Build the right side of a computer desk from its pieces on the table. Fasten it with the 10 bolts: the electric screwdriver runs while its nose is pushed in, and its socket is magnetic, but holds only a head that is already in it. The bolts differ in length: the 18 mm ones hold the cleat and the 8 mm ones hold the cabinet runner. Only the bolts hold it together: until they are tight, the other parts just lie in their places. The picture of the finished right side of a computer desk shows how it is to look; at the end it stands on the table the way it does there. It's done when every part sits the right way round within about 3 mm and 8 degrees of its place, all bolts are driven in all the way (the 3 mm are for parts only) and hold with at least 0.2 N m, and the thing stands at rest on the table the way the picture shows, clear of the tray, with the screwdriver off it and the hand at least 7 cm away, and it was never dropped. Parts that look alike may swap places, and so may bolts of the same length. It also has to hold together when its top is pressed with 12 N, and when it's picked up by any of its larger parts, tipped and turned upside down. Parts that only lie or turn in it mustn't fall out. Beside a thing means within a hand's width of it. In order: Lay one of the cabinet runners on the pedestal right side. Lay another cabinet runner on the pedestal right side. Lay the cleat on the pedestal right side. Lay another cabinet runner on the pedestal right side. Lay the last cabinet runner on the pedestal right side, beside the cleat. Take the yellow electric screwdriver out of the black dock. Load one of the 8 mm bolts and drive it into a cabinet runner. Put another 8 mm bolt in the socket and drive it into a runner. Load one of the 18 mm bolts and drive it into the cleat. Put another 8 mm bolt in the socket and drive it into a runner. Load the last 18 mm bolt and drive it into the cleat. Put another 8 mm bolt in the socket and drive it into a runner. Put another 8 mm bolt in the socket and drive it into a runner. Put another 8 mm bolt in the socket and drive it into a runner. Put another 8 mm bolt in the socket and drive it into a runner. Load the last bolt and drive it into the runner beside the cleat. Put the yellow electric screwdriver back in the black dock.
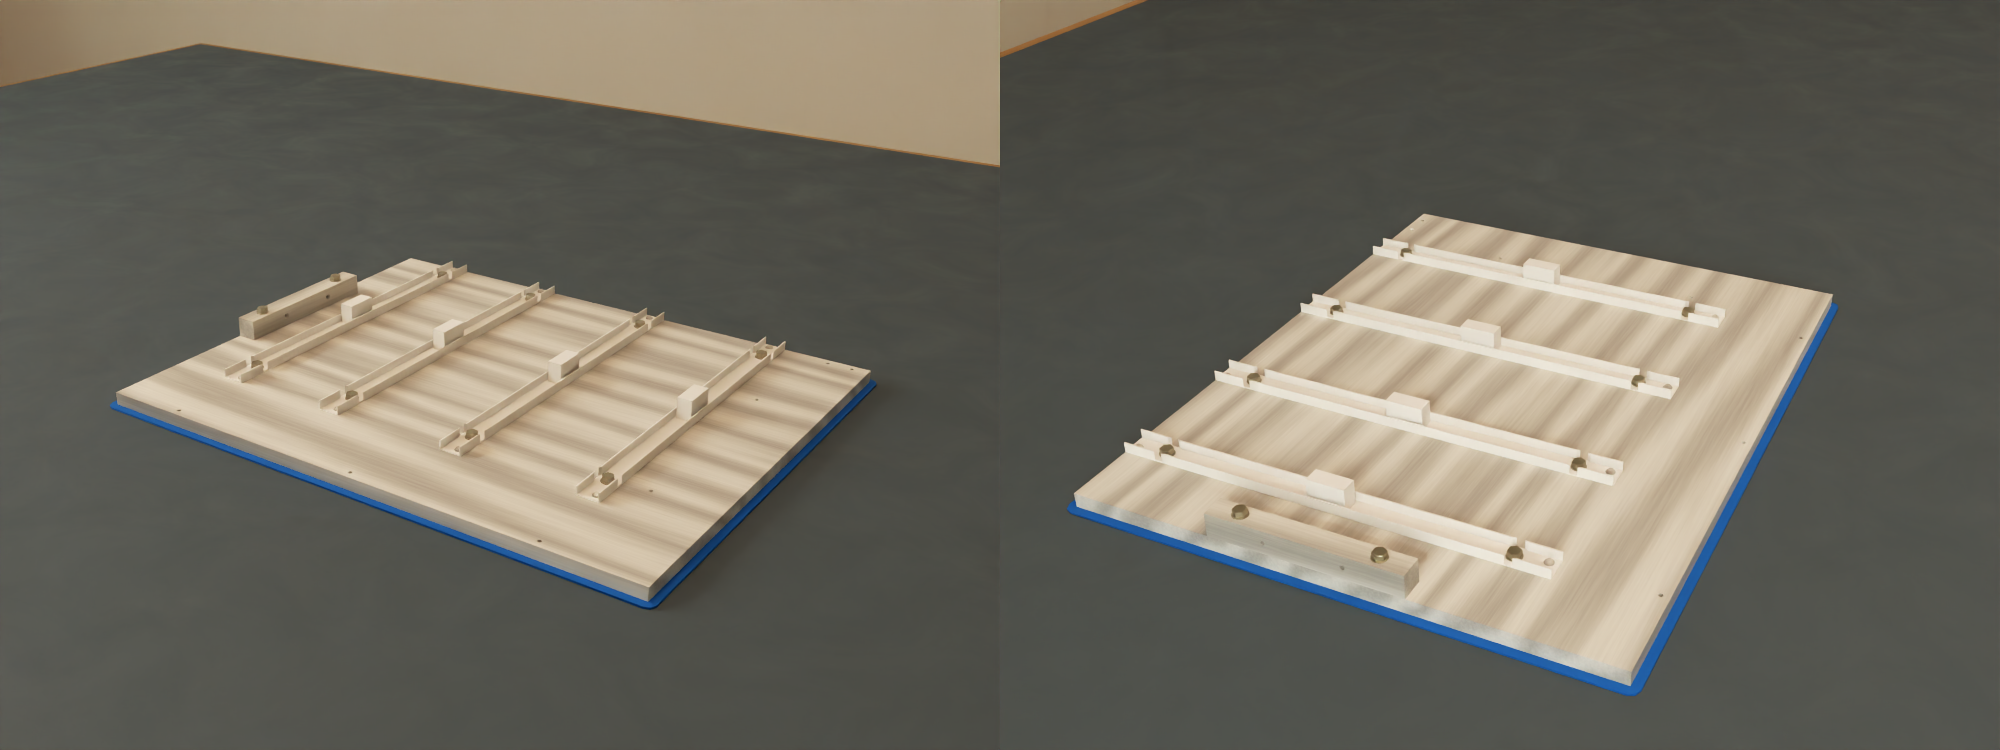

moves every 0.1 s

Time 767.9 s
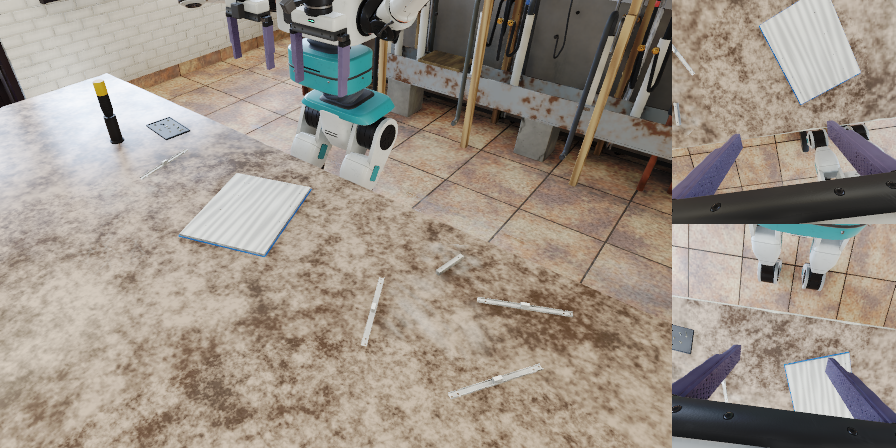C539 R440631598500600501576500436128e391593646 L489623533499600500423500564128e560564559

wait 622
B500500501
R501500499 L502500500 B500500505
R503500498500499500500 L506500500500499500500 B500500512
R506500495500498500500 L511500499500498500500 B500500519
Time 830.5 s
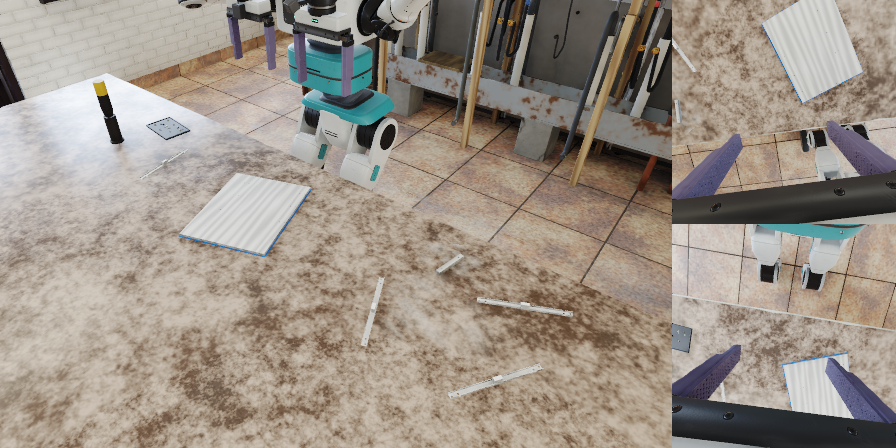C539 R442631597500600501578500437128e392593644 L493623532500600500422500563128e563564561

R508500494500497500500 L514500499500497500500 B500500527
R508500494500497500500 L515500499500496500500 B500500534
R509500494500497500500 L515500500500497500500 B500500541
R509500494500497500500 L515500501500497500500 B500500547
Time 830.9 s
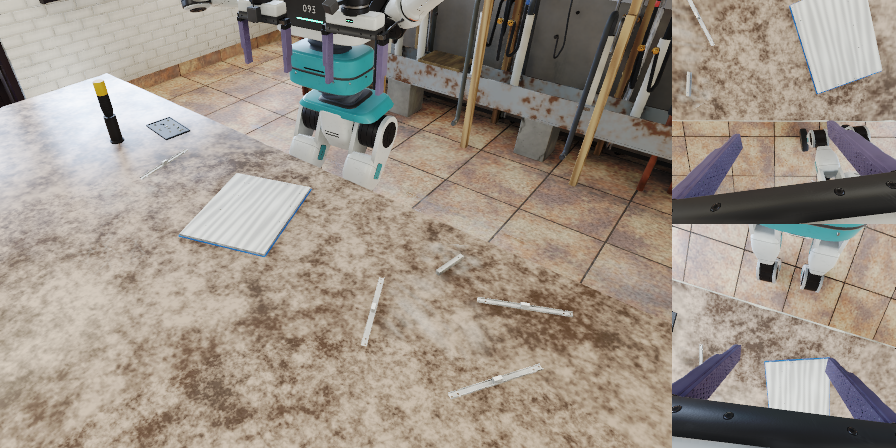C539 R453631588501600501586500449128e398592630 L513623532500600499414500550128e579566569

R509500495500497500500 L514500502500497500500 B500500553
R508500496500497500500 L513500502500497500500 B500500559
R507500497500497500500 L513500503500497500500 B500500564
R507500498499497500500 L512500504 B500500568
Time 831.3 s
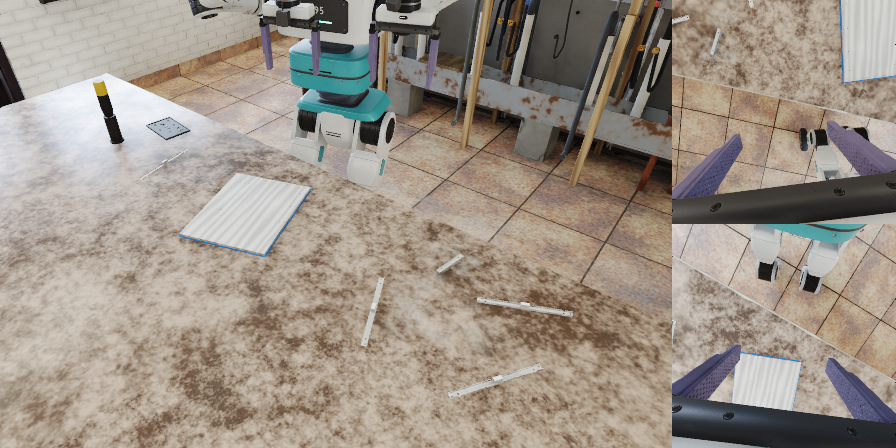C539 R472631580500600501595500470128e410592611 L543623538499600499404500529128e600568587

R507500498499498500500 L510500504501498500500 B500500572
R506500499500498500500 L508499503 B500500575
R505500499 L507499503500498499500 B500500578
R505500499500499500500 L506500503 B500500580
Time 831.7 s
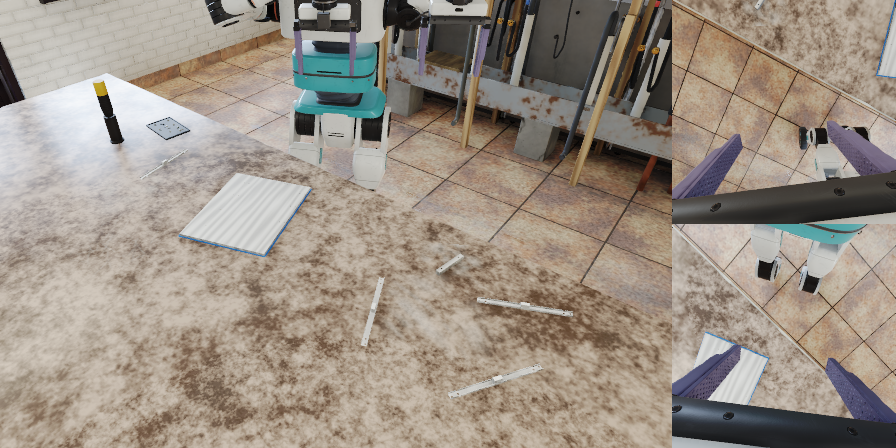C539 R496631575500600501600500496128e428592591 L575623554499600499400499504128e618570614

R504500500499499500500 L504500503500499500500 B500500581
R503500500499499500500 L503500503500499500500 B500500582
B500500582
B500500581
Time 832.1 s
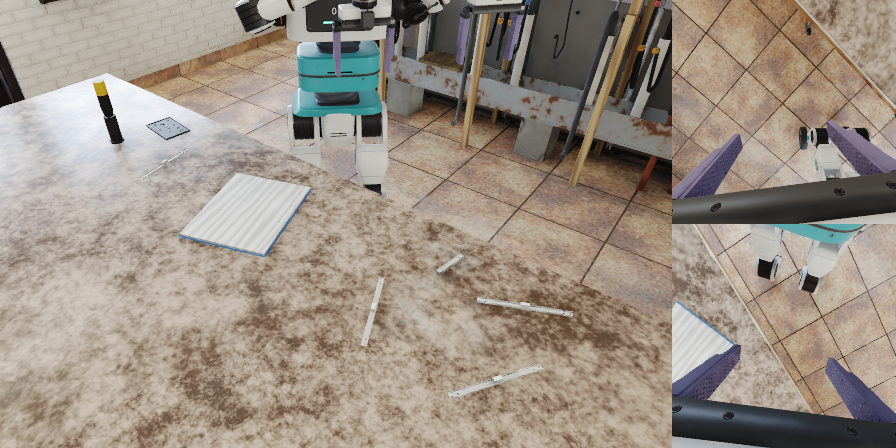C539 R520631577500600500597500522128e451591575 L603623577500600499403500477128e629571647

R499499500 L499500499 B500500579
R498499500 L498500498 B500500577
R497500499500501500500 L498500497500501500500 B500500574
R497500499 L497499496 B500500571
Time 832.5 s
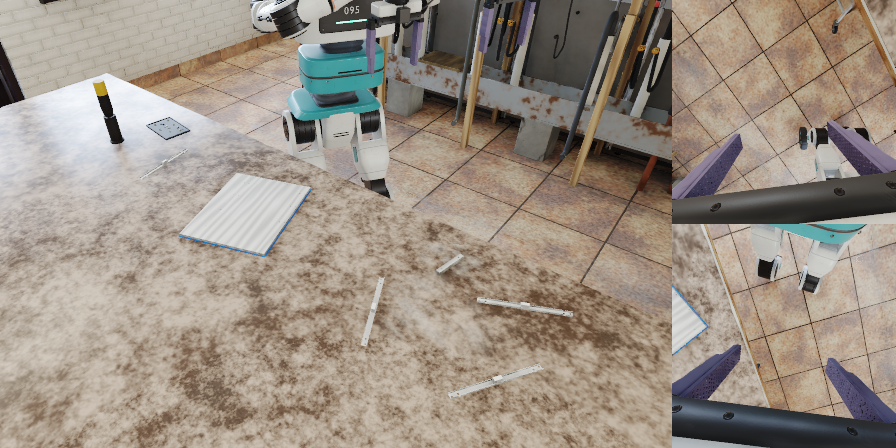C539 R541631584499600500590500544128e474591566 L621623603500600499411499455128e630571677

R496500498500501500500 L497500494500502500500 B500500567
R495500497500502500500 L497500493 B500500562
R494500497500502500500 L496500492501502500500 B500500556
R493500496500502500500 L496500490501502500500 B500500551
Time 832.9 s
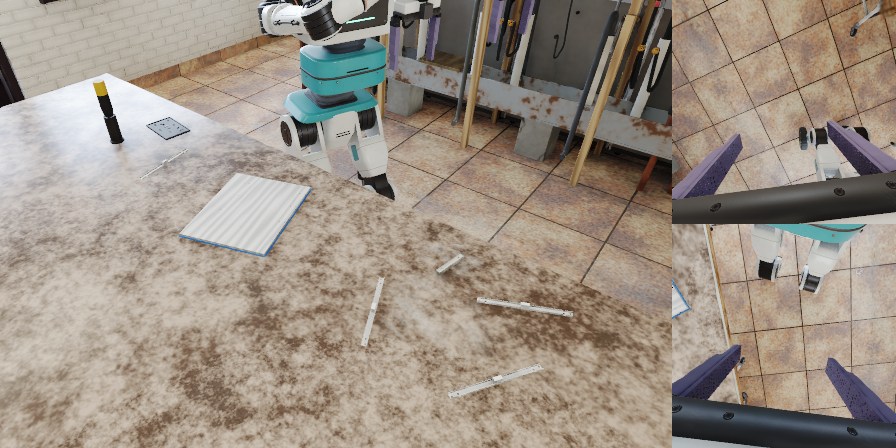C539 R555631592499600500581501559128e492591562 L630623624500600499419499441128e625569699

R493500495500503500500 L496500489500502499500 B500500545
R494501495500503500500 L496500488500503500500 B500500538
R493500495500502500500 L496499487500503500500 B500500531
R492500494501503500500 L497499486500503500500 B500500525
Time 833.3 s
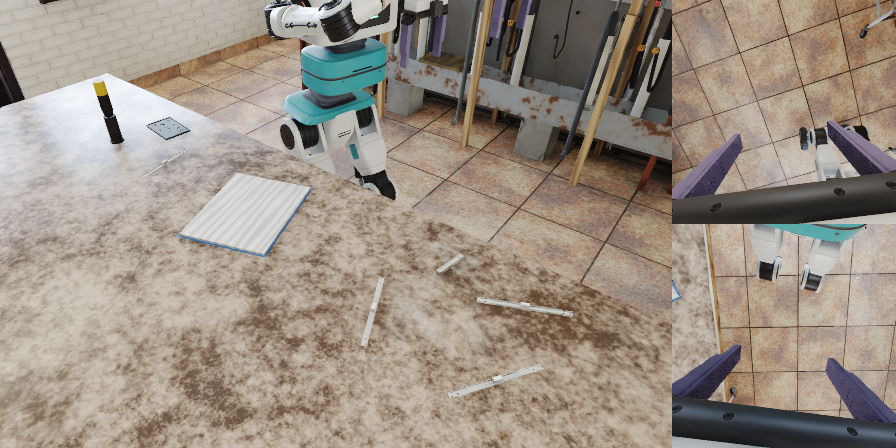C539 R561631596499600500576501565128e503592559 L633623635500600500424500435128e620566708

R492500493501503500500 L496500486500503500500 B500500517
R492500493500503500500 L496500486500503500500 B500500510
R492500493500503500500 L496500485500503500500 B502500503
R493500494500503500500 L496500486500503500500 B508500500
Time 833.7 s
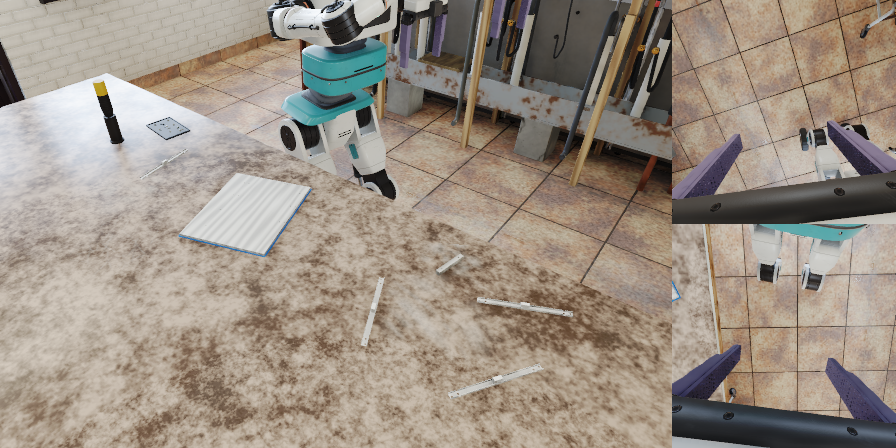C539 R560631595499600500576500564128e503593556 L633623633500600500424500436128e619564707

R495501495500502500500 L498501489 B519500499
R498501496 L500501494500501500500 B531500500
L501501496 B541500500
L501501499 B550500501
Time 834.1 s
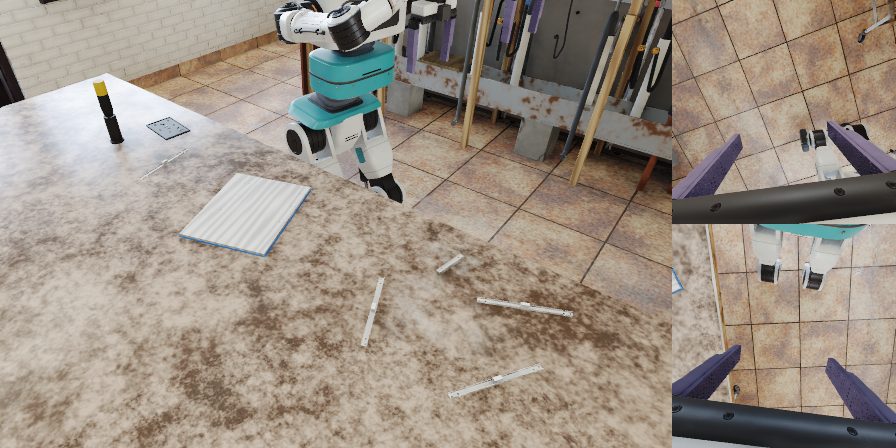C539 R566631584500600500578500563128e509593546 L640623620500600500422500437128e626563694

L500500500 B556500501
B561500500
B563500500
B564500500
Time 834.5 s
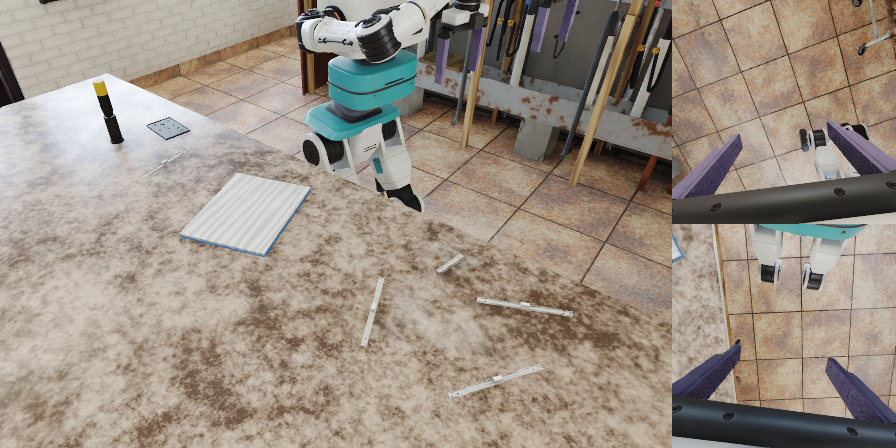C539 R582631564499600500578500563128e526593525 L656623600500600500422500437128e643563674

B563500500
B559500500
B554500500
B546500500
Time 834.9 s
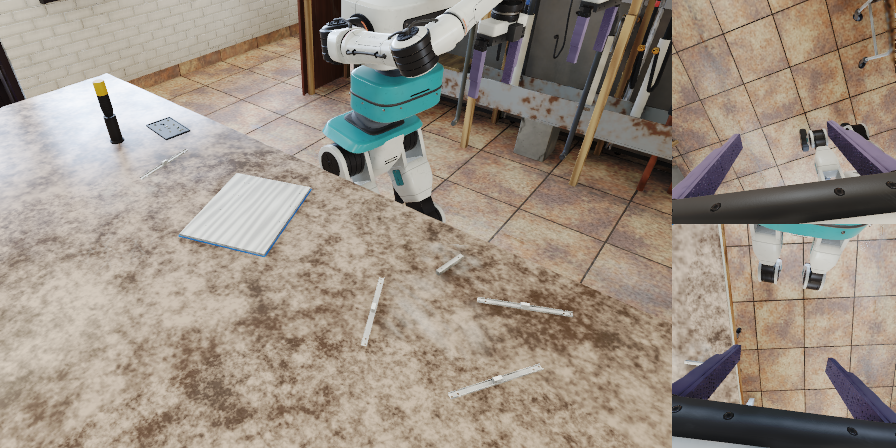C539 R599631543499600501578500563128e542593504 L673623579500600500422500437128e659563653

B538500500
B528500500
B517500500
hold
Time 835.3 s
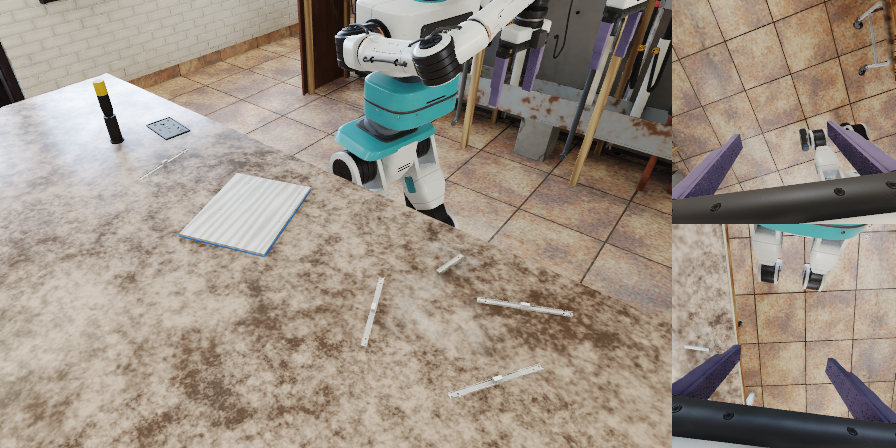C539 R608631532499600501578500563128e551593494 L681623568500600500422500437128e668563642

R498499501500501500500 L499499500 B500500496
R496499499 L498500496499501500500 B500500490
R495500496500502500500 L497501491500502500500 B502500483
R494501494500503500500 L497501488500503500500 B504500477
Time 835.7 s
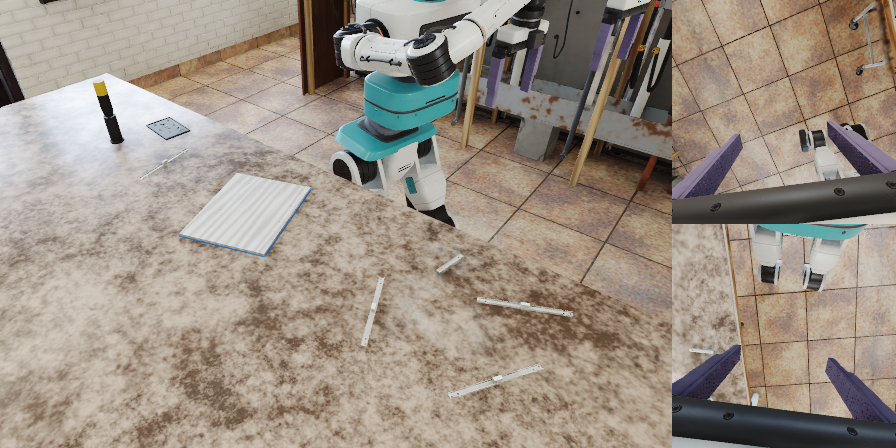C539 R604631530499600500581500559128e546593493 L679623563500600500420500441128e669563637

R493500494500503500500 L496499487500503500500 B505500471
R492500495500503500500 L495499488500503499500 B506500465
R492500495500503500500 L495500488500503499500 B506500458
R492500495500502500500 L495500487500502500500 B507500453
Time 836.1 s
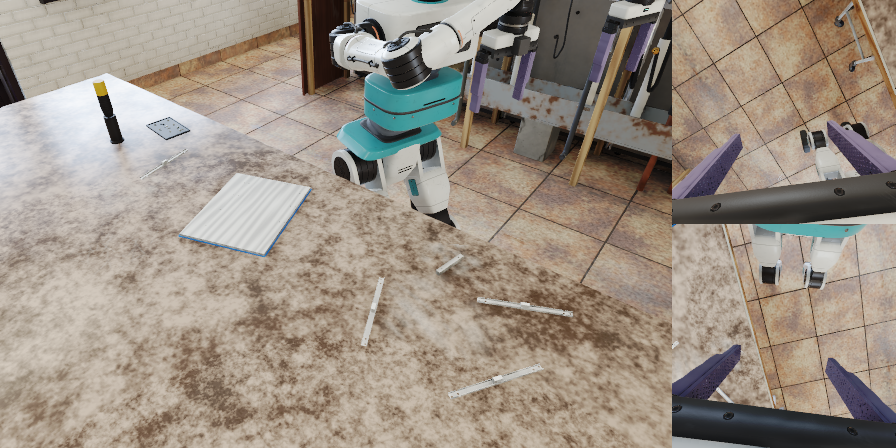C539 R594631521499600500589500546128e532593491 L673623542500600500411500454128e671561617

R492500497500502500500 L494500488500502500500 B507499448
R493500497500503500500 L494500490500503500500 B508499443
R493500497 L493500491 B508500438
R493500498500502500500 L494500492499502500500 B509500434
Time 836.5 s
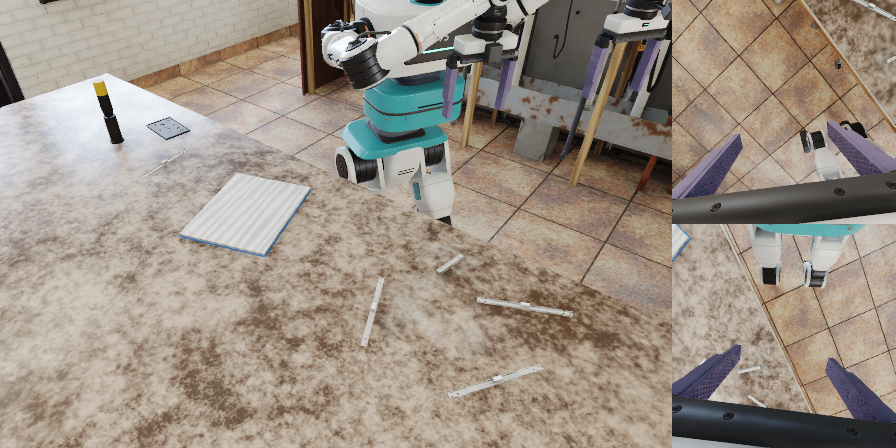C539 R577631511500600500596500527128e511594492 L658623515500600500404500473128e671560589

R494500499500502500500 L495500493499502500500 B510499430
R494500499500502500500 L494500493500502500500 B510499427
R494500499 L493500494500502500500 B510499424
R495500500500501500500 L495500496 B511499421
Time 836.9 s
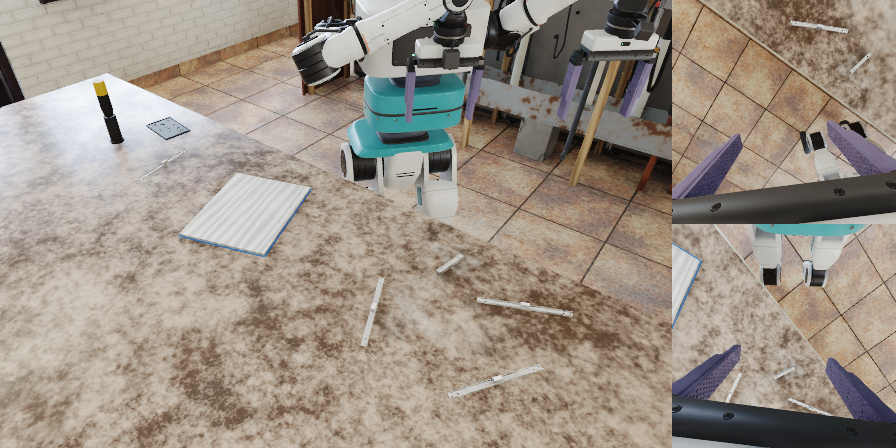C539 R554631504500600500600500502128e486594500 L634623487500600500400500499128e664560556

R496500500500502500500 L496500497499501500500 B511499419
R497500500 L496500497500501500500 B511499418
R498500501 L497500499500501500500 B511500418
R498500501 L498500500 B511500417
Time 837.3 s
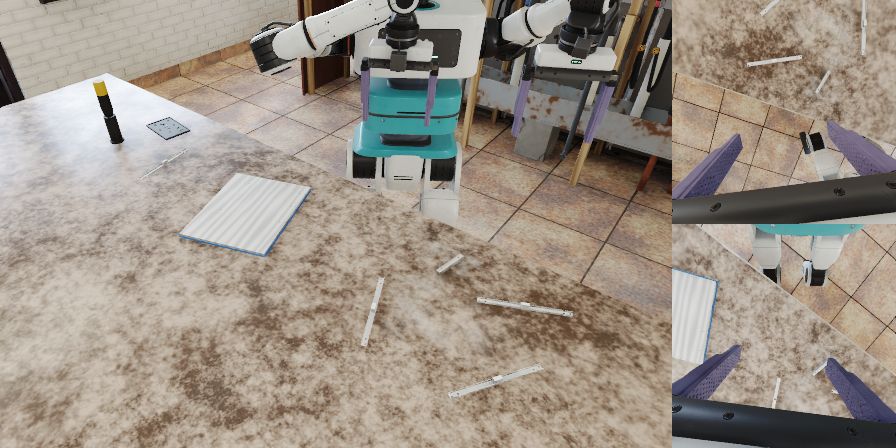C539 R530631502500600500597500475128e463594516 L602623464500600500403500525128e649560524

B512499417
L499500500 B512499418
B511499420
R501500500 L502500501 B510499421
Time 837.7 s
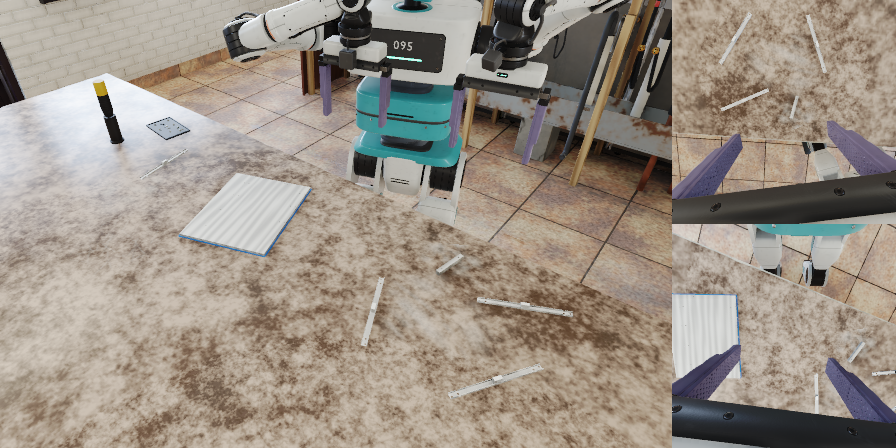C539 R506631506500600500587500451128e445594537 L567623451500600500413500549128e627560497

R502499499 L503499501 B510499423
R502500498 L504500500500499500500e505503499 B510499426
R503500498501499500500 L505500499 B510500429
R504500497501498500500 L507500499500498500500 B510500433
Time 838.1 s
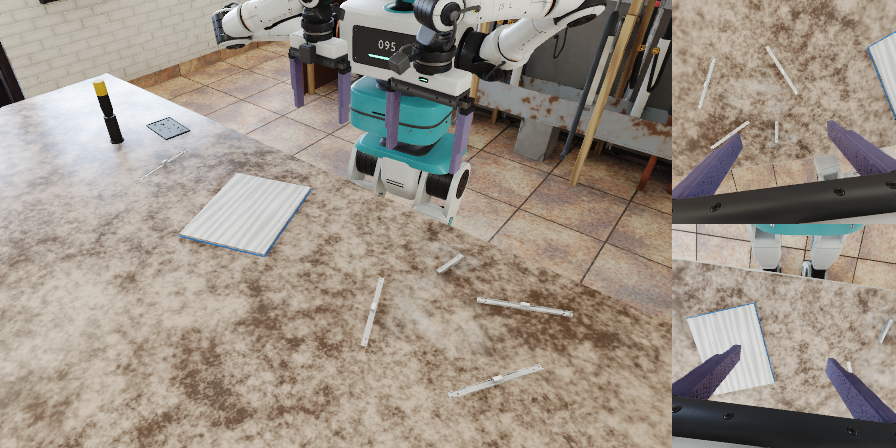C539 R488631515501600501574500433128e435594558 L535623448500600500426500567128e604561478

R504500497500498501500 L508500499 B509500437
R503500497 L508500499500498501500 B508499442
R504500496500498500500 L508500499500498501500 B507499447
R505500495500497500500 L510500499500498500500 B506500452
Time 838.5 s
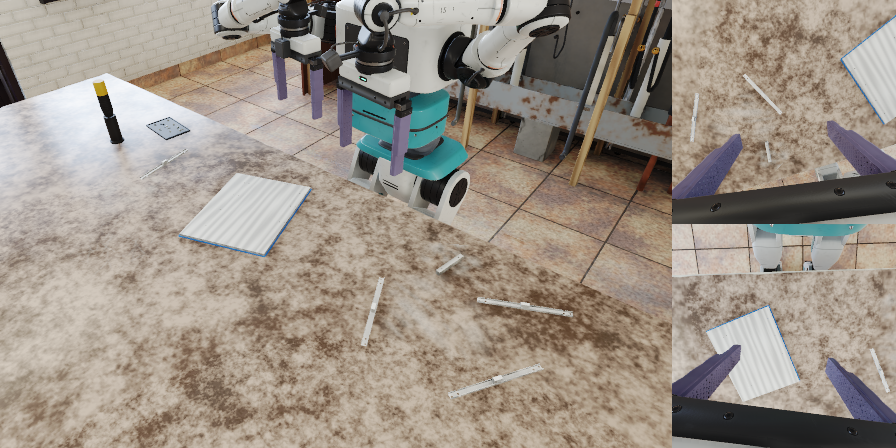C539 R475631523500600501563500422128e432594575 L512623449499600500437499577128e585561467

R505500494500498500500 L511500497500498500500 B506500457
R505499494500498500500 L511500496500498500500 B505500463
R504500494500497500500 L511500497500497500500 B504500469
R505500493500497500500 L512499497500497500500 B504500475
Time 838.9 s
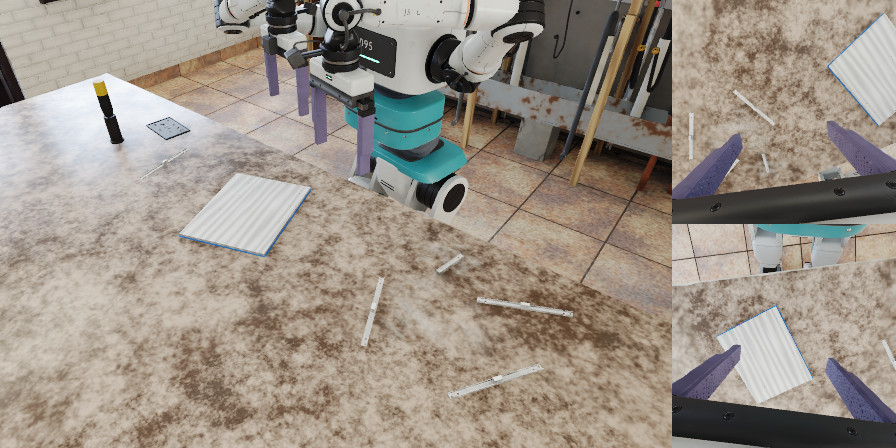C539 R469631527500600501557501418128e432594584 L500623451500600500443500582128e574562461

R506500493500498500500 L512499496500497500500 B503500482
R505500492500497500500 L512501495500497500500 B502500488
R505500492499497500500 L513500495500497500500
R506499493499497500500 L513499496500498500500
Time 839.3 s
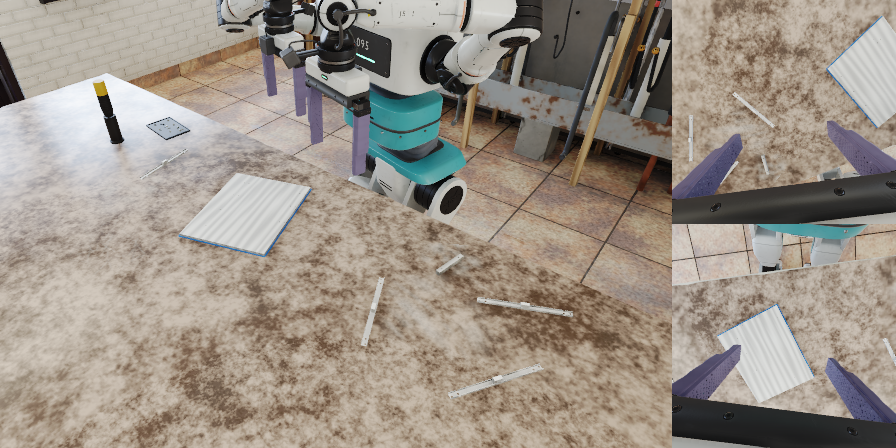C539 R469631527501600501557500418128e433593585 L499623450499600500443500582128e574563459

R505499494 L511500497500498500500
R502500496500499500500 L507500497
hold
hold
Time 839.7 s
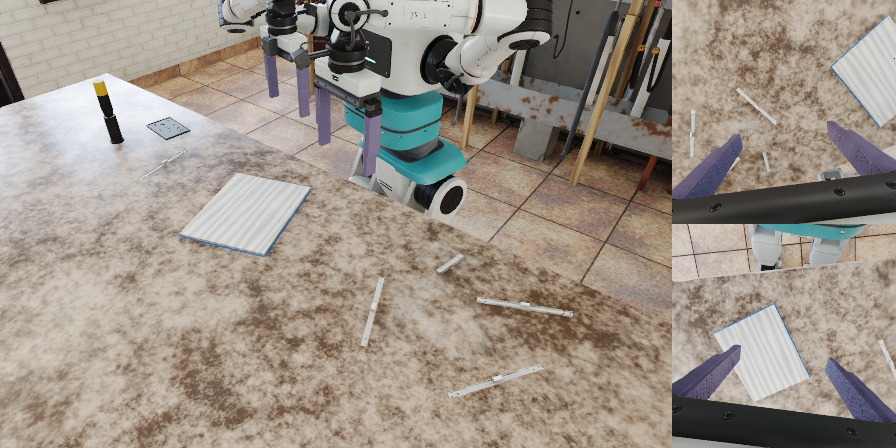C539 R470631525501600501559500419128e434593583 L503623449499600500441500581128e577563459

hold
R501500499
hold
L501500500
L500500500
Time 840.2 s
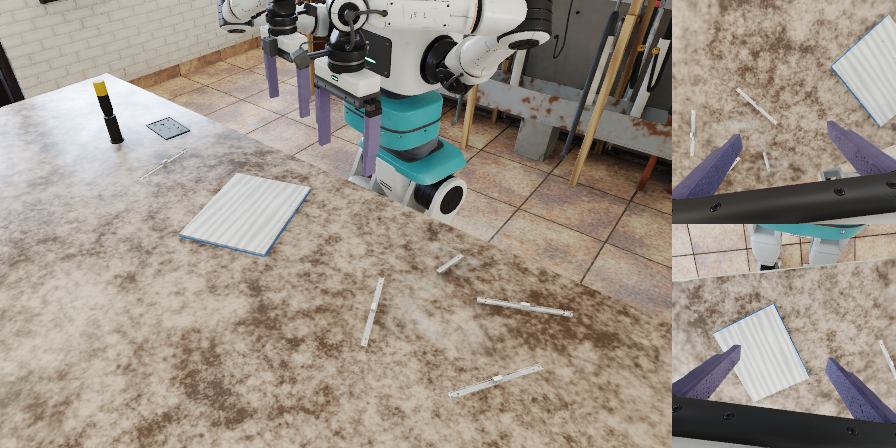C539 R470631524501600500559500419128e434593583 L503623449499600500441500581128e577563459

hold
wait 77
L503500498500498500500
L507499494499496500500
L511498490499494500500
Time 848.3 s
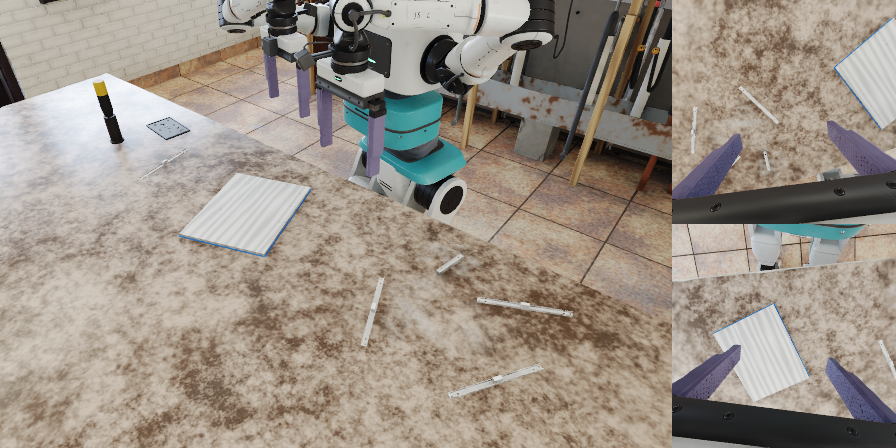C539 R470631525501600500559500419128e434593583 L505623447499600499438500578128e579564459

L515498488498491501500e514499503
L519499486498489501500
L522499484499487501500e520501504
L526500482499485501500
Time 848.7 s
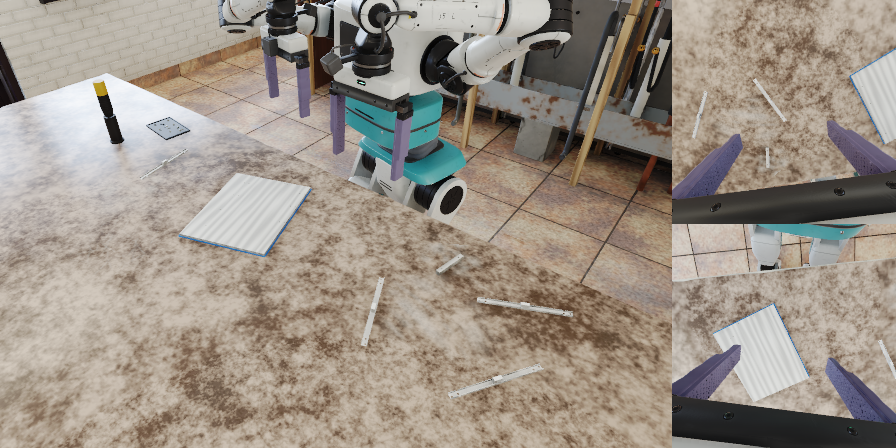C539 R470631525501600500559500419128e434593583 L513622441498600497425500566128e586564460

L529502483499483501500e526504504
L531504484499481502500e528505505
L532507485500481502500e528509505
L533511487502481502500e528513504
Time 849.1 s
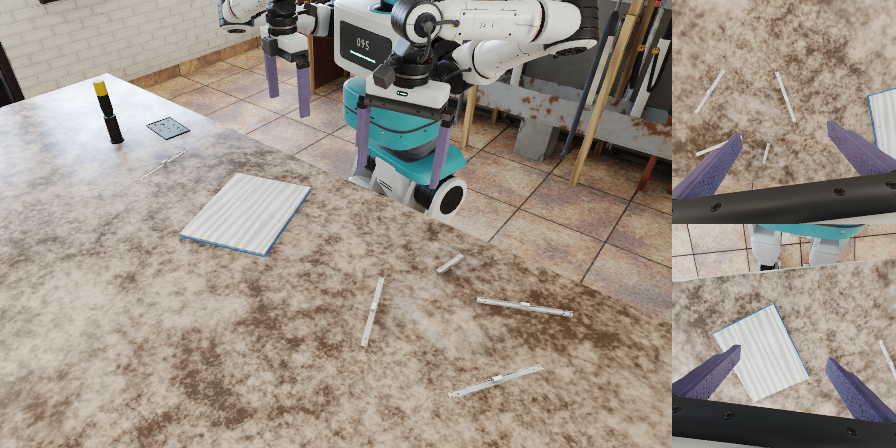C539 R470631525501600500559500419128e434593583 L527625434495600496409497542128e599567462

L531514490503480502500
L529517493504480502500e526520503
L526521496505481502500e524522503
L522525499505482502500
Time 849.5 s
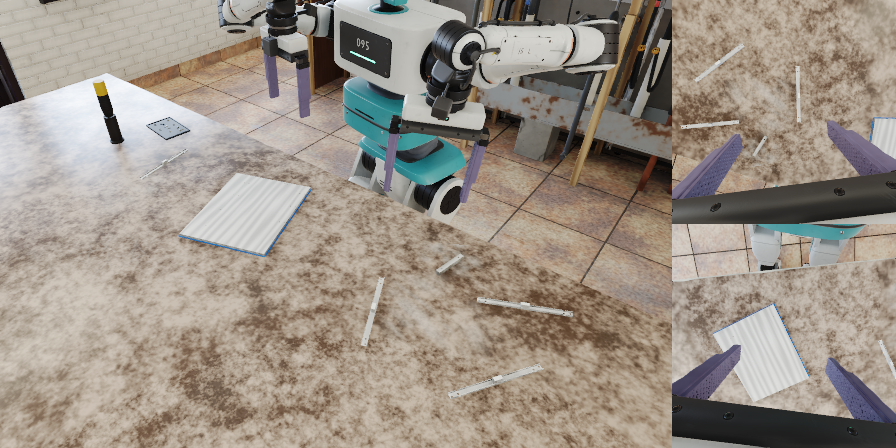C539 R470631525501600500559500419128e434593583 L540633431491600501401491512128e611577463

L516528501506484502500
L510530505507485502500
L504530509507487501500e509529497
L498530511507490500500e503531494
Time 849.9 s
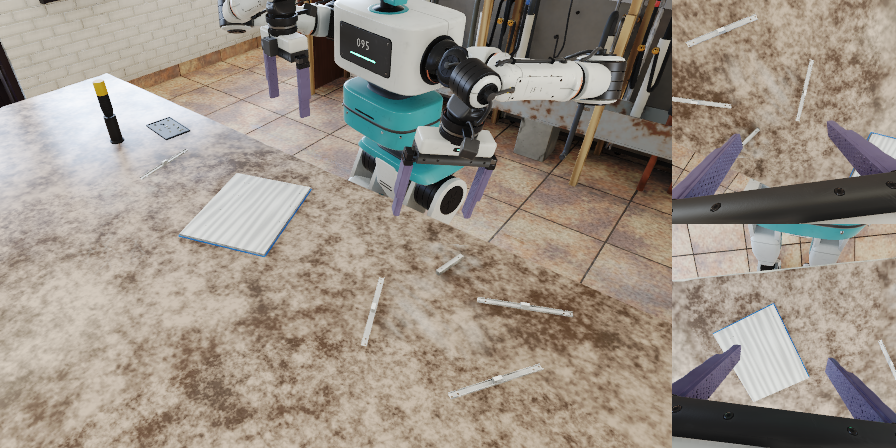C539 R470631525501600500559500419128e434593583 L543646433487599509401488490128e618591462

L493530512506492499500e498533491
L488528513505494499500e493533489
L483525513504497499500
L480522513503499498500e482529487
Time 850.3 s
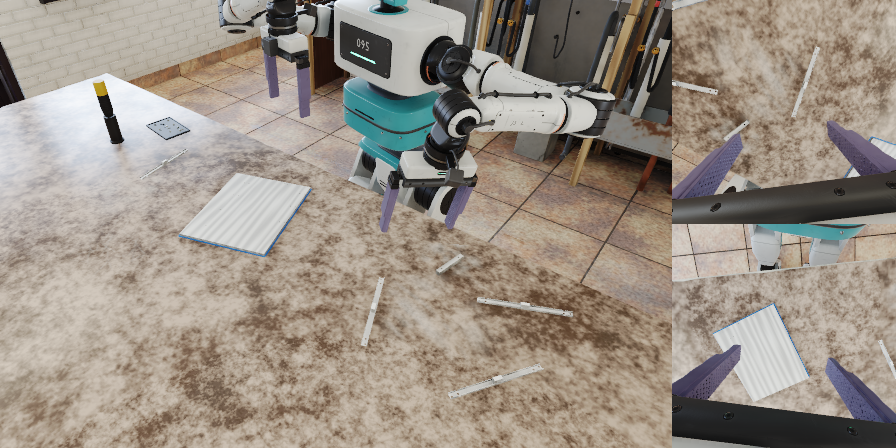C539 R470631525501600500559500419128e434593583 L537658439488598515402491481128e615605457

L478518513501500497500e478525486
L476514512499501497500e476518487
L476511511498502497500e475513488
L476507510497502497500e475510489
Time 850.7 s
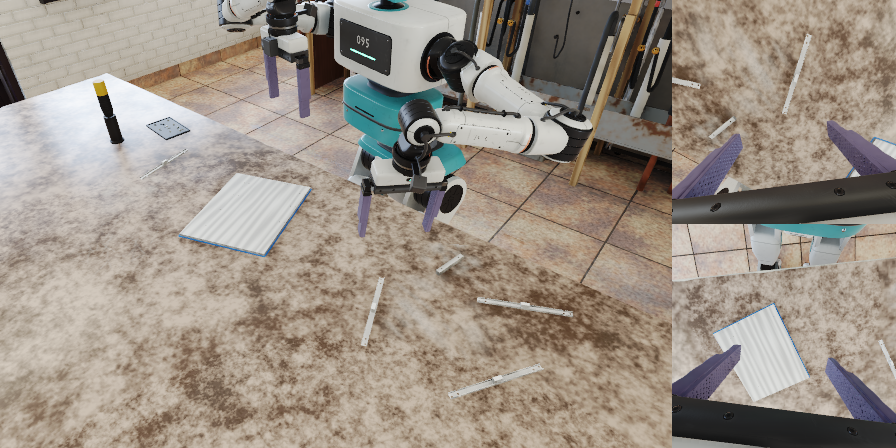C539 R470631525501600500559500419128e434592583 L526664444493599514402495483128e604614451

L478505509496502497500e476506490
L480503508495502498500
L482500506495503498500e479501493
L485499505495503498500
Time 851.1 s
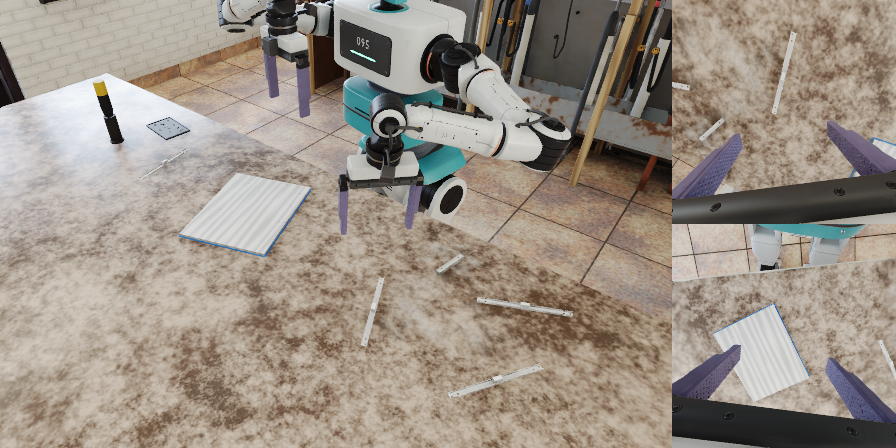C539 R470631524501600500559500419128e434593583 L518665447498600507401498487128e594616448

L487499504495502498500e484496495
L489499503496501499500
L491498501496501499500
L495499502e493497498
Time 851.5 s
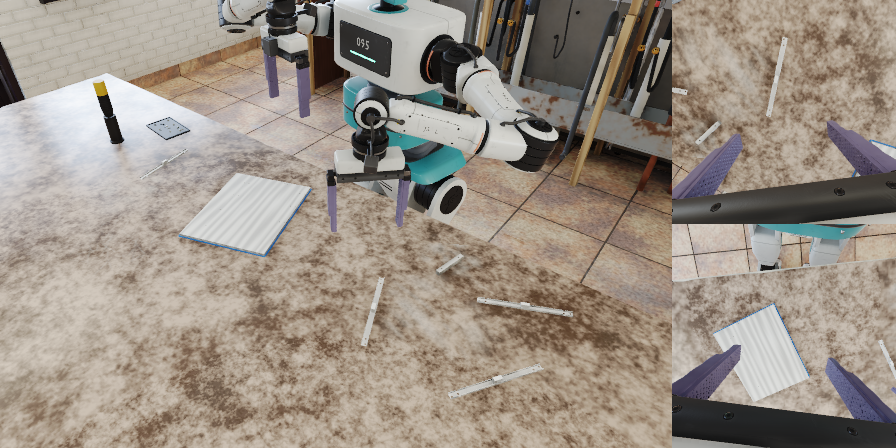C539 R470631525501600500559500419128e434593583 L513665449500600501401500489128e587615446

L497499501499500500500
hold
hold
hold
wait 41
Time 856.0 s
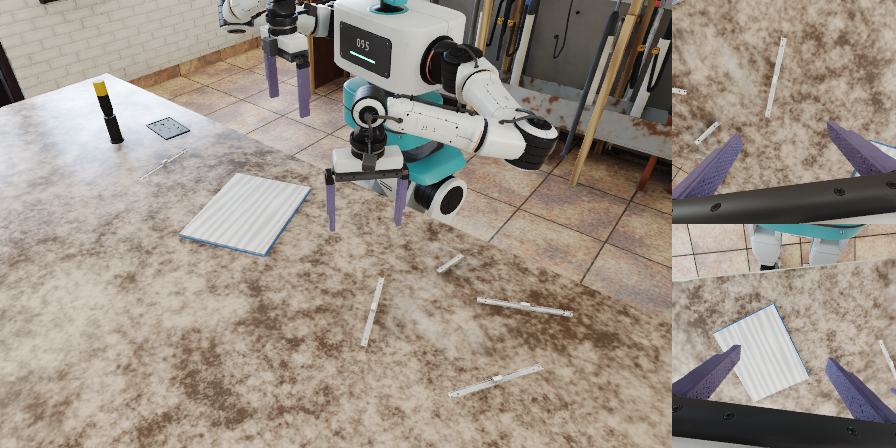C539 R470631525501600500559500419128e434593583 L513664449500600500401500489128e586614446

R497502502500502500500 L500503498500501500500
R493504504500505500500e495497509 L501507494500503500500
R485508508500511500500e492491520 L502513488500506500500
R476512514500517500460e490488530 L504520483500509500460
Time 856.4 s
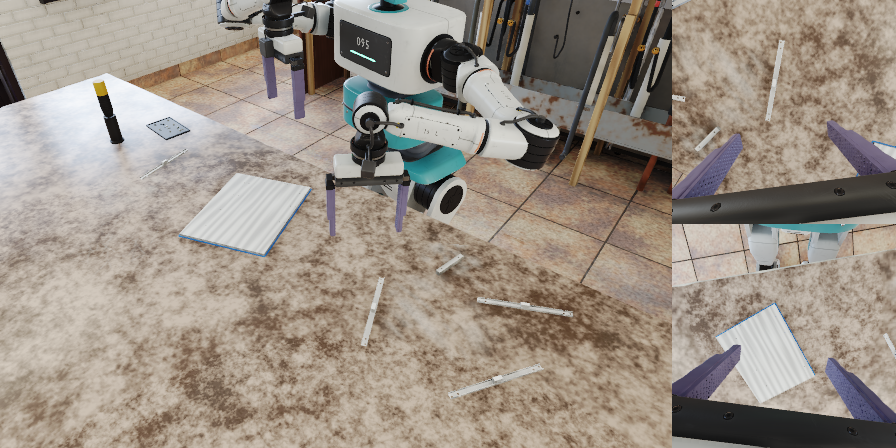C539 R467633526500600500551500414128e432591587 L513667446500600500400500494128e587615446

R468516518500522500460e489487538 L504527477500513500460
R463518520500526500460e489492540 L504531470499515500460
R461519521500528500500 L505534470499514500460
R460519521500529500500 L505535474499513500460
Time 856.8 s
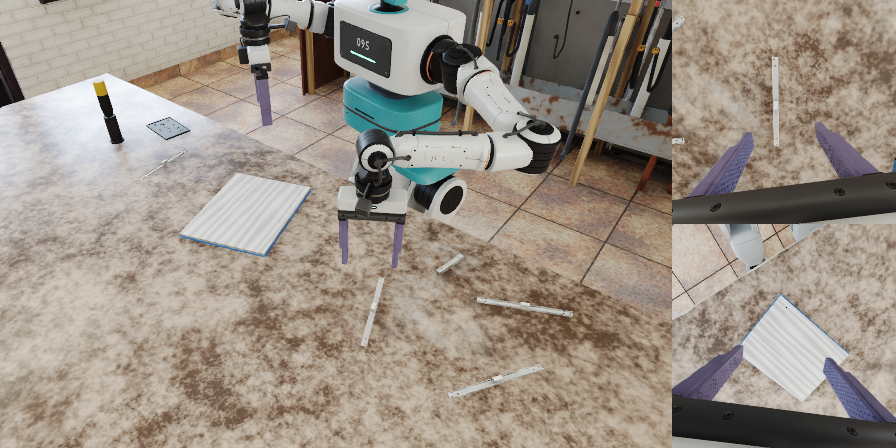C539 R452641535501600500515500401110e427589604 L515681434500600500401500514088e589618447

R459520521500529500460 L504532480499510500460
R458522521501529500460 L503526487499507500460
R458522521501529500460 L502518492500504500460
R459522521500529500460 L501511496500501500477
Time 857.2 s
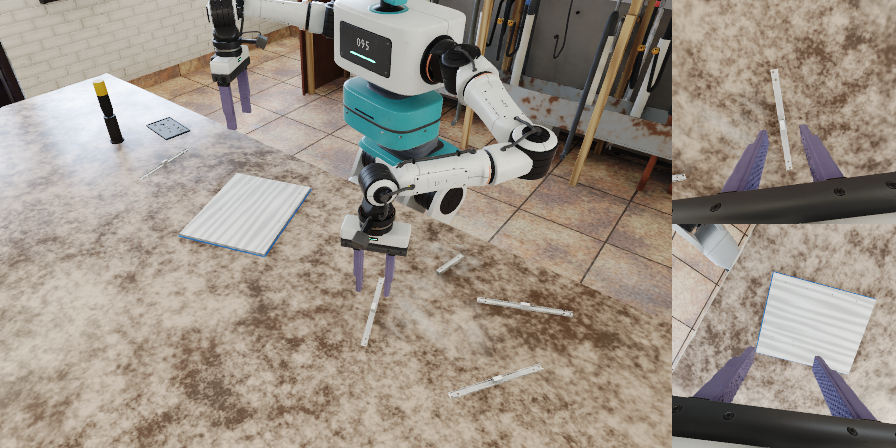C539 R433650544502600500470501405078e424595617 L517693428500600500403500526048e589620447

R459520522500529501460 L500506499
R459520524500529501469
R459520523500529501500e501506522
R459521523500529500500
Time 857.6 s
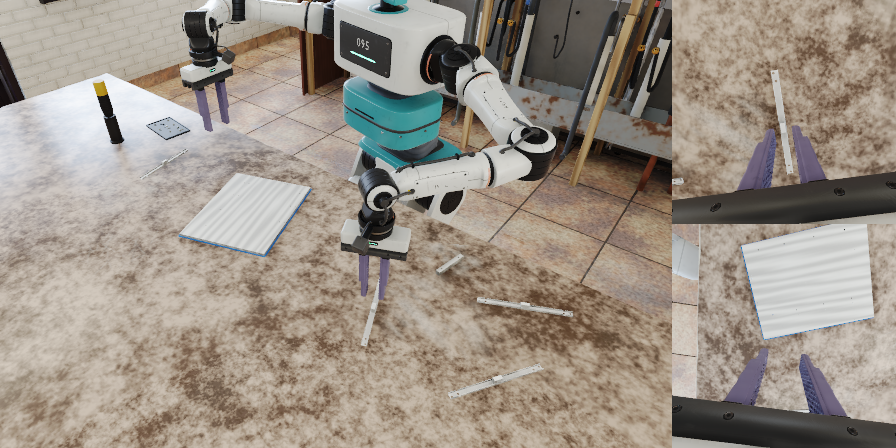C539 R415659554501600500431501427038e424600628 L517694427500600500403500526025e589621447

R459520522500529500500
R458521522500530501500
R459522523500530501500
R460523523500529501500
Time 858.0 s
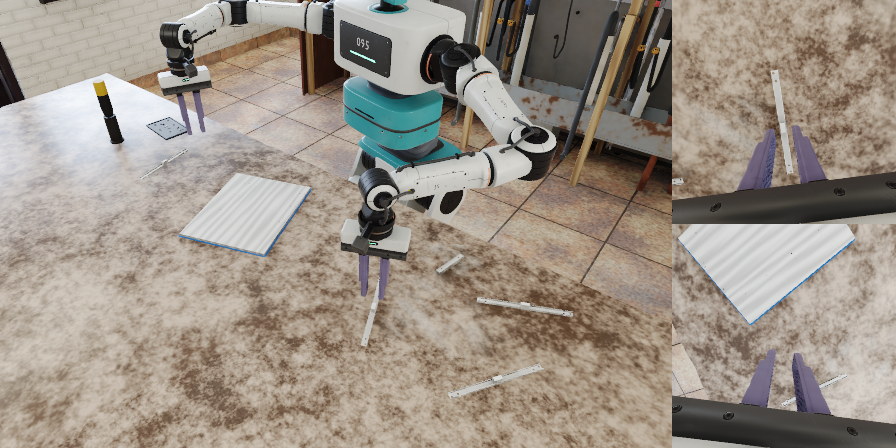C539 R397669564501600500406501466026e425604634 L517694427500600500403500526025e589621447

R461523523501529500500
R460522522500529501500
R460521522500528501500
R461520522500528501500
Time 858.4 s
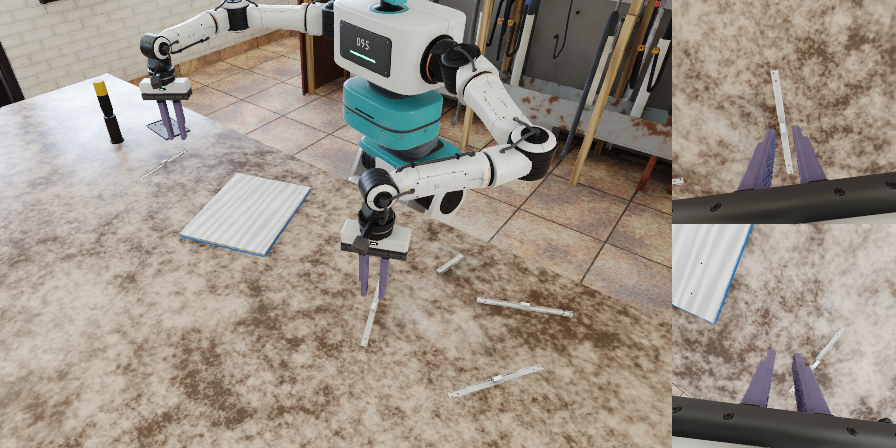C539 R379679574502600500401502510026e425608634 L517694427500600500403500526025e589621447

R463521520500526501500
R465523519500524501500
R473523515500519501500
R482520509500513501500
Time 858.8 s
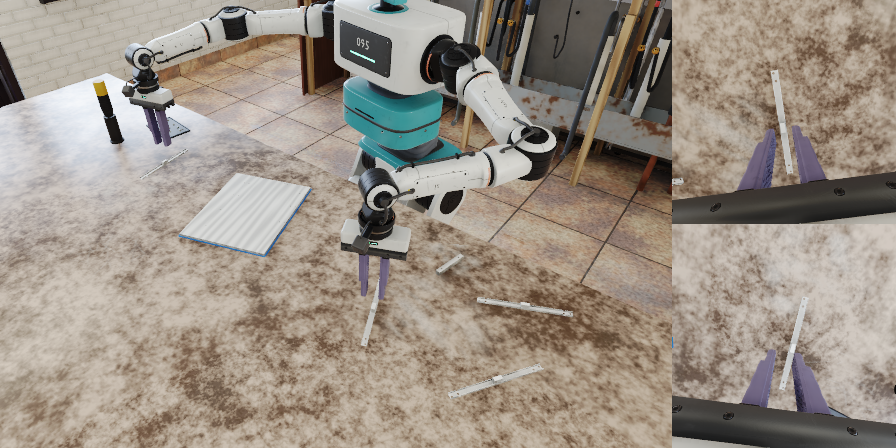C539 R365689583502600499411502545026e424613627 L517694427500600500403500526025e589621447

R490515504500507501500
R496510500
R499506499
hold
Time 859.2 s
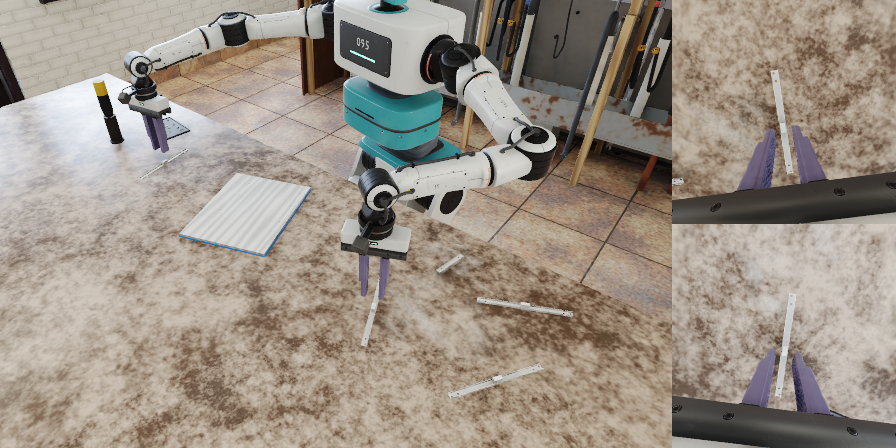C539 R362694584501600499414501551026e424615625 L517694427500600500403500526025e589621447

hold
hold
hold
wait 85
R500501500 L500501500
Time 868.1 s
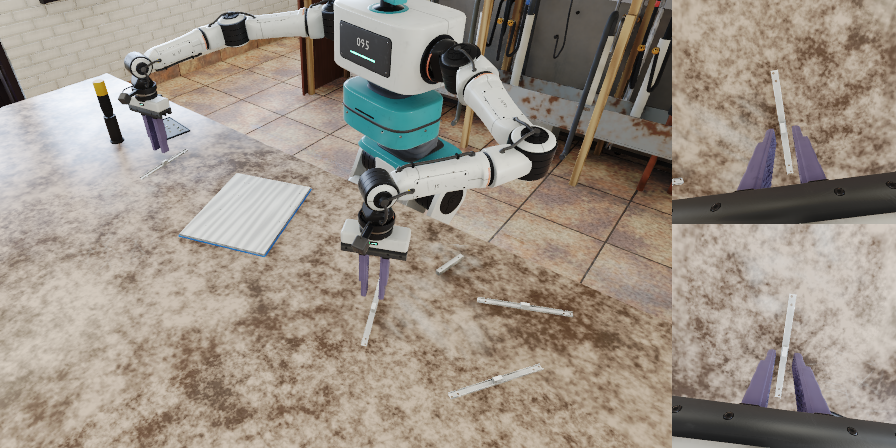C539 R362694584501600499414501550026e424615625 L517694427500600500403500526025e589621447

R500504500 L501504500
R500508501 L501508500
R500514501 L501514500
R500518501 L501519501
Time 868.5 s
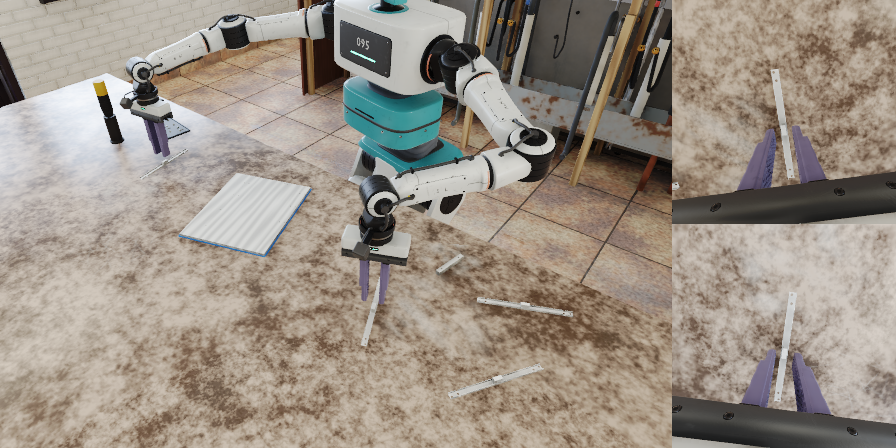C539 R362699584501600499414501550026e424617624 L517699427500600500403501526025e589622447

R500518501 L501519501
R501516501 L501516501
R500512500 L501512501
R500509499 L500508500
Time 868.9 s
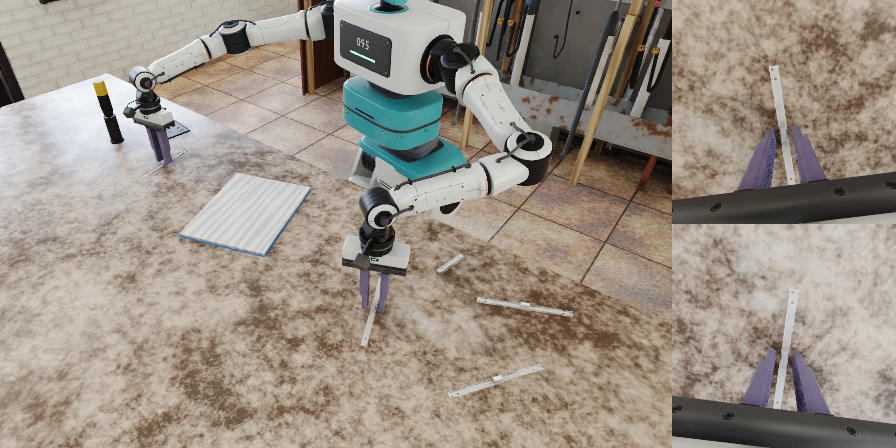C539 R362705584501600499414501550026e424620623 L518705428500600500403500526025e589624447

R500506499 L500506500
R499503500
L500501500
hold
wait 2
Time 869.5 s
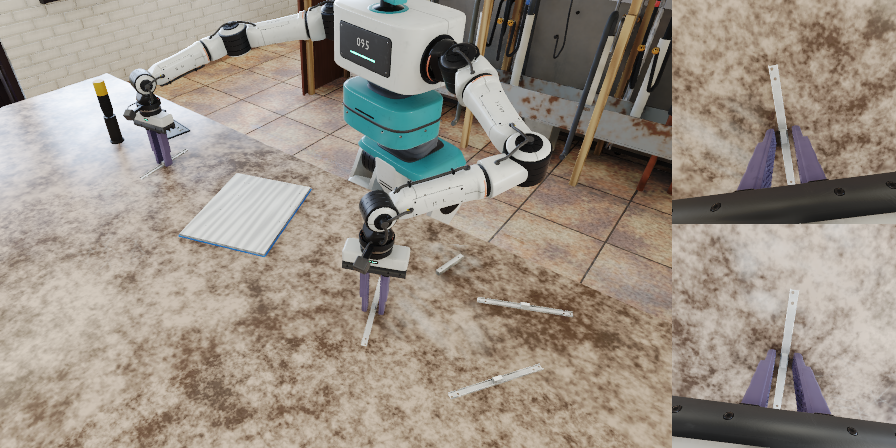C539 R362706584501600499414501550026e424621622 L517706428500600500403500526025e588624447

hold
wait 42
R500500500500500500474 L500500500500501501474
hold
L500500500500500500500
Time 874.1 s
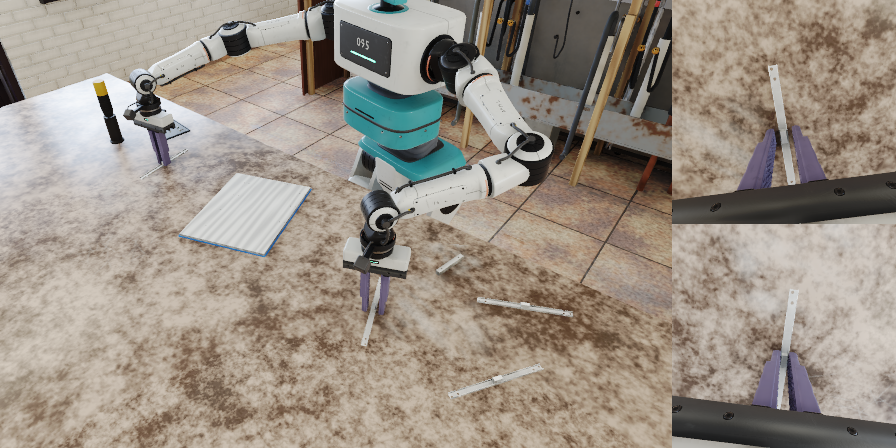C539 R362706584501600499414501550011e424621622 L518706428500600500404500527025e589624448

hold
L500500500
hold
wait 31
L500498500
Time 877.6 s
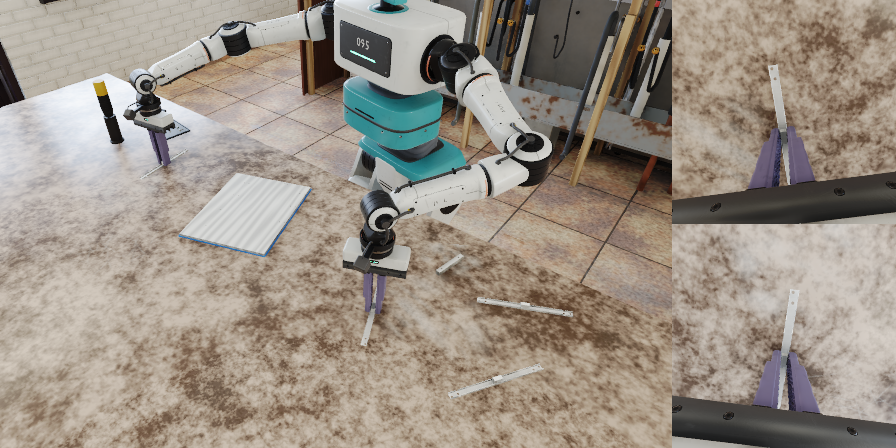C539 R362706584501600499414501550011e424621622 L518706428500600500404500526011e589624448

L500495500
L500489501
L499483501500501500500
L494481505500504500500
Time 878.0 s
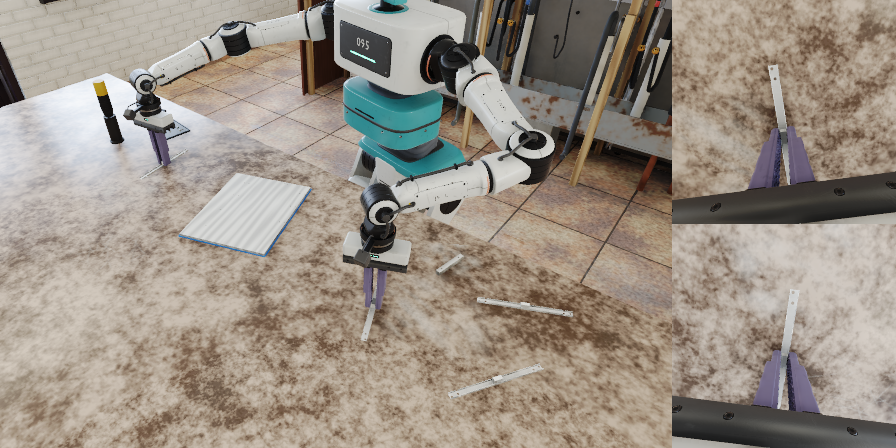C539 R362706584501600499414501550011e424621622 L517702428500600499404500527011e589623447

L487481510500507500500
L478486517500512499500
L471492524500517499500
L466496527500519500500e471504497
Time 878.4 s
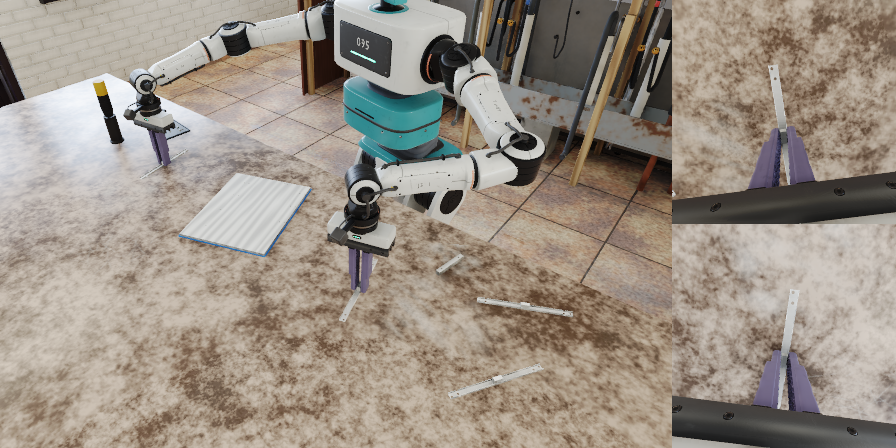C539 R362706584501600499414501550011e424621622 L508695435500600499410500544011e583624446

L463497528500521500500
L461497529500522500500
L461499529500521500500
L460499529500521501500
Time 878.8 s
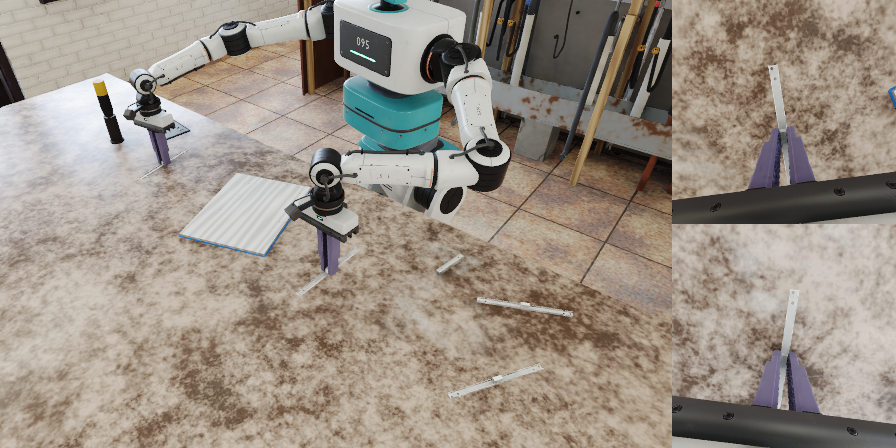C539 R362706584501600499414501550011e424621622 L492694448500600499429501570011e566626446

L459499530500522501500
L459499531500523501500e458501508
L460500530500522500500
L460499530500522500500
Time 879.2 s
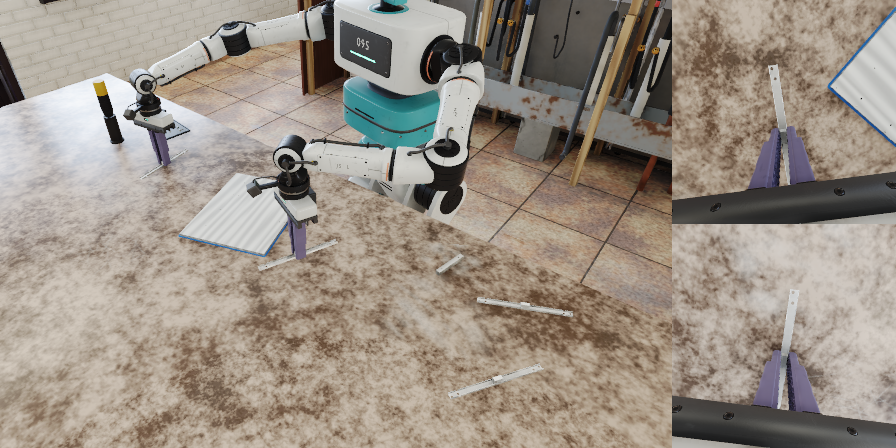C539 R362706584501600499414501550011e424621622 L474694462500600500457500590011e548628450

L460499531500522501500
L461499531500522501500
L463500530500522501500
L462500530500522501500
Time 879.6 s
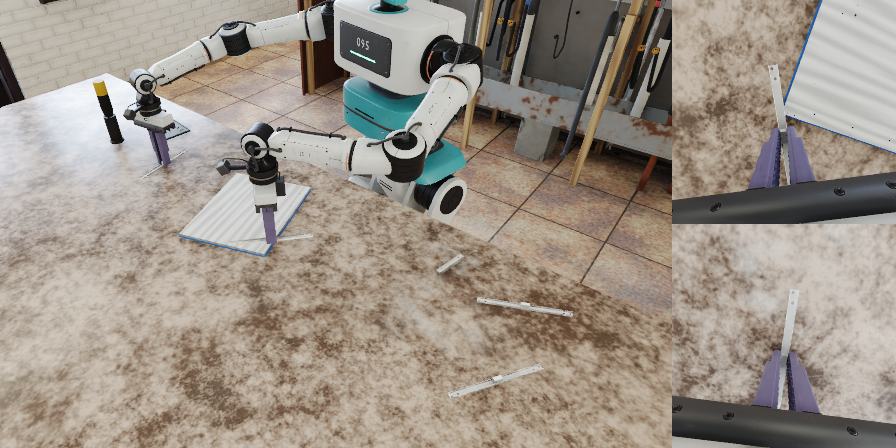C539 R362706584501600499414501550011e424621622 L457694475500600500490500599011e530628459

L462499531500521501500e462493527
L462500531500520501500
L463501529499520501500
L470506524500517501500
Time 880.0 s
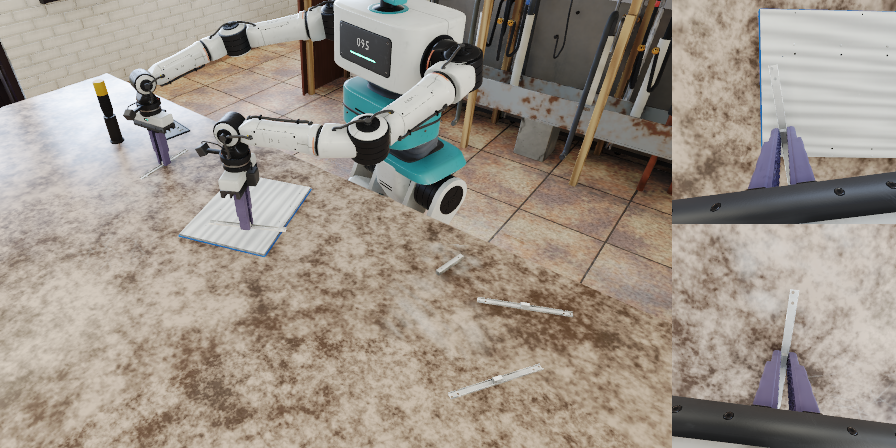C539 R362706584501600499414501550011e424621622 L440694489500600500522500598011e513625473

L478510516500512501500
L487514509500507501500
L494515504
L498512501
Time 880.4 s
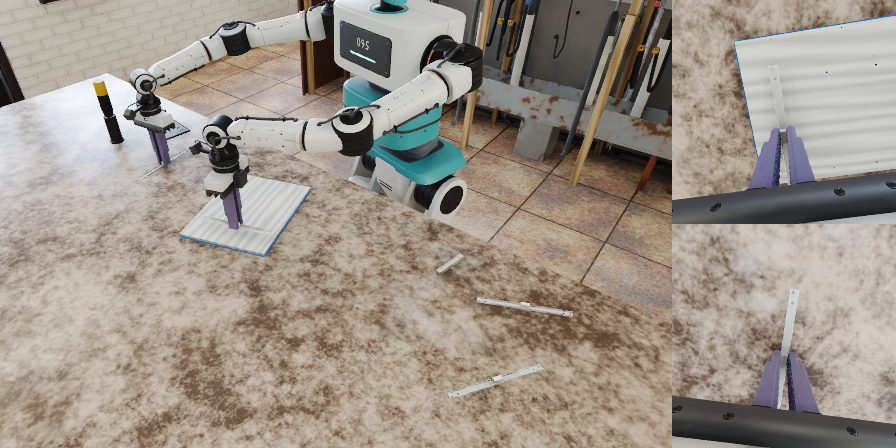C539 R362706584501600499414501550011e424621622 L433700494500600500534500594011e508627482

L499508500
L500504500
hold
hold
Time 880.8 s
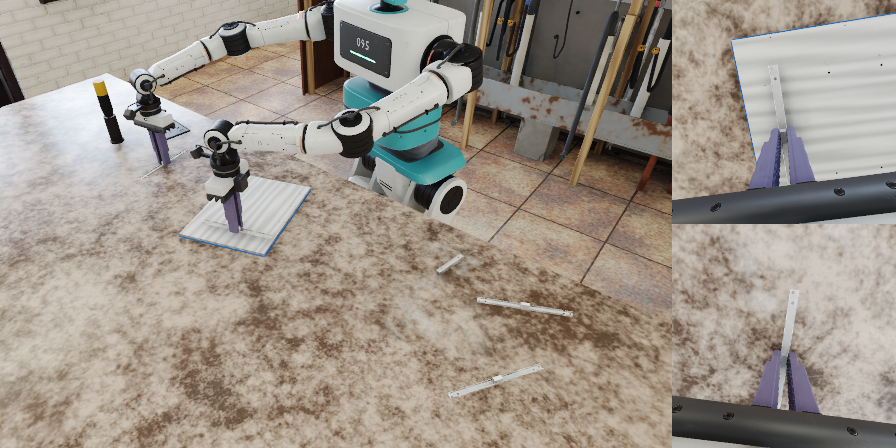C539 R362706584501600499414501550011e424621622 L433702494499600500534500594011e508628482

L500500500
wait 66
L500501500
L501501501499501500500
L502502501
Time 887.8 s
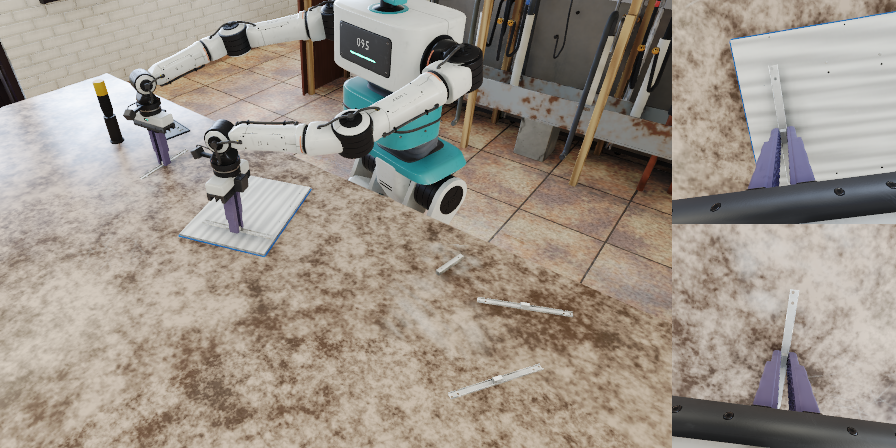C539 R362706584501600499414501550011e424621622 L433702494499600500534501594011e508628482

L502503501
L501503501
L501503500
L501503500
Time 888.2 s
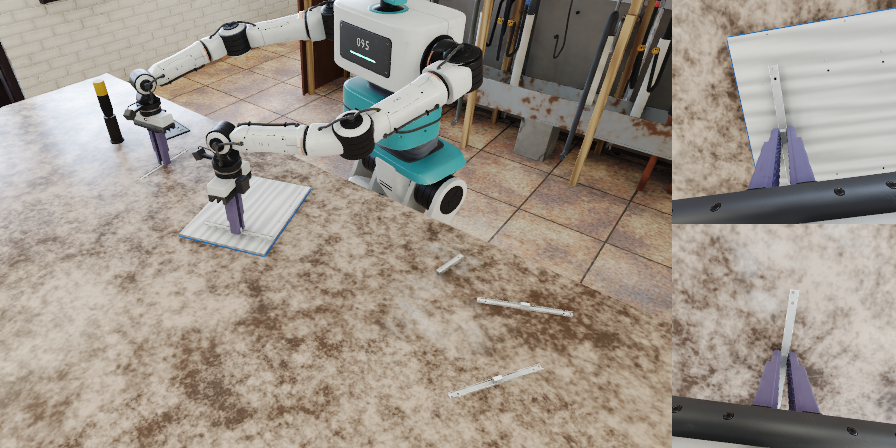C539 R362706584501600499414501550011e424621622 L434704494499600499534501594011e508629482

L501503500
L500503501
L500502500
L500502500
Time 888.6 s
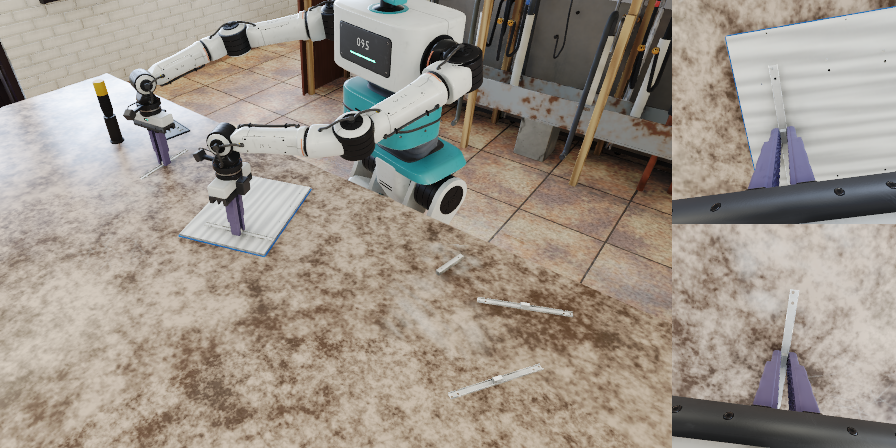C539 R362706584501600499414501550011e424621622 L434704495499600499534501594011e508629482

hold
hold
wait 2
L500501500
hold
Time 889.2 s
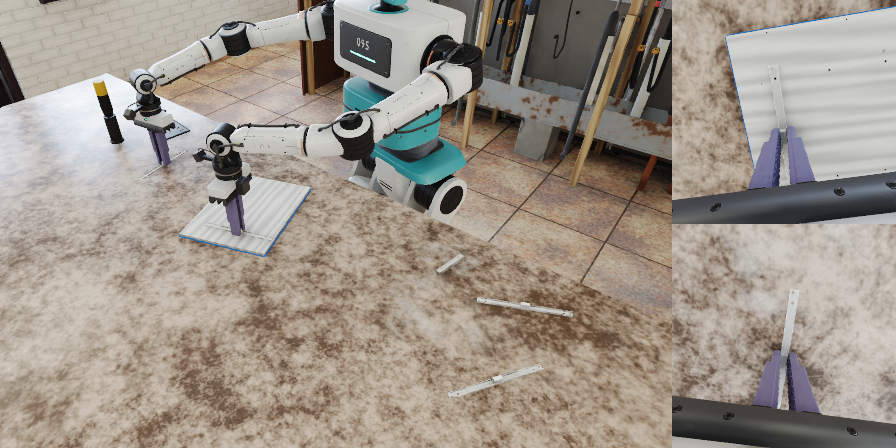C539 R362706584501600499414501550011e424621622 L434705495499600499534501594011e508629482

hold
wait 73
L500501500500500500514
L500501500500500500511
hold
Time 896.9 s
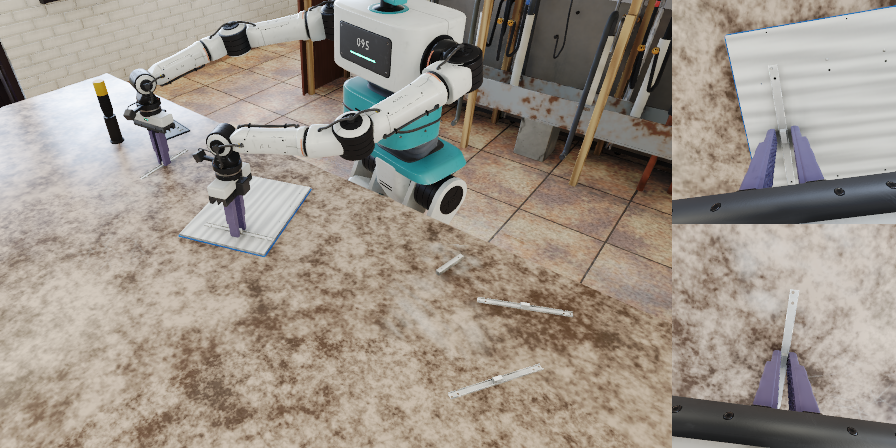C539 R362706584501600499414501550011e424621622 L434705495499600499534501594025e508630482

hold
hold
R500498500 L500498500
R500495499 L499496500
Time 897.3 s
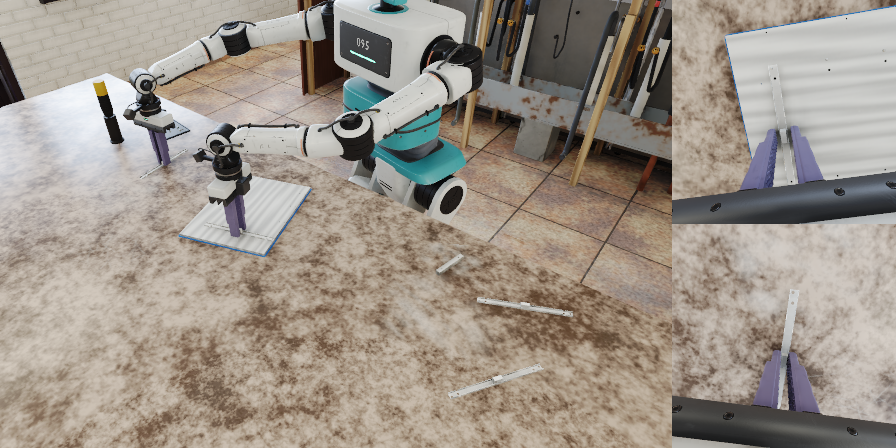C539 R362706584501600499414501550011e424621622 L434704495499600499534501594022e508629482

R500489499 L499491500
R501483498500499500500 L500486501
R506481495500496500500 L505481499500502500500
R512482489500492500500 L511478497500505500500
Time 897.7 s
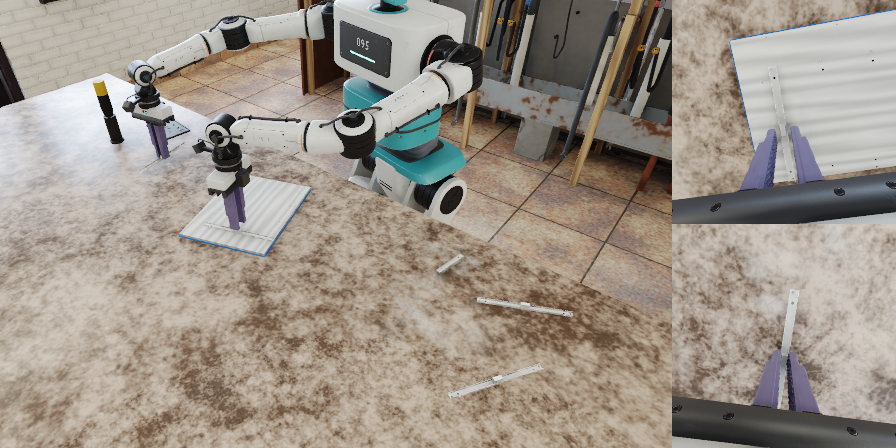C539 R363698582500600499412501547011e424618624 L435697494499600499536501593022e509627480

R520485482500487500500 L521480494500510500500e516491474
R528490475500482500500 L530486492500514500504
R533495471500479499500 L540492490500518499500
R535498469500478499500 L547496489501521499500
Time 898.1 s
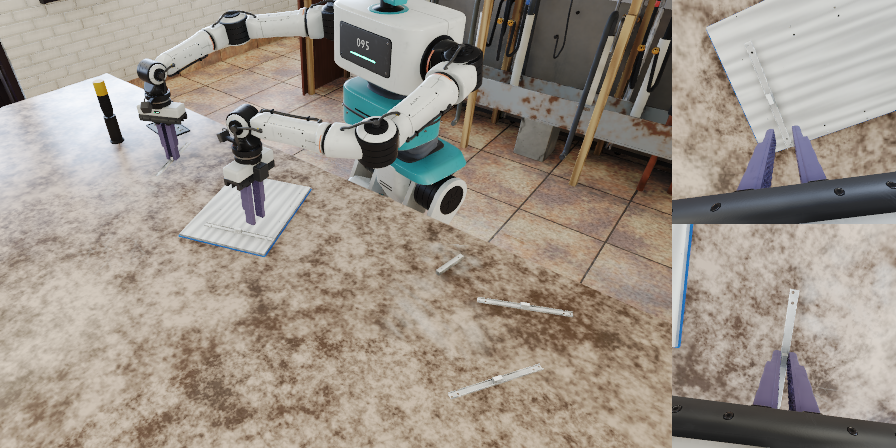C539 R376695571500600500402500520011e424615628 L450692491498600499557502582026e519625467

R536499467500478499500 L550499488501522499500
R536499467500478499500 L550498487501522499500
R537500466500477500500 L550499488500523499500
R539500464500476500500 L551500489500523499500e543495478
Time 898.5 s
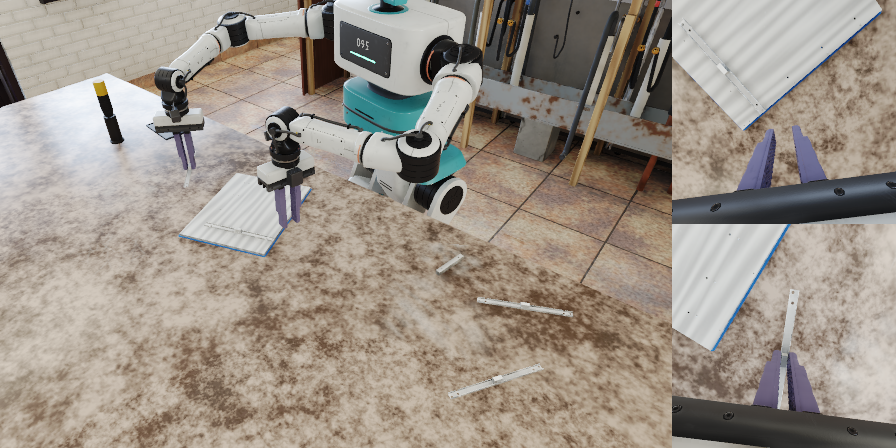C539 R393694556500600500401500485011e424615625 L472691485498600499581502558026e538625454

R539499464500476499500e499497479 L550499489500523498500
R536499464500477499500 L549498488500523498500
R535499465500477500500 L549499487501523499500
R537499466500477500500 L549499486501523499500
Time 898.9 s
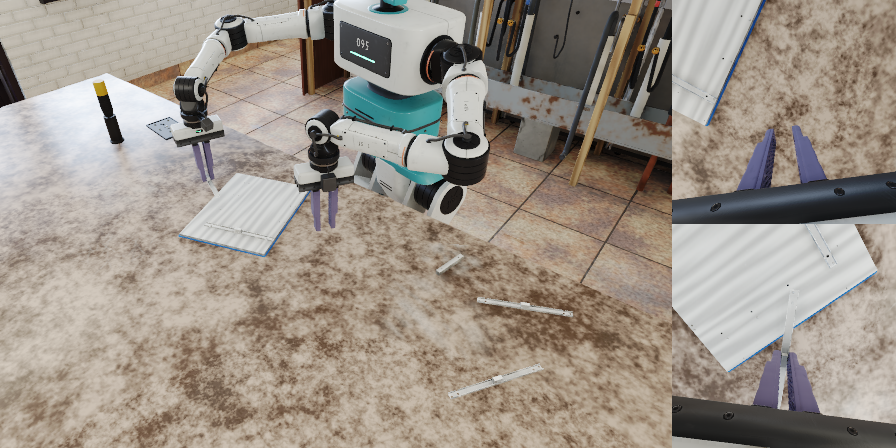C539 R409694541500600501413501450011e424615614 L494690480498600500596502526026e559623446

R538498466499477499500 L549498486500523499500
R536498467499477499500 L548499487500522499500
R536499467500477500500 L548499487500522499500
R536499466500477500500 L549499487500523499500
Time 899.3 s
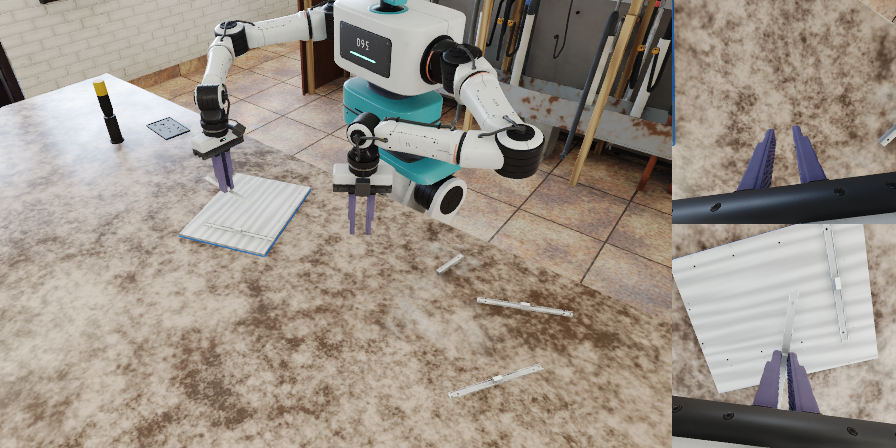C539 R425693526501600501436501423011e426615602 L515689474498600500600502492026e583619445

R535500468500478500500 L549499488500523499500
R533502470499479500500 L549498488500522499500
R527506475499483500500 L550498488500522499500
R519511481500488500500 L551497487500523499500
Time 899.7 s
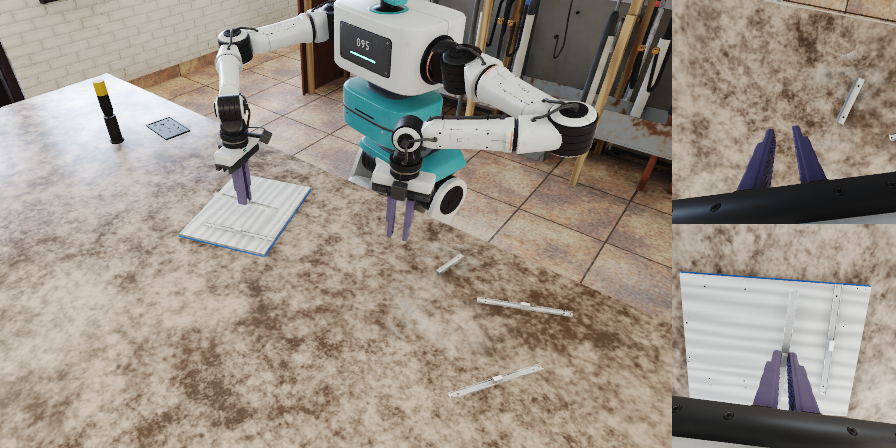C539 R438695514500600500461501408011e430617588 L537689468499600500591501459026e608612453

R511515489500493500500 L550497487500523499500
R505516494499497500500 L548498488500522499500
R501513498499499500500 L544502489500521499500e537484536
R500508500 L540506490500519499500
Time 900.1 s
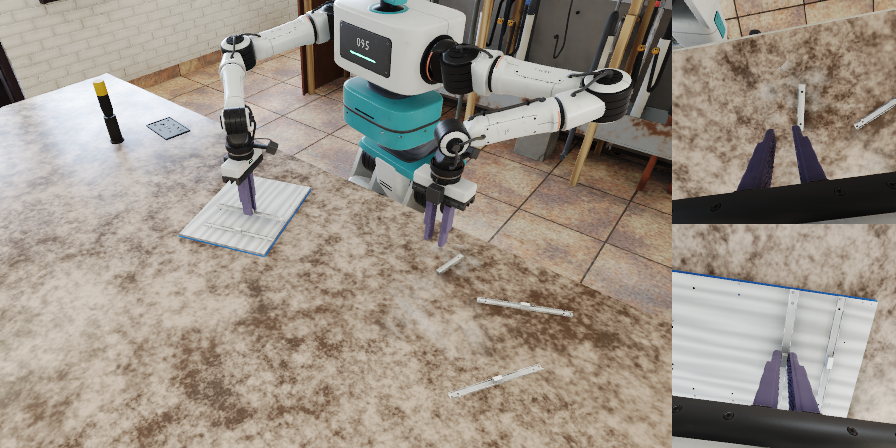C539 R440701512501600500465500406011e432620585 L558689463500600500573500431026e629603469

R500504500 L531508492500514500500
L521510495500509499500
L511510497500506499500
L504508498
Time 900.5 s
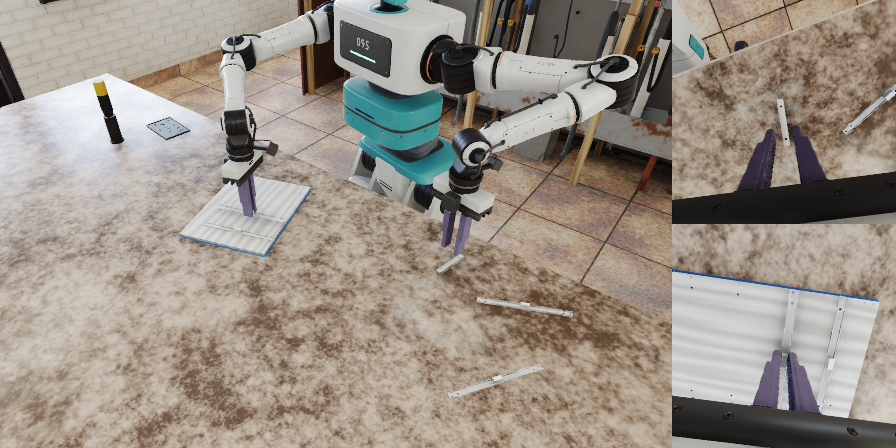C539 R440702512500600500465500406011e432620585 L566693461500600500563500422026e634599477

L500505499
hold
hold
hold
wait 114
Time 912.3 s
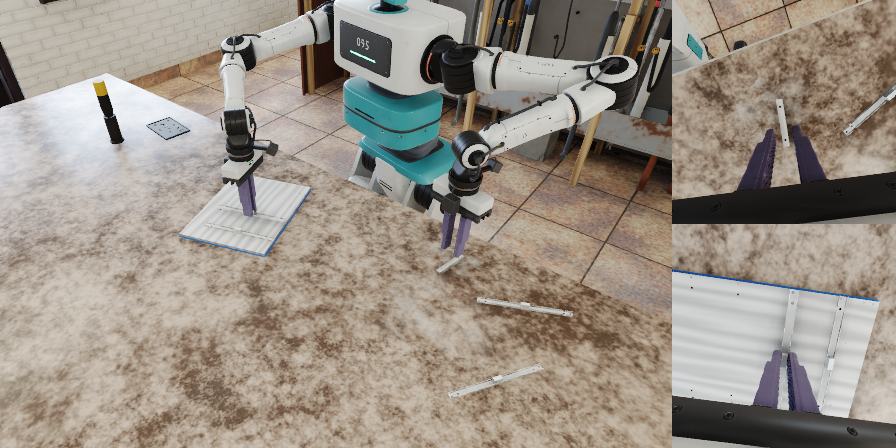C539 R440702512500600500465500406011e432620585 L566694461500600500563500423026e634599476

L501503500
R500500501 L501507501
R501501501 L501513502
R501501501 L502517502
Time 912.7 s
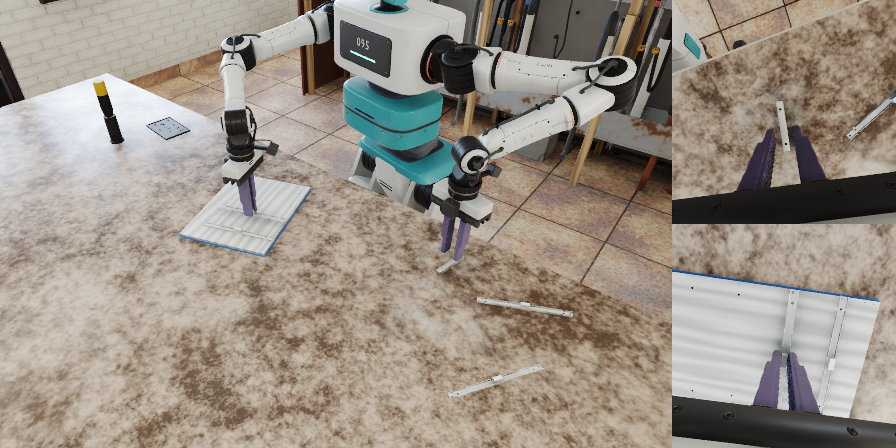C539 R440702512500600500465500406011e432620585 L566698461500600500563500423026e633599475

R501502501500499501500 L502518501
R501503501 L500517501
R501503501 L500514501
R500503501 L499510500
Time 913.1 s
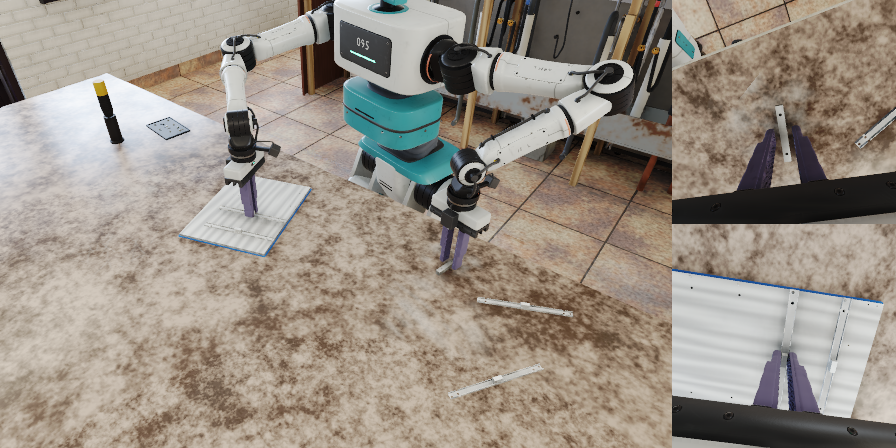C539 R441703512499600500466500406011e432621585 L566705461500600500563500423026e631600472

R500503501 L500506500
R500503500 L500503500
R500502500
R500502500
hold
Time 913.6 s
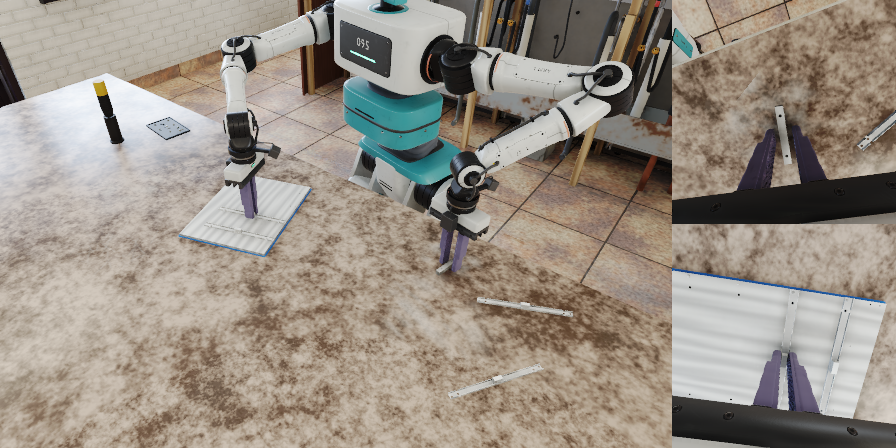C539 R441704512500600500466500406011e432621585 L566706461500600500563500423026e630600471

hold
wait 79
L499501500500500500474
hold
L500500500
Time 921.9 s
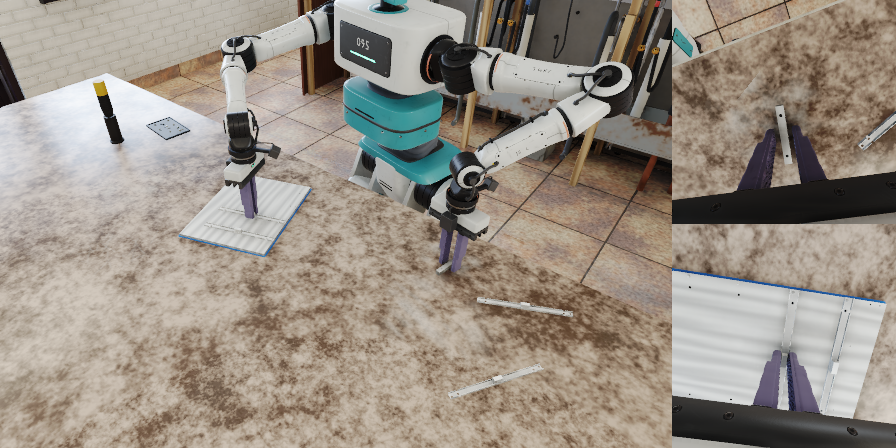C539 R441704512500600500466500406011e432621585 L566706461500600500563500423025e630601471

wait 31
R500501500500500500514
R500501500500500500511
hold
hold
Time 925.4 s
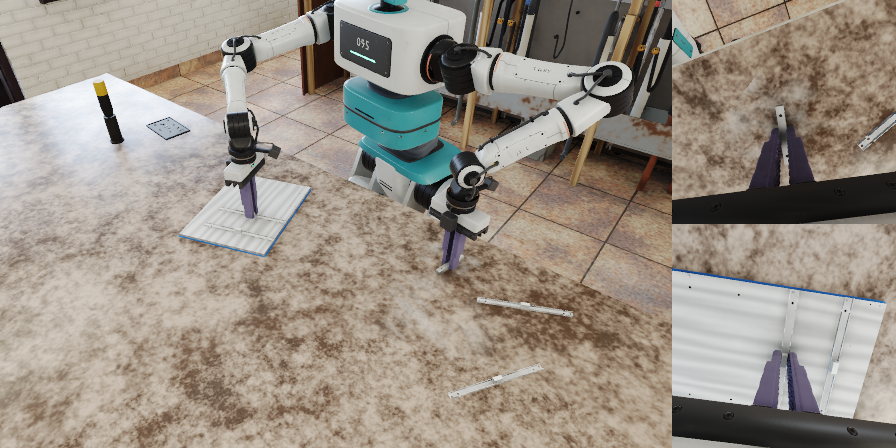C539 R441704512500600500466500406011e432621585 L566706461500600500563500423010e630600471

hold
hold
hold
R500499500 L500498500
R500496500 L500495500
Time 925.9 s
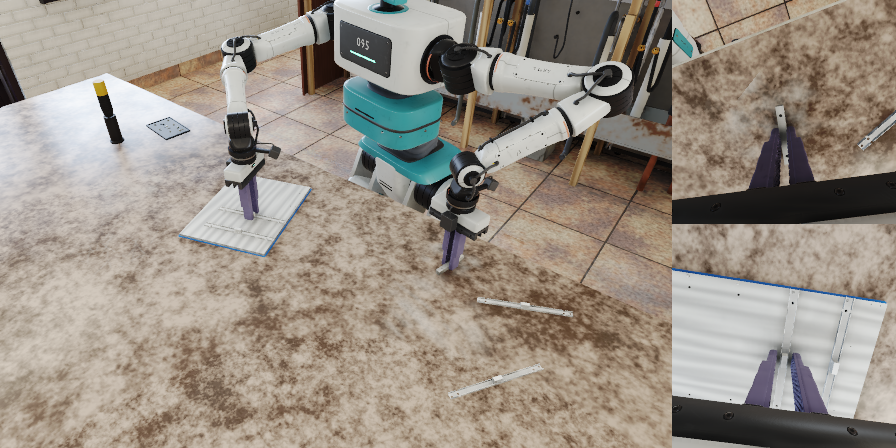C539 R441704512500600500466500406022e432621585 L566706461500600500563500423010e630600471

R500491500 L499489501e506500507
R500485500e498491500 L498483502
R501481502498498499500 L493480504503498501500
R500479503494496498500 L486479507506496502500e501503500
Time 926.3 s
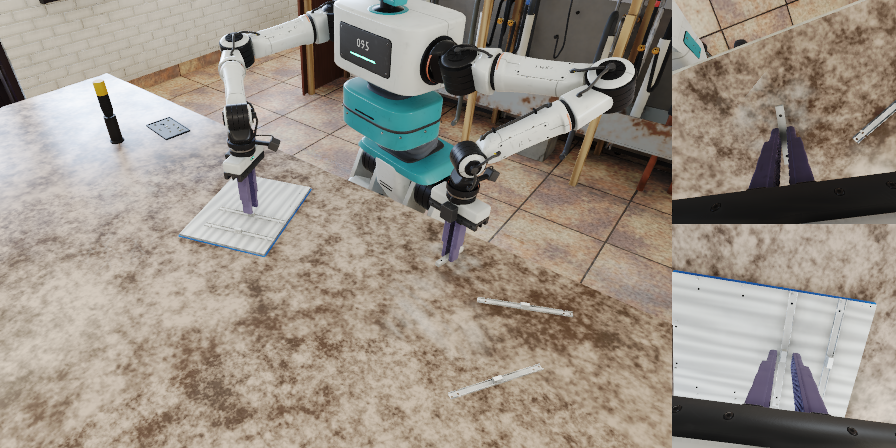C539 R441698512500600498467498406022e431618587 L565699462499600502564502423010e632599474

R500486505489492495500 L476483514509493503500
R501491506484488493506 L466486520512491505500
R502498508478485493500 L459490523515490505500
R503502509474483493500 L456492525517489505500
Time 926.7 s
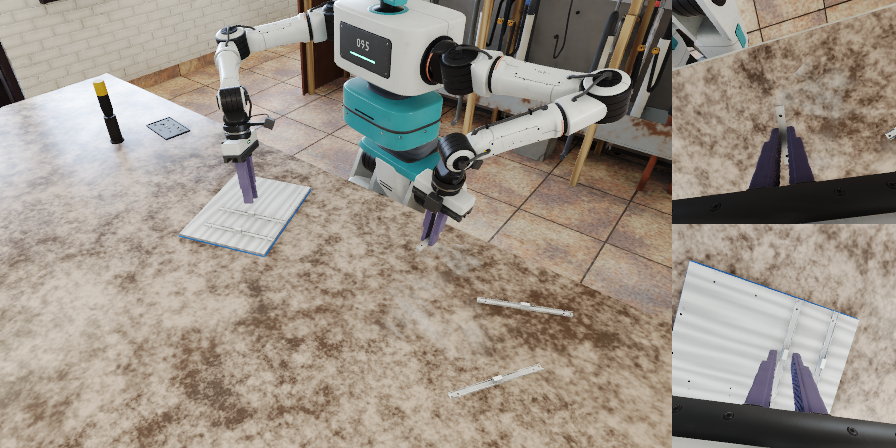C539 R441694515510596475482477404022e425620606 L551693470492598519573519434010e627604468

R502503510472483494500 L455492527518489505500
R502503511472483495500 L454491528519488505500
R502502511472485497500 L454491528518489504500
R502502510472486498500 L455491526518490503500
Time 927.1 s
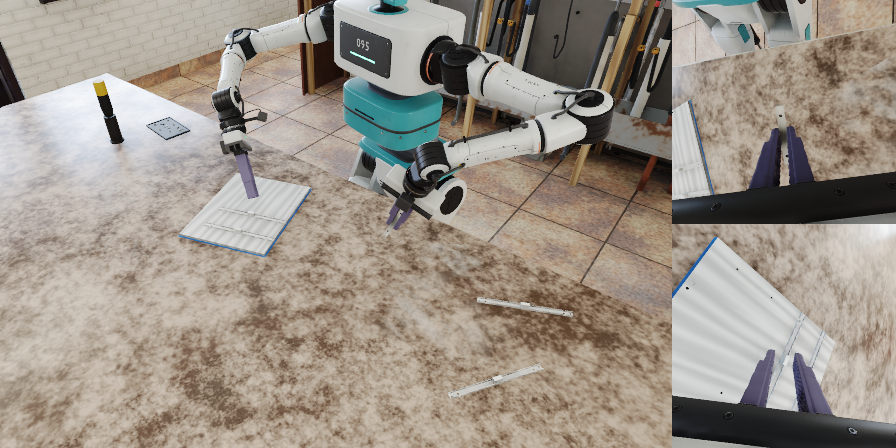C539 R442695520527577442502439421028e428630633 L531689483481588543581539455010e616609458

R500501510473488500500e521529538 L456491526518490502500
R499501509476491501500 L456491527519490502500
R500501507482493501500 L455491527520490501500
R499500504488496501500 L454489526520491501500e467513487
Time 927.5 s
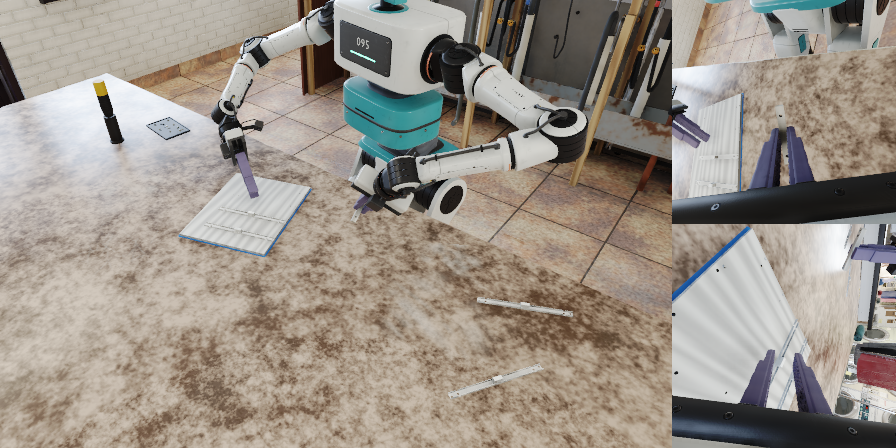C539 R442696524536553423512416447028e436641646 L511685495472572563585550481010e602615451

R500500502494498500500 L454488526520491500500
R501500501498499500500 L455488524520492500500
L455490524520493499500
L454490524520493499500e462521497
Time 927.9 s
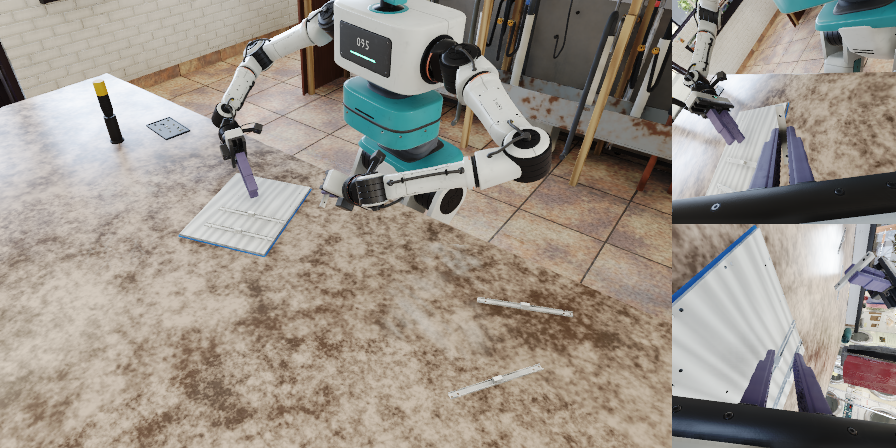C539 R442695524537549421513413452028e437643647 L491680506464550579586550507010e586623447

L455490524520494498500
L457490524520495498500e466533506
R500500500 L461490522519496498500e472539512
L467491518516496498500e477537515
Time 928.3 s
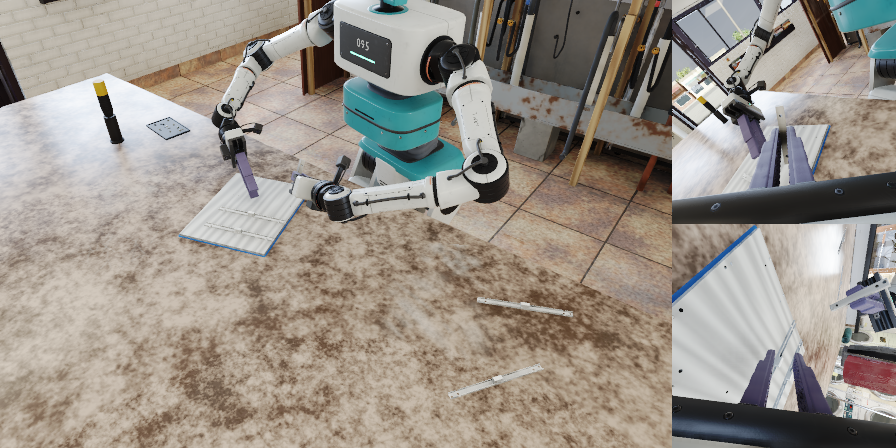C539 R442695524537549421513413452028e437643647 L471675516460526588587541527010e570637449

L475493513512497499500
L484496508508498500500e489518510
L492498504504499500500
hold
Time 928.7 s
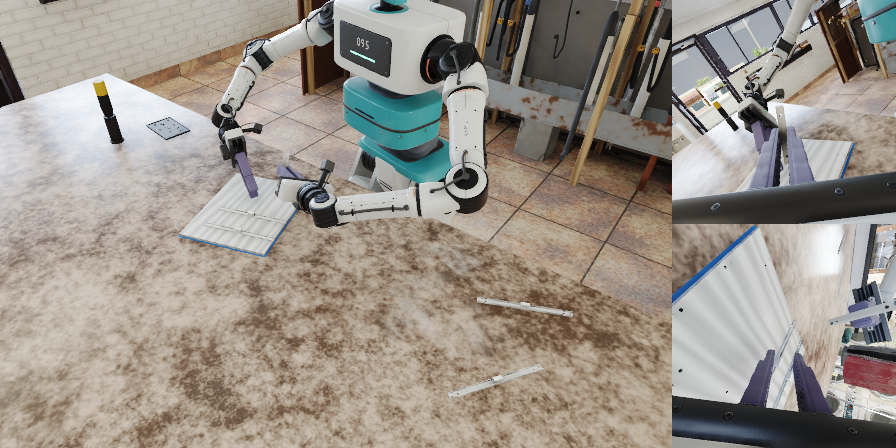C539 R442695524538549421513413452028e437643647 L464673520458515589586536535010e565645454

hold
hold
hold
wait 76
R500500504501499502500 L499501501498501501500
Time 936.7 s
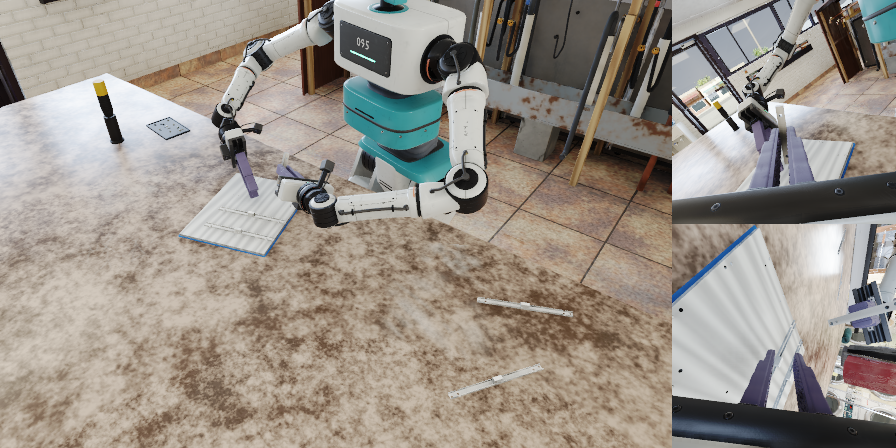C539 R442695524538549421513413452028e437643647 L464673520458515589586536535010e565645453

R501500509503498505500 L499502503495501503500e499503501
R502500519505496509500 L498505506489502506500e498503502
R502499529508493513500 L497507510483504509500
R503498539512490517500 L495509514478506511500
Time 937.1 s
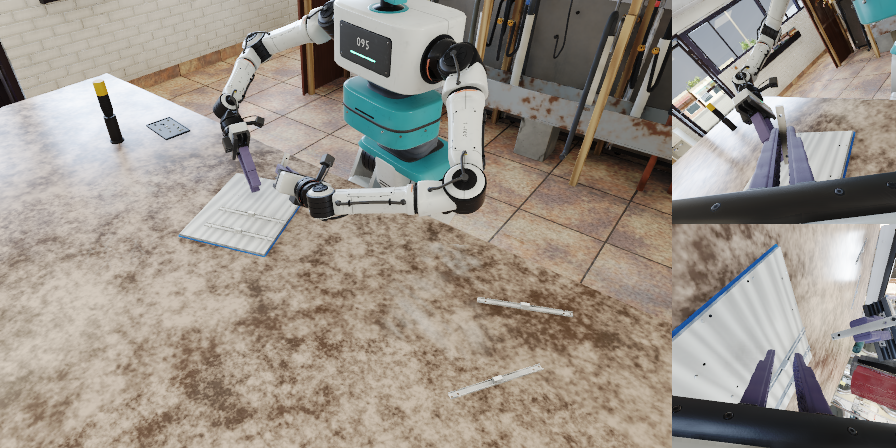C539 R443695532535560428528420447028e436637652 L463675523459525588584549525010e563645454

R503498546514488520500 L494510516474508513500
R502498549515486521500 L494510517472511514500
R501498551517485521500 L494511517471513514500
R500498553518483520500 L494511518471515513500e468477498
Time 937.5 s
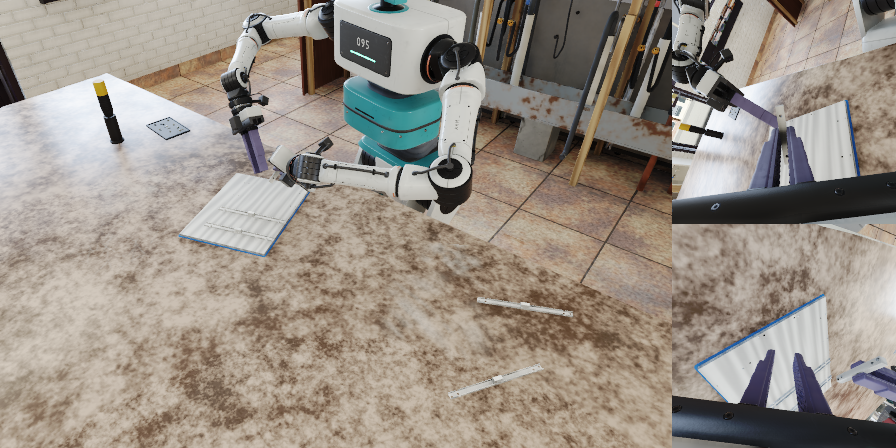C539 R444694554525583450561447441028e437625660 L460680531465552578572568487010e554638452

R501497555519482519500 L495510518472516512500
R501497555519482516500 L495510517473518511500
R500496552519482514500 L495511515473520509500
R500496546518483512500 L495512516474522508500e456476517
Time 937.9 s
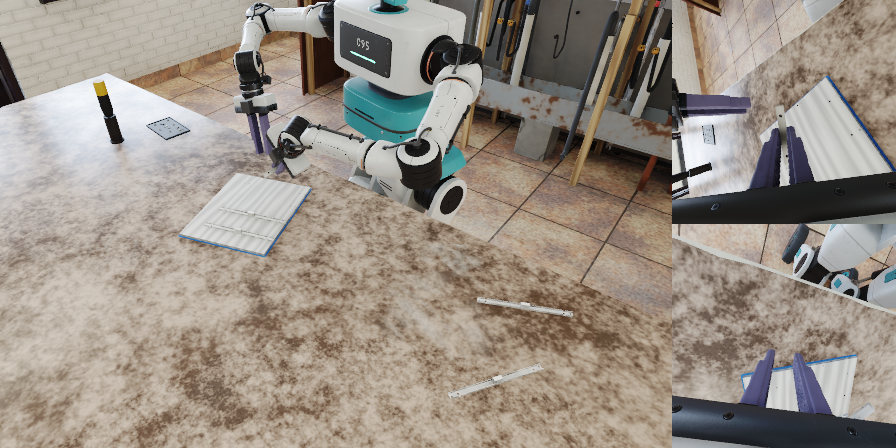C539 R444692577510597480585481451028e439619665 L458684538473576559550564441010e537629455

R502495539516486510500 L496511517474523507500
R502496529512490506500 L496510516475524505500
R502497519508493503500 L495509515476525503500
R501499510504496501500 L495508515478526500500
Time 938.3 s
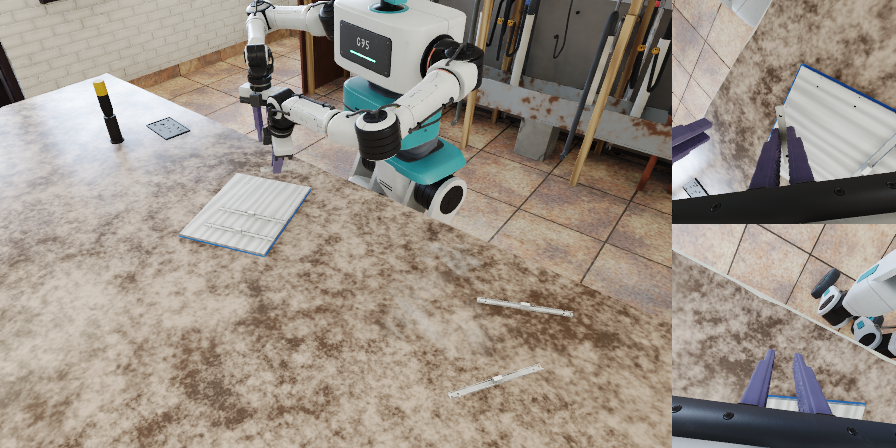C539 R445690590501600499593499464028e440618666 L455689546484592535516537409010e517619468

L495508515478526499500
R501501500501500500500 L496509514480525498500
L496509513483523497500
R500500500 L496512510487519497500
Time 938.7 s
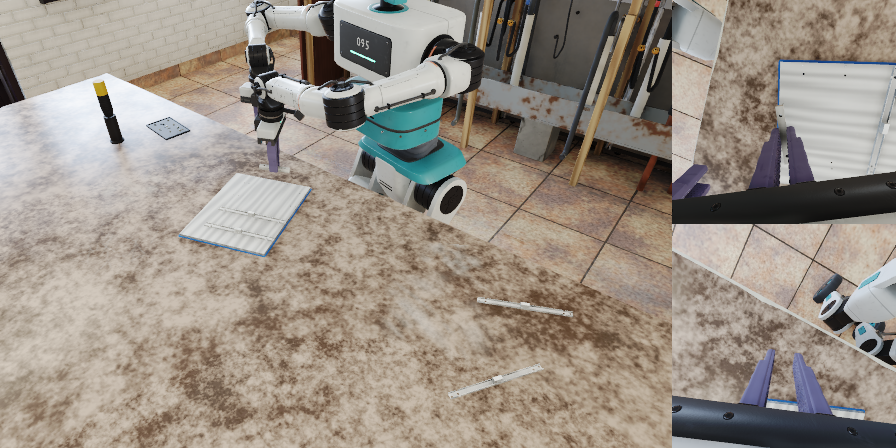C539 R445691591501600500594500465028e439618665 L453693552497600509480508402010e502614488

L497514507491514498500
L499516504495508499500
L500516501498503499500e497504510
L500512501
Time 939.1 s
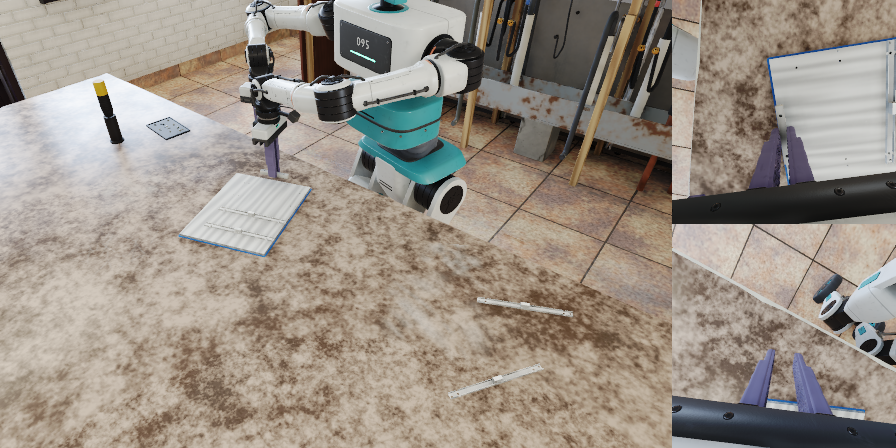C539 R445690591501600500594499465028e439617666 L453699554500600499466500406010e498615497

L500508501500500500500
L500504500
hold
hold
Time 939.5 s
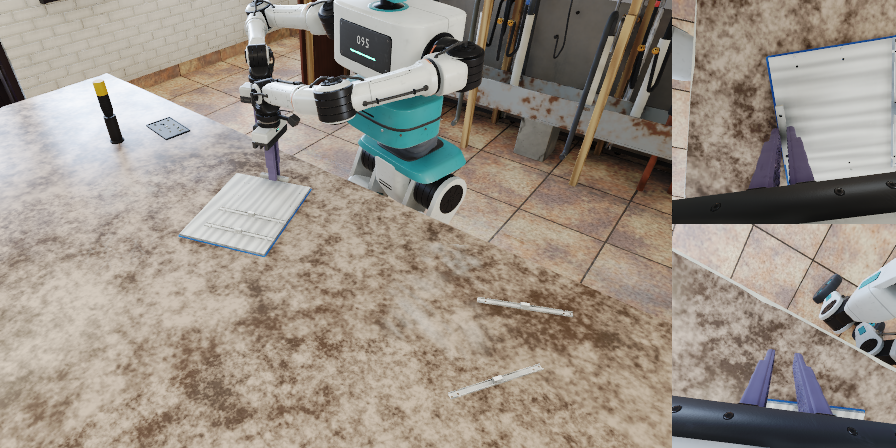C539 R445690591501600500594499465028e439617666 L453702554500600499466500406010e498616497

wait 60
L500501500
hold
L500501500499500500500
L500502500
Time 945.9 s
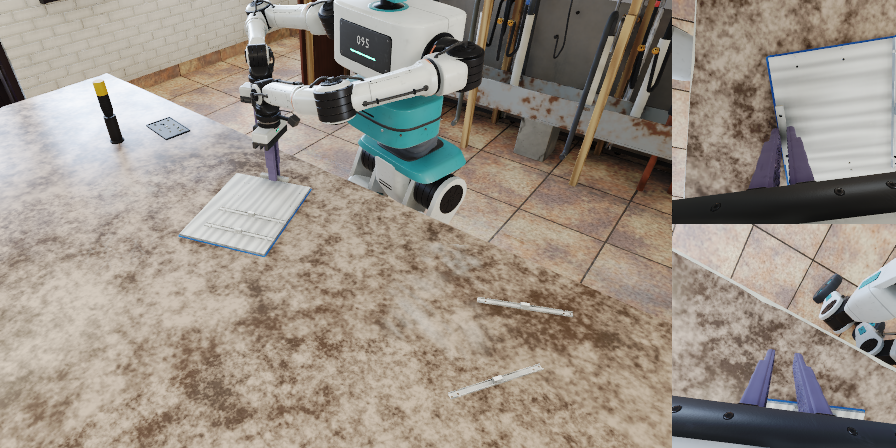C539 R445690591501600500594499465028e439617666 L453702554500600499466499406010e498616498

L500503500
L501504500
L501504500
L500503499
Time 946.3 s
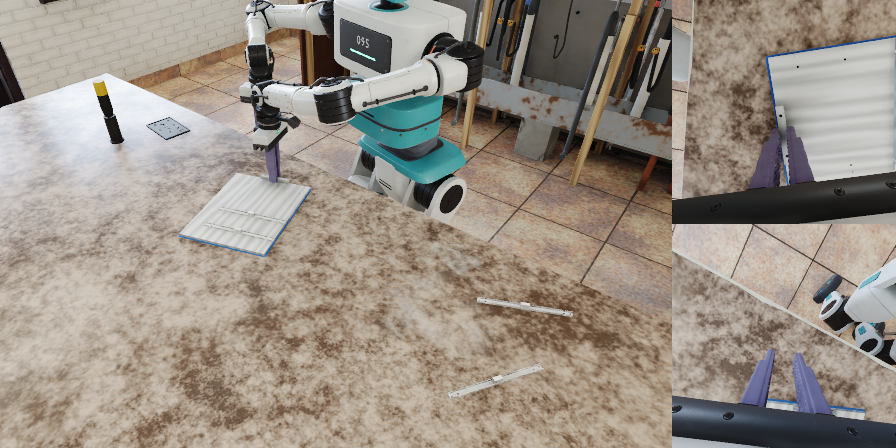C539 R445690591501600500594499465028e439617666 L453703554500600499466499406010e498617498

L500503499
hold
L500502499
hold
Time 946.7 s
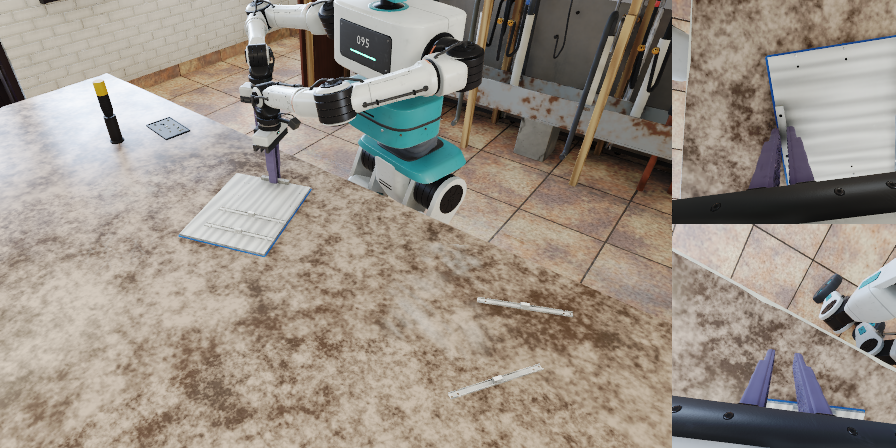C539 R445690591501600500594499465028e439617666 L453704554500600499466499406010e498618498

hold
hold
L500502499499500500500
hold
hold
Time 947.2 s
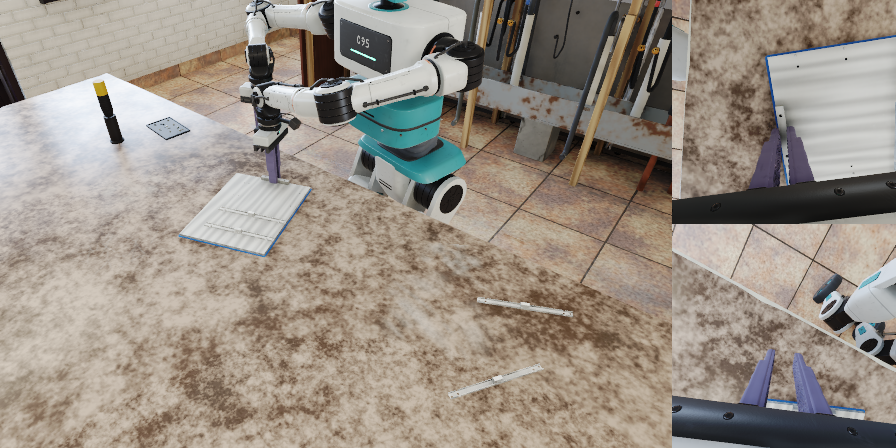C539 R445690591501600500594499465028e439617666 L453704554500600498466498406010e498618498

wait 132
L500502499500500500515
L500502499500500500512
hold
hold
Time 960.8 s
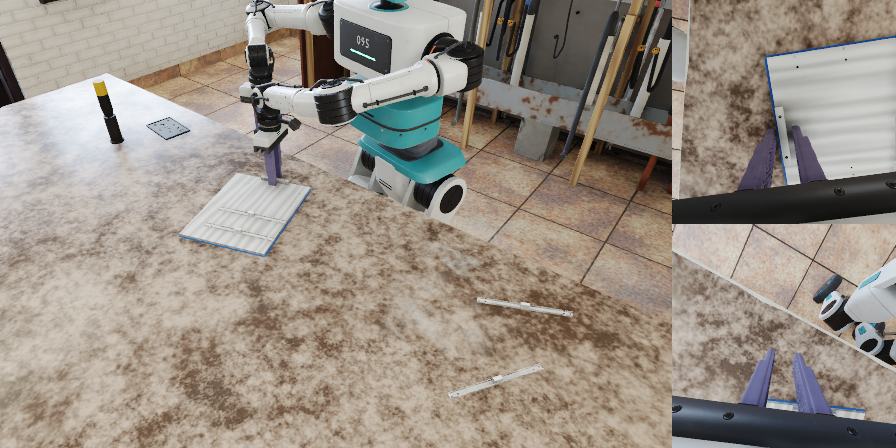C539 R445690591501600500594499465028e439617666 L453705553500600498466498406022e498618498

hold
hold
L500498501
L500496501
L501493500
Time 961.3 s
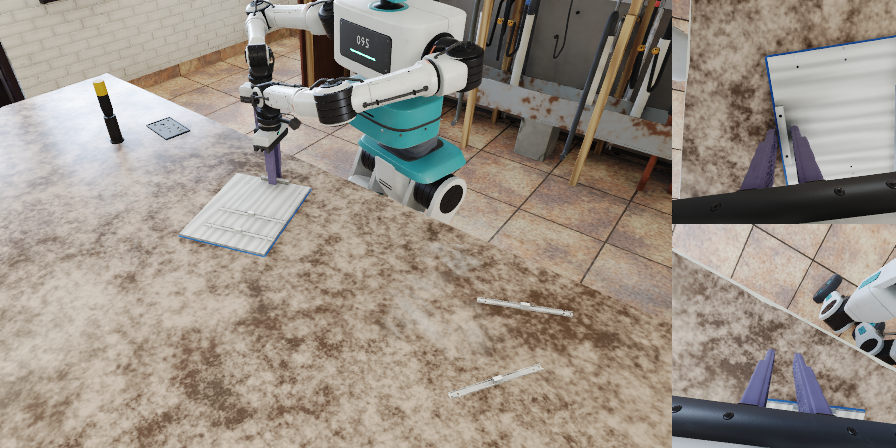C539 R445690591501600500594499465028e439617666 L453704554500600498466498406022e498617498

L501488500
L502482497500498500500
L505479492500494500500
L511480484500490500500
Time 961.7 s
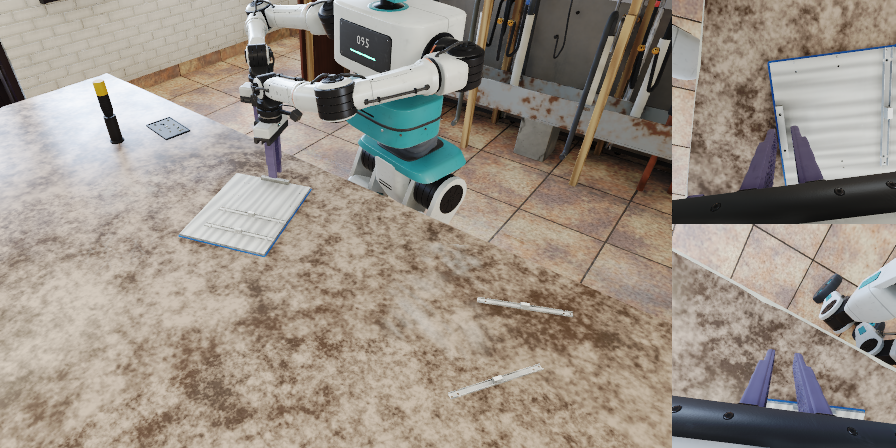C539 R445690591501600500594499465028e439617666 L454697552499600499470498405022e499614495

L518485475500485499500
L523491468500479500504e517489465
L527496462500475500500
L529498458500474500500
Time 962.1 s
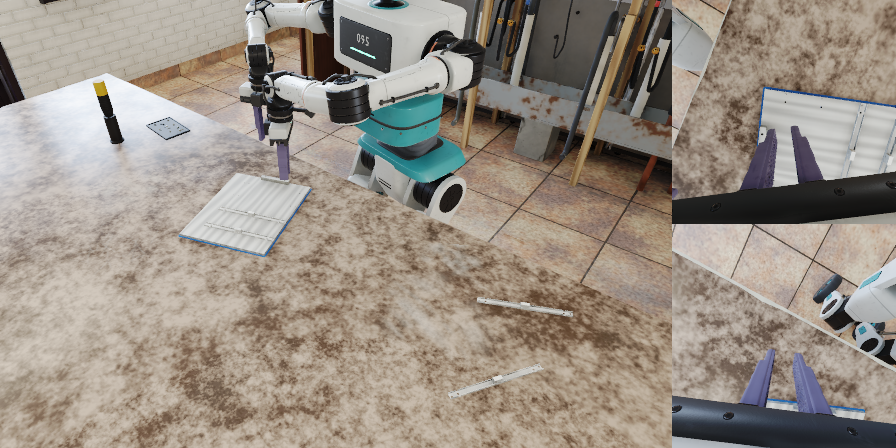C539 R445690591501600500594499465028e439616666 L464692539499600499500499400022e507609479

L531499456500473499500
L531498455500472499500e536493461
Re500504500 L531498456500472500500
L531500456500473500500e541496467
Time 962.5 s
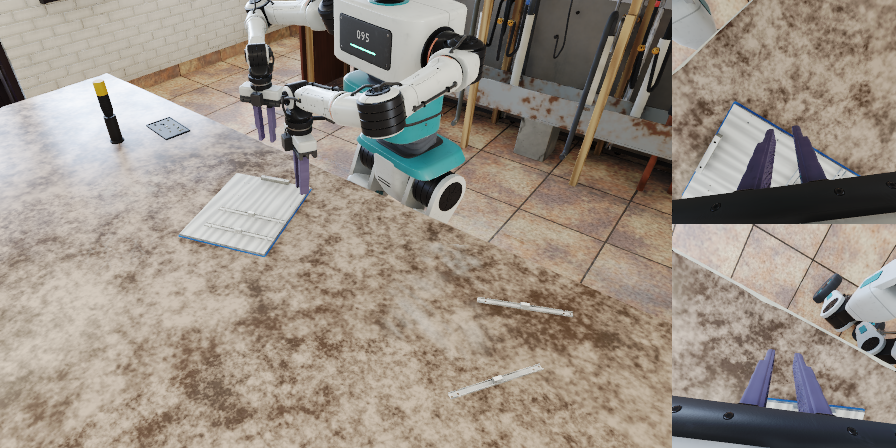C539 R445690591501600500594500465028e439616665 L477691519499600499541500409026e523607461

L530501456500473499500
L528499456500473499500
L530500457500474499500
L530499458500474500500
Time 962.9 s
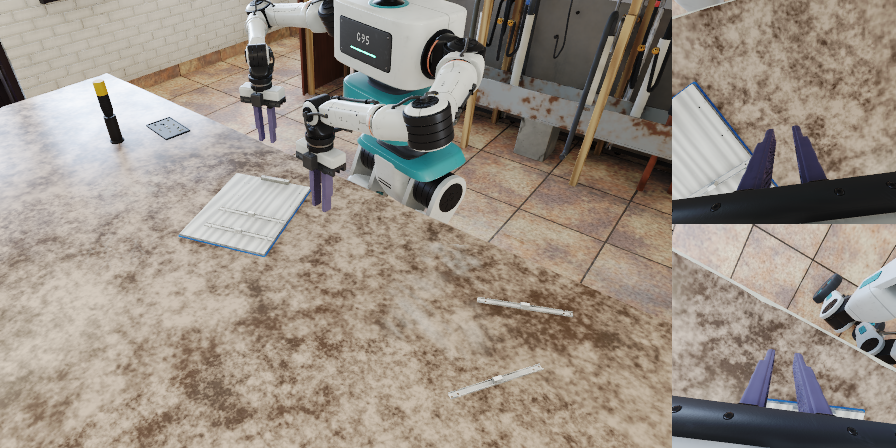C539 R445690591501600500594499465028e440617666 L491691500499600499574500433026e544607449

L530500458500473500500
L529500458500473499500
L529499458500474499500
L529498458500474500500
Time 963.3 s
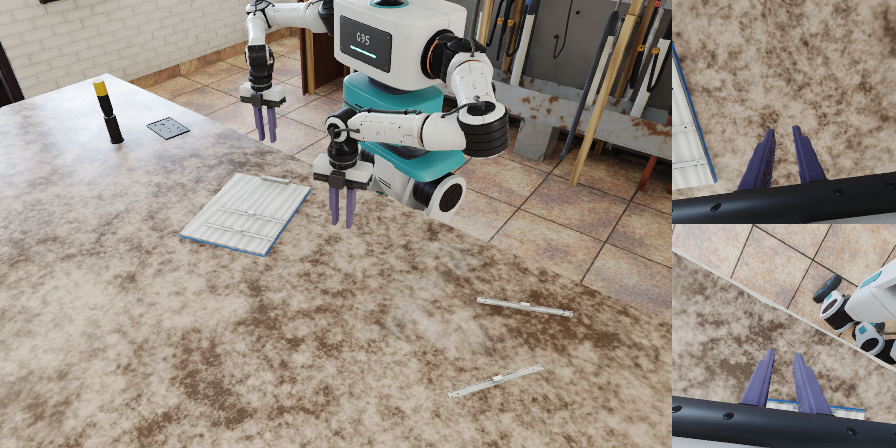C539 R445690591501600500594499465028e440617666 L504691481499600500595501469026e567607444

L529499459500473500500
L529499459500473499500
L529499458499474499500
L529499458499474500500
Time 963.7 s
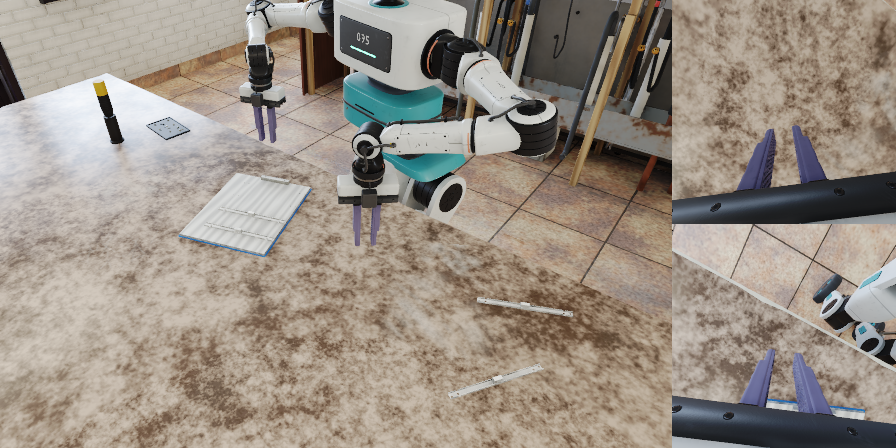C539 R445690591501600500594499465028e440617666 L517690462499600500600501510026e588607446

L529499458500473500500
L529499457500473500500
L529499457500474499500
L529499457500474499500
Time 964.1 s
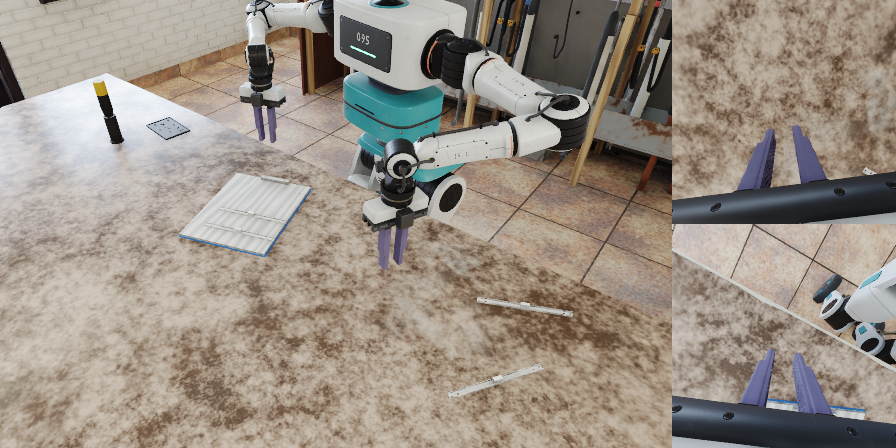C539 R445690591501600500594499465028e440617666 L529689444499600500587501549026e603607451

L529499457499473500500
L529498457499473500500e516504508
L528497457500473500500
L529498457500473500500
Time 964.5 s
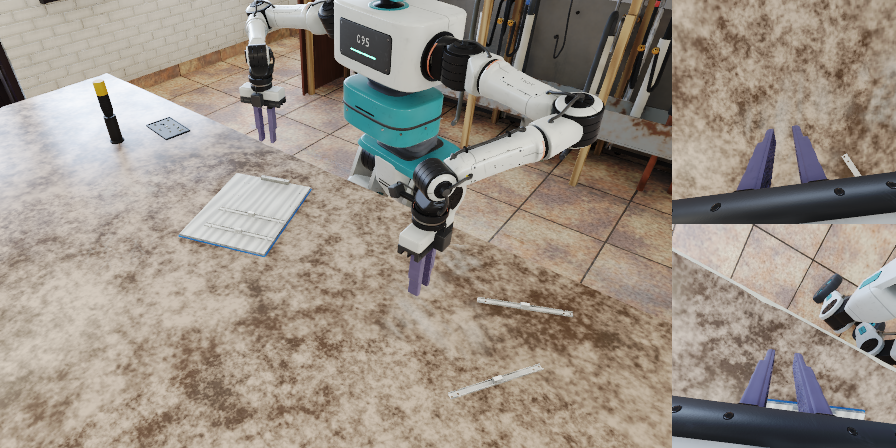C539 R445691591501600500594499465028e440618666 L542689424499600500560501580026e610608454

L530499456499473499500
L530499457499473499500
L530499457500473500500
L530499458500473500500
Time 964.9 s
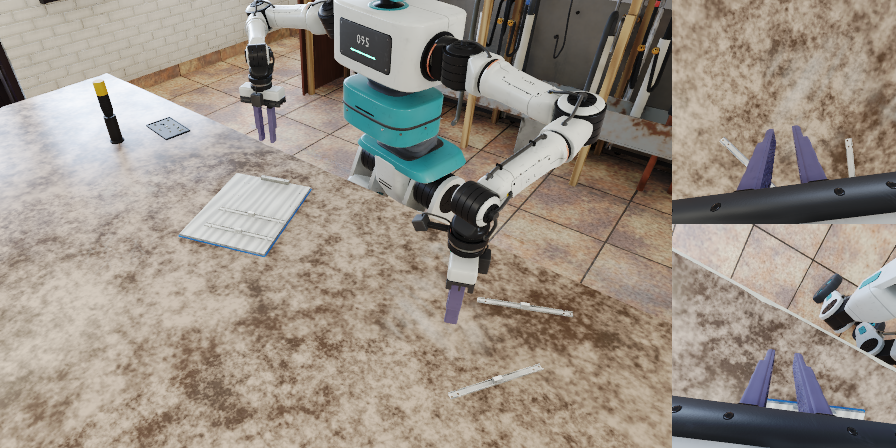C539 R445690591501600500594499465028e440617666 L556688405499600500522500598026e611608455

L529500458499473499500
L527502460499475499500
L524504463499478500500e483499491
L520507470499481500500
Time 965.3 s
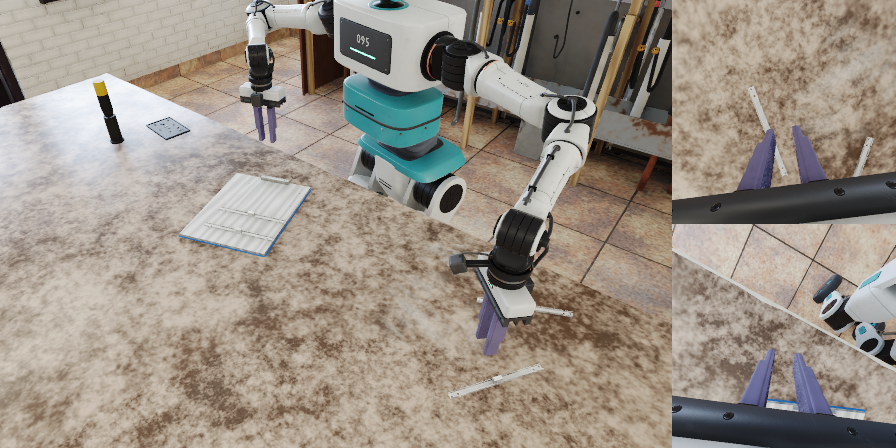C539 R445690591501600500594499465028e440617666 L568689388499600500483499599026e605608451

L515510478499487499500
L509511487499492499500
L504509494
L502507498
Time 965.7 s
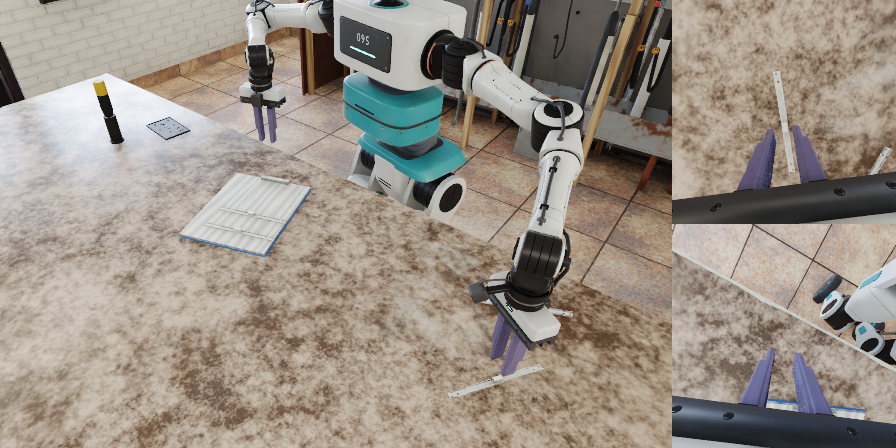C539 R445691591501600500594499465028e440617666 L572693381499600500469500595026e600609449

hold
hold
hold
hold
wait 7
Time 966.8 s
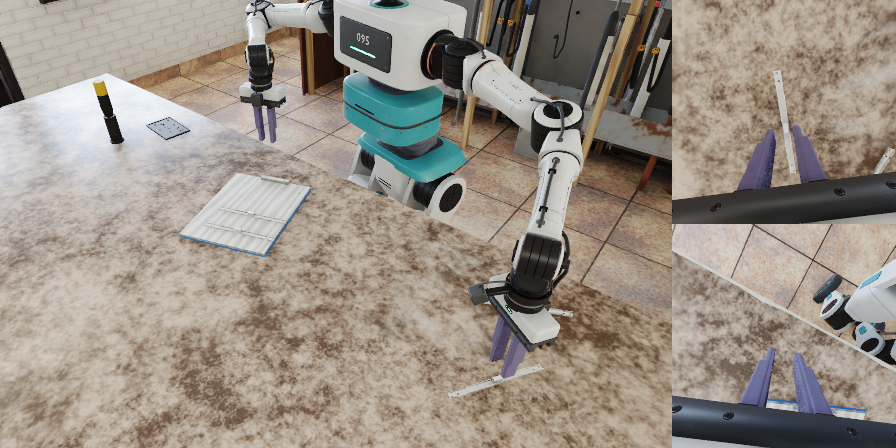C539 R445690591501600500594499465028e440617666 L573694381499600499470500595026e600610449

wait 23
L500503501
L500508501
L501514501
L501519502
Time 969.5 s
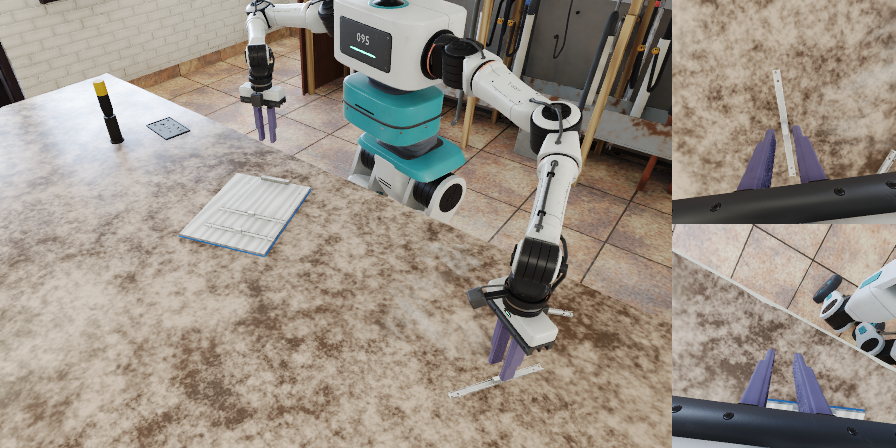C539 R445690591501600500594499465028e440617666 L573697381499600499469500595026e599610449

L502519501
L501517501
L500513501
L500510501
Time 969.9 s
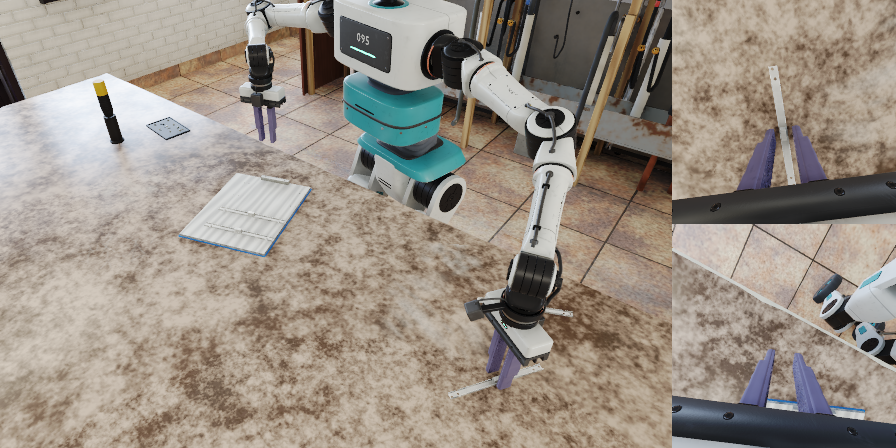C539 R445690591501600500594499465028e440617666 L573705382500600499470500595026e598613449

L500506500
L500504499
hold
hold
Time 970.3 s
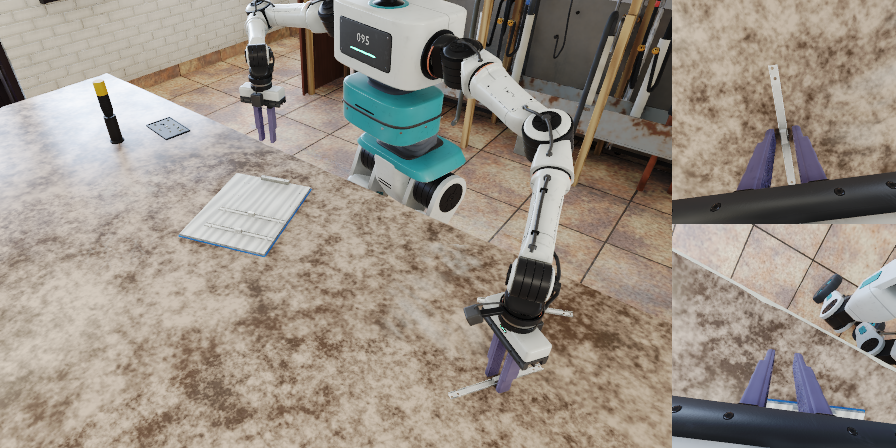C539 R445690591501600500594499465028e440617666 L573707382499600499469500595026e597614449

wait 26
L500500500500500500474
hold
hold
hold
hold
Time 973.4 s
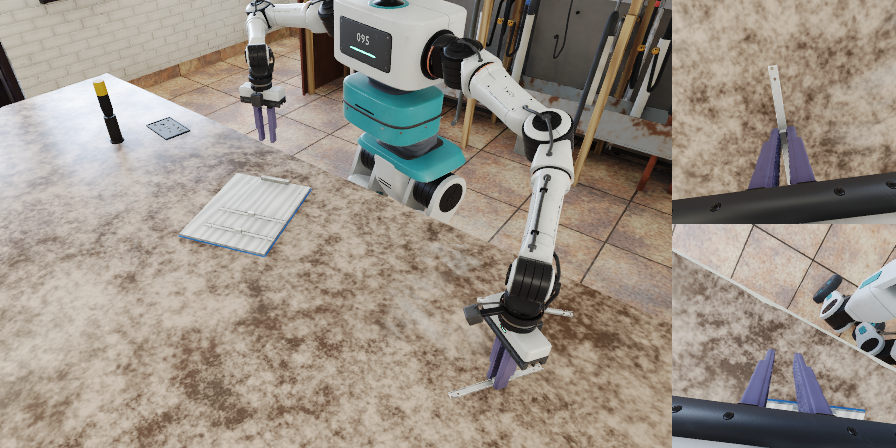C539 R445690591501600500594499465028e440617666 L573707382499600499470500595011e597614449

hold
hold
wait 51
L500497501
L500493501
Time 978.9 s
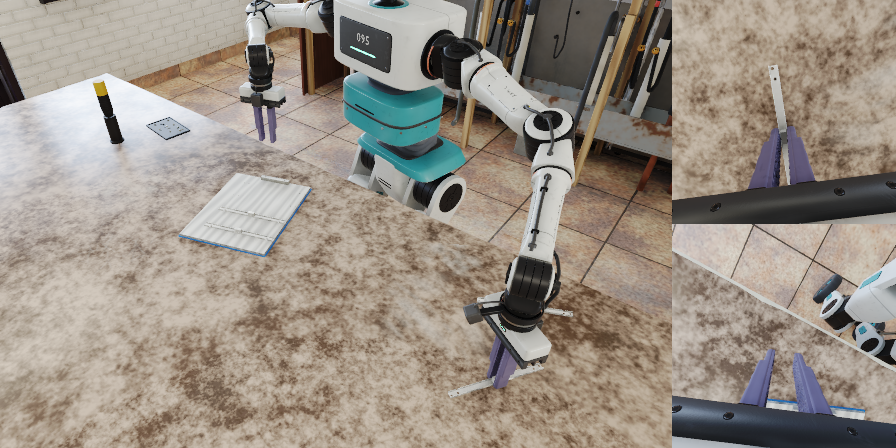C539 R445690591501600500594499465028e440617666 L573706382499600499470501595011e597613449

L500487502
L498482503501502500500
L493480508501506500500
L487482516500511500500
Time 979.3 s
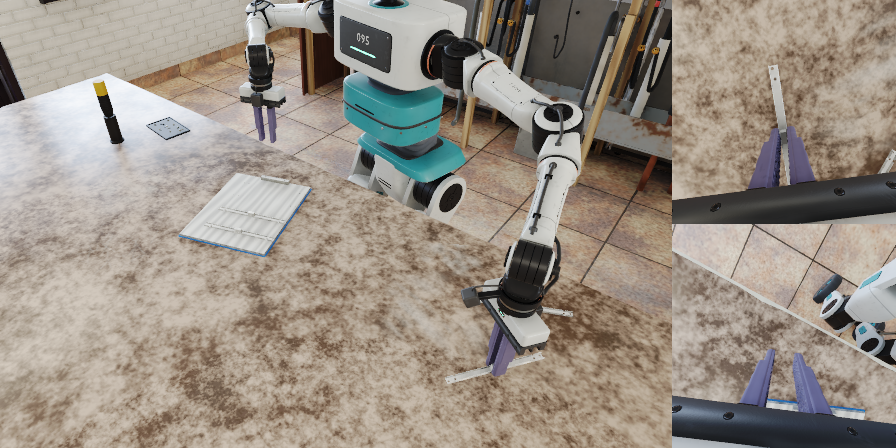C539 R445690591501600500594499465028e440617666 L571698385500600500476500597011e601611450

L480486525500518500500
L473492532500523500500
L469497536501527500500
L467500539501529500500
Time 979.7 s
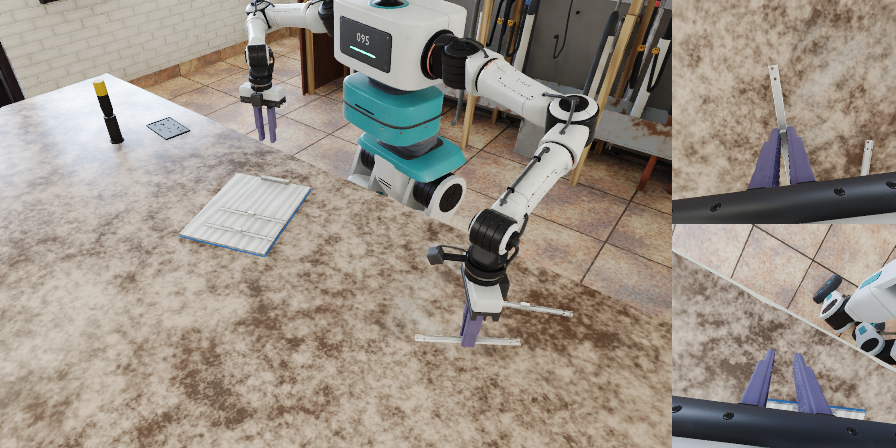C539 R445690591501600500594499465028e440617666 L559695399500600499513501599011e607608453

L466501540501529500500
L466500539501530500500
L466500539501530501500
L466501538501529501500
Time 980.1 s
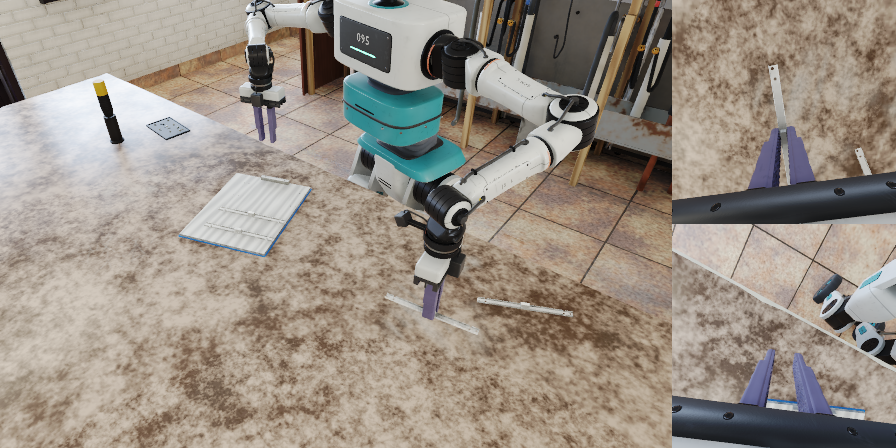C539 R445690591501600500594499465028e440617666 L544695417499600499555501583011e607608453

L466501538501529500500
L466500539500529500500e485500493
L467499540500529500500
L468498540501529500500
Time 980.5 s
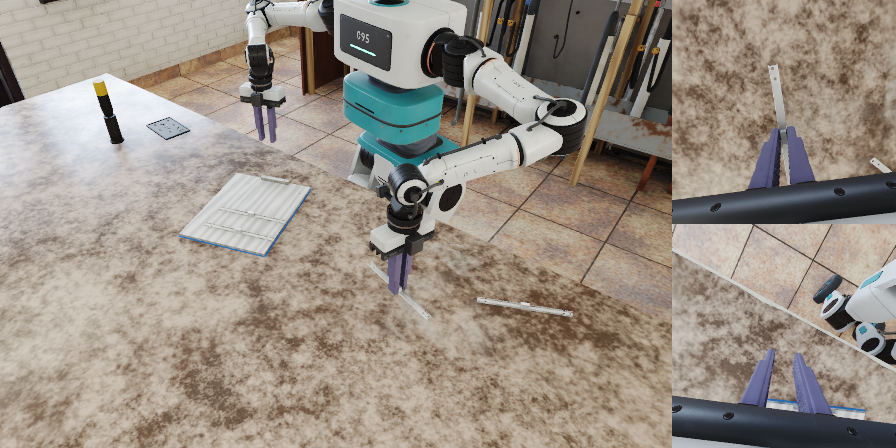C539 R445690591501600500594500465028e440616665 L529695434500600500586500551011e601609450

L468499539501528500500e477502491
L467498538500528500500
L466498539500529500500
L467499540501529500500
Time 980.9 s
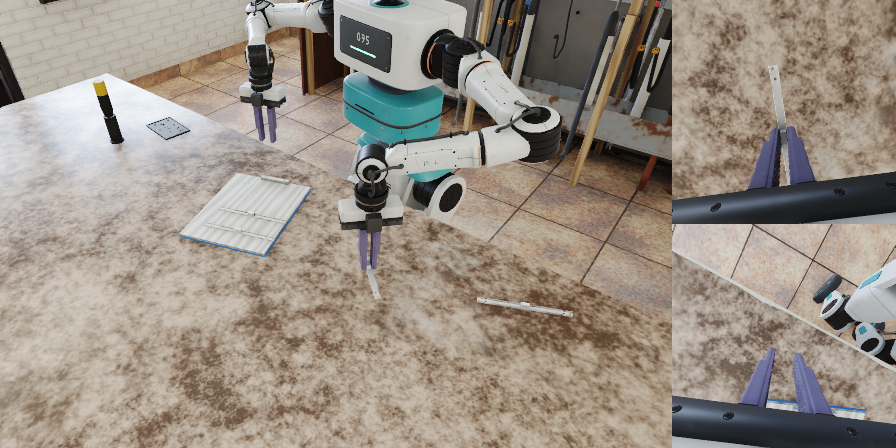C539 R445690591501600500594499465028e440617666 L514694451500600500600500508011e589611446

L467500540501529500500
L467500539500529501500e461502496
L467499539500529501500
L466499539500529500500
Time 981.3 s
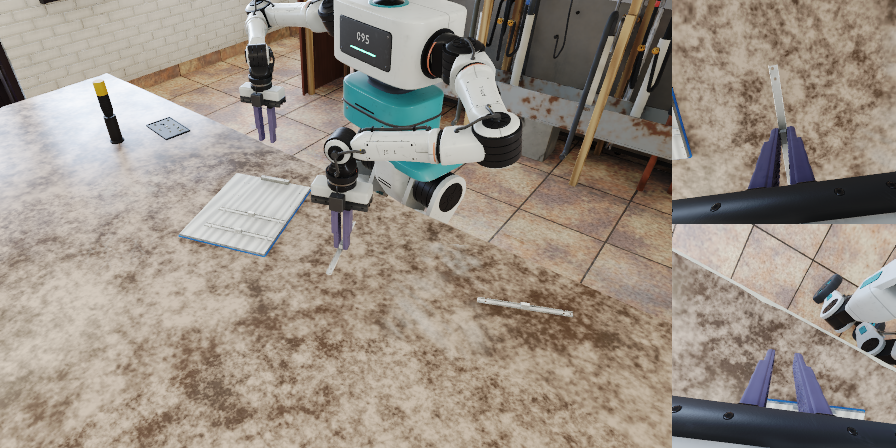C539 R445690591501600500594500465028e440616665 L500694469500600500593500464011e571612444

L466500539500528500500
L466500540501528500500
L465500540501529501500e452501510
Re500502500 L464500539500529501500
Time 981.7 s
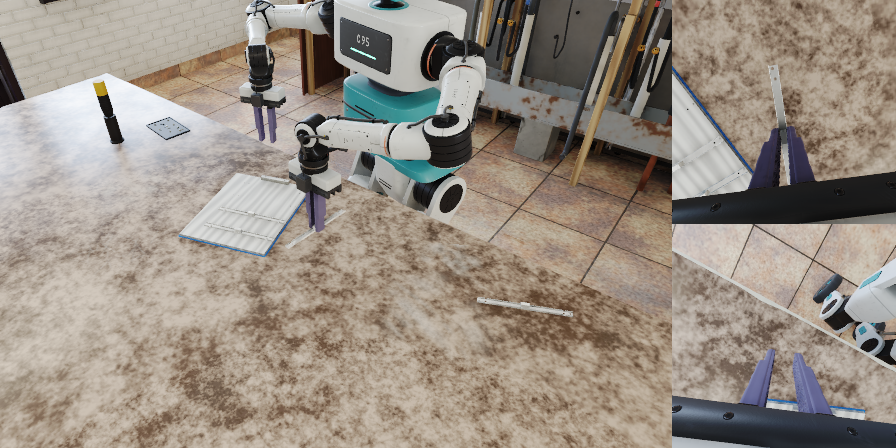C539 R445691591501600500594500465028e440617666 L484695487500600500568500427011e550614447

L466498539500529500500
L467498539500529500500
R501501500 L466501540501529501500
L464500541501529501500
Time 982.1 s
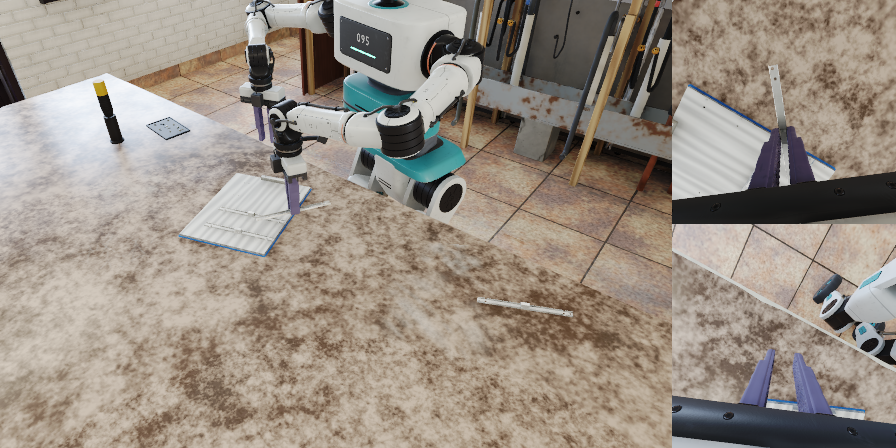C539 R445690591501600500594499465028e440617665 L469694504501600500530500404011e529614457

L464500541500530501500
L464500540500529501500
L466502537500527501500
L469503533500526501500
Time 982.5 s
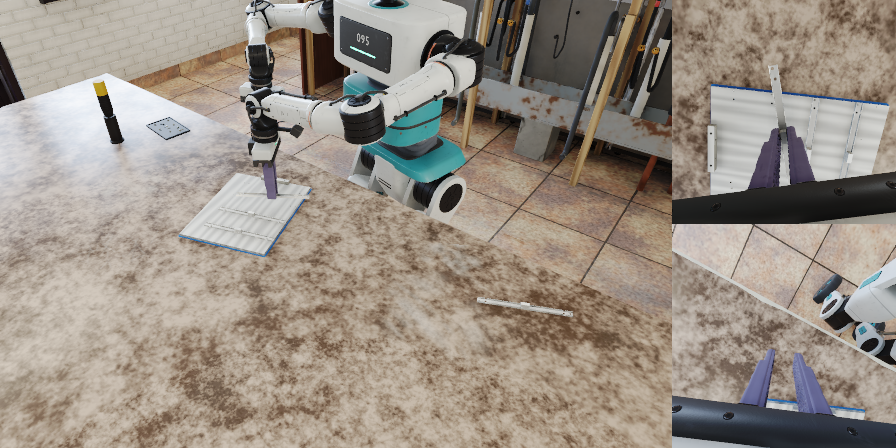C539 R445690591501600500594500465028e439617665 L453694522501600500486500401011e512615473

L476507526500521501500
L483511519500515501500
L490515511500509501500
L496515504500504500500
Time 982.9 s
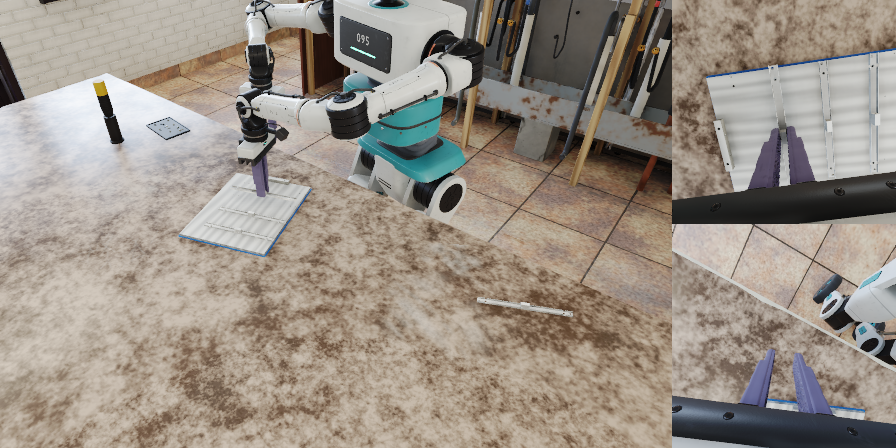C539 R445690591501600500594500465028e439617665 L447700529501600499466500406011e505618484

L499512501
L500507500
hold
hold
hold
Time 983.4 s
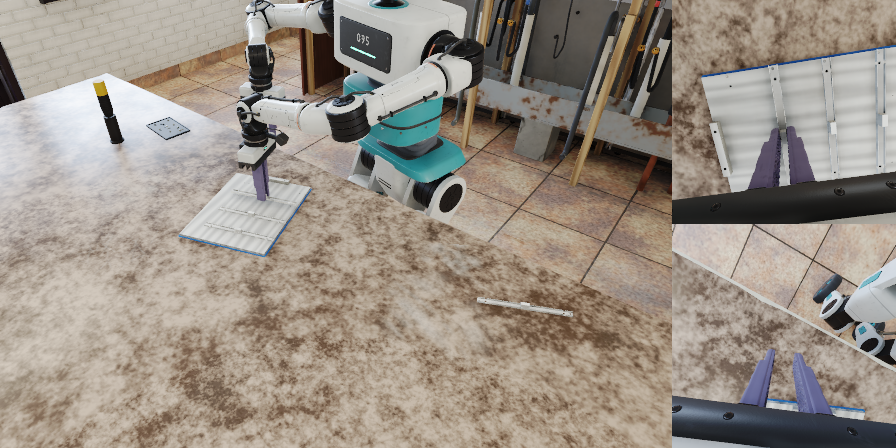C539 R445690591501600500594499465028e440617665 L447702529501600499466500406011e505620484

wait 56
L500501500
L500502500
L500502500501500500500
L500502500
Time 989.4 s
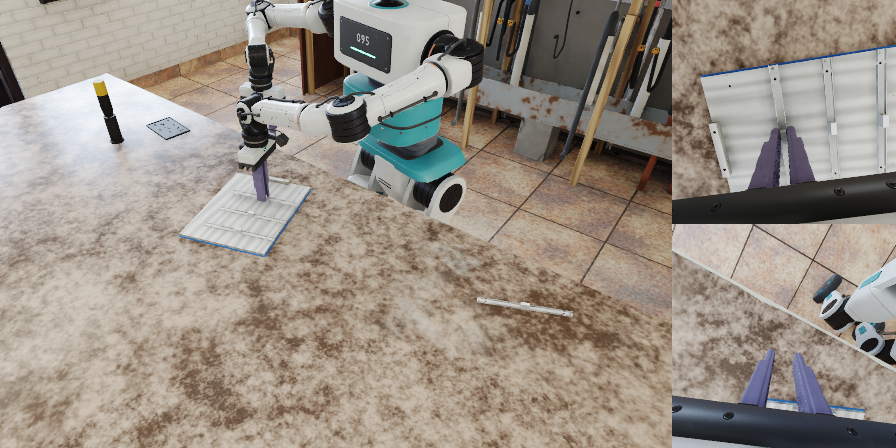C539 R445690591501600500594499465028e440617665 L447703529501600500466500406011e505621484

L500503500
L500503500
L500503501
L500503500
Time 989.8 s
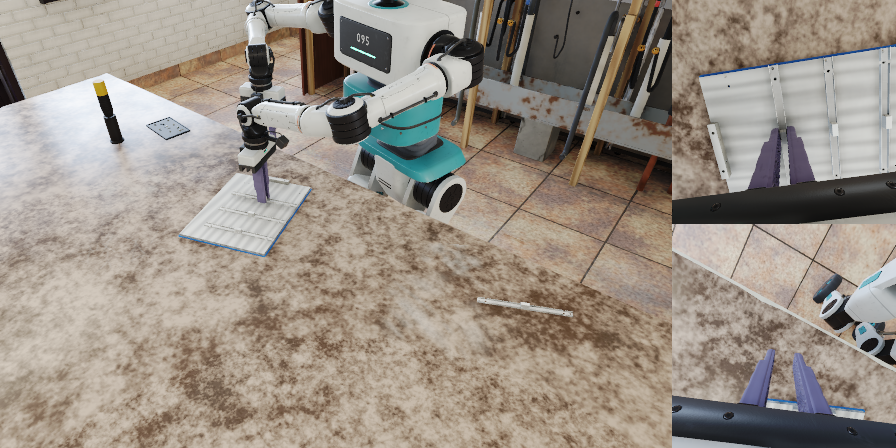C539 R445690591501600500594499465028e440617665 L447704529501600500466501406011e505622484

hold
L501502500
hold
hold
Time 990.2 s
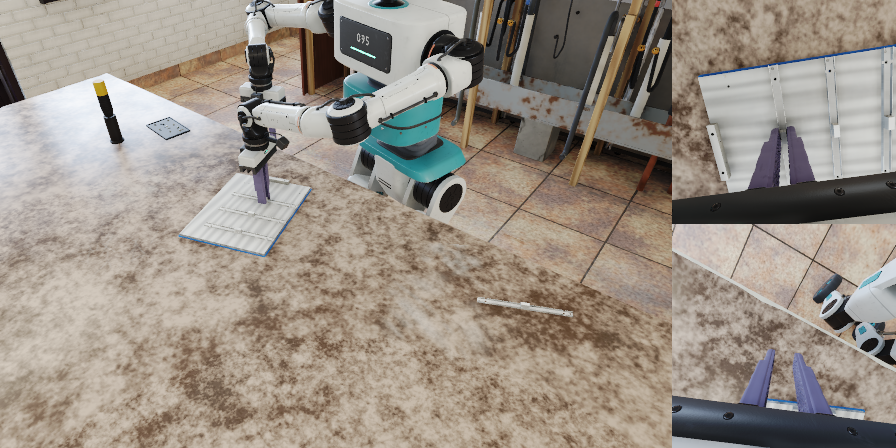C539 R445690591501600500594499465028e440617665 L447705529501600500466501406011e505622485

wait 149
L500501500500501500514
L500501500500501500511e499497501
hold
L500501499500500500500
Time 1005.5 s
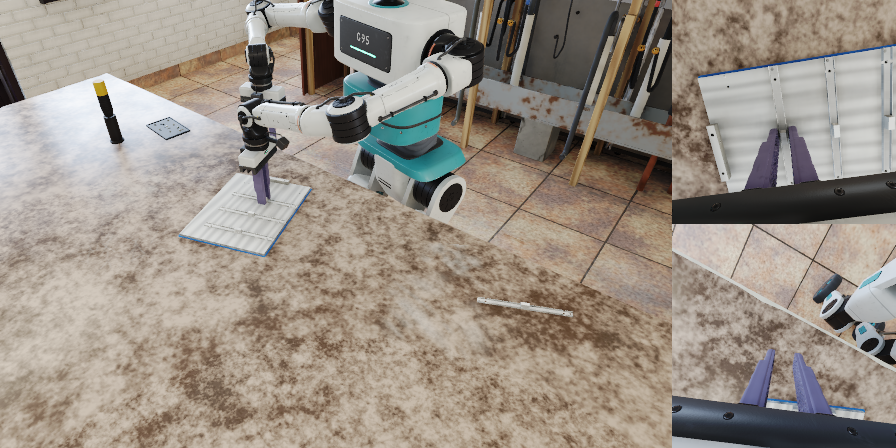C539 R445690591501600500594499465028e440616665 L447705529501600501466501406022e505621485

hold
L499499499
L499496499
L500489499
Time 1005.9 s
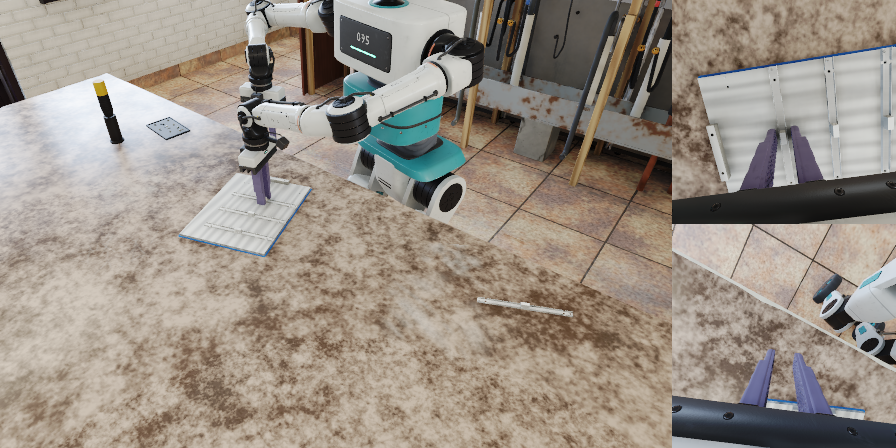C539 R445690591501600500594499465028e440617665 L447704529501600500466501406022e505621484

L501483499500499500500
L506479496500496500500
L513479492500493500500
L521482486500488500500
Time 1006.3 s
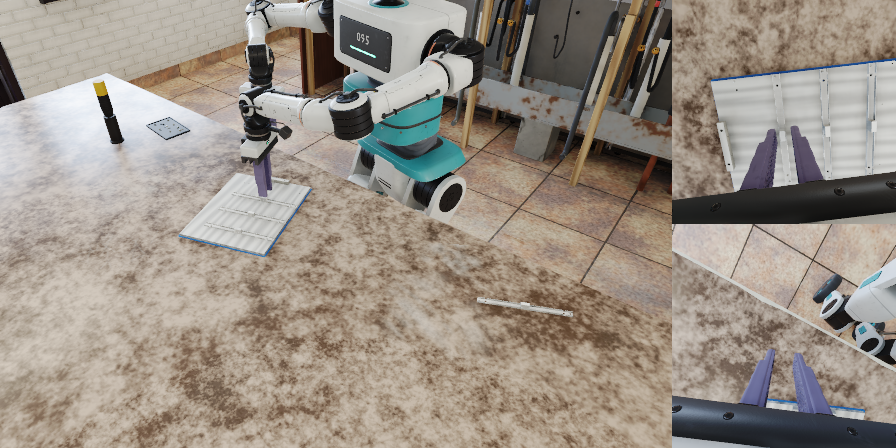C539 R445690591501600500594499465028e440617665 L450696527500600500471500404022e507617480

L529487481500482499504
L536492476500478499500e526492467
L541496473500475499500
L544498472500474499500
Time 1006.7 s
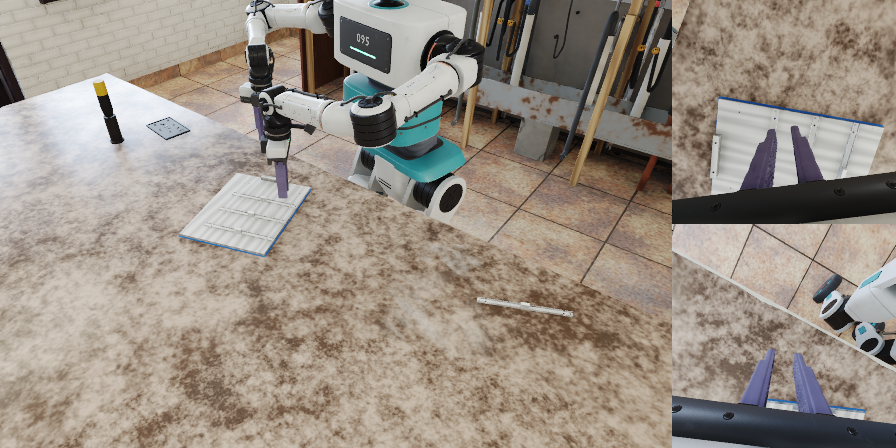C539 R445690591501600500594499465028e440617666 L465692517500600500503500400024e519614465

L544498472500473499500
L544500472500473499500
L544500471500474499500
L543500472500474499500
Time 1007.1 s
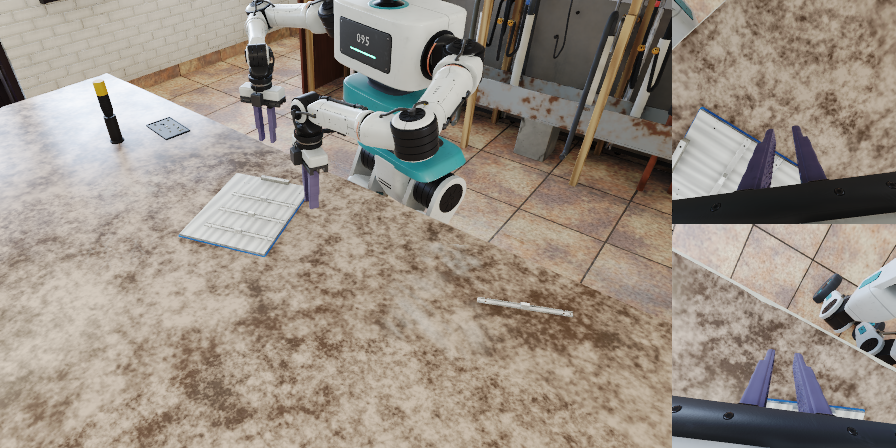C539 R445690591501600500594499465028e440617666 L485691504500600501543501410026e538614452

L542500472500475499500e547495482
L542500471500475499500
L542500471500474499500
L543500472500473499500
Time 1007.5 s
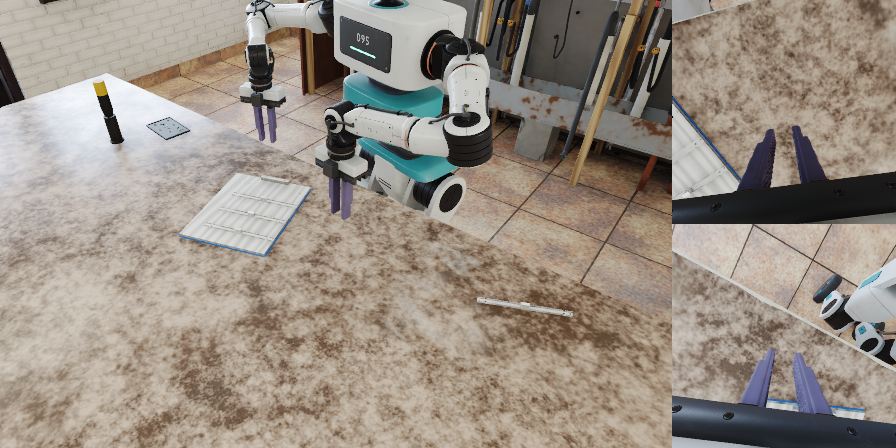C539 R445690591501600500594499465028e440617666 L503691492499600501574501433026e562612445

L543500472500474499500
L544500472500474499500
L544499471500474499500
L544498472500474499500
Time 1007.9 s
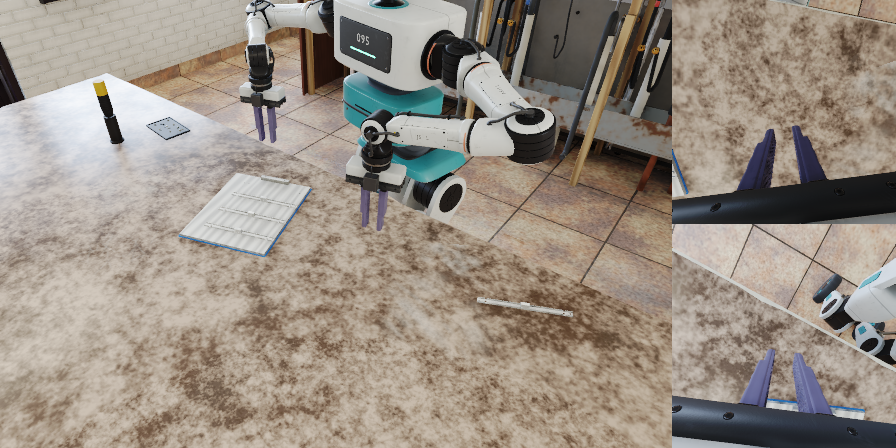C539 R445690591501600500594499465028e440617666 L523690479499600501595501468026e590610446

L544499473499474499500
L543500472499474499500
L542500471500474499500
L542499472500474499500
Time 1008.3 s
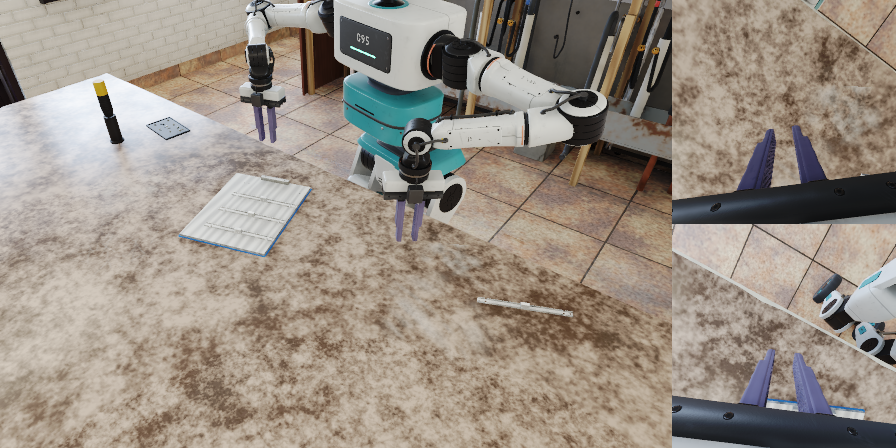C539 R445690591501600500594499465028e440617666 L542690467499600501600501508026e615607457

L541499473500475499500
L541498472500475499500e534496532
L541498471500474499500
L541497471499474499500
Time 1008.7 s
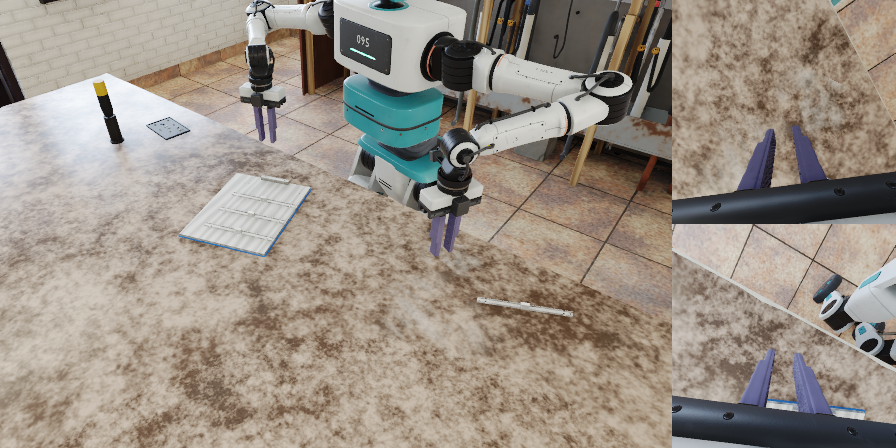C539 R445690591501600500594499465028e440618666 L560689454499600501589500547026e631604472

L542497471499474499500e521497528
Re500497500 L543498471500474500500
L544498470500474500500e513500521
L543499470500474500500
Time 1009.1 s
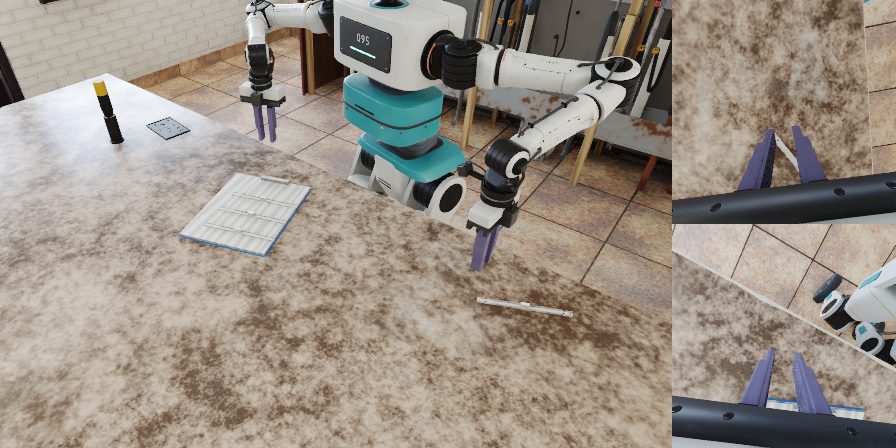C539 R445690591501600500594499465028e440617665 L579688441499600500563500578026e639602483

L541501472500475499500
L537503475499477499500
L532505479499481499500e503503505
L523509485500486499500
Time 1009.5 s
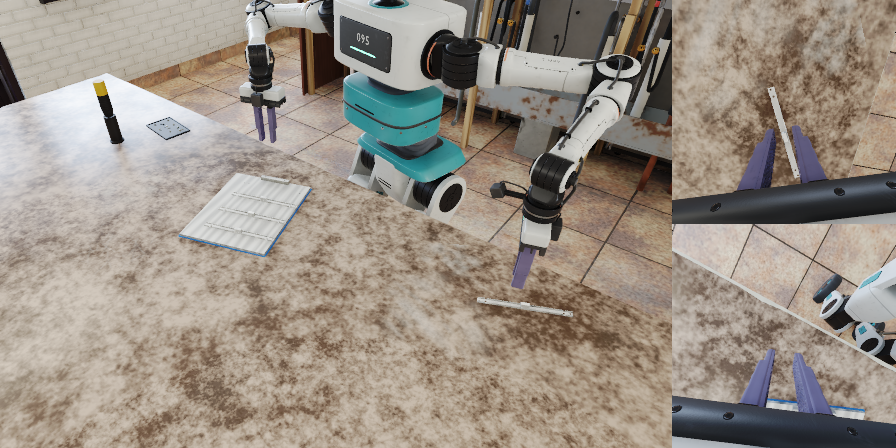C539 R445690591501600500594499465028e440616665 L596689430499600500532500595026e641603487

L515511489499490500500
L508510494499495500500
L503507498
L500504500500500499500
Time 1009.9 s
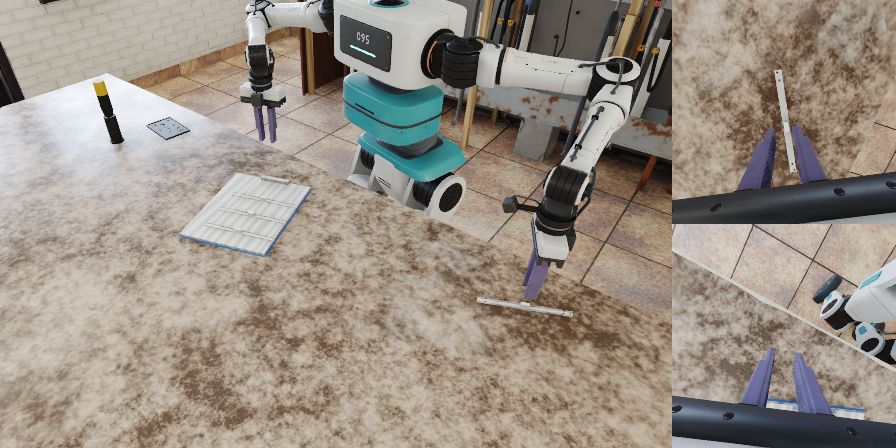C539 R445690591501600500594499465028e440616665 L600694427499600500523500597026e641603486

L499502500
hold
hold
hold
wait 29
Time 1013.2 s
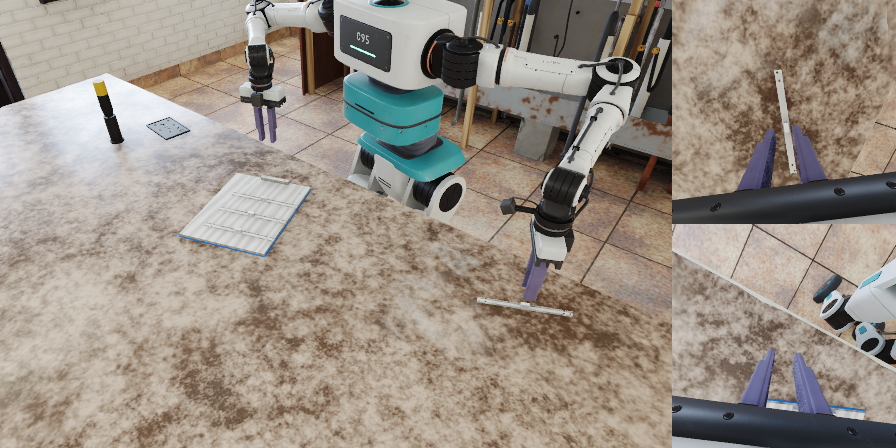C539 R445690591501600500594499465028e440616665 L600694427500600500523500597026e640603486

L500502500
L501505500
L501511501
L502517502
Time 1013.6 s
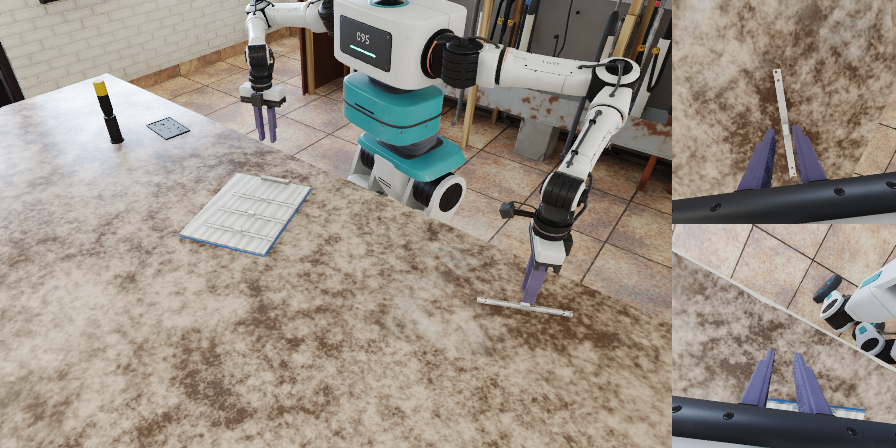C539 R445690591501600500594499465028e440616665 L600698428500600500523500597026e640603485

L502519501
L502518501
L501514501
L501511501e499504499
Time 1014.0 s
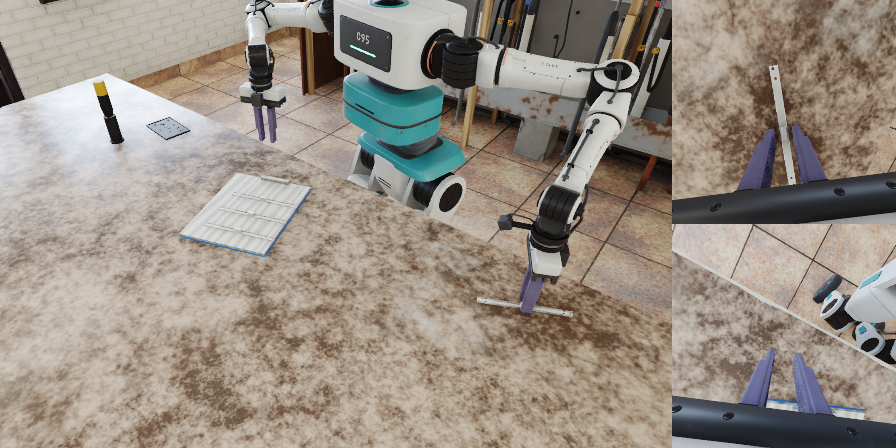C539 R445690591501600500594499465028e440616665 L601705428500600500523500597026e639604483

L501507500
L500503500
L500501500
hold
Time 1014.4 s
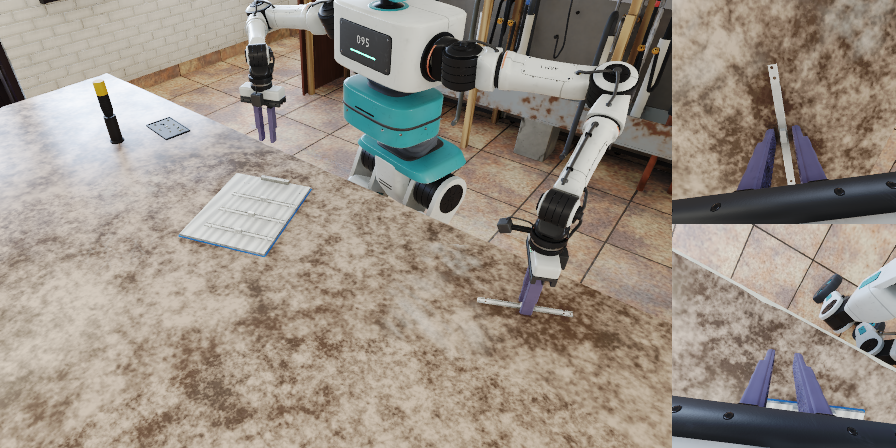C539 R445690591501600500594500465028e440618666 L601706428500600500523500597026e639605483

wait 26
L500500500500500500474
hold
hold
hold
hold
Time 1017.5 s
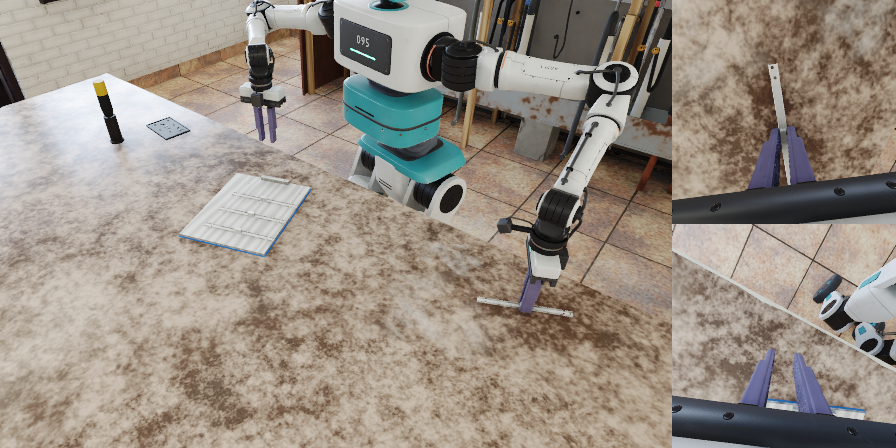C539 R445690591501600500594499465028e439618666 L601706428500600500523500597011e639605483

hold
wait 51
L500497500
L500493500
L500488501
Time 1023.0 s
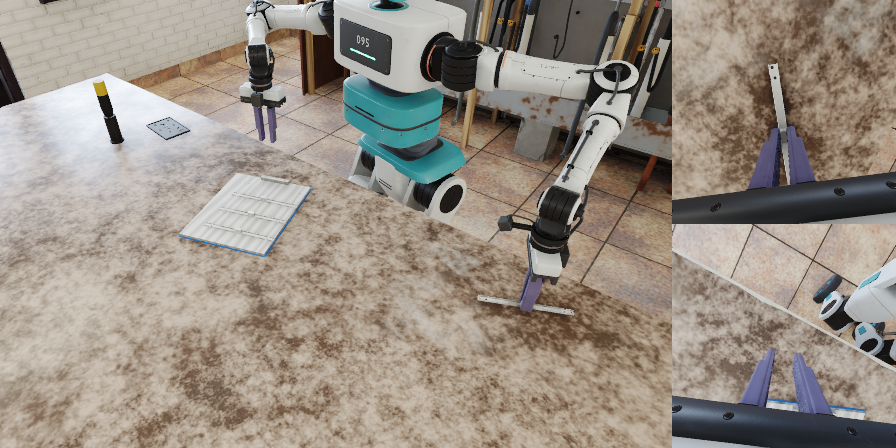C539 R445690591501600500594499465028e439618666 L601704428500600500523500597011e639605483

L498483502501501500500
L491480506501504501500
L484480512502508502500
L475485520504512502500
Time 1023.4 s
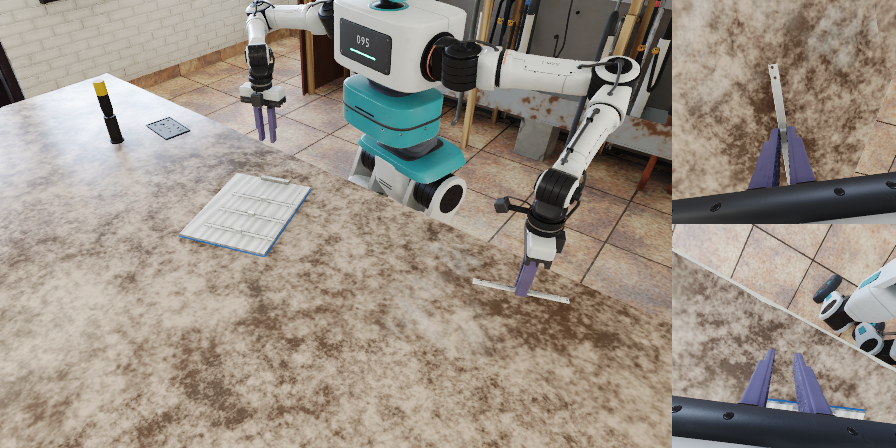C539 R445690591501600500594499465028e439618666 L596696432498600502532499595011e641603486

L467491526505516503500e498502497
Re500500500 L463495529505519504500
L461496532505520505500e496504492
L461498534505519505500
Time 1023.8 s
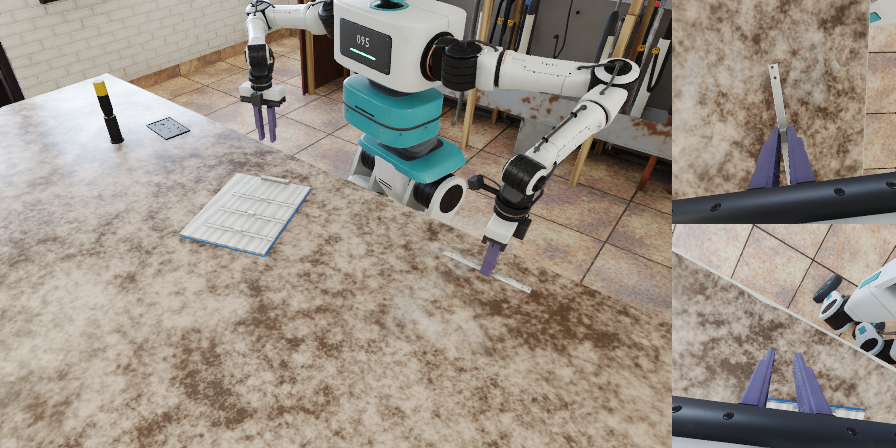C539 R445690591501600500594500465028e439617666 L579694445494599510558495582011e639603484

L461499535505519506500
L461498535505520506500
L460497535504520507500e490506485
L460496535504519507500
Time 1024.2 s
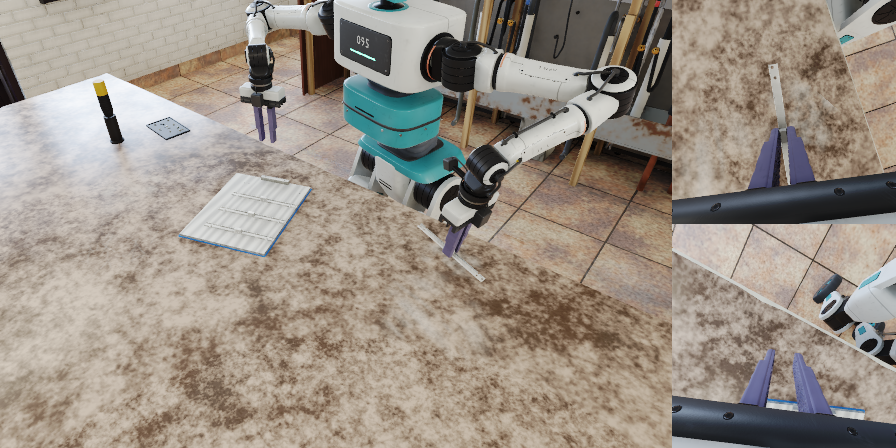C539 R445691591501600500594499465028e439618666 L562693461490598519580497560011e635605477

L461496536504519508500
L460496536504520508500
L460496536504520508500
L460496534503519509500
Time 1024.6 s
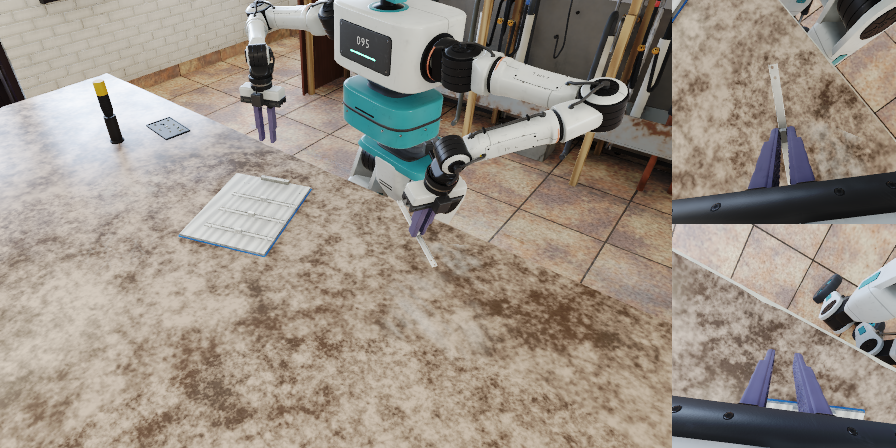C539 R445690591501600500594500465028e439618666 L544691477486595528594504533011e627607467

L460498533503518509500
L460498532501519509500
L461498531499521509500
L461499530496524509500e452503472
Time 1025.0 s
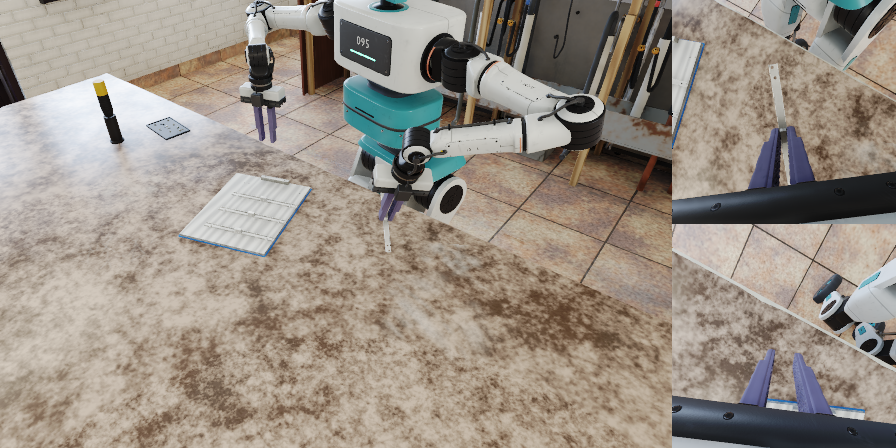C539 R445690591501600500594500465028e439618666 L527690491483593533599517502011e612609455

L460500530494526508500
L459501529492526507500
L460502528491527506500e429504483
Re500502501 L460501527491528506500
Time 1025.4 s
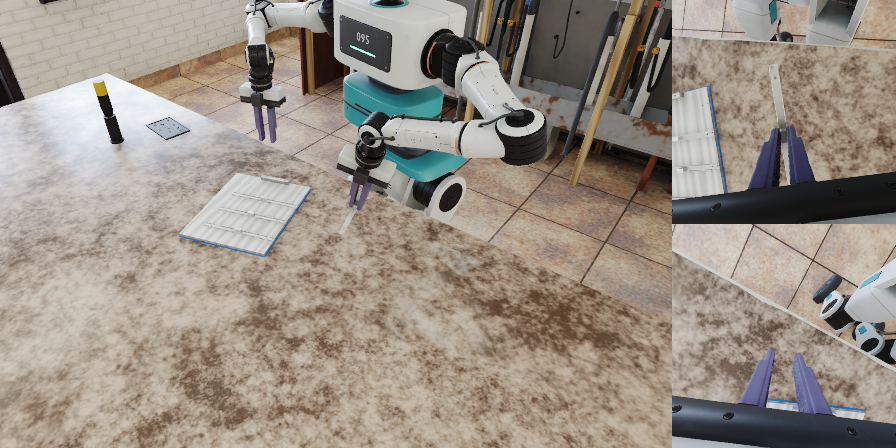C539 R445690591501600500594500465028e439616665 L509690504487595527588523459011e583611445

L459502528491528506500e423500498
Re500504501 L458501529491529505500
L457498529491529504500
L459501530492529503500
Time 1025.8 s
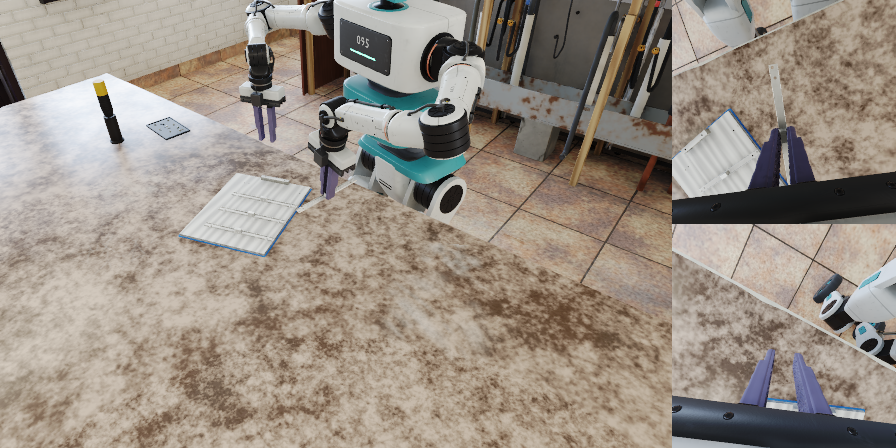C539 R445690591501600500594500465028e439618666 L490691517492598518560520422011e548609448

L462504530492530503500
L461502529493529503500
L460501528493529502500
L461502528493529501500
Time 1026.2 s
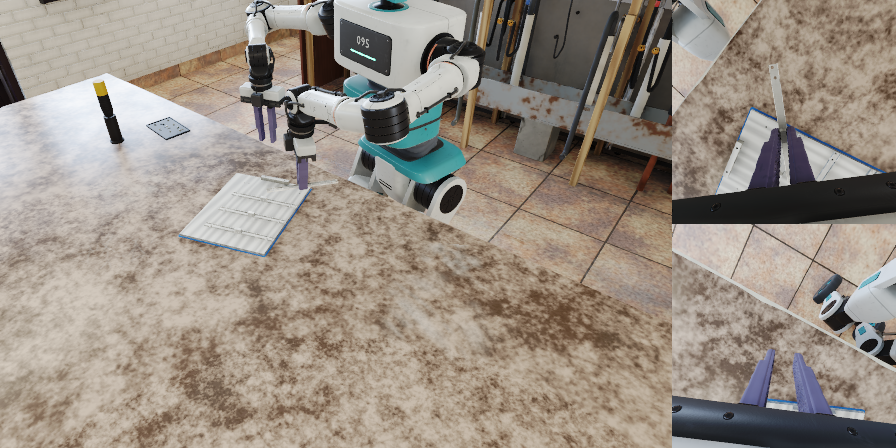C539 R445690591501600500594500465028e439618665 L473692530496599510519510402011e522609462

L461502529493529501500
L462502528494528500500
L465504525495527499500
L472509520496522500500
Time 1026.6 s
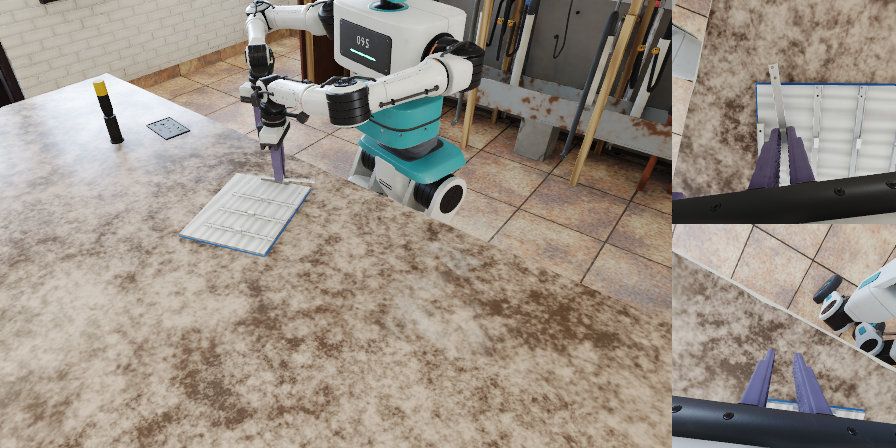C539 R445690591501600500594500465028e439618665 L457694541501600502477502403011e505611482

L480514514497515500500
L488516508499508500500
L495515504500504501500
L499511501
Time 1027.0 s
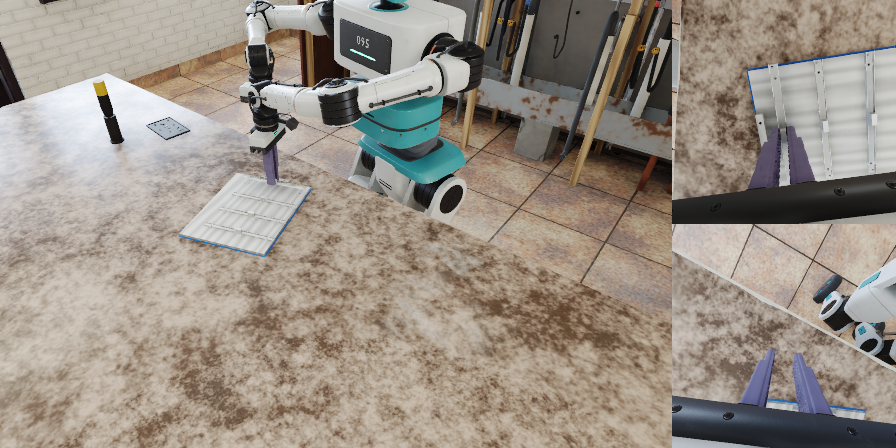C539 R445690591501600500594499465028e439618666 L453700545500600500465500406011e501615490

L500508500
hold
hold
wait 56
L499501500
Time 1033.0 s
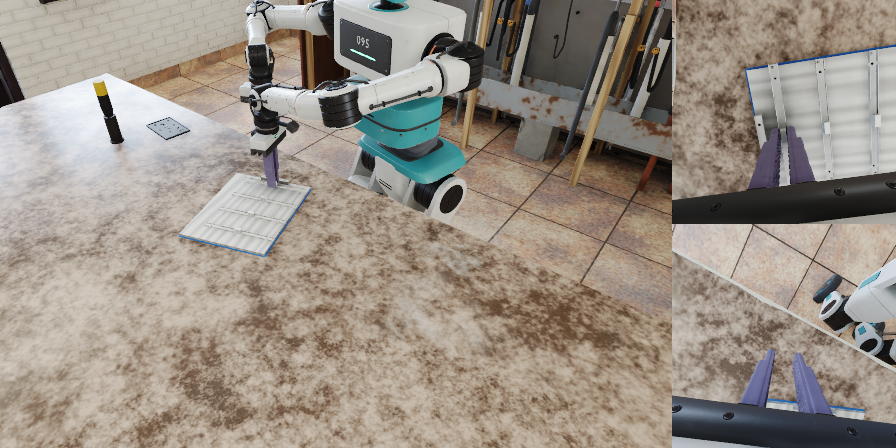C539 R445690591501600500594499465028e439618666 L453702545500600500466500406011e501616490

L499502500
L500502501
L500502501
L501503500
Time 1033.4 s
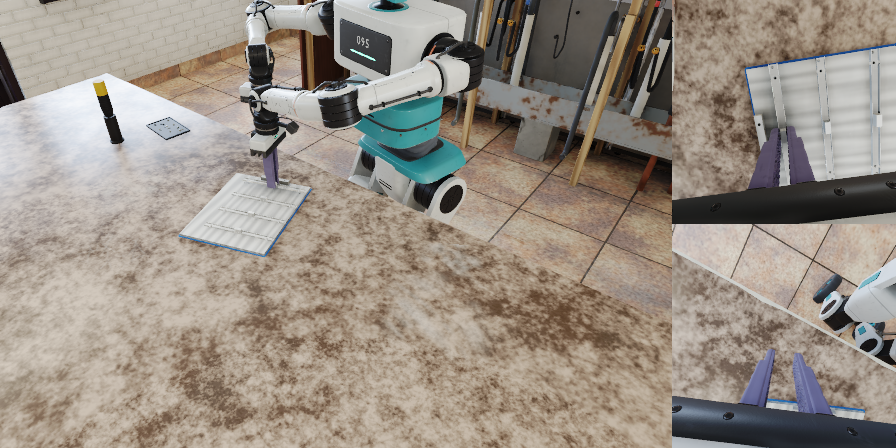C539 R445690591501600500594499465028e439618666 L452702545500600500466500406011e501616491

L501503500e499498501
L500504500
L499503500
L500503500
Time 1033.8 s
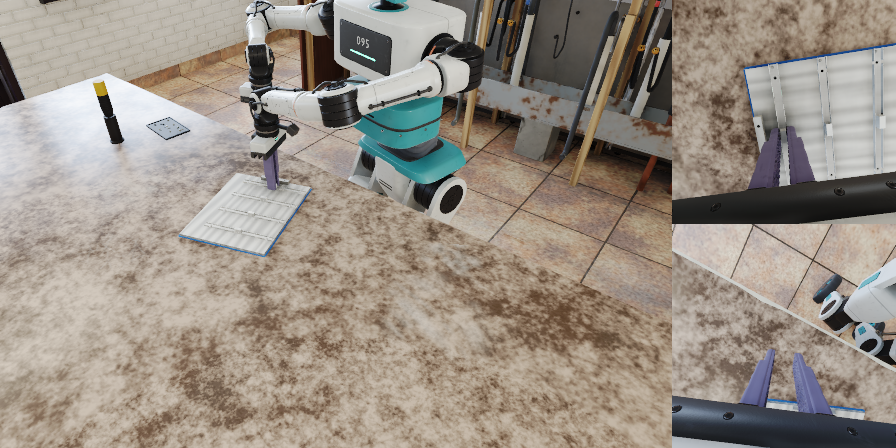C539 R445690591501600500594499465028e439618666 L452704545500600500466500406011e501616491

L500503500
hold
L500502500
hold
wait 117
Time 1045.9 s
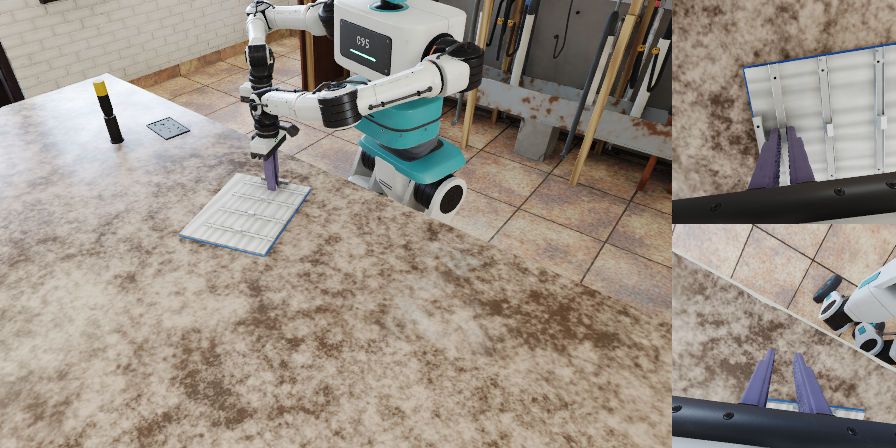C539 R445690591501600500594499465028e439618666 L452705545500600500466500406011e501617491

L500501500500500499515
L500501500500500499511
L500502500500500500500
hold
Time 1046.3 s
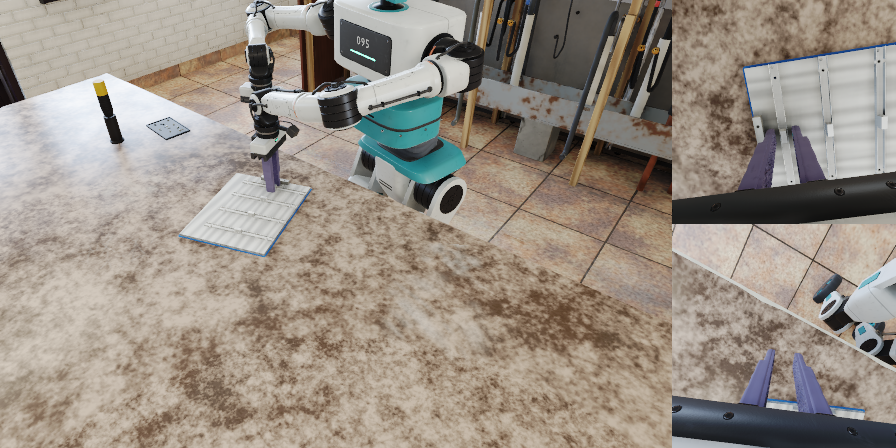C539 R445690591501600500594499465028e439618666 L452705545500600500466500406024e501617491

hold
hold
L500499499
L500497500
L500492500
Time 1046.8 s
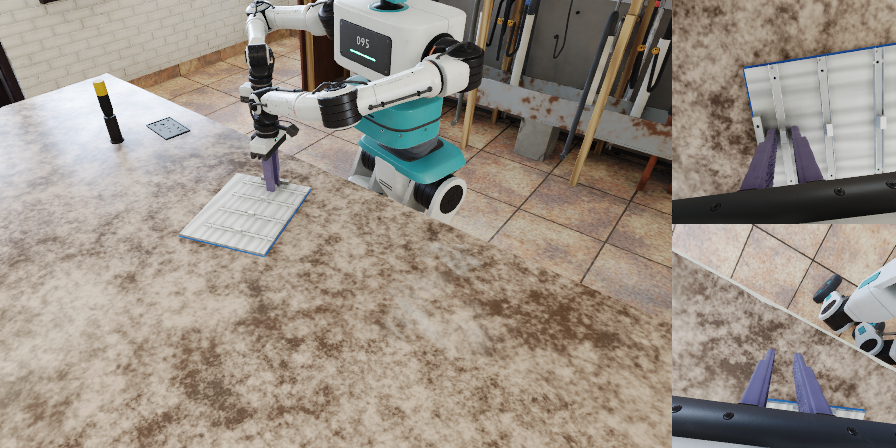C539 R445690591501600500594499465028e439618666 L452704545500600500466500406022e501617491

L501486501
L501481500
L500479500
L499480499
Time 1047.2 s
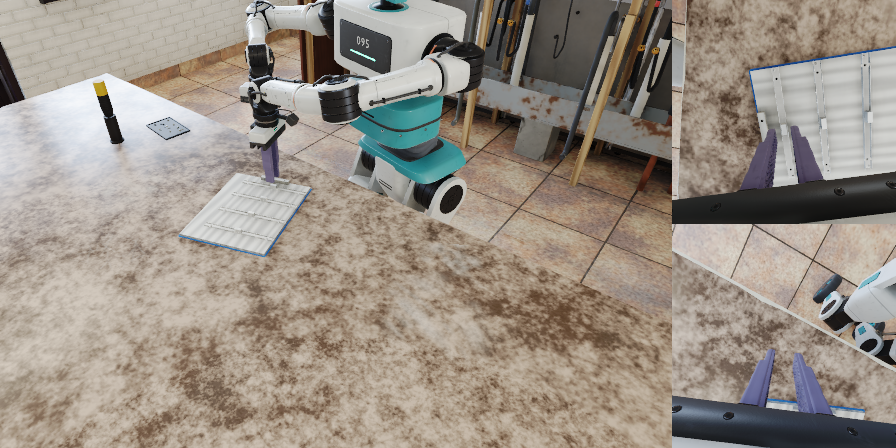C539 R445690591501600500594499465028e439618666 L452695545500600500466500406022e501613490

L499485500
L500491500
hold
hold
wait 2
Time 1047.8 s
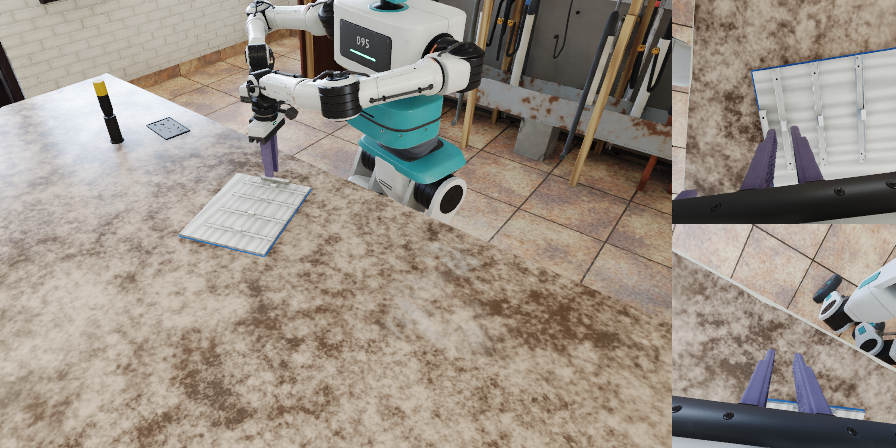C539 R445690591501600500594499465028e439618666 L452692545500600500466500406022e501611490

hold
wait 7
B495500500
B482500500
B469500500
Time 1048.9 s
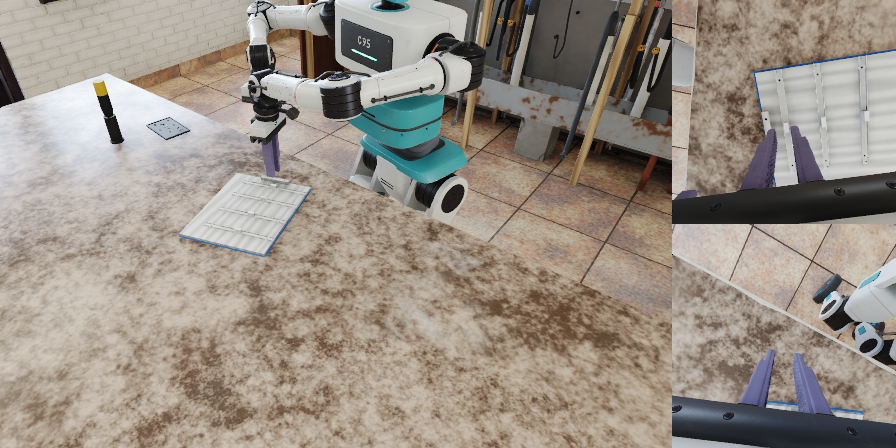C539 R447691593501600501594499465028e442618667 L455693546501600500466500406022e503611491

B464500500
B470500499
B485500499
R499501500 L498501500 B498500497
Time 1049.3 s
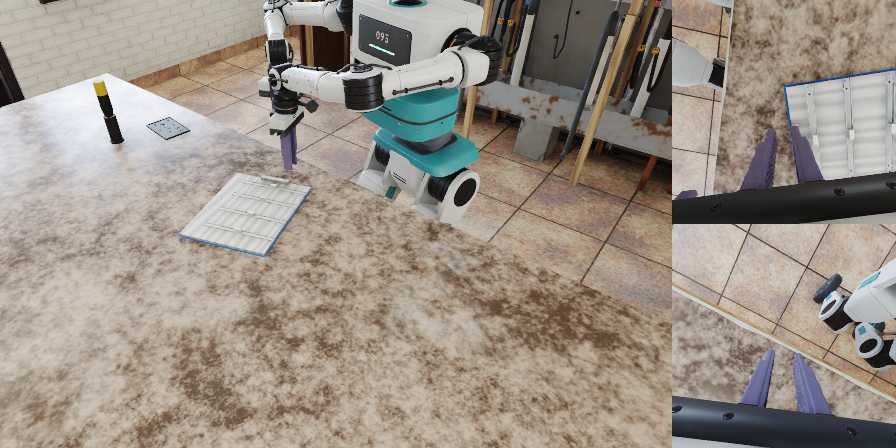C539 R458690601500600500593500465028e452618675 L465692555500600499466500406022e513611499

R499501502500501500500 L497501501500501499500 B503500491
R500501506500502500500 L498500505500502500500 B502500483
R502500510500503500500 L499500510500503500500 B500500476
R503500512500503500500 L498500512500503500500 B499500469
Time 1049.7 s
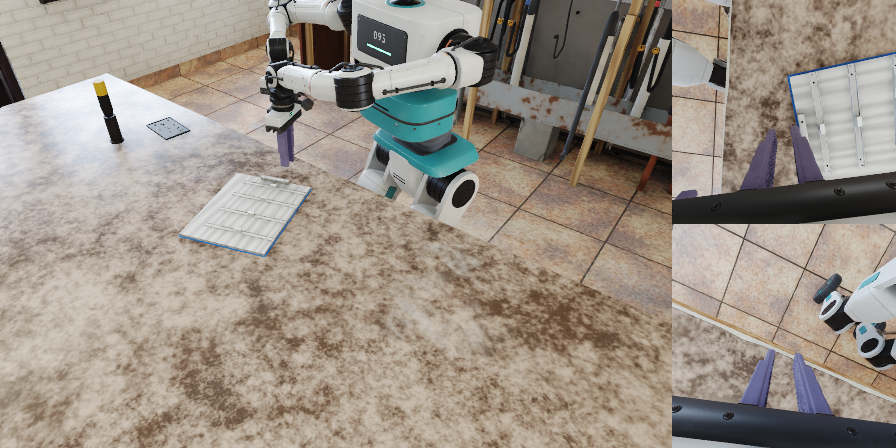C539 R458690607500600500591500458028e458617682 L462692561501600500459500409022e508611503

R502500511500503500500 L497500511500503500500 B500500462
R503500511500503500500 L497500510500503500500e497497510 B500500455
R503500510500503499500 L498500510500503500500 B500500449
R504500510500503500500 L499499510500503501500 B500500444
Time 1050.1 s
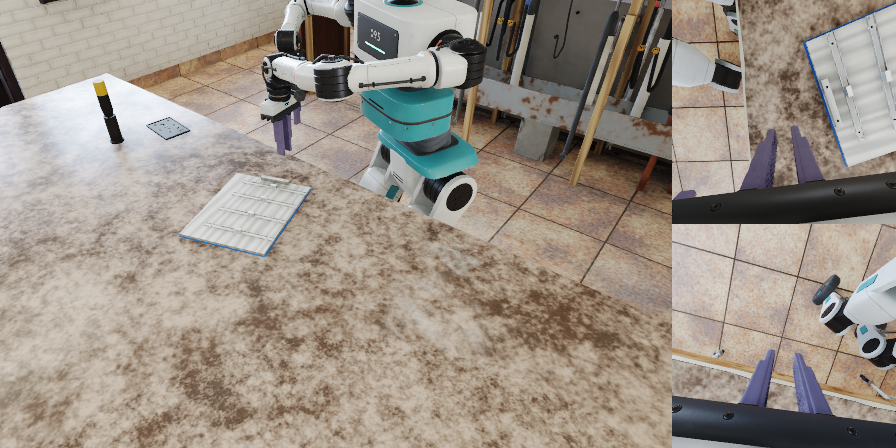C539 R464690625501600500581499442028e476614699 L459692579501600499443500418022e496611515

R504500509500502500500 L500500510500503500500 B500500439
R504500507500502500500 L499500508500502500500 B500500434
R503500507500502500500 L500500508500502500500 B500500430
R504500507500502500500 L501500507500502500500 B500500427
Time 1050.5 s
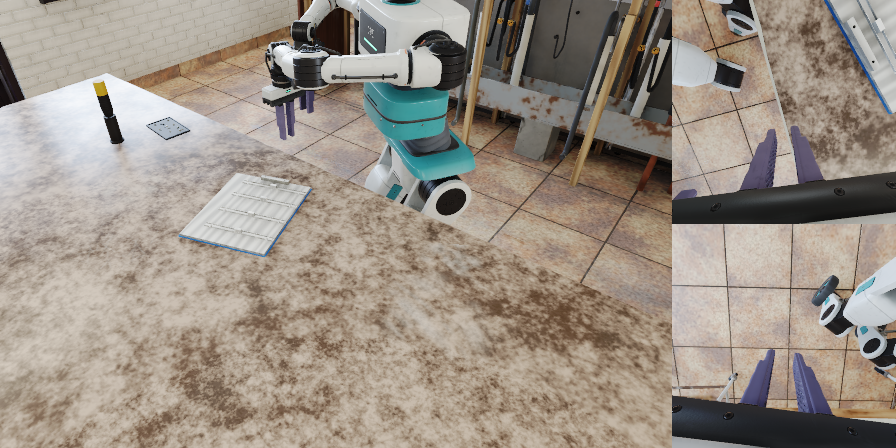C539 R475690647500600500565500424028e505611715 L460692603501600499425500434022e483611533

R504500505500502500500 L501500506500502501500 B500500424
R504500504500502500500 L501500505 B500500421
R503500504 L501500504500501500500 B500500419
R503500503500501500500 L502500503 B500500418
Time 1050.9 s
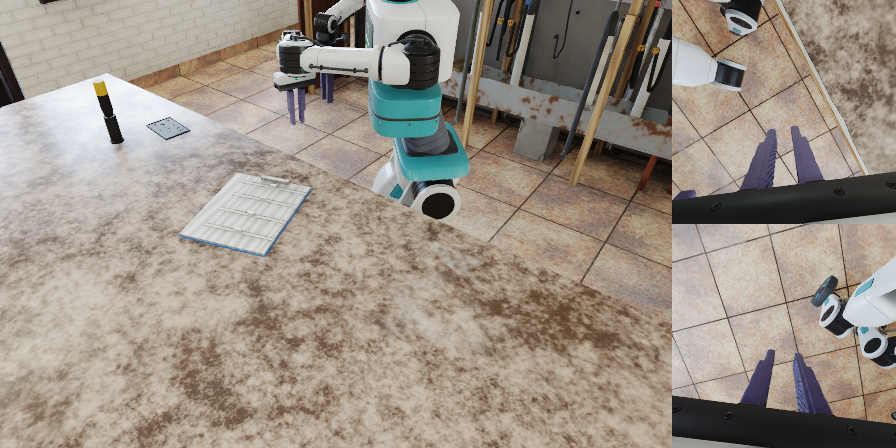C539 R494690667500600500543500410028e541610724 L468692628500600499410500456022e474611555

L501500502501501500500 B500500418
R501500500 B500500418
L500500500 B500500419
L500500500 B500500421
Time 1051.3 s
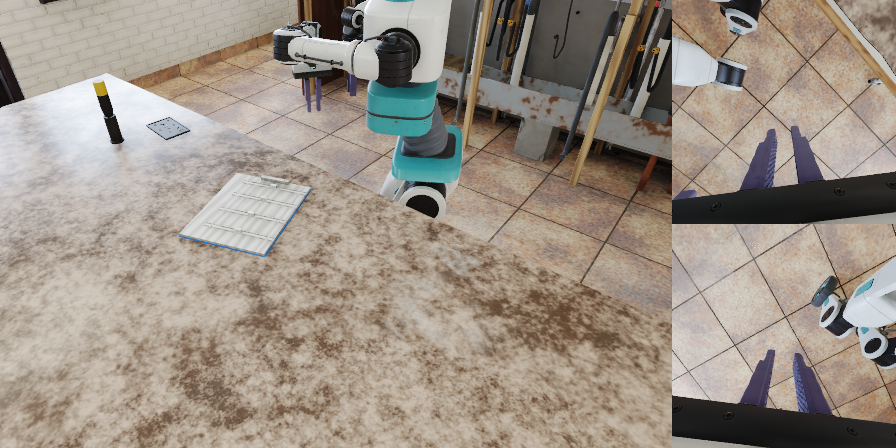C539 R517690680500600500518500402028e577609724 L482692650500600500402500481022e468612577

R498500499 L499500499 B500500423
R497500499500499499500 L498500498500499500500 B500500426
R496500499 L497500497 B500500430
R495500499500499500500 L496500497500498500500 B500500434
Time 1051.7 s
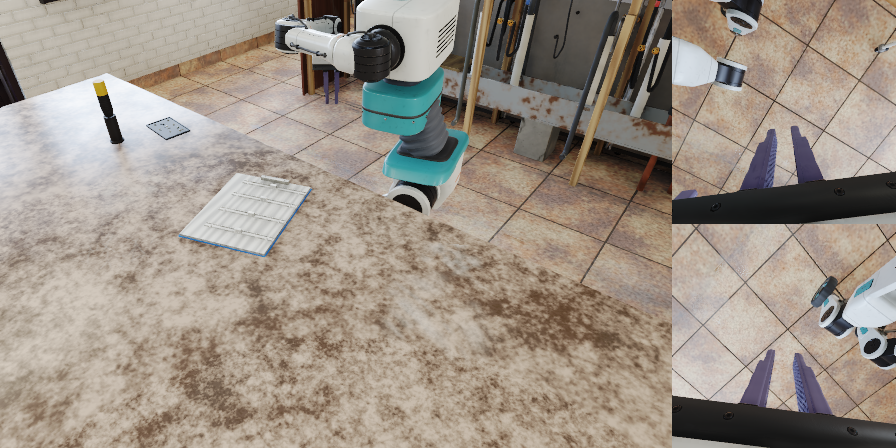C539 R539690687501600499496499400028e606610717 L498692665500600499400500503022e468612598

R494500499500498500500 L495500497 B500500438
R494500499500498500500 L495500496500498500500 B500500443
R493500499500498500500 L494500496500498500500 B500500449
R491500499500498500500 L493499496500498500500 B500500455
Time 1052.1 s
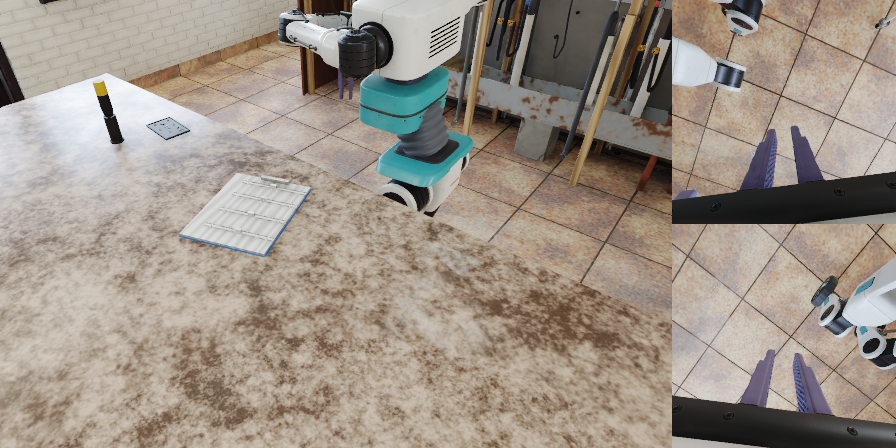C539 R554690689500600499481499402028e626612708 L510692673500600499402500517022e469611612

R491500500500497500500 L492500496500497500500 B500500461
R490500500501497500500 L492500495500497500500 B500500467
R490499500501497500500 L491500495500497500500 B500500474
R489499500500497500500 L490500495500497500500 B500500482
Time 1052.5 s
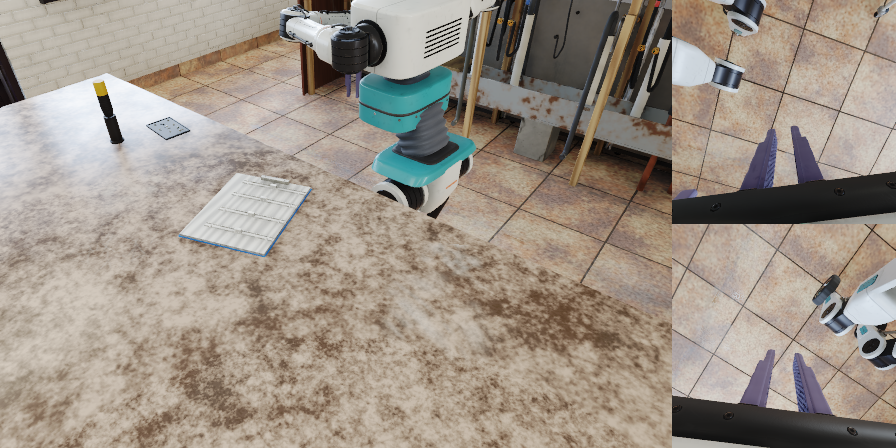C539 R561690689500600500475500403028e634615703 L516692676500600499403500523022e469611620

R488500500500497500500 L490500495500497500500 B500500489
R488500500500497500500 L490500495500497500500
R489500500500497500500 L491500495500497500500 B505500500
R492500500500498500500 L493500496 B514500501
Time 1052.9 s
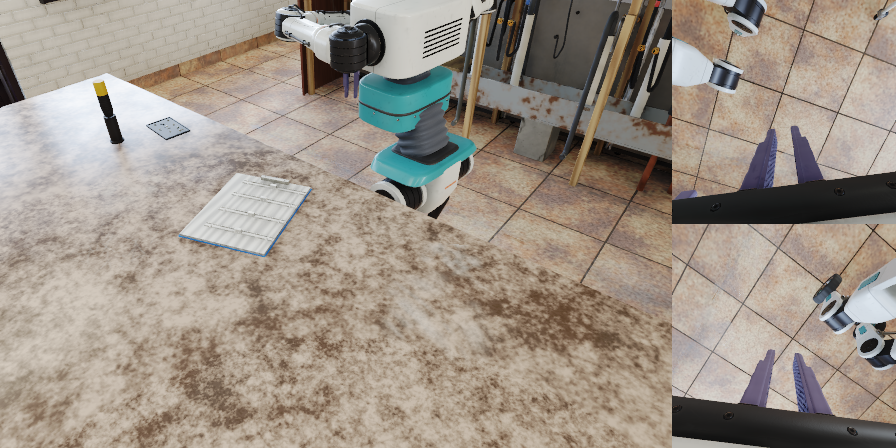C539 R557690689500600500478500402028e630618705 L513692675499600500402499521022e465611619

R495501501500499500500 L495501499 B524500500
R497501500 L497501500499499499500 B533500499
Le500497500 B540500500
L499501500500500500500 B547500500
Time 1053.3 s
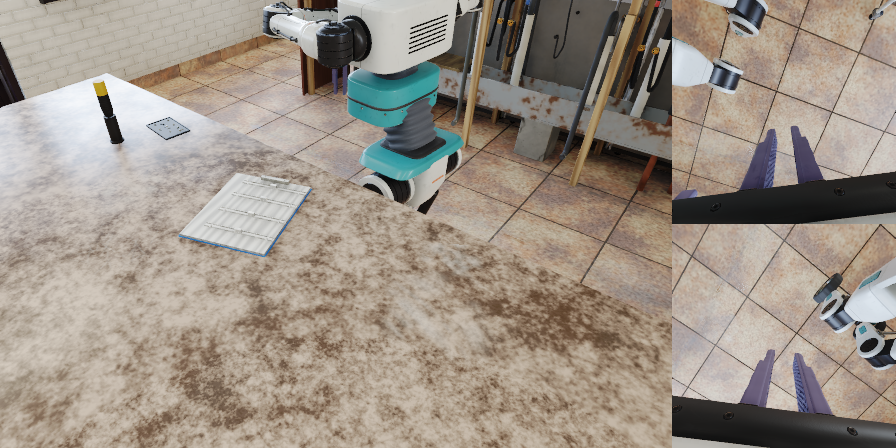C539 R546690699500600500479500402028e619618715 L502692684500600499402500519022e454610628

B554500500
B559500499
B563500500
L500499500 B565500500
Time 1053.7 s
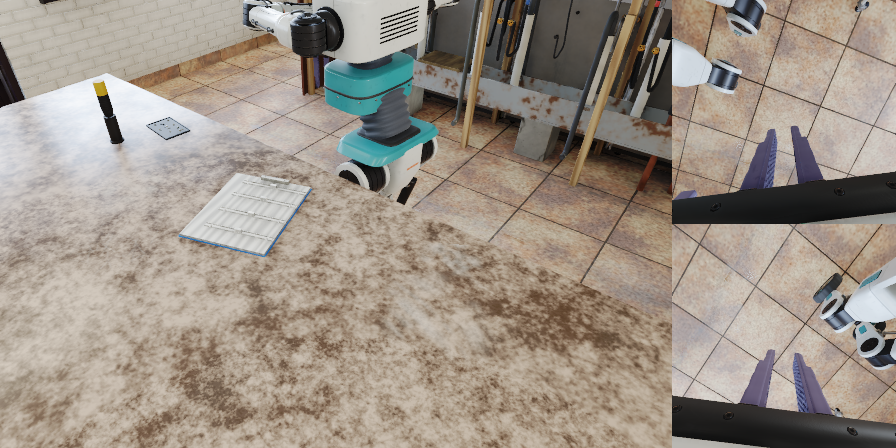C539 R528690717500600500479500402028e601617734 L484692703500600500402500520022e436610647

B567500500
B568499499
B567499499
B564500500
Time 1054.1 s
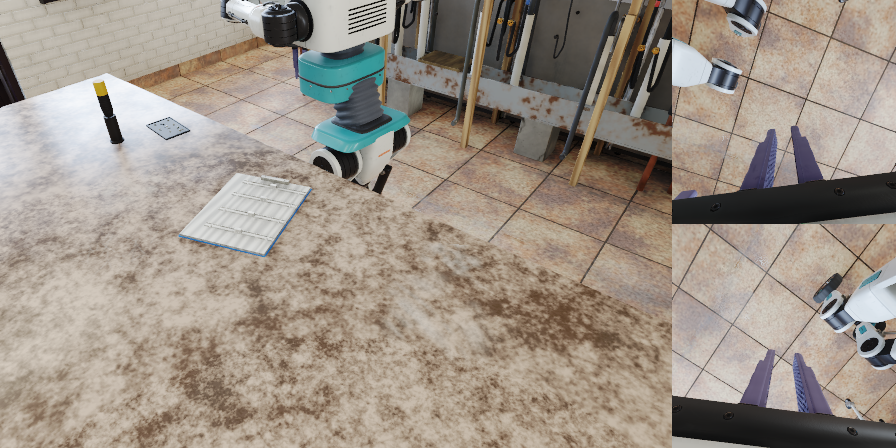C539 R508690739500600500479500402028e581617755 L463692725500600499402500520022e416610669

R500500500 B561501500
B557500500
B551500500
B544500500
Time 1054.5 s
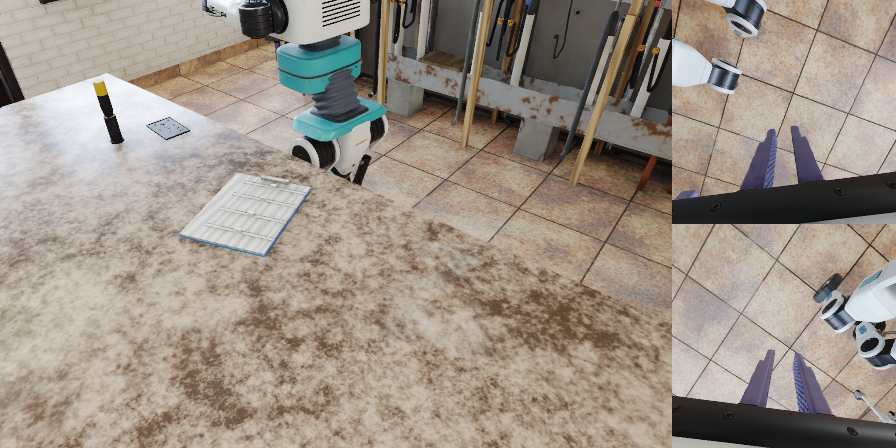C539 R489691757500600500479500402028e563617773 L445692743500600499402500520022e398610687

B537500500
B529500500
B520500500
B511500500
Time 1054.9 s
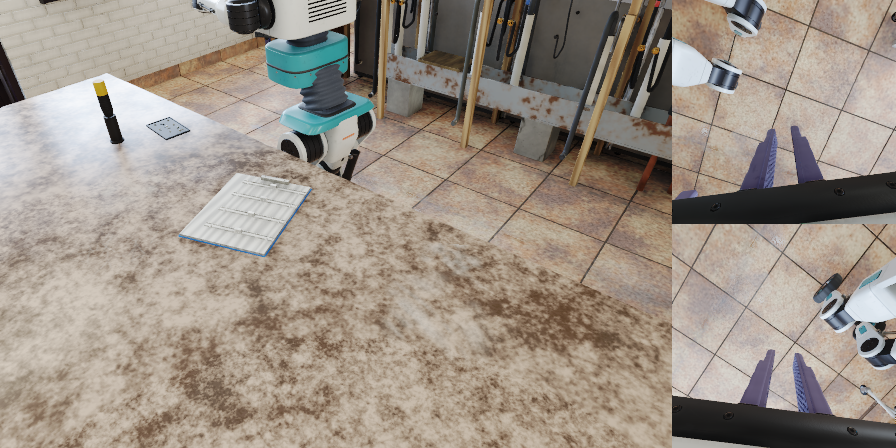C539 R480691767500600499479500402028e553617783 L435692753500600499402500520022e388610696

B503500501
R499500500500499500500 L499500499500499500500 B501500507
R495500500500498500500 L496500498500498500500 B504500516
R489500500500497500500 L491500496500497500500 B507500525
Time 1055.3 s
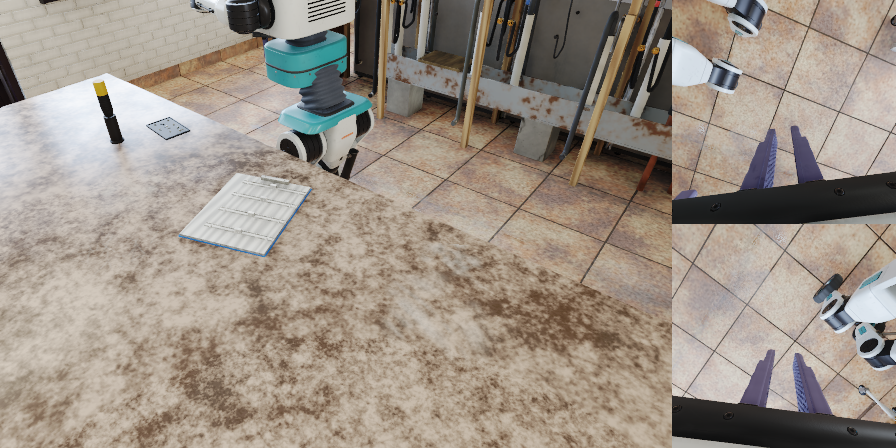C539 R476690768500600500482500402028e548618786 L432692752500600499401500516022e386610695

R486500499500497500500 L488500494500497500500 B510500533
R487500498500497500500 L489500493500497500500 B512500541
R487500498500496500500 L490500493500496500500 B513501548
R487500498500496500500 L490500493500496500500 B515501555
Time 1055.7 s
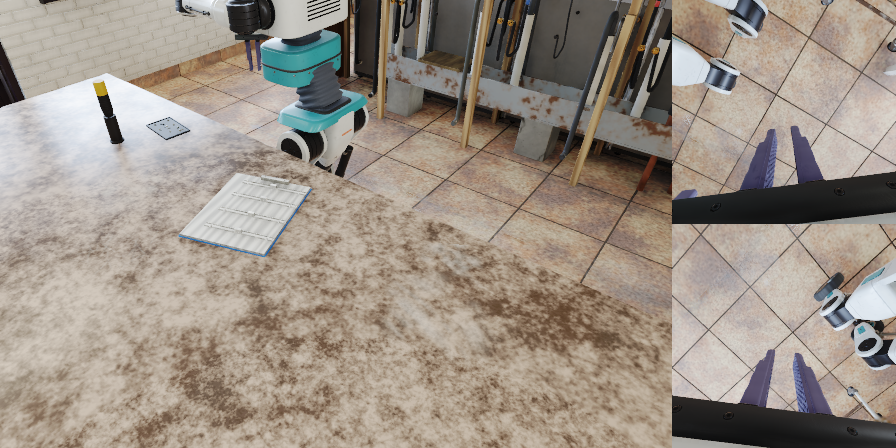C539 R454691768500600499500499400028e523621798 L414692745500600500400500499022e375610682

R489499497500497500500 L491500492500497500500 B516501562
R490500497500497500500 L493500493500497500500 B518501567
R491500497500497500500 L494500494500497500500 B519501571
R493500497501498500500 L495500494499498500500 B520501575
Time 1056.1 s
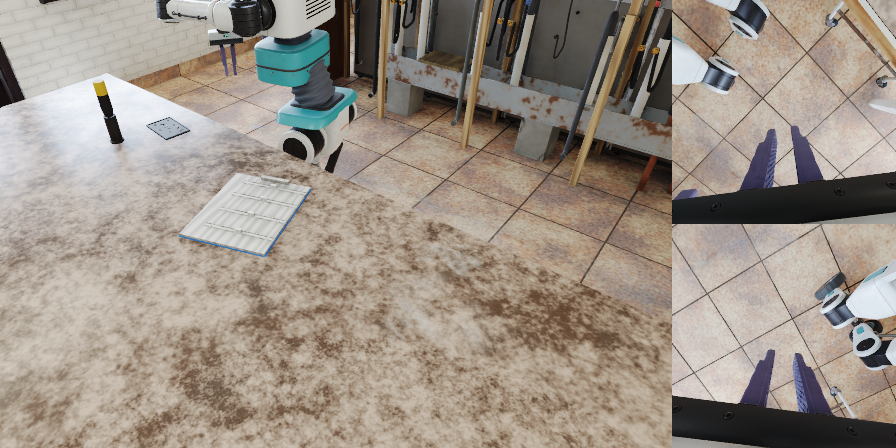C539 R423690764501600499525499403028e484622809 L390692731500600500404500474022e366609662

R494500497501498500500 L497500495499499500500 B520502577
R496500497 L498500495500499500500 B521502579
R497500498500499500500 L498500496500499500500 B521502580
R498500499 L499500498500499500500 B521501580
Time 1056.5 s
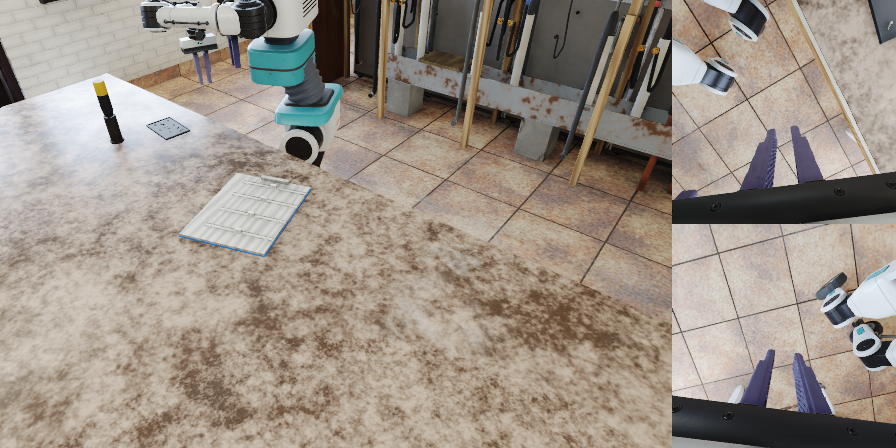C539 R392691751501600500550500413028e439623809 L369692710500600499414500450022e362609637

B521501578
R501500501 L500500501 B521501576
R502500502 L500500502 B520502573
R502500502500501500500 L501500503500501500500 B518502570
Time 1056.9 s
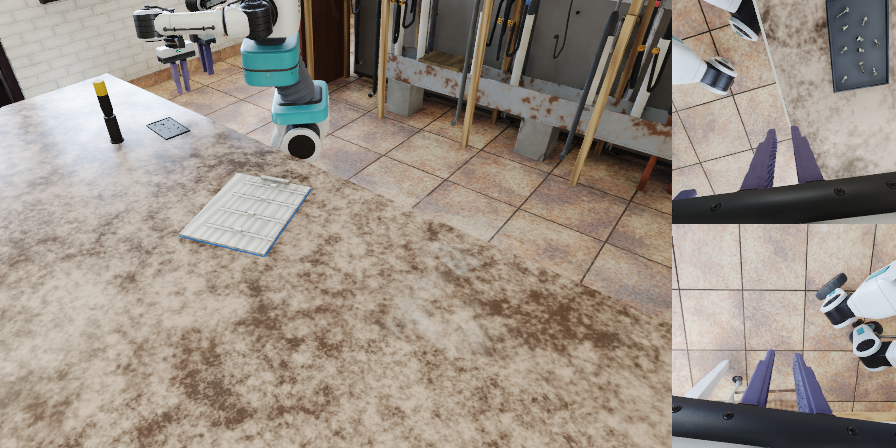C539 R367691733501600500569500427028e399623801 L354692689500600500428500430022e365609616

R503499503500502500500 L502500504500502500500 B517501565
R504499506500502500500 L501500507500502500500 B515500559
R504500508500502500500 L500500509500502500500 B514500552
R505500509500503500500 L500500509500503500500 B512501545
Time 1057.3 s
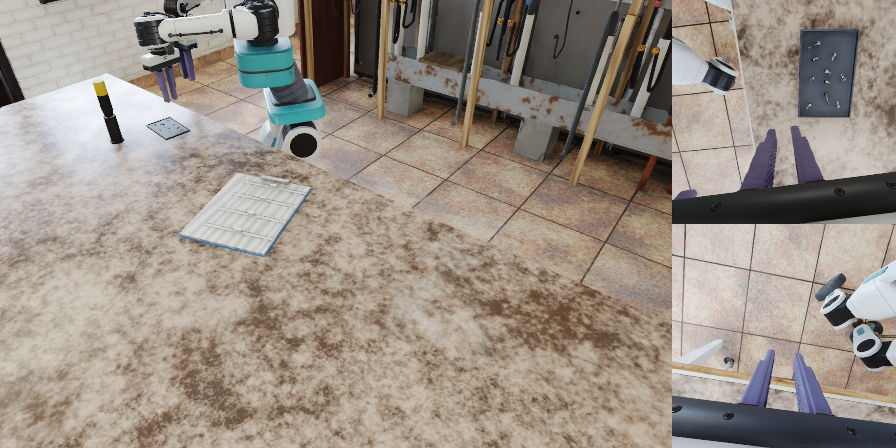C539 R352690718501600501579499439028e372622790 L346692672500600500440500420022e370610603

R505500509499503500500 L500500509500503500500 B510501537
R505500509499503500500 L500500511500503500500 B508500529
R505500511500504501500 L500500513499504500500 B506500521
R505500513500504500500 L499500513499504500500e498497513 B503500512
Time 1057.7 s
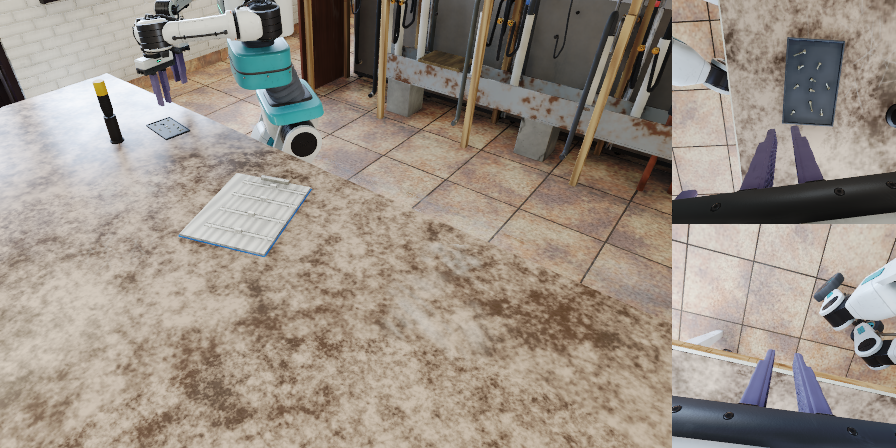C539 R347690713500600500582500442028e362620786 L343692666501600499443500418022e373610599

R505500513500503500500 L499500512500504501500
R505500511500503500500 L499499512500503501500
R504500508500503500500 L500500509500502500500
R502500504 L500500505
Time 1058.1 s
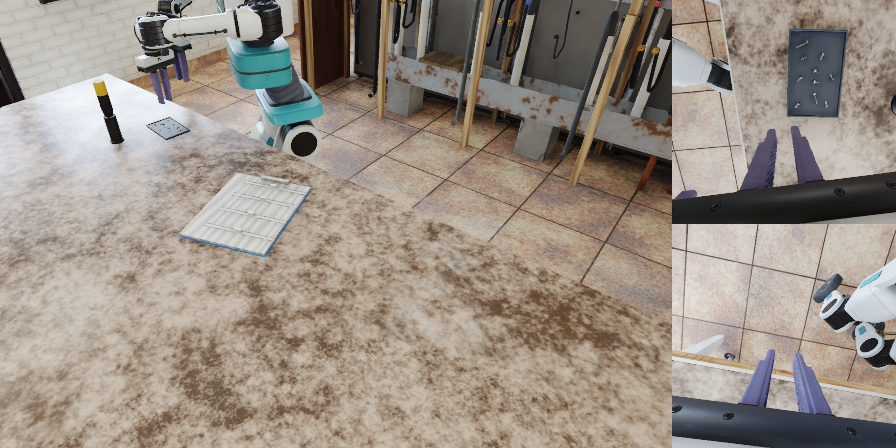C539 R349690717501600500579499439028e366618790 L343692670500600499440500420022e373610604

hold
R500500501
hold
hold
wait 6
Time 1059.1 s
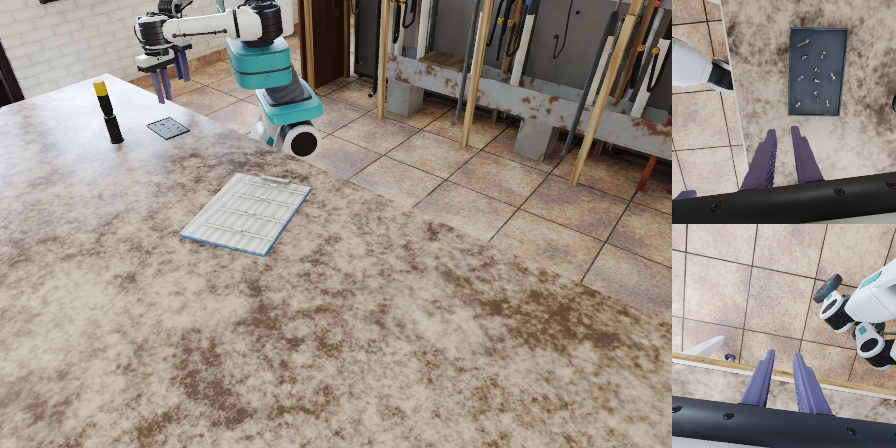C539 R349690717501600500579499439028e366617790 L343692671500600499440500420022e372610604

hold
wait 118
L500499498500497500500
L499496496501494501500
R500500497 L496493492502487502500
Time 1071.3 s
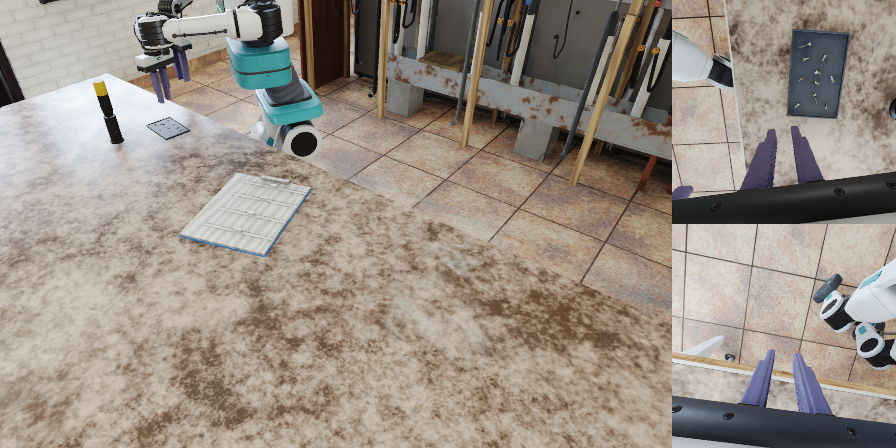C539 R349690717501600500579499439028e366617790 L342691669499600500446500416022e373610602

R501500492499499500500 L495490487503480502540
R501500483499498501500 L493487482504473502540
R502499473498497501481 L492483479505467503540
R504499464497496501500 L491480477506464503540e509488470
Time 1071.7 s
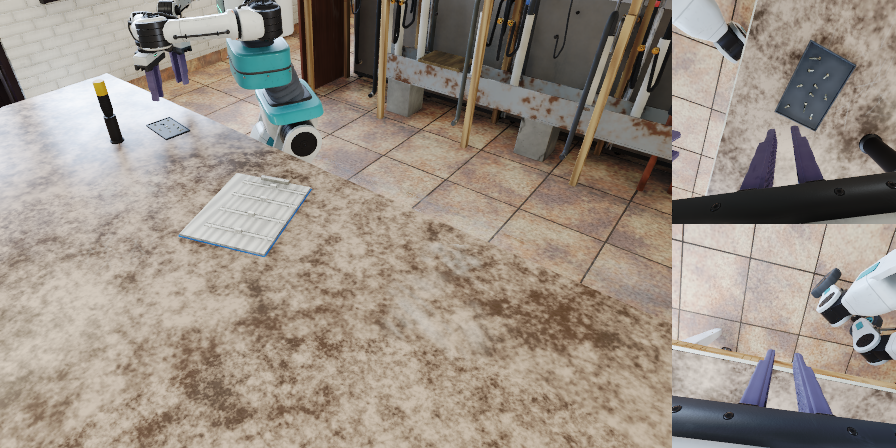C539 R350690708500600497581499442028e361621785 L339685661494600506487505401027e375607592

R505500458497496502500 L491479477507463502540
R505501453496496502500 L491480477508462501526
R504501449496495502500 L490480476508462501500
R505500447496495502500 L490479475509463500500e514491473
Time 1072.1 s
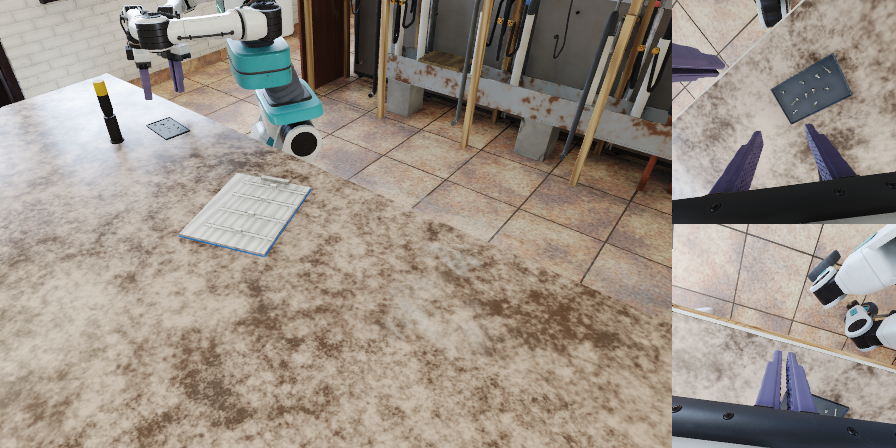C539 R352691687497600492585498448007e349629769 L335675651486598512543517411064e380603579

R506500447496495502500 L490479475510463499500
R506500448496495502500 L490479475510463499500
R505499450495495503500 L490478476511463498500
R504500451495495503500 L490478476512463498500e517494478
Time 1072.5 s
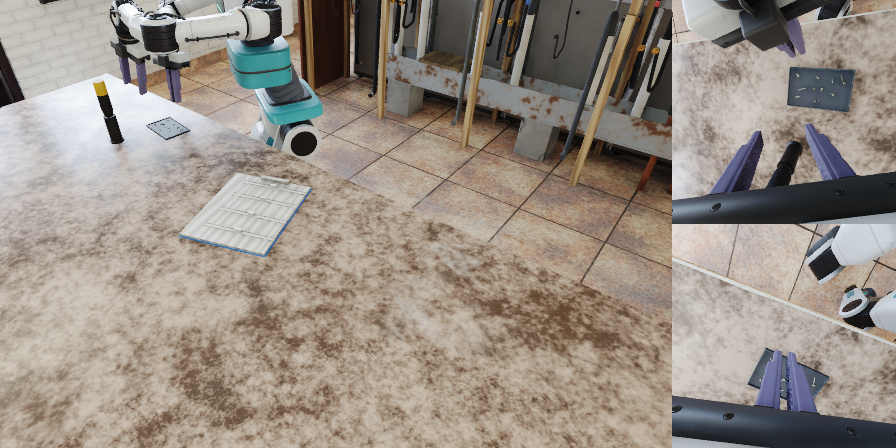C539 R354691664494599486589499454007e342634748 L330665640479596519584528453064e387601567

R505501451496495502500 L491479476513463497500
R505502454496495502500 L491480476513464496500
R504505461496496502500 L490480476514465496500
R503508471497497502500 L490480476514465496500
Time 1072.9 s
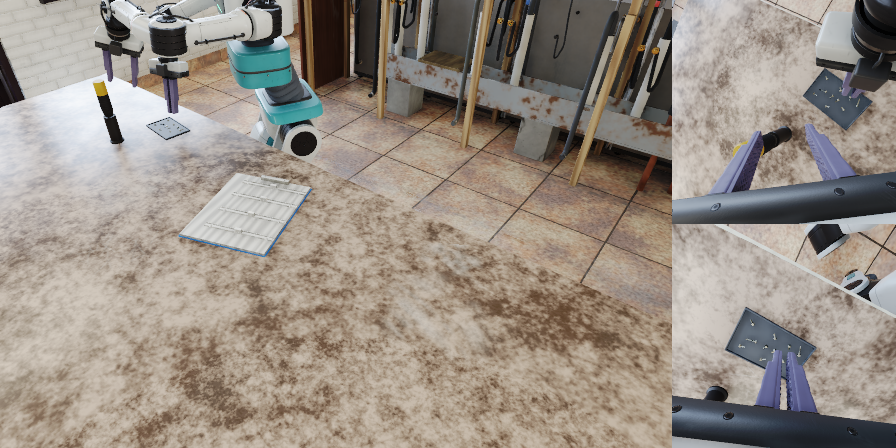C539 R356692645493598481592499460007e340637730 L326656629472592525596527510064e395600558

R502510479498498502500 L491479476515465495500e518495484
R501510488 L491479476516466495500
R500508496 L490481477516468494500
R500505500 L489488481514472494500
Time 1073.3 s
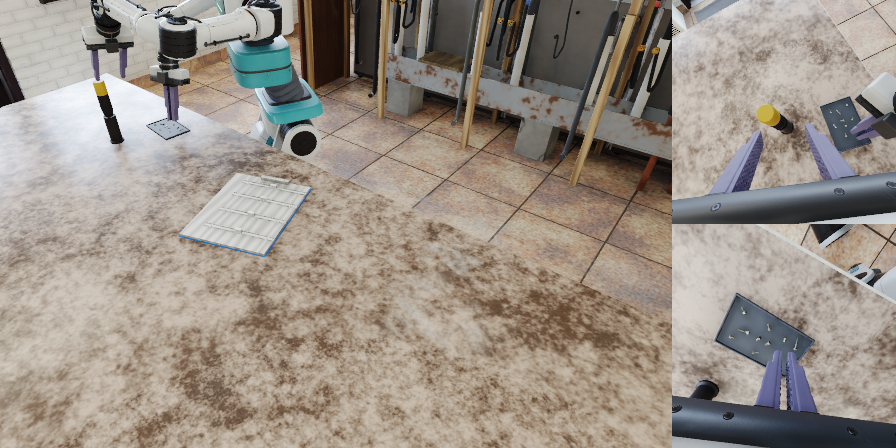C539 R356696641492598480592500461007e341638725 L322647619465588531579510561064e403599552

L489495487511477496500
L491503494508485497500
R500500500 L493508498505491498500
L494509502
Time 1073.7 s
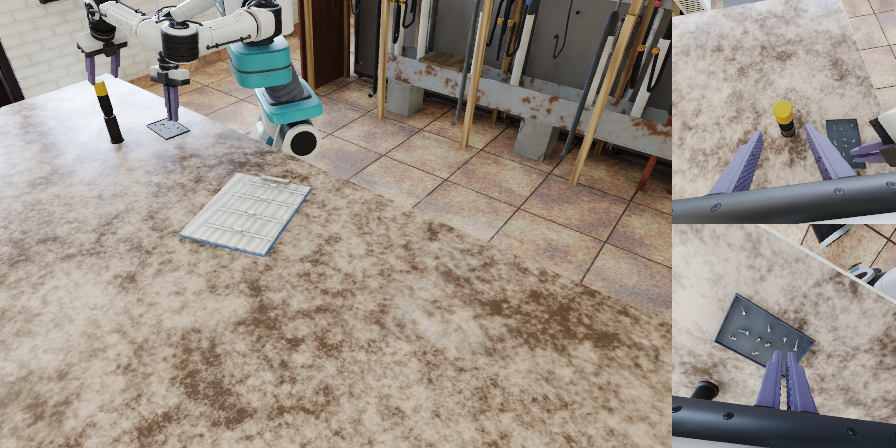C539 R356696641492598480592500461007e341639726 L318649616462586533565499576064e404601550

L495508503500499500500
L497505502
hold
hold
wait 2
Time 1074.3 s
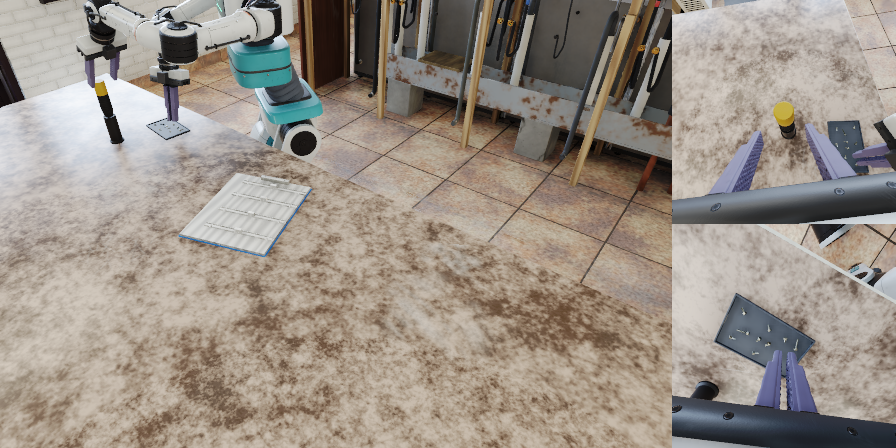C539 R356696641492598480592500461007e341639726 L317651617462586533565500576064e403602551

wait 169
R500501500500499500500 L500502501
R500504500 L498505502
R500508501500499500500 L496510504e497501503
R500512501500498500500 L494517507
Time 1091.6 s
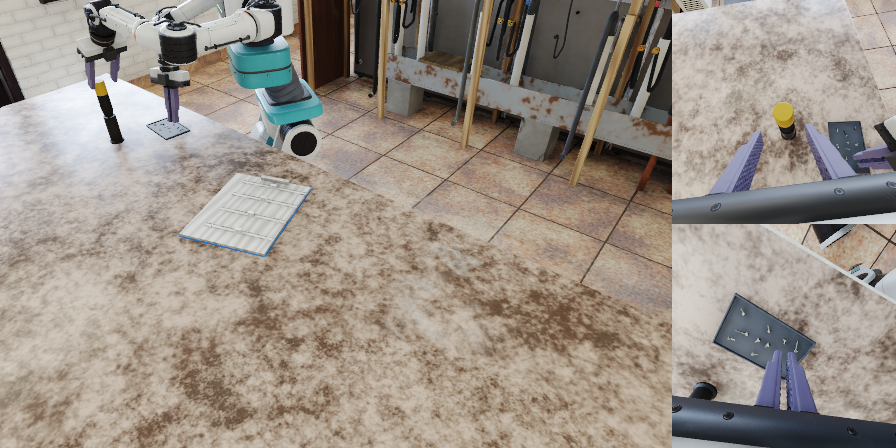C539 R356698641492598480593500463007e341640726 L316653618462586533565500576064e402602552

R499513500 L492521510
R499512499 L490525511
R499512500 L489528511
R499509500 L488528511
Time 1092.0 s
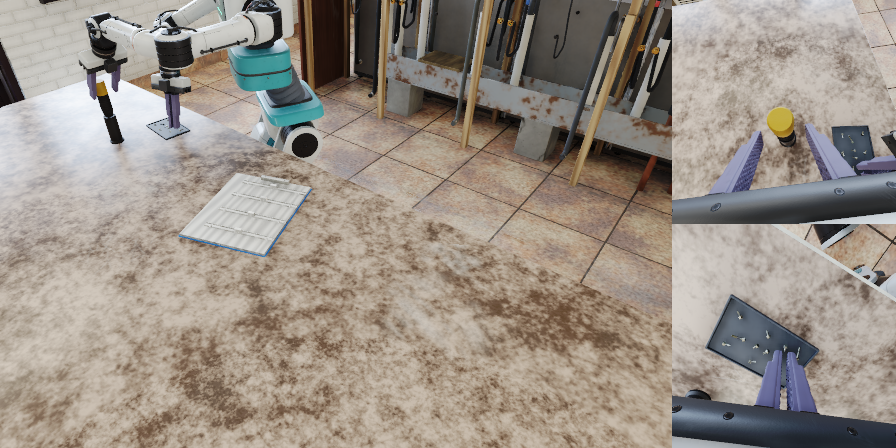C539 R356704641492598480593500464007e342643727 L312664623462587533565499576064e397607556

R500506500 L489525510
R501504499 L492521508
L493517506e494505507
L494513504
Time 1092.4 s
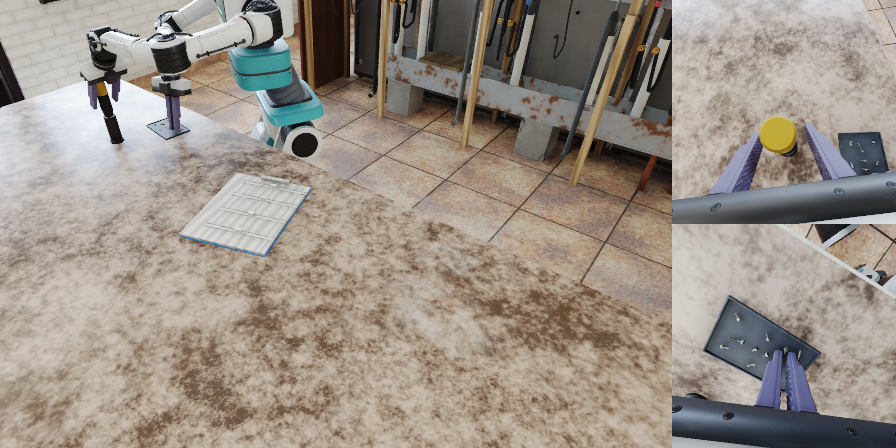C539 R356705641492598480593500464007e342643727 L308674627462587533565499576064e393611560

L496509503
L498506501
L498502500
L499501500
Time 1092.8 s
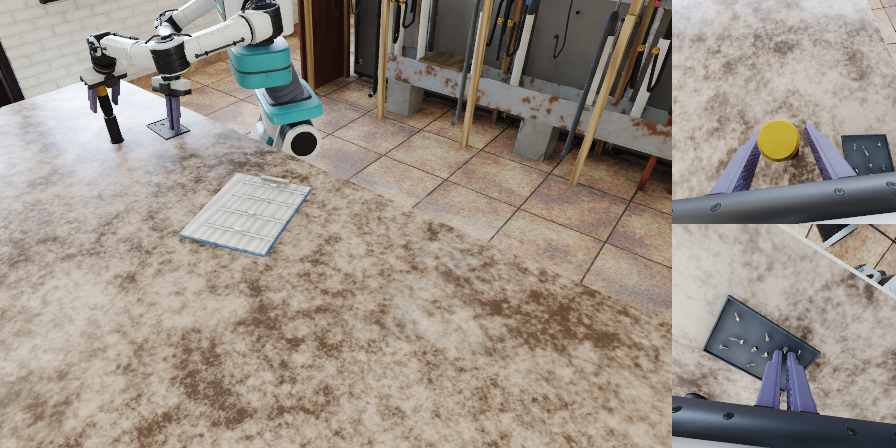C539 R356705641492598480593500464007e342642727 L307677627462587533565500576064e392612561

hold
L500500500500500500460
L500500500500500500460
L500500500500500500460
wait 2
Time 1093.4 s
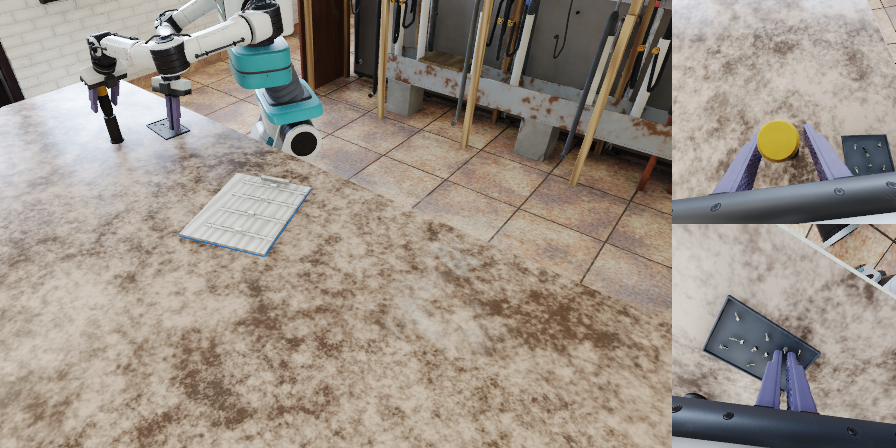C539 R356705641492598480593500464007e342642727 L307677627462587533565500576048e392613561

L500500500500500500460
L500500500500500500490
L500500500500500500490
L500500500500500500490
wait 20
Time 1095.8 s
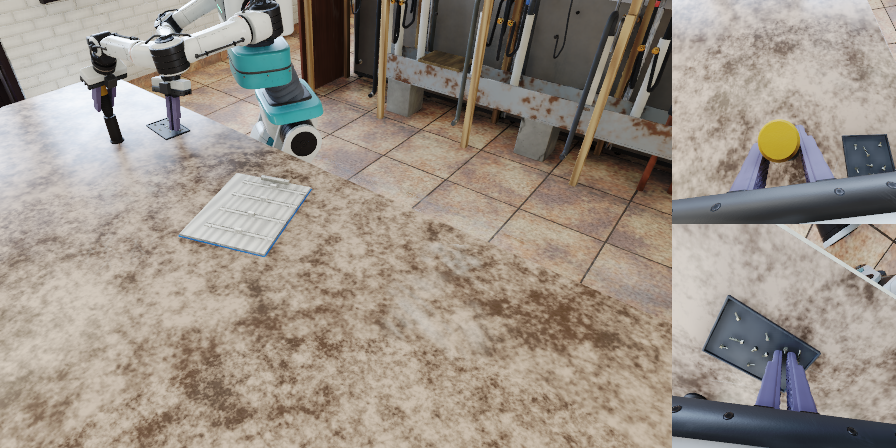C539 R356705641492598480593500464007e342642727 L307677627462586532565500576035e392613561

hold
R500502500500499500492
hold
hold
hold
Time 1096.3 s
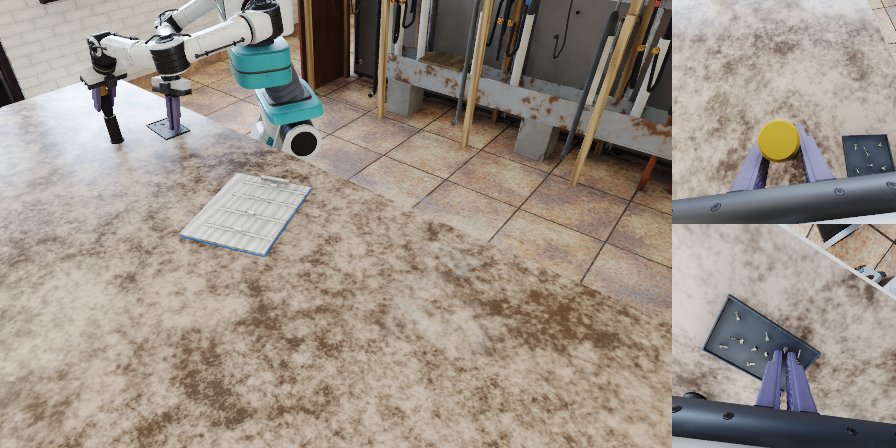C539 R356705641492598480594500465007e342642727 L307677627462586532565500576035e392613561

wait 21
L500499501
L500497501
L500494501
L500488501
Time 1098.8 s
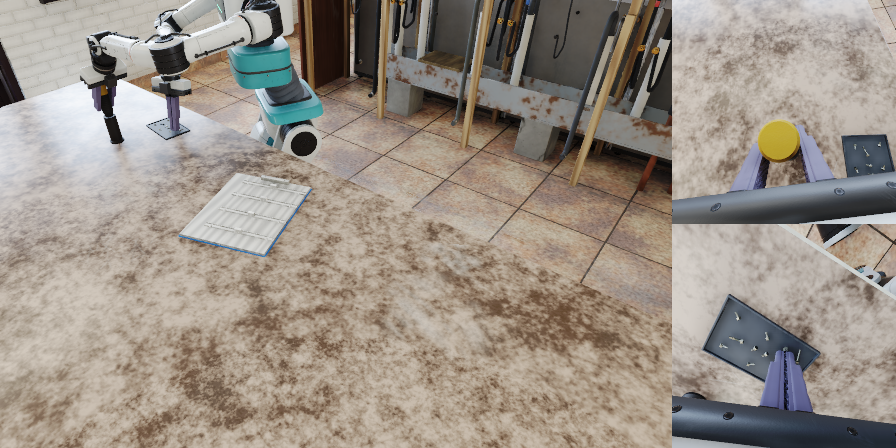C539 R356705641492598480594500465002e342642727 L307676628462587532565500576035e392612561

L500481500
L500474499
L500468499
L500464498
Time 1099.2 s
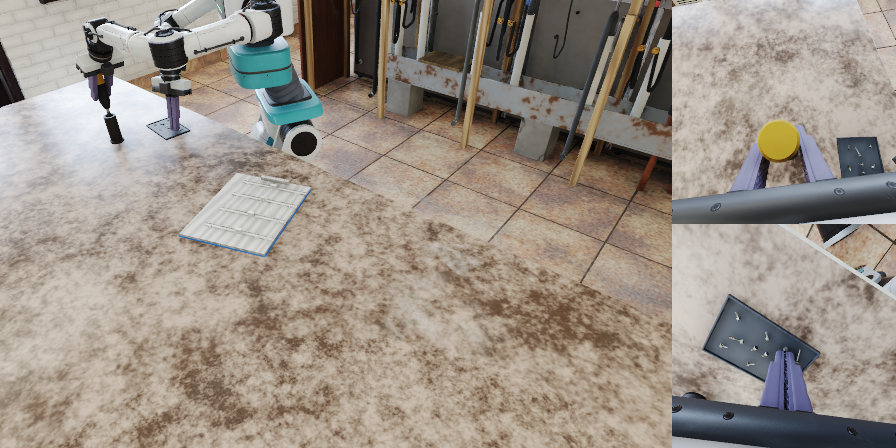C539 R356705641492598480594500465002e342642727 L307666627462587533565500576035e392608561

R499501501 L502461499500501500500e501480499
R499499501e500502501 L505461499500502500500
R500495500500501500500 L511464499500506500500e505483497
R501488500500501499500 L520471497499511499500
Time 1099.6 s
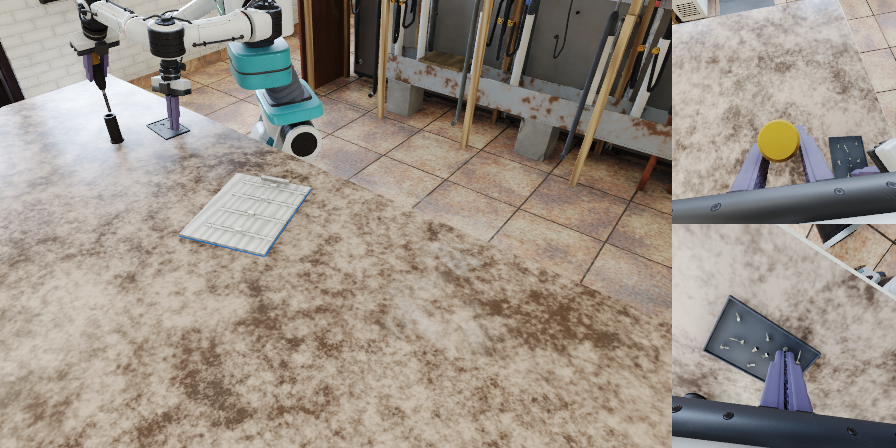C539 R356705641492598480593500464002e342643727 L309650627463587534568500573035e394600560

R501482498499503497500 L529477494499517499500
R502480496499507494500 L540485492500523499500
R503481494499512489500 L548492491500526499500
R505484490499517484500 L550494490501528500500e523505481
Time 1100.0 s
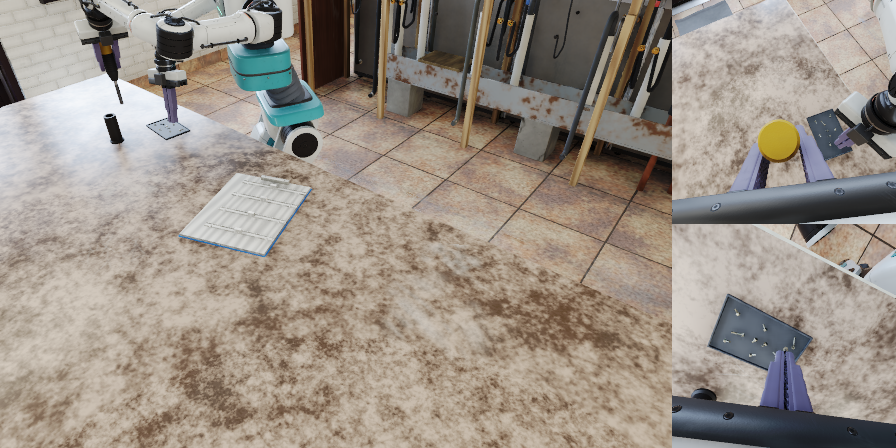C539 R357697639500598479588490454002e341641726 L326642624476587543588500548035e401600553

R507488488500522479500 L551495491502529500500
R507490486501525476500 L551494491503529500500
R507492485503526475500 L551493491504528501500
R507492486505526475500 L551493491505528502500e523507487
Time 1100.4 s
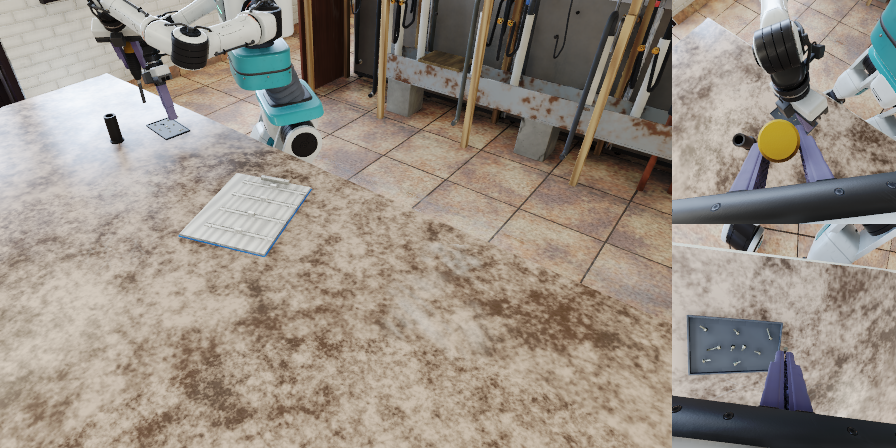C539 R360692633525594476558466426002e343643723 L348639619495585553600501507035e412603546

R508491486507526474500 L548495491506527502500
R507490485509525474500 L541499492506523501500
R506489485511524474500 L532503493505518501500
R506489485513522474500 L522506496504512501500
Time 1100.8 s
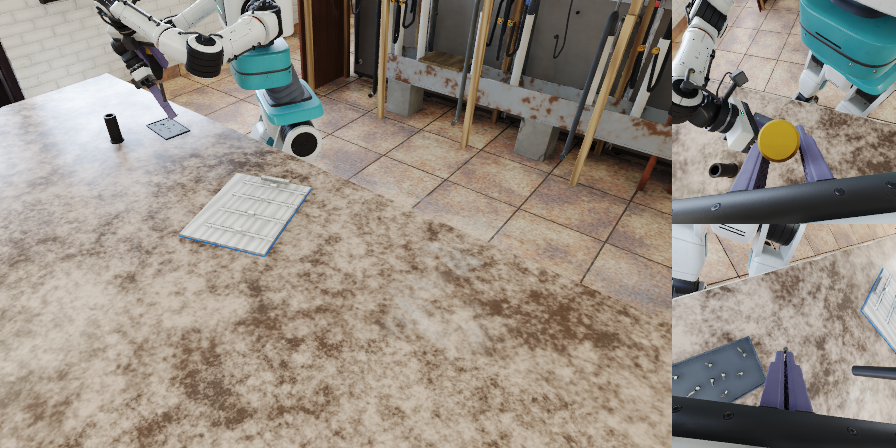C539 R363687627552582474510464407002e345645716 L366638616512581558596505473035e420607541

R507490486515521474500 L514507499503507500500
R507490487517519475500 L506507500
R506491488517517476500 L501505501500501500500
R505491490516514479500
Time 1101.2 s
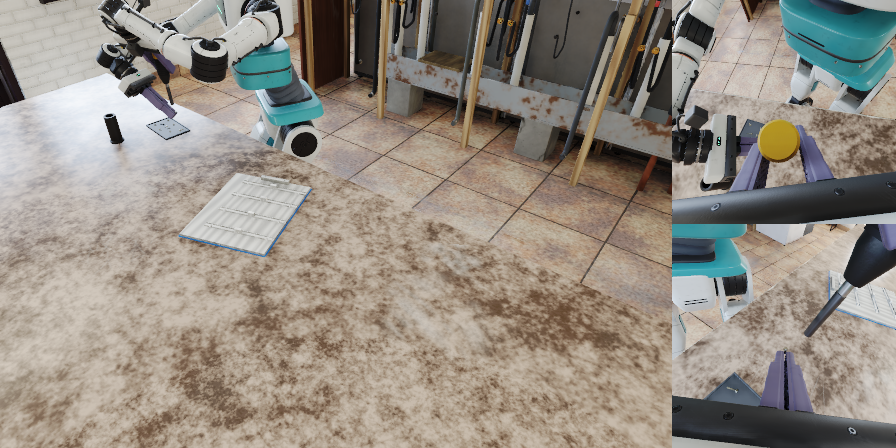C539 R365682621573563474472492404002e347645706 L370641616516579559594506467035e422609541

R504493492513510484500
R502495494508506490500
R501497497504504495500
R500499499502502498500
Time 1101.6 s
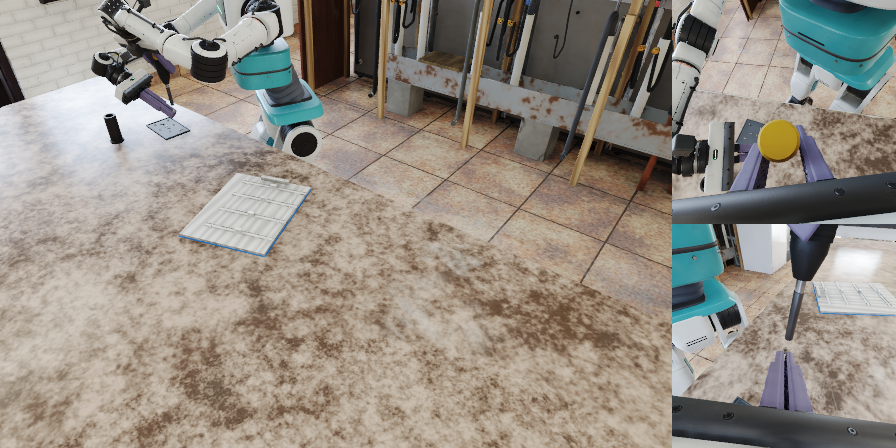C539 R367680618581553474462512408002e349645702 L370642616516579559594506467035e422609541

hold
hold
hold
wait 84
L500502500
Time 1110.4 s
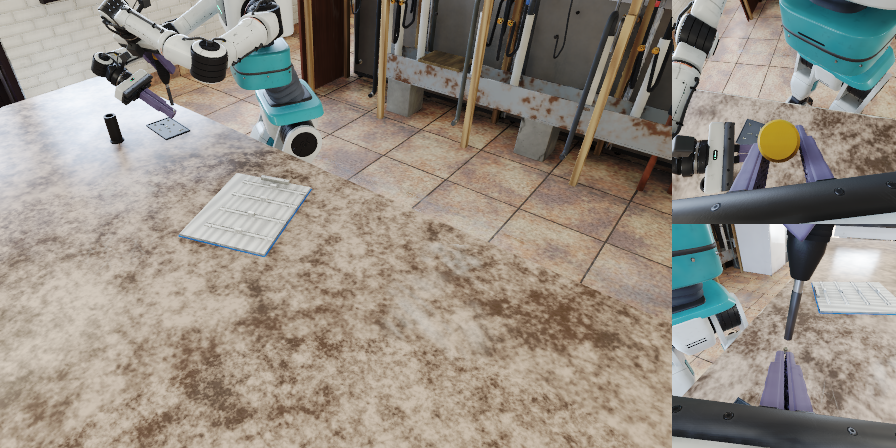C539 R366680618581553474462512408002e349645701 L370642616516579559594506467035e422609541

L500505501
L500507501
L500507501e501499500
Re502501498 L500506501
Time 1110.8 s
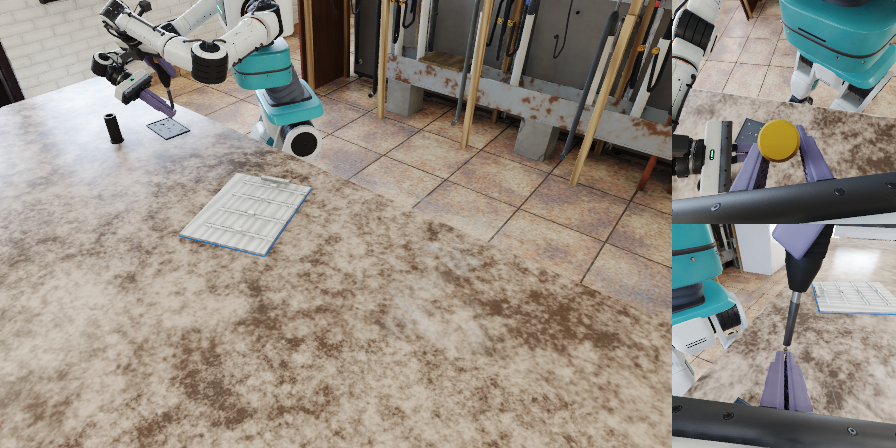C539 R366680618581553474462512408002e349644701 L369645616516579559594506467035e422610541

R500500500 L500505501
R500500500 L500504500
L500502501
L501502501
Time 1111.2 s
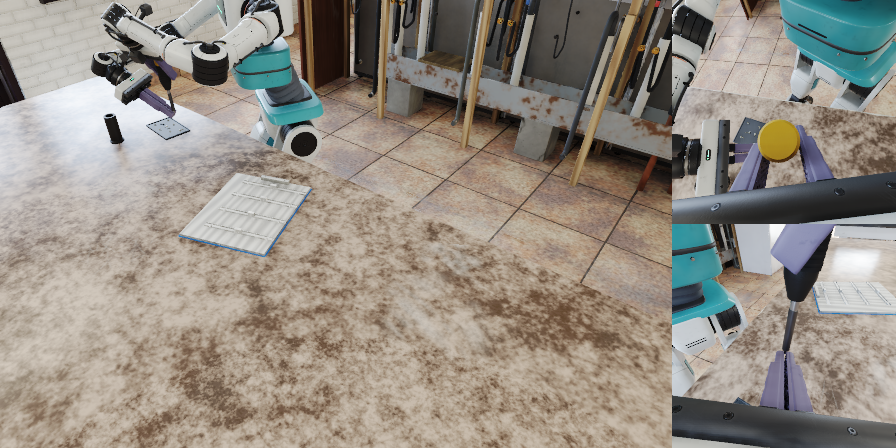C539 R366680618581553474462512408002e349645701 L369647617515579559594506467035e422611541

hold
L500500500
hold
hold
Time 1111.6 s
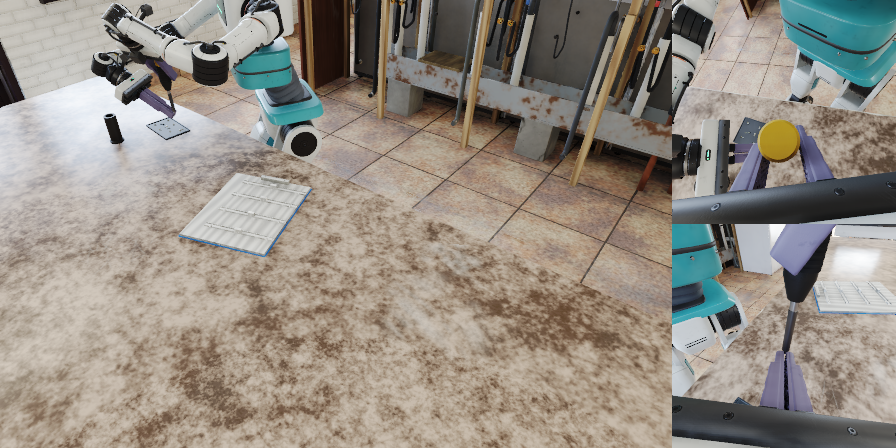C539 R366680618581553474462512408002e349645701 L370647617516579559594506467035e422611541

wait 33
R501499500500500499515
R501499500500500499514
hold
R500500500
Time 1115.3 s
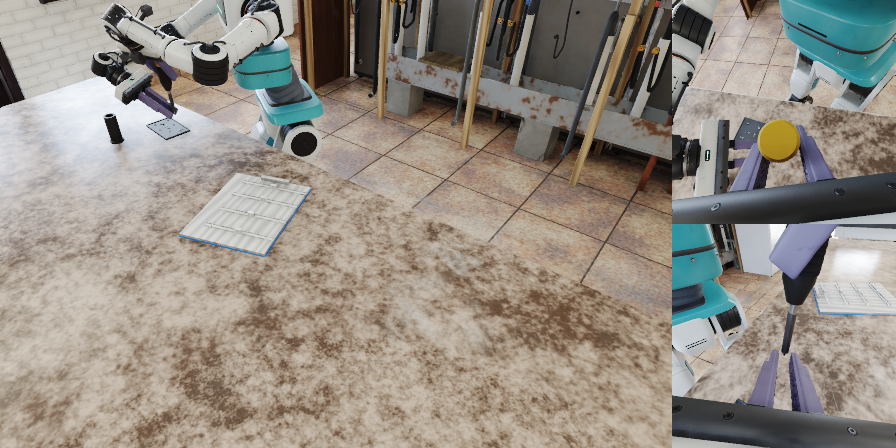C539 R367680618581553474462513408016e349645701 L370647617516579559594506467035e422611541

hold
R498501501 L500497499
R497501501 L500495499
R495500502502501501500 L502493496
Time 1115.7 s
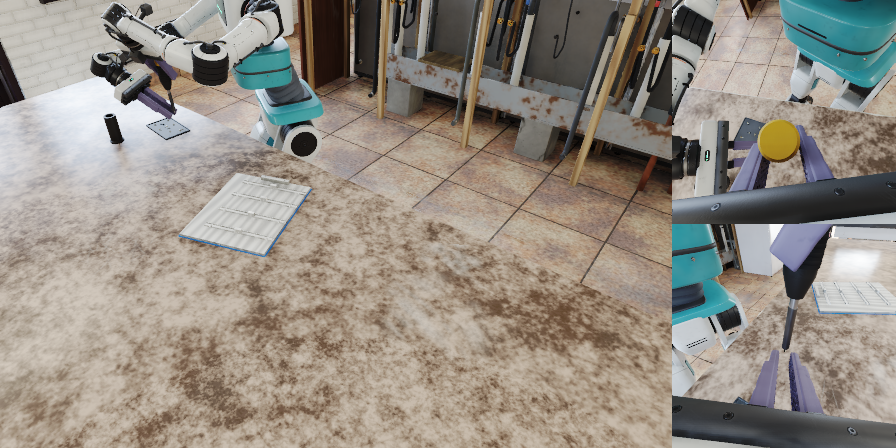C539 R366680618581553474462513408016e349644701 L370646616516579559594506467035e422611541

R493500504505503501500 L505492492
R492501506511507500500 L511494485499500500500e515494495
R491503508517512500493e495497509 L517498478
R490504510523517501500 L523503471498500500500e531497492
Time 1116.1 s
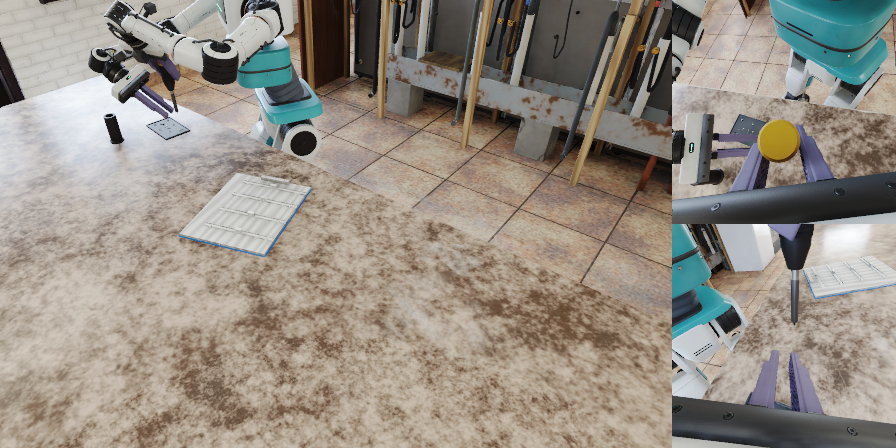C539 R362681621577558474450531419016e348642703 L375645608515580558594506467035e429610539

R490505511528520501500e492498513 L527508466498501499500
R490504510529523502500 L530510462498501499500e541497494
R491505510530526502500e493496512 L532511460498500499500
R490503510529527502500 L532509460497500500500e544493498
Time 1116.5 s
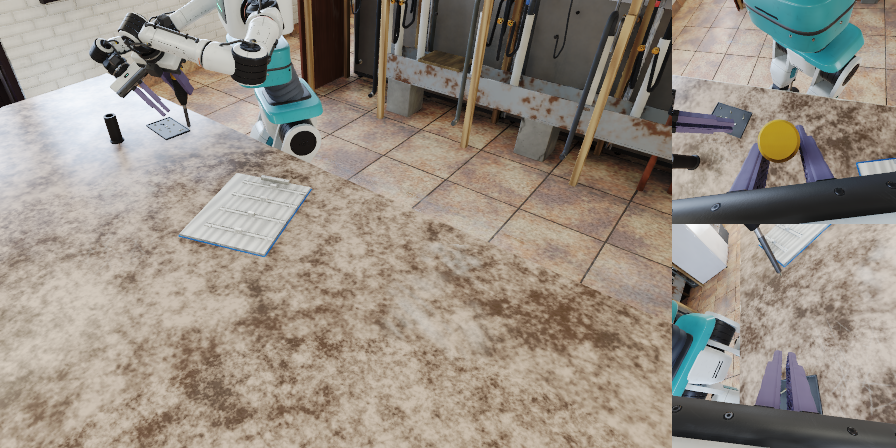C539 R358683626566572478426557463007e344640708 L389650591516582556594504467035e447609536

R491506511527527502500 L533510461
R491503511525528502500 L531508461498500499500
R492505511525529502500 L530509462497500499500
R490504511524530503500 L529510462497501499500
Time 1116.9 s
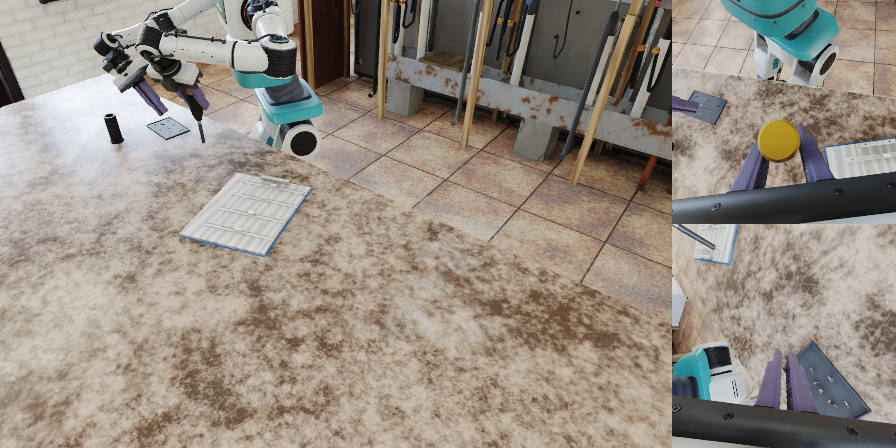C539 R354685630555582482421558520007e342637713 L402654574516583553594503467035e465606537

R490504511523531504500 L529511460497501499500e527497507
R490504512522533504500 L531511460
R490504512520534505500 L531510460498500500500
R489504511519534505500 L530510460497500500500
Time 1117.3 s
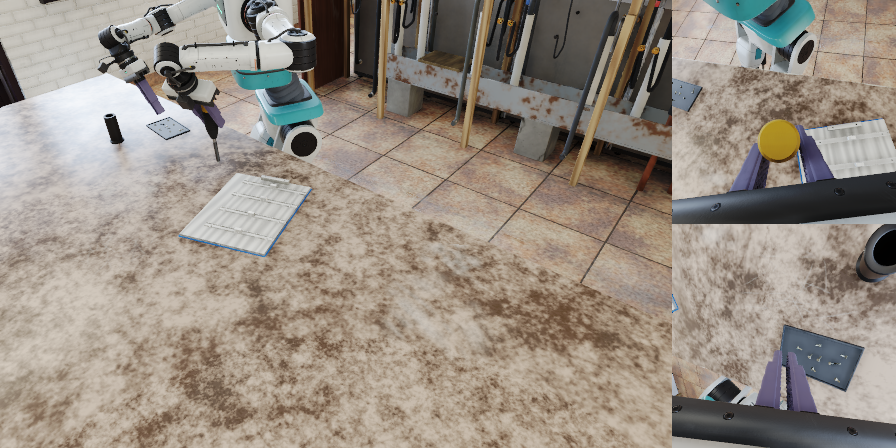C539 R349687635540591486441537572007e340635717 L416659557516585551594502466035e477604541

R490505511517534505500 L529511460497500499500e516498506
R490504511516534506500 L526513465497500499500
R490503510515534506500 L522515472
R490502511513535506500 L517515480
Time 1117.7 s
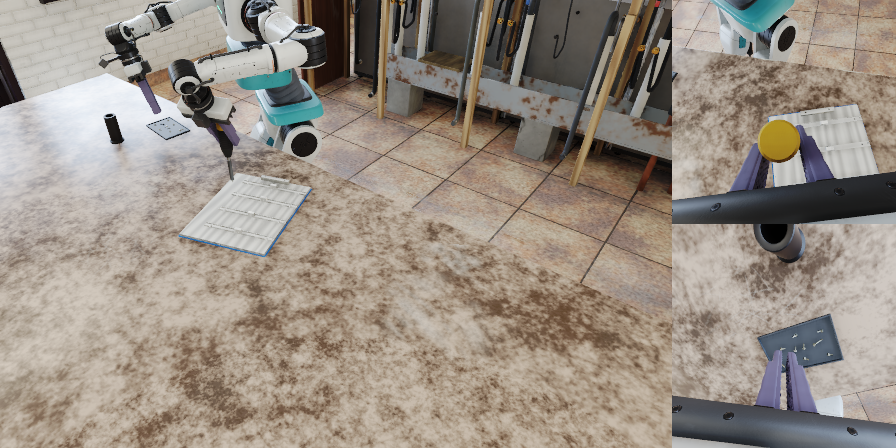C539 R345688640525596491485513598007e338633720 L427666542517586548594501467035e482602543

R490503512512537507500 L510514487
R490503512510538508500 L504511494
R490503511509537509500 L500507499499500500500
R491506510507534508500 L499503500
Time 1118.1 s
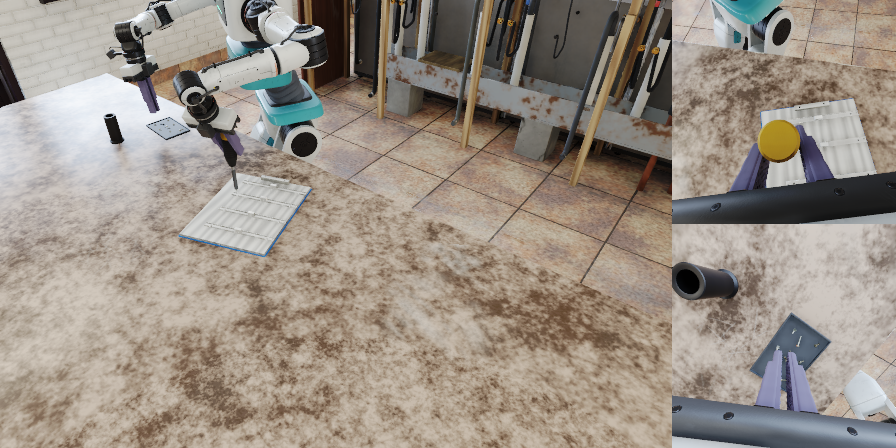C539 R340690645509600496540500592007e338631722 L429670540517586548594500466035e483602543

R492508509505530507500 L500500500
R494511508504523505500
R496512505503515504500
R498511502501508502500
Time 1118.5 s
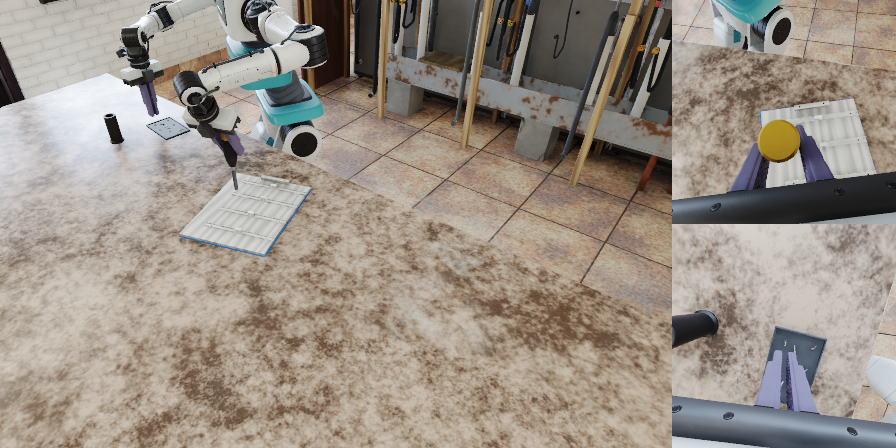C539 R338695648501600500566499575007e338633723 L429670540517586548594500466035e483602543

R500509501500503501500
R500505501
R500501500500500500500
R500500500
hold
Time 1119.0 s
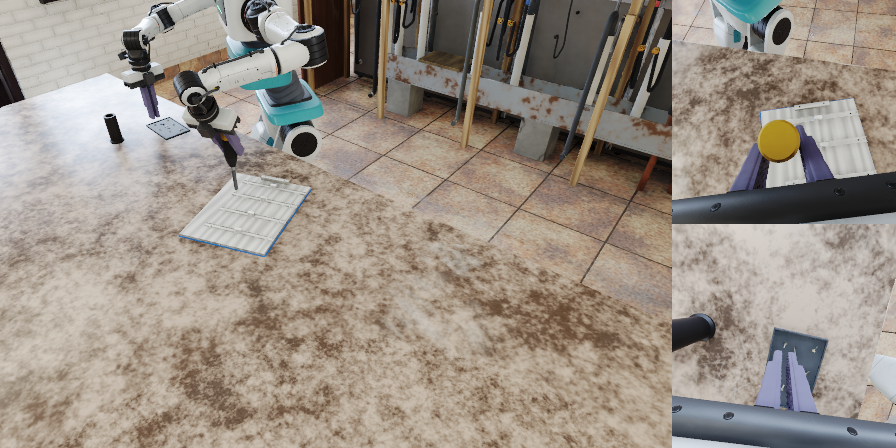C539 R338697648501600500567500574007e339634723 L429670540517586548594500466035e483602543

hold
hold
hold
hold
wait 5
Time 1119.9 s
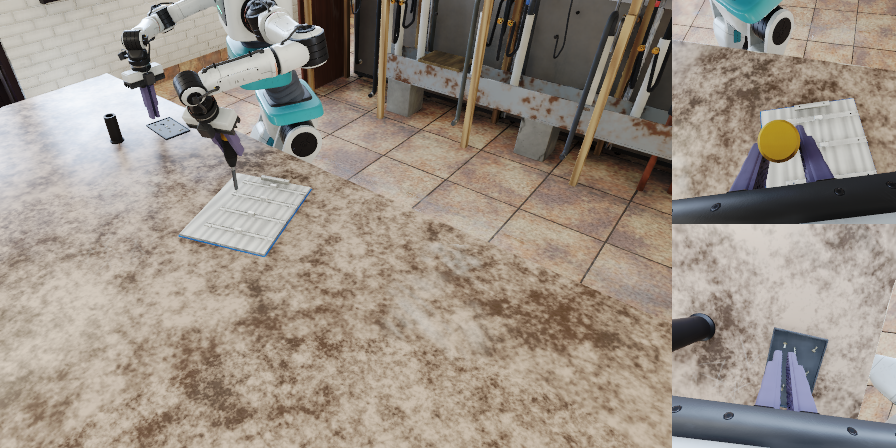C539 R338697648501600500567500574007e339634723 L429670540517586548594500466035e483602543

hold
hold
hold
hold
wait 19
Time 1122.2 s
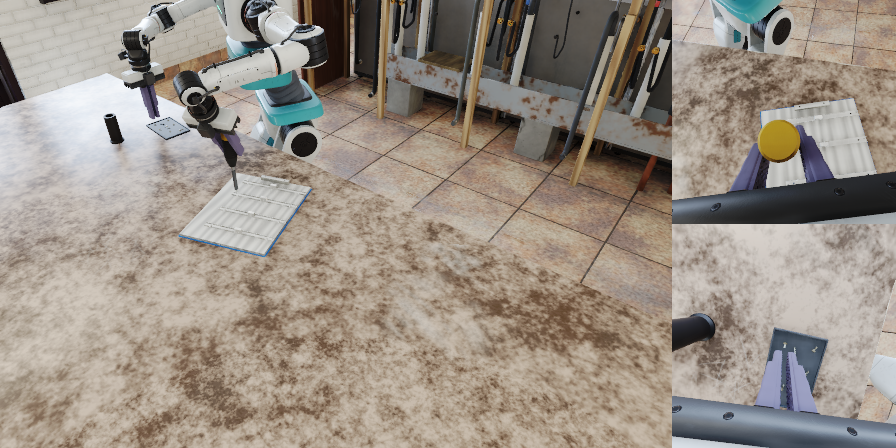C539 R338697648501600500567500574007e339634723 L429670540517586548594500466035e483602543

hold
hold
hold
hold
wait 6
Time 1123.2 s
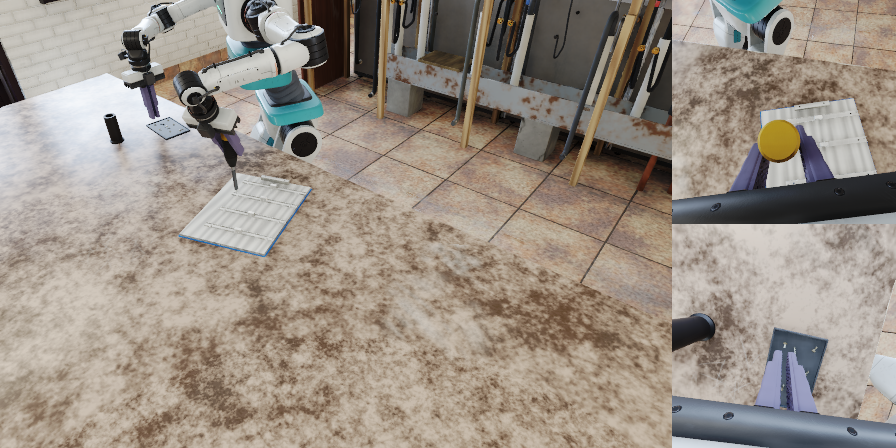C539 R338697648501600500567500574007e339634723 L429670540517586548594500466035e483602543

hold
hold
hold
hold
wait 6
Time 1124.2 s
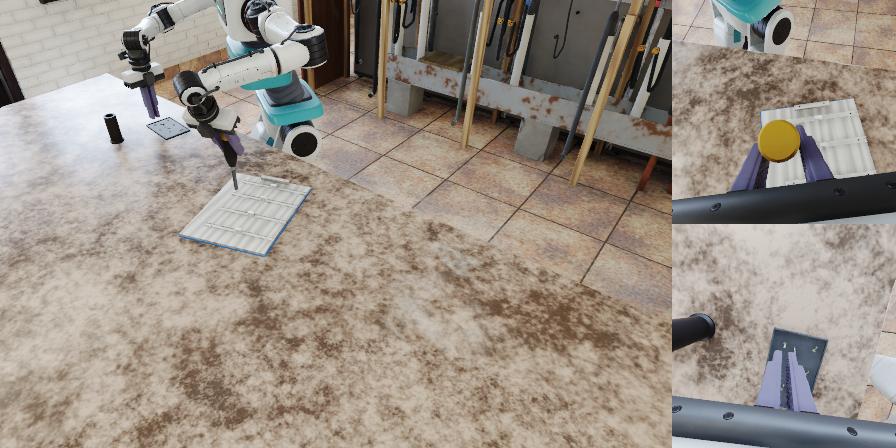C539 R338697648501600500567500574007e339634723 L429670540517586548594500466035e483602543

hold
hold
hold
hold
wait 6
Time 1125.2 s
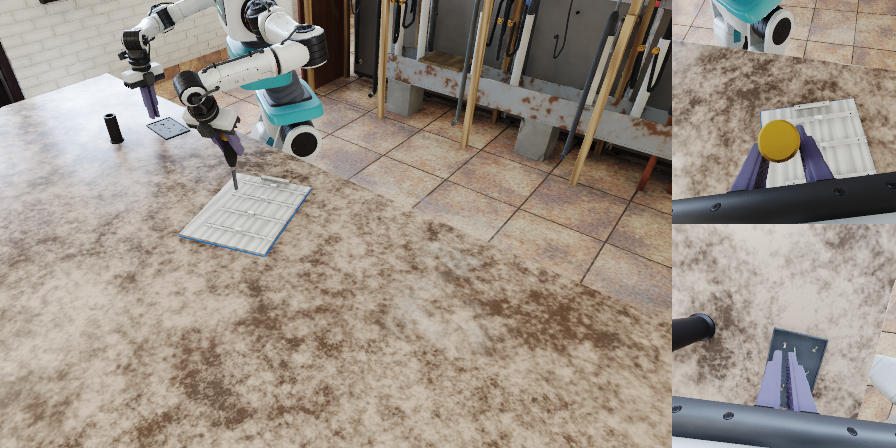C539 R338697648501600500567500574007e339634723 L429670540517586548594500466035e483602543

hold
hold
hold
hold
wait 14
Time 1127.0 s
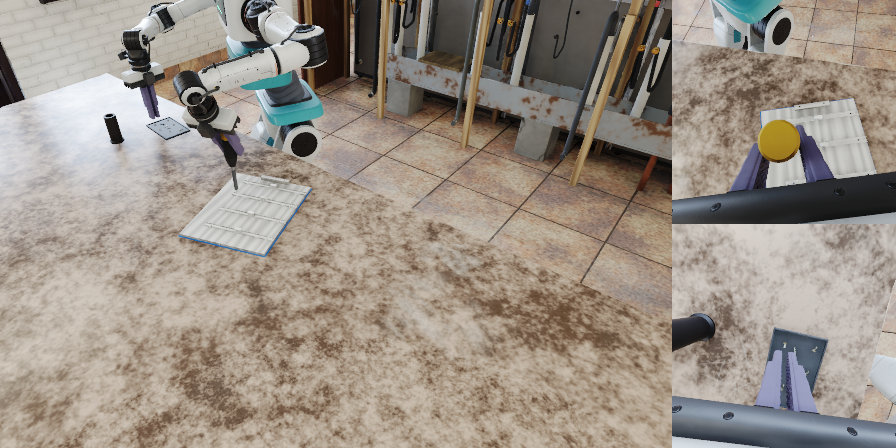C539 R338697648501600500567500574007e339634723 L429670540517586548594500466035e483602543

hold
hold
hold
hold
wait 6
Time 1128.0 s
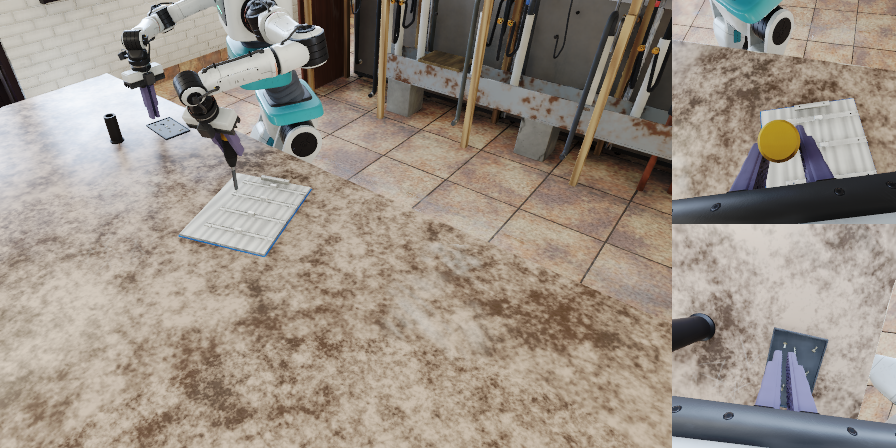C539 R338697648501600500567500574007e339634723 L429670540517586548594500466035e483602543

hold
hold
hold
hold
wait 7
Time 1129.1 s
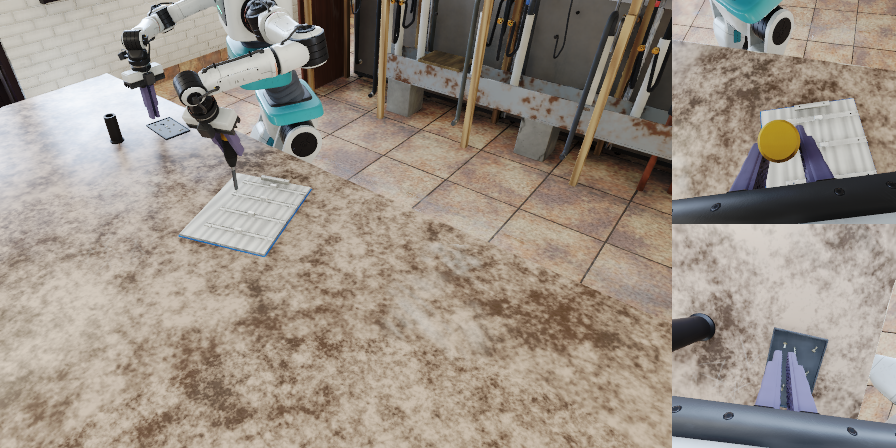C539 R338697648501600500567500574007e339634723 L429670540517586548594500466035e483602543

hold
hold
hold
hold
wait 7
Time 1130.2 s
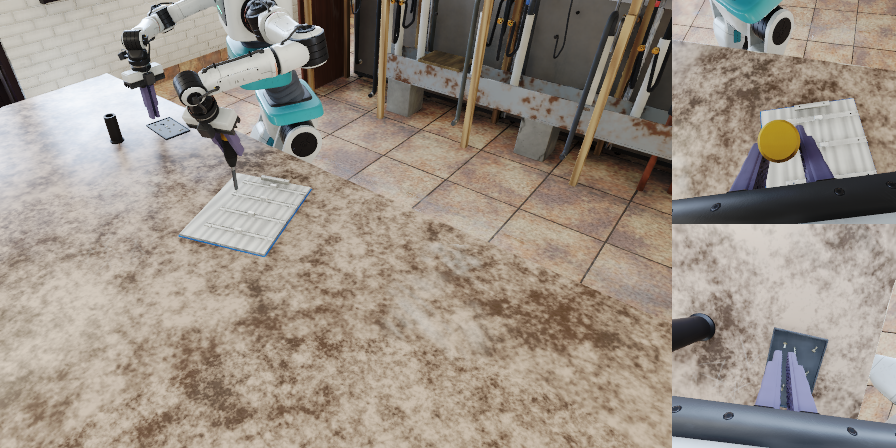C539 R338697648501600500567500574007e339634723 L429670540517586548594500466035e483602543

hold
hold
hold
hold
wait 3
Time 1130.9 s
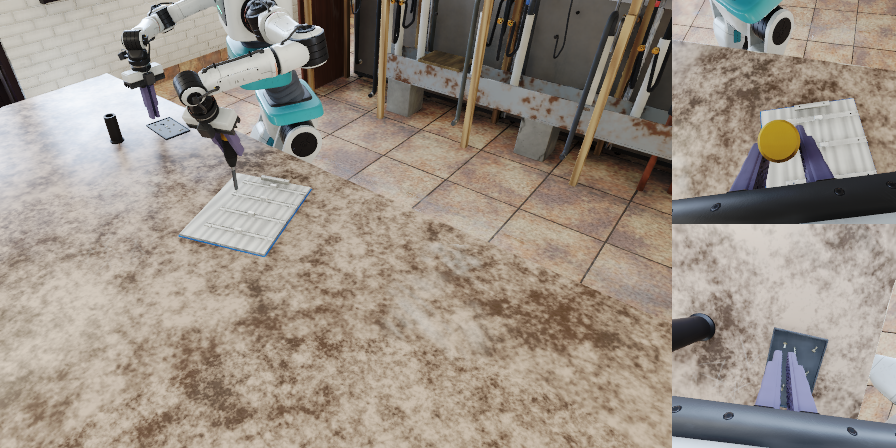C539 R338697648501600500567500574007e339634723 L429670540517586548594500466035e483602543

hold
hold
hold
hold
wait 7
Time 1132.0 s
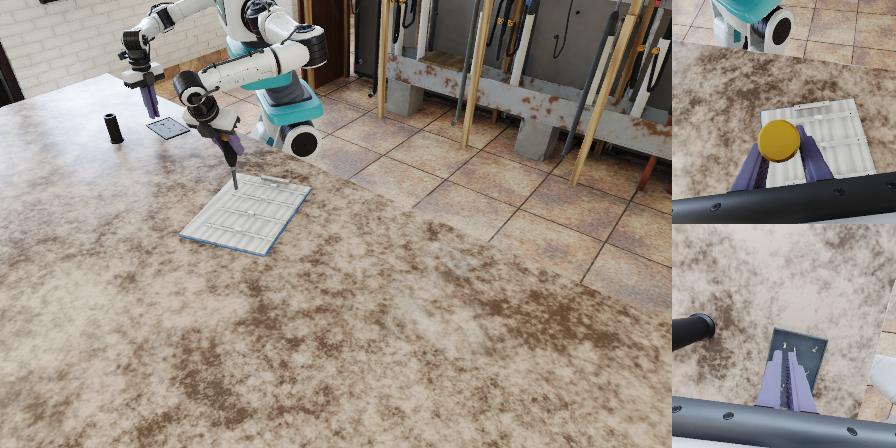C539 R338697648501600500567500574007e339634723 L429670540517586548594500466035e483602543

hold
hold
hold
hold
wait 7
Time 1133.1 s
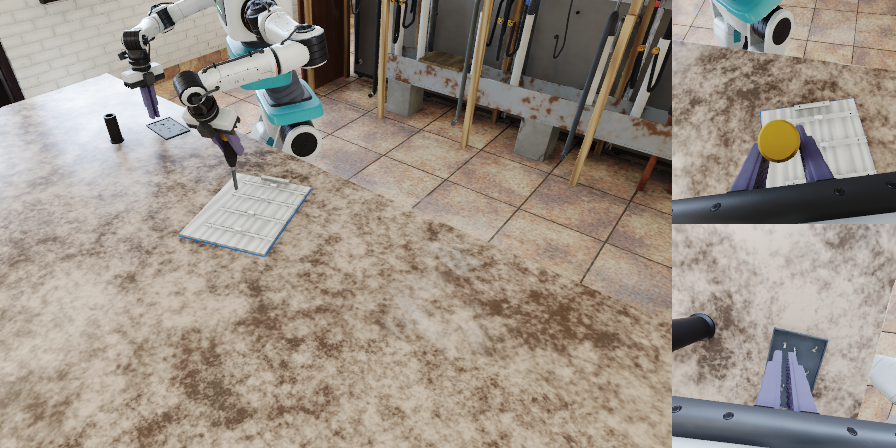C539 R338697648501600500567500574007e339634723 L429670540517586548594500466035e483602543

hold
hold
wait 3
R500501500500501500500 L500501501
R499504499500502500500 L501505502
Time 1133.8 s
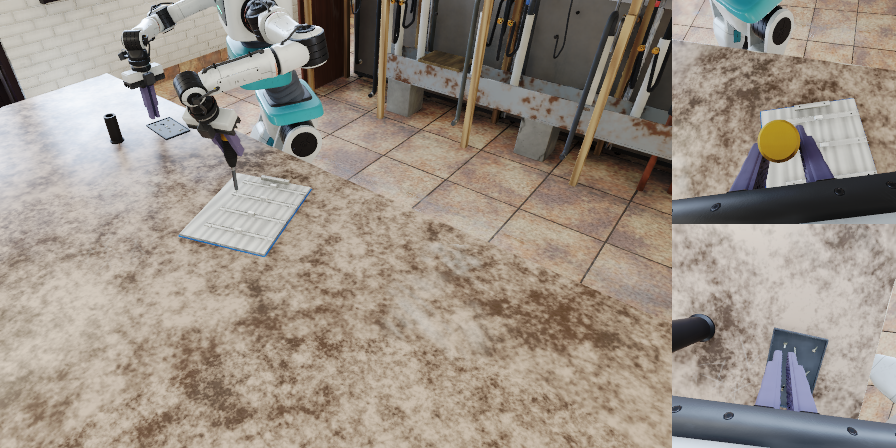C539 R338697648501600500568500574007e339634723 L429671540517586548594500466035e483602543

R499508499500503500500 L502507501
R500512500500503500500 L501506500
R500514500500503500500 L500505500
R500513499 L500503500
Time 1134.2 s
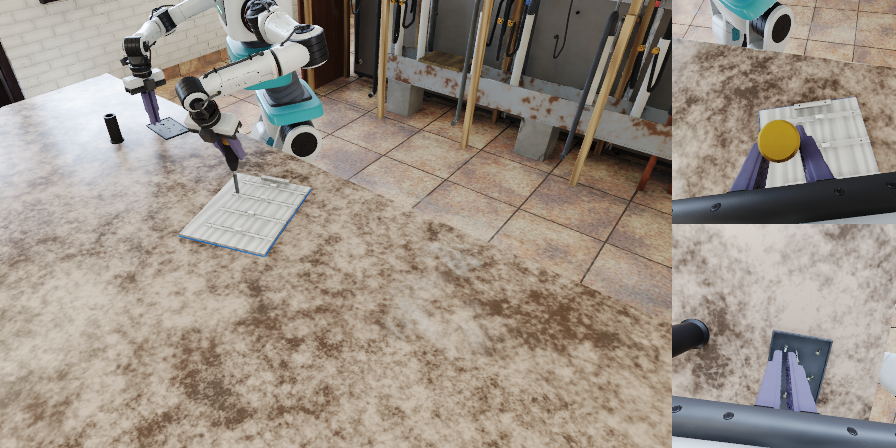C539 R337702647501600500571499571007e340637723 L429674541517586548594500467035e483602543

R499511500 L501502500
R500508500 L500501500
R500506501 L500500500
R500504501 L500500500
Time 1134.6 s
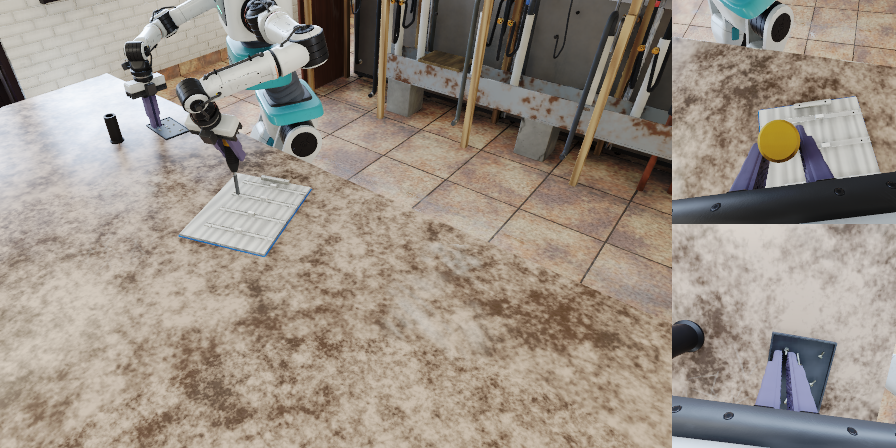C539 R337706648501600500571499571007e340638723 L429675541517586548594500466035e483602543

hold
R500501500
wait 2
L500499500500500499500
hold
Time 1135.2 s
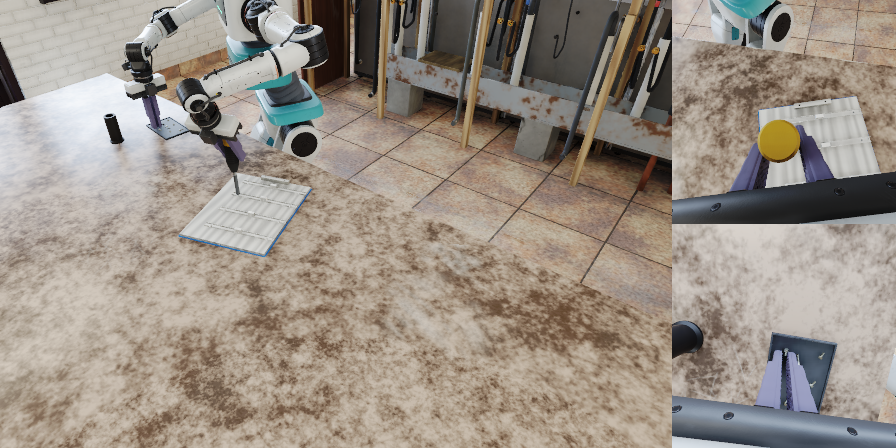C539 R337706648501600500571500571007e340639723 L429675541517586547594500466035e483602543

hold
hold
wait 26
L500502500
R500500500500500500492 L501505500
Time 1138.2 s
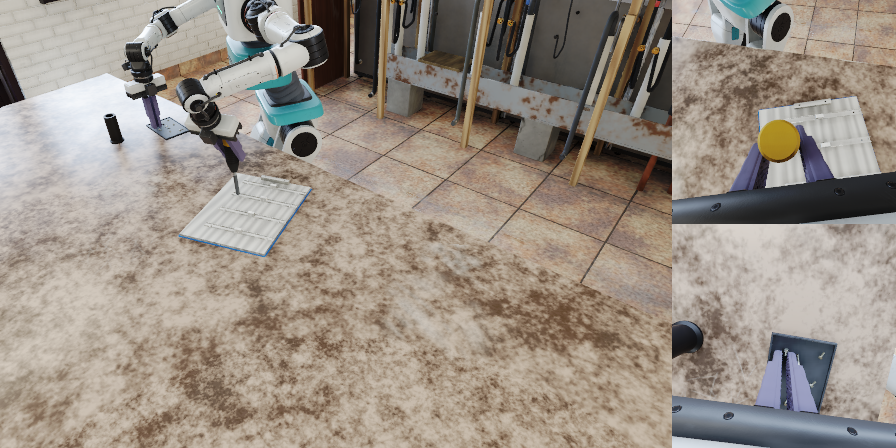C539 R337706648500600500571500571007e340638723 L429675541517586547594500466035e483602543

L501506500
L501505500
L501505500
L501505500
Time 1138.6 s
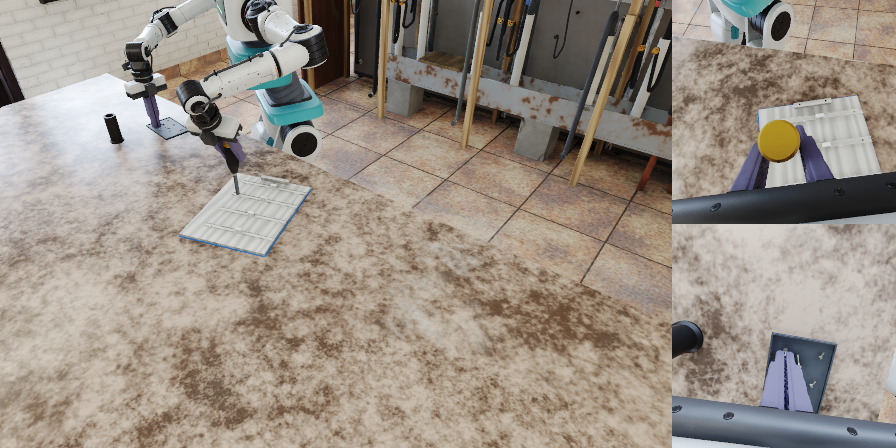C539 R337706648500600500571500571001e340638723 L429676541517586547594500466035e483602543

L501505500
L501506500
hold
hold
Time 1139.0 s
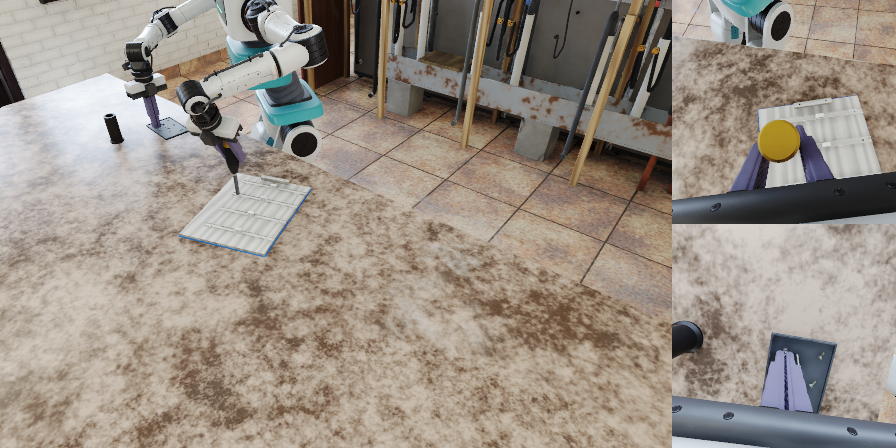C539 R337706648500600500571500571001e340639723 L429676541517586547594500466035e482602543

hold
L501506500
L501507500
hold
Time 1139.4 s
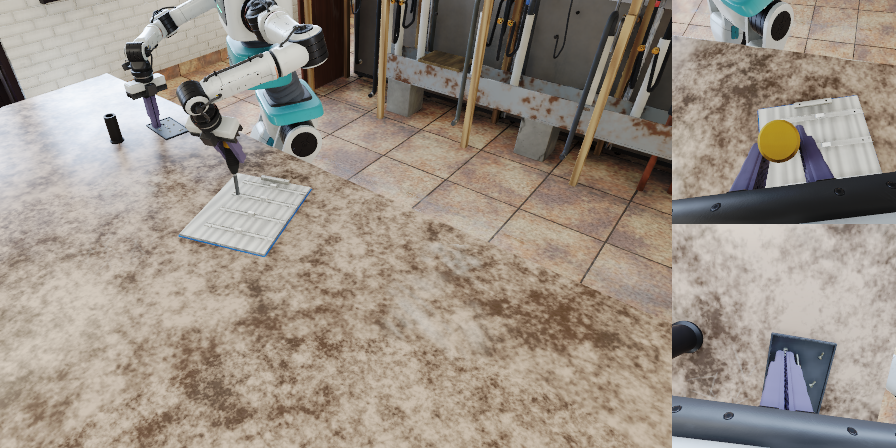C539 R337706648500600500571500571002e340639723 L429676541517586547594500466035e482602543

hold
hold
hold
hold
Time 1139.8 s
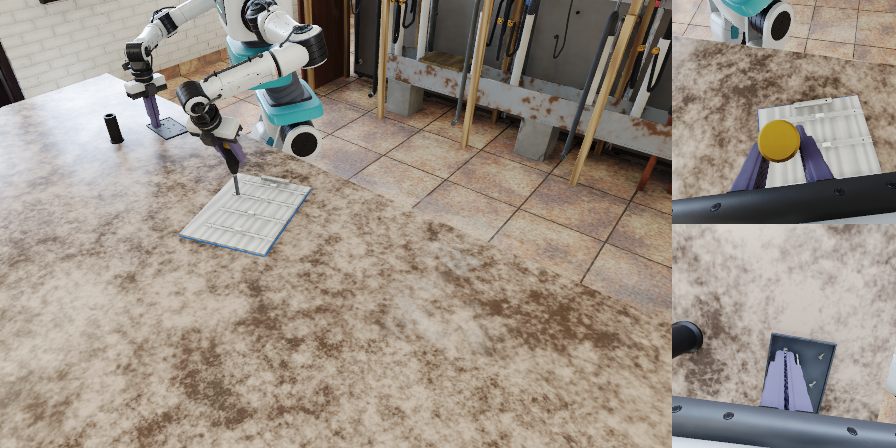C539 R337706648500600500571500570002e340639723 L429677541517586547594500466035e482602543

hold
hold
hold
hold
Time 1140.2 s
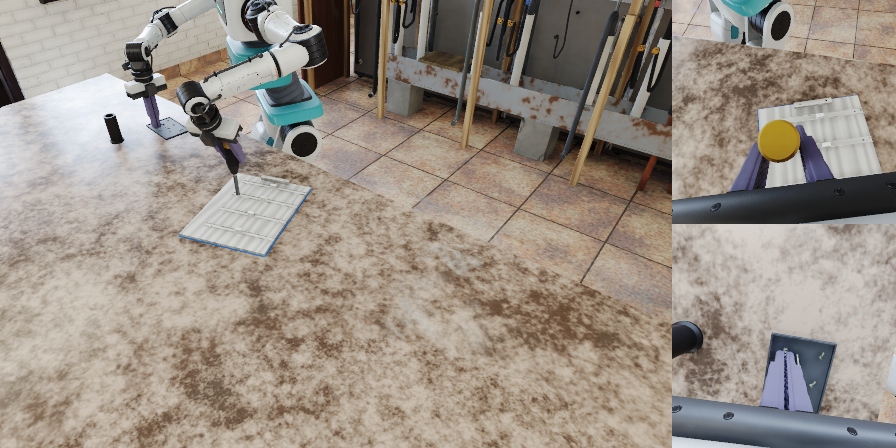C539 R337706648500600500571500571002e340639723 L429677541517586547594500466035e482602543

hold
hold
hold
hold
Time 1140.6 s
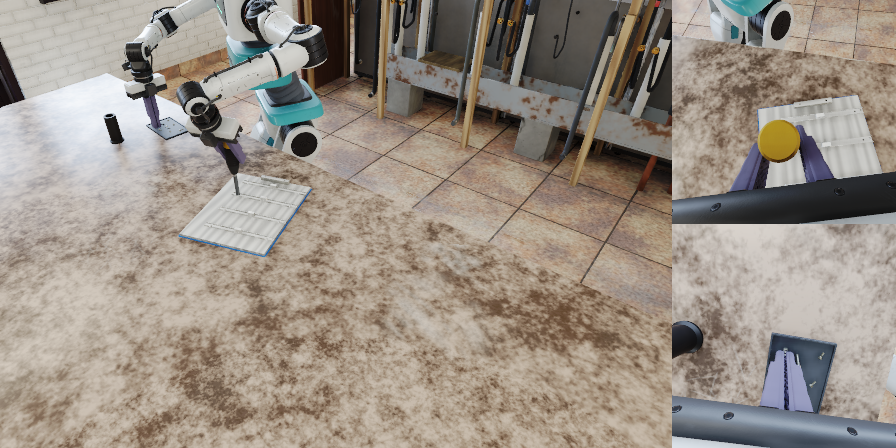C539 R337706648500600500571500571002e340639723 L429677541517586547594500466035e482602543

hold
hold
hold
hold
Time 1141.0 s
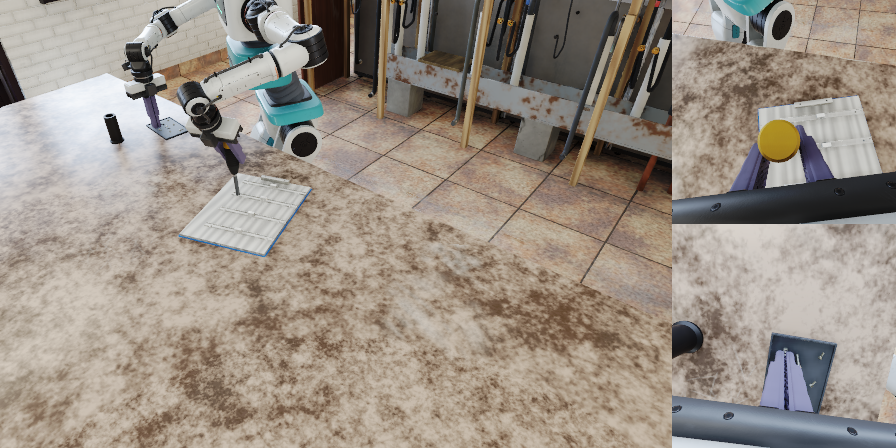C539 R337706648500600500571500571002e340639723 L429677541516586548594500467035e482602543

hold
hold
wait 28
R500499500 L501504500
R500496500 L501502500
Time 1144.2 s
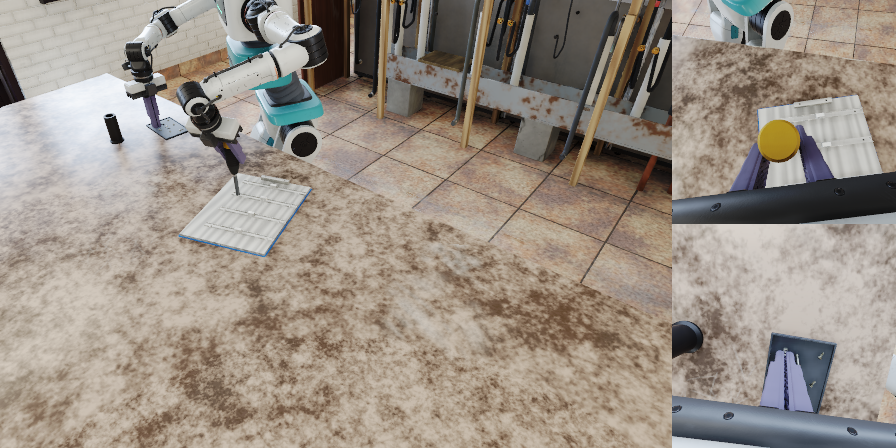C539 R337706648500600500571500571002e340638723 L429677541517586547594500466035e482602543

R500490499 L500500500
R502485497500498500500 L500498500
R506481493498492500500 L500496500
R510479488496485501500 L500493500
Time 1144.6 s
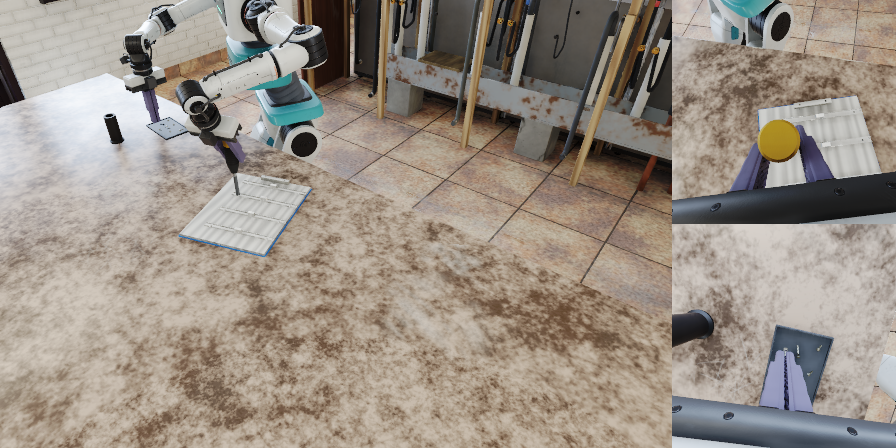C539 R339699645500600498565502576002e339636722 L429676541517586548594500466035e482602543

R514481482494478502500 L498486501500499499500
R518484477493471502500 L493481504501496499500
R520488473492466503500 L484481508502491498500
R522491471491464505500 L475482511503486495500
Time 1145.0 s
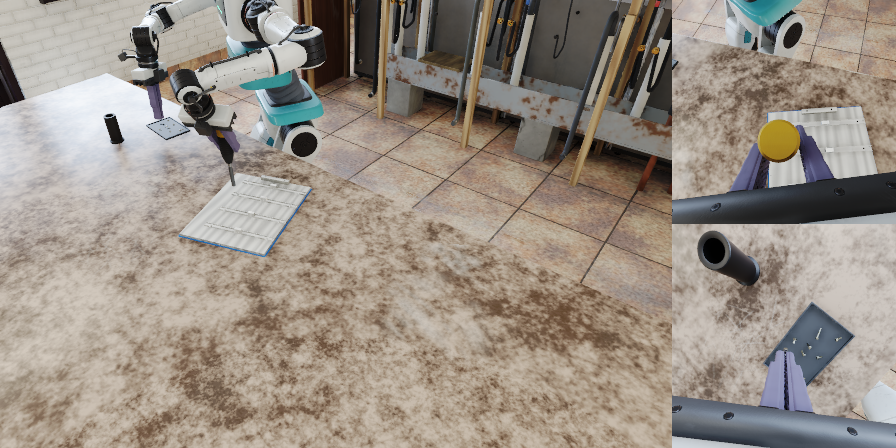C539 R347692635499599487523513596002e339633719 L424668543515585551597497476035e482602543

R522491471490464507500 L465483516505480493500
R522490471490463508500 L458484520506476492500
R523490471491463509500 L452486522507474490500
R523490470491464510500 L450487523508473489500
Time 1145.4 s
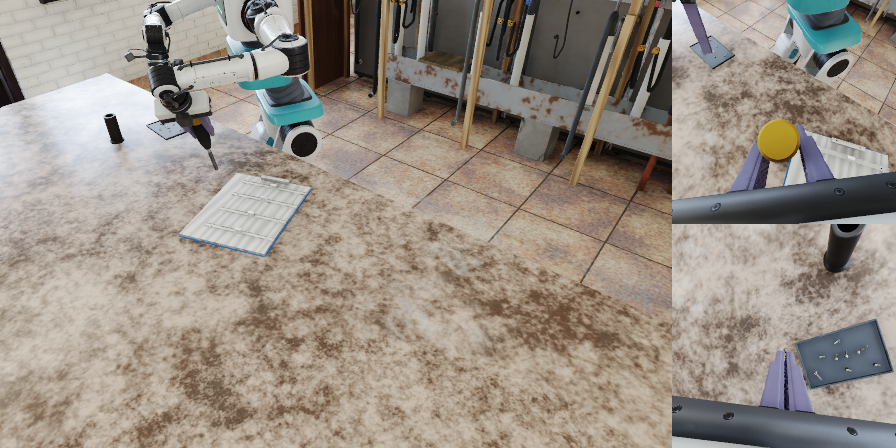C539 R357688622498596472466526590002e339631714 L405662552506578563598484511035e472606539

R522490470491465512500 L450487524509474488500
R522489470491465513500 L451487523509475488500e474505495
R523489470491465515500 L452487522510476487500
R522490472491467515500 L453488522511476486500
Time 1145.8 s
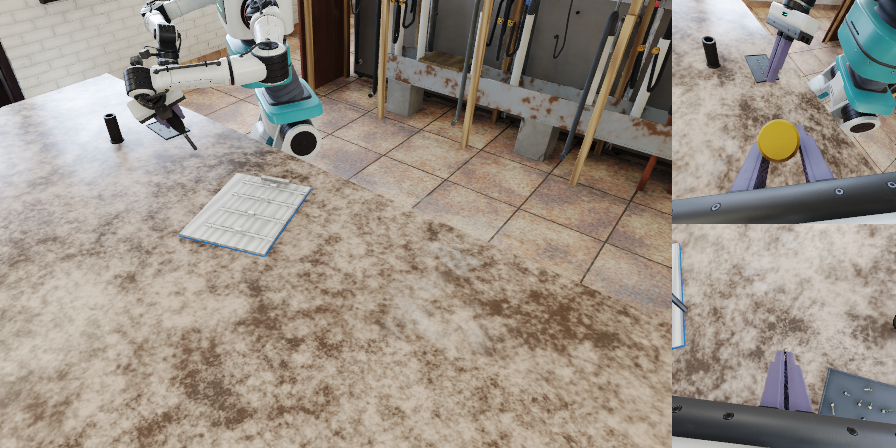C539 R367683609497591458420523556002e340627707 L384656562495567574582461542035e460609536

R519492477492472513500 L452487522511477485500e474505498
R515492482494478511500 L453486522511478486500
R510495488496485508500 L460489522511481487500
R506497492497492505500 L469494520510484489500
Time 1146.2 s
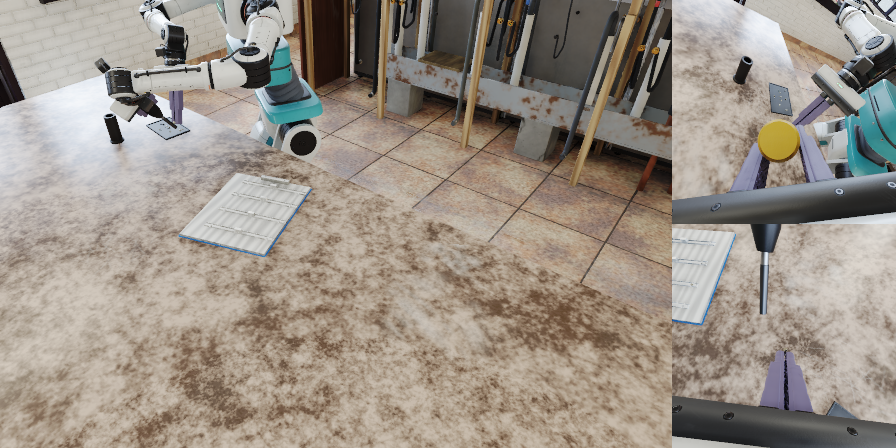C539 R373680601497587450405513528002e340625702 L364651572484556581556437554035e449612536

R503499497499497502500 L479499517507489492500
R501500500500499500500 L488502514504493495500
L495504509
L500503505501499499500
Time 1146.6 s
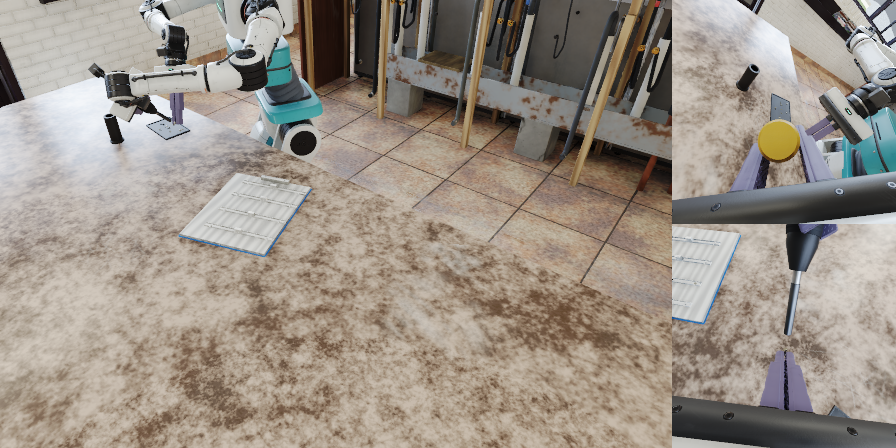C539 R374680601498586449404513526002e341625702 L360653578480553582547431556035e446613536

hold
L501500500
hold
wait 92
L501501503
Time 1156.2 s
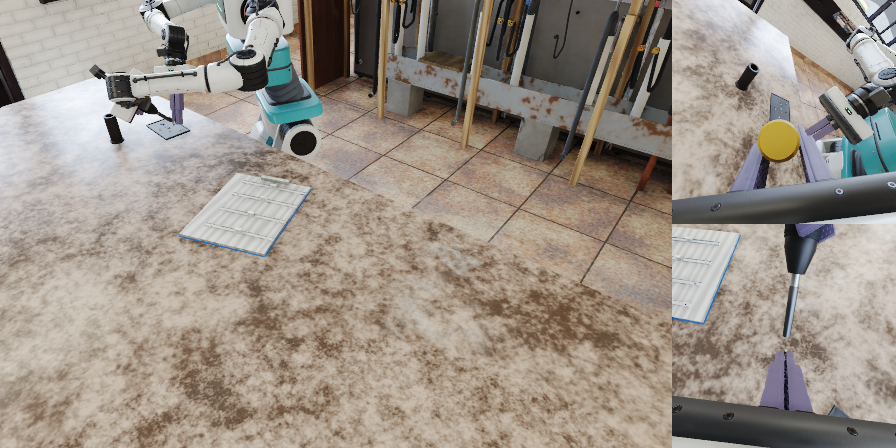C539 R374680601498586450404513526002e341625702 L360653578480553583546431555035e447613536

L501505507
L502507508
L502506506
R500499500 L502504504
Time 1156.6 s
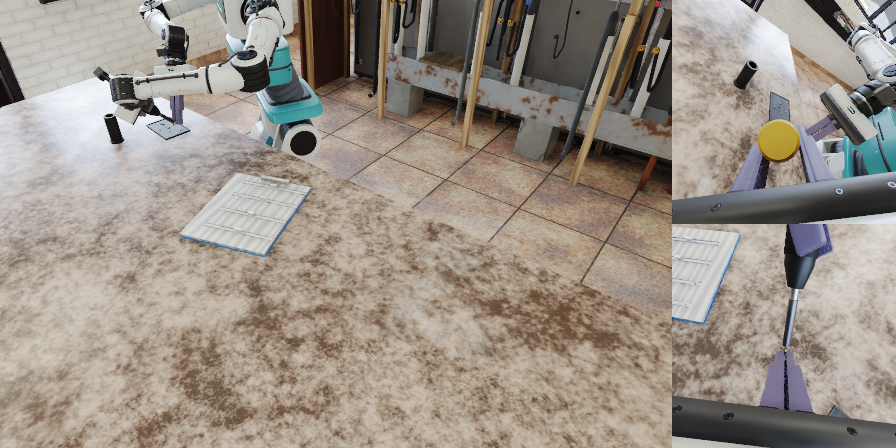C539 R374680601498586450404513526002e341625702 L361656581480553583546431555035e448614536

L502503503
R500499500 L501502503
L501503503
hold
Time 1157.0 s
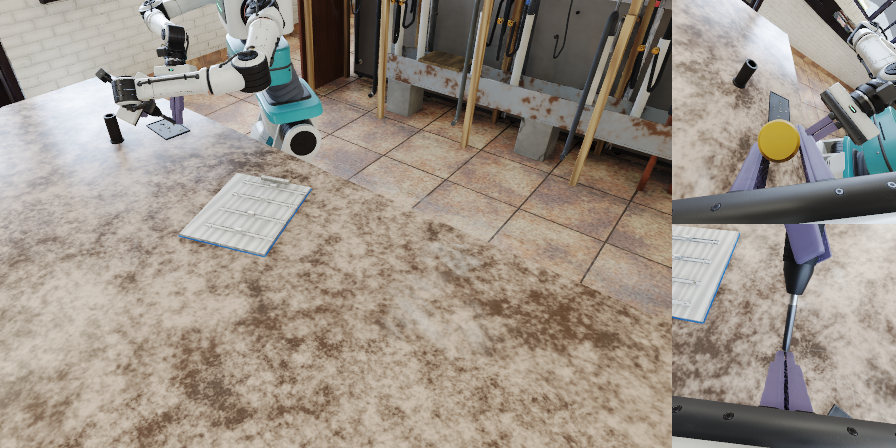C539 R374681601498587450404513526002e341625702 L361657582480553583546431555035e448614536

hold
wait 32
L500502502
hold
L501501503
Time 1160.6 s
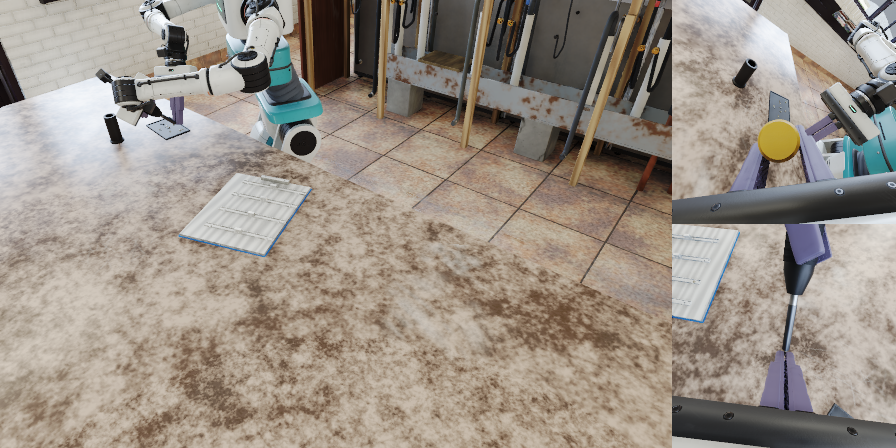C539 R374681601498587451404513526002e341625702 L361657582481553583546431555035e448614536

L501501502
hold
hold
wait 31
L500502501498496496500
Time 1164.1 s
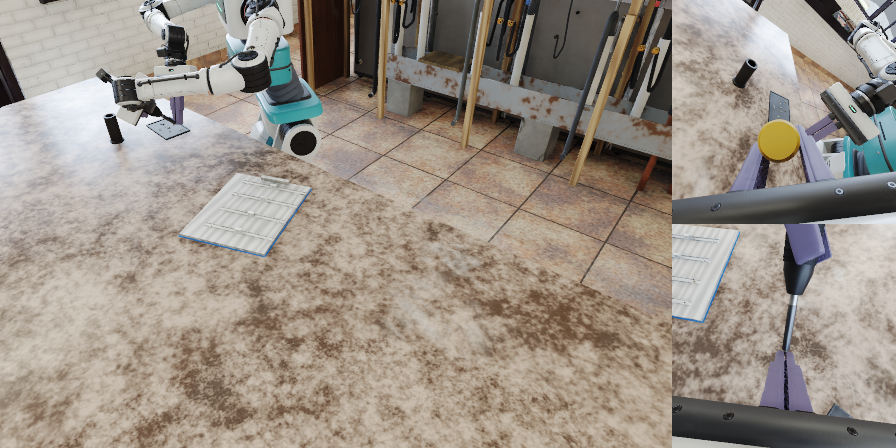C539 R374681601498587451404513526002e341625702 L361657582480553583546431555035e448614536

L500503501496490491500
L500503501495487488500
L500503500494486487500
L499503500495486487500
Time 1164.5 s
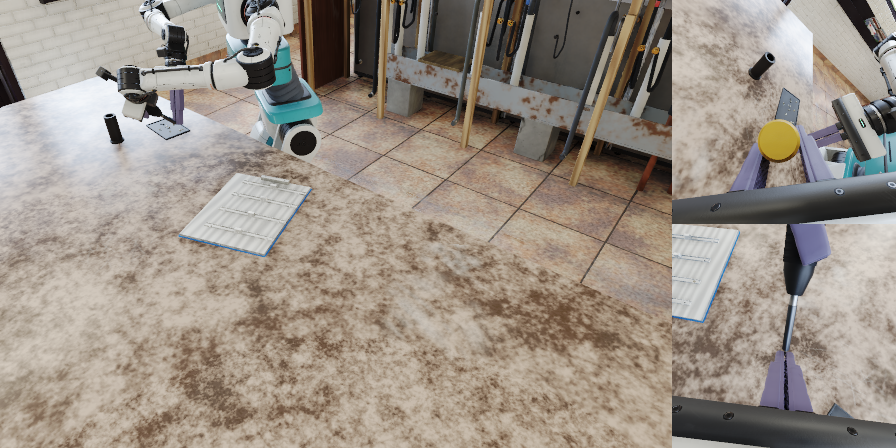C539 R374681601498587451404513526002e341625702 L361658582476562574524429567035e451612536

L500504499495486487500
L500503499495486487500
L500502499495487488500
hold
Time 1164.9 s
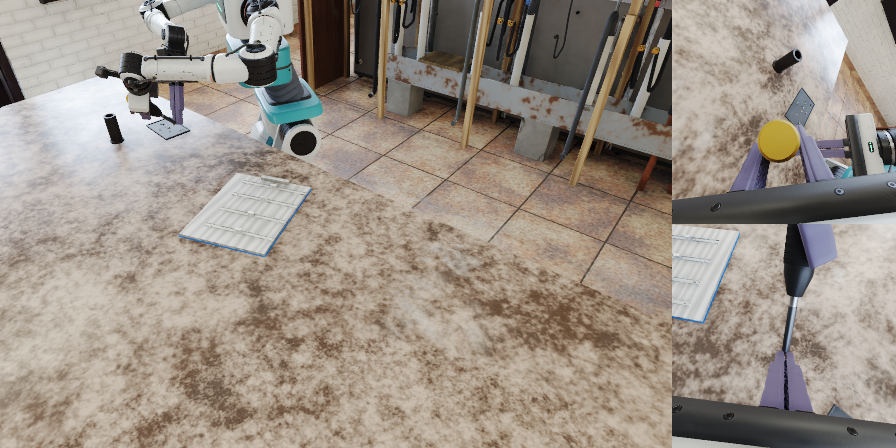C539 R374681601498587450404513526002e341625702 L360659581475572564496433574035e452610536

L501501502500501502500
L501501503502505506500
L501501503503506506500
L500500503502504504500
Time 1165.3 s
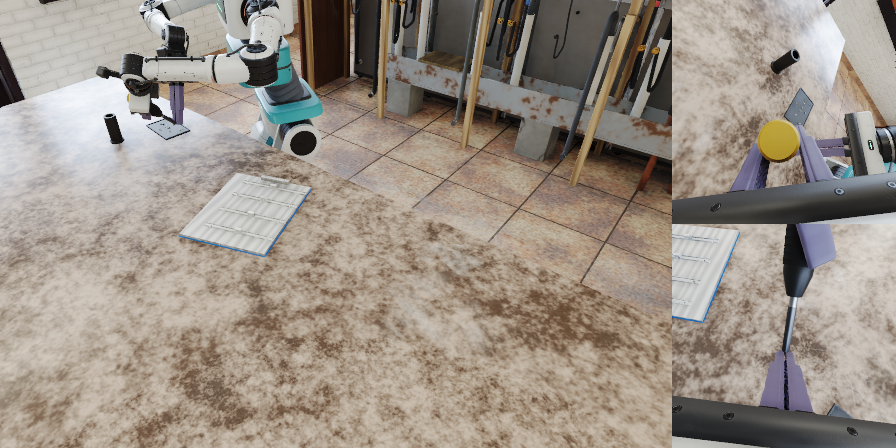C539 R374681601498587451404513526002e341625702 L361659581474570567503431573035e453610536

hold
hold
hold
R500497498
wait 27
L500501501499498498500
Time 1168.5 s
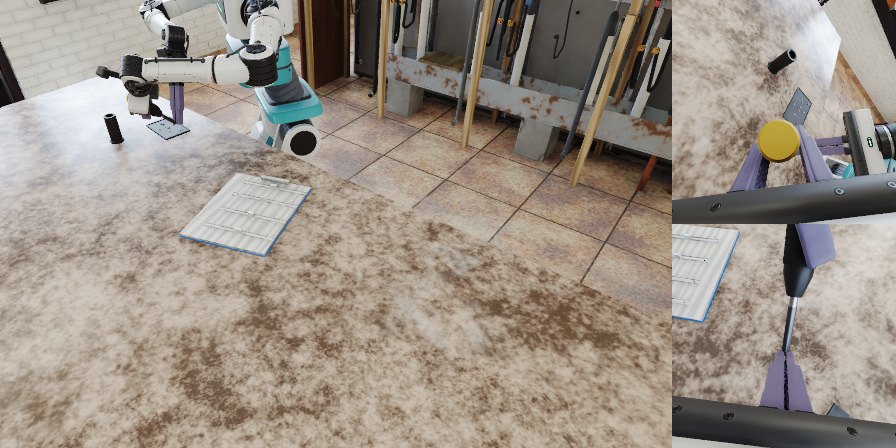C539 R374681602498587451404513526002e341625702 L360659581474569567504431572035e453610536

L500501500497493493500
L500502499496488490500
L500502498495486488500
L500502498495486487500
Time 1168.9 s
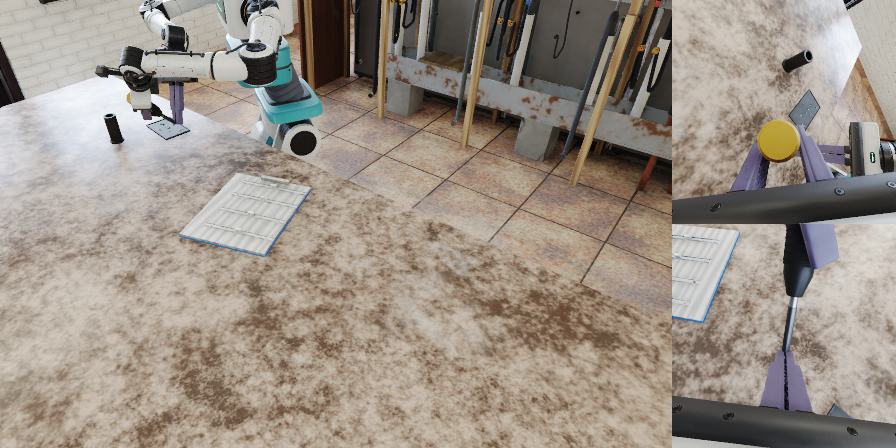C539 R374680601498587450404513526001e341625702 L360659580475577559484436575035e452609536

L501503498495486488500
L501503499495486488500
L501502499495486487500
L501502500495490490500
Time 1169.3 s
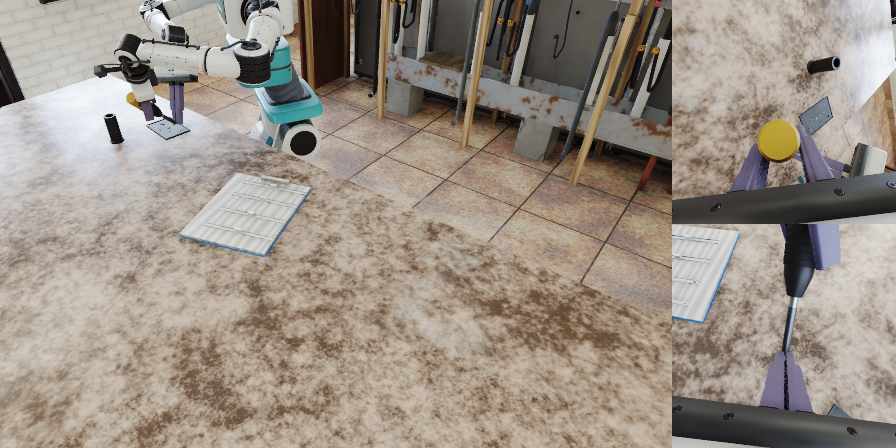C539 R374680601498587450404513526001e341625702 L361660579480585548456448573035e448609536

L501501501499498498500
L501501502502504504500
L501501503502506506500
L500501503502505506500
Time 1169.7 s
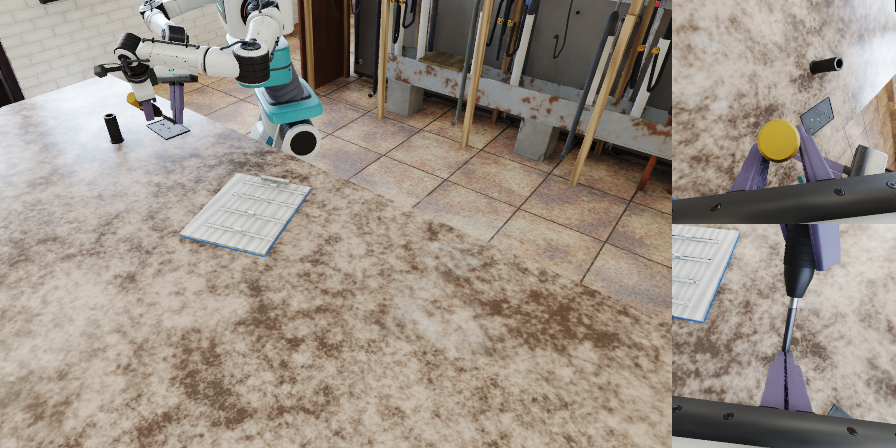C539 R374681601498587450404513526001e341625702 L361660580479585549459447574035e449609536

hold
hold
hold
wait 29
L500500502501504504500
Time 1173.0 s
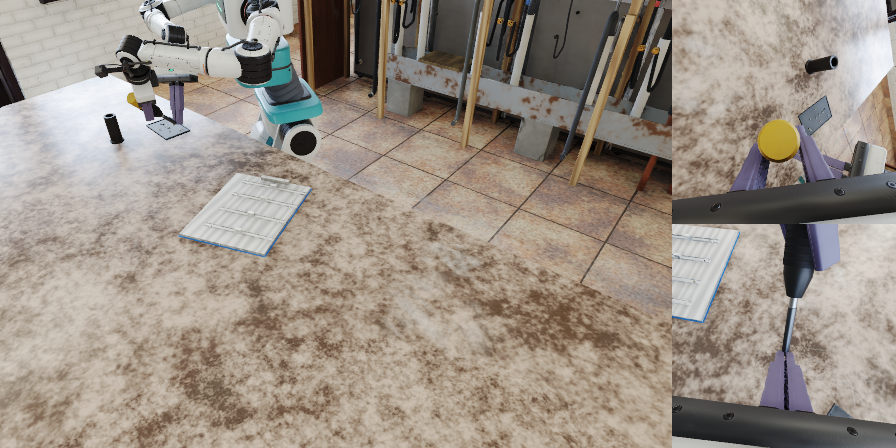C539 R374681601498587451404513526002e341625702 L361660580478583551462445574035e450609536

L499499503503510509500
L499498503505513512500
L500498503505513513500
L500499503505513513500
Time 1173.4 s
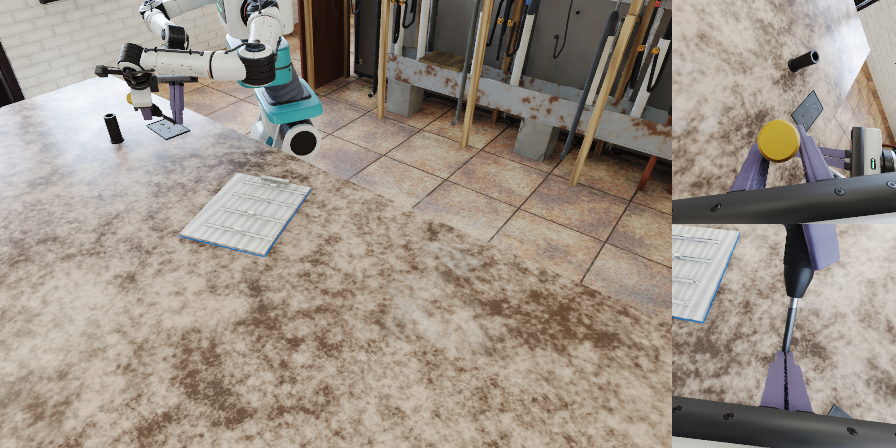C539 R374680601498587450404513526001e341625702 L360659581475576560484436575035e452610536

L500499503505514513500e502500500
L500499503505514513500
L500499503505514513500
L501500503503508508500
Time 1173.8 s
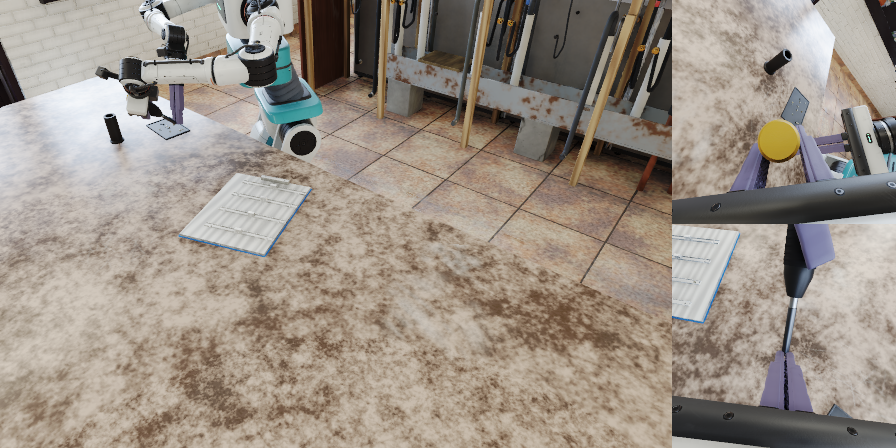C539 R374680601498587450404513526002e341624702 L360658581475566571513430570035e452611536

L500501502500500501500
L501501501498495496500
L501502501497494495500
L501502501498495496500
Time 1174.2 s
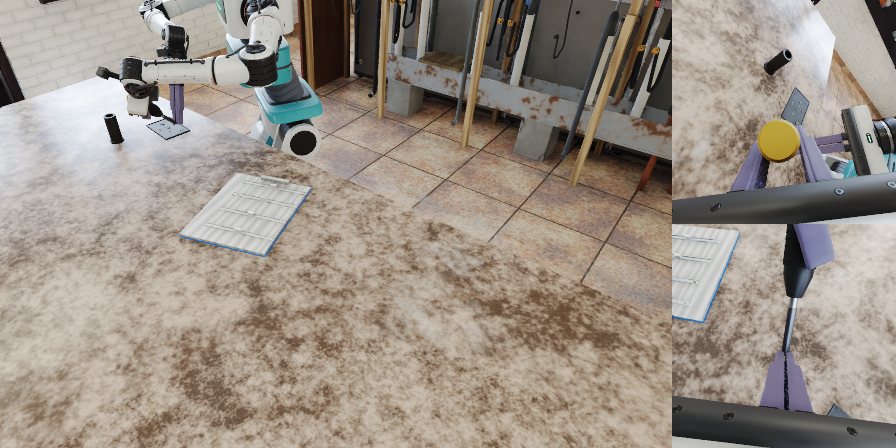C539 R374681601498587450404513526002e341624702 L361659581474568569508431572035e453610536

hold
hold
hold
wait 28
L500501502500501501500
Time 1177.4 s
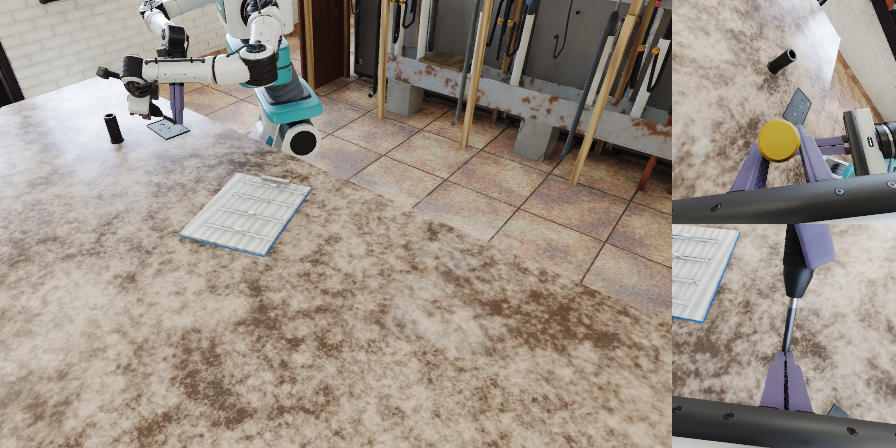C539 R374681601498587450404513526002e341624702 L361659581474569568505431572035e453610536

L500500502502506506500
L501498502504511511500
L501498502505513513500
L501499503505514513500
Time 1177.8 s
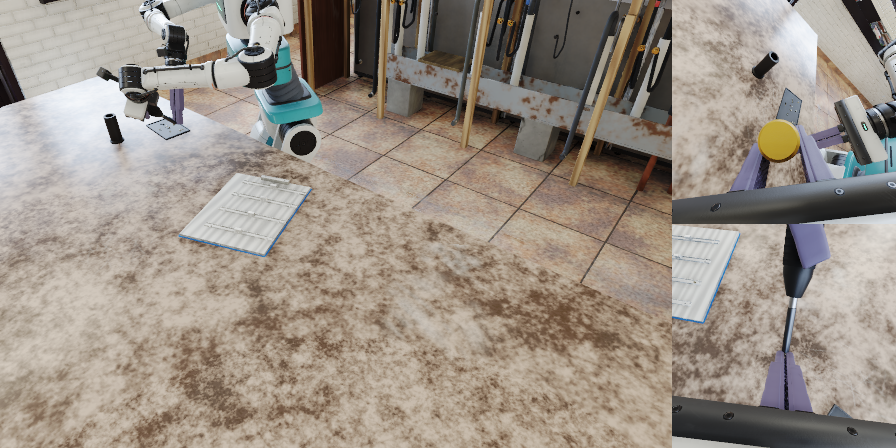C539 R374680601498587450404513526001e341624702 L361658582476561576527429565035e452612536

L501499503505514513500
L501499503505514513500
L502498503505514513500
L502499503504513512500
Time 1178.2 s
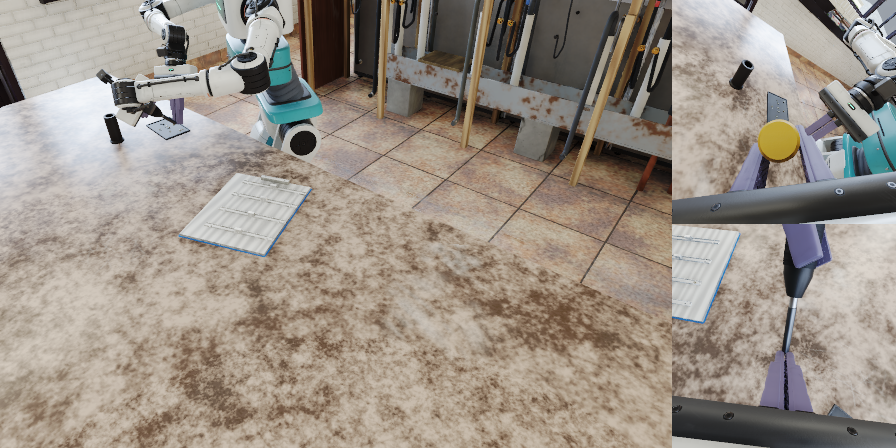C539 R374680601498587450404513526002e341624702 L361657582482550585552432551035e447615536

L501500502501505505500
L501502502499498498500
L501502502498494495500
L500502501497494495500
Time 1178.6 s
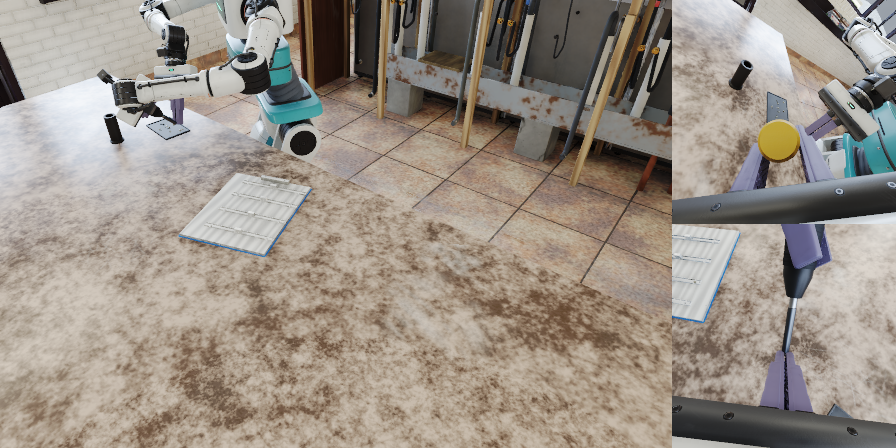C539 R374681601498587450404513526002e341624702 L361657582481552583549431554035e448615536

L500501501498497497500
hold
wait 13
L500502502500500500500
hold
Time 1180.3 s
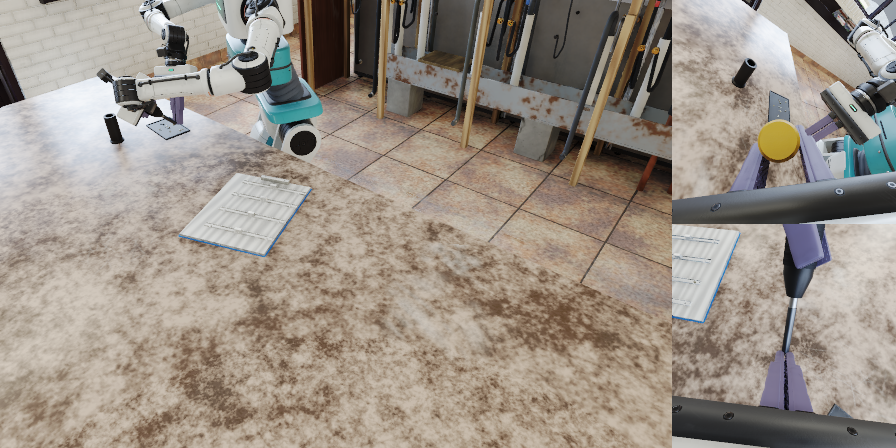C539 R374681601498587450404513526002e341624702 L361657582481553583547431555035e448615536

hold
L501501501
hold
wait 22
R500498500
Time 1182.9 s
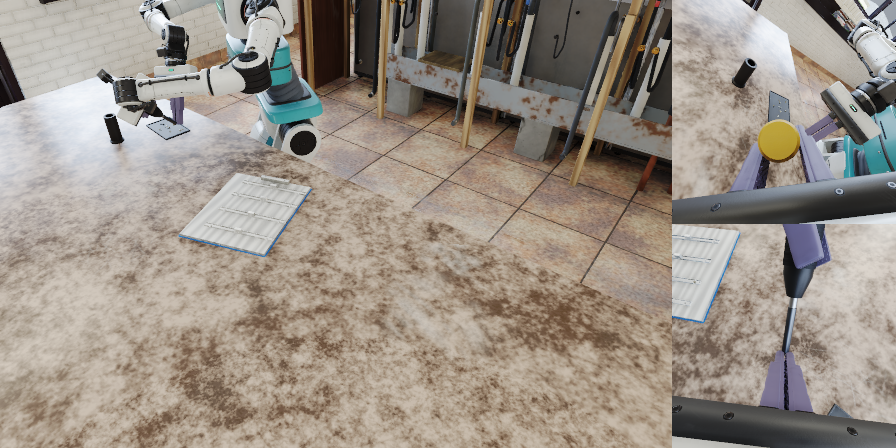C539 R374681601498587450404513526002e341624702 L361657582481553583547431555035e448615536

R501499502499499500500 L500500501
R502500504499498499500 L500499499
R503502507499497498500 L498496497
R504504509500497498500 L497494494499499500500
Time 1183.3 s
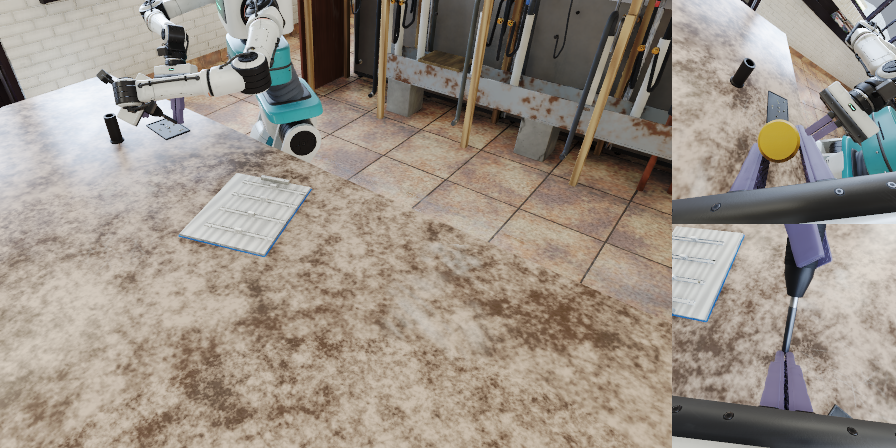C539 R374681603500586449404514524002e340625704 L361657583481552583546430554035e448615536

R505504510501497498500 L498491491498498499500
R503504507501498498500 L500491493499497498500
L500494497499496497500
L501498502500496497500
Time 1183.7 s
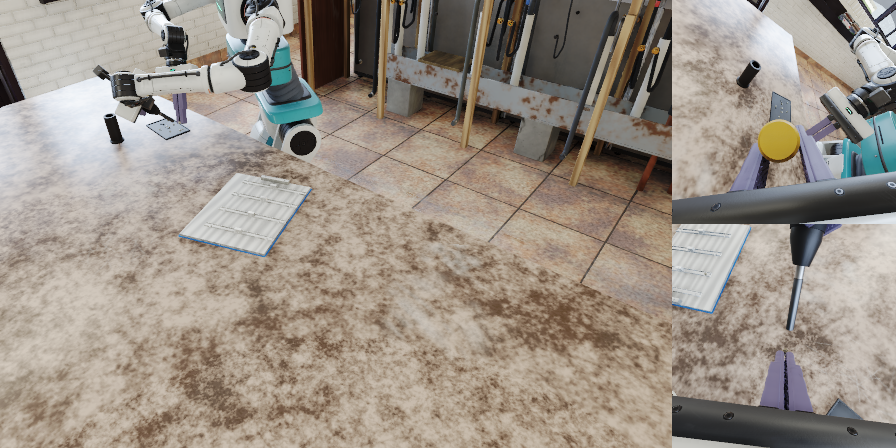C539 R376682605504586449404517521002e339626707 L361654580479555581542430558035e449614536

R500501500 L503501504500496497500
L504503505500496497500
L503503505500498498500
L502503503
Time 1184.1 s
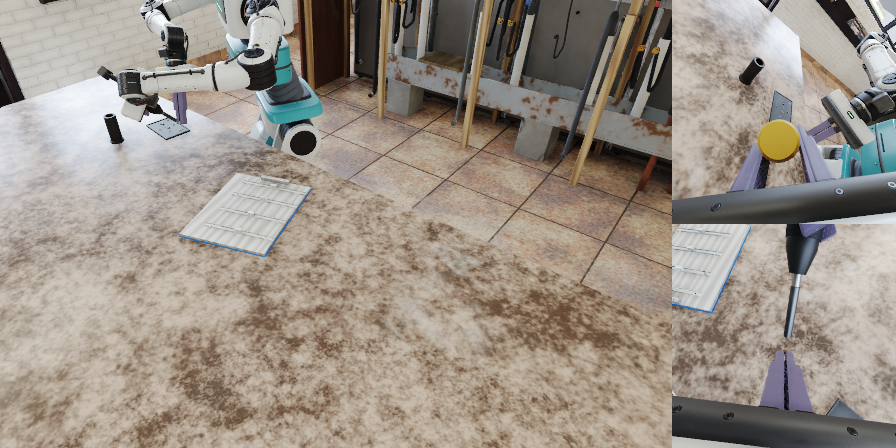C539 R376682605504586450404517521002e339626707 L362655582477556580536429560035e452613536

hold
hold
hold
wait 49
L500500500501500500500
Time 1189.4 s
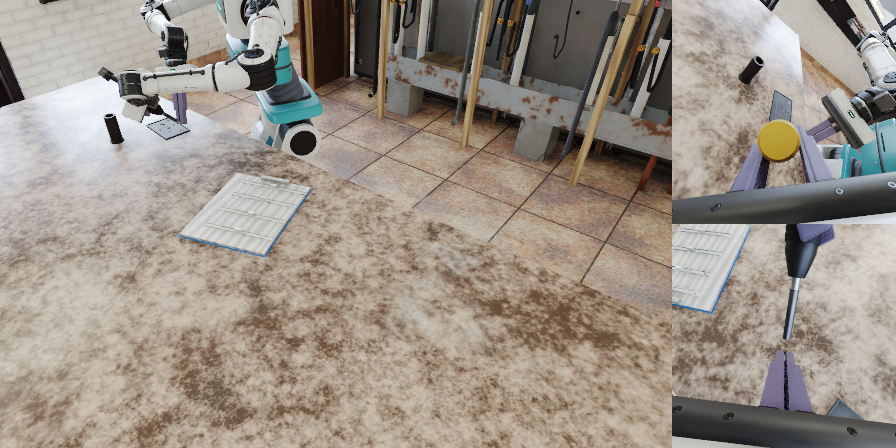C539 R376682605504586450404517521002e339626707 L362656582477556580536429560035e452613536

L500501499502499499500
L501503498504499499500
L501504496506499499500
L500506495506498499500
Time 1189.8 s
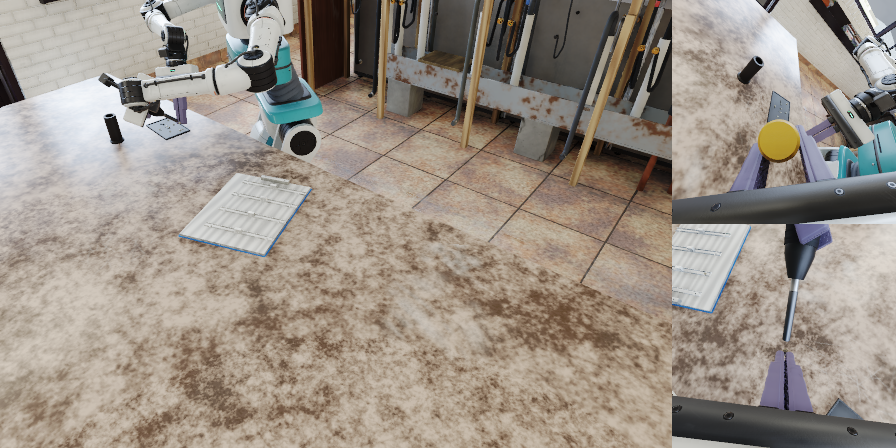C539 R376682605504586450404517521002e339626707 L362657581477551583534425556035e451614536

L500506495506498499500
L500506495507499499500e496502500
L500506495507499498500
L499505496506499498500
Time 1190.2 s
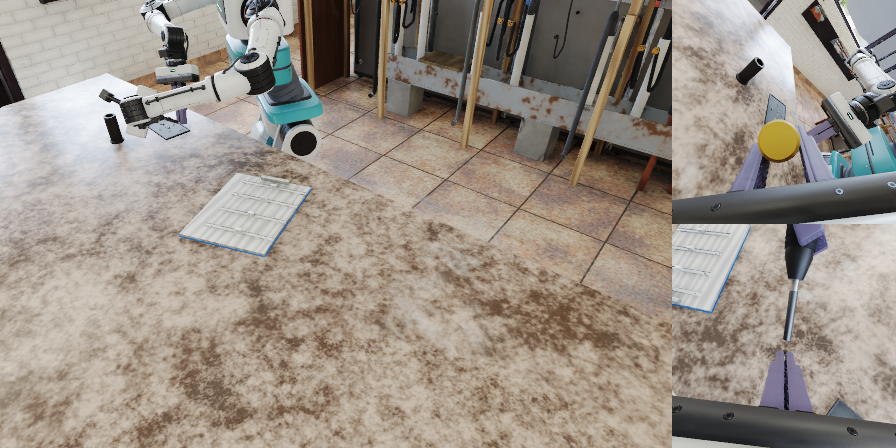C539 R376682605504586450404517521002e339627707 L362661579476543587532418549035e450616536

L500506496506499499500
L500505496506499499500
L500503496504499499500
L500501498502500499500
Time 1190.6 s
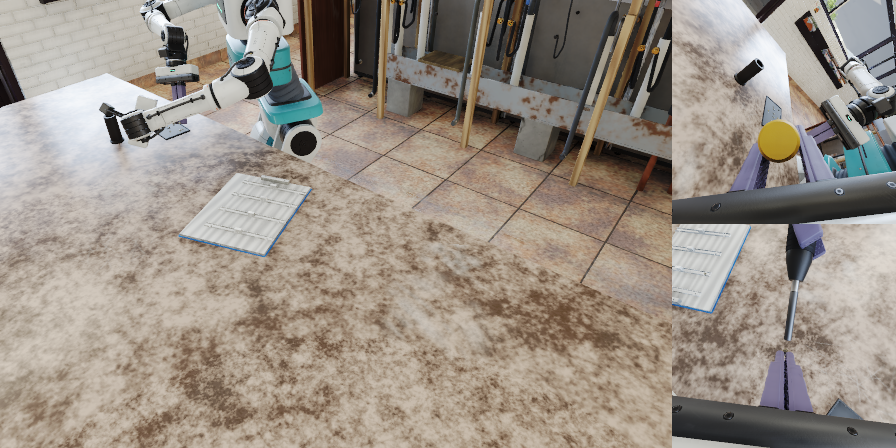C539 R376682605504586450404517521002e339627707 L362663577475536590530414542035e448618537

hold
hold
hold
hold
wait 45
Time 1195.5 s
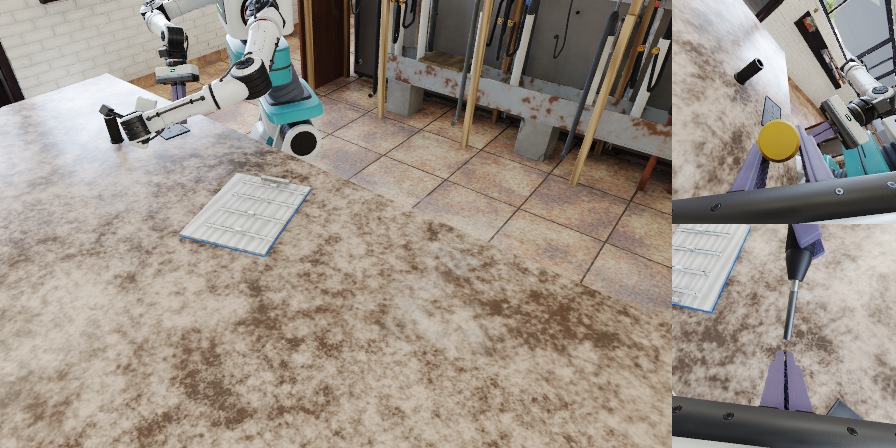C539 R376682605504586450404517521002e339627707 L362663577476535590529414542035e447618537

L501501504
L502504508
L503504508
R500499500 L502502505
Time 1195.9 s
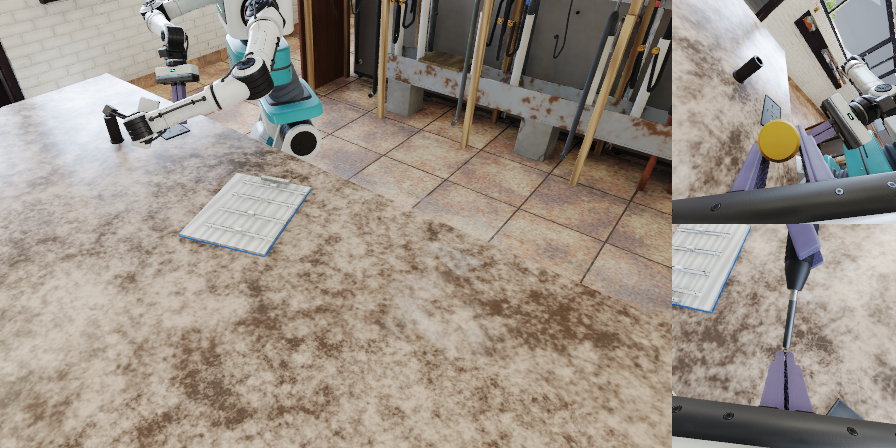C539 R376682605504586450404517521002e339627707 L363665580476535590529414542035e448619537

L501502503
L501502503
hold
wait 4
R500499500
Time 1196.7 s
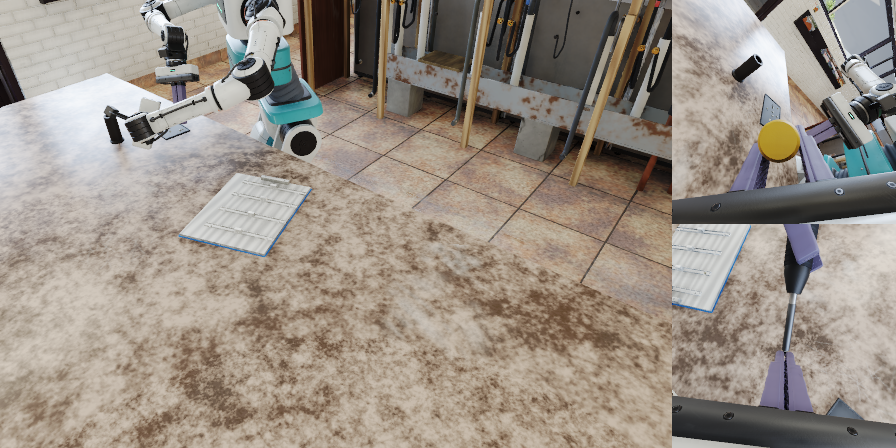C539 R376682606504586450404517521002e339626707 L363665580476535591529414541035e448619537

hold
L500500501
hold
hold
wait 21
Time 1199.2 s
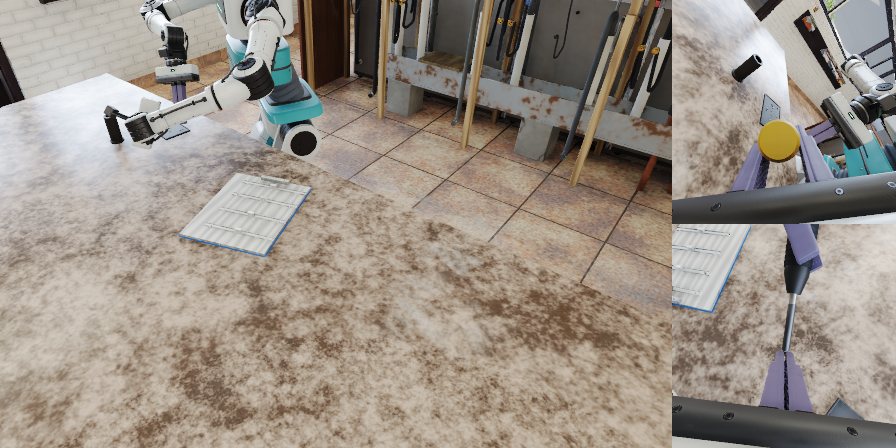C539 R376682606504586450404517521002e339626707 L363665581476535591529414541035e448619537

hold
L500500501499498497500
L500502500497494491500
L500502500495491486500
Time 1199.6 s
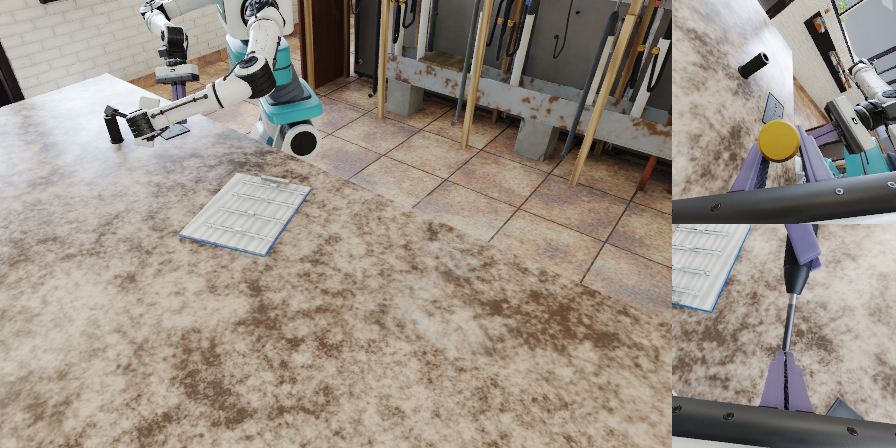C539 R376682606504586450404517521002e339626707 L363666580474540588518413545035e450618537

L500503500495491484500
L500503500495491484500
L500502499495490484500
L501501499495490484500
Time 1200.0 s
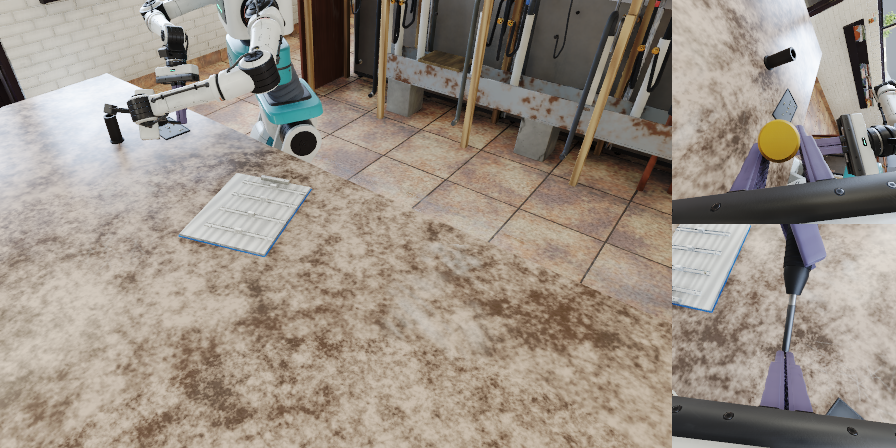C539 R376682606504586450404517521001e339626707 L363667580473553580489416553035e453614536

L501501499495491484500
L500502500497494489500
L500501501500499498500
L500500502502503505500
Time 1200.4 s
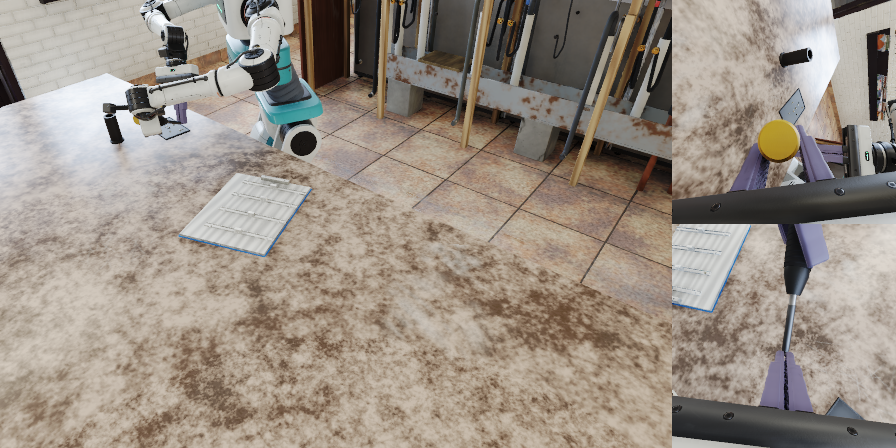C539 R376682606504587450404517521002e339626707 L363668580475559577477419554035e453613536

R500499499 L501499503502504508500
L501499503502503507500
L500499502501502504500
hold
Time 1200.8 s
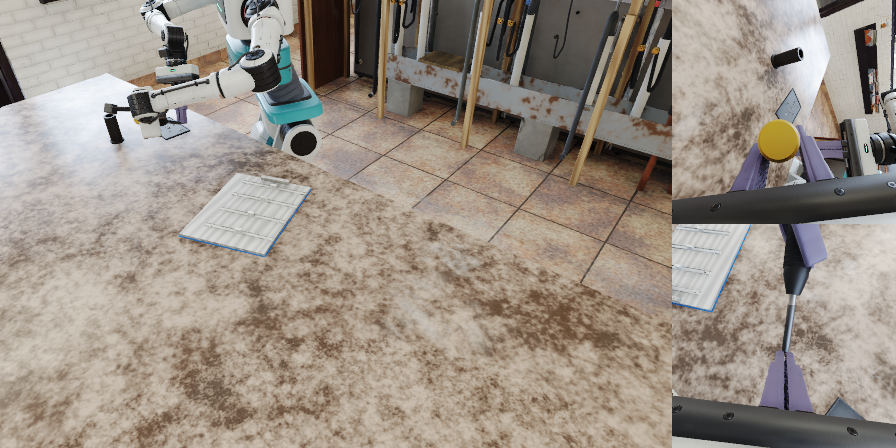C539 R376682606504587450404516521002e339626707 L363667580473555579486417553035e454614536

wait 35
R500499499499500500514
hold
hold
hold
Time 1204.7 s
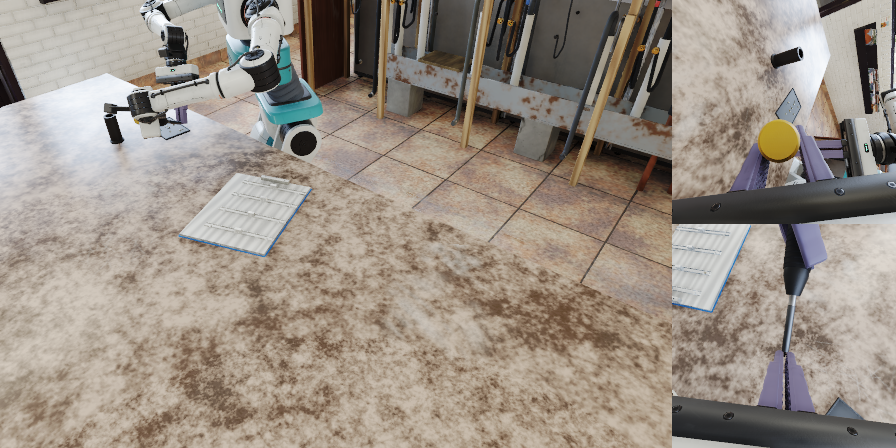C539 R376682606504586450404517521015e339626707 L363667580474555579486417554035e453614536

hold
R500501500
hold
R501500501 L500498498
R501499503 L499497497
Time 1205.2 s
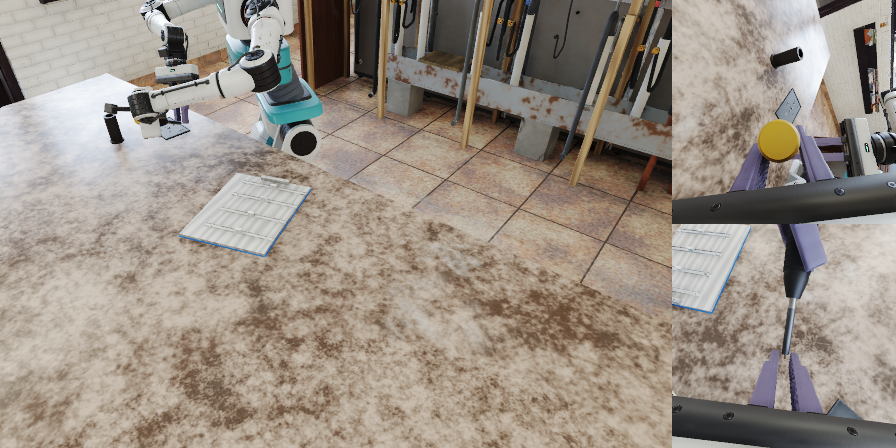C539 R376682605504586450404517521016e339626707 L363667580473555579486417553035e453614536

R499498506501499501500 L501495492499502501500
R498497510501497502500 L504495487498504503500
R493498517503493504500 L510495481495508508500
R486500523506488506493 L519496476492512512500
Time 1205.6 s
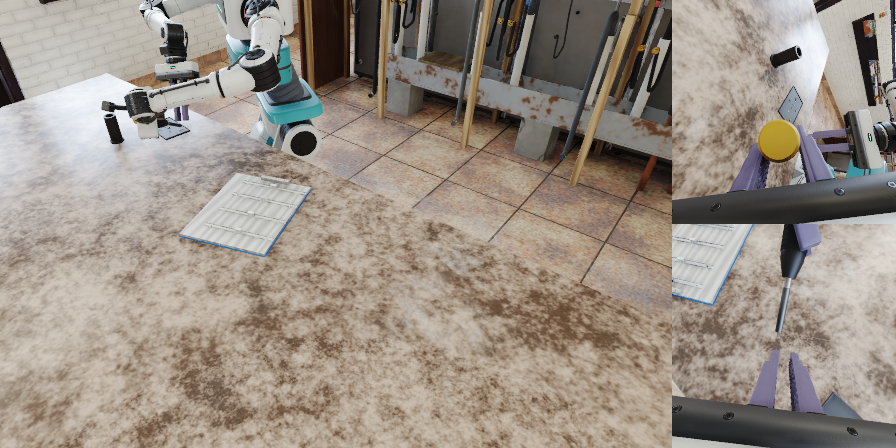C539 R374681610504587452402513516016e338624710 L365666575475557579495418558035e454613536

R478504531509481509500 L528497471489517516500
R472508538511475512500 L535498468486522519500
R468510542513471512500 L538498465485526520500
R465510544514469511500 L539498464486528520500
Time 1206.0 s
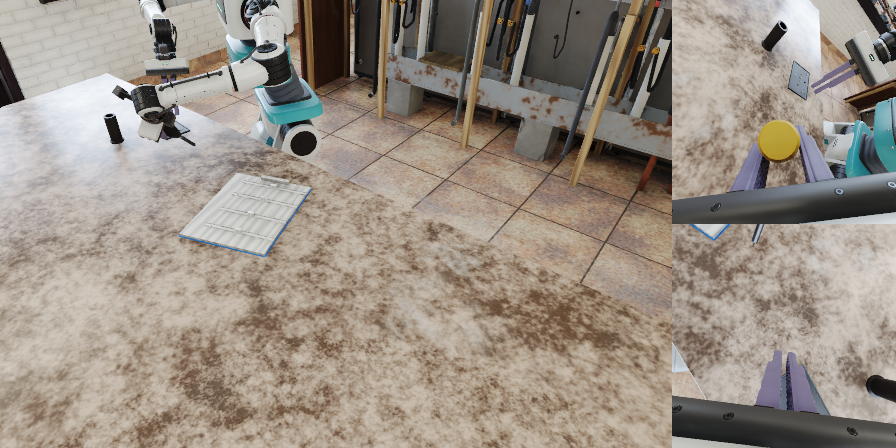C539 R363684626504594467402497481007e335617719 L380665561483566573536436567035e461610537

R464510543514468510500 L541499464487528520500
R465511541515468508500 L542499465488529519500
R468512537514470506500 L542499464488530518500
R470513533512473505500 L541500464489531517500
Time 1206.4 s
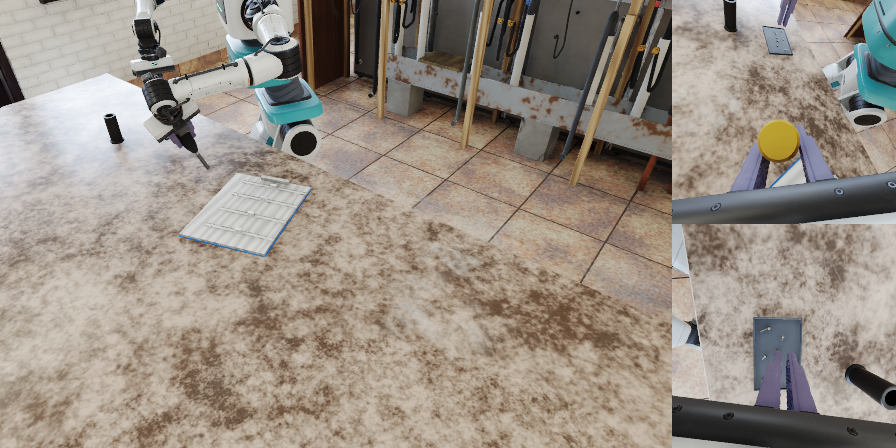C539 R348689644503599489422495437007e334611725 L398665545492576564579465551035e468606538

R476514527510478503500 L541500464490532516500
R483515520507484502500 L540500463491532516500
R491514512504491501500 L535501467493529513500
R497510505 L529504474494524510500
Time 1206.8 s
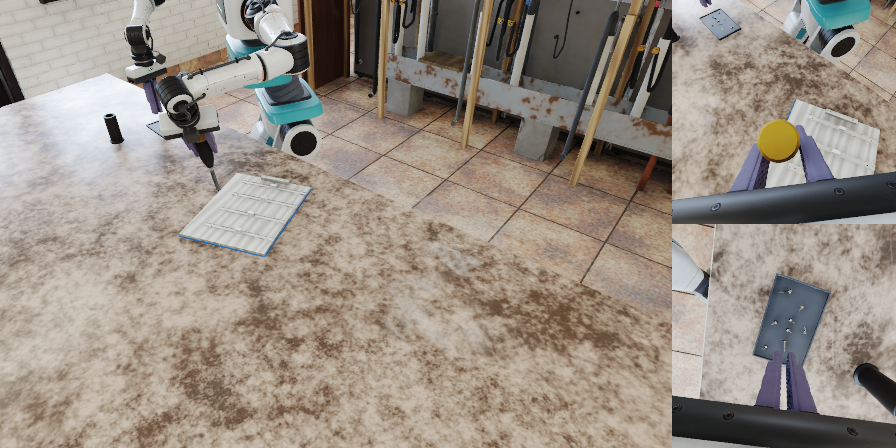C539 R340695653501600500441501419007e334612727 L415665529501583555599491512035e472604539

R500506501 L521508481495518507500
L514511487497512505500
L507511493498507502500
R500500500 L503508497
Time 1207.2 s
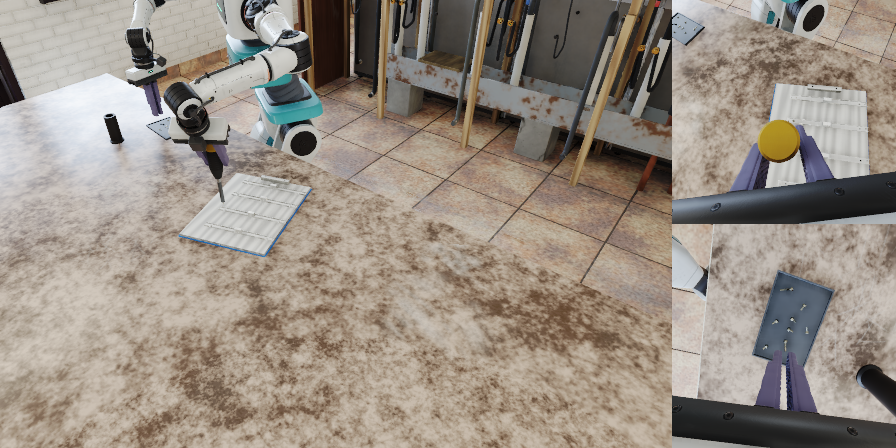C539 R340697653501600500441501419007e334613726 L421669523505586551600499492035e473604539

L500503500500500500500
hold
L500499500
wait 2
L500499500
hold
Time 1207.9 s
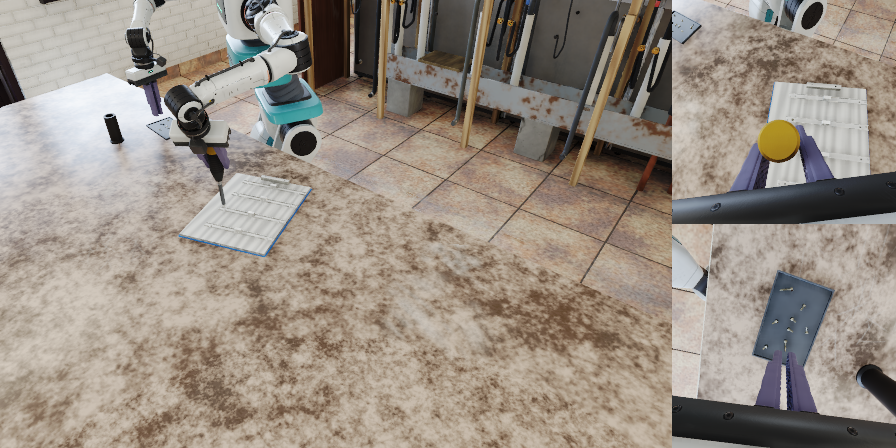C539 R340697653501600500441501419007e334613726 L422671523505586551600499491035e473604539

hold
hold
hold
hold
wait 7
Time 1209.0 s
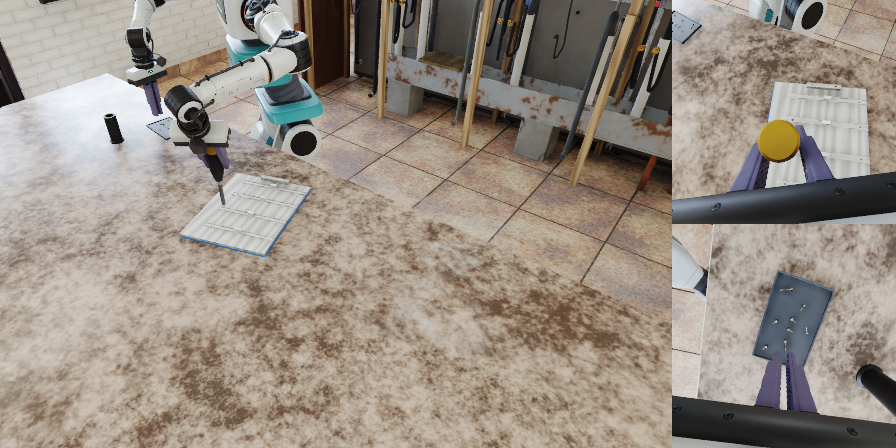C539 R340697653501600500441501419007e334613726 L421671523505586551600499491035e473604539

hold
hold
hold
hold
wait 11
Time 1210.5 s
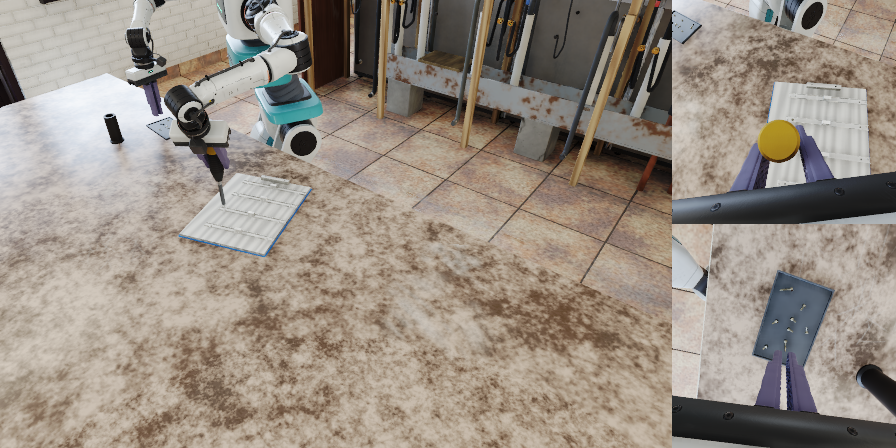C539 R340697653501600500441501419007e334613726 L421671523505586551600499491035e473604539

hold
hold
hold
hold
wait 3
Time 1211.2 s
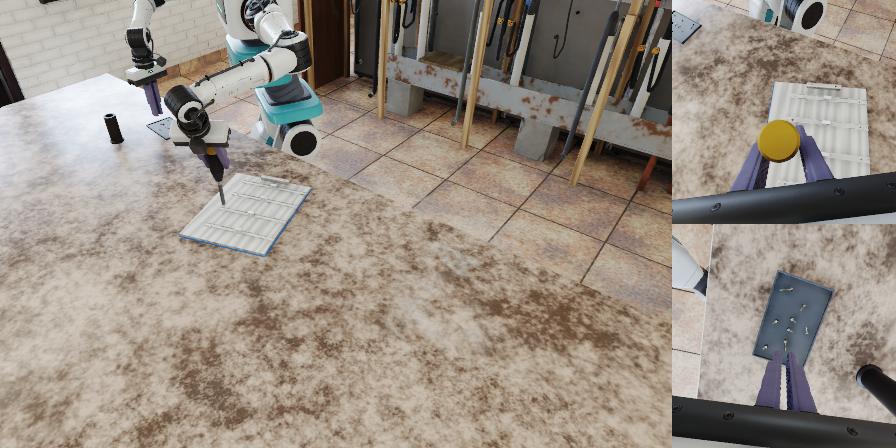C539 R340697653501600500441501419007e334613726 L421671523505586551600499492035e473604539

hold
hold
hold
hold
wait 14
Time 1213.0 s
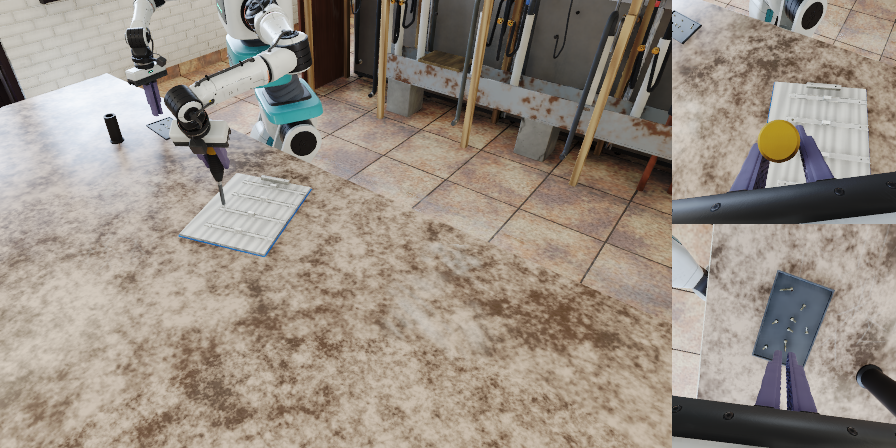C539 R340697653501600500441501419007e334613726 L421671523505586551600499491035e473604539

hold
hold
hold
hold
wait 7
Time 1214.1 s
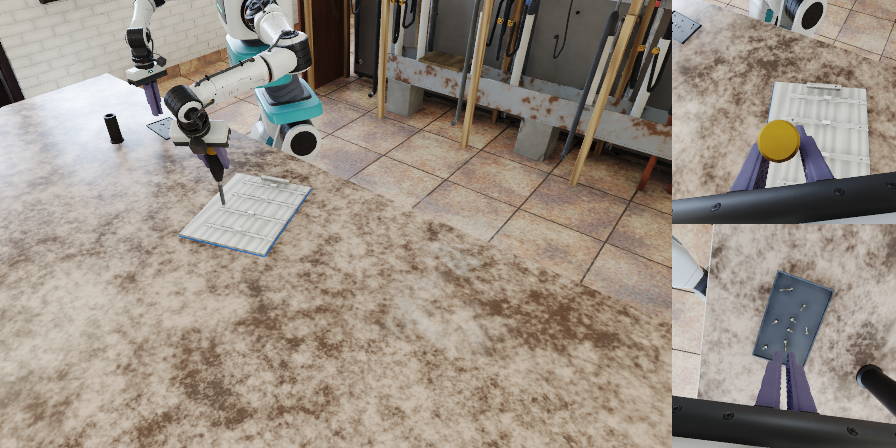C539 R340697653501600500441501419007e334613726 L421671523505586551600499491035e473604539

hold
hold
hold
hold
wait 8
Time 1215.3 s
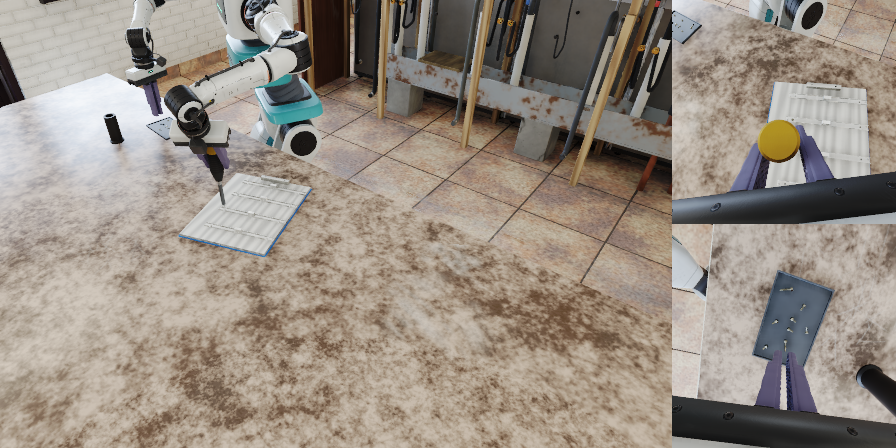C539 R340697653501600500441501419007e334613726 L421671523505586551600499491035e473604539

hold
hold
hold
hold
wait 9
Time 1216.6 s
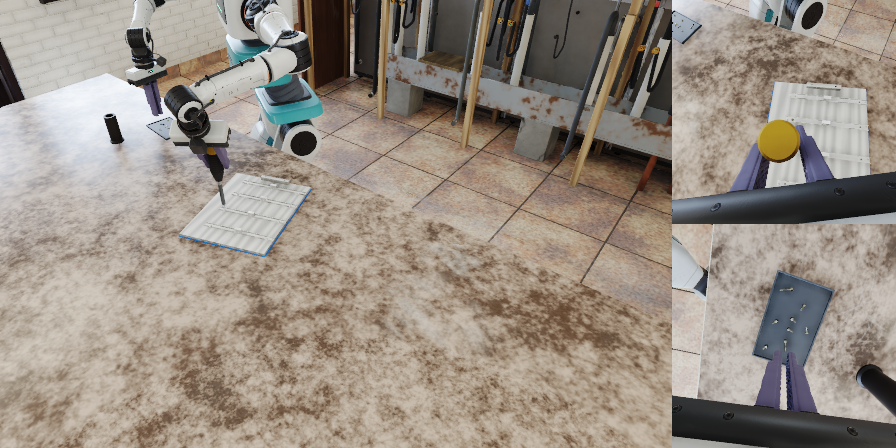C539 R340697653501600500441501419007e334613726 L421671523505586551600499492035e473604539

hold
hold
hold
hold
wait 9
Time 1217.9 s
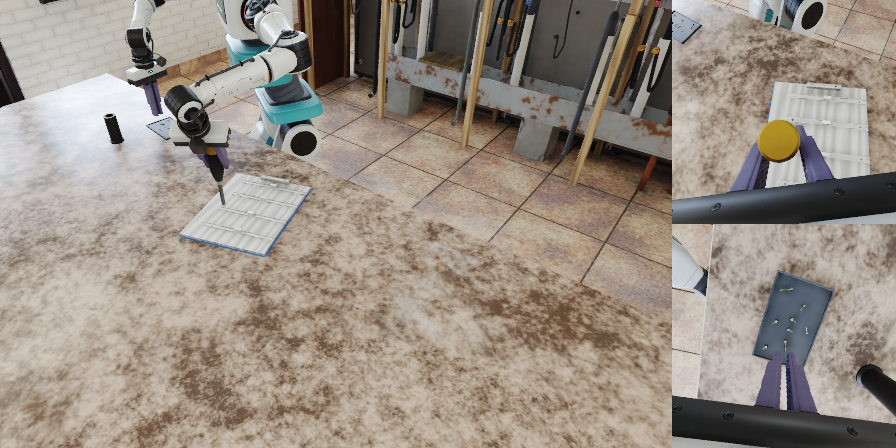C539 R340697653501600500441501419007e334613726 L421671523505586551600499491035e473604539

hold
hold
hold
hold
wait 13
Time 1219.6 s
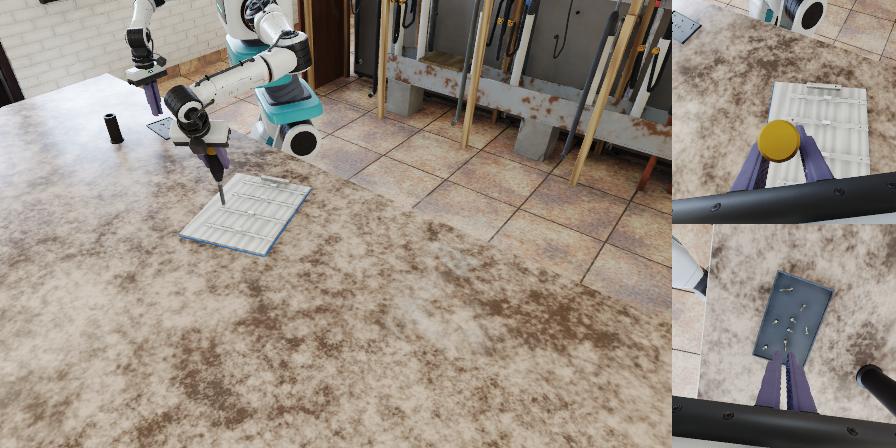C539 R340697653501600500441501419007e334613726 L421671523505586551600499492035e473604539

hold
hold
hold
hold
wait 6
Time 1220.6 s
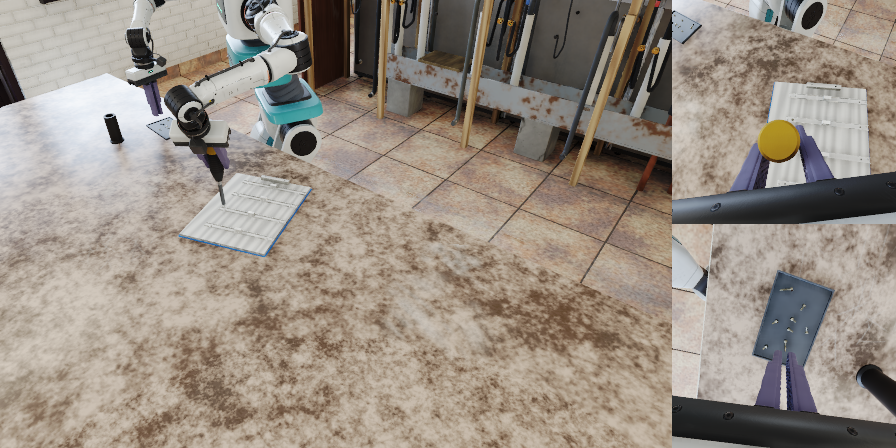C539 R340697653501600500441501419007e334613726 L421671523505586551600499491035e473604539

hold
hold
hold
hold
hold
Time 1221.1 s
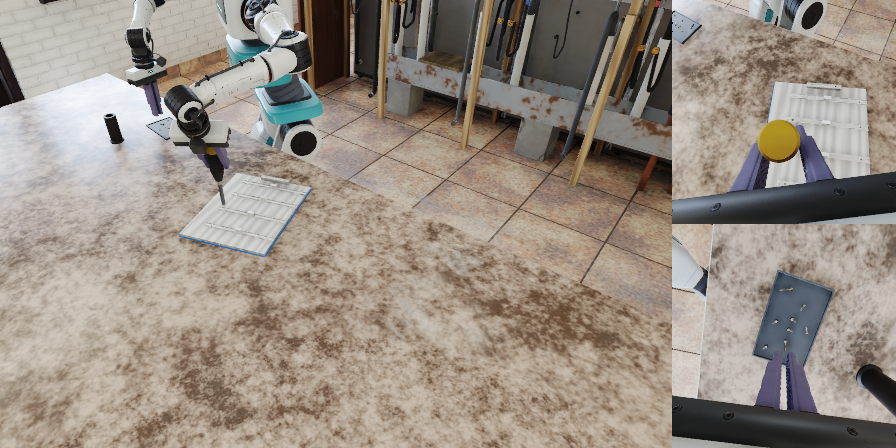C539 R340697653501600500441501419007e334613726 L421671523505586551600499491035e473604539

hold
hold
hold
hold
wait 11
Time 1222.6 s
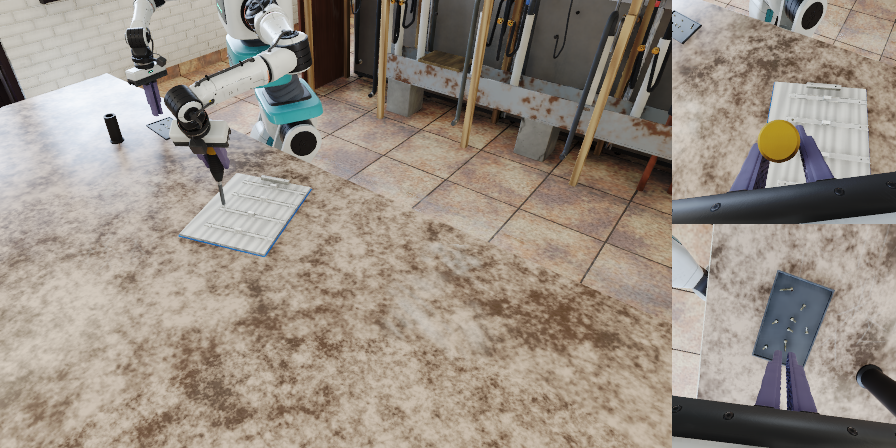C539 R340697653501600500441501419007e334613726 L421671523505586551600499491035e473604539

hold
hold
hold
hold
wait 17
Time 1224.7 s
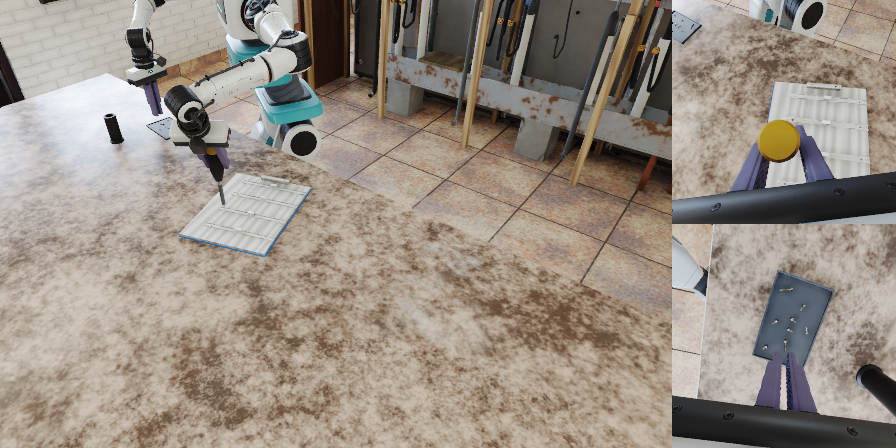C539 R340697653501600500441501419007e334613726 L421671523505586551600499491035e473604539

hold
hold
hold
hold
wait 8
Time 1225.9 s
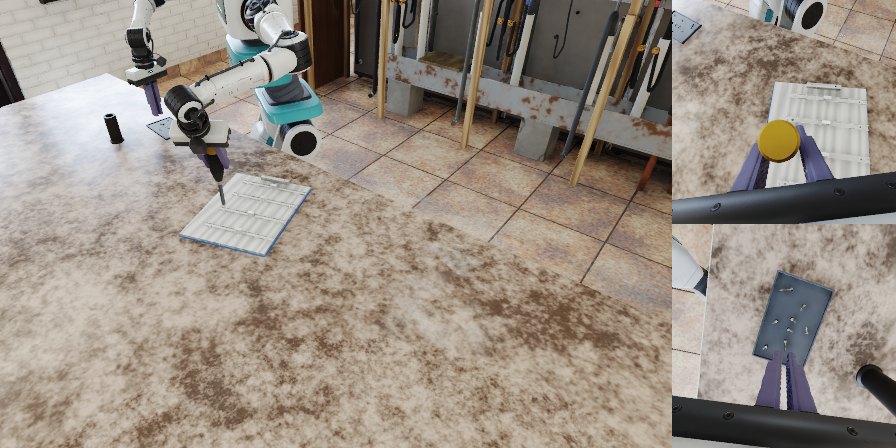C539 R340697653501600500441501419007e334613726 L421671523505586551600499491035e473604539

hold
hold
hold
hold
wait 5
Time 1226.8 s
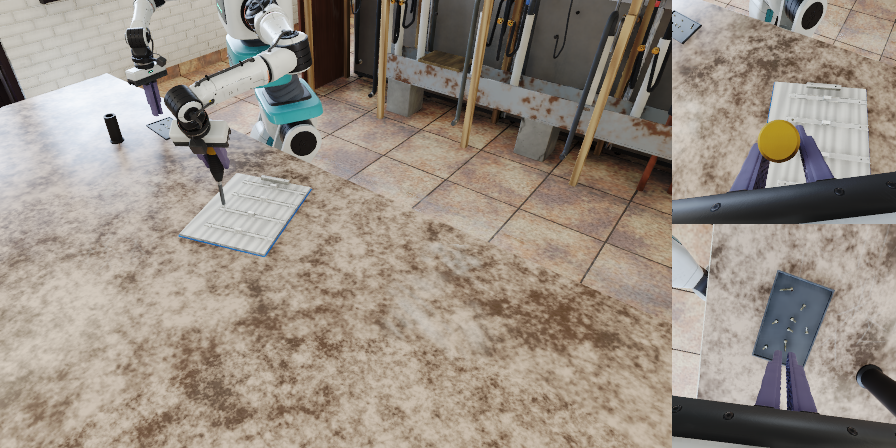C539 R340697653501600500441501419007e334613726 L421671523505586551600499492035e473604539

hold
hold
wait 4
R500502500500498500500 L500501501
R501505500500496500500 L500505501
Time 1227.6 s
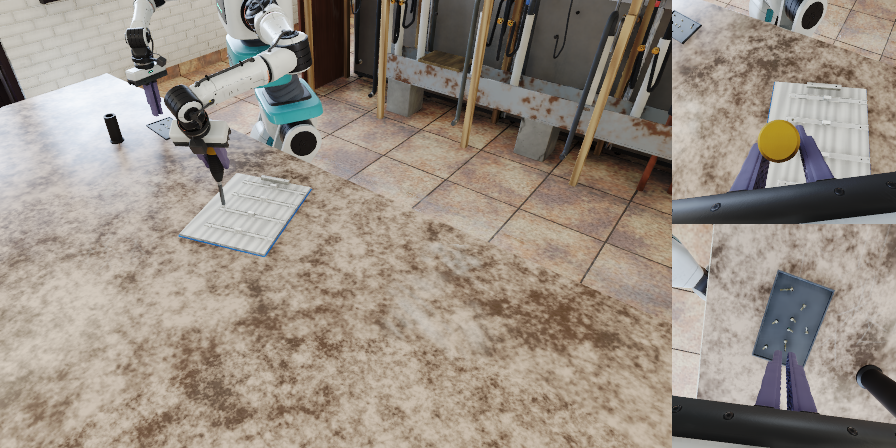C539 R340697653501600500442501419007e334613726 L421671523505586551600500492035e473604539

R501508499500494500500 L500506501
R501512498500493500500 L500505501
R500513498500494500500 L500504500
R500512499e501502495 L500502500
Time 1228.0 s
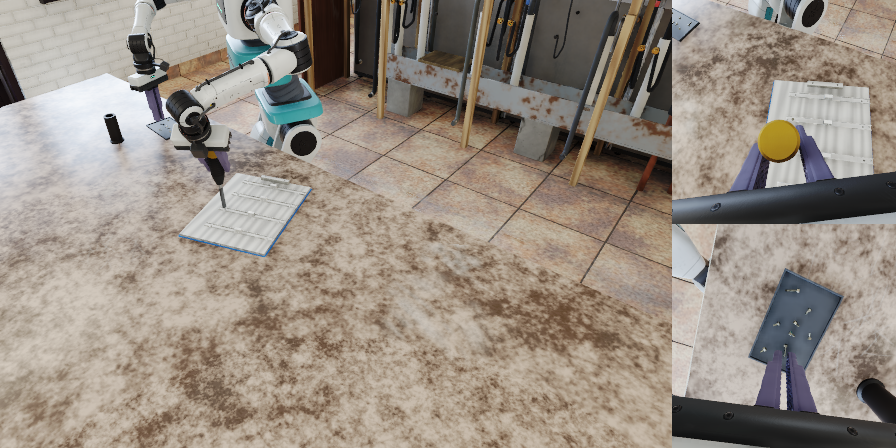C539 R340702653501600500450501414007e334615725 L421674523505586551600499491035e473604539

R500511500500499500500 L500501500e501500500
R500509500 L501502500
R500506500
R499502499
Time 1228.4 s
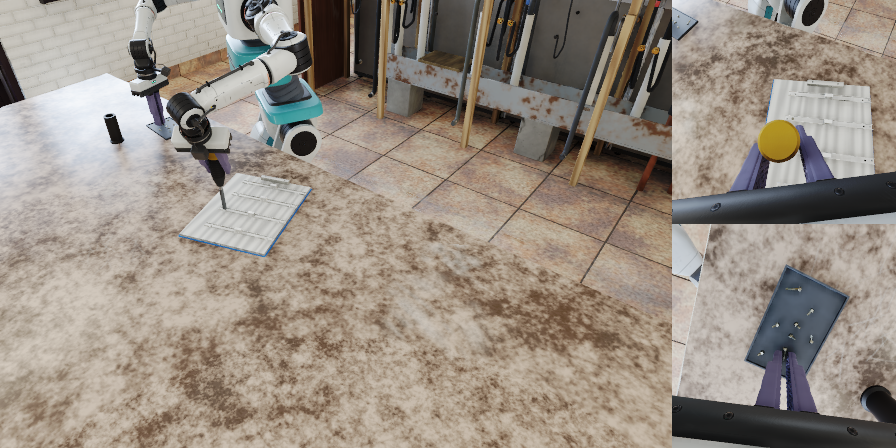C539 R340706653501600500450501413007e334617724 L422675523505586551600500491035e473604539

R500502500
hold
hold
hold
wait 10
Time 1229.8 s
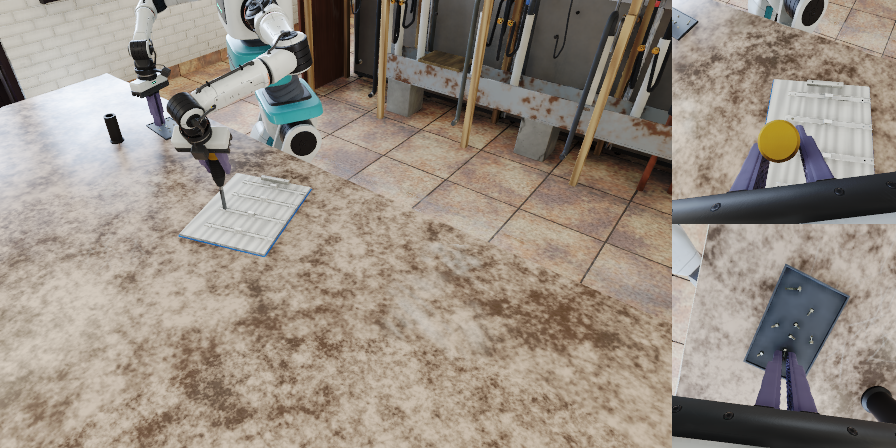C539 R340706653501600500450501413008e334617724 L422675523505586551600499492035e473604539

hold
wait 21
L500501500
R500500500500500500492 L500504500
L501505500
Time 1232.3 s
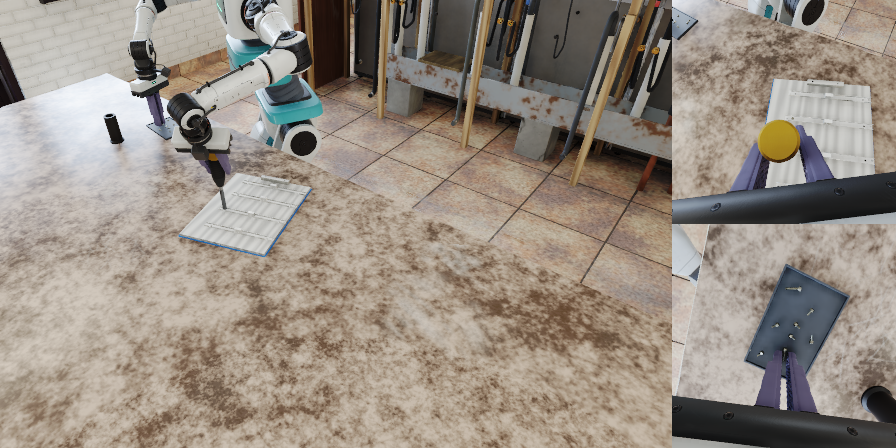C539 R340706653501600500450501413007e334617724 L422675523505586550600500492035e473604539

L501506501
L501505501
L501505500
L501505500
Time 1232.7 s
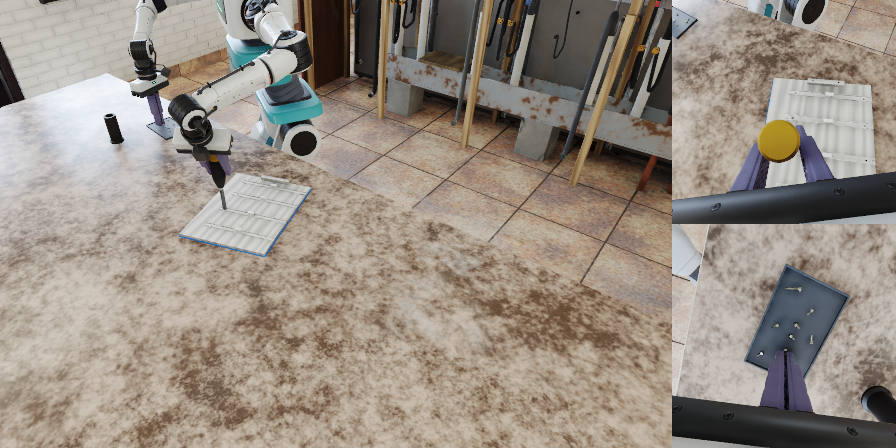C539 R340706653501600500450501413002e334617724 L422676523504586550600500492035e473604539

hold
L501505500
hold
L501506501
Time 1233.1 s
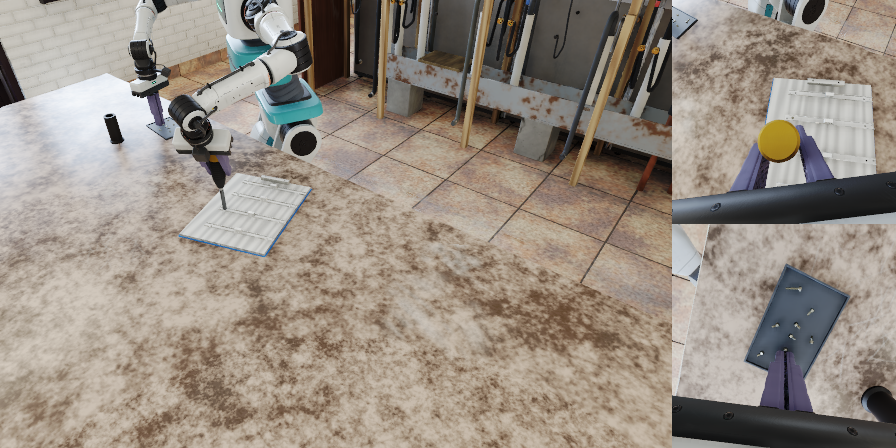C539 R340706653501600500450501413002e334617724 L422676523504586550600500492035e473604539

hold
L501506501
hold
L501506500
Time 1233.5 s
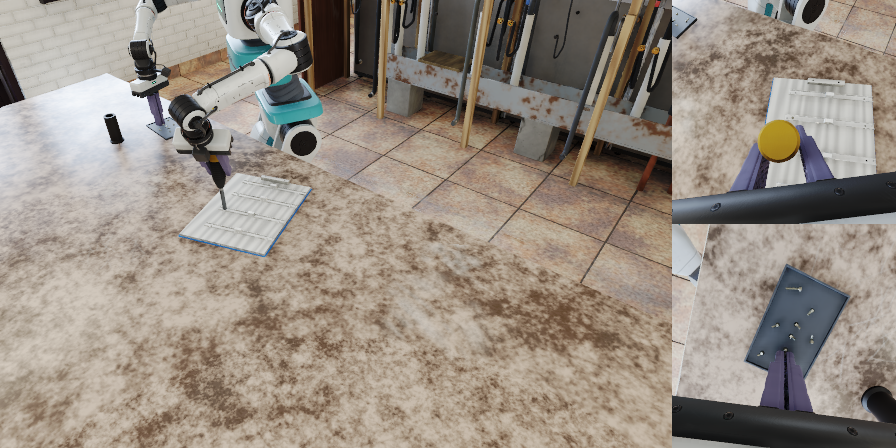C539 R340706653501600500450501413002e334617724 L422676523504586550600500492035e473604539

hold
hold
L501506501
hold
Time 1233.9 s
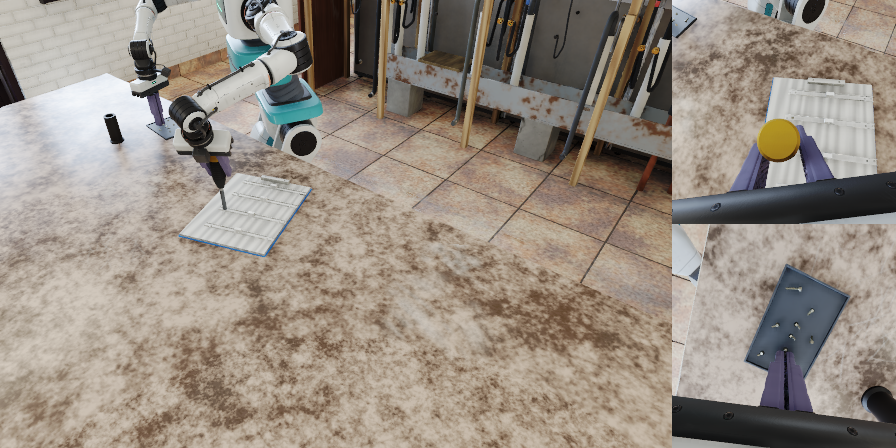C539 R340706653501600500450501413002e334617724 L422677523504586550600500492035e473604539

hold
hold
hold
hold
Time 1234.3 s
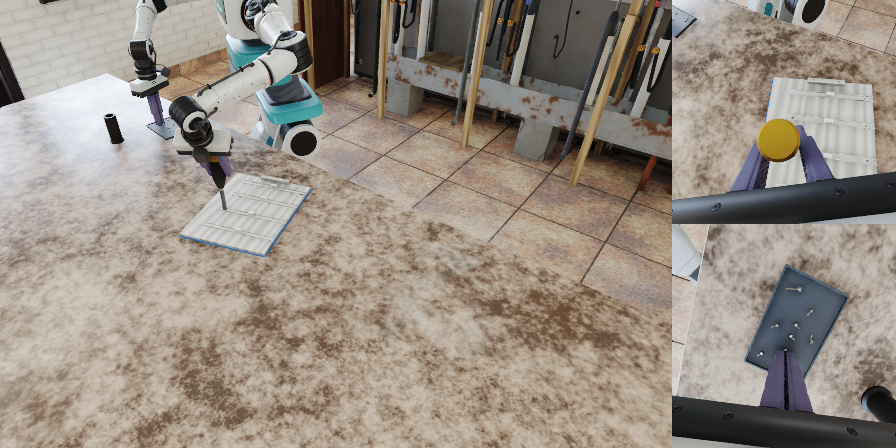C539 R340706653501600500450501413002e334617724 L422677523504586550600500492035e473604539

hold
hold
hold
hold
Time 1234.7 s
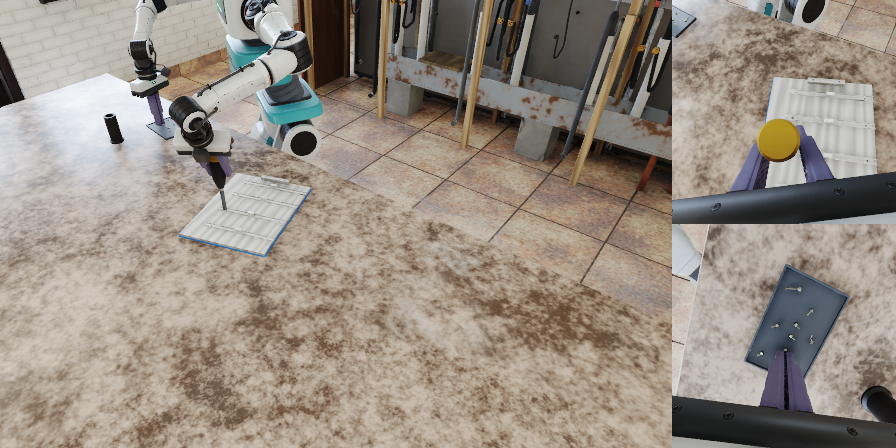C539 R340706653501600500450501413002e334617724 L422677523504586550600500492035e473604539

hold
hold
hold
hold
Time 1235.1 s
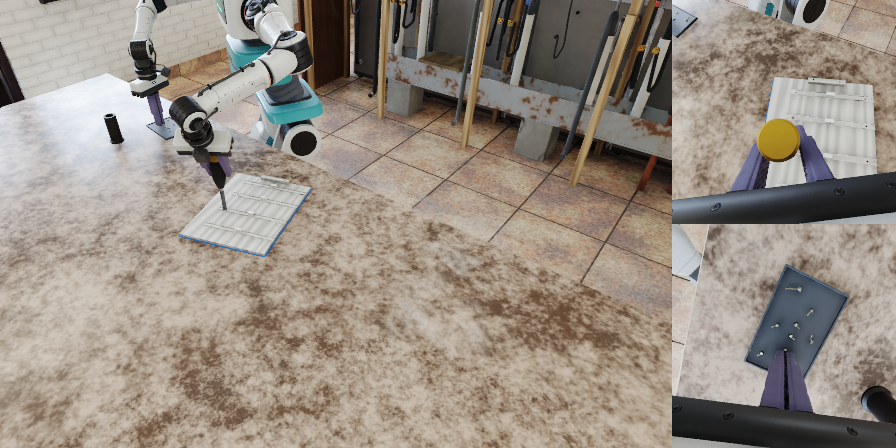C539 R340706653501600500450501413002e334617724 L422677523504586550600500492035e473604539

hold
hold
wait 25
R500499500 L501502500
R500496500 L501501500
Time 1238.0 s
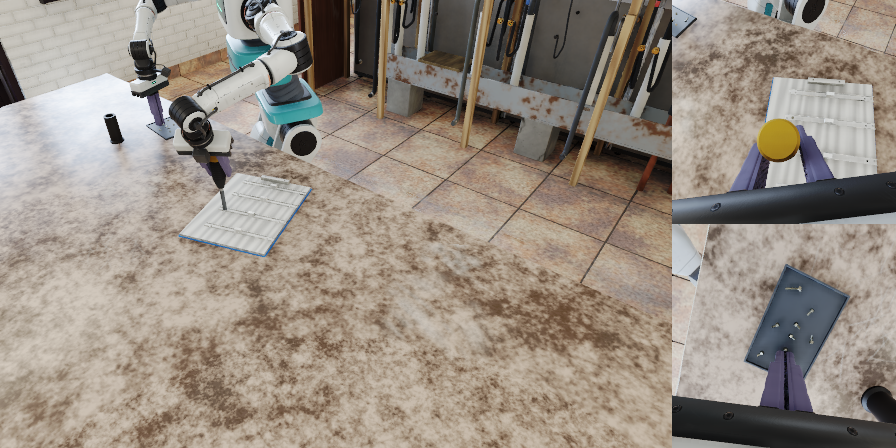C539 R340706653501600500450501413002e334617724 L422677523504586550600500492035e473604539

R501489499 L500500500
R503484497499502500500 L500499500
R508481490497507500500 L500496500
R514481483495513500500 L500493501
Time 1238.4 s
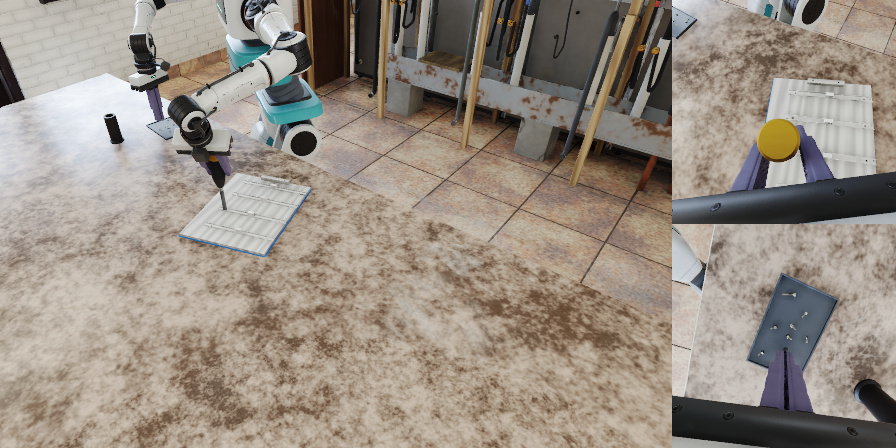C539 R342700651501600498446499416002e334614725 L422676523505586551600500492035e473604539

R520484474492520500500 L499486502500499500500
R525487466489527499500 L496481504501497499500
R530491460487531498500 L488482510503494497500
R533492456486533496500 L480484517505489496500
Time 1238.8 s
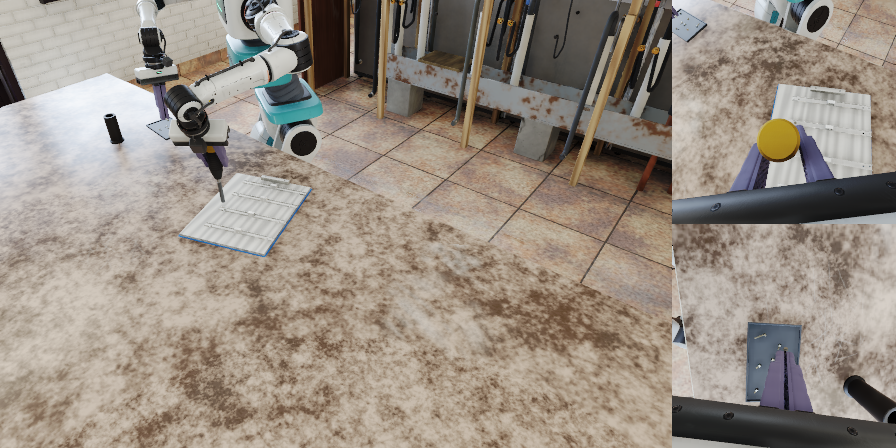C539 R352694636498599484418489443002e335615719 L419670526504585552600497497035e473604539

R534492456485533494500 L472488525508483493500
R533492458484533493500 L465491530510479491500
R533493459484532491500 L461494533511478490500
R533493460485530490500 L460494533511478489500
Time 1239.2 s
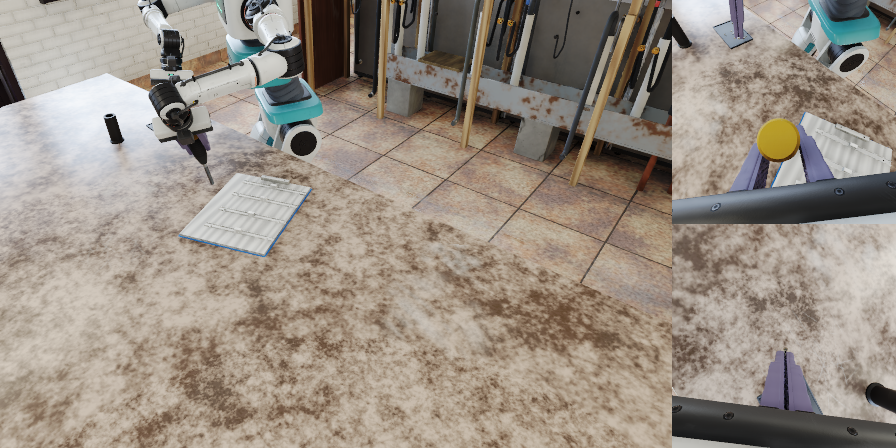C539 R367690617495593464401491492002e338624709 L405666538497577564595483525035e468607538

R530493464486527490500 L460495534512478487500e483505497
R525494470488522492500 L459496535513478486500
R517496480492515494500 L458496535514478486500
R510498489495509496500 L459495534514479485500e482507498
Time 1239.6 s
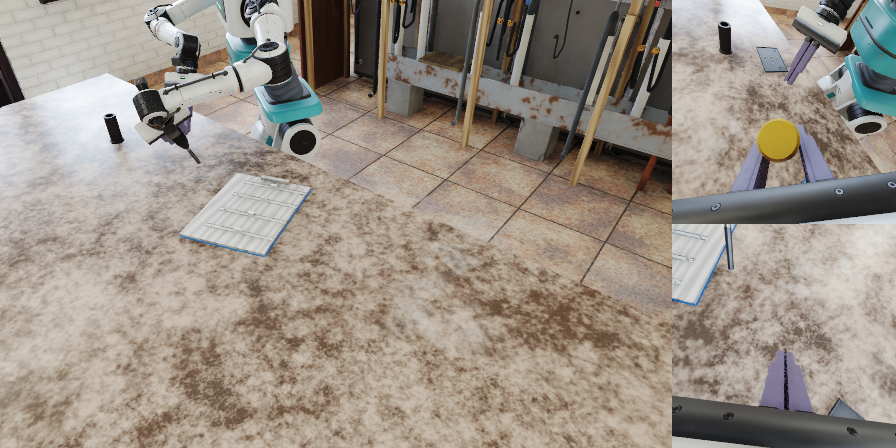C539 R378688604491587451403505526002e344632701 L387664554489565576577457548035e460610537

L459493533514481485500
R501500499 L461493533514483485500
L467497532513485486500
R500500500500500500500 L473499529512487488500e490505499
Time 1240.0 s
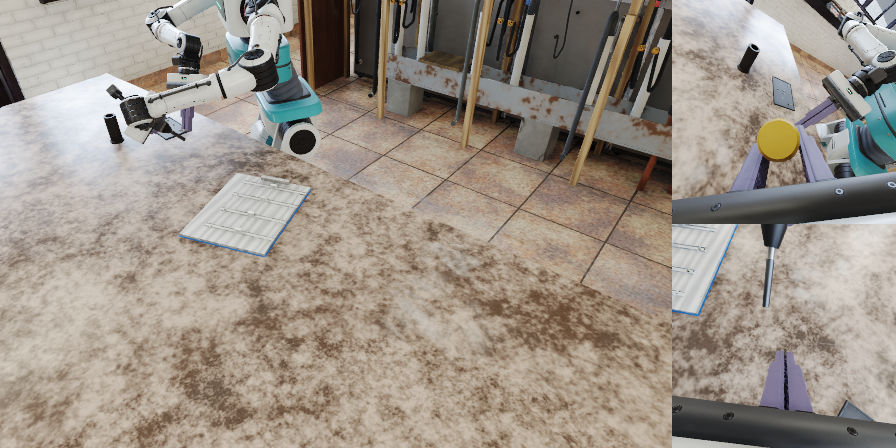C539 R379688603491586450404507529002e345633700 L370662568481551584550431553035e452614536

Re498501499 L482501523509490491500
L490502517505494495500
L498503511502498498500
L501504506
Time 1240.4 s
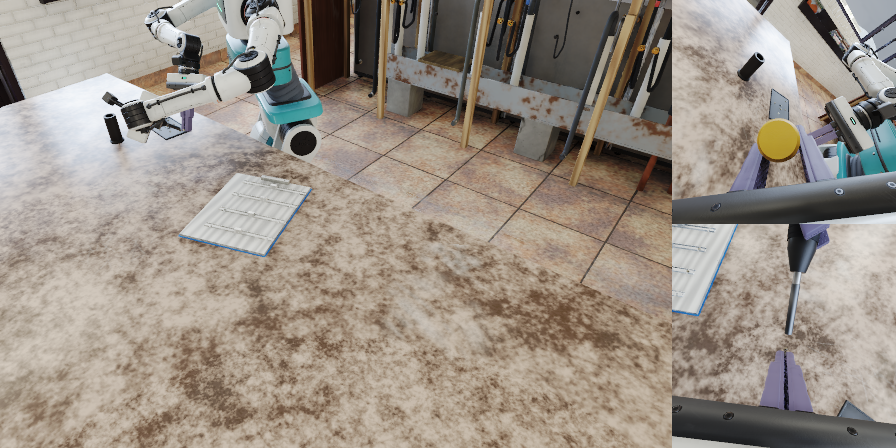C539 R379687603491586450404507529002e344633700 L365663577478545586538422550035e450614536

hold
L501500500500500500500
hold
hold
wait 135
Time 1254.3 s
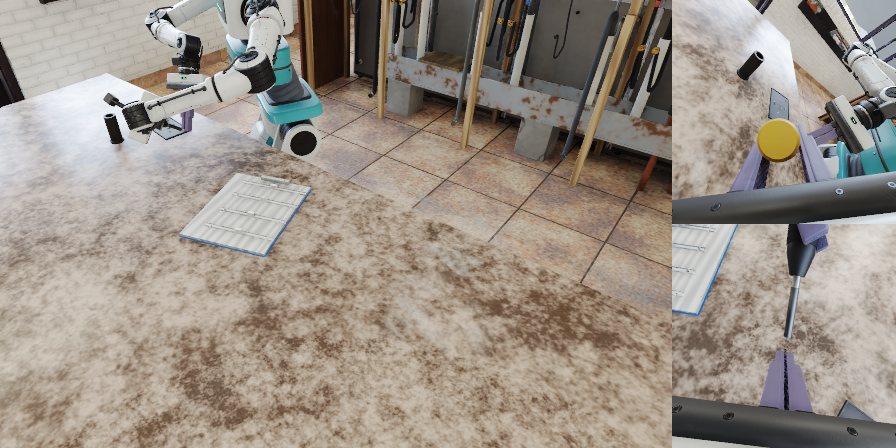C539 R379688603491586450404507529002e344633700 L365664577478545586538422550035e450614536

L501500502
L501501505
L502503506
L502504505
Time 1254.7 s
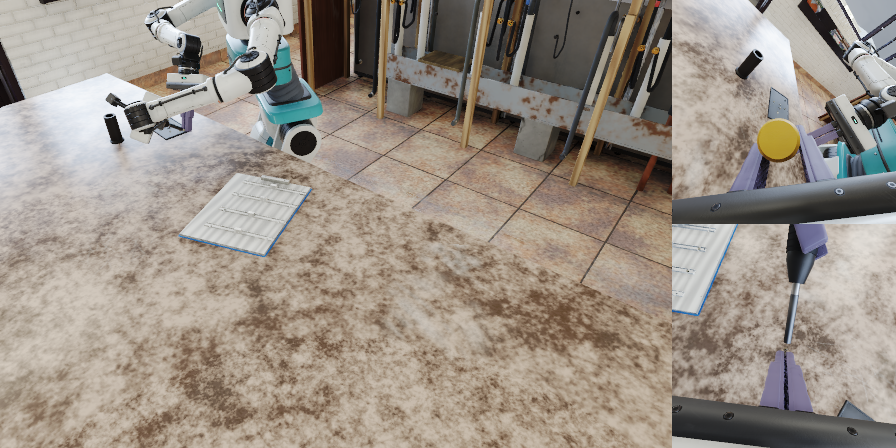C539 R379688603491586450404507529002e344633700 L365665579478545586538422550035e451614536

R501499501 L502503504
L501502504
L501501503
L502501502
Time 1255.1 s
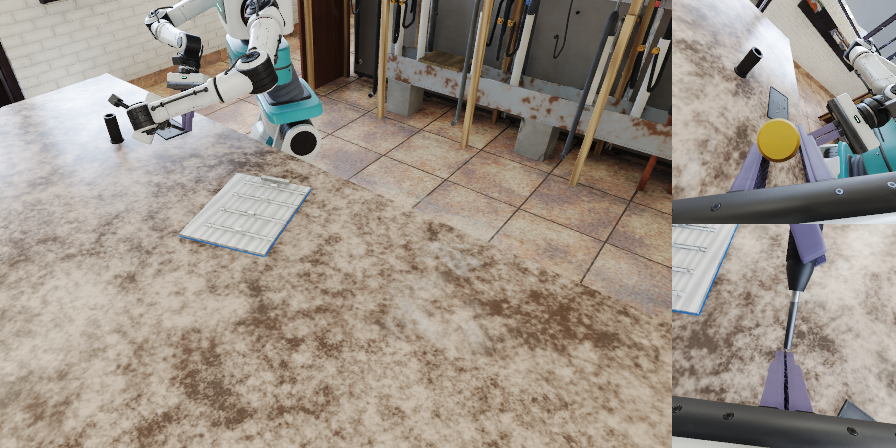C539 R379687603491586450404507529002e344633700 L366666581478545586538422550035e451615536

L501501502
hold
hold
hold
hold
hold
hold
hold
hold
hold
L501500501
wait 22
L501499501
hold
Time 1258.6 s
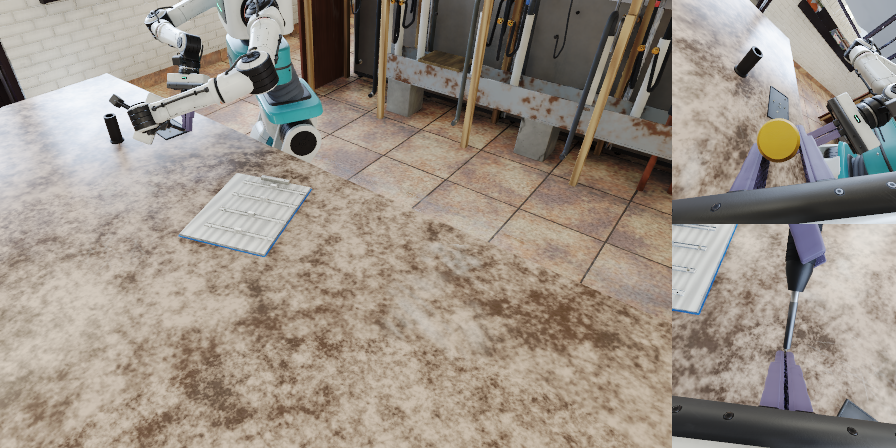C539 R379688603491586450404507529002e344633700 L366667581477545586538423550035e452615536

L502499501
R499499499
hold
hold
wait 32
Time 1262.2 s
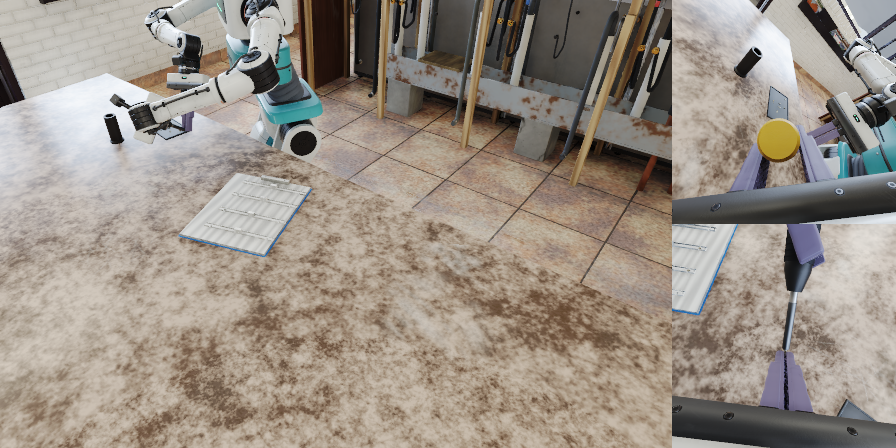C539 R379687603491586450404507528002e344633700 L366666581477545586538423551035e452614536

L500501501499497496500
L500502500497492490500
L500503499495489486500
L500503499495488485500
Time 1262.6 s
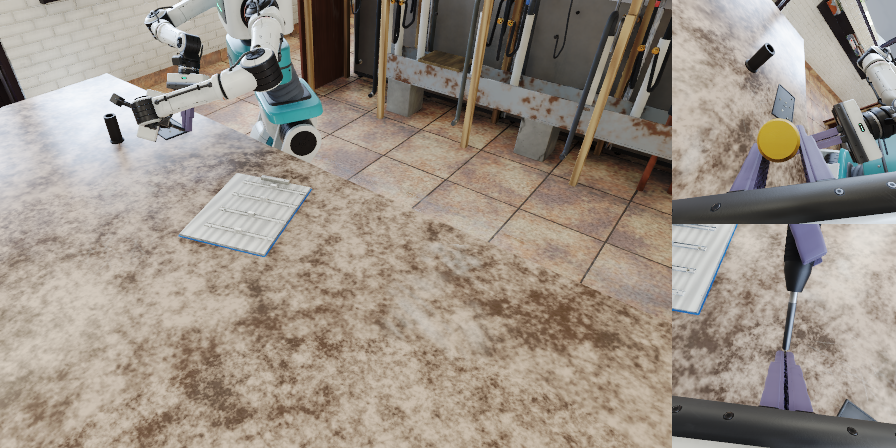C539 R379688603491586450404507528002e344633700 L366667581474552582523421557035e455613536

L500502499495488485500
L500502498495489486500
L500501499495489486500
L500501498495488486500
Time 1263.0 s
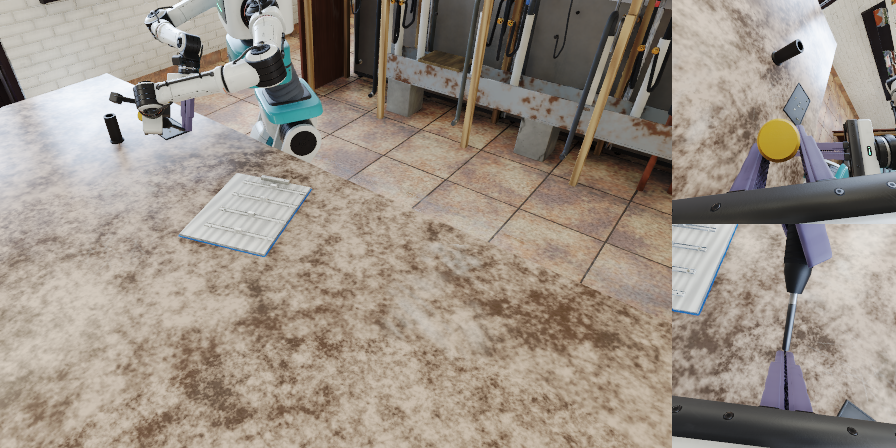C539 R379687603491586450404507529001e344633700 L366668580473564572494424565035e457610536

L501500499497493491500
L501500501500500500500
L500500502502505505500
L500499502503506506500
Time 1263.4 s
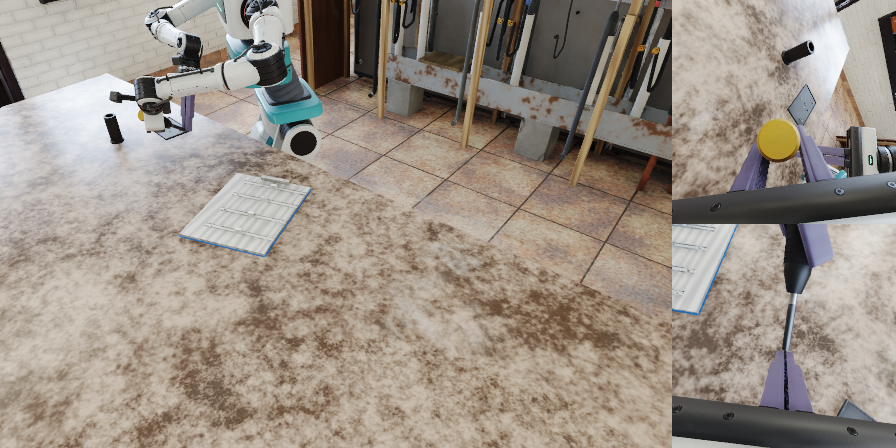C539 R379687603491586450404507529002e344633700 L366669580473566571489425565035e457610536

L500499502502504505500
L501499502
L501499501500501501500
hold
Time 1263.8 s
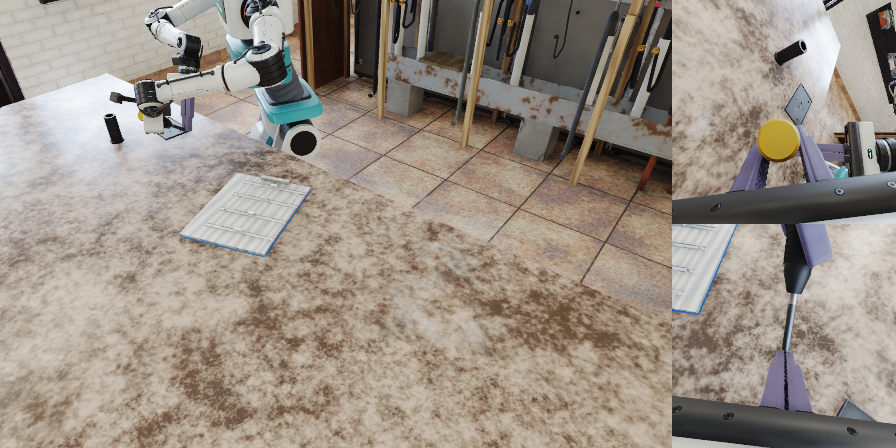C539 R379687603491586450404507529001e344633700 L366668580473563573495424565035e457610536

L500500501
hold
hold
hold
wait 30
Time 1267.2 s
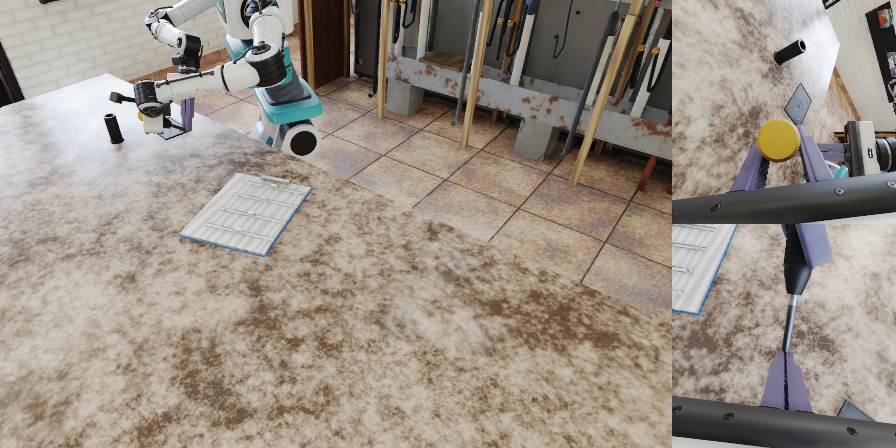C539 R379687603491586450404507529001e344633700 L366668580473563573495424565035e457611536

R500500499499500500515
hold
R500500500
hold
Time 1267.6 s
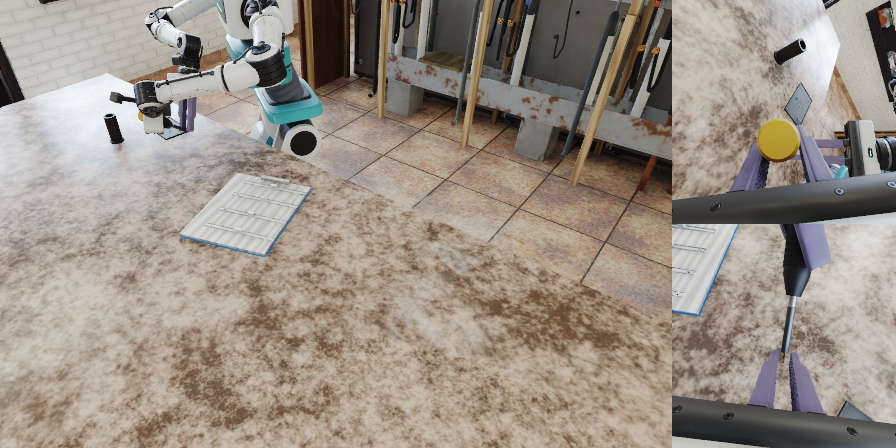C539 R379687603491586449404507528016e344633700 L366669580473563573495424565035e457611536

L500499500
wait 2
R501500502 L499497498
R501500504501501500500 L499496496
R500499507501502499500 L499493493
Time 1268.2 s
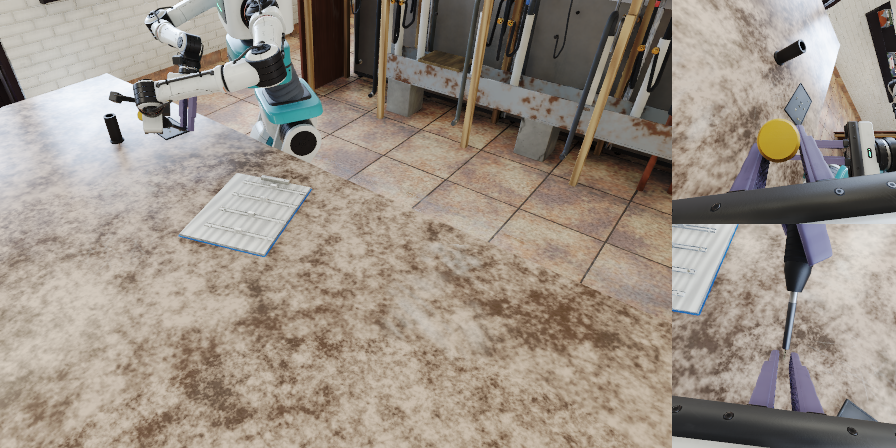C539 R379687604491586449405507529016e344633700 L366668580473563573495424565035e457610536

R498497511501505497500 L501491491499501501500
R492498516503512493500 L508491489497504504500
R487499519505519489492 L518491488495508506500
R481501522507526486500 L530493489493513510500
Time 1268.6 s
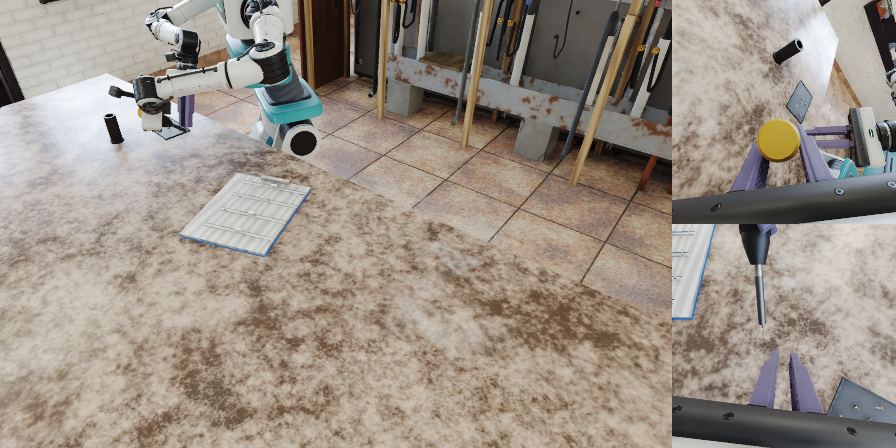C539 R376687610491589455412515546016e343634705 L370664575475565571504427568035e460609537

R476503525508531484500 L540495490490516513500
R474504526509534484500 L548496491489519515500
R474504525509535486500 L551497491489521515500
R474504524510535488500 L550498491489521514500
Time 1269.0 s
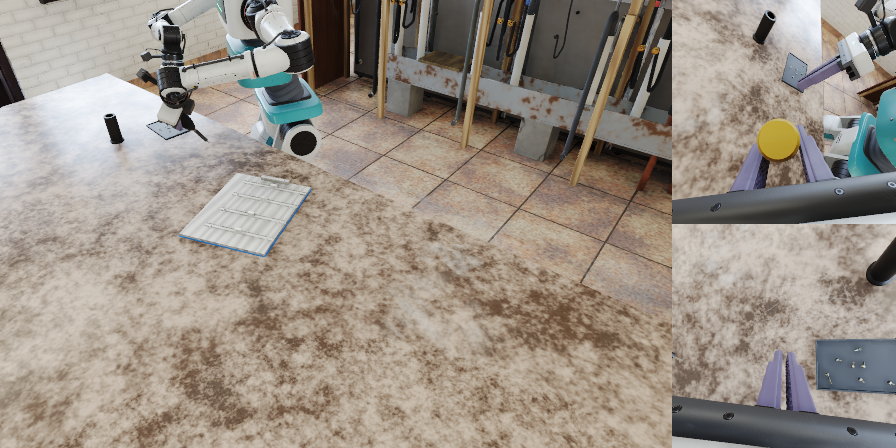C539 R365688621494595470451523584006e343638710 L390663571478571566538444573035e477603541

R474504524510536489500 L549497491489521514500
R474503525510537491500 L549497492490522513500
R475504526511536492500e498498504 L550497492491523512500e533492521
R476507523510534494500 L550497491491523513500
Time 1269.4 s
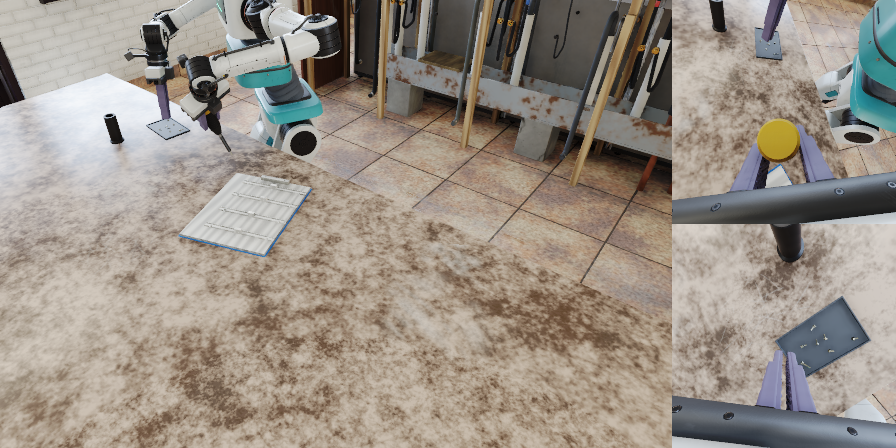C539 R353690632498599488507512599006e342638713 L412662567484578560571467562035e493597549

R478509520509531496500 L551496491491524513500
R484511515507523497500 L552496491490524512500
R490512509505514499500 L549497491491524511500
R495511505503507500500 L542500492493521509500
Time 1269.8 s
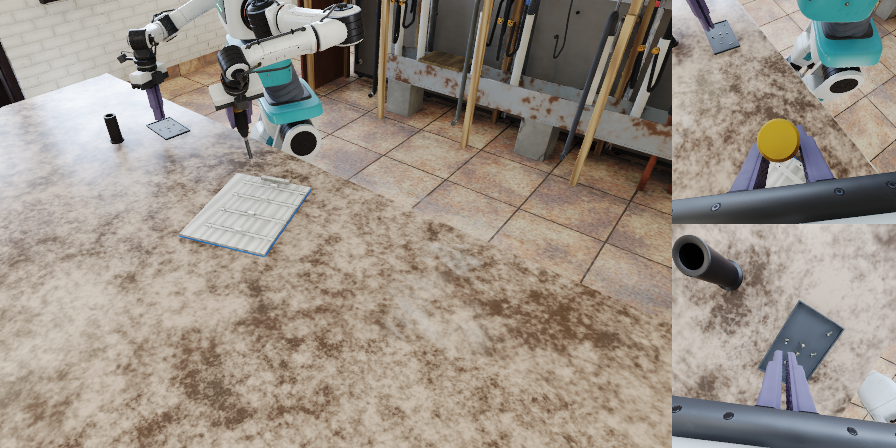C539 R346694639501600499542500591006e343639713 L434661563488584553593491535035e507595562

R499509501 L533505494495516506500e516504519
L522509497497511504500
R500501500 L513510498498507502500
L506508498
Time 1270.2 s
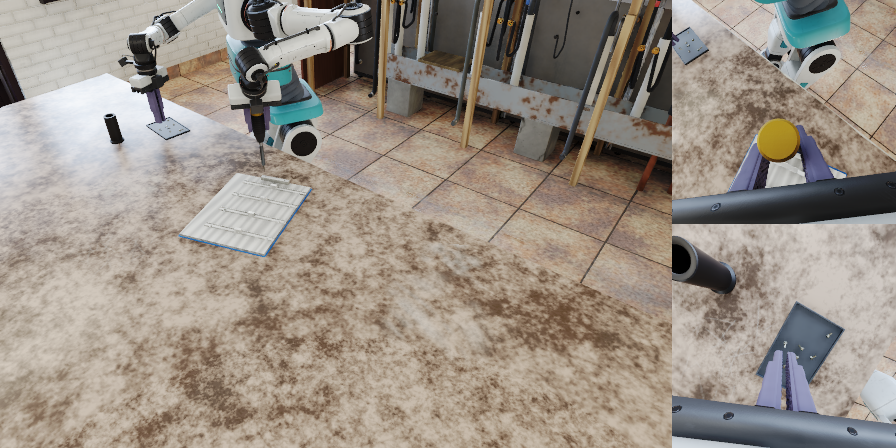C539 R345697639501600500543499590006e343641713 L445664561491586550598499518035e512596568

L501506499
hold
hold
L500499500
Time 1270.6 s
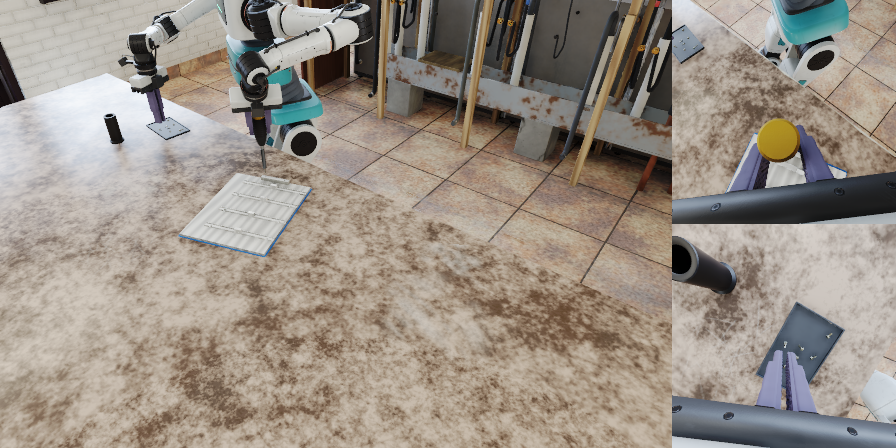C539 R345697639501600500543499590006e343641713 L445666561492586550598499518035e512596568

hold
hold
hold
hold
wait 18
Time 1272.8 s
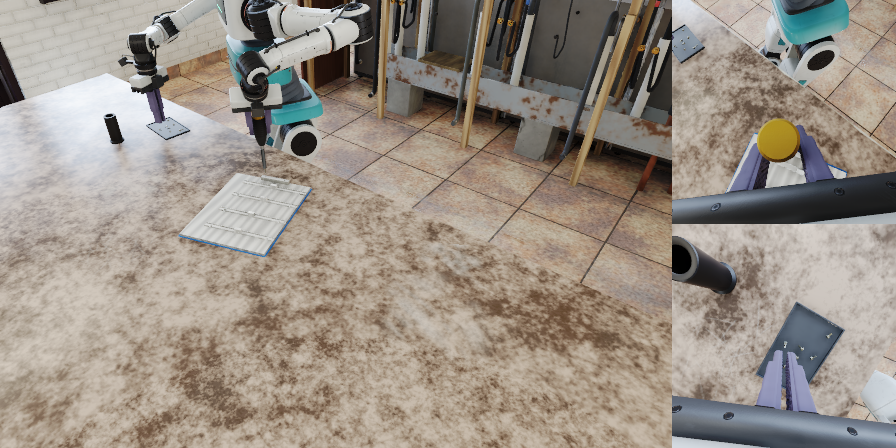C539 R345697639501600500543499590006e343641713 L445666561492586550598499518035e512596568

hold
hold
hold
hold
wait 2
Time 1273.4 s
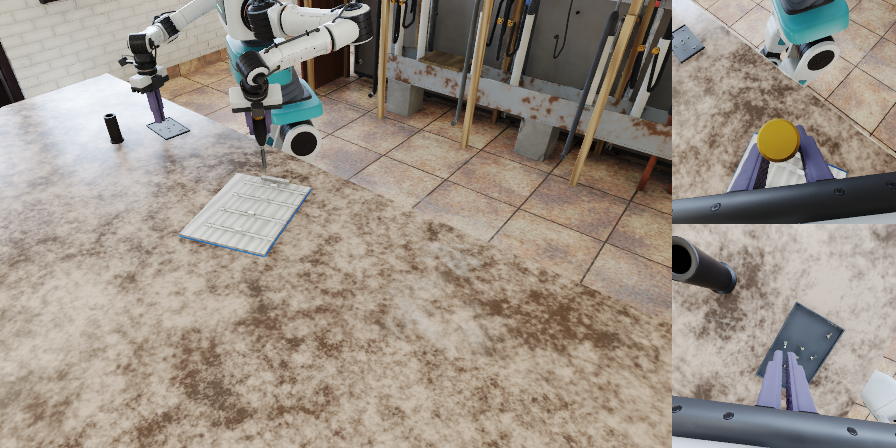C539 R345697639501600500543499590006e343641713 L445666561492586550598499518035e512596568

hold
hold
hold
hold
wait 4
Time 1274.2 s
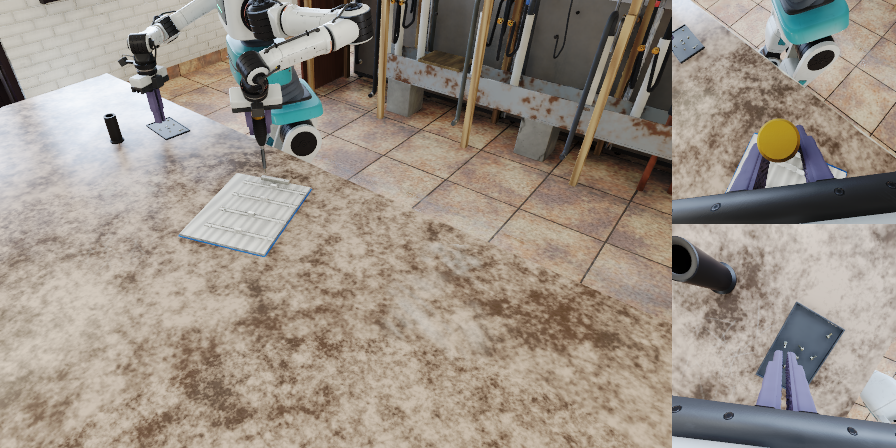C539 R345697639501600500543499590006e343641713 L445666561492586550598499518035e512596568

hold
hold
hold
hold
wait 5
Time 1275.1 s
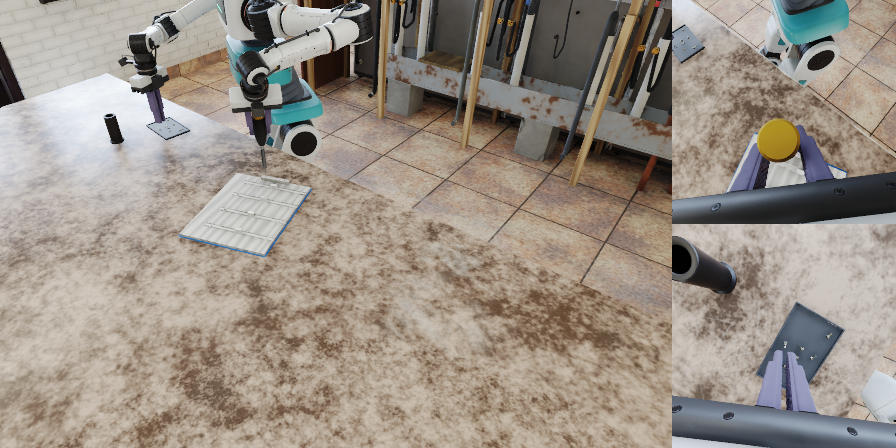C539 R345697639501600500543499590006e343641713 L445666561492586550598499518035e512596568

hold
hold
hold
hold
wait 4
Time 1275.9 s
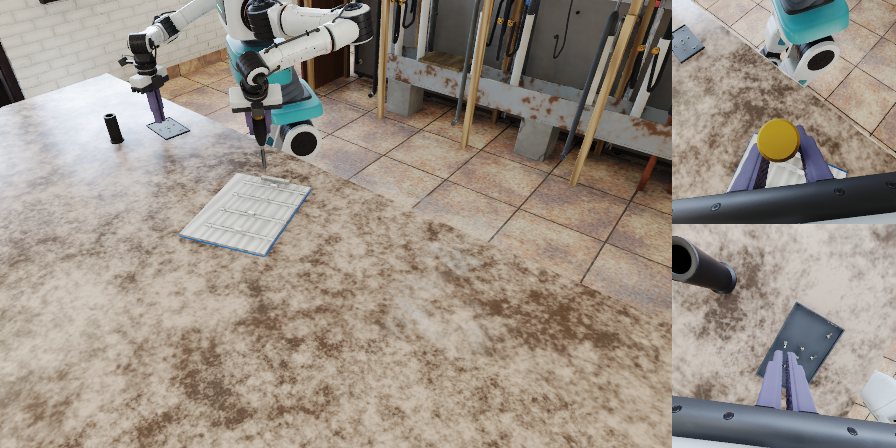C539 R345697639501600500543499590006e343641713 L445666561492586550598499518035e512596568

hold
hold
hold
hold
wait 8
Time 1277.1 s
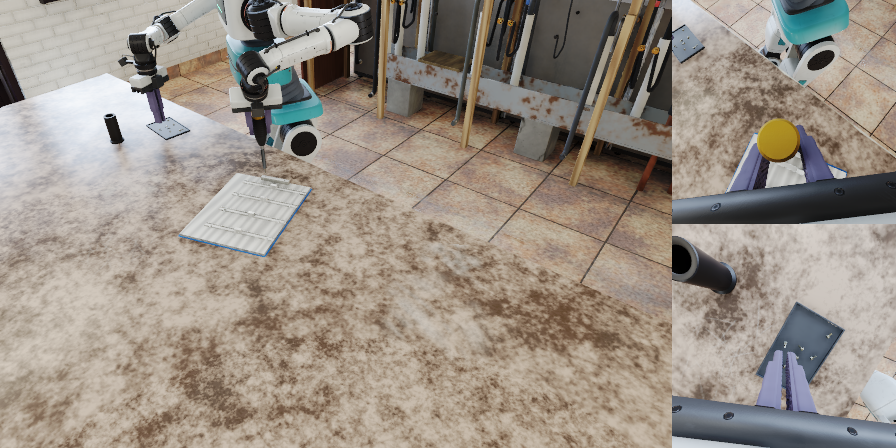C539 R345697639501600500543499590006e343641713 L445666561492586550598499518035e512596568

hold
hold
hold
hold
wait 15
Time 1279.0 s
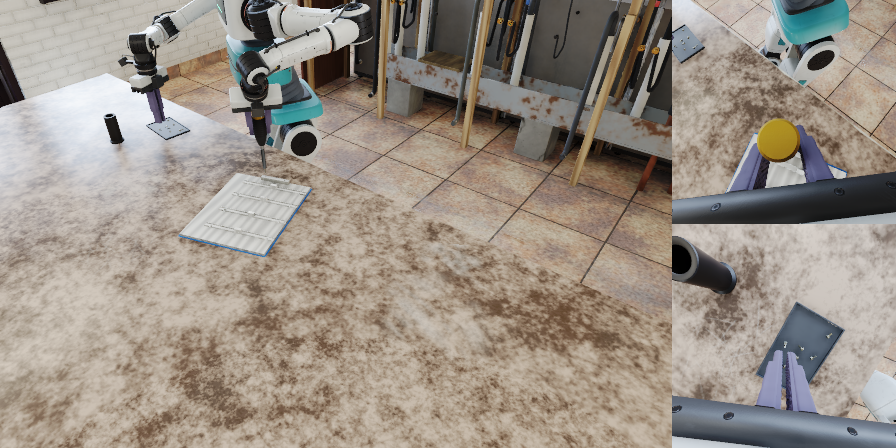C539 R345697639501600500543499590006e343641713 L445666561492586550598499518035e512596568

hold
hold
hold
hold
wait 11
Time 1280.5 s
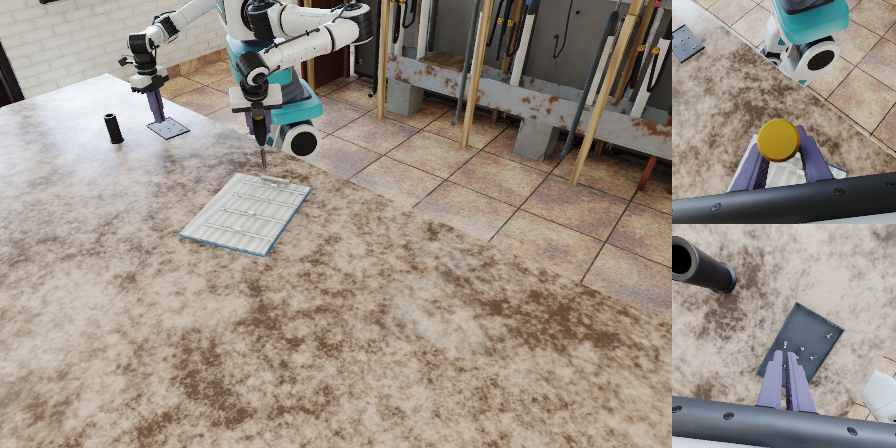C539 R345697639501600500543499590006e343641713 L445666561492586550598499518035e512596568

hold
hold
hold
hold
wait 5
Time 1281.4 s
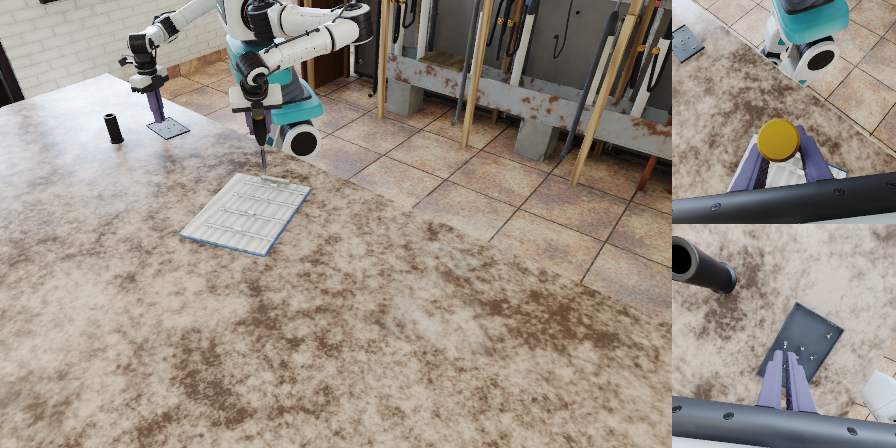C539 R345697639501600500543499590006e343641713 L445666561492586550598499518035e512596568

hold
hold
hold
hold
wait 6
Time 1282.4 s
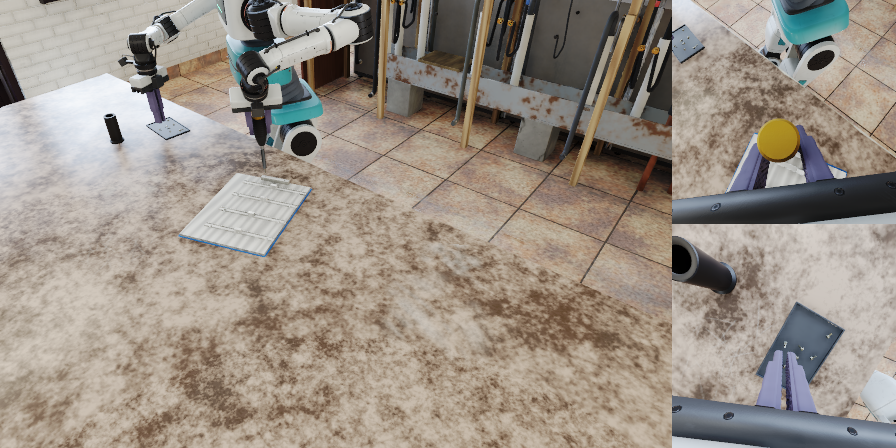C539 R345697639501600500543499590006e343641713 L445666561492586550598499518035e512596568

hold
hold
hold
hold
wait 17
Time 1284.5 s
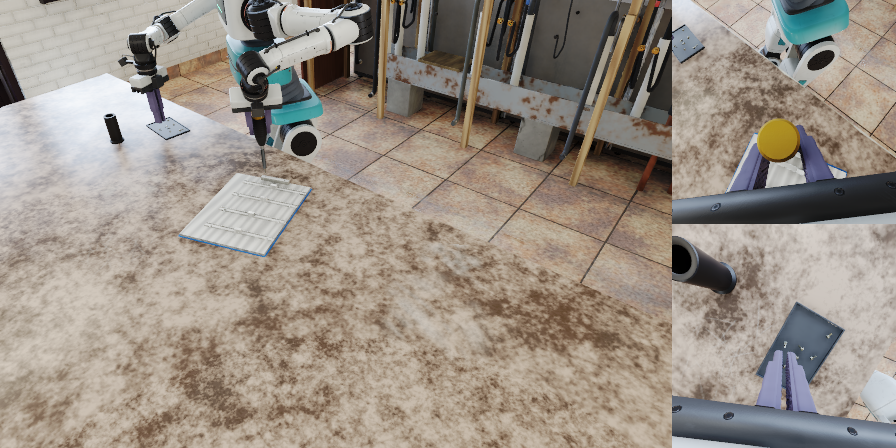C539 R345697639501600500543499590006e343641713 L445666561492586550598499518035e512596568

hold
hold
R500502500 L500501500
R500505500500501500500 L499504500
R500510500 L499505500
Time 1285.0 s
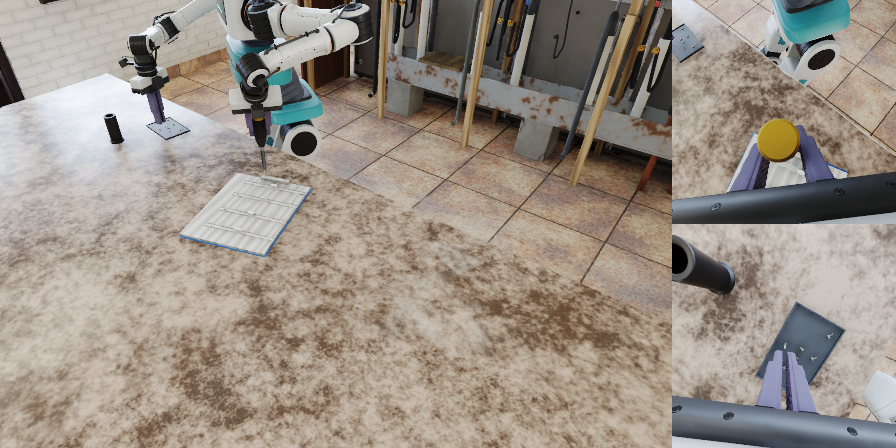C539 R345698639501600500544499590006e343641713 L445668561492586550598499518035e512596568

R500514500500501500500 L500505500
R500514500 L501504500
R500513501 L501503500
R500511500 L500502500
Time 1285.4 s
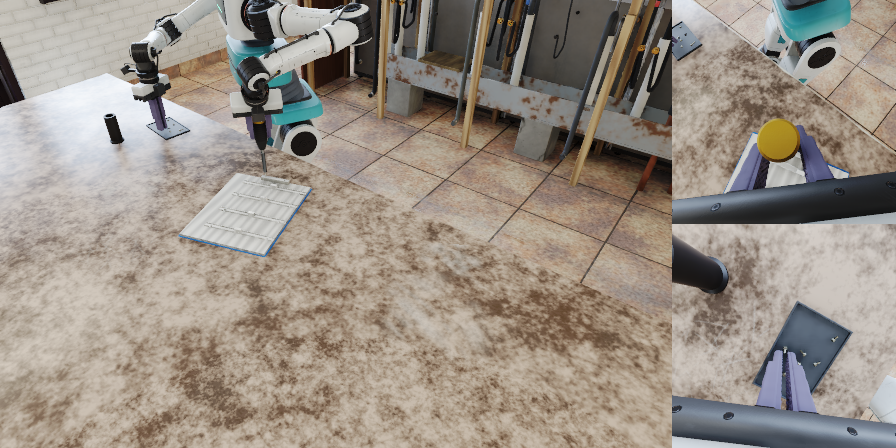C539 R345704639501600501545499590006e345643714 L445670561492586550598499518035e512597568

R500508500 L500501500
R501505500 L500500500
R500503500 L500500500
R500502500
hold
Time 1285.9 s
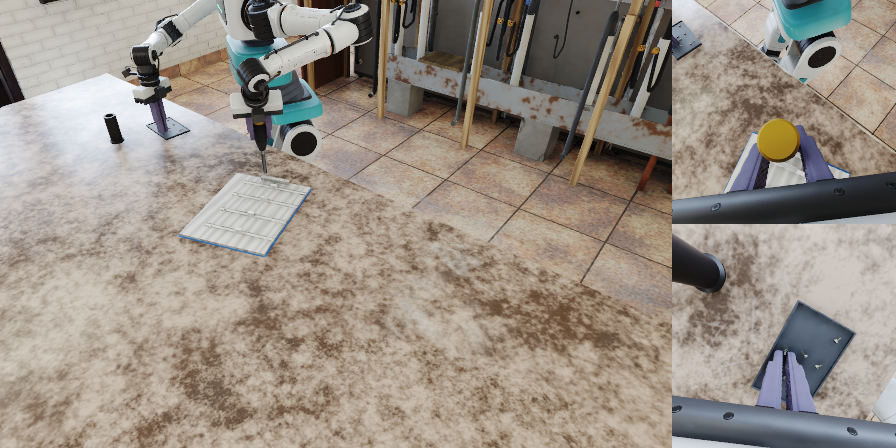C539 R346706639501600500545499590006e345644714 L445670561492586550598499518035e512597568

hold
hold
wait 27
L500501500
R500501501500501500494 L499504500
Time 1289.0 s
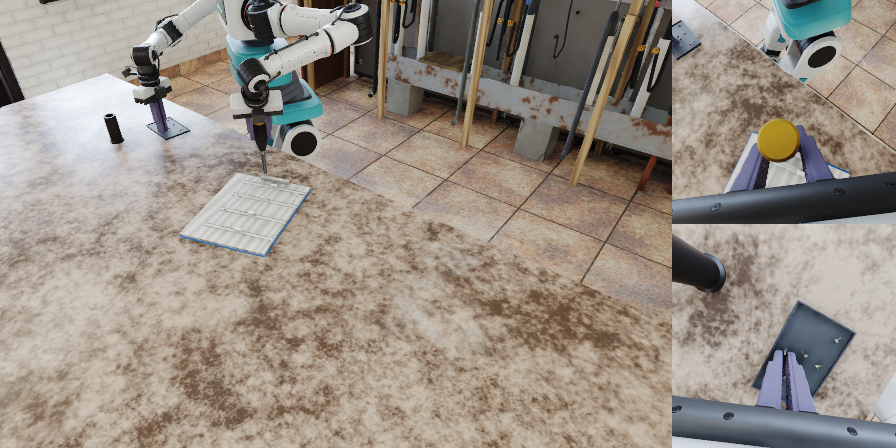C539 R346706639500600500545499589006e345644714 L445671561492586550598499518035e512597568

L499505500
L500505499
L501505499
L501506499
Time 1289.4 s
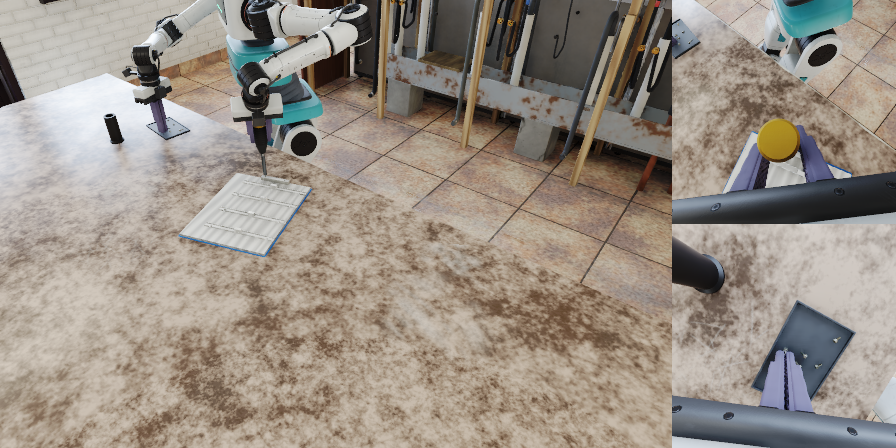C539 R346706639500600500545500589002e345644714 L445673561492586550598499518035e511597567

L501506499499500500500
L501506500
L500507500500500500500
hold
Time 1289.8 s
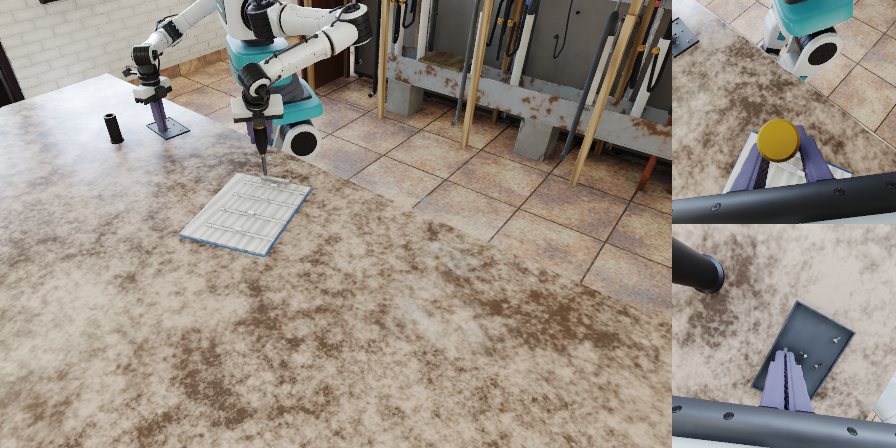C539 R346706639500600500545500589002e345644714 L445673561492586550598499517035e511597567

L500508500
hold
L501508500
L501509500
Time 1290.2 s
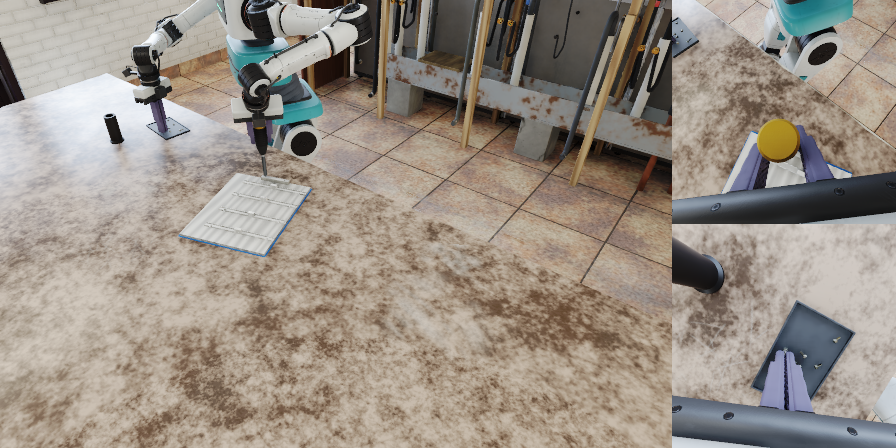C539 R346706639500600500545500589002e345644714 L445674561492586550598500517035e511597567

hold
hold
L500509500
hold
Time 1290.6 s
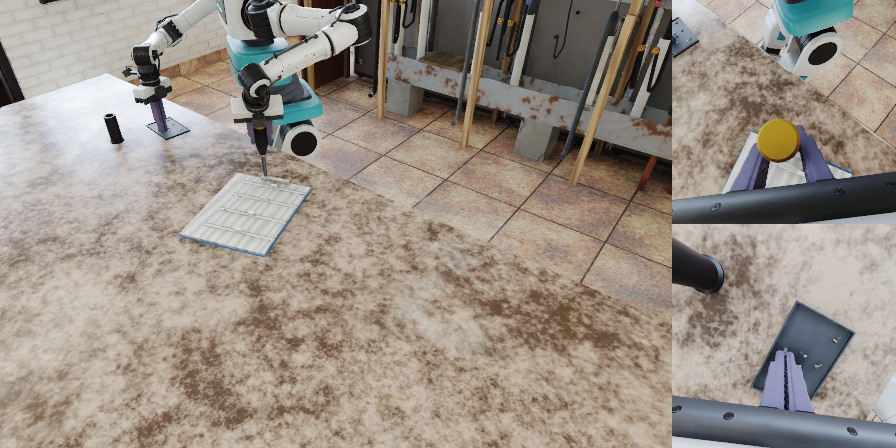C539 R346706639500600500545500589002e345644714 L445674561492586550598499517035e511597567

L500509500
hold
hold
hold
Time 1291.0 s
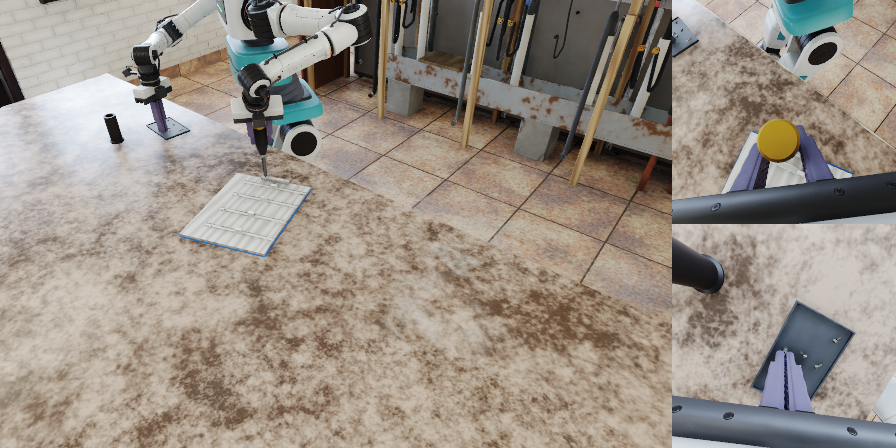C539 R346706639500600500545500589002e345644714 L445674561492586550598499517035e511597567

hold
hold
hold
hold
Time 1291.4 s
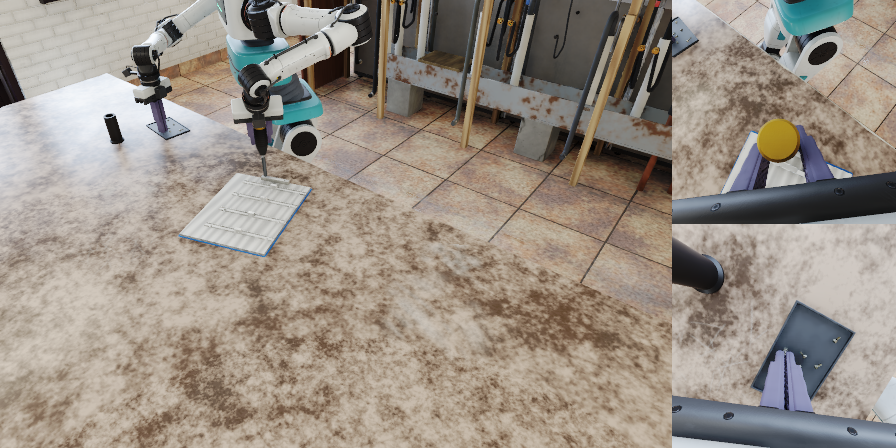C539 R346706639500600500545500589002e345644714 L445674561492586550598499517035e511597567

hold
hold
hold
hold
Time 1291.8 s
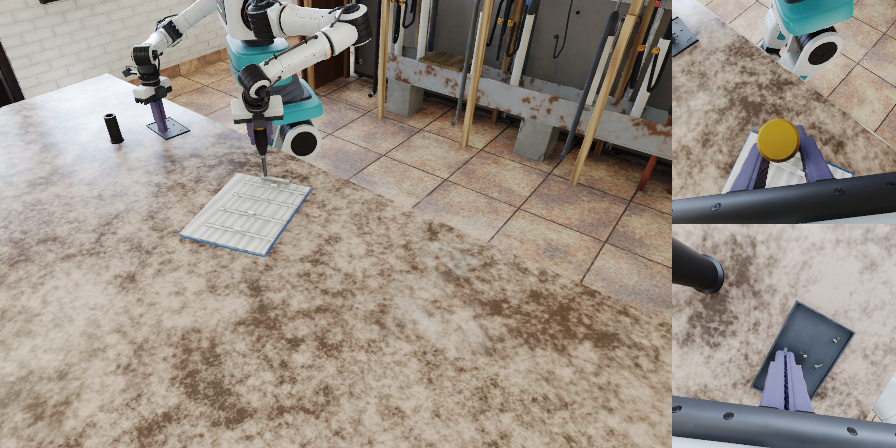C539 R346706639500600500545500589002e345644714 L445674561492586550598499517035e511597567

hold
hold
hold
hold
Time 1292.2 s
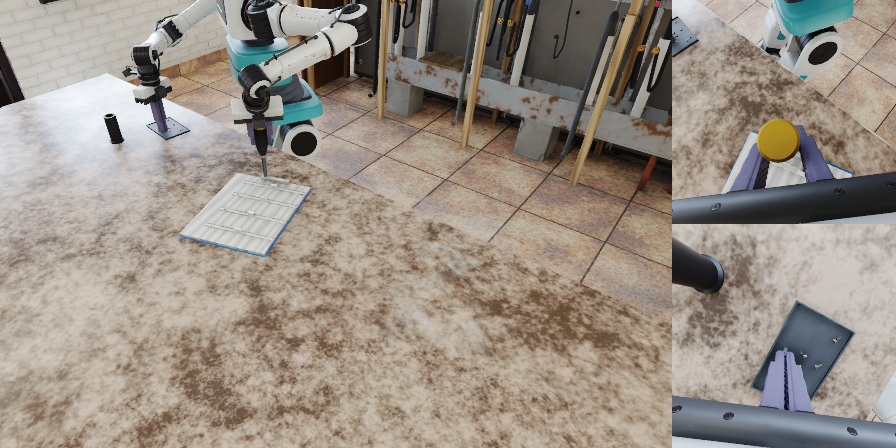C539 R346706639500600500545500589002e345644714 L445674561492586550598499517035e511597567

hold
hold
hold
hold
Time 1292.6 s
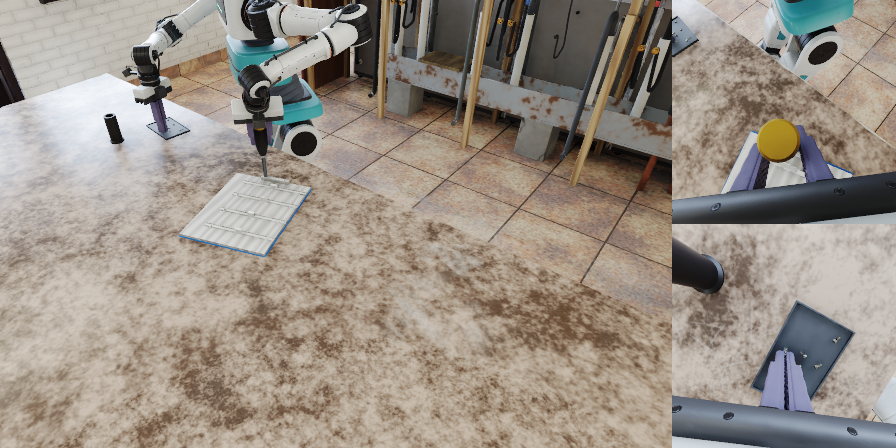C539 R346706639500600500545500589002e345644714 L445675561492586550598499517035e511597567

hold
hold
hold
hold
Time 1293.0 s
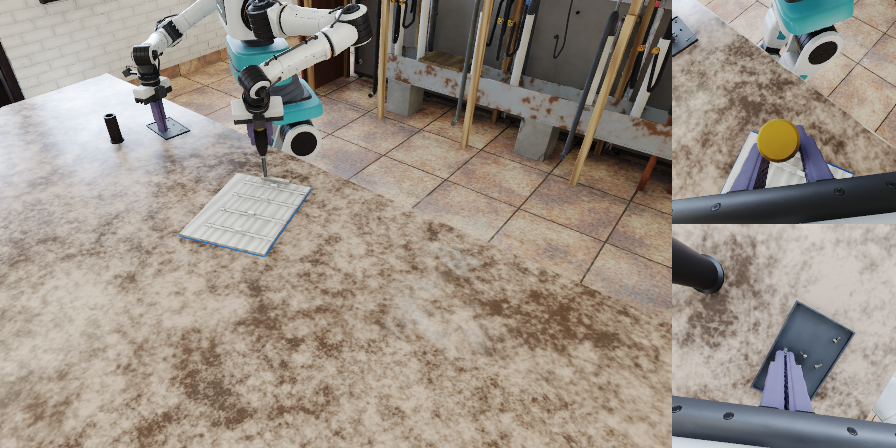C539 R346706639500600500545500589002e345644714 L445675561492586550598500517035e511597567

hold
hold
hold
hold
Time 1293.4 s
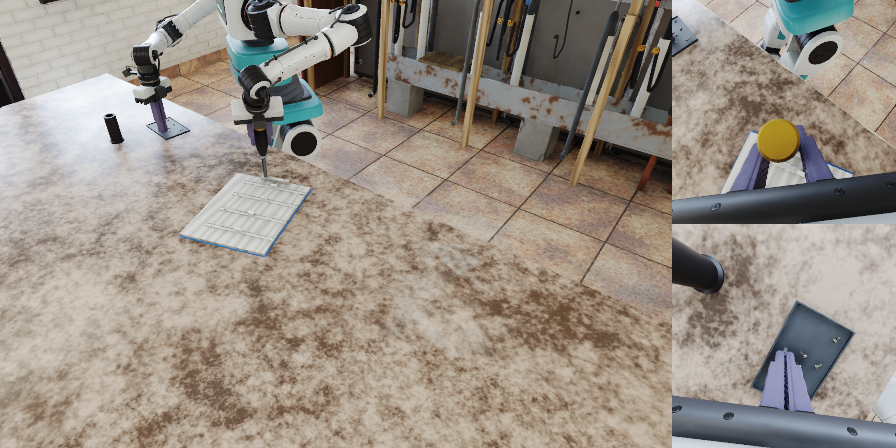C539 R346706639500600500545500589002e345644714 L445675561492586550598499518035e511597567

L500505500
hold
hold
hold
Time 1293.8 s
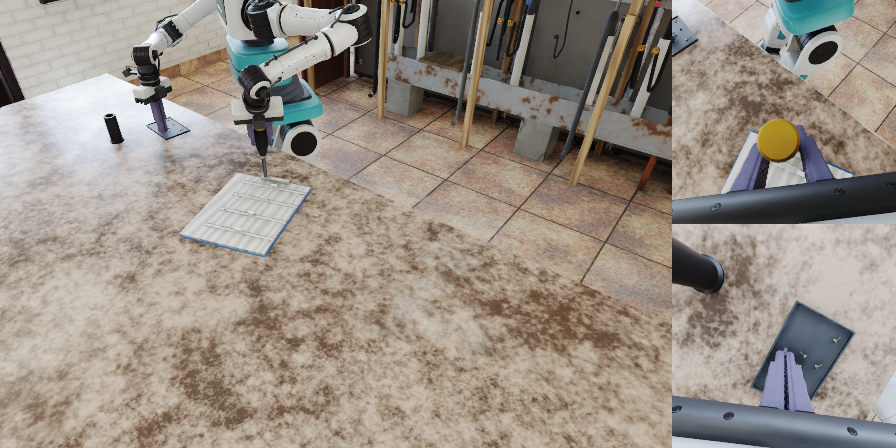C539 R346706639500600500545500589002e345644714 L445675561491586550598500518035e511597567

hold
hold
hold
hold
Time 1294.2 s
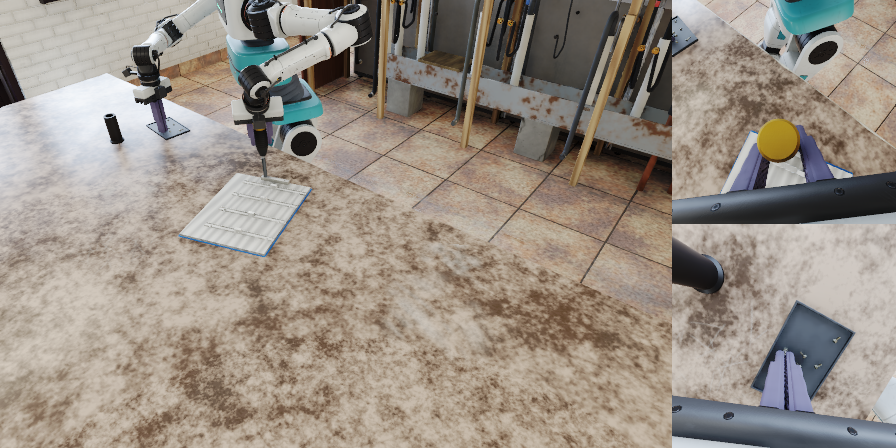C539 R346706639500600500545500589002e345644714 L445675561492586550598500518035e511597567

hold
hold
hold
hold
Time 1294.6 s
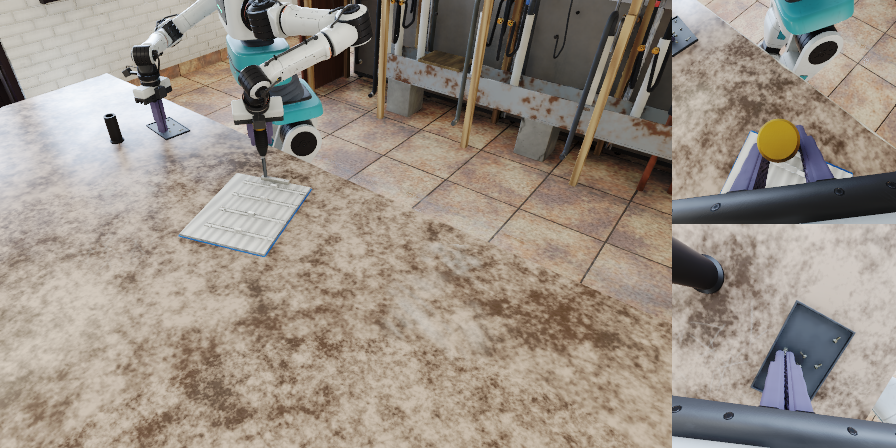C539 R346706639500600500545500589002e345644714 L445675561492586550598500518035e511597567

hold
hold
hold
hold
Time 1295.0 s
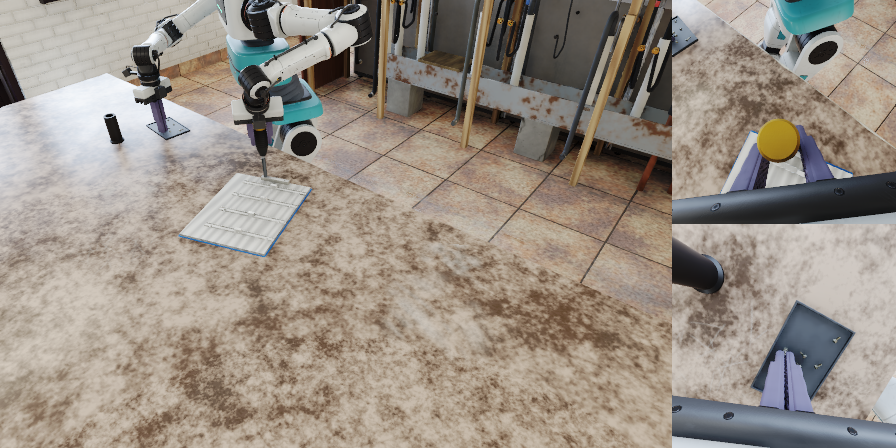C539 R346706639500600500545500589002e345644714 L445675561492586550598500518035e511597567

hold
hold
hold
hold
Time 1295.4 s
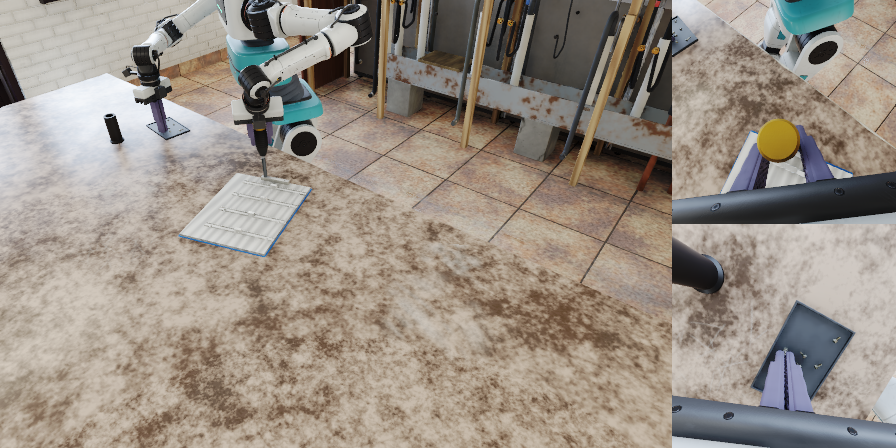C539 R346706639500600500545500589002e345644714 L445675561492586550598500517035e511597567

hold
hold
hold
hold
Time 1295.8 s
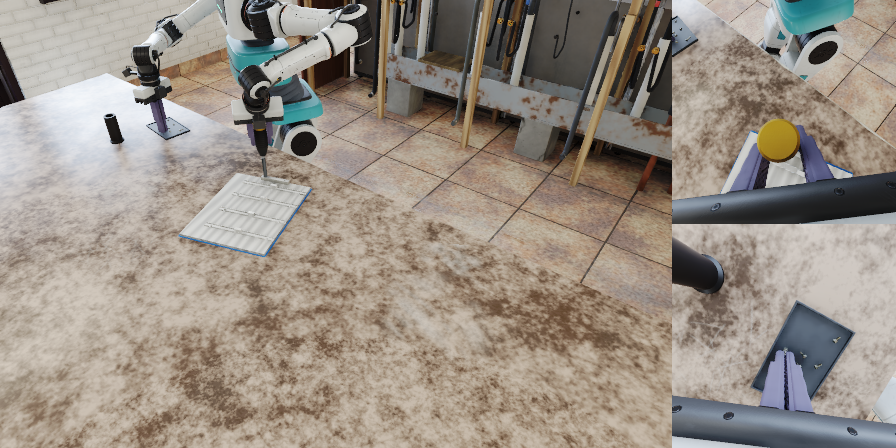C539 R346706639500600500545500589002e345644714 L445675561492586550598500518035e511597567

hold
hold
hold
hold
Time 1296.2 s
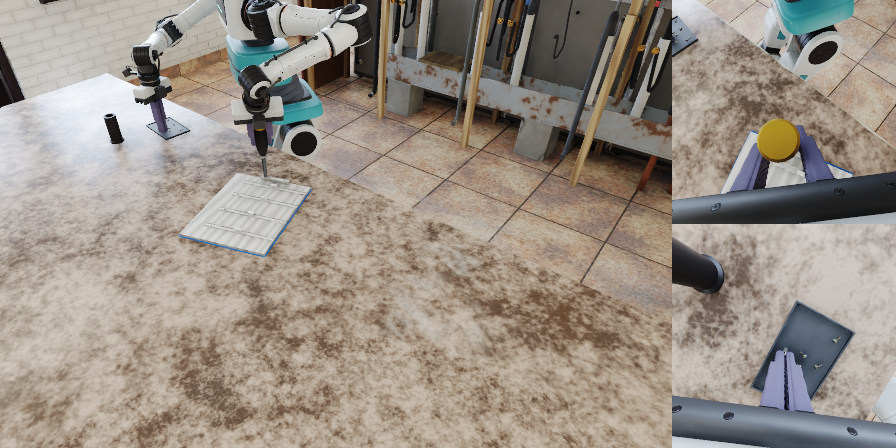C539 R346706639500600500545500589002e345644714 L445675561492586550598500517035e511597567

hold
hold
hold
hold
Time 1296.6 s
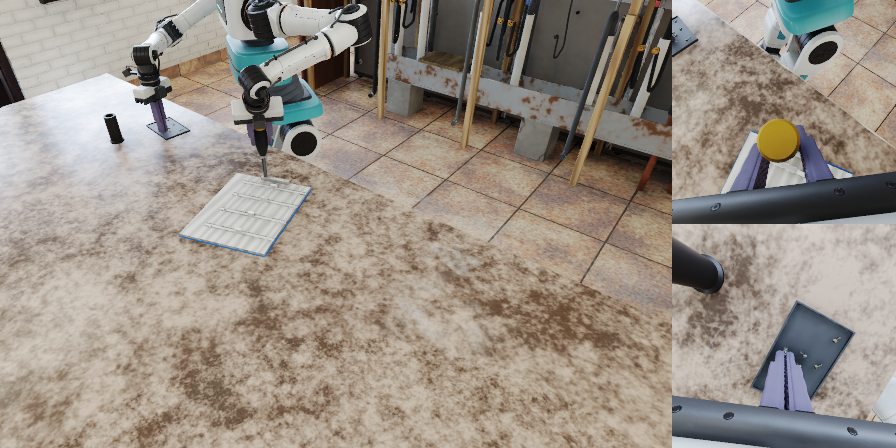C539 R346706639500600500545500589002e345644714 L445675561492586550598500517035e511597567

hold
hold
hold
hold
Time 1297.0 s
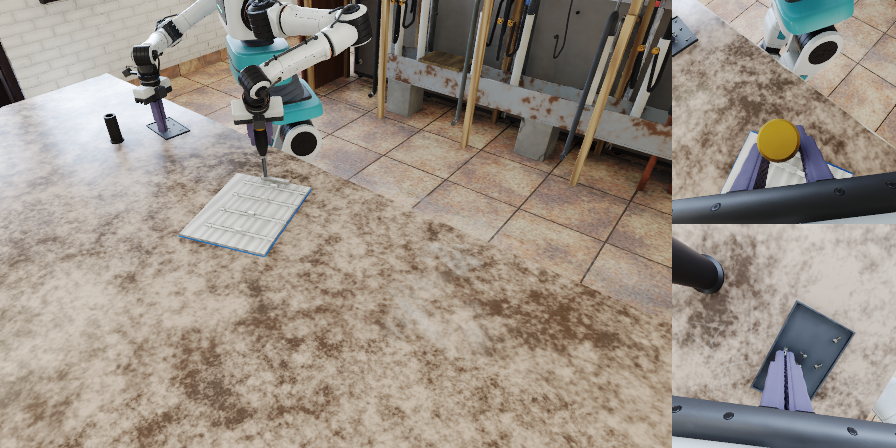C539 R346706639500600500545500589002e345644714 L445675561492586550598500517035e511597567

hold
hold
R500500499
R500498499 L500504500
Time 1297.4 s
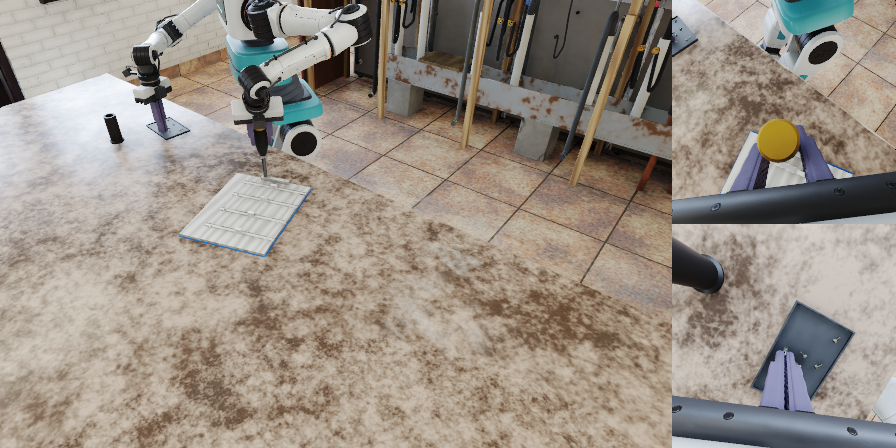C539 R346706639500600500545499589002e345644714 L445675561492586550598499517035e511597567

R500493499500499500500 L500502499
R500487499499498500500 L500500499
R502482496498494499500 L500498500
R505480493497487498500 L500496500
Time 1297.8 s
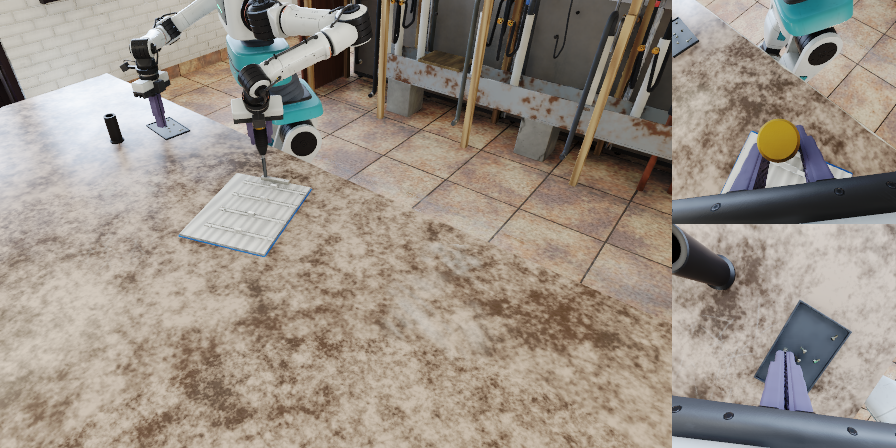C539 R346700638501600498539501592002e344642714 L445674561492586550598499517035e511597567

R509481488496479497500 L499492500
R511484485493472496500 L498485500500501500500
R512488482491466497500 L493481502501505501500
R514491481489463498500 L485480504503509503500
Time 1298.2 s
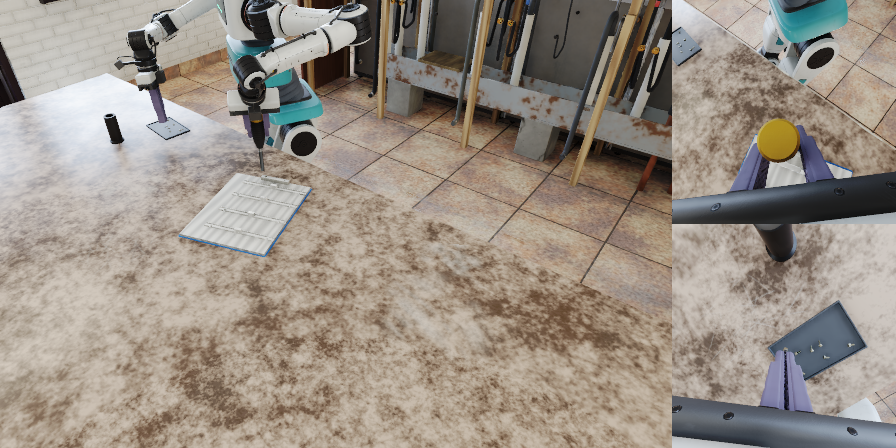C539 R351693631509599489494511599002e342639713 L443668562493586551599501512035e511596566

R515492480488462498500 L474481507504515505500
R515491479487461499500 L467483510506519506500
R515491479486461501500 L462485513507522507500
R516491481485462502500 L460486514508523508500
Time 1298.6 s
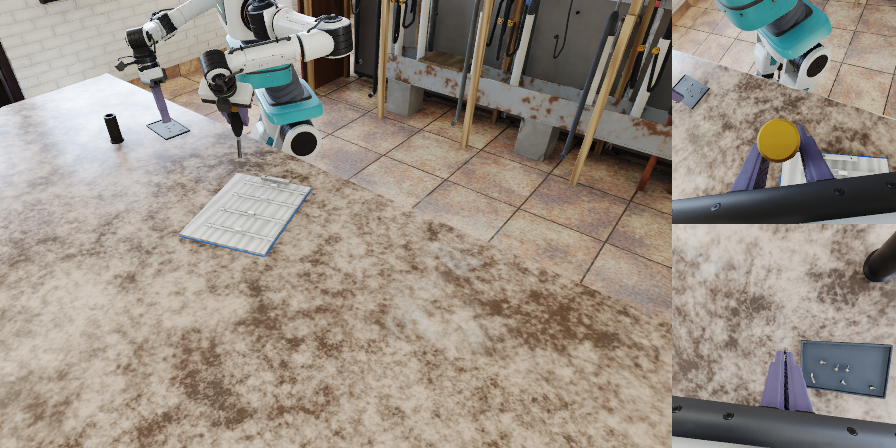C539 R358689622519596478440529575002e342638711 L428660566502580560598510482035e499600554

R516491482484464503500 L458486515509523509500
R516491481483464503500 L456486515510523510500
R516492481483464505500 L456485514511523511500
R515492482482465506500 L456484513511523512500
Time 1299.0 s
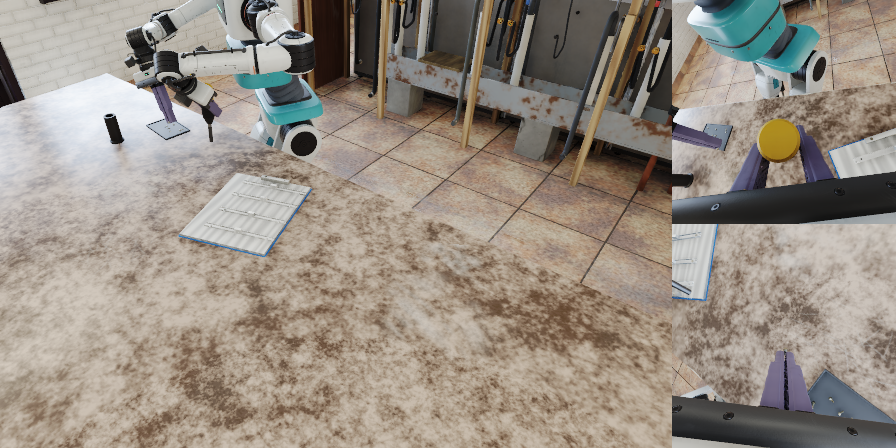C539 R366685614528590467410537524002e343638710 L408654572514571569583530452035e476605540

R515491483481466507500 L456485513512521512500e442505485
R515491482480467508500 L456487514513520512500
R514492483481471508500 L461491514512518511500
R512494485483475507500 L467495514510515510500e455505499
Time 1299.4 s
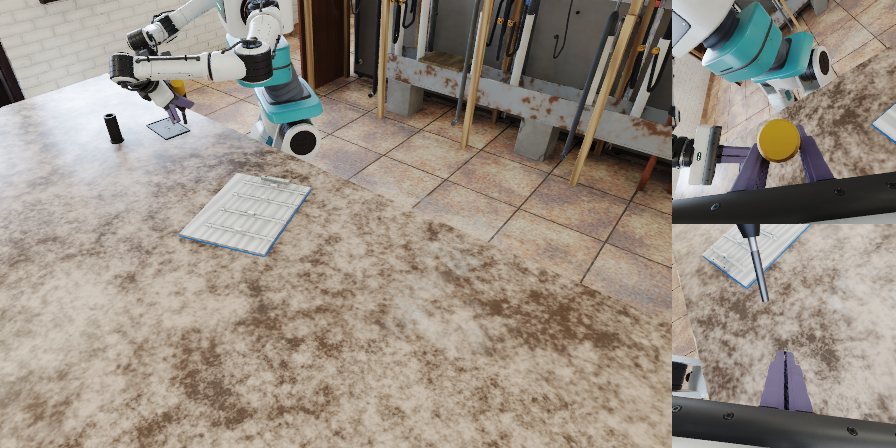C539 R372681606536583457408525470002e344639709 L390649578526560576559552438035e450608536

R508494489487482505500 L475498512508511507500
R505496494492489503500 L483502510505506505500
R502498497496494502500 L491505508502503503500
L496504505
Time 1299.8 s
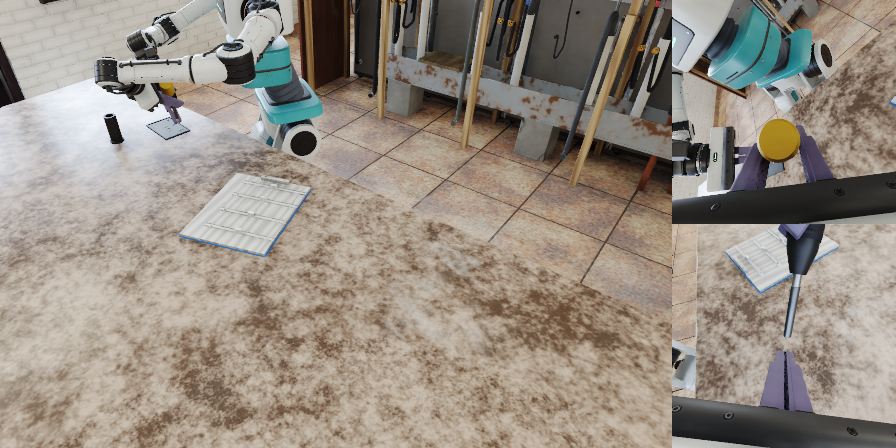C539 R374680604540579454413517454002e345640708 L384651583529557577549560437035e439609536

L498502502
L500501501
hold
hold
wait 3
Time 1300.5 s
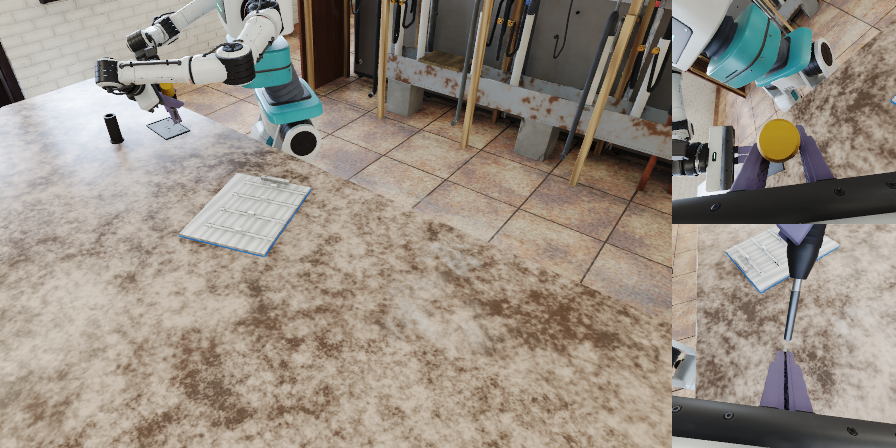C539 R374680604540579454413517454002e345640708 L383651583529557577549560437035e439610536

hold
hold
hold
hold
hold
hold
hold
hold
L500499500501500500500
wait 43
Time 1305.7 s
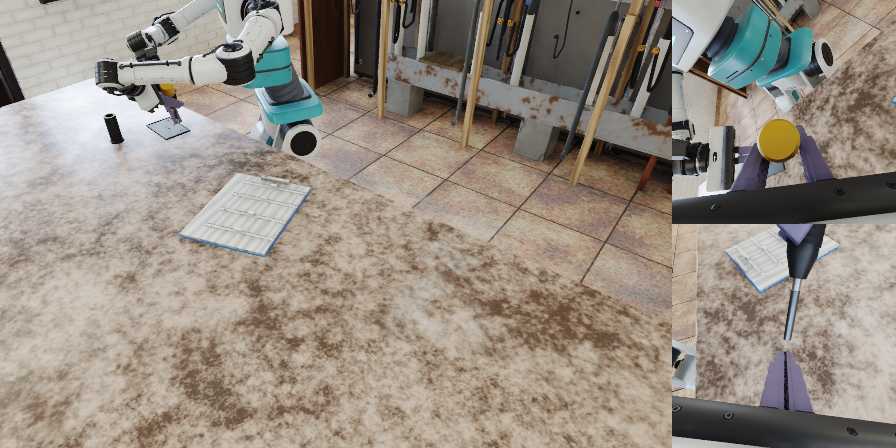C539 R374680604540579454413517454002e345640708 L383651583529557577549560437035e439610536

L500501501
L499505504
L498507505
L498506504
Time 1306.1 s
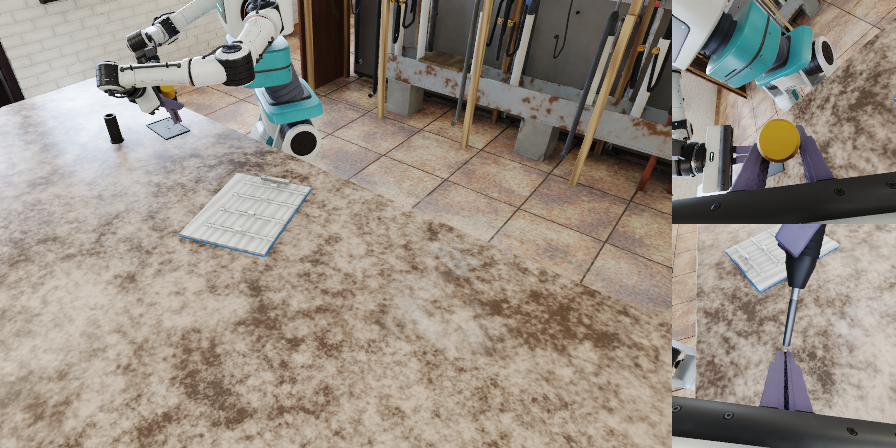C539 R374680604540579454413517454002e345640708 L383654585529557577549560437035e439610537

R500499501 L499504503
L500502503
L500501502
hold
hold
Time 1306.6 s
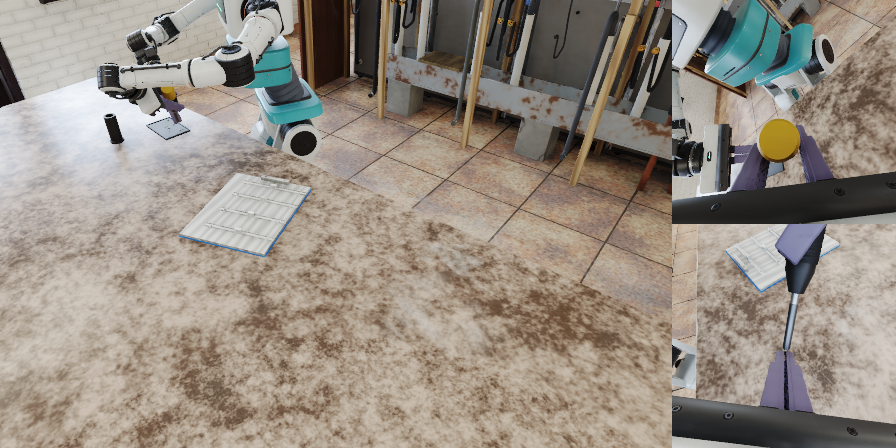C539 R373680604540580455413517454002e344640709 L383655585529557577549560437035e438611537

L500500501
hold
hold
hold
hold
hold
hold
hold
hold
hold
hold
hold
hold
hold
hold
hold
hold
hold
hold
hold
hold
hold
hold
hold
hold
hold
hold
hold
hold
hold
hold
hold
L500500502
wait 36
L501499501
hold
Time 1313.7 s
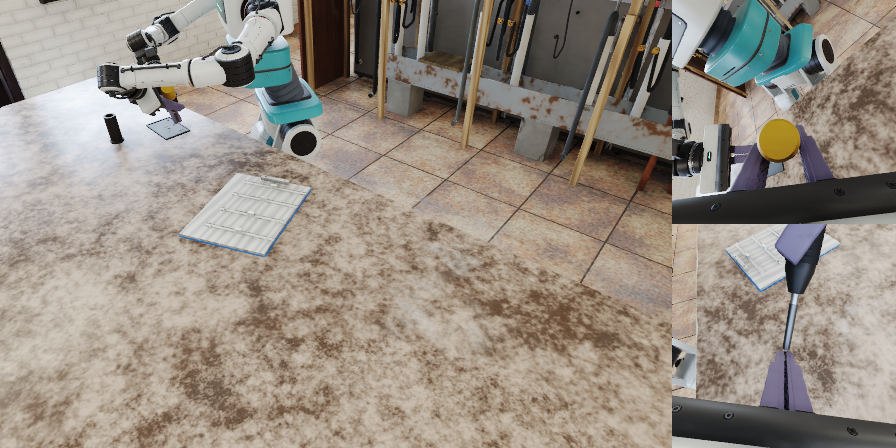C539 R373680604540580455413517454002e344640709 L383655586529557577550560437035e438611537

L500499502
L499500502500500500500
L499500501
hold
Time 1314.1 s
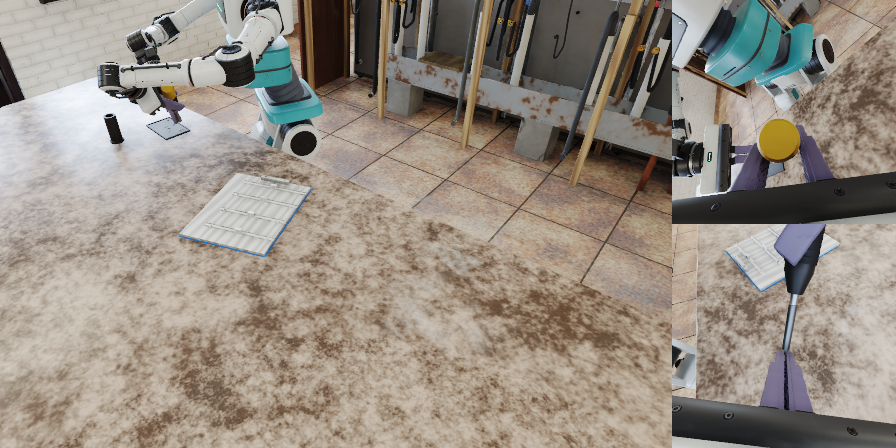C539 R373680604540580455413517454002e344640709 L383654586529557577550560437035e438611537

hold
hold
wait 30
L499500501501495497500
L499499502502489492500
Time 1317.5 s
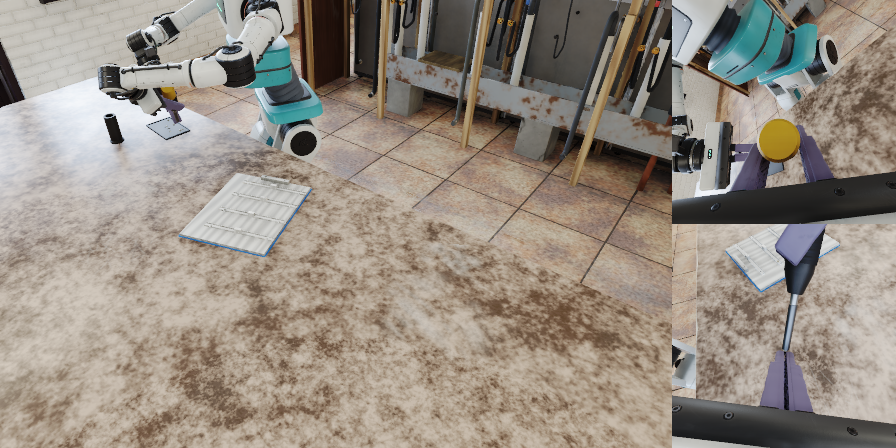C539 R373680604540580455413517454002e344640709 L383654586527555579555559441035e439611537

L499499502503486489500
L498499502503485488500
L498498502503485488500
L498498502503485488500
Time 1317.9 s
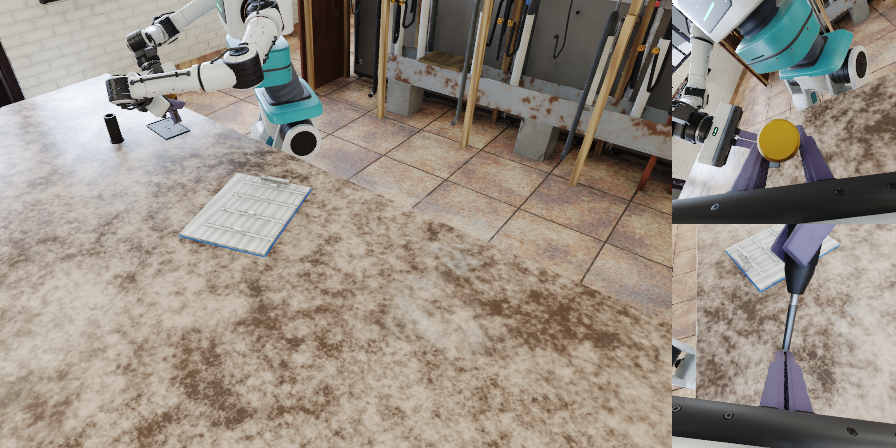C539 R373680604540580454413517454002e344640709 L382654587517547587577549459035e444612536

L498498502503485489500
L498499502503486489500
hold
L500501501500501501500
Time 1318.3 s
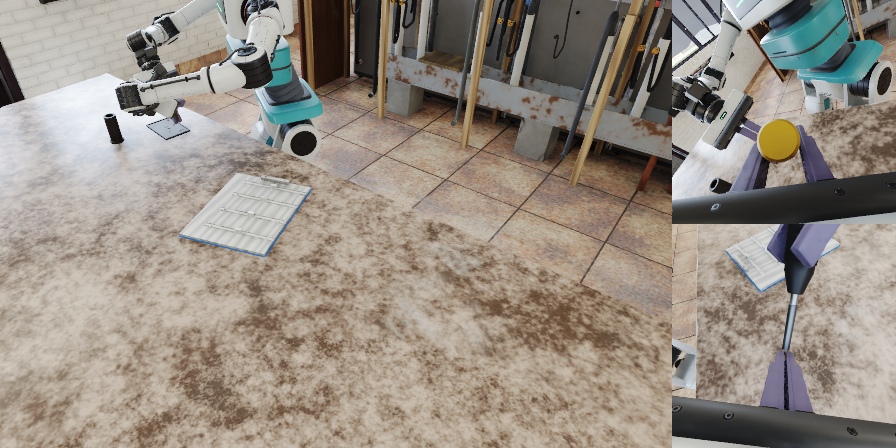C539 R374680604540580455413517454002e344640709 L381653587509542590587541473035e449612536

L500502502498506504500e493497500
L501502502498507505500
L501502501499505505500
hold
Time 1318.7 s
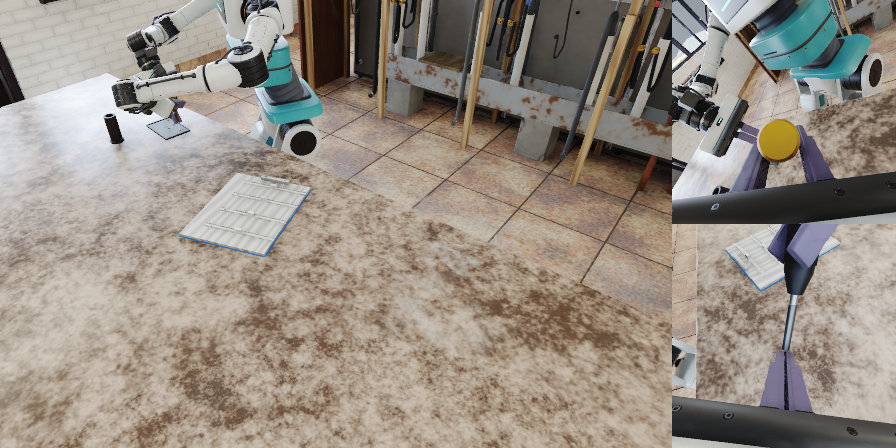C539 R373680604540580455413517454001e344640709 L382654587513544589582546466035e446611536

hold
hold
hold
hold
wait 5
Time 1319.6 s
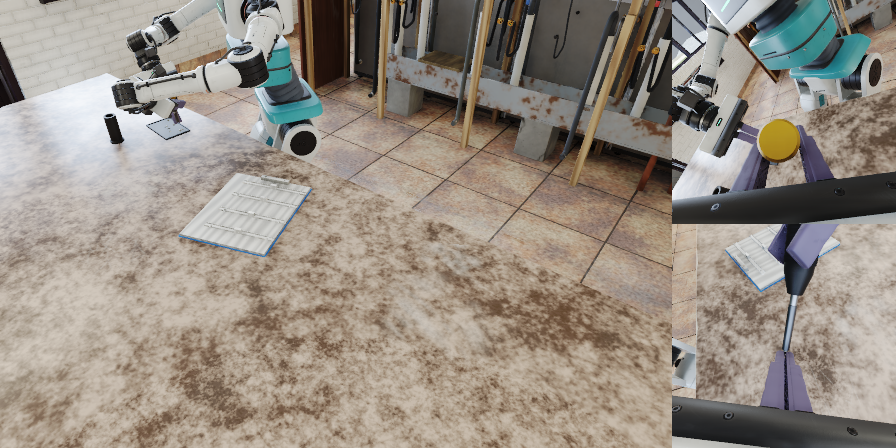C539 R373680604540580455413517454001e344640709 L381654587513544589582546466035e446611536

hold
hold
hold
hold
hold
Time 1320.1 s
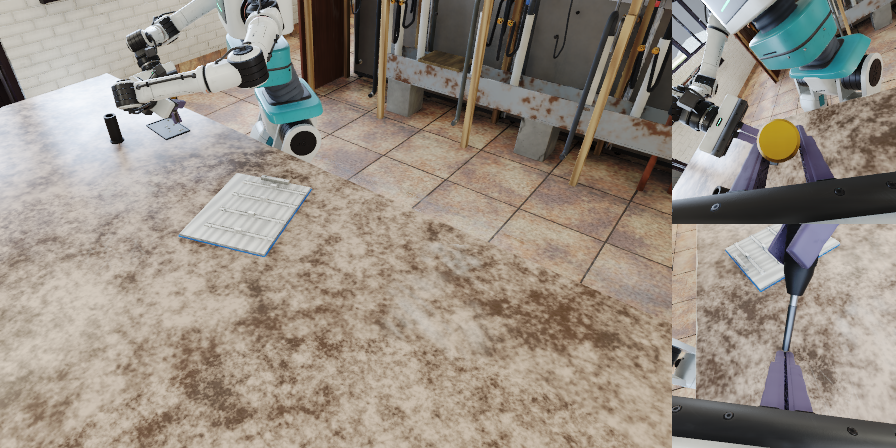C539 R373680604540580455413517454001e344640709 L381654587513544589582546466035e446611536

hold
hold
hold
hold
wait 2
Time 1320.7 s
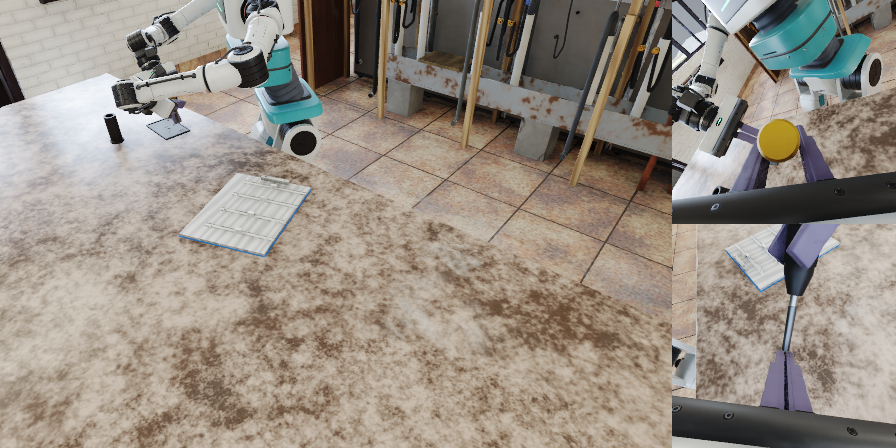C539 R373680604540580455413517454001e344640709 L381654587513544589582546466035e446611536

hold
hold
hold
hold
hold
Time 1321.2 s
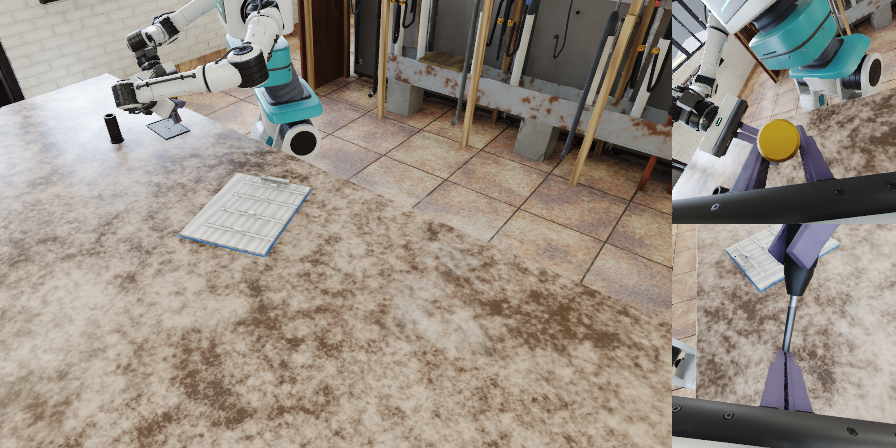C539 R373680604540580455413517454001e344640709 L381654587513544589582546466035e446611536

hold
hold
hold
hold
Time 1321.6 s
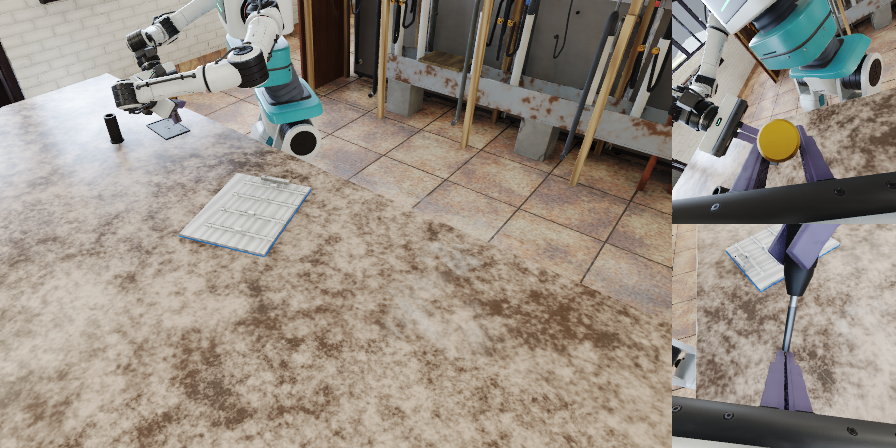C539 R373680604540580455413517454001e344640709 L381654587513544589582546466035e446611536

hold
L499500501500500500500
L499499501501495496500
L498497500502489491500
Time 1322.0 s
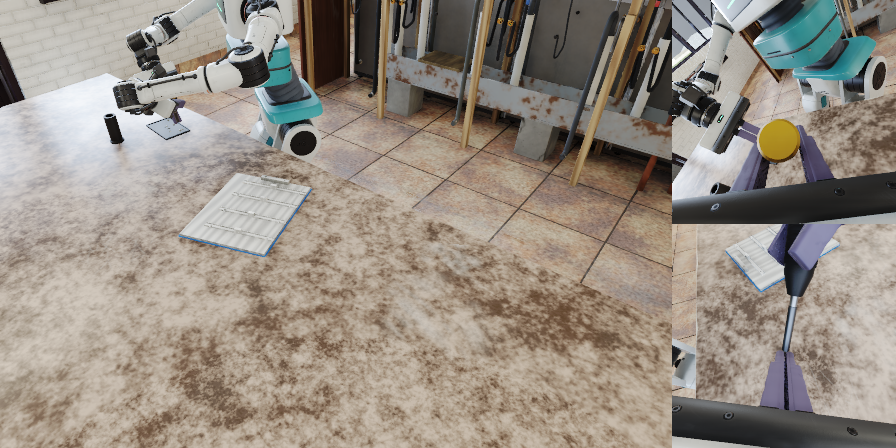C539 R373680604540580454413517454001e344640709 L381654587510543590586542471035e447611536

L498497500503486489500
L498498501503485489500
R500500500 L498499501503485489500
L497499500503486488500
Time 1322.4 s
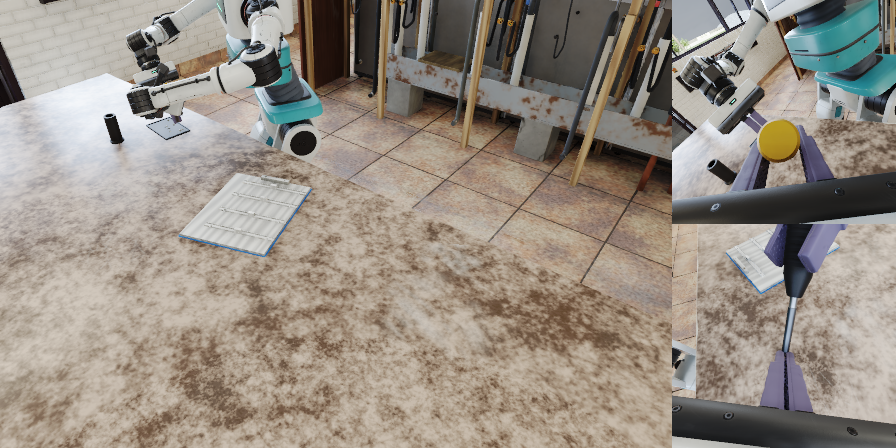C539 R374680604540579454413517454002e345640709 L380653588496538593596526494035e454610536

L497499500504486488500
L498499500503486489500
L500499500501494495500
L501500500499503502500
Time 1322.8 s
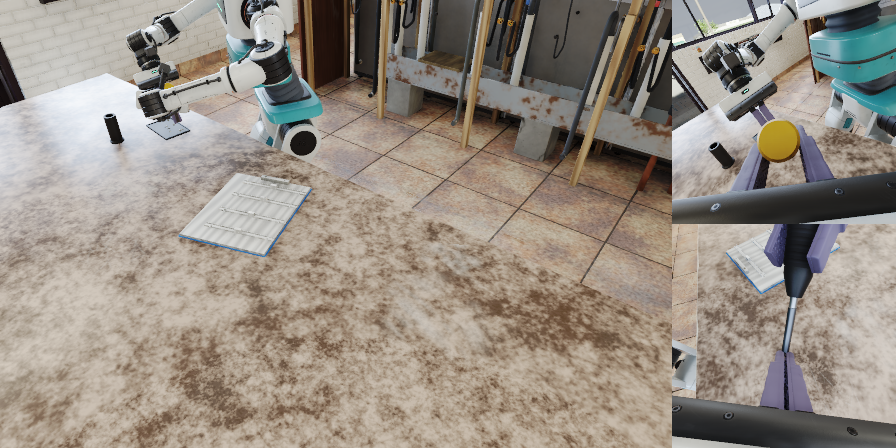C539 R374680604540579454413517454002e345640709 L380653588487535593598516508035e460609536

L501501500498507505500
L501501501498507505500
L501500501499505503500
hold
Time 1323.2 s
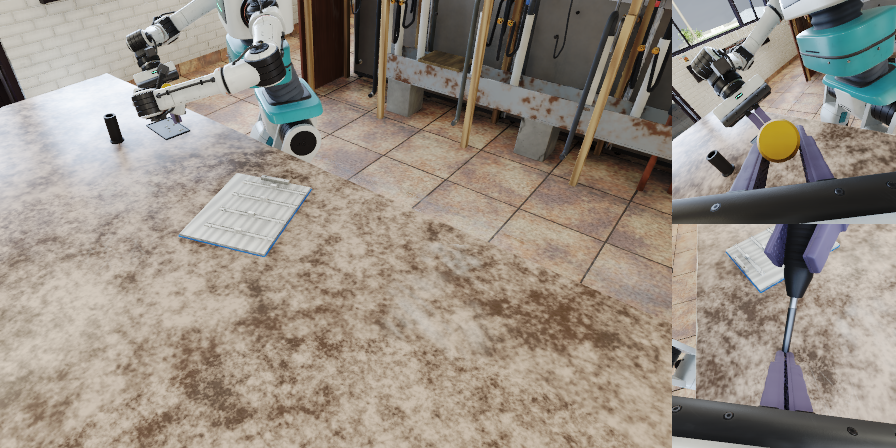C539 R374680604540580454413517454002e345640709 L380653588492536593598522499035e457610536

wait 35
R500500500500500500514
hold
hold
hold
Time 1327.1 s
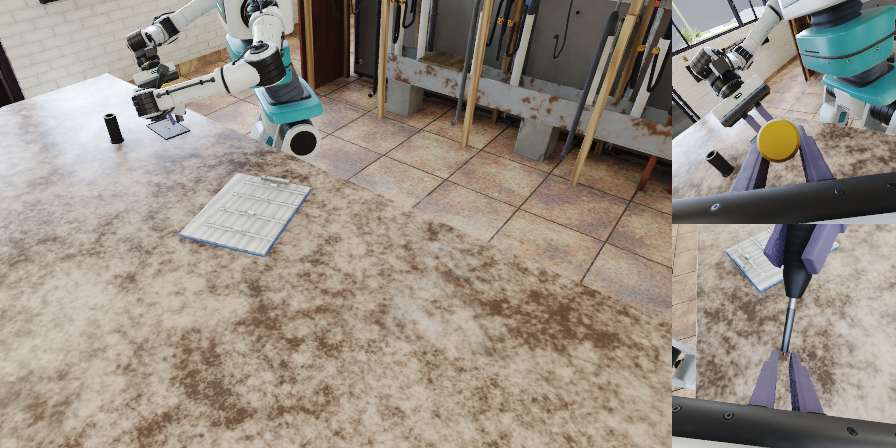C539 R374680604540580454413517454016e345640708 L380654588493537593598521499035e457610536

hold
R500500501 L500498499
R499500503 L500496498
R497499506502501500500 L503495495499500501500
R496499510504503500500 L508495492497501501500
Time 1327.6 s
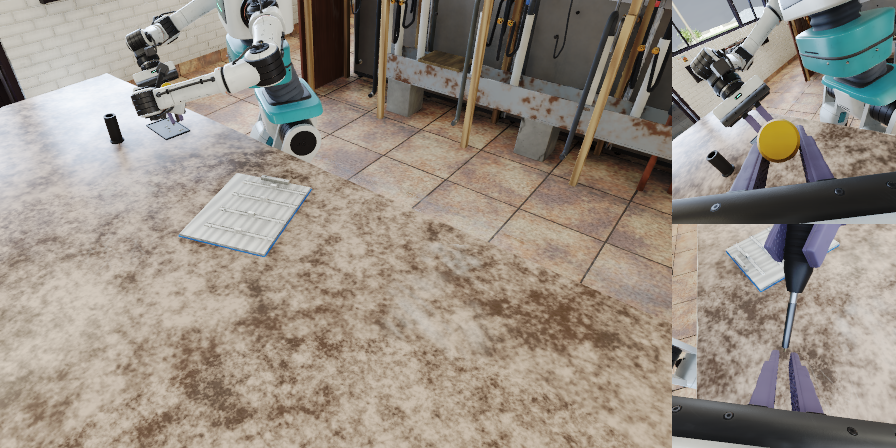C539 R373680605540580455413518455016e344640709 L380653587493537593598522499035e457610536

R495501515509506499500 L516497488495503500500
R494504521515509498494 L524500484492505500500
R493507526521513498500 L533505481488508500500
R492509529526517498500 L540509479485510500500
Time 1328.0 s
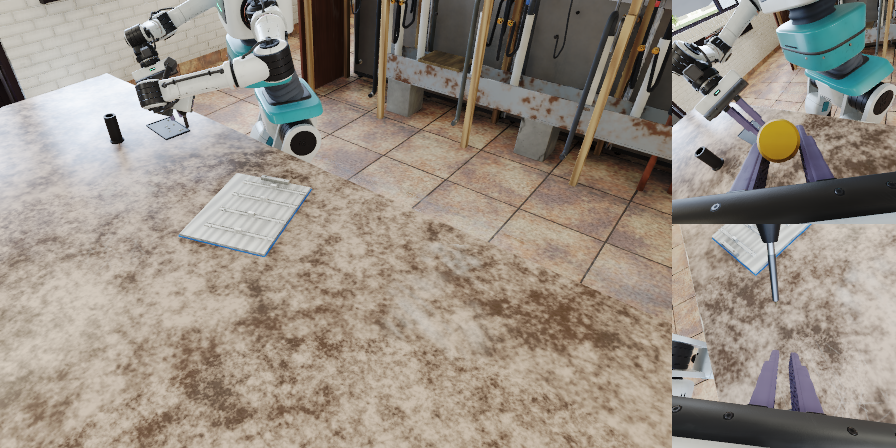C539 R370681614536588468408528472013e342636709 L391653580499549587597521489035e463607537

R492511531528520500500e499488487 L543512477484511500500
R492510533529521502500 L545513476484512500500
R491510533529522504500 L545513477484513500500
R491509531528522506500 L544512476484513499500
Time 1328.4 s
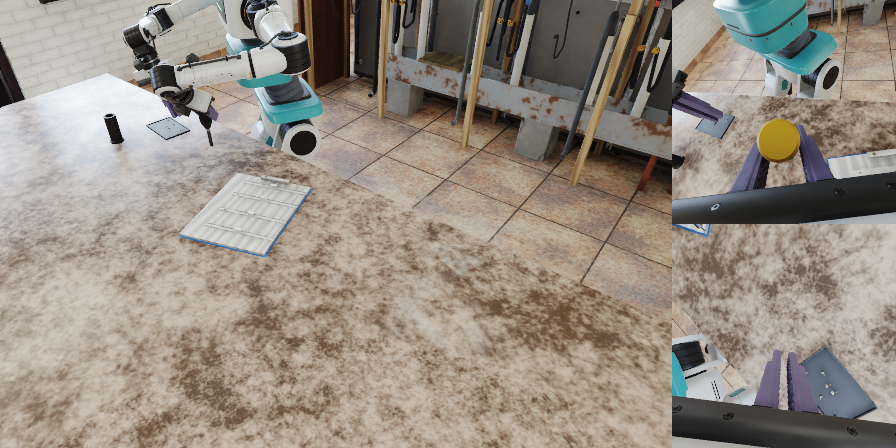C539 R367686628529596498406529516009e342630704 L410659570513569571593516467035e474604540

R493510529525520508500 L543511475484512499500e523498509
R493512527523518509500e500483486 L543511475485512499500
R494513521518515507500e499477488 L540513478487511498500e522498510
R495513515512511506500 L533515483489509498500
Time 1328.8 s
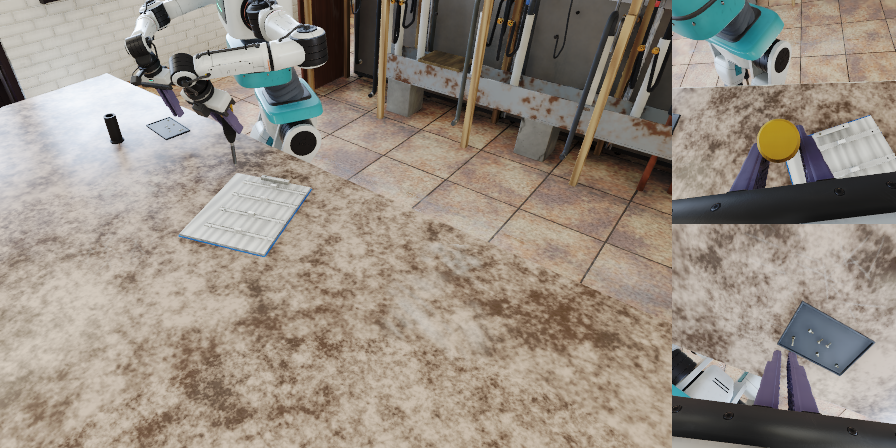C539 R363691639521595524413507548009e342623698 L429664559525583550586505449035e484602544

R498514509507506504500 L523515488492507499500
R500511504 L514513493495504499500
R500506501 L507509496498502499500
L502506499
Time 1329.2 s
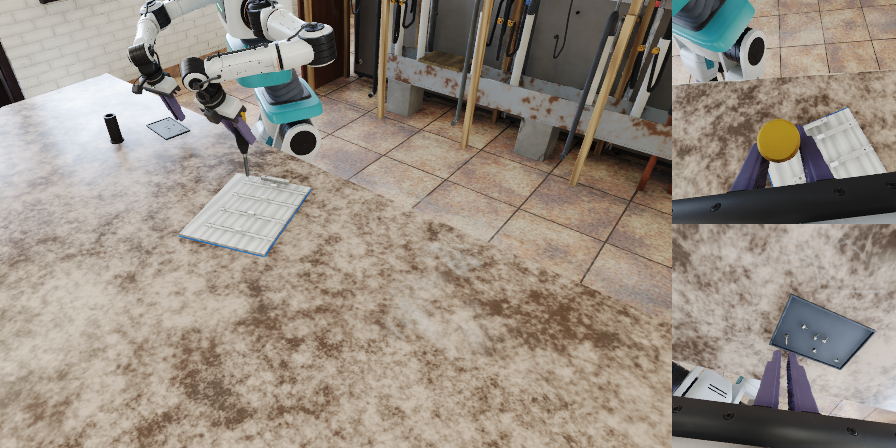C539 R363696642519594529415500553009e343625697 L436670555530586541582499443035e488602546

hold
R500500500
hold
hold
hold
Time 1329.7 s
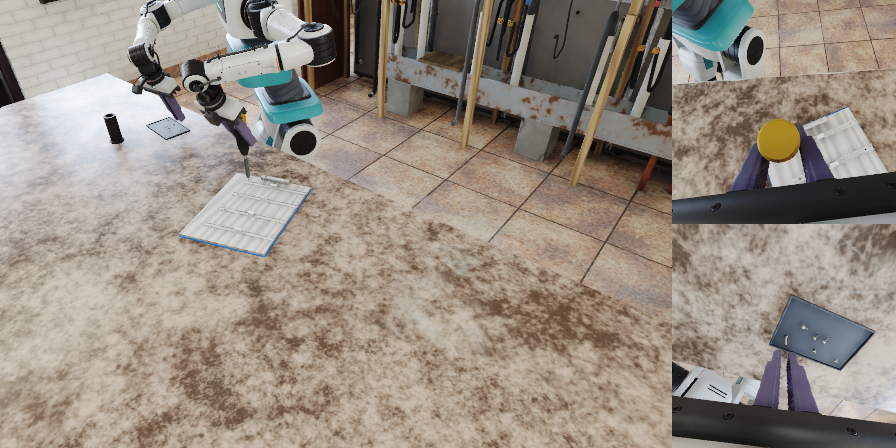C539 R363696642519594529415501553009e343625697 L436671555530586541582499443035e488602546

hold
L500500500
hold
L500499500
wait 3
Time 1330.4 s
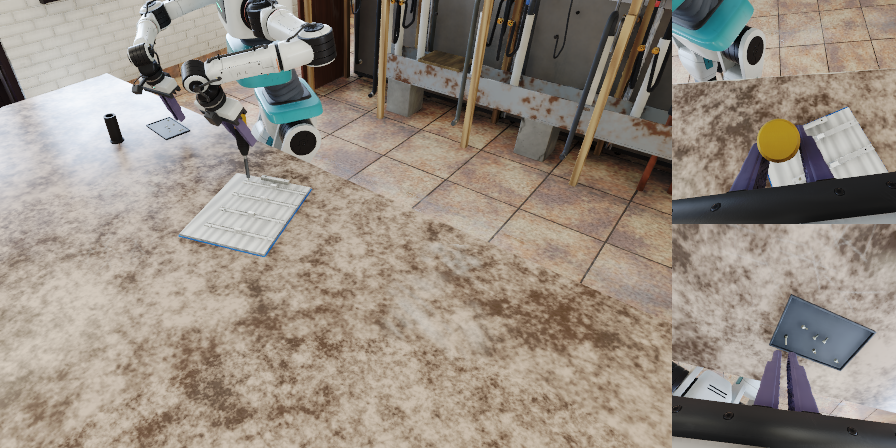C539 R363696642519594529415501553009e343625697 L436671555530586541582499443035e488602546

hold
hold
hold
hold
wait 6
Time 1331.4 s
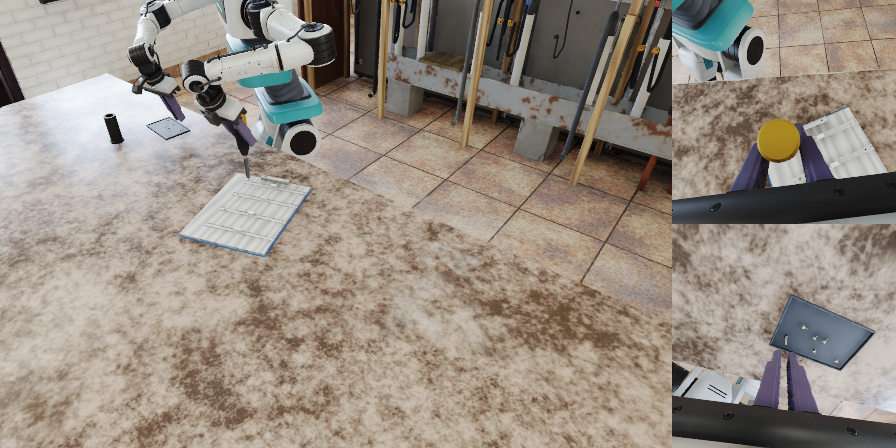C539 R363696642519594529415501553009e343625697 L436671555530586541582499443035e488602546

hold
hold
hold
hold
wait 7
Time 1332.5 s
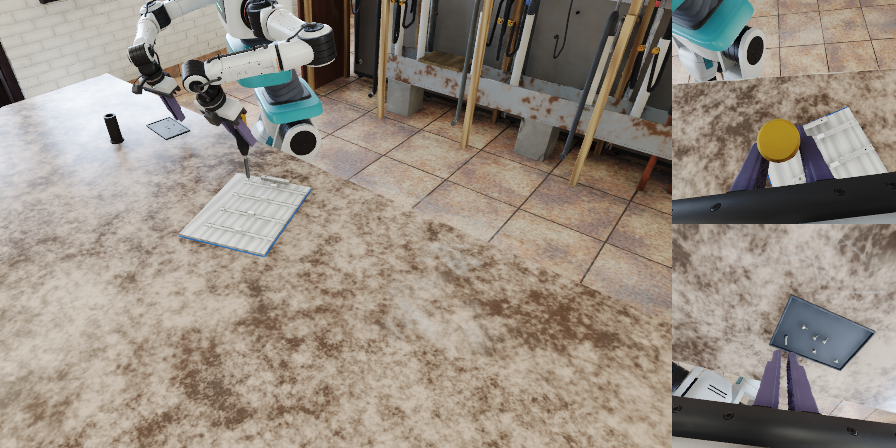C539 R363696642519594529415501553009e343625697 L436671555530586541582499443035e488602546

hold
hold
hold
hold
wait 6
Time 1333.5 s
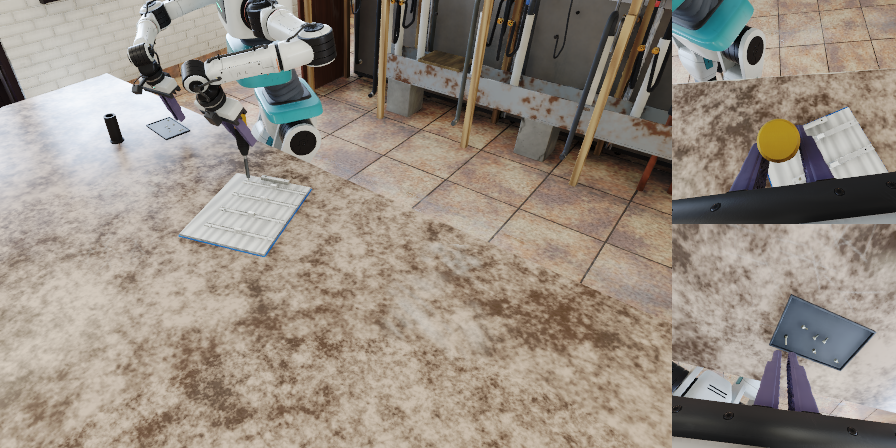C539 R363696642519594529415501553009e343625697 L436671555530586541582499443035e488602546

hold
hold
hold
hold
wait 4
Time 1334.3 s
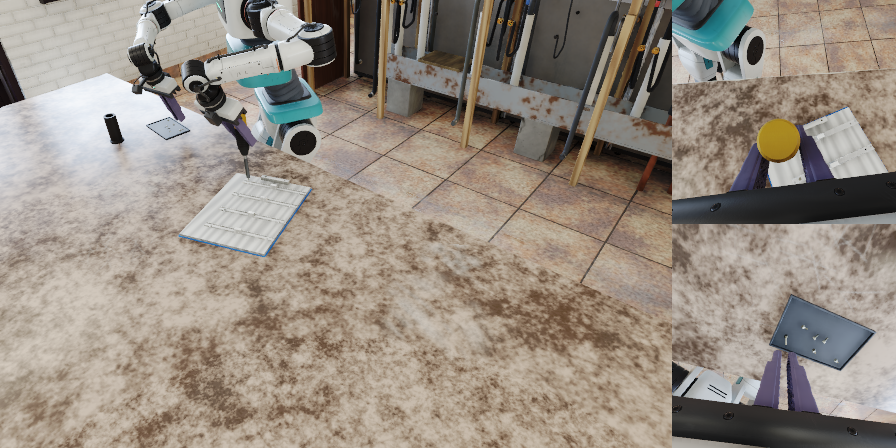C539 R363696642519594529415501553009e343625697 L436671555530586541582499443035e488602546

hold
hold
hold
hold
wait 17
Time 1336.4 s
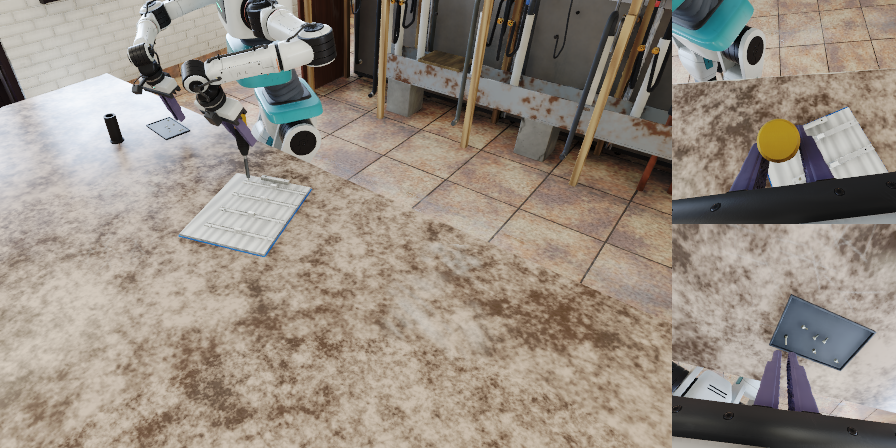C539 R363696642519594529415501553009e343625697 L436671555530586541582499443035e488602546

hold
hold
hold
hold
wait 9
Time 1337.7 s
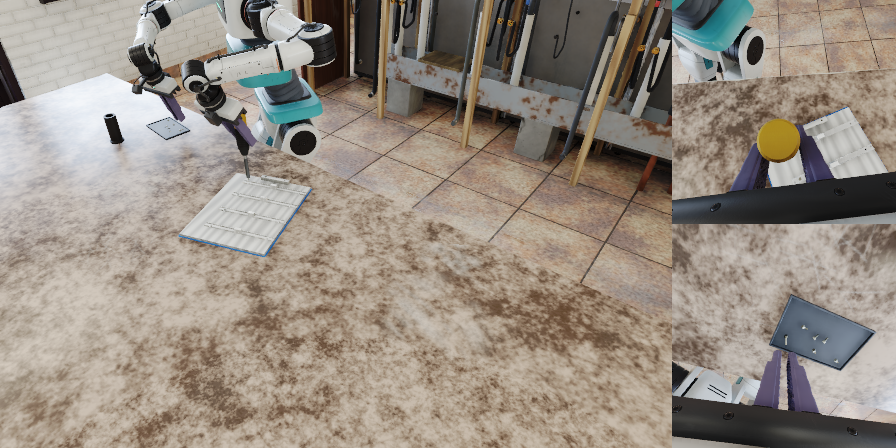C539 R363696642519594529415501553009e343625697 L436671555530586541582499443035e488602546

hold
hold
hold
hold
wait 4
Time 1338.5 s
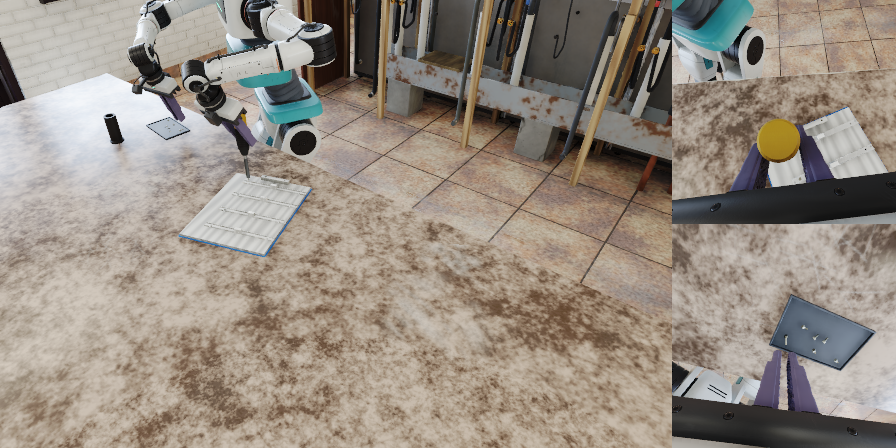C539 R363696642519594529415501553009e343625697 L436671555530586541582499443035e488602546

hold
hold
hold
hold
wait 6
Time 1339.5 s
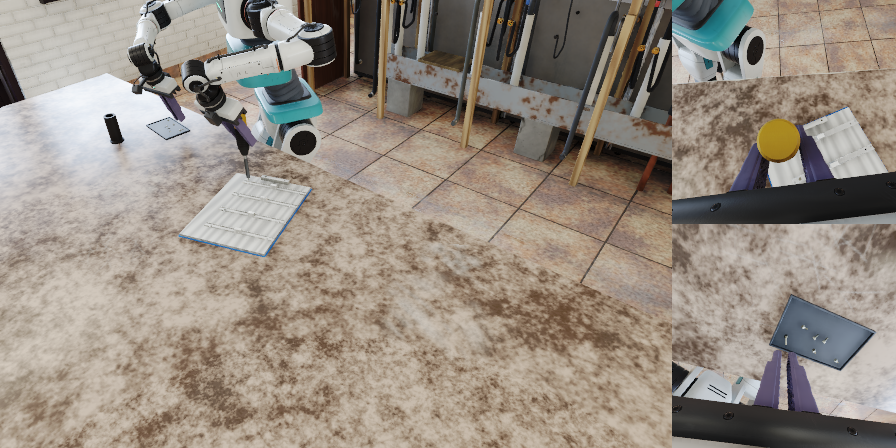C539 R363696642519594529415501553009e343625697 L436671555530586541582499443035e488602546

hold
hold
hold
hold
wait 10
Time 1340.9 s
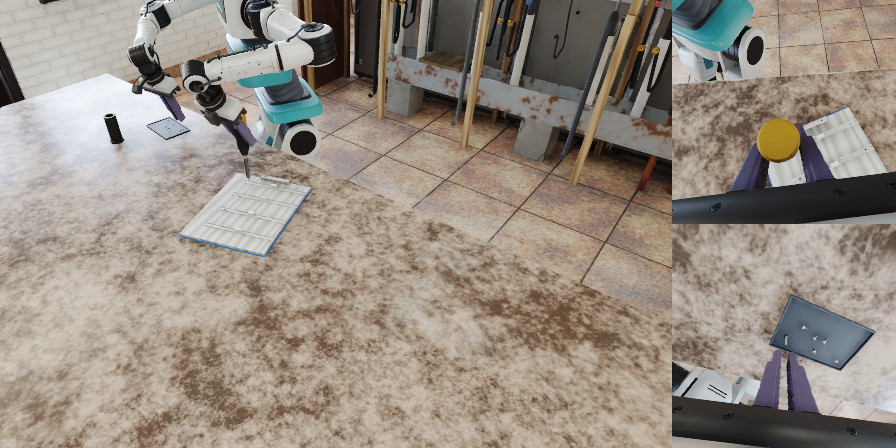C539 R363696642519594529415501553009e343625697 L436671555530586541582499443035e488602546

hold
hold
hold
hold
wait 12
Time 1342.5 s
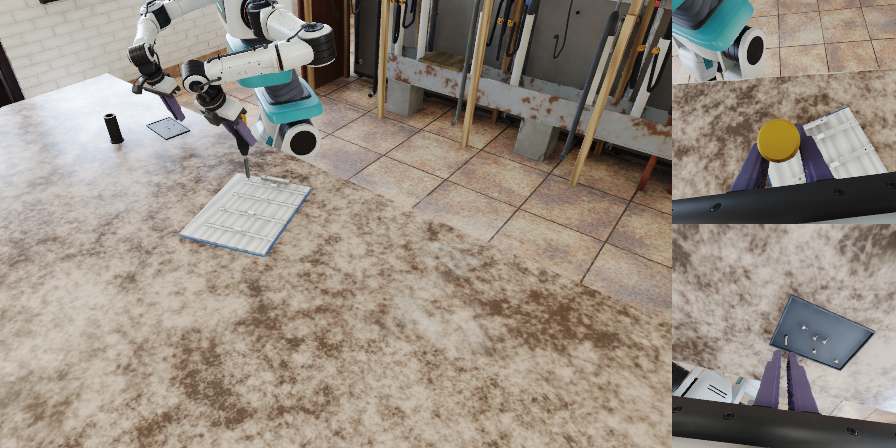C539 R363696642519594529415501553009e343625697 L436671555530586541582499443035e488602546

hold
hold
hold
hold
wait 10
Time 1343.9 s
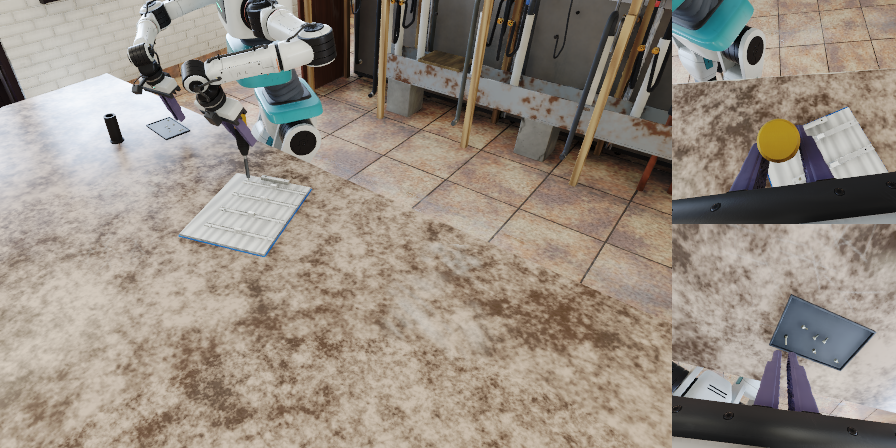C539 R363696642519594529415501553009e343625697 L436671555530586541582499443035e488602546

hold
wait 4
R500501500 L500501500
R500504500 L500504501
R500509500500499500500 L500506501
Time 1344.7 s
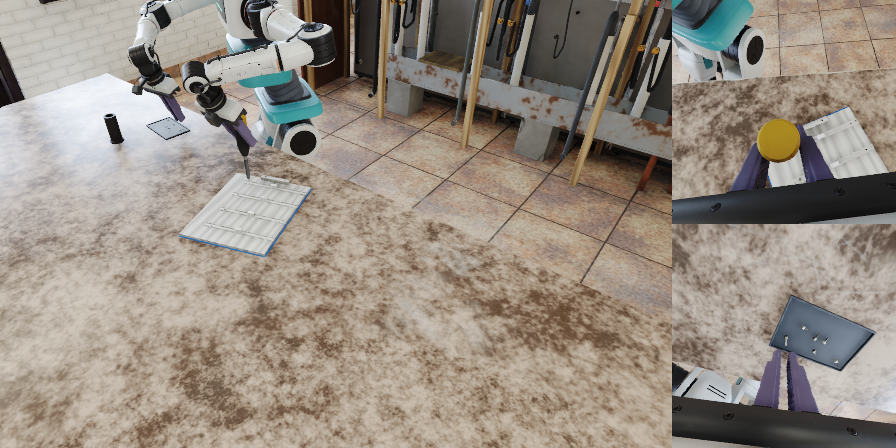C539 R363696642519594529415501553009e343625697 L436672556530586541582499443035e488602546

R500512500 L499506500
R500513500500499500500 L499504500
R500513501 L500503500
R500511501 L500502500
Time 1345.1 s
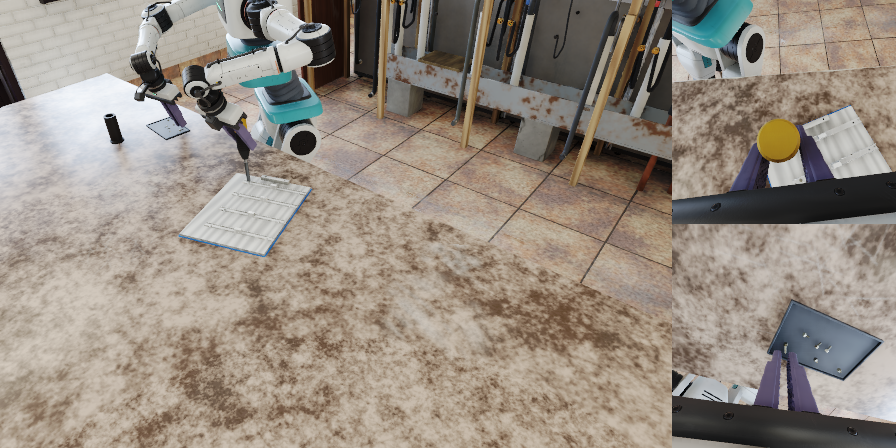C539 R363702642519594530414501552009e344627696 L436675556530586541582499443035e487602545

R500509500 L499501500
R500506500
R500504500
hold
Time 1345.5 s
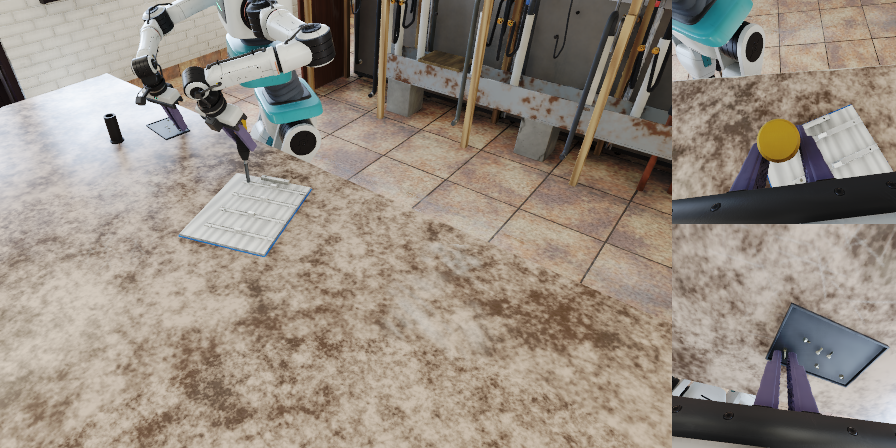C539 R363705642518594529414501552009e344629696 L436675556530586541582499443035e487602545

L500499500
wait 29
L500500500
L500503500
R500499501 L501505500
R500500501 L501506500
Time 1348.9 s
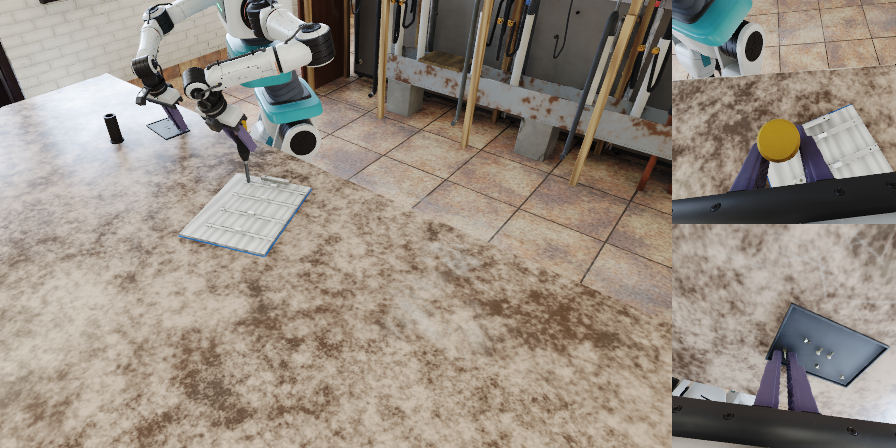C539 R363705642518594529414501552009e344629696 L436676556530586541582499443035e487602545

L501506500
R500501500 L501505500500500500500
L501505500
hold
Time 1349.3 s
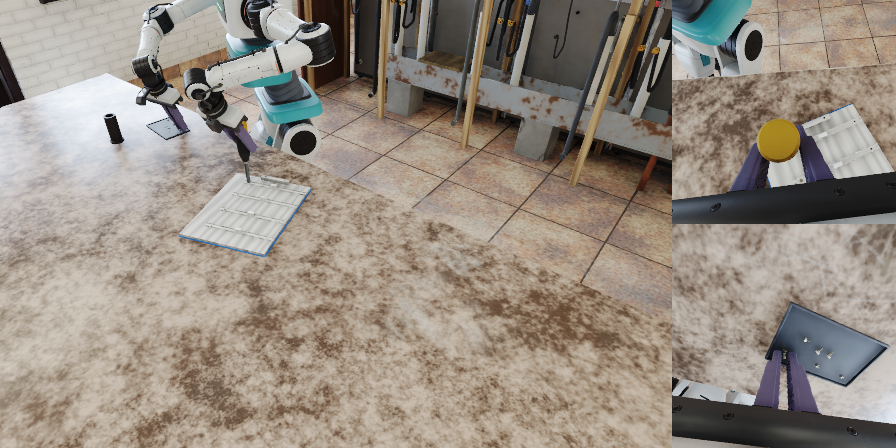C539 R363705642518594529414501552009e344629696 L436677556530586541582499442035e487602545

L500505500
L500506500
hold
L501506500
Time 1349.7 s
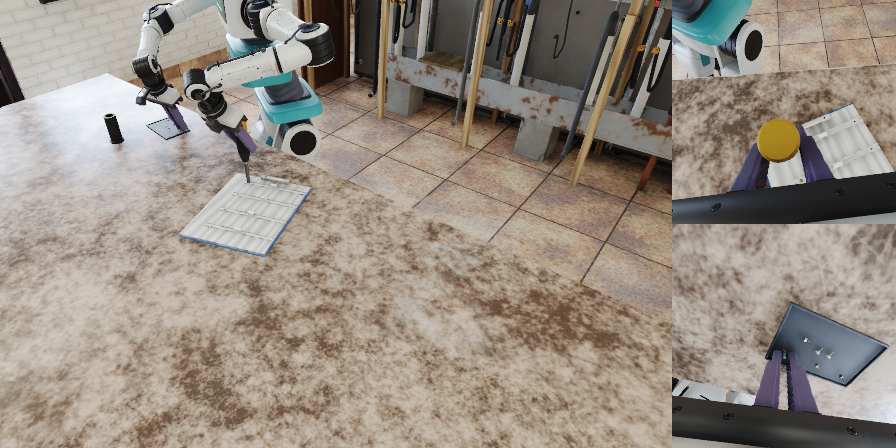C539 R363705642518594529414501552009e344629696 L436677556530586541582499442035e487602545

hold
L501506500
hold
L501506500
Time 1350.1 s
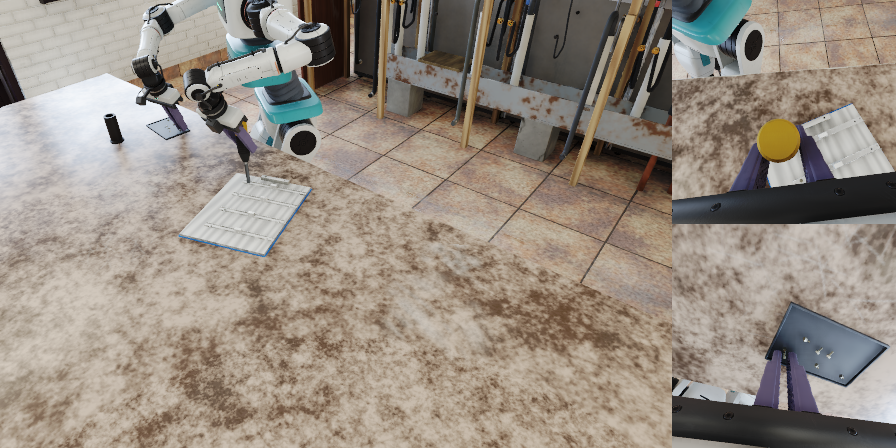C539 R363705642518594529414501552009e344629696 L436677556530586541582499442035e487602545

hold
hold
hold
hold
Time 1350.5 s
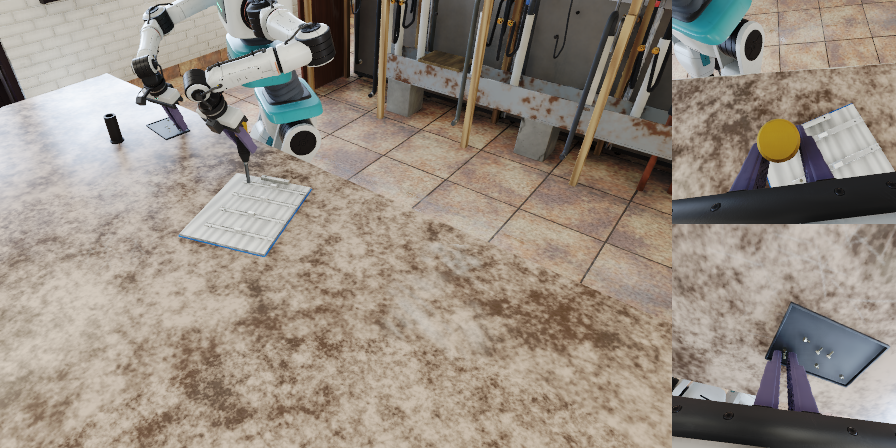C539 R363705642518594529414501552009e344629696 L436677556530586541582499442035e487602545

hold
hold
hold
hold
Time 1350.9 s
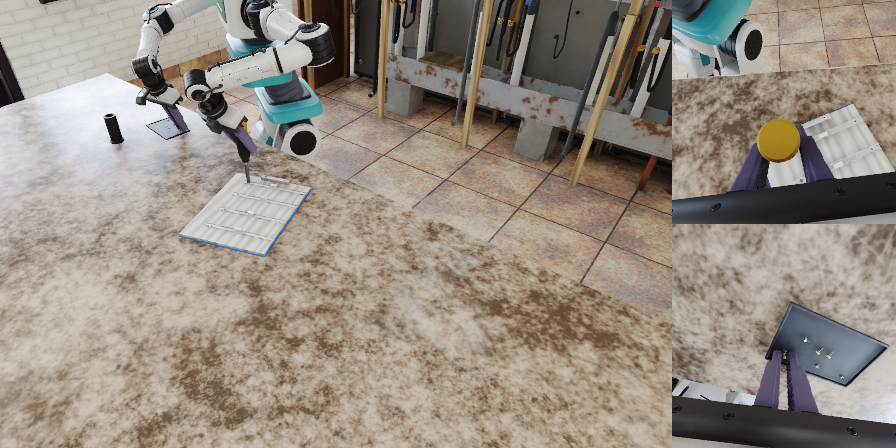C539 R363705642518594529414501552009e344629696 L436677556530586541582499443035e487602545

hold
hold
hold
hold
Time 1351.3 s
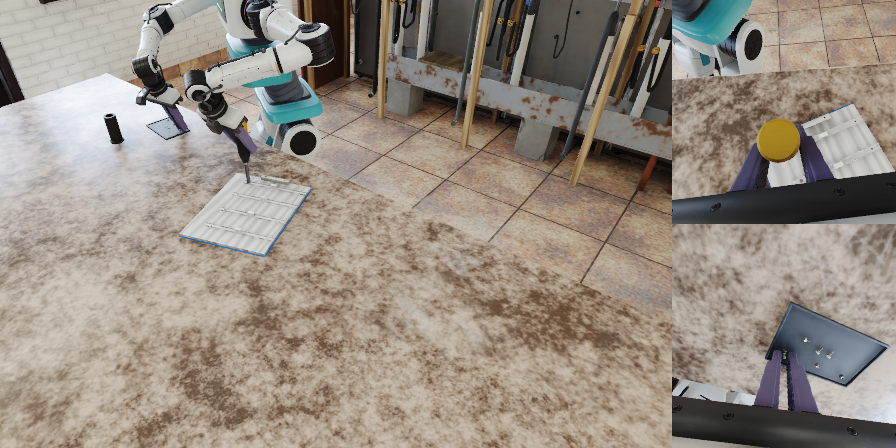C539 R363705642518594529414501552009e344629696 L436677556530586541582499443035e487602545

hold
hold
hold
hold
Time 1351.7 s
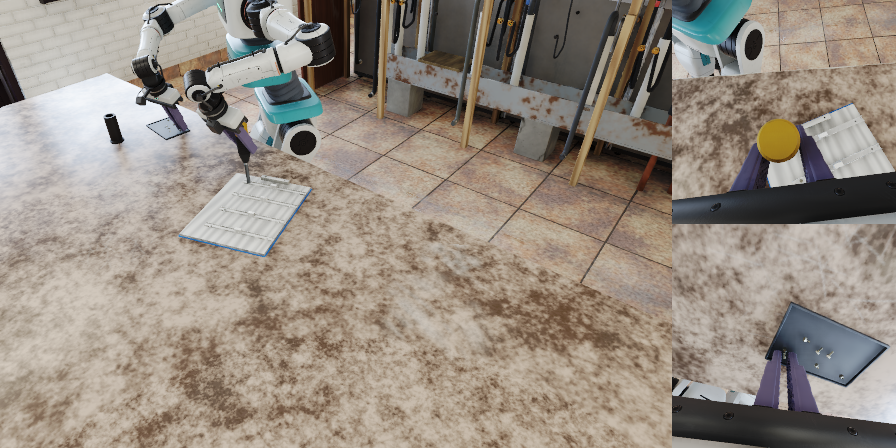C539 R363705642518594529414501552009e344629696 L436677556530586541582499443035e487602545

hold
hold
hold
hold
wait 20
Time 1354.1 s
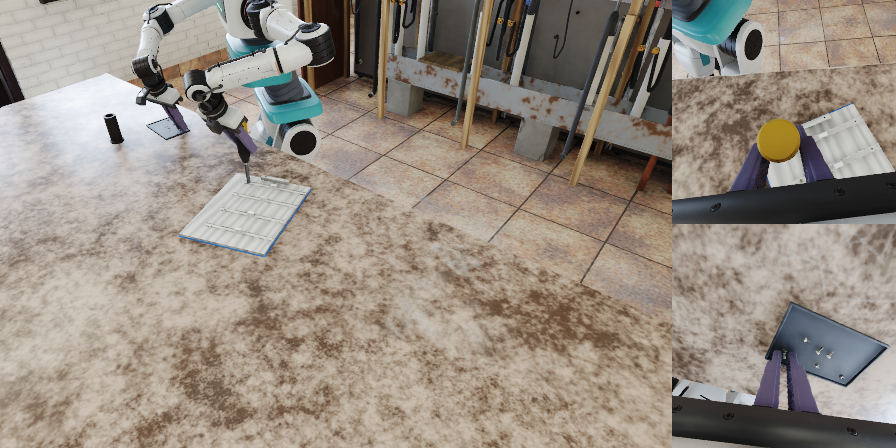C539 R363705642518594529414501552009e344629696 L436677556530586541582499443035e487602545

hold
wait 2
R500501500500500500490
hold
hold
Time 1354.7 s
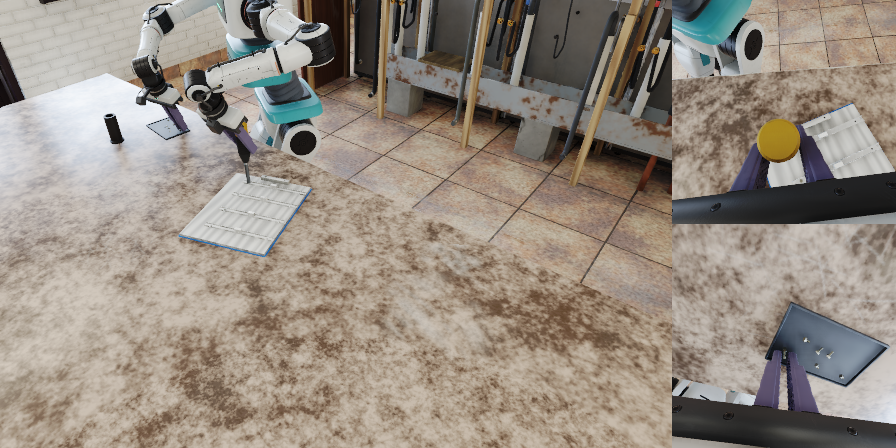C539 R363705642518594529414501552009e344629696 L436677556530586541582499443035e487602545

hold
hold
hold
hold
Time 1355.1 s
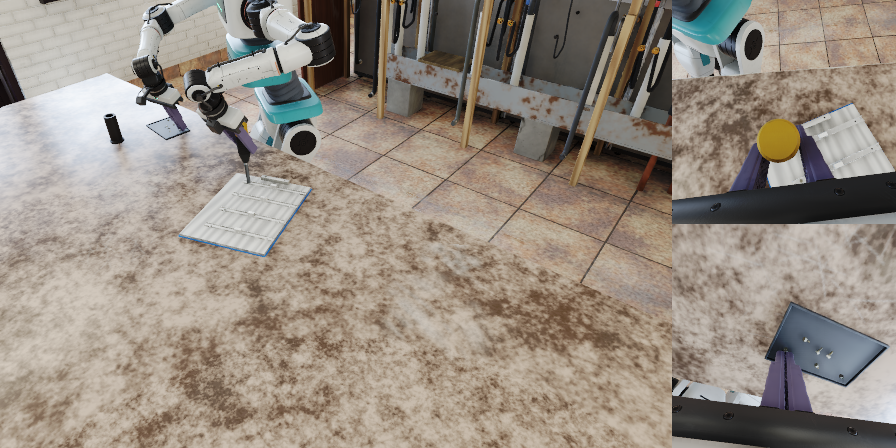C539 R363705642518594529414500552001e344629696 L436677556530586541582499443035e487602545

hold
hold
hold
hold
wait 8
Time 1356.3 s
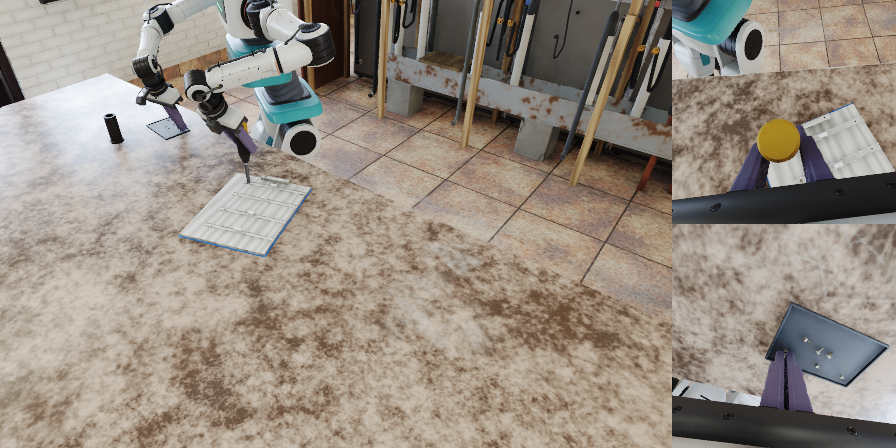C539 R363705642518594529414501552002e344629696 L436677556530586541582499443035e487602545

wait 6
R500500500
R499498500 L500503500
R500493499 L500502500
R501488499 L500500500
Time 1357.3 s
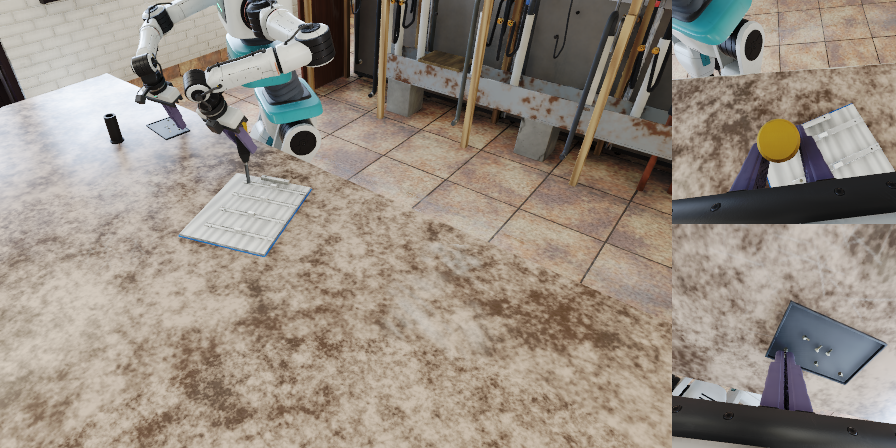C539 R363703642518594529414501552002e344628696 L436677556530586541582499443035e487602545

R503484496498497498500 L500498500
R504481491494493495500 L500495500
R507482485490488492500 L498491501
R511486480486483490500 L497484502501500501500
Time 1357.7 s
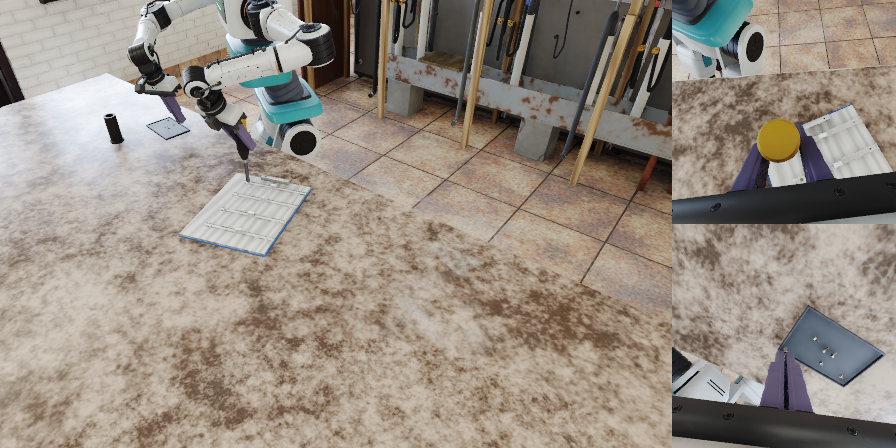C539 R365695637523595521409514538002e343626697 L435674556530586541582499443035e487602545

R514489475482479489500 L491480506503502501500
R516492469478477488500 L483478511506503502500
R516493467476476489500 L473479517510504503500
R516494468475476491500 L465481523513505504500
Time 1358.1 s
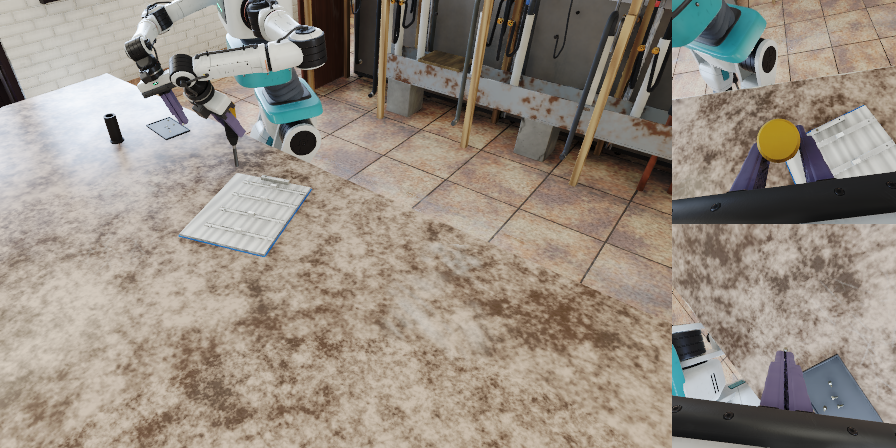C539 R372691624535594500406535496002e343628699 L426665562529582549579509439035e482603543

R516494468474476494500 L461483527514506505500
R515494468473476495500 L460484529515506506500
R514494471475478496500 L459484530515506507500
R512495476478482498500 L458484529515505508500
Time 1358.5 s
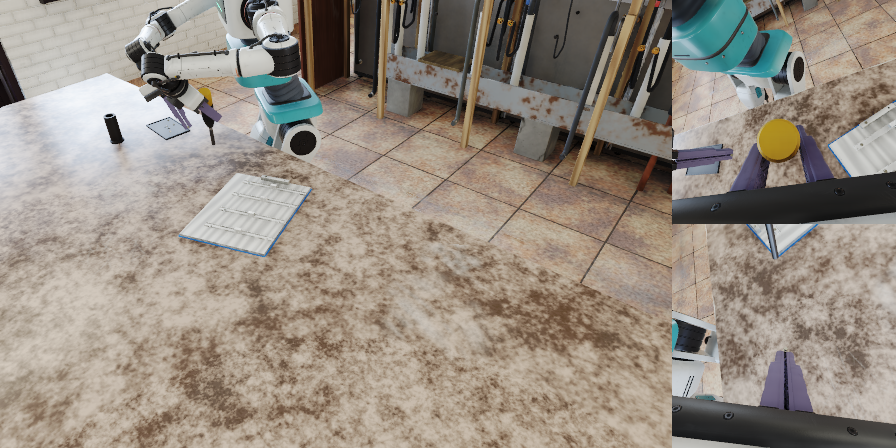C539 R379689611545586478418531452002e344634700 L408658575527572564571531436035e467605538

R509496482483488499500 L460487528514504508500
R507497489489492500500 L464491527513504507500
R504498494494496500500 L471496523510503505500
L479500518507501504500
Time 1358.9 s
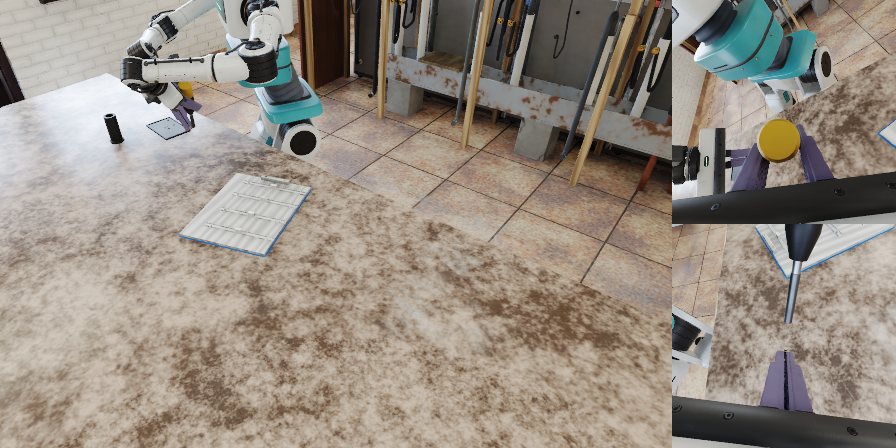C539 R381688606548583471424523439002e346637701 L394655586525562575564547439035e453608536

L488503512
R500500500500500500500 L495504506501500501500
L499503503
hold
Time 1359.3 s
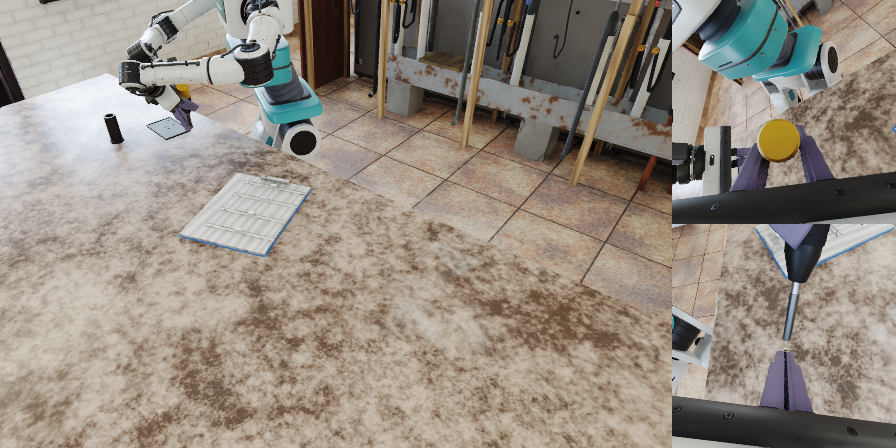C539 R381688606548582471424523439002e346637701 L392657589524560576563550440035e450610536

L500500500
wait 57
L498502502
L496505504
L497506505
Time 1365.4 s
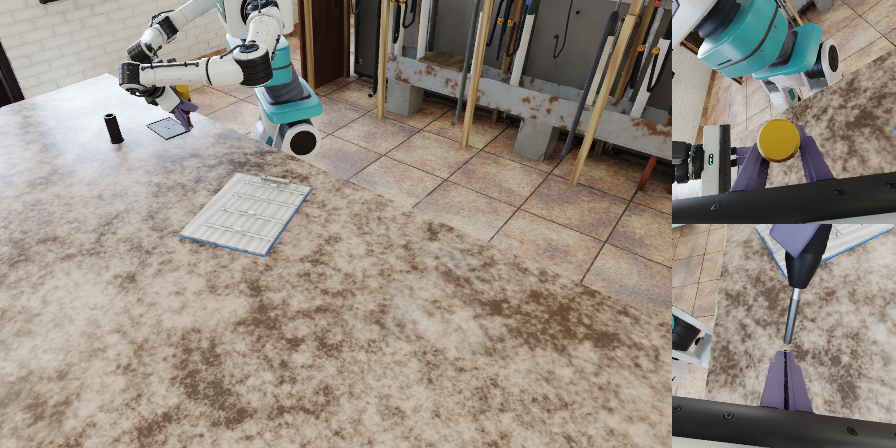C539 R381688606548582471424523439002e346637701 L391658589524561576563550440035e449610536

L498504504
L499503503e499497500
L499503503
hold
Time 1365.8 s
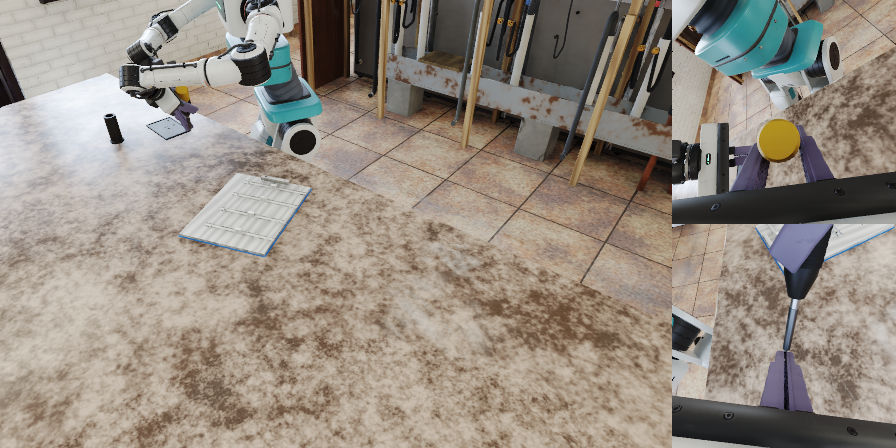C539 R381688606548583471424523440002e346636701 L390660591524561576563550440035e448610536

hold
hold
hold
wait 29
L500500502
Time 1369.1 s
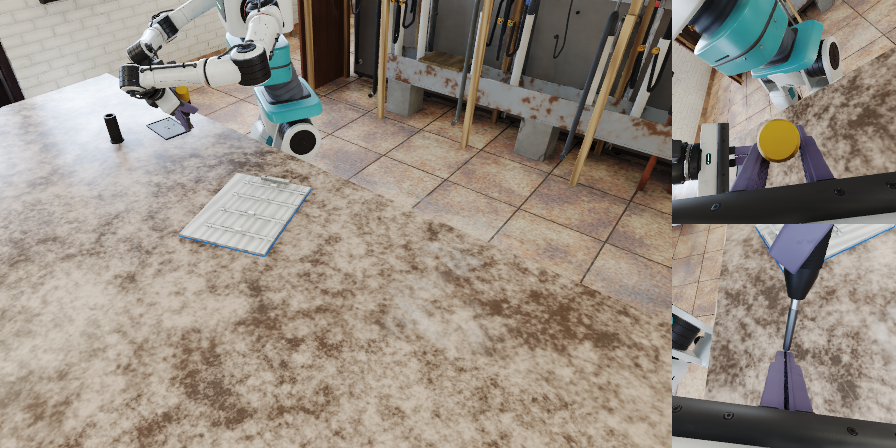C539 R381688606548583471424523439002e346636701 L390660591524561576563549440035e448610536

L501500502
hold
L501501501
hold
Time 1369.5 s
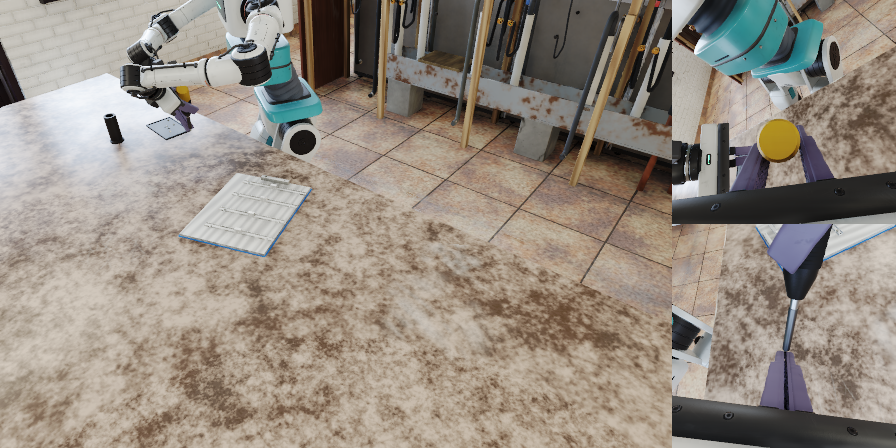C539 R381688606548583471424523439002e346636701 L390660591524561576563550440035e448610536

L500500501
hold
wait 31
L499500501502495497500
L498500502503488493500
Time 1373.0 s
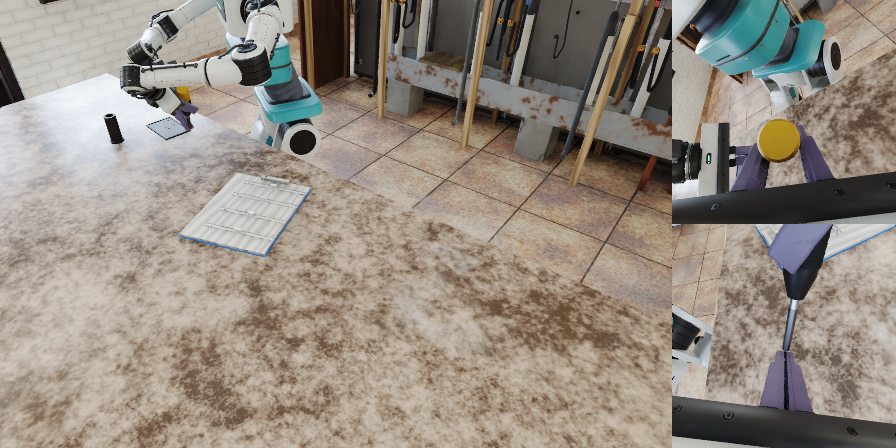C539 R381688606548583471424523439002e346636701 L390660591523560577566549442035e449610536

L498499503503485491500
L498499503503484490500
R500498500 L498499502503484490500
L498499502503484490500
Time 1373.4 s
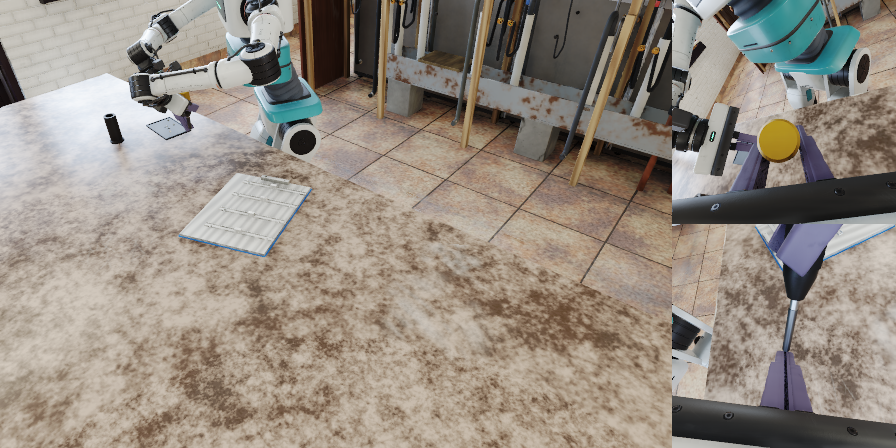C539 R381688606548583471424523440001e346636701 L389659592512553584584540463035e455609536

L498499502503484490500
L498499502503484490500
hold
L500501501500501501500
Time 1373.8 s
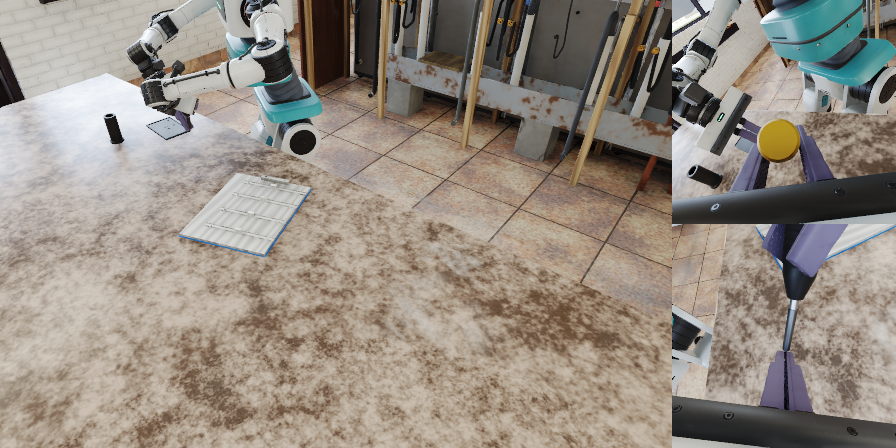C539 R381688606548583471424523439002e346636701 L388659592500549587594530483035e461608537

L501502501499507504500
L501502502499508505500
L501501501499506503500
hold
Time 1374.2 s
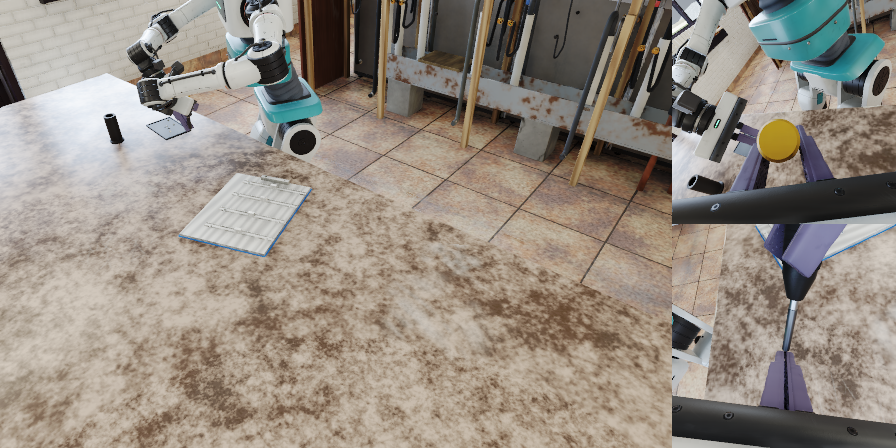C539 R381688606548583471424523439002e346636701 L389660592506551586590534474035e458609536

L500500502500501501500
hold
hold
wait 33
R501500499499500500514
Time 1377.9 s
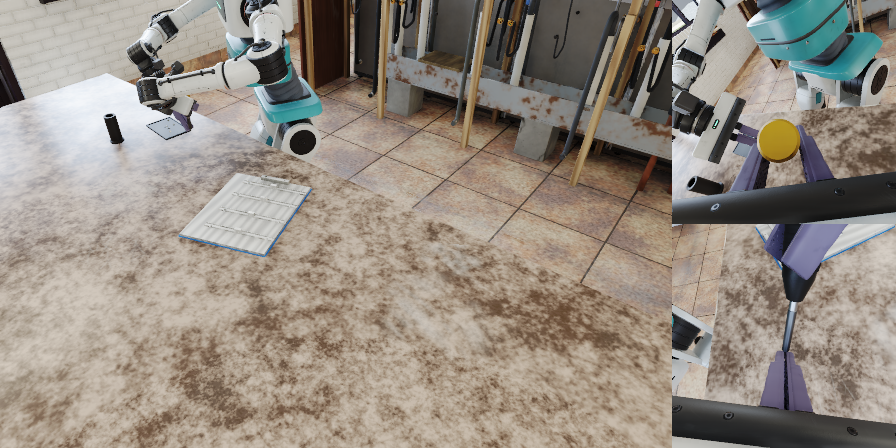C539 R381688606548583471424523439002e346636701 L389660593506551586590535473035e458609536

hold
hold
hold
R499500501 L500498499
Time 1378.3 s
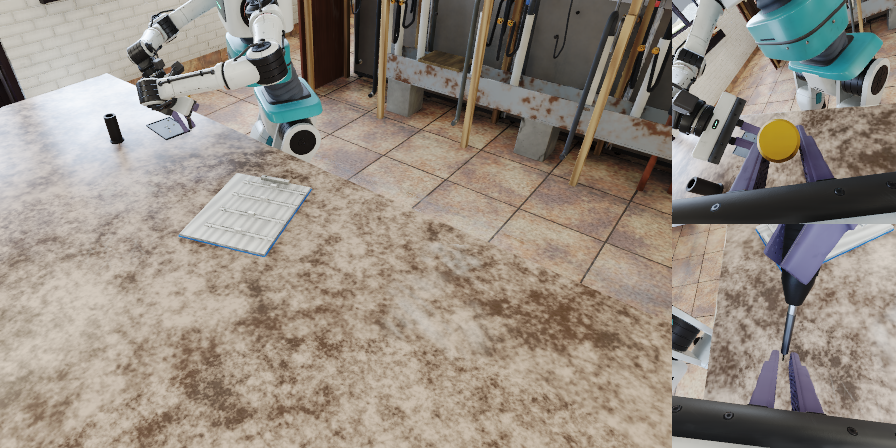C539 R381688606548582470424523439016e346636701 L389660593506551586590535473035e458609536

R498499502 L500496498
R496499505500498501500 L501493495
R492499509499496503500 L503490493
R486499514498491508500 L508489491499499499500
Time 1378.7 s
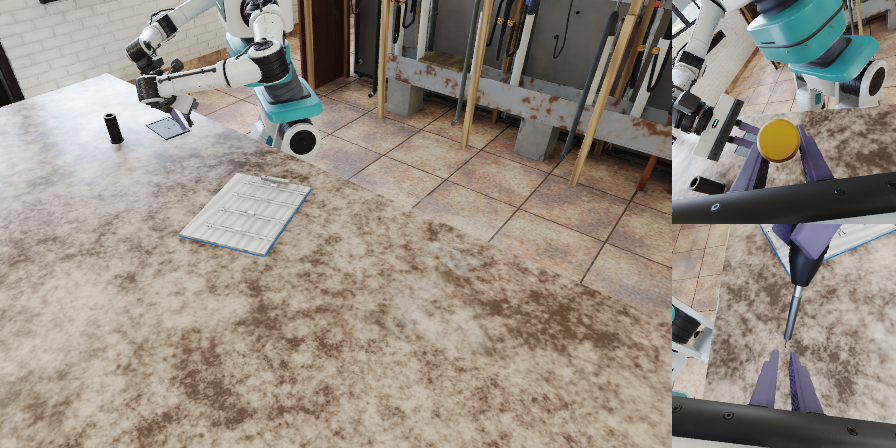C539 R378687609547584472426519436016e345636702 L390657590506551586590535473035e459608536

R481500521497485513500 L514490489497498498500
R476502527496480517493 L522493485495497497500
R471504531496475520500 L530496483494495495500
R469505533497471522500 L537500482492493494500
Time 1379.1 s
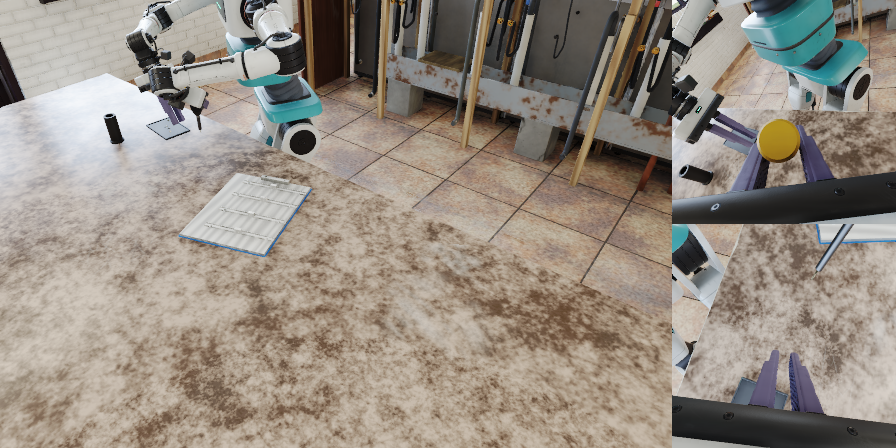C539 R367688621530593479450497414011e340630709 L401655584503558582593527477035e470604538

R469504534499468523500 L542503481491492493500
R469503535501467522500 L544504480491492493500e543489519
R468503533503468520500 L543504479491492493500
R469504530505470519500 L544504478491491493500
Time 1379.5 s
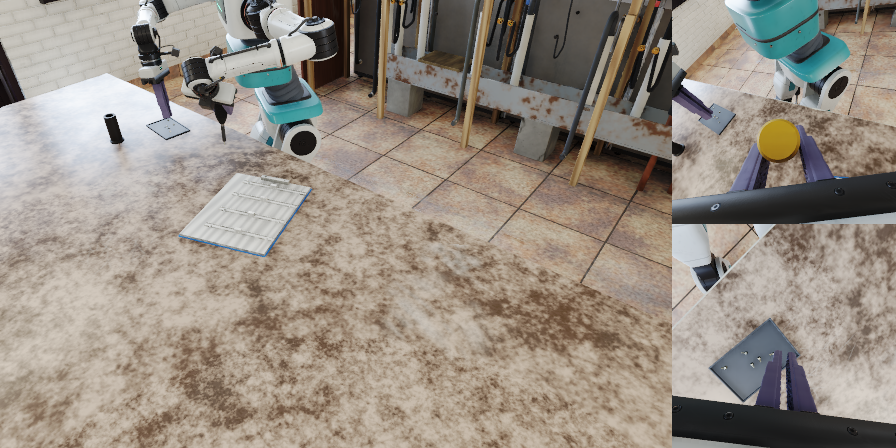C539 R353690636506599489500489401007e336623717 L420657575499569573598515487035e489599547

R471505527506472517500 L546503477491490494500
R477508523506477513500 L546502477491490494500e536488530
R484511517505483509500 L545502478491491494500
R491512509503489506500 L544503479491491494500
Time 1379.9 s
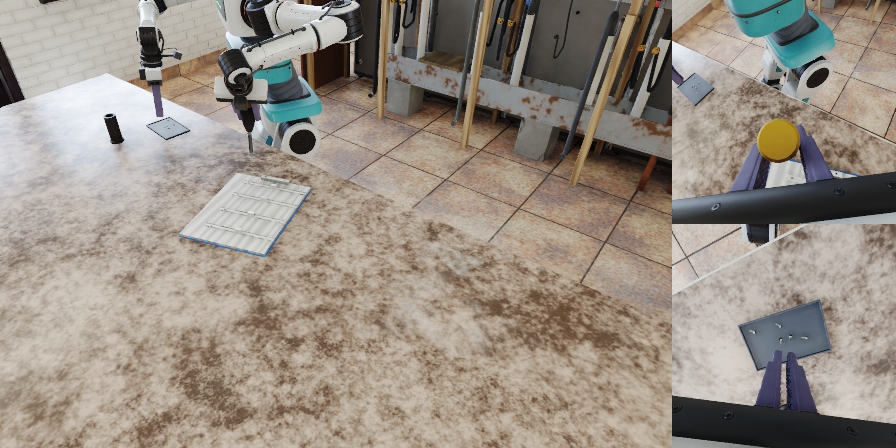C539 R344694645491599496532499405007e335618720 L440658565495578562600505501035e505593560

R496511504 L545504479491490494500
R499507502 L541506481492491496500
R500503501500500500500 L534509484494492497500
L524511488495494497500
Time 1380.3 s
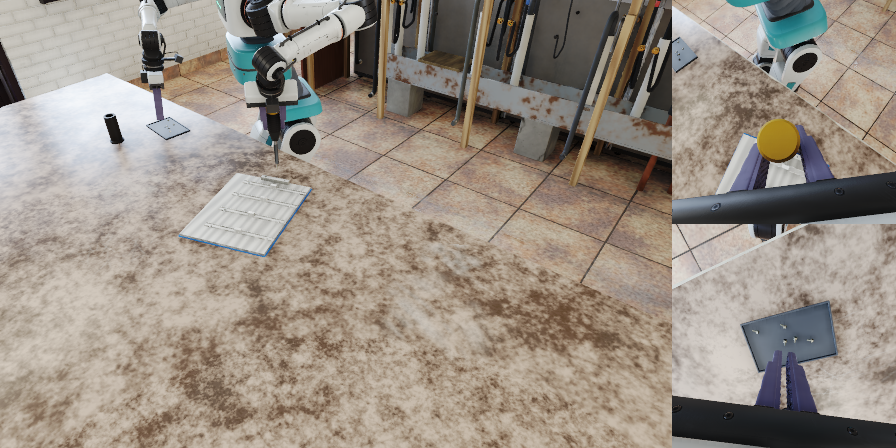C539 R343697646489599496534500406007e335619721 L457662557492585552599501515035e514589573

L515513492497496498500
L507511496498498499500
L502507498
L500503499
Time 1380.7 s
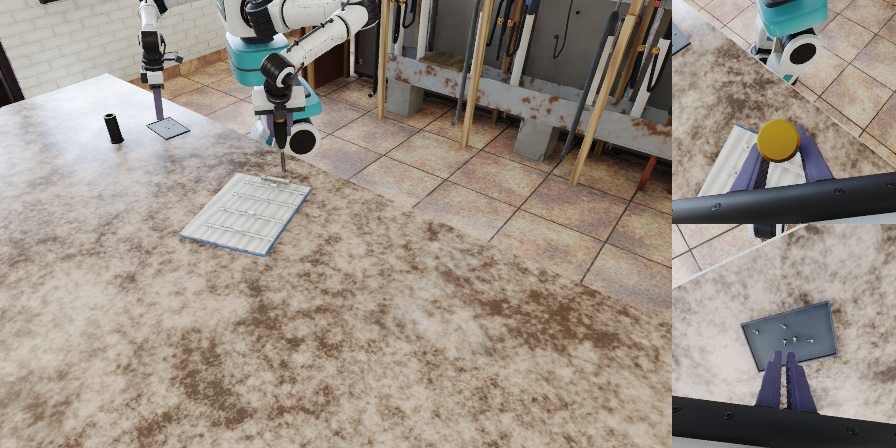C539 R343697646489599496534500406007e335619721 L460666556491586550598500517035e515589575

L499501500
hold
L500499500
hold
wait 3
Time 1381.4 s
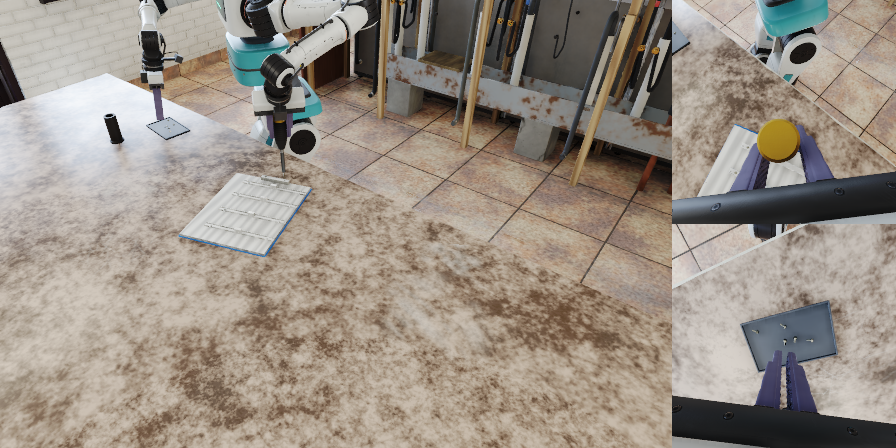C539 R343697646489599496534500406007e335619721 L460666555491586550598500517035e515589575

hold
hold
hold
hold
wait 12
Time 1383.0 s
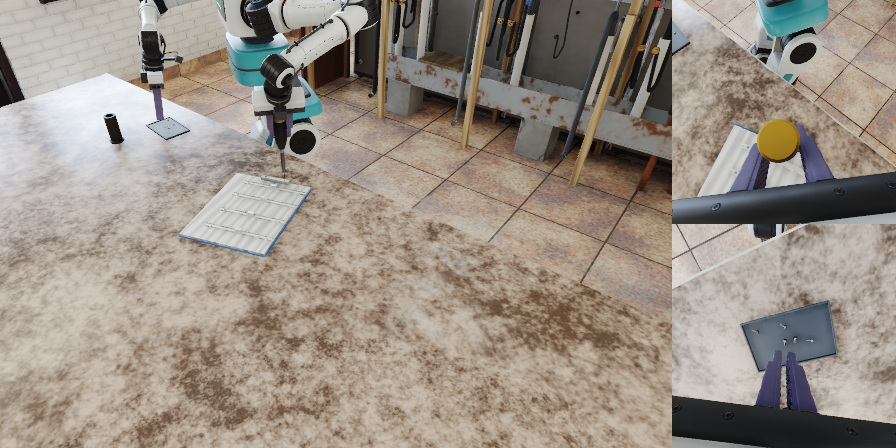C539 R343697646489599496534500406007e335619721 L460666555491586550598500517035e515589575

hold
hold
hold
hold
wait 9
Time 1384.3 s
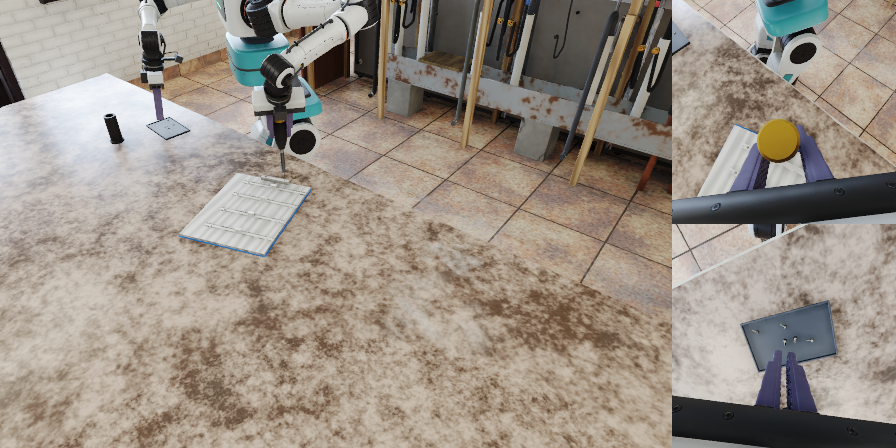C539 R343697646489599496534500406007e335619721 L460666555491586550598500517035e515589575

hold
hold
hold
hold
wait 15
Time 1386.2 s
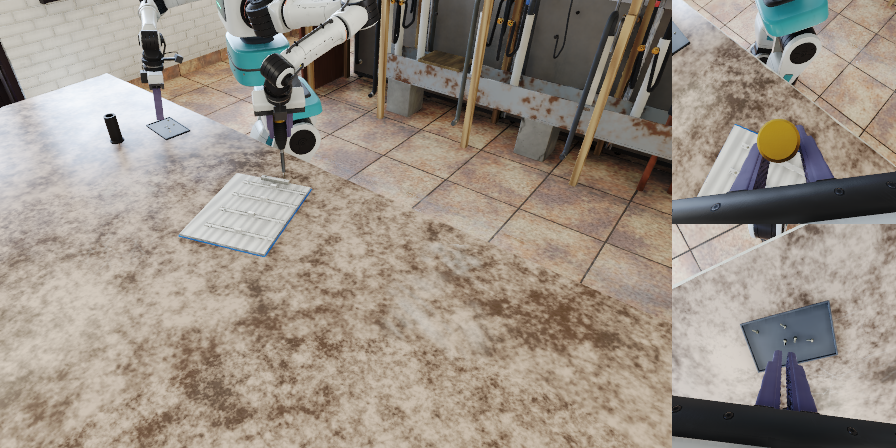C539 R343697646489599496534500406007e335619721 L460666555491586550598500517035e515589575

hold
hold
hold
hold
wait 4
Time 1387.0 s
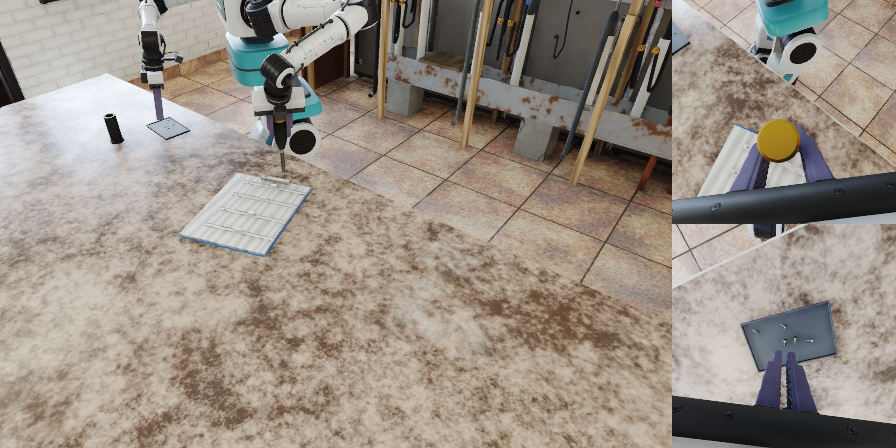C539 R343697646489599496534500406007e335619721 L460666555491586550598500517035e515589575

hold
hold
hold
hold
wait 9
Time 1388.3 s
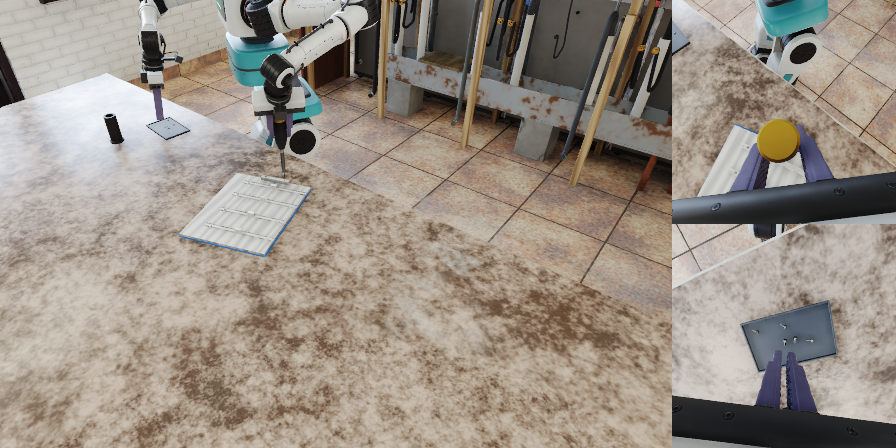C539 R343697646489599496534500406007e335619721 L460666555491586550598500517035e515589575

hold
hold
hold
hold
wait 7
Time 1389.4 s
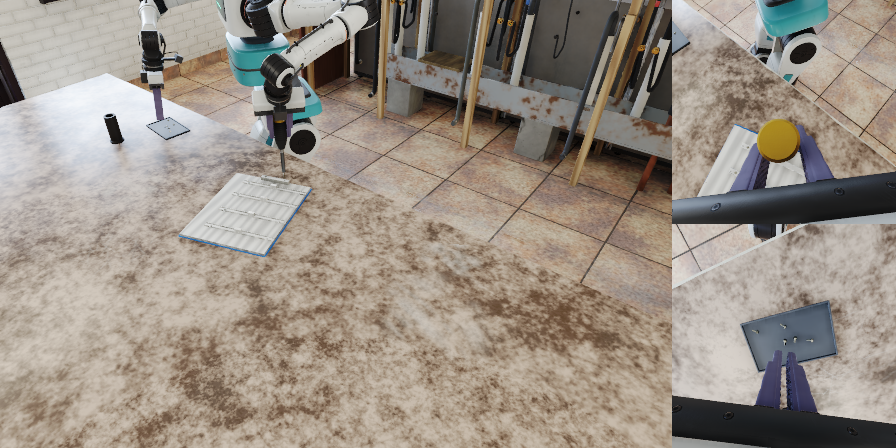C539 R343697646489599496534500406007e335619721 L460666555491586550598500517035e515589575

hold
hold
hold
hold
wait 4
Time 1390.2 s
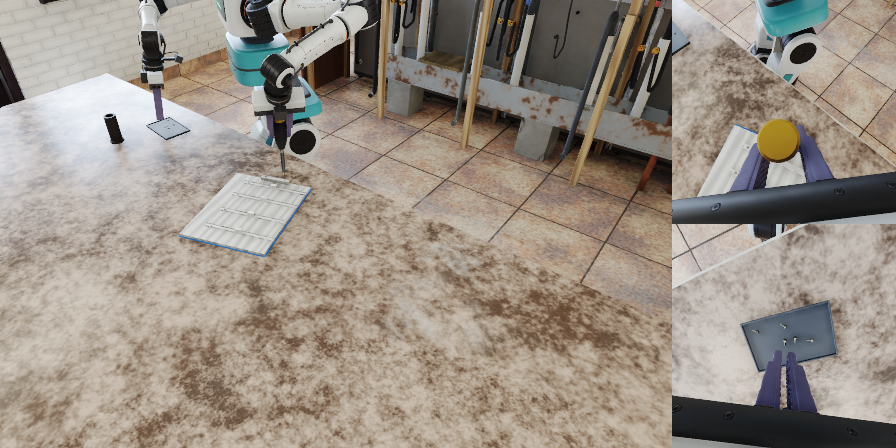C539 R343697646489599496534500406007e335619721 L460666555491586550598500517035e515589575

hold
hold
hold
hold
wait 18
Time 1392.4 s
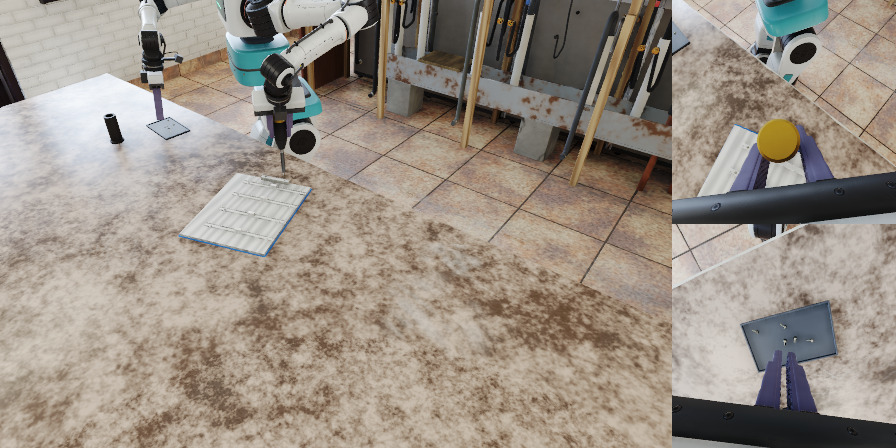C539 R343697646489599496534500406007e335619721 L460666555491586550598500517035e515589575

hold
hold
hold
hold
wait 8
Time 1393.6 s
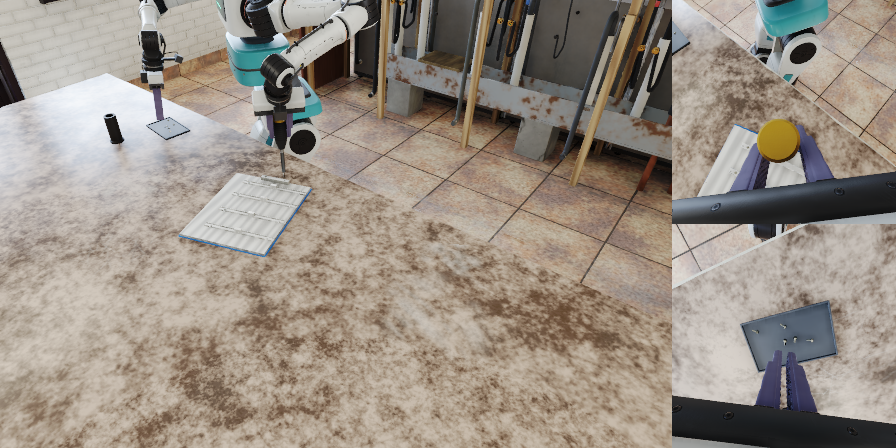C539 R343697646489599496534500406007e335619721 L460666555491586550598500517035e515589575

hold
hold
hold
hold
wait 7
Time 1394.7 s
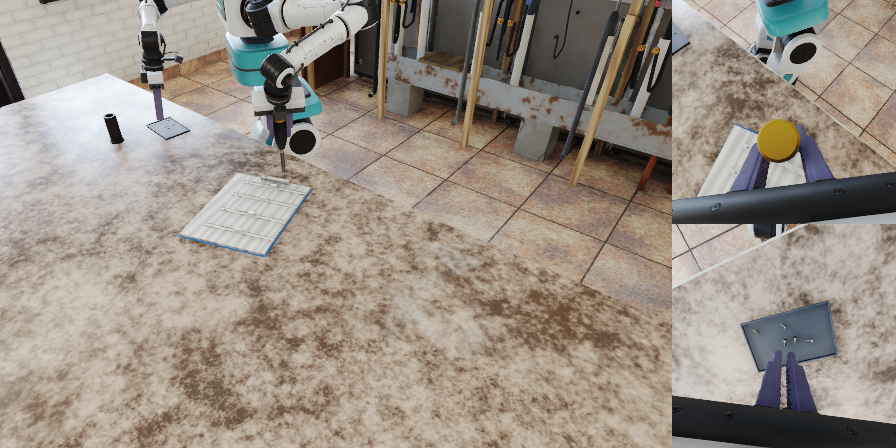C539 R343697646489599496534500406007e335619721 L460666555491586550598500517035e515589575

hold
hold
hold
hold
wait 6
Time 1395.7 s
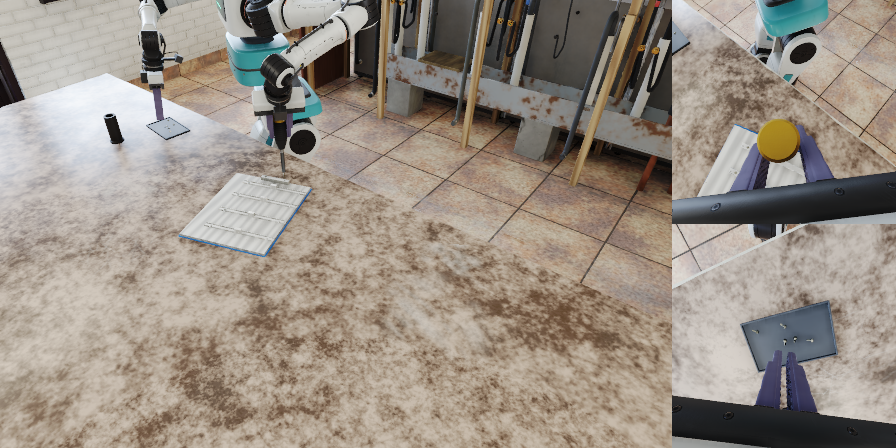C539 R343697646489599496534500406007e335619721 L460666555491586550598500517035e515589575

hold
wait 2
R500501500 L500500500
R500504500 L500502500
R500507500 L500504500
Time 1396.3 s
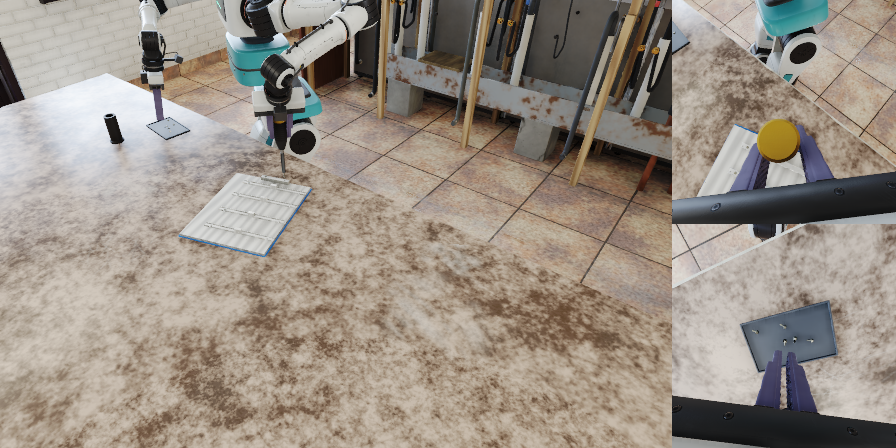C539 R343697646489599496534500406007e335619721 L460667556491586550598500517035e515589575

R500511500500499500500 L500505501
R499514500 L500504501
R500514501 L500503500
R500512501 L500502499
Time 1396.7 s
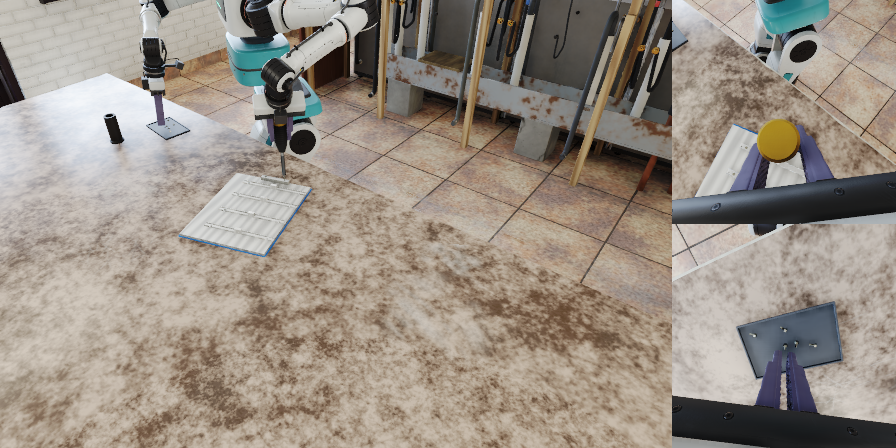C539 R343703646490599497535500406007e336622720 L460669556491586550598500517035e515590574

R500509500 L500502500
R500507500 L500501500
R500504500
R500503500
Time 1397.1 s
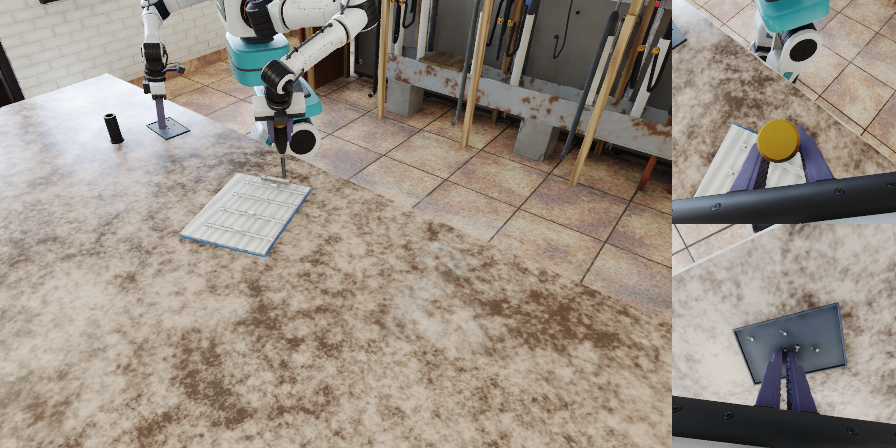C539 R343706646489599496535500406007e336624720 L460670556491586550598500517035e515590574

hold
hold
hold
hold
L500499500
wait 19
L500502500
R500502500500500500492 L500504500
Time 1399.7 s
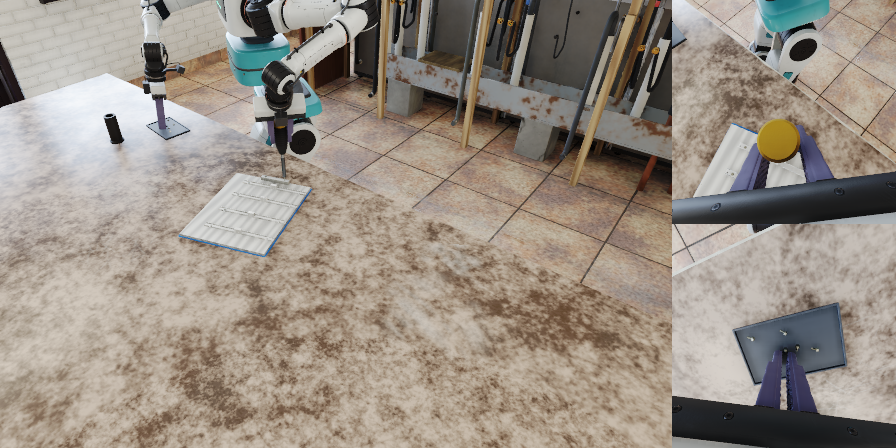C539 R343706646489599496535500406007e336624720 L460671556491586550598500517035e515590574

L500505499
L500504499
L499504499
L500505500
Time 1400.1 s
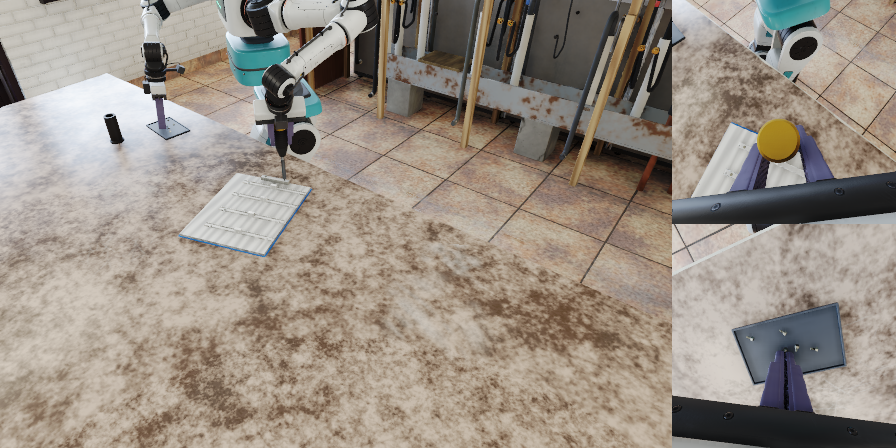C539 R343706646490599496535500406002e336624720 L460673556491586550598500517035e515590573

L500507500
L500507500
L500506500
L501507500
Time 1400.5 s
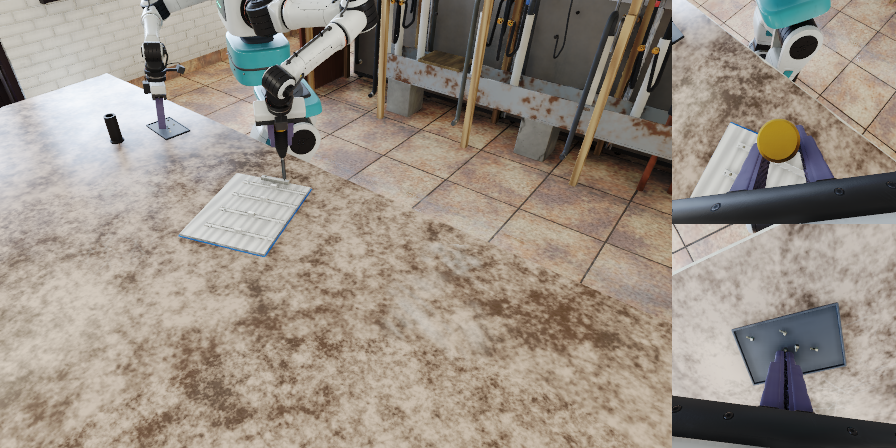C539 R343706646490599496535500406002e336624720 L460673556491586550598500517035e515590573

L501508499
hold
hold
L501508500
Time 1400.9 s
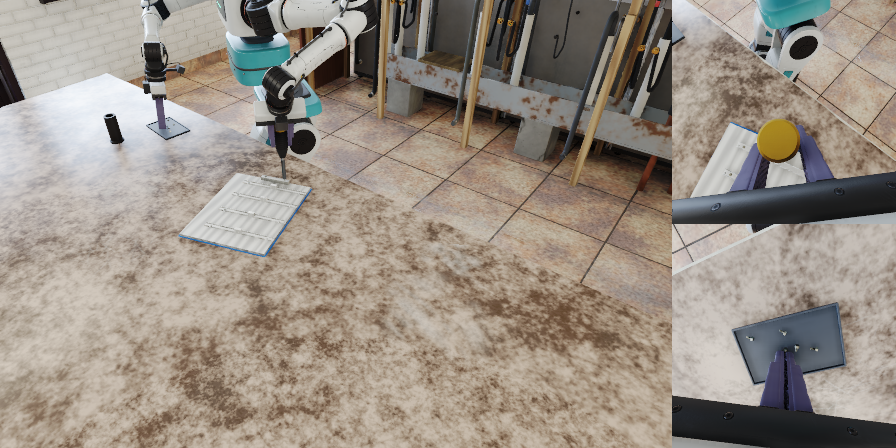C539 R343706646490599496535500406002e336624720 L460673556491586550598500517035e514591573

L501509500
hold
L501509499
hold
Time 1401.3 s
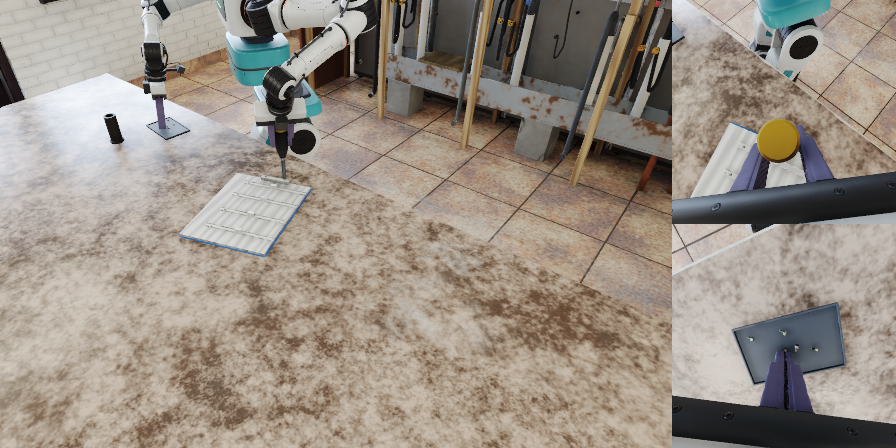C539 R343706646490599496535500406002e336624720 L460674556491586550598500517035e515591573

hold
L500509500
hold
hold
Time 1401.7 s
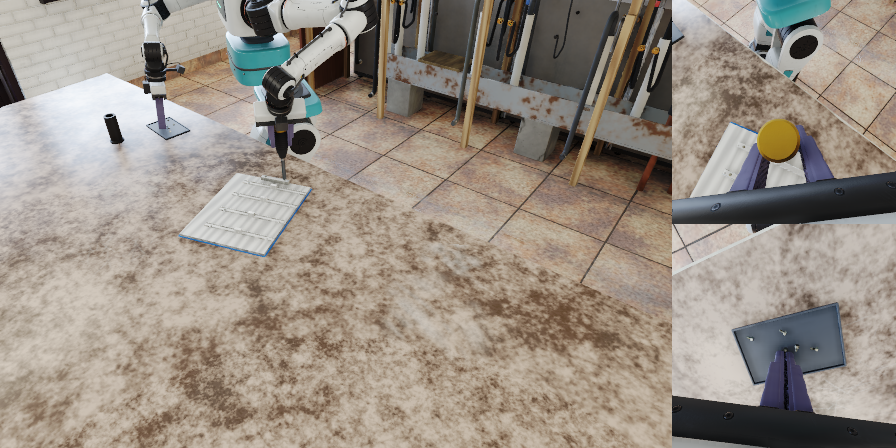C539 R343706646490599496535500406002e336624720 L460674556491586550598500518035e514591573

hold
hold
hold
hold
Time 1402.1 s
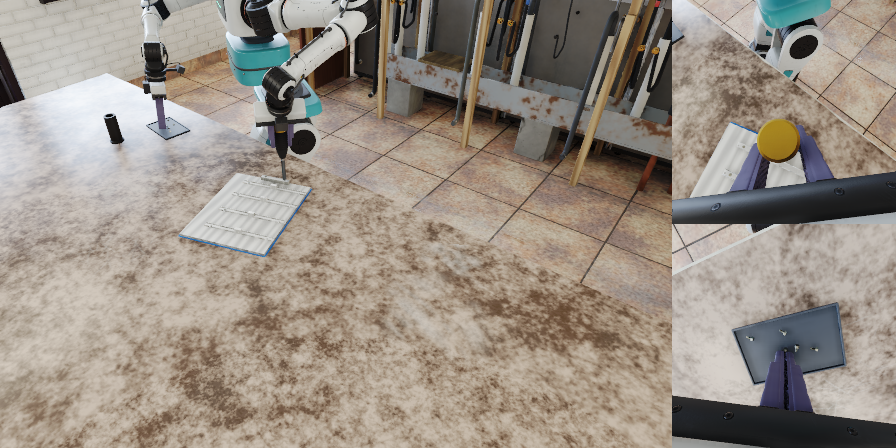C539 R343706646490599496535500406002e336624720 L460674556491586550598500518035e514591573

hold
hold
hold
hold
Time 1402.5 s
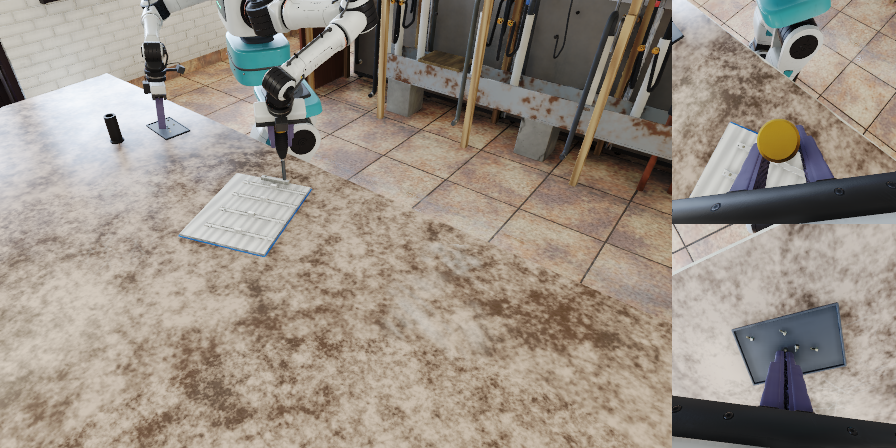C539 R343706646490599496535500406002e336624720 L460674556491586550598500518035e514591573

hold
hold
hold
hold
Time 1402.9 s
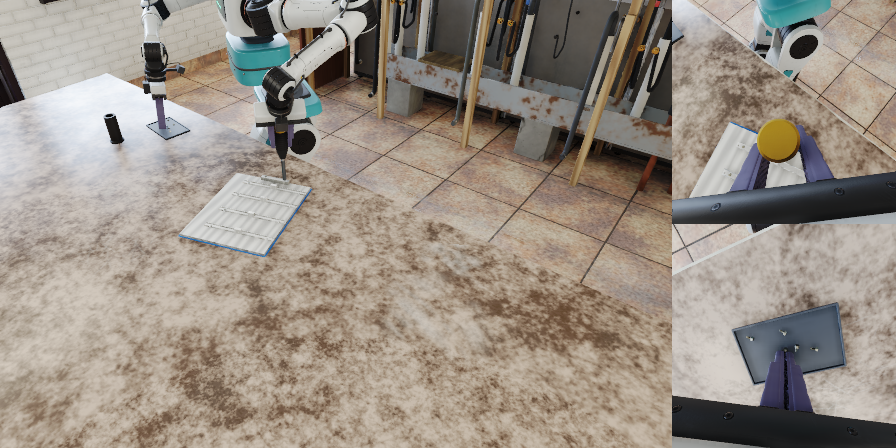C539 R343706646490599496535500406002e336624720 L460674556491586550598500518035e514591573

hold
hold
hold
hold
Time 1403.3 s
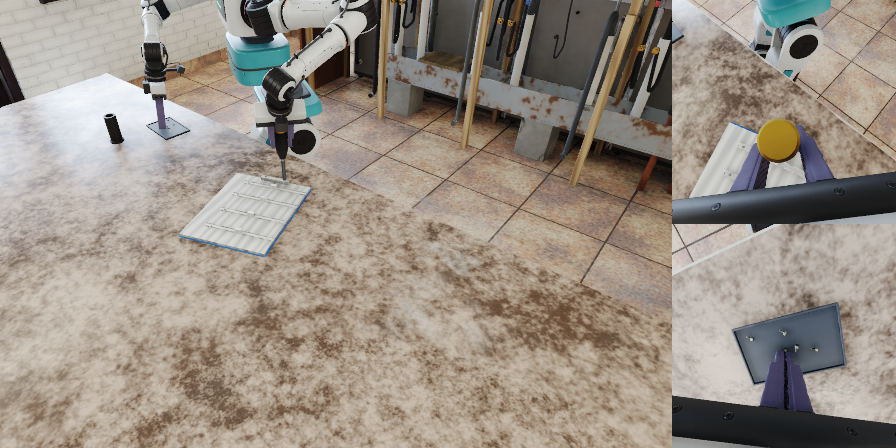C539 R343706646490599496535500406002e336624720 L460674556491586550598500518035e514591573

hold
hold
hold
hold
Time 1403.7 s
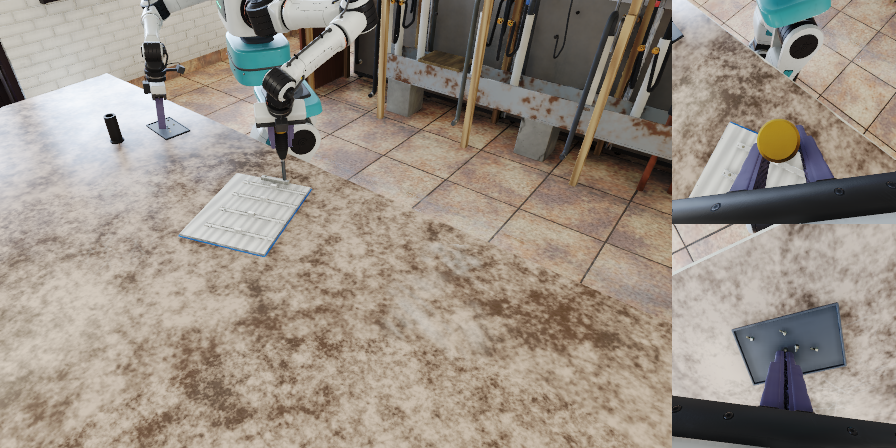C539 R343706646490599496535500406002e336624720 L460675556491586550598500518035e514591573

hold
hold
hold
hold
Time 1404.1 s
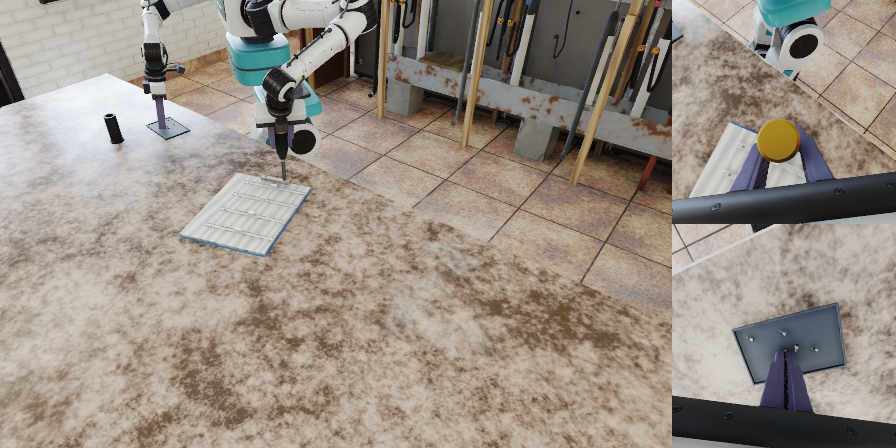C539 R343706646490599496535500406002e336624720 L460675556491586550598500518035e514591573

hold
hold
hold
hold
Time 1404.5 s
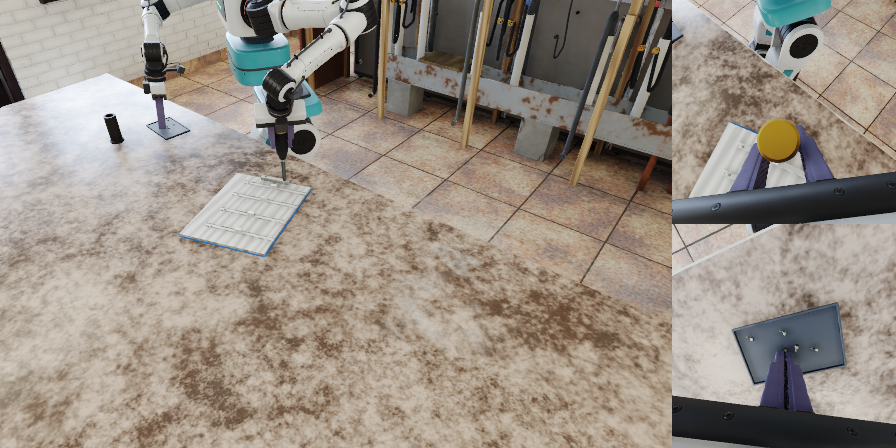C539 R343706646490599496535500406002e336624720 L460675556491586550598500518035e514591573

hold
hold
hold
hold
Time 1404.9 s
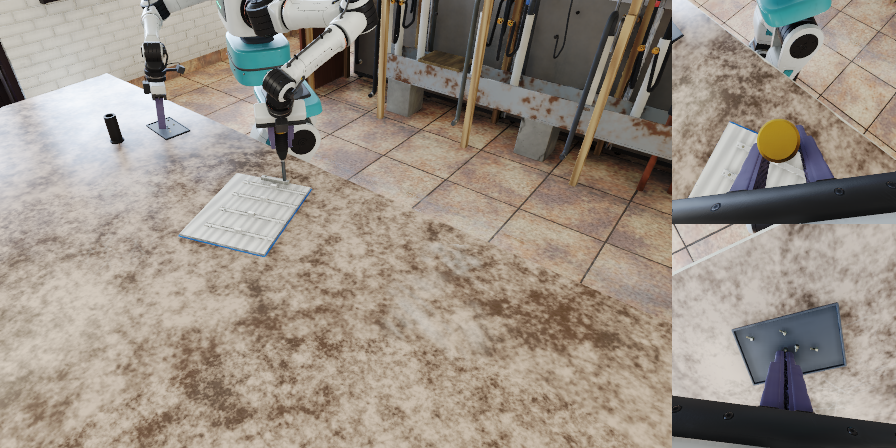C539 R343706646490599496535500406002e336624720 L460675556491586550598500518035e514591573

hold
hold
hold
hold
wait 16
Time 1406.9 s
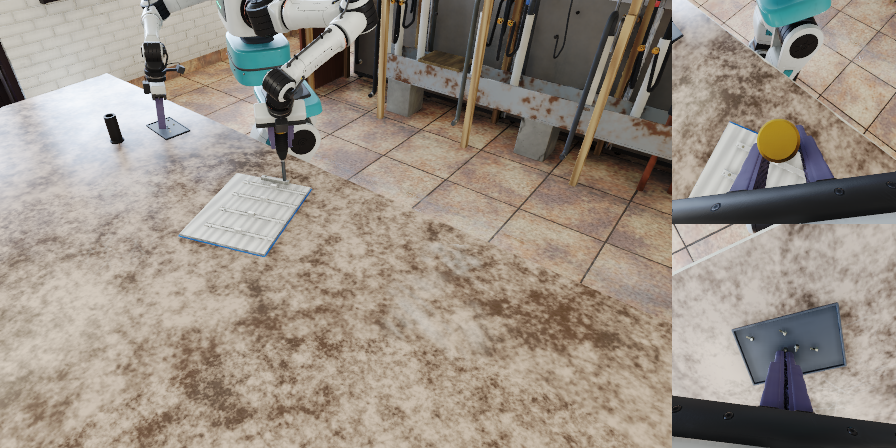C539 R343706646490599496535500406002e336624720 L460675556491586550598500518035e514591573

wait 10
R500500501 L501503499
R500497500 L501502499
R501490499 L501501500
R503484497499502499500 L500499500
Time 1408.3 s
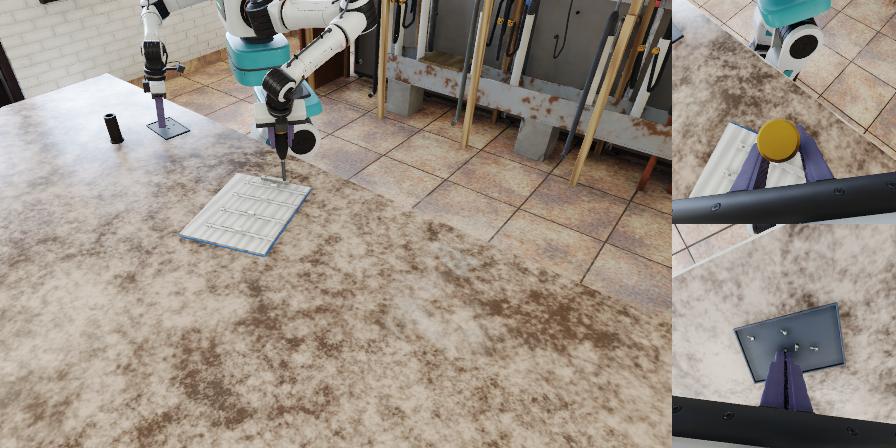C539 R344704646489599496535500406002e336623720 L460674556491586550598500517035e514591573

R507480493498507496500 L500497499
R512477486498512492500 L500494499
R520478478497518488500 L500490500
R526480472496524484500 L497484501500501500500
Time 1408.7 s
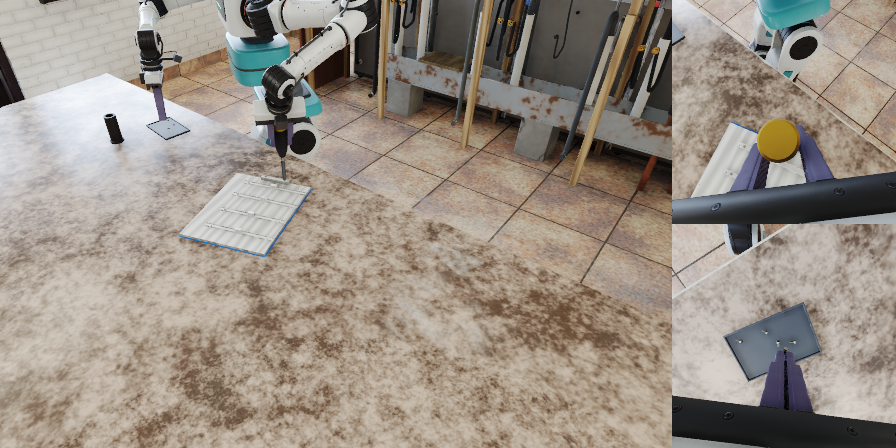C539 R349694639500600494517494402002e336621717 L460672555491586550598500517035e515590573

R530481469496529480500 L491481504502504501500
R532482466497531478500 L483480506503508502500
R532484464500531478500 L473481510504511503500
R531484464502530478500 L465482513506514504500
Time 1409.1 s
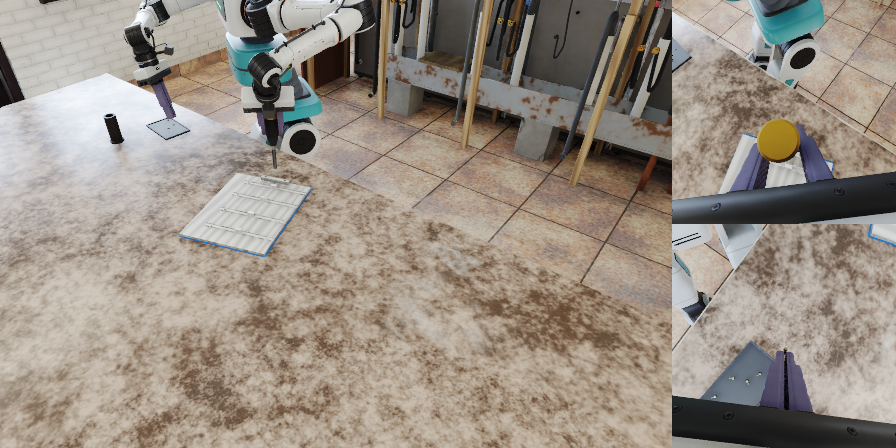C539 R363686625526595485469494405002e339625709 L452664558495584554600502507035e512590569

R531483464504528477500 L460484515508516505500e477513469
R529483465505527477500 L458485517508516506500
R526484469506524479500 L458484518509517507500
R521486475505519483500 L457483517509517508500
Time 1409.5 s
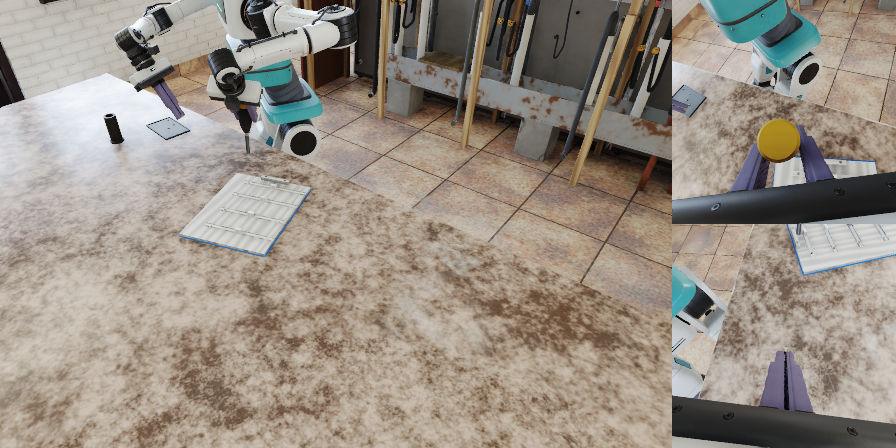C539 R376678609549584477435518426002e343630699 L434657565503577564598511482035e499596554

R515492483504513488500 L456485516509516508500
R508496490503508492500 L457485516510515508500
R504498496 L457484516510515509500
R501500499 L459483516510514509500
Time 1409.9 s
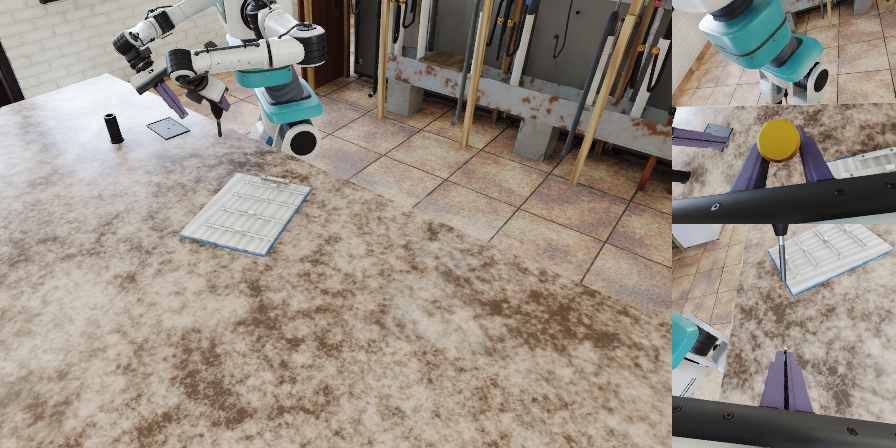C539 R380676604557578474429531436002e345631696 L415650572512568573588527461035e480602542

L459484515510513509500e454508484
L461487514510513509500
L464490515509511508500
L469494515507509507500
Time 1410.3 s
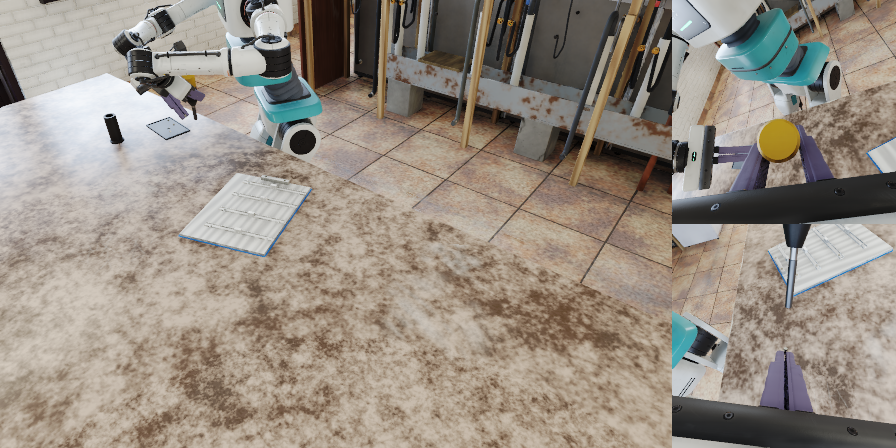C539 R380676604557578474429530436002e345630696 L398644579519558579575544450035e459606536

L477499513505506505500
L485503512504503503500e484501499
L492504509502501502500
L497504505
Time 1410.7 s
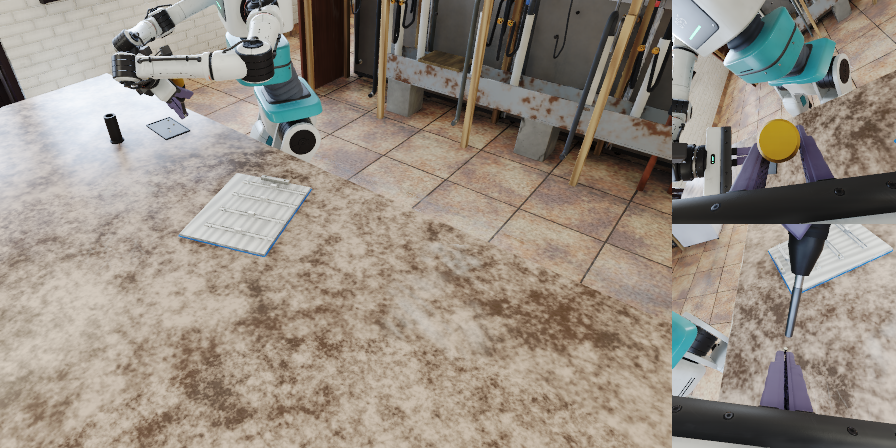C539 R380676604557578474429530436002e345630696 L390645584521554581569551448035e451608536

hold
hold
hold
hold
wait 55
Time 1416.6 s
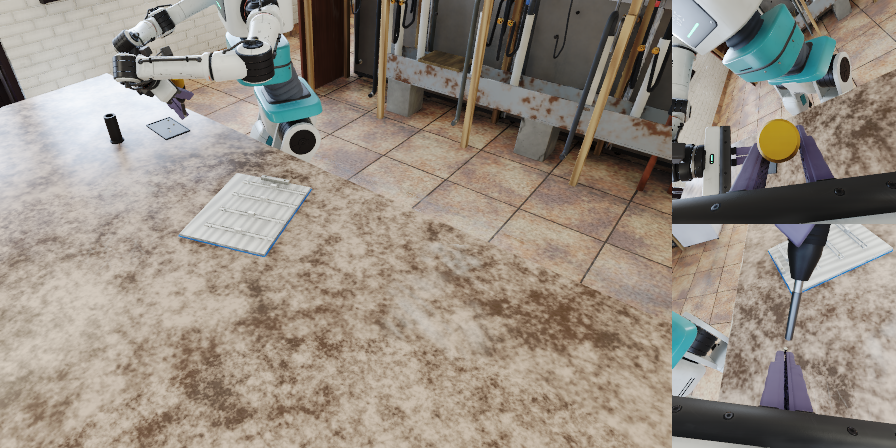C539 R380676604557578474429530436002e345630696 L390646585521554581569551448035e451608536

L499500502
L499502504
L499503505
L499504504
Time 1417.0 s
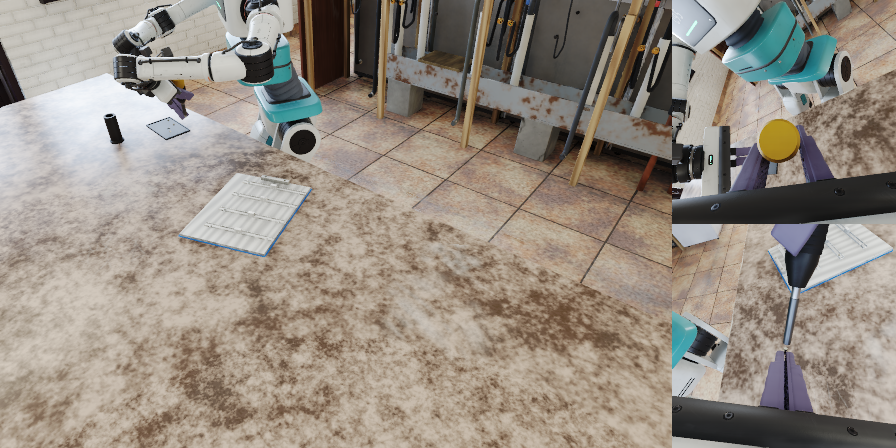C539 R380676604557578474429530436002e345630696 L390647586521554581569551448035e451608536

R500499500 L499504503
L499503503
L499503503
L499503502
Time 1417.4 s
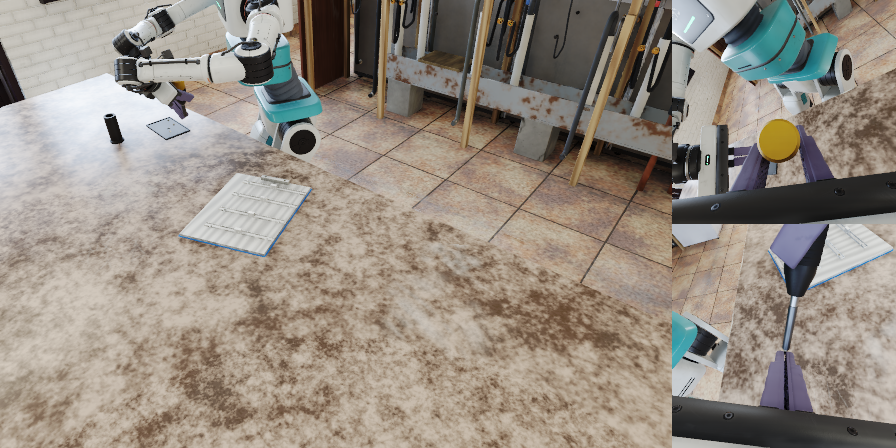C539 R380676604557578474429530436002e345630696 L389649588521554581569551448035e450609536

hold
hold
L500500501
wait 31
L499500501
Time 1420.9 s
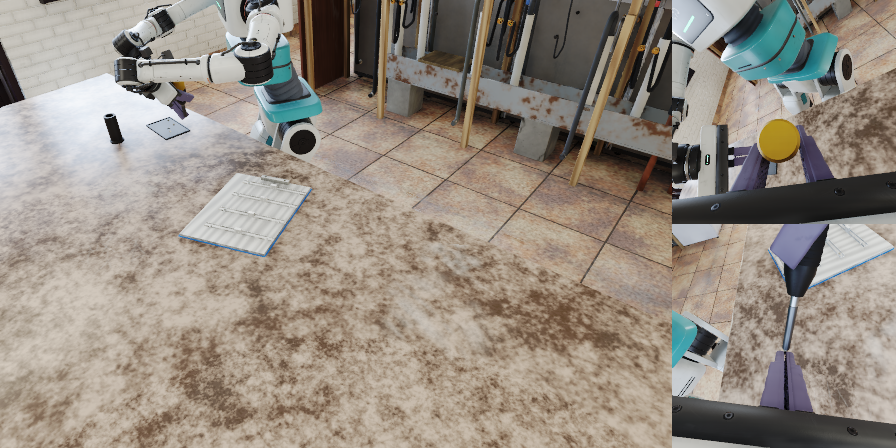C539 R380676604556579475429530436002e345630696 L389649588521554581569551448035e450609536

L499500502
hold
L500501501
hold
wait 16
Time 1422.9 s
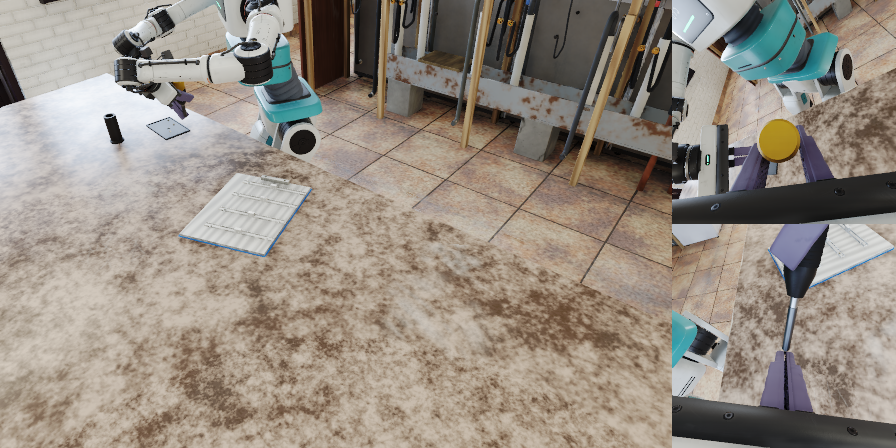C539 R380676604556579475429530436002e345630696 L389649588521554581569551448035e450609536

hold
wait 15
L500501501500498499500
L499500502502492495500
L498499502503487491500
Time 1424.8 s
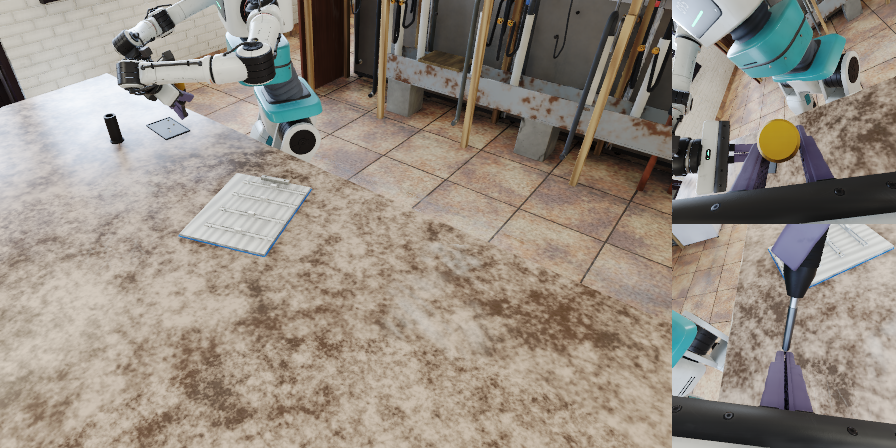C539 R380676604556579475429530436001e345630696 L389649588517552584575548455035e451609536

L498499502503485489500
L498499502503484489500
R500499500 L498499502503484489500
L498499502503484489500
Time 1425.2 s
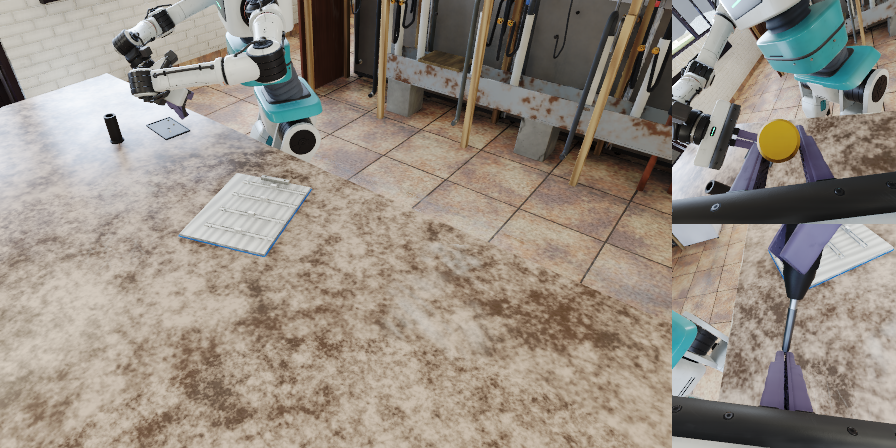C539 R380676604557578474429530436002e345630696 L388648589504545589591536477035e458608536

L498499502503485489500
L498499501503488491500
L499500501501496497500
L500501501499504503500
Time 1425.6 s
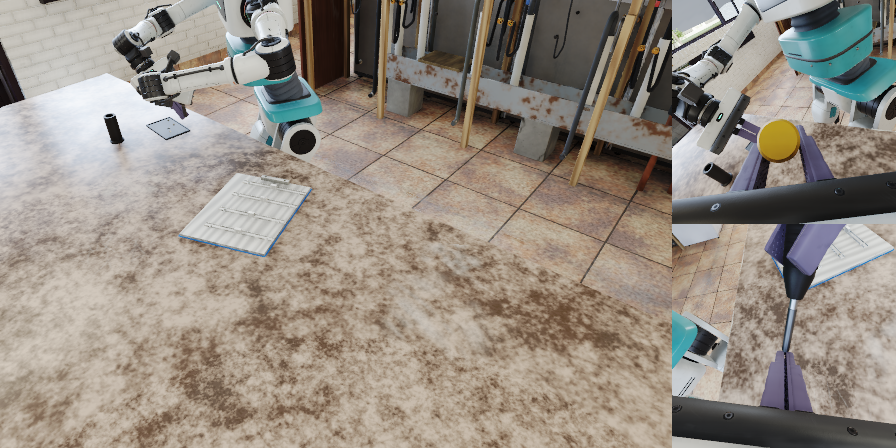C539 R380676604557578474429530436001e345630696 L387648589497543590595528490035e463607537

L500502501498508505500
L500501501499507505500
L501501501499504503500
hold
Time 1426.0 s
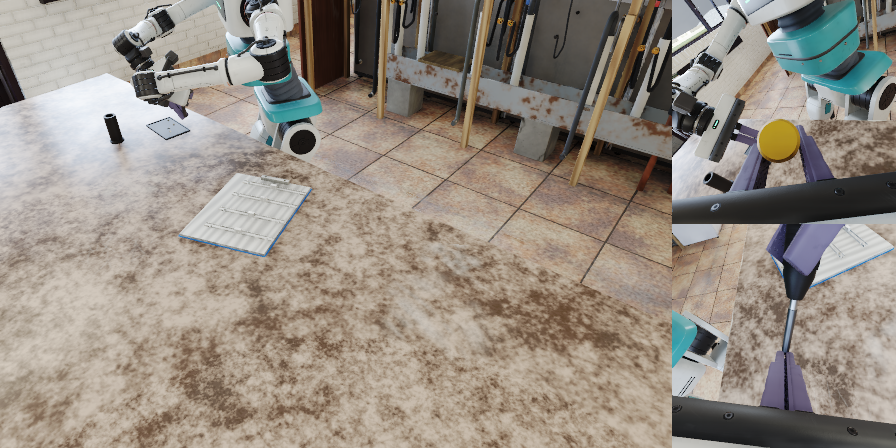C539 R380676604556579475429530436001e345630696 L387649589502544590593533482035e460608536

hold
hold
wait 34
R500500500499500500515
hold
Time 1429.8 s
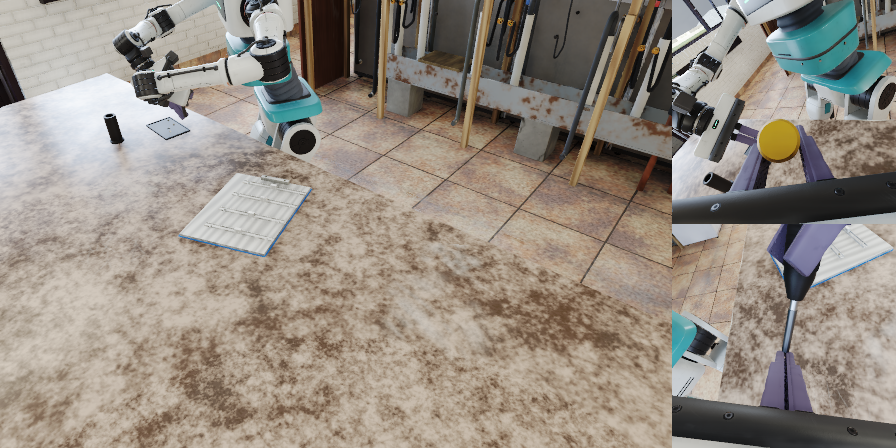C539 R380676604556579474429529436001e345630696 L387649589502545590593533481035e460608536

hold
R501499499500500499500
R500500500
hold
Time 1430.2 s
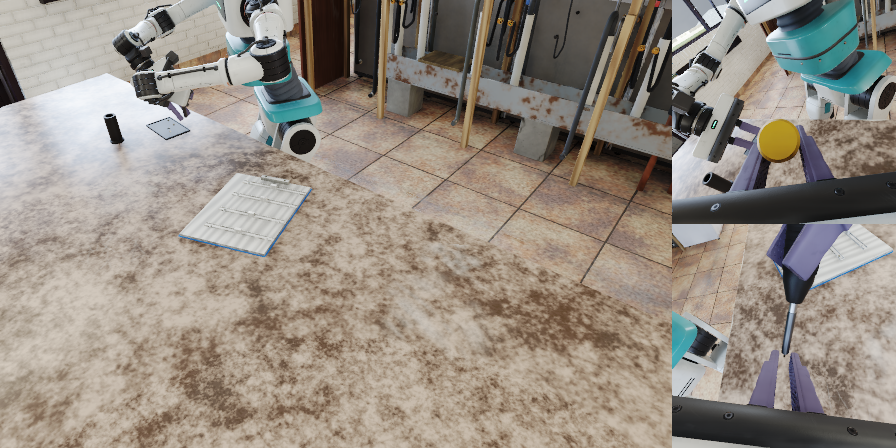C539 R380676604557578474429530436016e345630696 L388649589502545589593533481035e460608536

hold
R499500501 L500497499
R498500502 L500495497
R495499505499498502500 L500493491499499500500
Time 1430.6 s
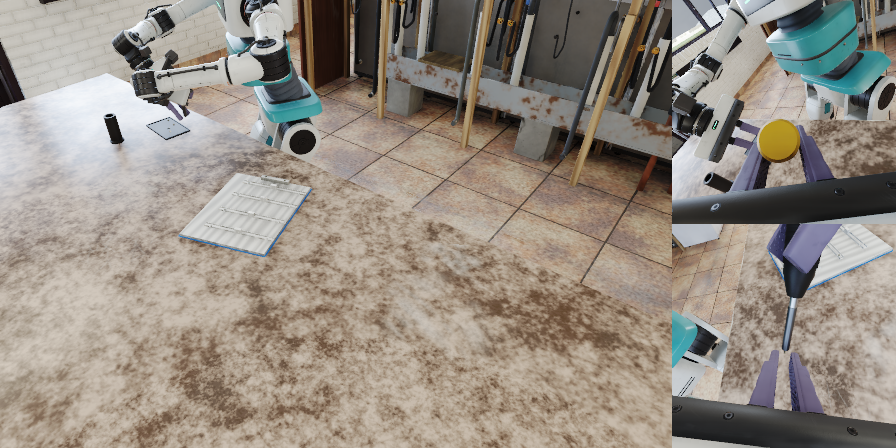C539 R379676605557578474430530436016e345630697 L388648588502545589593533481035e460608536

R491500510498495504500 L500492485497499499500
R486503517496490509500 L497493475493498498500
R482507523495484514492 L493494465489497497500
R477511528494477518500 L490496456486495497500
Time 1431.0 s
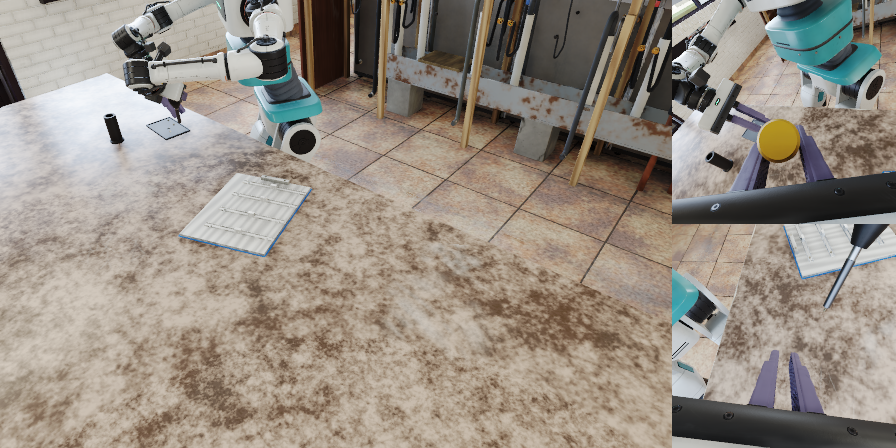C539 R373678613548585478440514421016e342628701 L386645575500556583594527481035e459607536

R474515531494472520500 L488498450484494497500
R473514533495470520500 L487500447483493497500
R472513533496469520500 L487501446482492497500e485493499
R472514533498468520500e493492515 L489502447483492497500
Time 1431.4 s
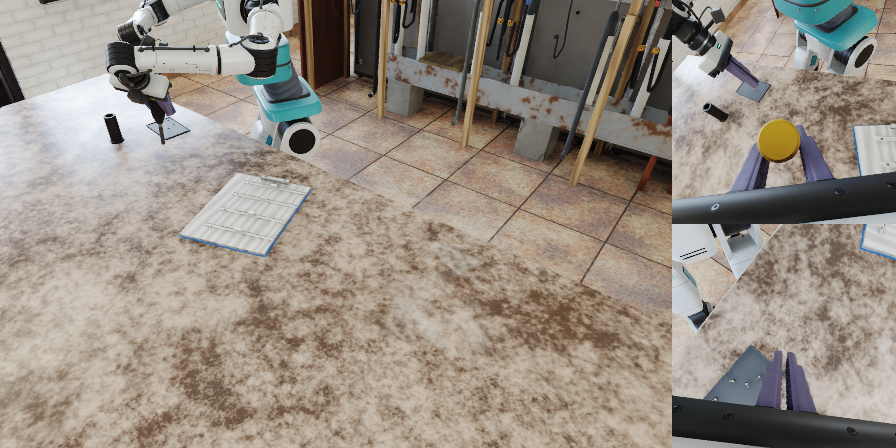C539 R360684627527596488481493402006e339624709 L380645552495575566597518486035e453605536

R472515533500467519500 L493504449484492497500e488494499
R474517531502469517500 L501507452487492497500
R476516527503472515500 L511508456490492497500
R483518520504478511500 L523513460494492496500
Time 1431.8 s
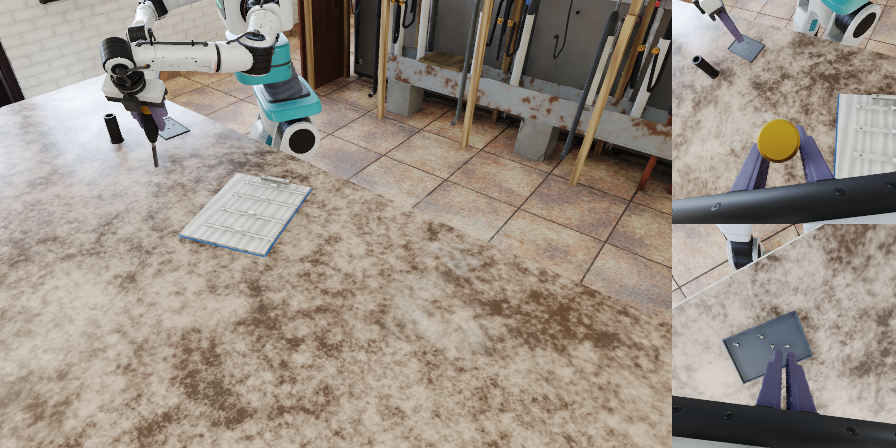C539 R349692640505600498527497404006e337621715 L383649532492586551599512496035e451603536

R488516512503485507500 L531515464497493496500
R493513506502493504500 L536517468499493496500
R497509503 L538517471500493496500
R499504501500500500500 L539518472500493496500
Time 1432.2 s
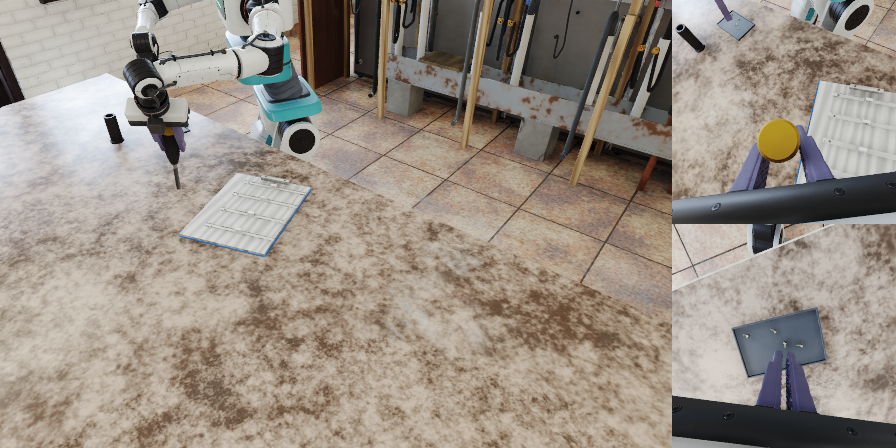C539 R347697643500600501537501407006e337621716 L398657518492586550600506507035e457604536

R500502500 L537518473501493496500
L532519475501494496500
L527521478500495496500
L519519485499496497500
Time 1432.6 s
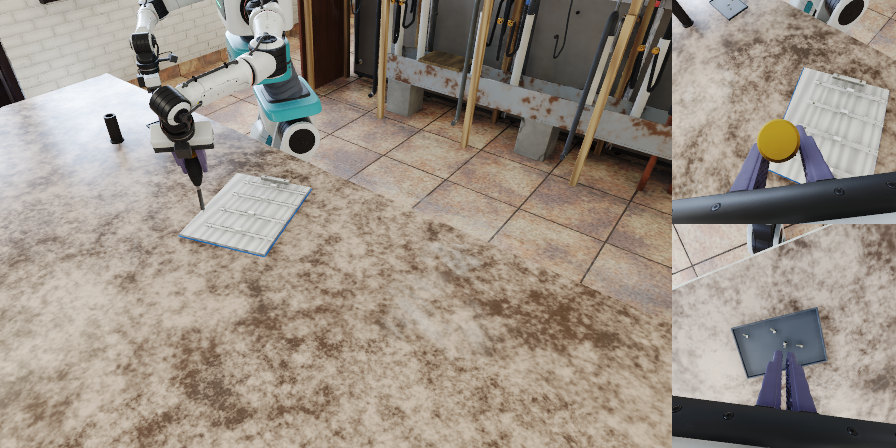C539 R346697643501600501537500407006e337621716 L412666508492586550599500516035e459605536

L512516491
L506511496500499499500
L501507499
hold
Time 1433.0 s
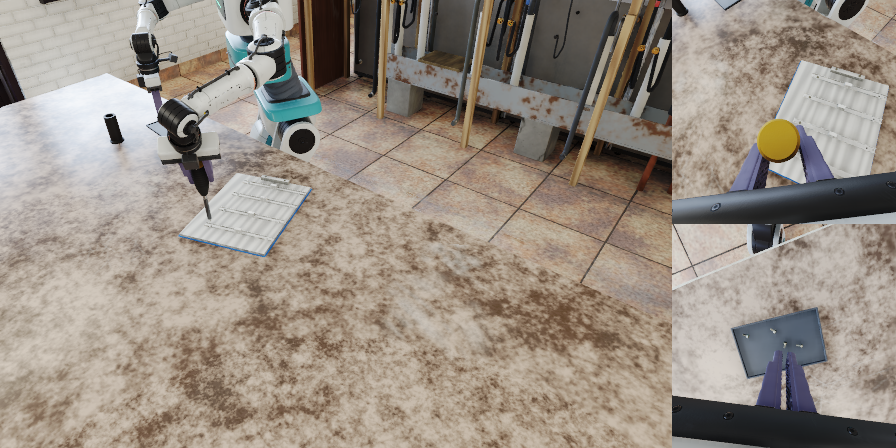C539 R347697643501600501537500407006e337621716 L414671506492586550598499517035e458606536

L500500501
hold
hold
hold
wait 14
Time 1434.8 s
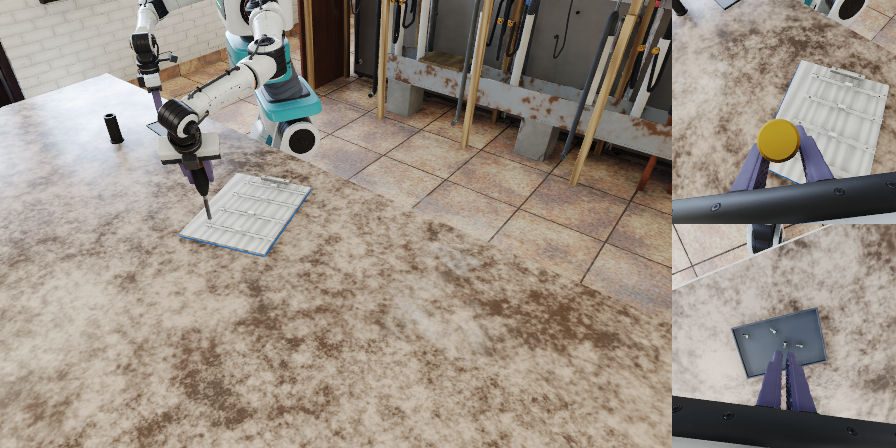C539 R347697643501600501537500407006e337621716 L414671506492586550599499517035e458606536

hold
hold
hold
hold
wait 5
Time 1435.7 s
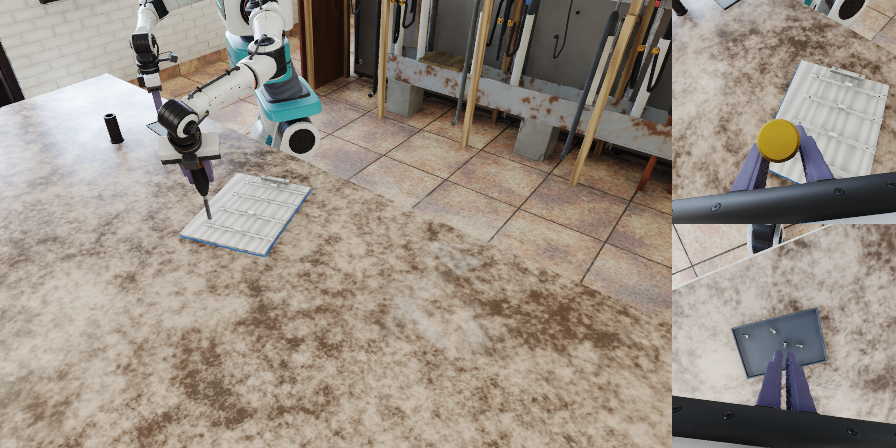C539 R347697643501600501537500407006e337621716 L414671506492586550598499517035e458606536

hold
hold
hold
hold
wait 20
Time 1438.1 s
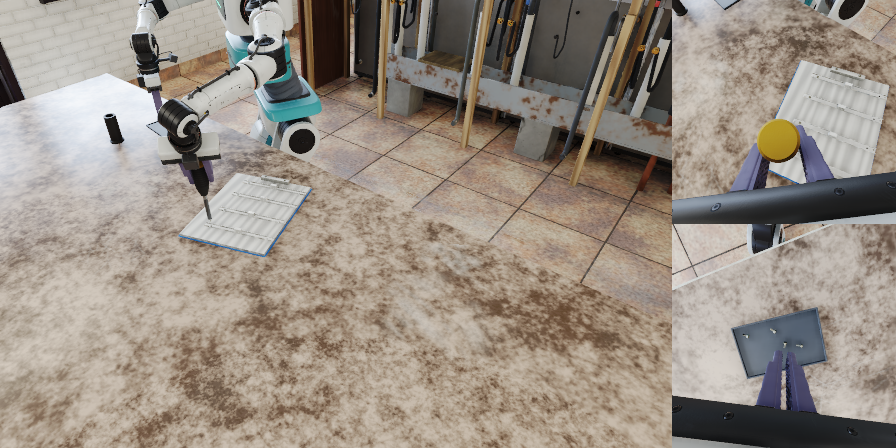C539 R347697643501600501537500407006e337621716 L414671506492586550599499517035e458606536

hold
hold
hold
hold
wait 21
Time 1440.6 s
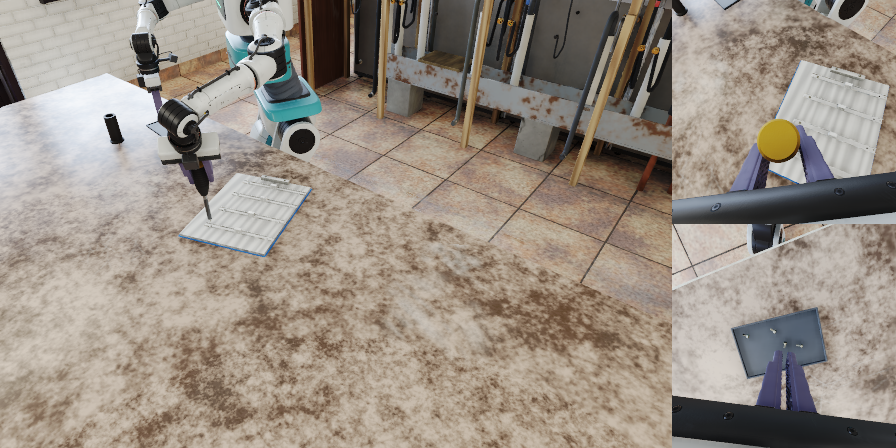C539 R347697643501600501537500407006e337621716 L414671506492586550599499517035e458606536

hold
hold
hold
hold
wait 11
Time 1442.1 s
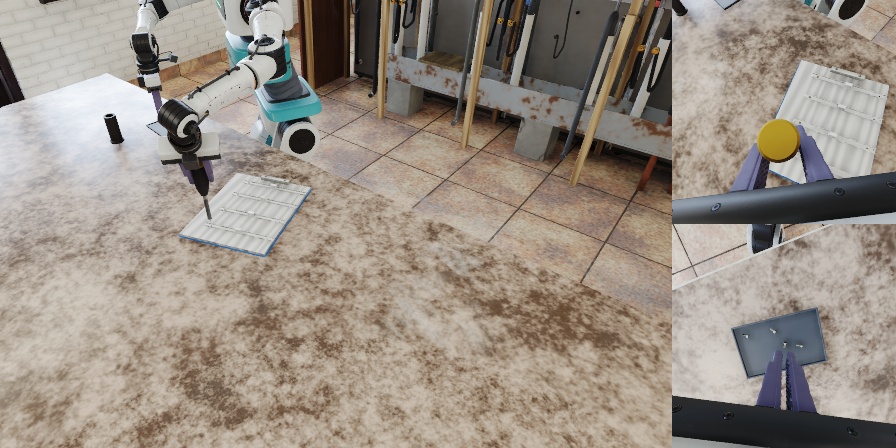C539 R347697643501600501537500407006e337621716 L414671506492586550599499517035e458606536

hold
hold
hold
hold
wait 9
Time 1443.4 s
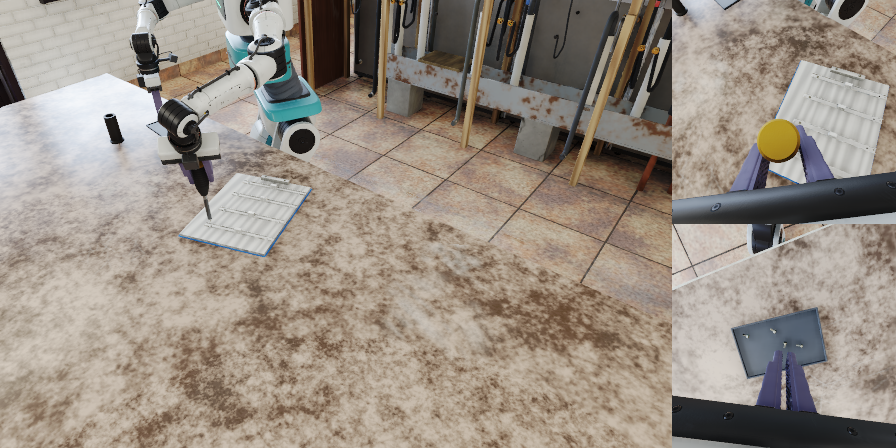C539 R347697643501600501537500407006e337621716 L414671506492586550599499517035e458606536

hold
hold
hold
hold
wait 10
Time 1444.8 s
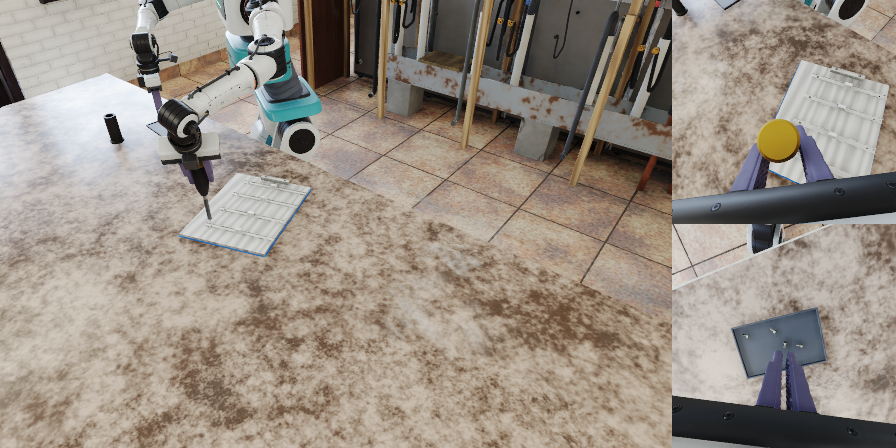C539 R347697643501600501537500407006e337621716 L414671506492586550599499517035e458606536

hold
hold
hold
hold
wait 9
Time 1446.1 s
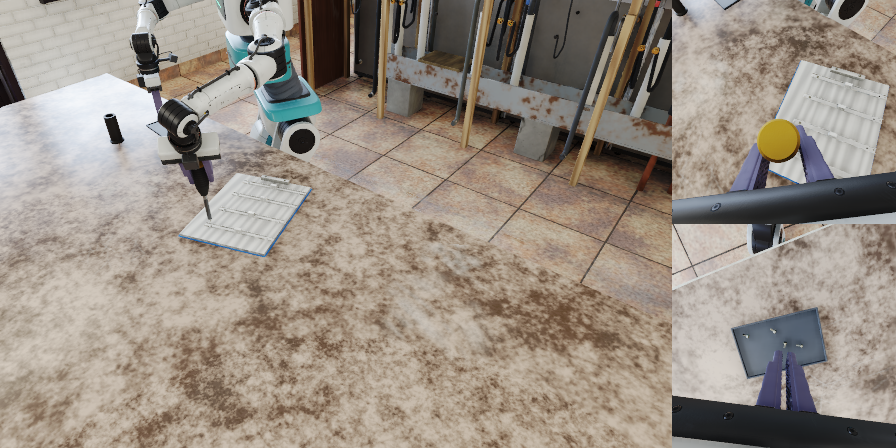C539 R347697643501600501537500407006e337621716 L414671506492586550599499517035e458606536

hold
hold
hold
hold
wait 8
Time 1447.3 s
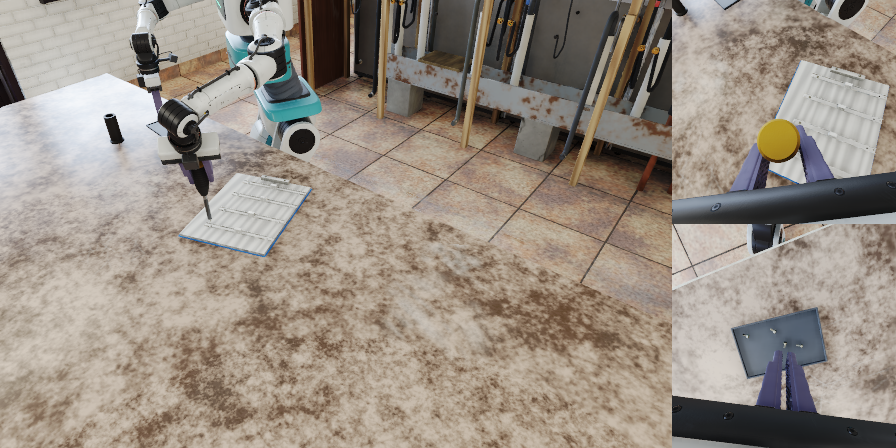C539 R347697643501600501537500407006e337621716 L414671506492586550599499517035e458606536

hold
hold
hold
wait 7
R500501500 L500501500
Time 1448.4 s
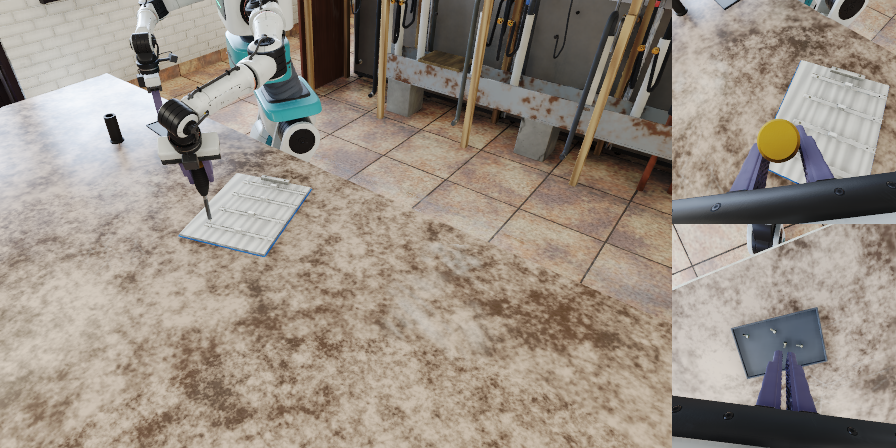C539 R347697643501600501537500407006e337621716 L414671506492586550598499517035e458606536

R500504501500499500500 L499505499
R500508501 L499507499
R500512500 L500507499
R500514500 L501505500
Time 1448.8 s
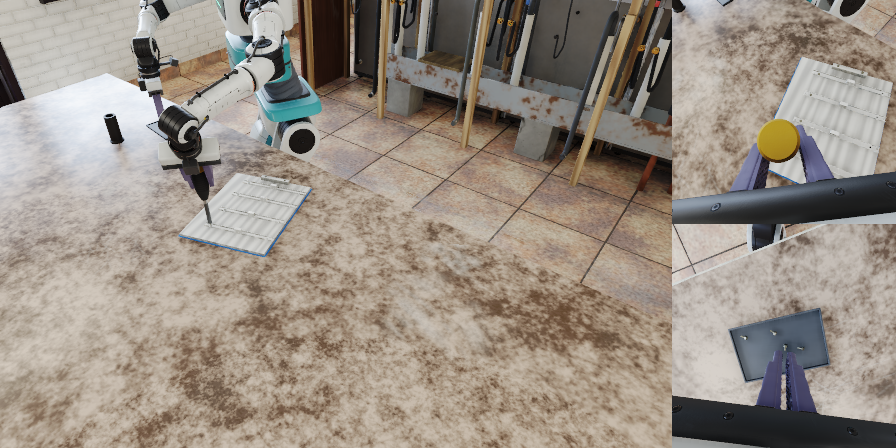C539 R347701643501600501537501407006e337623716 L414674506492586550598499517035e457607536

R500513500 L500503500
R500510500 L500501500
R500508500 L500500500
R500506500 L500500500
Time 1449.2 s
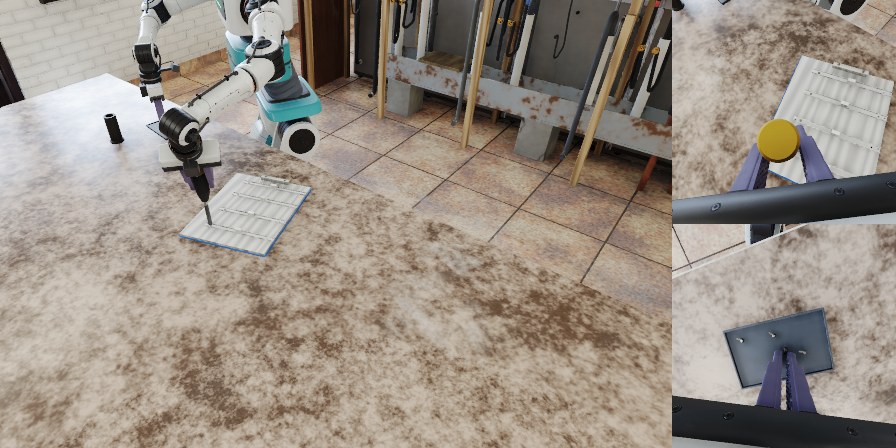C539 R347706643501600501537501407006e338625715 L414675506492586550599499517035e457608536

R500504500
L500499500
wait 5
R500501500500499500500
hold
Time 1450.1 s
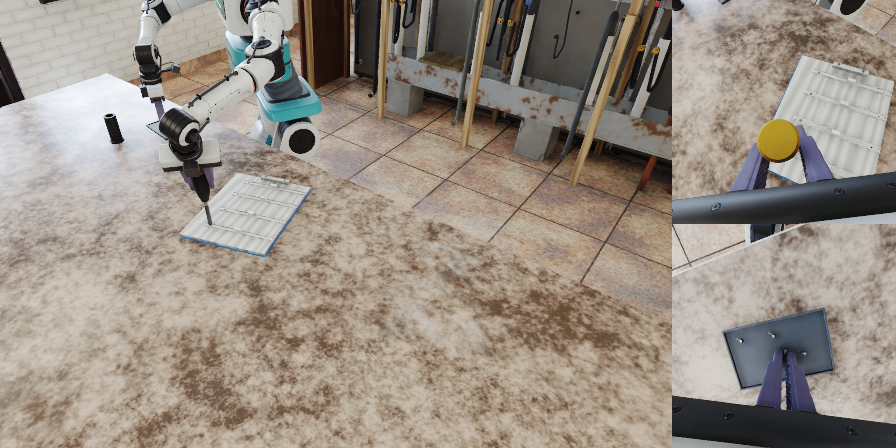C539 R347706643501600501538501408006e338626715 L414675506492586550599499517035e457608536

hold
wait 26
L500501500
R500501500500500500494 L501504500
L501505500
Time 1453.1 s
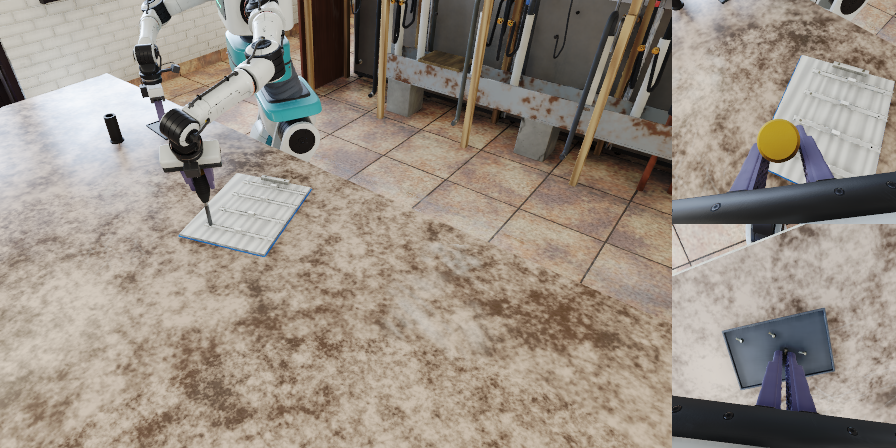C539 R346706643500600501538501408006e338626715 L414676506492586550598499517035e457608536

L501506500
L501506500500500500500
L500506500
hold
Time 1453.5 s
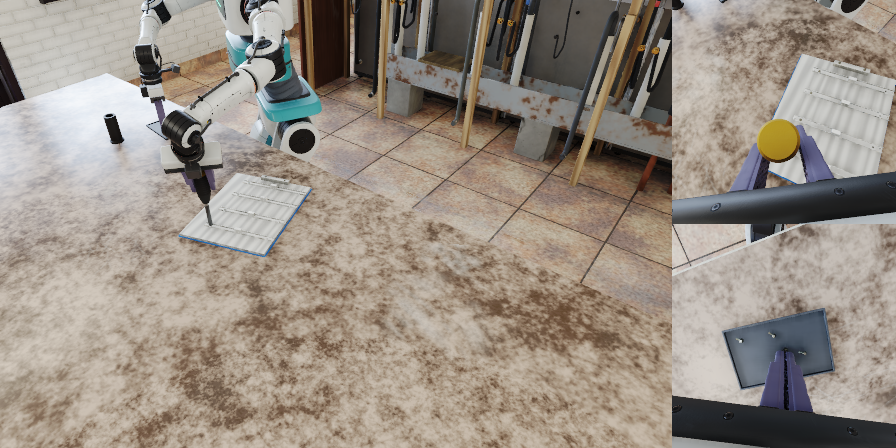C539 R347706643500600501538500408002e338626715 L414677506491586550598500517035e457608536

L500505499
hold
L500506500
hold
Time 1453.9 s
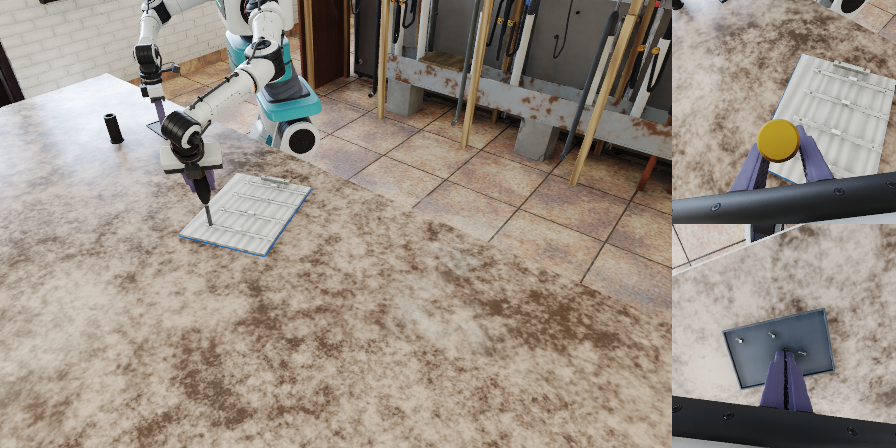C539 R347706643500600501538500408002e338626715 L414677506491586550598500517035e457608536

hold
L501506499
hold
hold
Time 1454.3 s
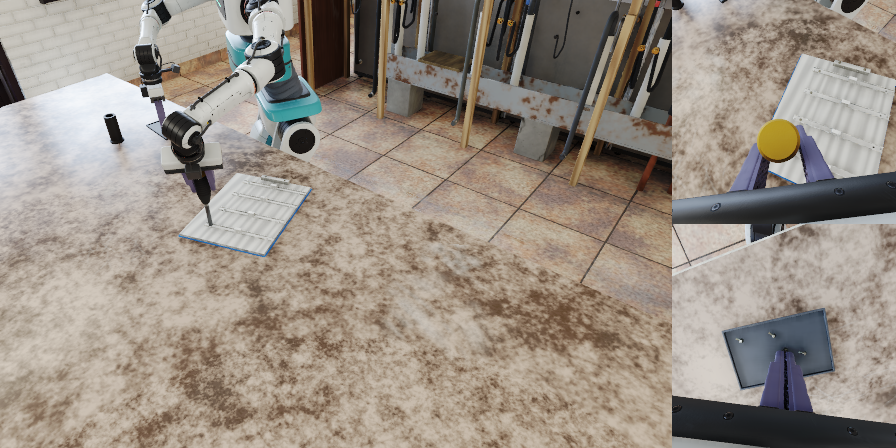C539 R347706643500600500538500408002e338626715 L414677506491586550598500517035e457608536

hold
hold
hold
hold
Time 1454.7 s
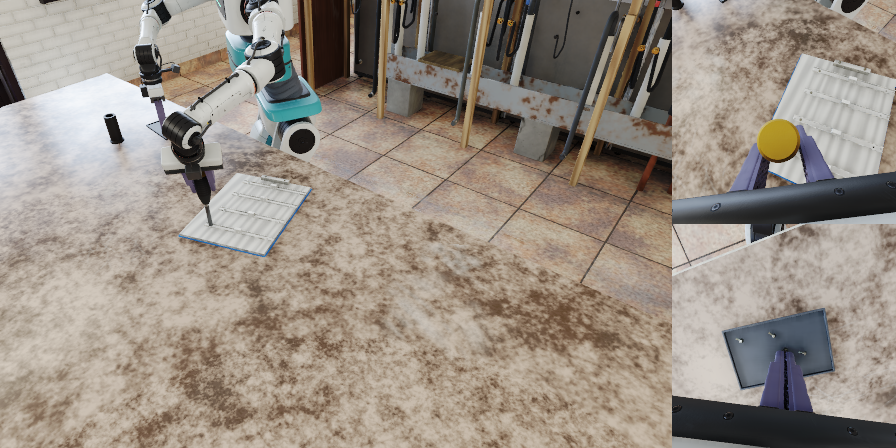C539 R347706643500600501538500408002e338626715 L414677506491586550598500517035e457608536

hold
hold
hold
hold
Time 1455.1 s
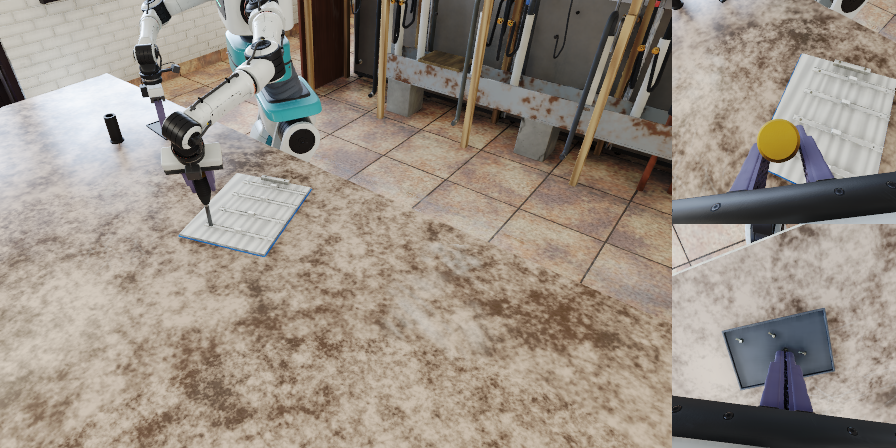C539 R347706643500600501538500408002e338626715 L414677506491586550598500517035e457608536

hold
hold
hold
hold
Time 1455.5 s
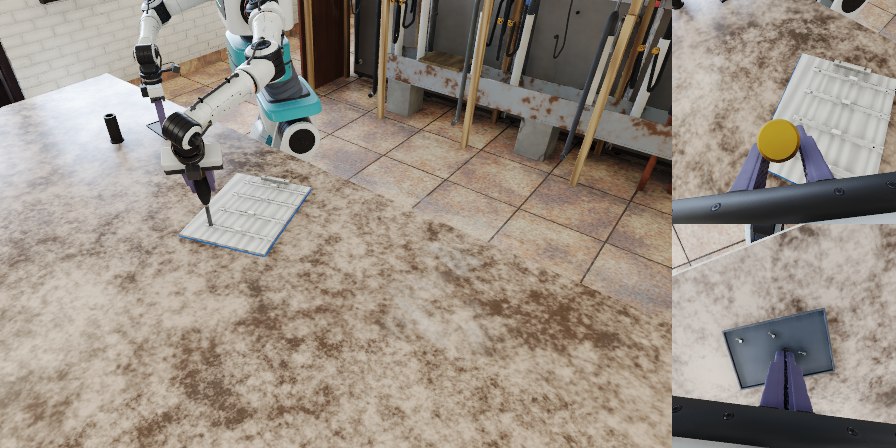C539 R347706643500600501538500408002e338626715 L414677506491586550598500518035e457608536

hold
hold
hold
hold
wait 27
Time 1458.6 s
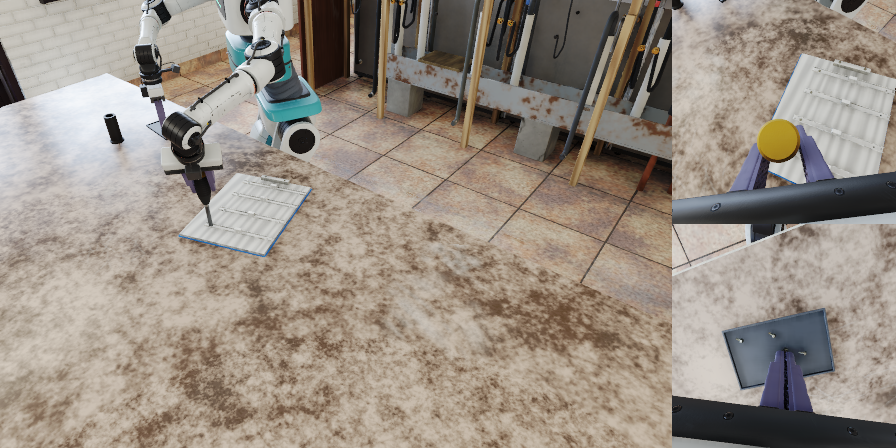C539 R347706643500600501538500408002e338626715 L414677506491586550598500517035e457608536

hold
R500500500
R500497500 L500503499
R500492500 L500501499
R500487498499502499500 L500500499
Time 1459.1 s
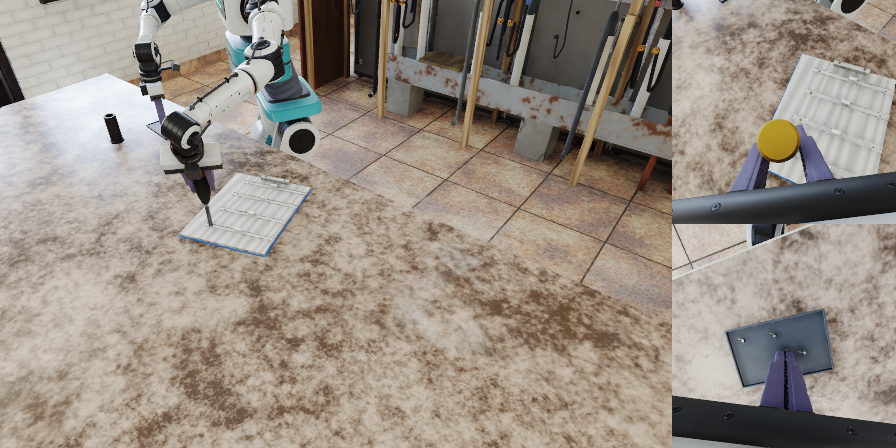C539 R347704643501600501538500407002e338625716 L414677506492586550598500517035e457608536

R503483494498506497500 L500498499
R507482489498510495500 L500495499
R511485484497516493500 L499490500
R516489479496521490500 L498483503499502501500
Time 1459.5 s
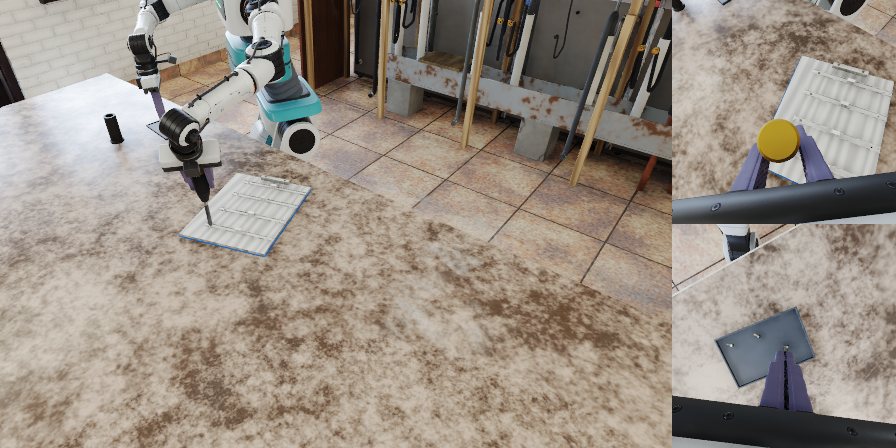C539 R350697637509599496518494402002e337624715 L414674506492586550599500517035e457608536

R520493474495525487500 L495481510500506502500
R521496470495529485500 L492483519502511503500
R522496468497530483500 L489486528503516504500
R522495468498530481500 L487488536504520506500
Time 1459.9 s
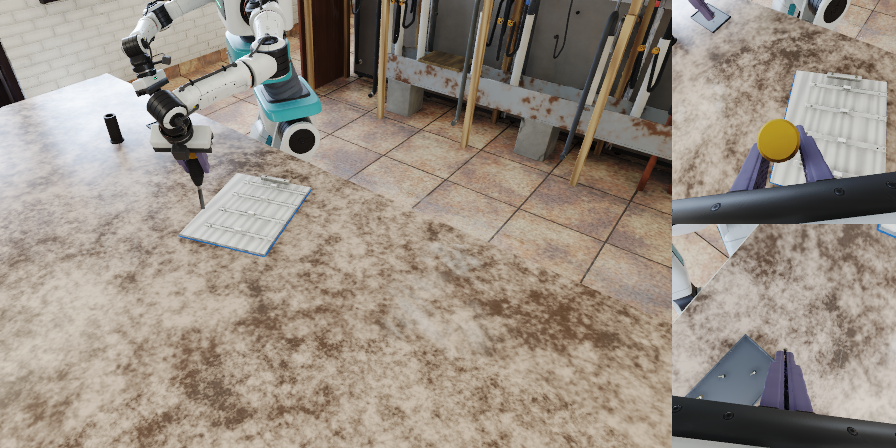C539 R360694624528594483473491404002e340629711 L410667516498585553600505497035e460606536

R522495468499530480500 L484490542505523508500
R521495468501529480500 L482491545506525508500
R521495469502527479500 L482492546507525509500
R519496472503525480500 L482493546508525509500
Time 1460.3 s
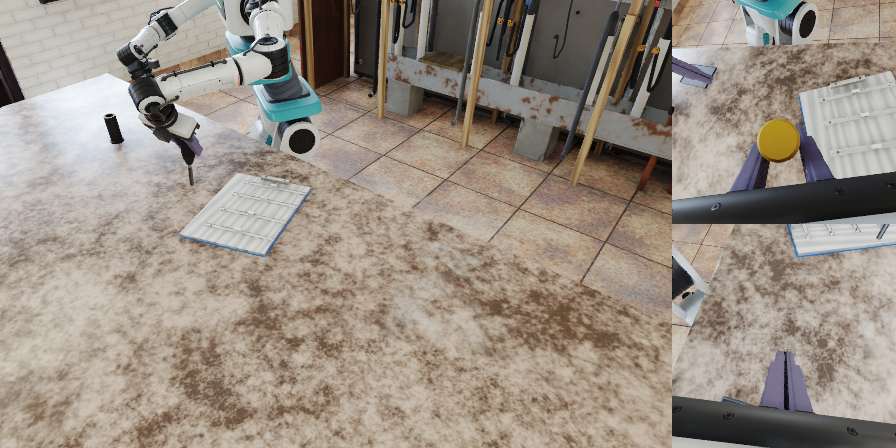C539 R369692610546583469435509425002e344635706 L402664535508580559590519462035e460606536

R515496476503520483500 L482493547508524509500
R512496481502515486500 L482492548509524510500e486502499
R509497487502511490500 L482492546510524511500
R506499492501507494500 L482493544510523511500
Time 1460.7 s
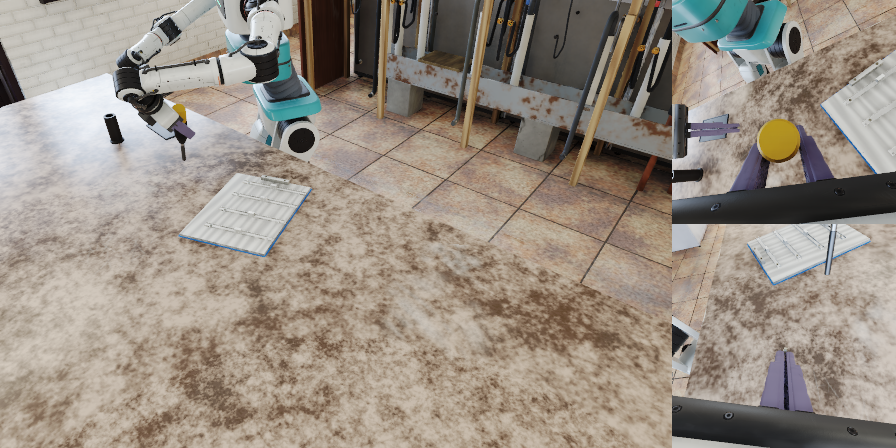C539 R374690602554575462423525441002e348639702 L394661556520574564566538435035e454608536

L483494544510522510500
L484493543511520510500
L486496538510517509500e478506501
L487499533508514507500
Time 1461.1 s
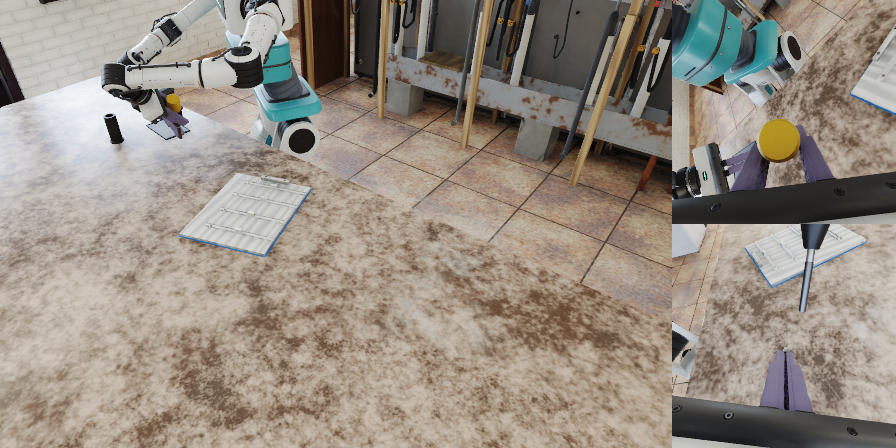C539 R374691602554574461423526442002e348640702 L388660574529568567539556427035e444612536

L489502526506510505500
R500499500 L492504518504506503500
L496504510502502502500
R500500500 L498503504
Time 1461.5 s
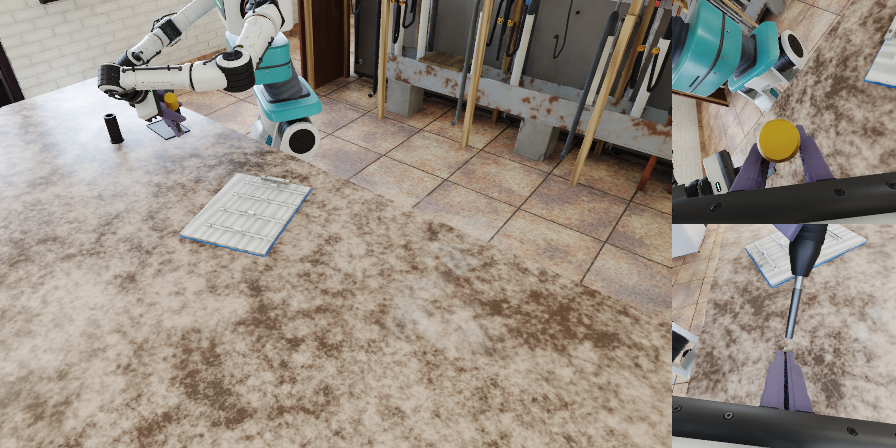C539 R374690602554574461423526442002e348640702 L385661581532566568531561427035e438614537

hold
L500500500
hold
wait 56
L500501502
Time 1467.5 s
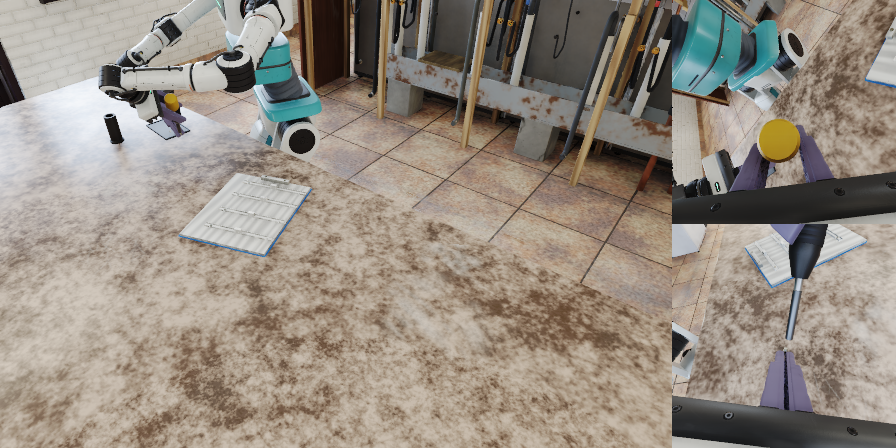C539 R374690602554574461423526442002e348640702 L385662581532566568531561427035e438614537

L500503504
L500504505
L499504504
R500499500 L499503504
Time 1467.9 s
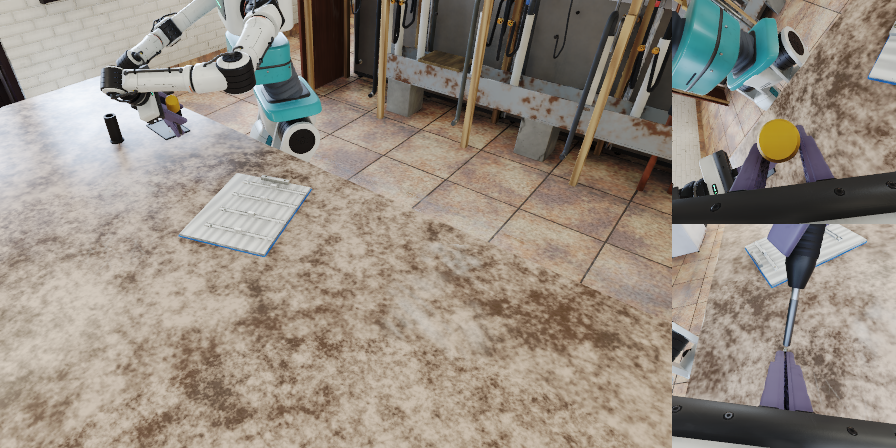C539 R374690602554574461423526442002e348640702 L385664583532566568531561427035e438615538

L499503503
L499503502
L499502502
hold
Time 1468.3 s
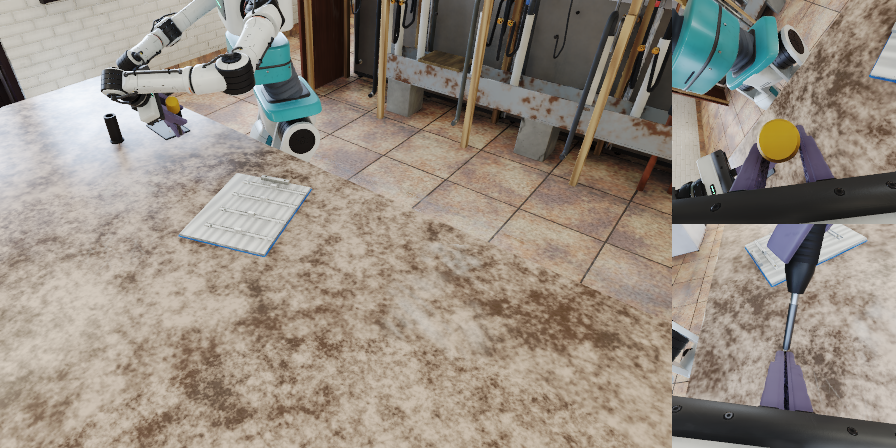C539 R374691602554575461423526442002e348640702 L384665584532566568531561427035e438616538

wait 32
L499499502
hold
L501499502
L501500501
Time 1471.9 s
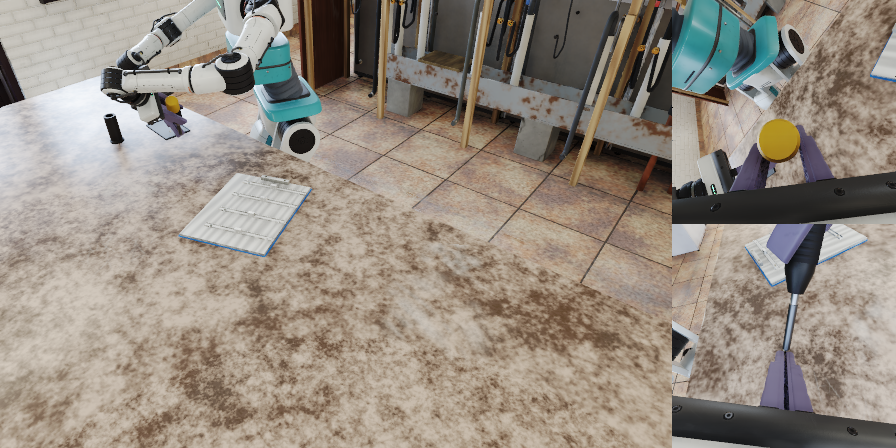C539 R374691602554575462423526442002e348640702 L384665584532566568531561427035e438616538

hold
L500501500
hold
hold
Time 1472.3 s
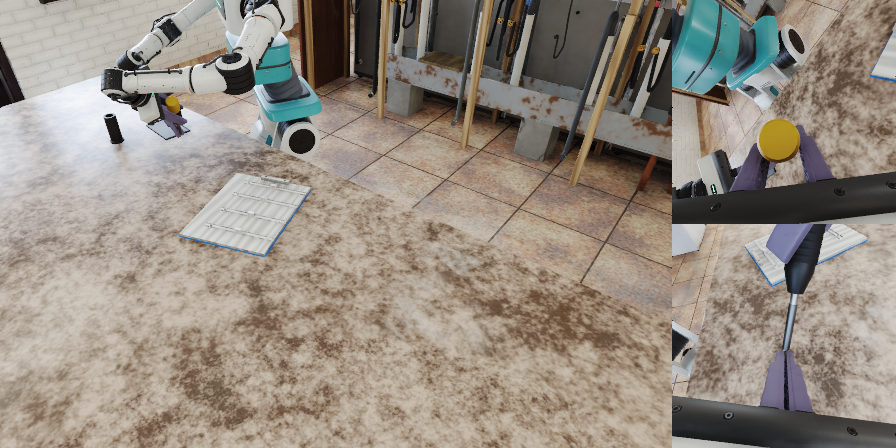C539 R374691602554575462423526442002e348640702 L384665584532566568531561427035e438616538

hold
hold
hold
hold
hold
hold
hold
hold
hold
hold
hold
hold
hold
hold
hold
hold
hold
hold
hold
hold
hold
hold
hold
hold
hold
hold
hold
hold
hold
hold
hold
L500500500
L501501501
hold
hold
L500500501
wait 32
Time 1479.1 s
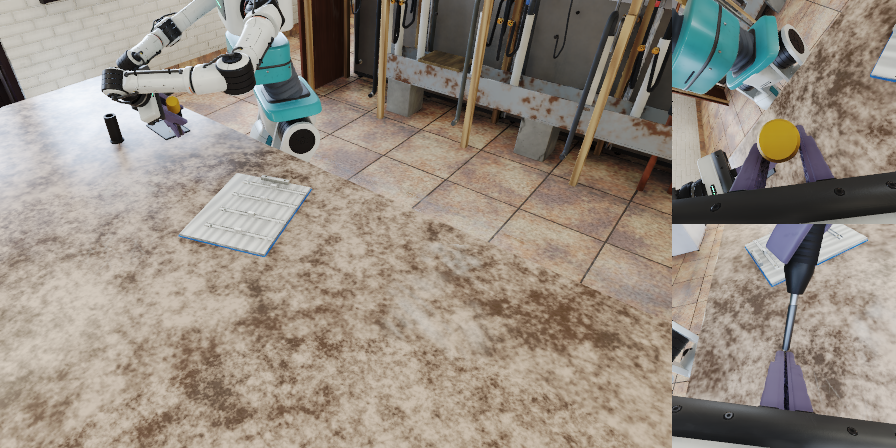C539 R374691602554575462423526442002e348640702 L384665584532566568531561427035e438616538

L500500501501497498500
L499499502502491493500
L499499503503487490500
L499499503503485489500
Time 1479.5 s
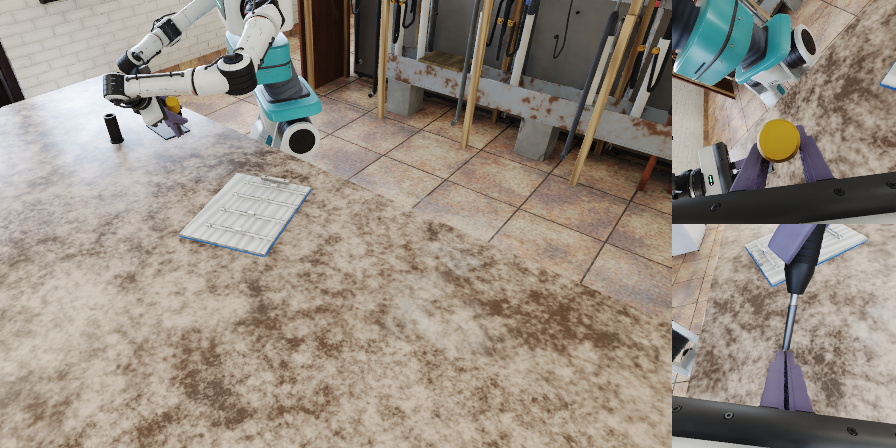C539 R374691602554575462423526442002e348640702 L384665584529561574544560433035e439616538

L499499503504484488500
L498499502504485488500
L498499502504485489500
L498499503503485489500e511495498
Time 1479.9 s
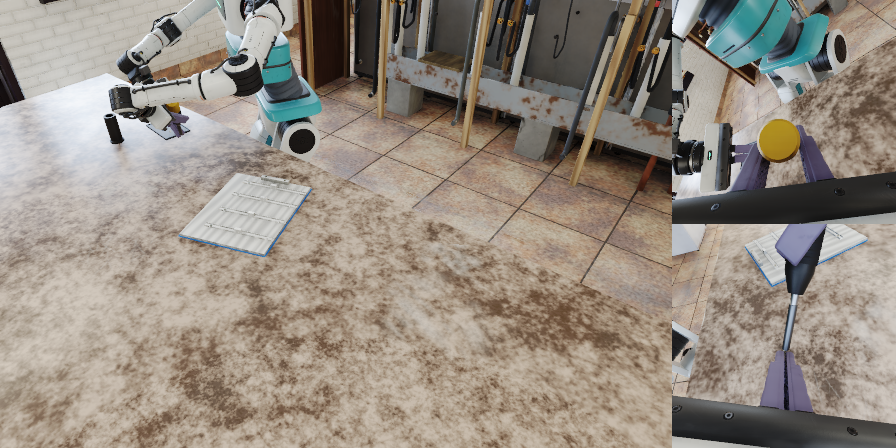C539 R374691602554575462423526442002e348640702 L383664585520552583568553450035e443617537

L499499502502489492500
L500500501500498498500
L501501501499505503500
L501501501498507505500
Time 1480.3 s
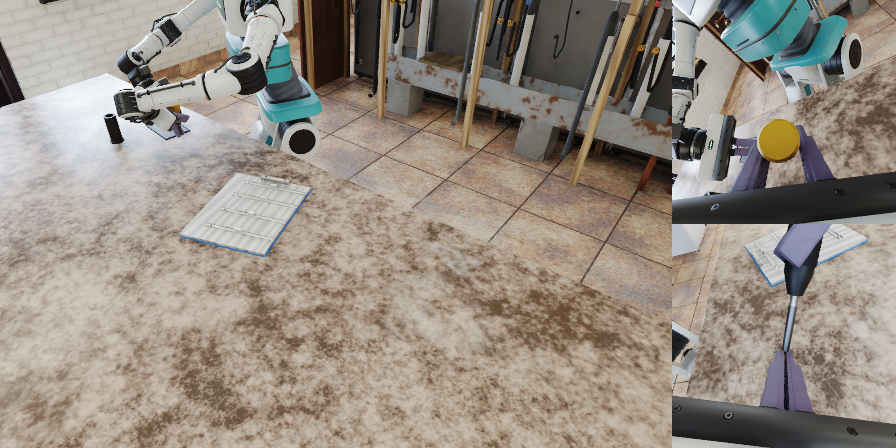C539 R374691602554575462423526442002e348640702 L383664585517550585573551455035e445615537

L501501500498506504500
L500501500499504502500
hold
hold
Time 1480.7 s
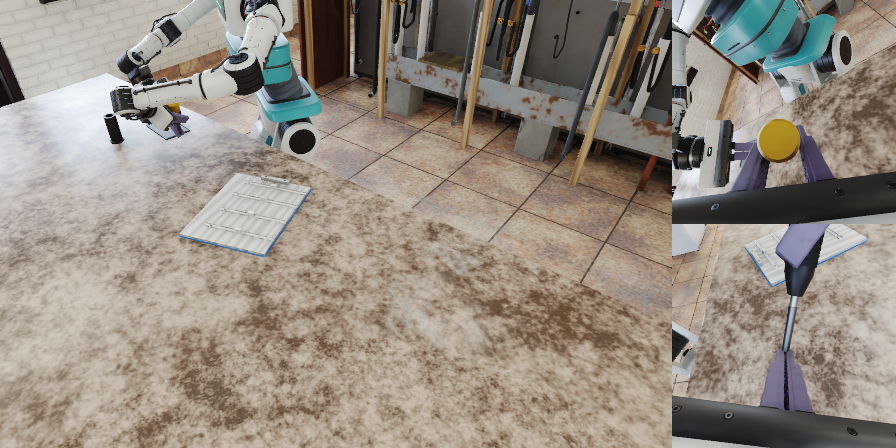C539 R374691602554575461423526442002e348640702 L383664585520552583569553450035e443616537

hold
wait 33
R500499499500500499514
hold
L501500501500500500500
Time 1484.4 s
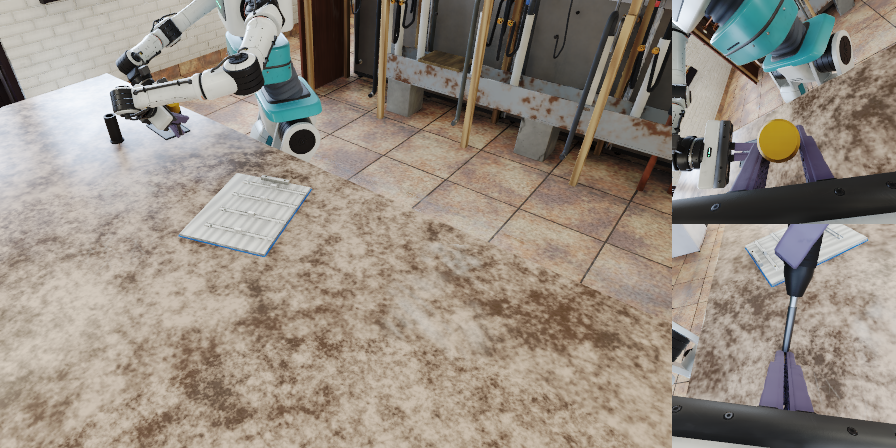C539 R374690601555574461423526442013e348640702 L383665585520552583569552450035e443616537

R500501501
hold
R499501502 L500497499
R498500503500500501500 L501496497
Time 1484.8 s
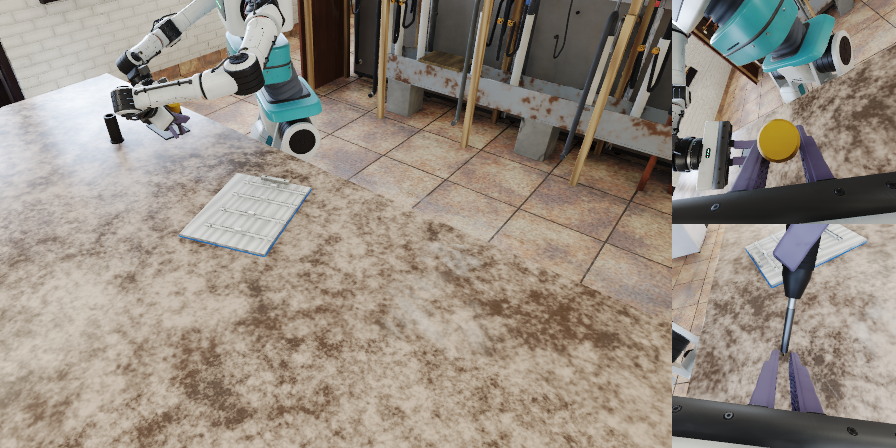C539 R374690602555574461423526442016e348640702 L384664585520552583569553450035e443616537

R495498507501500502500 L504494493499499500500
R492498512502501503500 L508492488498498499500
R488498520505501506500 L516493481497496497500
R483499527509501510493 L523495476495494495500
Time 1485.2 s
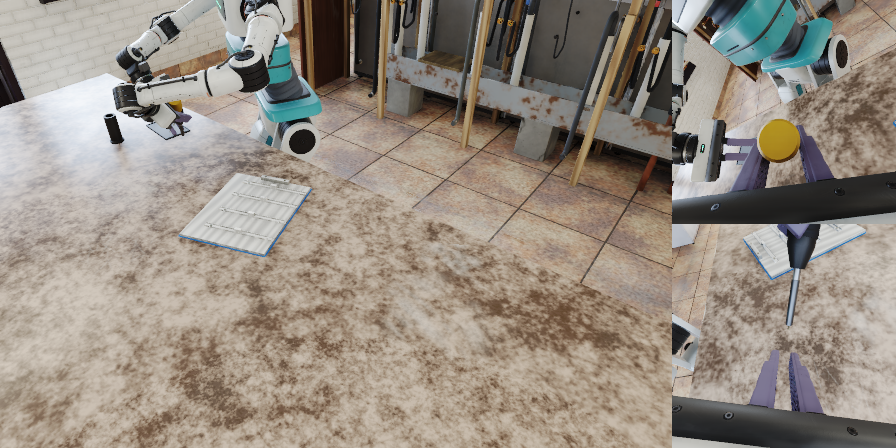C539 R371690607550579464421524443016e345638706 L387662580519554582572550451035e448613536

R479501534512501514500 L529497471493493494500
R477503541514501517500 L533499467493491493500
R475503545515502520500 L534501466492490493500
R475504544516502520500 L534502466492490493500
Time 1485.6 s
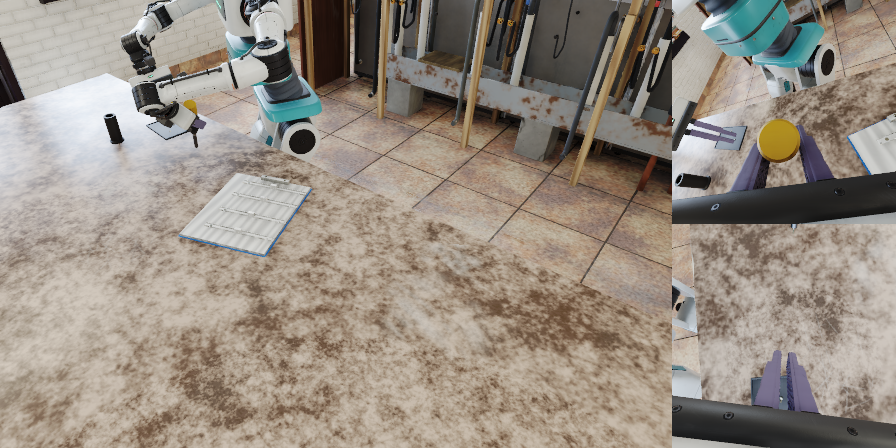C539 R361691624527594480415513449007e339629713 L401662566513562578582537457035e463607537

R477507540515502518500 L533502466492490493500
R481510534513502515500 L532502465492489493500
R487510524509501511500 L532501465493489493500
R492509515506500507500 L534500465493489493500
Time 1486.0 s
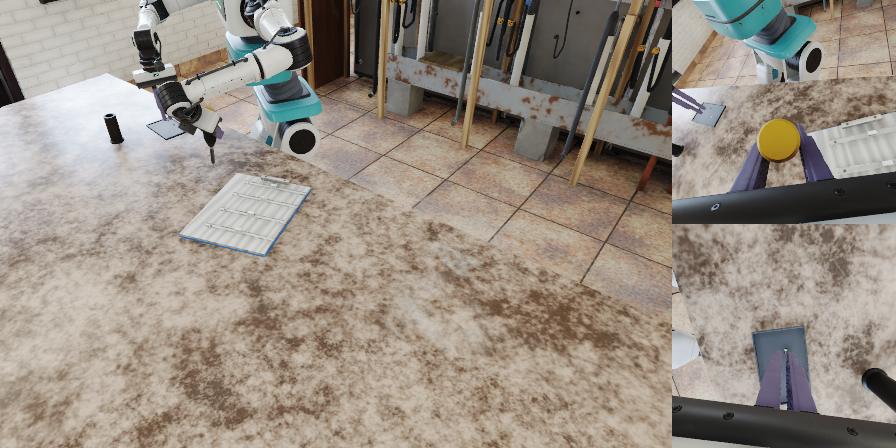C539 R353694639504600497412502453007e337623714 L416663551507569572592523468035e474601540

R495508507 L537501465492489494500
R498507502501500501500 L538502465492488494500
R500504501 L537501466493488494500
L536502466493488494500
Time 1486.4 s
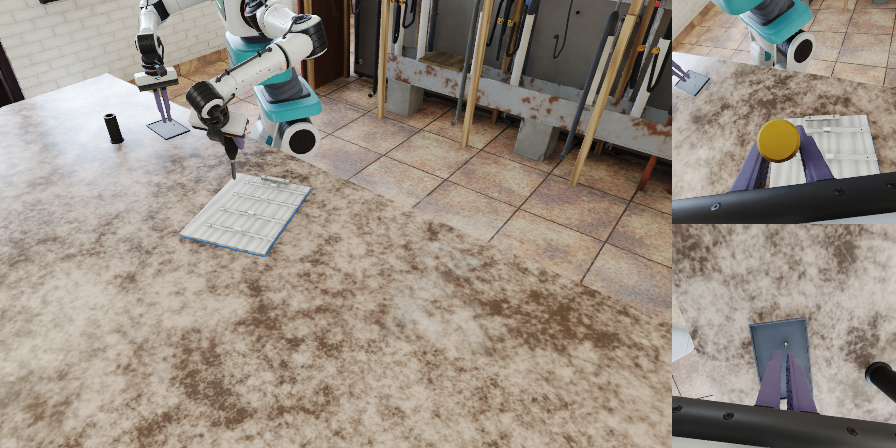C539 R351697641501600500412501453007e337624714 L432663535502576564598512484035e483596544

L536501466493488495500
L536500467494488495500
L535501467494487495500
L533502468494487496500
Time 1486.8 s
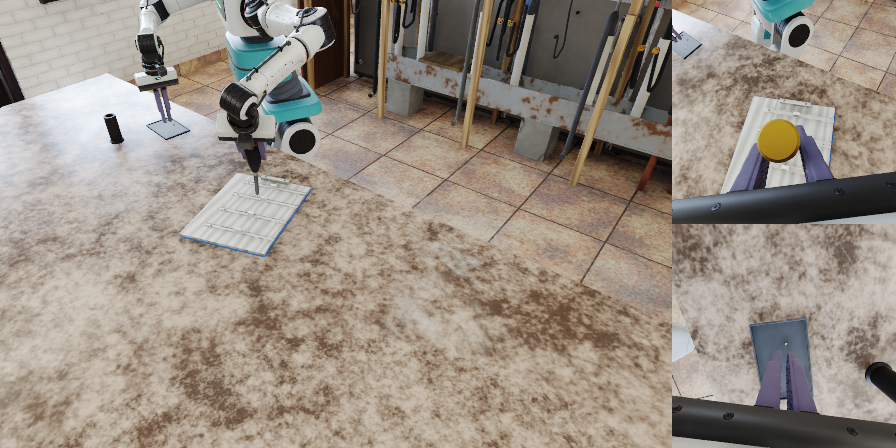C539 R351697641501600500412501453007e337624714 L448664520495582557600504503035e487593546

L529505471495489496500
L523508477496492497500
L515511485497495498500
L509511492498497498500
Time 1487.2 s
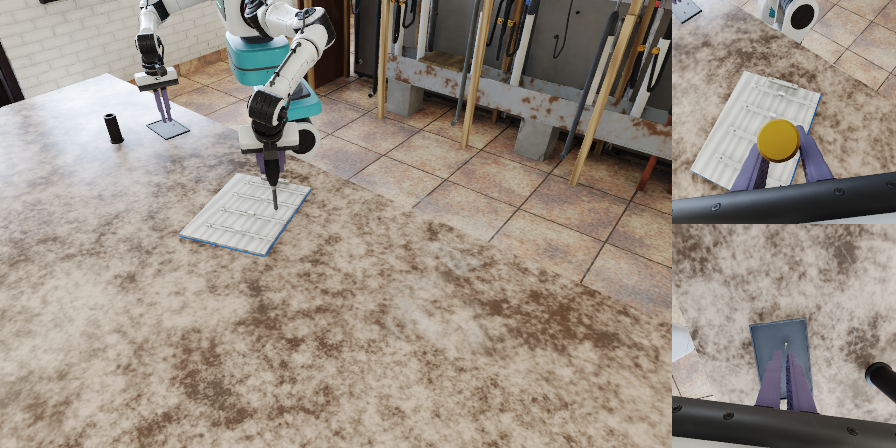C539 R351697641501600500412501453007e337624714 L459668510491586551599500516035e486593546

L504509496
L501505498
L500502500
hold
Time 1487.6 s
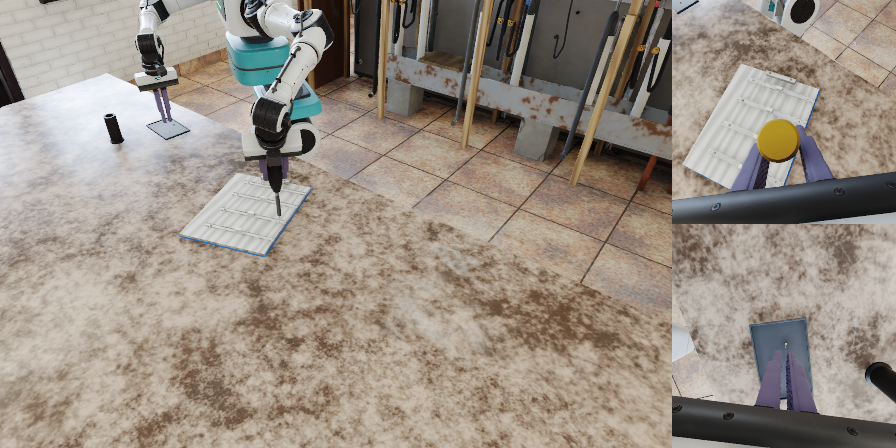C539 R351697641501600500412501453007e337624714 L460671509492586550599499517035e485594545

hold
hold
hold
hold
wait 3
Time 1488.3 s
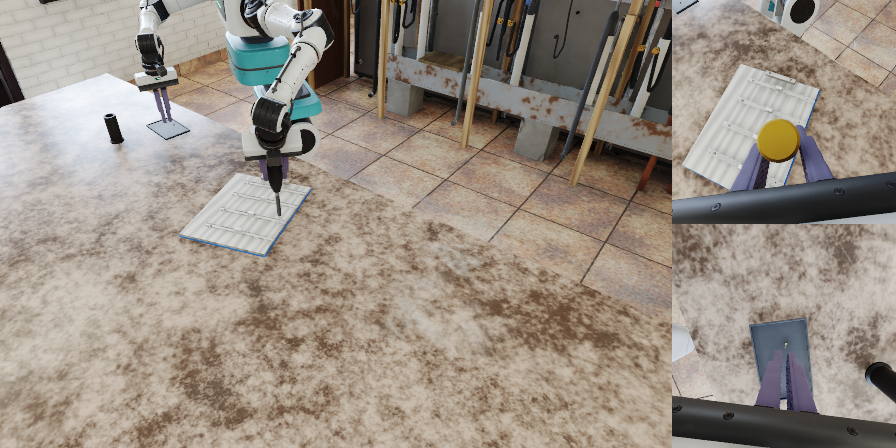C539 R351697641501600500412501453007e337624714 L460671509492586550599499517035e486594545

hold
hold
hold
hold
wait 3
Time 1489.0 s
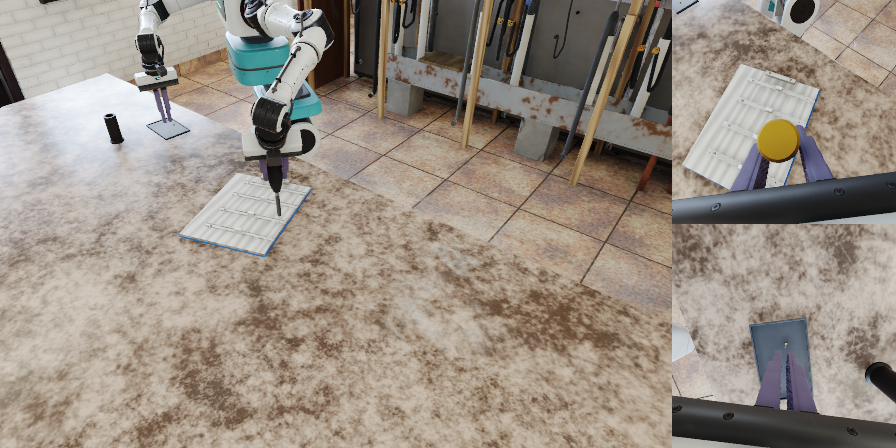C539 R351697641501600500412501453007e337624714 L460671509492586550599499517035e486594545

hold
hold
hold
hold
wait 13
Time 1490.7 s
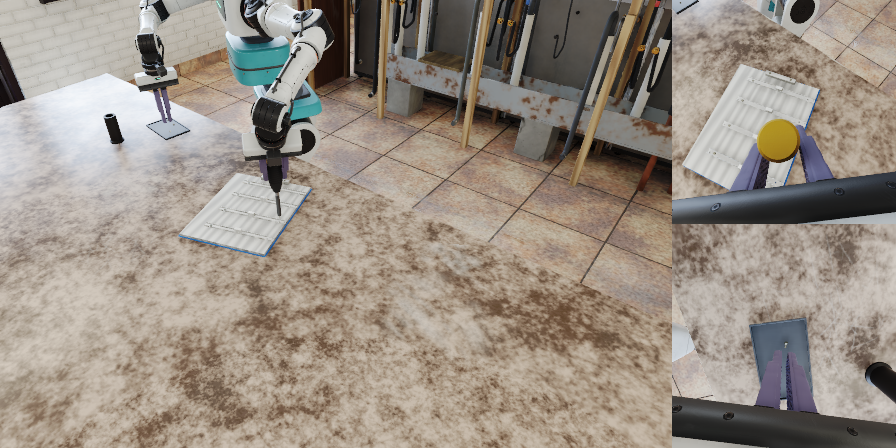C539 R351697641501600500412501453007e337624714 L460671509492586550599499517035e485594545

hold
hold
hold
hold
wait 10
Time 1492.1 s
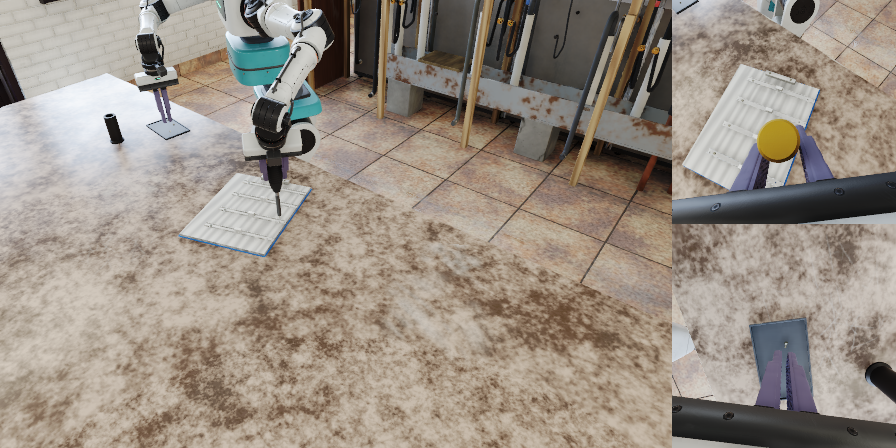C539 R351697641501600500412501453007e337624714 L460671509492586550599499517035e485594545

hold
hold
hold
hold
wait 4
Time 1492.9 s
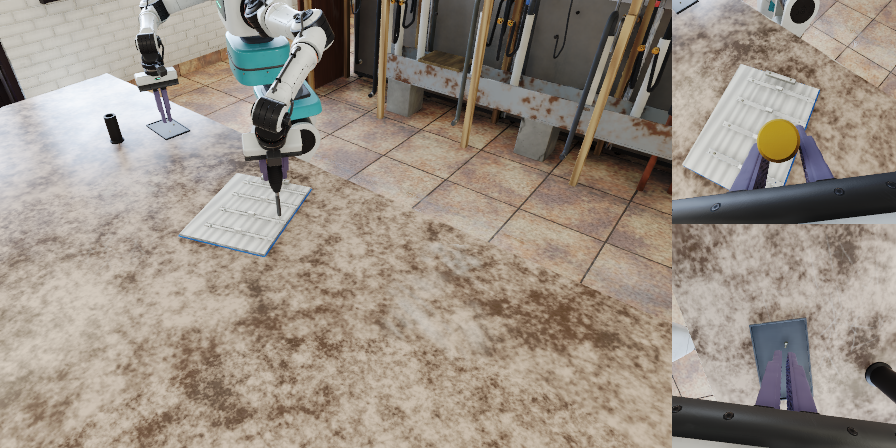C539 R351697641501600500412501453007e337624714 L460671509492586550599499517035e485594545

hold
hold
hold
hold
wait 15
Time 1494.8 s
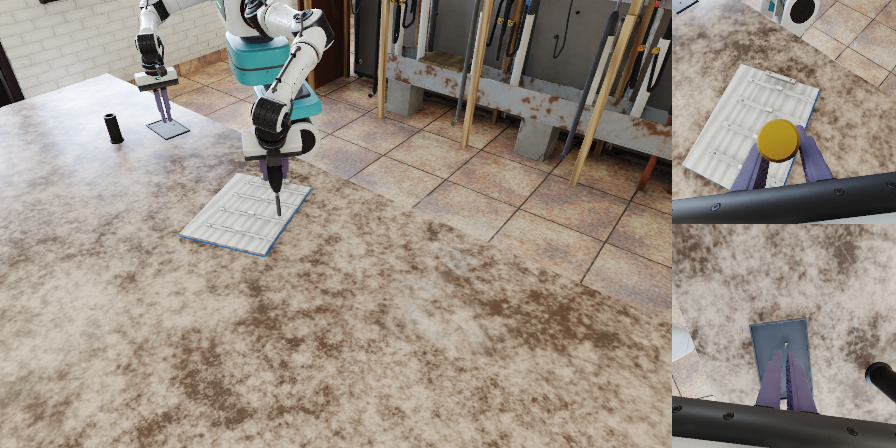C539 R351697641501600500412501453007e337624714 L460671509492586550599499517035e485594545

hold
hold
hold
hold
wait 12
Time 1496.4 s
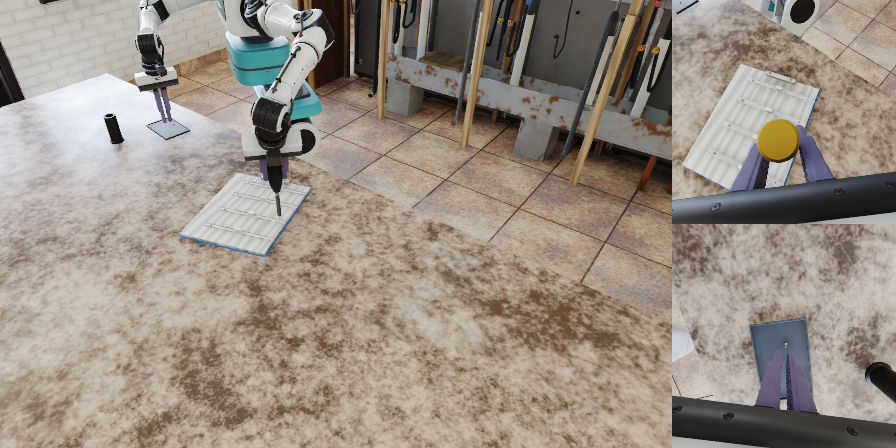C539 R351697641501600500412501453007e337624714 L460671509492586550599499517035e485594545

hold
hold
hold
hold
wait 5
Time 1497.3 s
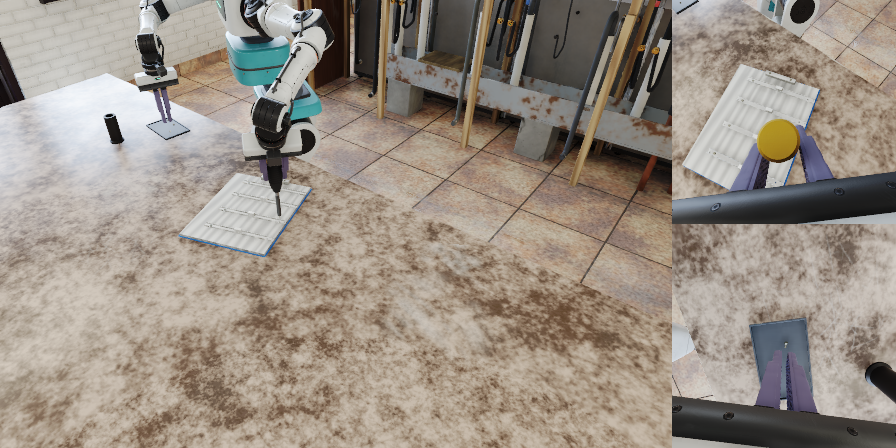C539 R351697641501600500412501453007e337624714 L460671509492586550599499517035e485594545

hold
hold
hold
hold
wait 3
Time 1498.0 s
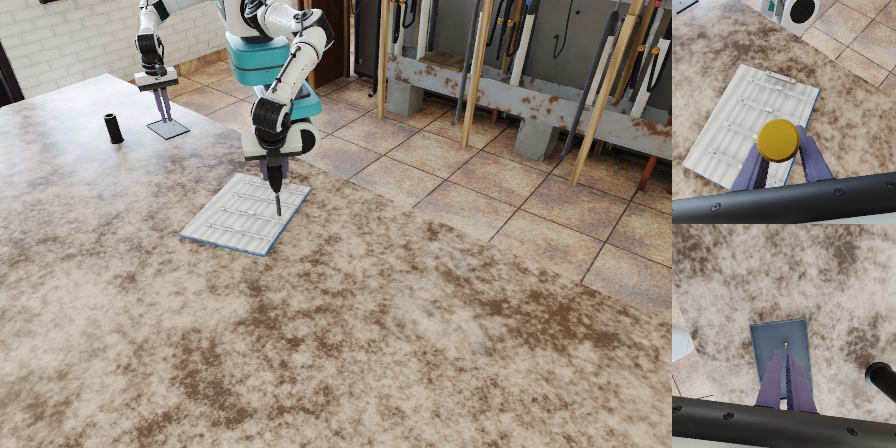C539 R351697641501600500412501453007e337624714 L460671509492586550599499517035e485594545

hold
hold
hold
hold
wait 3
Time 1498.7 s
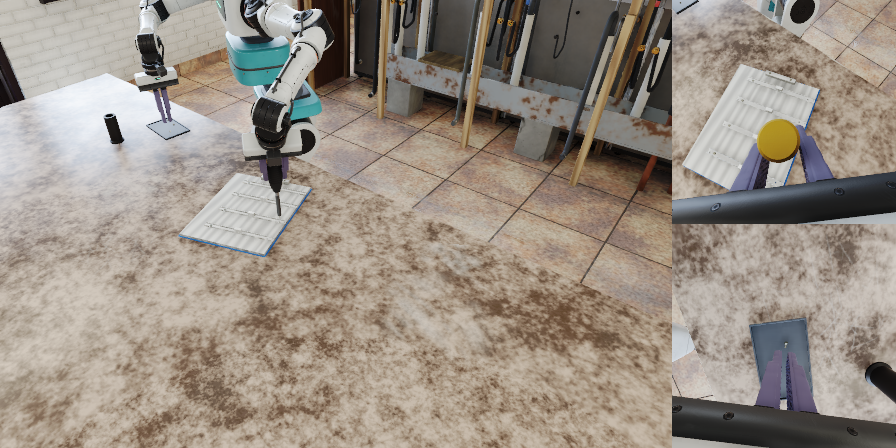C539 R351697641501600500412501453007e337624714 L460671509492586550599499517035e485594545

hold
hold
hold
hold
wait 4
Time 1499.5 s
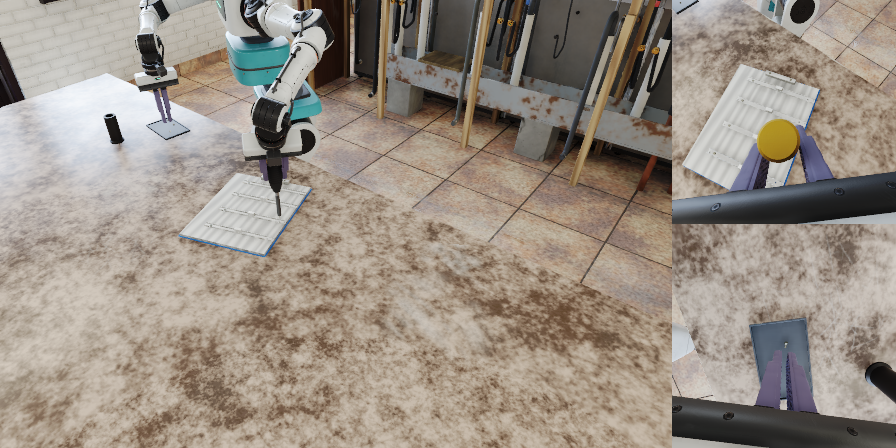C539 R351697641501600500412501453007e337624714 L460671509492586550599499517035e485594545

hold
hold
hold
hold
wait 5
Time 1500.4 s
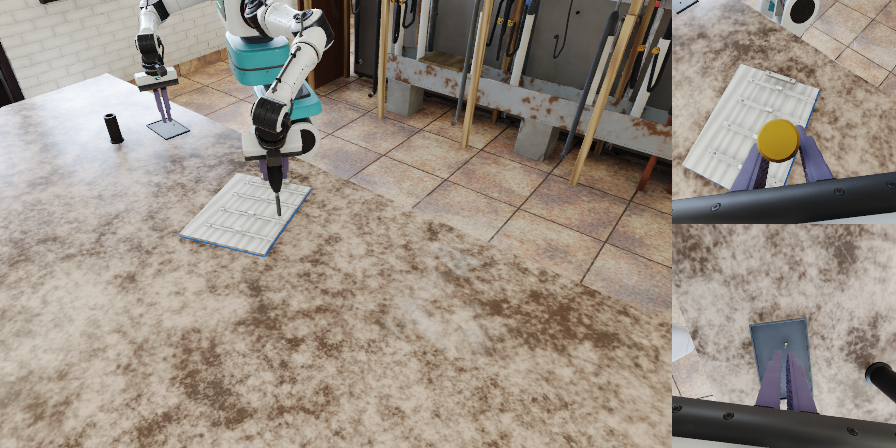C539 R351697641501600500412501453007e337624714 L460671509492586550599499517035e485594545

hold
hold
hold
hold
hold
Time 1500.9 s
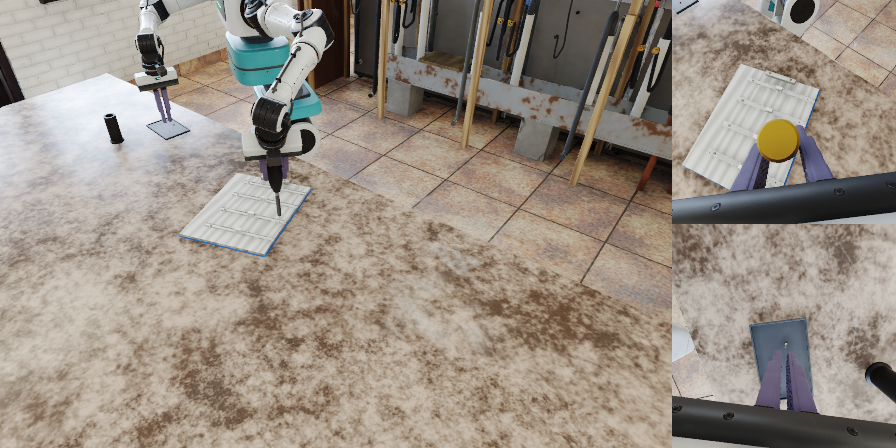C539 R351697641501600500412501453007e337624714 L460671509492586550599499517035e485594545

hold
hold
hold
hold
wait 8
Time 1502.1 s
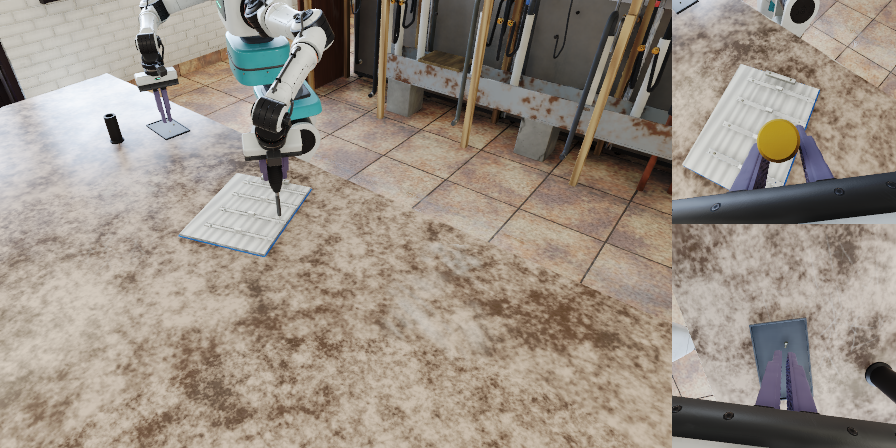C539 R351697641501600500412501453007e337624714 L460671509492586550599499517035e485594545

R500502500 L500502500
R500505500 L499506501
R501509499 L499507501
R501513499 L499506500
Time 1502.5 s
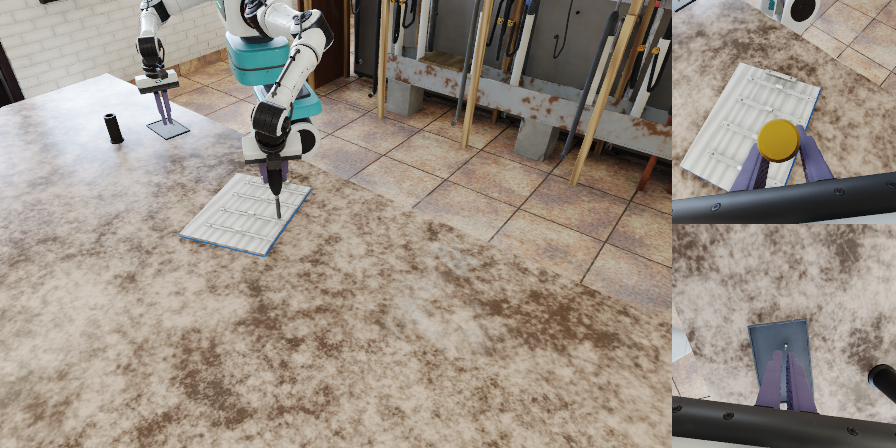C539 R352700640501600501412501453007e338625714 L459674509492586550599499517035e485594545

R500514499 L499504499
R499512500 L499502500
R499509500500499500500 L500501500
R500507500
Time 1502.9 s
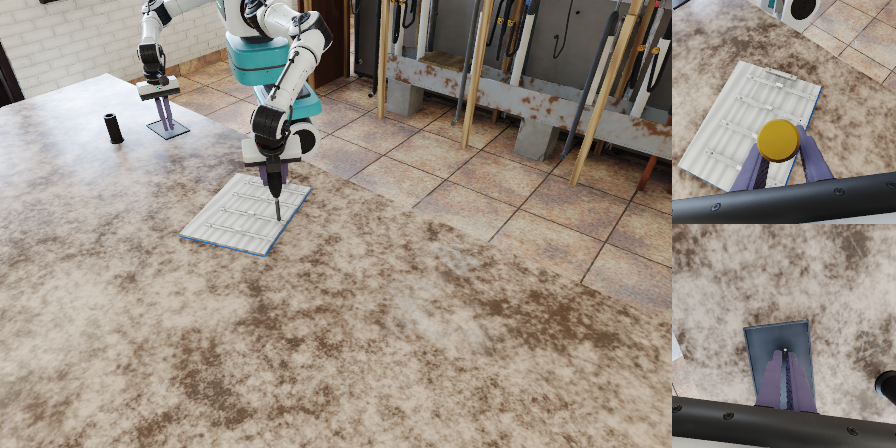C539 R351705640501600501412501453007e339627713 L459675509492586550599499517035e484595544

R500505500 L500500500
R500503500
L500499500
R500501500
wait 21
L500500500
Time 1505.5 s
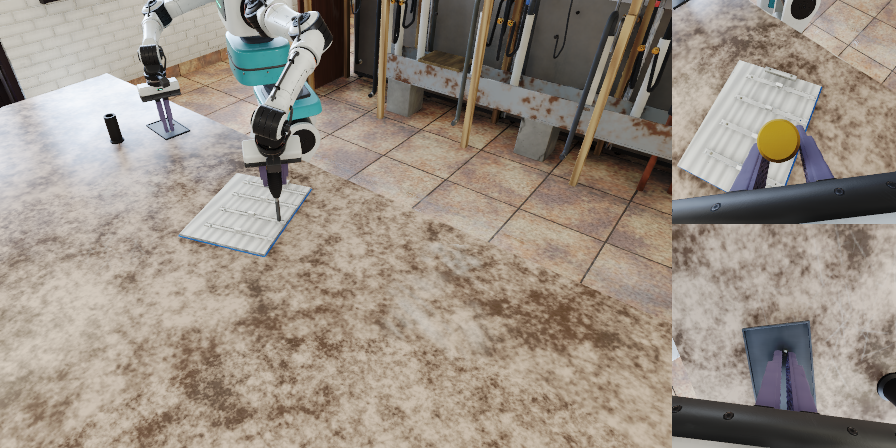C539 R351706640501600501412501453007e339628713 L459675509492586550599499517035e484595544

L500504500
R500501500500500500492 L500506500
L499506500
L499505500
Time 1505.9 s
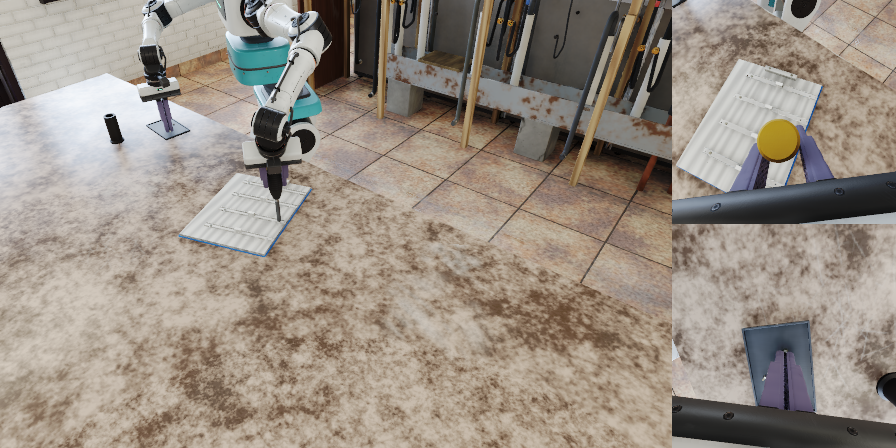C539 R351706640501600500412501453002e339628713 L459677509492586550598499517035e484595544

L500505500
hold
L500505500
hold
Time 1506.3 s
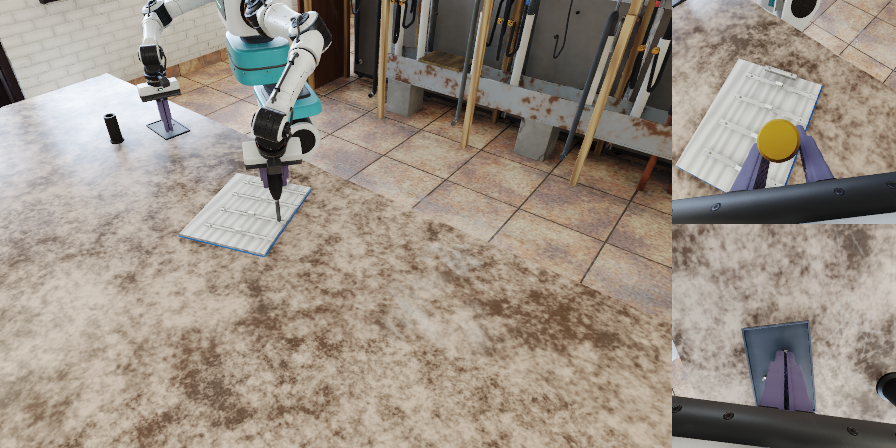C539 R351706640501600500412501453002e339628713 L459677509492586550598500517035e484595544

L500506500
hold
L500506500
hold
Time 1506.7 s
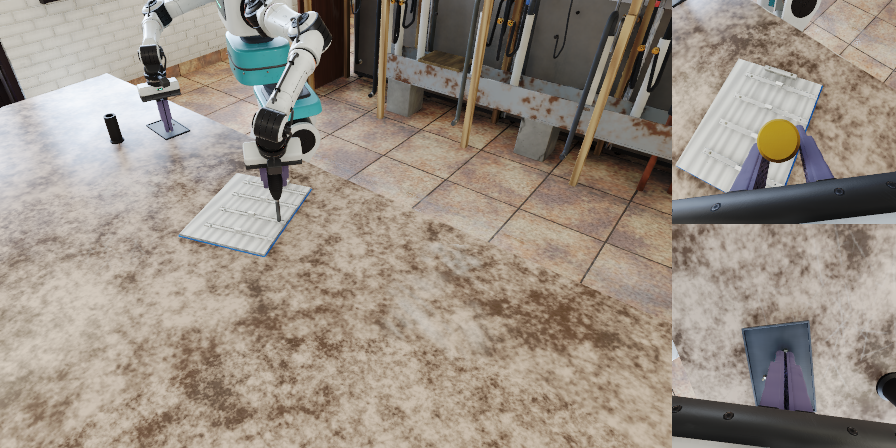C539 R351706640501600500412501453002e339628713 L459677509491586550598500518035e484596544

L500507500
hold
hold
hold
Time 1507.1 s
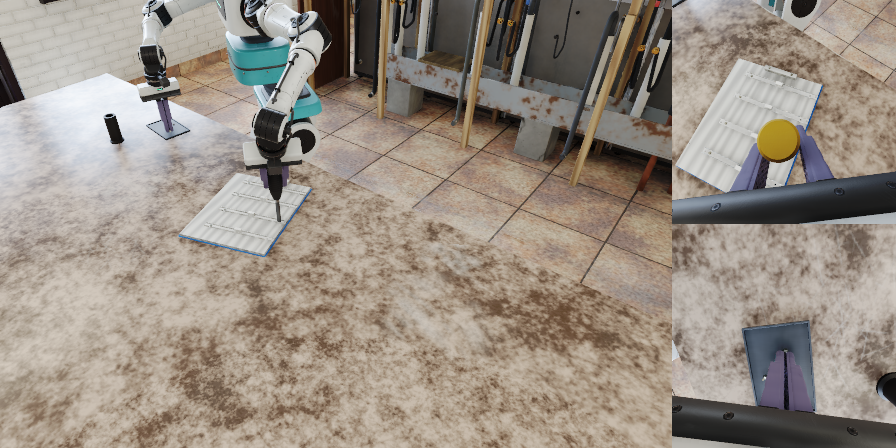C539 R351706640501600500412501453002e339628713 L459677509491586550598500518035e484596544

hold
hold
hold
hold
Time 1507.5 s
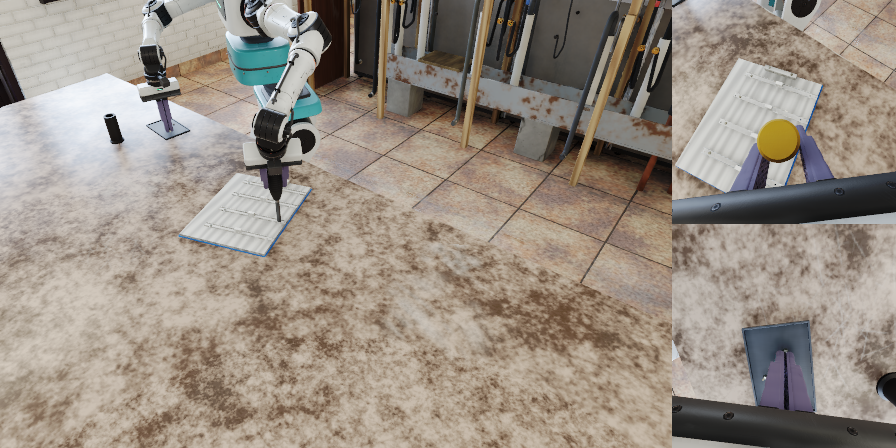C539 R351706640501600500412501453002e339628713 L459677509491586550598500518035e484596544

hold
hold
hold
hold
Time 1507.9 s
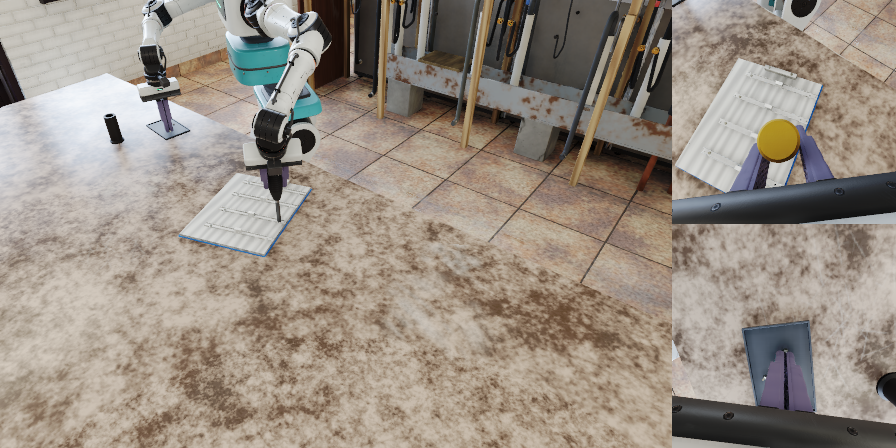C539 R351706640501600500412501453002e339628713 L459677509491586550598500518035e484596544

hold
hold
hold
hold
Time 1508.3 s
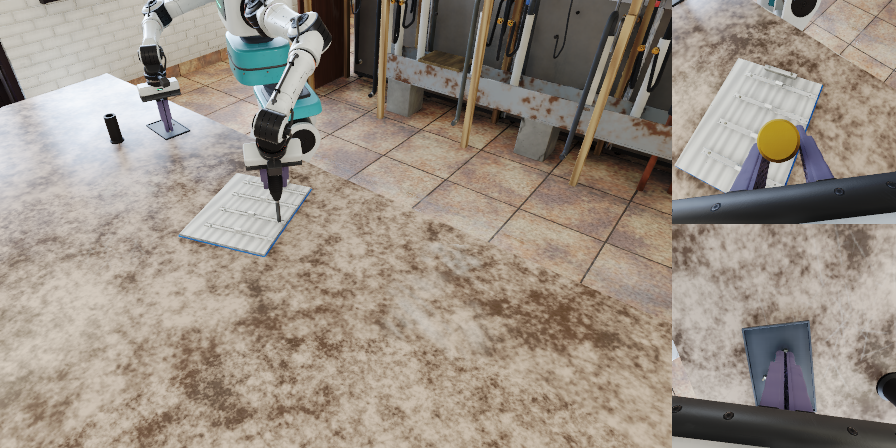C539 R351706640501600500412501453002e339628713 L459677509491586550598500518035e484596544

hold
hold
hold
hold
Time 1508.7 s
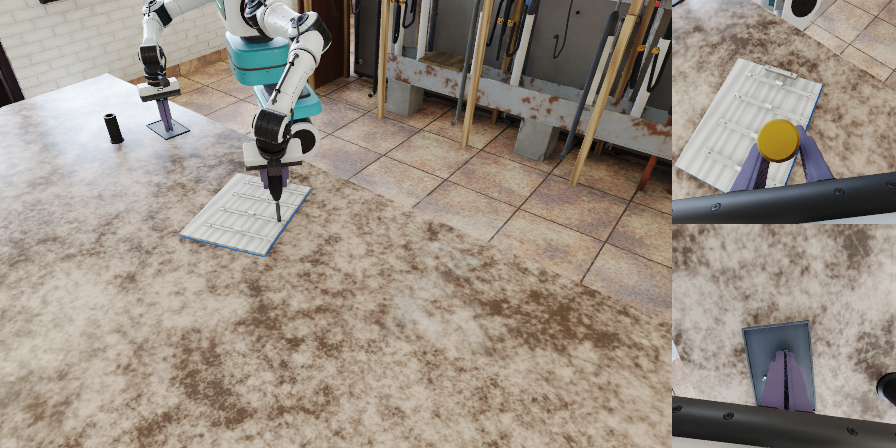C539 R351706640501600500412501453002e339628713 L459677509491586550598500518035e484596544

hold
hold
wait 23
R500500500
R500498500 L499503500
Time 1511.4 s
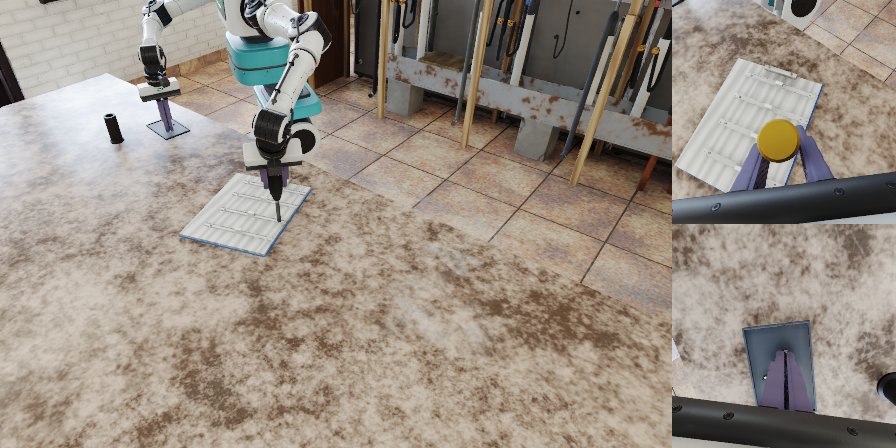C539 R351706641501600501412501453002e339628713 L459677509491586550598500517035e484596544

R500493500 L500502500
R500488499 L500500500
R504484495498500498500 L500498499
R509482490496500495500 L499496499
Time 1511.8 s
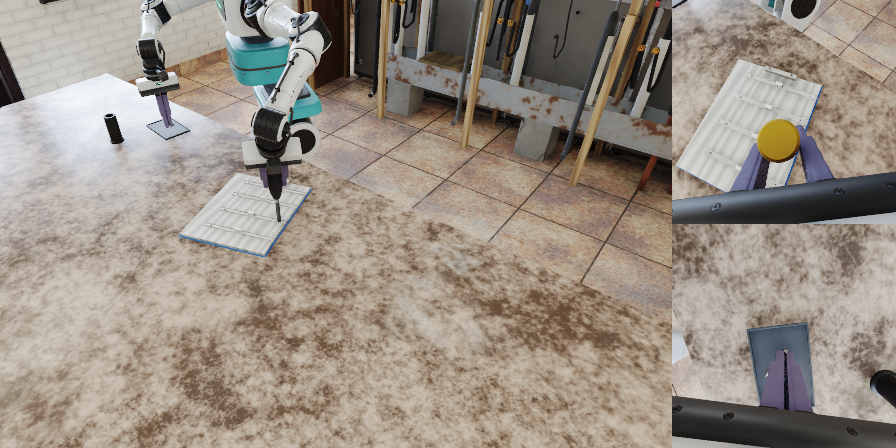C539 R353700639503600498412502453002e338626714 L459676509492586550598499517035e484596544

R514483483494500491500 L499491500
R520484475491500488500 L498484502499501501500
R528488467488500485500 L494481508500504502500
R534492462485499482500 L488483514501508502500
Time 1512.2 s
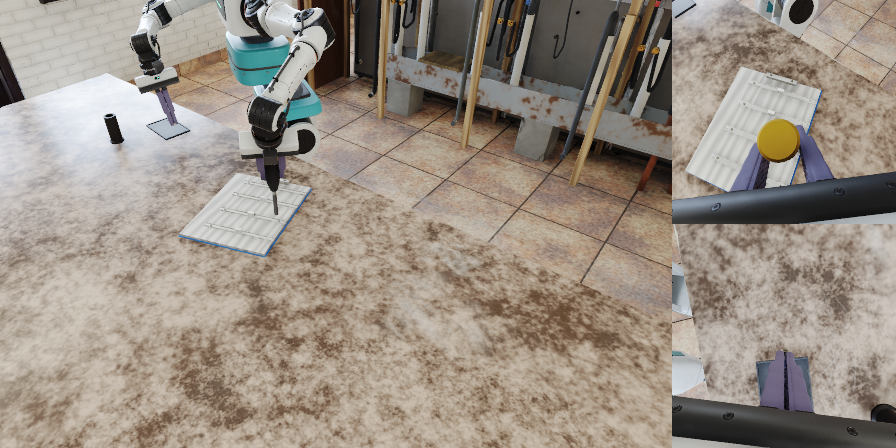C539 R363694627523596484413512451002e339628713 L457670511493586551599501513035e486594545

R534493460484499481500 L479486521502512503500
R531493462485500482500 L473488527503516505500
R527493467487500484500 L469491531504518506500
R522494473489500487500 L467493532504519506500
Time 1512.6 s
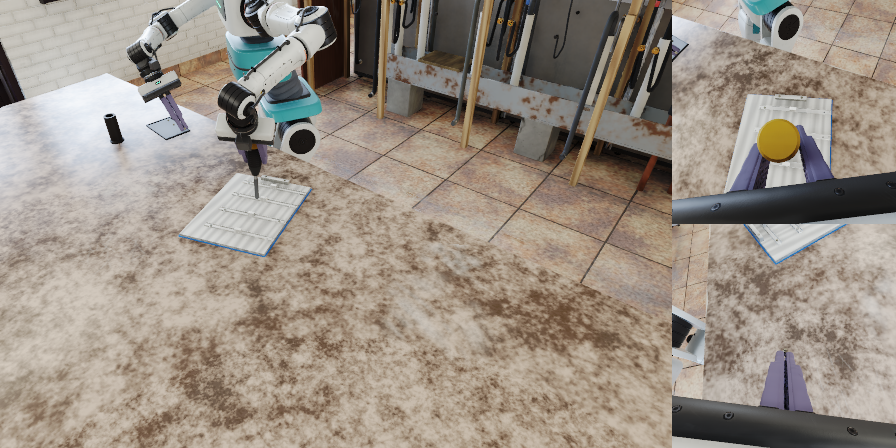C539 R376691611546582465419524447002e344637710 L445666524500584555599507488035e487592546

R516496482492500491500 L467494534505520506500
R509497489495500495500 L467494536505520507500
R504499495 L467494536506519508500
L466494536506519507500
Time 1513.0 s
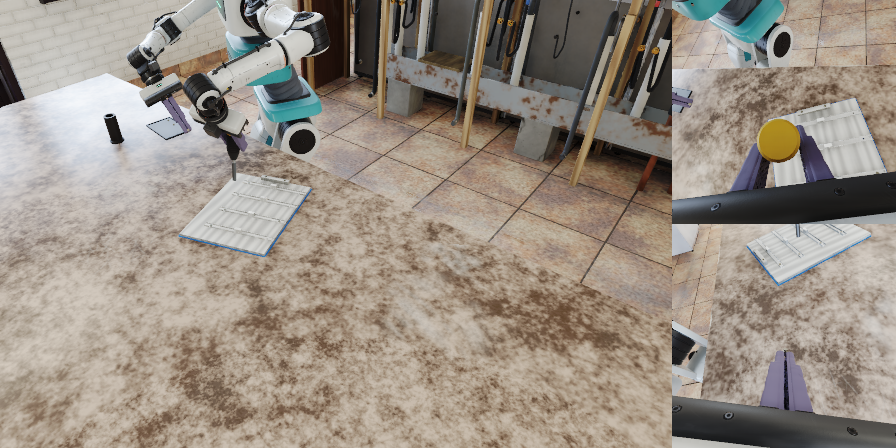C539 R379690607551576460420526445002e346641708 L430664539510580559589519460035e484595544

L466493535507518507500
L467492535507518508500
L467492536507518508500
L467493536508518508500
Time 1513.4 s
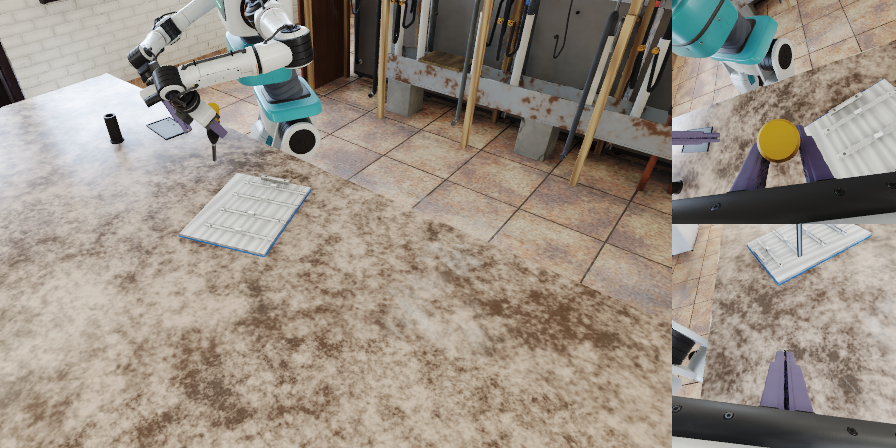C539 R379690607551576461420526445002e346641708 L416661555519575563572533439035e474601540

L467493536509518508500
L466492536509518509500e465513492
Re503503501 L467493536509518509500
L468495536509517509500e462512496
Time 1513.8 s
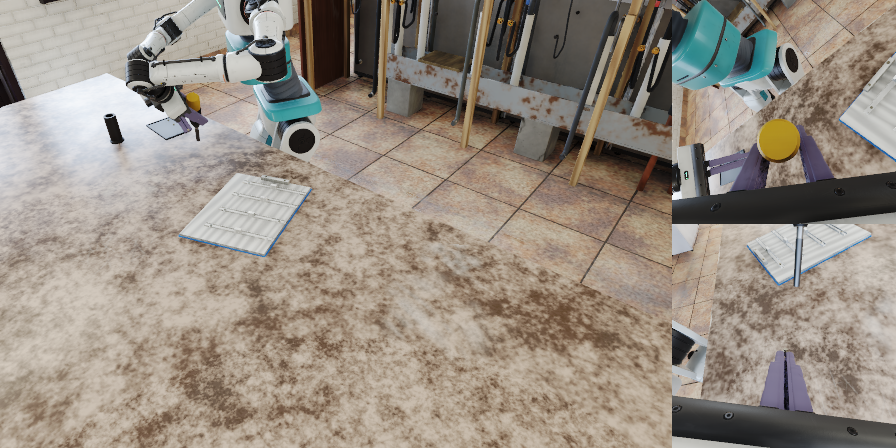C539 R379690607551576461420526445002e347641708 L401658571528569566547551428035e459608536

L472497533508514508500
L475499529507511506500
L481503523506508504500
L487505517504505503500
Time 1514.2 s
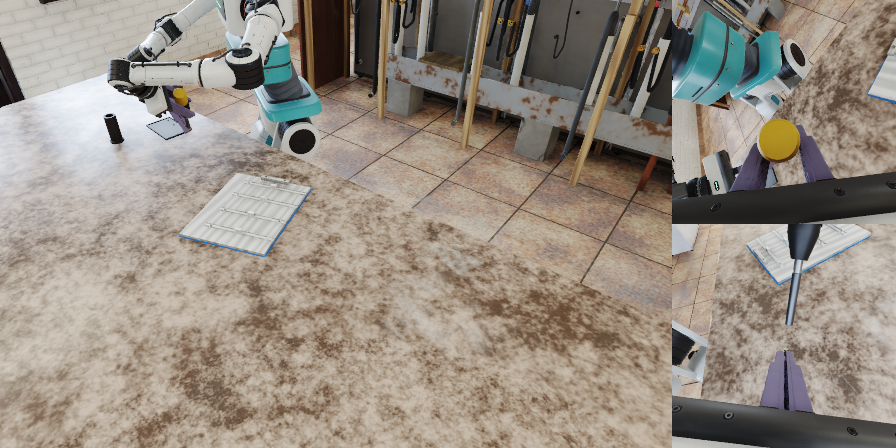C539 R379690607551576461420526445002e347642708 L391659583534565568530561427035e444612536

L493505511502502502500
L497504506
L499502503
hold
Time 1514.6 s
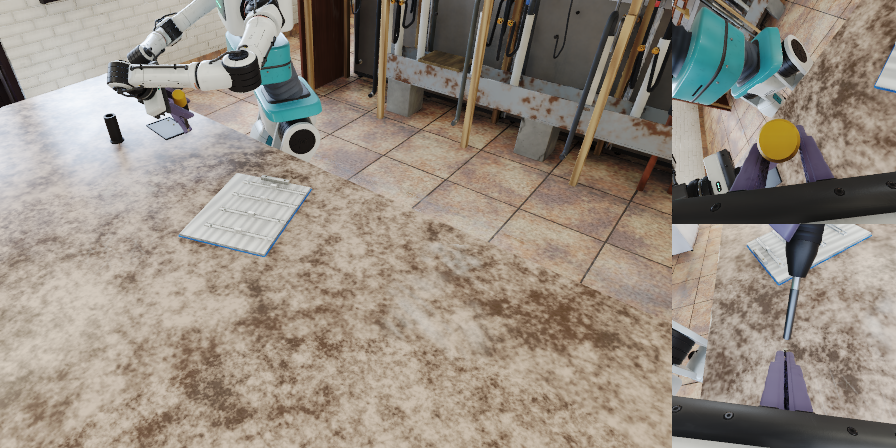C539 R379690607551576461420526445002e347642708 L390661586534565568529562427035e442614537

hold
hold
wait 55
L499501501
L498504503
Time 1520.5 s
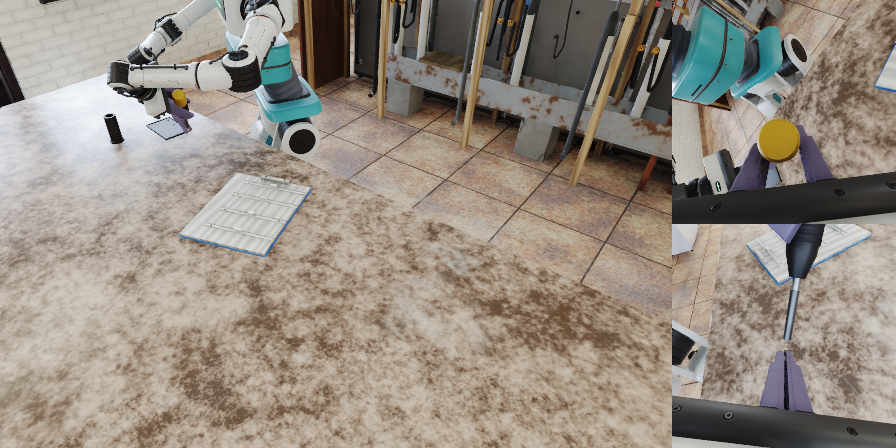C539 R379690607551576461420526445002e347642708 L389661586534565568529562427035e442614537

L499506504
L499505505
L499504504
R500499500 L499504503
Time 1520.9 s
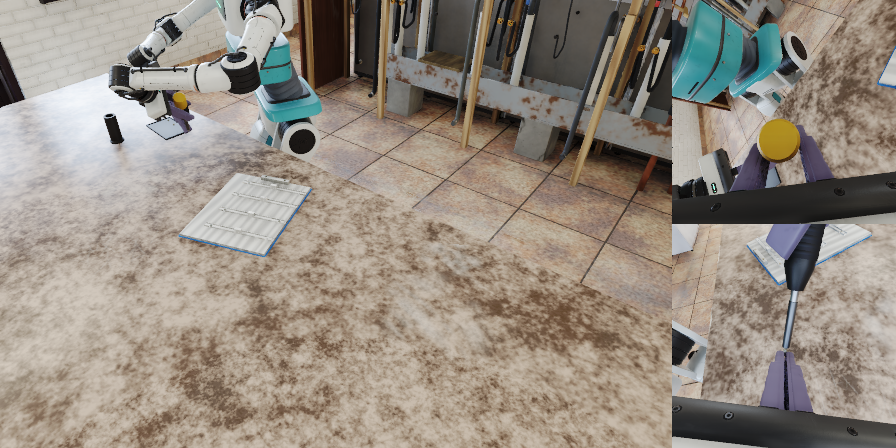C539 R379690607551576461420526445002e347642708 L389664588534565568529562427035e441615537

L499503502
L499502502
L499502502
L500501501
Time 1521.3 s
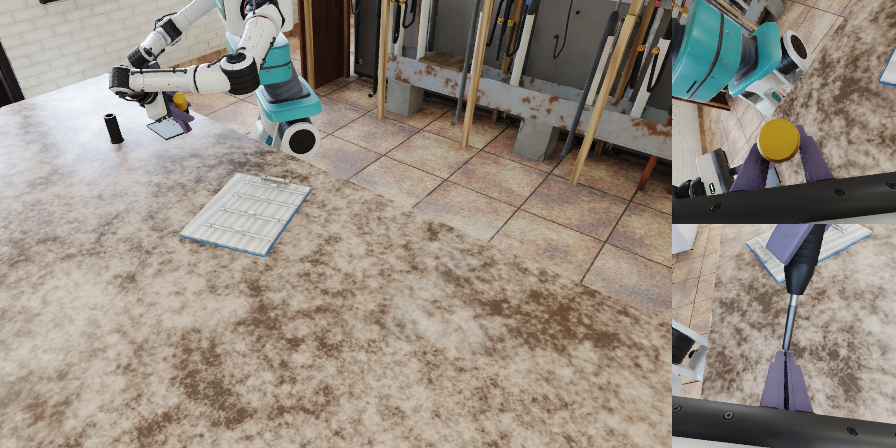C539 R379690607551577461420526446002e347642708 L389665588534565568529562427035e441616537

hold
hold
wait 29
L499500501
hold
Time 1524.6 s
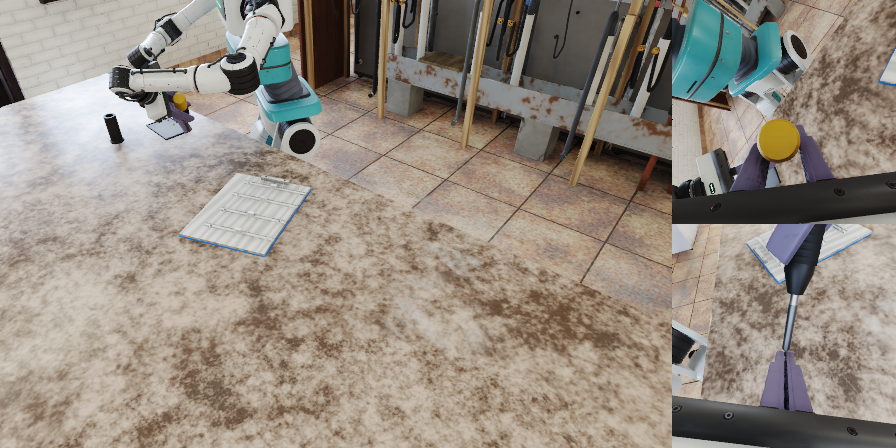C539 R379690607551577461420526446002e347642708 L389665588534565568529562427035e441616537

L499500502
hold
hold
hold
hold
hold
hold
hold
hold
hold
hold
hold
hold
hold
hold
hold
hold
hold
L500500501
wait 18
L499500502
L499499502
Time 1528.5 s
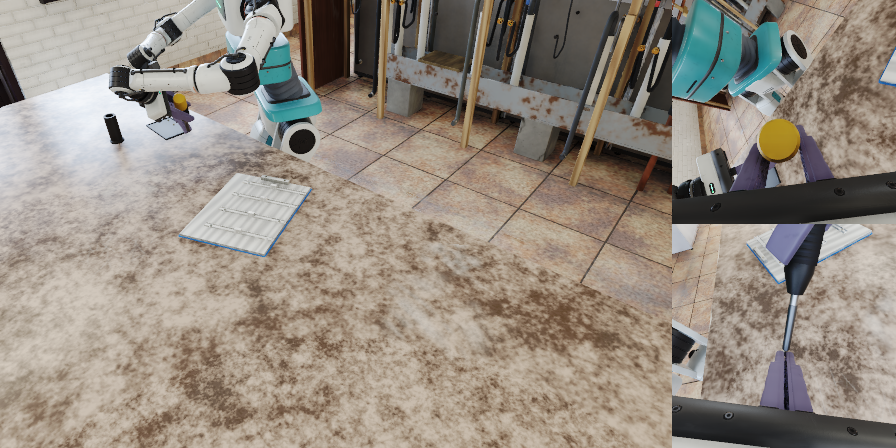C539 R379690607551577461420526446002e347641708 L389665589534565568529562427035e441616537

L498499502
R501498499499500499500
L499500501
L500500500
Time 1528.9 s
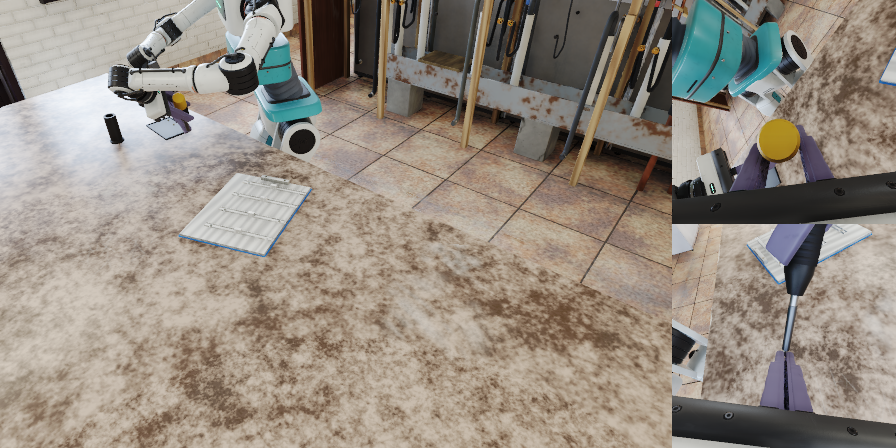C539 R379690607551576461420526445002e347642709 L388665589534565568529562427035e440616537

hold
L500500501500500501500
hold
hold
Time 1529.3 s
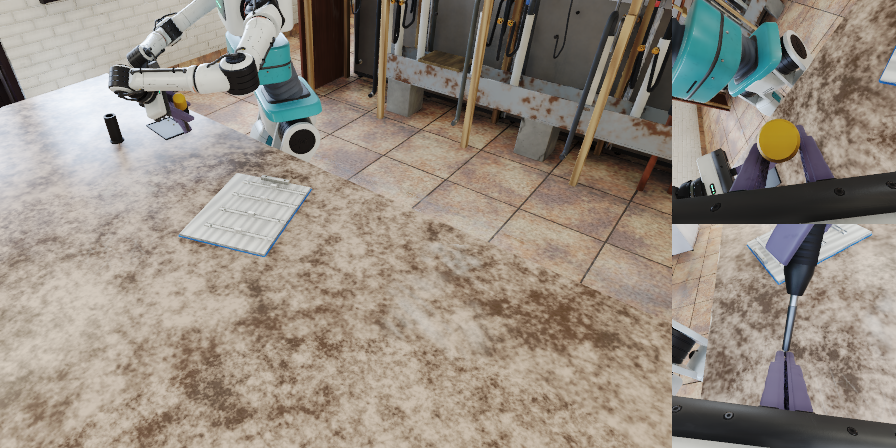C539 R379690607552576461420526445002e347642709 L388665589534565568529562427035e440616537

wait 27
L499500501501499499500
L499500502502493495500
L499499503503487491500
L499498503503485489500
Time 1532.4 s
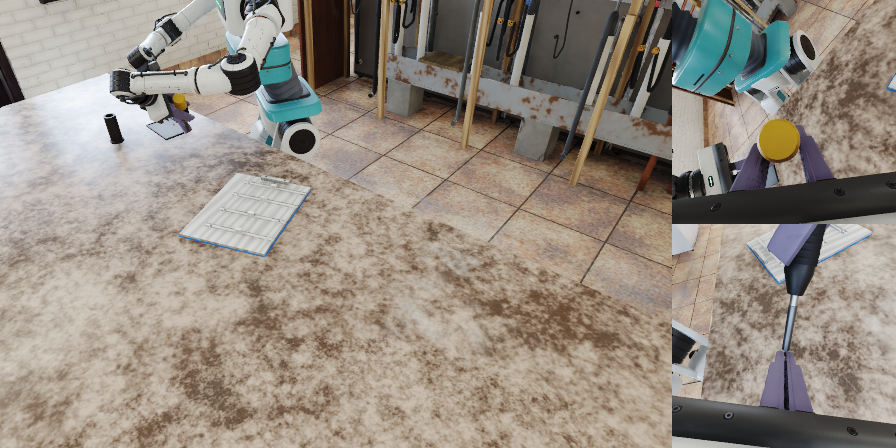C539 R379690607552576461420526445002e347642709 L388664589532561573540561432035e442616537

L498498503503485489500
L498499503503485489500
L498499503504484489500
L498498503504484488500
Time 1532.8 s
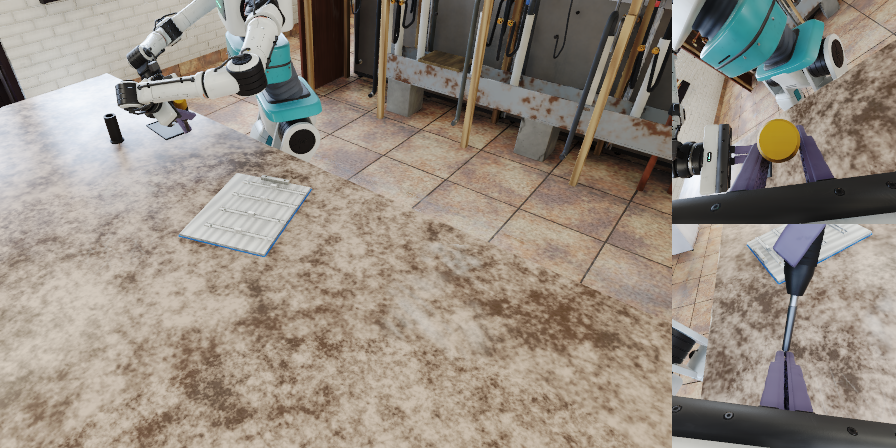C539 R379690607552576461420526445002e347642709 L388664590524552582564555446035e446616537

L498498502503486490500
L499499501501494496500
L500501501499503502500
L500501501498507505500e493498500
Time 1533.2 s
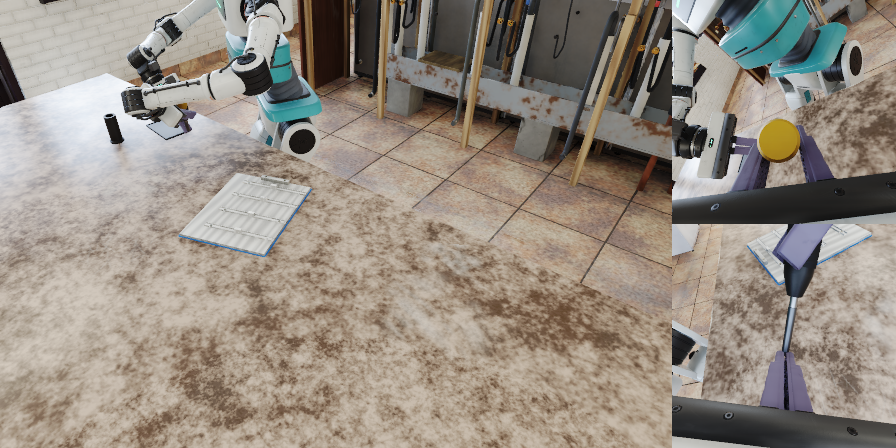C539 R379690607552576461420526445002e347642709 L387664590520549585573551454035e448616537

L500501500499506505500
L500501500500504504500
hold
hold
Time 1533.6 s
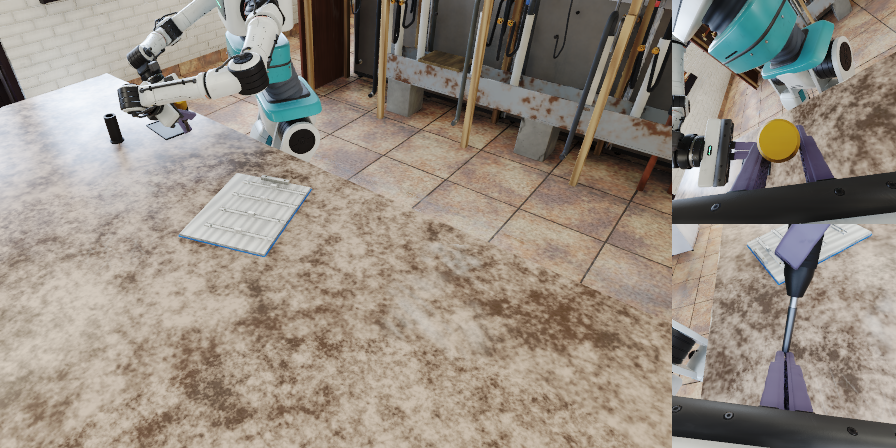C539 R379690607552576461420526445002e347641709 L388664590523551583567554449035e446616537

L500500501
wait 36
R501499499499500500514
hold
hold
L500500501500500500500
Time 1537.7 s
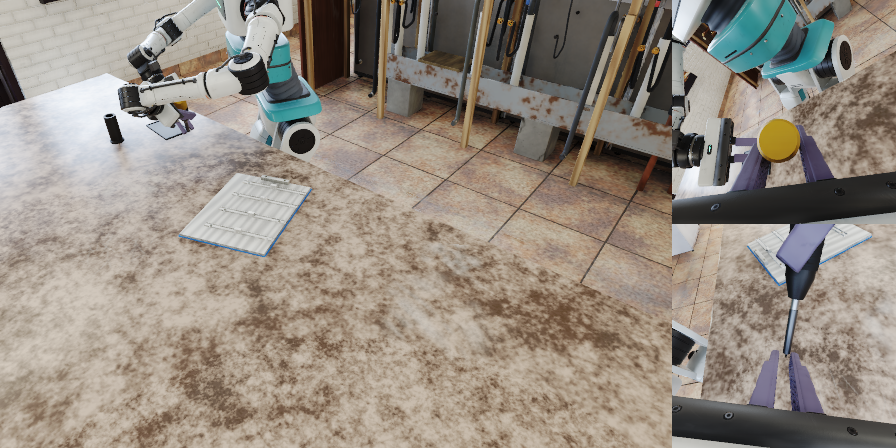C539 R379689607552576460420525445016e347642709 L387664590522551583567554449035e446615537

L500499500
R498500502 L500497499
R497499504 L502495497
R495498508502501501500 L506494493499499499500
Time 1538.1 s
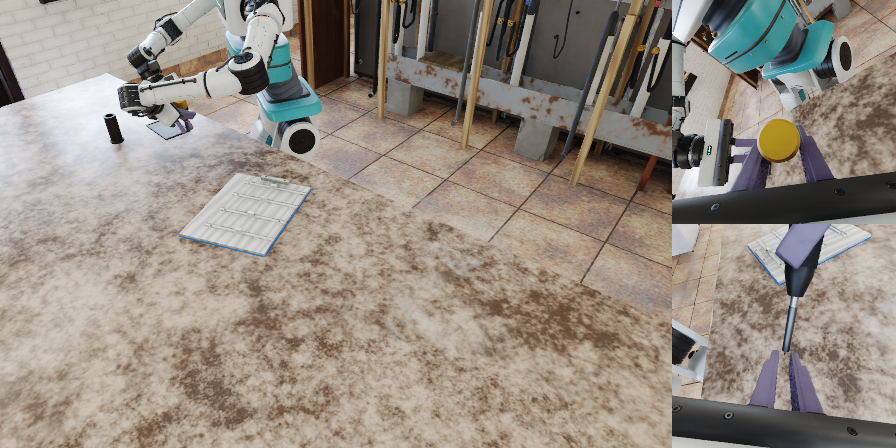C539 R379689607552576460420525445016e346642709 L388663590523551583567553449035e446615537

R491498514504503502500 L511493488498498499500
R485500523508505505500 L518493481496497497500
R480501531512507508496 L526495477494496496500
R476502538516510510500 L533498473493494495500
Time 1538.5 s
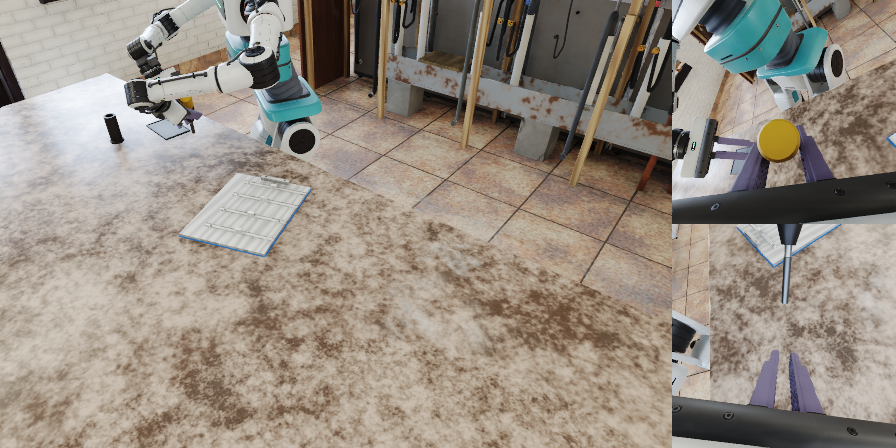C539 R373689617543584466415525454016e343637715 L395661582521555581572547449035e455611536

R474503544518512512500 L538501470492493493500
R472503548519514514500 L540502468491492493500
R471503549519515516500 L541501468491492493500
R473505545517514515500 L541500468491492493500
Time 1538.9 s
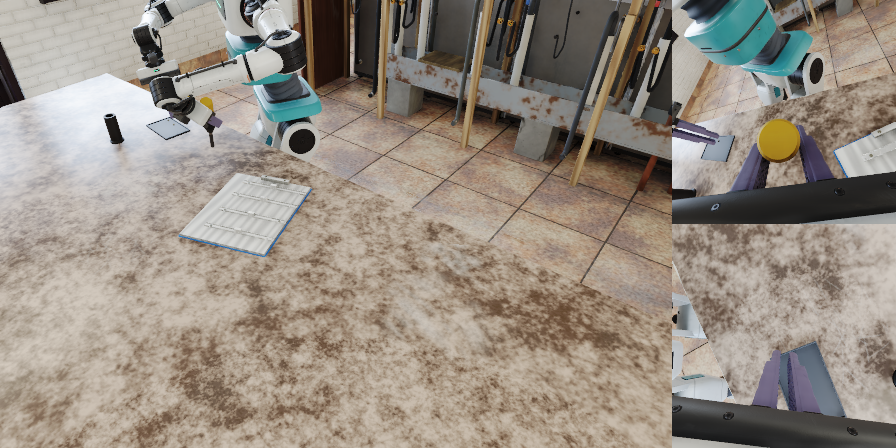C539 R361690637518597485403515480012e338628722 L413662568517564575582533453035e472602539

R477508538514512513500 L541501468491492493500
R483511528511509510500 L541502469491491494500
R489512518507506507500 L542502470491491494500
R495510509 L541502470491490494500e526486515
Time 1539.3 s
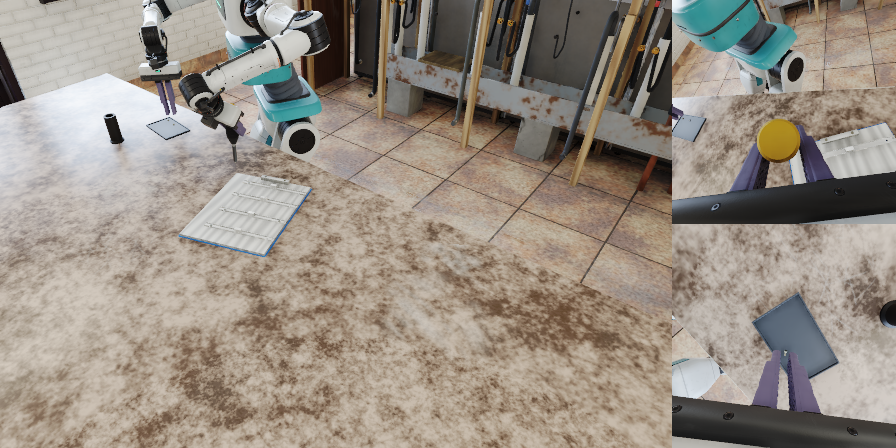C539 R353695650502600499400502495012e337625724 L431663555513572568590519462035e485593545

R498507504 L540503470491490494500
R500504501501500500500 L540502469492490495500
L541501468492490495500
R500500500 L539500468492490495500
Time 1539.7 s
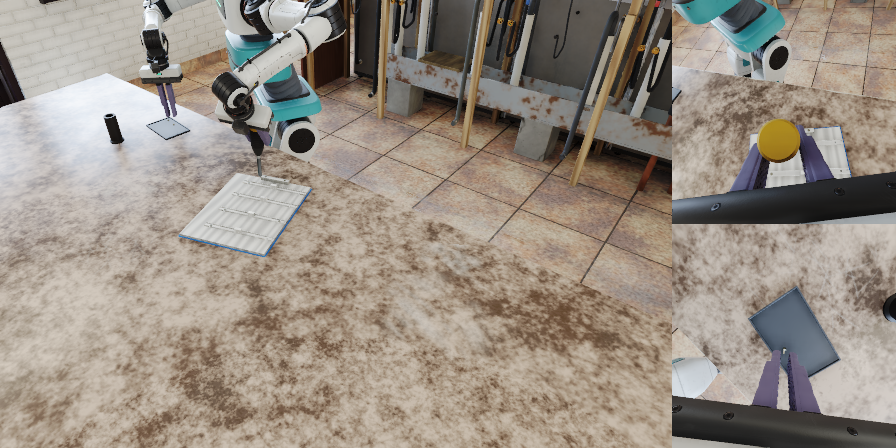C539 R353697651501600501400501496012e337625724 L449664541508579560597508476035e494588551

L538502470492491495500
R500500500 L533505474493492496500
L527509478494493497500
L519511485496495498500
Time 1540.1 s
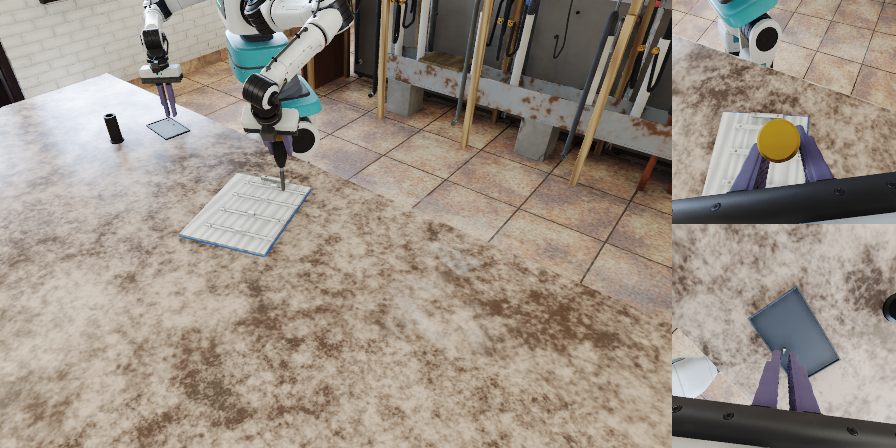C539 R353697651501600501400501496012e337625724 L464666529506585553599501488035e498585554

L511511491498497499500
L504509496
L500506499
L499502500499500500500
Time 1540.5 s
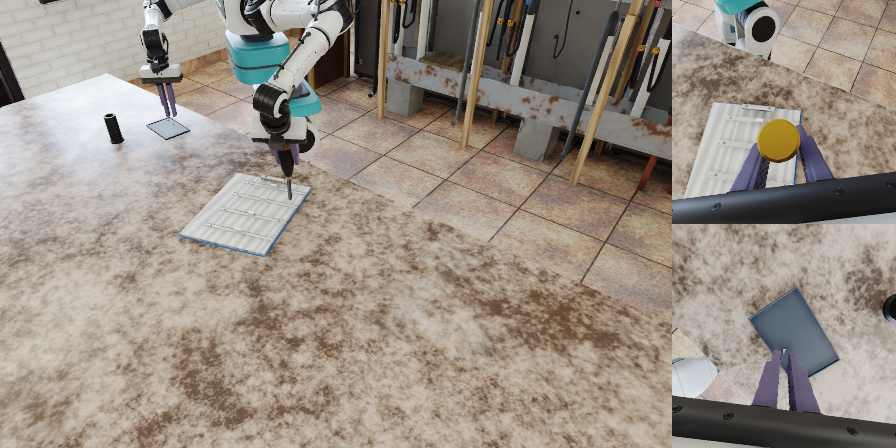C539 R353697651501600501400501496012e337625724 L467671527505586551600500491035e497586554

L500500500
hold
hold
hold
hold
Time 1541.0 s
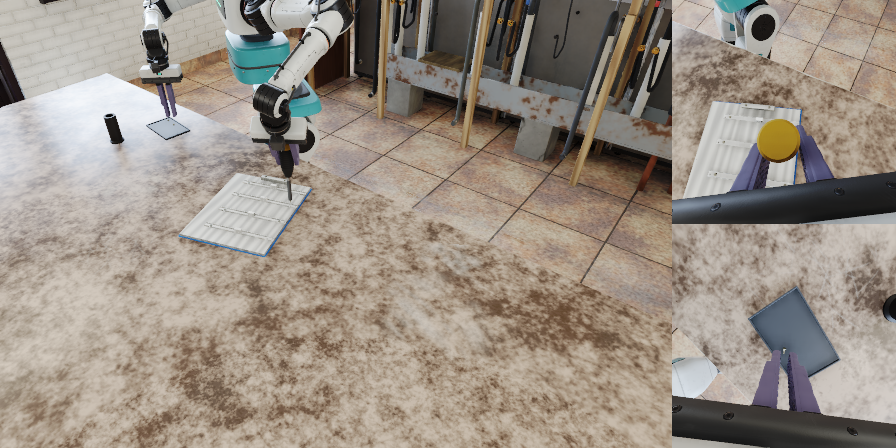C539 R353697651501600501400501496012e337625724 L467671527505586551600500491035e497586554

hold
hold
hold
hold
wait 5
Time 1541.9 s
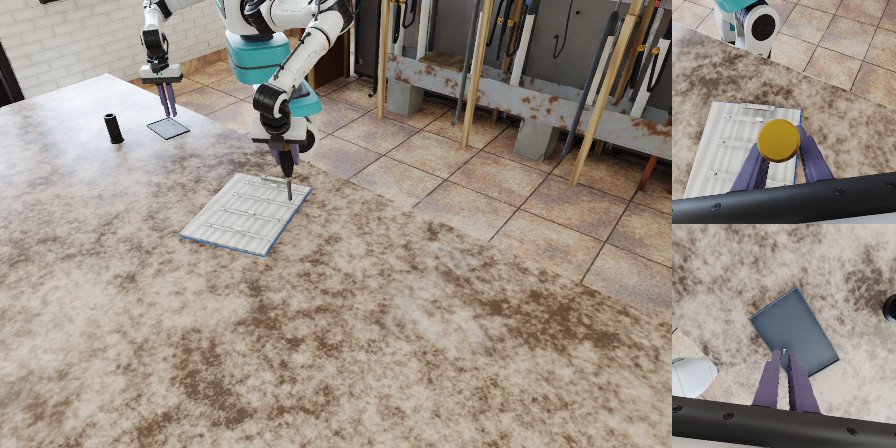C539 R353697651501600501400501496012e337625724 L467671527505586551600500491035e497586554

hold
hold
hold
hold
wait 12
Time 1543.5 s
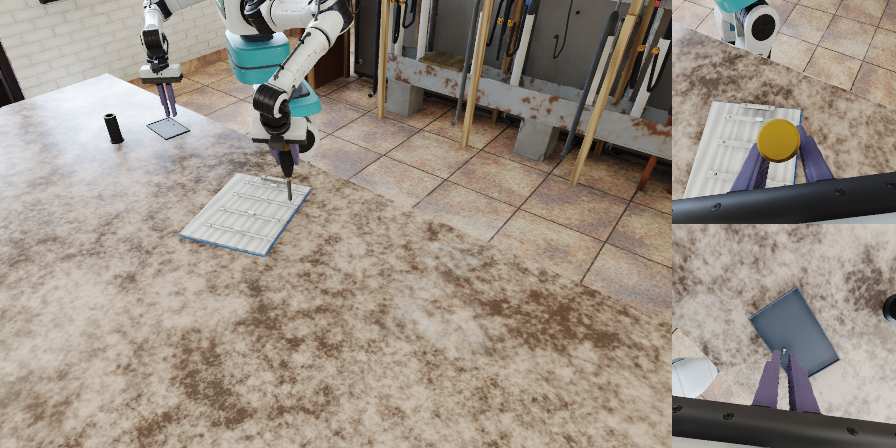C539 R353697651501600501400501496012e337625724 L467671527505586551600500491035e497586554

hold
hold
hold
hold
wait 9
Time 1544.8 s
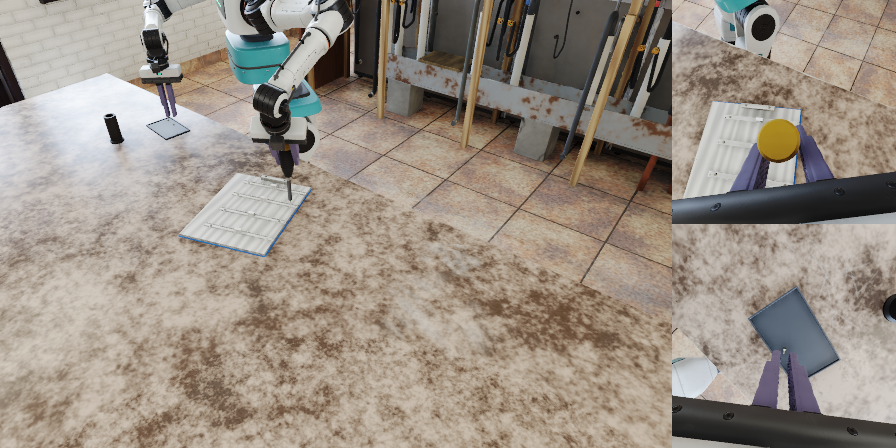C539 R353697651501600501400501496012e337625724 L467671527505586551600500491035e497586554

hold
hold
hold
hold
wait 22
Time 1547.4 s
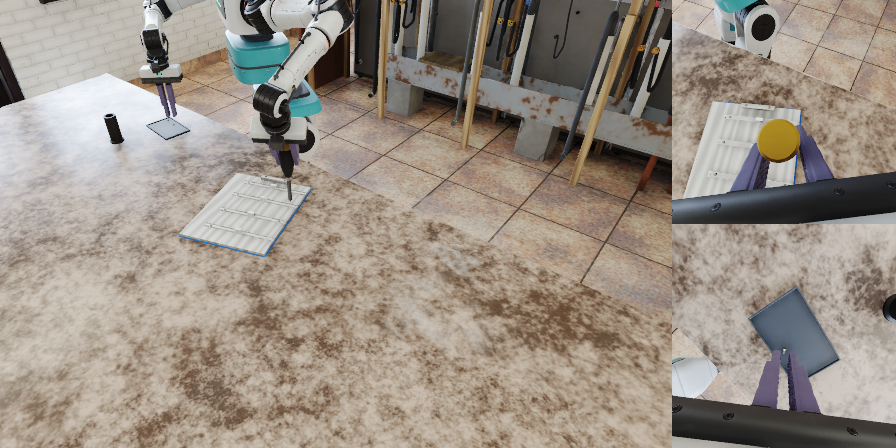C539 R353697651501600501400501496012e337625724 L467671527505586551600500491035e497586554

hold
hold
hold
hold
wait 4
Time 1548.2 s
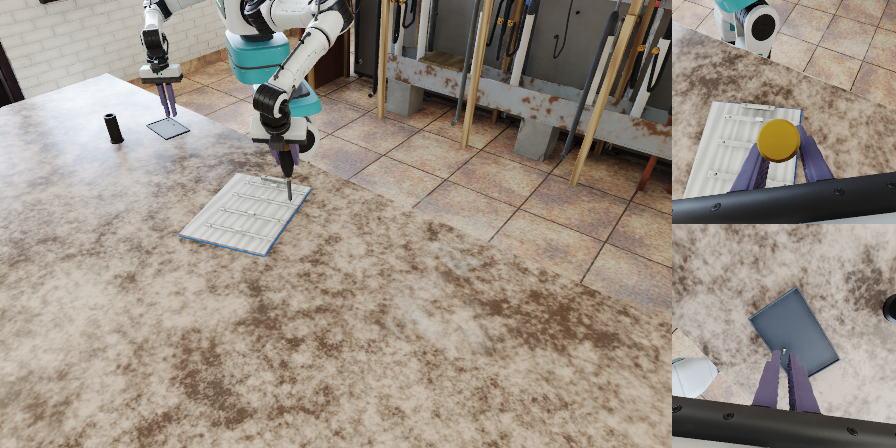C539 R353697651501600501400501496012e337625724 L467671527505586551600500491035e497586554

hold
hold
hold
hold
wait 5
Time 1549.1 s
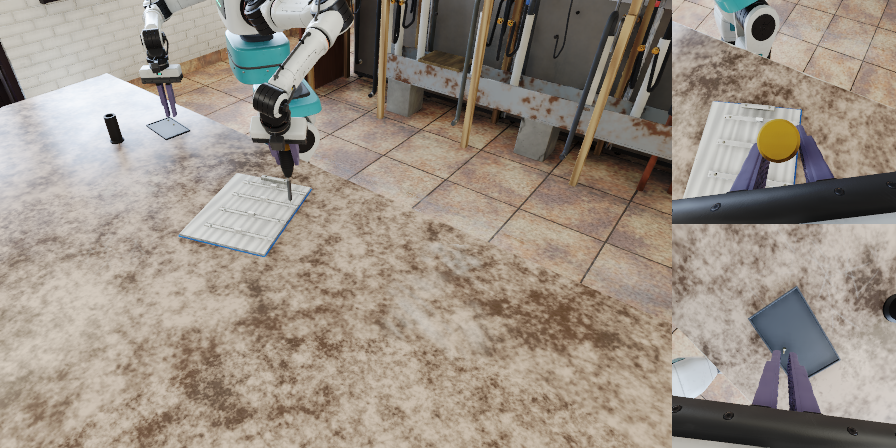C539 R353697651501600501400501496012e337625724 L467671527505586551600500491035e497586554

hold
hold
hold
hold
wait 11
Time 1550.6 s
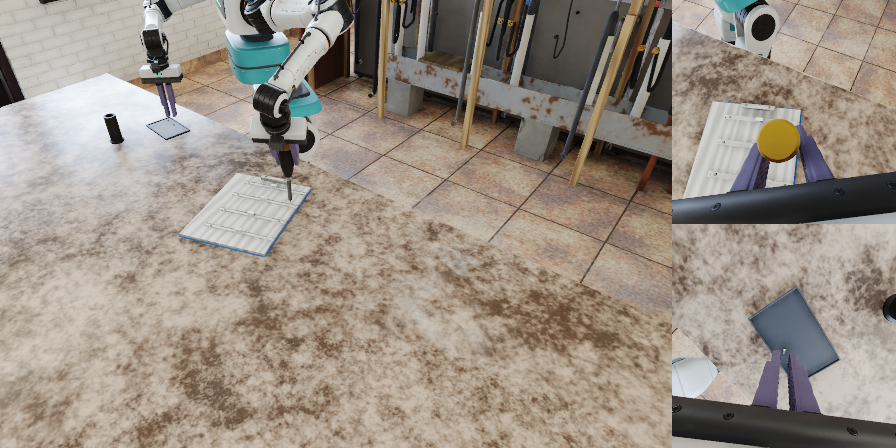C539 R353697651501600501400501496012e337625724 L467671527505586551600500491035e497586554

hold
hold
hold
hold
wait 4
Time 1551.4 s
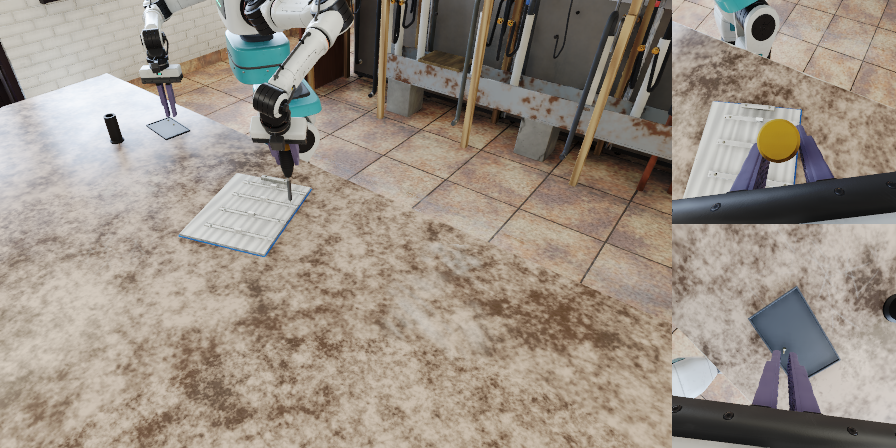C539 R353697651501600501400501496012e337625724 L467671527505586551600500491035e497586554

hold
hold
hold
hold
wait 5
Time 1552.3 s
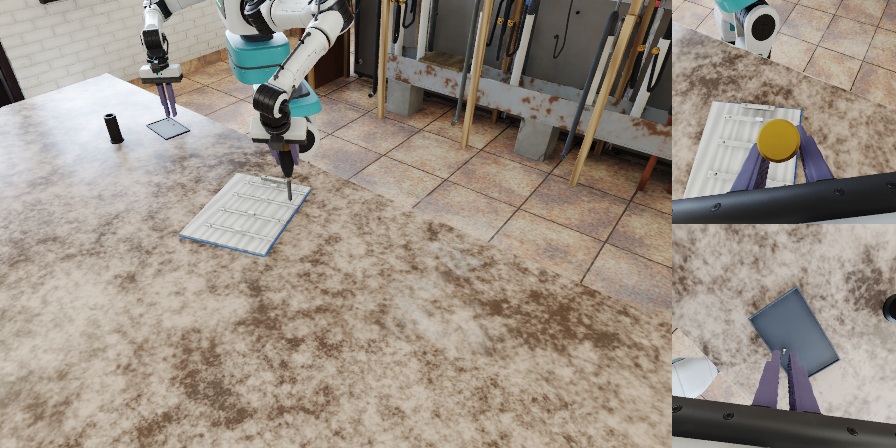C539 R353697651501600501400501496012e337625724 L467671527505586551600500491035e497586554

hold
hold
hold
hold
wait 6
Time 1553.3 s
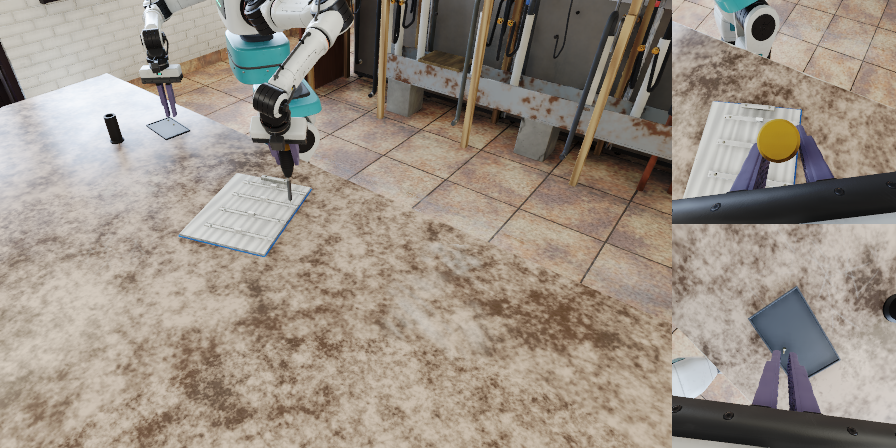C539 R353697651501600501400501496012e337625724 L467671527505586551600500491035e497586554

hold
hold
hold
hold
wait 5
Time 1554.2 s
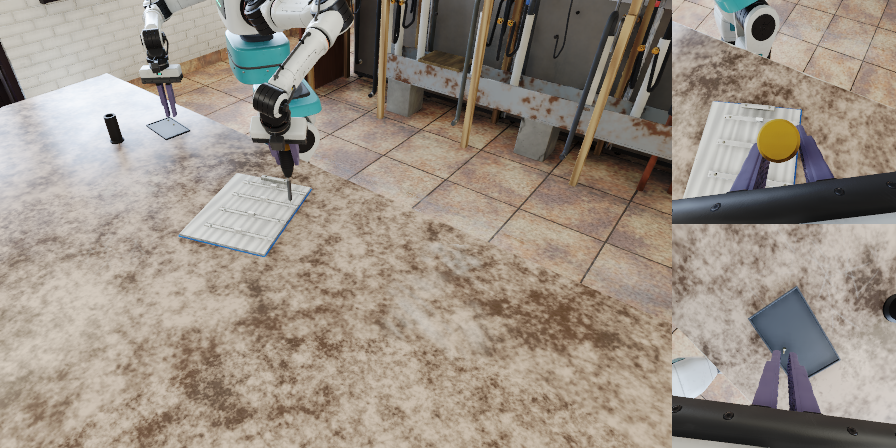C539 R353697651501600501400501496012e337625724 L467671527505586551600500491035e497586554

hold
hold
hold
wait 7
R500501500 L500501500
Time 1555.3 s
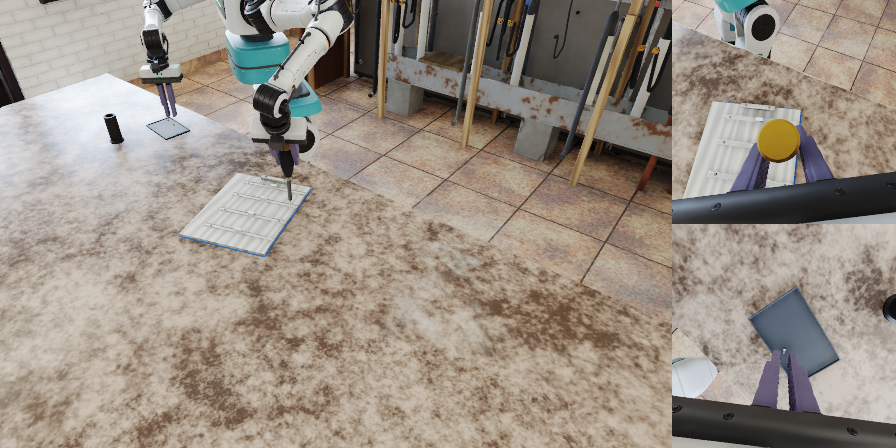C539 R353697651501600501400501496012e337625724 L467671527505586551600500491035e497586554

R500502498 L500505500
R500505496 L499506499
R501508494500501500500 L500505499
R501510494 L500504500
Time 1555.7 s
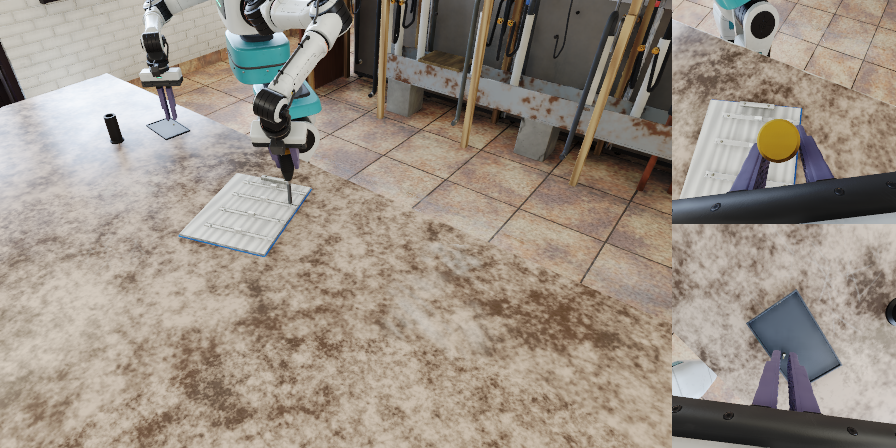C539 R353700649501600501400501497012e338626723 L467674527505586551600500491035e497587553

R500512496 L500502500
R500512498500501500500 L500501500
R500509500 L500501501
R500507500 L500501501
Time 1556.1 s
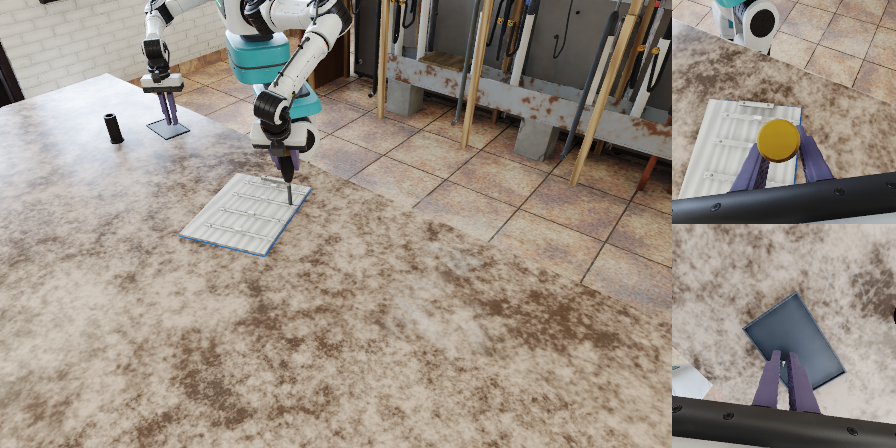C539 R353704648501600501400501498012e338629721 L467675527505586551600500491035e496587553

R500506500
R500505500
R500503500
hold
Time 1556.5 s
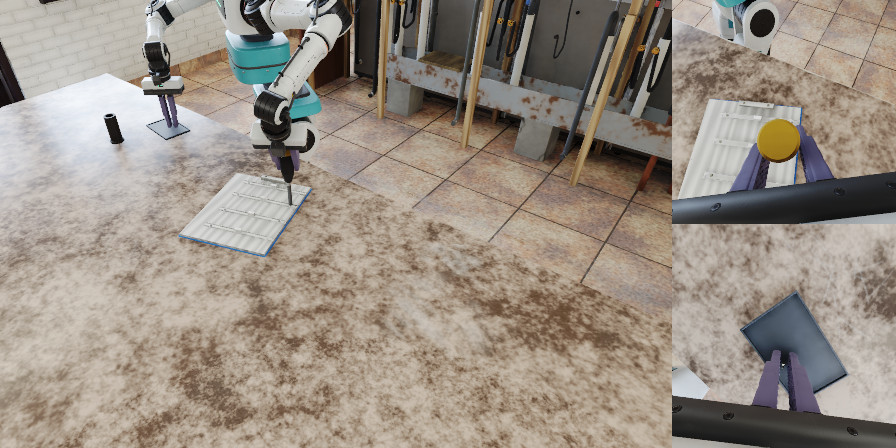C539 R353706648501600501400501498012e339630721 L467675527505586551600500491035e496587553

R500501500500500500488
hold
hold
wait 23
L499498499
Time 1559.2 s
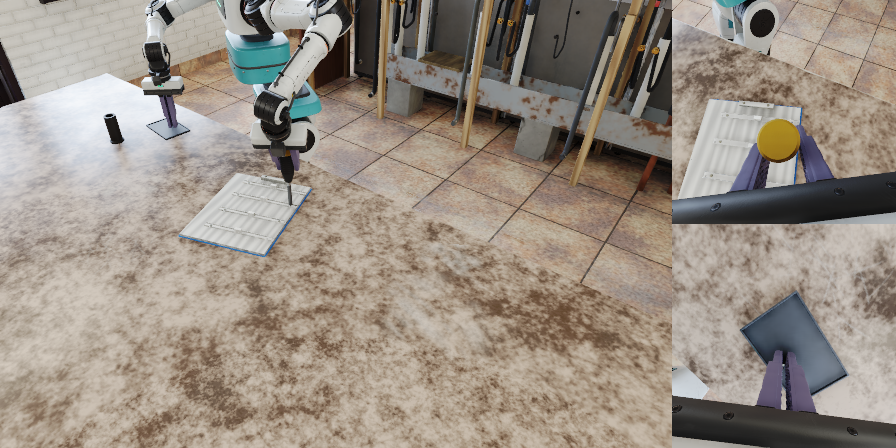C539 R353706648501600501400501498006e339630721 L467675527505586551600500491035e496587553

L499500499
L500504500
L500506500
L500506500
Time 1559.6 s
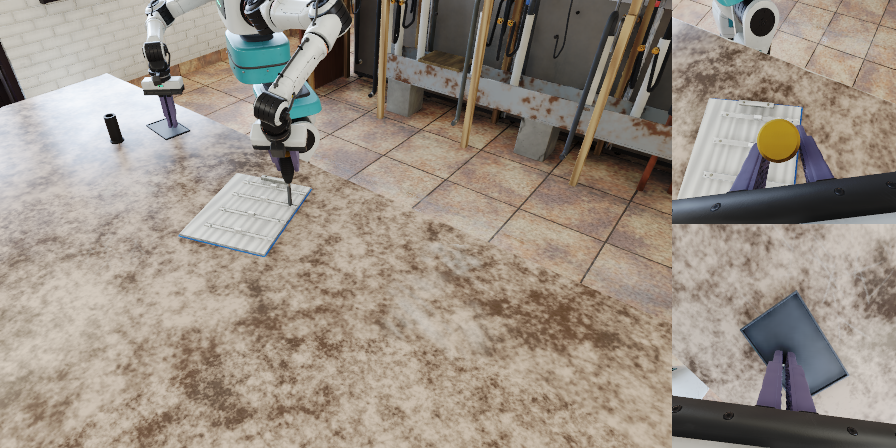C539 R353706648501600501400501498006e339630721 L467676527505586551600500491035e496588553

L500506500
hold
R500500500 L500505500
L500505500500500500500
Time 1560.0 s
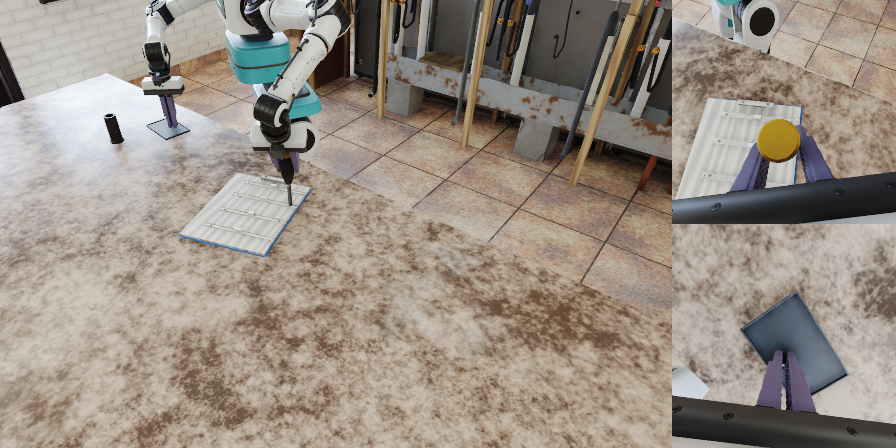C539 R353706648501600501400501498006e339630721 L467677527505586551600499491035e496588552

hold
hold
L500506500
hold
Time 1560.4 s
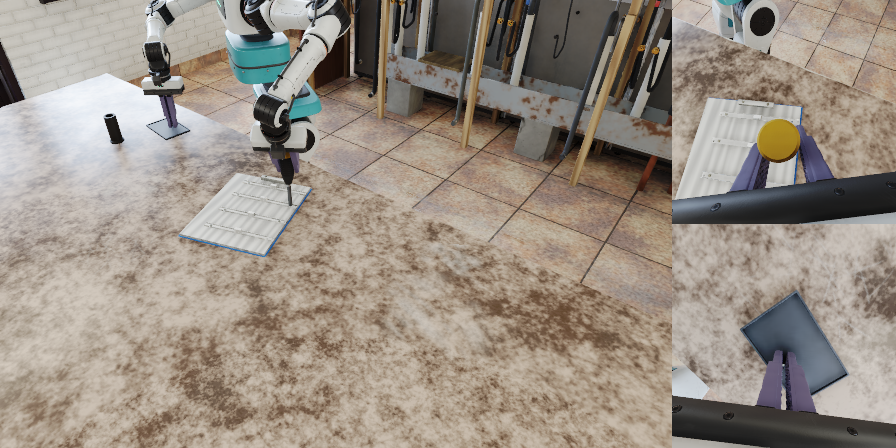C539 R353706648501600501400501498006e339630721 L467677527505586551600499491035e496588552

hold
L500506500
hold
L500506500
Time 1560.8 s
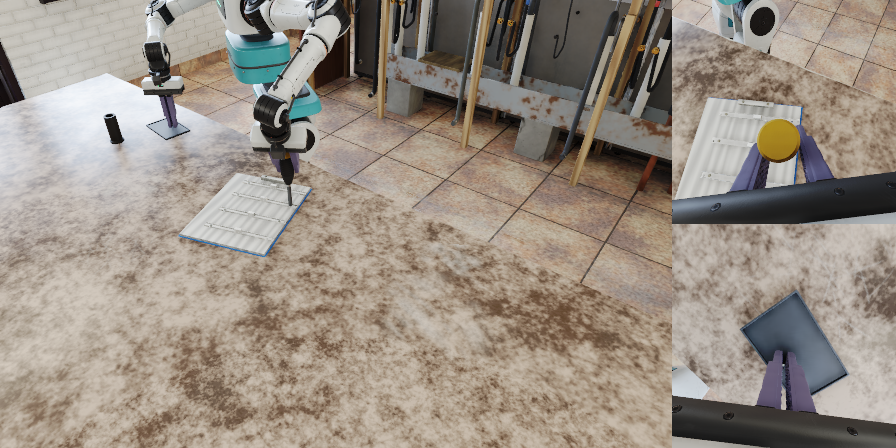C539 R353706648501600501400501498006e339630721 L467677527505586551600499491035e496588552

hold
hold
hold
hold
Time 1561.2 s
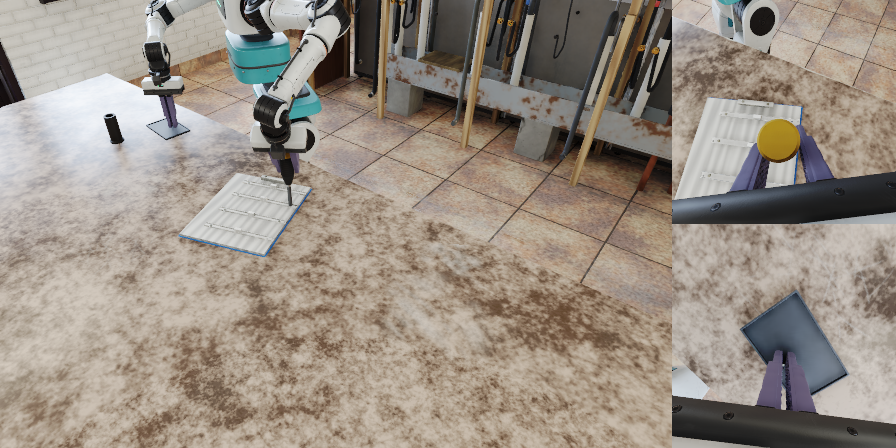C539 R353706648501600501400501498006e339630721 L467677527505586551600499491035e496588552

hold
hold
hold
hold
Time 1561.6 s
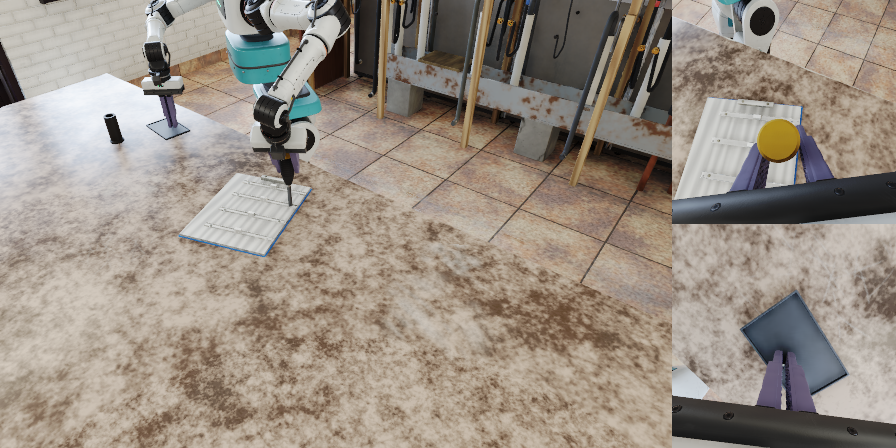C539 R353706648501600501400501498006e339630721 L467677527505586551600499491035e496588552

hold
hold
hold
hold
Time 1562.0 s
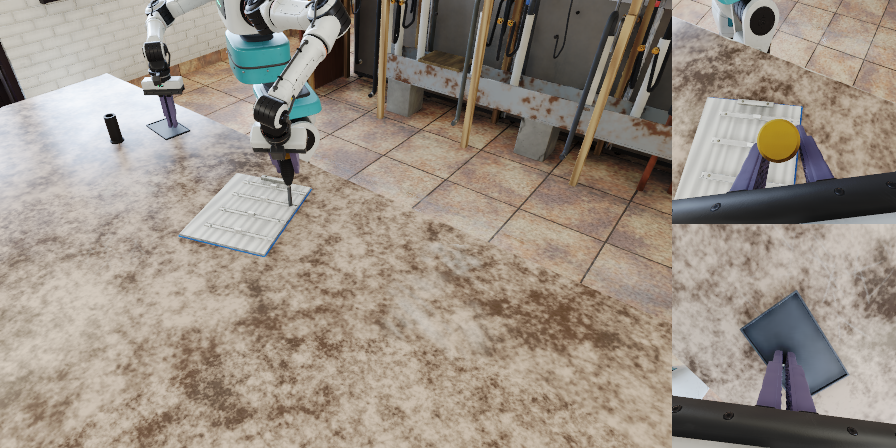C539 R353706648501600501400501498006e339630721 L467677527505586551600499491035e495588552

hold
hold
hold
hold
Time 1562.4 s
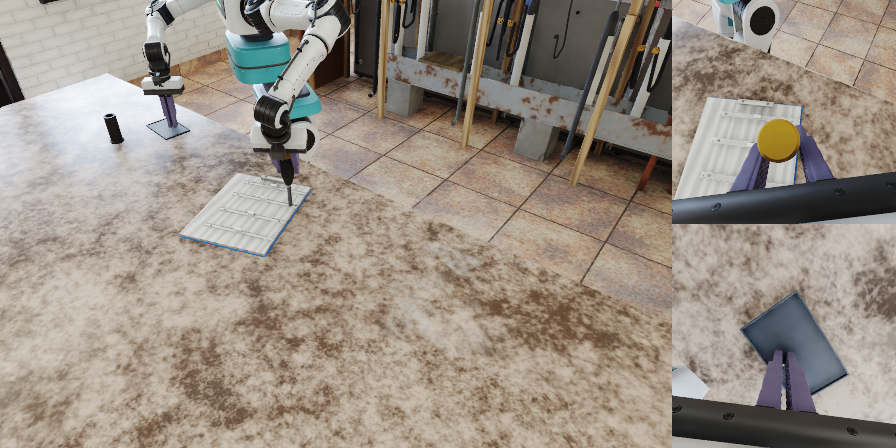C539 R353706648501600501400501498006e339630721 L467677527505586551600499491035e496588552

hold
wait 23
R500498500
R500496499 L500502499
R499493498 L500501499
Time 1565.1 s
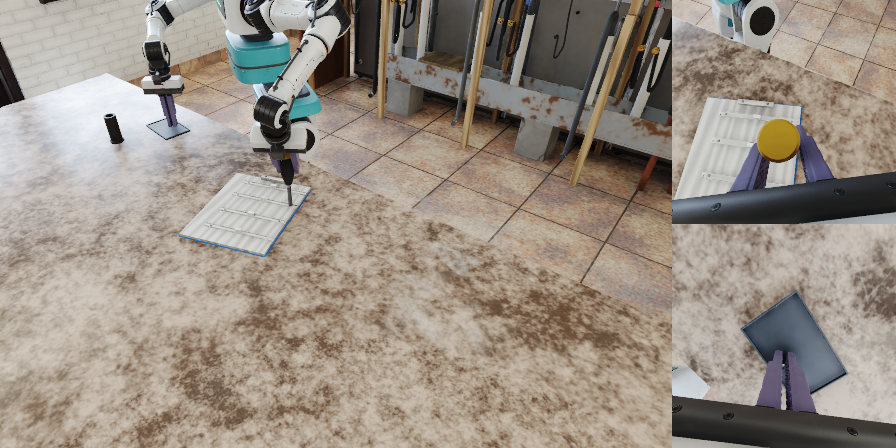C539 R353705648501600501400501498006e339629721 L467677527505586551600499491035e495588552

R498491497 L501500499
R495491495 L501498499
R493494493 L501495500
R493499492 L500490500
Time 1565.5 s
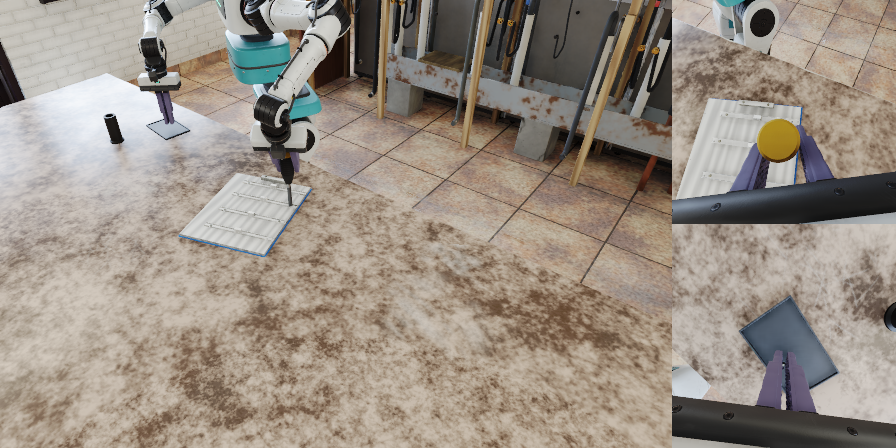C539 R351702646501600501400501498006e338628720 L467676527505586551600500491035e496588553

R493503494 L500484500
R495508497 L500483500
R497510498 L500486500
R499507499 L500489500
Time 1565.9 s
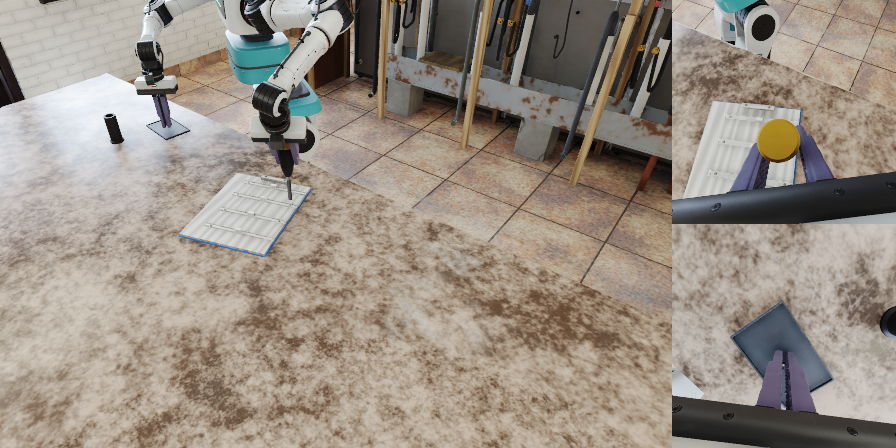C539 R349704644501600501400501498006e339628718 L467670526505586551600499491035e497586554

R500504500 L500493500
R500503501 L500496500
hold
hold
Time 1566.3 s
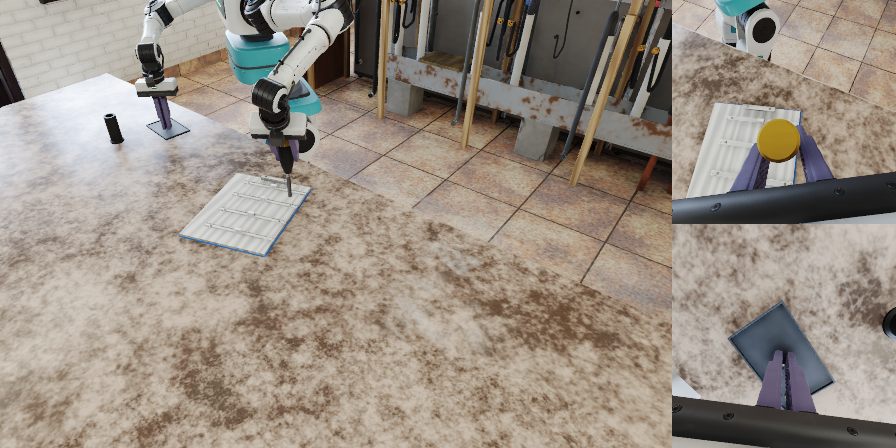C539 R349706644501600501400501498006e339629718 L467668526505586551600499491035e498586554

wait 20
R500500500500500500514
R500500500500500500508
hold
hold
hold
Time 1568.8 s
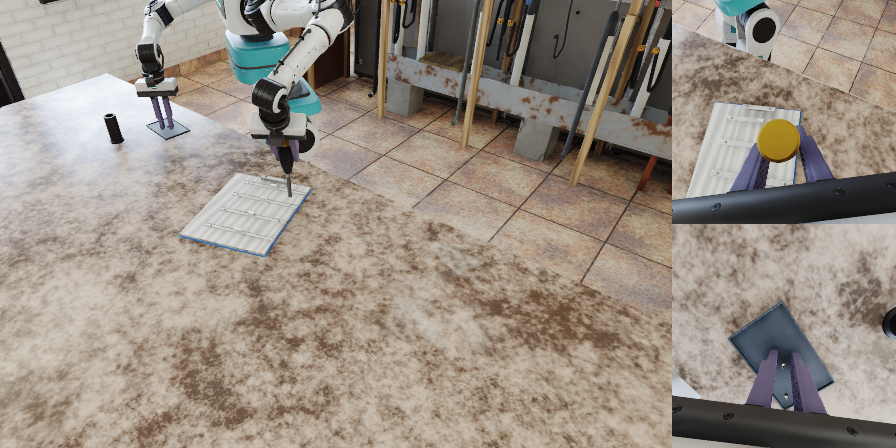C539 R349706644501600501400501498014e339629718 L467668526505586551600499491035e498586554

hold
R500499500
R500497500
R500493501
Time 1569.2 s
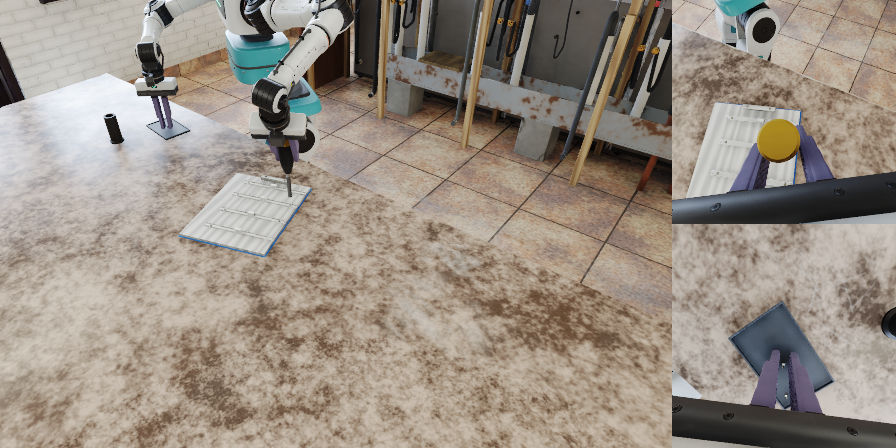C539 R349705644501600501400501498014e339629718 L467668526505586551600499491035e498586554

R500486503
R500481505
R500480508
R499483510500500500495
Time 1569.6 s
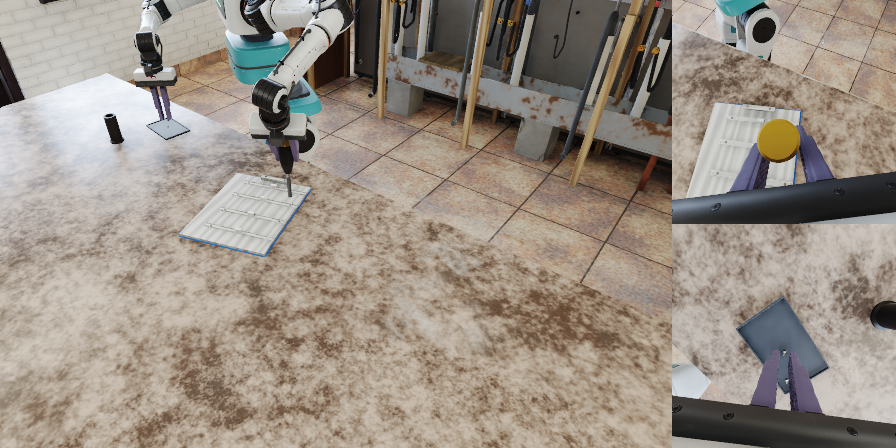C539 R348697647501600500400501498014e337625720 L467668526505586551600499491035e498586554

R500490510
R500498508
R500503504
R500506501
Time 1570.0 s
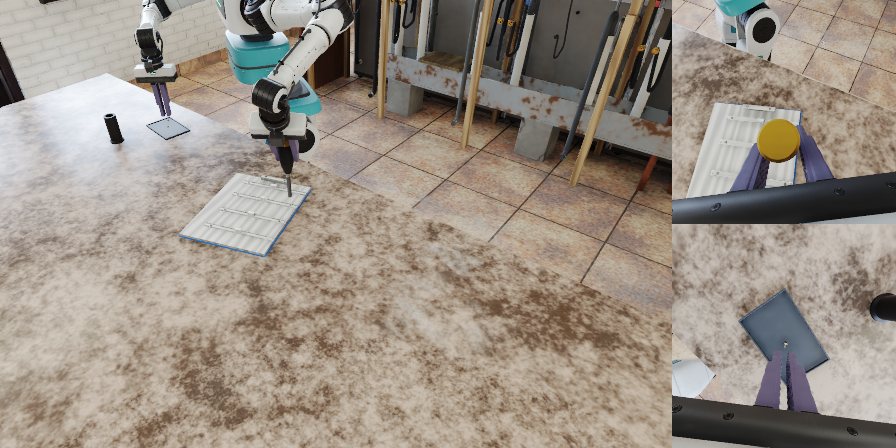C539 R349696649501600501400501498008e337624724 L467668526505586551600499491035e498586554

hold
hold
hold
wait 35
R500503501
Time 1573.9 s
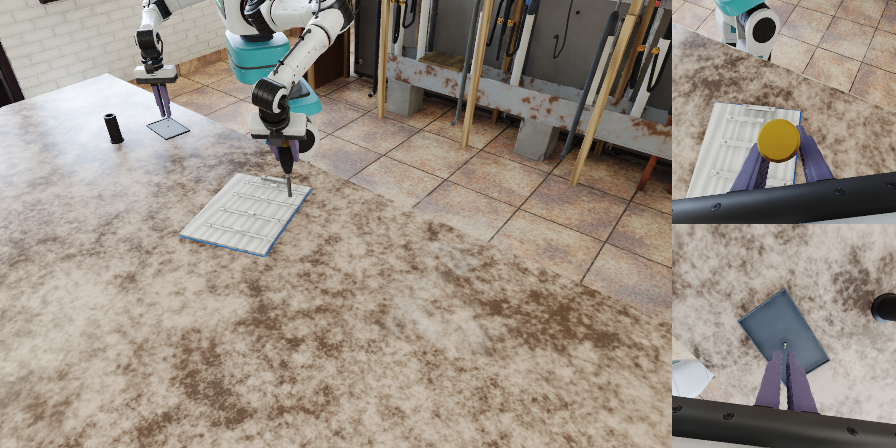C539 R348697649501600501400501498008e337625723 L467668526505586551600499491035e498586554

R500506501500501500500
R500510500
R500513500499502500500
R500513500
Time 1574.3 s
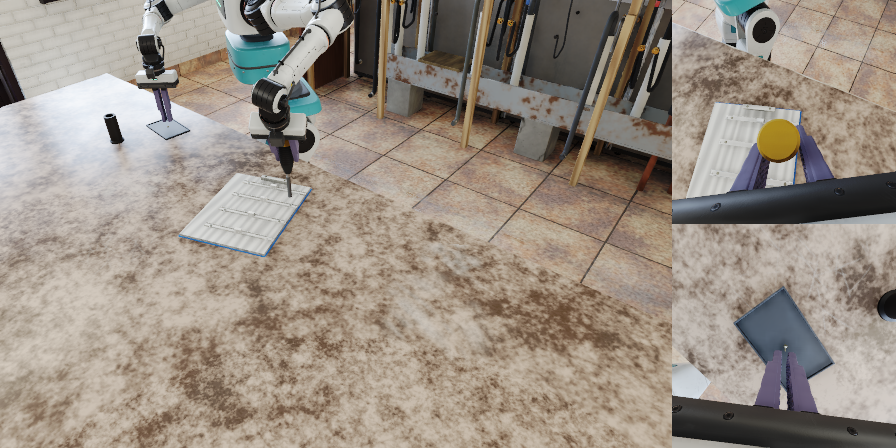C539 R349702650501600500400501500008e338627724 L467668526505586551600499491035e498586554

R499512500500501500500
R500510500
R500508500
R500506501
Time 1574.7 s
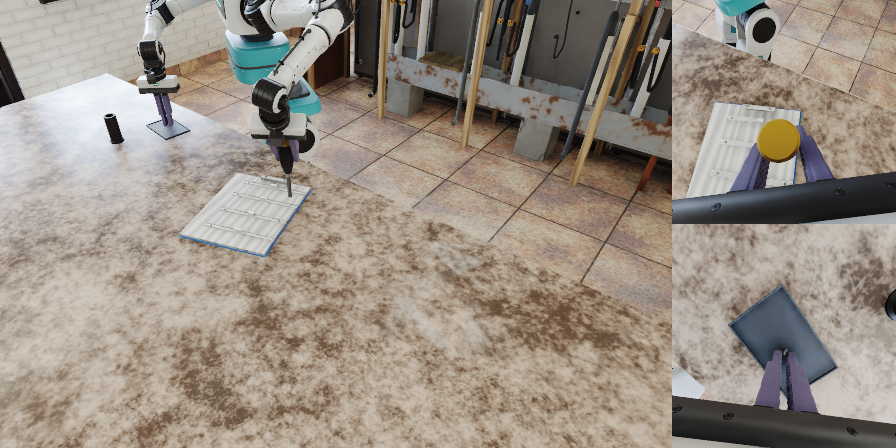C539 R348706650501600500400501500008e338629724 L467668526505586551600499491035e498586554

hold
R500501500
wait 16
R500501500500500500492
hold
hold
hold
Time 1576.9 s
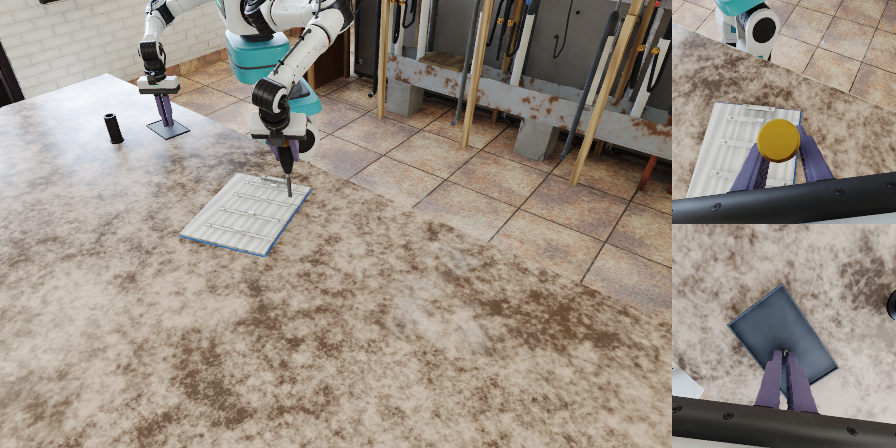C539 R348706650501600500400501501002e339629724 L467668526505586551600499491035e498586554

hold
hold
hold
hold
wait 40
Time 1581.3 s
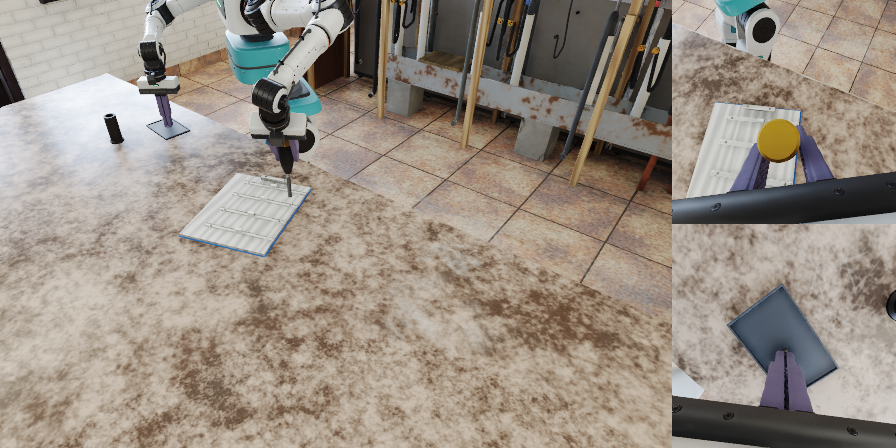C539 R348706650501600500400501500002e339629724 L467668526505586551600499491035e498586554

R501500500 L497499501500498499500
R501499500 L492499504500496498500
R500493500 L485499508499492496500
R500486499499500499500 L477498512499487494500
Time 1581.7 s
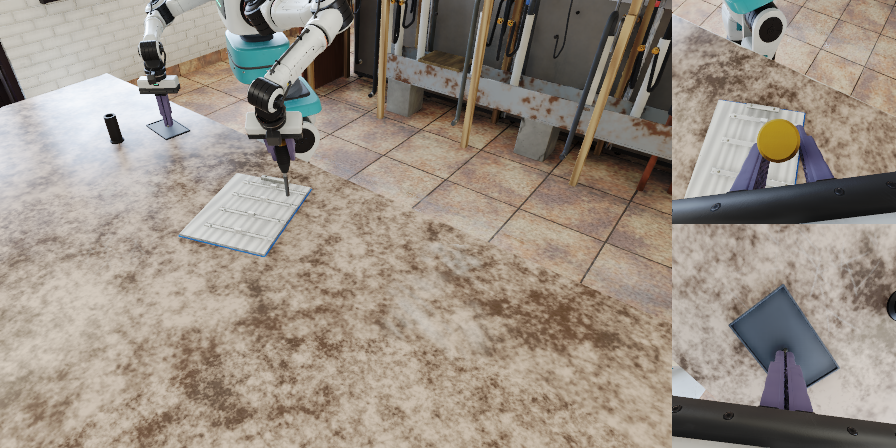C539 R349705649501600500400501500002e338629723 L463668528505586551600496498035e497585554

R504482495497500497500 L468498518499482492500
R511482487495499493500 L459498522499478490500
R520485477491498487500 L455497525500476489500
R530489468486498482500 L454496526500475489500
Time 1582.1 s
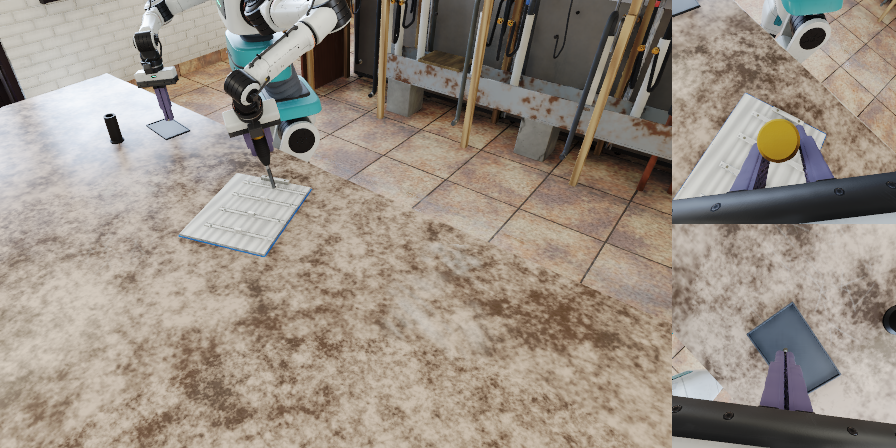C539 R354697644512599492401512498002e338628724 L447668538502586550594481529035e496584553

R537492462482498479500 L455496526500475489500
R541494459480498477500 L456497525500475489500
R543494458480498476500 L456498525501475489500
R542494458480499477500 L455498525501475488500
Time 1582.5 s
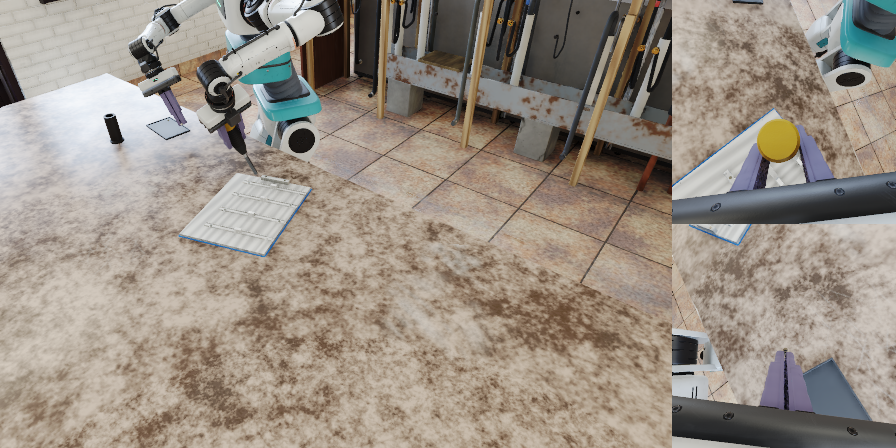C539 R371694626545583467411543487002e343639723 L427667549498586550572467561035e491585550

R537493461481499479500 L455498525501474488500
R532493466483499481500 L454498524501474489500
R523495475487500486500 L454497524501474489500
R514498485492500491500 L455497525501474489500
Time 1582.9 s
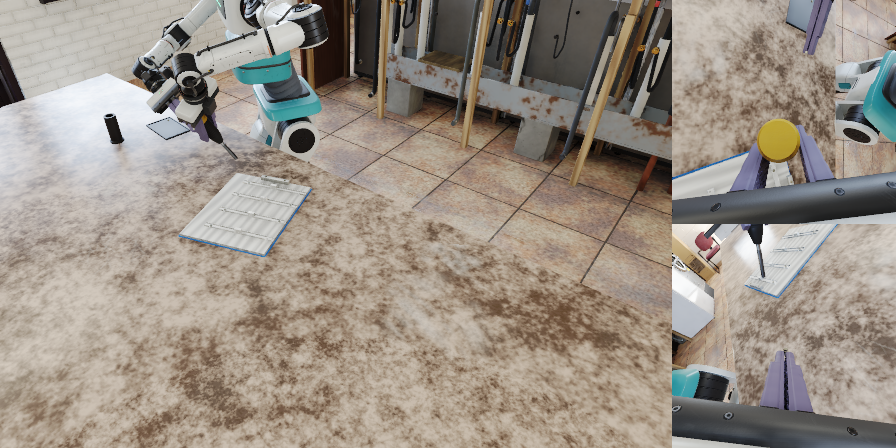C539 R385691611565557450426561473002e352651719 L406666560494587550536456582035e482591543

R508499492496500495500 L456496526502475489500
L458496524502475489500
L457497524502475489500
L455498525503475489500
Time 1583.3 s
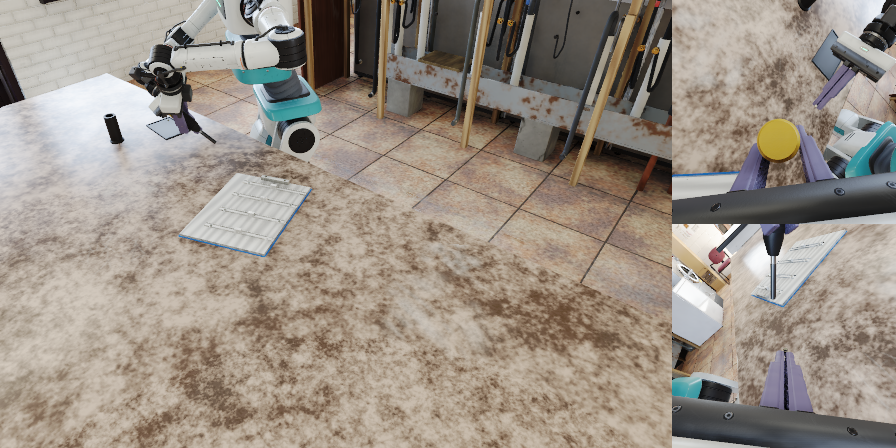C539 R387691609568553448428564471002e353653718 L387665571490587549496451587035e468603538

L458499524503476490500
L466501523502479491500
L476503520502484493500
L485504516502489496500
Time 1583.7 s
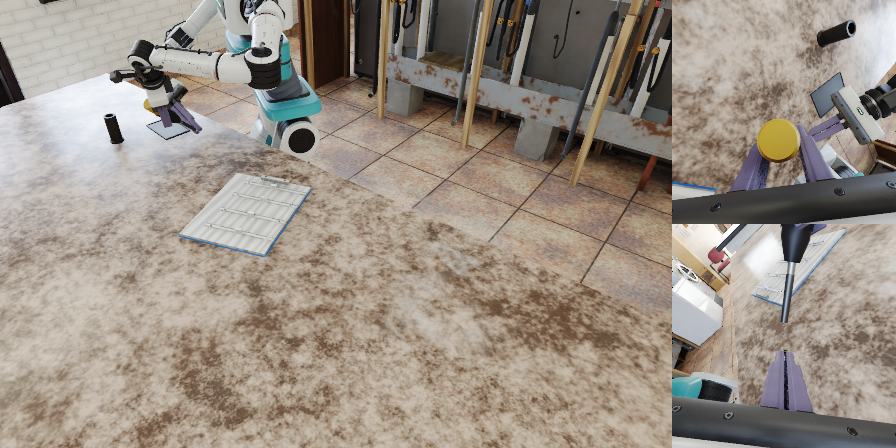C539 R387691609567553448428564471002e353653718 L372666581488587548463451579035e454613537

L493505511501493498500
L499504507
L501502504
hold
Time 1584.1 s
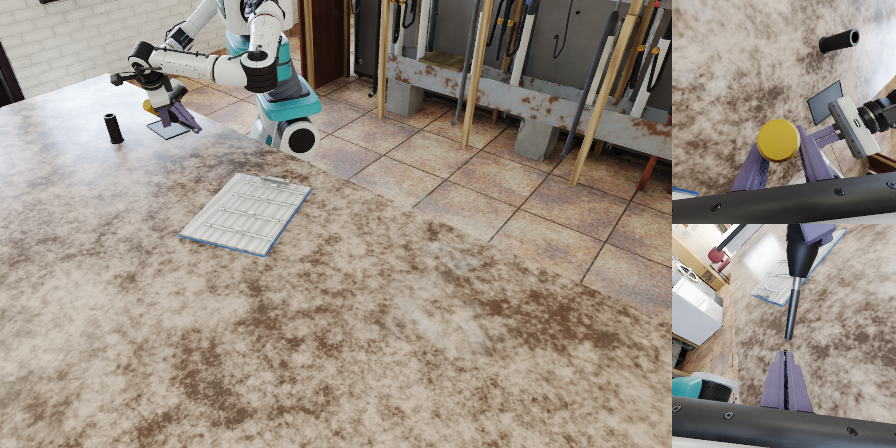C539 R387691609568553448428564471002e353653718 L370668585486586548457451576035e453614537

hold
hold
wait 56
L501501501
L502503503
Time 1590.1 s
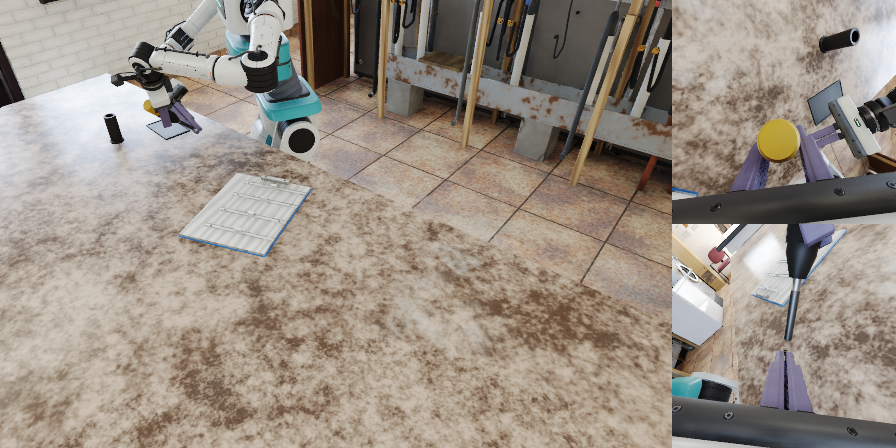C539 R387691609568553448428564471002e353653718 L370669585486586548457451576035e453614537

L502503504
L502503505
R500499500 L502502504
L502502503
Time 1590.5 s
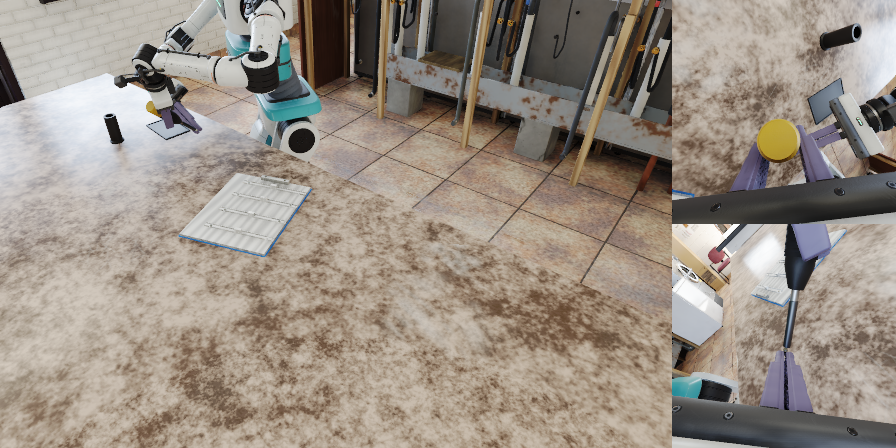C539 R387691609568553448428564471002e353653718 L371670587486587548457451576035e453615537

L502502503
L502502503
hold
hold
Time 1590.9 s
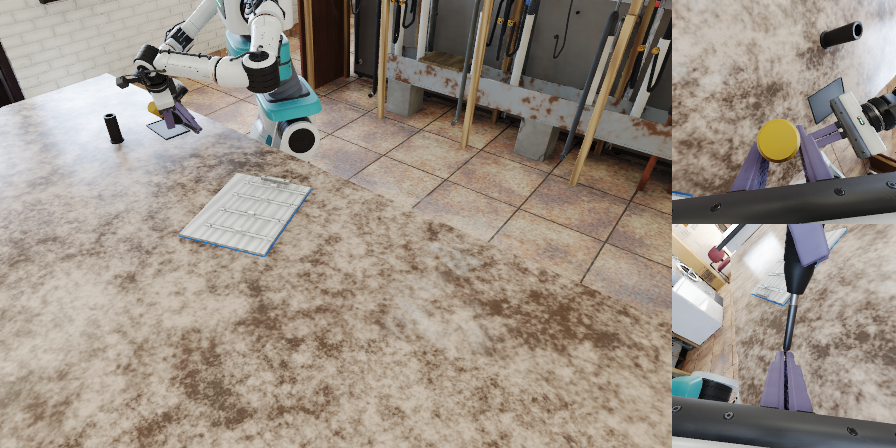C539 R387691610568553449428564471002e353653718 L372671588486587548457451576035e454615537

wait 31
L501499502
hold
hold
R499499499 L501500501
L500500501
hold
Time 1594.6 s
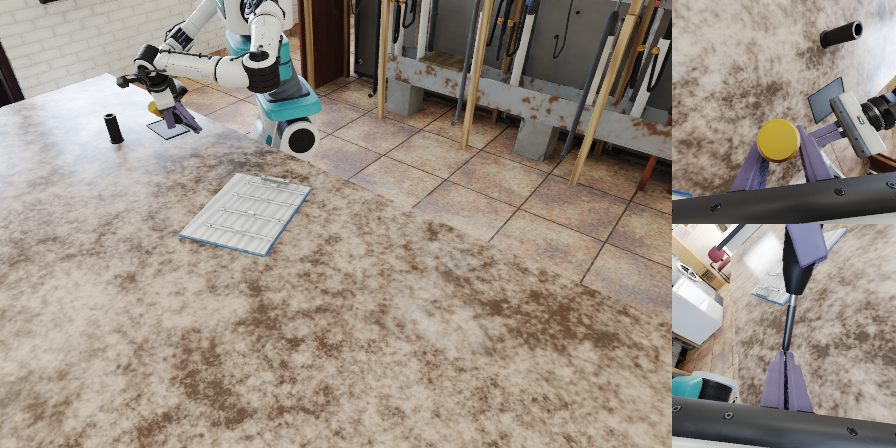C539 R387691610568553449428564471002e353653718 L372671588486587548457451576035e454615537

hold
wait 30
L500500500500499499500
L500500499498495495500
L501500499495490490500
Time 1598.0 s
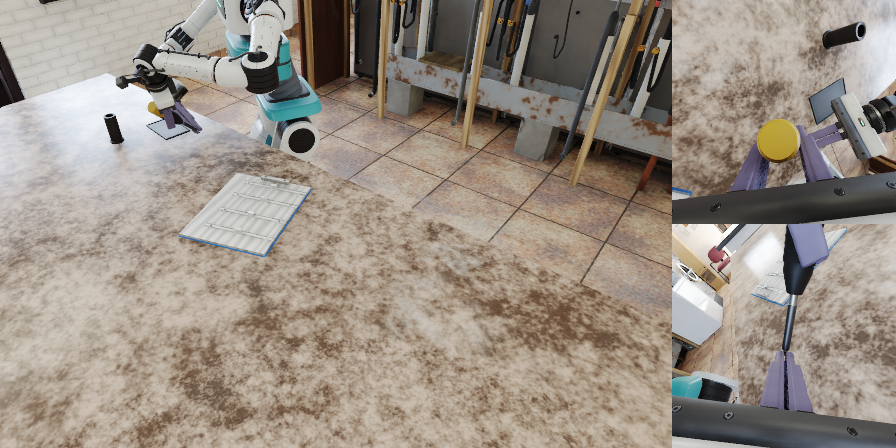C539 R387691609568553449428564471002e353653718 L372671588488588547453454575035e452615537

L502501499494487488500
L502501499494486488500
L502500498494487488500
L502500498494487488500
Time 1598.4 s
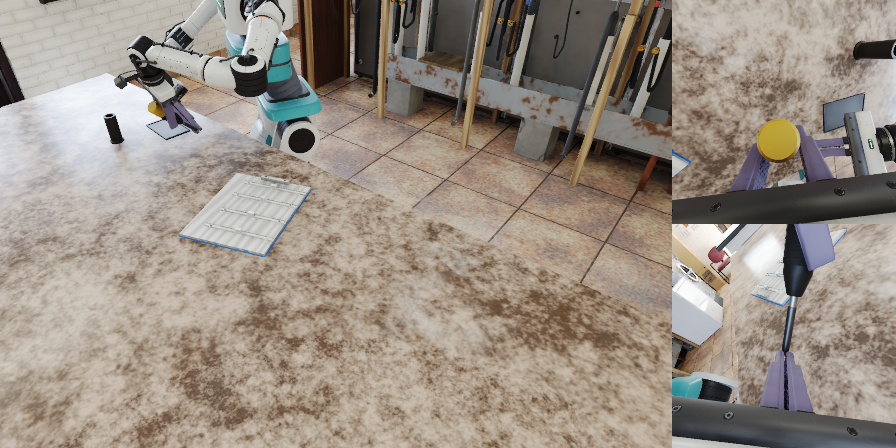C539 R387691609568553449428563471002e353653718 L373672587496593536432471567035e445617537

L502500498494487488500
L502500499494488489500
hold
L501500501501502502500
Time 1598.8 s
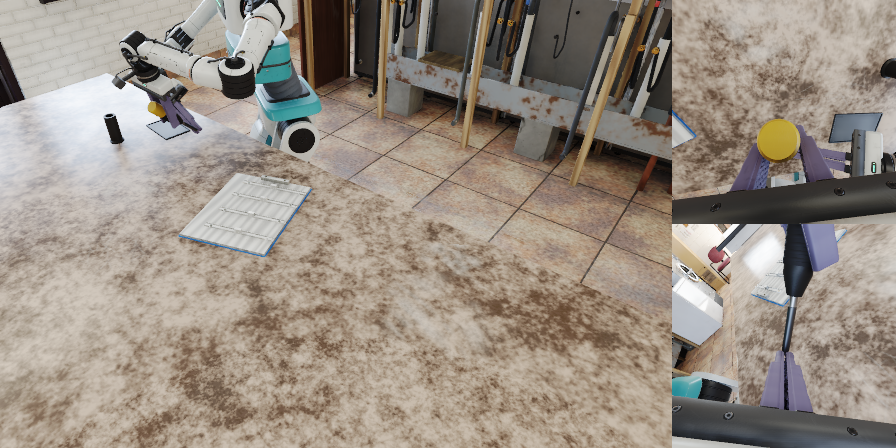C539 R386691609568553449428564471001e353653718 L373672587505596528419488557035e438619538

L501500502503506506500
L500500502503506506500
L500500502502504503500
hold
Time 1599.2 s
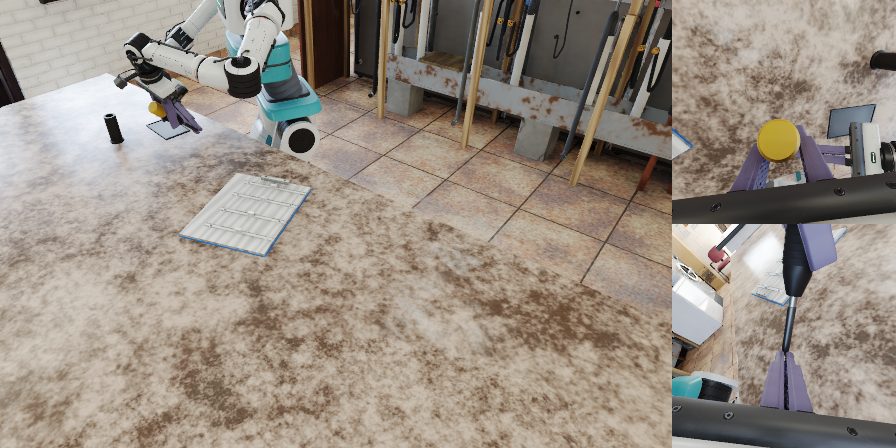C539 R387691610568553449428564471002e353653718 L373672587500595532425479562035e442618538

hold
hold
hold
hold
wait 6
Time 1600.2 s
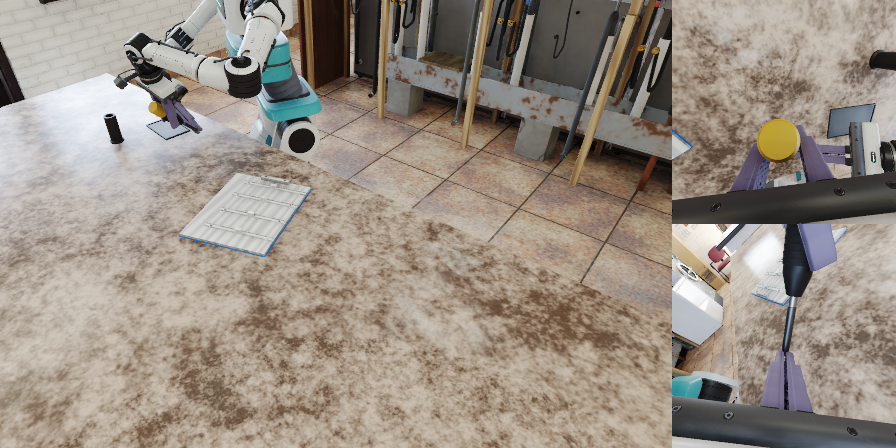C539 R387691610568553449428564471001e353653718 L373672587500595532425479562035e442618538

hold
hold
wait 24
R500500500499500500515
hold
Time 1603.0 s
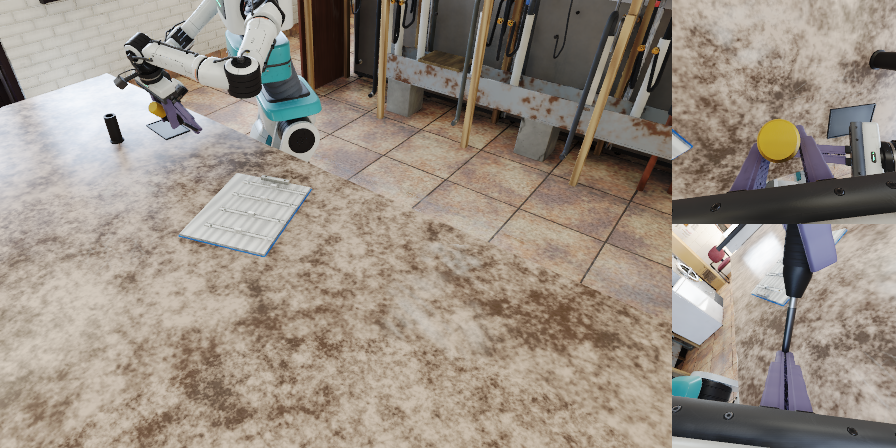C539 R387691609568553449428563471001e353653718 L373672587500595532425479562035e442618538

hold
hold
hold
hold
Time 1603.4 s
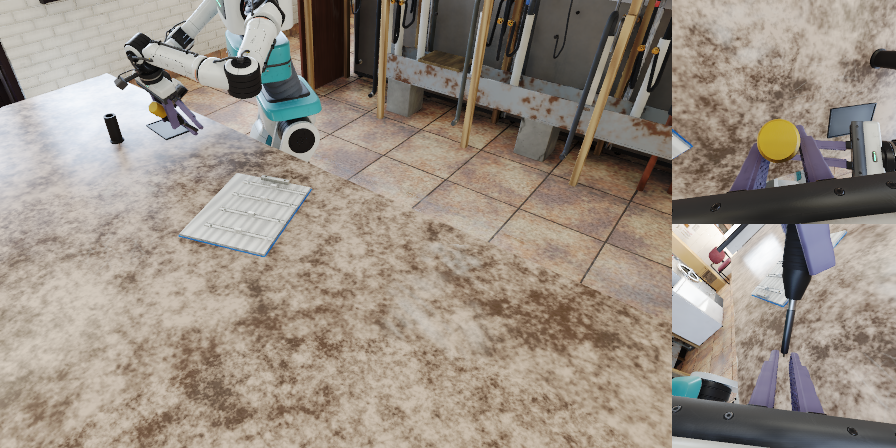C539 R386691609568552448428563471016e353653718 L373673587501595532425479563035e442618538

R500500501 L499498499
R499500502 L498496498
R496500505501500501500 L499494495
R493499510502500502500 L502493489499499500500
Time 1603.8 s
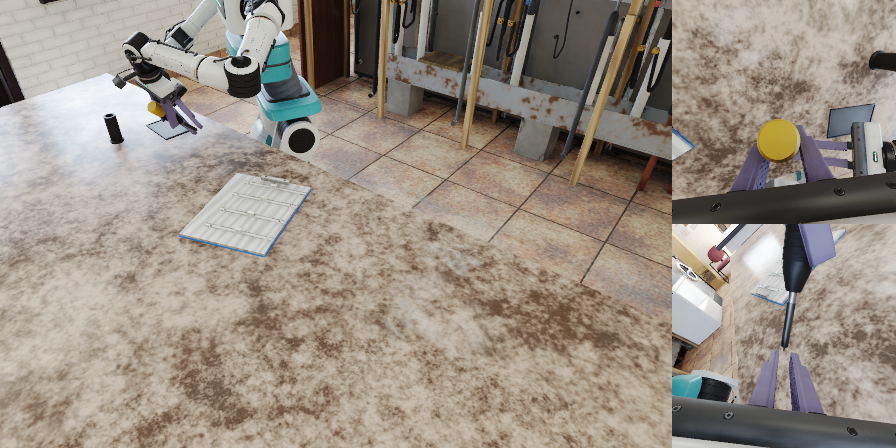C539 R385691611567554449428563471016e353653719 L373671586500595532425479562035e442618538

R489500516504500505500 L507493482497497499500
R483501523507501509500 L514492474495495498500
R476501531511501512500 L522493466493493497500
R471501538514500516500 L530494460491491496500
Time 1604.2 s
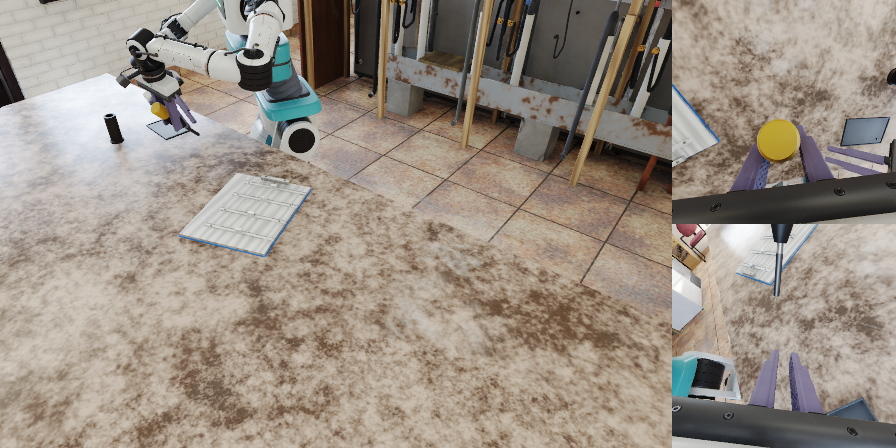C539 R377691623557569456418554480016e348646726 L380669573501597523419487557035e450613537

R467501542516500519500 L535496458489490496500
R464500544517501521500 L535498458489490497500
R462499545518501521500 L533499458490490497500
R461499545518501521500 L534499457490490497500
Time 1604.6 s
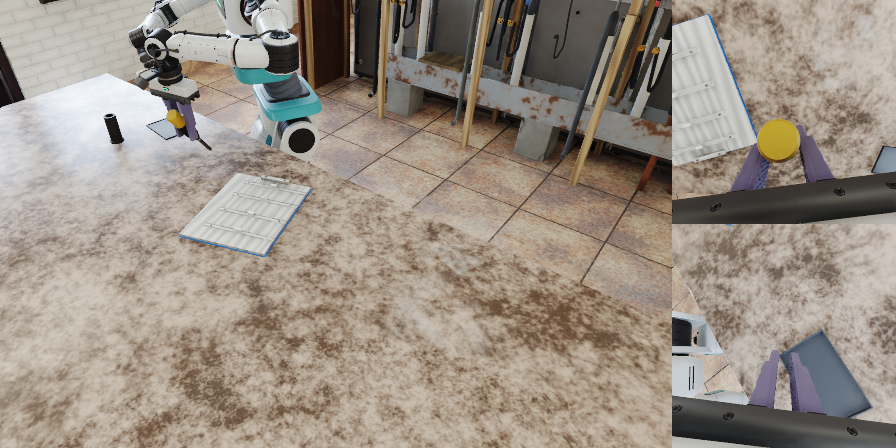C539 R361691642531592476405530492016e340633733 L396668554503600508410499544035e466604538

R464500543517501520500 L535499457489490498500e535480510
R468503538515501518500 L535498458489489499500
R473507531513500515500 L534497458489489499500
R480509523510500511500 L534497459489490499500
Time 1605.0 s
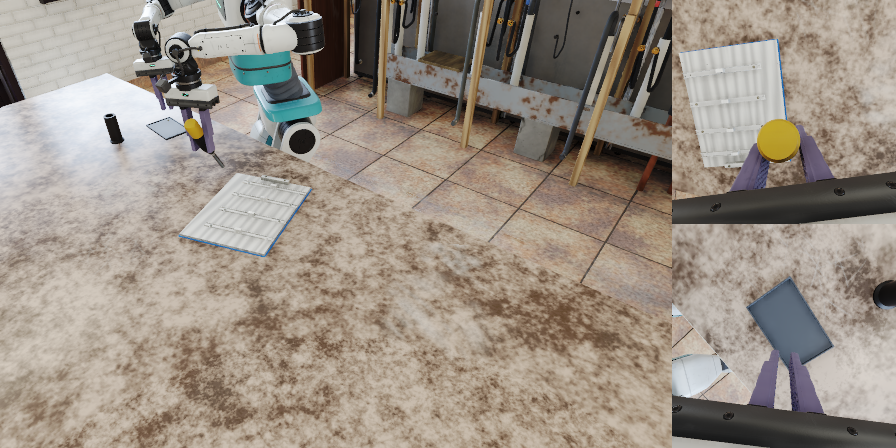C539 R348693657506600496400506497016e337625735 L411668535504600492404507528035e481594543

R487510515506500507500 L534497460489490499500e526483516
R495509507503500503500 L533496459489490500500
R499507502501500501500 L533496459489490501500
L534496458489490501500
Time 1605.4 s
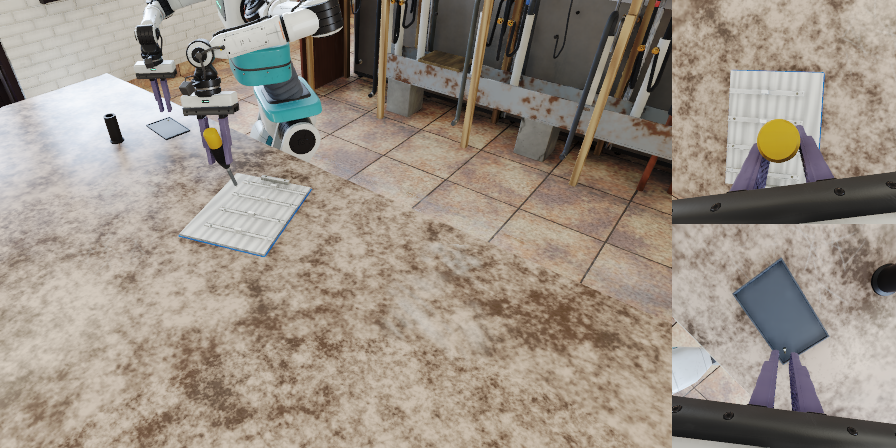C539 R345697660501600500400501497016e337625735 L426667517506597476401509512035e492586550

L535496458489490501500e517489515
L534495459489490502500
L533495459489490503500
L534496458489490503500
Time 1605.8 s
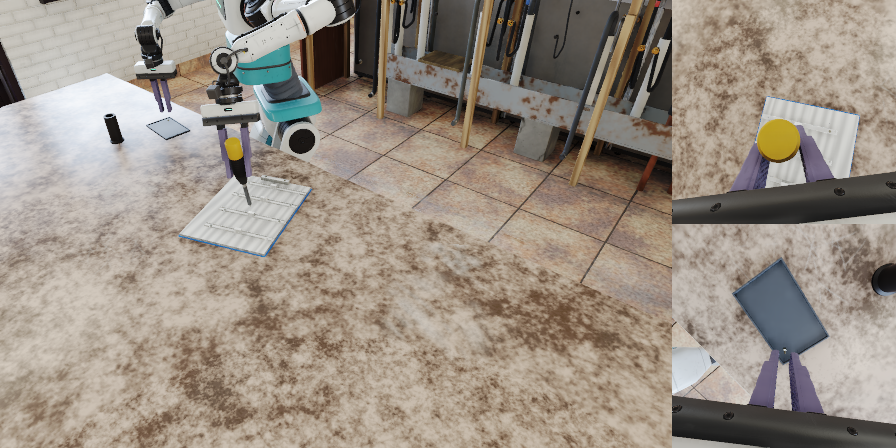C539 R345697660501600500400501497016e337625735 L441666498507592461400506495035e499581557

L532498461489491502500
L528501467490492502500
L521505475493494502500
L514508484495496502500
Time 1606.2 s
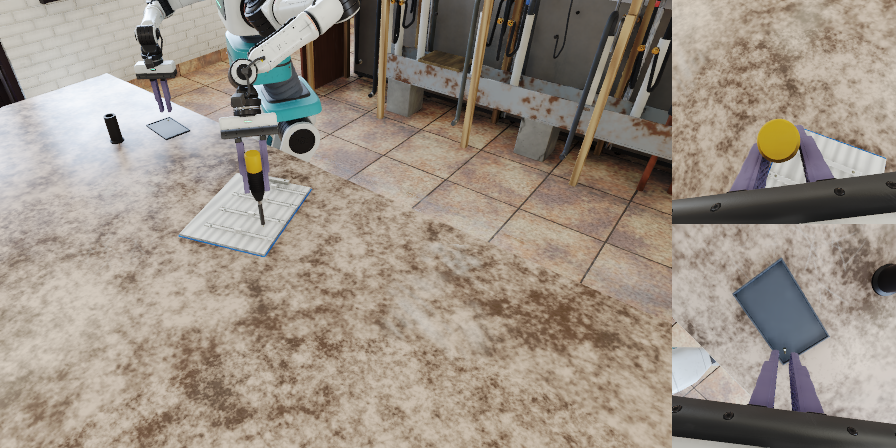C539 R345697660501600500400501497016e337625735 L452667484509587451401501484035e501580560

L507509492497498501500
L503507497e500505498
L500504500
L499502501
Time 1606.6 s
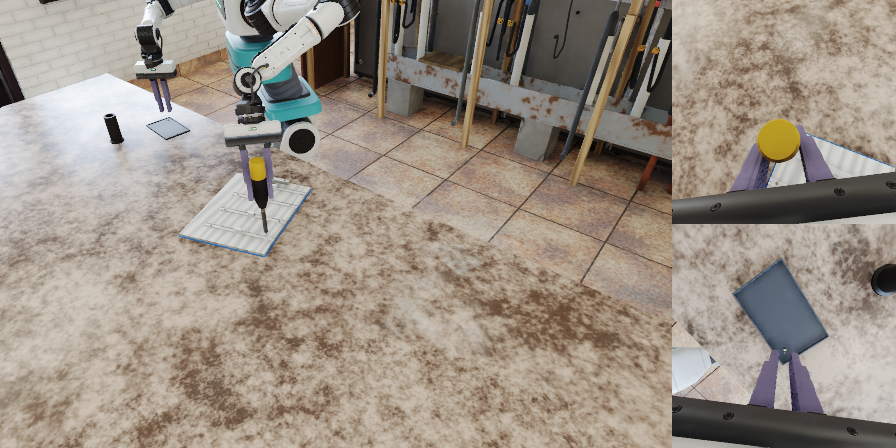C539 R345697660501600500400501497016e337625735 L454671483509586449401500483035e501582559

hold
L500499501
hold
hold
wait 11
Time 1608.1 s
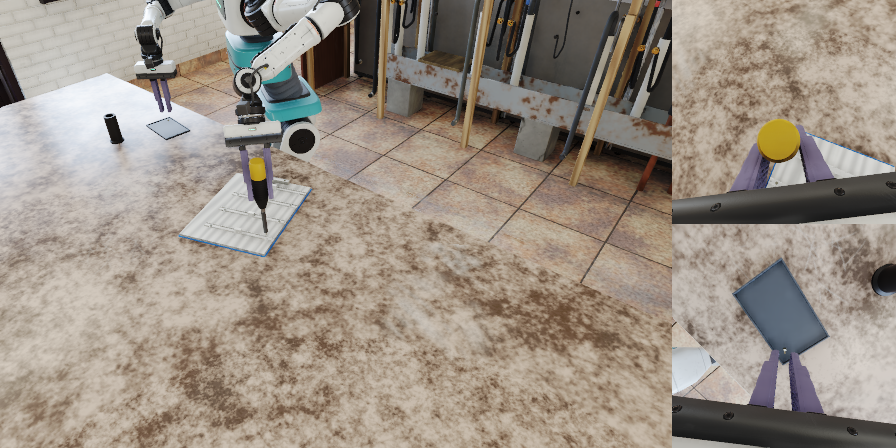C539 R345697660501600500400501497016e337625735 L454671483509586449401500483035e501582559

hold
hold
hold
hold
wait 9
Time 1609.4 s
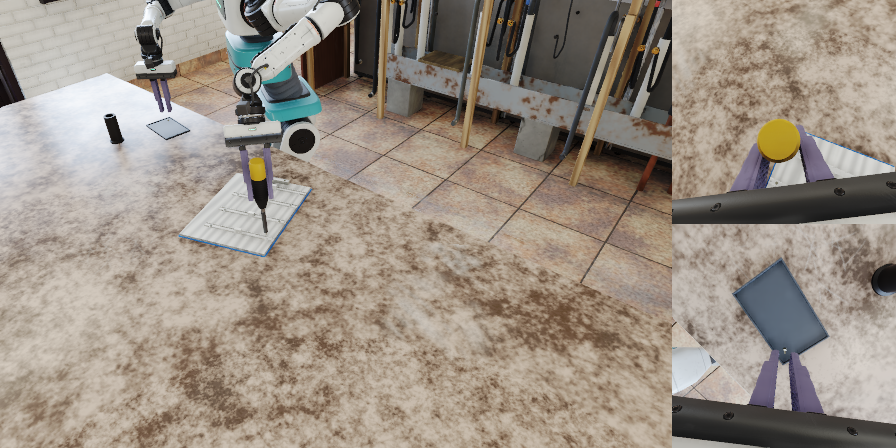C539 R345697660501600500400501497016e337625735 L454671483509586449401500483035e501582559

hold
hold
hold
hold
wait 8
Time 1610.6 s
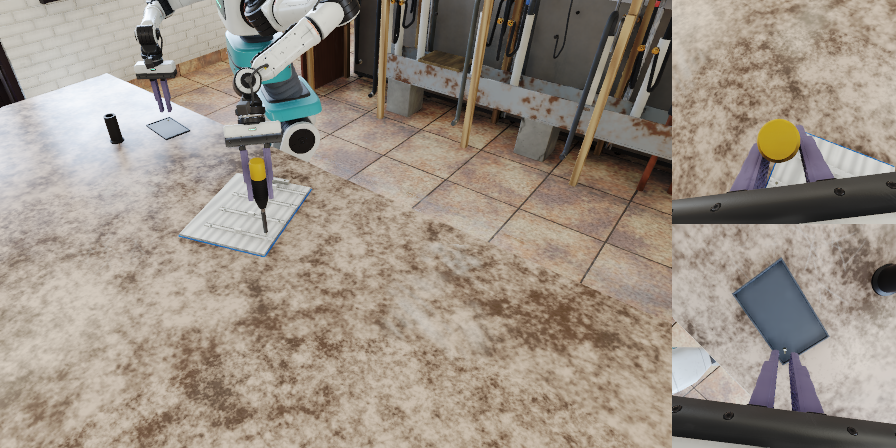C539 R345697660501600500400501497016e337625735 L454671483509586449401500483035e501582559

hold
hold
hold
hold
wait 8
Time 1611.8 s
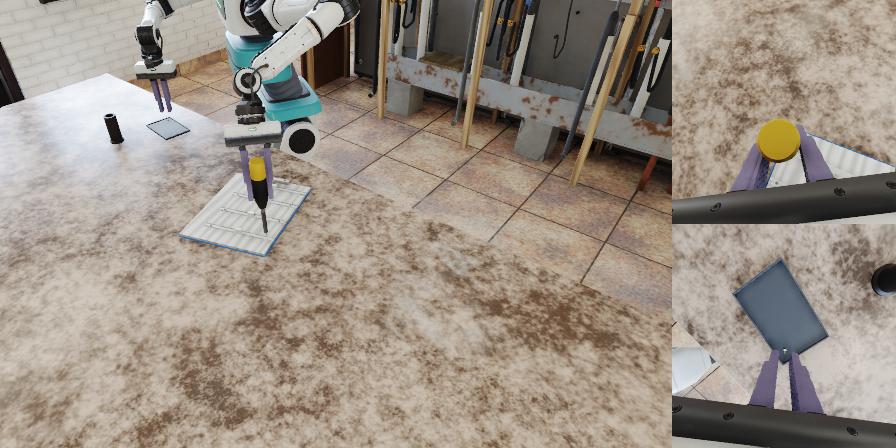C539 R345697660501600500400501497016e337625735 L454671483509586449401500483035e501582559

hold
hold
hold
hold
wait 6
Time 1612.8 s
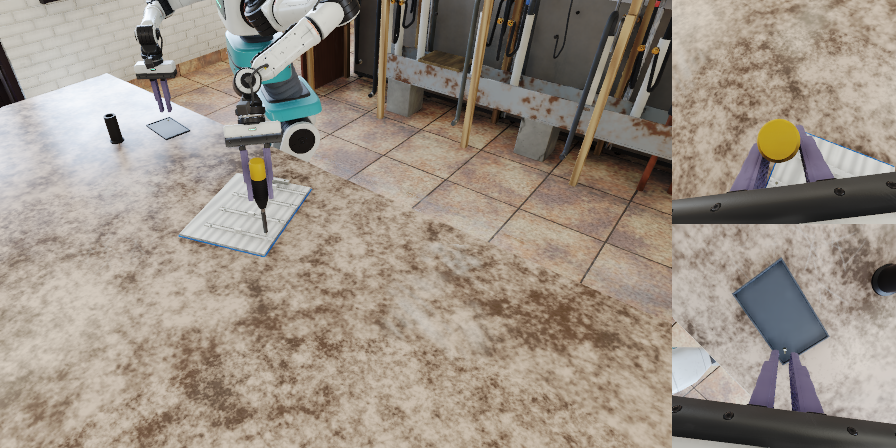C539 R345697660501600500400501497016e337625735 L454671483509586449401500483035e501582559

hold
hold
hold
hold
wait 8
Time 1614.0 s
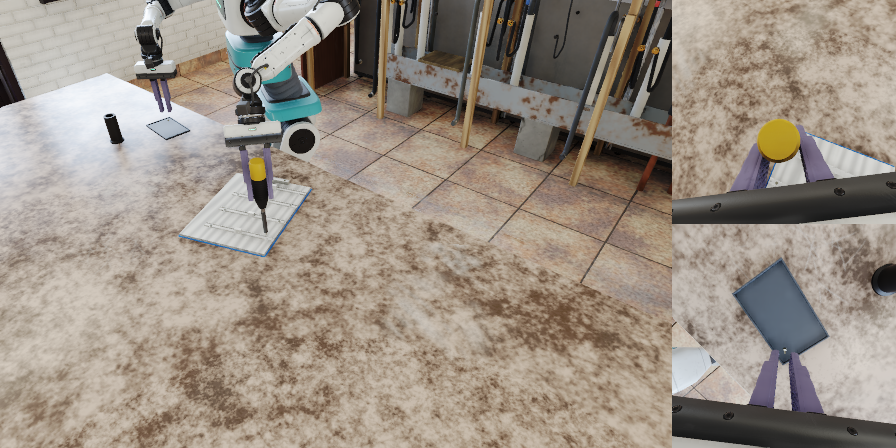C539 R345697660501600500400501497016e337625735 L454671483509586449401500483035e501582559

hold
hold
hold
hold
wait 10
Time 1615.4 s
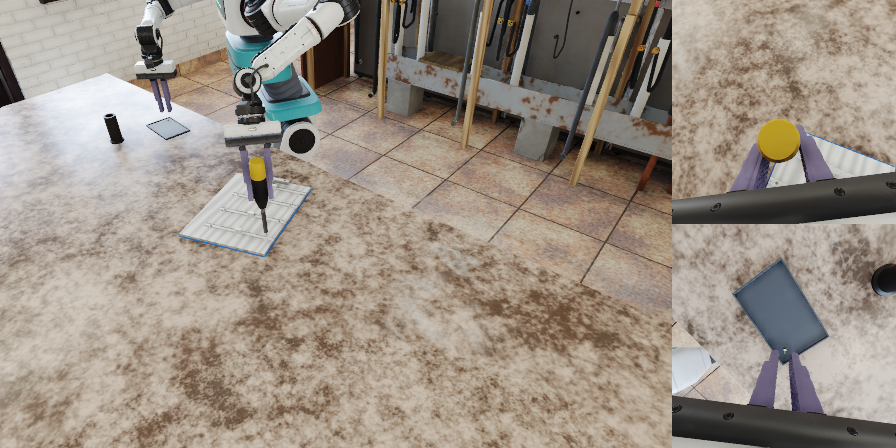C539 R345697660501600500400501497016e337625735 L454671483509586449401500483035e501582559

hold
hold
hold
hold
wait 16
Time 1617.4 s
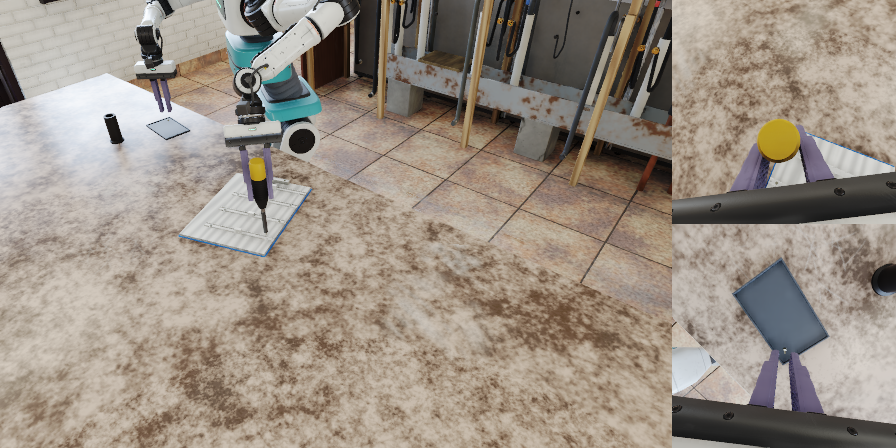C539 R345697660501600500400501497016e337625735 L454671483509586449401500483035e501582559

hold
hold
hold
hold
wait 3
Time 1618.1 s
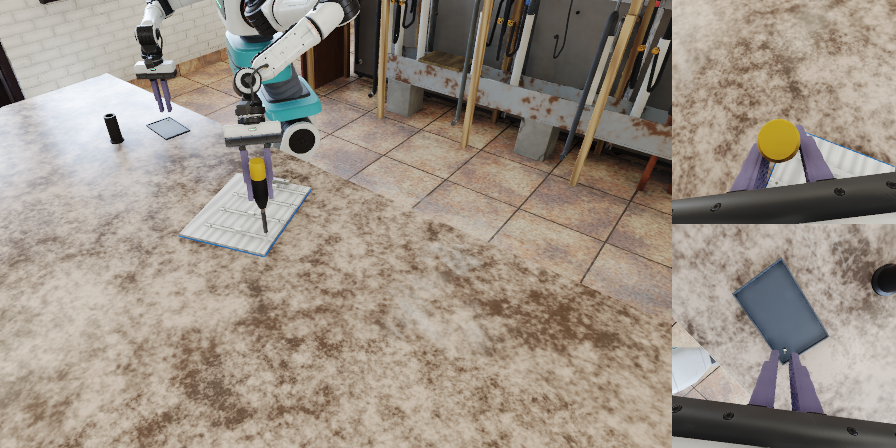C539 R345697660501600500400501497016e337625735 L454671483509586449401500483035e501582559

hold
hold
hold
hold
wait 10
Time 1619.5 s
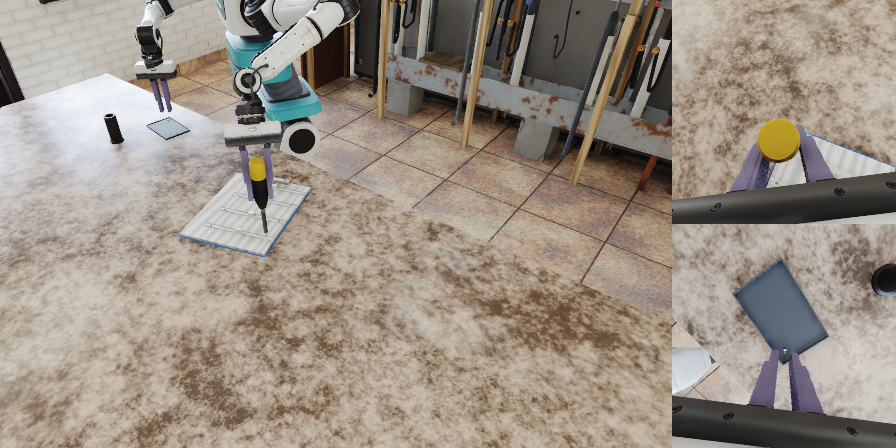C539 R345697660501600500400501497016e337625735 L454671483509586449401500483035e501582559

hold
hold
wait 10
R500501500 L500501501
R500503499 L500505501
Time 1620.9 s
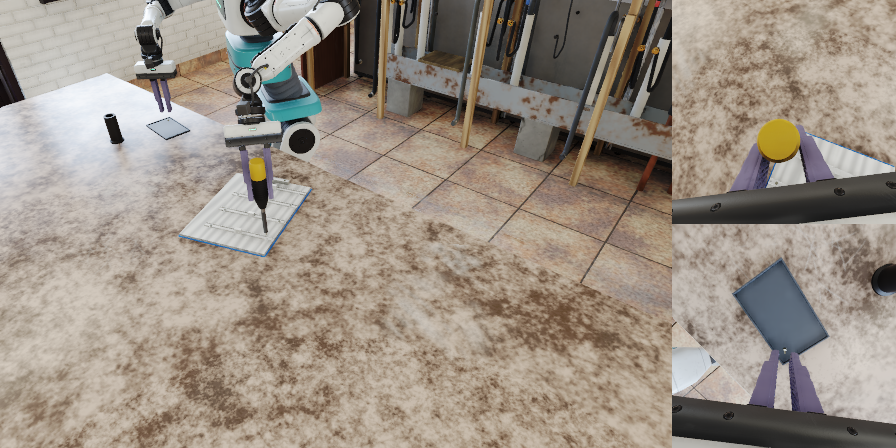C539 R345697660501600500400501497016e337625735 L454671483509586449401500483035e501582559

R500505497 L500507501
R500508494 L500507500
R500511494 L500505500
R500512496 L500502500
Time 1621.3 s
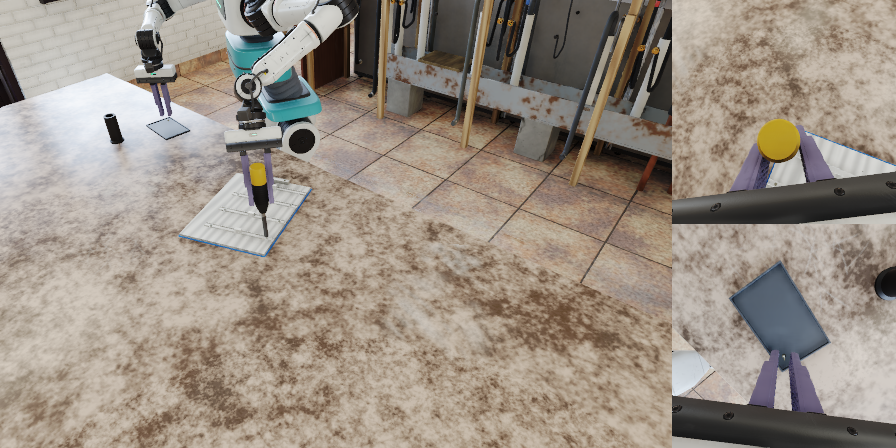C539 R345700658501600500400501498016e337626732 L454675483509586449401500483035e500582558

R500511498 L500501501
R500509499 L500501501
R500507500
R500506500
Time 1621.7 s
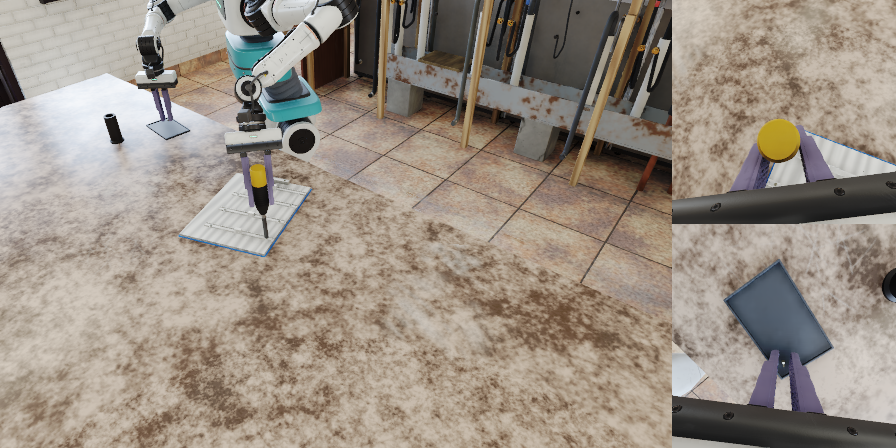C539 R345704657501600500400501497016e338628732 L454675483509586449401500483035e500583558

R499505500
R499504500
R500503500
hold
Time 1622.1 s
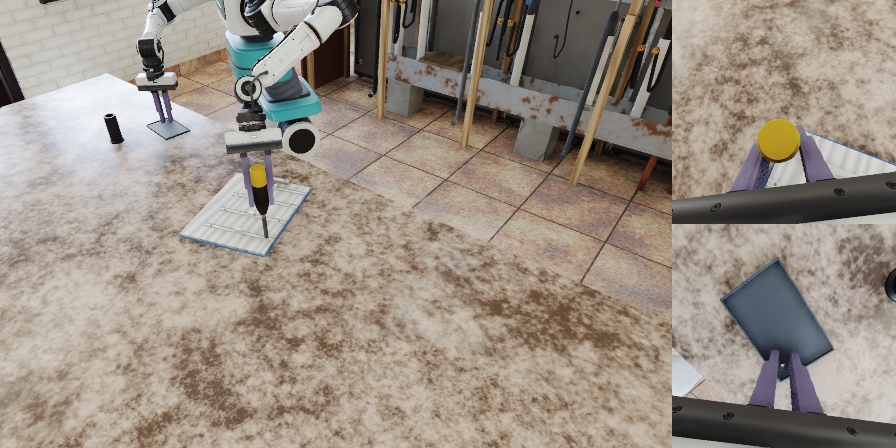C539 R345706657501600500400501497016e338629731 L454675483509586449401500483035e500583558

R500501501500500500484
hold
hold
hold
hold
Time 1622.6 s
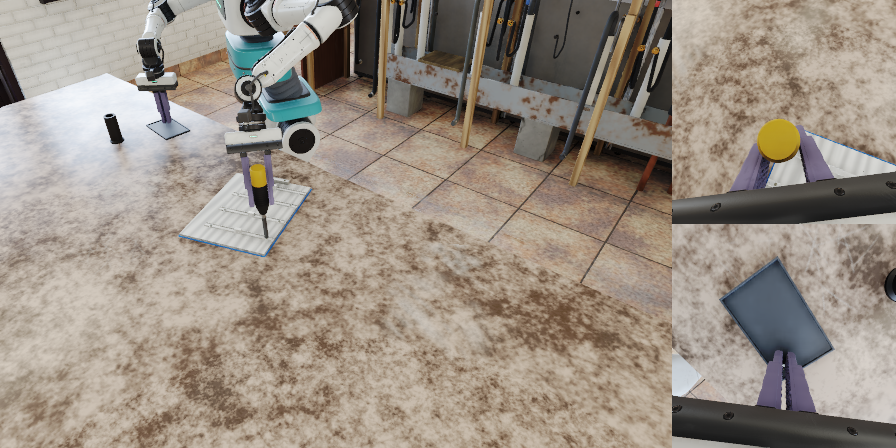C539 R345706657501600500400501497006e338629732 L454675483509586449401500483035e500583558

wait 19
L500500501
L500503501
L500505502
L500506502
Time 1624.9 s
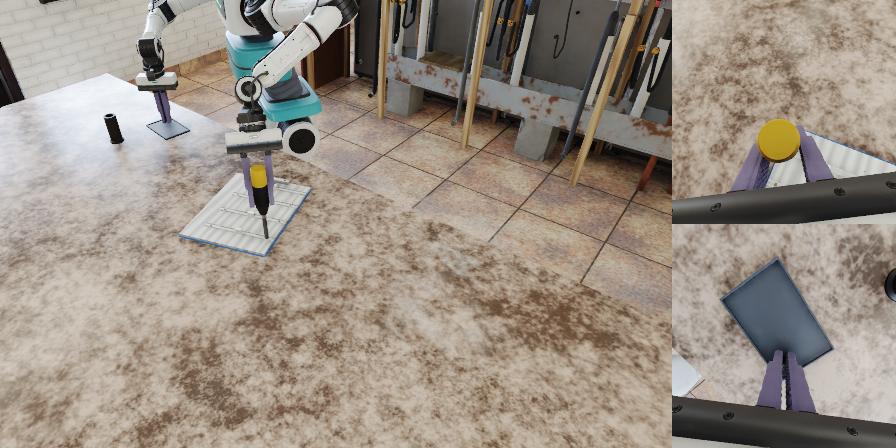C539 R345706657501600500400501497006e338629732 L454676483509585449401500483035e500583558

L500506502
hold
L500506502
hold
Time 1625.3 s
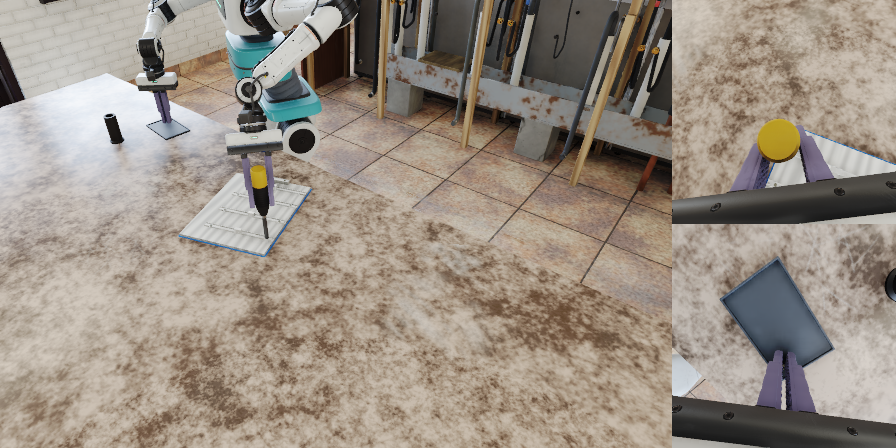C539 R345706657501600500400501497006e338629732 L454676483509585448401500483035e500583558

hold
L499505501
L499506501
hold
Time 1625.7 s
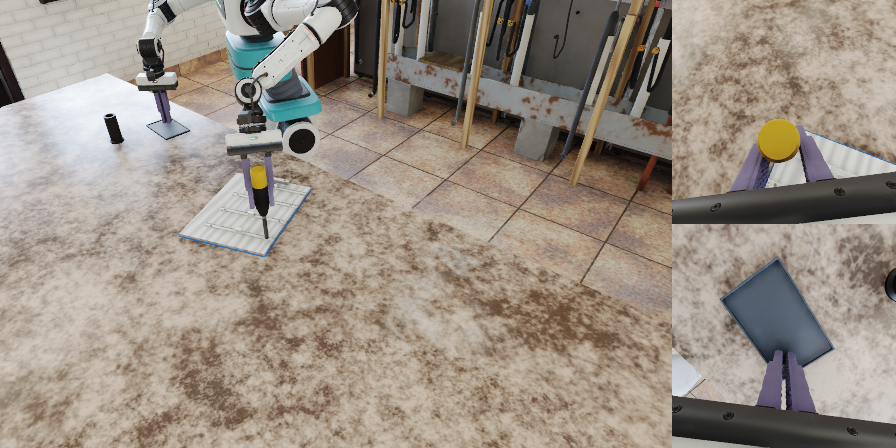C539 R345706657501600500400501497006e338629732 L454677483509585448401500483035e500583557

L500506502
hold
L500506501
hold
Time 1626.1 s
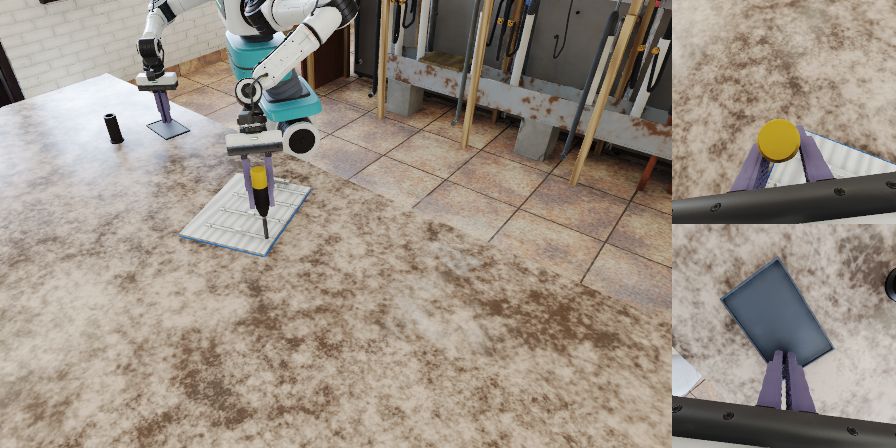C539 R345706657501600500400501497006e338629732 L454677483509585448401500483035e500583557

hold
hold
hold
hold
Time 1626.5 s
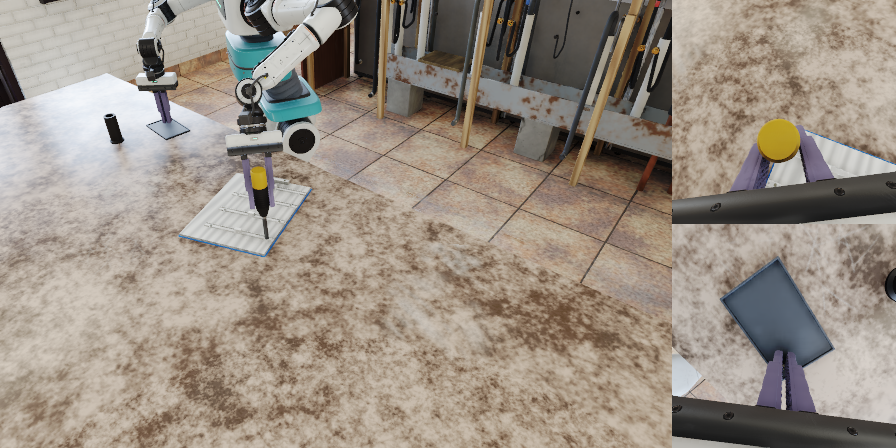C539 R345706657501600500400501497006e338629732 L454677483509585448401500483035e500583557

hold
hold
hold
hold
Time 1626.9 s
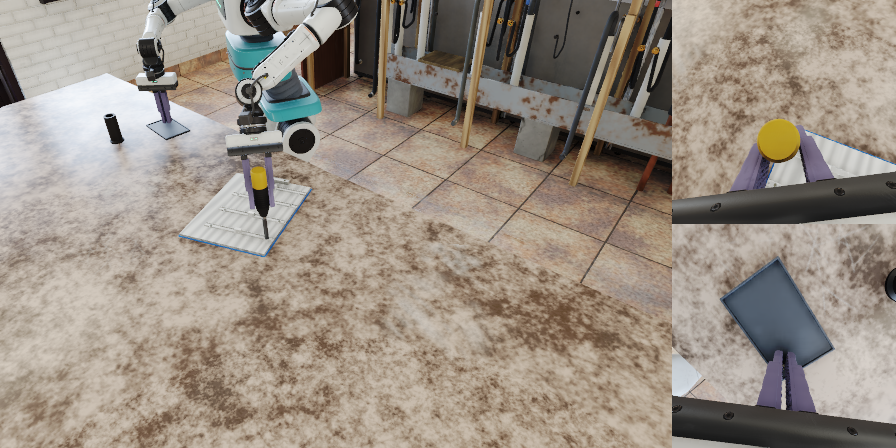C539 R345706657501600500400501497006e338629732 L454677483509585449401500483035e500583557

hold
hold
hold
L499505502
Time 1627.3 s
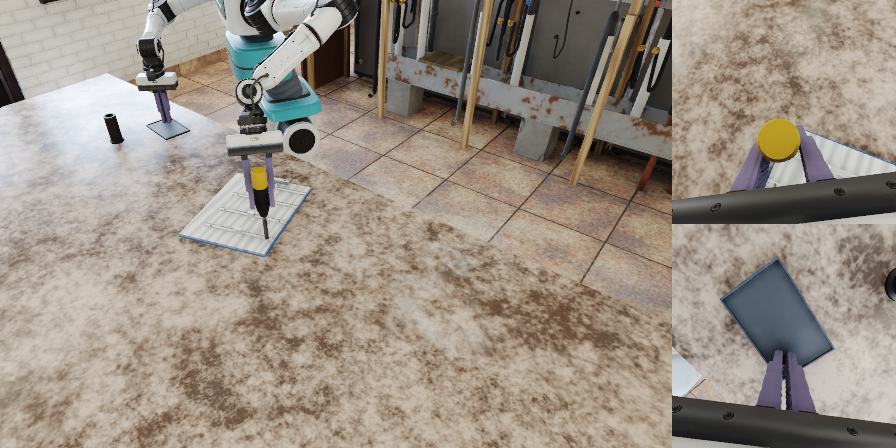C539 R345706657501600500400501497006e338629732 L454677483509585449402500482035e500583557

hold
hold
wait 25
R500500500
R500499500 L500504501
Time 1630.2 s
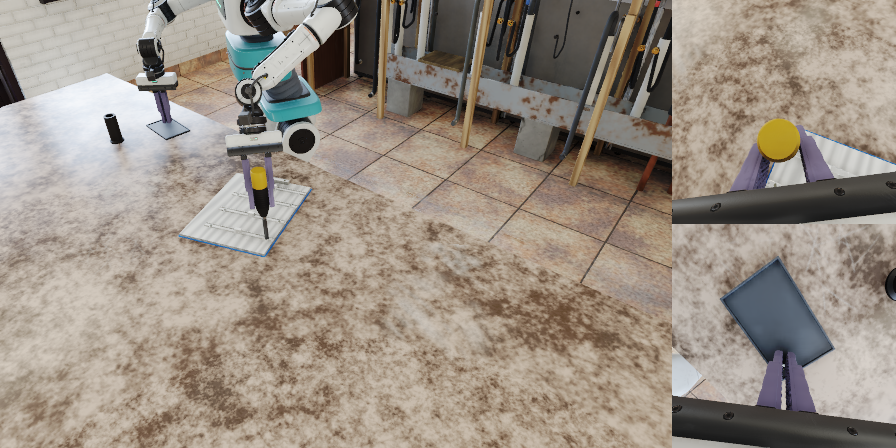C539 R345706657501600500400501497006e338629732 L454677483509585448401500483035e500583557

R500497499 L500503501
R500493498 L500502501
R500491496 L500500501
R500490491 L500498500
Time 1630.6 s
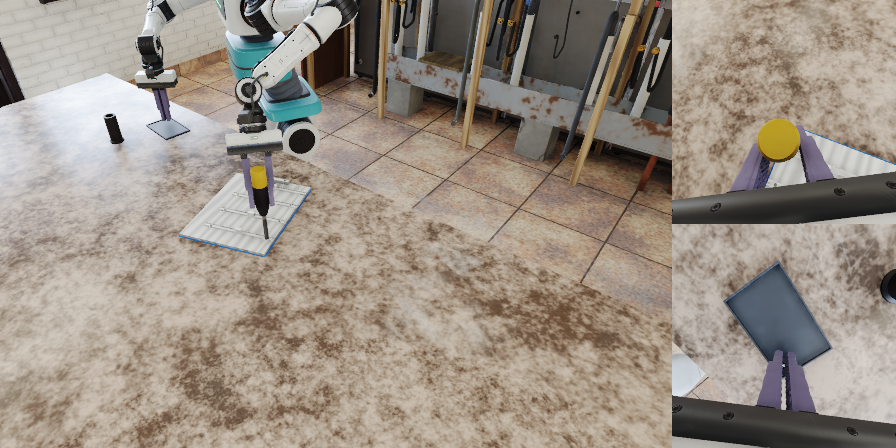C539 R345703656501600500400501497006e338628731 L454676483509585449401500483035e500583558

R500492486 L499495500
R500498485 L499489500
R500504488 L499484500
R500508492 L500484501
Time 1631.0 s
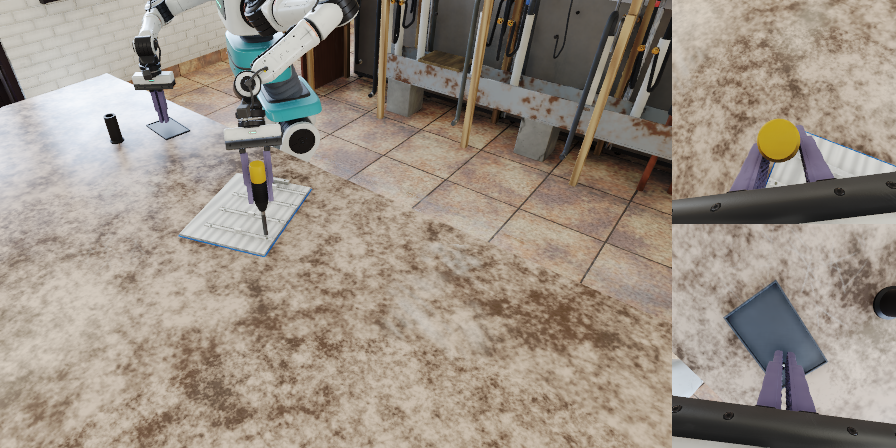C539 R345703650501600500400501497006e338628725 L453672483509586449401500483035e501582559

R500509495 L500486501
R500507498 L500489500
R500505499 L500492500
R500503500
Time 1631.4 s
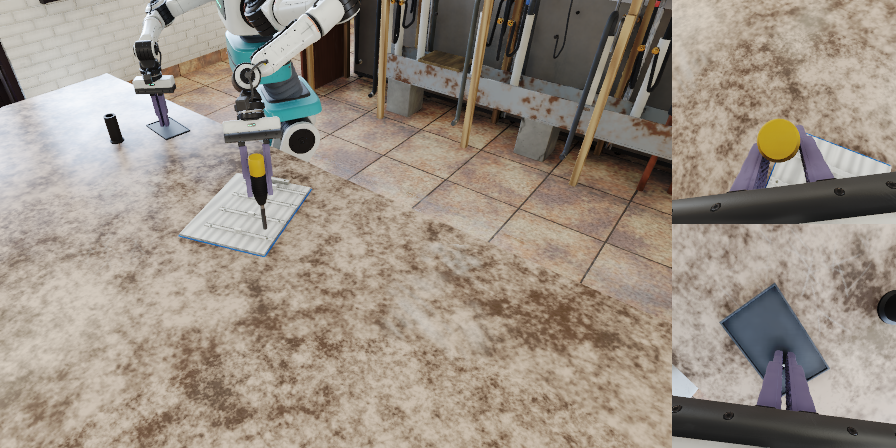C539 R345706649501600500400501497006e338629724 L454668483509586449401500483035e502581560

R500502500 L500498500
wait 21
R500500500500500500515
R500500500500500500508
hold
hold
hold
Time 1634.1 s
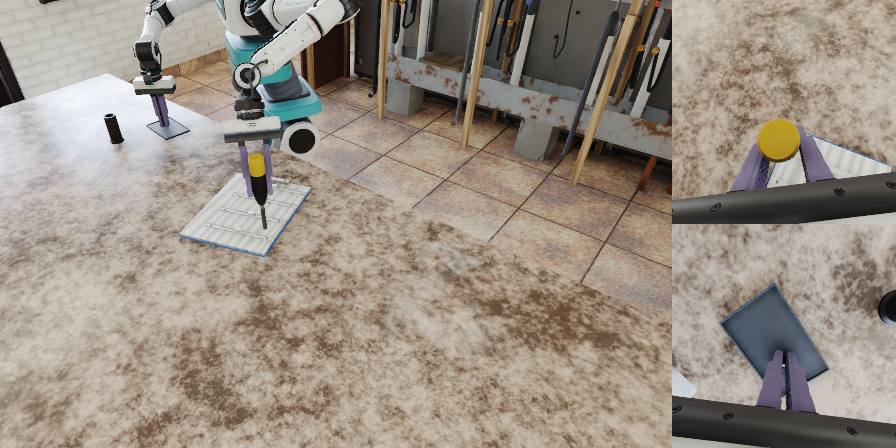C539 R345706649501600500400501497006e339630724 L453668483509586449401500483035e502580560

hold
hold
hold
R500499500
R500496500
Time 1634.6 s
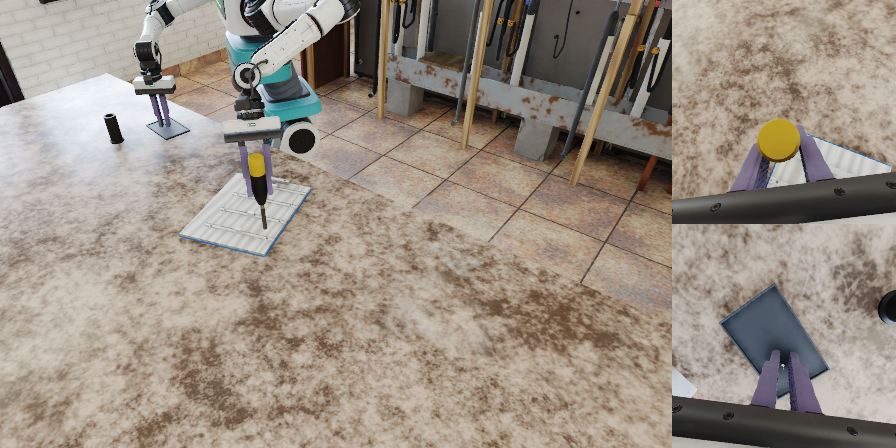C539 R345706649501600500400501497014e338630724 L454668483509586449401500483035e502580560

R500491501500499500500
R499485504500497500500
R499480507500494500500
R499480509500491500500
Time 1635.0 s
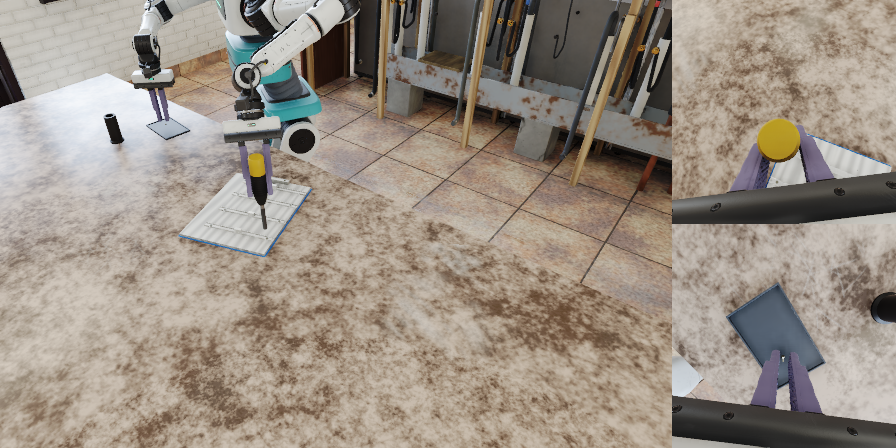C539 R345700651501600500400501492014e337626725 L454668483509586449401500483035e502580560

R499485509500489500495
R499492509500490500500
R499498507500492500500
R500503504500496500504
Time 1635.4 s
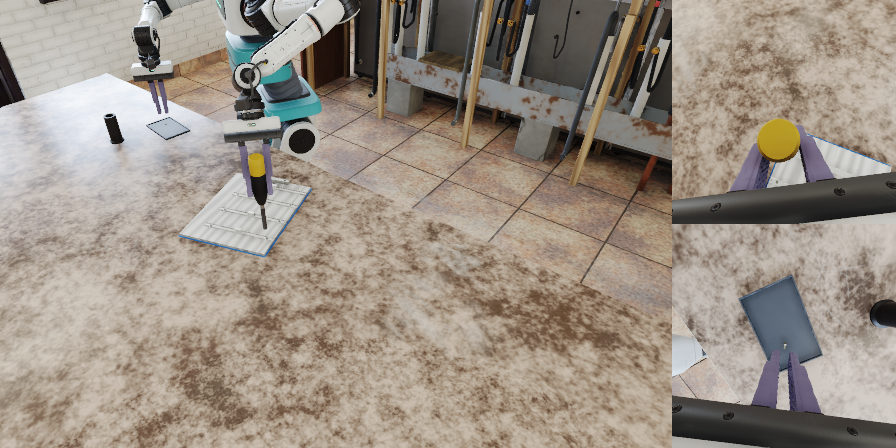C539 R345695654501600500403501478007e336624729 L454668483509586449401500483035e502580560

R500505502
hold
hold
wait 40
R500503500
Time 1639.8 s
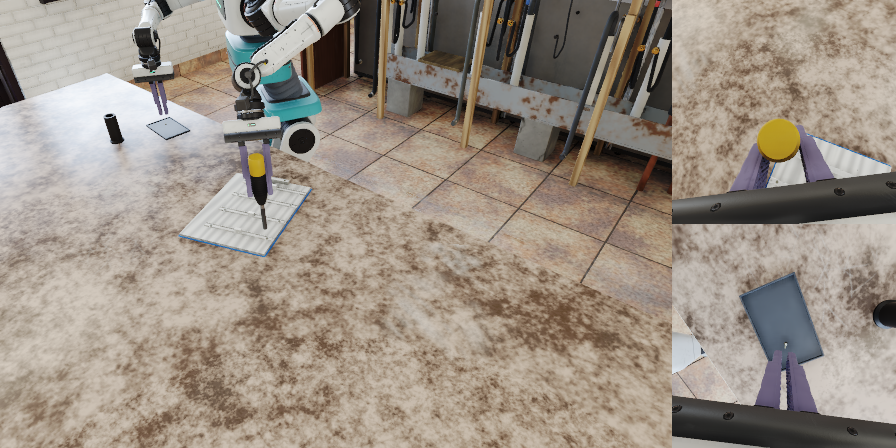C539 R345697655501600500403501477008e337624730 L454668483509586449401500483035e502580560

R500507500500501500500
R500511500500502500500
R500514500500502500500
R500514500
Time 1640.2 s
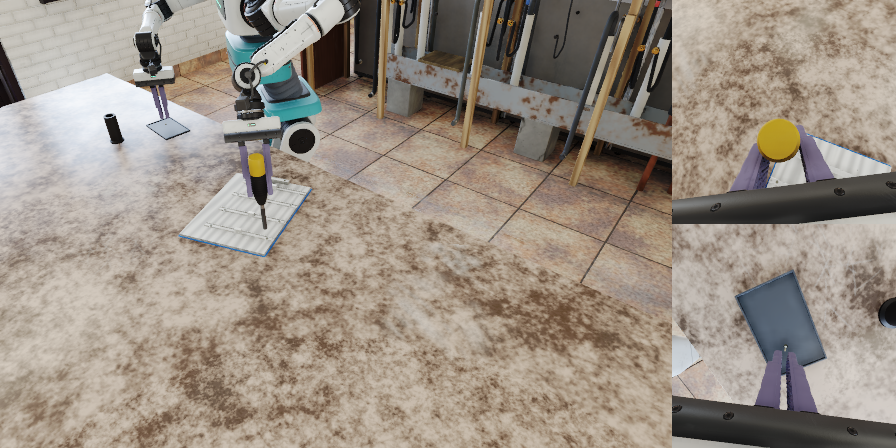C539 R345701655501600500402501479008e337626729 L453668483509586449401500483035e502580560

R499512500500501500500
R500509500
R500507500
R500505501
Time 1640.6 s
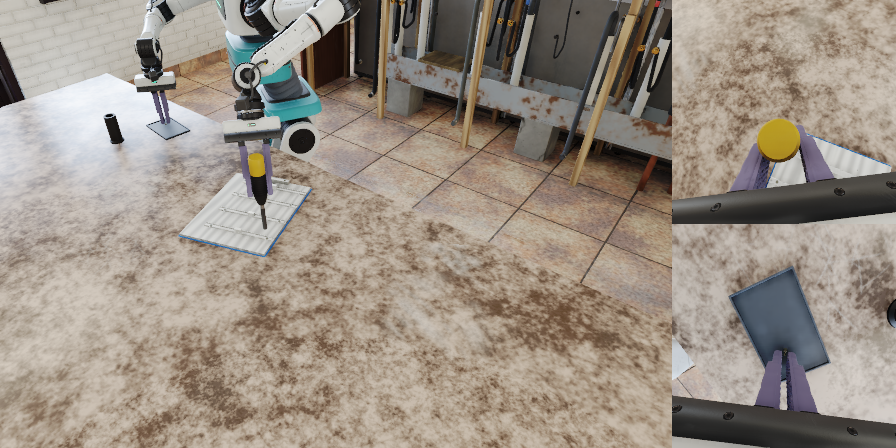C539 R345706655501600500402501480008e338628729 L454668483509586449401500483035e502580560

R500503501
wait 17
R500502500500500500492
hold
hold
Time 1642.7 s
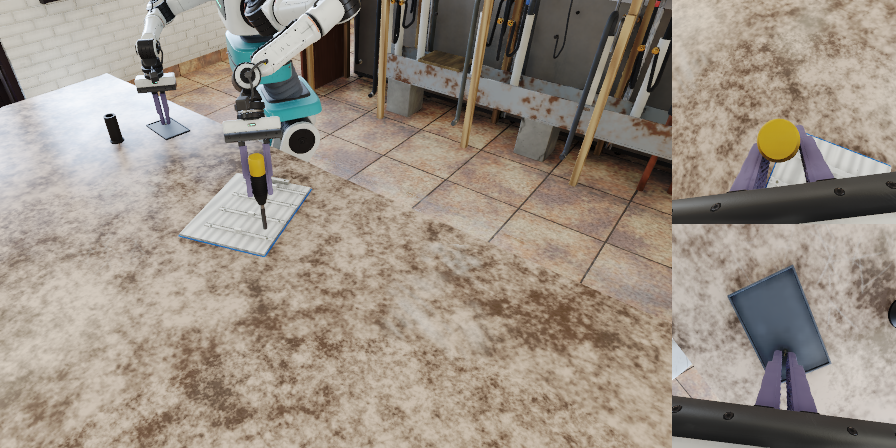C539 R345706655500600500402500480008e338629729 L454668483509586449401500483035e502580560

hold
hold
hold
hold
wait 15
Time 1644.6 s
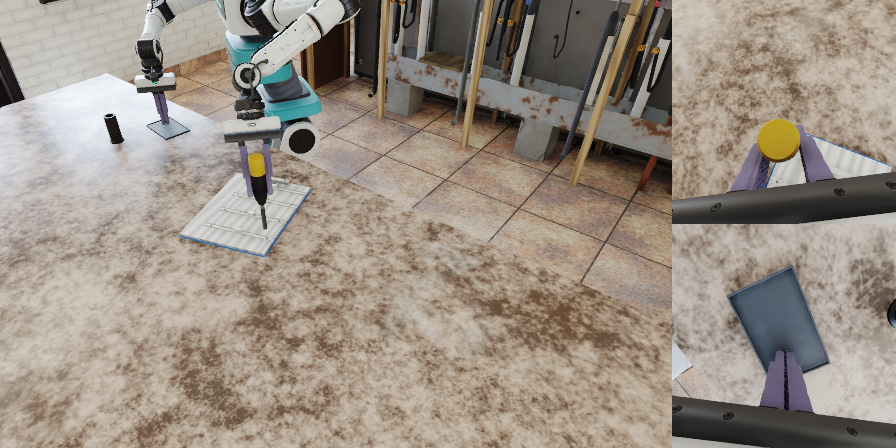C539 R344706655500600500402500480002e338629729 L454668483509586449401500483035e502580560

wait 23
L499499501
R501500501 L496499503501501501500
R501498501 L491499507503503501500
R500492500 L483498514505506502500
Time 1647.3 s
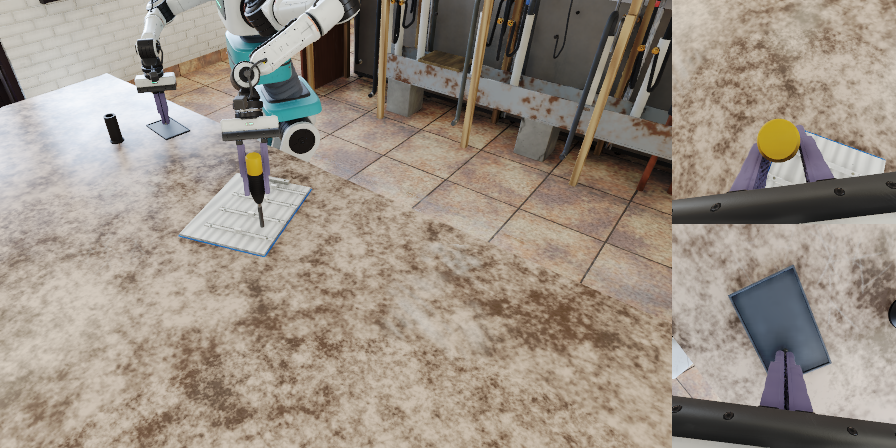C539 R345705655501600500402501480002e338629729 L451668485506587452401500486035e502581560

R500486498 L474498522508509503500
R501482493499500499500 L467497530510512504500e502505500
R503479485497500498500 L460496535511515506500
R506479473494500498500 L459495536512516507500
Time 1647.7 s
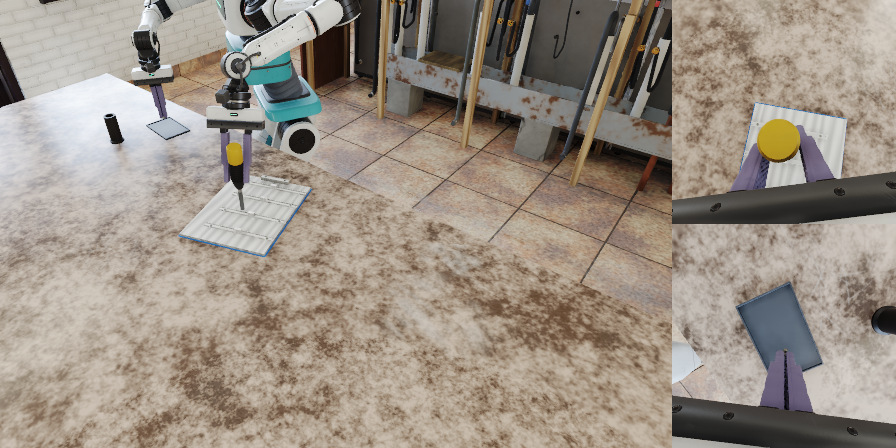C539 R345697650502600497402502480002e337626728 L435667499491594466400493506035e502582560

R509482462492499498500 L459495535512516507500
R511486455491499498500 L459495535511516508500
R512487453490500498500 L459495537511517509500
R512488452489500498500 L458494537510517509500
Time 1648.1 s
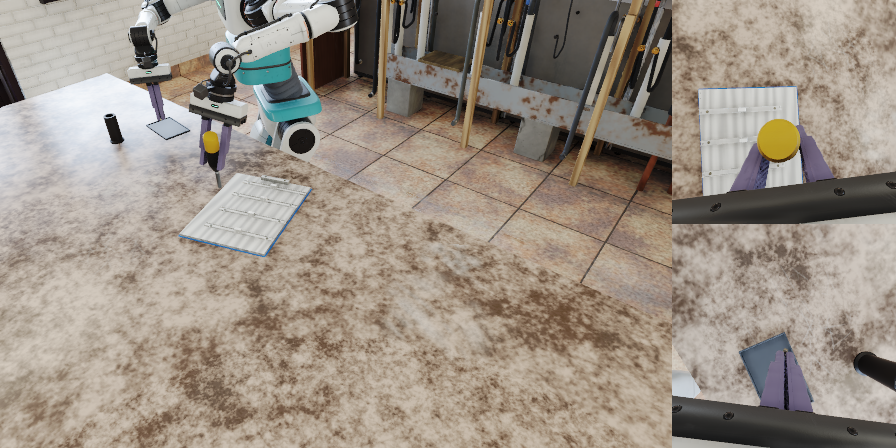C539 R350691630506598483402502479002e338625717 L417665515474596487407478528035e501585558

R512488449489499498500 L456493536510517510500e492515488
R513488448489499498500 L456493535510517511500
R513487449489500498500 L457493536509516511500
R511488455490500498500 L458492538508516512500
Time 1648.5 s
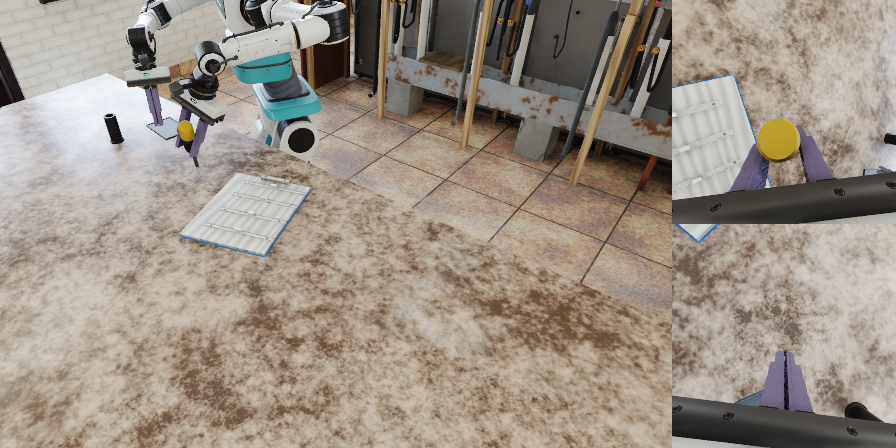C539 R356685607509594468402502478002e341626705 L398662531458590509421459546035e496591552

R509490462491499498500 L458490539508516513500
R506493473493500499500 L459491538508515513500e485514488
R504495483496500500500 L458492537507515514500
R502498491498500500500 L458492536507514514500
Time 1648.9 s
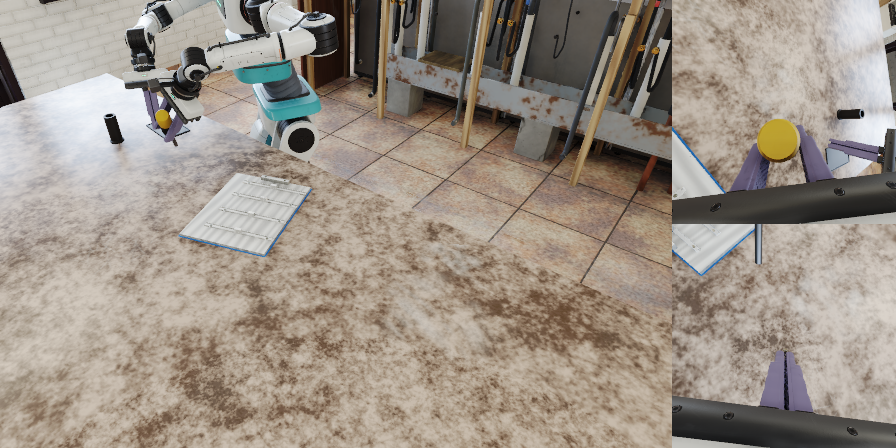C539 R358682597511591461403502477002e344626698 L379659547445578530444439556035e489596547

L460491535506513514500
R500500500 L464492534505512514500
L469495533505511513500
L475499527504508510500
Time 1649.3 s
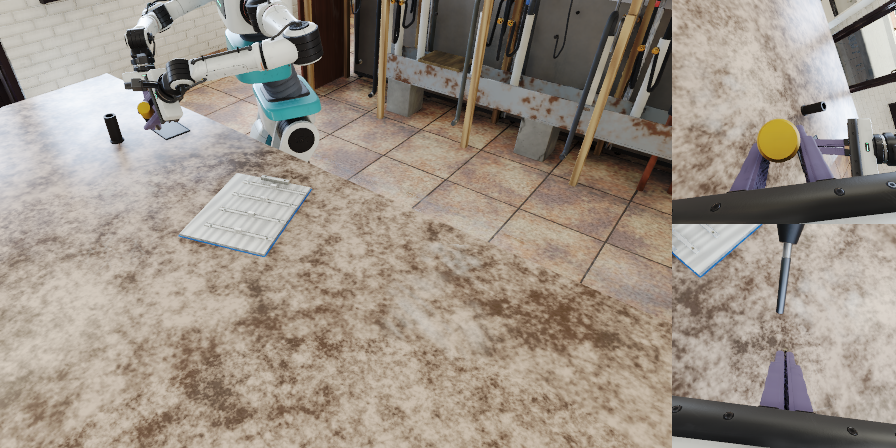C539 R358682596511591461403502478002e344626698 L364656562438563546468426559035e480599542

L482502520502505506500e487508495
L491504513501502503500
L497503508
L500502504
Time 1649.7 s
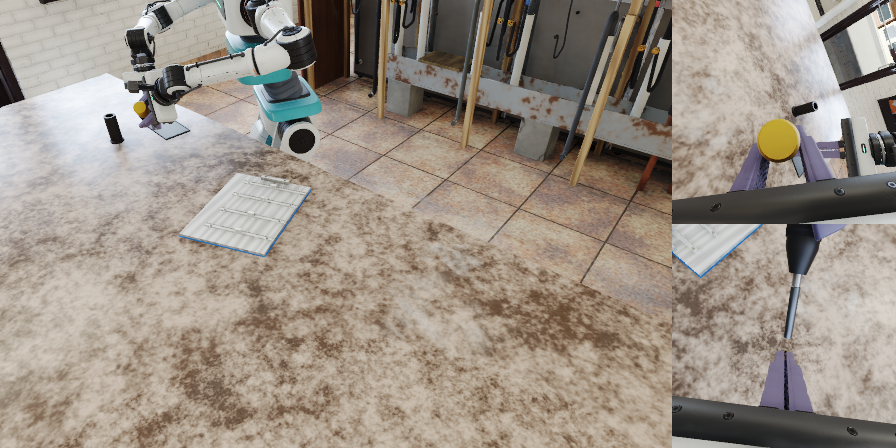C539 R358682596511591461403502477002e344627698 L360658567437560549473424559035e476602540

hold
hold
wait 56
L500500501
L499503503
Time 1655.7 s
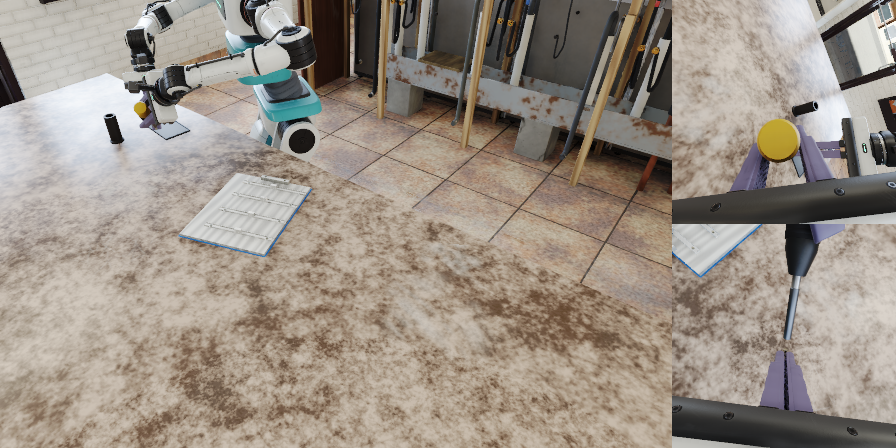C539 R358682597511591461403502477002e344627698 L360659568437560549473424559035e476602540

L498506506
L498505506
L498504504
R500499500 L499503503
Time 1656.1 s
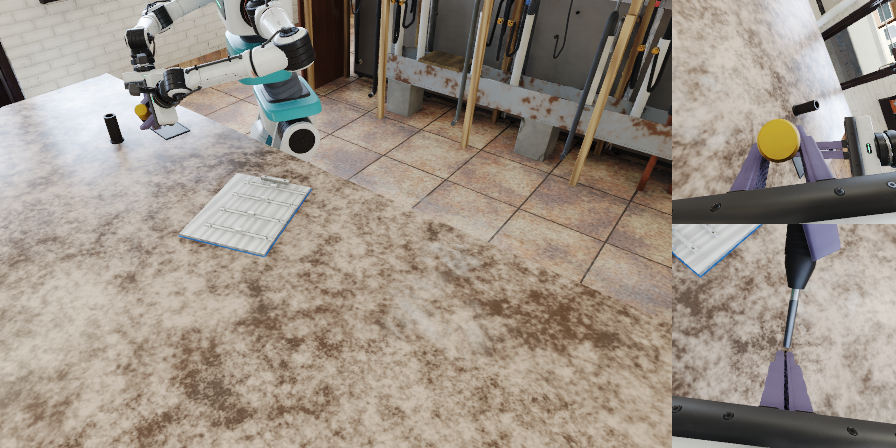C539 R358682597511591461403502477002e344627698 L359661570437560549473424559035e474602540

L500502503
L500502503
L500502503
R501499500
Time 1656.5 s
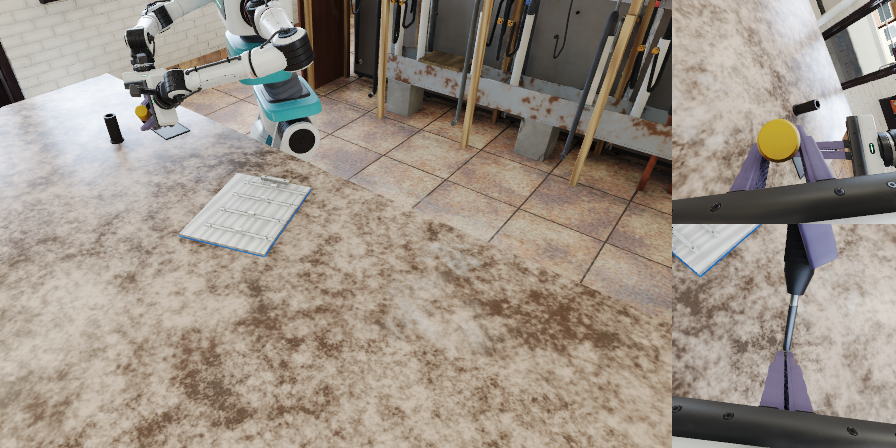C539 R358682597511592461403502478002e344627698 L359662571437560549473424559035e474602540

hold
hold
L500500501
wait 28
L500500502
L500499502
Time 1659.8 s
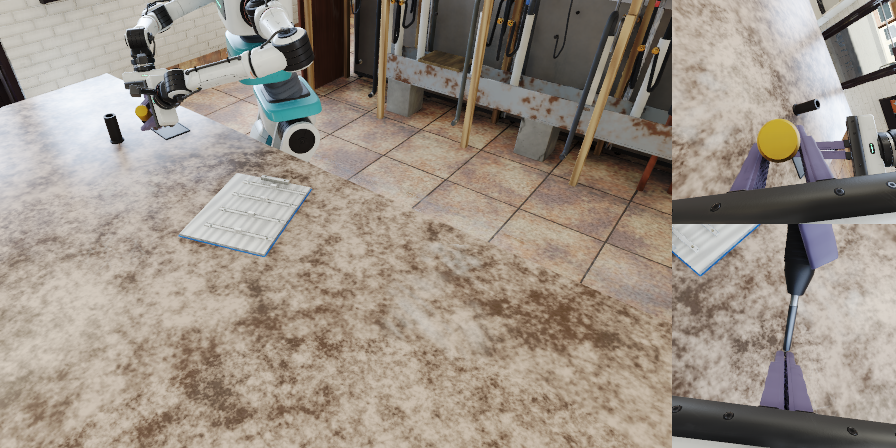C539 R358682597510592461403502478002e344627698 L359662571437560549473424559035e474602540

L501499502
L502499502
hold
R500499499 L500501501
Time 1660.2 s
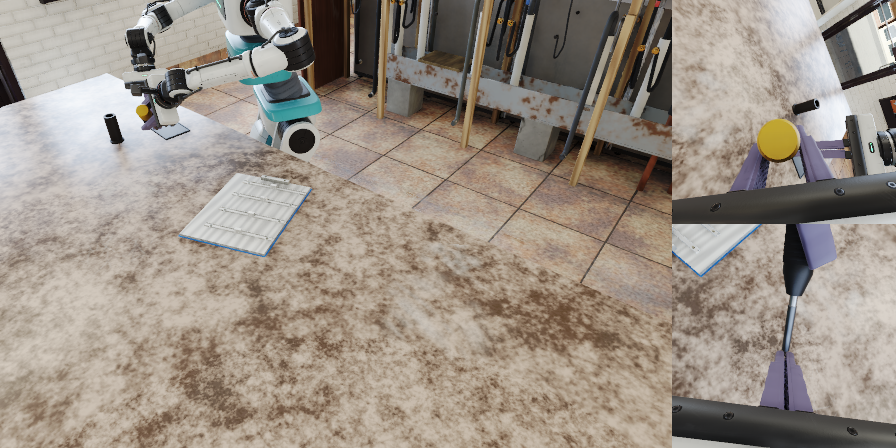C539 R358682597511592461403502477002e344626698 L359662571437560549473424559035e474602540

hold
hold
hold
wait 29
L500500500500499499500
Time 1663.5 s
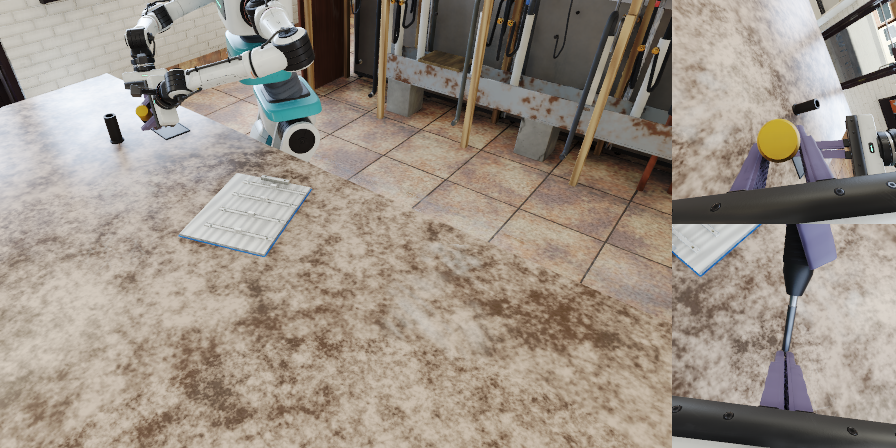C539 R358682597511592461403502477002e344627698 L359662571437560549472424558035e474602540

L501501500501495494500
L501502500503490488500
L501503499503488486500
L501502499503488486500
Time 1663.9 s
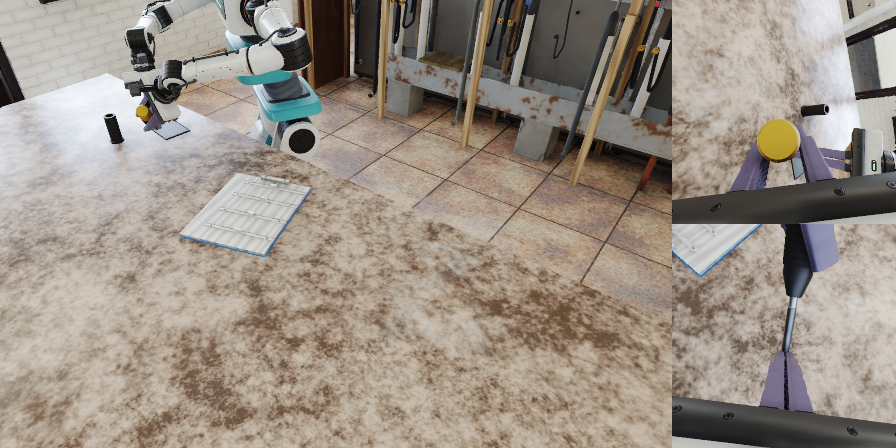C539 R358682597511591461403502477001e344627698 L360663571441569542451428550035e473602539

L502502499503488485500
L502502499503488485500
L502502500503488486500
R500500500 L502501500503489488500
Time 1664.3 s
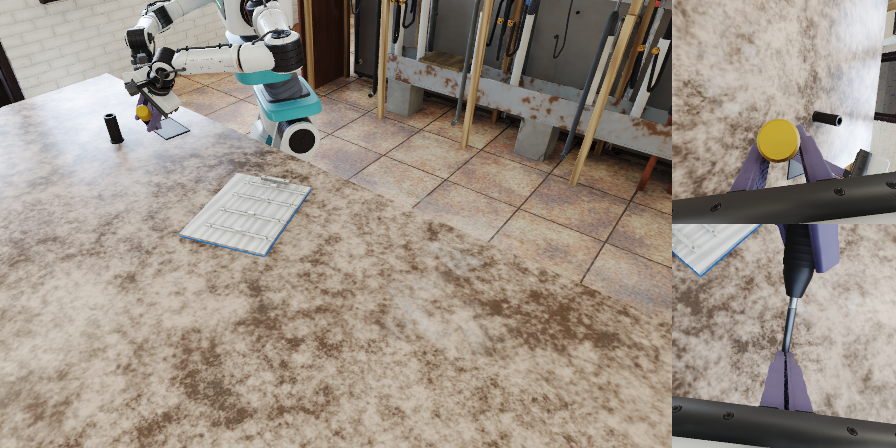C539 R358682597511592461403502477002e344627698 L360664570450579536429439535035e469603538

R500499500 L501500501501496495500
L499499502499503503500
L499499502499506507500
L499499501499505507500
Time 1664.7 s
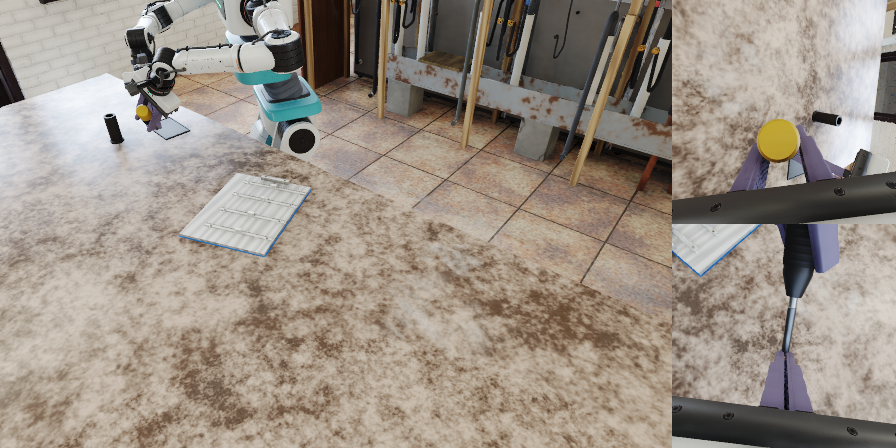C539 R358682597511592461403502477002e344627698 L360664570448577537432437538035e469603538

L500499501499503504500
hold
L500500501
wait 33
R501500499499500500514
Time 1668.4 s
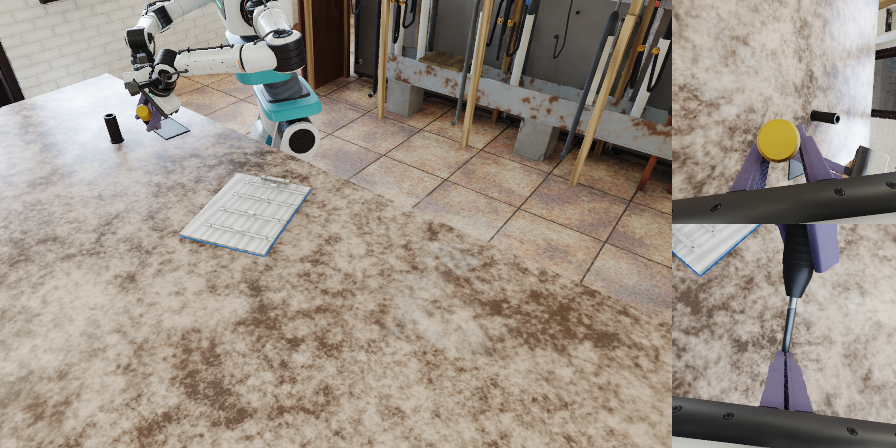C539 R358682597511592461403502477002e344627698 L360664571447576537434436540035e470603538

hold
hold
hold
hold
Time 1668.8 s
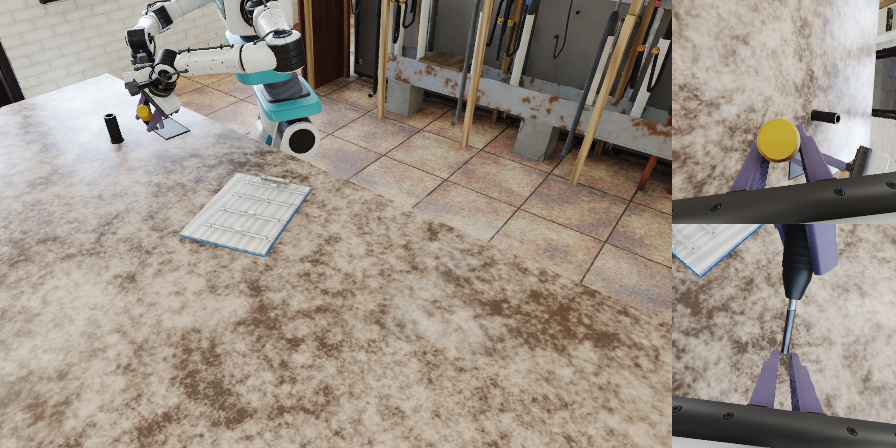C539 R358682596511591460403501477016e344627698 L360664571447577537434436540035e470603538

hold
hold
R499499502 L500497498
R499498503 L502496497
R498497508501501499500 L506494495499502500500
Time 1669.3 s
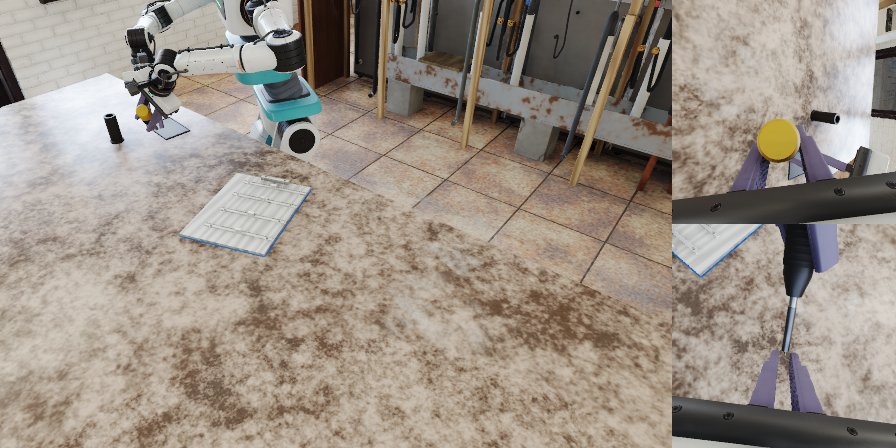C539 R358682597511591460403501477016e343627698 L360664570447577537434436540035e470603538

R496496514501502499500 L511494492497506501500
R494497523502504499500 L521494489495511503500
R492499532504506498500 L531495488492515504500
R490502542505508497500 L542497488489520505500
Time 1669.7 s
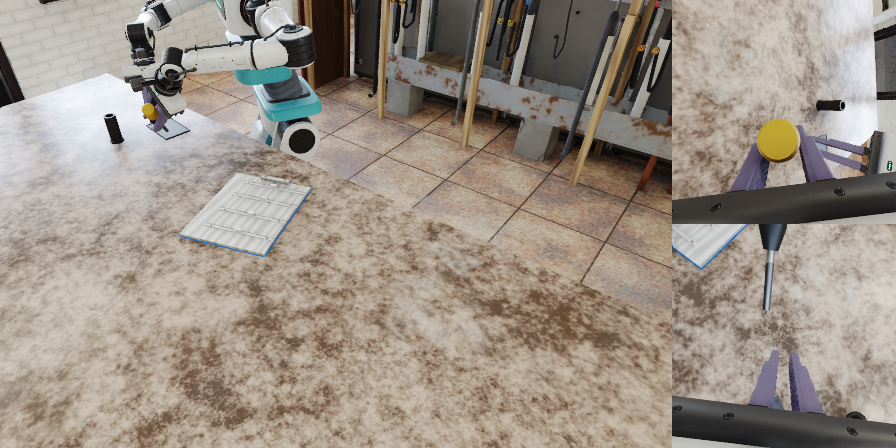C539 R356681607510592463401504483016e340626706 L369662566450578539444437554035e477600541

R489505549506510497500 L549498488488525506500
R488506552507512497500 L552500489488528507500e533495517
R487506551507512497500 L552501489488528507500
R487506551507512498500 L550501489489528507500
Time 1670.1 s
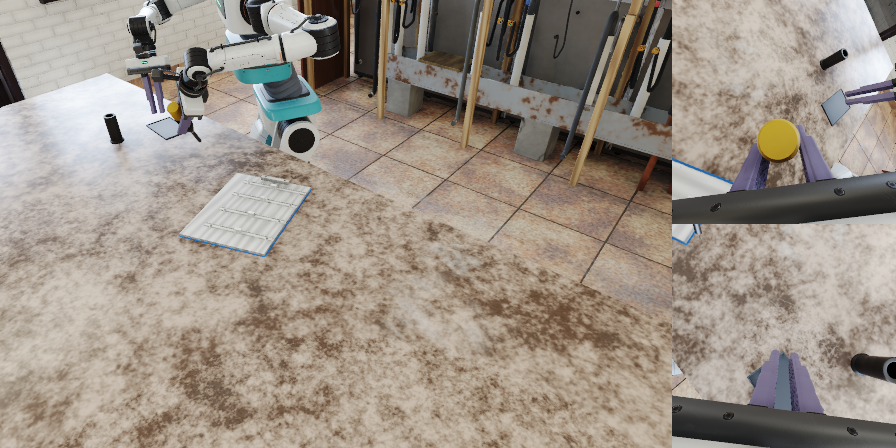C539 R350683629508595470400509501016e338626724 L392662561458580542478446581035e492598549

R488505551507512498500 L549502488489528507500
R487504552507512498500 L550501488490528507500
R486504552508512498500 L552501488491528508500
R486504551508512498500 L552502488491529508500
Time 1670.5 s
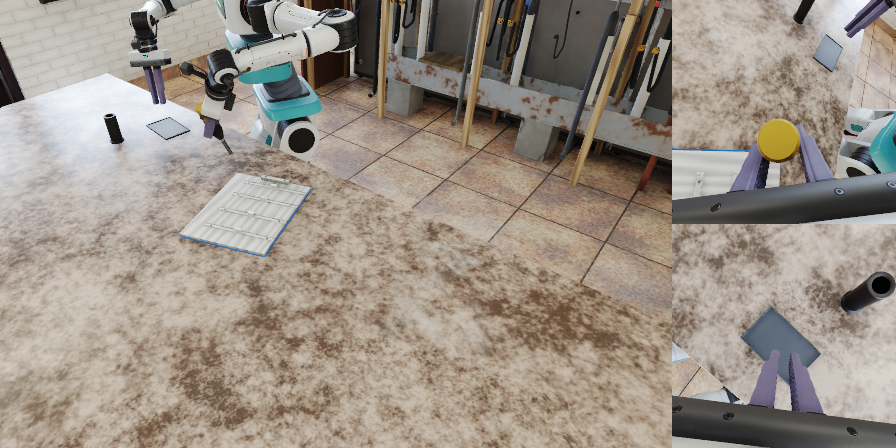C539 R345685652506597478403510521016e338625742 L414662555467583545521460589035e503597557

R487504551507512499500 L553503488492529508500e518505518
R488505551506512499500 L552504487493529508500
R488505551506512499500 L551504487493529508500
R487505552507512499500 L551502487494529508500
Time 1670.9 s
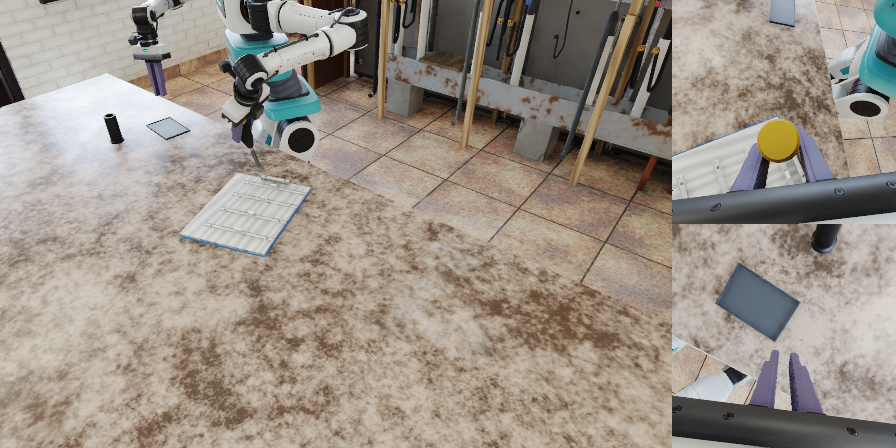C539 R339687674504599486409509540016e343622759 L436664550476584548563476574035e510598565

R487505553507512500500 L552501487494529509500
R487505553506512501500 L553501488495530509500
R488505552506512501500 L552501490496529508500e506493509
R489505545505511500500 L544504491497525507500e502483506
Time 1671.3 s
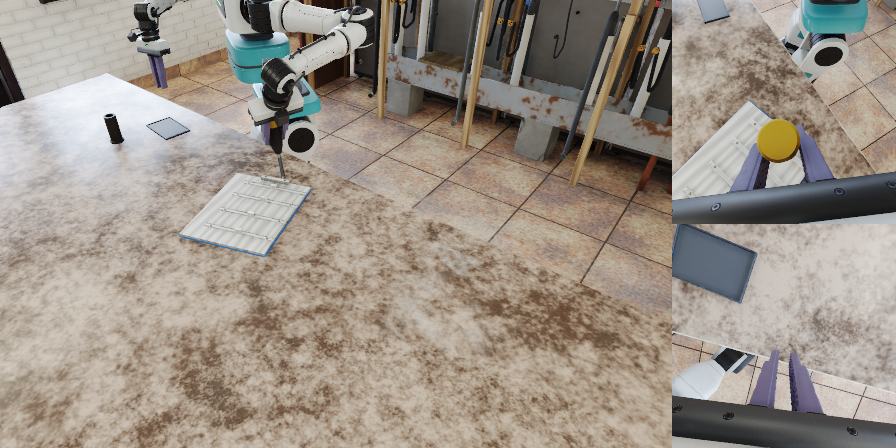C539 R334689698502600495418504557016e351618774 L459664545485585550591492541035e514598570

R491504537504509500500 L537508492498521506500e500486503
R493502525504506500500 L525510494498515504500
R496500515503503501500 L515511496499509502500
R498501508 L507510498
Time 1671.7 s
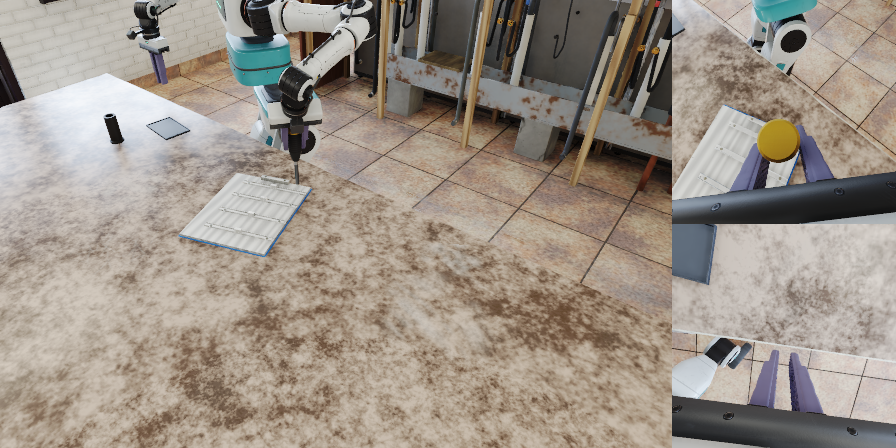C539 R331690709501600500424501565016e356618780 L471669542491586551598500518035e514595571

R499501503500501500500 L502506499
L500503500
hold
hold
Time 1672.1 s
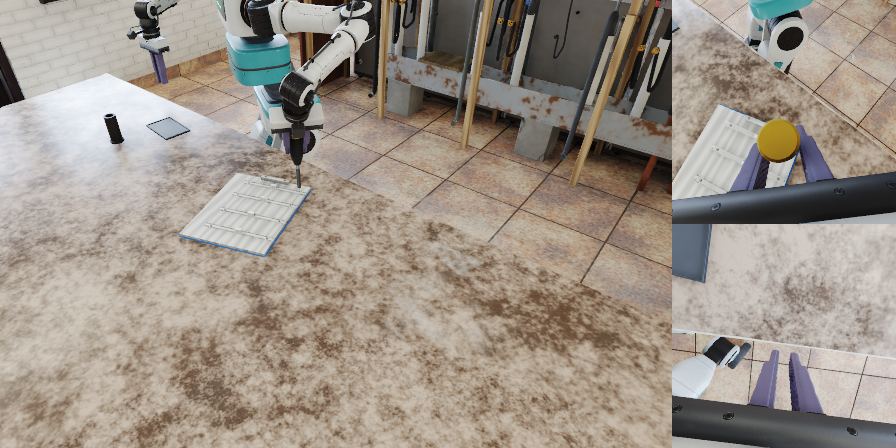C539 R330690710501600500424501565016e356617781 L471671542491586551598499518035e514596571

hold
hold
hold
hold
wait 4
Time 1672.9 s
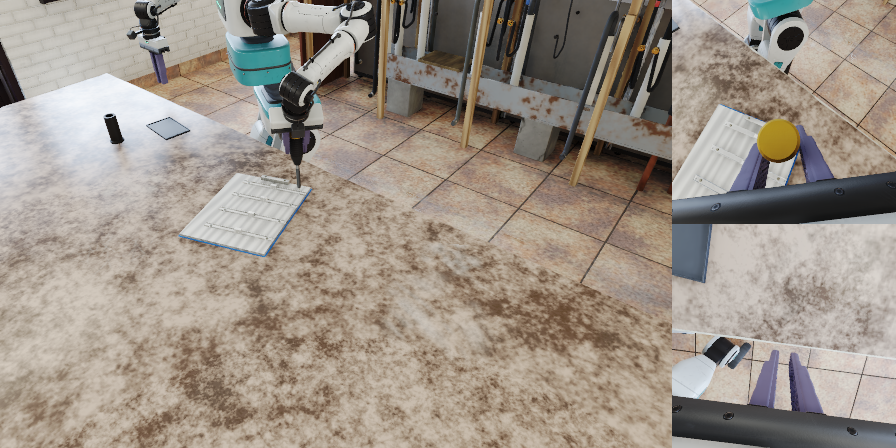C539 R330690710501600500424501565016e356617781 L471671542491586551598499518035e514596571

hold
hold
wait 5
R500500500
hold
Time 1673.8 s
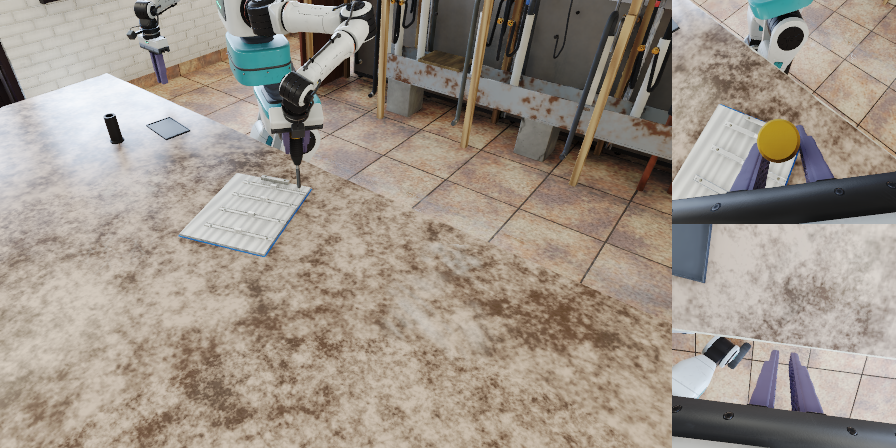C539 R330690710501600500424501565016e356617781 L471671542491586551598499518035e514596571

hold
hold
hold
hold
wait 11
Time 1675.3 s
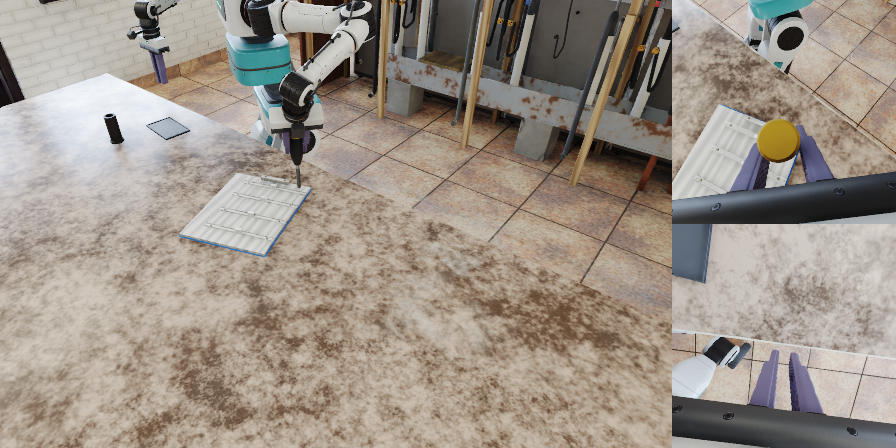C539 R330690710501600500424501565016e356617781 L471671542491586551598499518035e514596571

hold
hold
hold
hold
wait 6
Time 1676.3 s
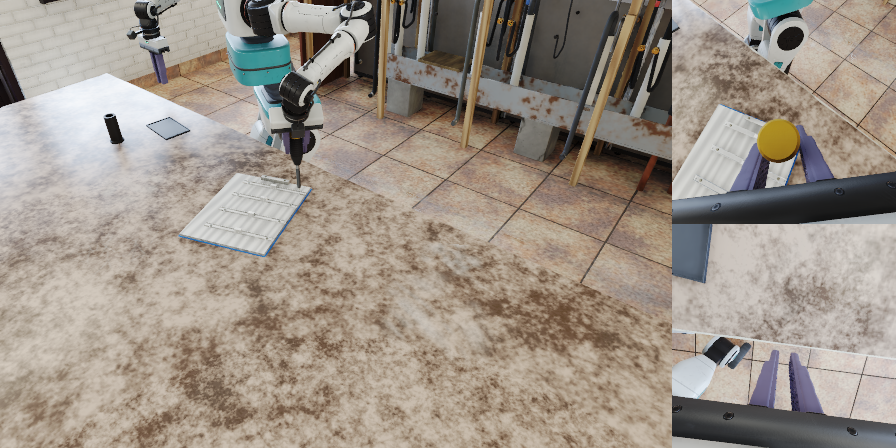C539 R330690710501600500424501565016e356617781 L471671542491586551598499518035e514596571

hold
hold
hold
hold
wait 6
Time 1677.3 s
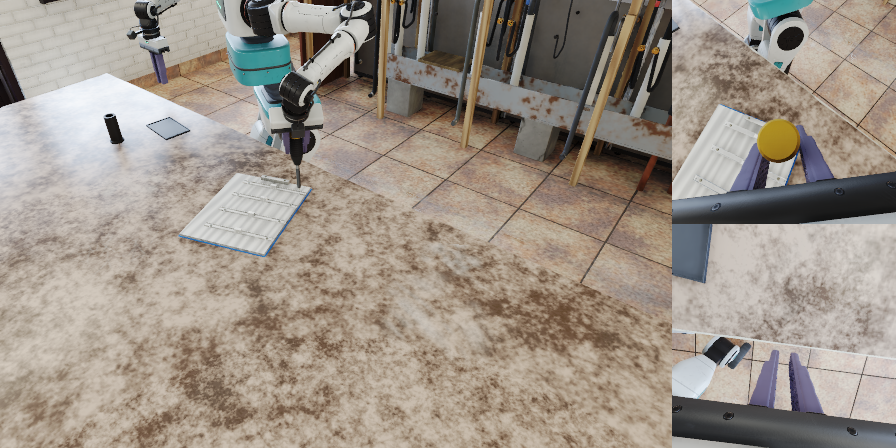C539 R330690710501600500424501565016e356617781 L471671542491586551598499518035e514596571

hold
hold
hold
hold
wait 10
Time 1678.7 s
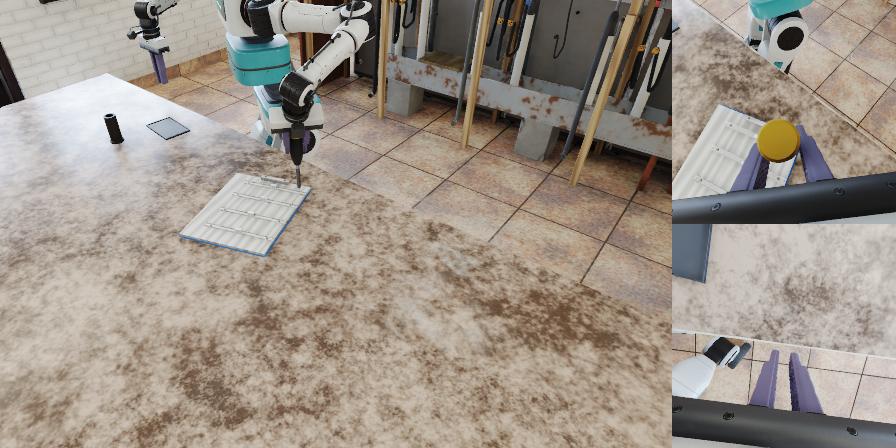C539 R330690710501600500424501565016e356617781 L471671542491586551598499518035e514596571

hold
hold
hold
hold
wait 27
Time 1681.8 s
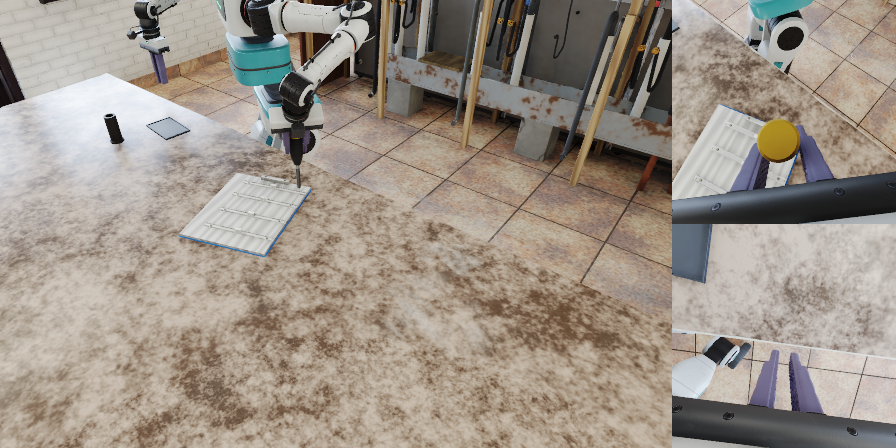C539 R330690710501600500424501565016e356617781 L471671542491586551598499518035e514596571

hold
hold
hold
hold
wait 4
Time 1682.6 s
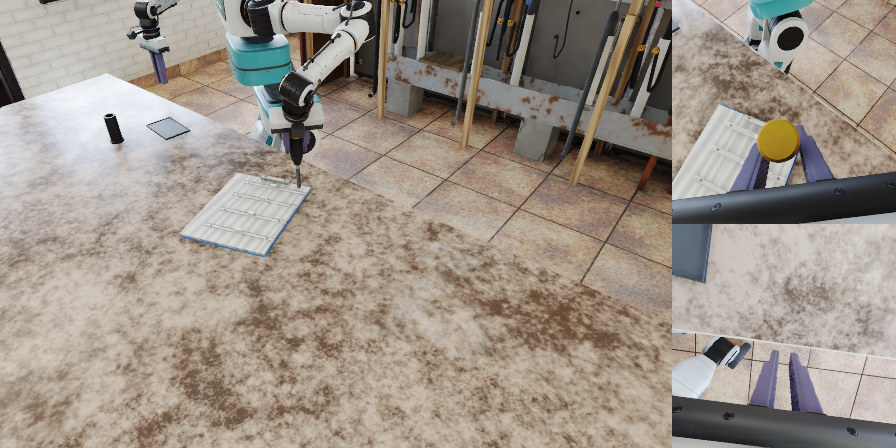C539 R330690710501600500424501565016e356617781 L471671542491586551598499518035e514596571

hold
hold
hold
hold
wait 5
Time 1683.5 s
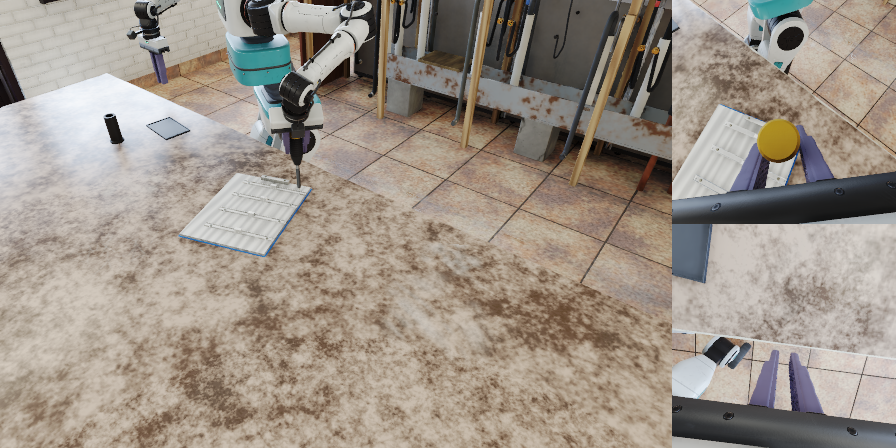C539 R330690710501600500424501565016e356617781 L471671542491586551598499518035e514596571

L500500500
L500503499
L501506499
L501506500
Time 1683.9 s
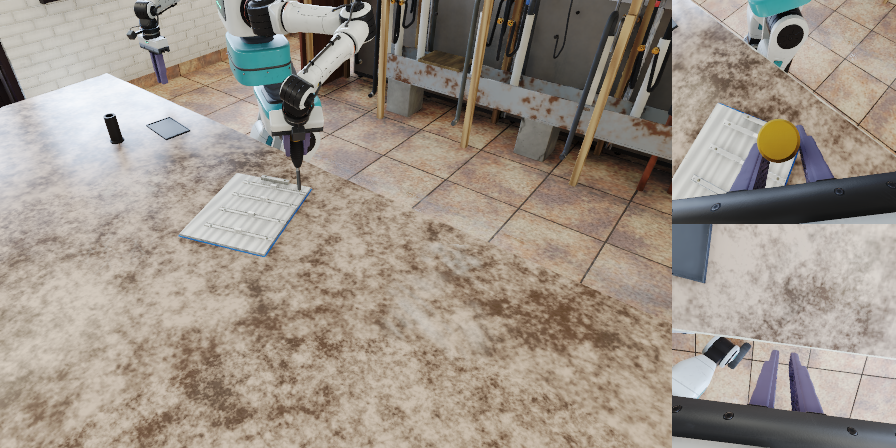C539 R330690710501600500424501565016e356617781 L471673542491586551598499518035e514596570

L501505501
L500503500
L499502500
L500501500
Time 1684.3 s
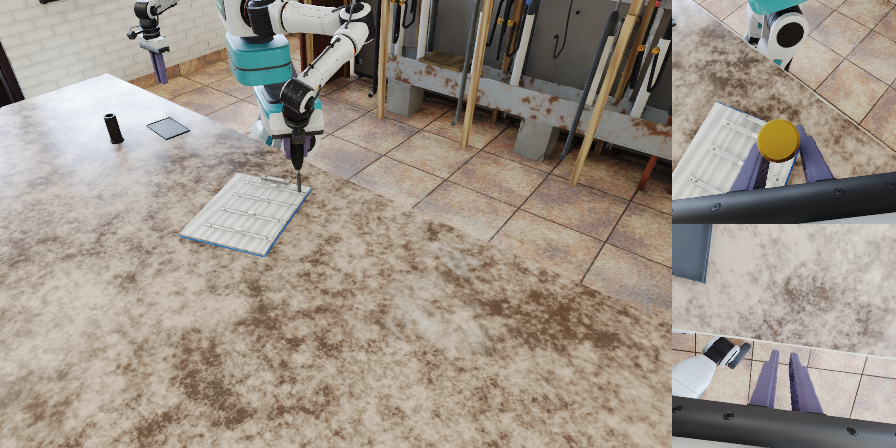C539 R330690710501600500424501565016e356617781 L471675542491586551598499518035e514597570

L500501501
hold
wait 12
L500500500
L501503500
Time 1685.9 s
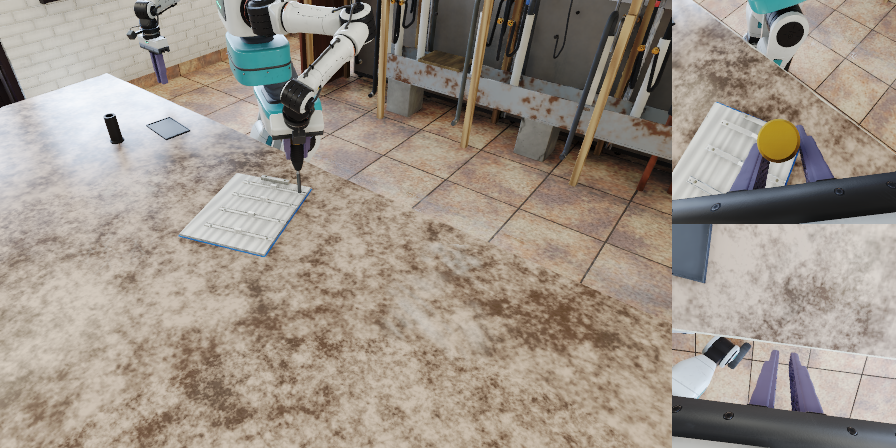C539 R330690710501600500424501565016e356617781 L471676542491586551598499518035e514597570

L501505500
L500506500
L500505500
L500505500
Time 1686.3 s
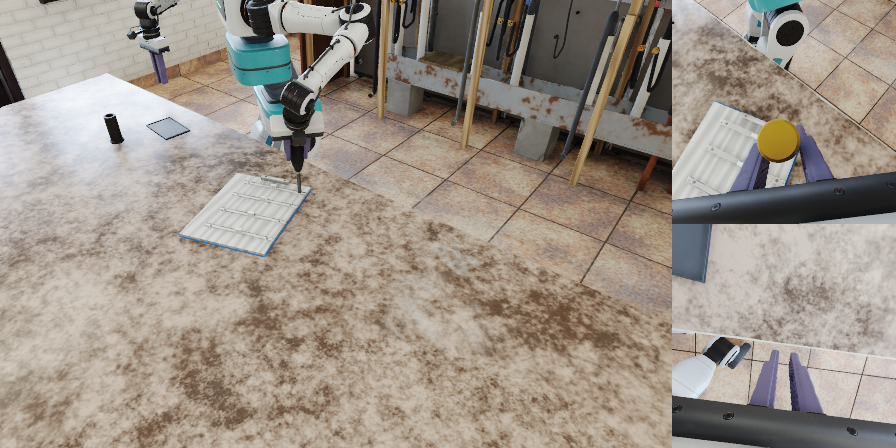C539 R330690710501600499424501565016e356617781 L471677542491586551598499518035e514597570

hold
hold
hold
L500505500
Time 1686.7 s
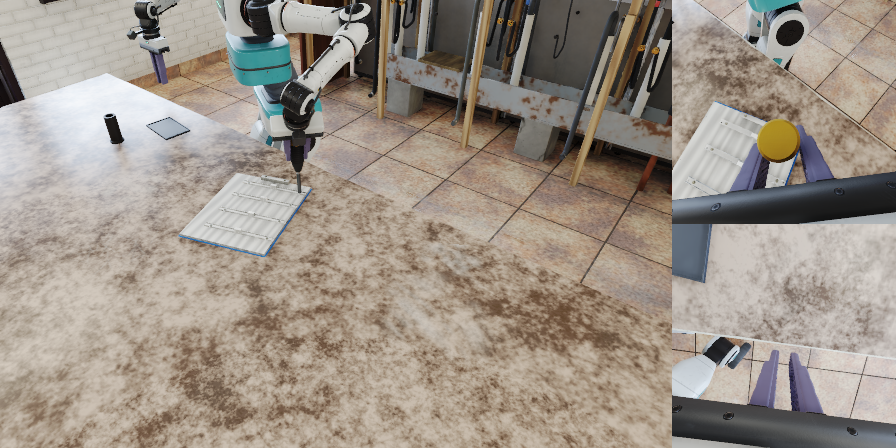C539 R330690710501600499424501565016e356617781 L471677542491586551598499518035e513597570

hold
hold
hold
hold
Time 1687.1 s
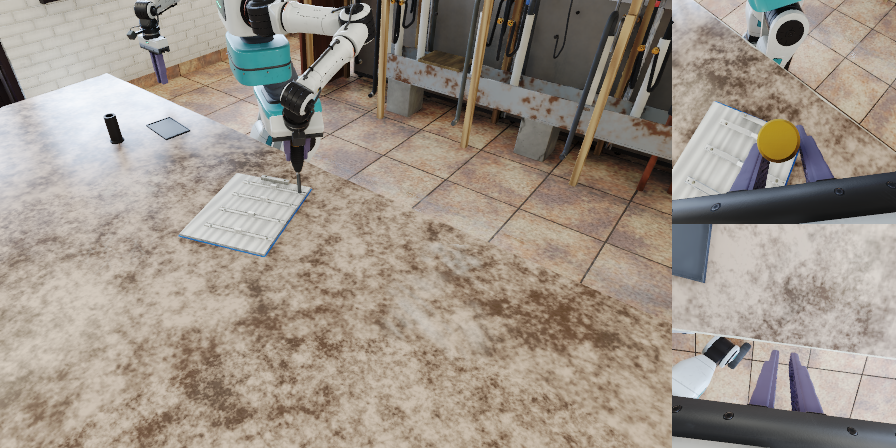C539 R330690710501600499424501565016e356617781 L471677542492586551598499518035e513597570

L500505500
hold
hold
hold
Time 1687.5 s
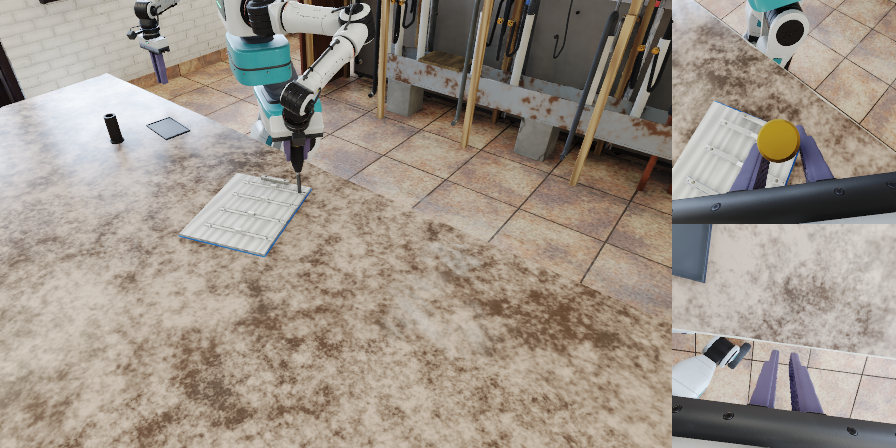C539 R330690710501600499424501565016e356617781 L471677542492586551598499518035e513597570

hold
hold
hold
hold
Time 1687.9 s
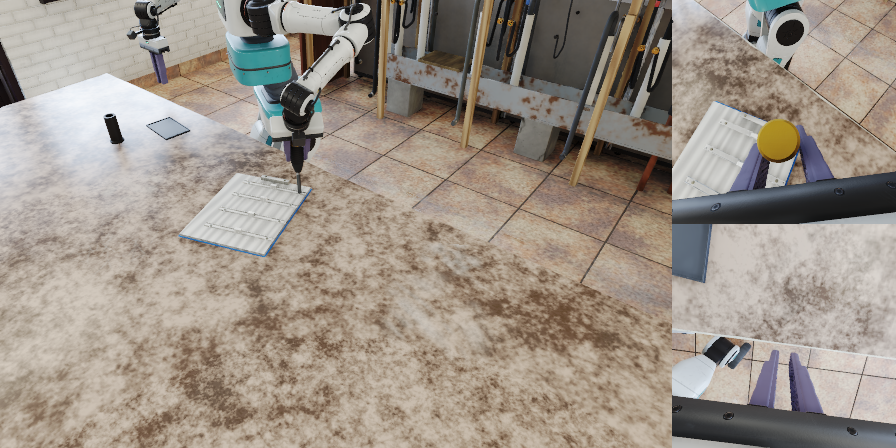C539 R330690710501600499424501565016e356617781 L471677542492586551598499518035e513597570

hold
hold
hold
hold
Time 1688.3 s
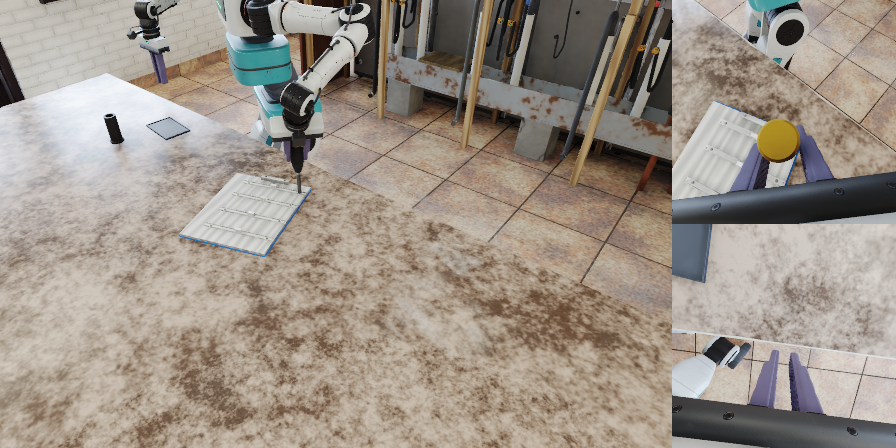C539 R330690710501600500424501565016e356617781 L471677542492586551598499518035e513597570

hold
hold
hold
hold
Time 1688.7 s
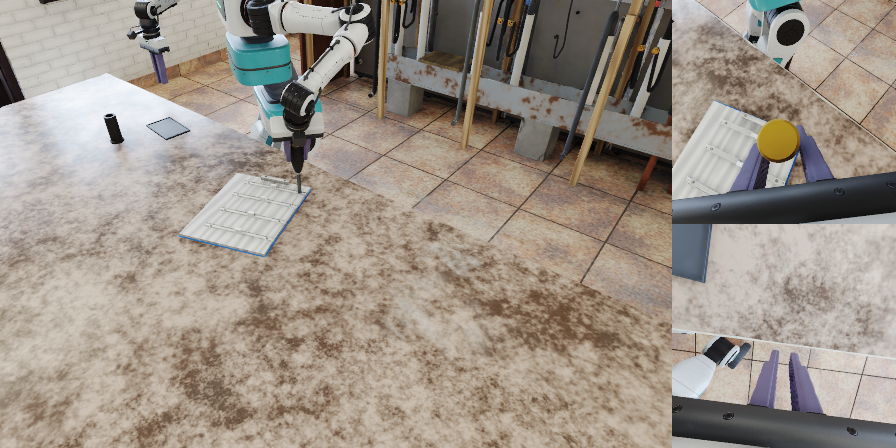C539 R330690710501600500424501565016e356617781 L471677542491586551598499518035e513597570

hold
hold
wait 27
L500502500
hold
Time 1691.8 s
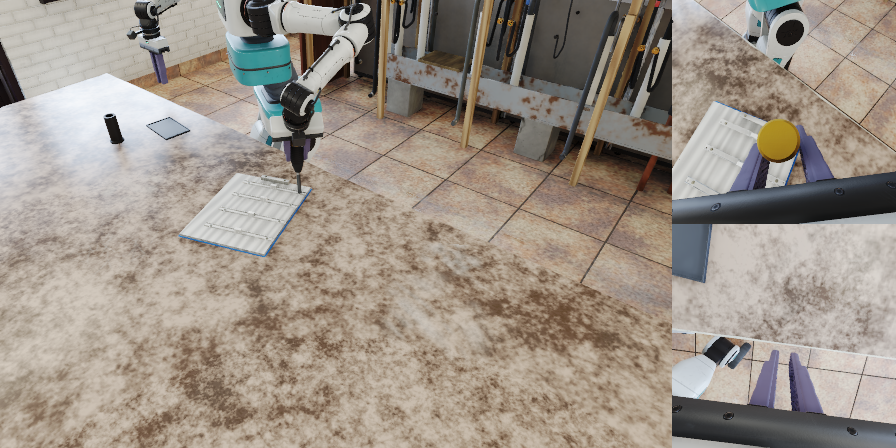C539 R330690710501600500424501565016e356617781 L471677542492586551598499518035e513597570

L500500500
L500498500
L500496500
L500493500
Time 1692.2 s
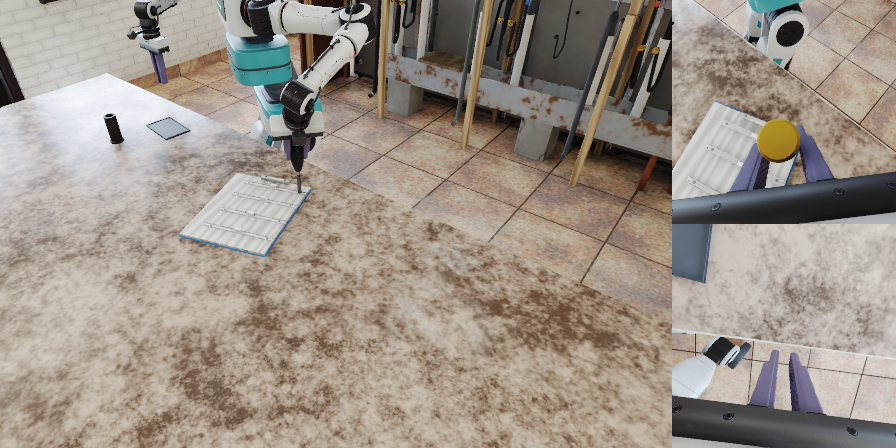C539 R330690710501600500424501565016e356617781 L471676542491586551598499518035e514597570

L498486501
L494482504499499500500
L486483507499497499500
L478484511499494499500
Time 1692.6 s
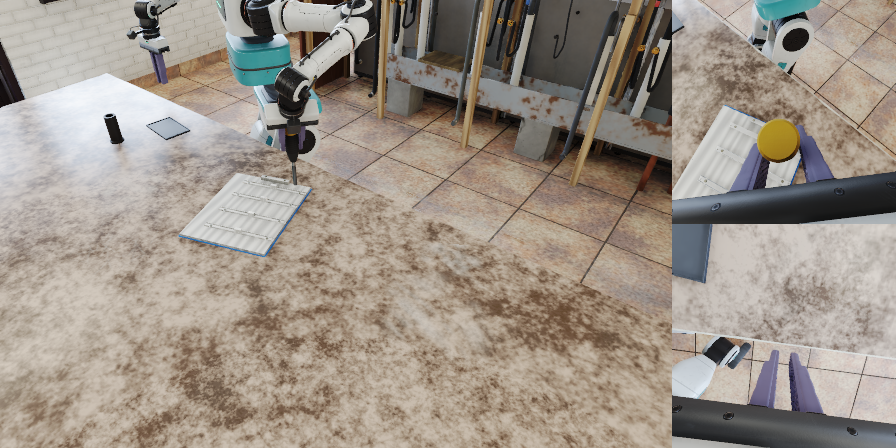C539 R330690710501600500424501565016e356617781 L467669544491586549598498521035e514595572

L469487515498492499500
L461490519498490499500
L457491522498489499500
L455492523498488499500
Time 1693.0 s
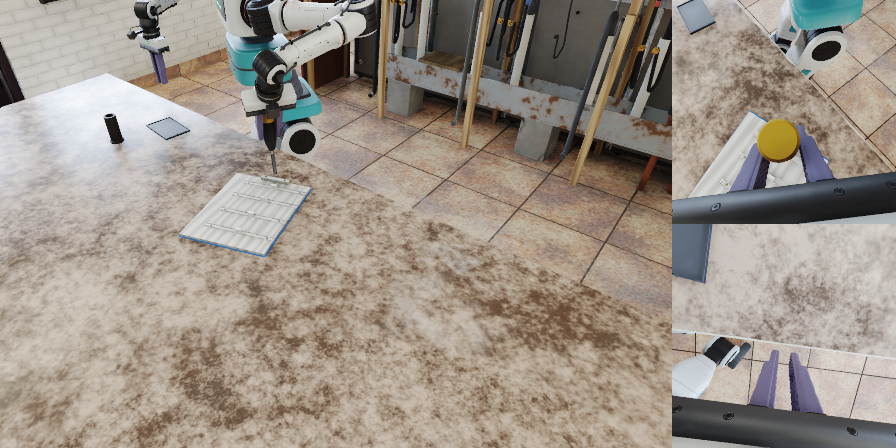C539 R330690710501600500424501565016e356617781 L450665553486589544593497536035e515593573

L455493523498488499500
L455494523498488500500e495502491
L455494522498488500500
L455493521498489500500
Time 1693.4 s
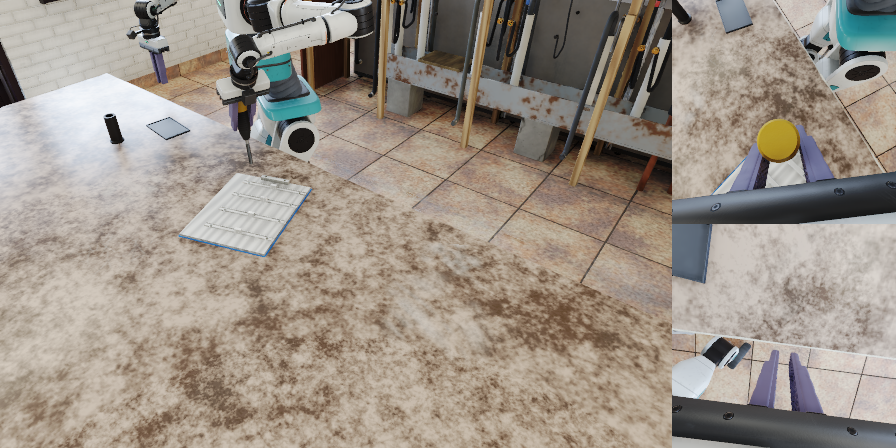C539 R330690710501600500424501565016e356616781 L430662563480590538585497552035e512593569

L453492522499489500500
L452490522499488500500
L452490522499488501500
L452491522499488501500e470507471
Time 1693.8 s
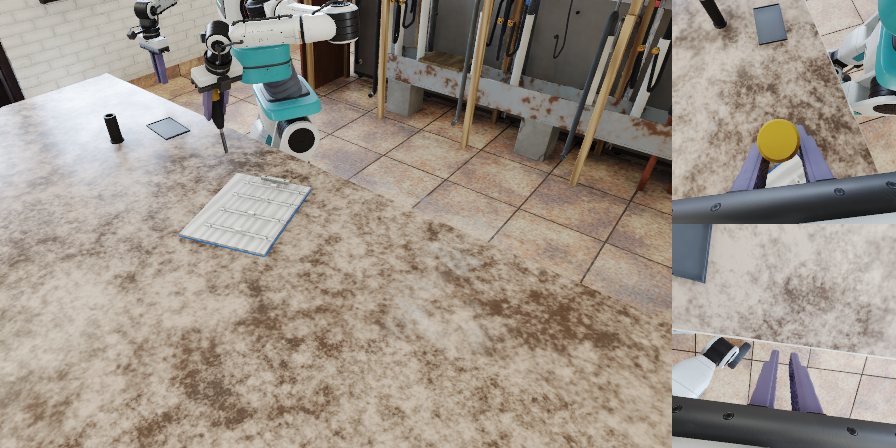C539 R330690710501600500424501565016e356616781 L409659574474591532575498567035e503593558

L453491522499488501500
L455491522499488501500
L455491523499488501500
L455492524500488501500
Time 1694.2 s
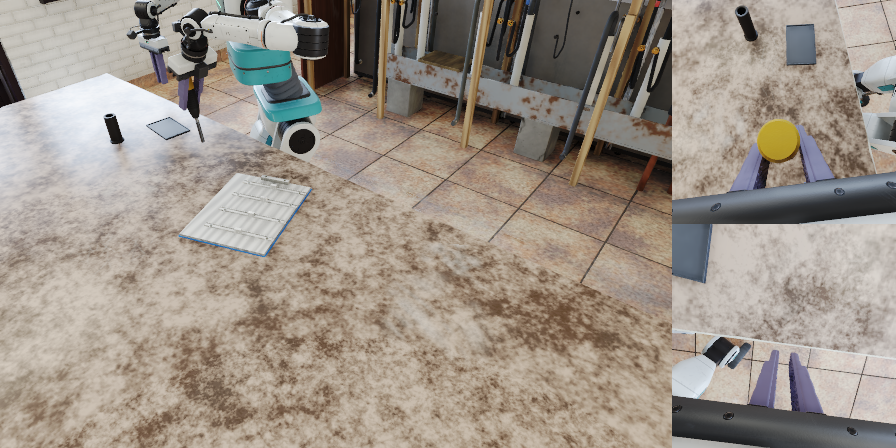C539 R330690710501600500424501565016e356617781 L389655584469592525561500579035e484597544

L454492524500488501500
L453491522500488502500
L453491521500488502500e434514489
L455492522500488502500
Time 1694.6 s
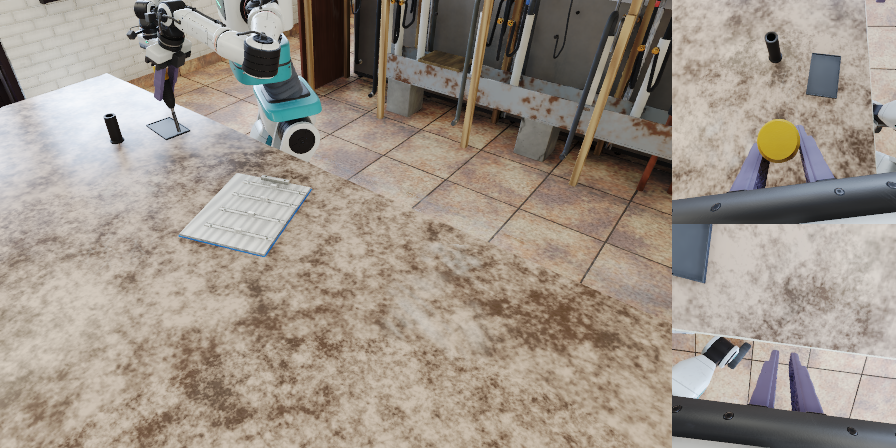C539 R330690710501600500424501565016e356617781 L368652594463591518546501589035e455605536

L455492522500488502500
L455492523500488502500
L455491523501488502500e440501514
L455491523501488503500
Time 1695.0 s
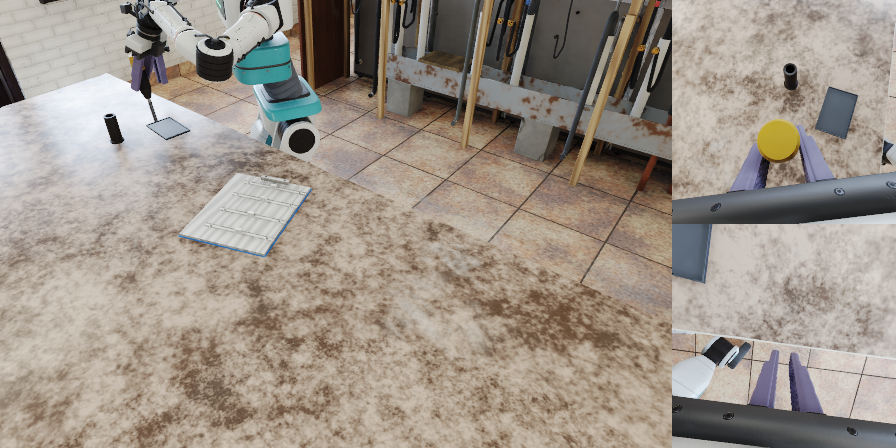C539 R330690710501600500424501565016e356617781 L348649604458590511529501596035e426608540

L454491522500488503500
L454491522500488503500
L454491522501489503500
L455492521501489503500
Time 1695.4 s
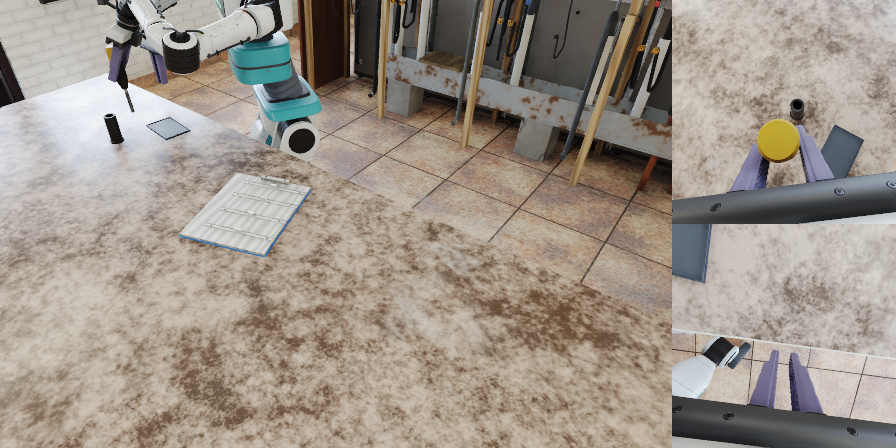C539 R330690710501600500424501565016e356617781 L328646614454589504511501599035e403607551

L455491520501489504500e464492530
Re499500500 L457492520501489504500
L463496518501490503500
L470501513501492503500
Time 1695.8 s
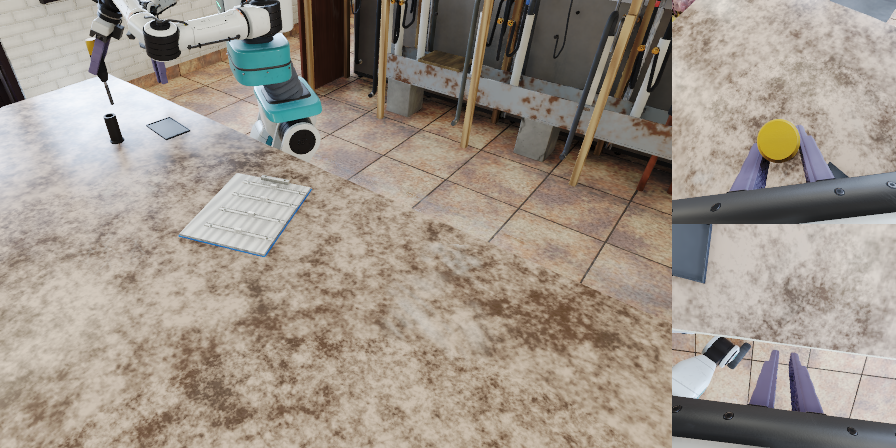C539 R330690710501600500424501565016e356617781 L310644623450587497495501600035e389604565

L480507508501495503500
L488509504501498502500
L495508501
L499505500
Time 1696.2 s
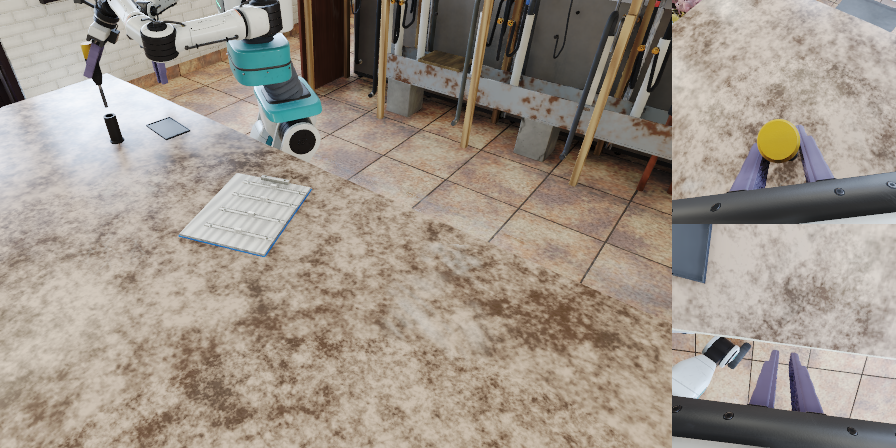C539 R330690710501600500424501565016e356617781 L305648624449586496492499600035e386606569

L501502500500500500500
hold
hold
hold
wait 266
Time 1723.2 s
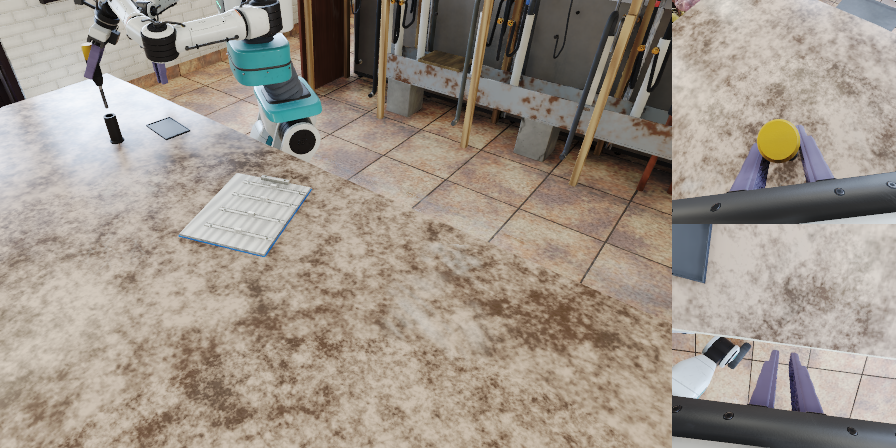C539 R330690710501600500424501565016e356617781 L305648624449586496492499600035e386606569

L501501500
L500504500
L500507499
L500509500
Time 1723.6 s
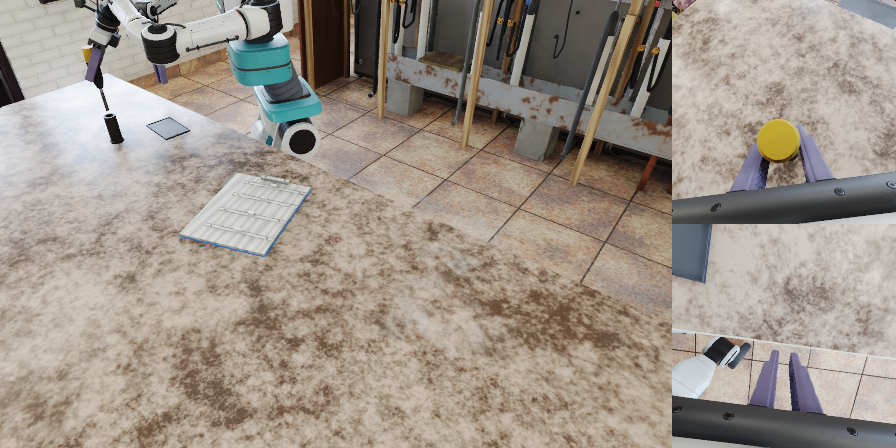C539 R330690710501600500424501565016e356617781 L305651624449586496492499600035e386607569

L499512500
L499514500
L500515500
L501515500
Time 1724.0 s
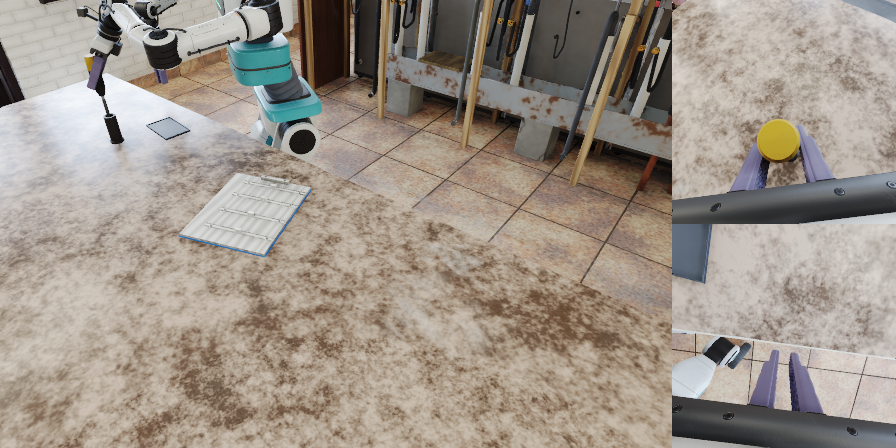C539 R330690710501600500424501565016e356617781 L305658624449586496492500600035e386611569

L501518500
L501521500
L501524500e503509499
L501523500
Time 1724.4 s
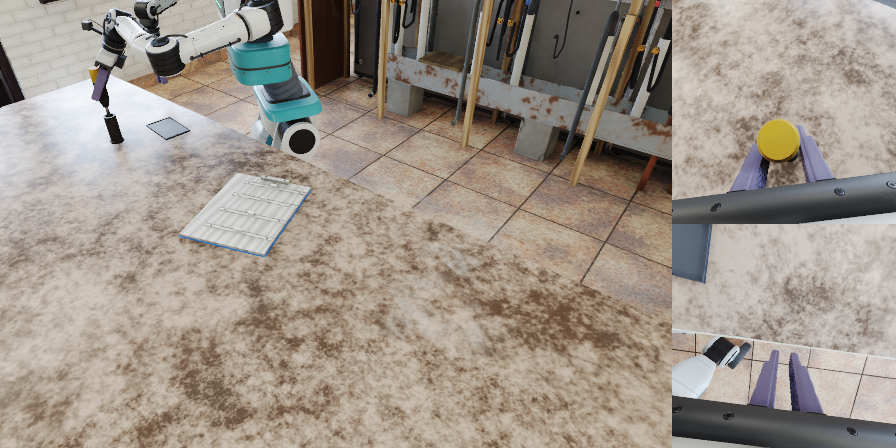C539 R330690710501600500424501565016e356616781 L305668624449586496492499600035e387615569

L500520500
L500517500
L500512500
L500509500
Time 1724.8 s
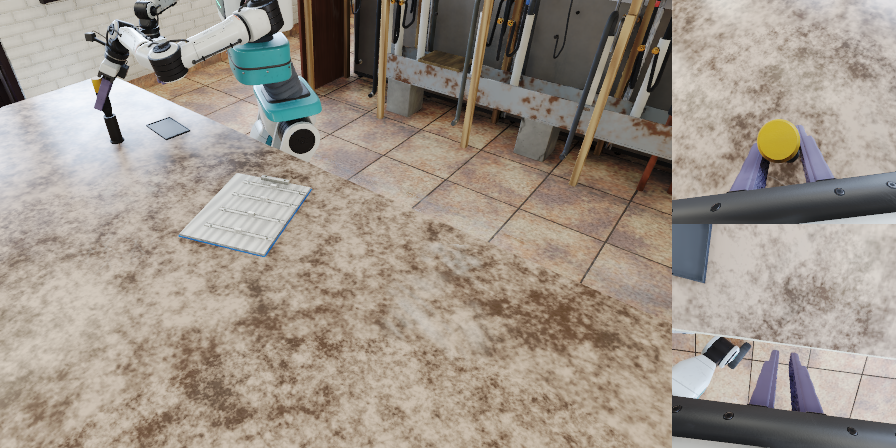C539 R330690710501600500424501565016e356616781 L305675624448586496492499600035e388619569

L500507500
L500505500
L500503500
L500502500
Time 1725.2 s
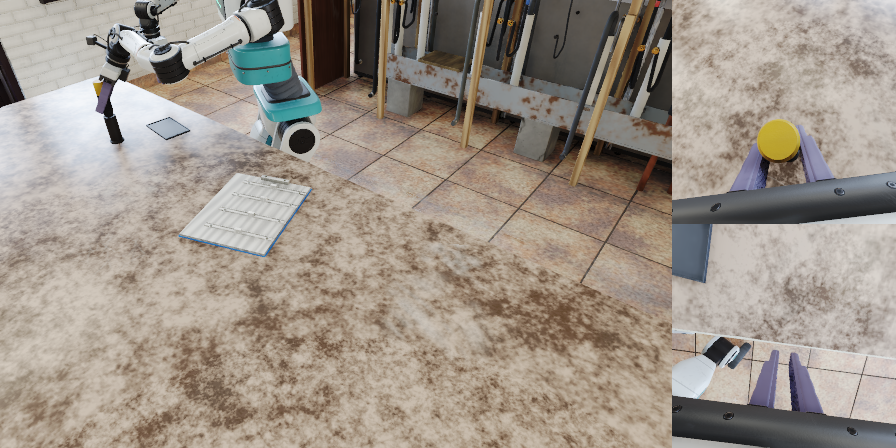C539 R330690710501600500424501565016e356616781 L305677624449586496492499600035e388621569

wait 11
L499502500500500501529
hold
L499502500500500500500
hold
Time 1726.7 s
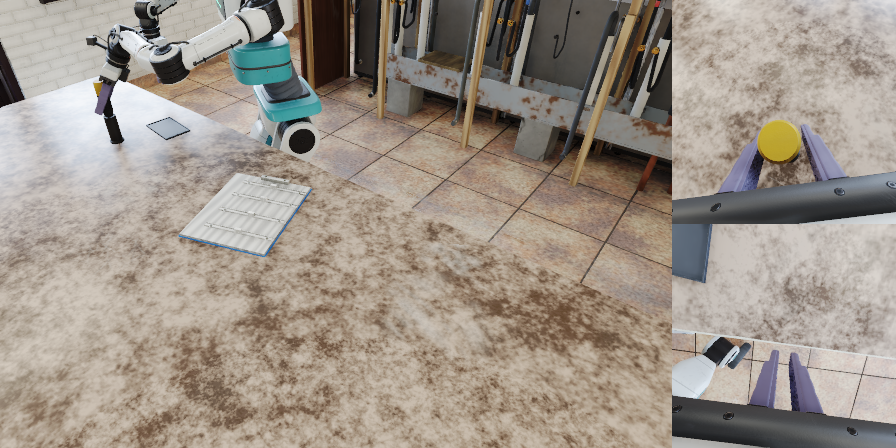C539 R330690710501600500424501565016e356616781 L305678624449586496492499600062e388621569

hold
hold
L501499500
L502497500
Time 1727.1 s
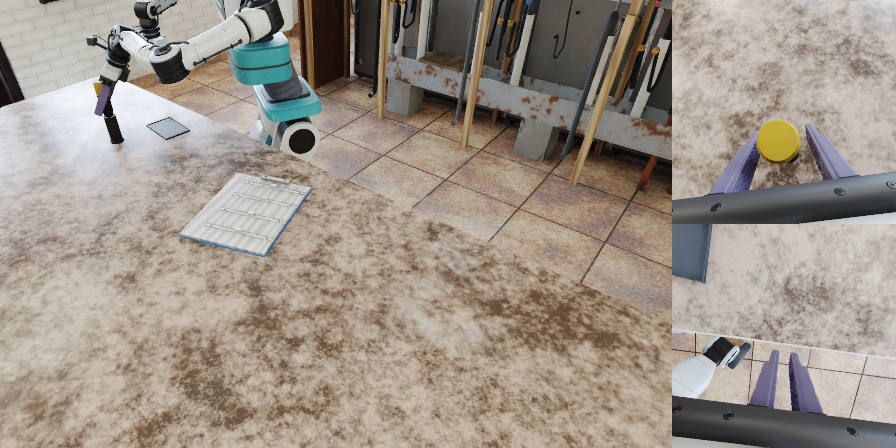C539 R330690710501600500424501565016e356616781 L305677624448586496492499600064e388621569

L505493500
L509486500
L512481501
L516475502
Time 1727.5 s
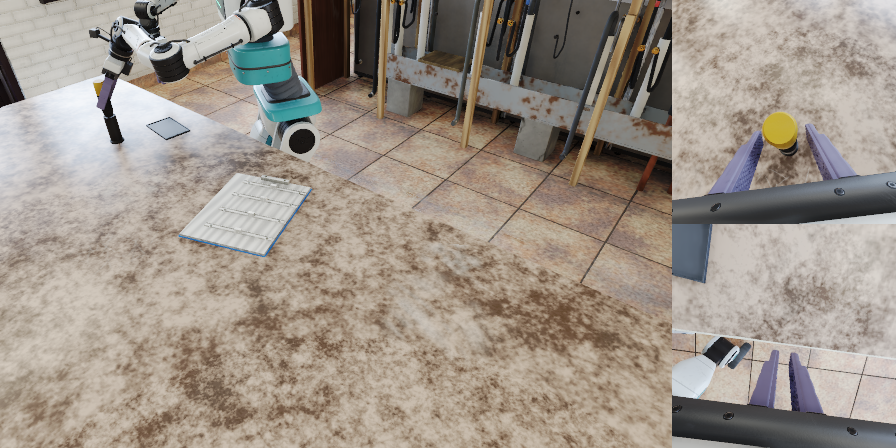C539 R330690710501600500424501565016e356616781 L310671625448585496492499600064e389619567

L519470502e503483492
Re500502499 L520468501
L520469501
L516474501
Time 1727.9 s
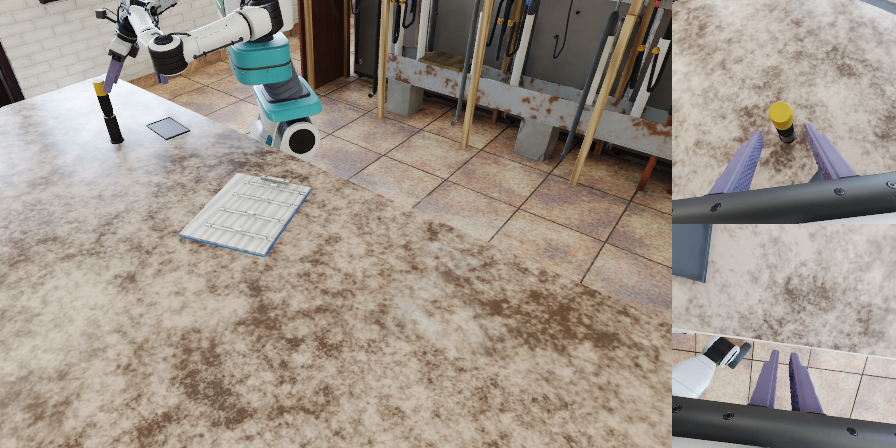C539 R330690710501600500424501565016e356617781 L318657625448585496492499600064e391613564

L512478501
L508485501
R500500500 L505490501
hold
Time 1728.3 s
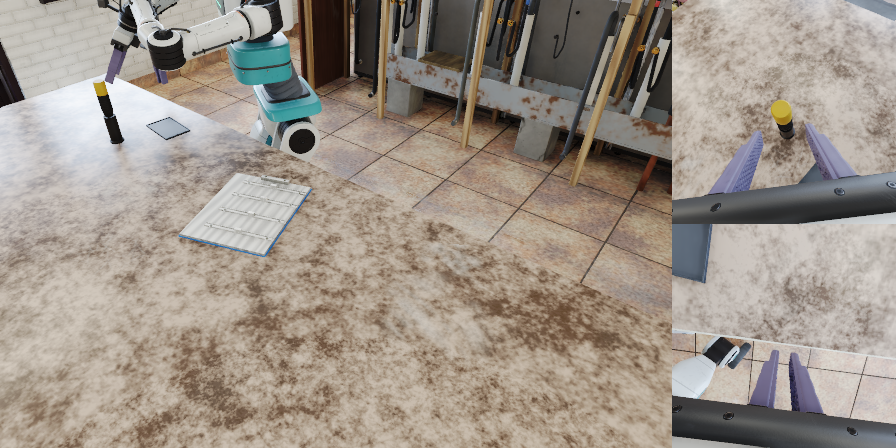C539 R330690710501600500424501565016e356617781 L321651625448585496492499600064e391609563

L501499501
hold
L500500500
hold
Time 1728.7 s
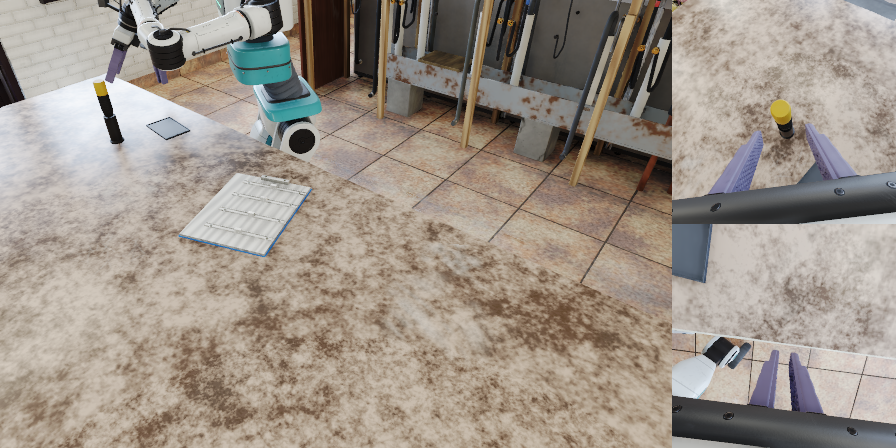C539 R330690710501600500424501565016e356617781 L322651626448586496492499600064e391609563

hold
hold
hold
hold
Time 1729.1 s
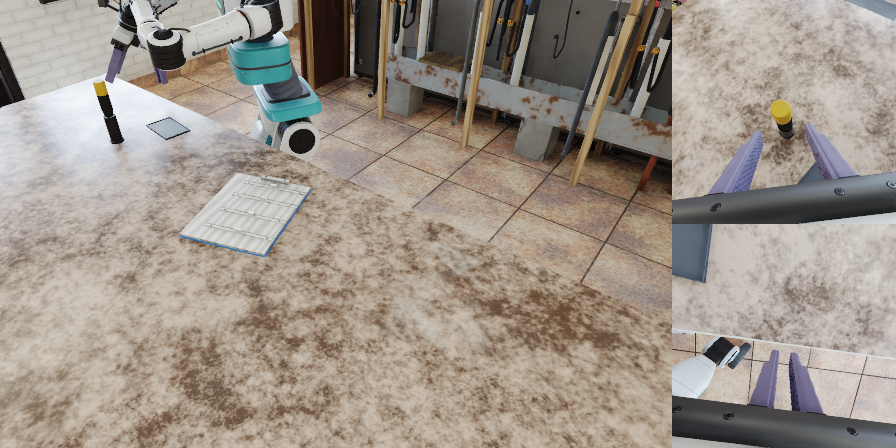C539 R330690710501600500424501565016e356617781 L322651626448586496492499600064e391609563

done
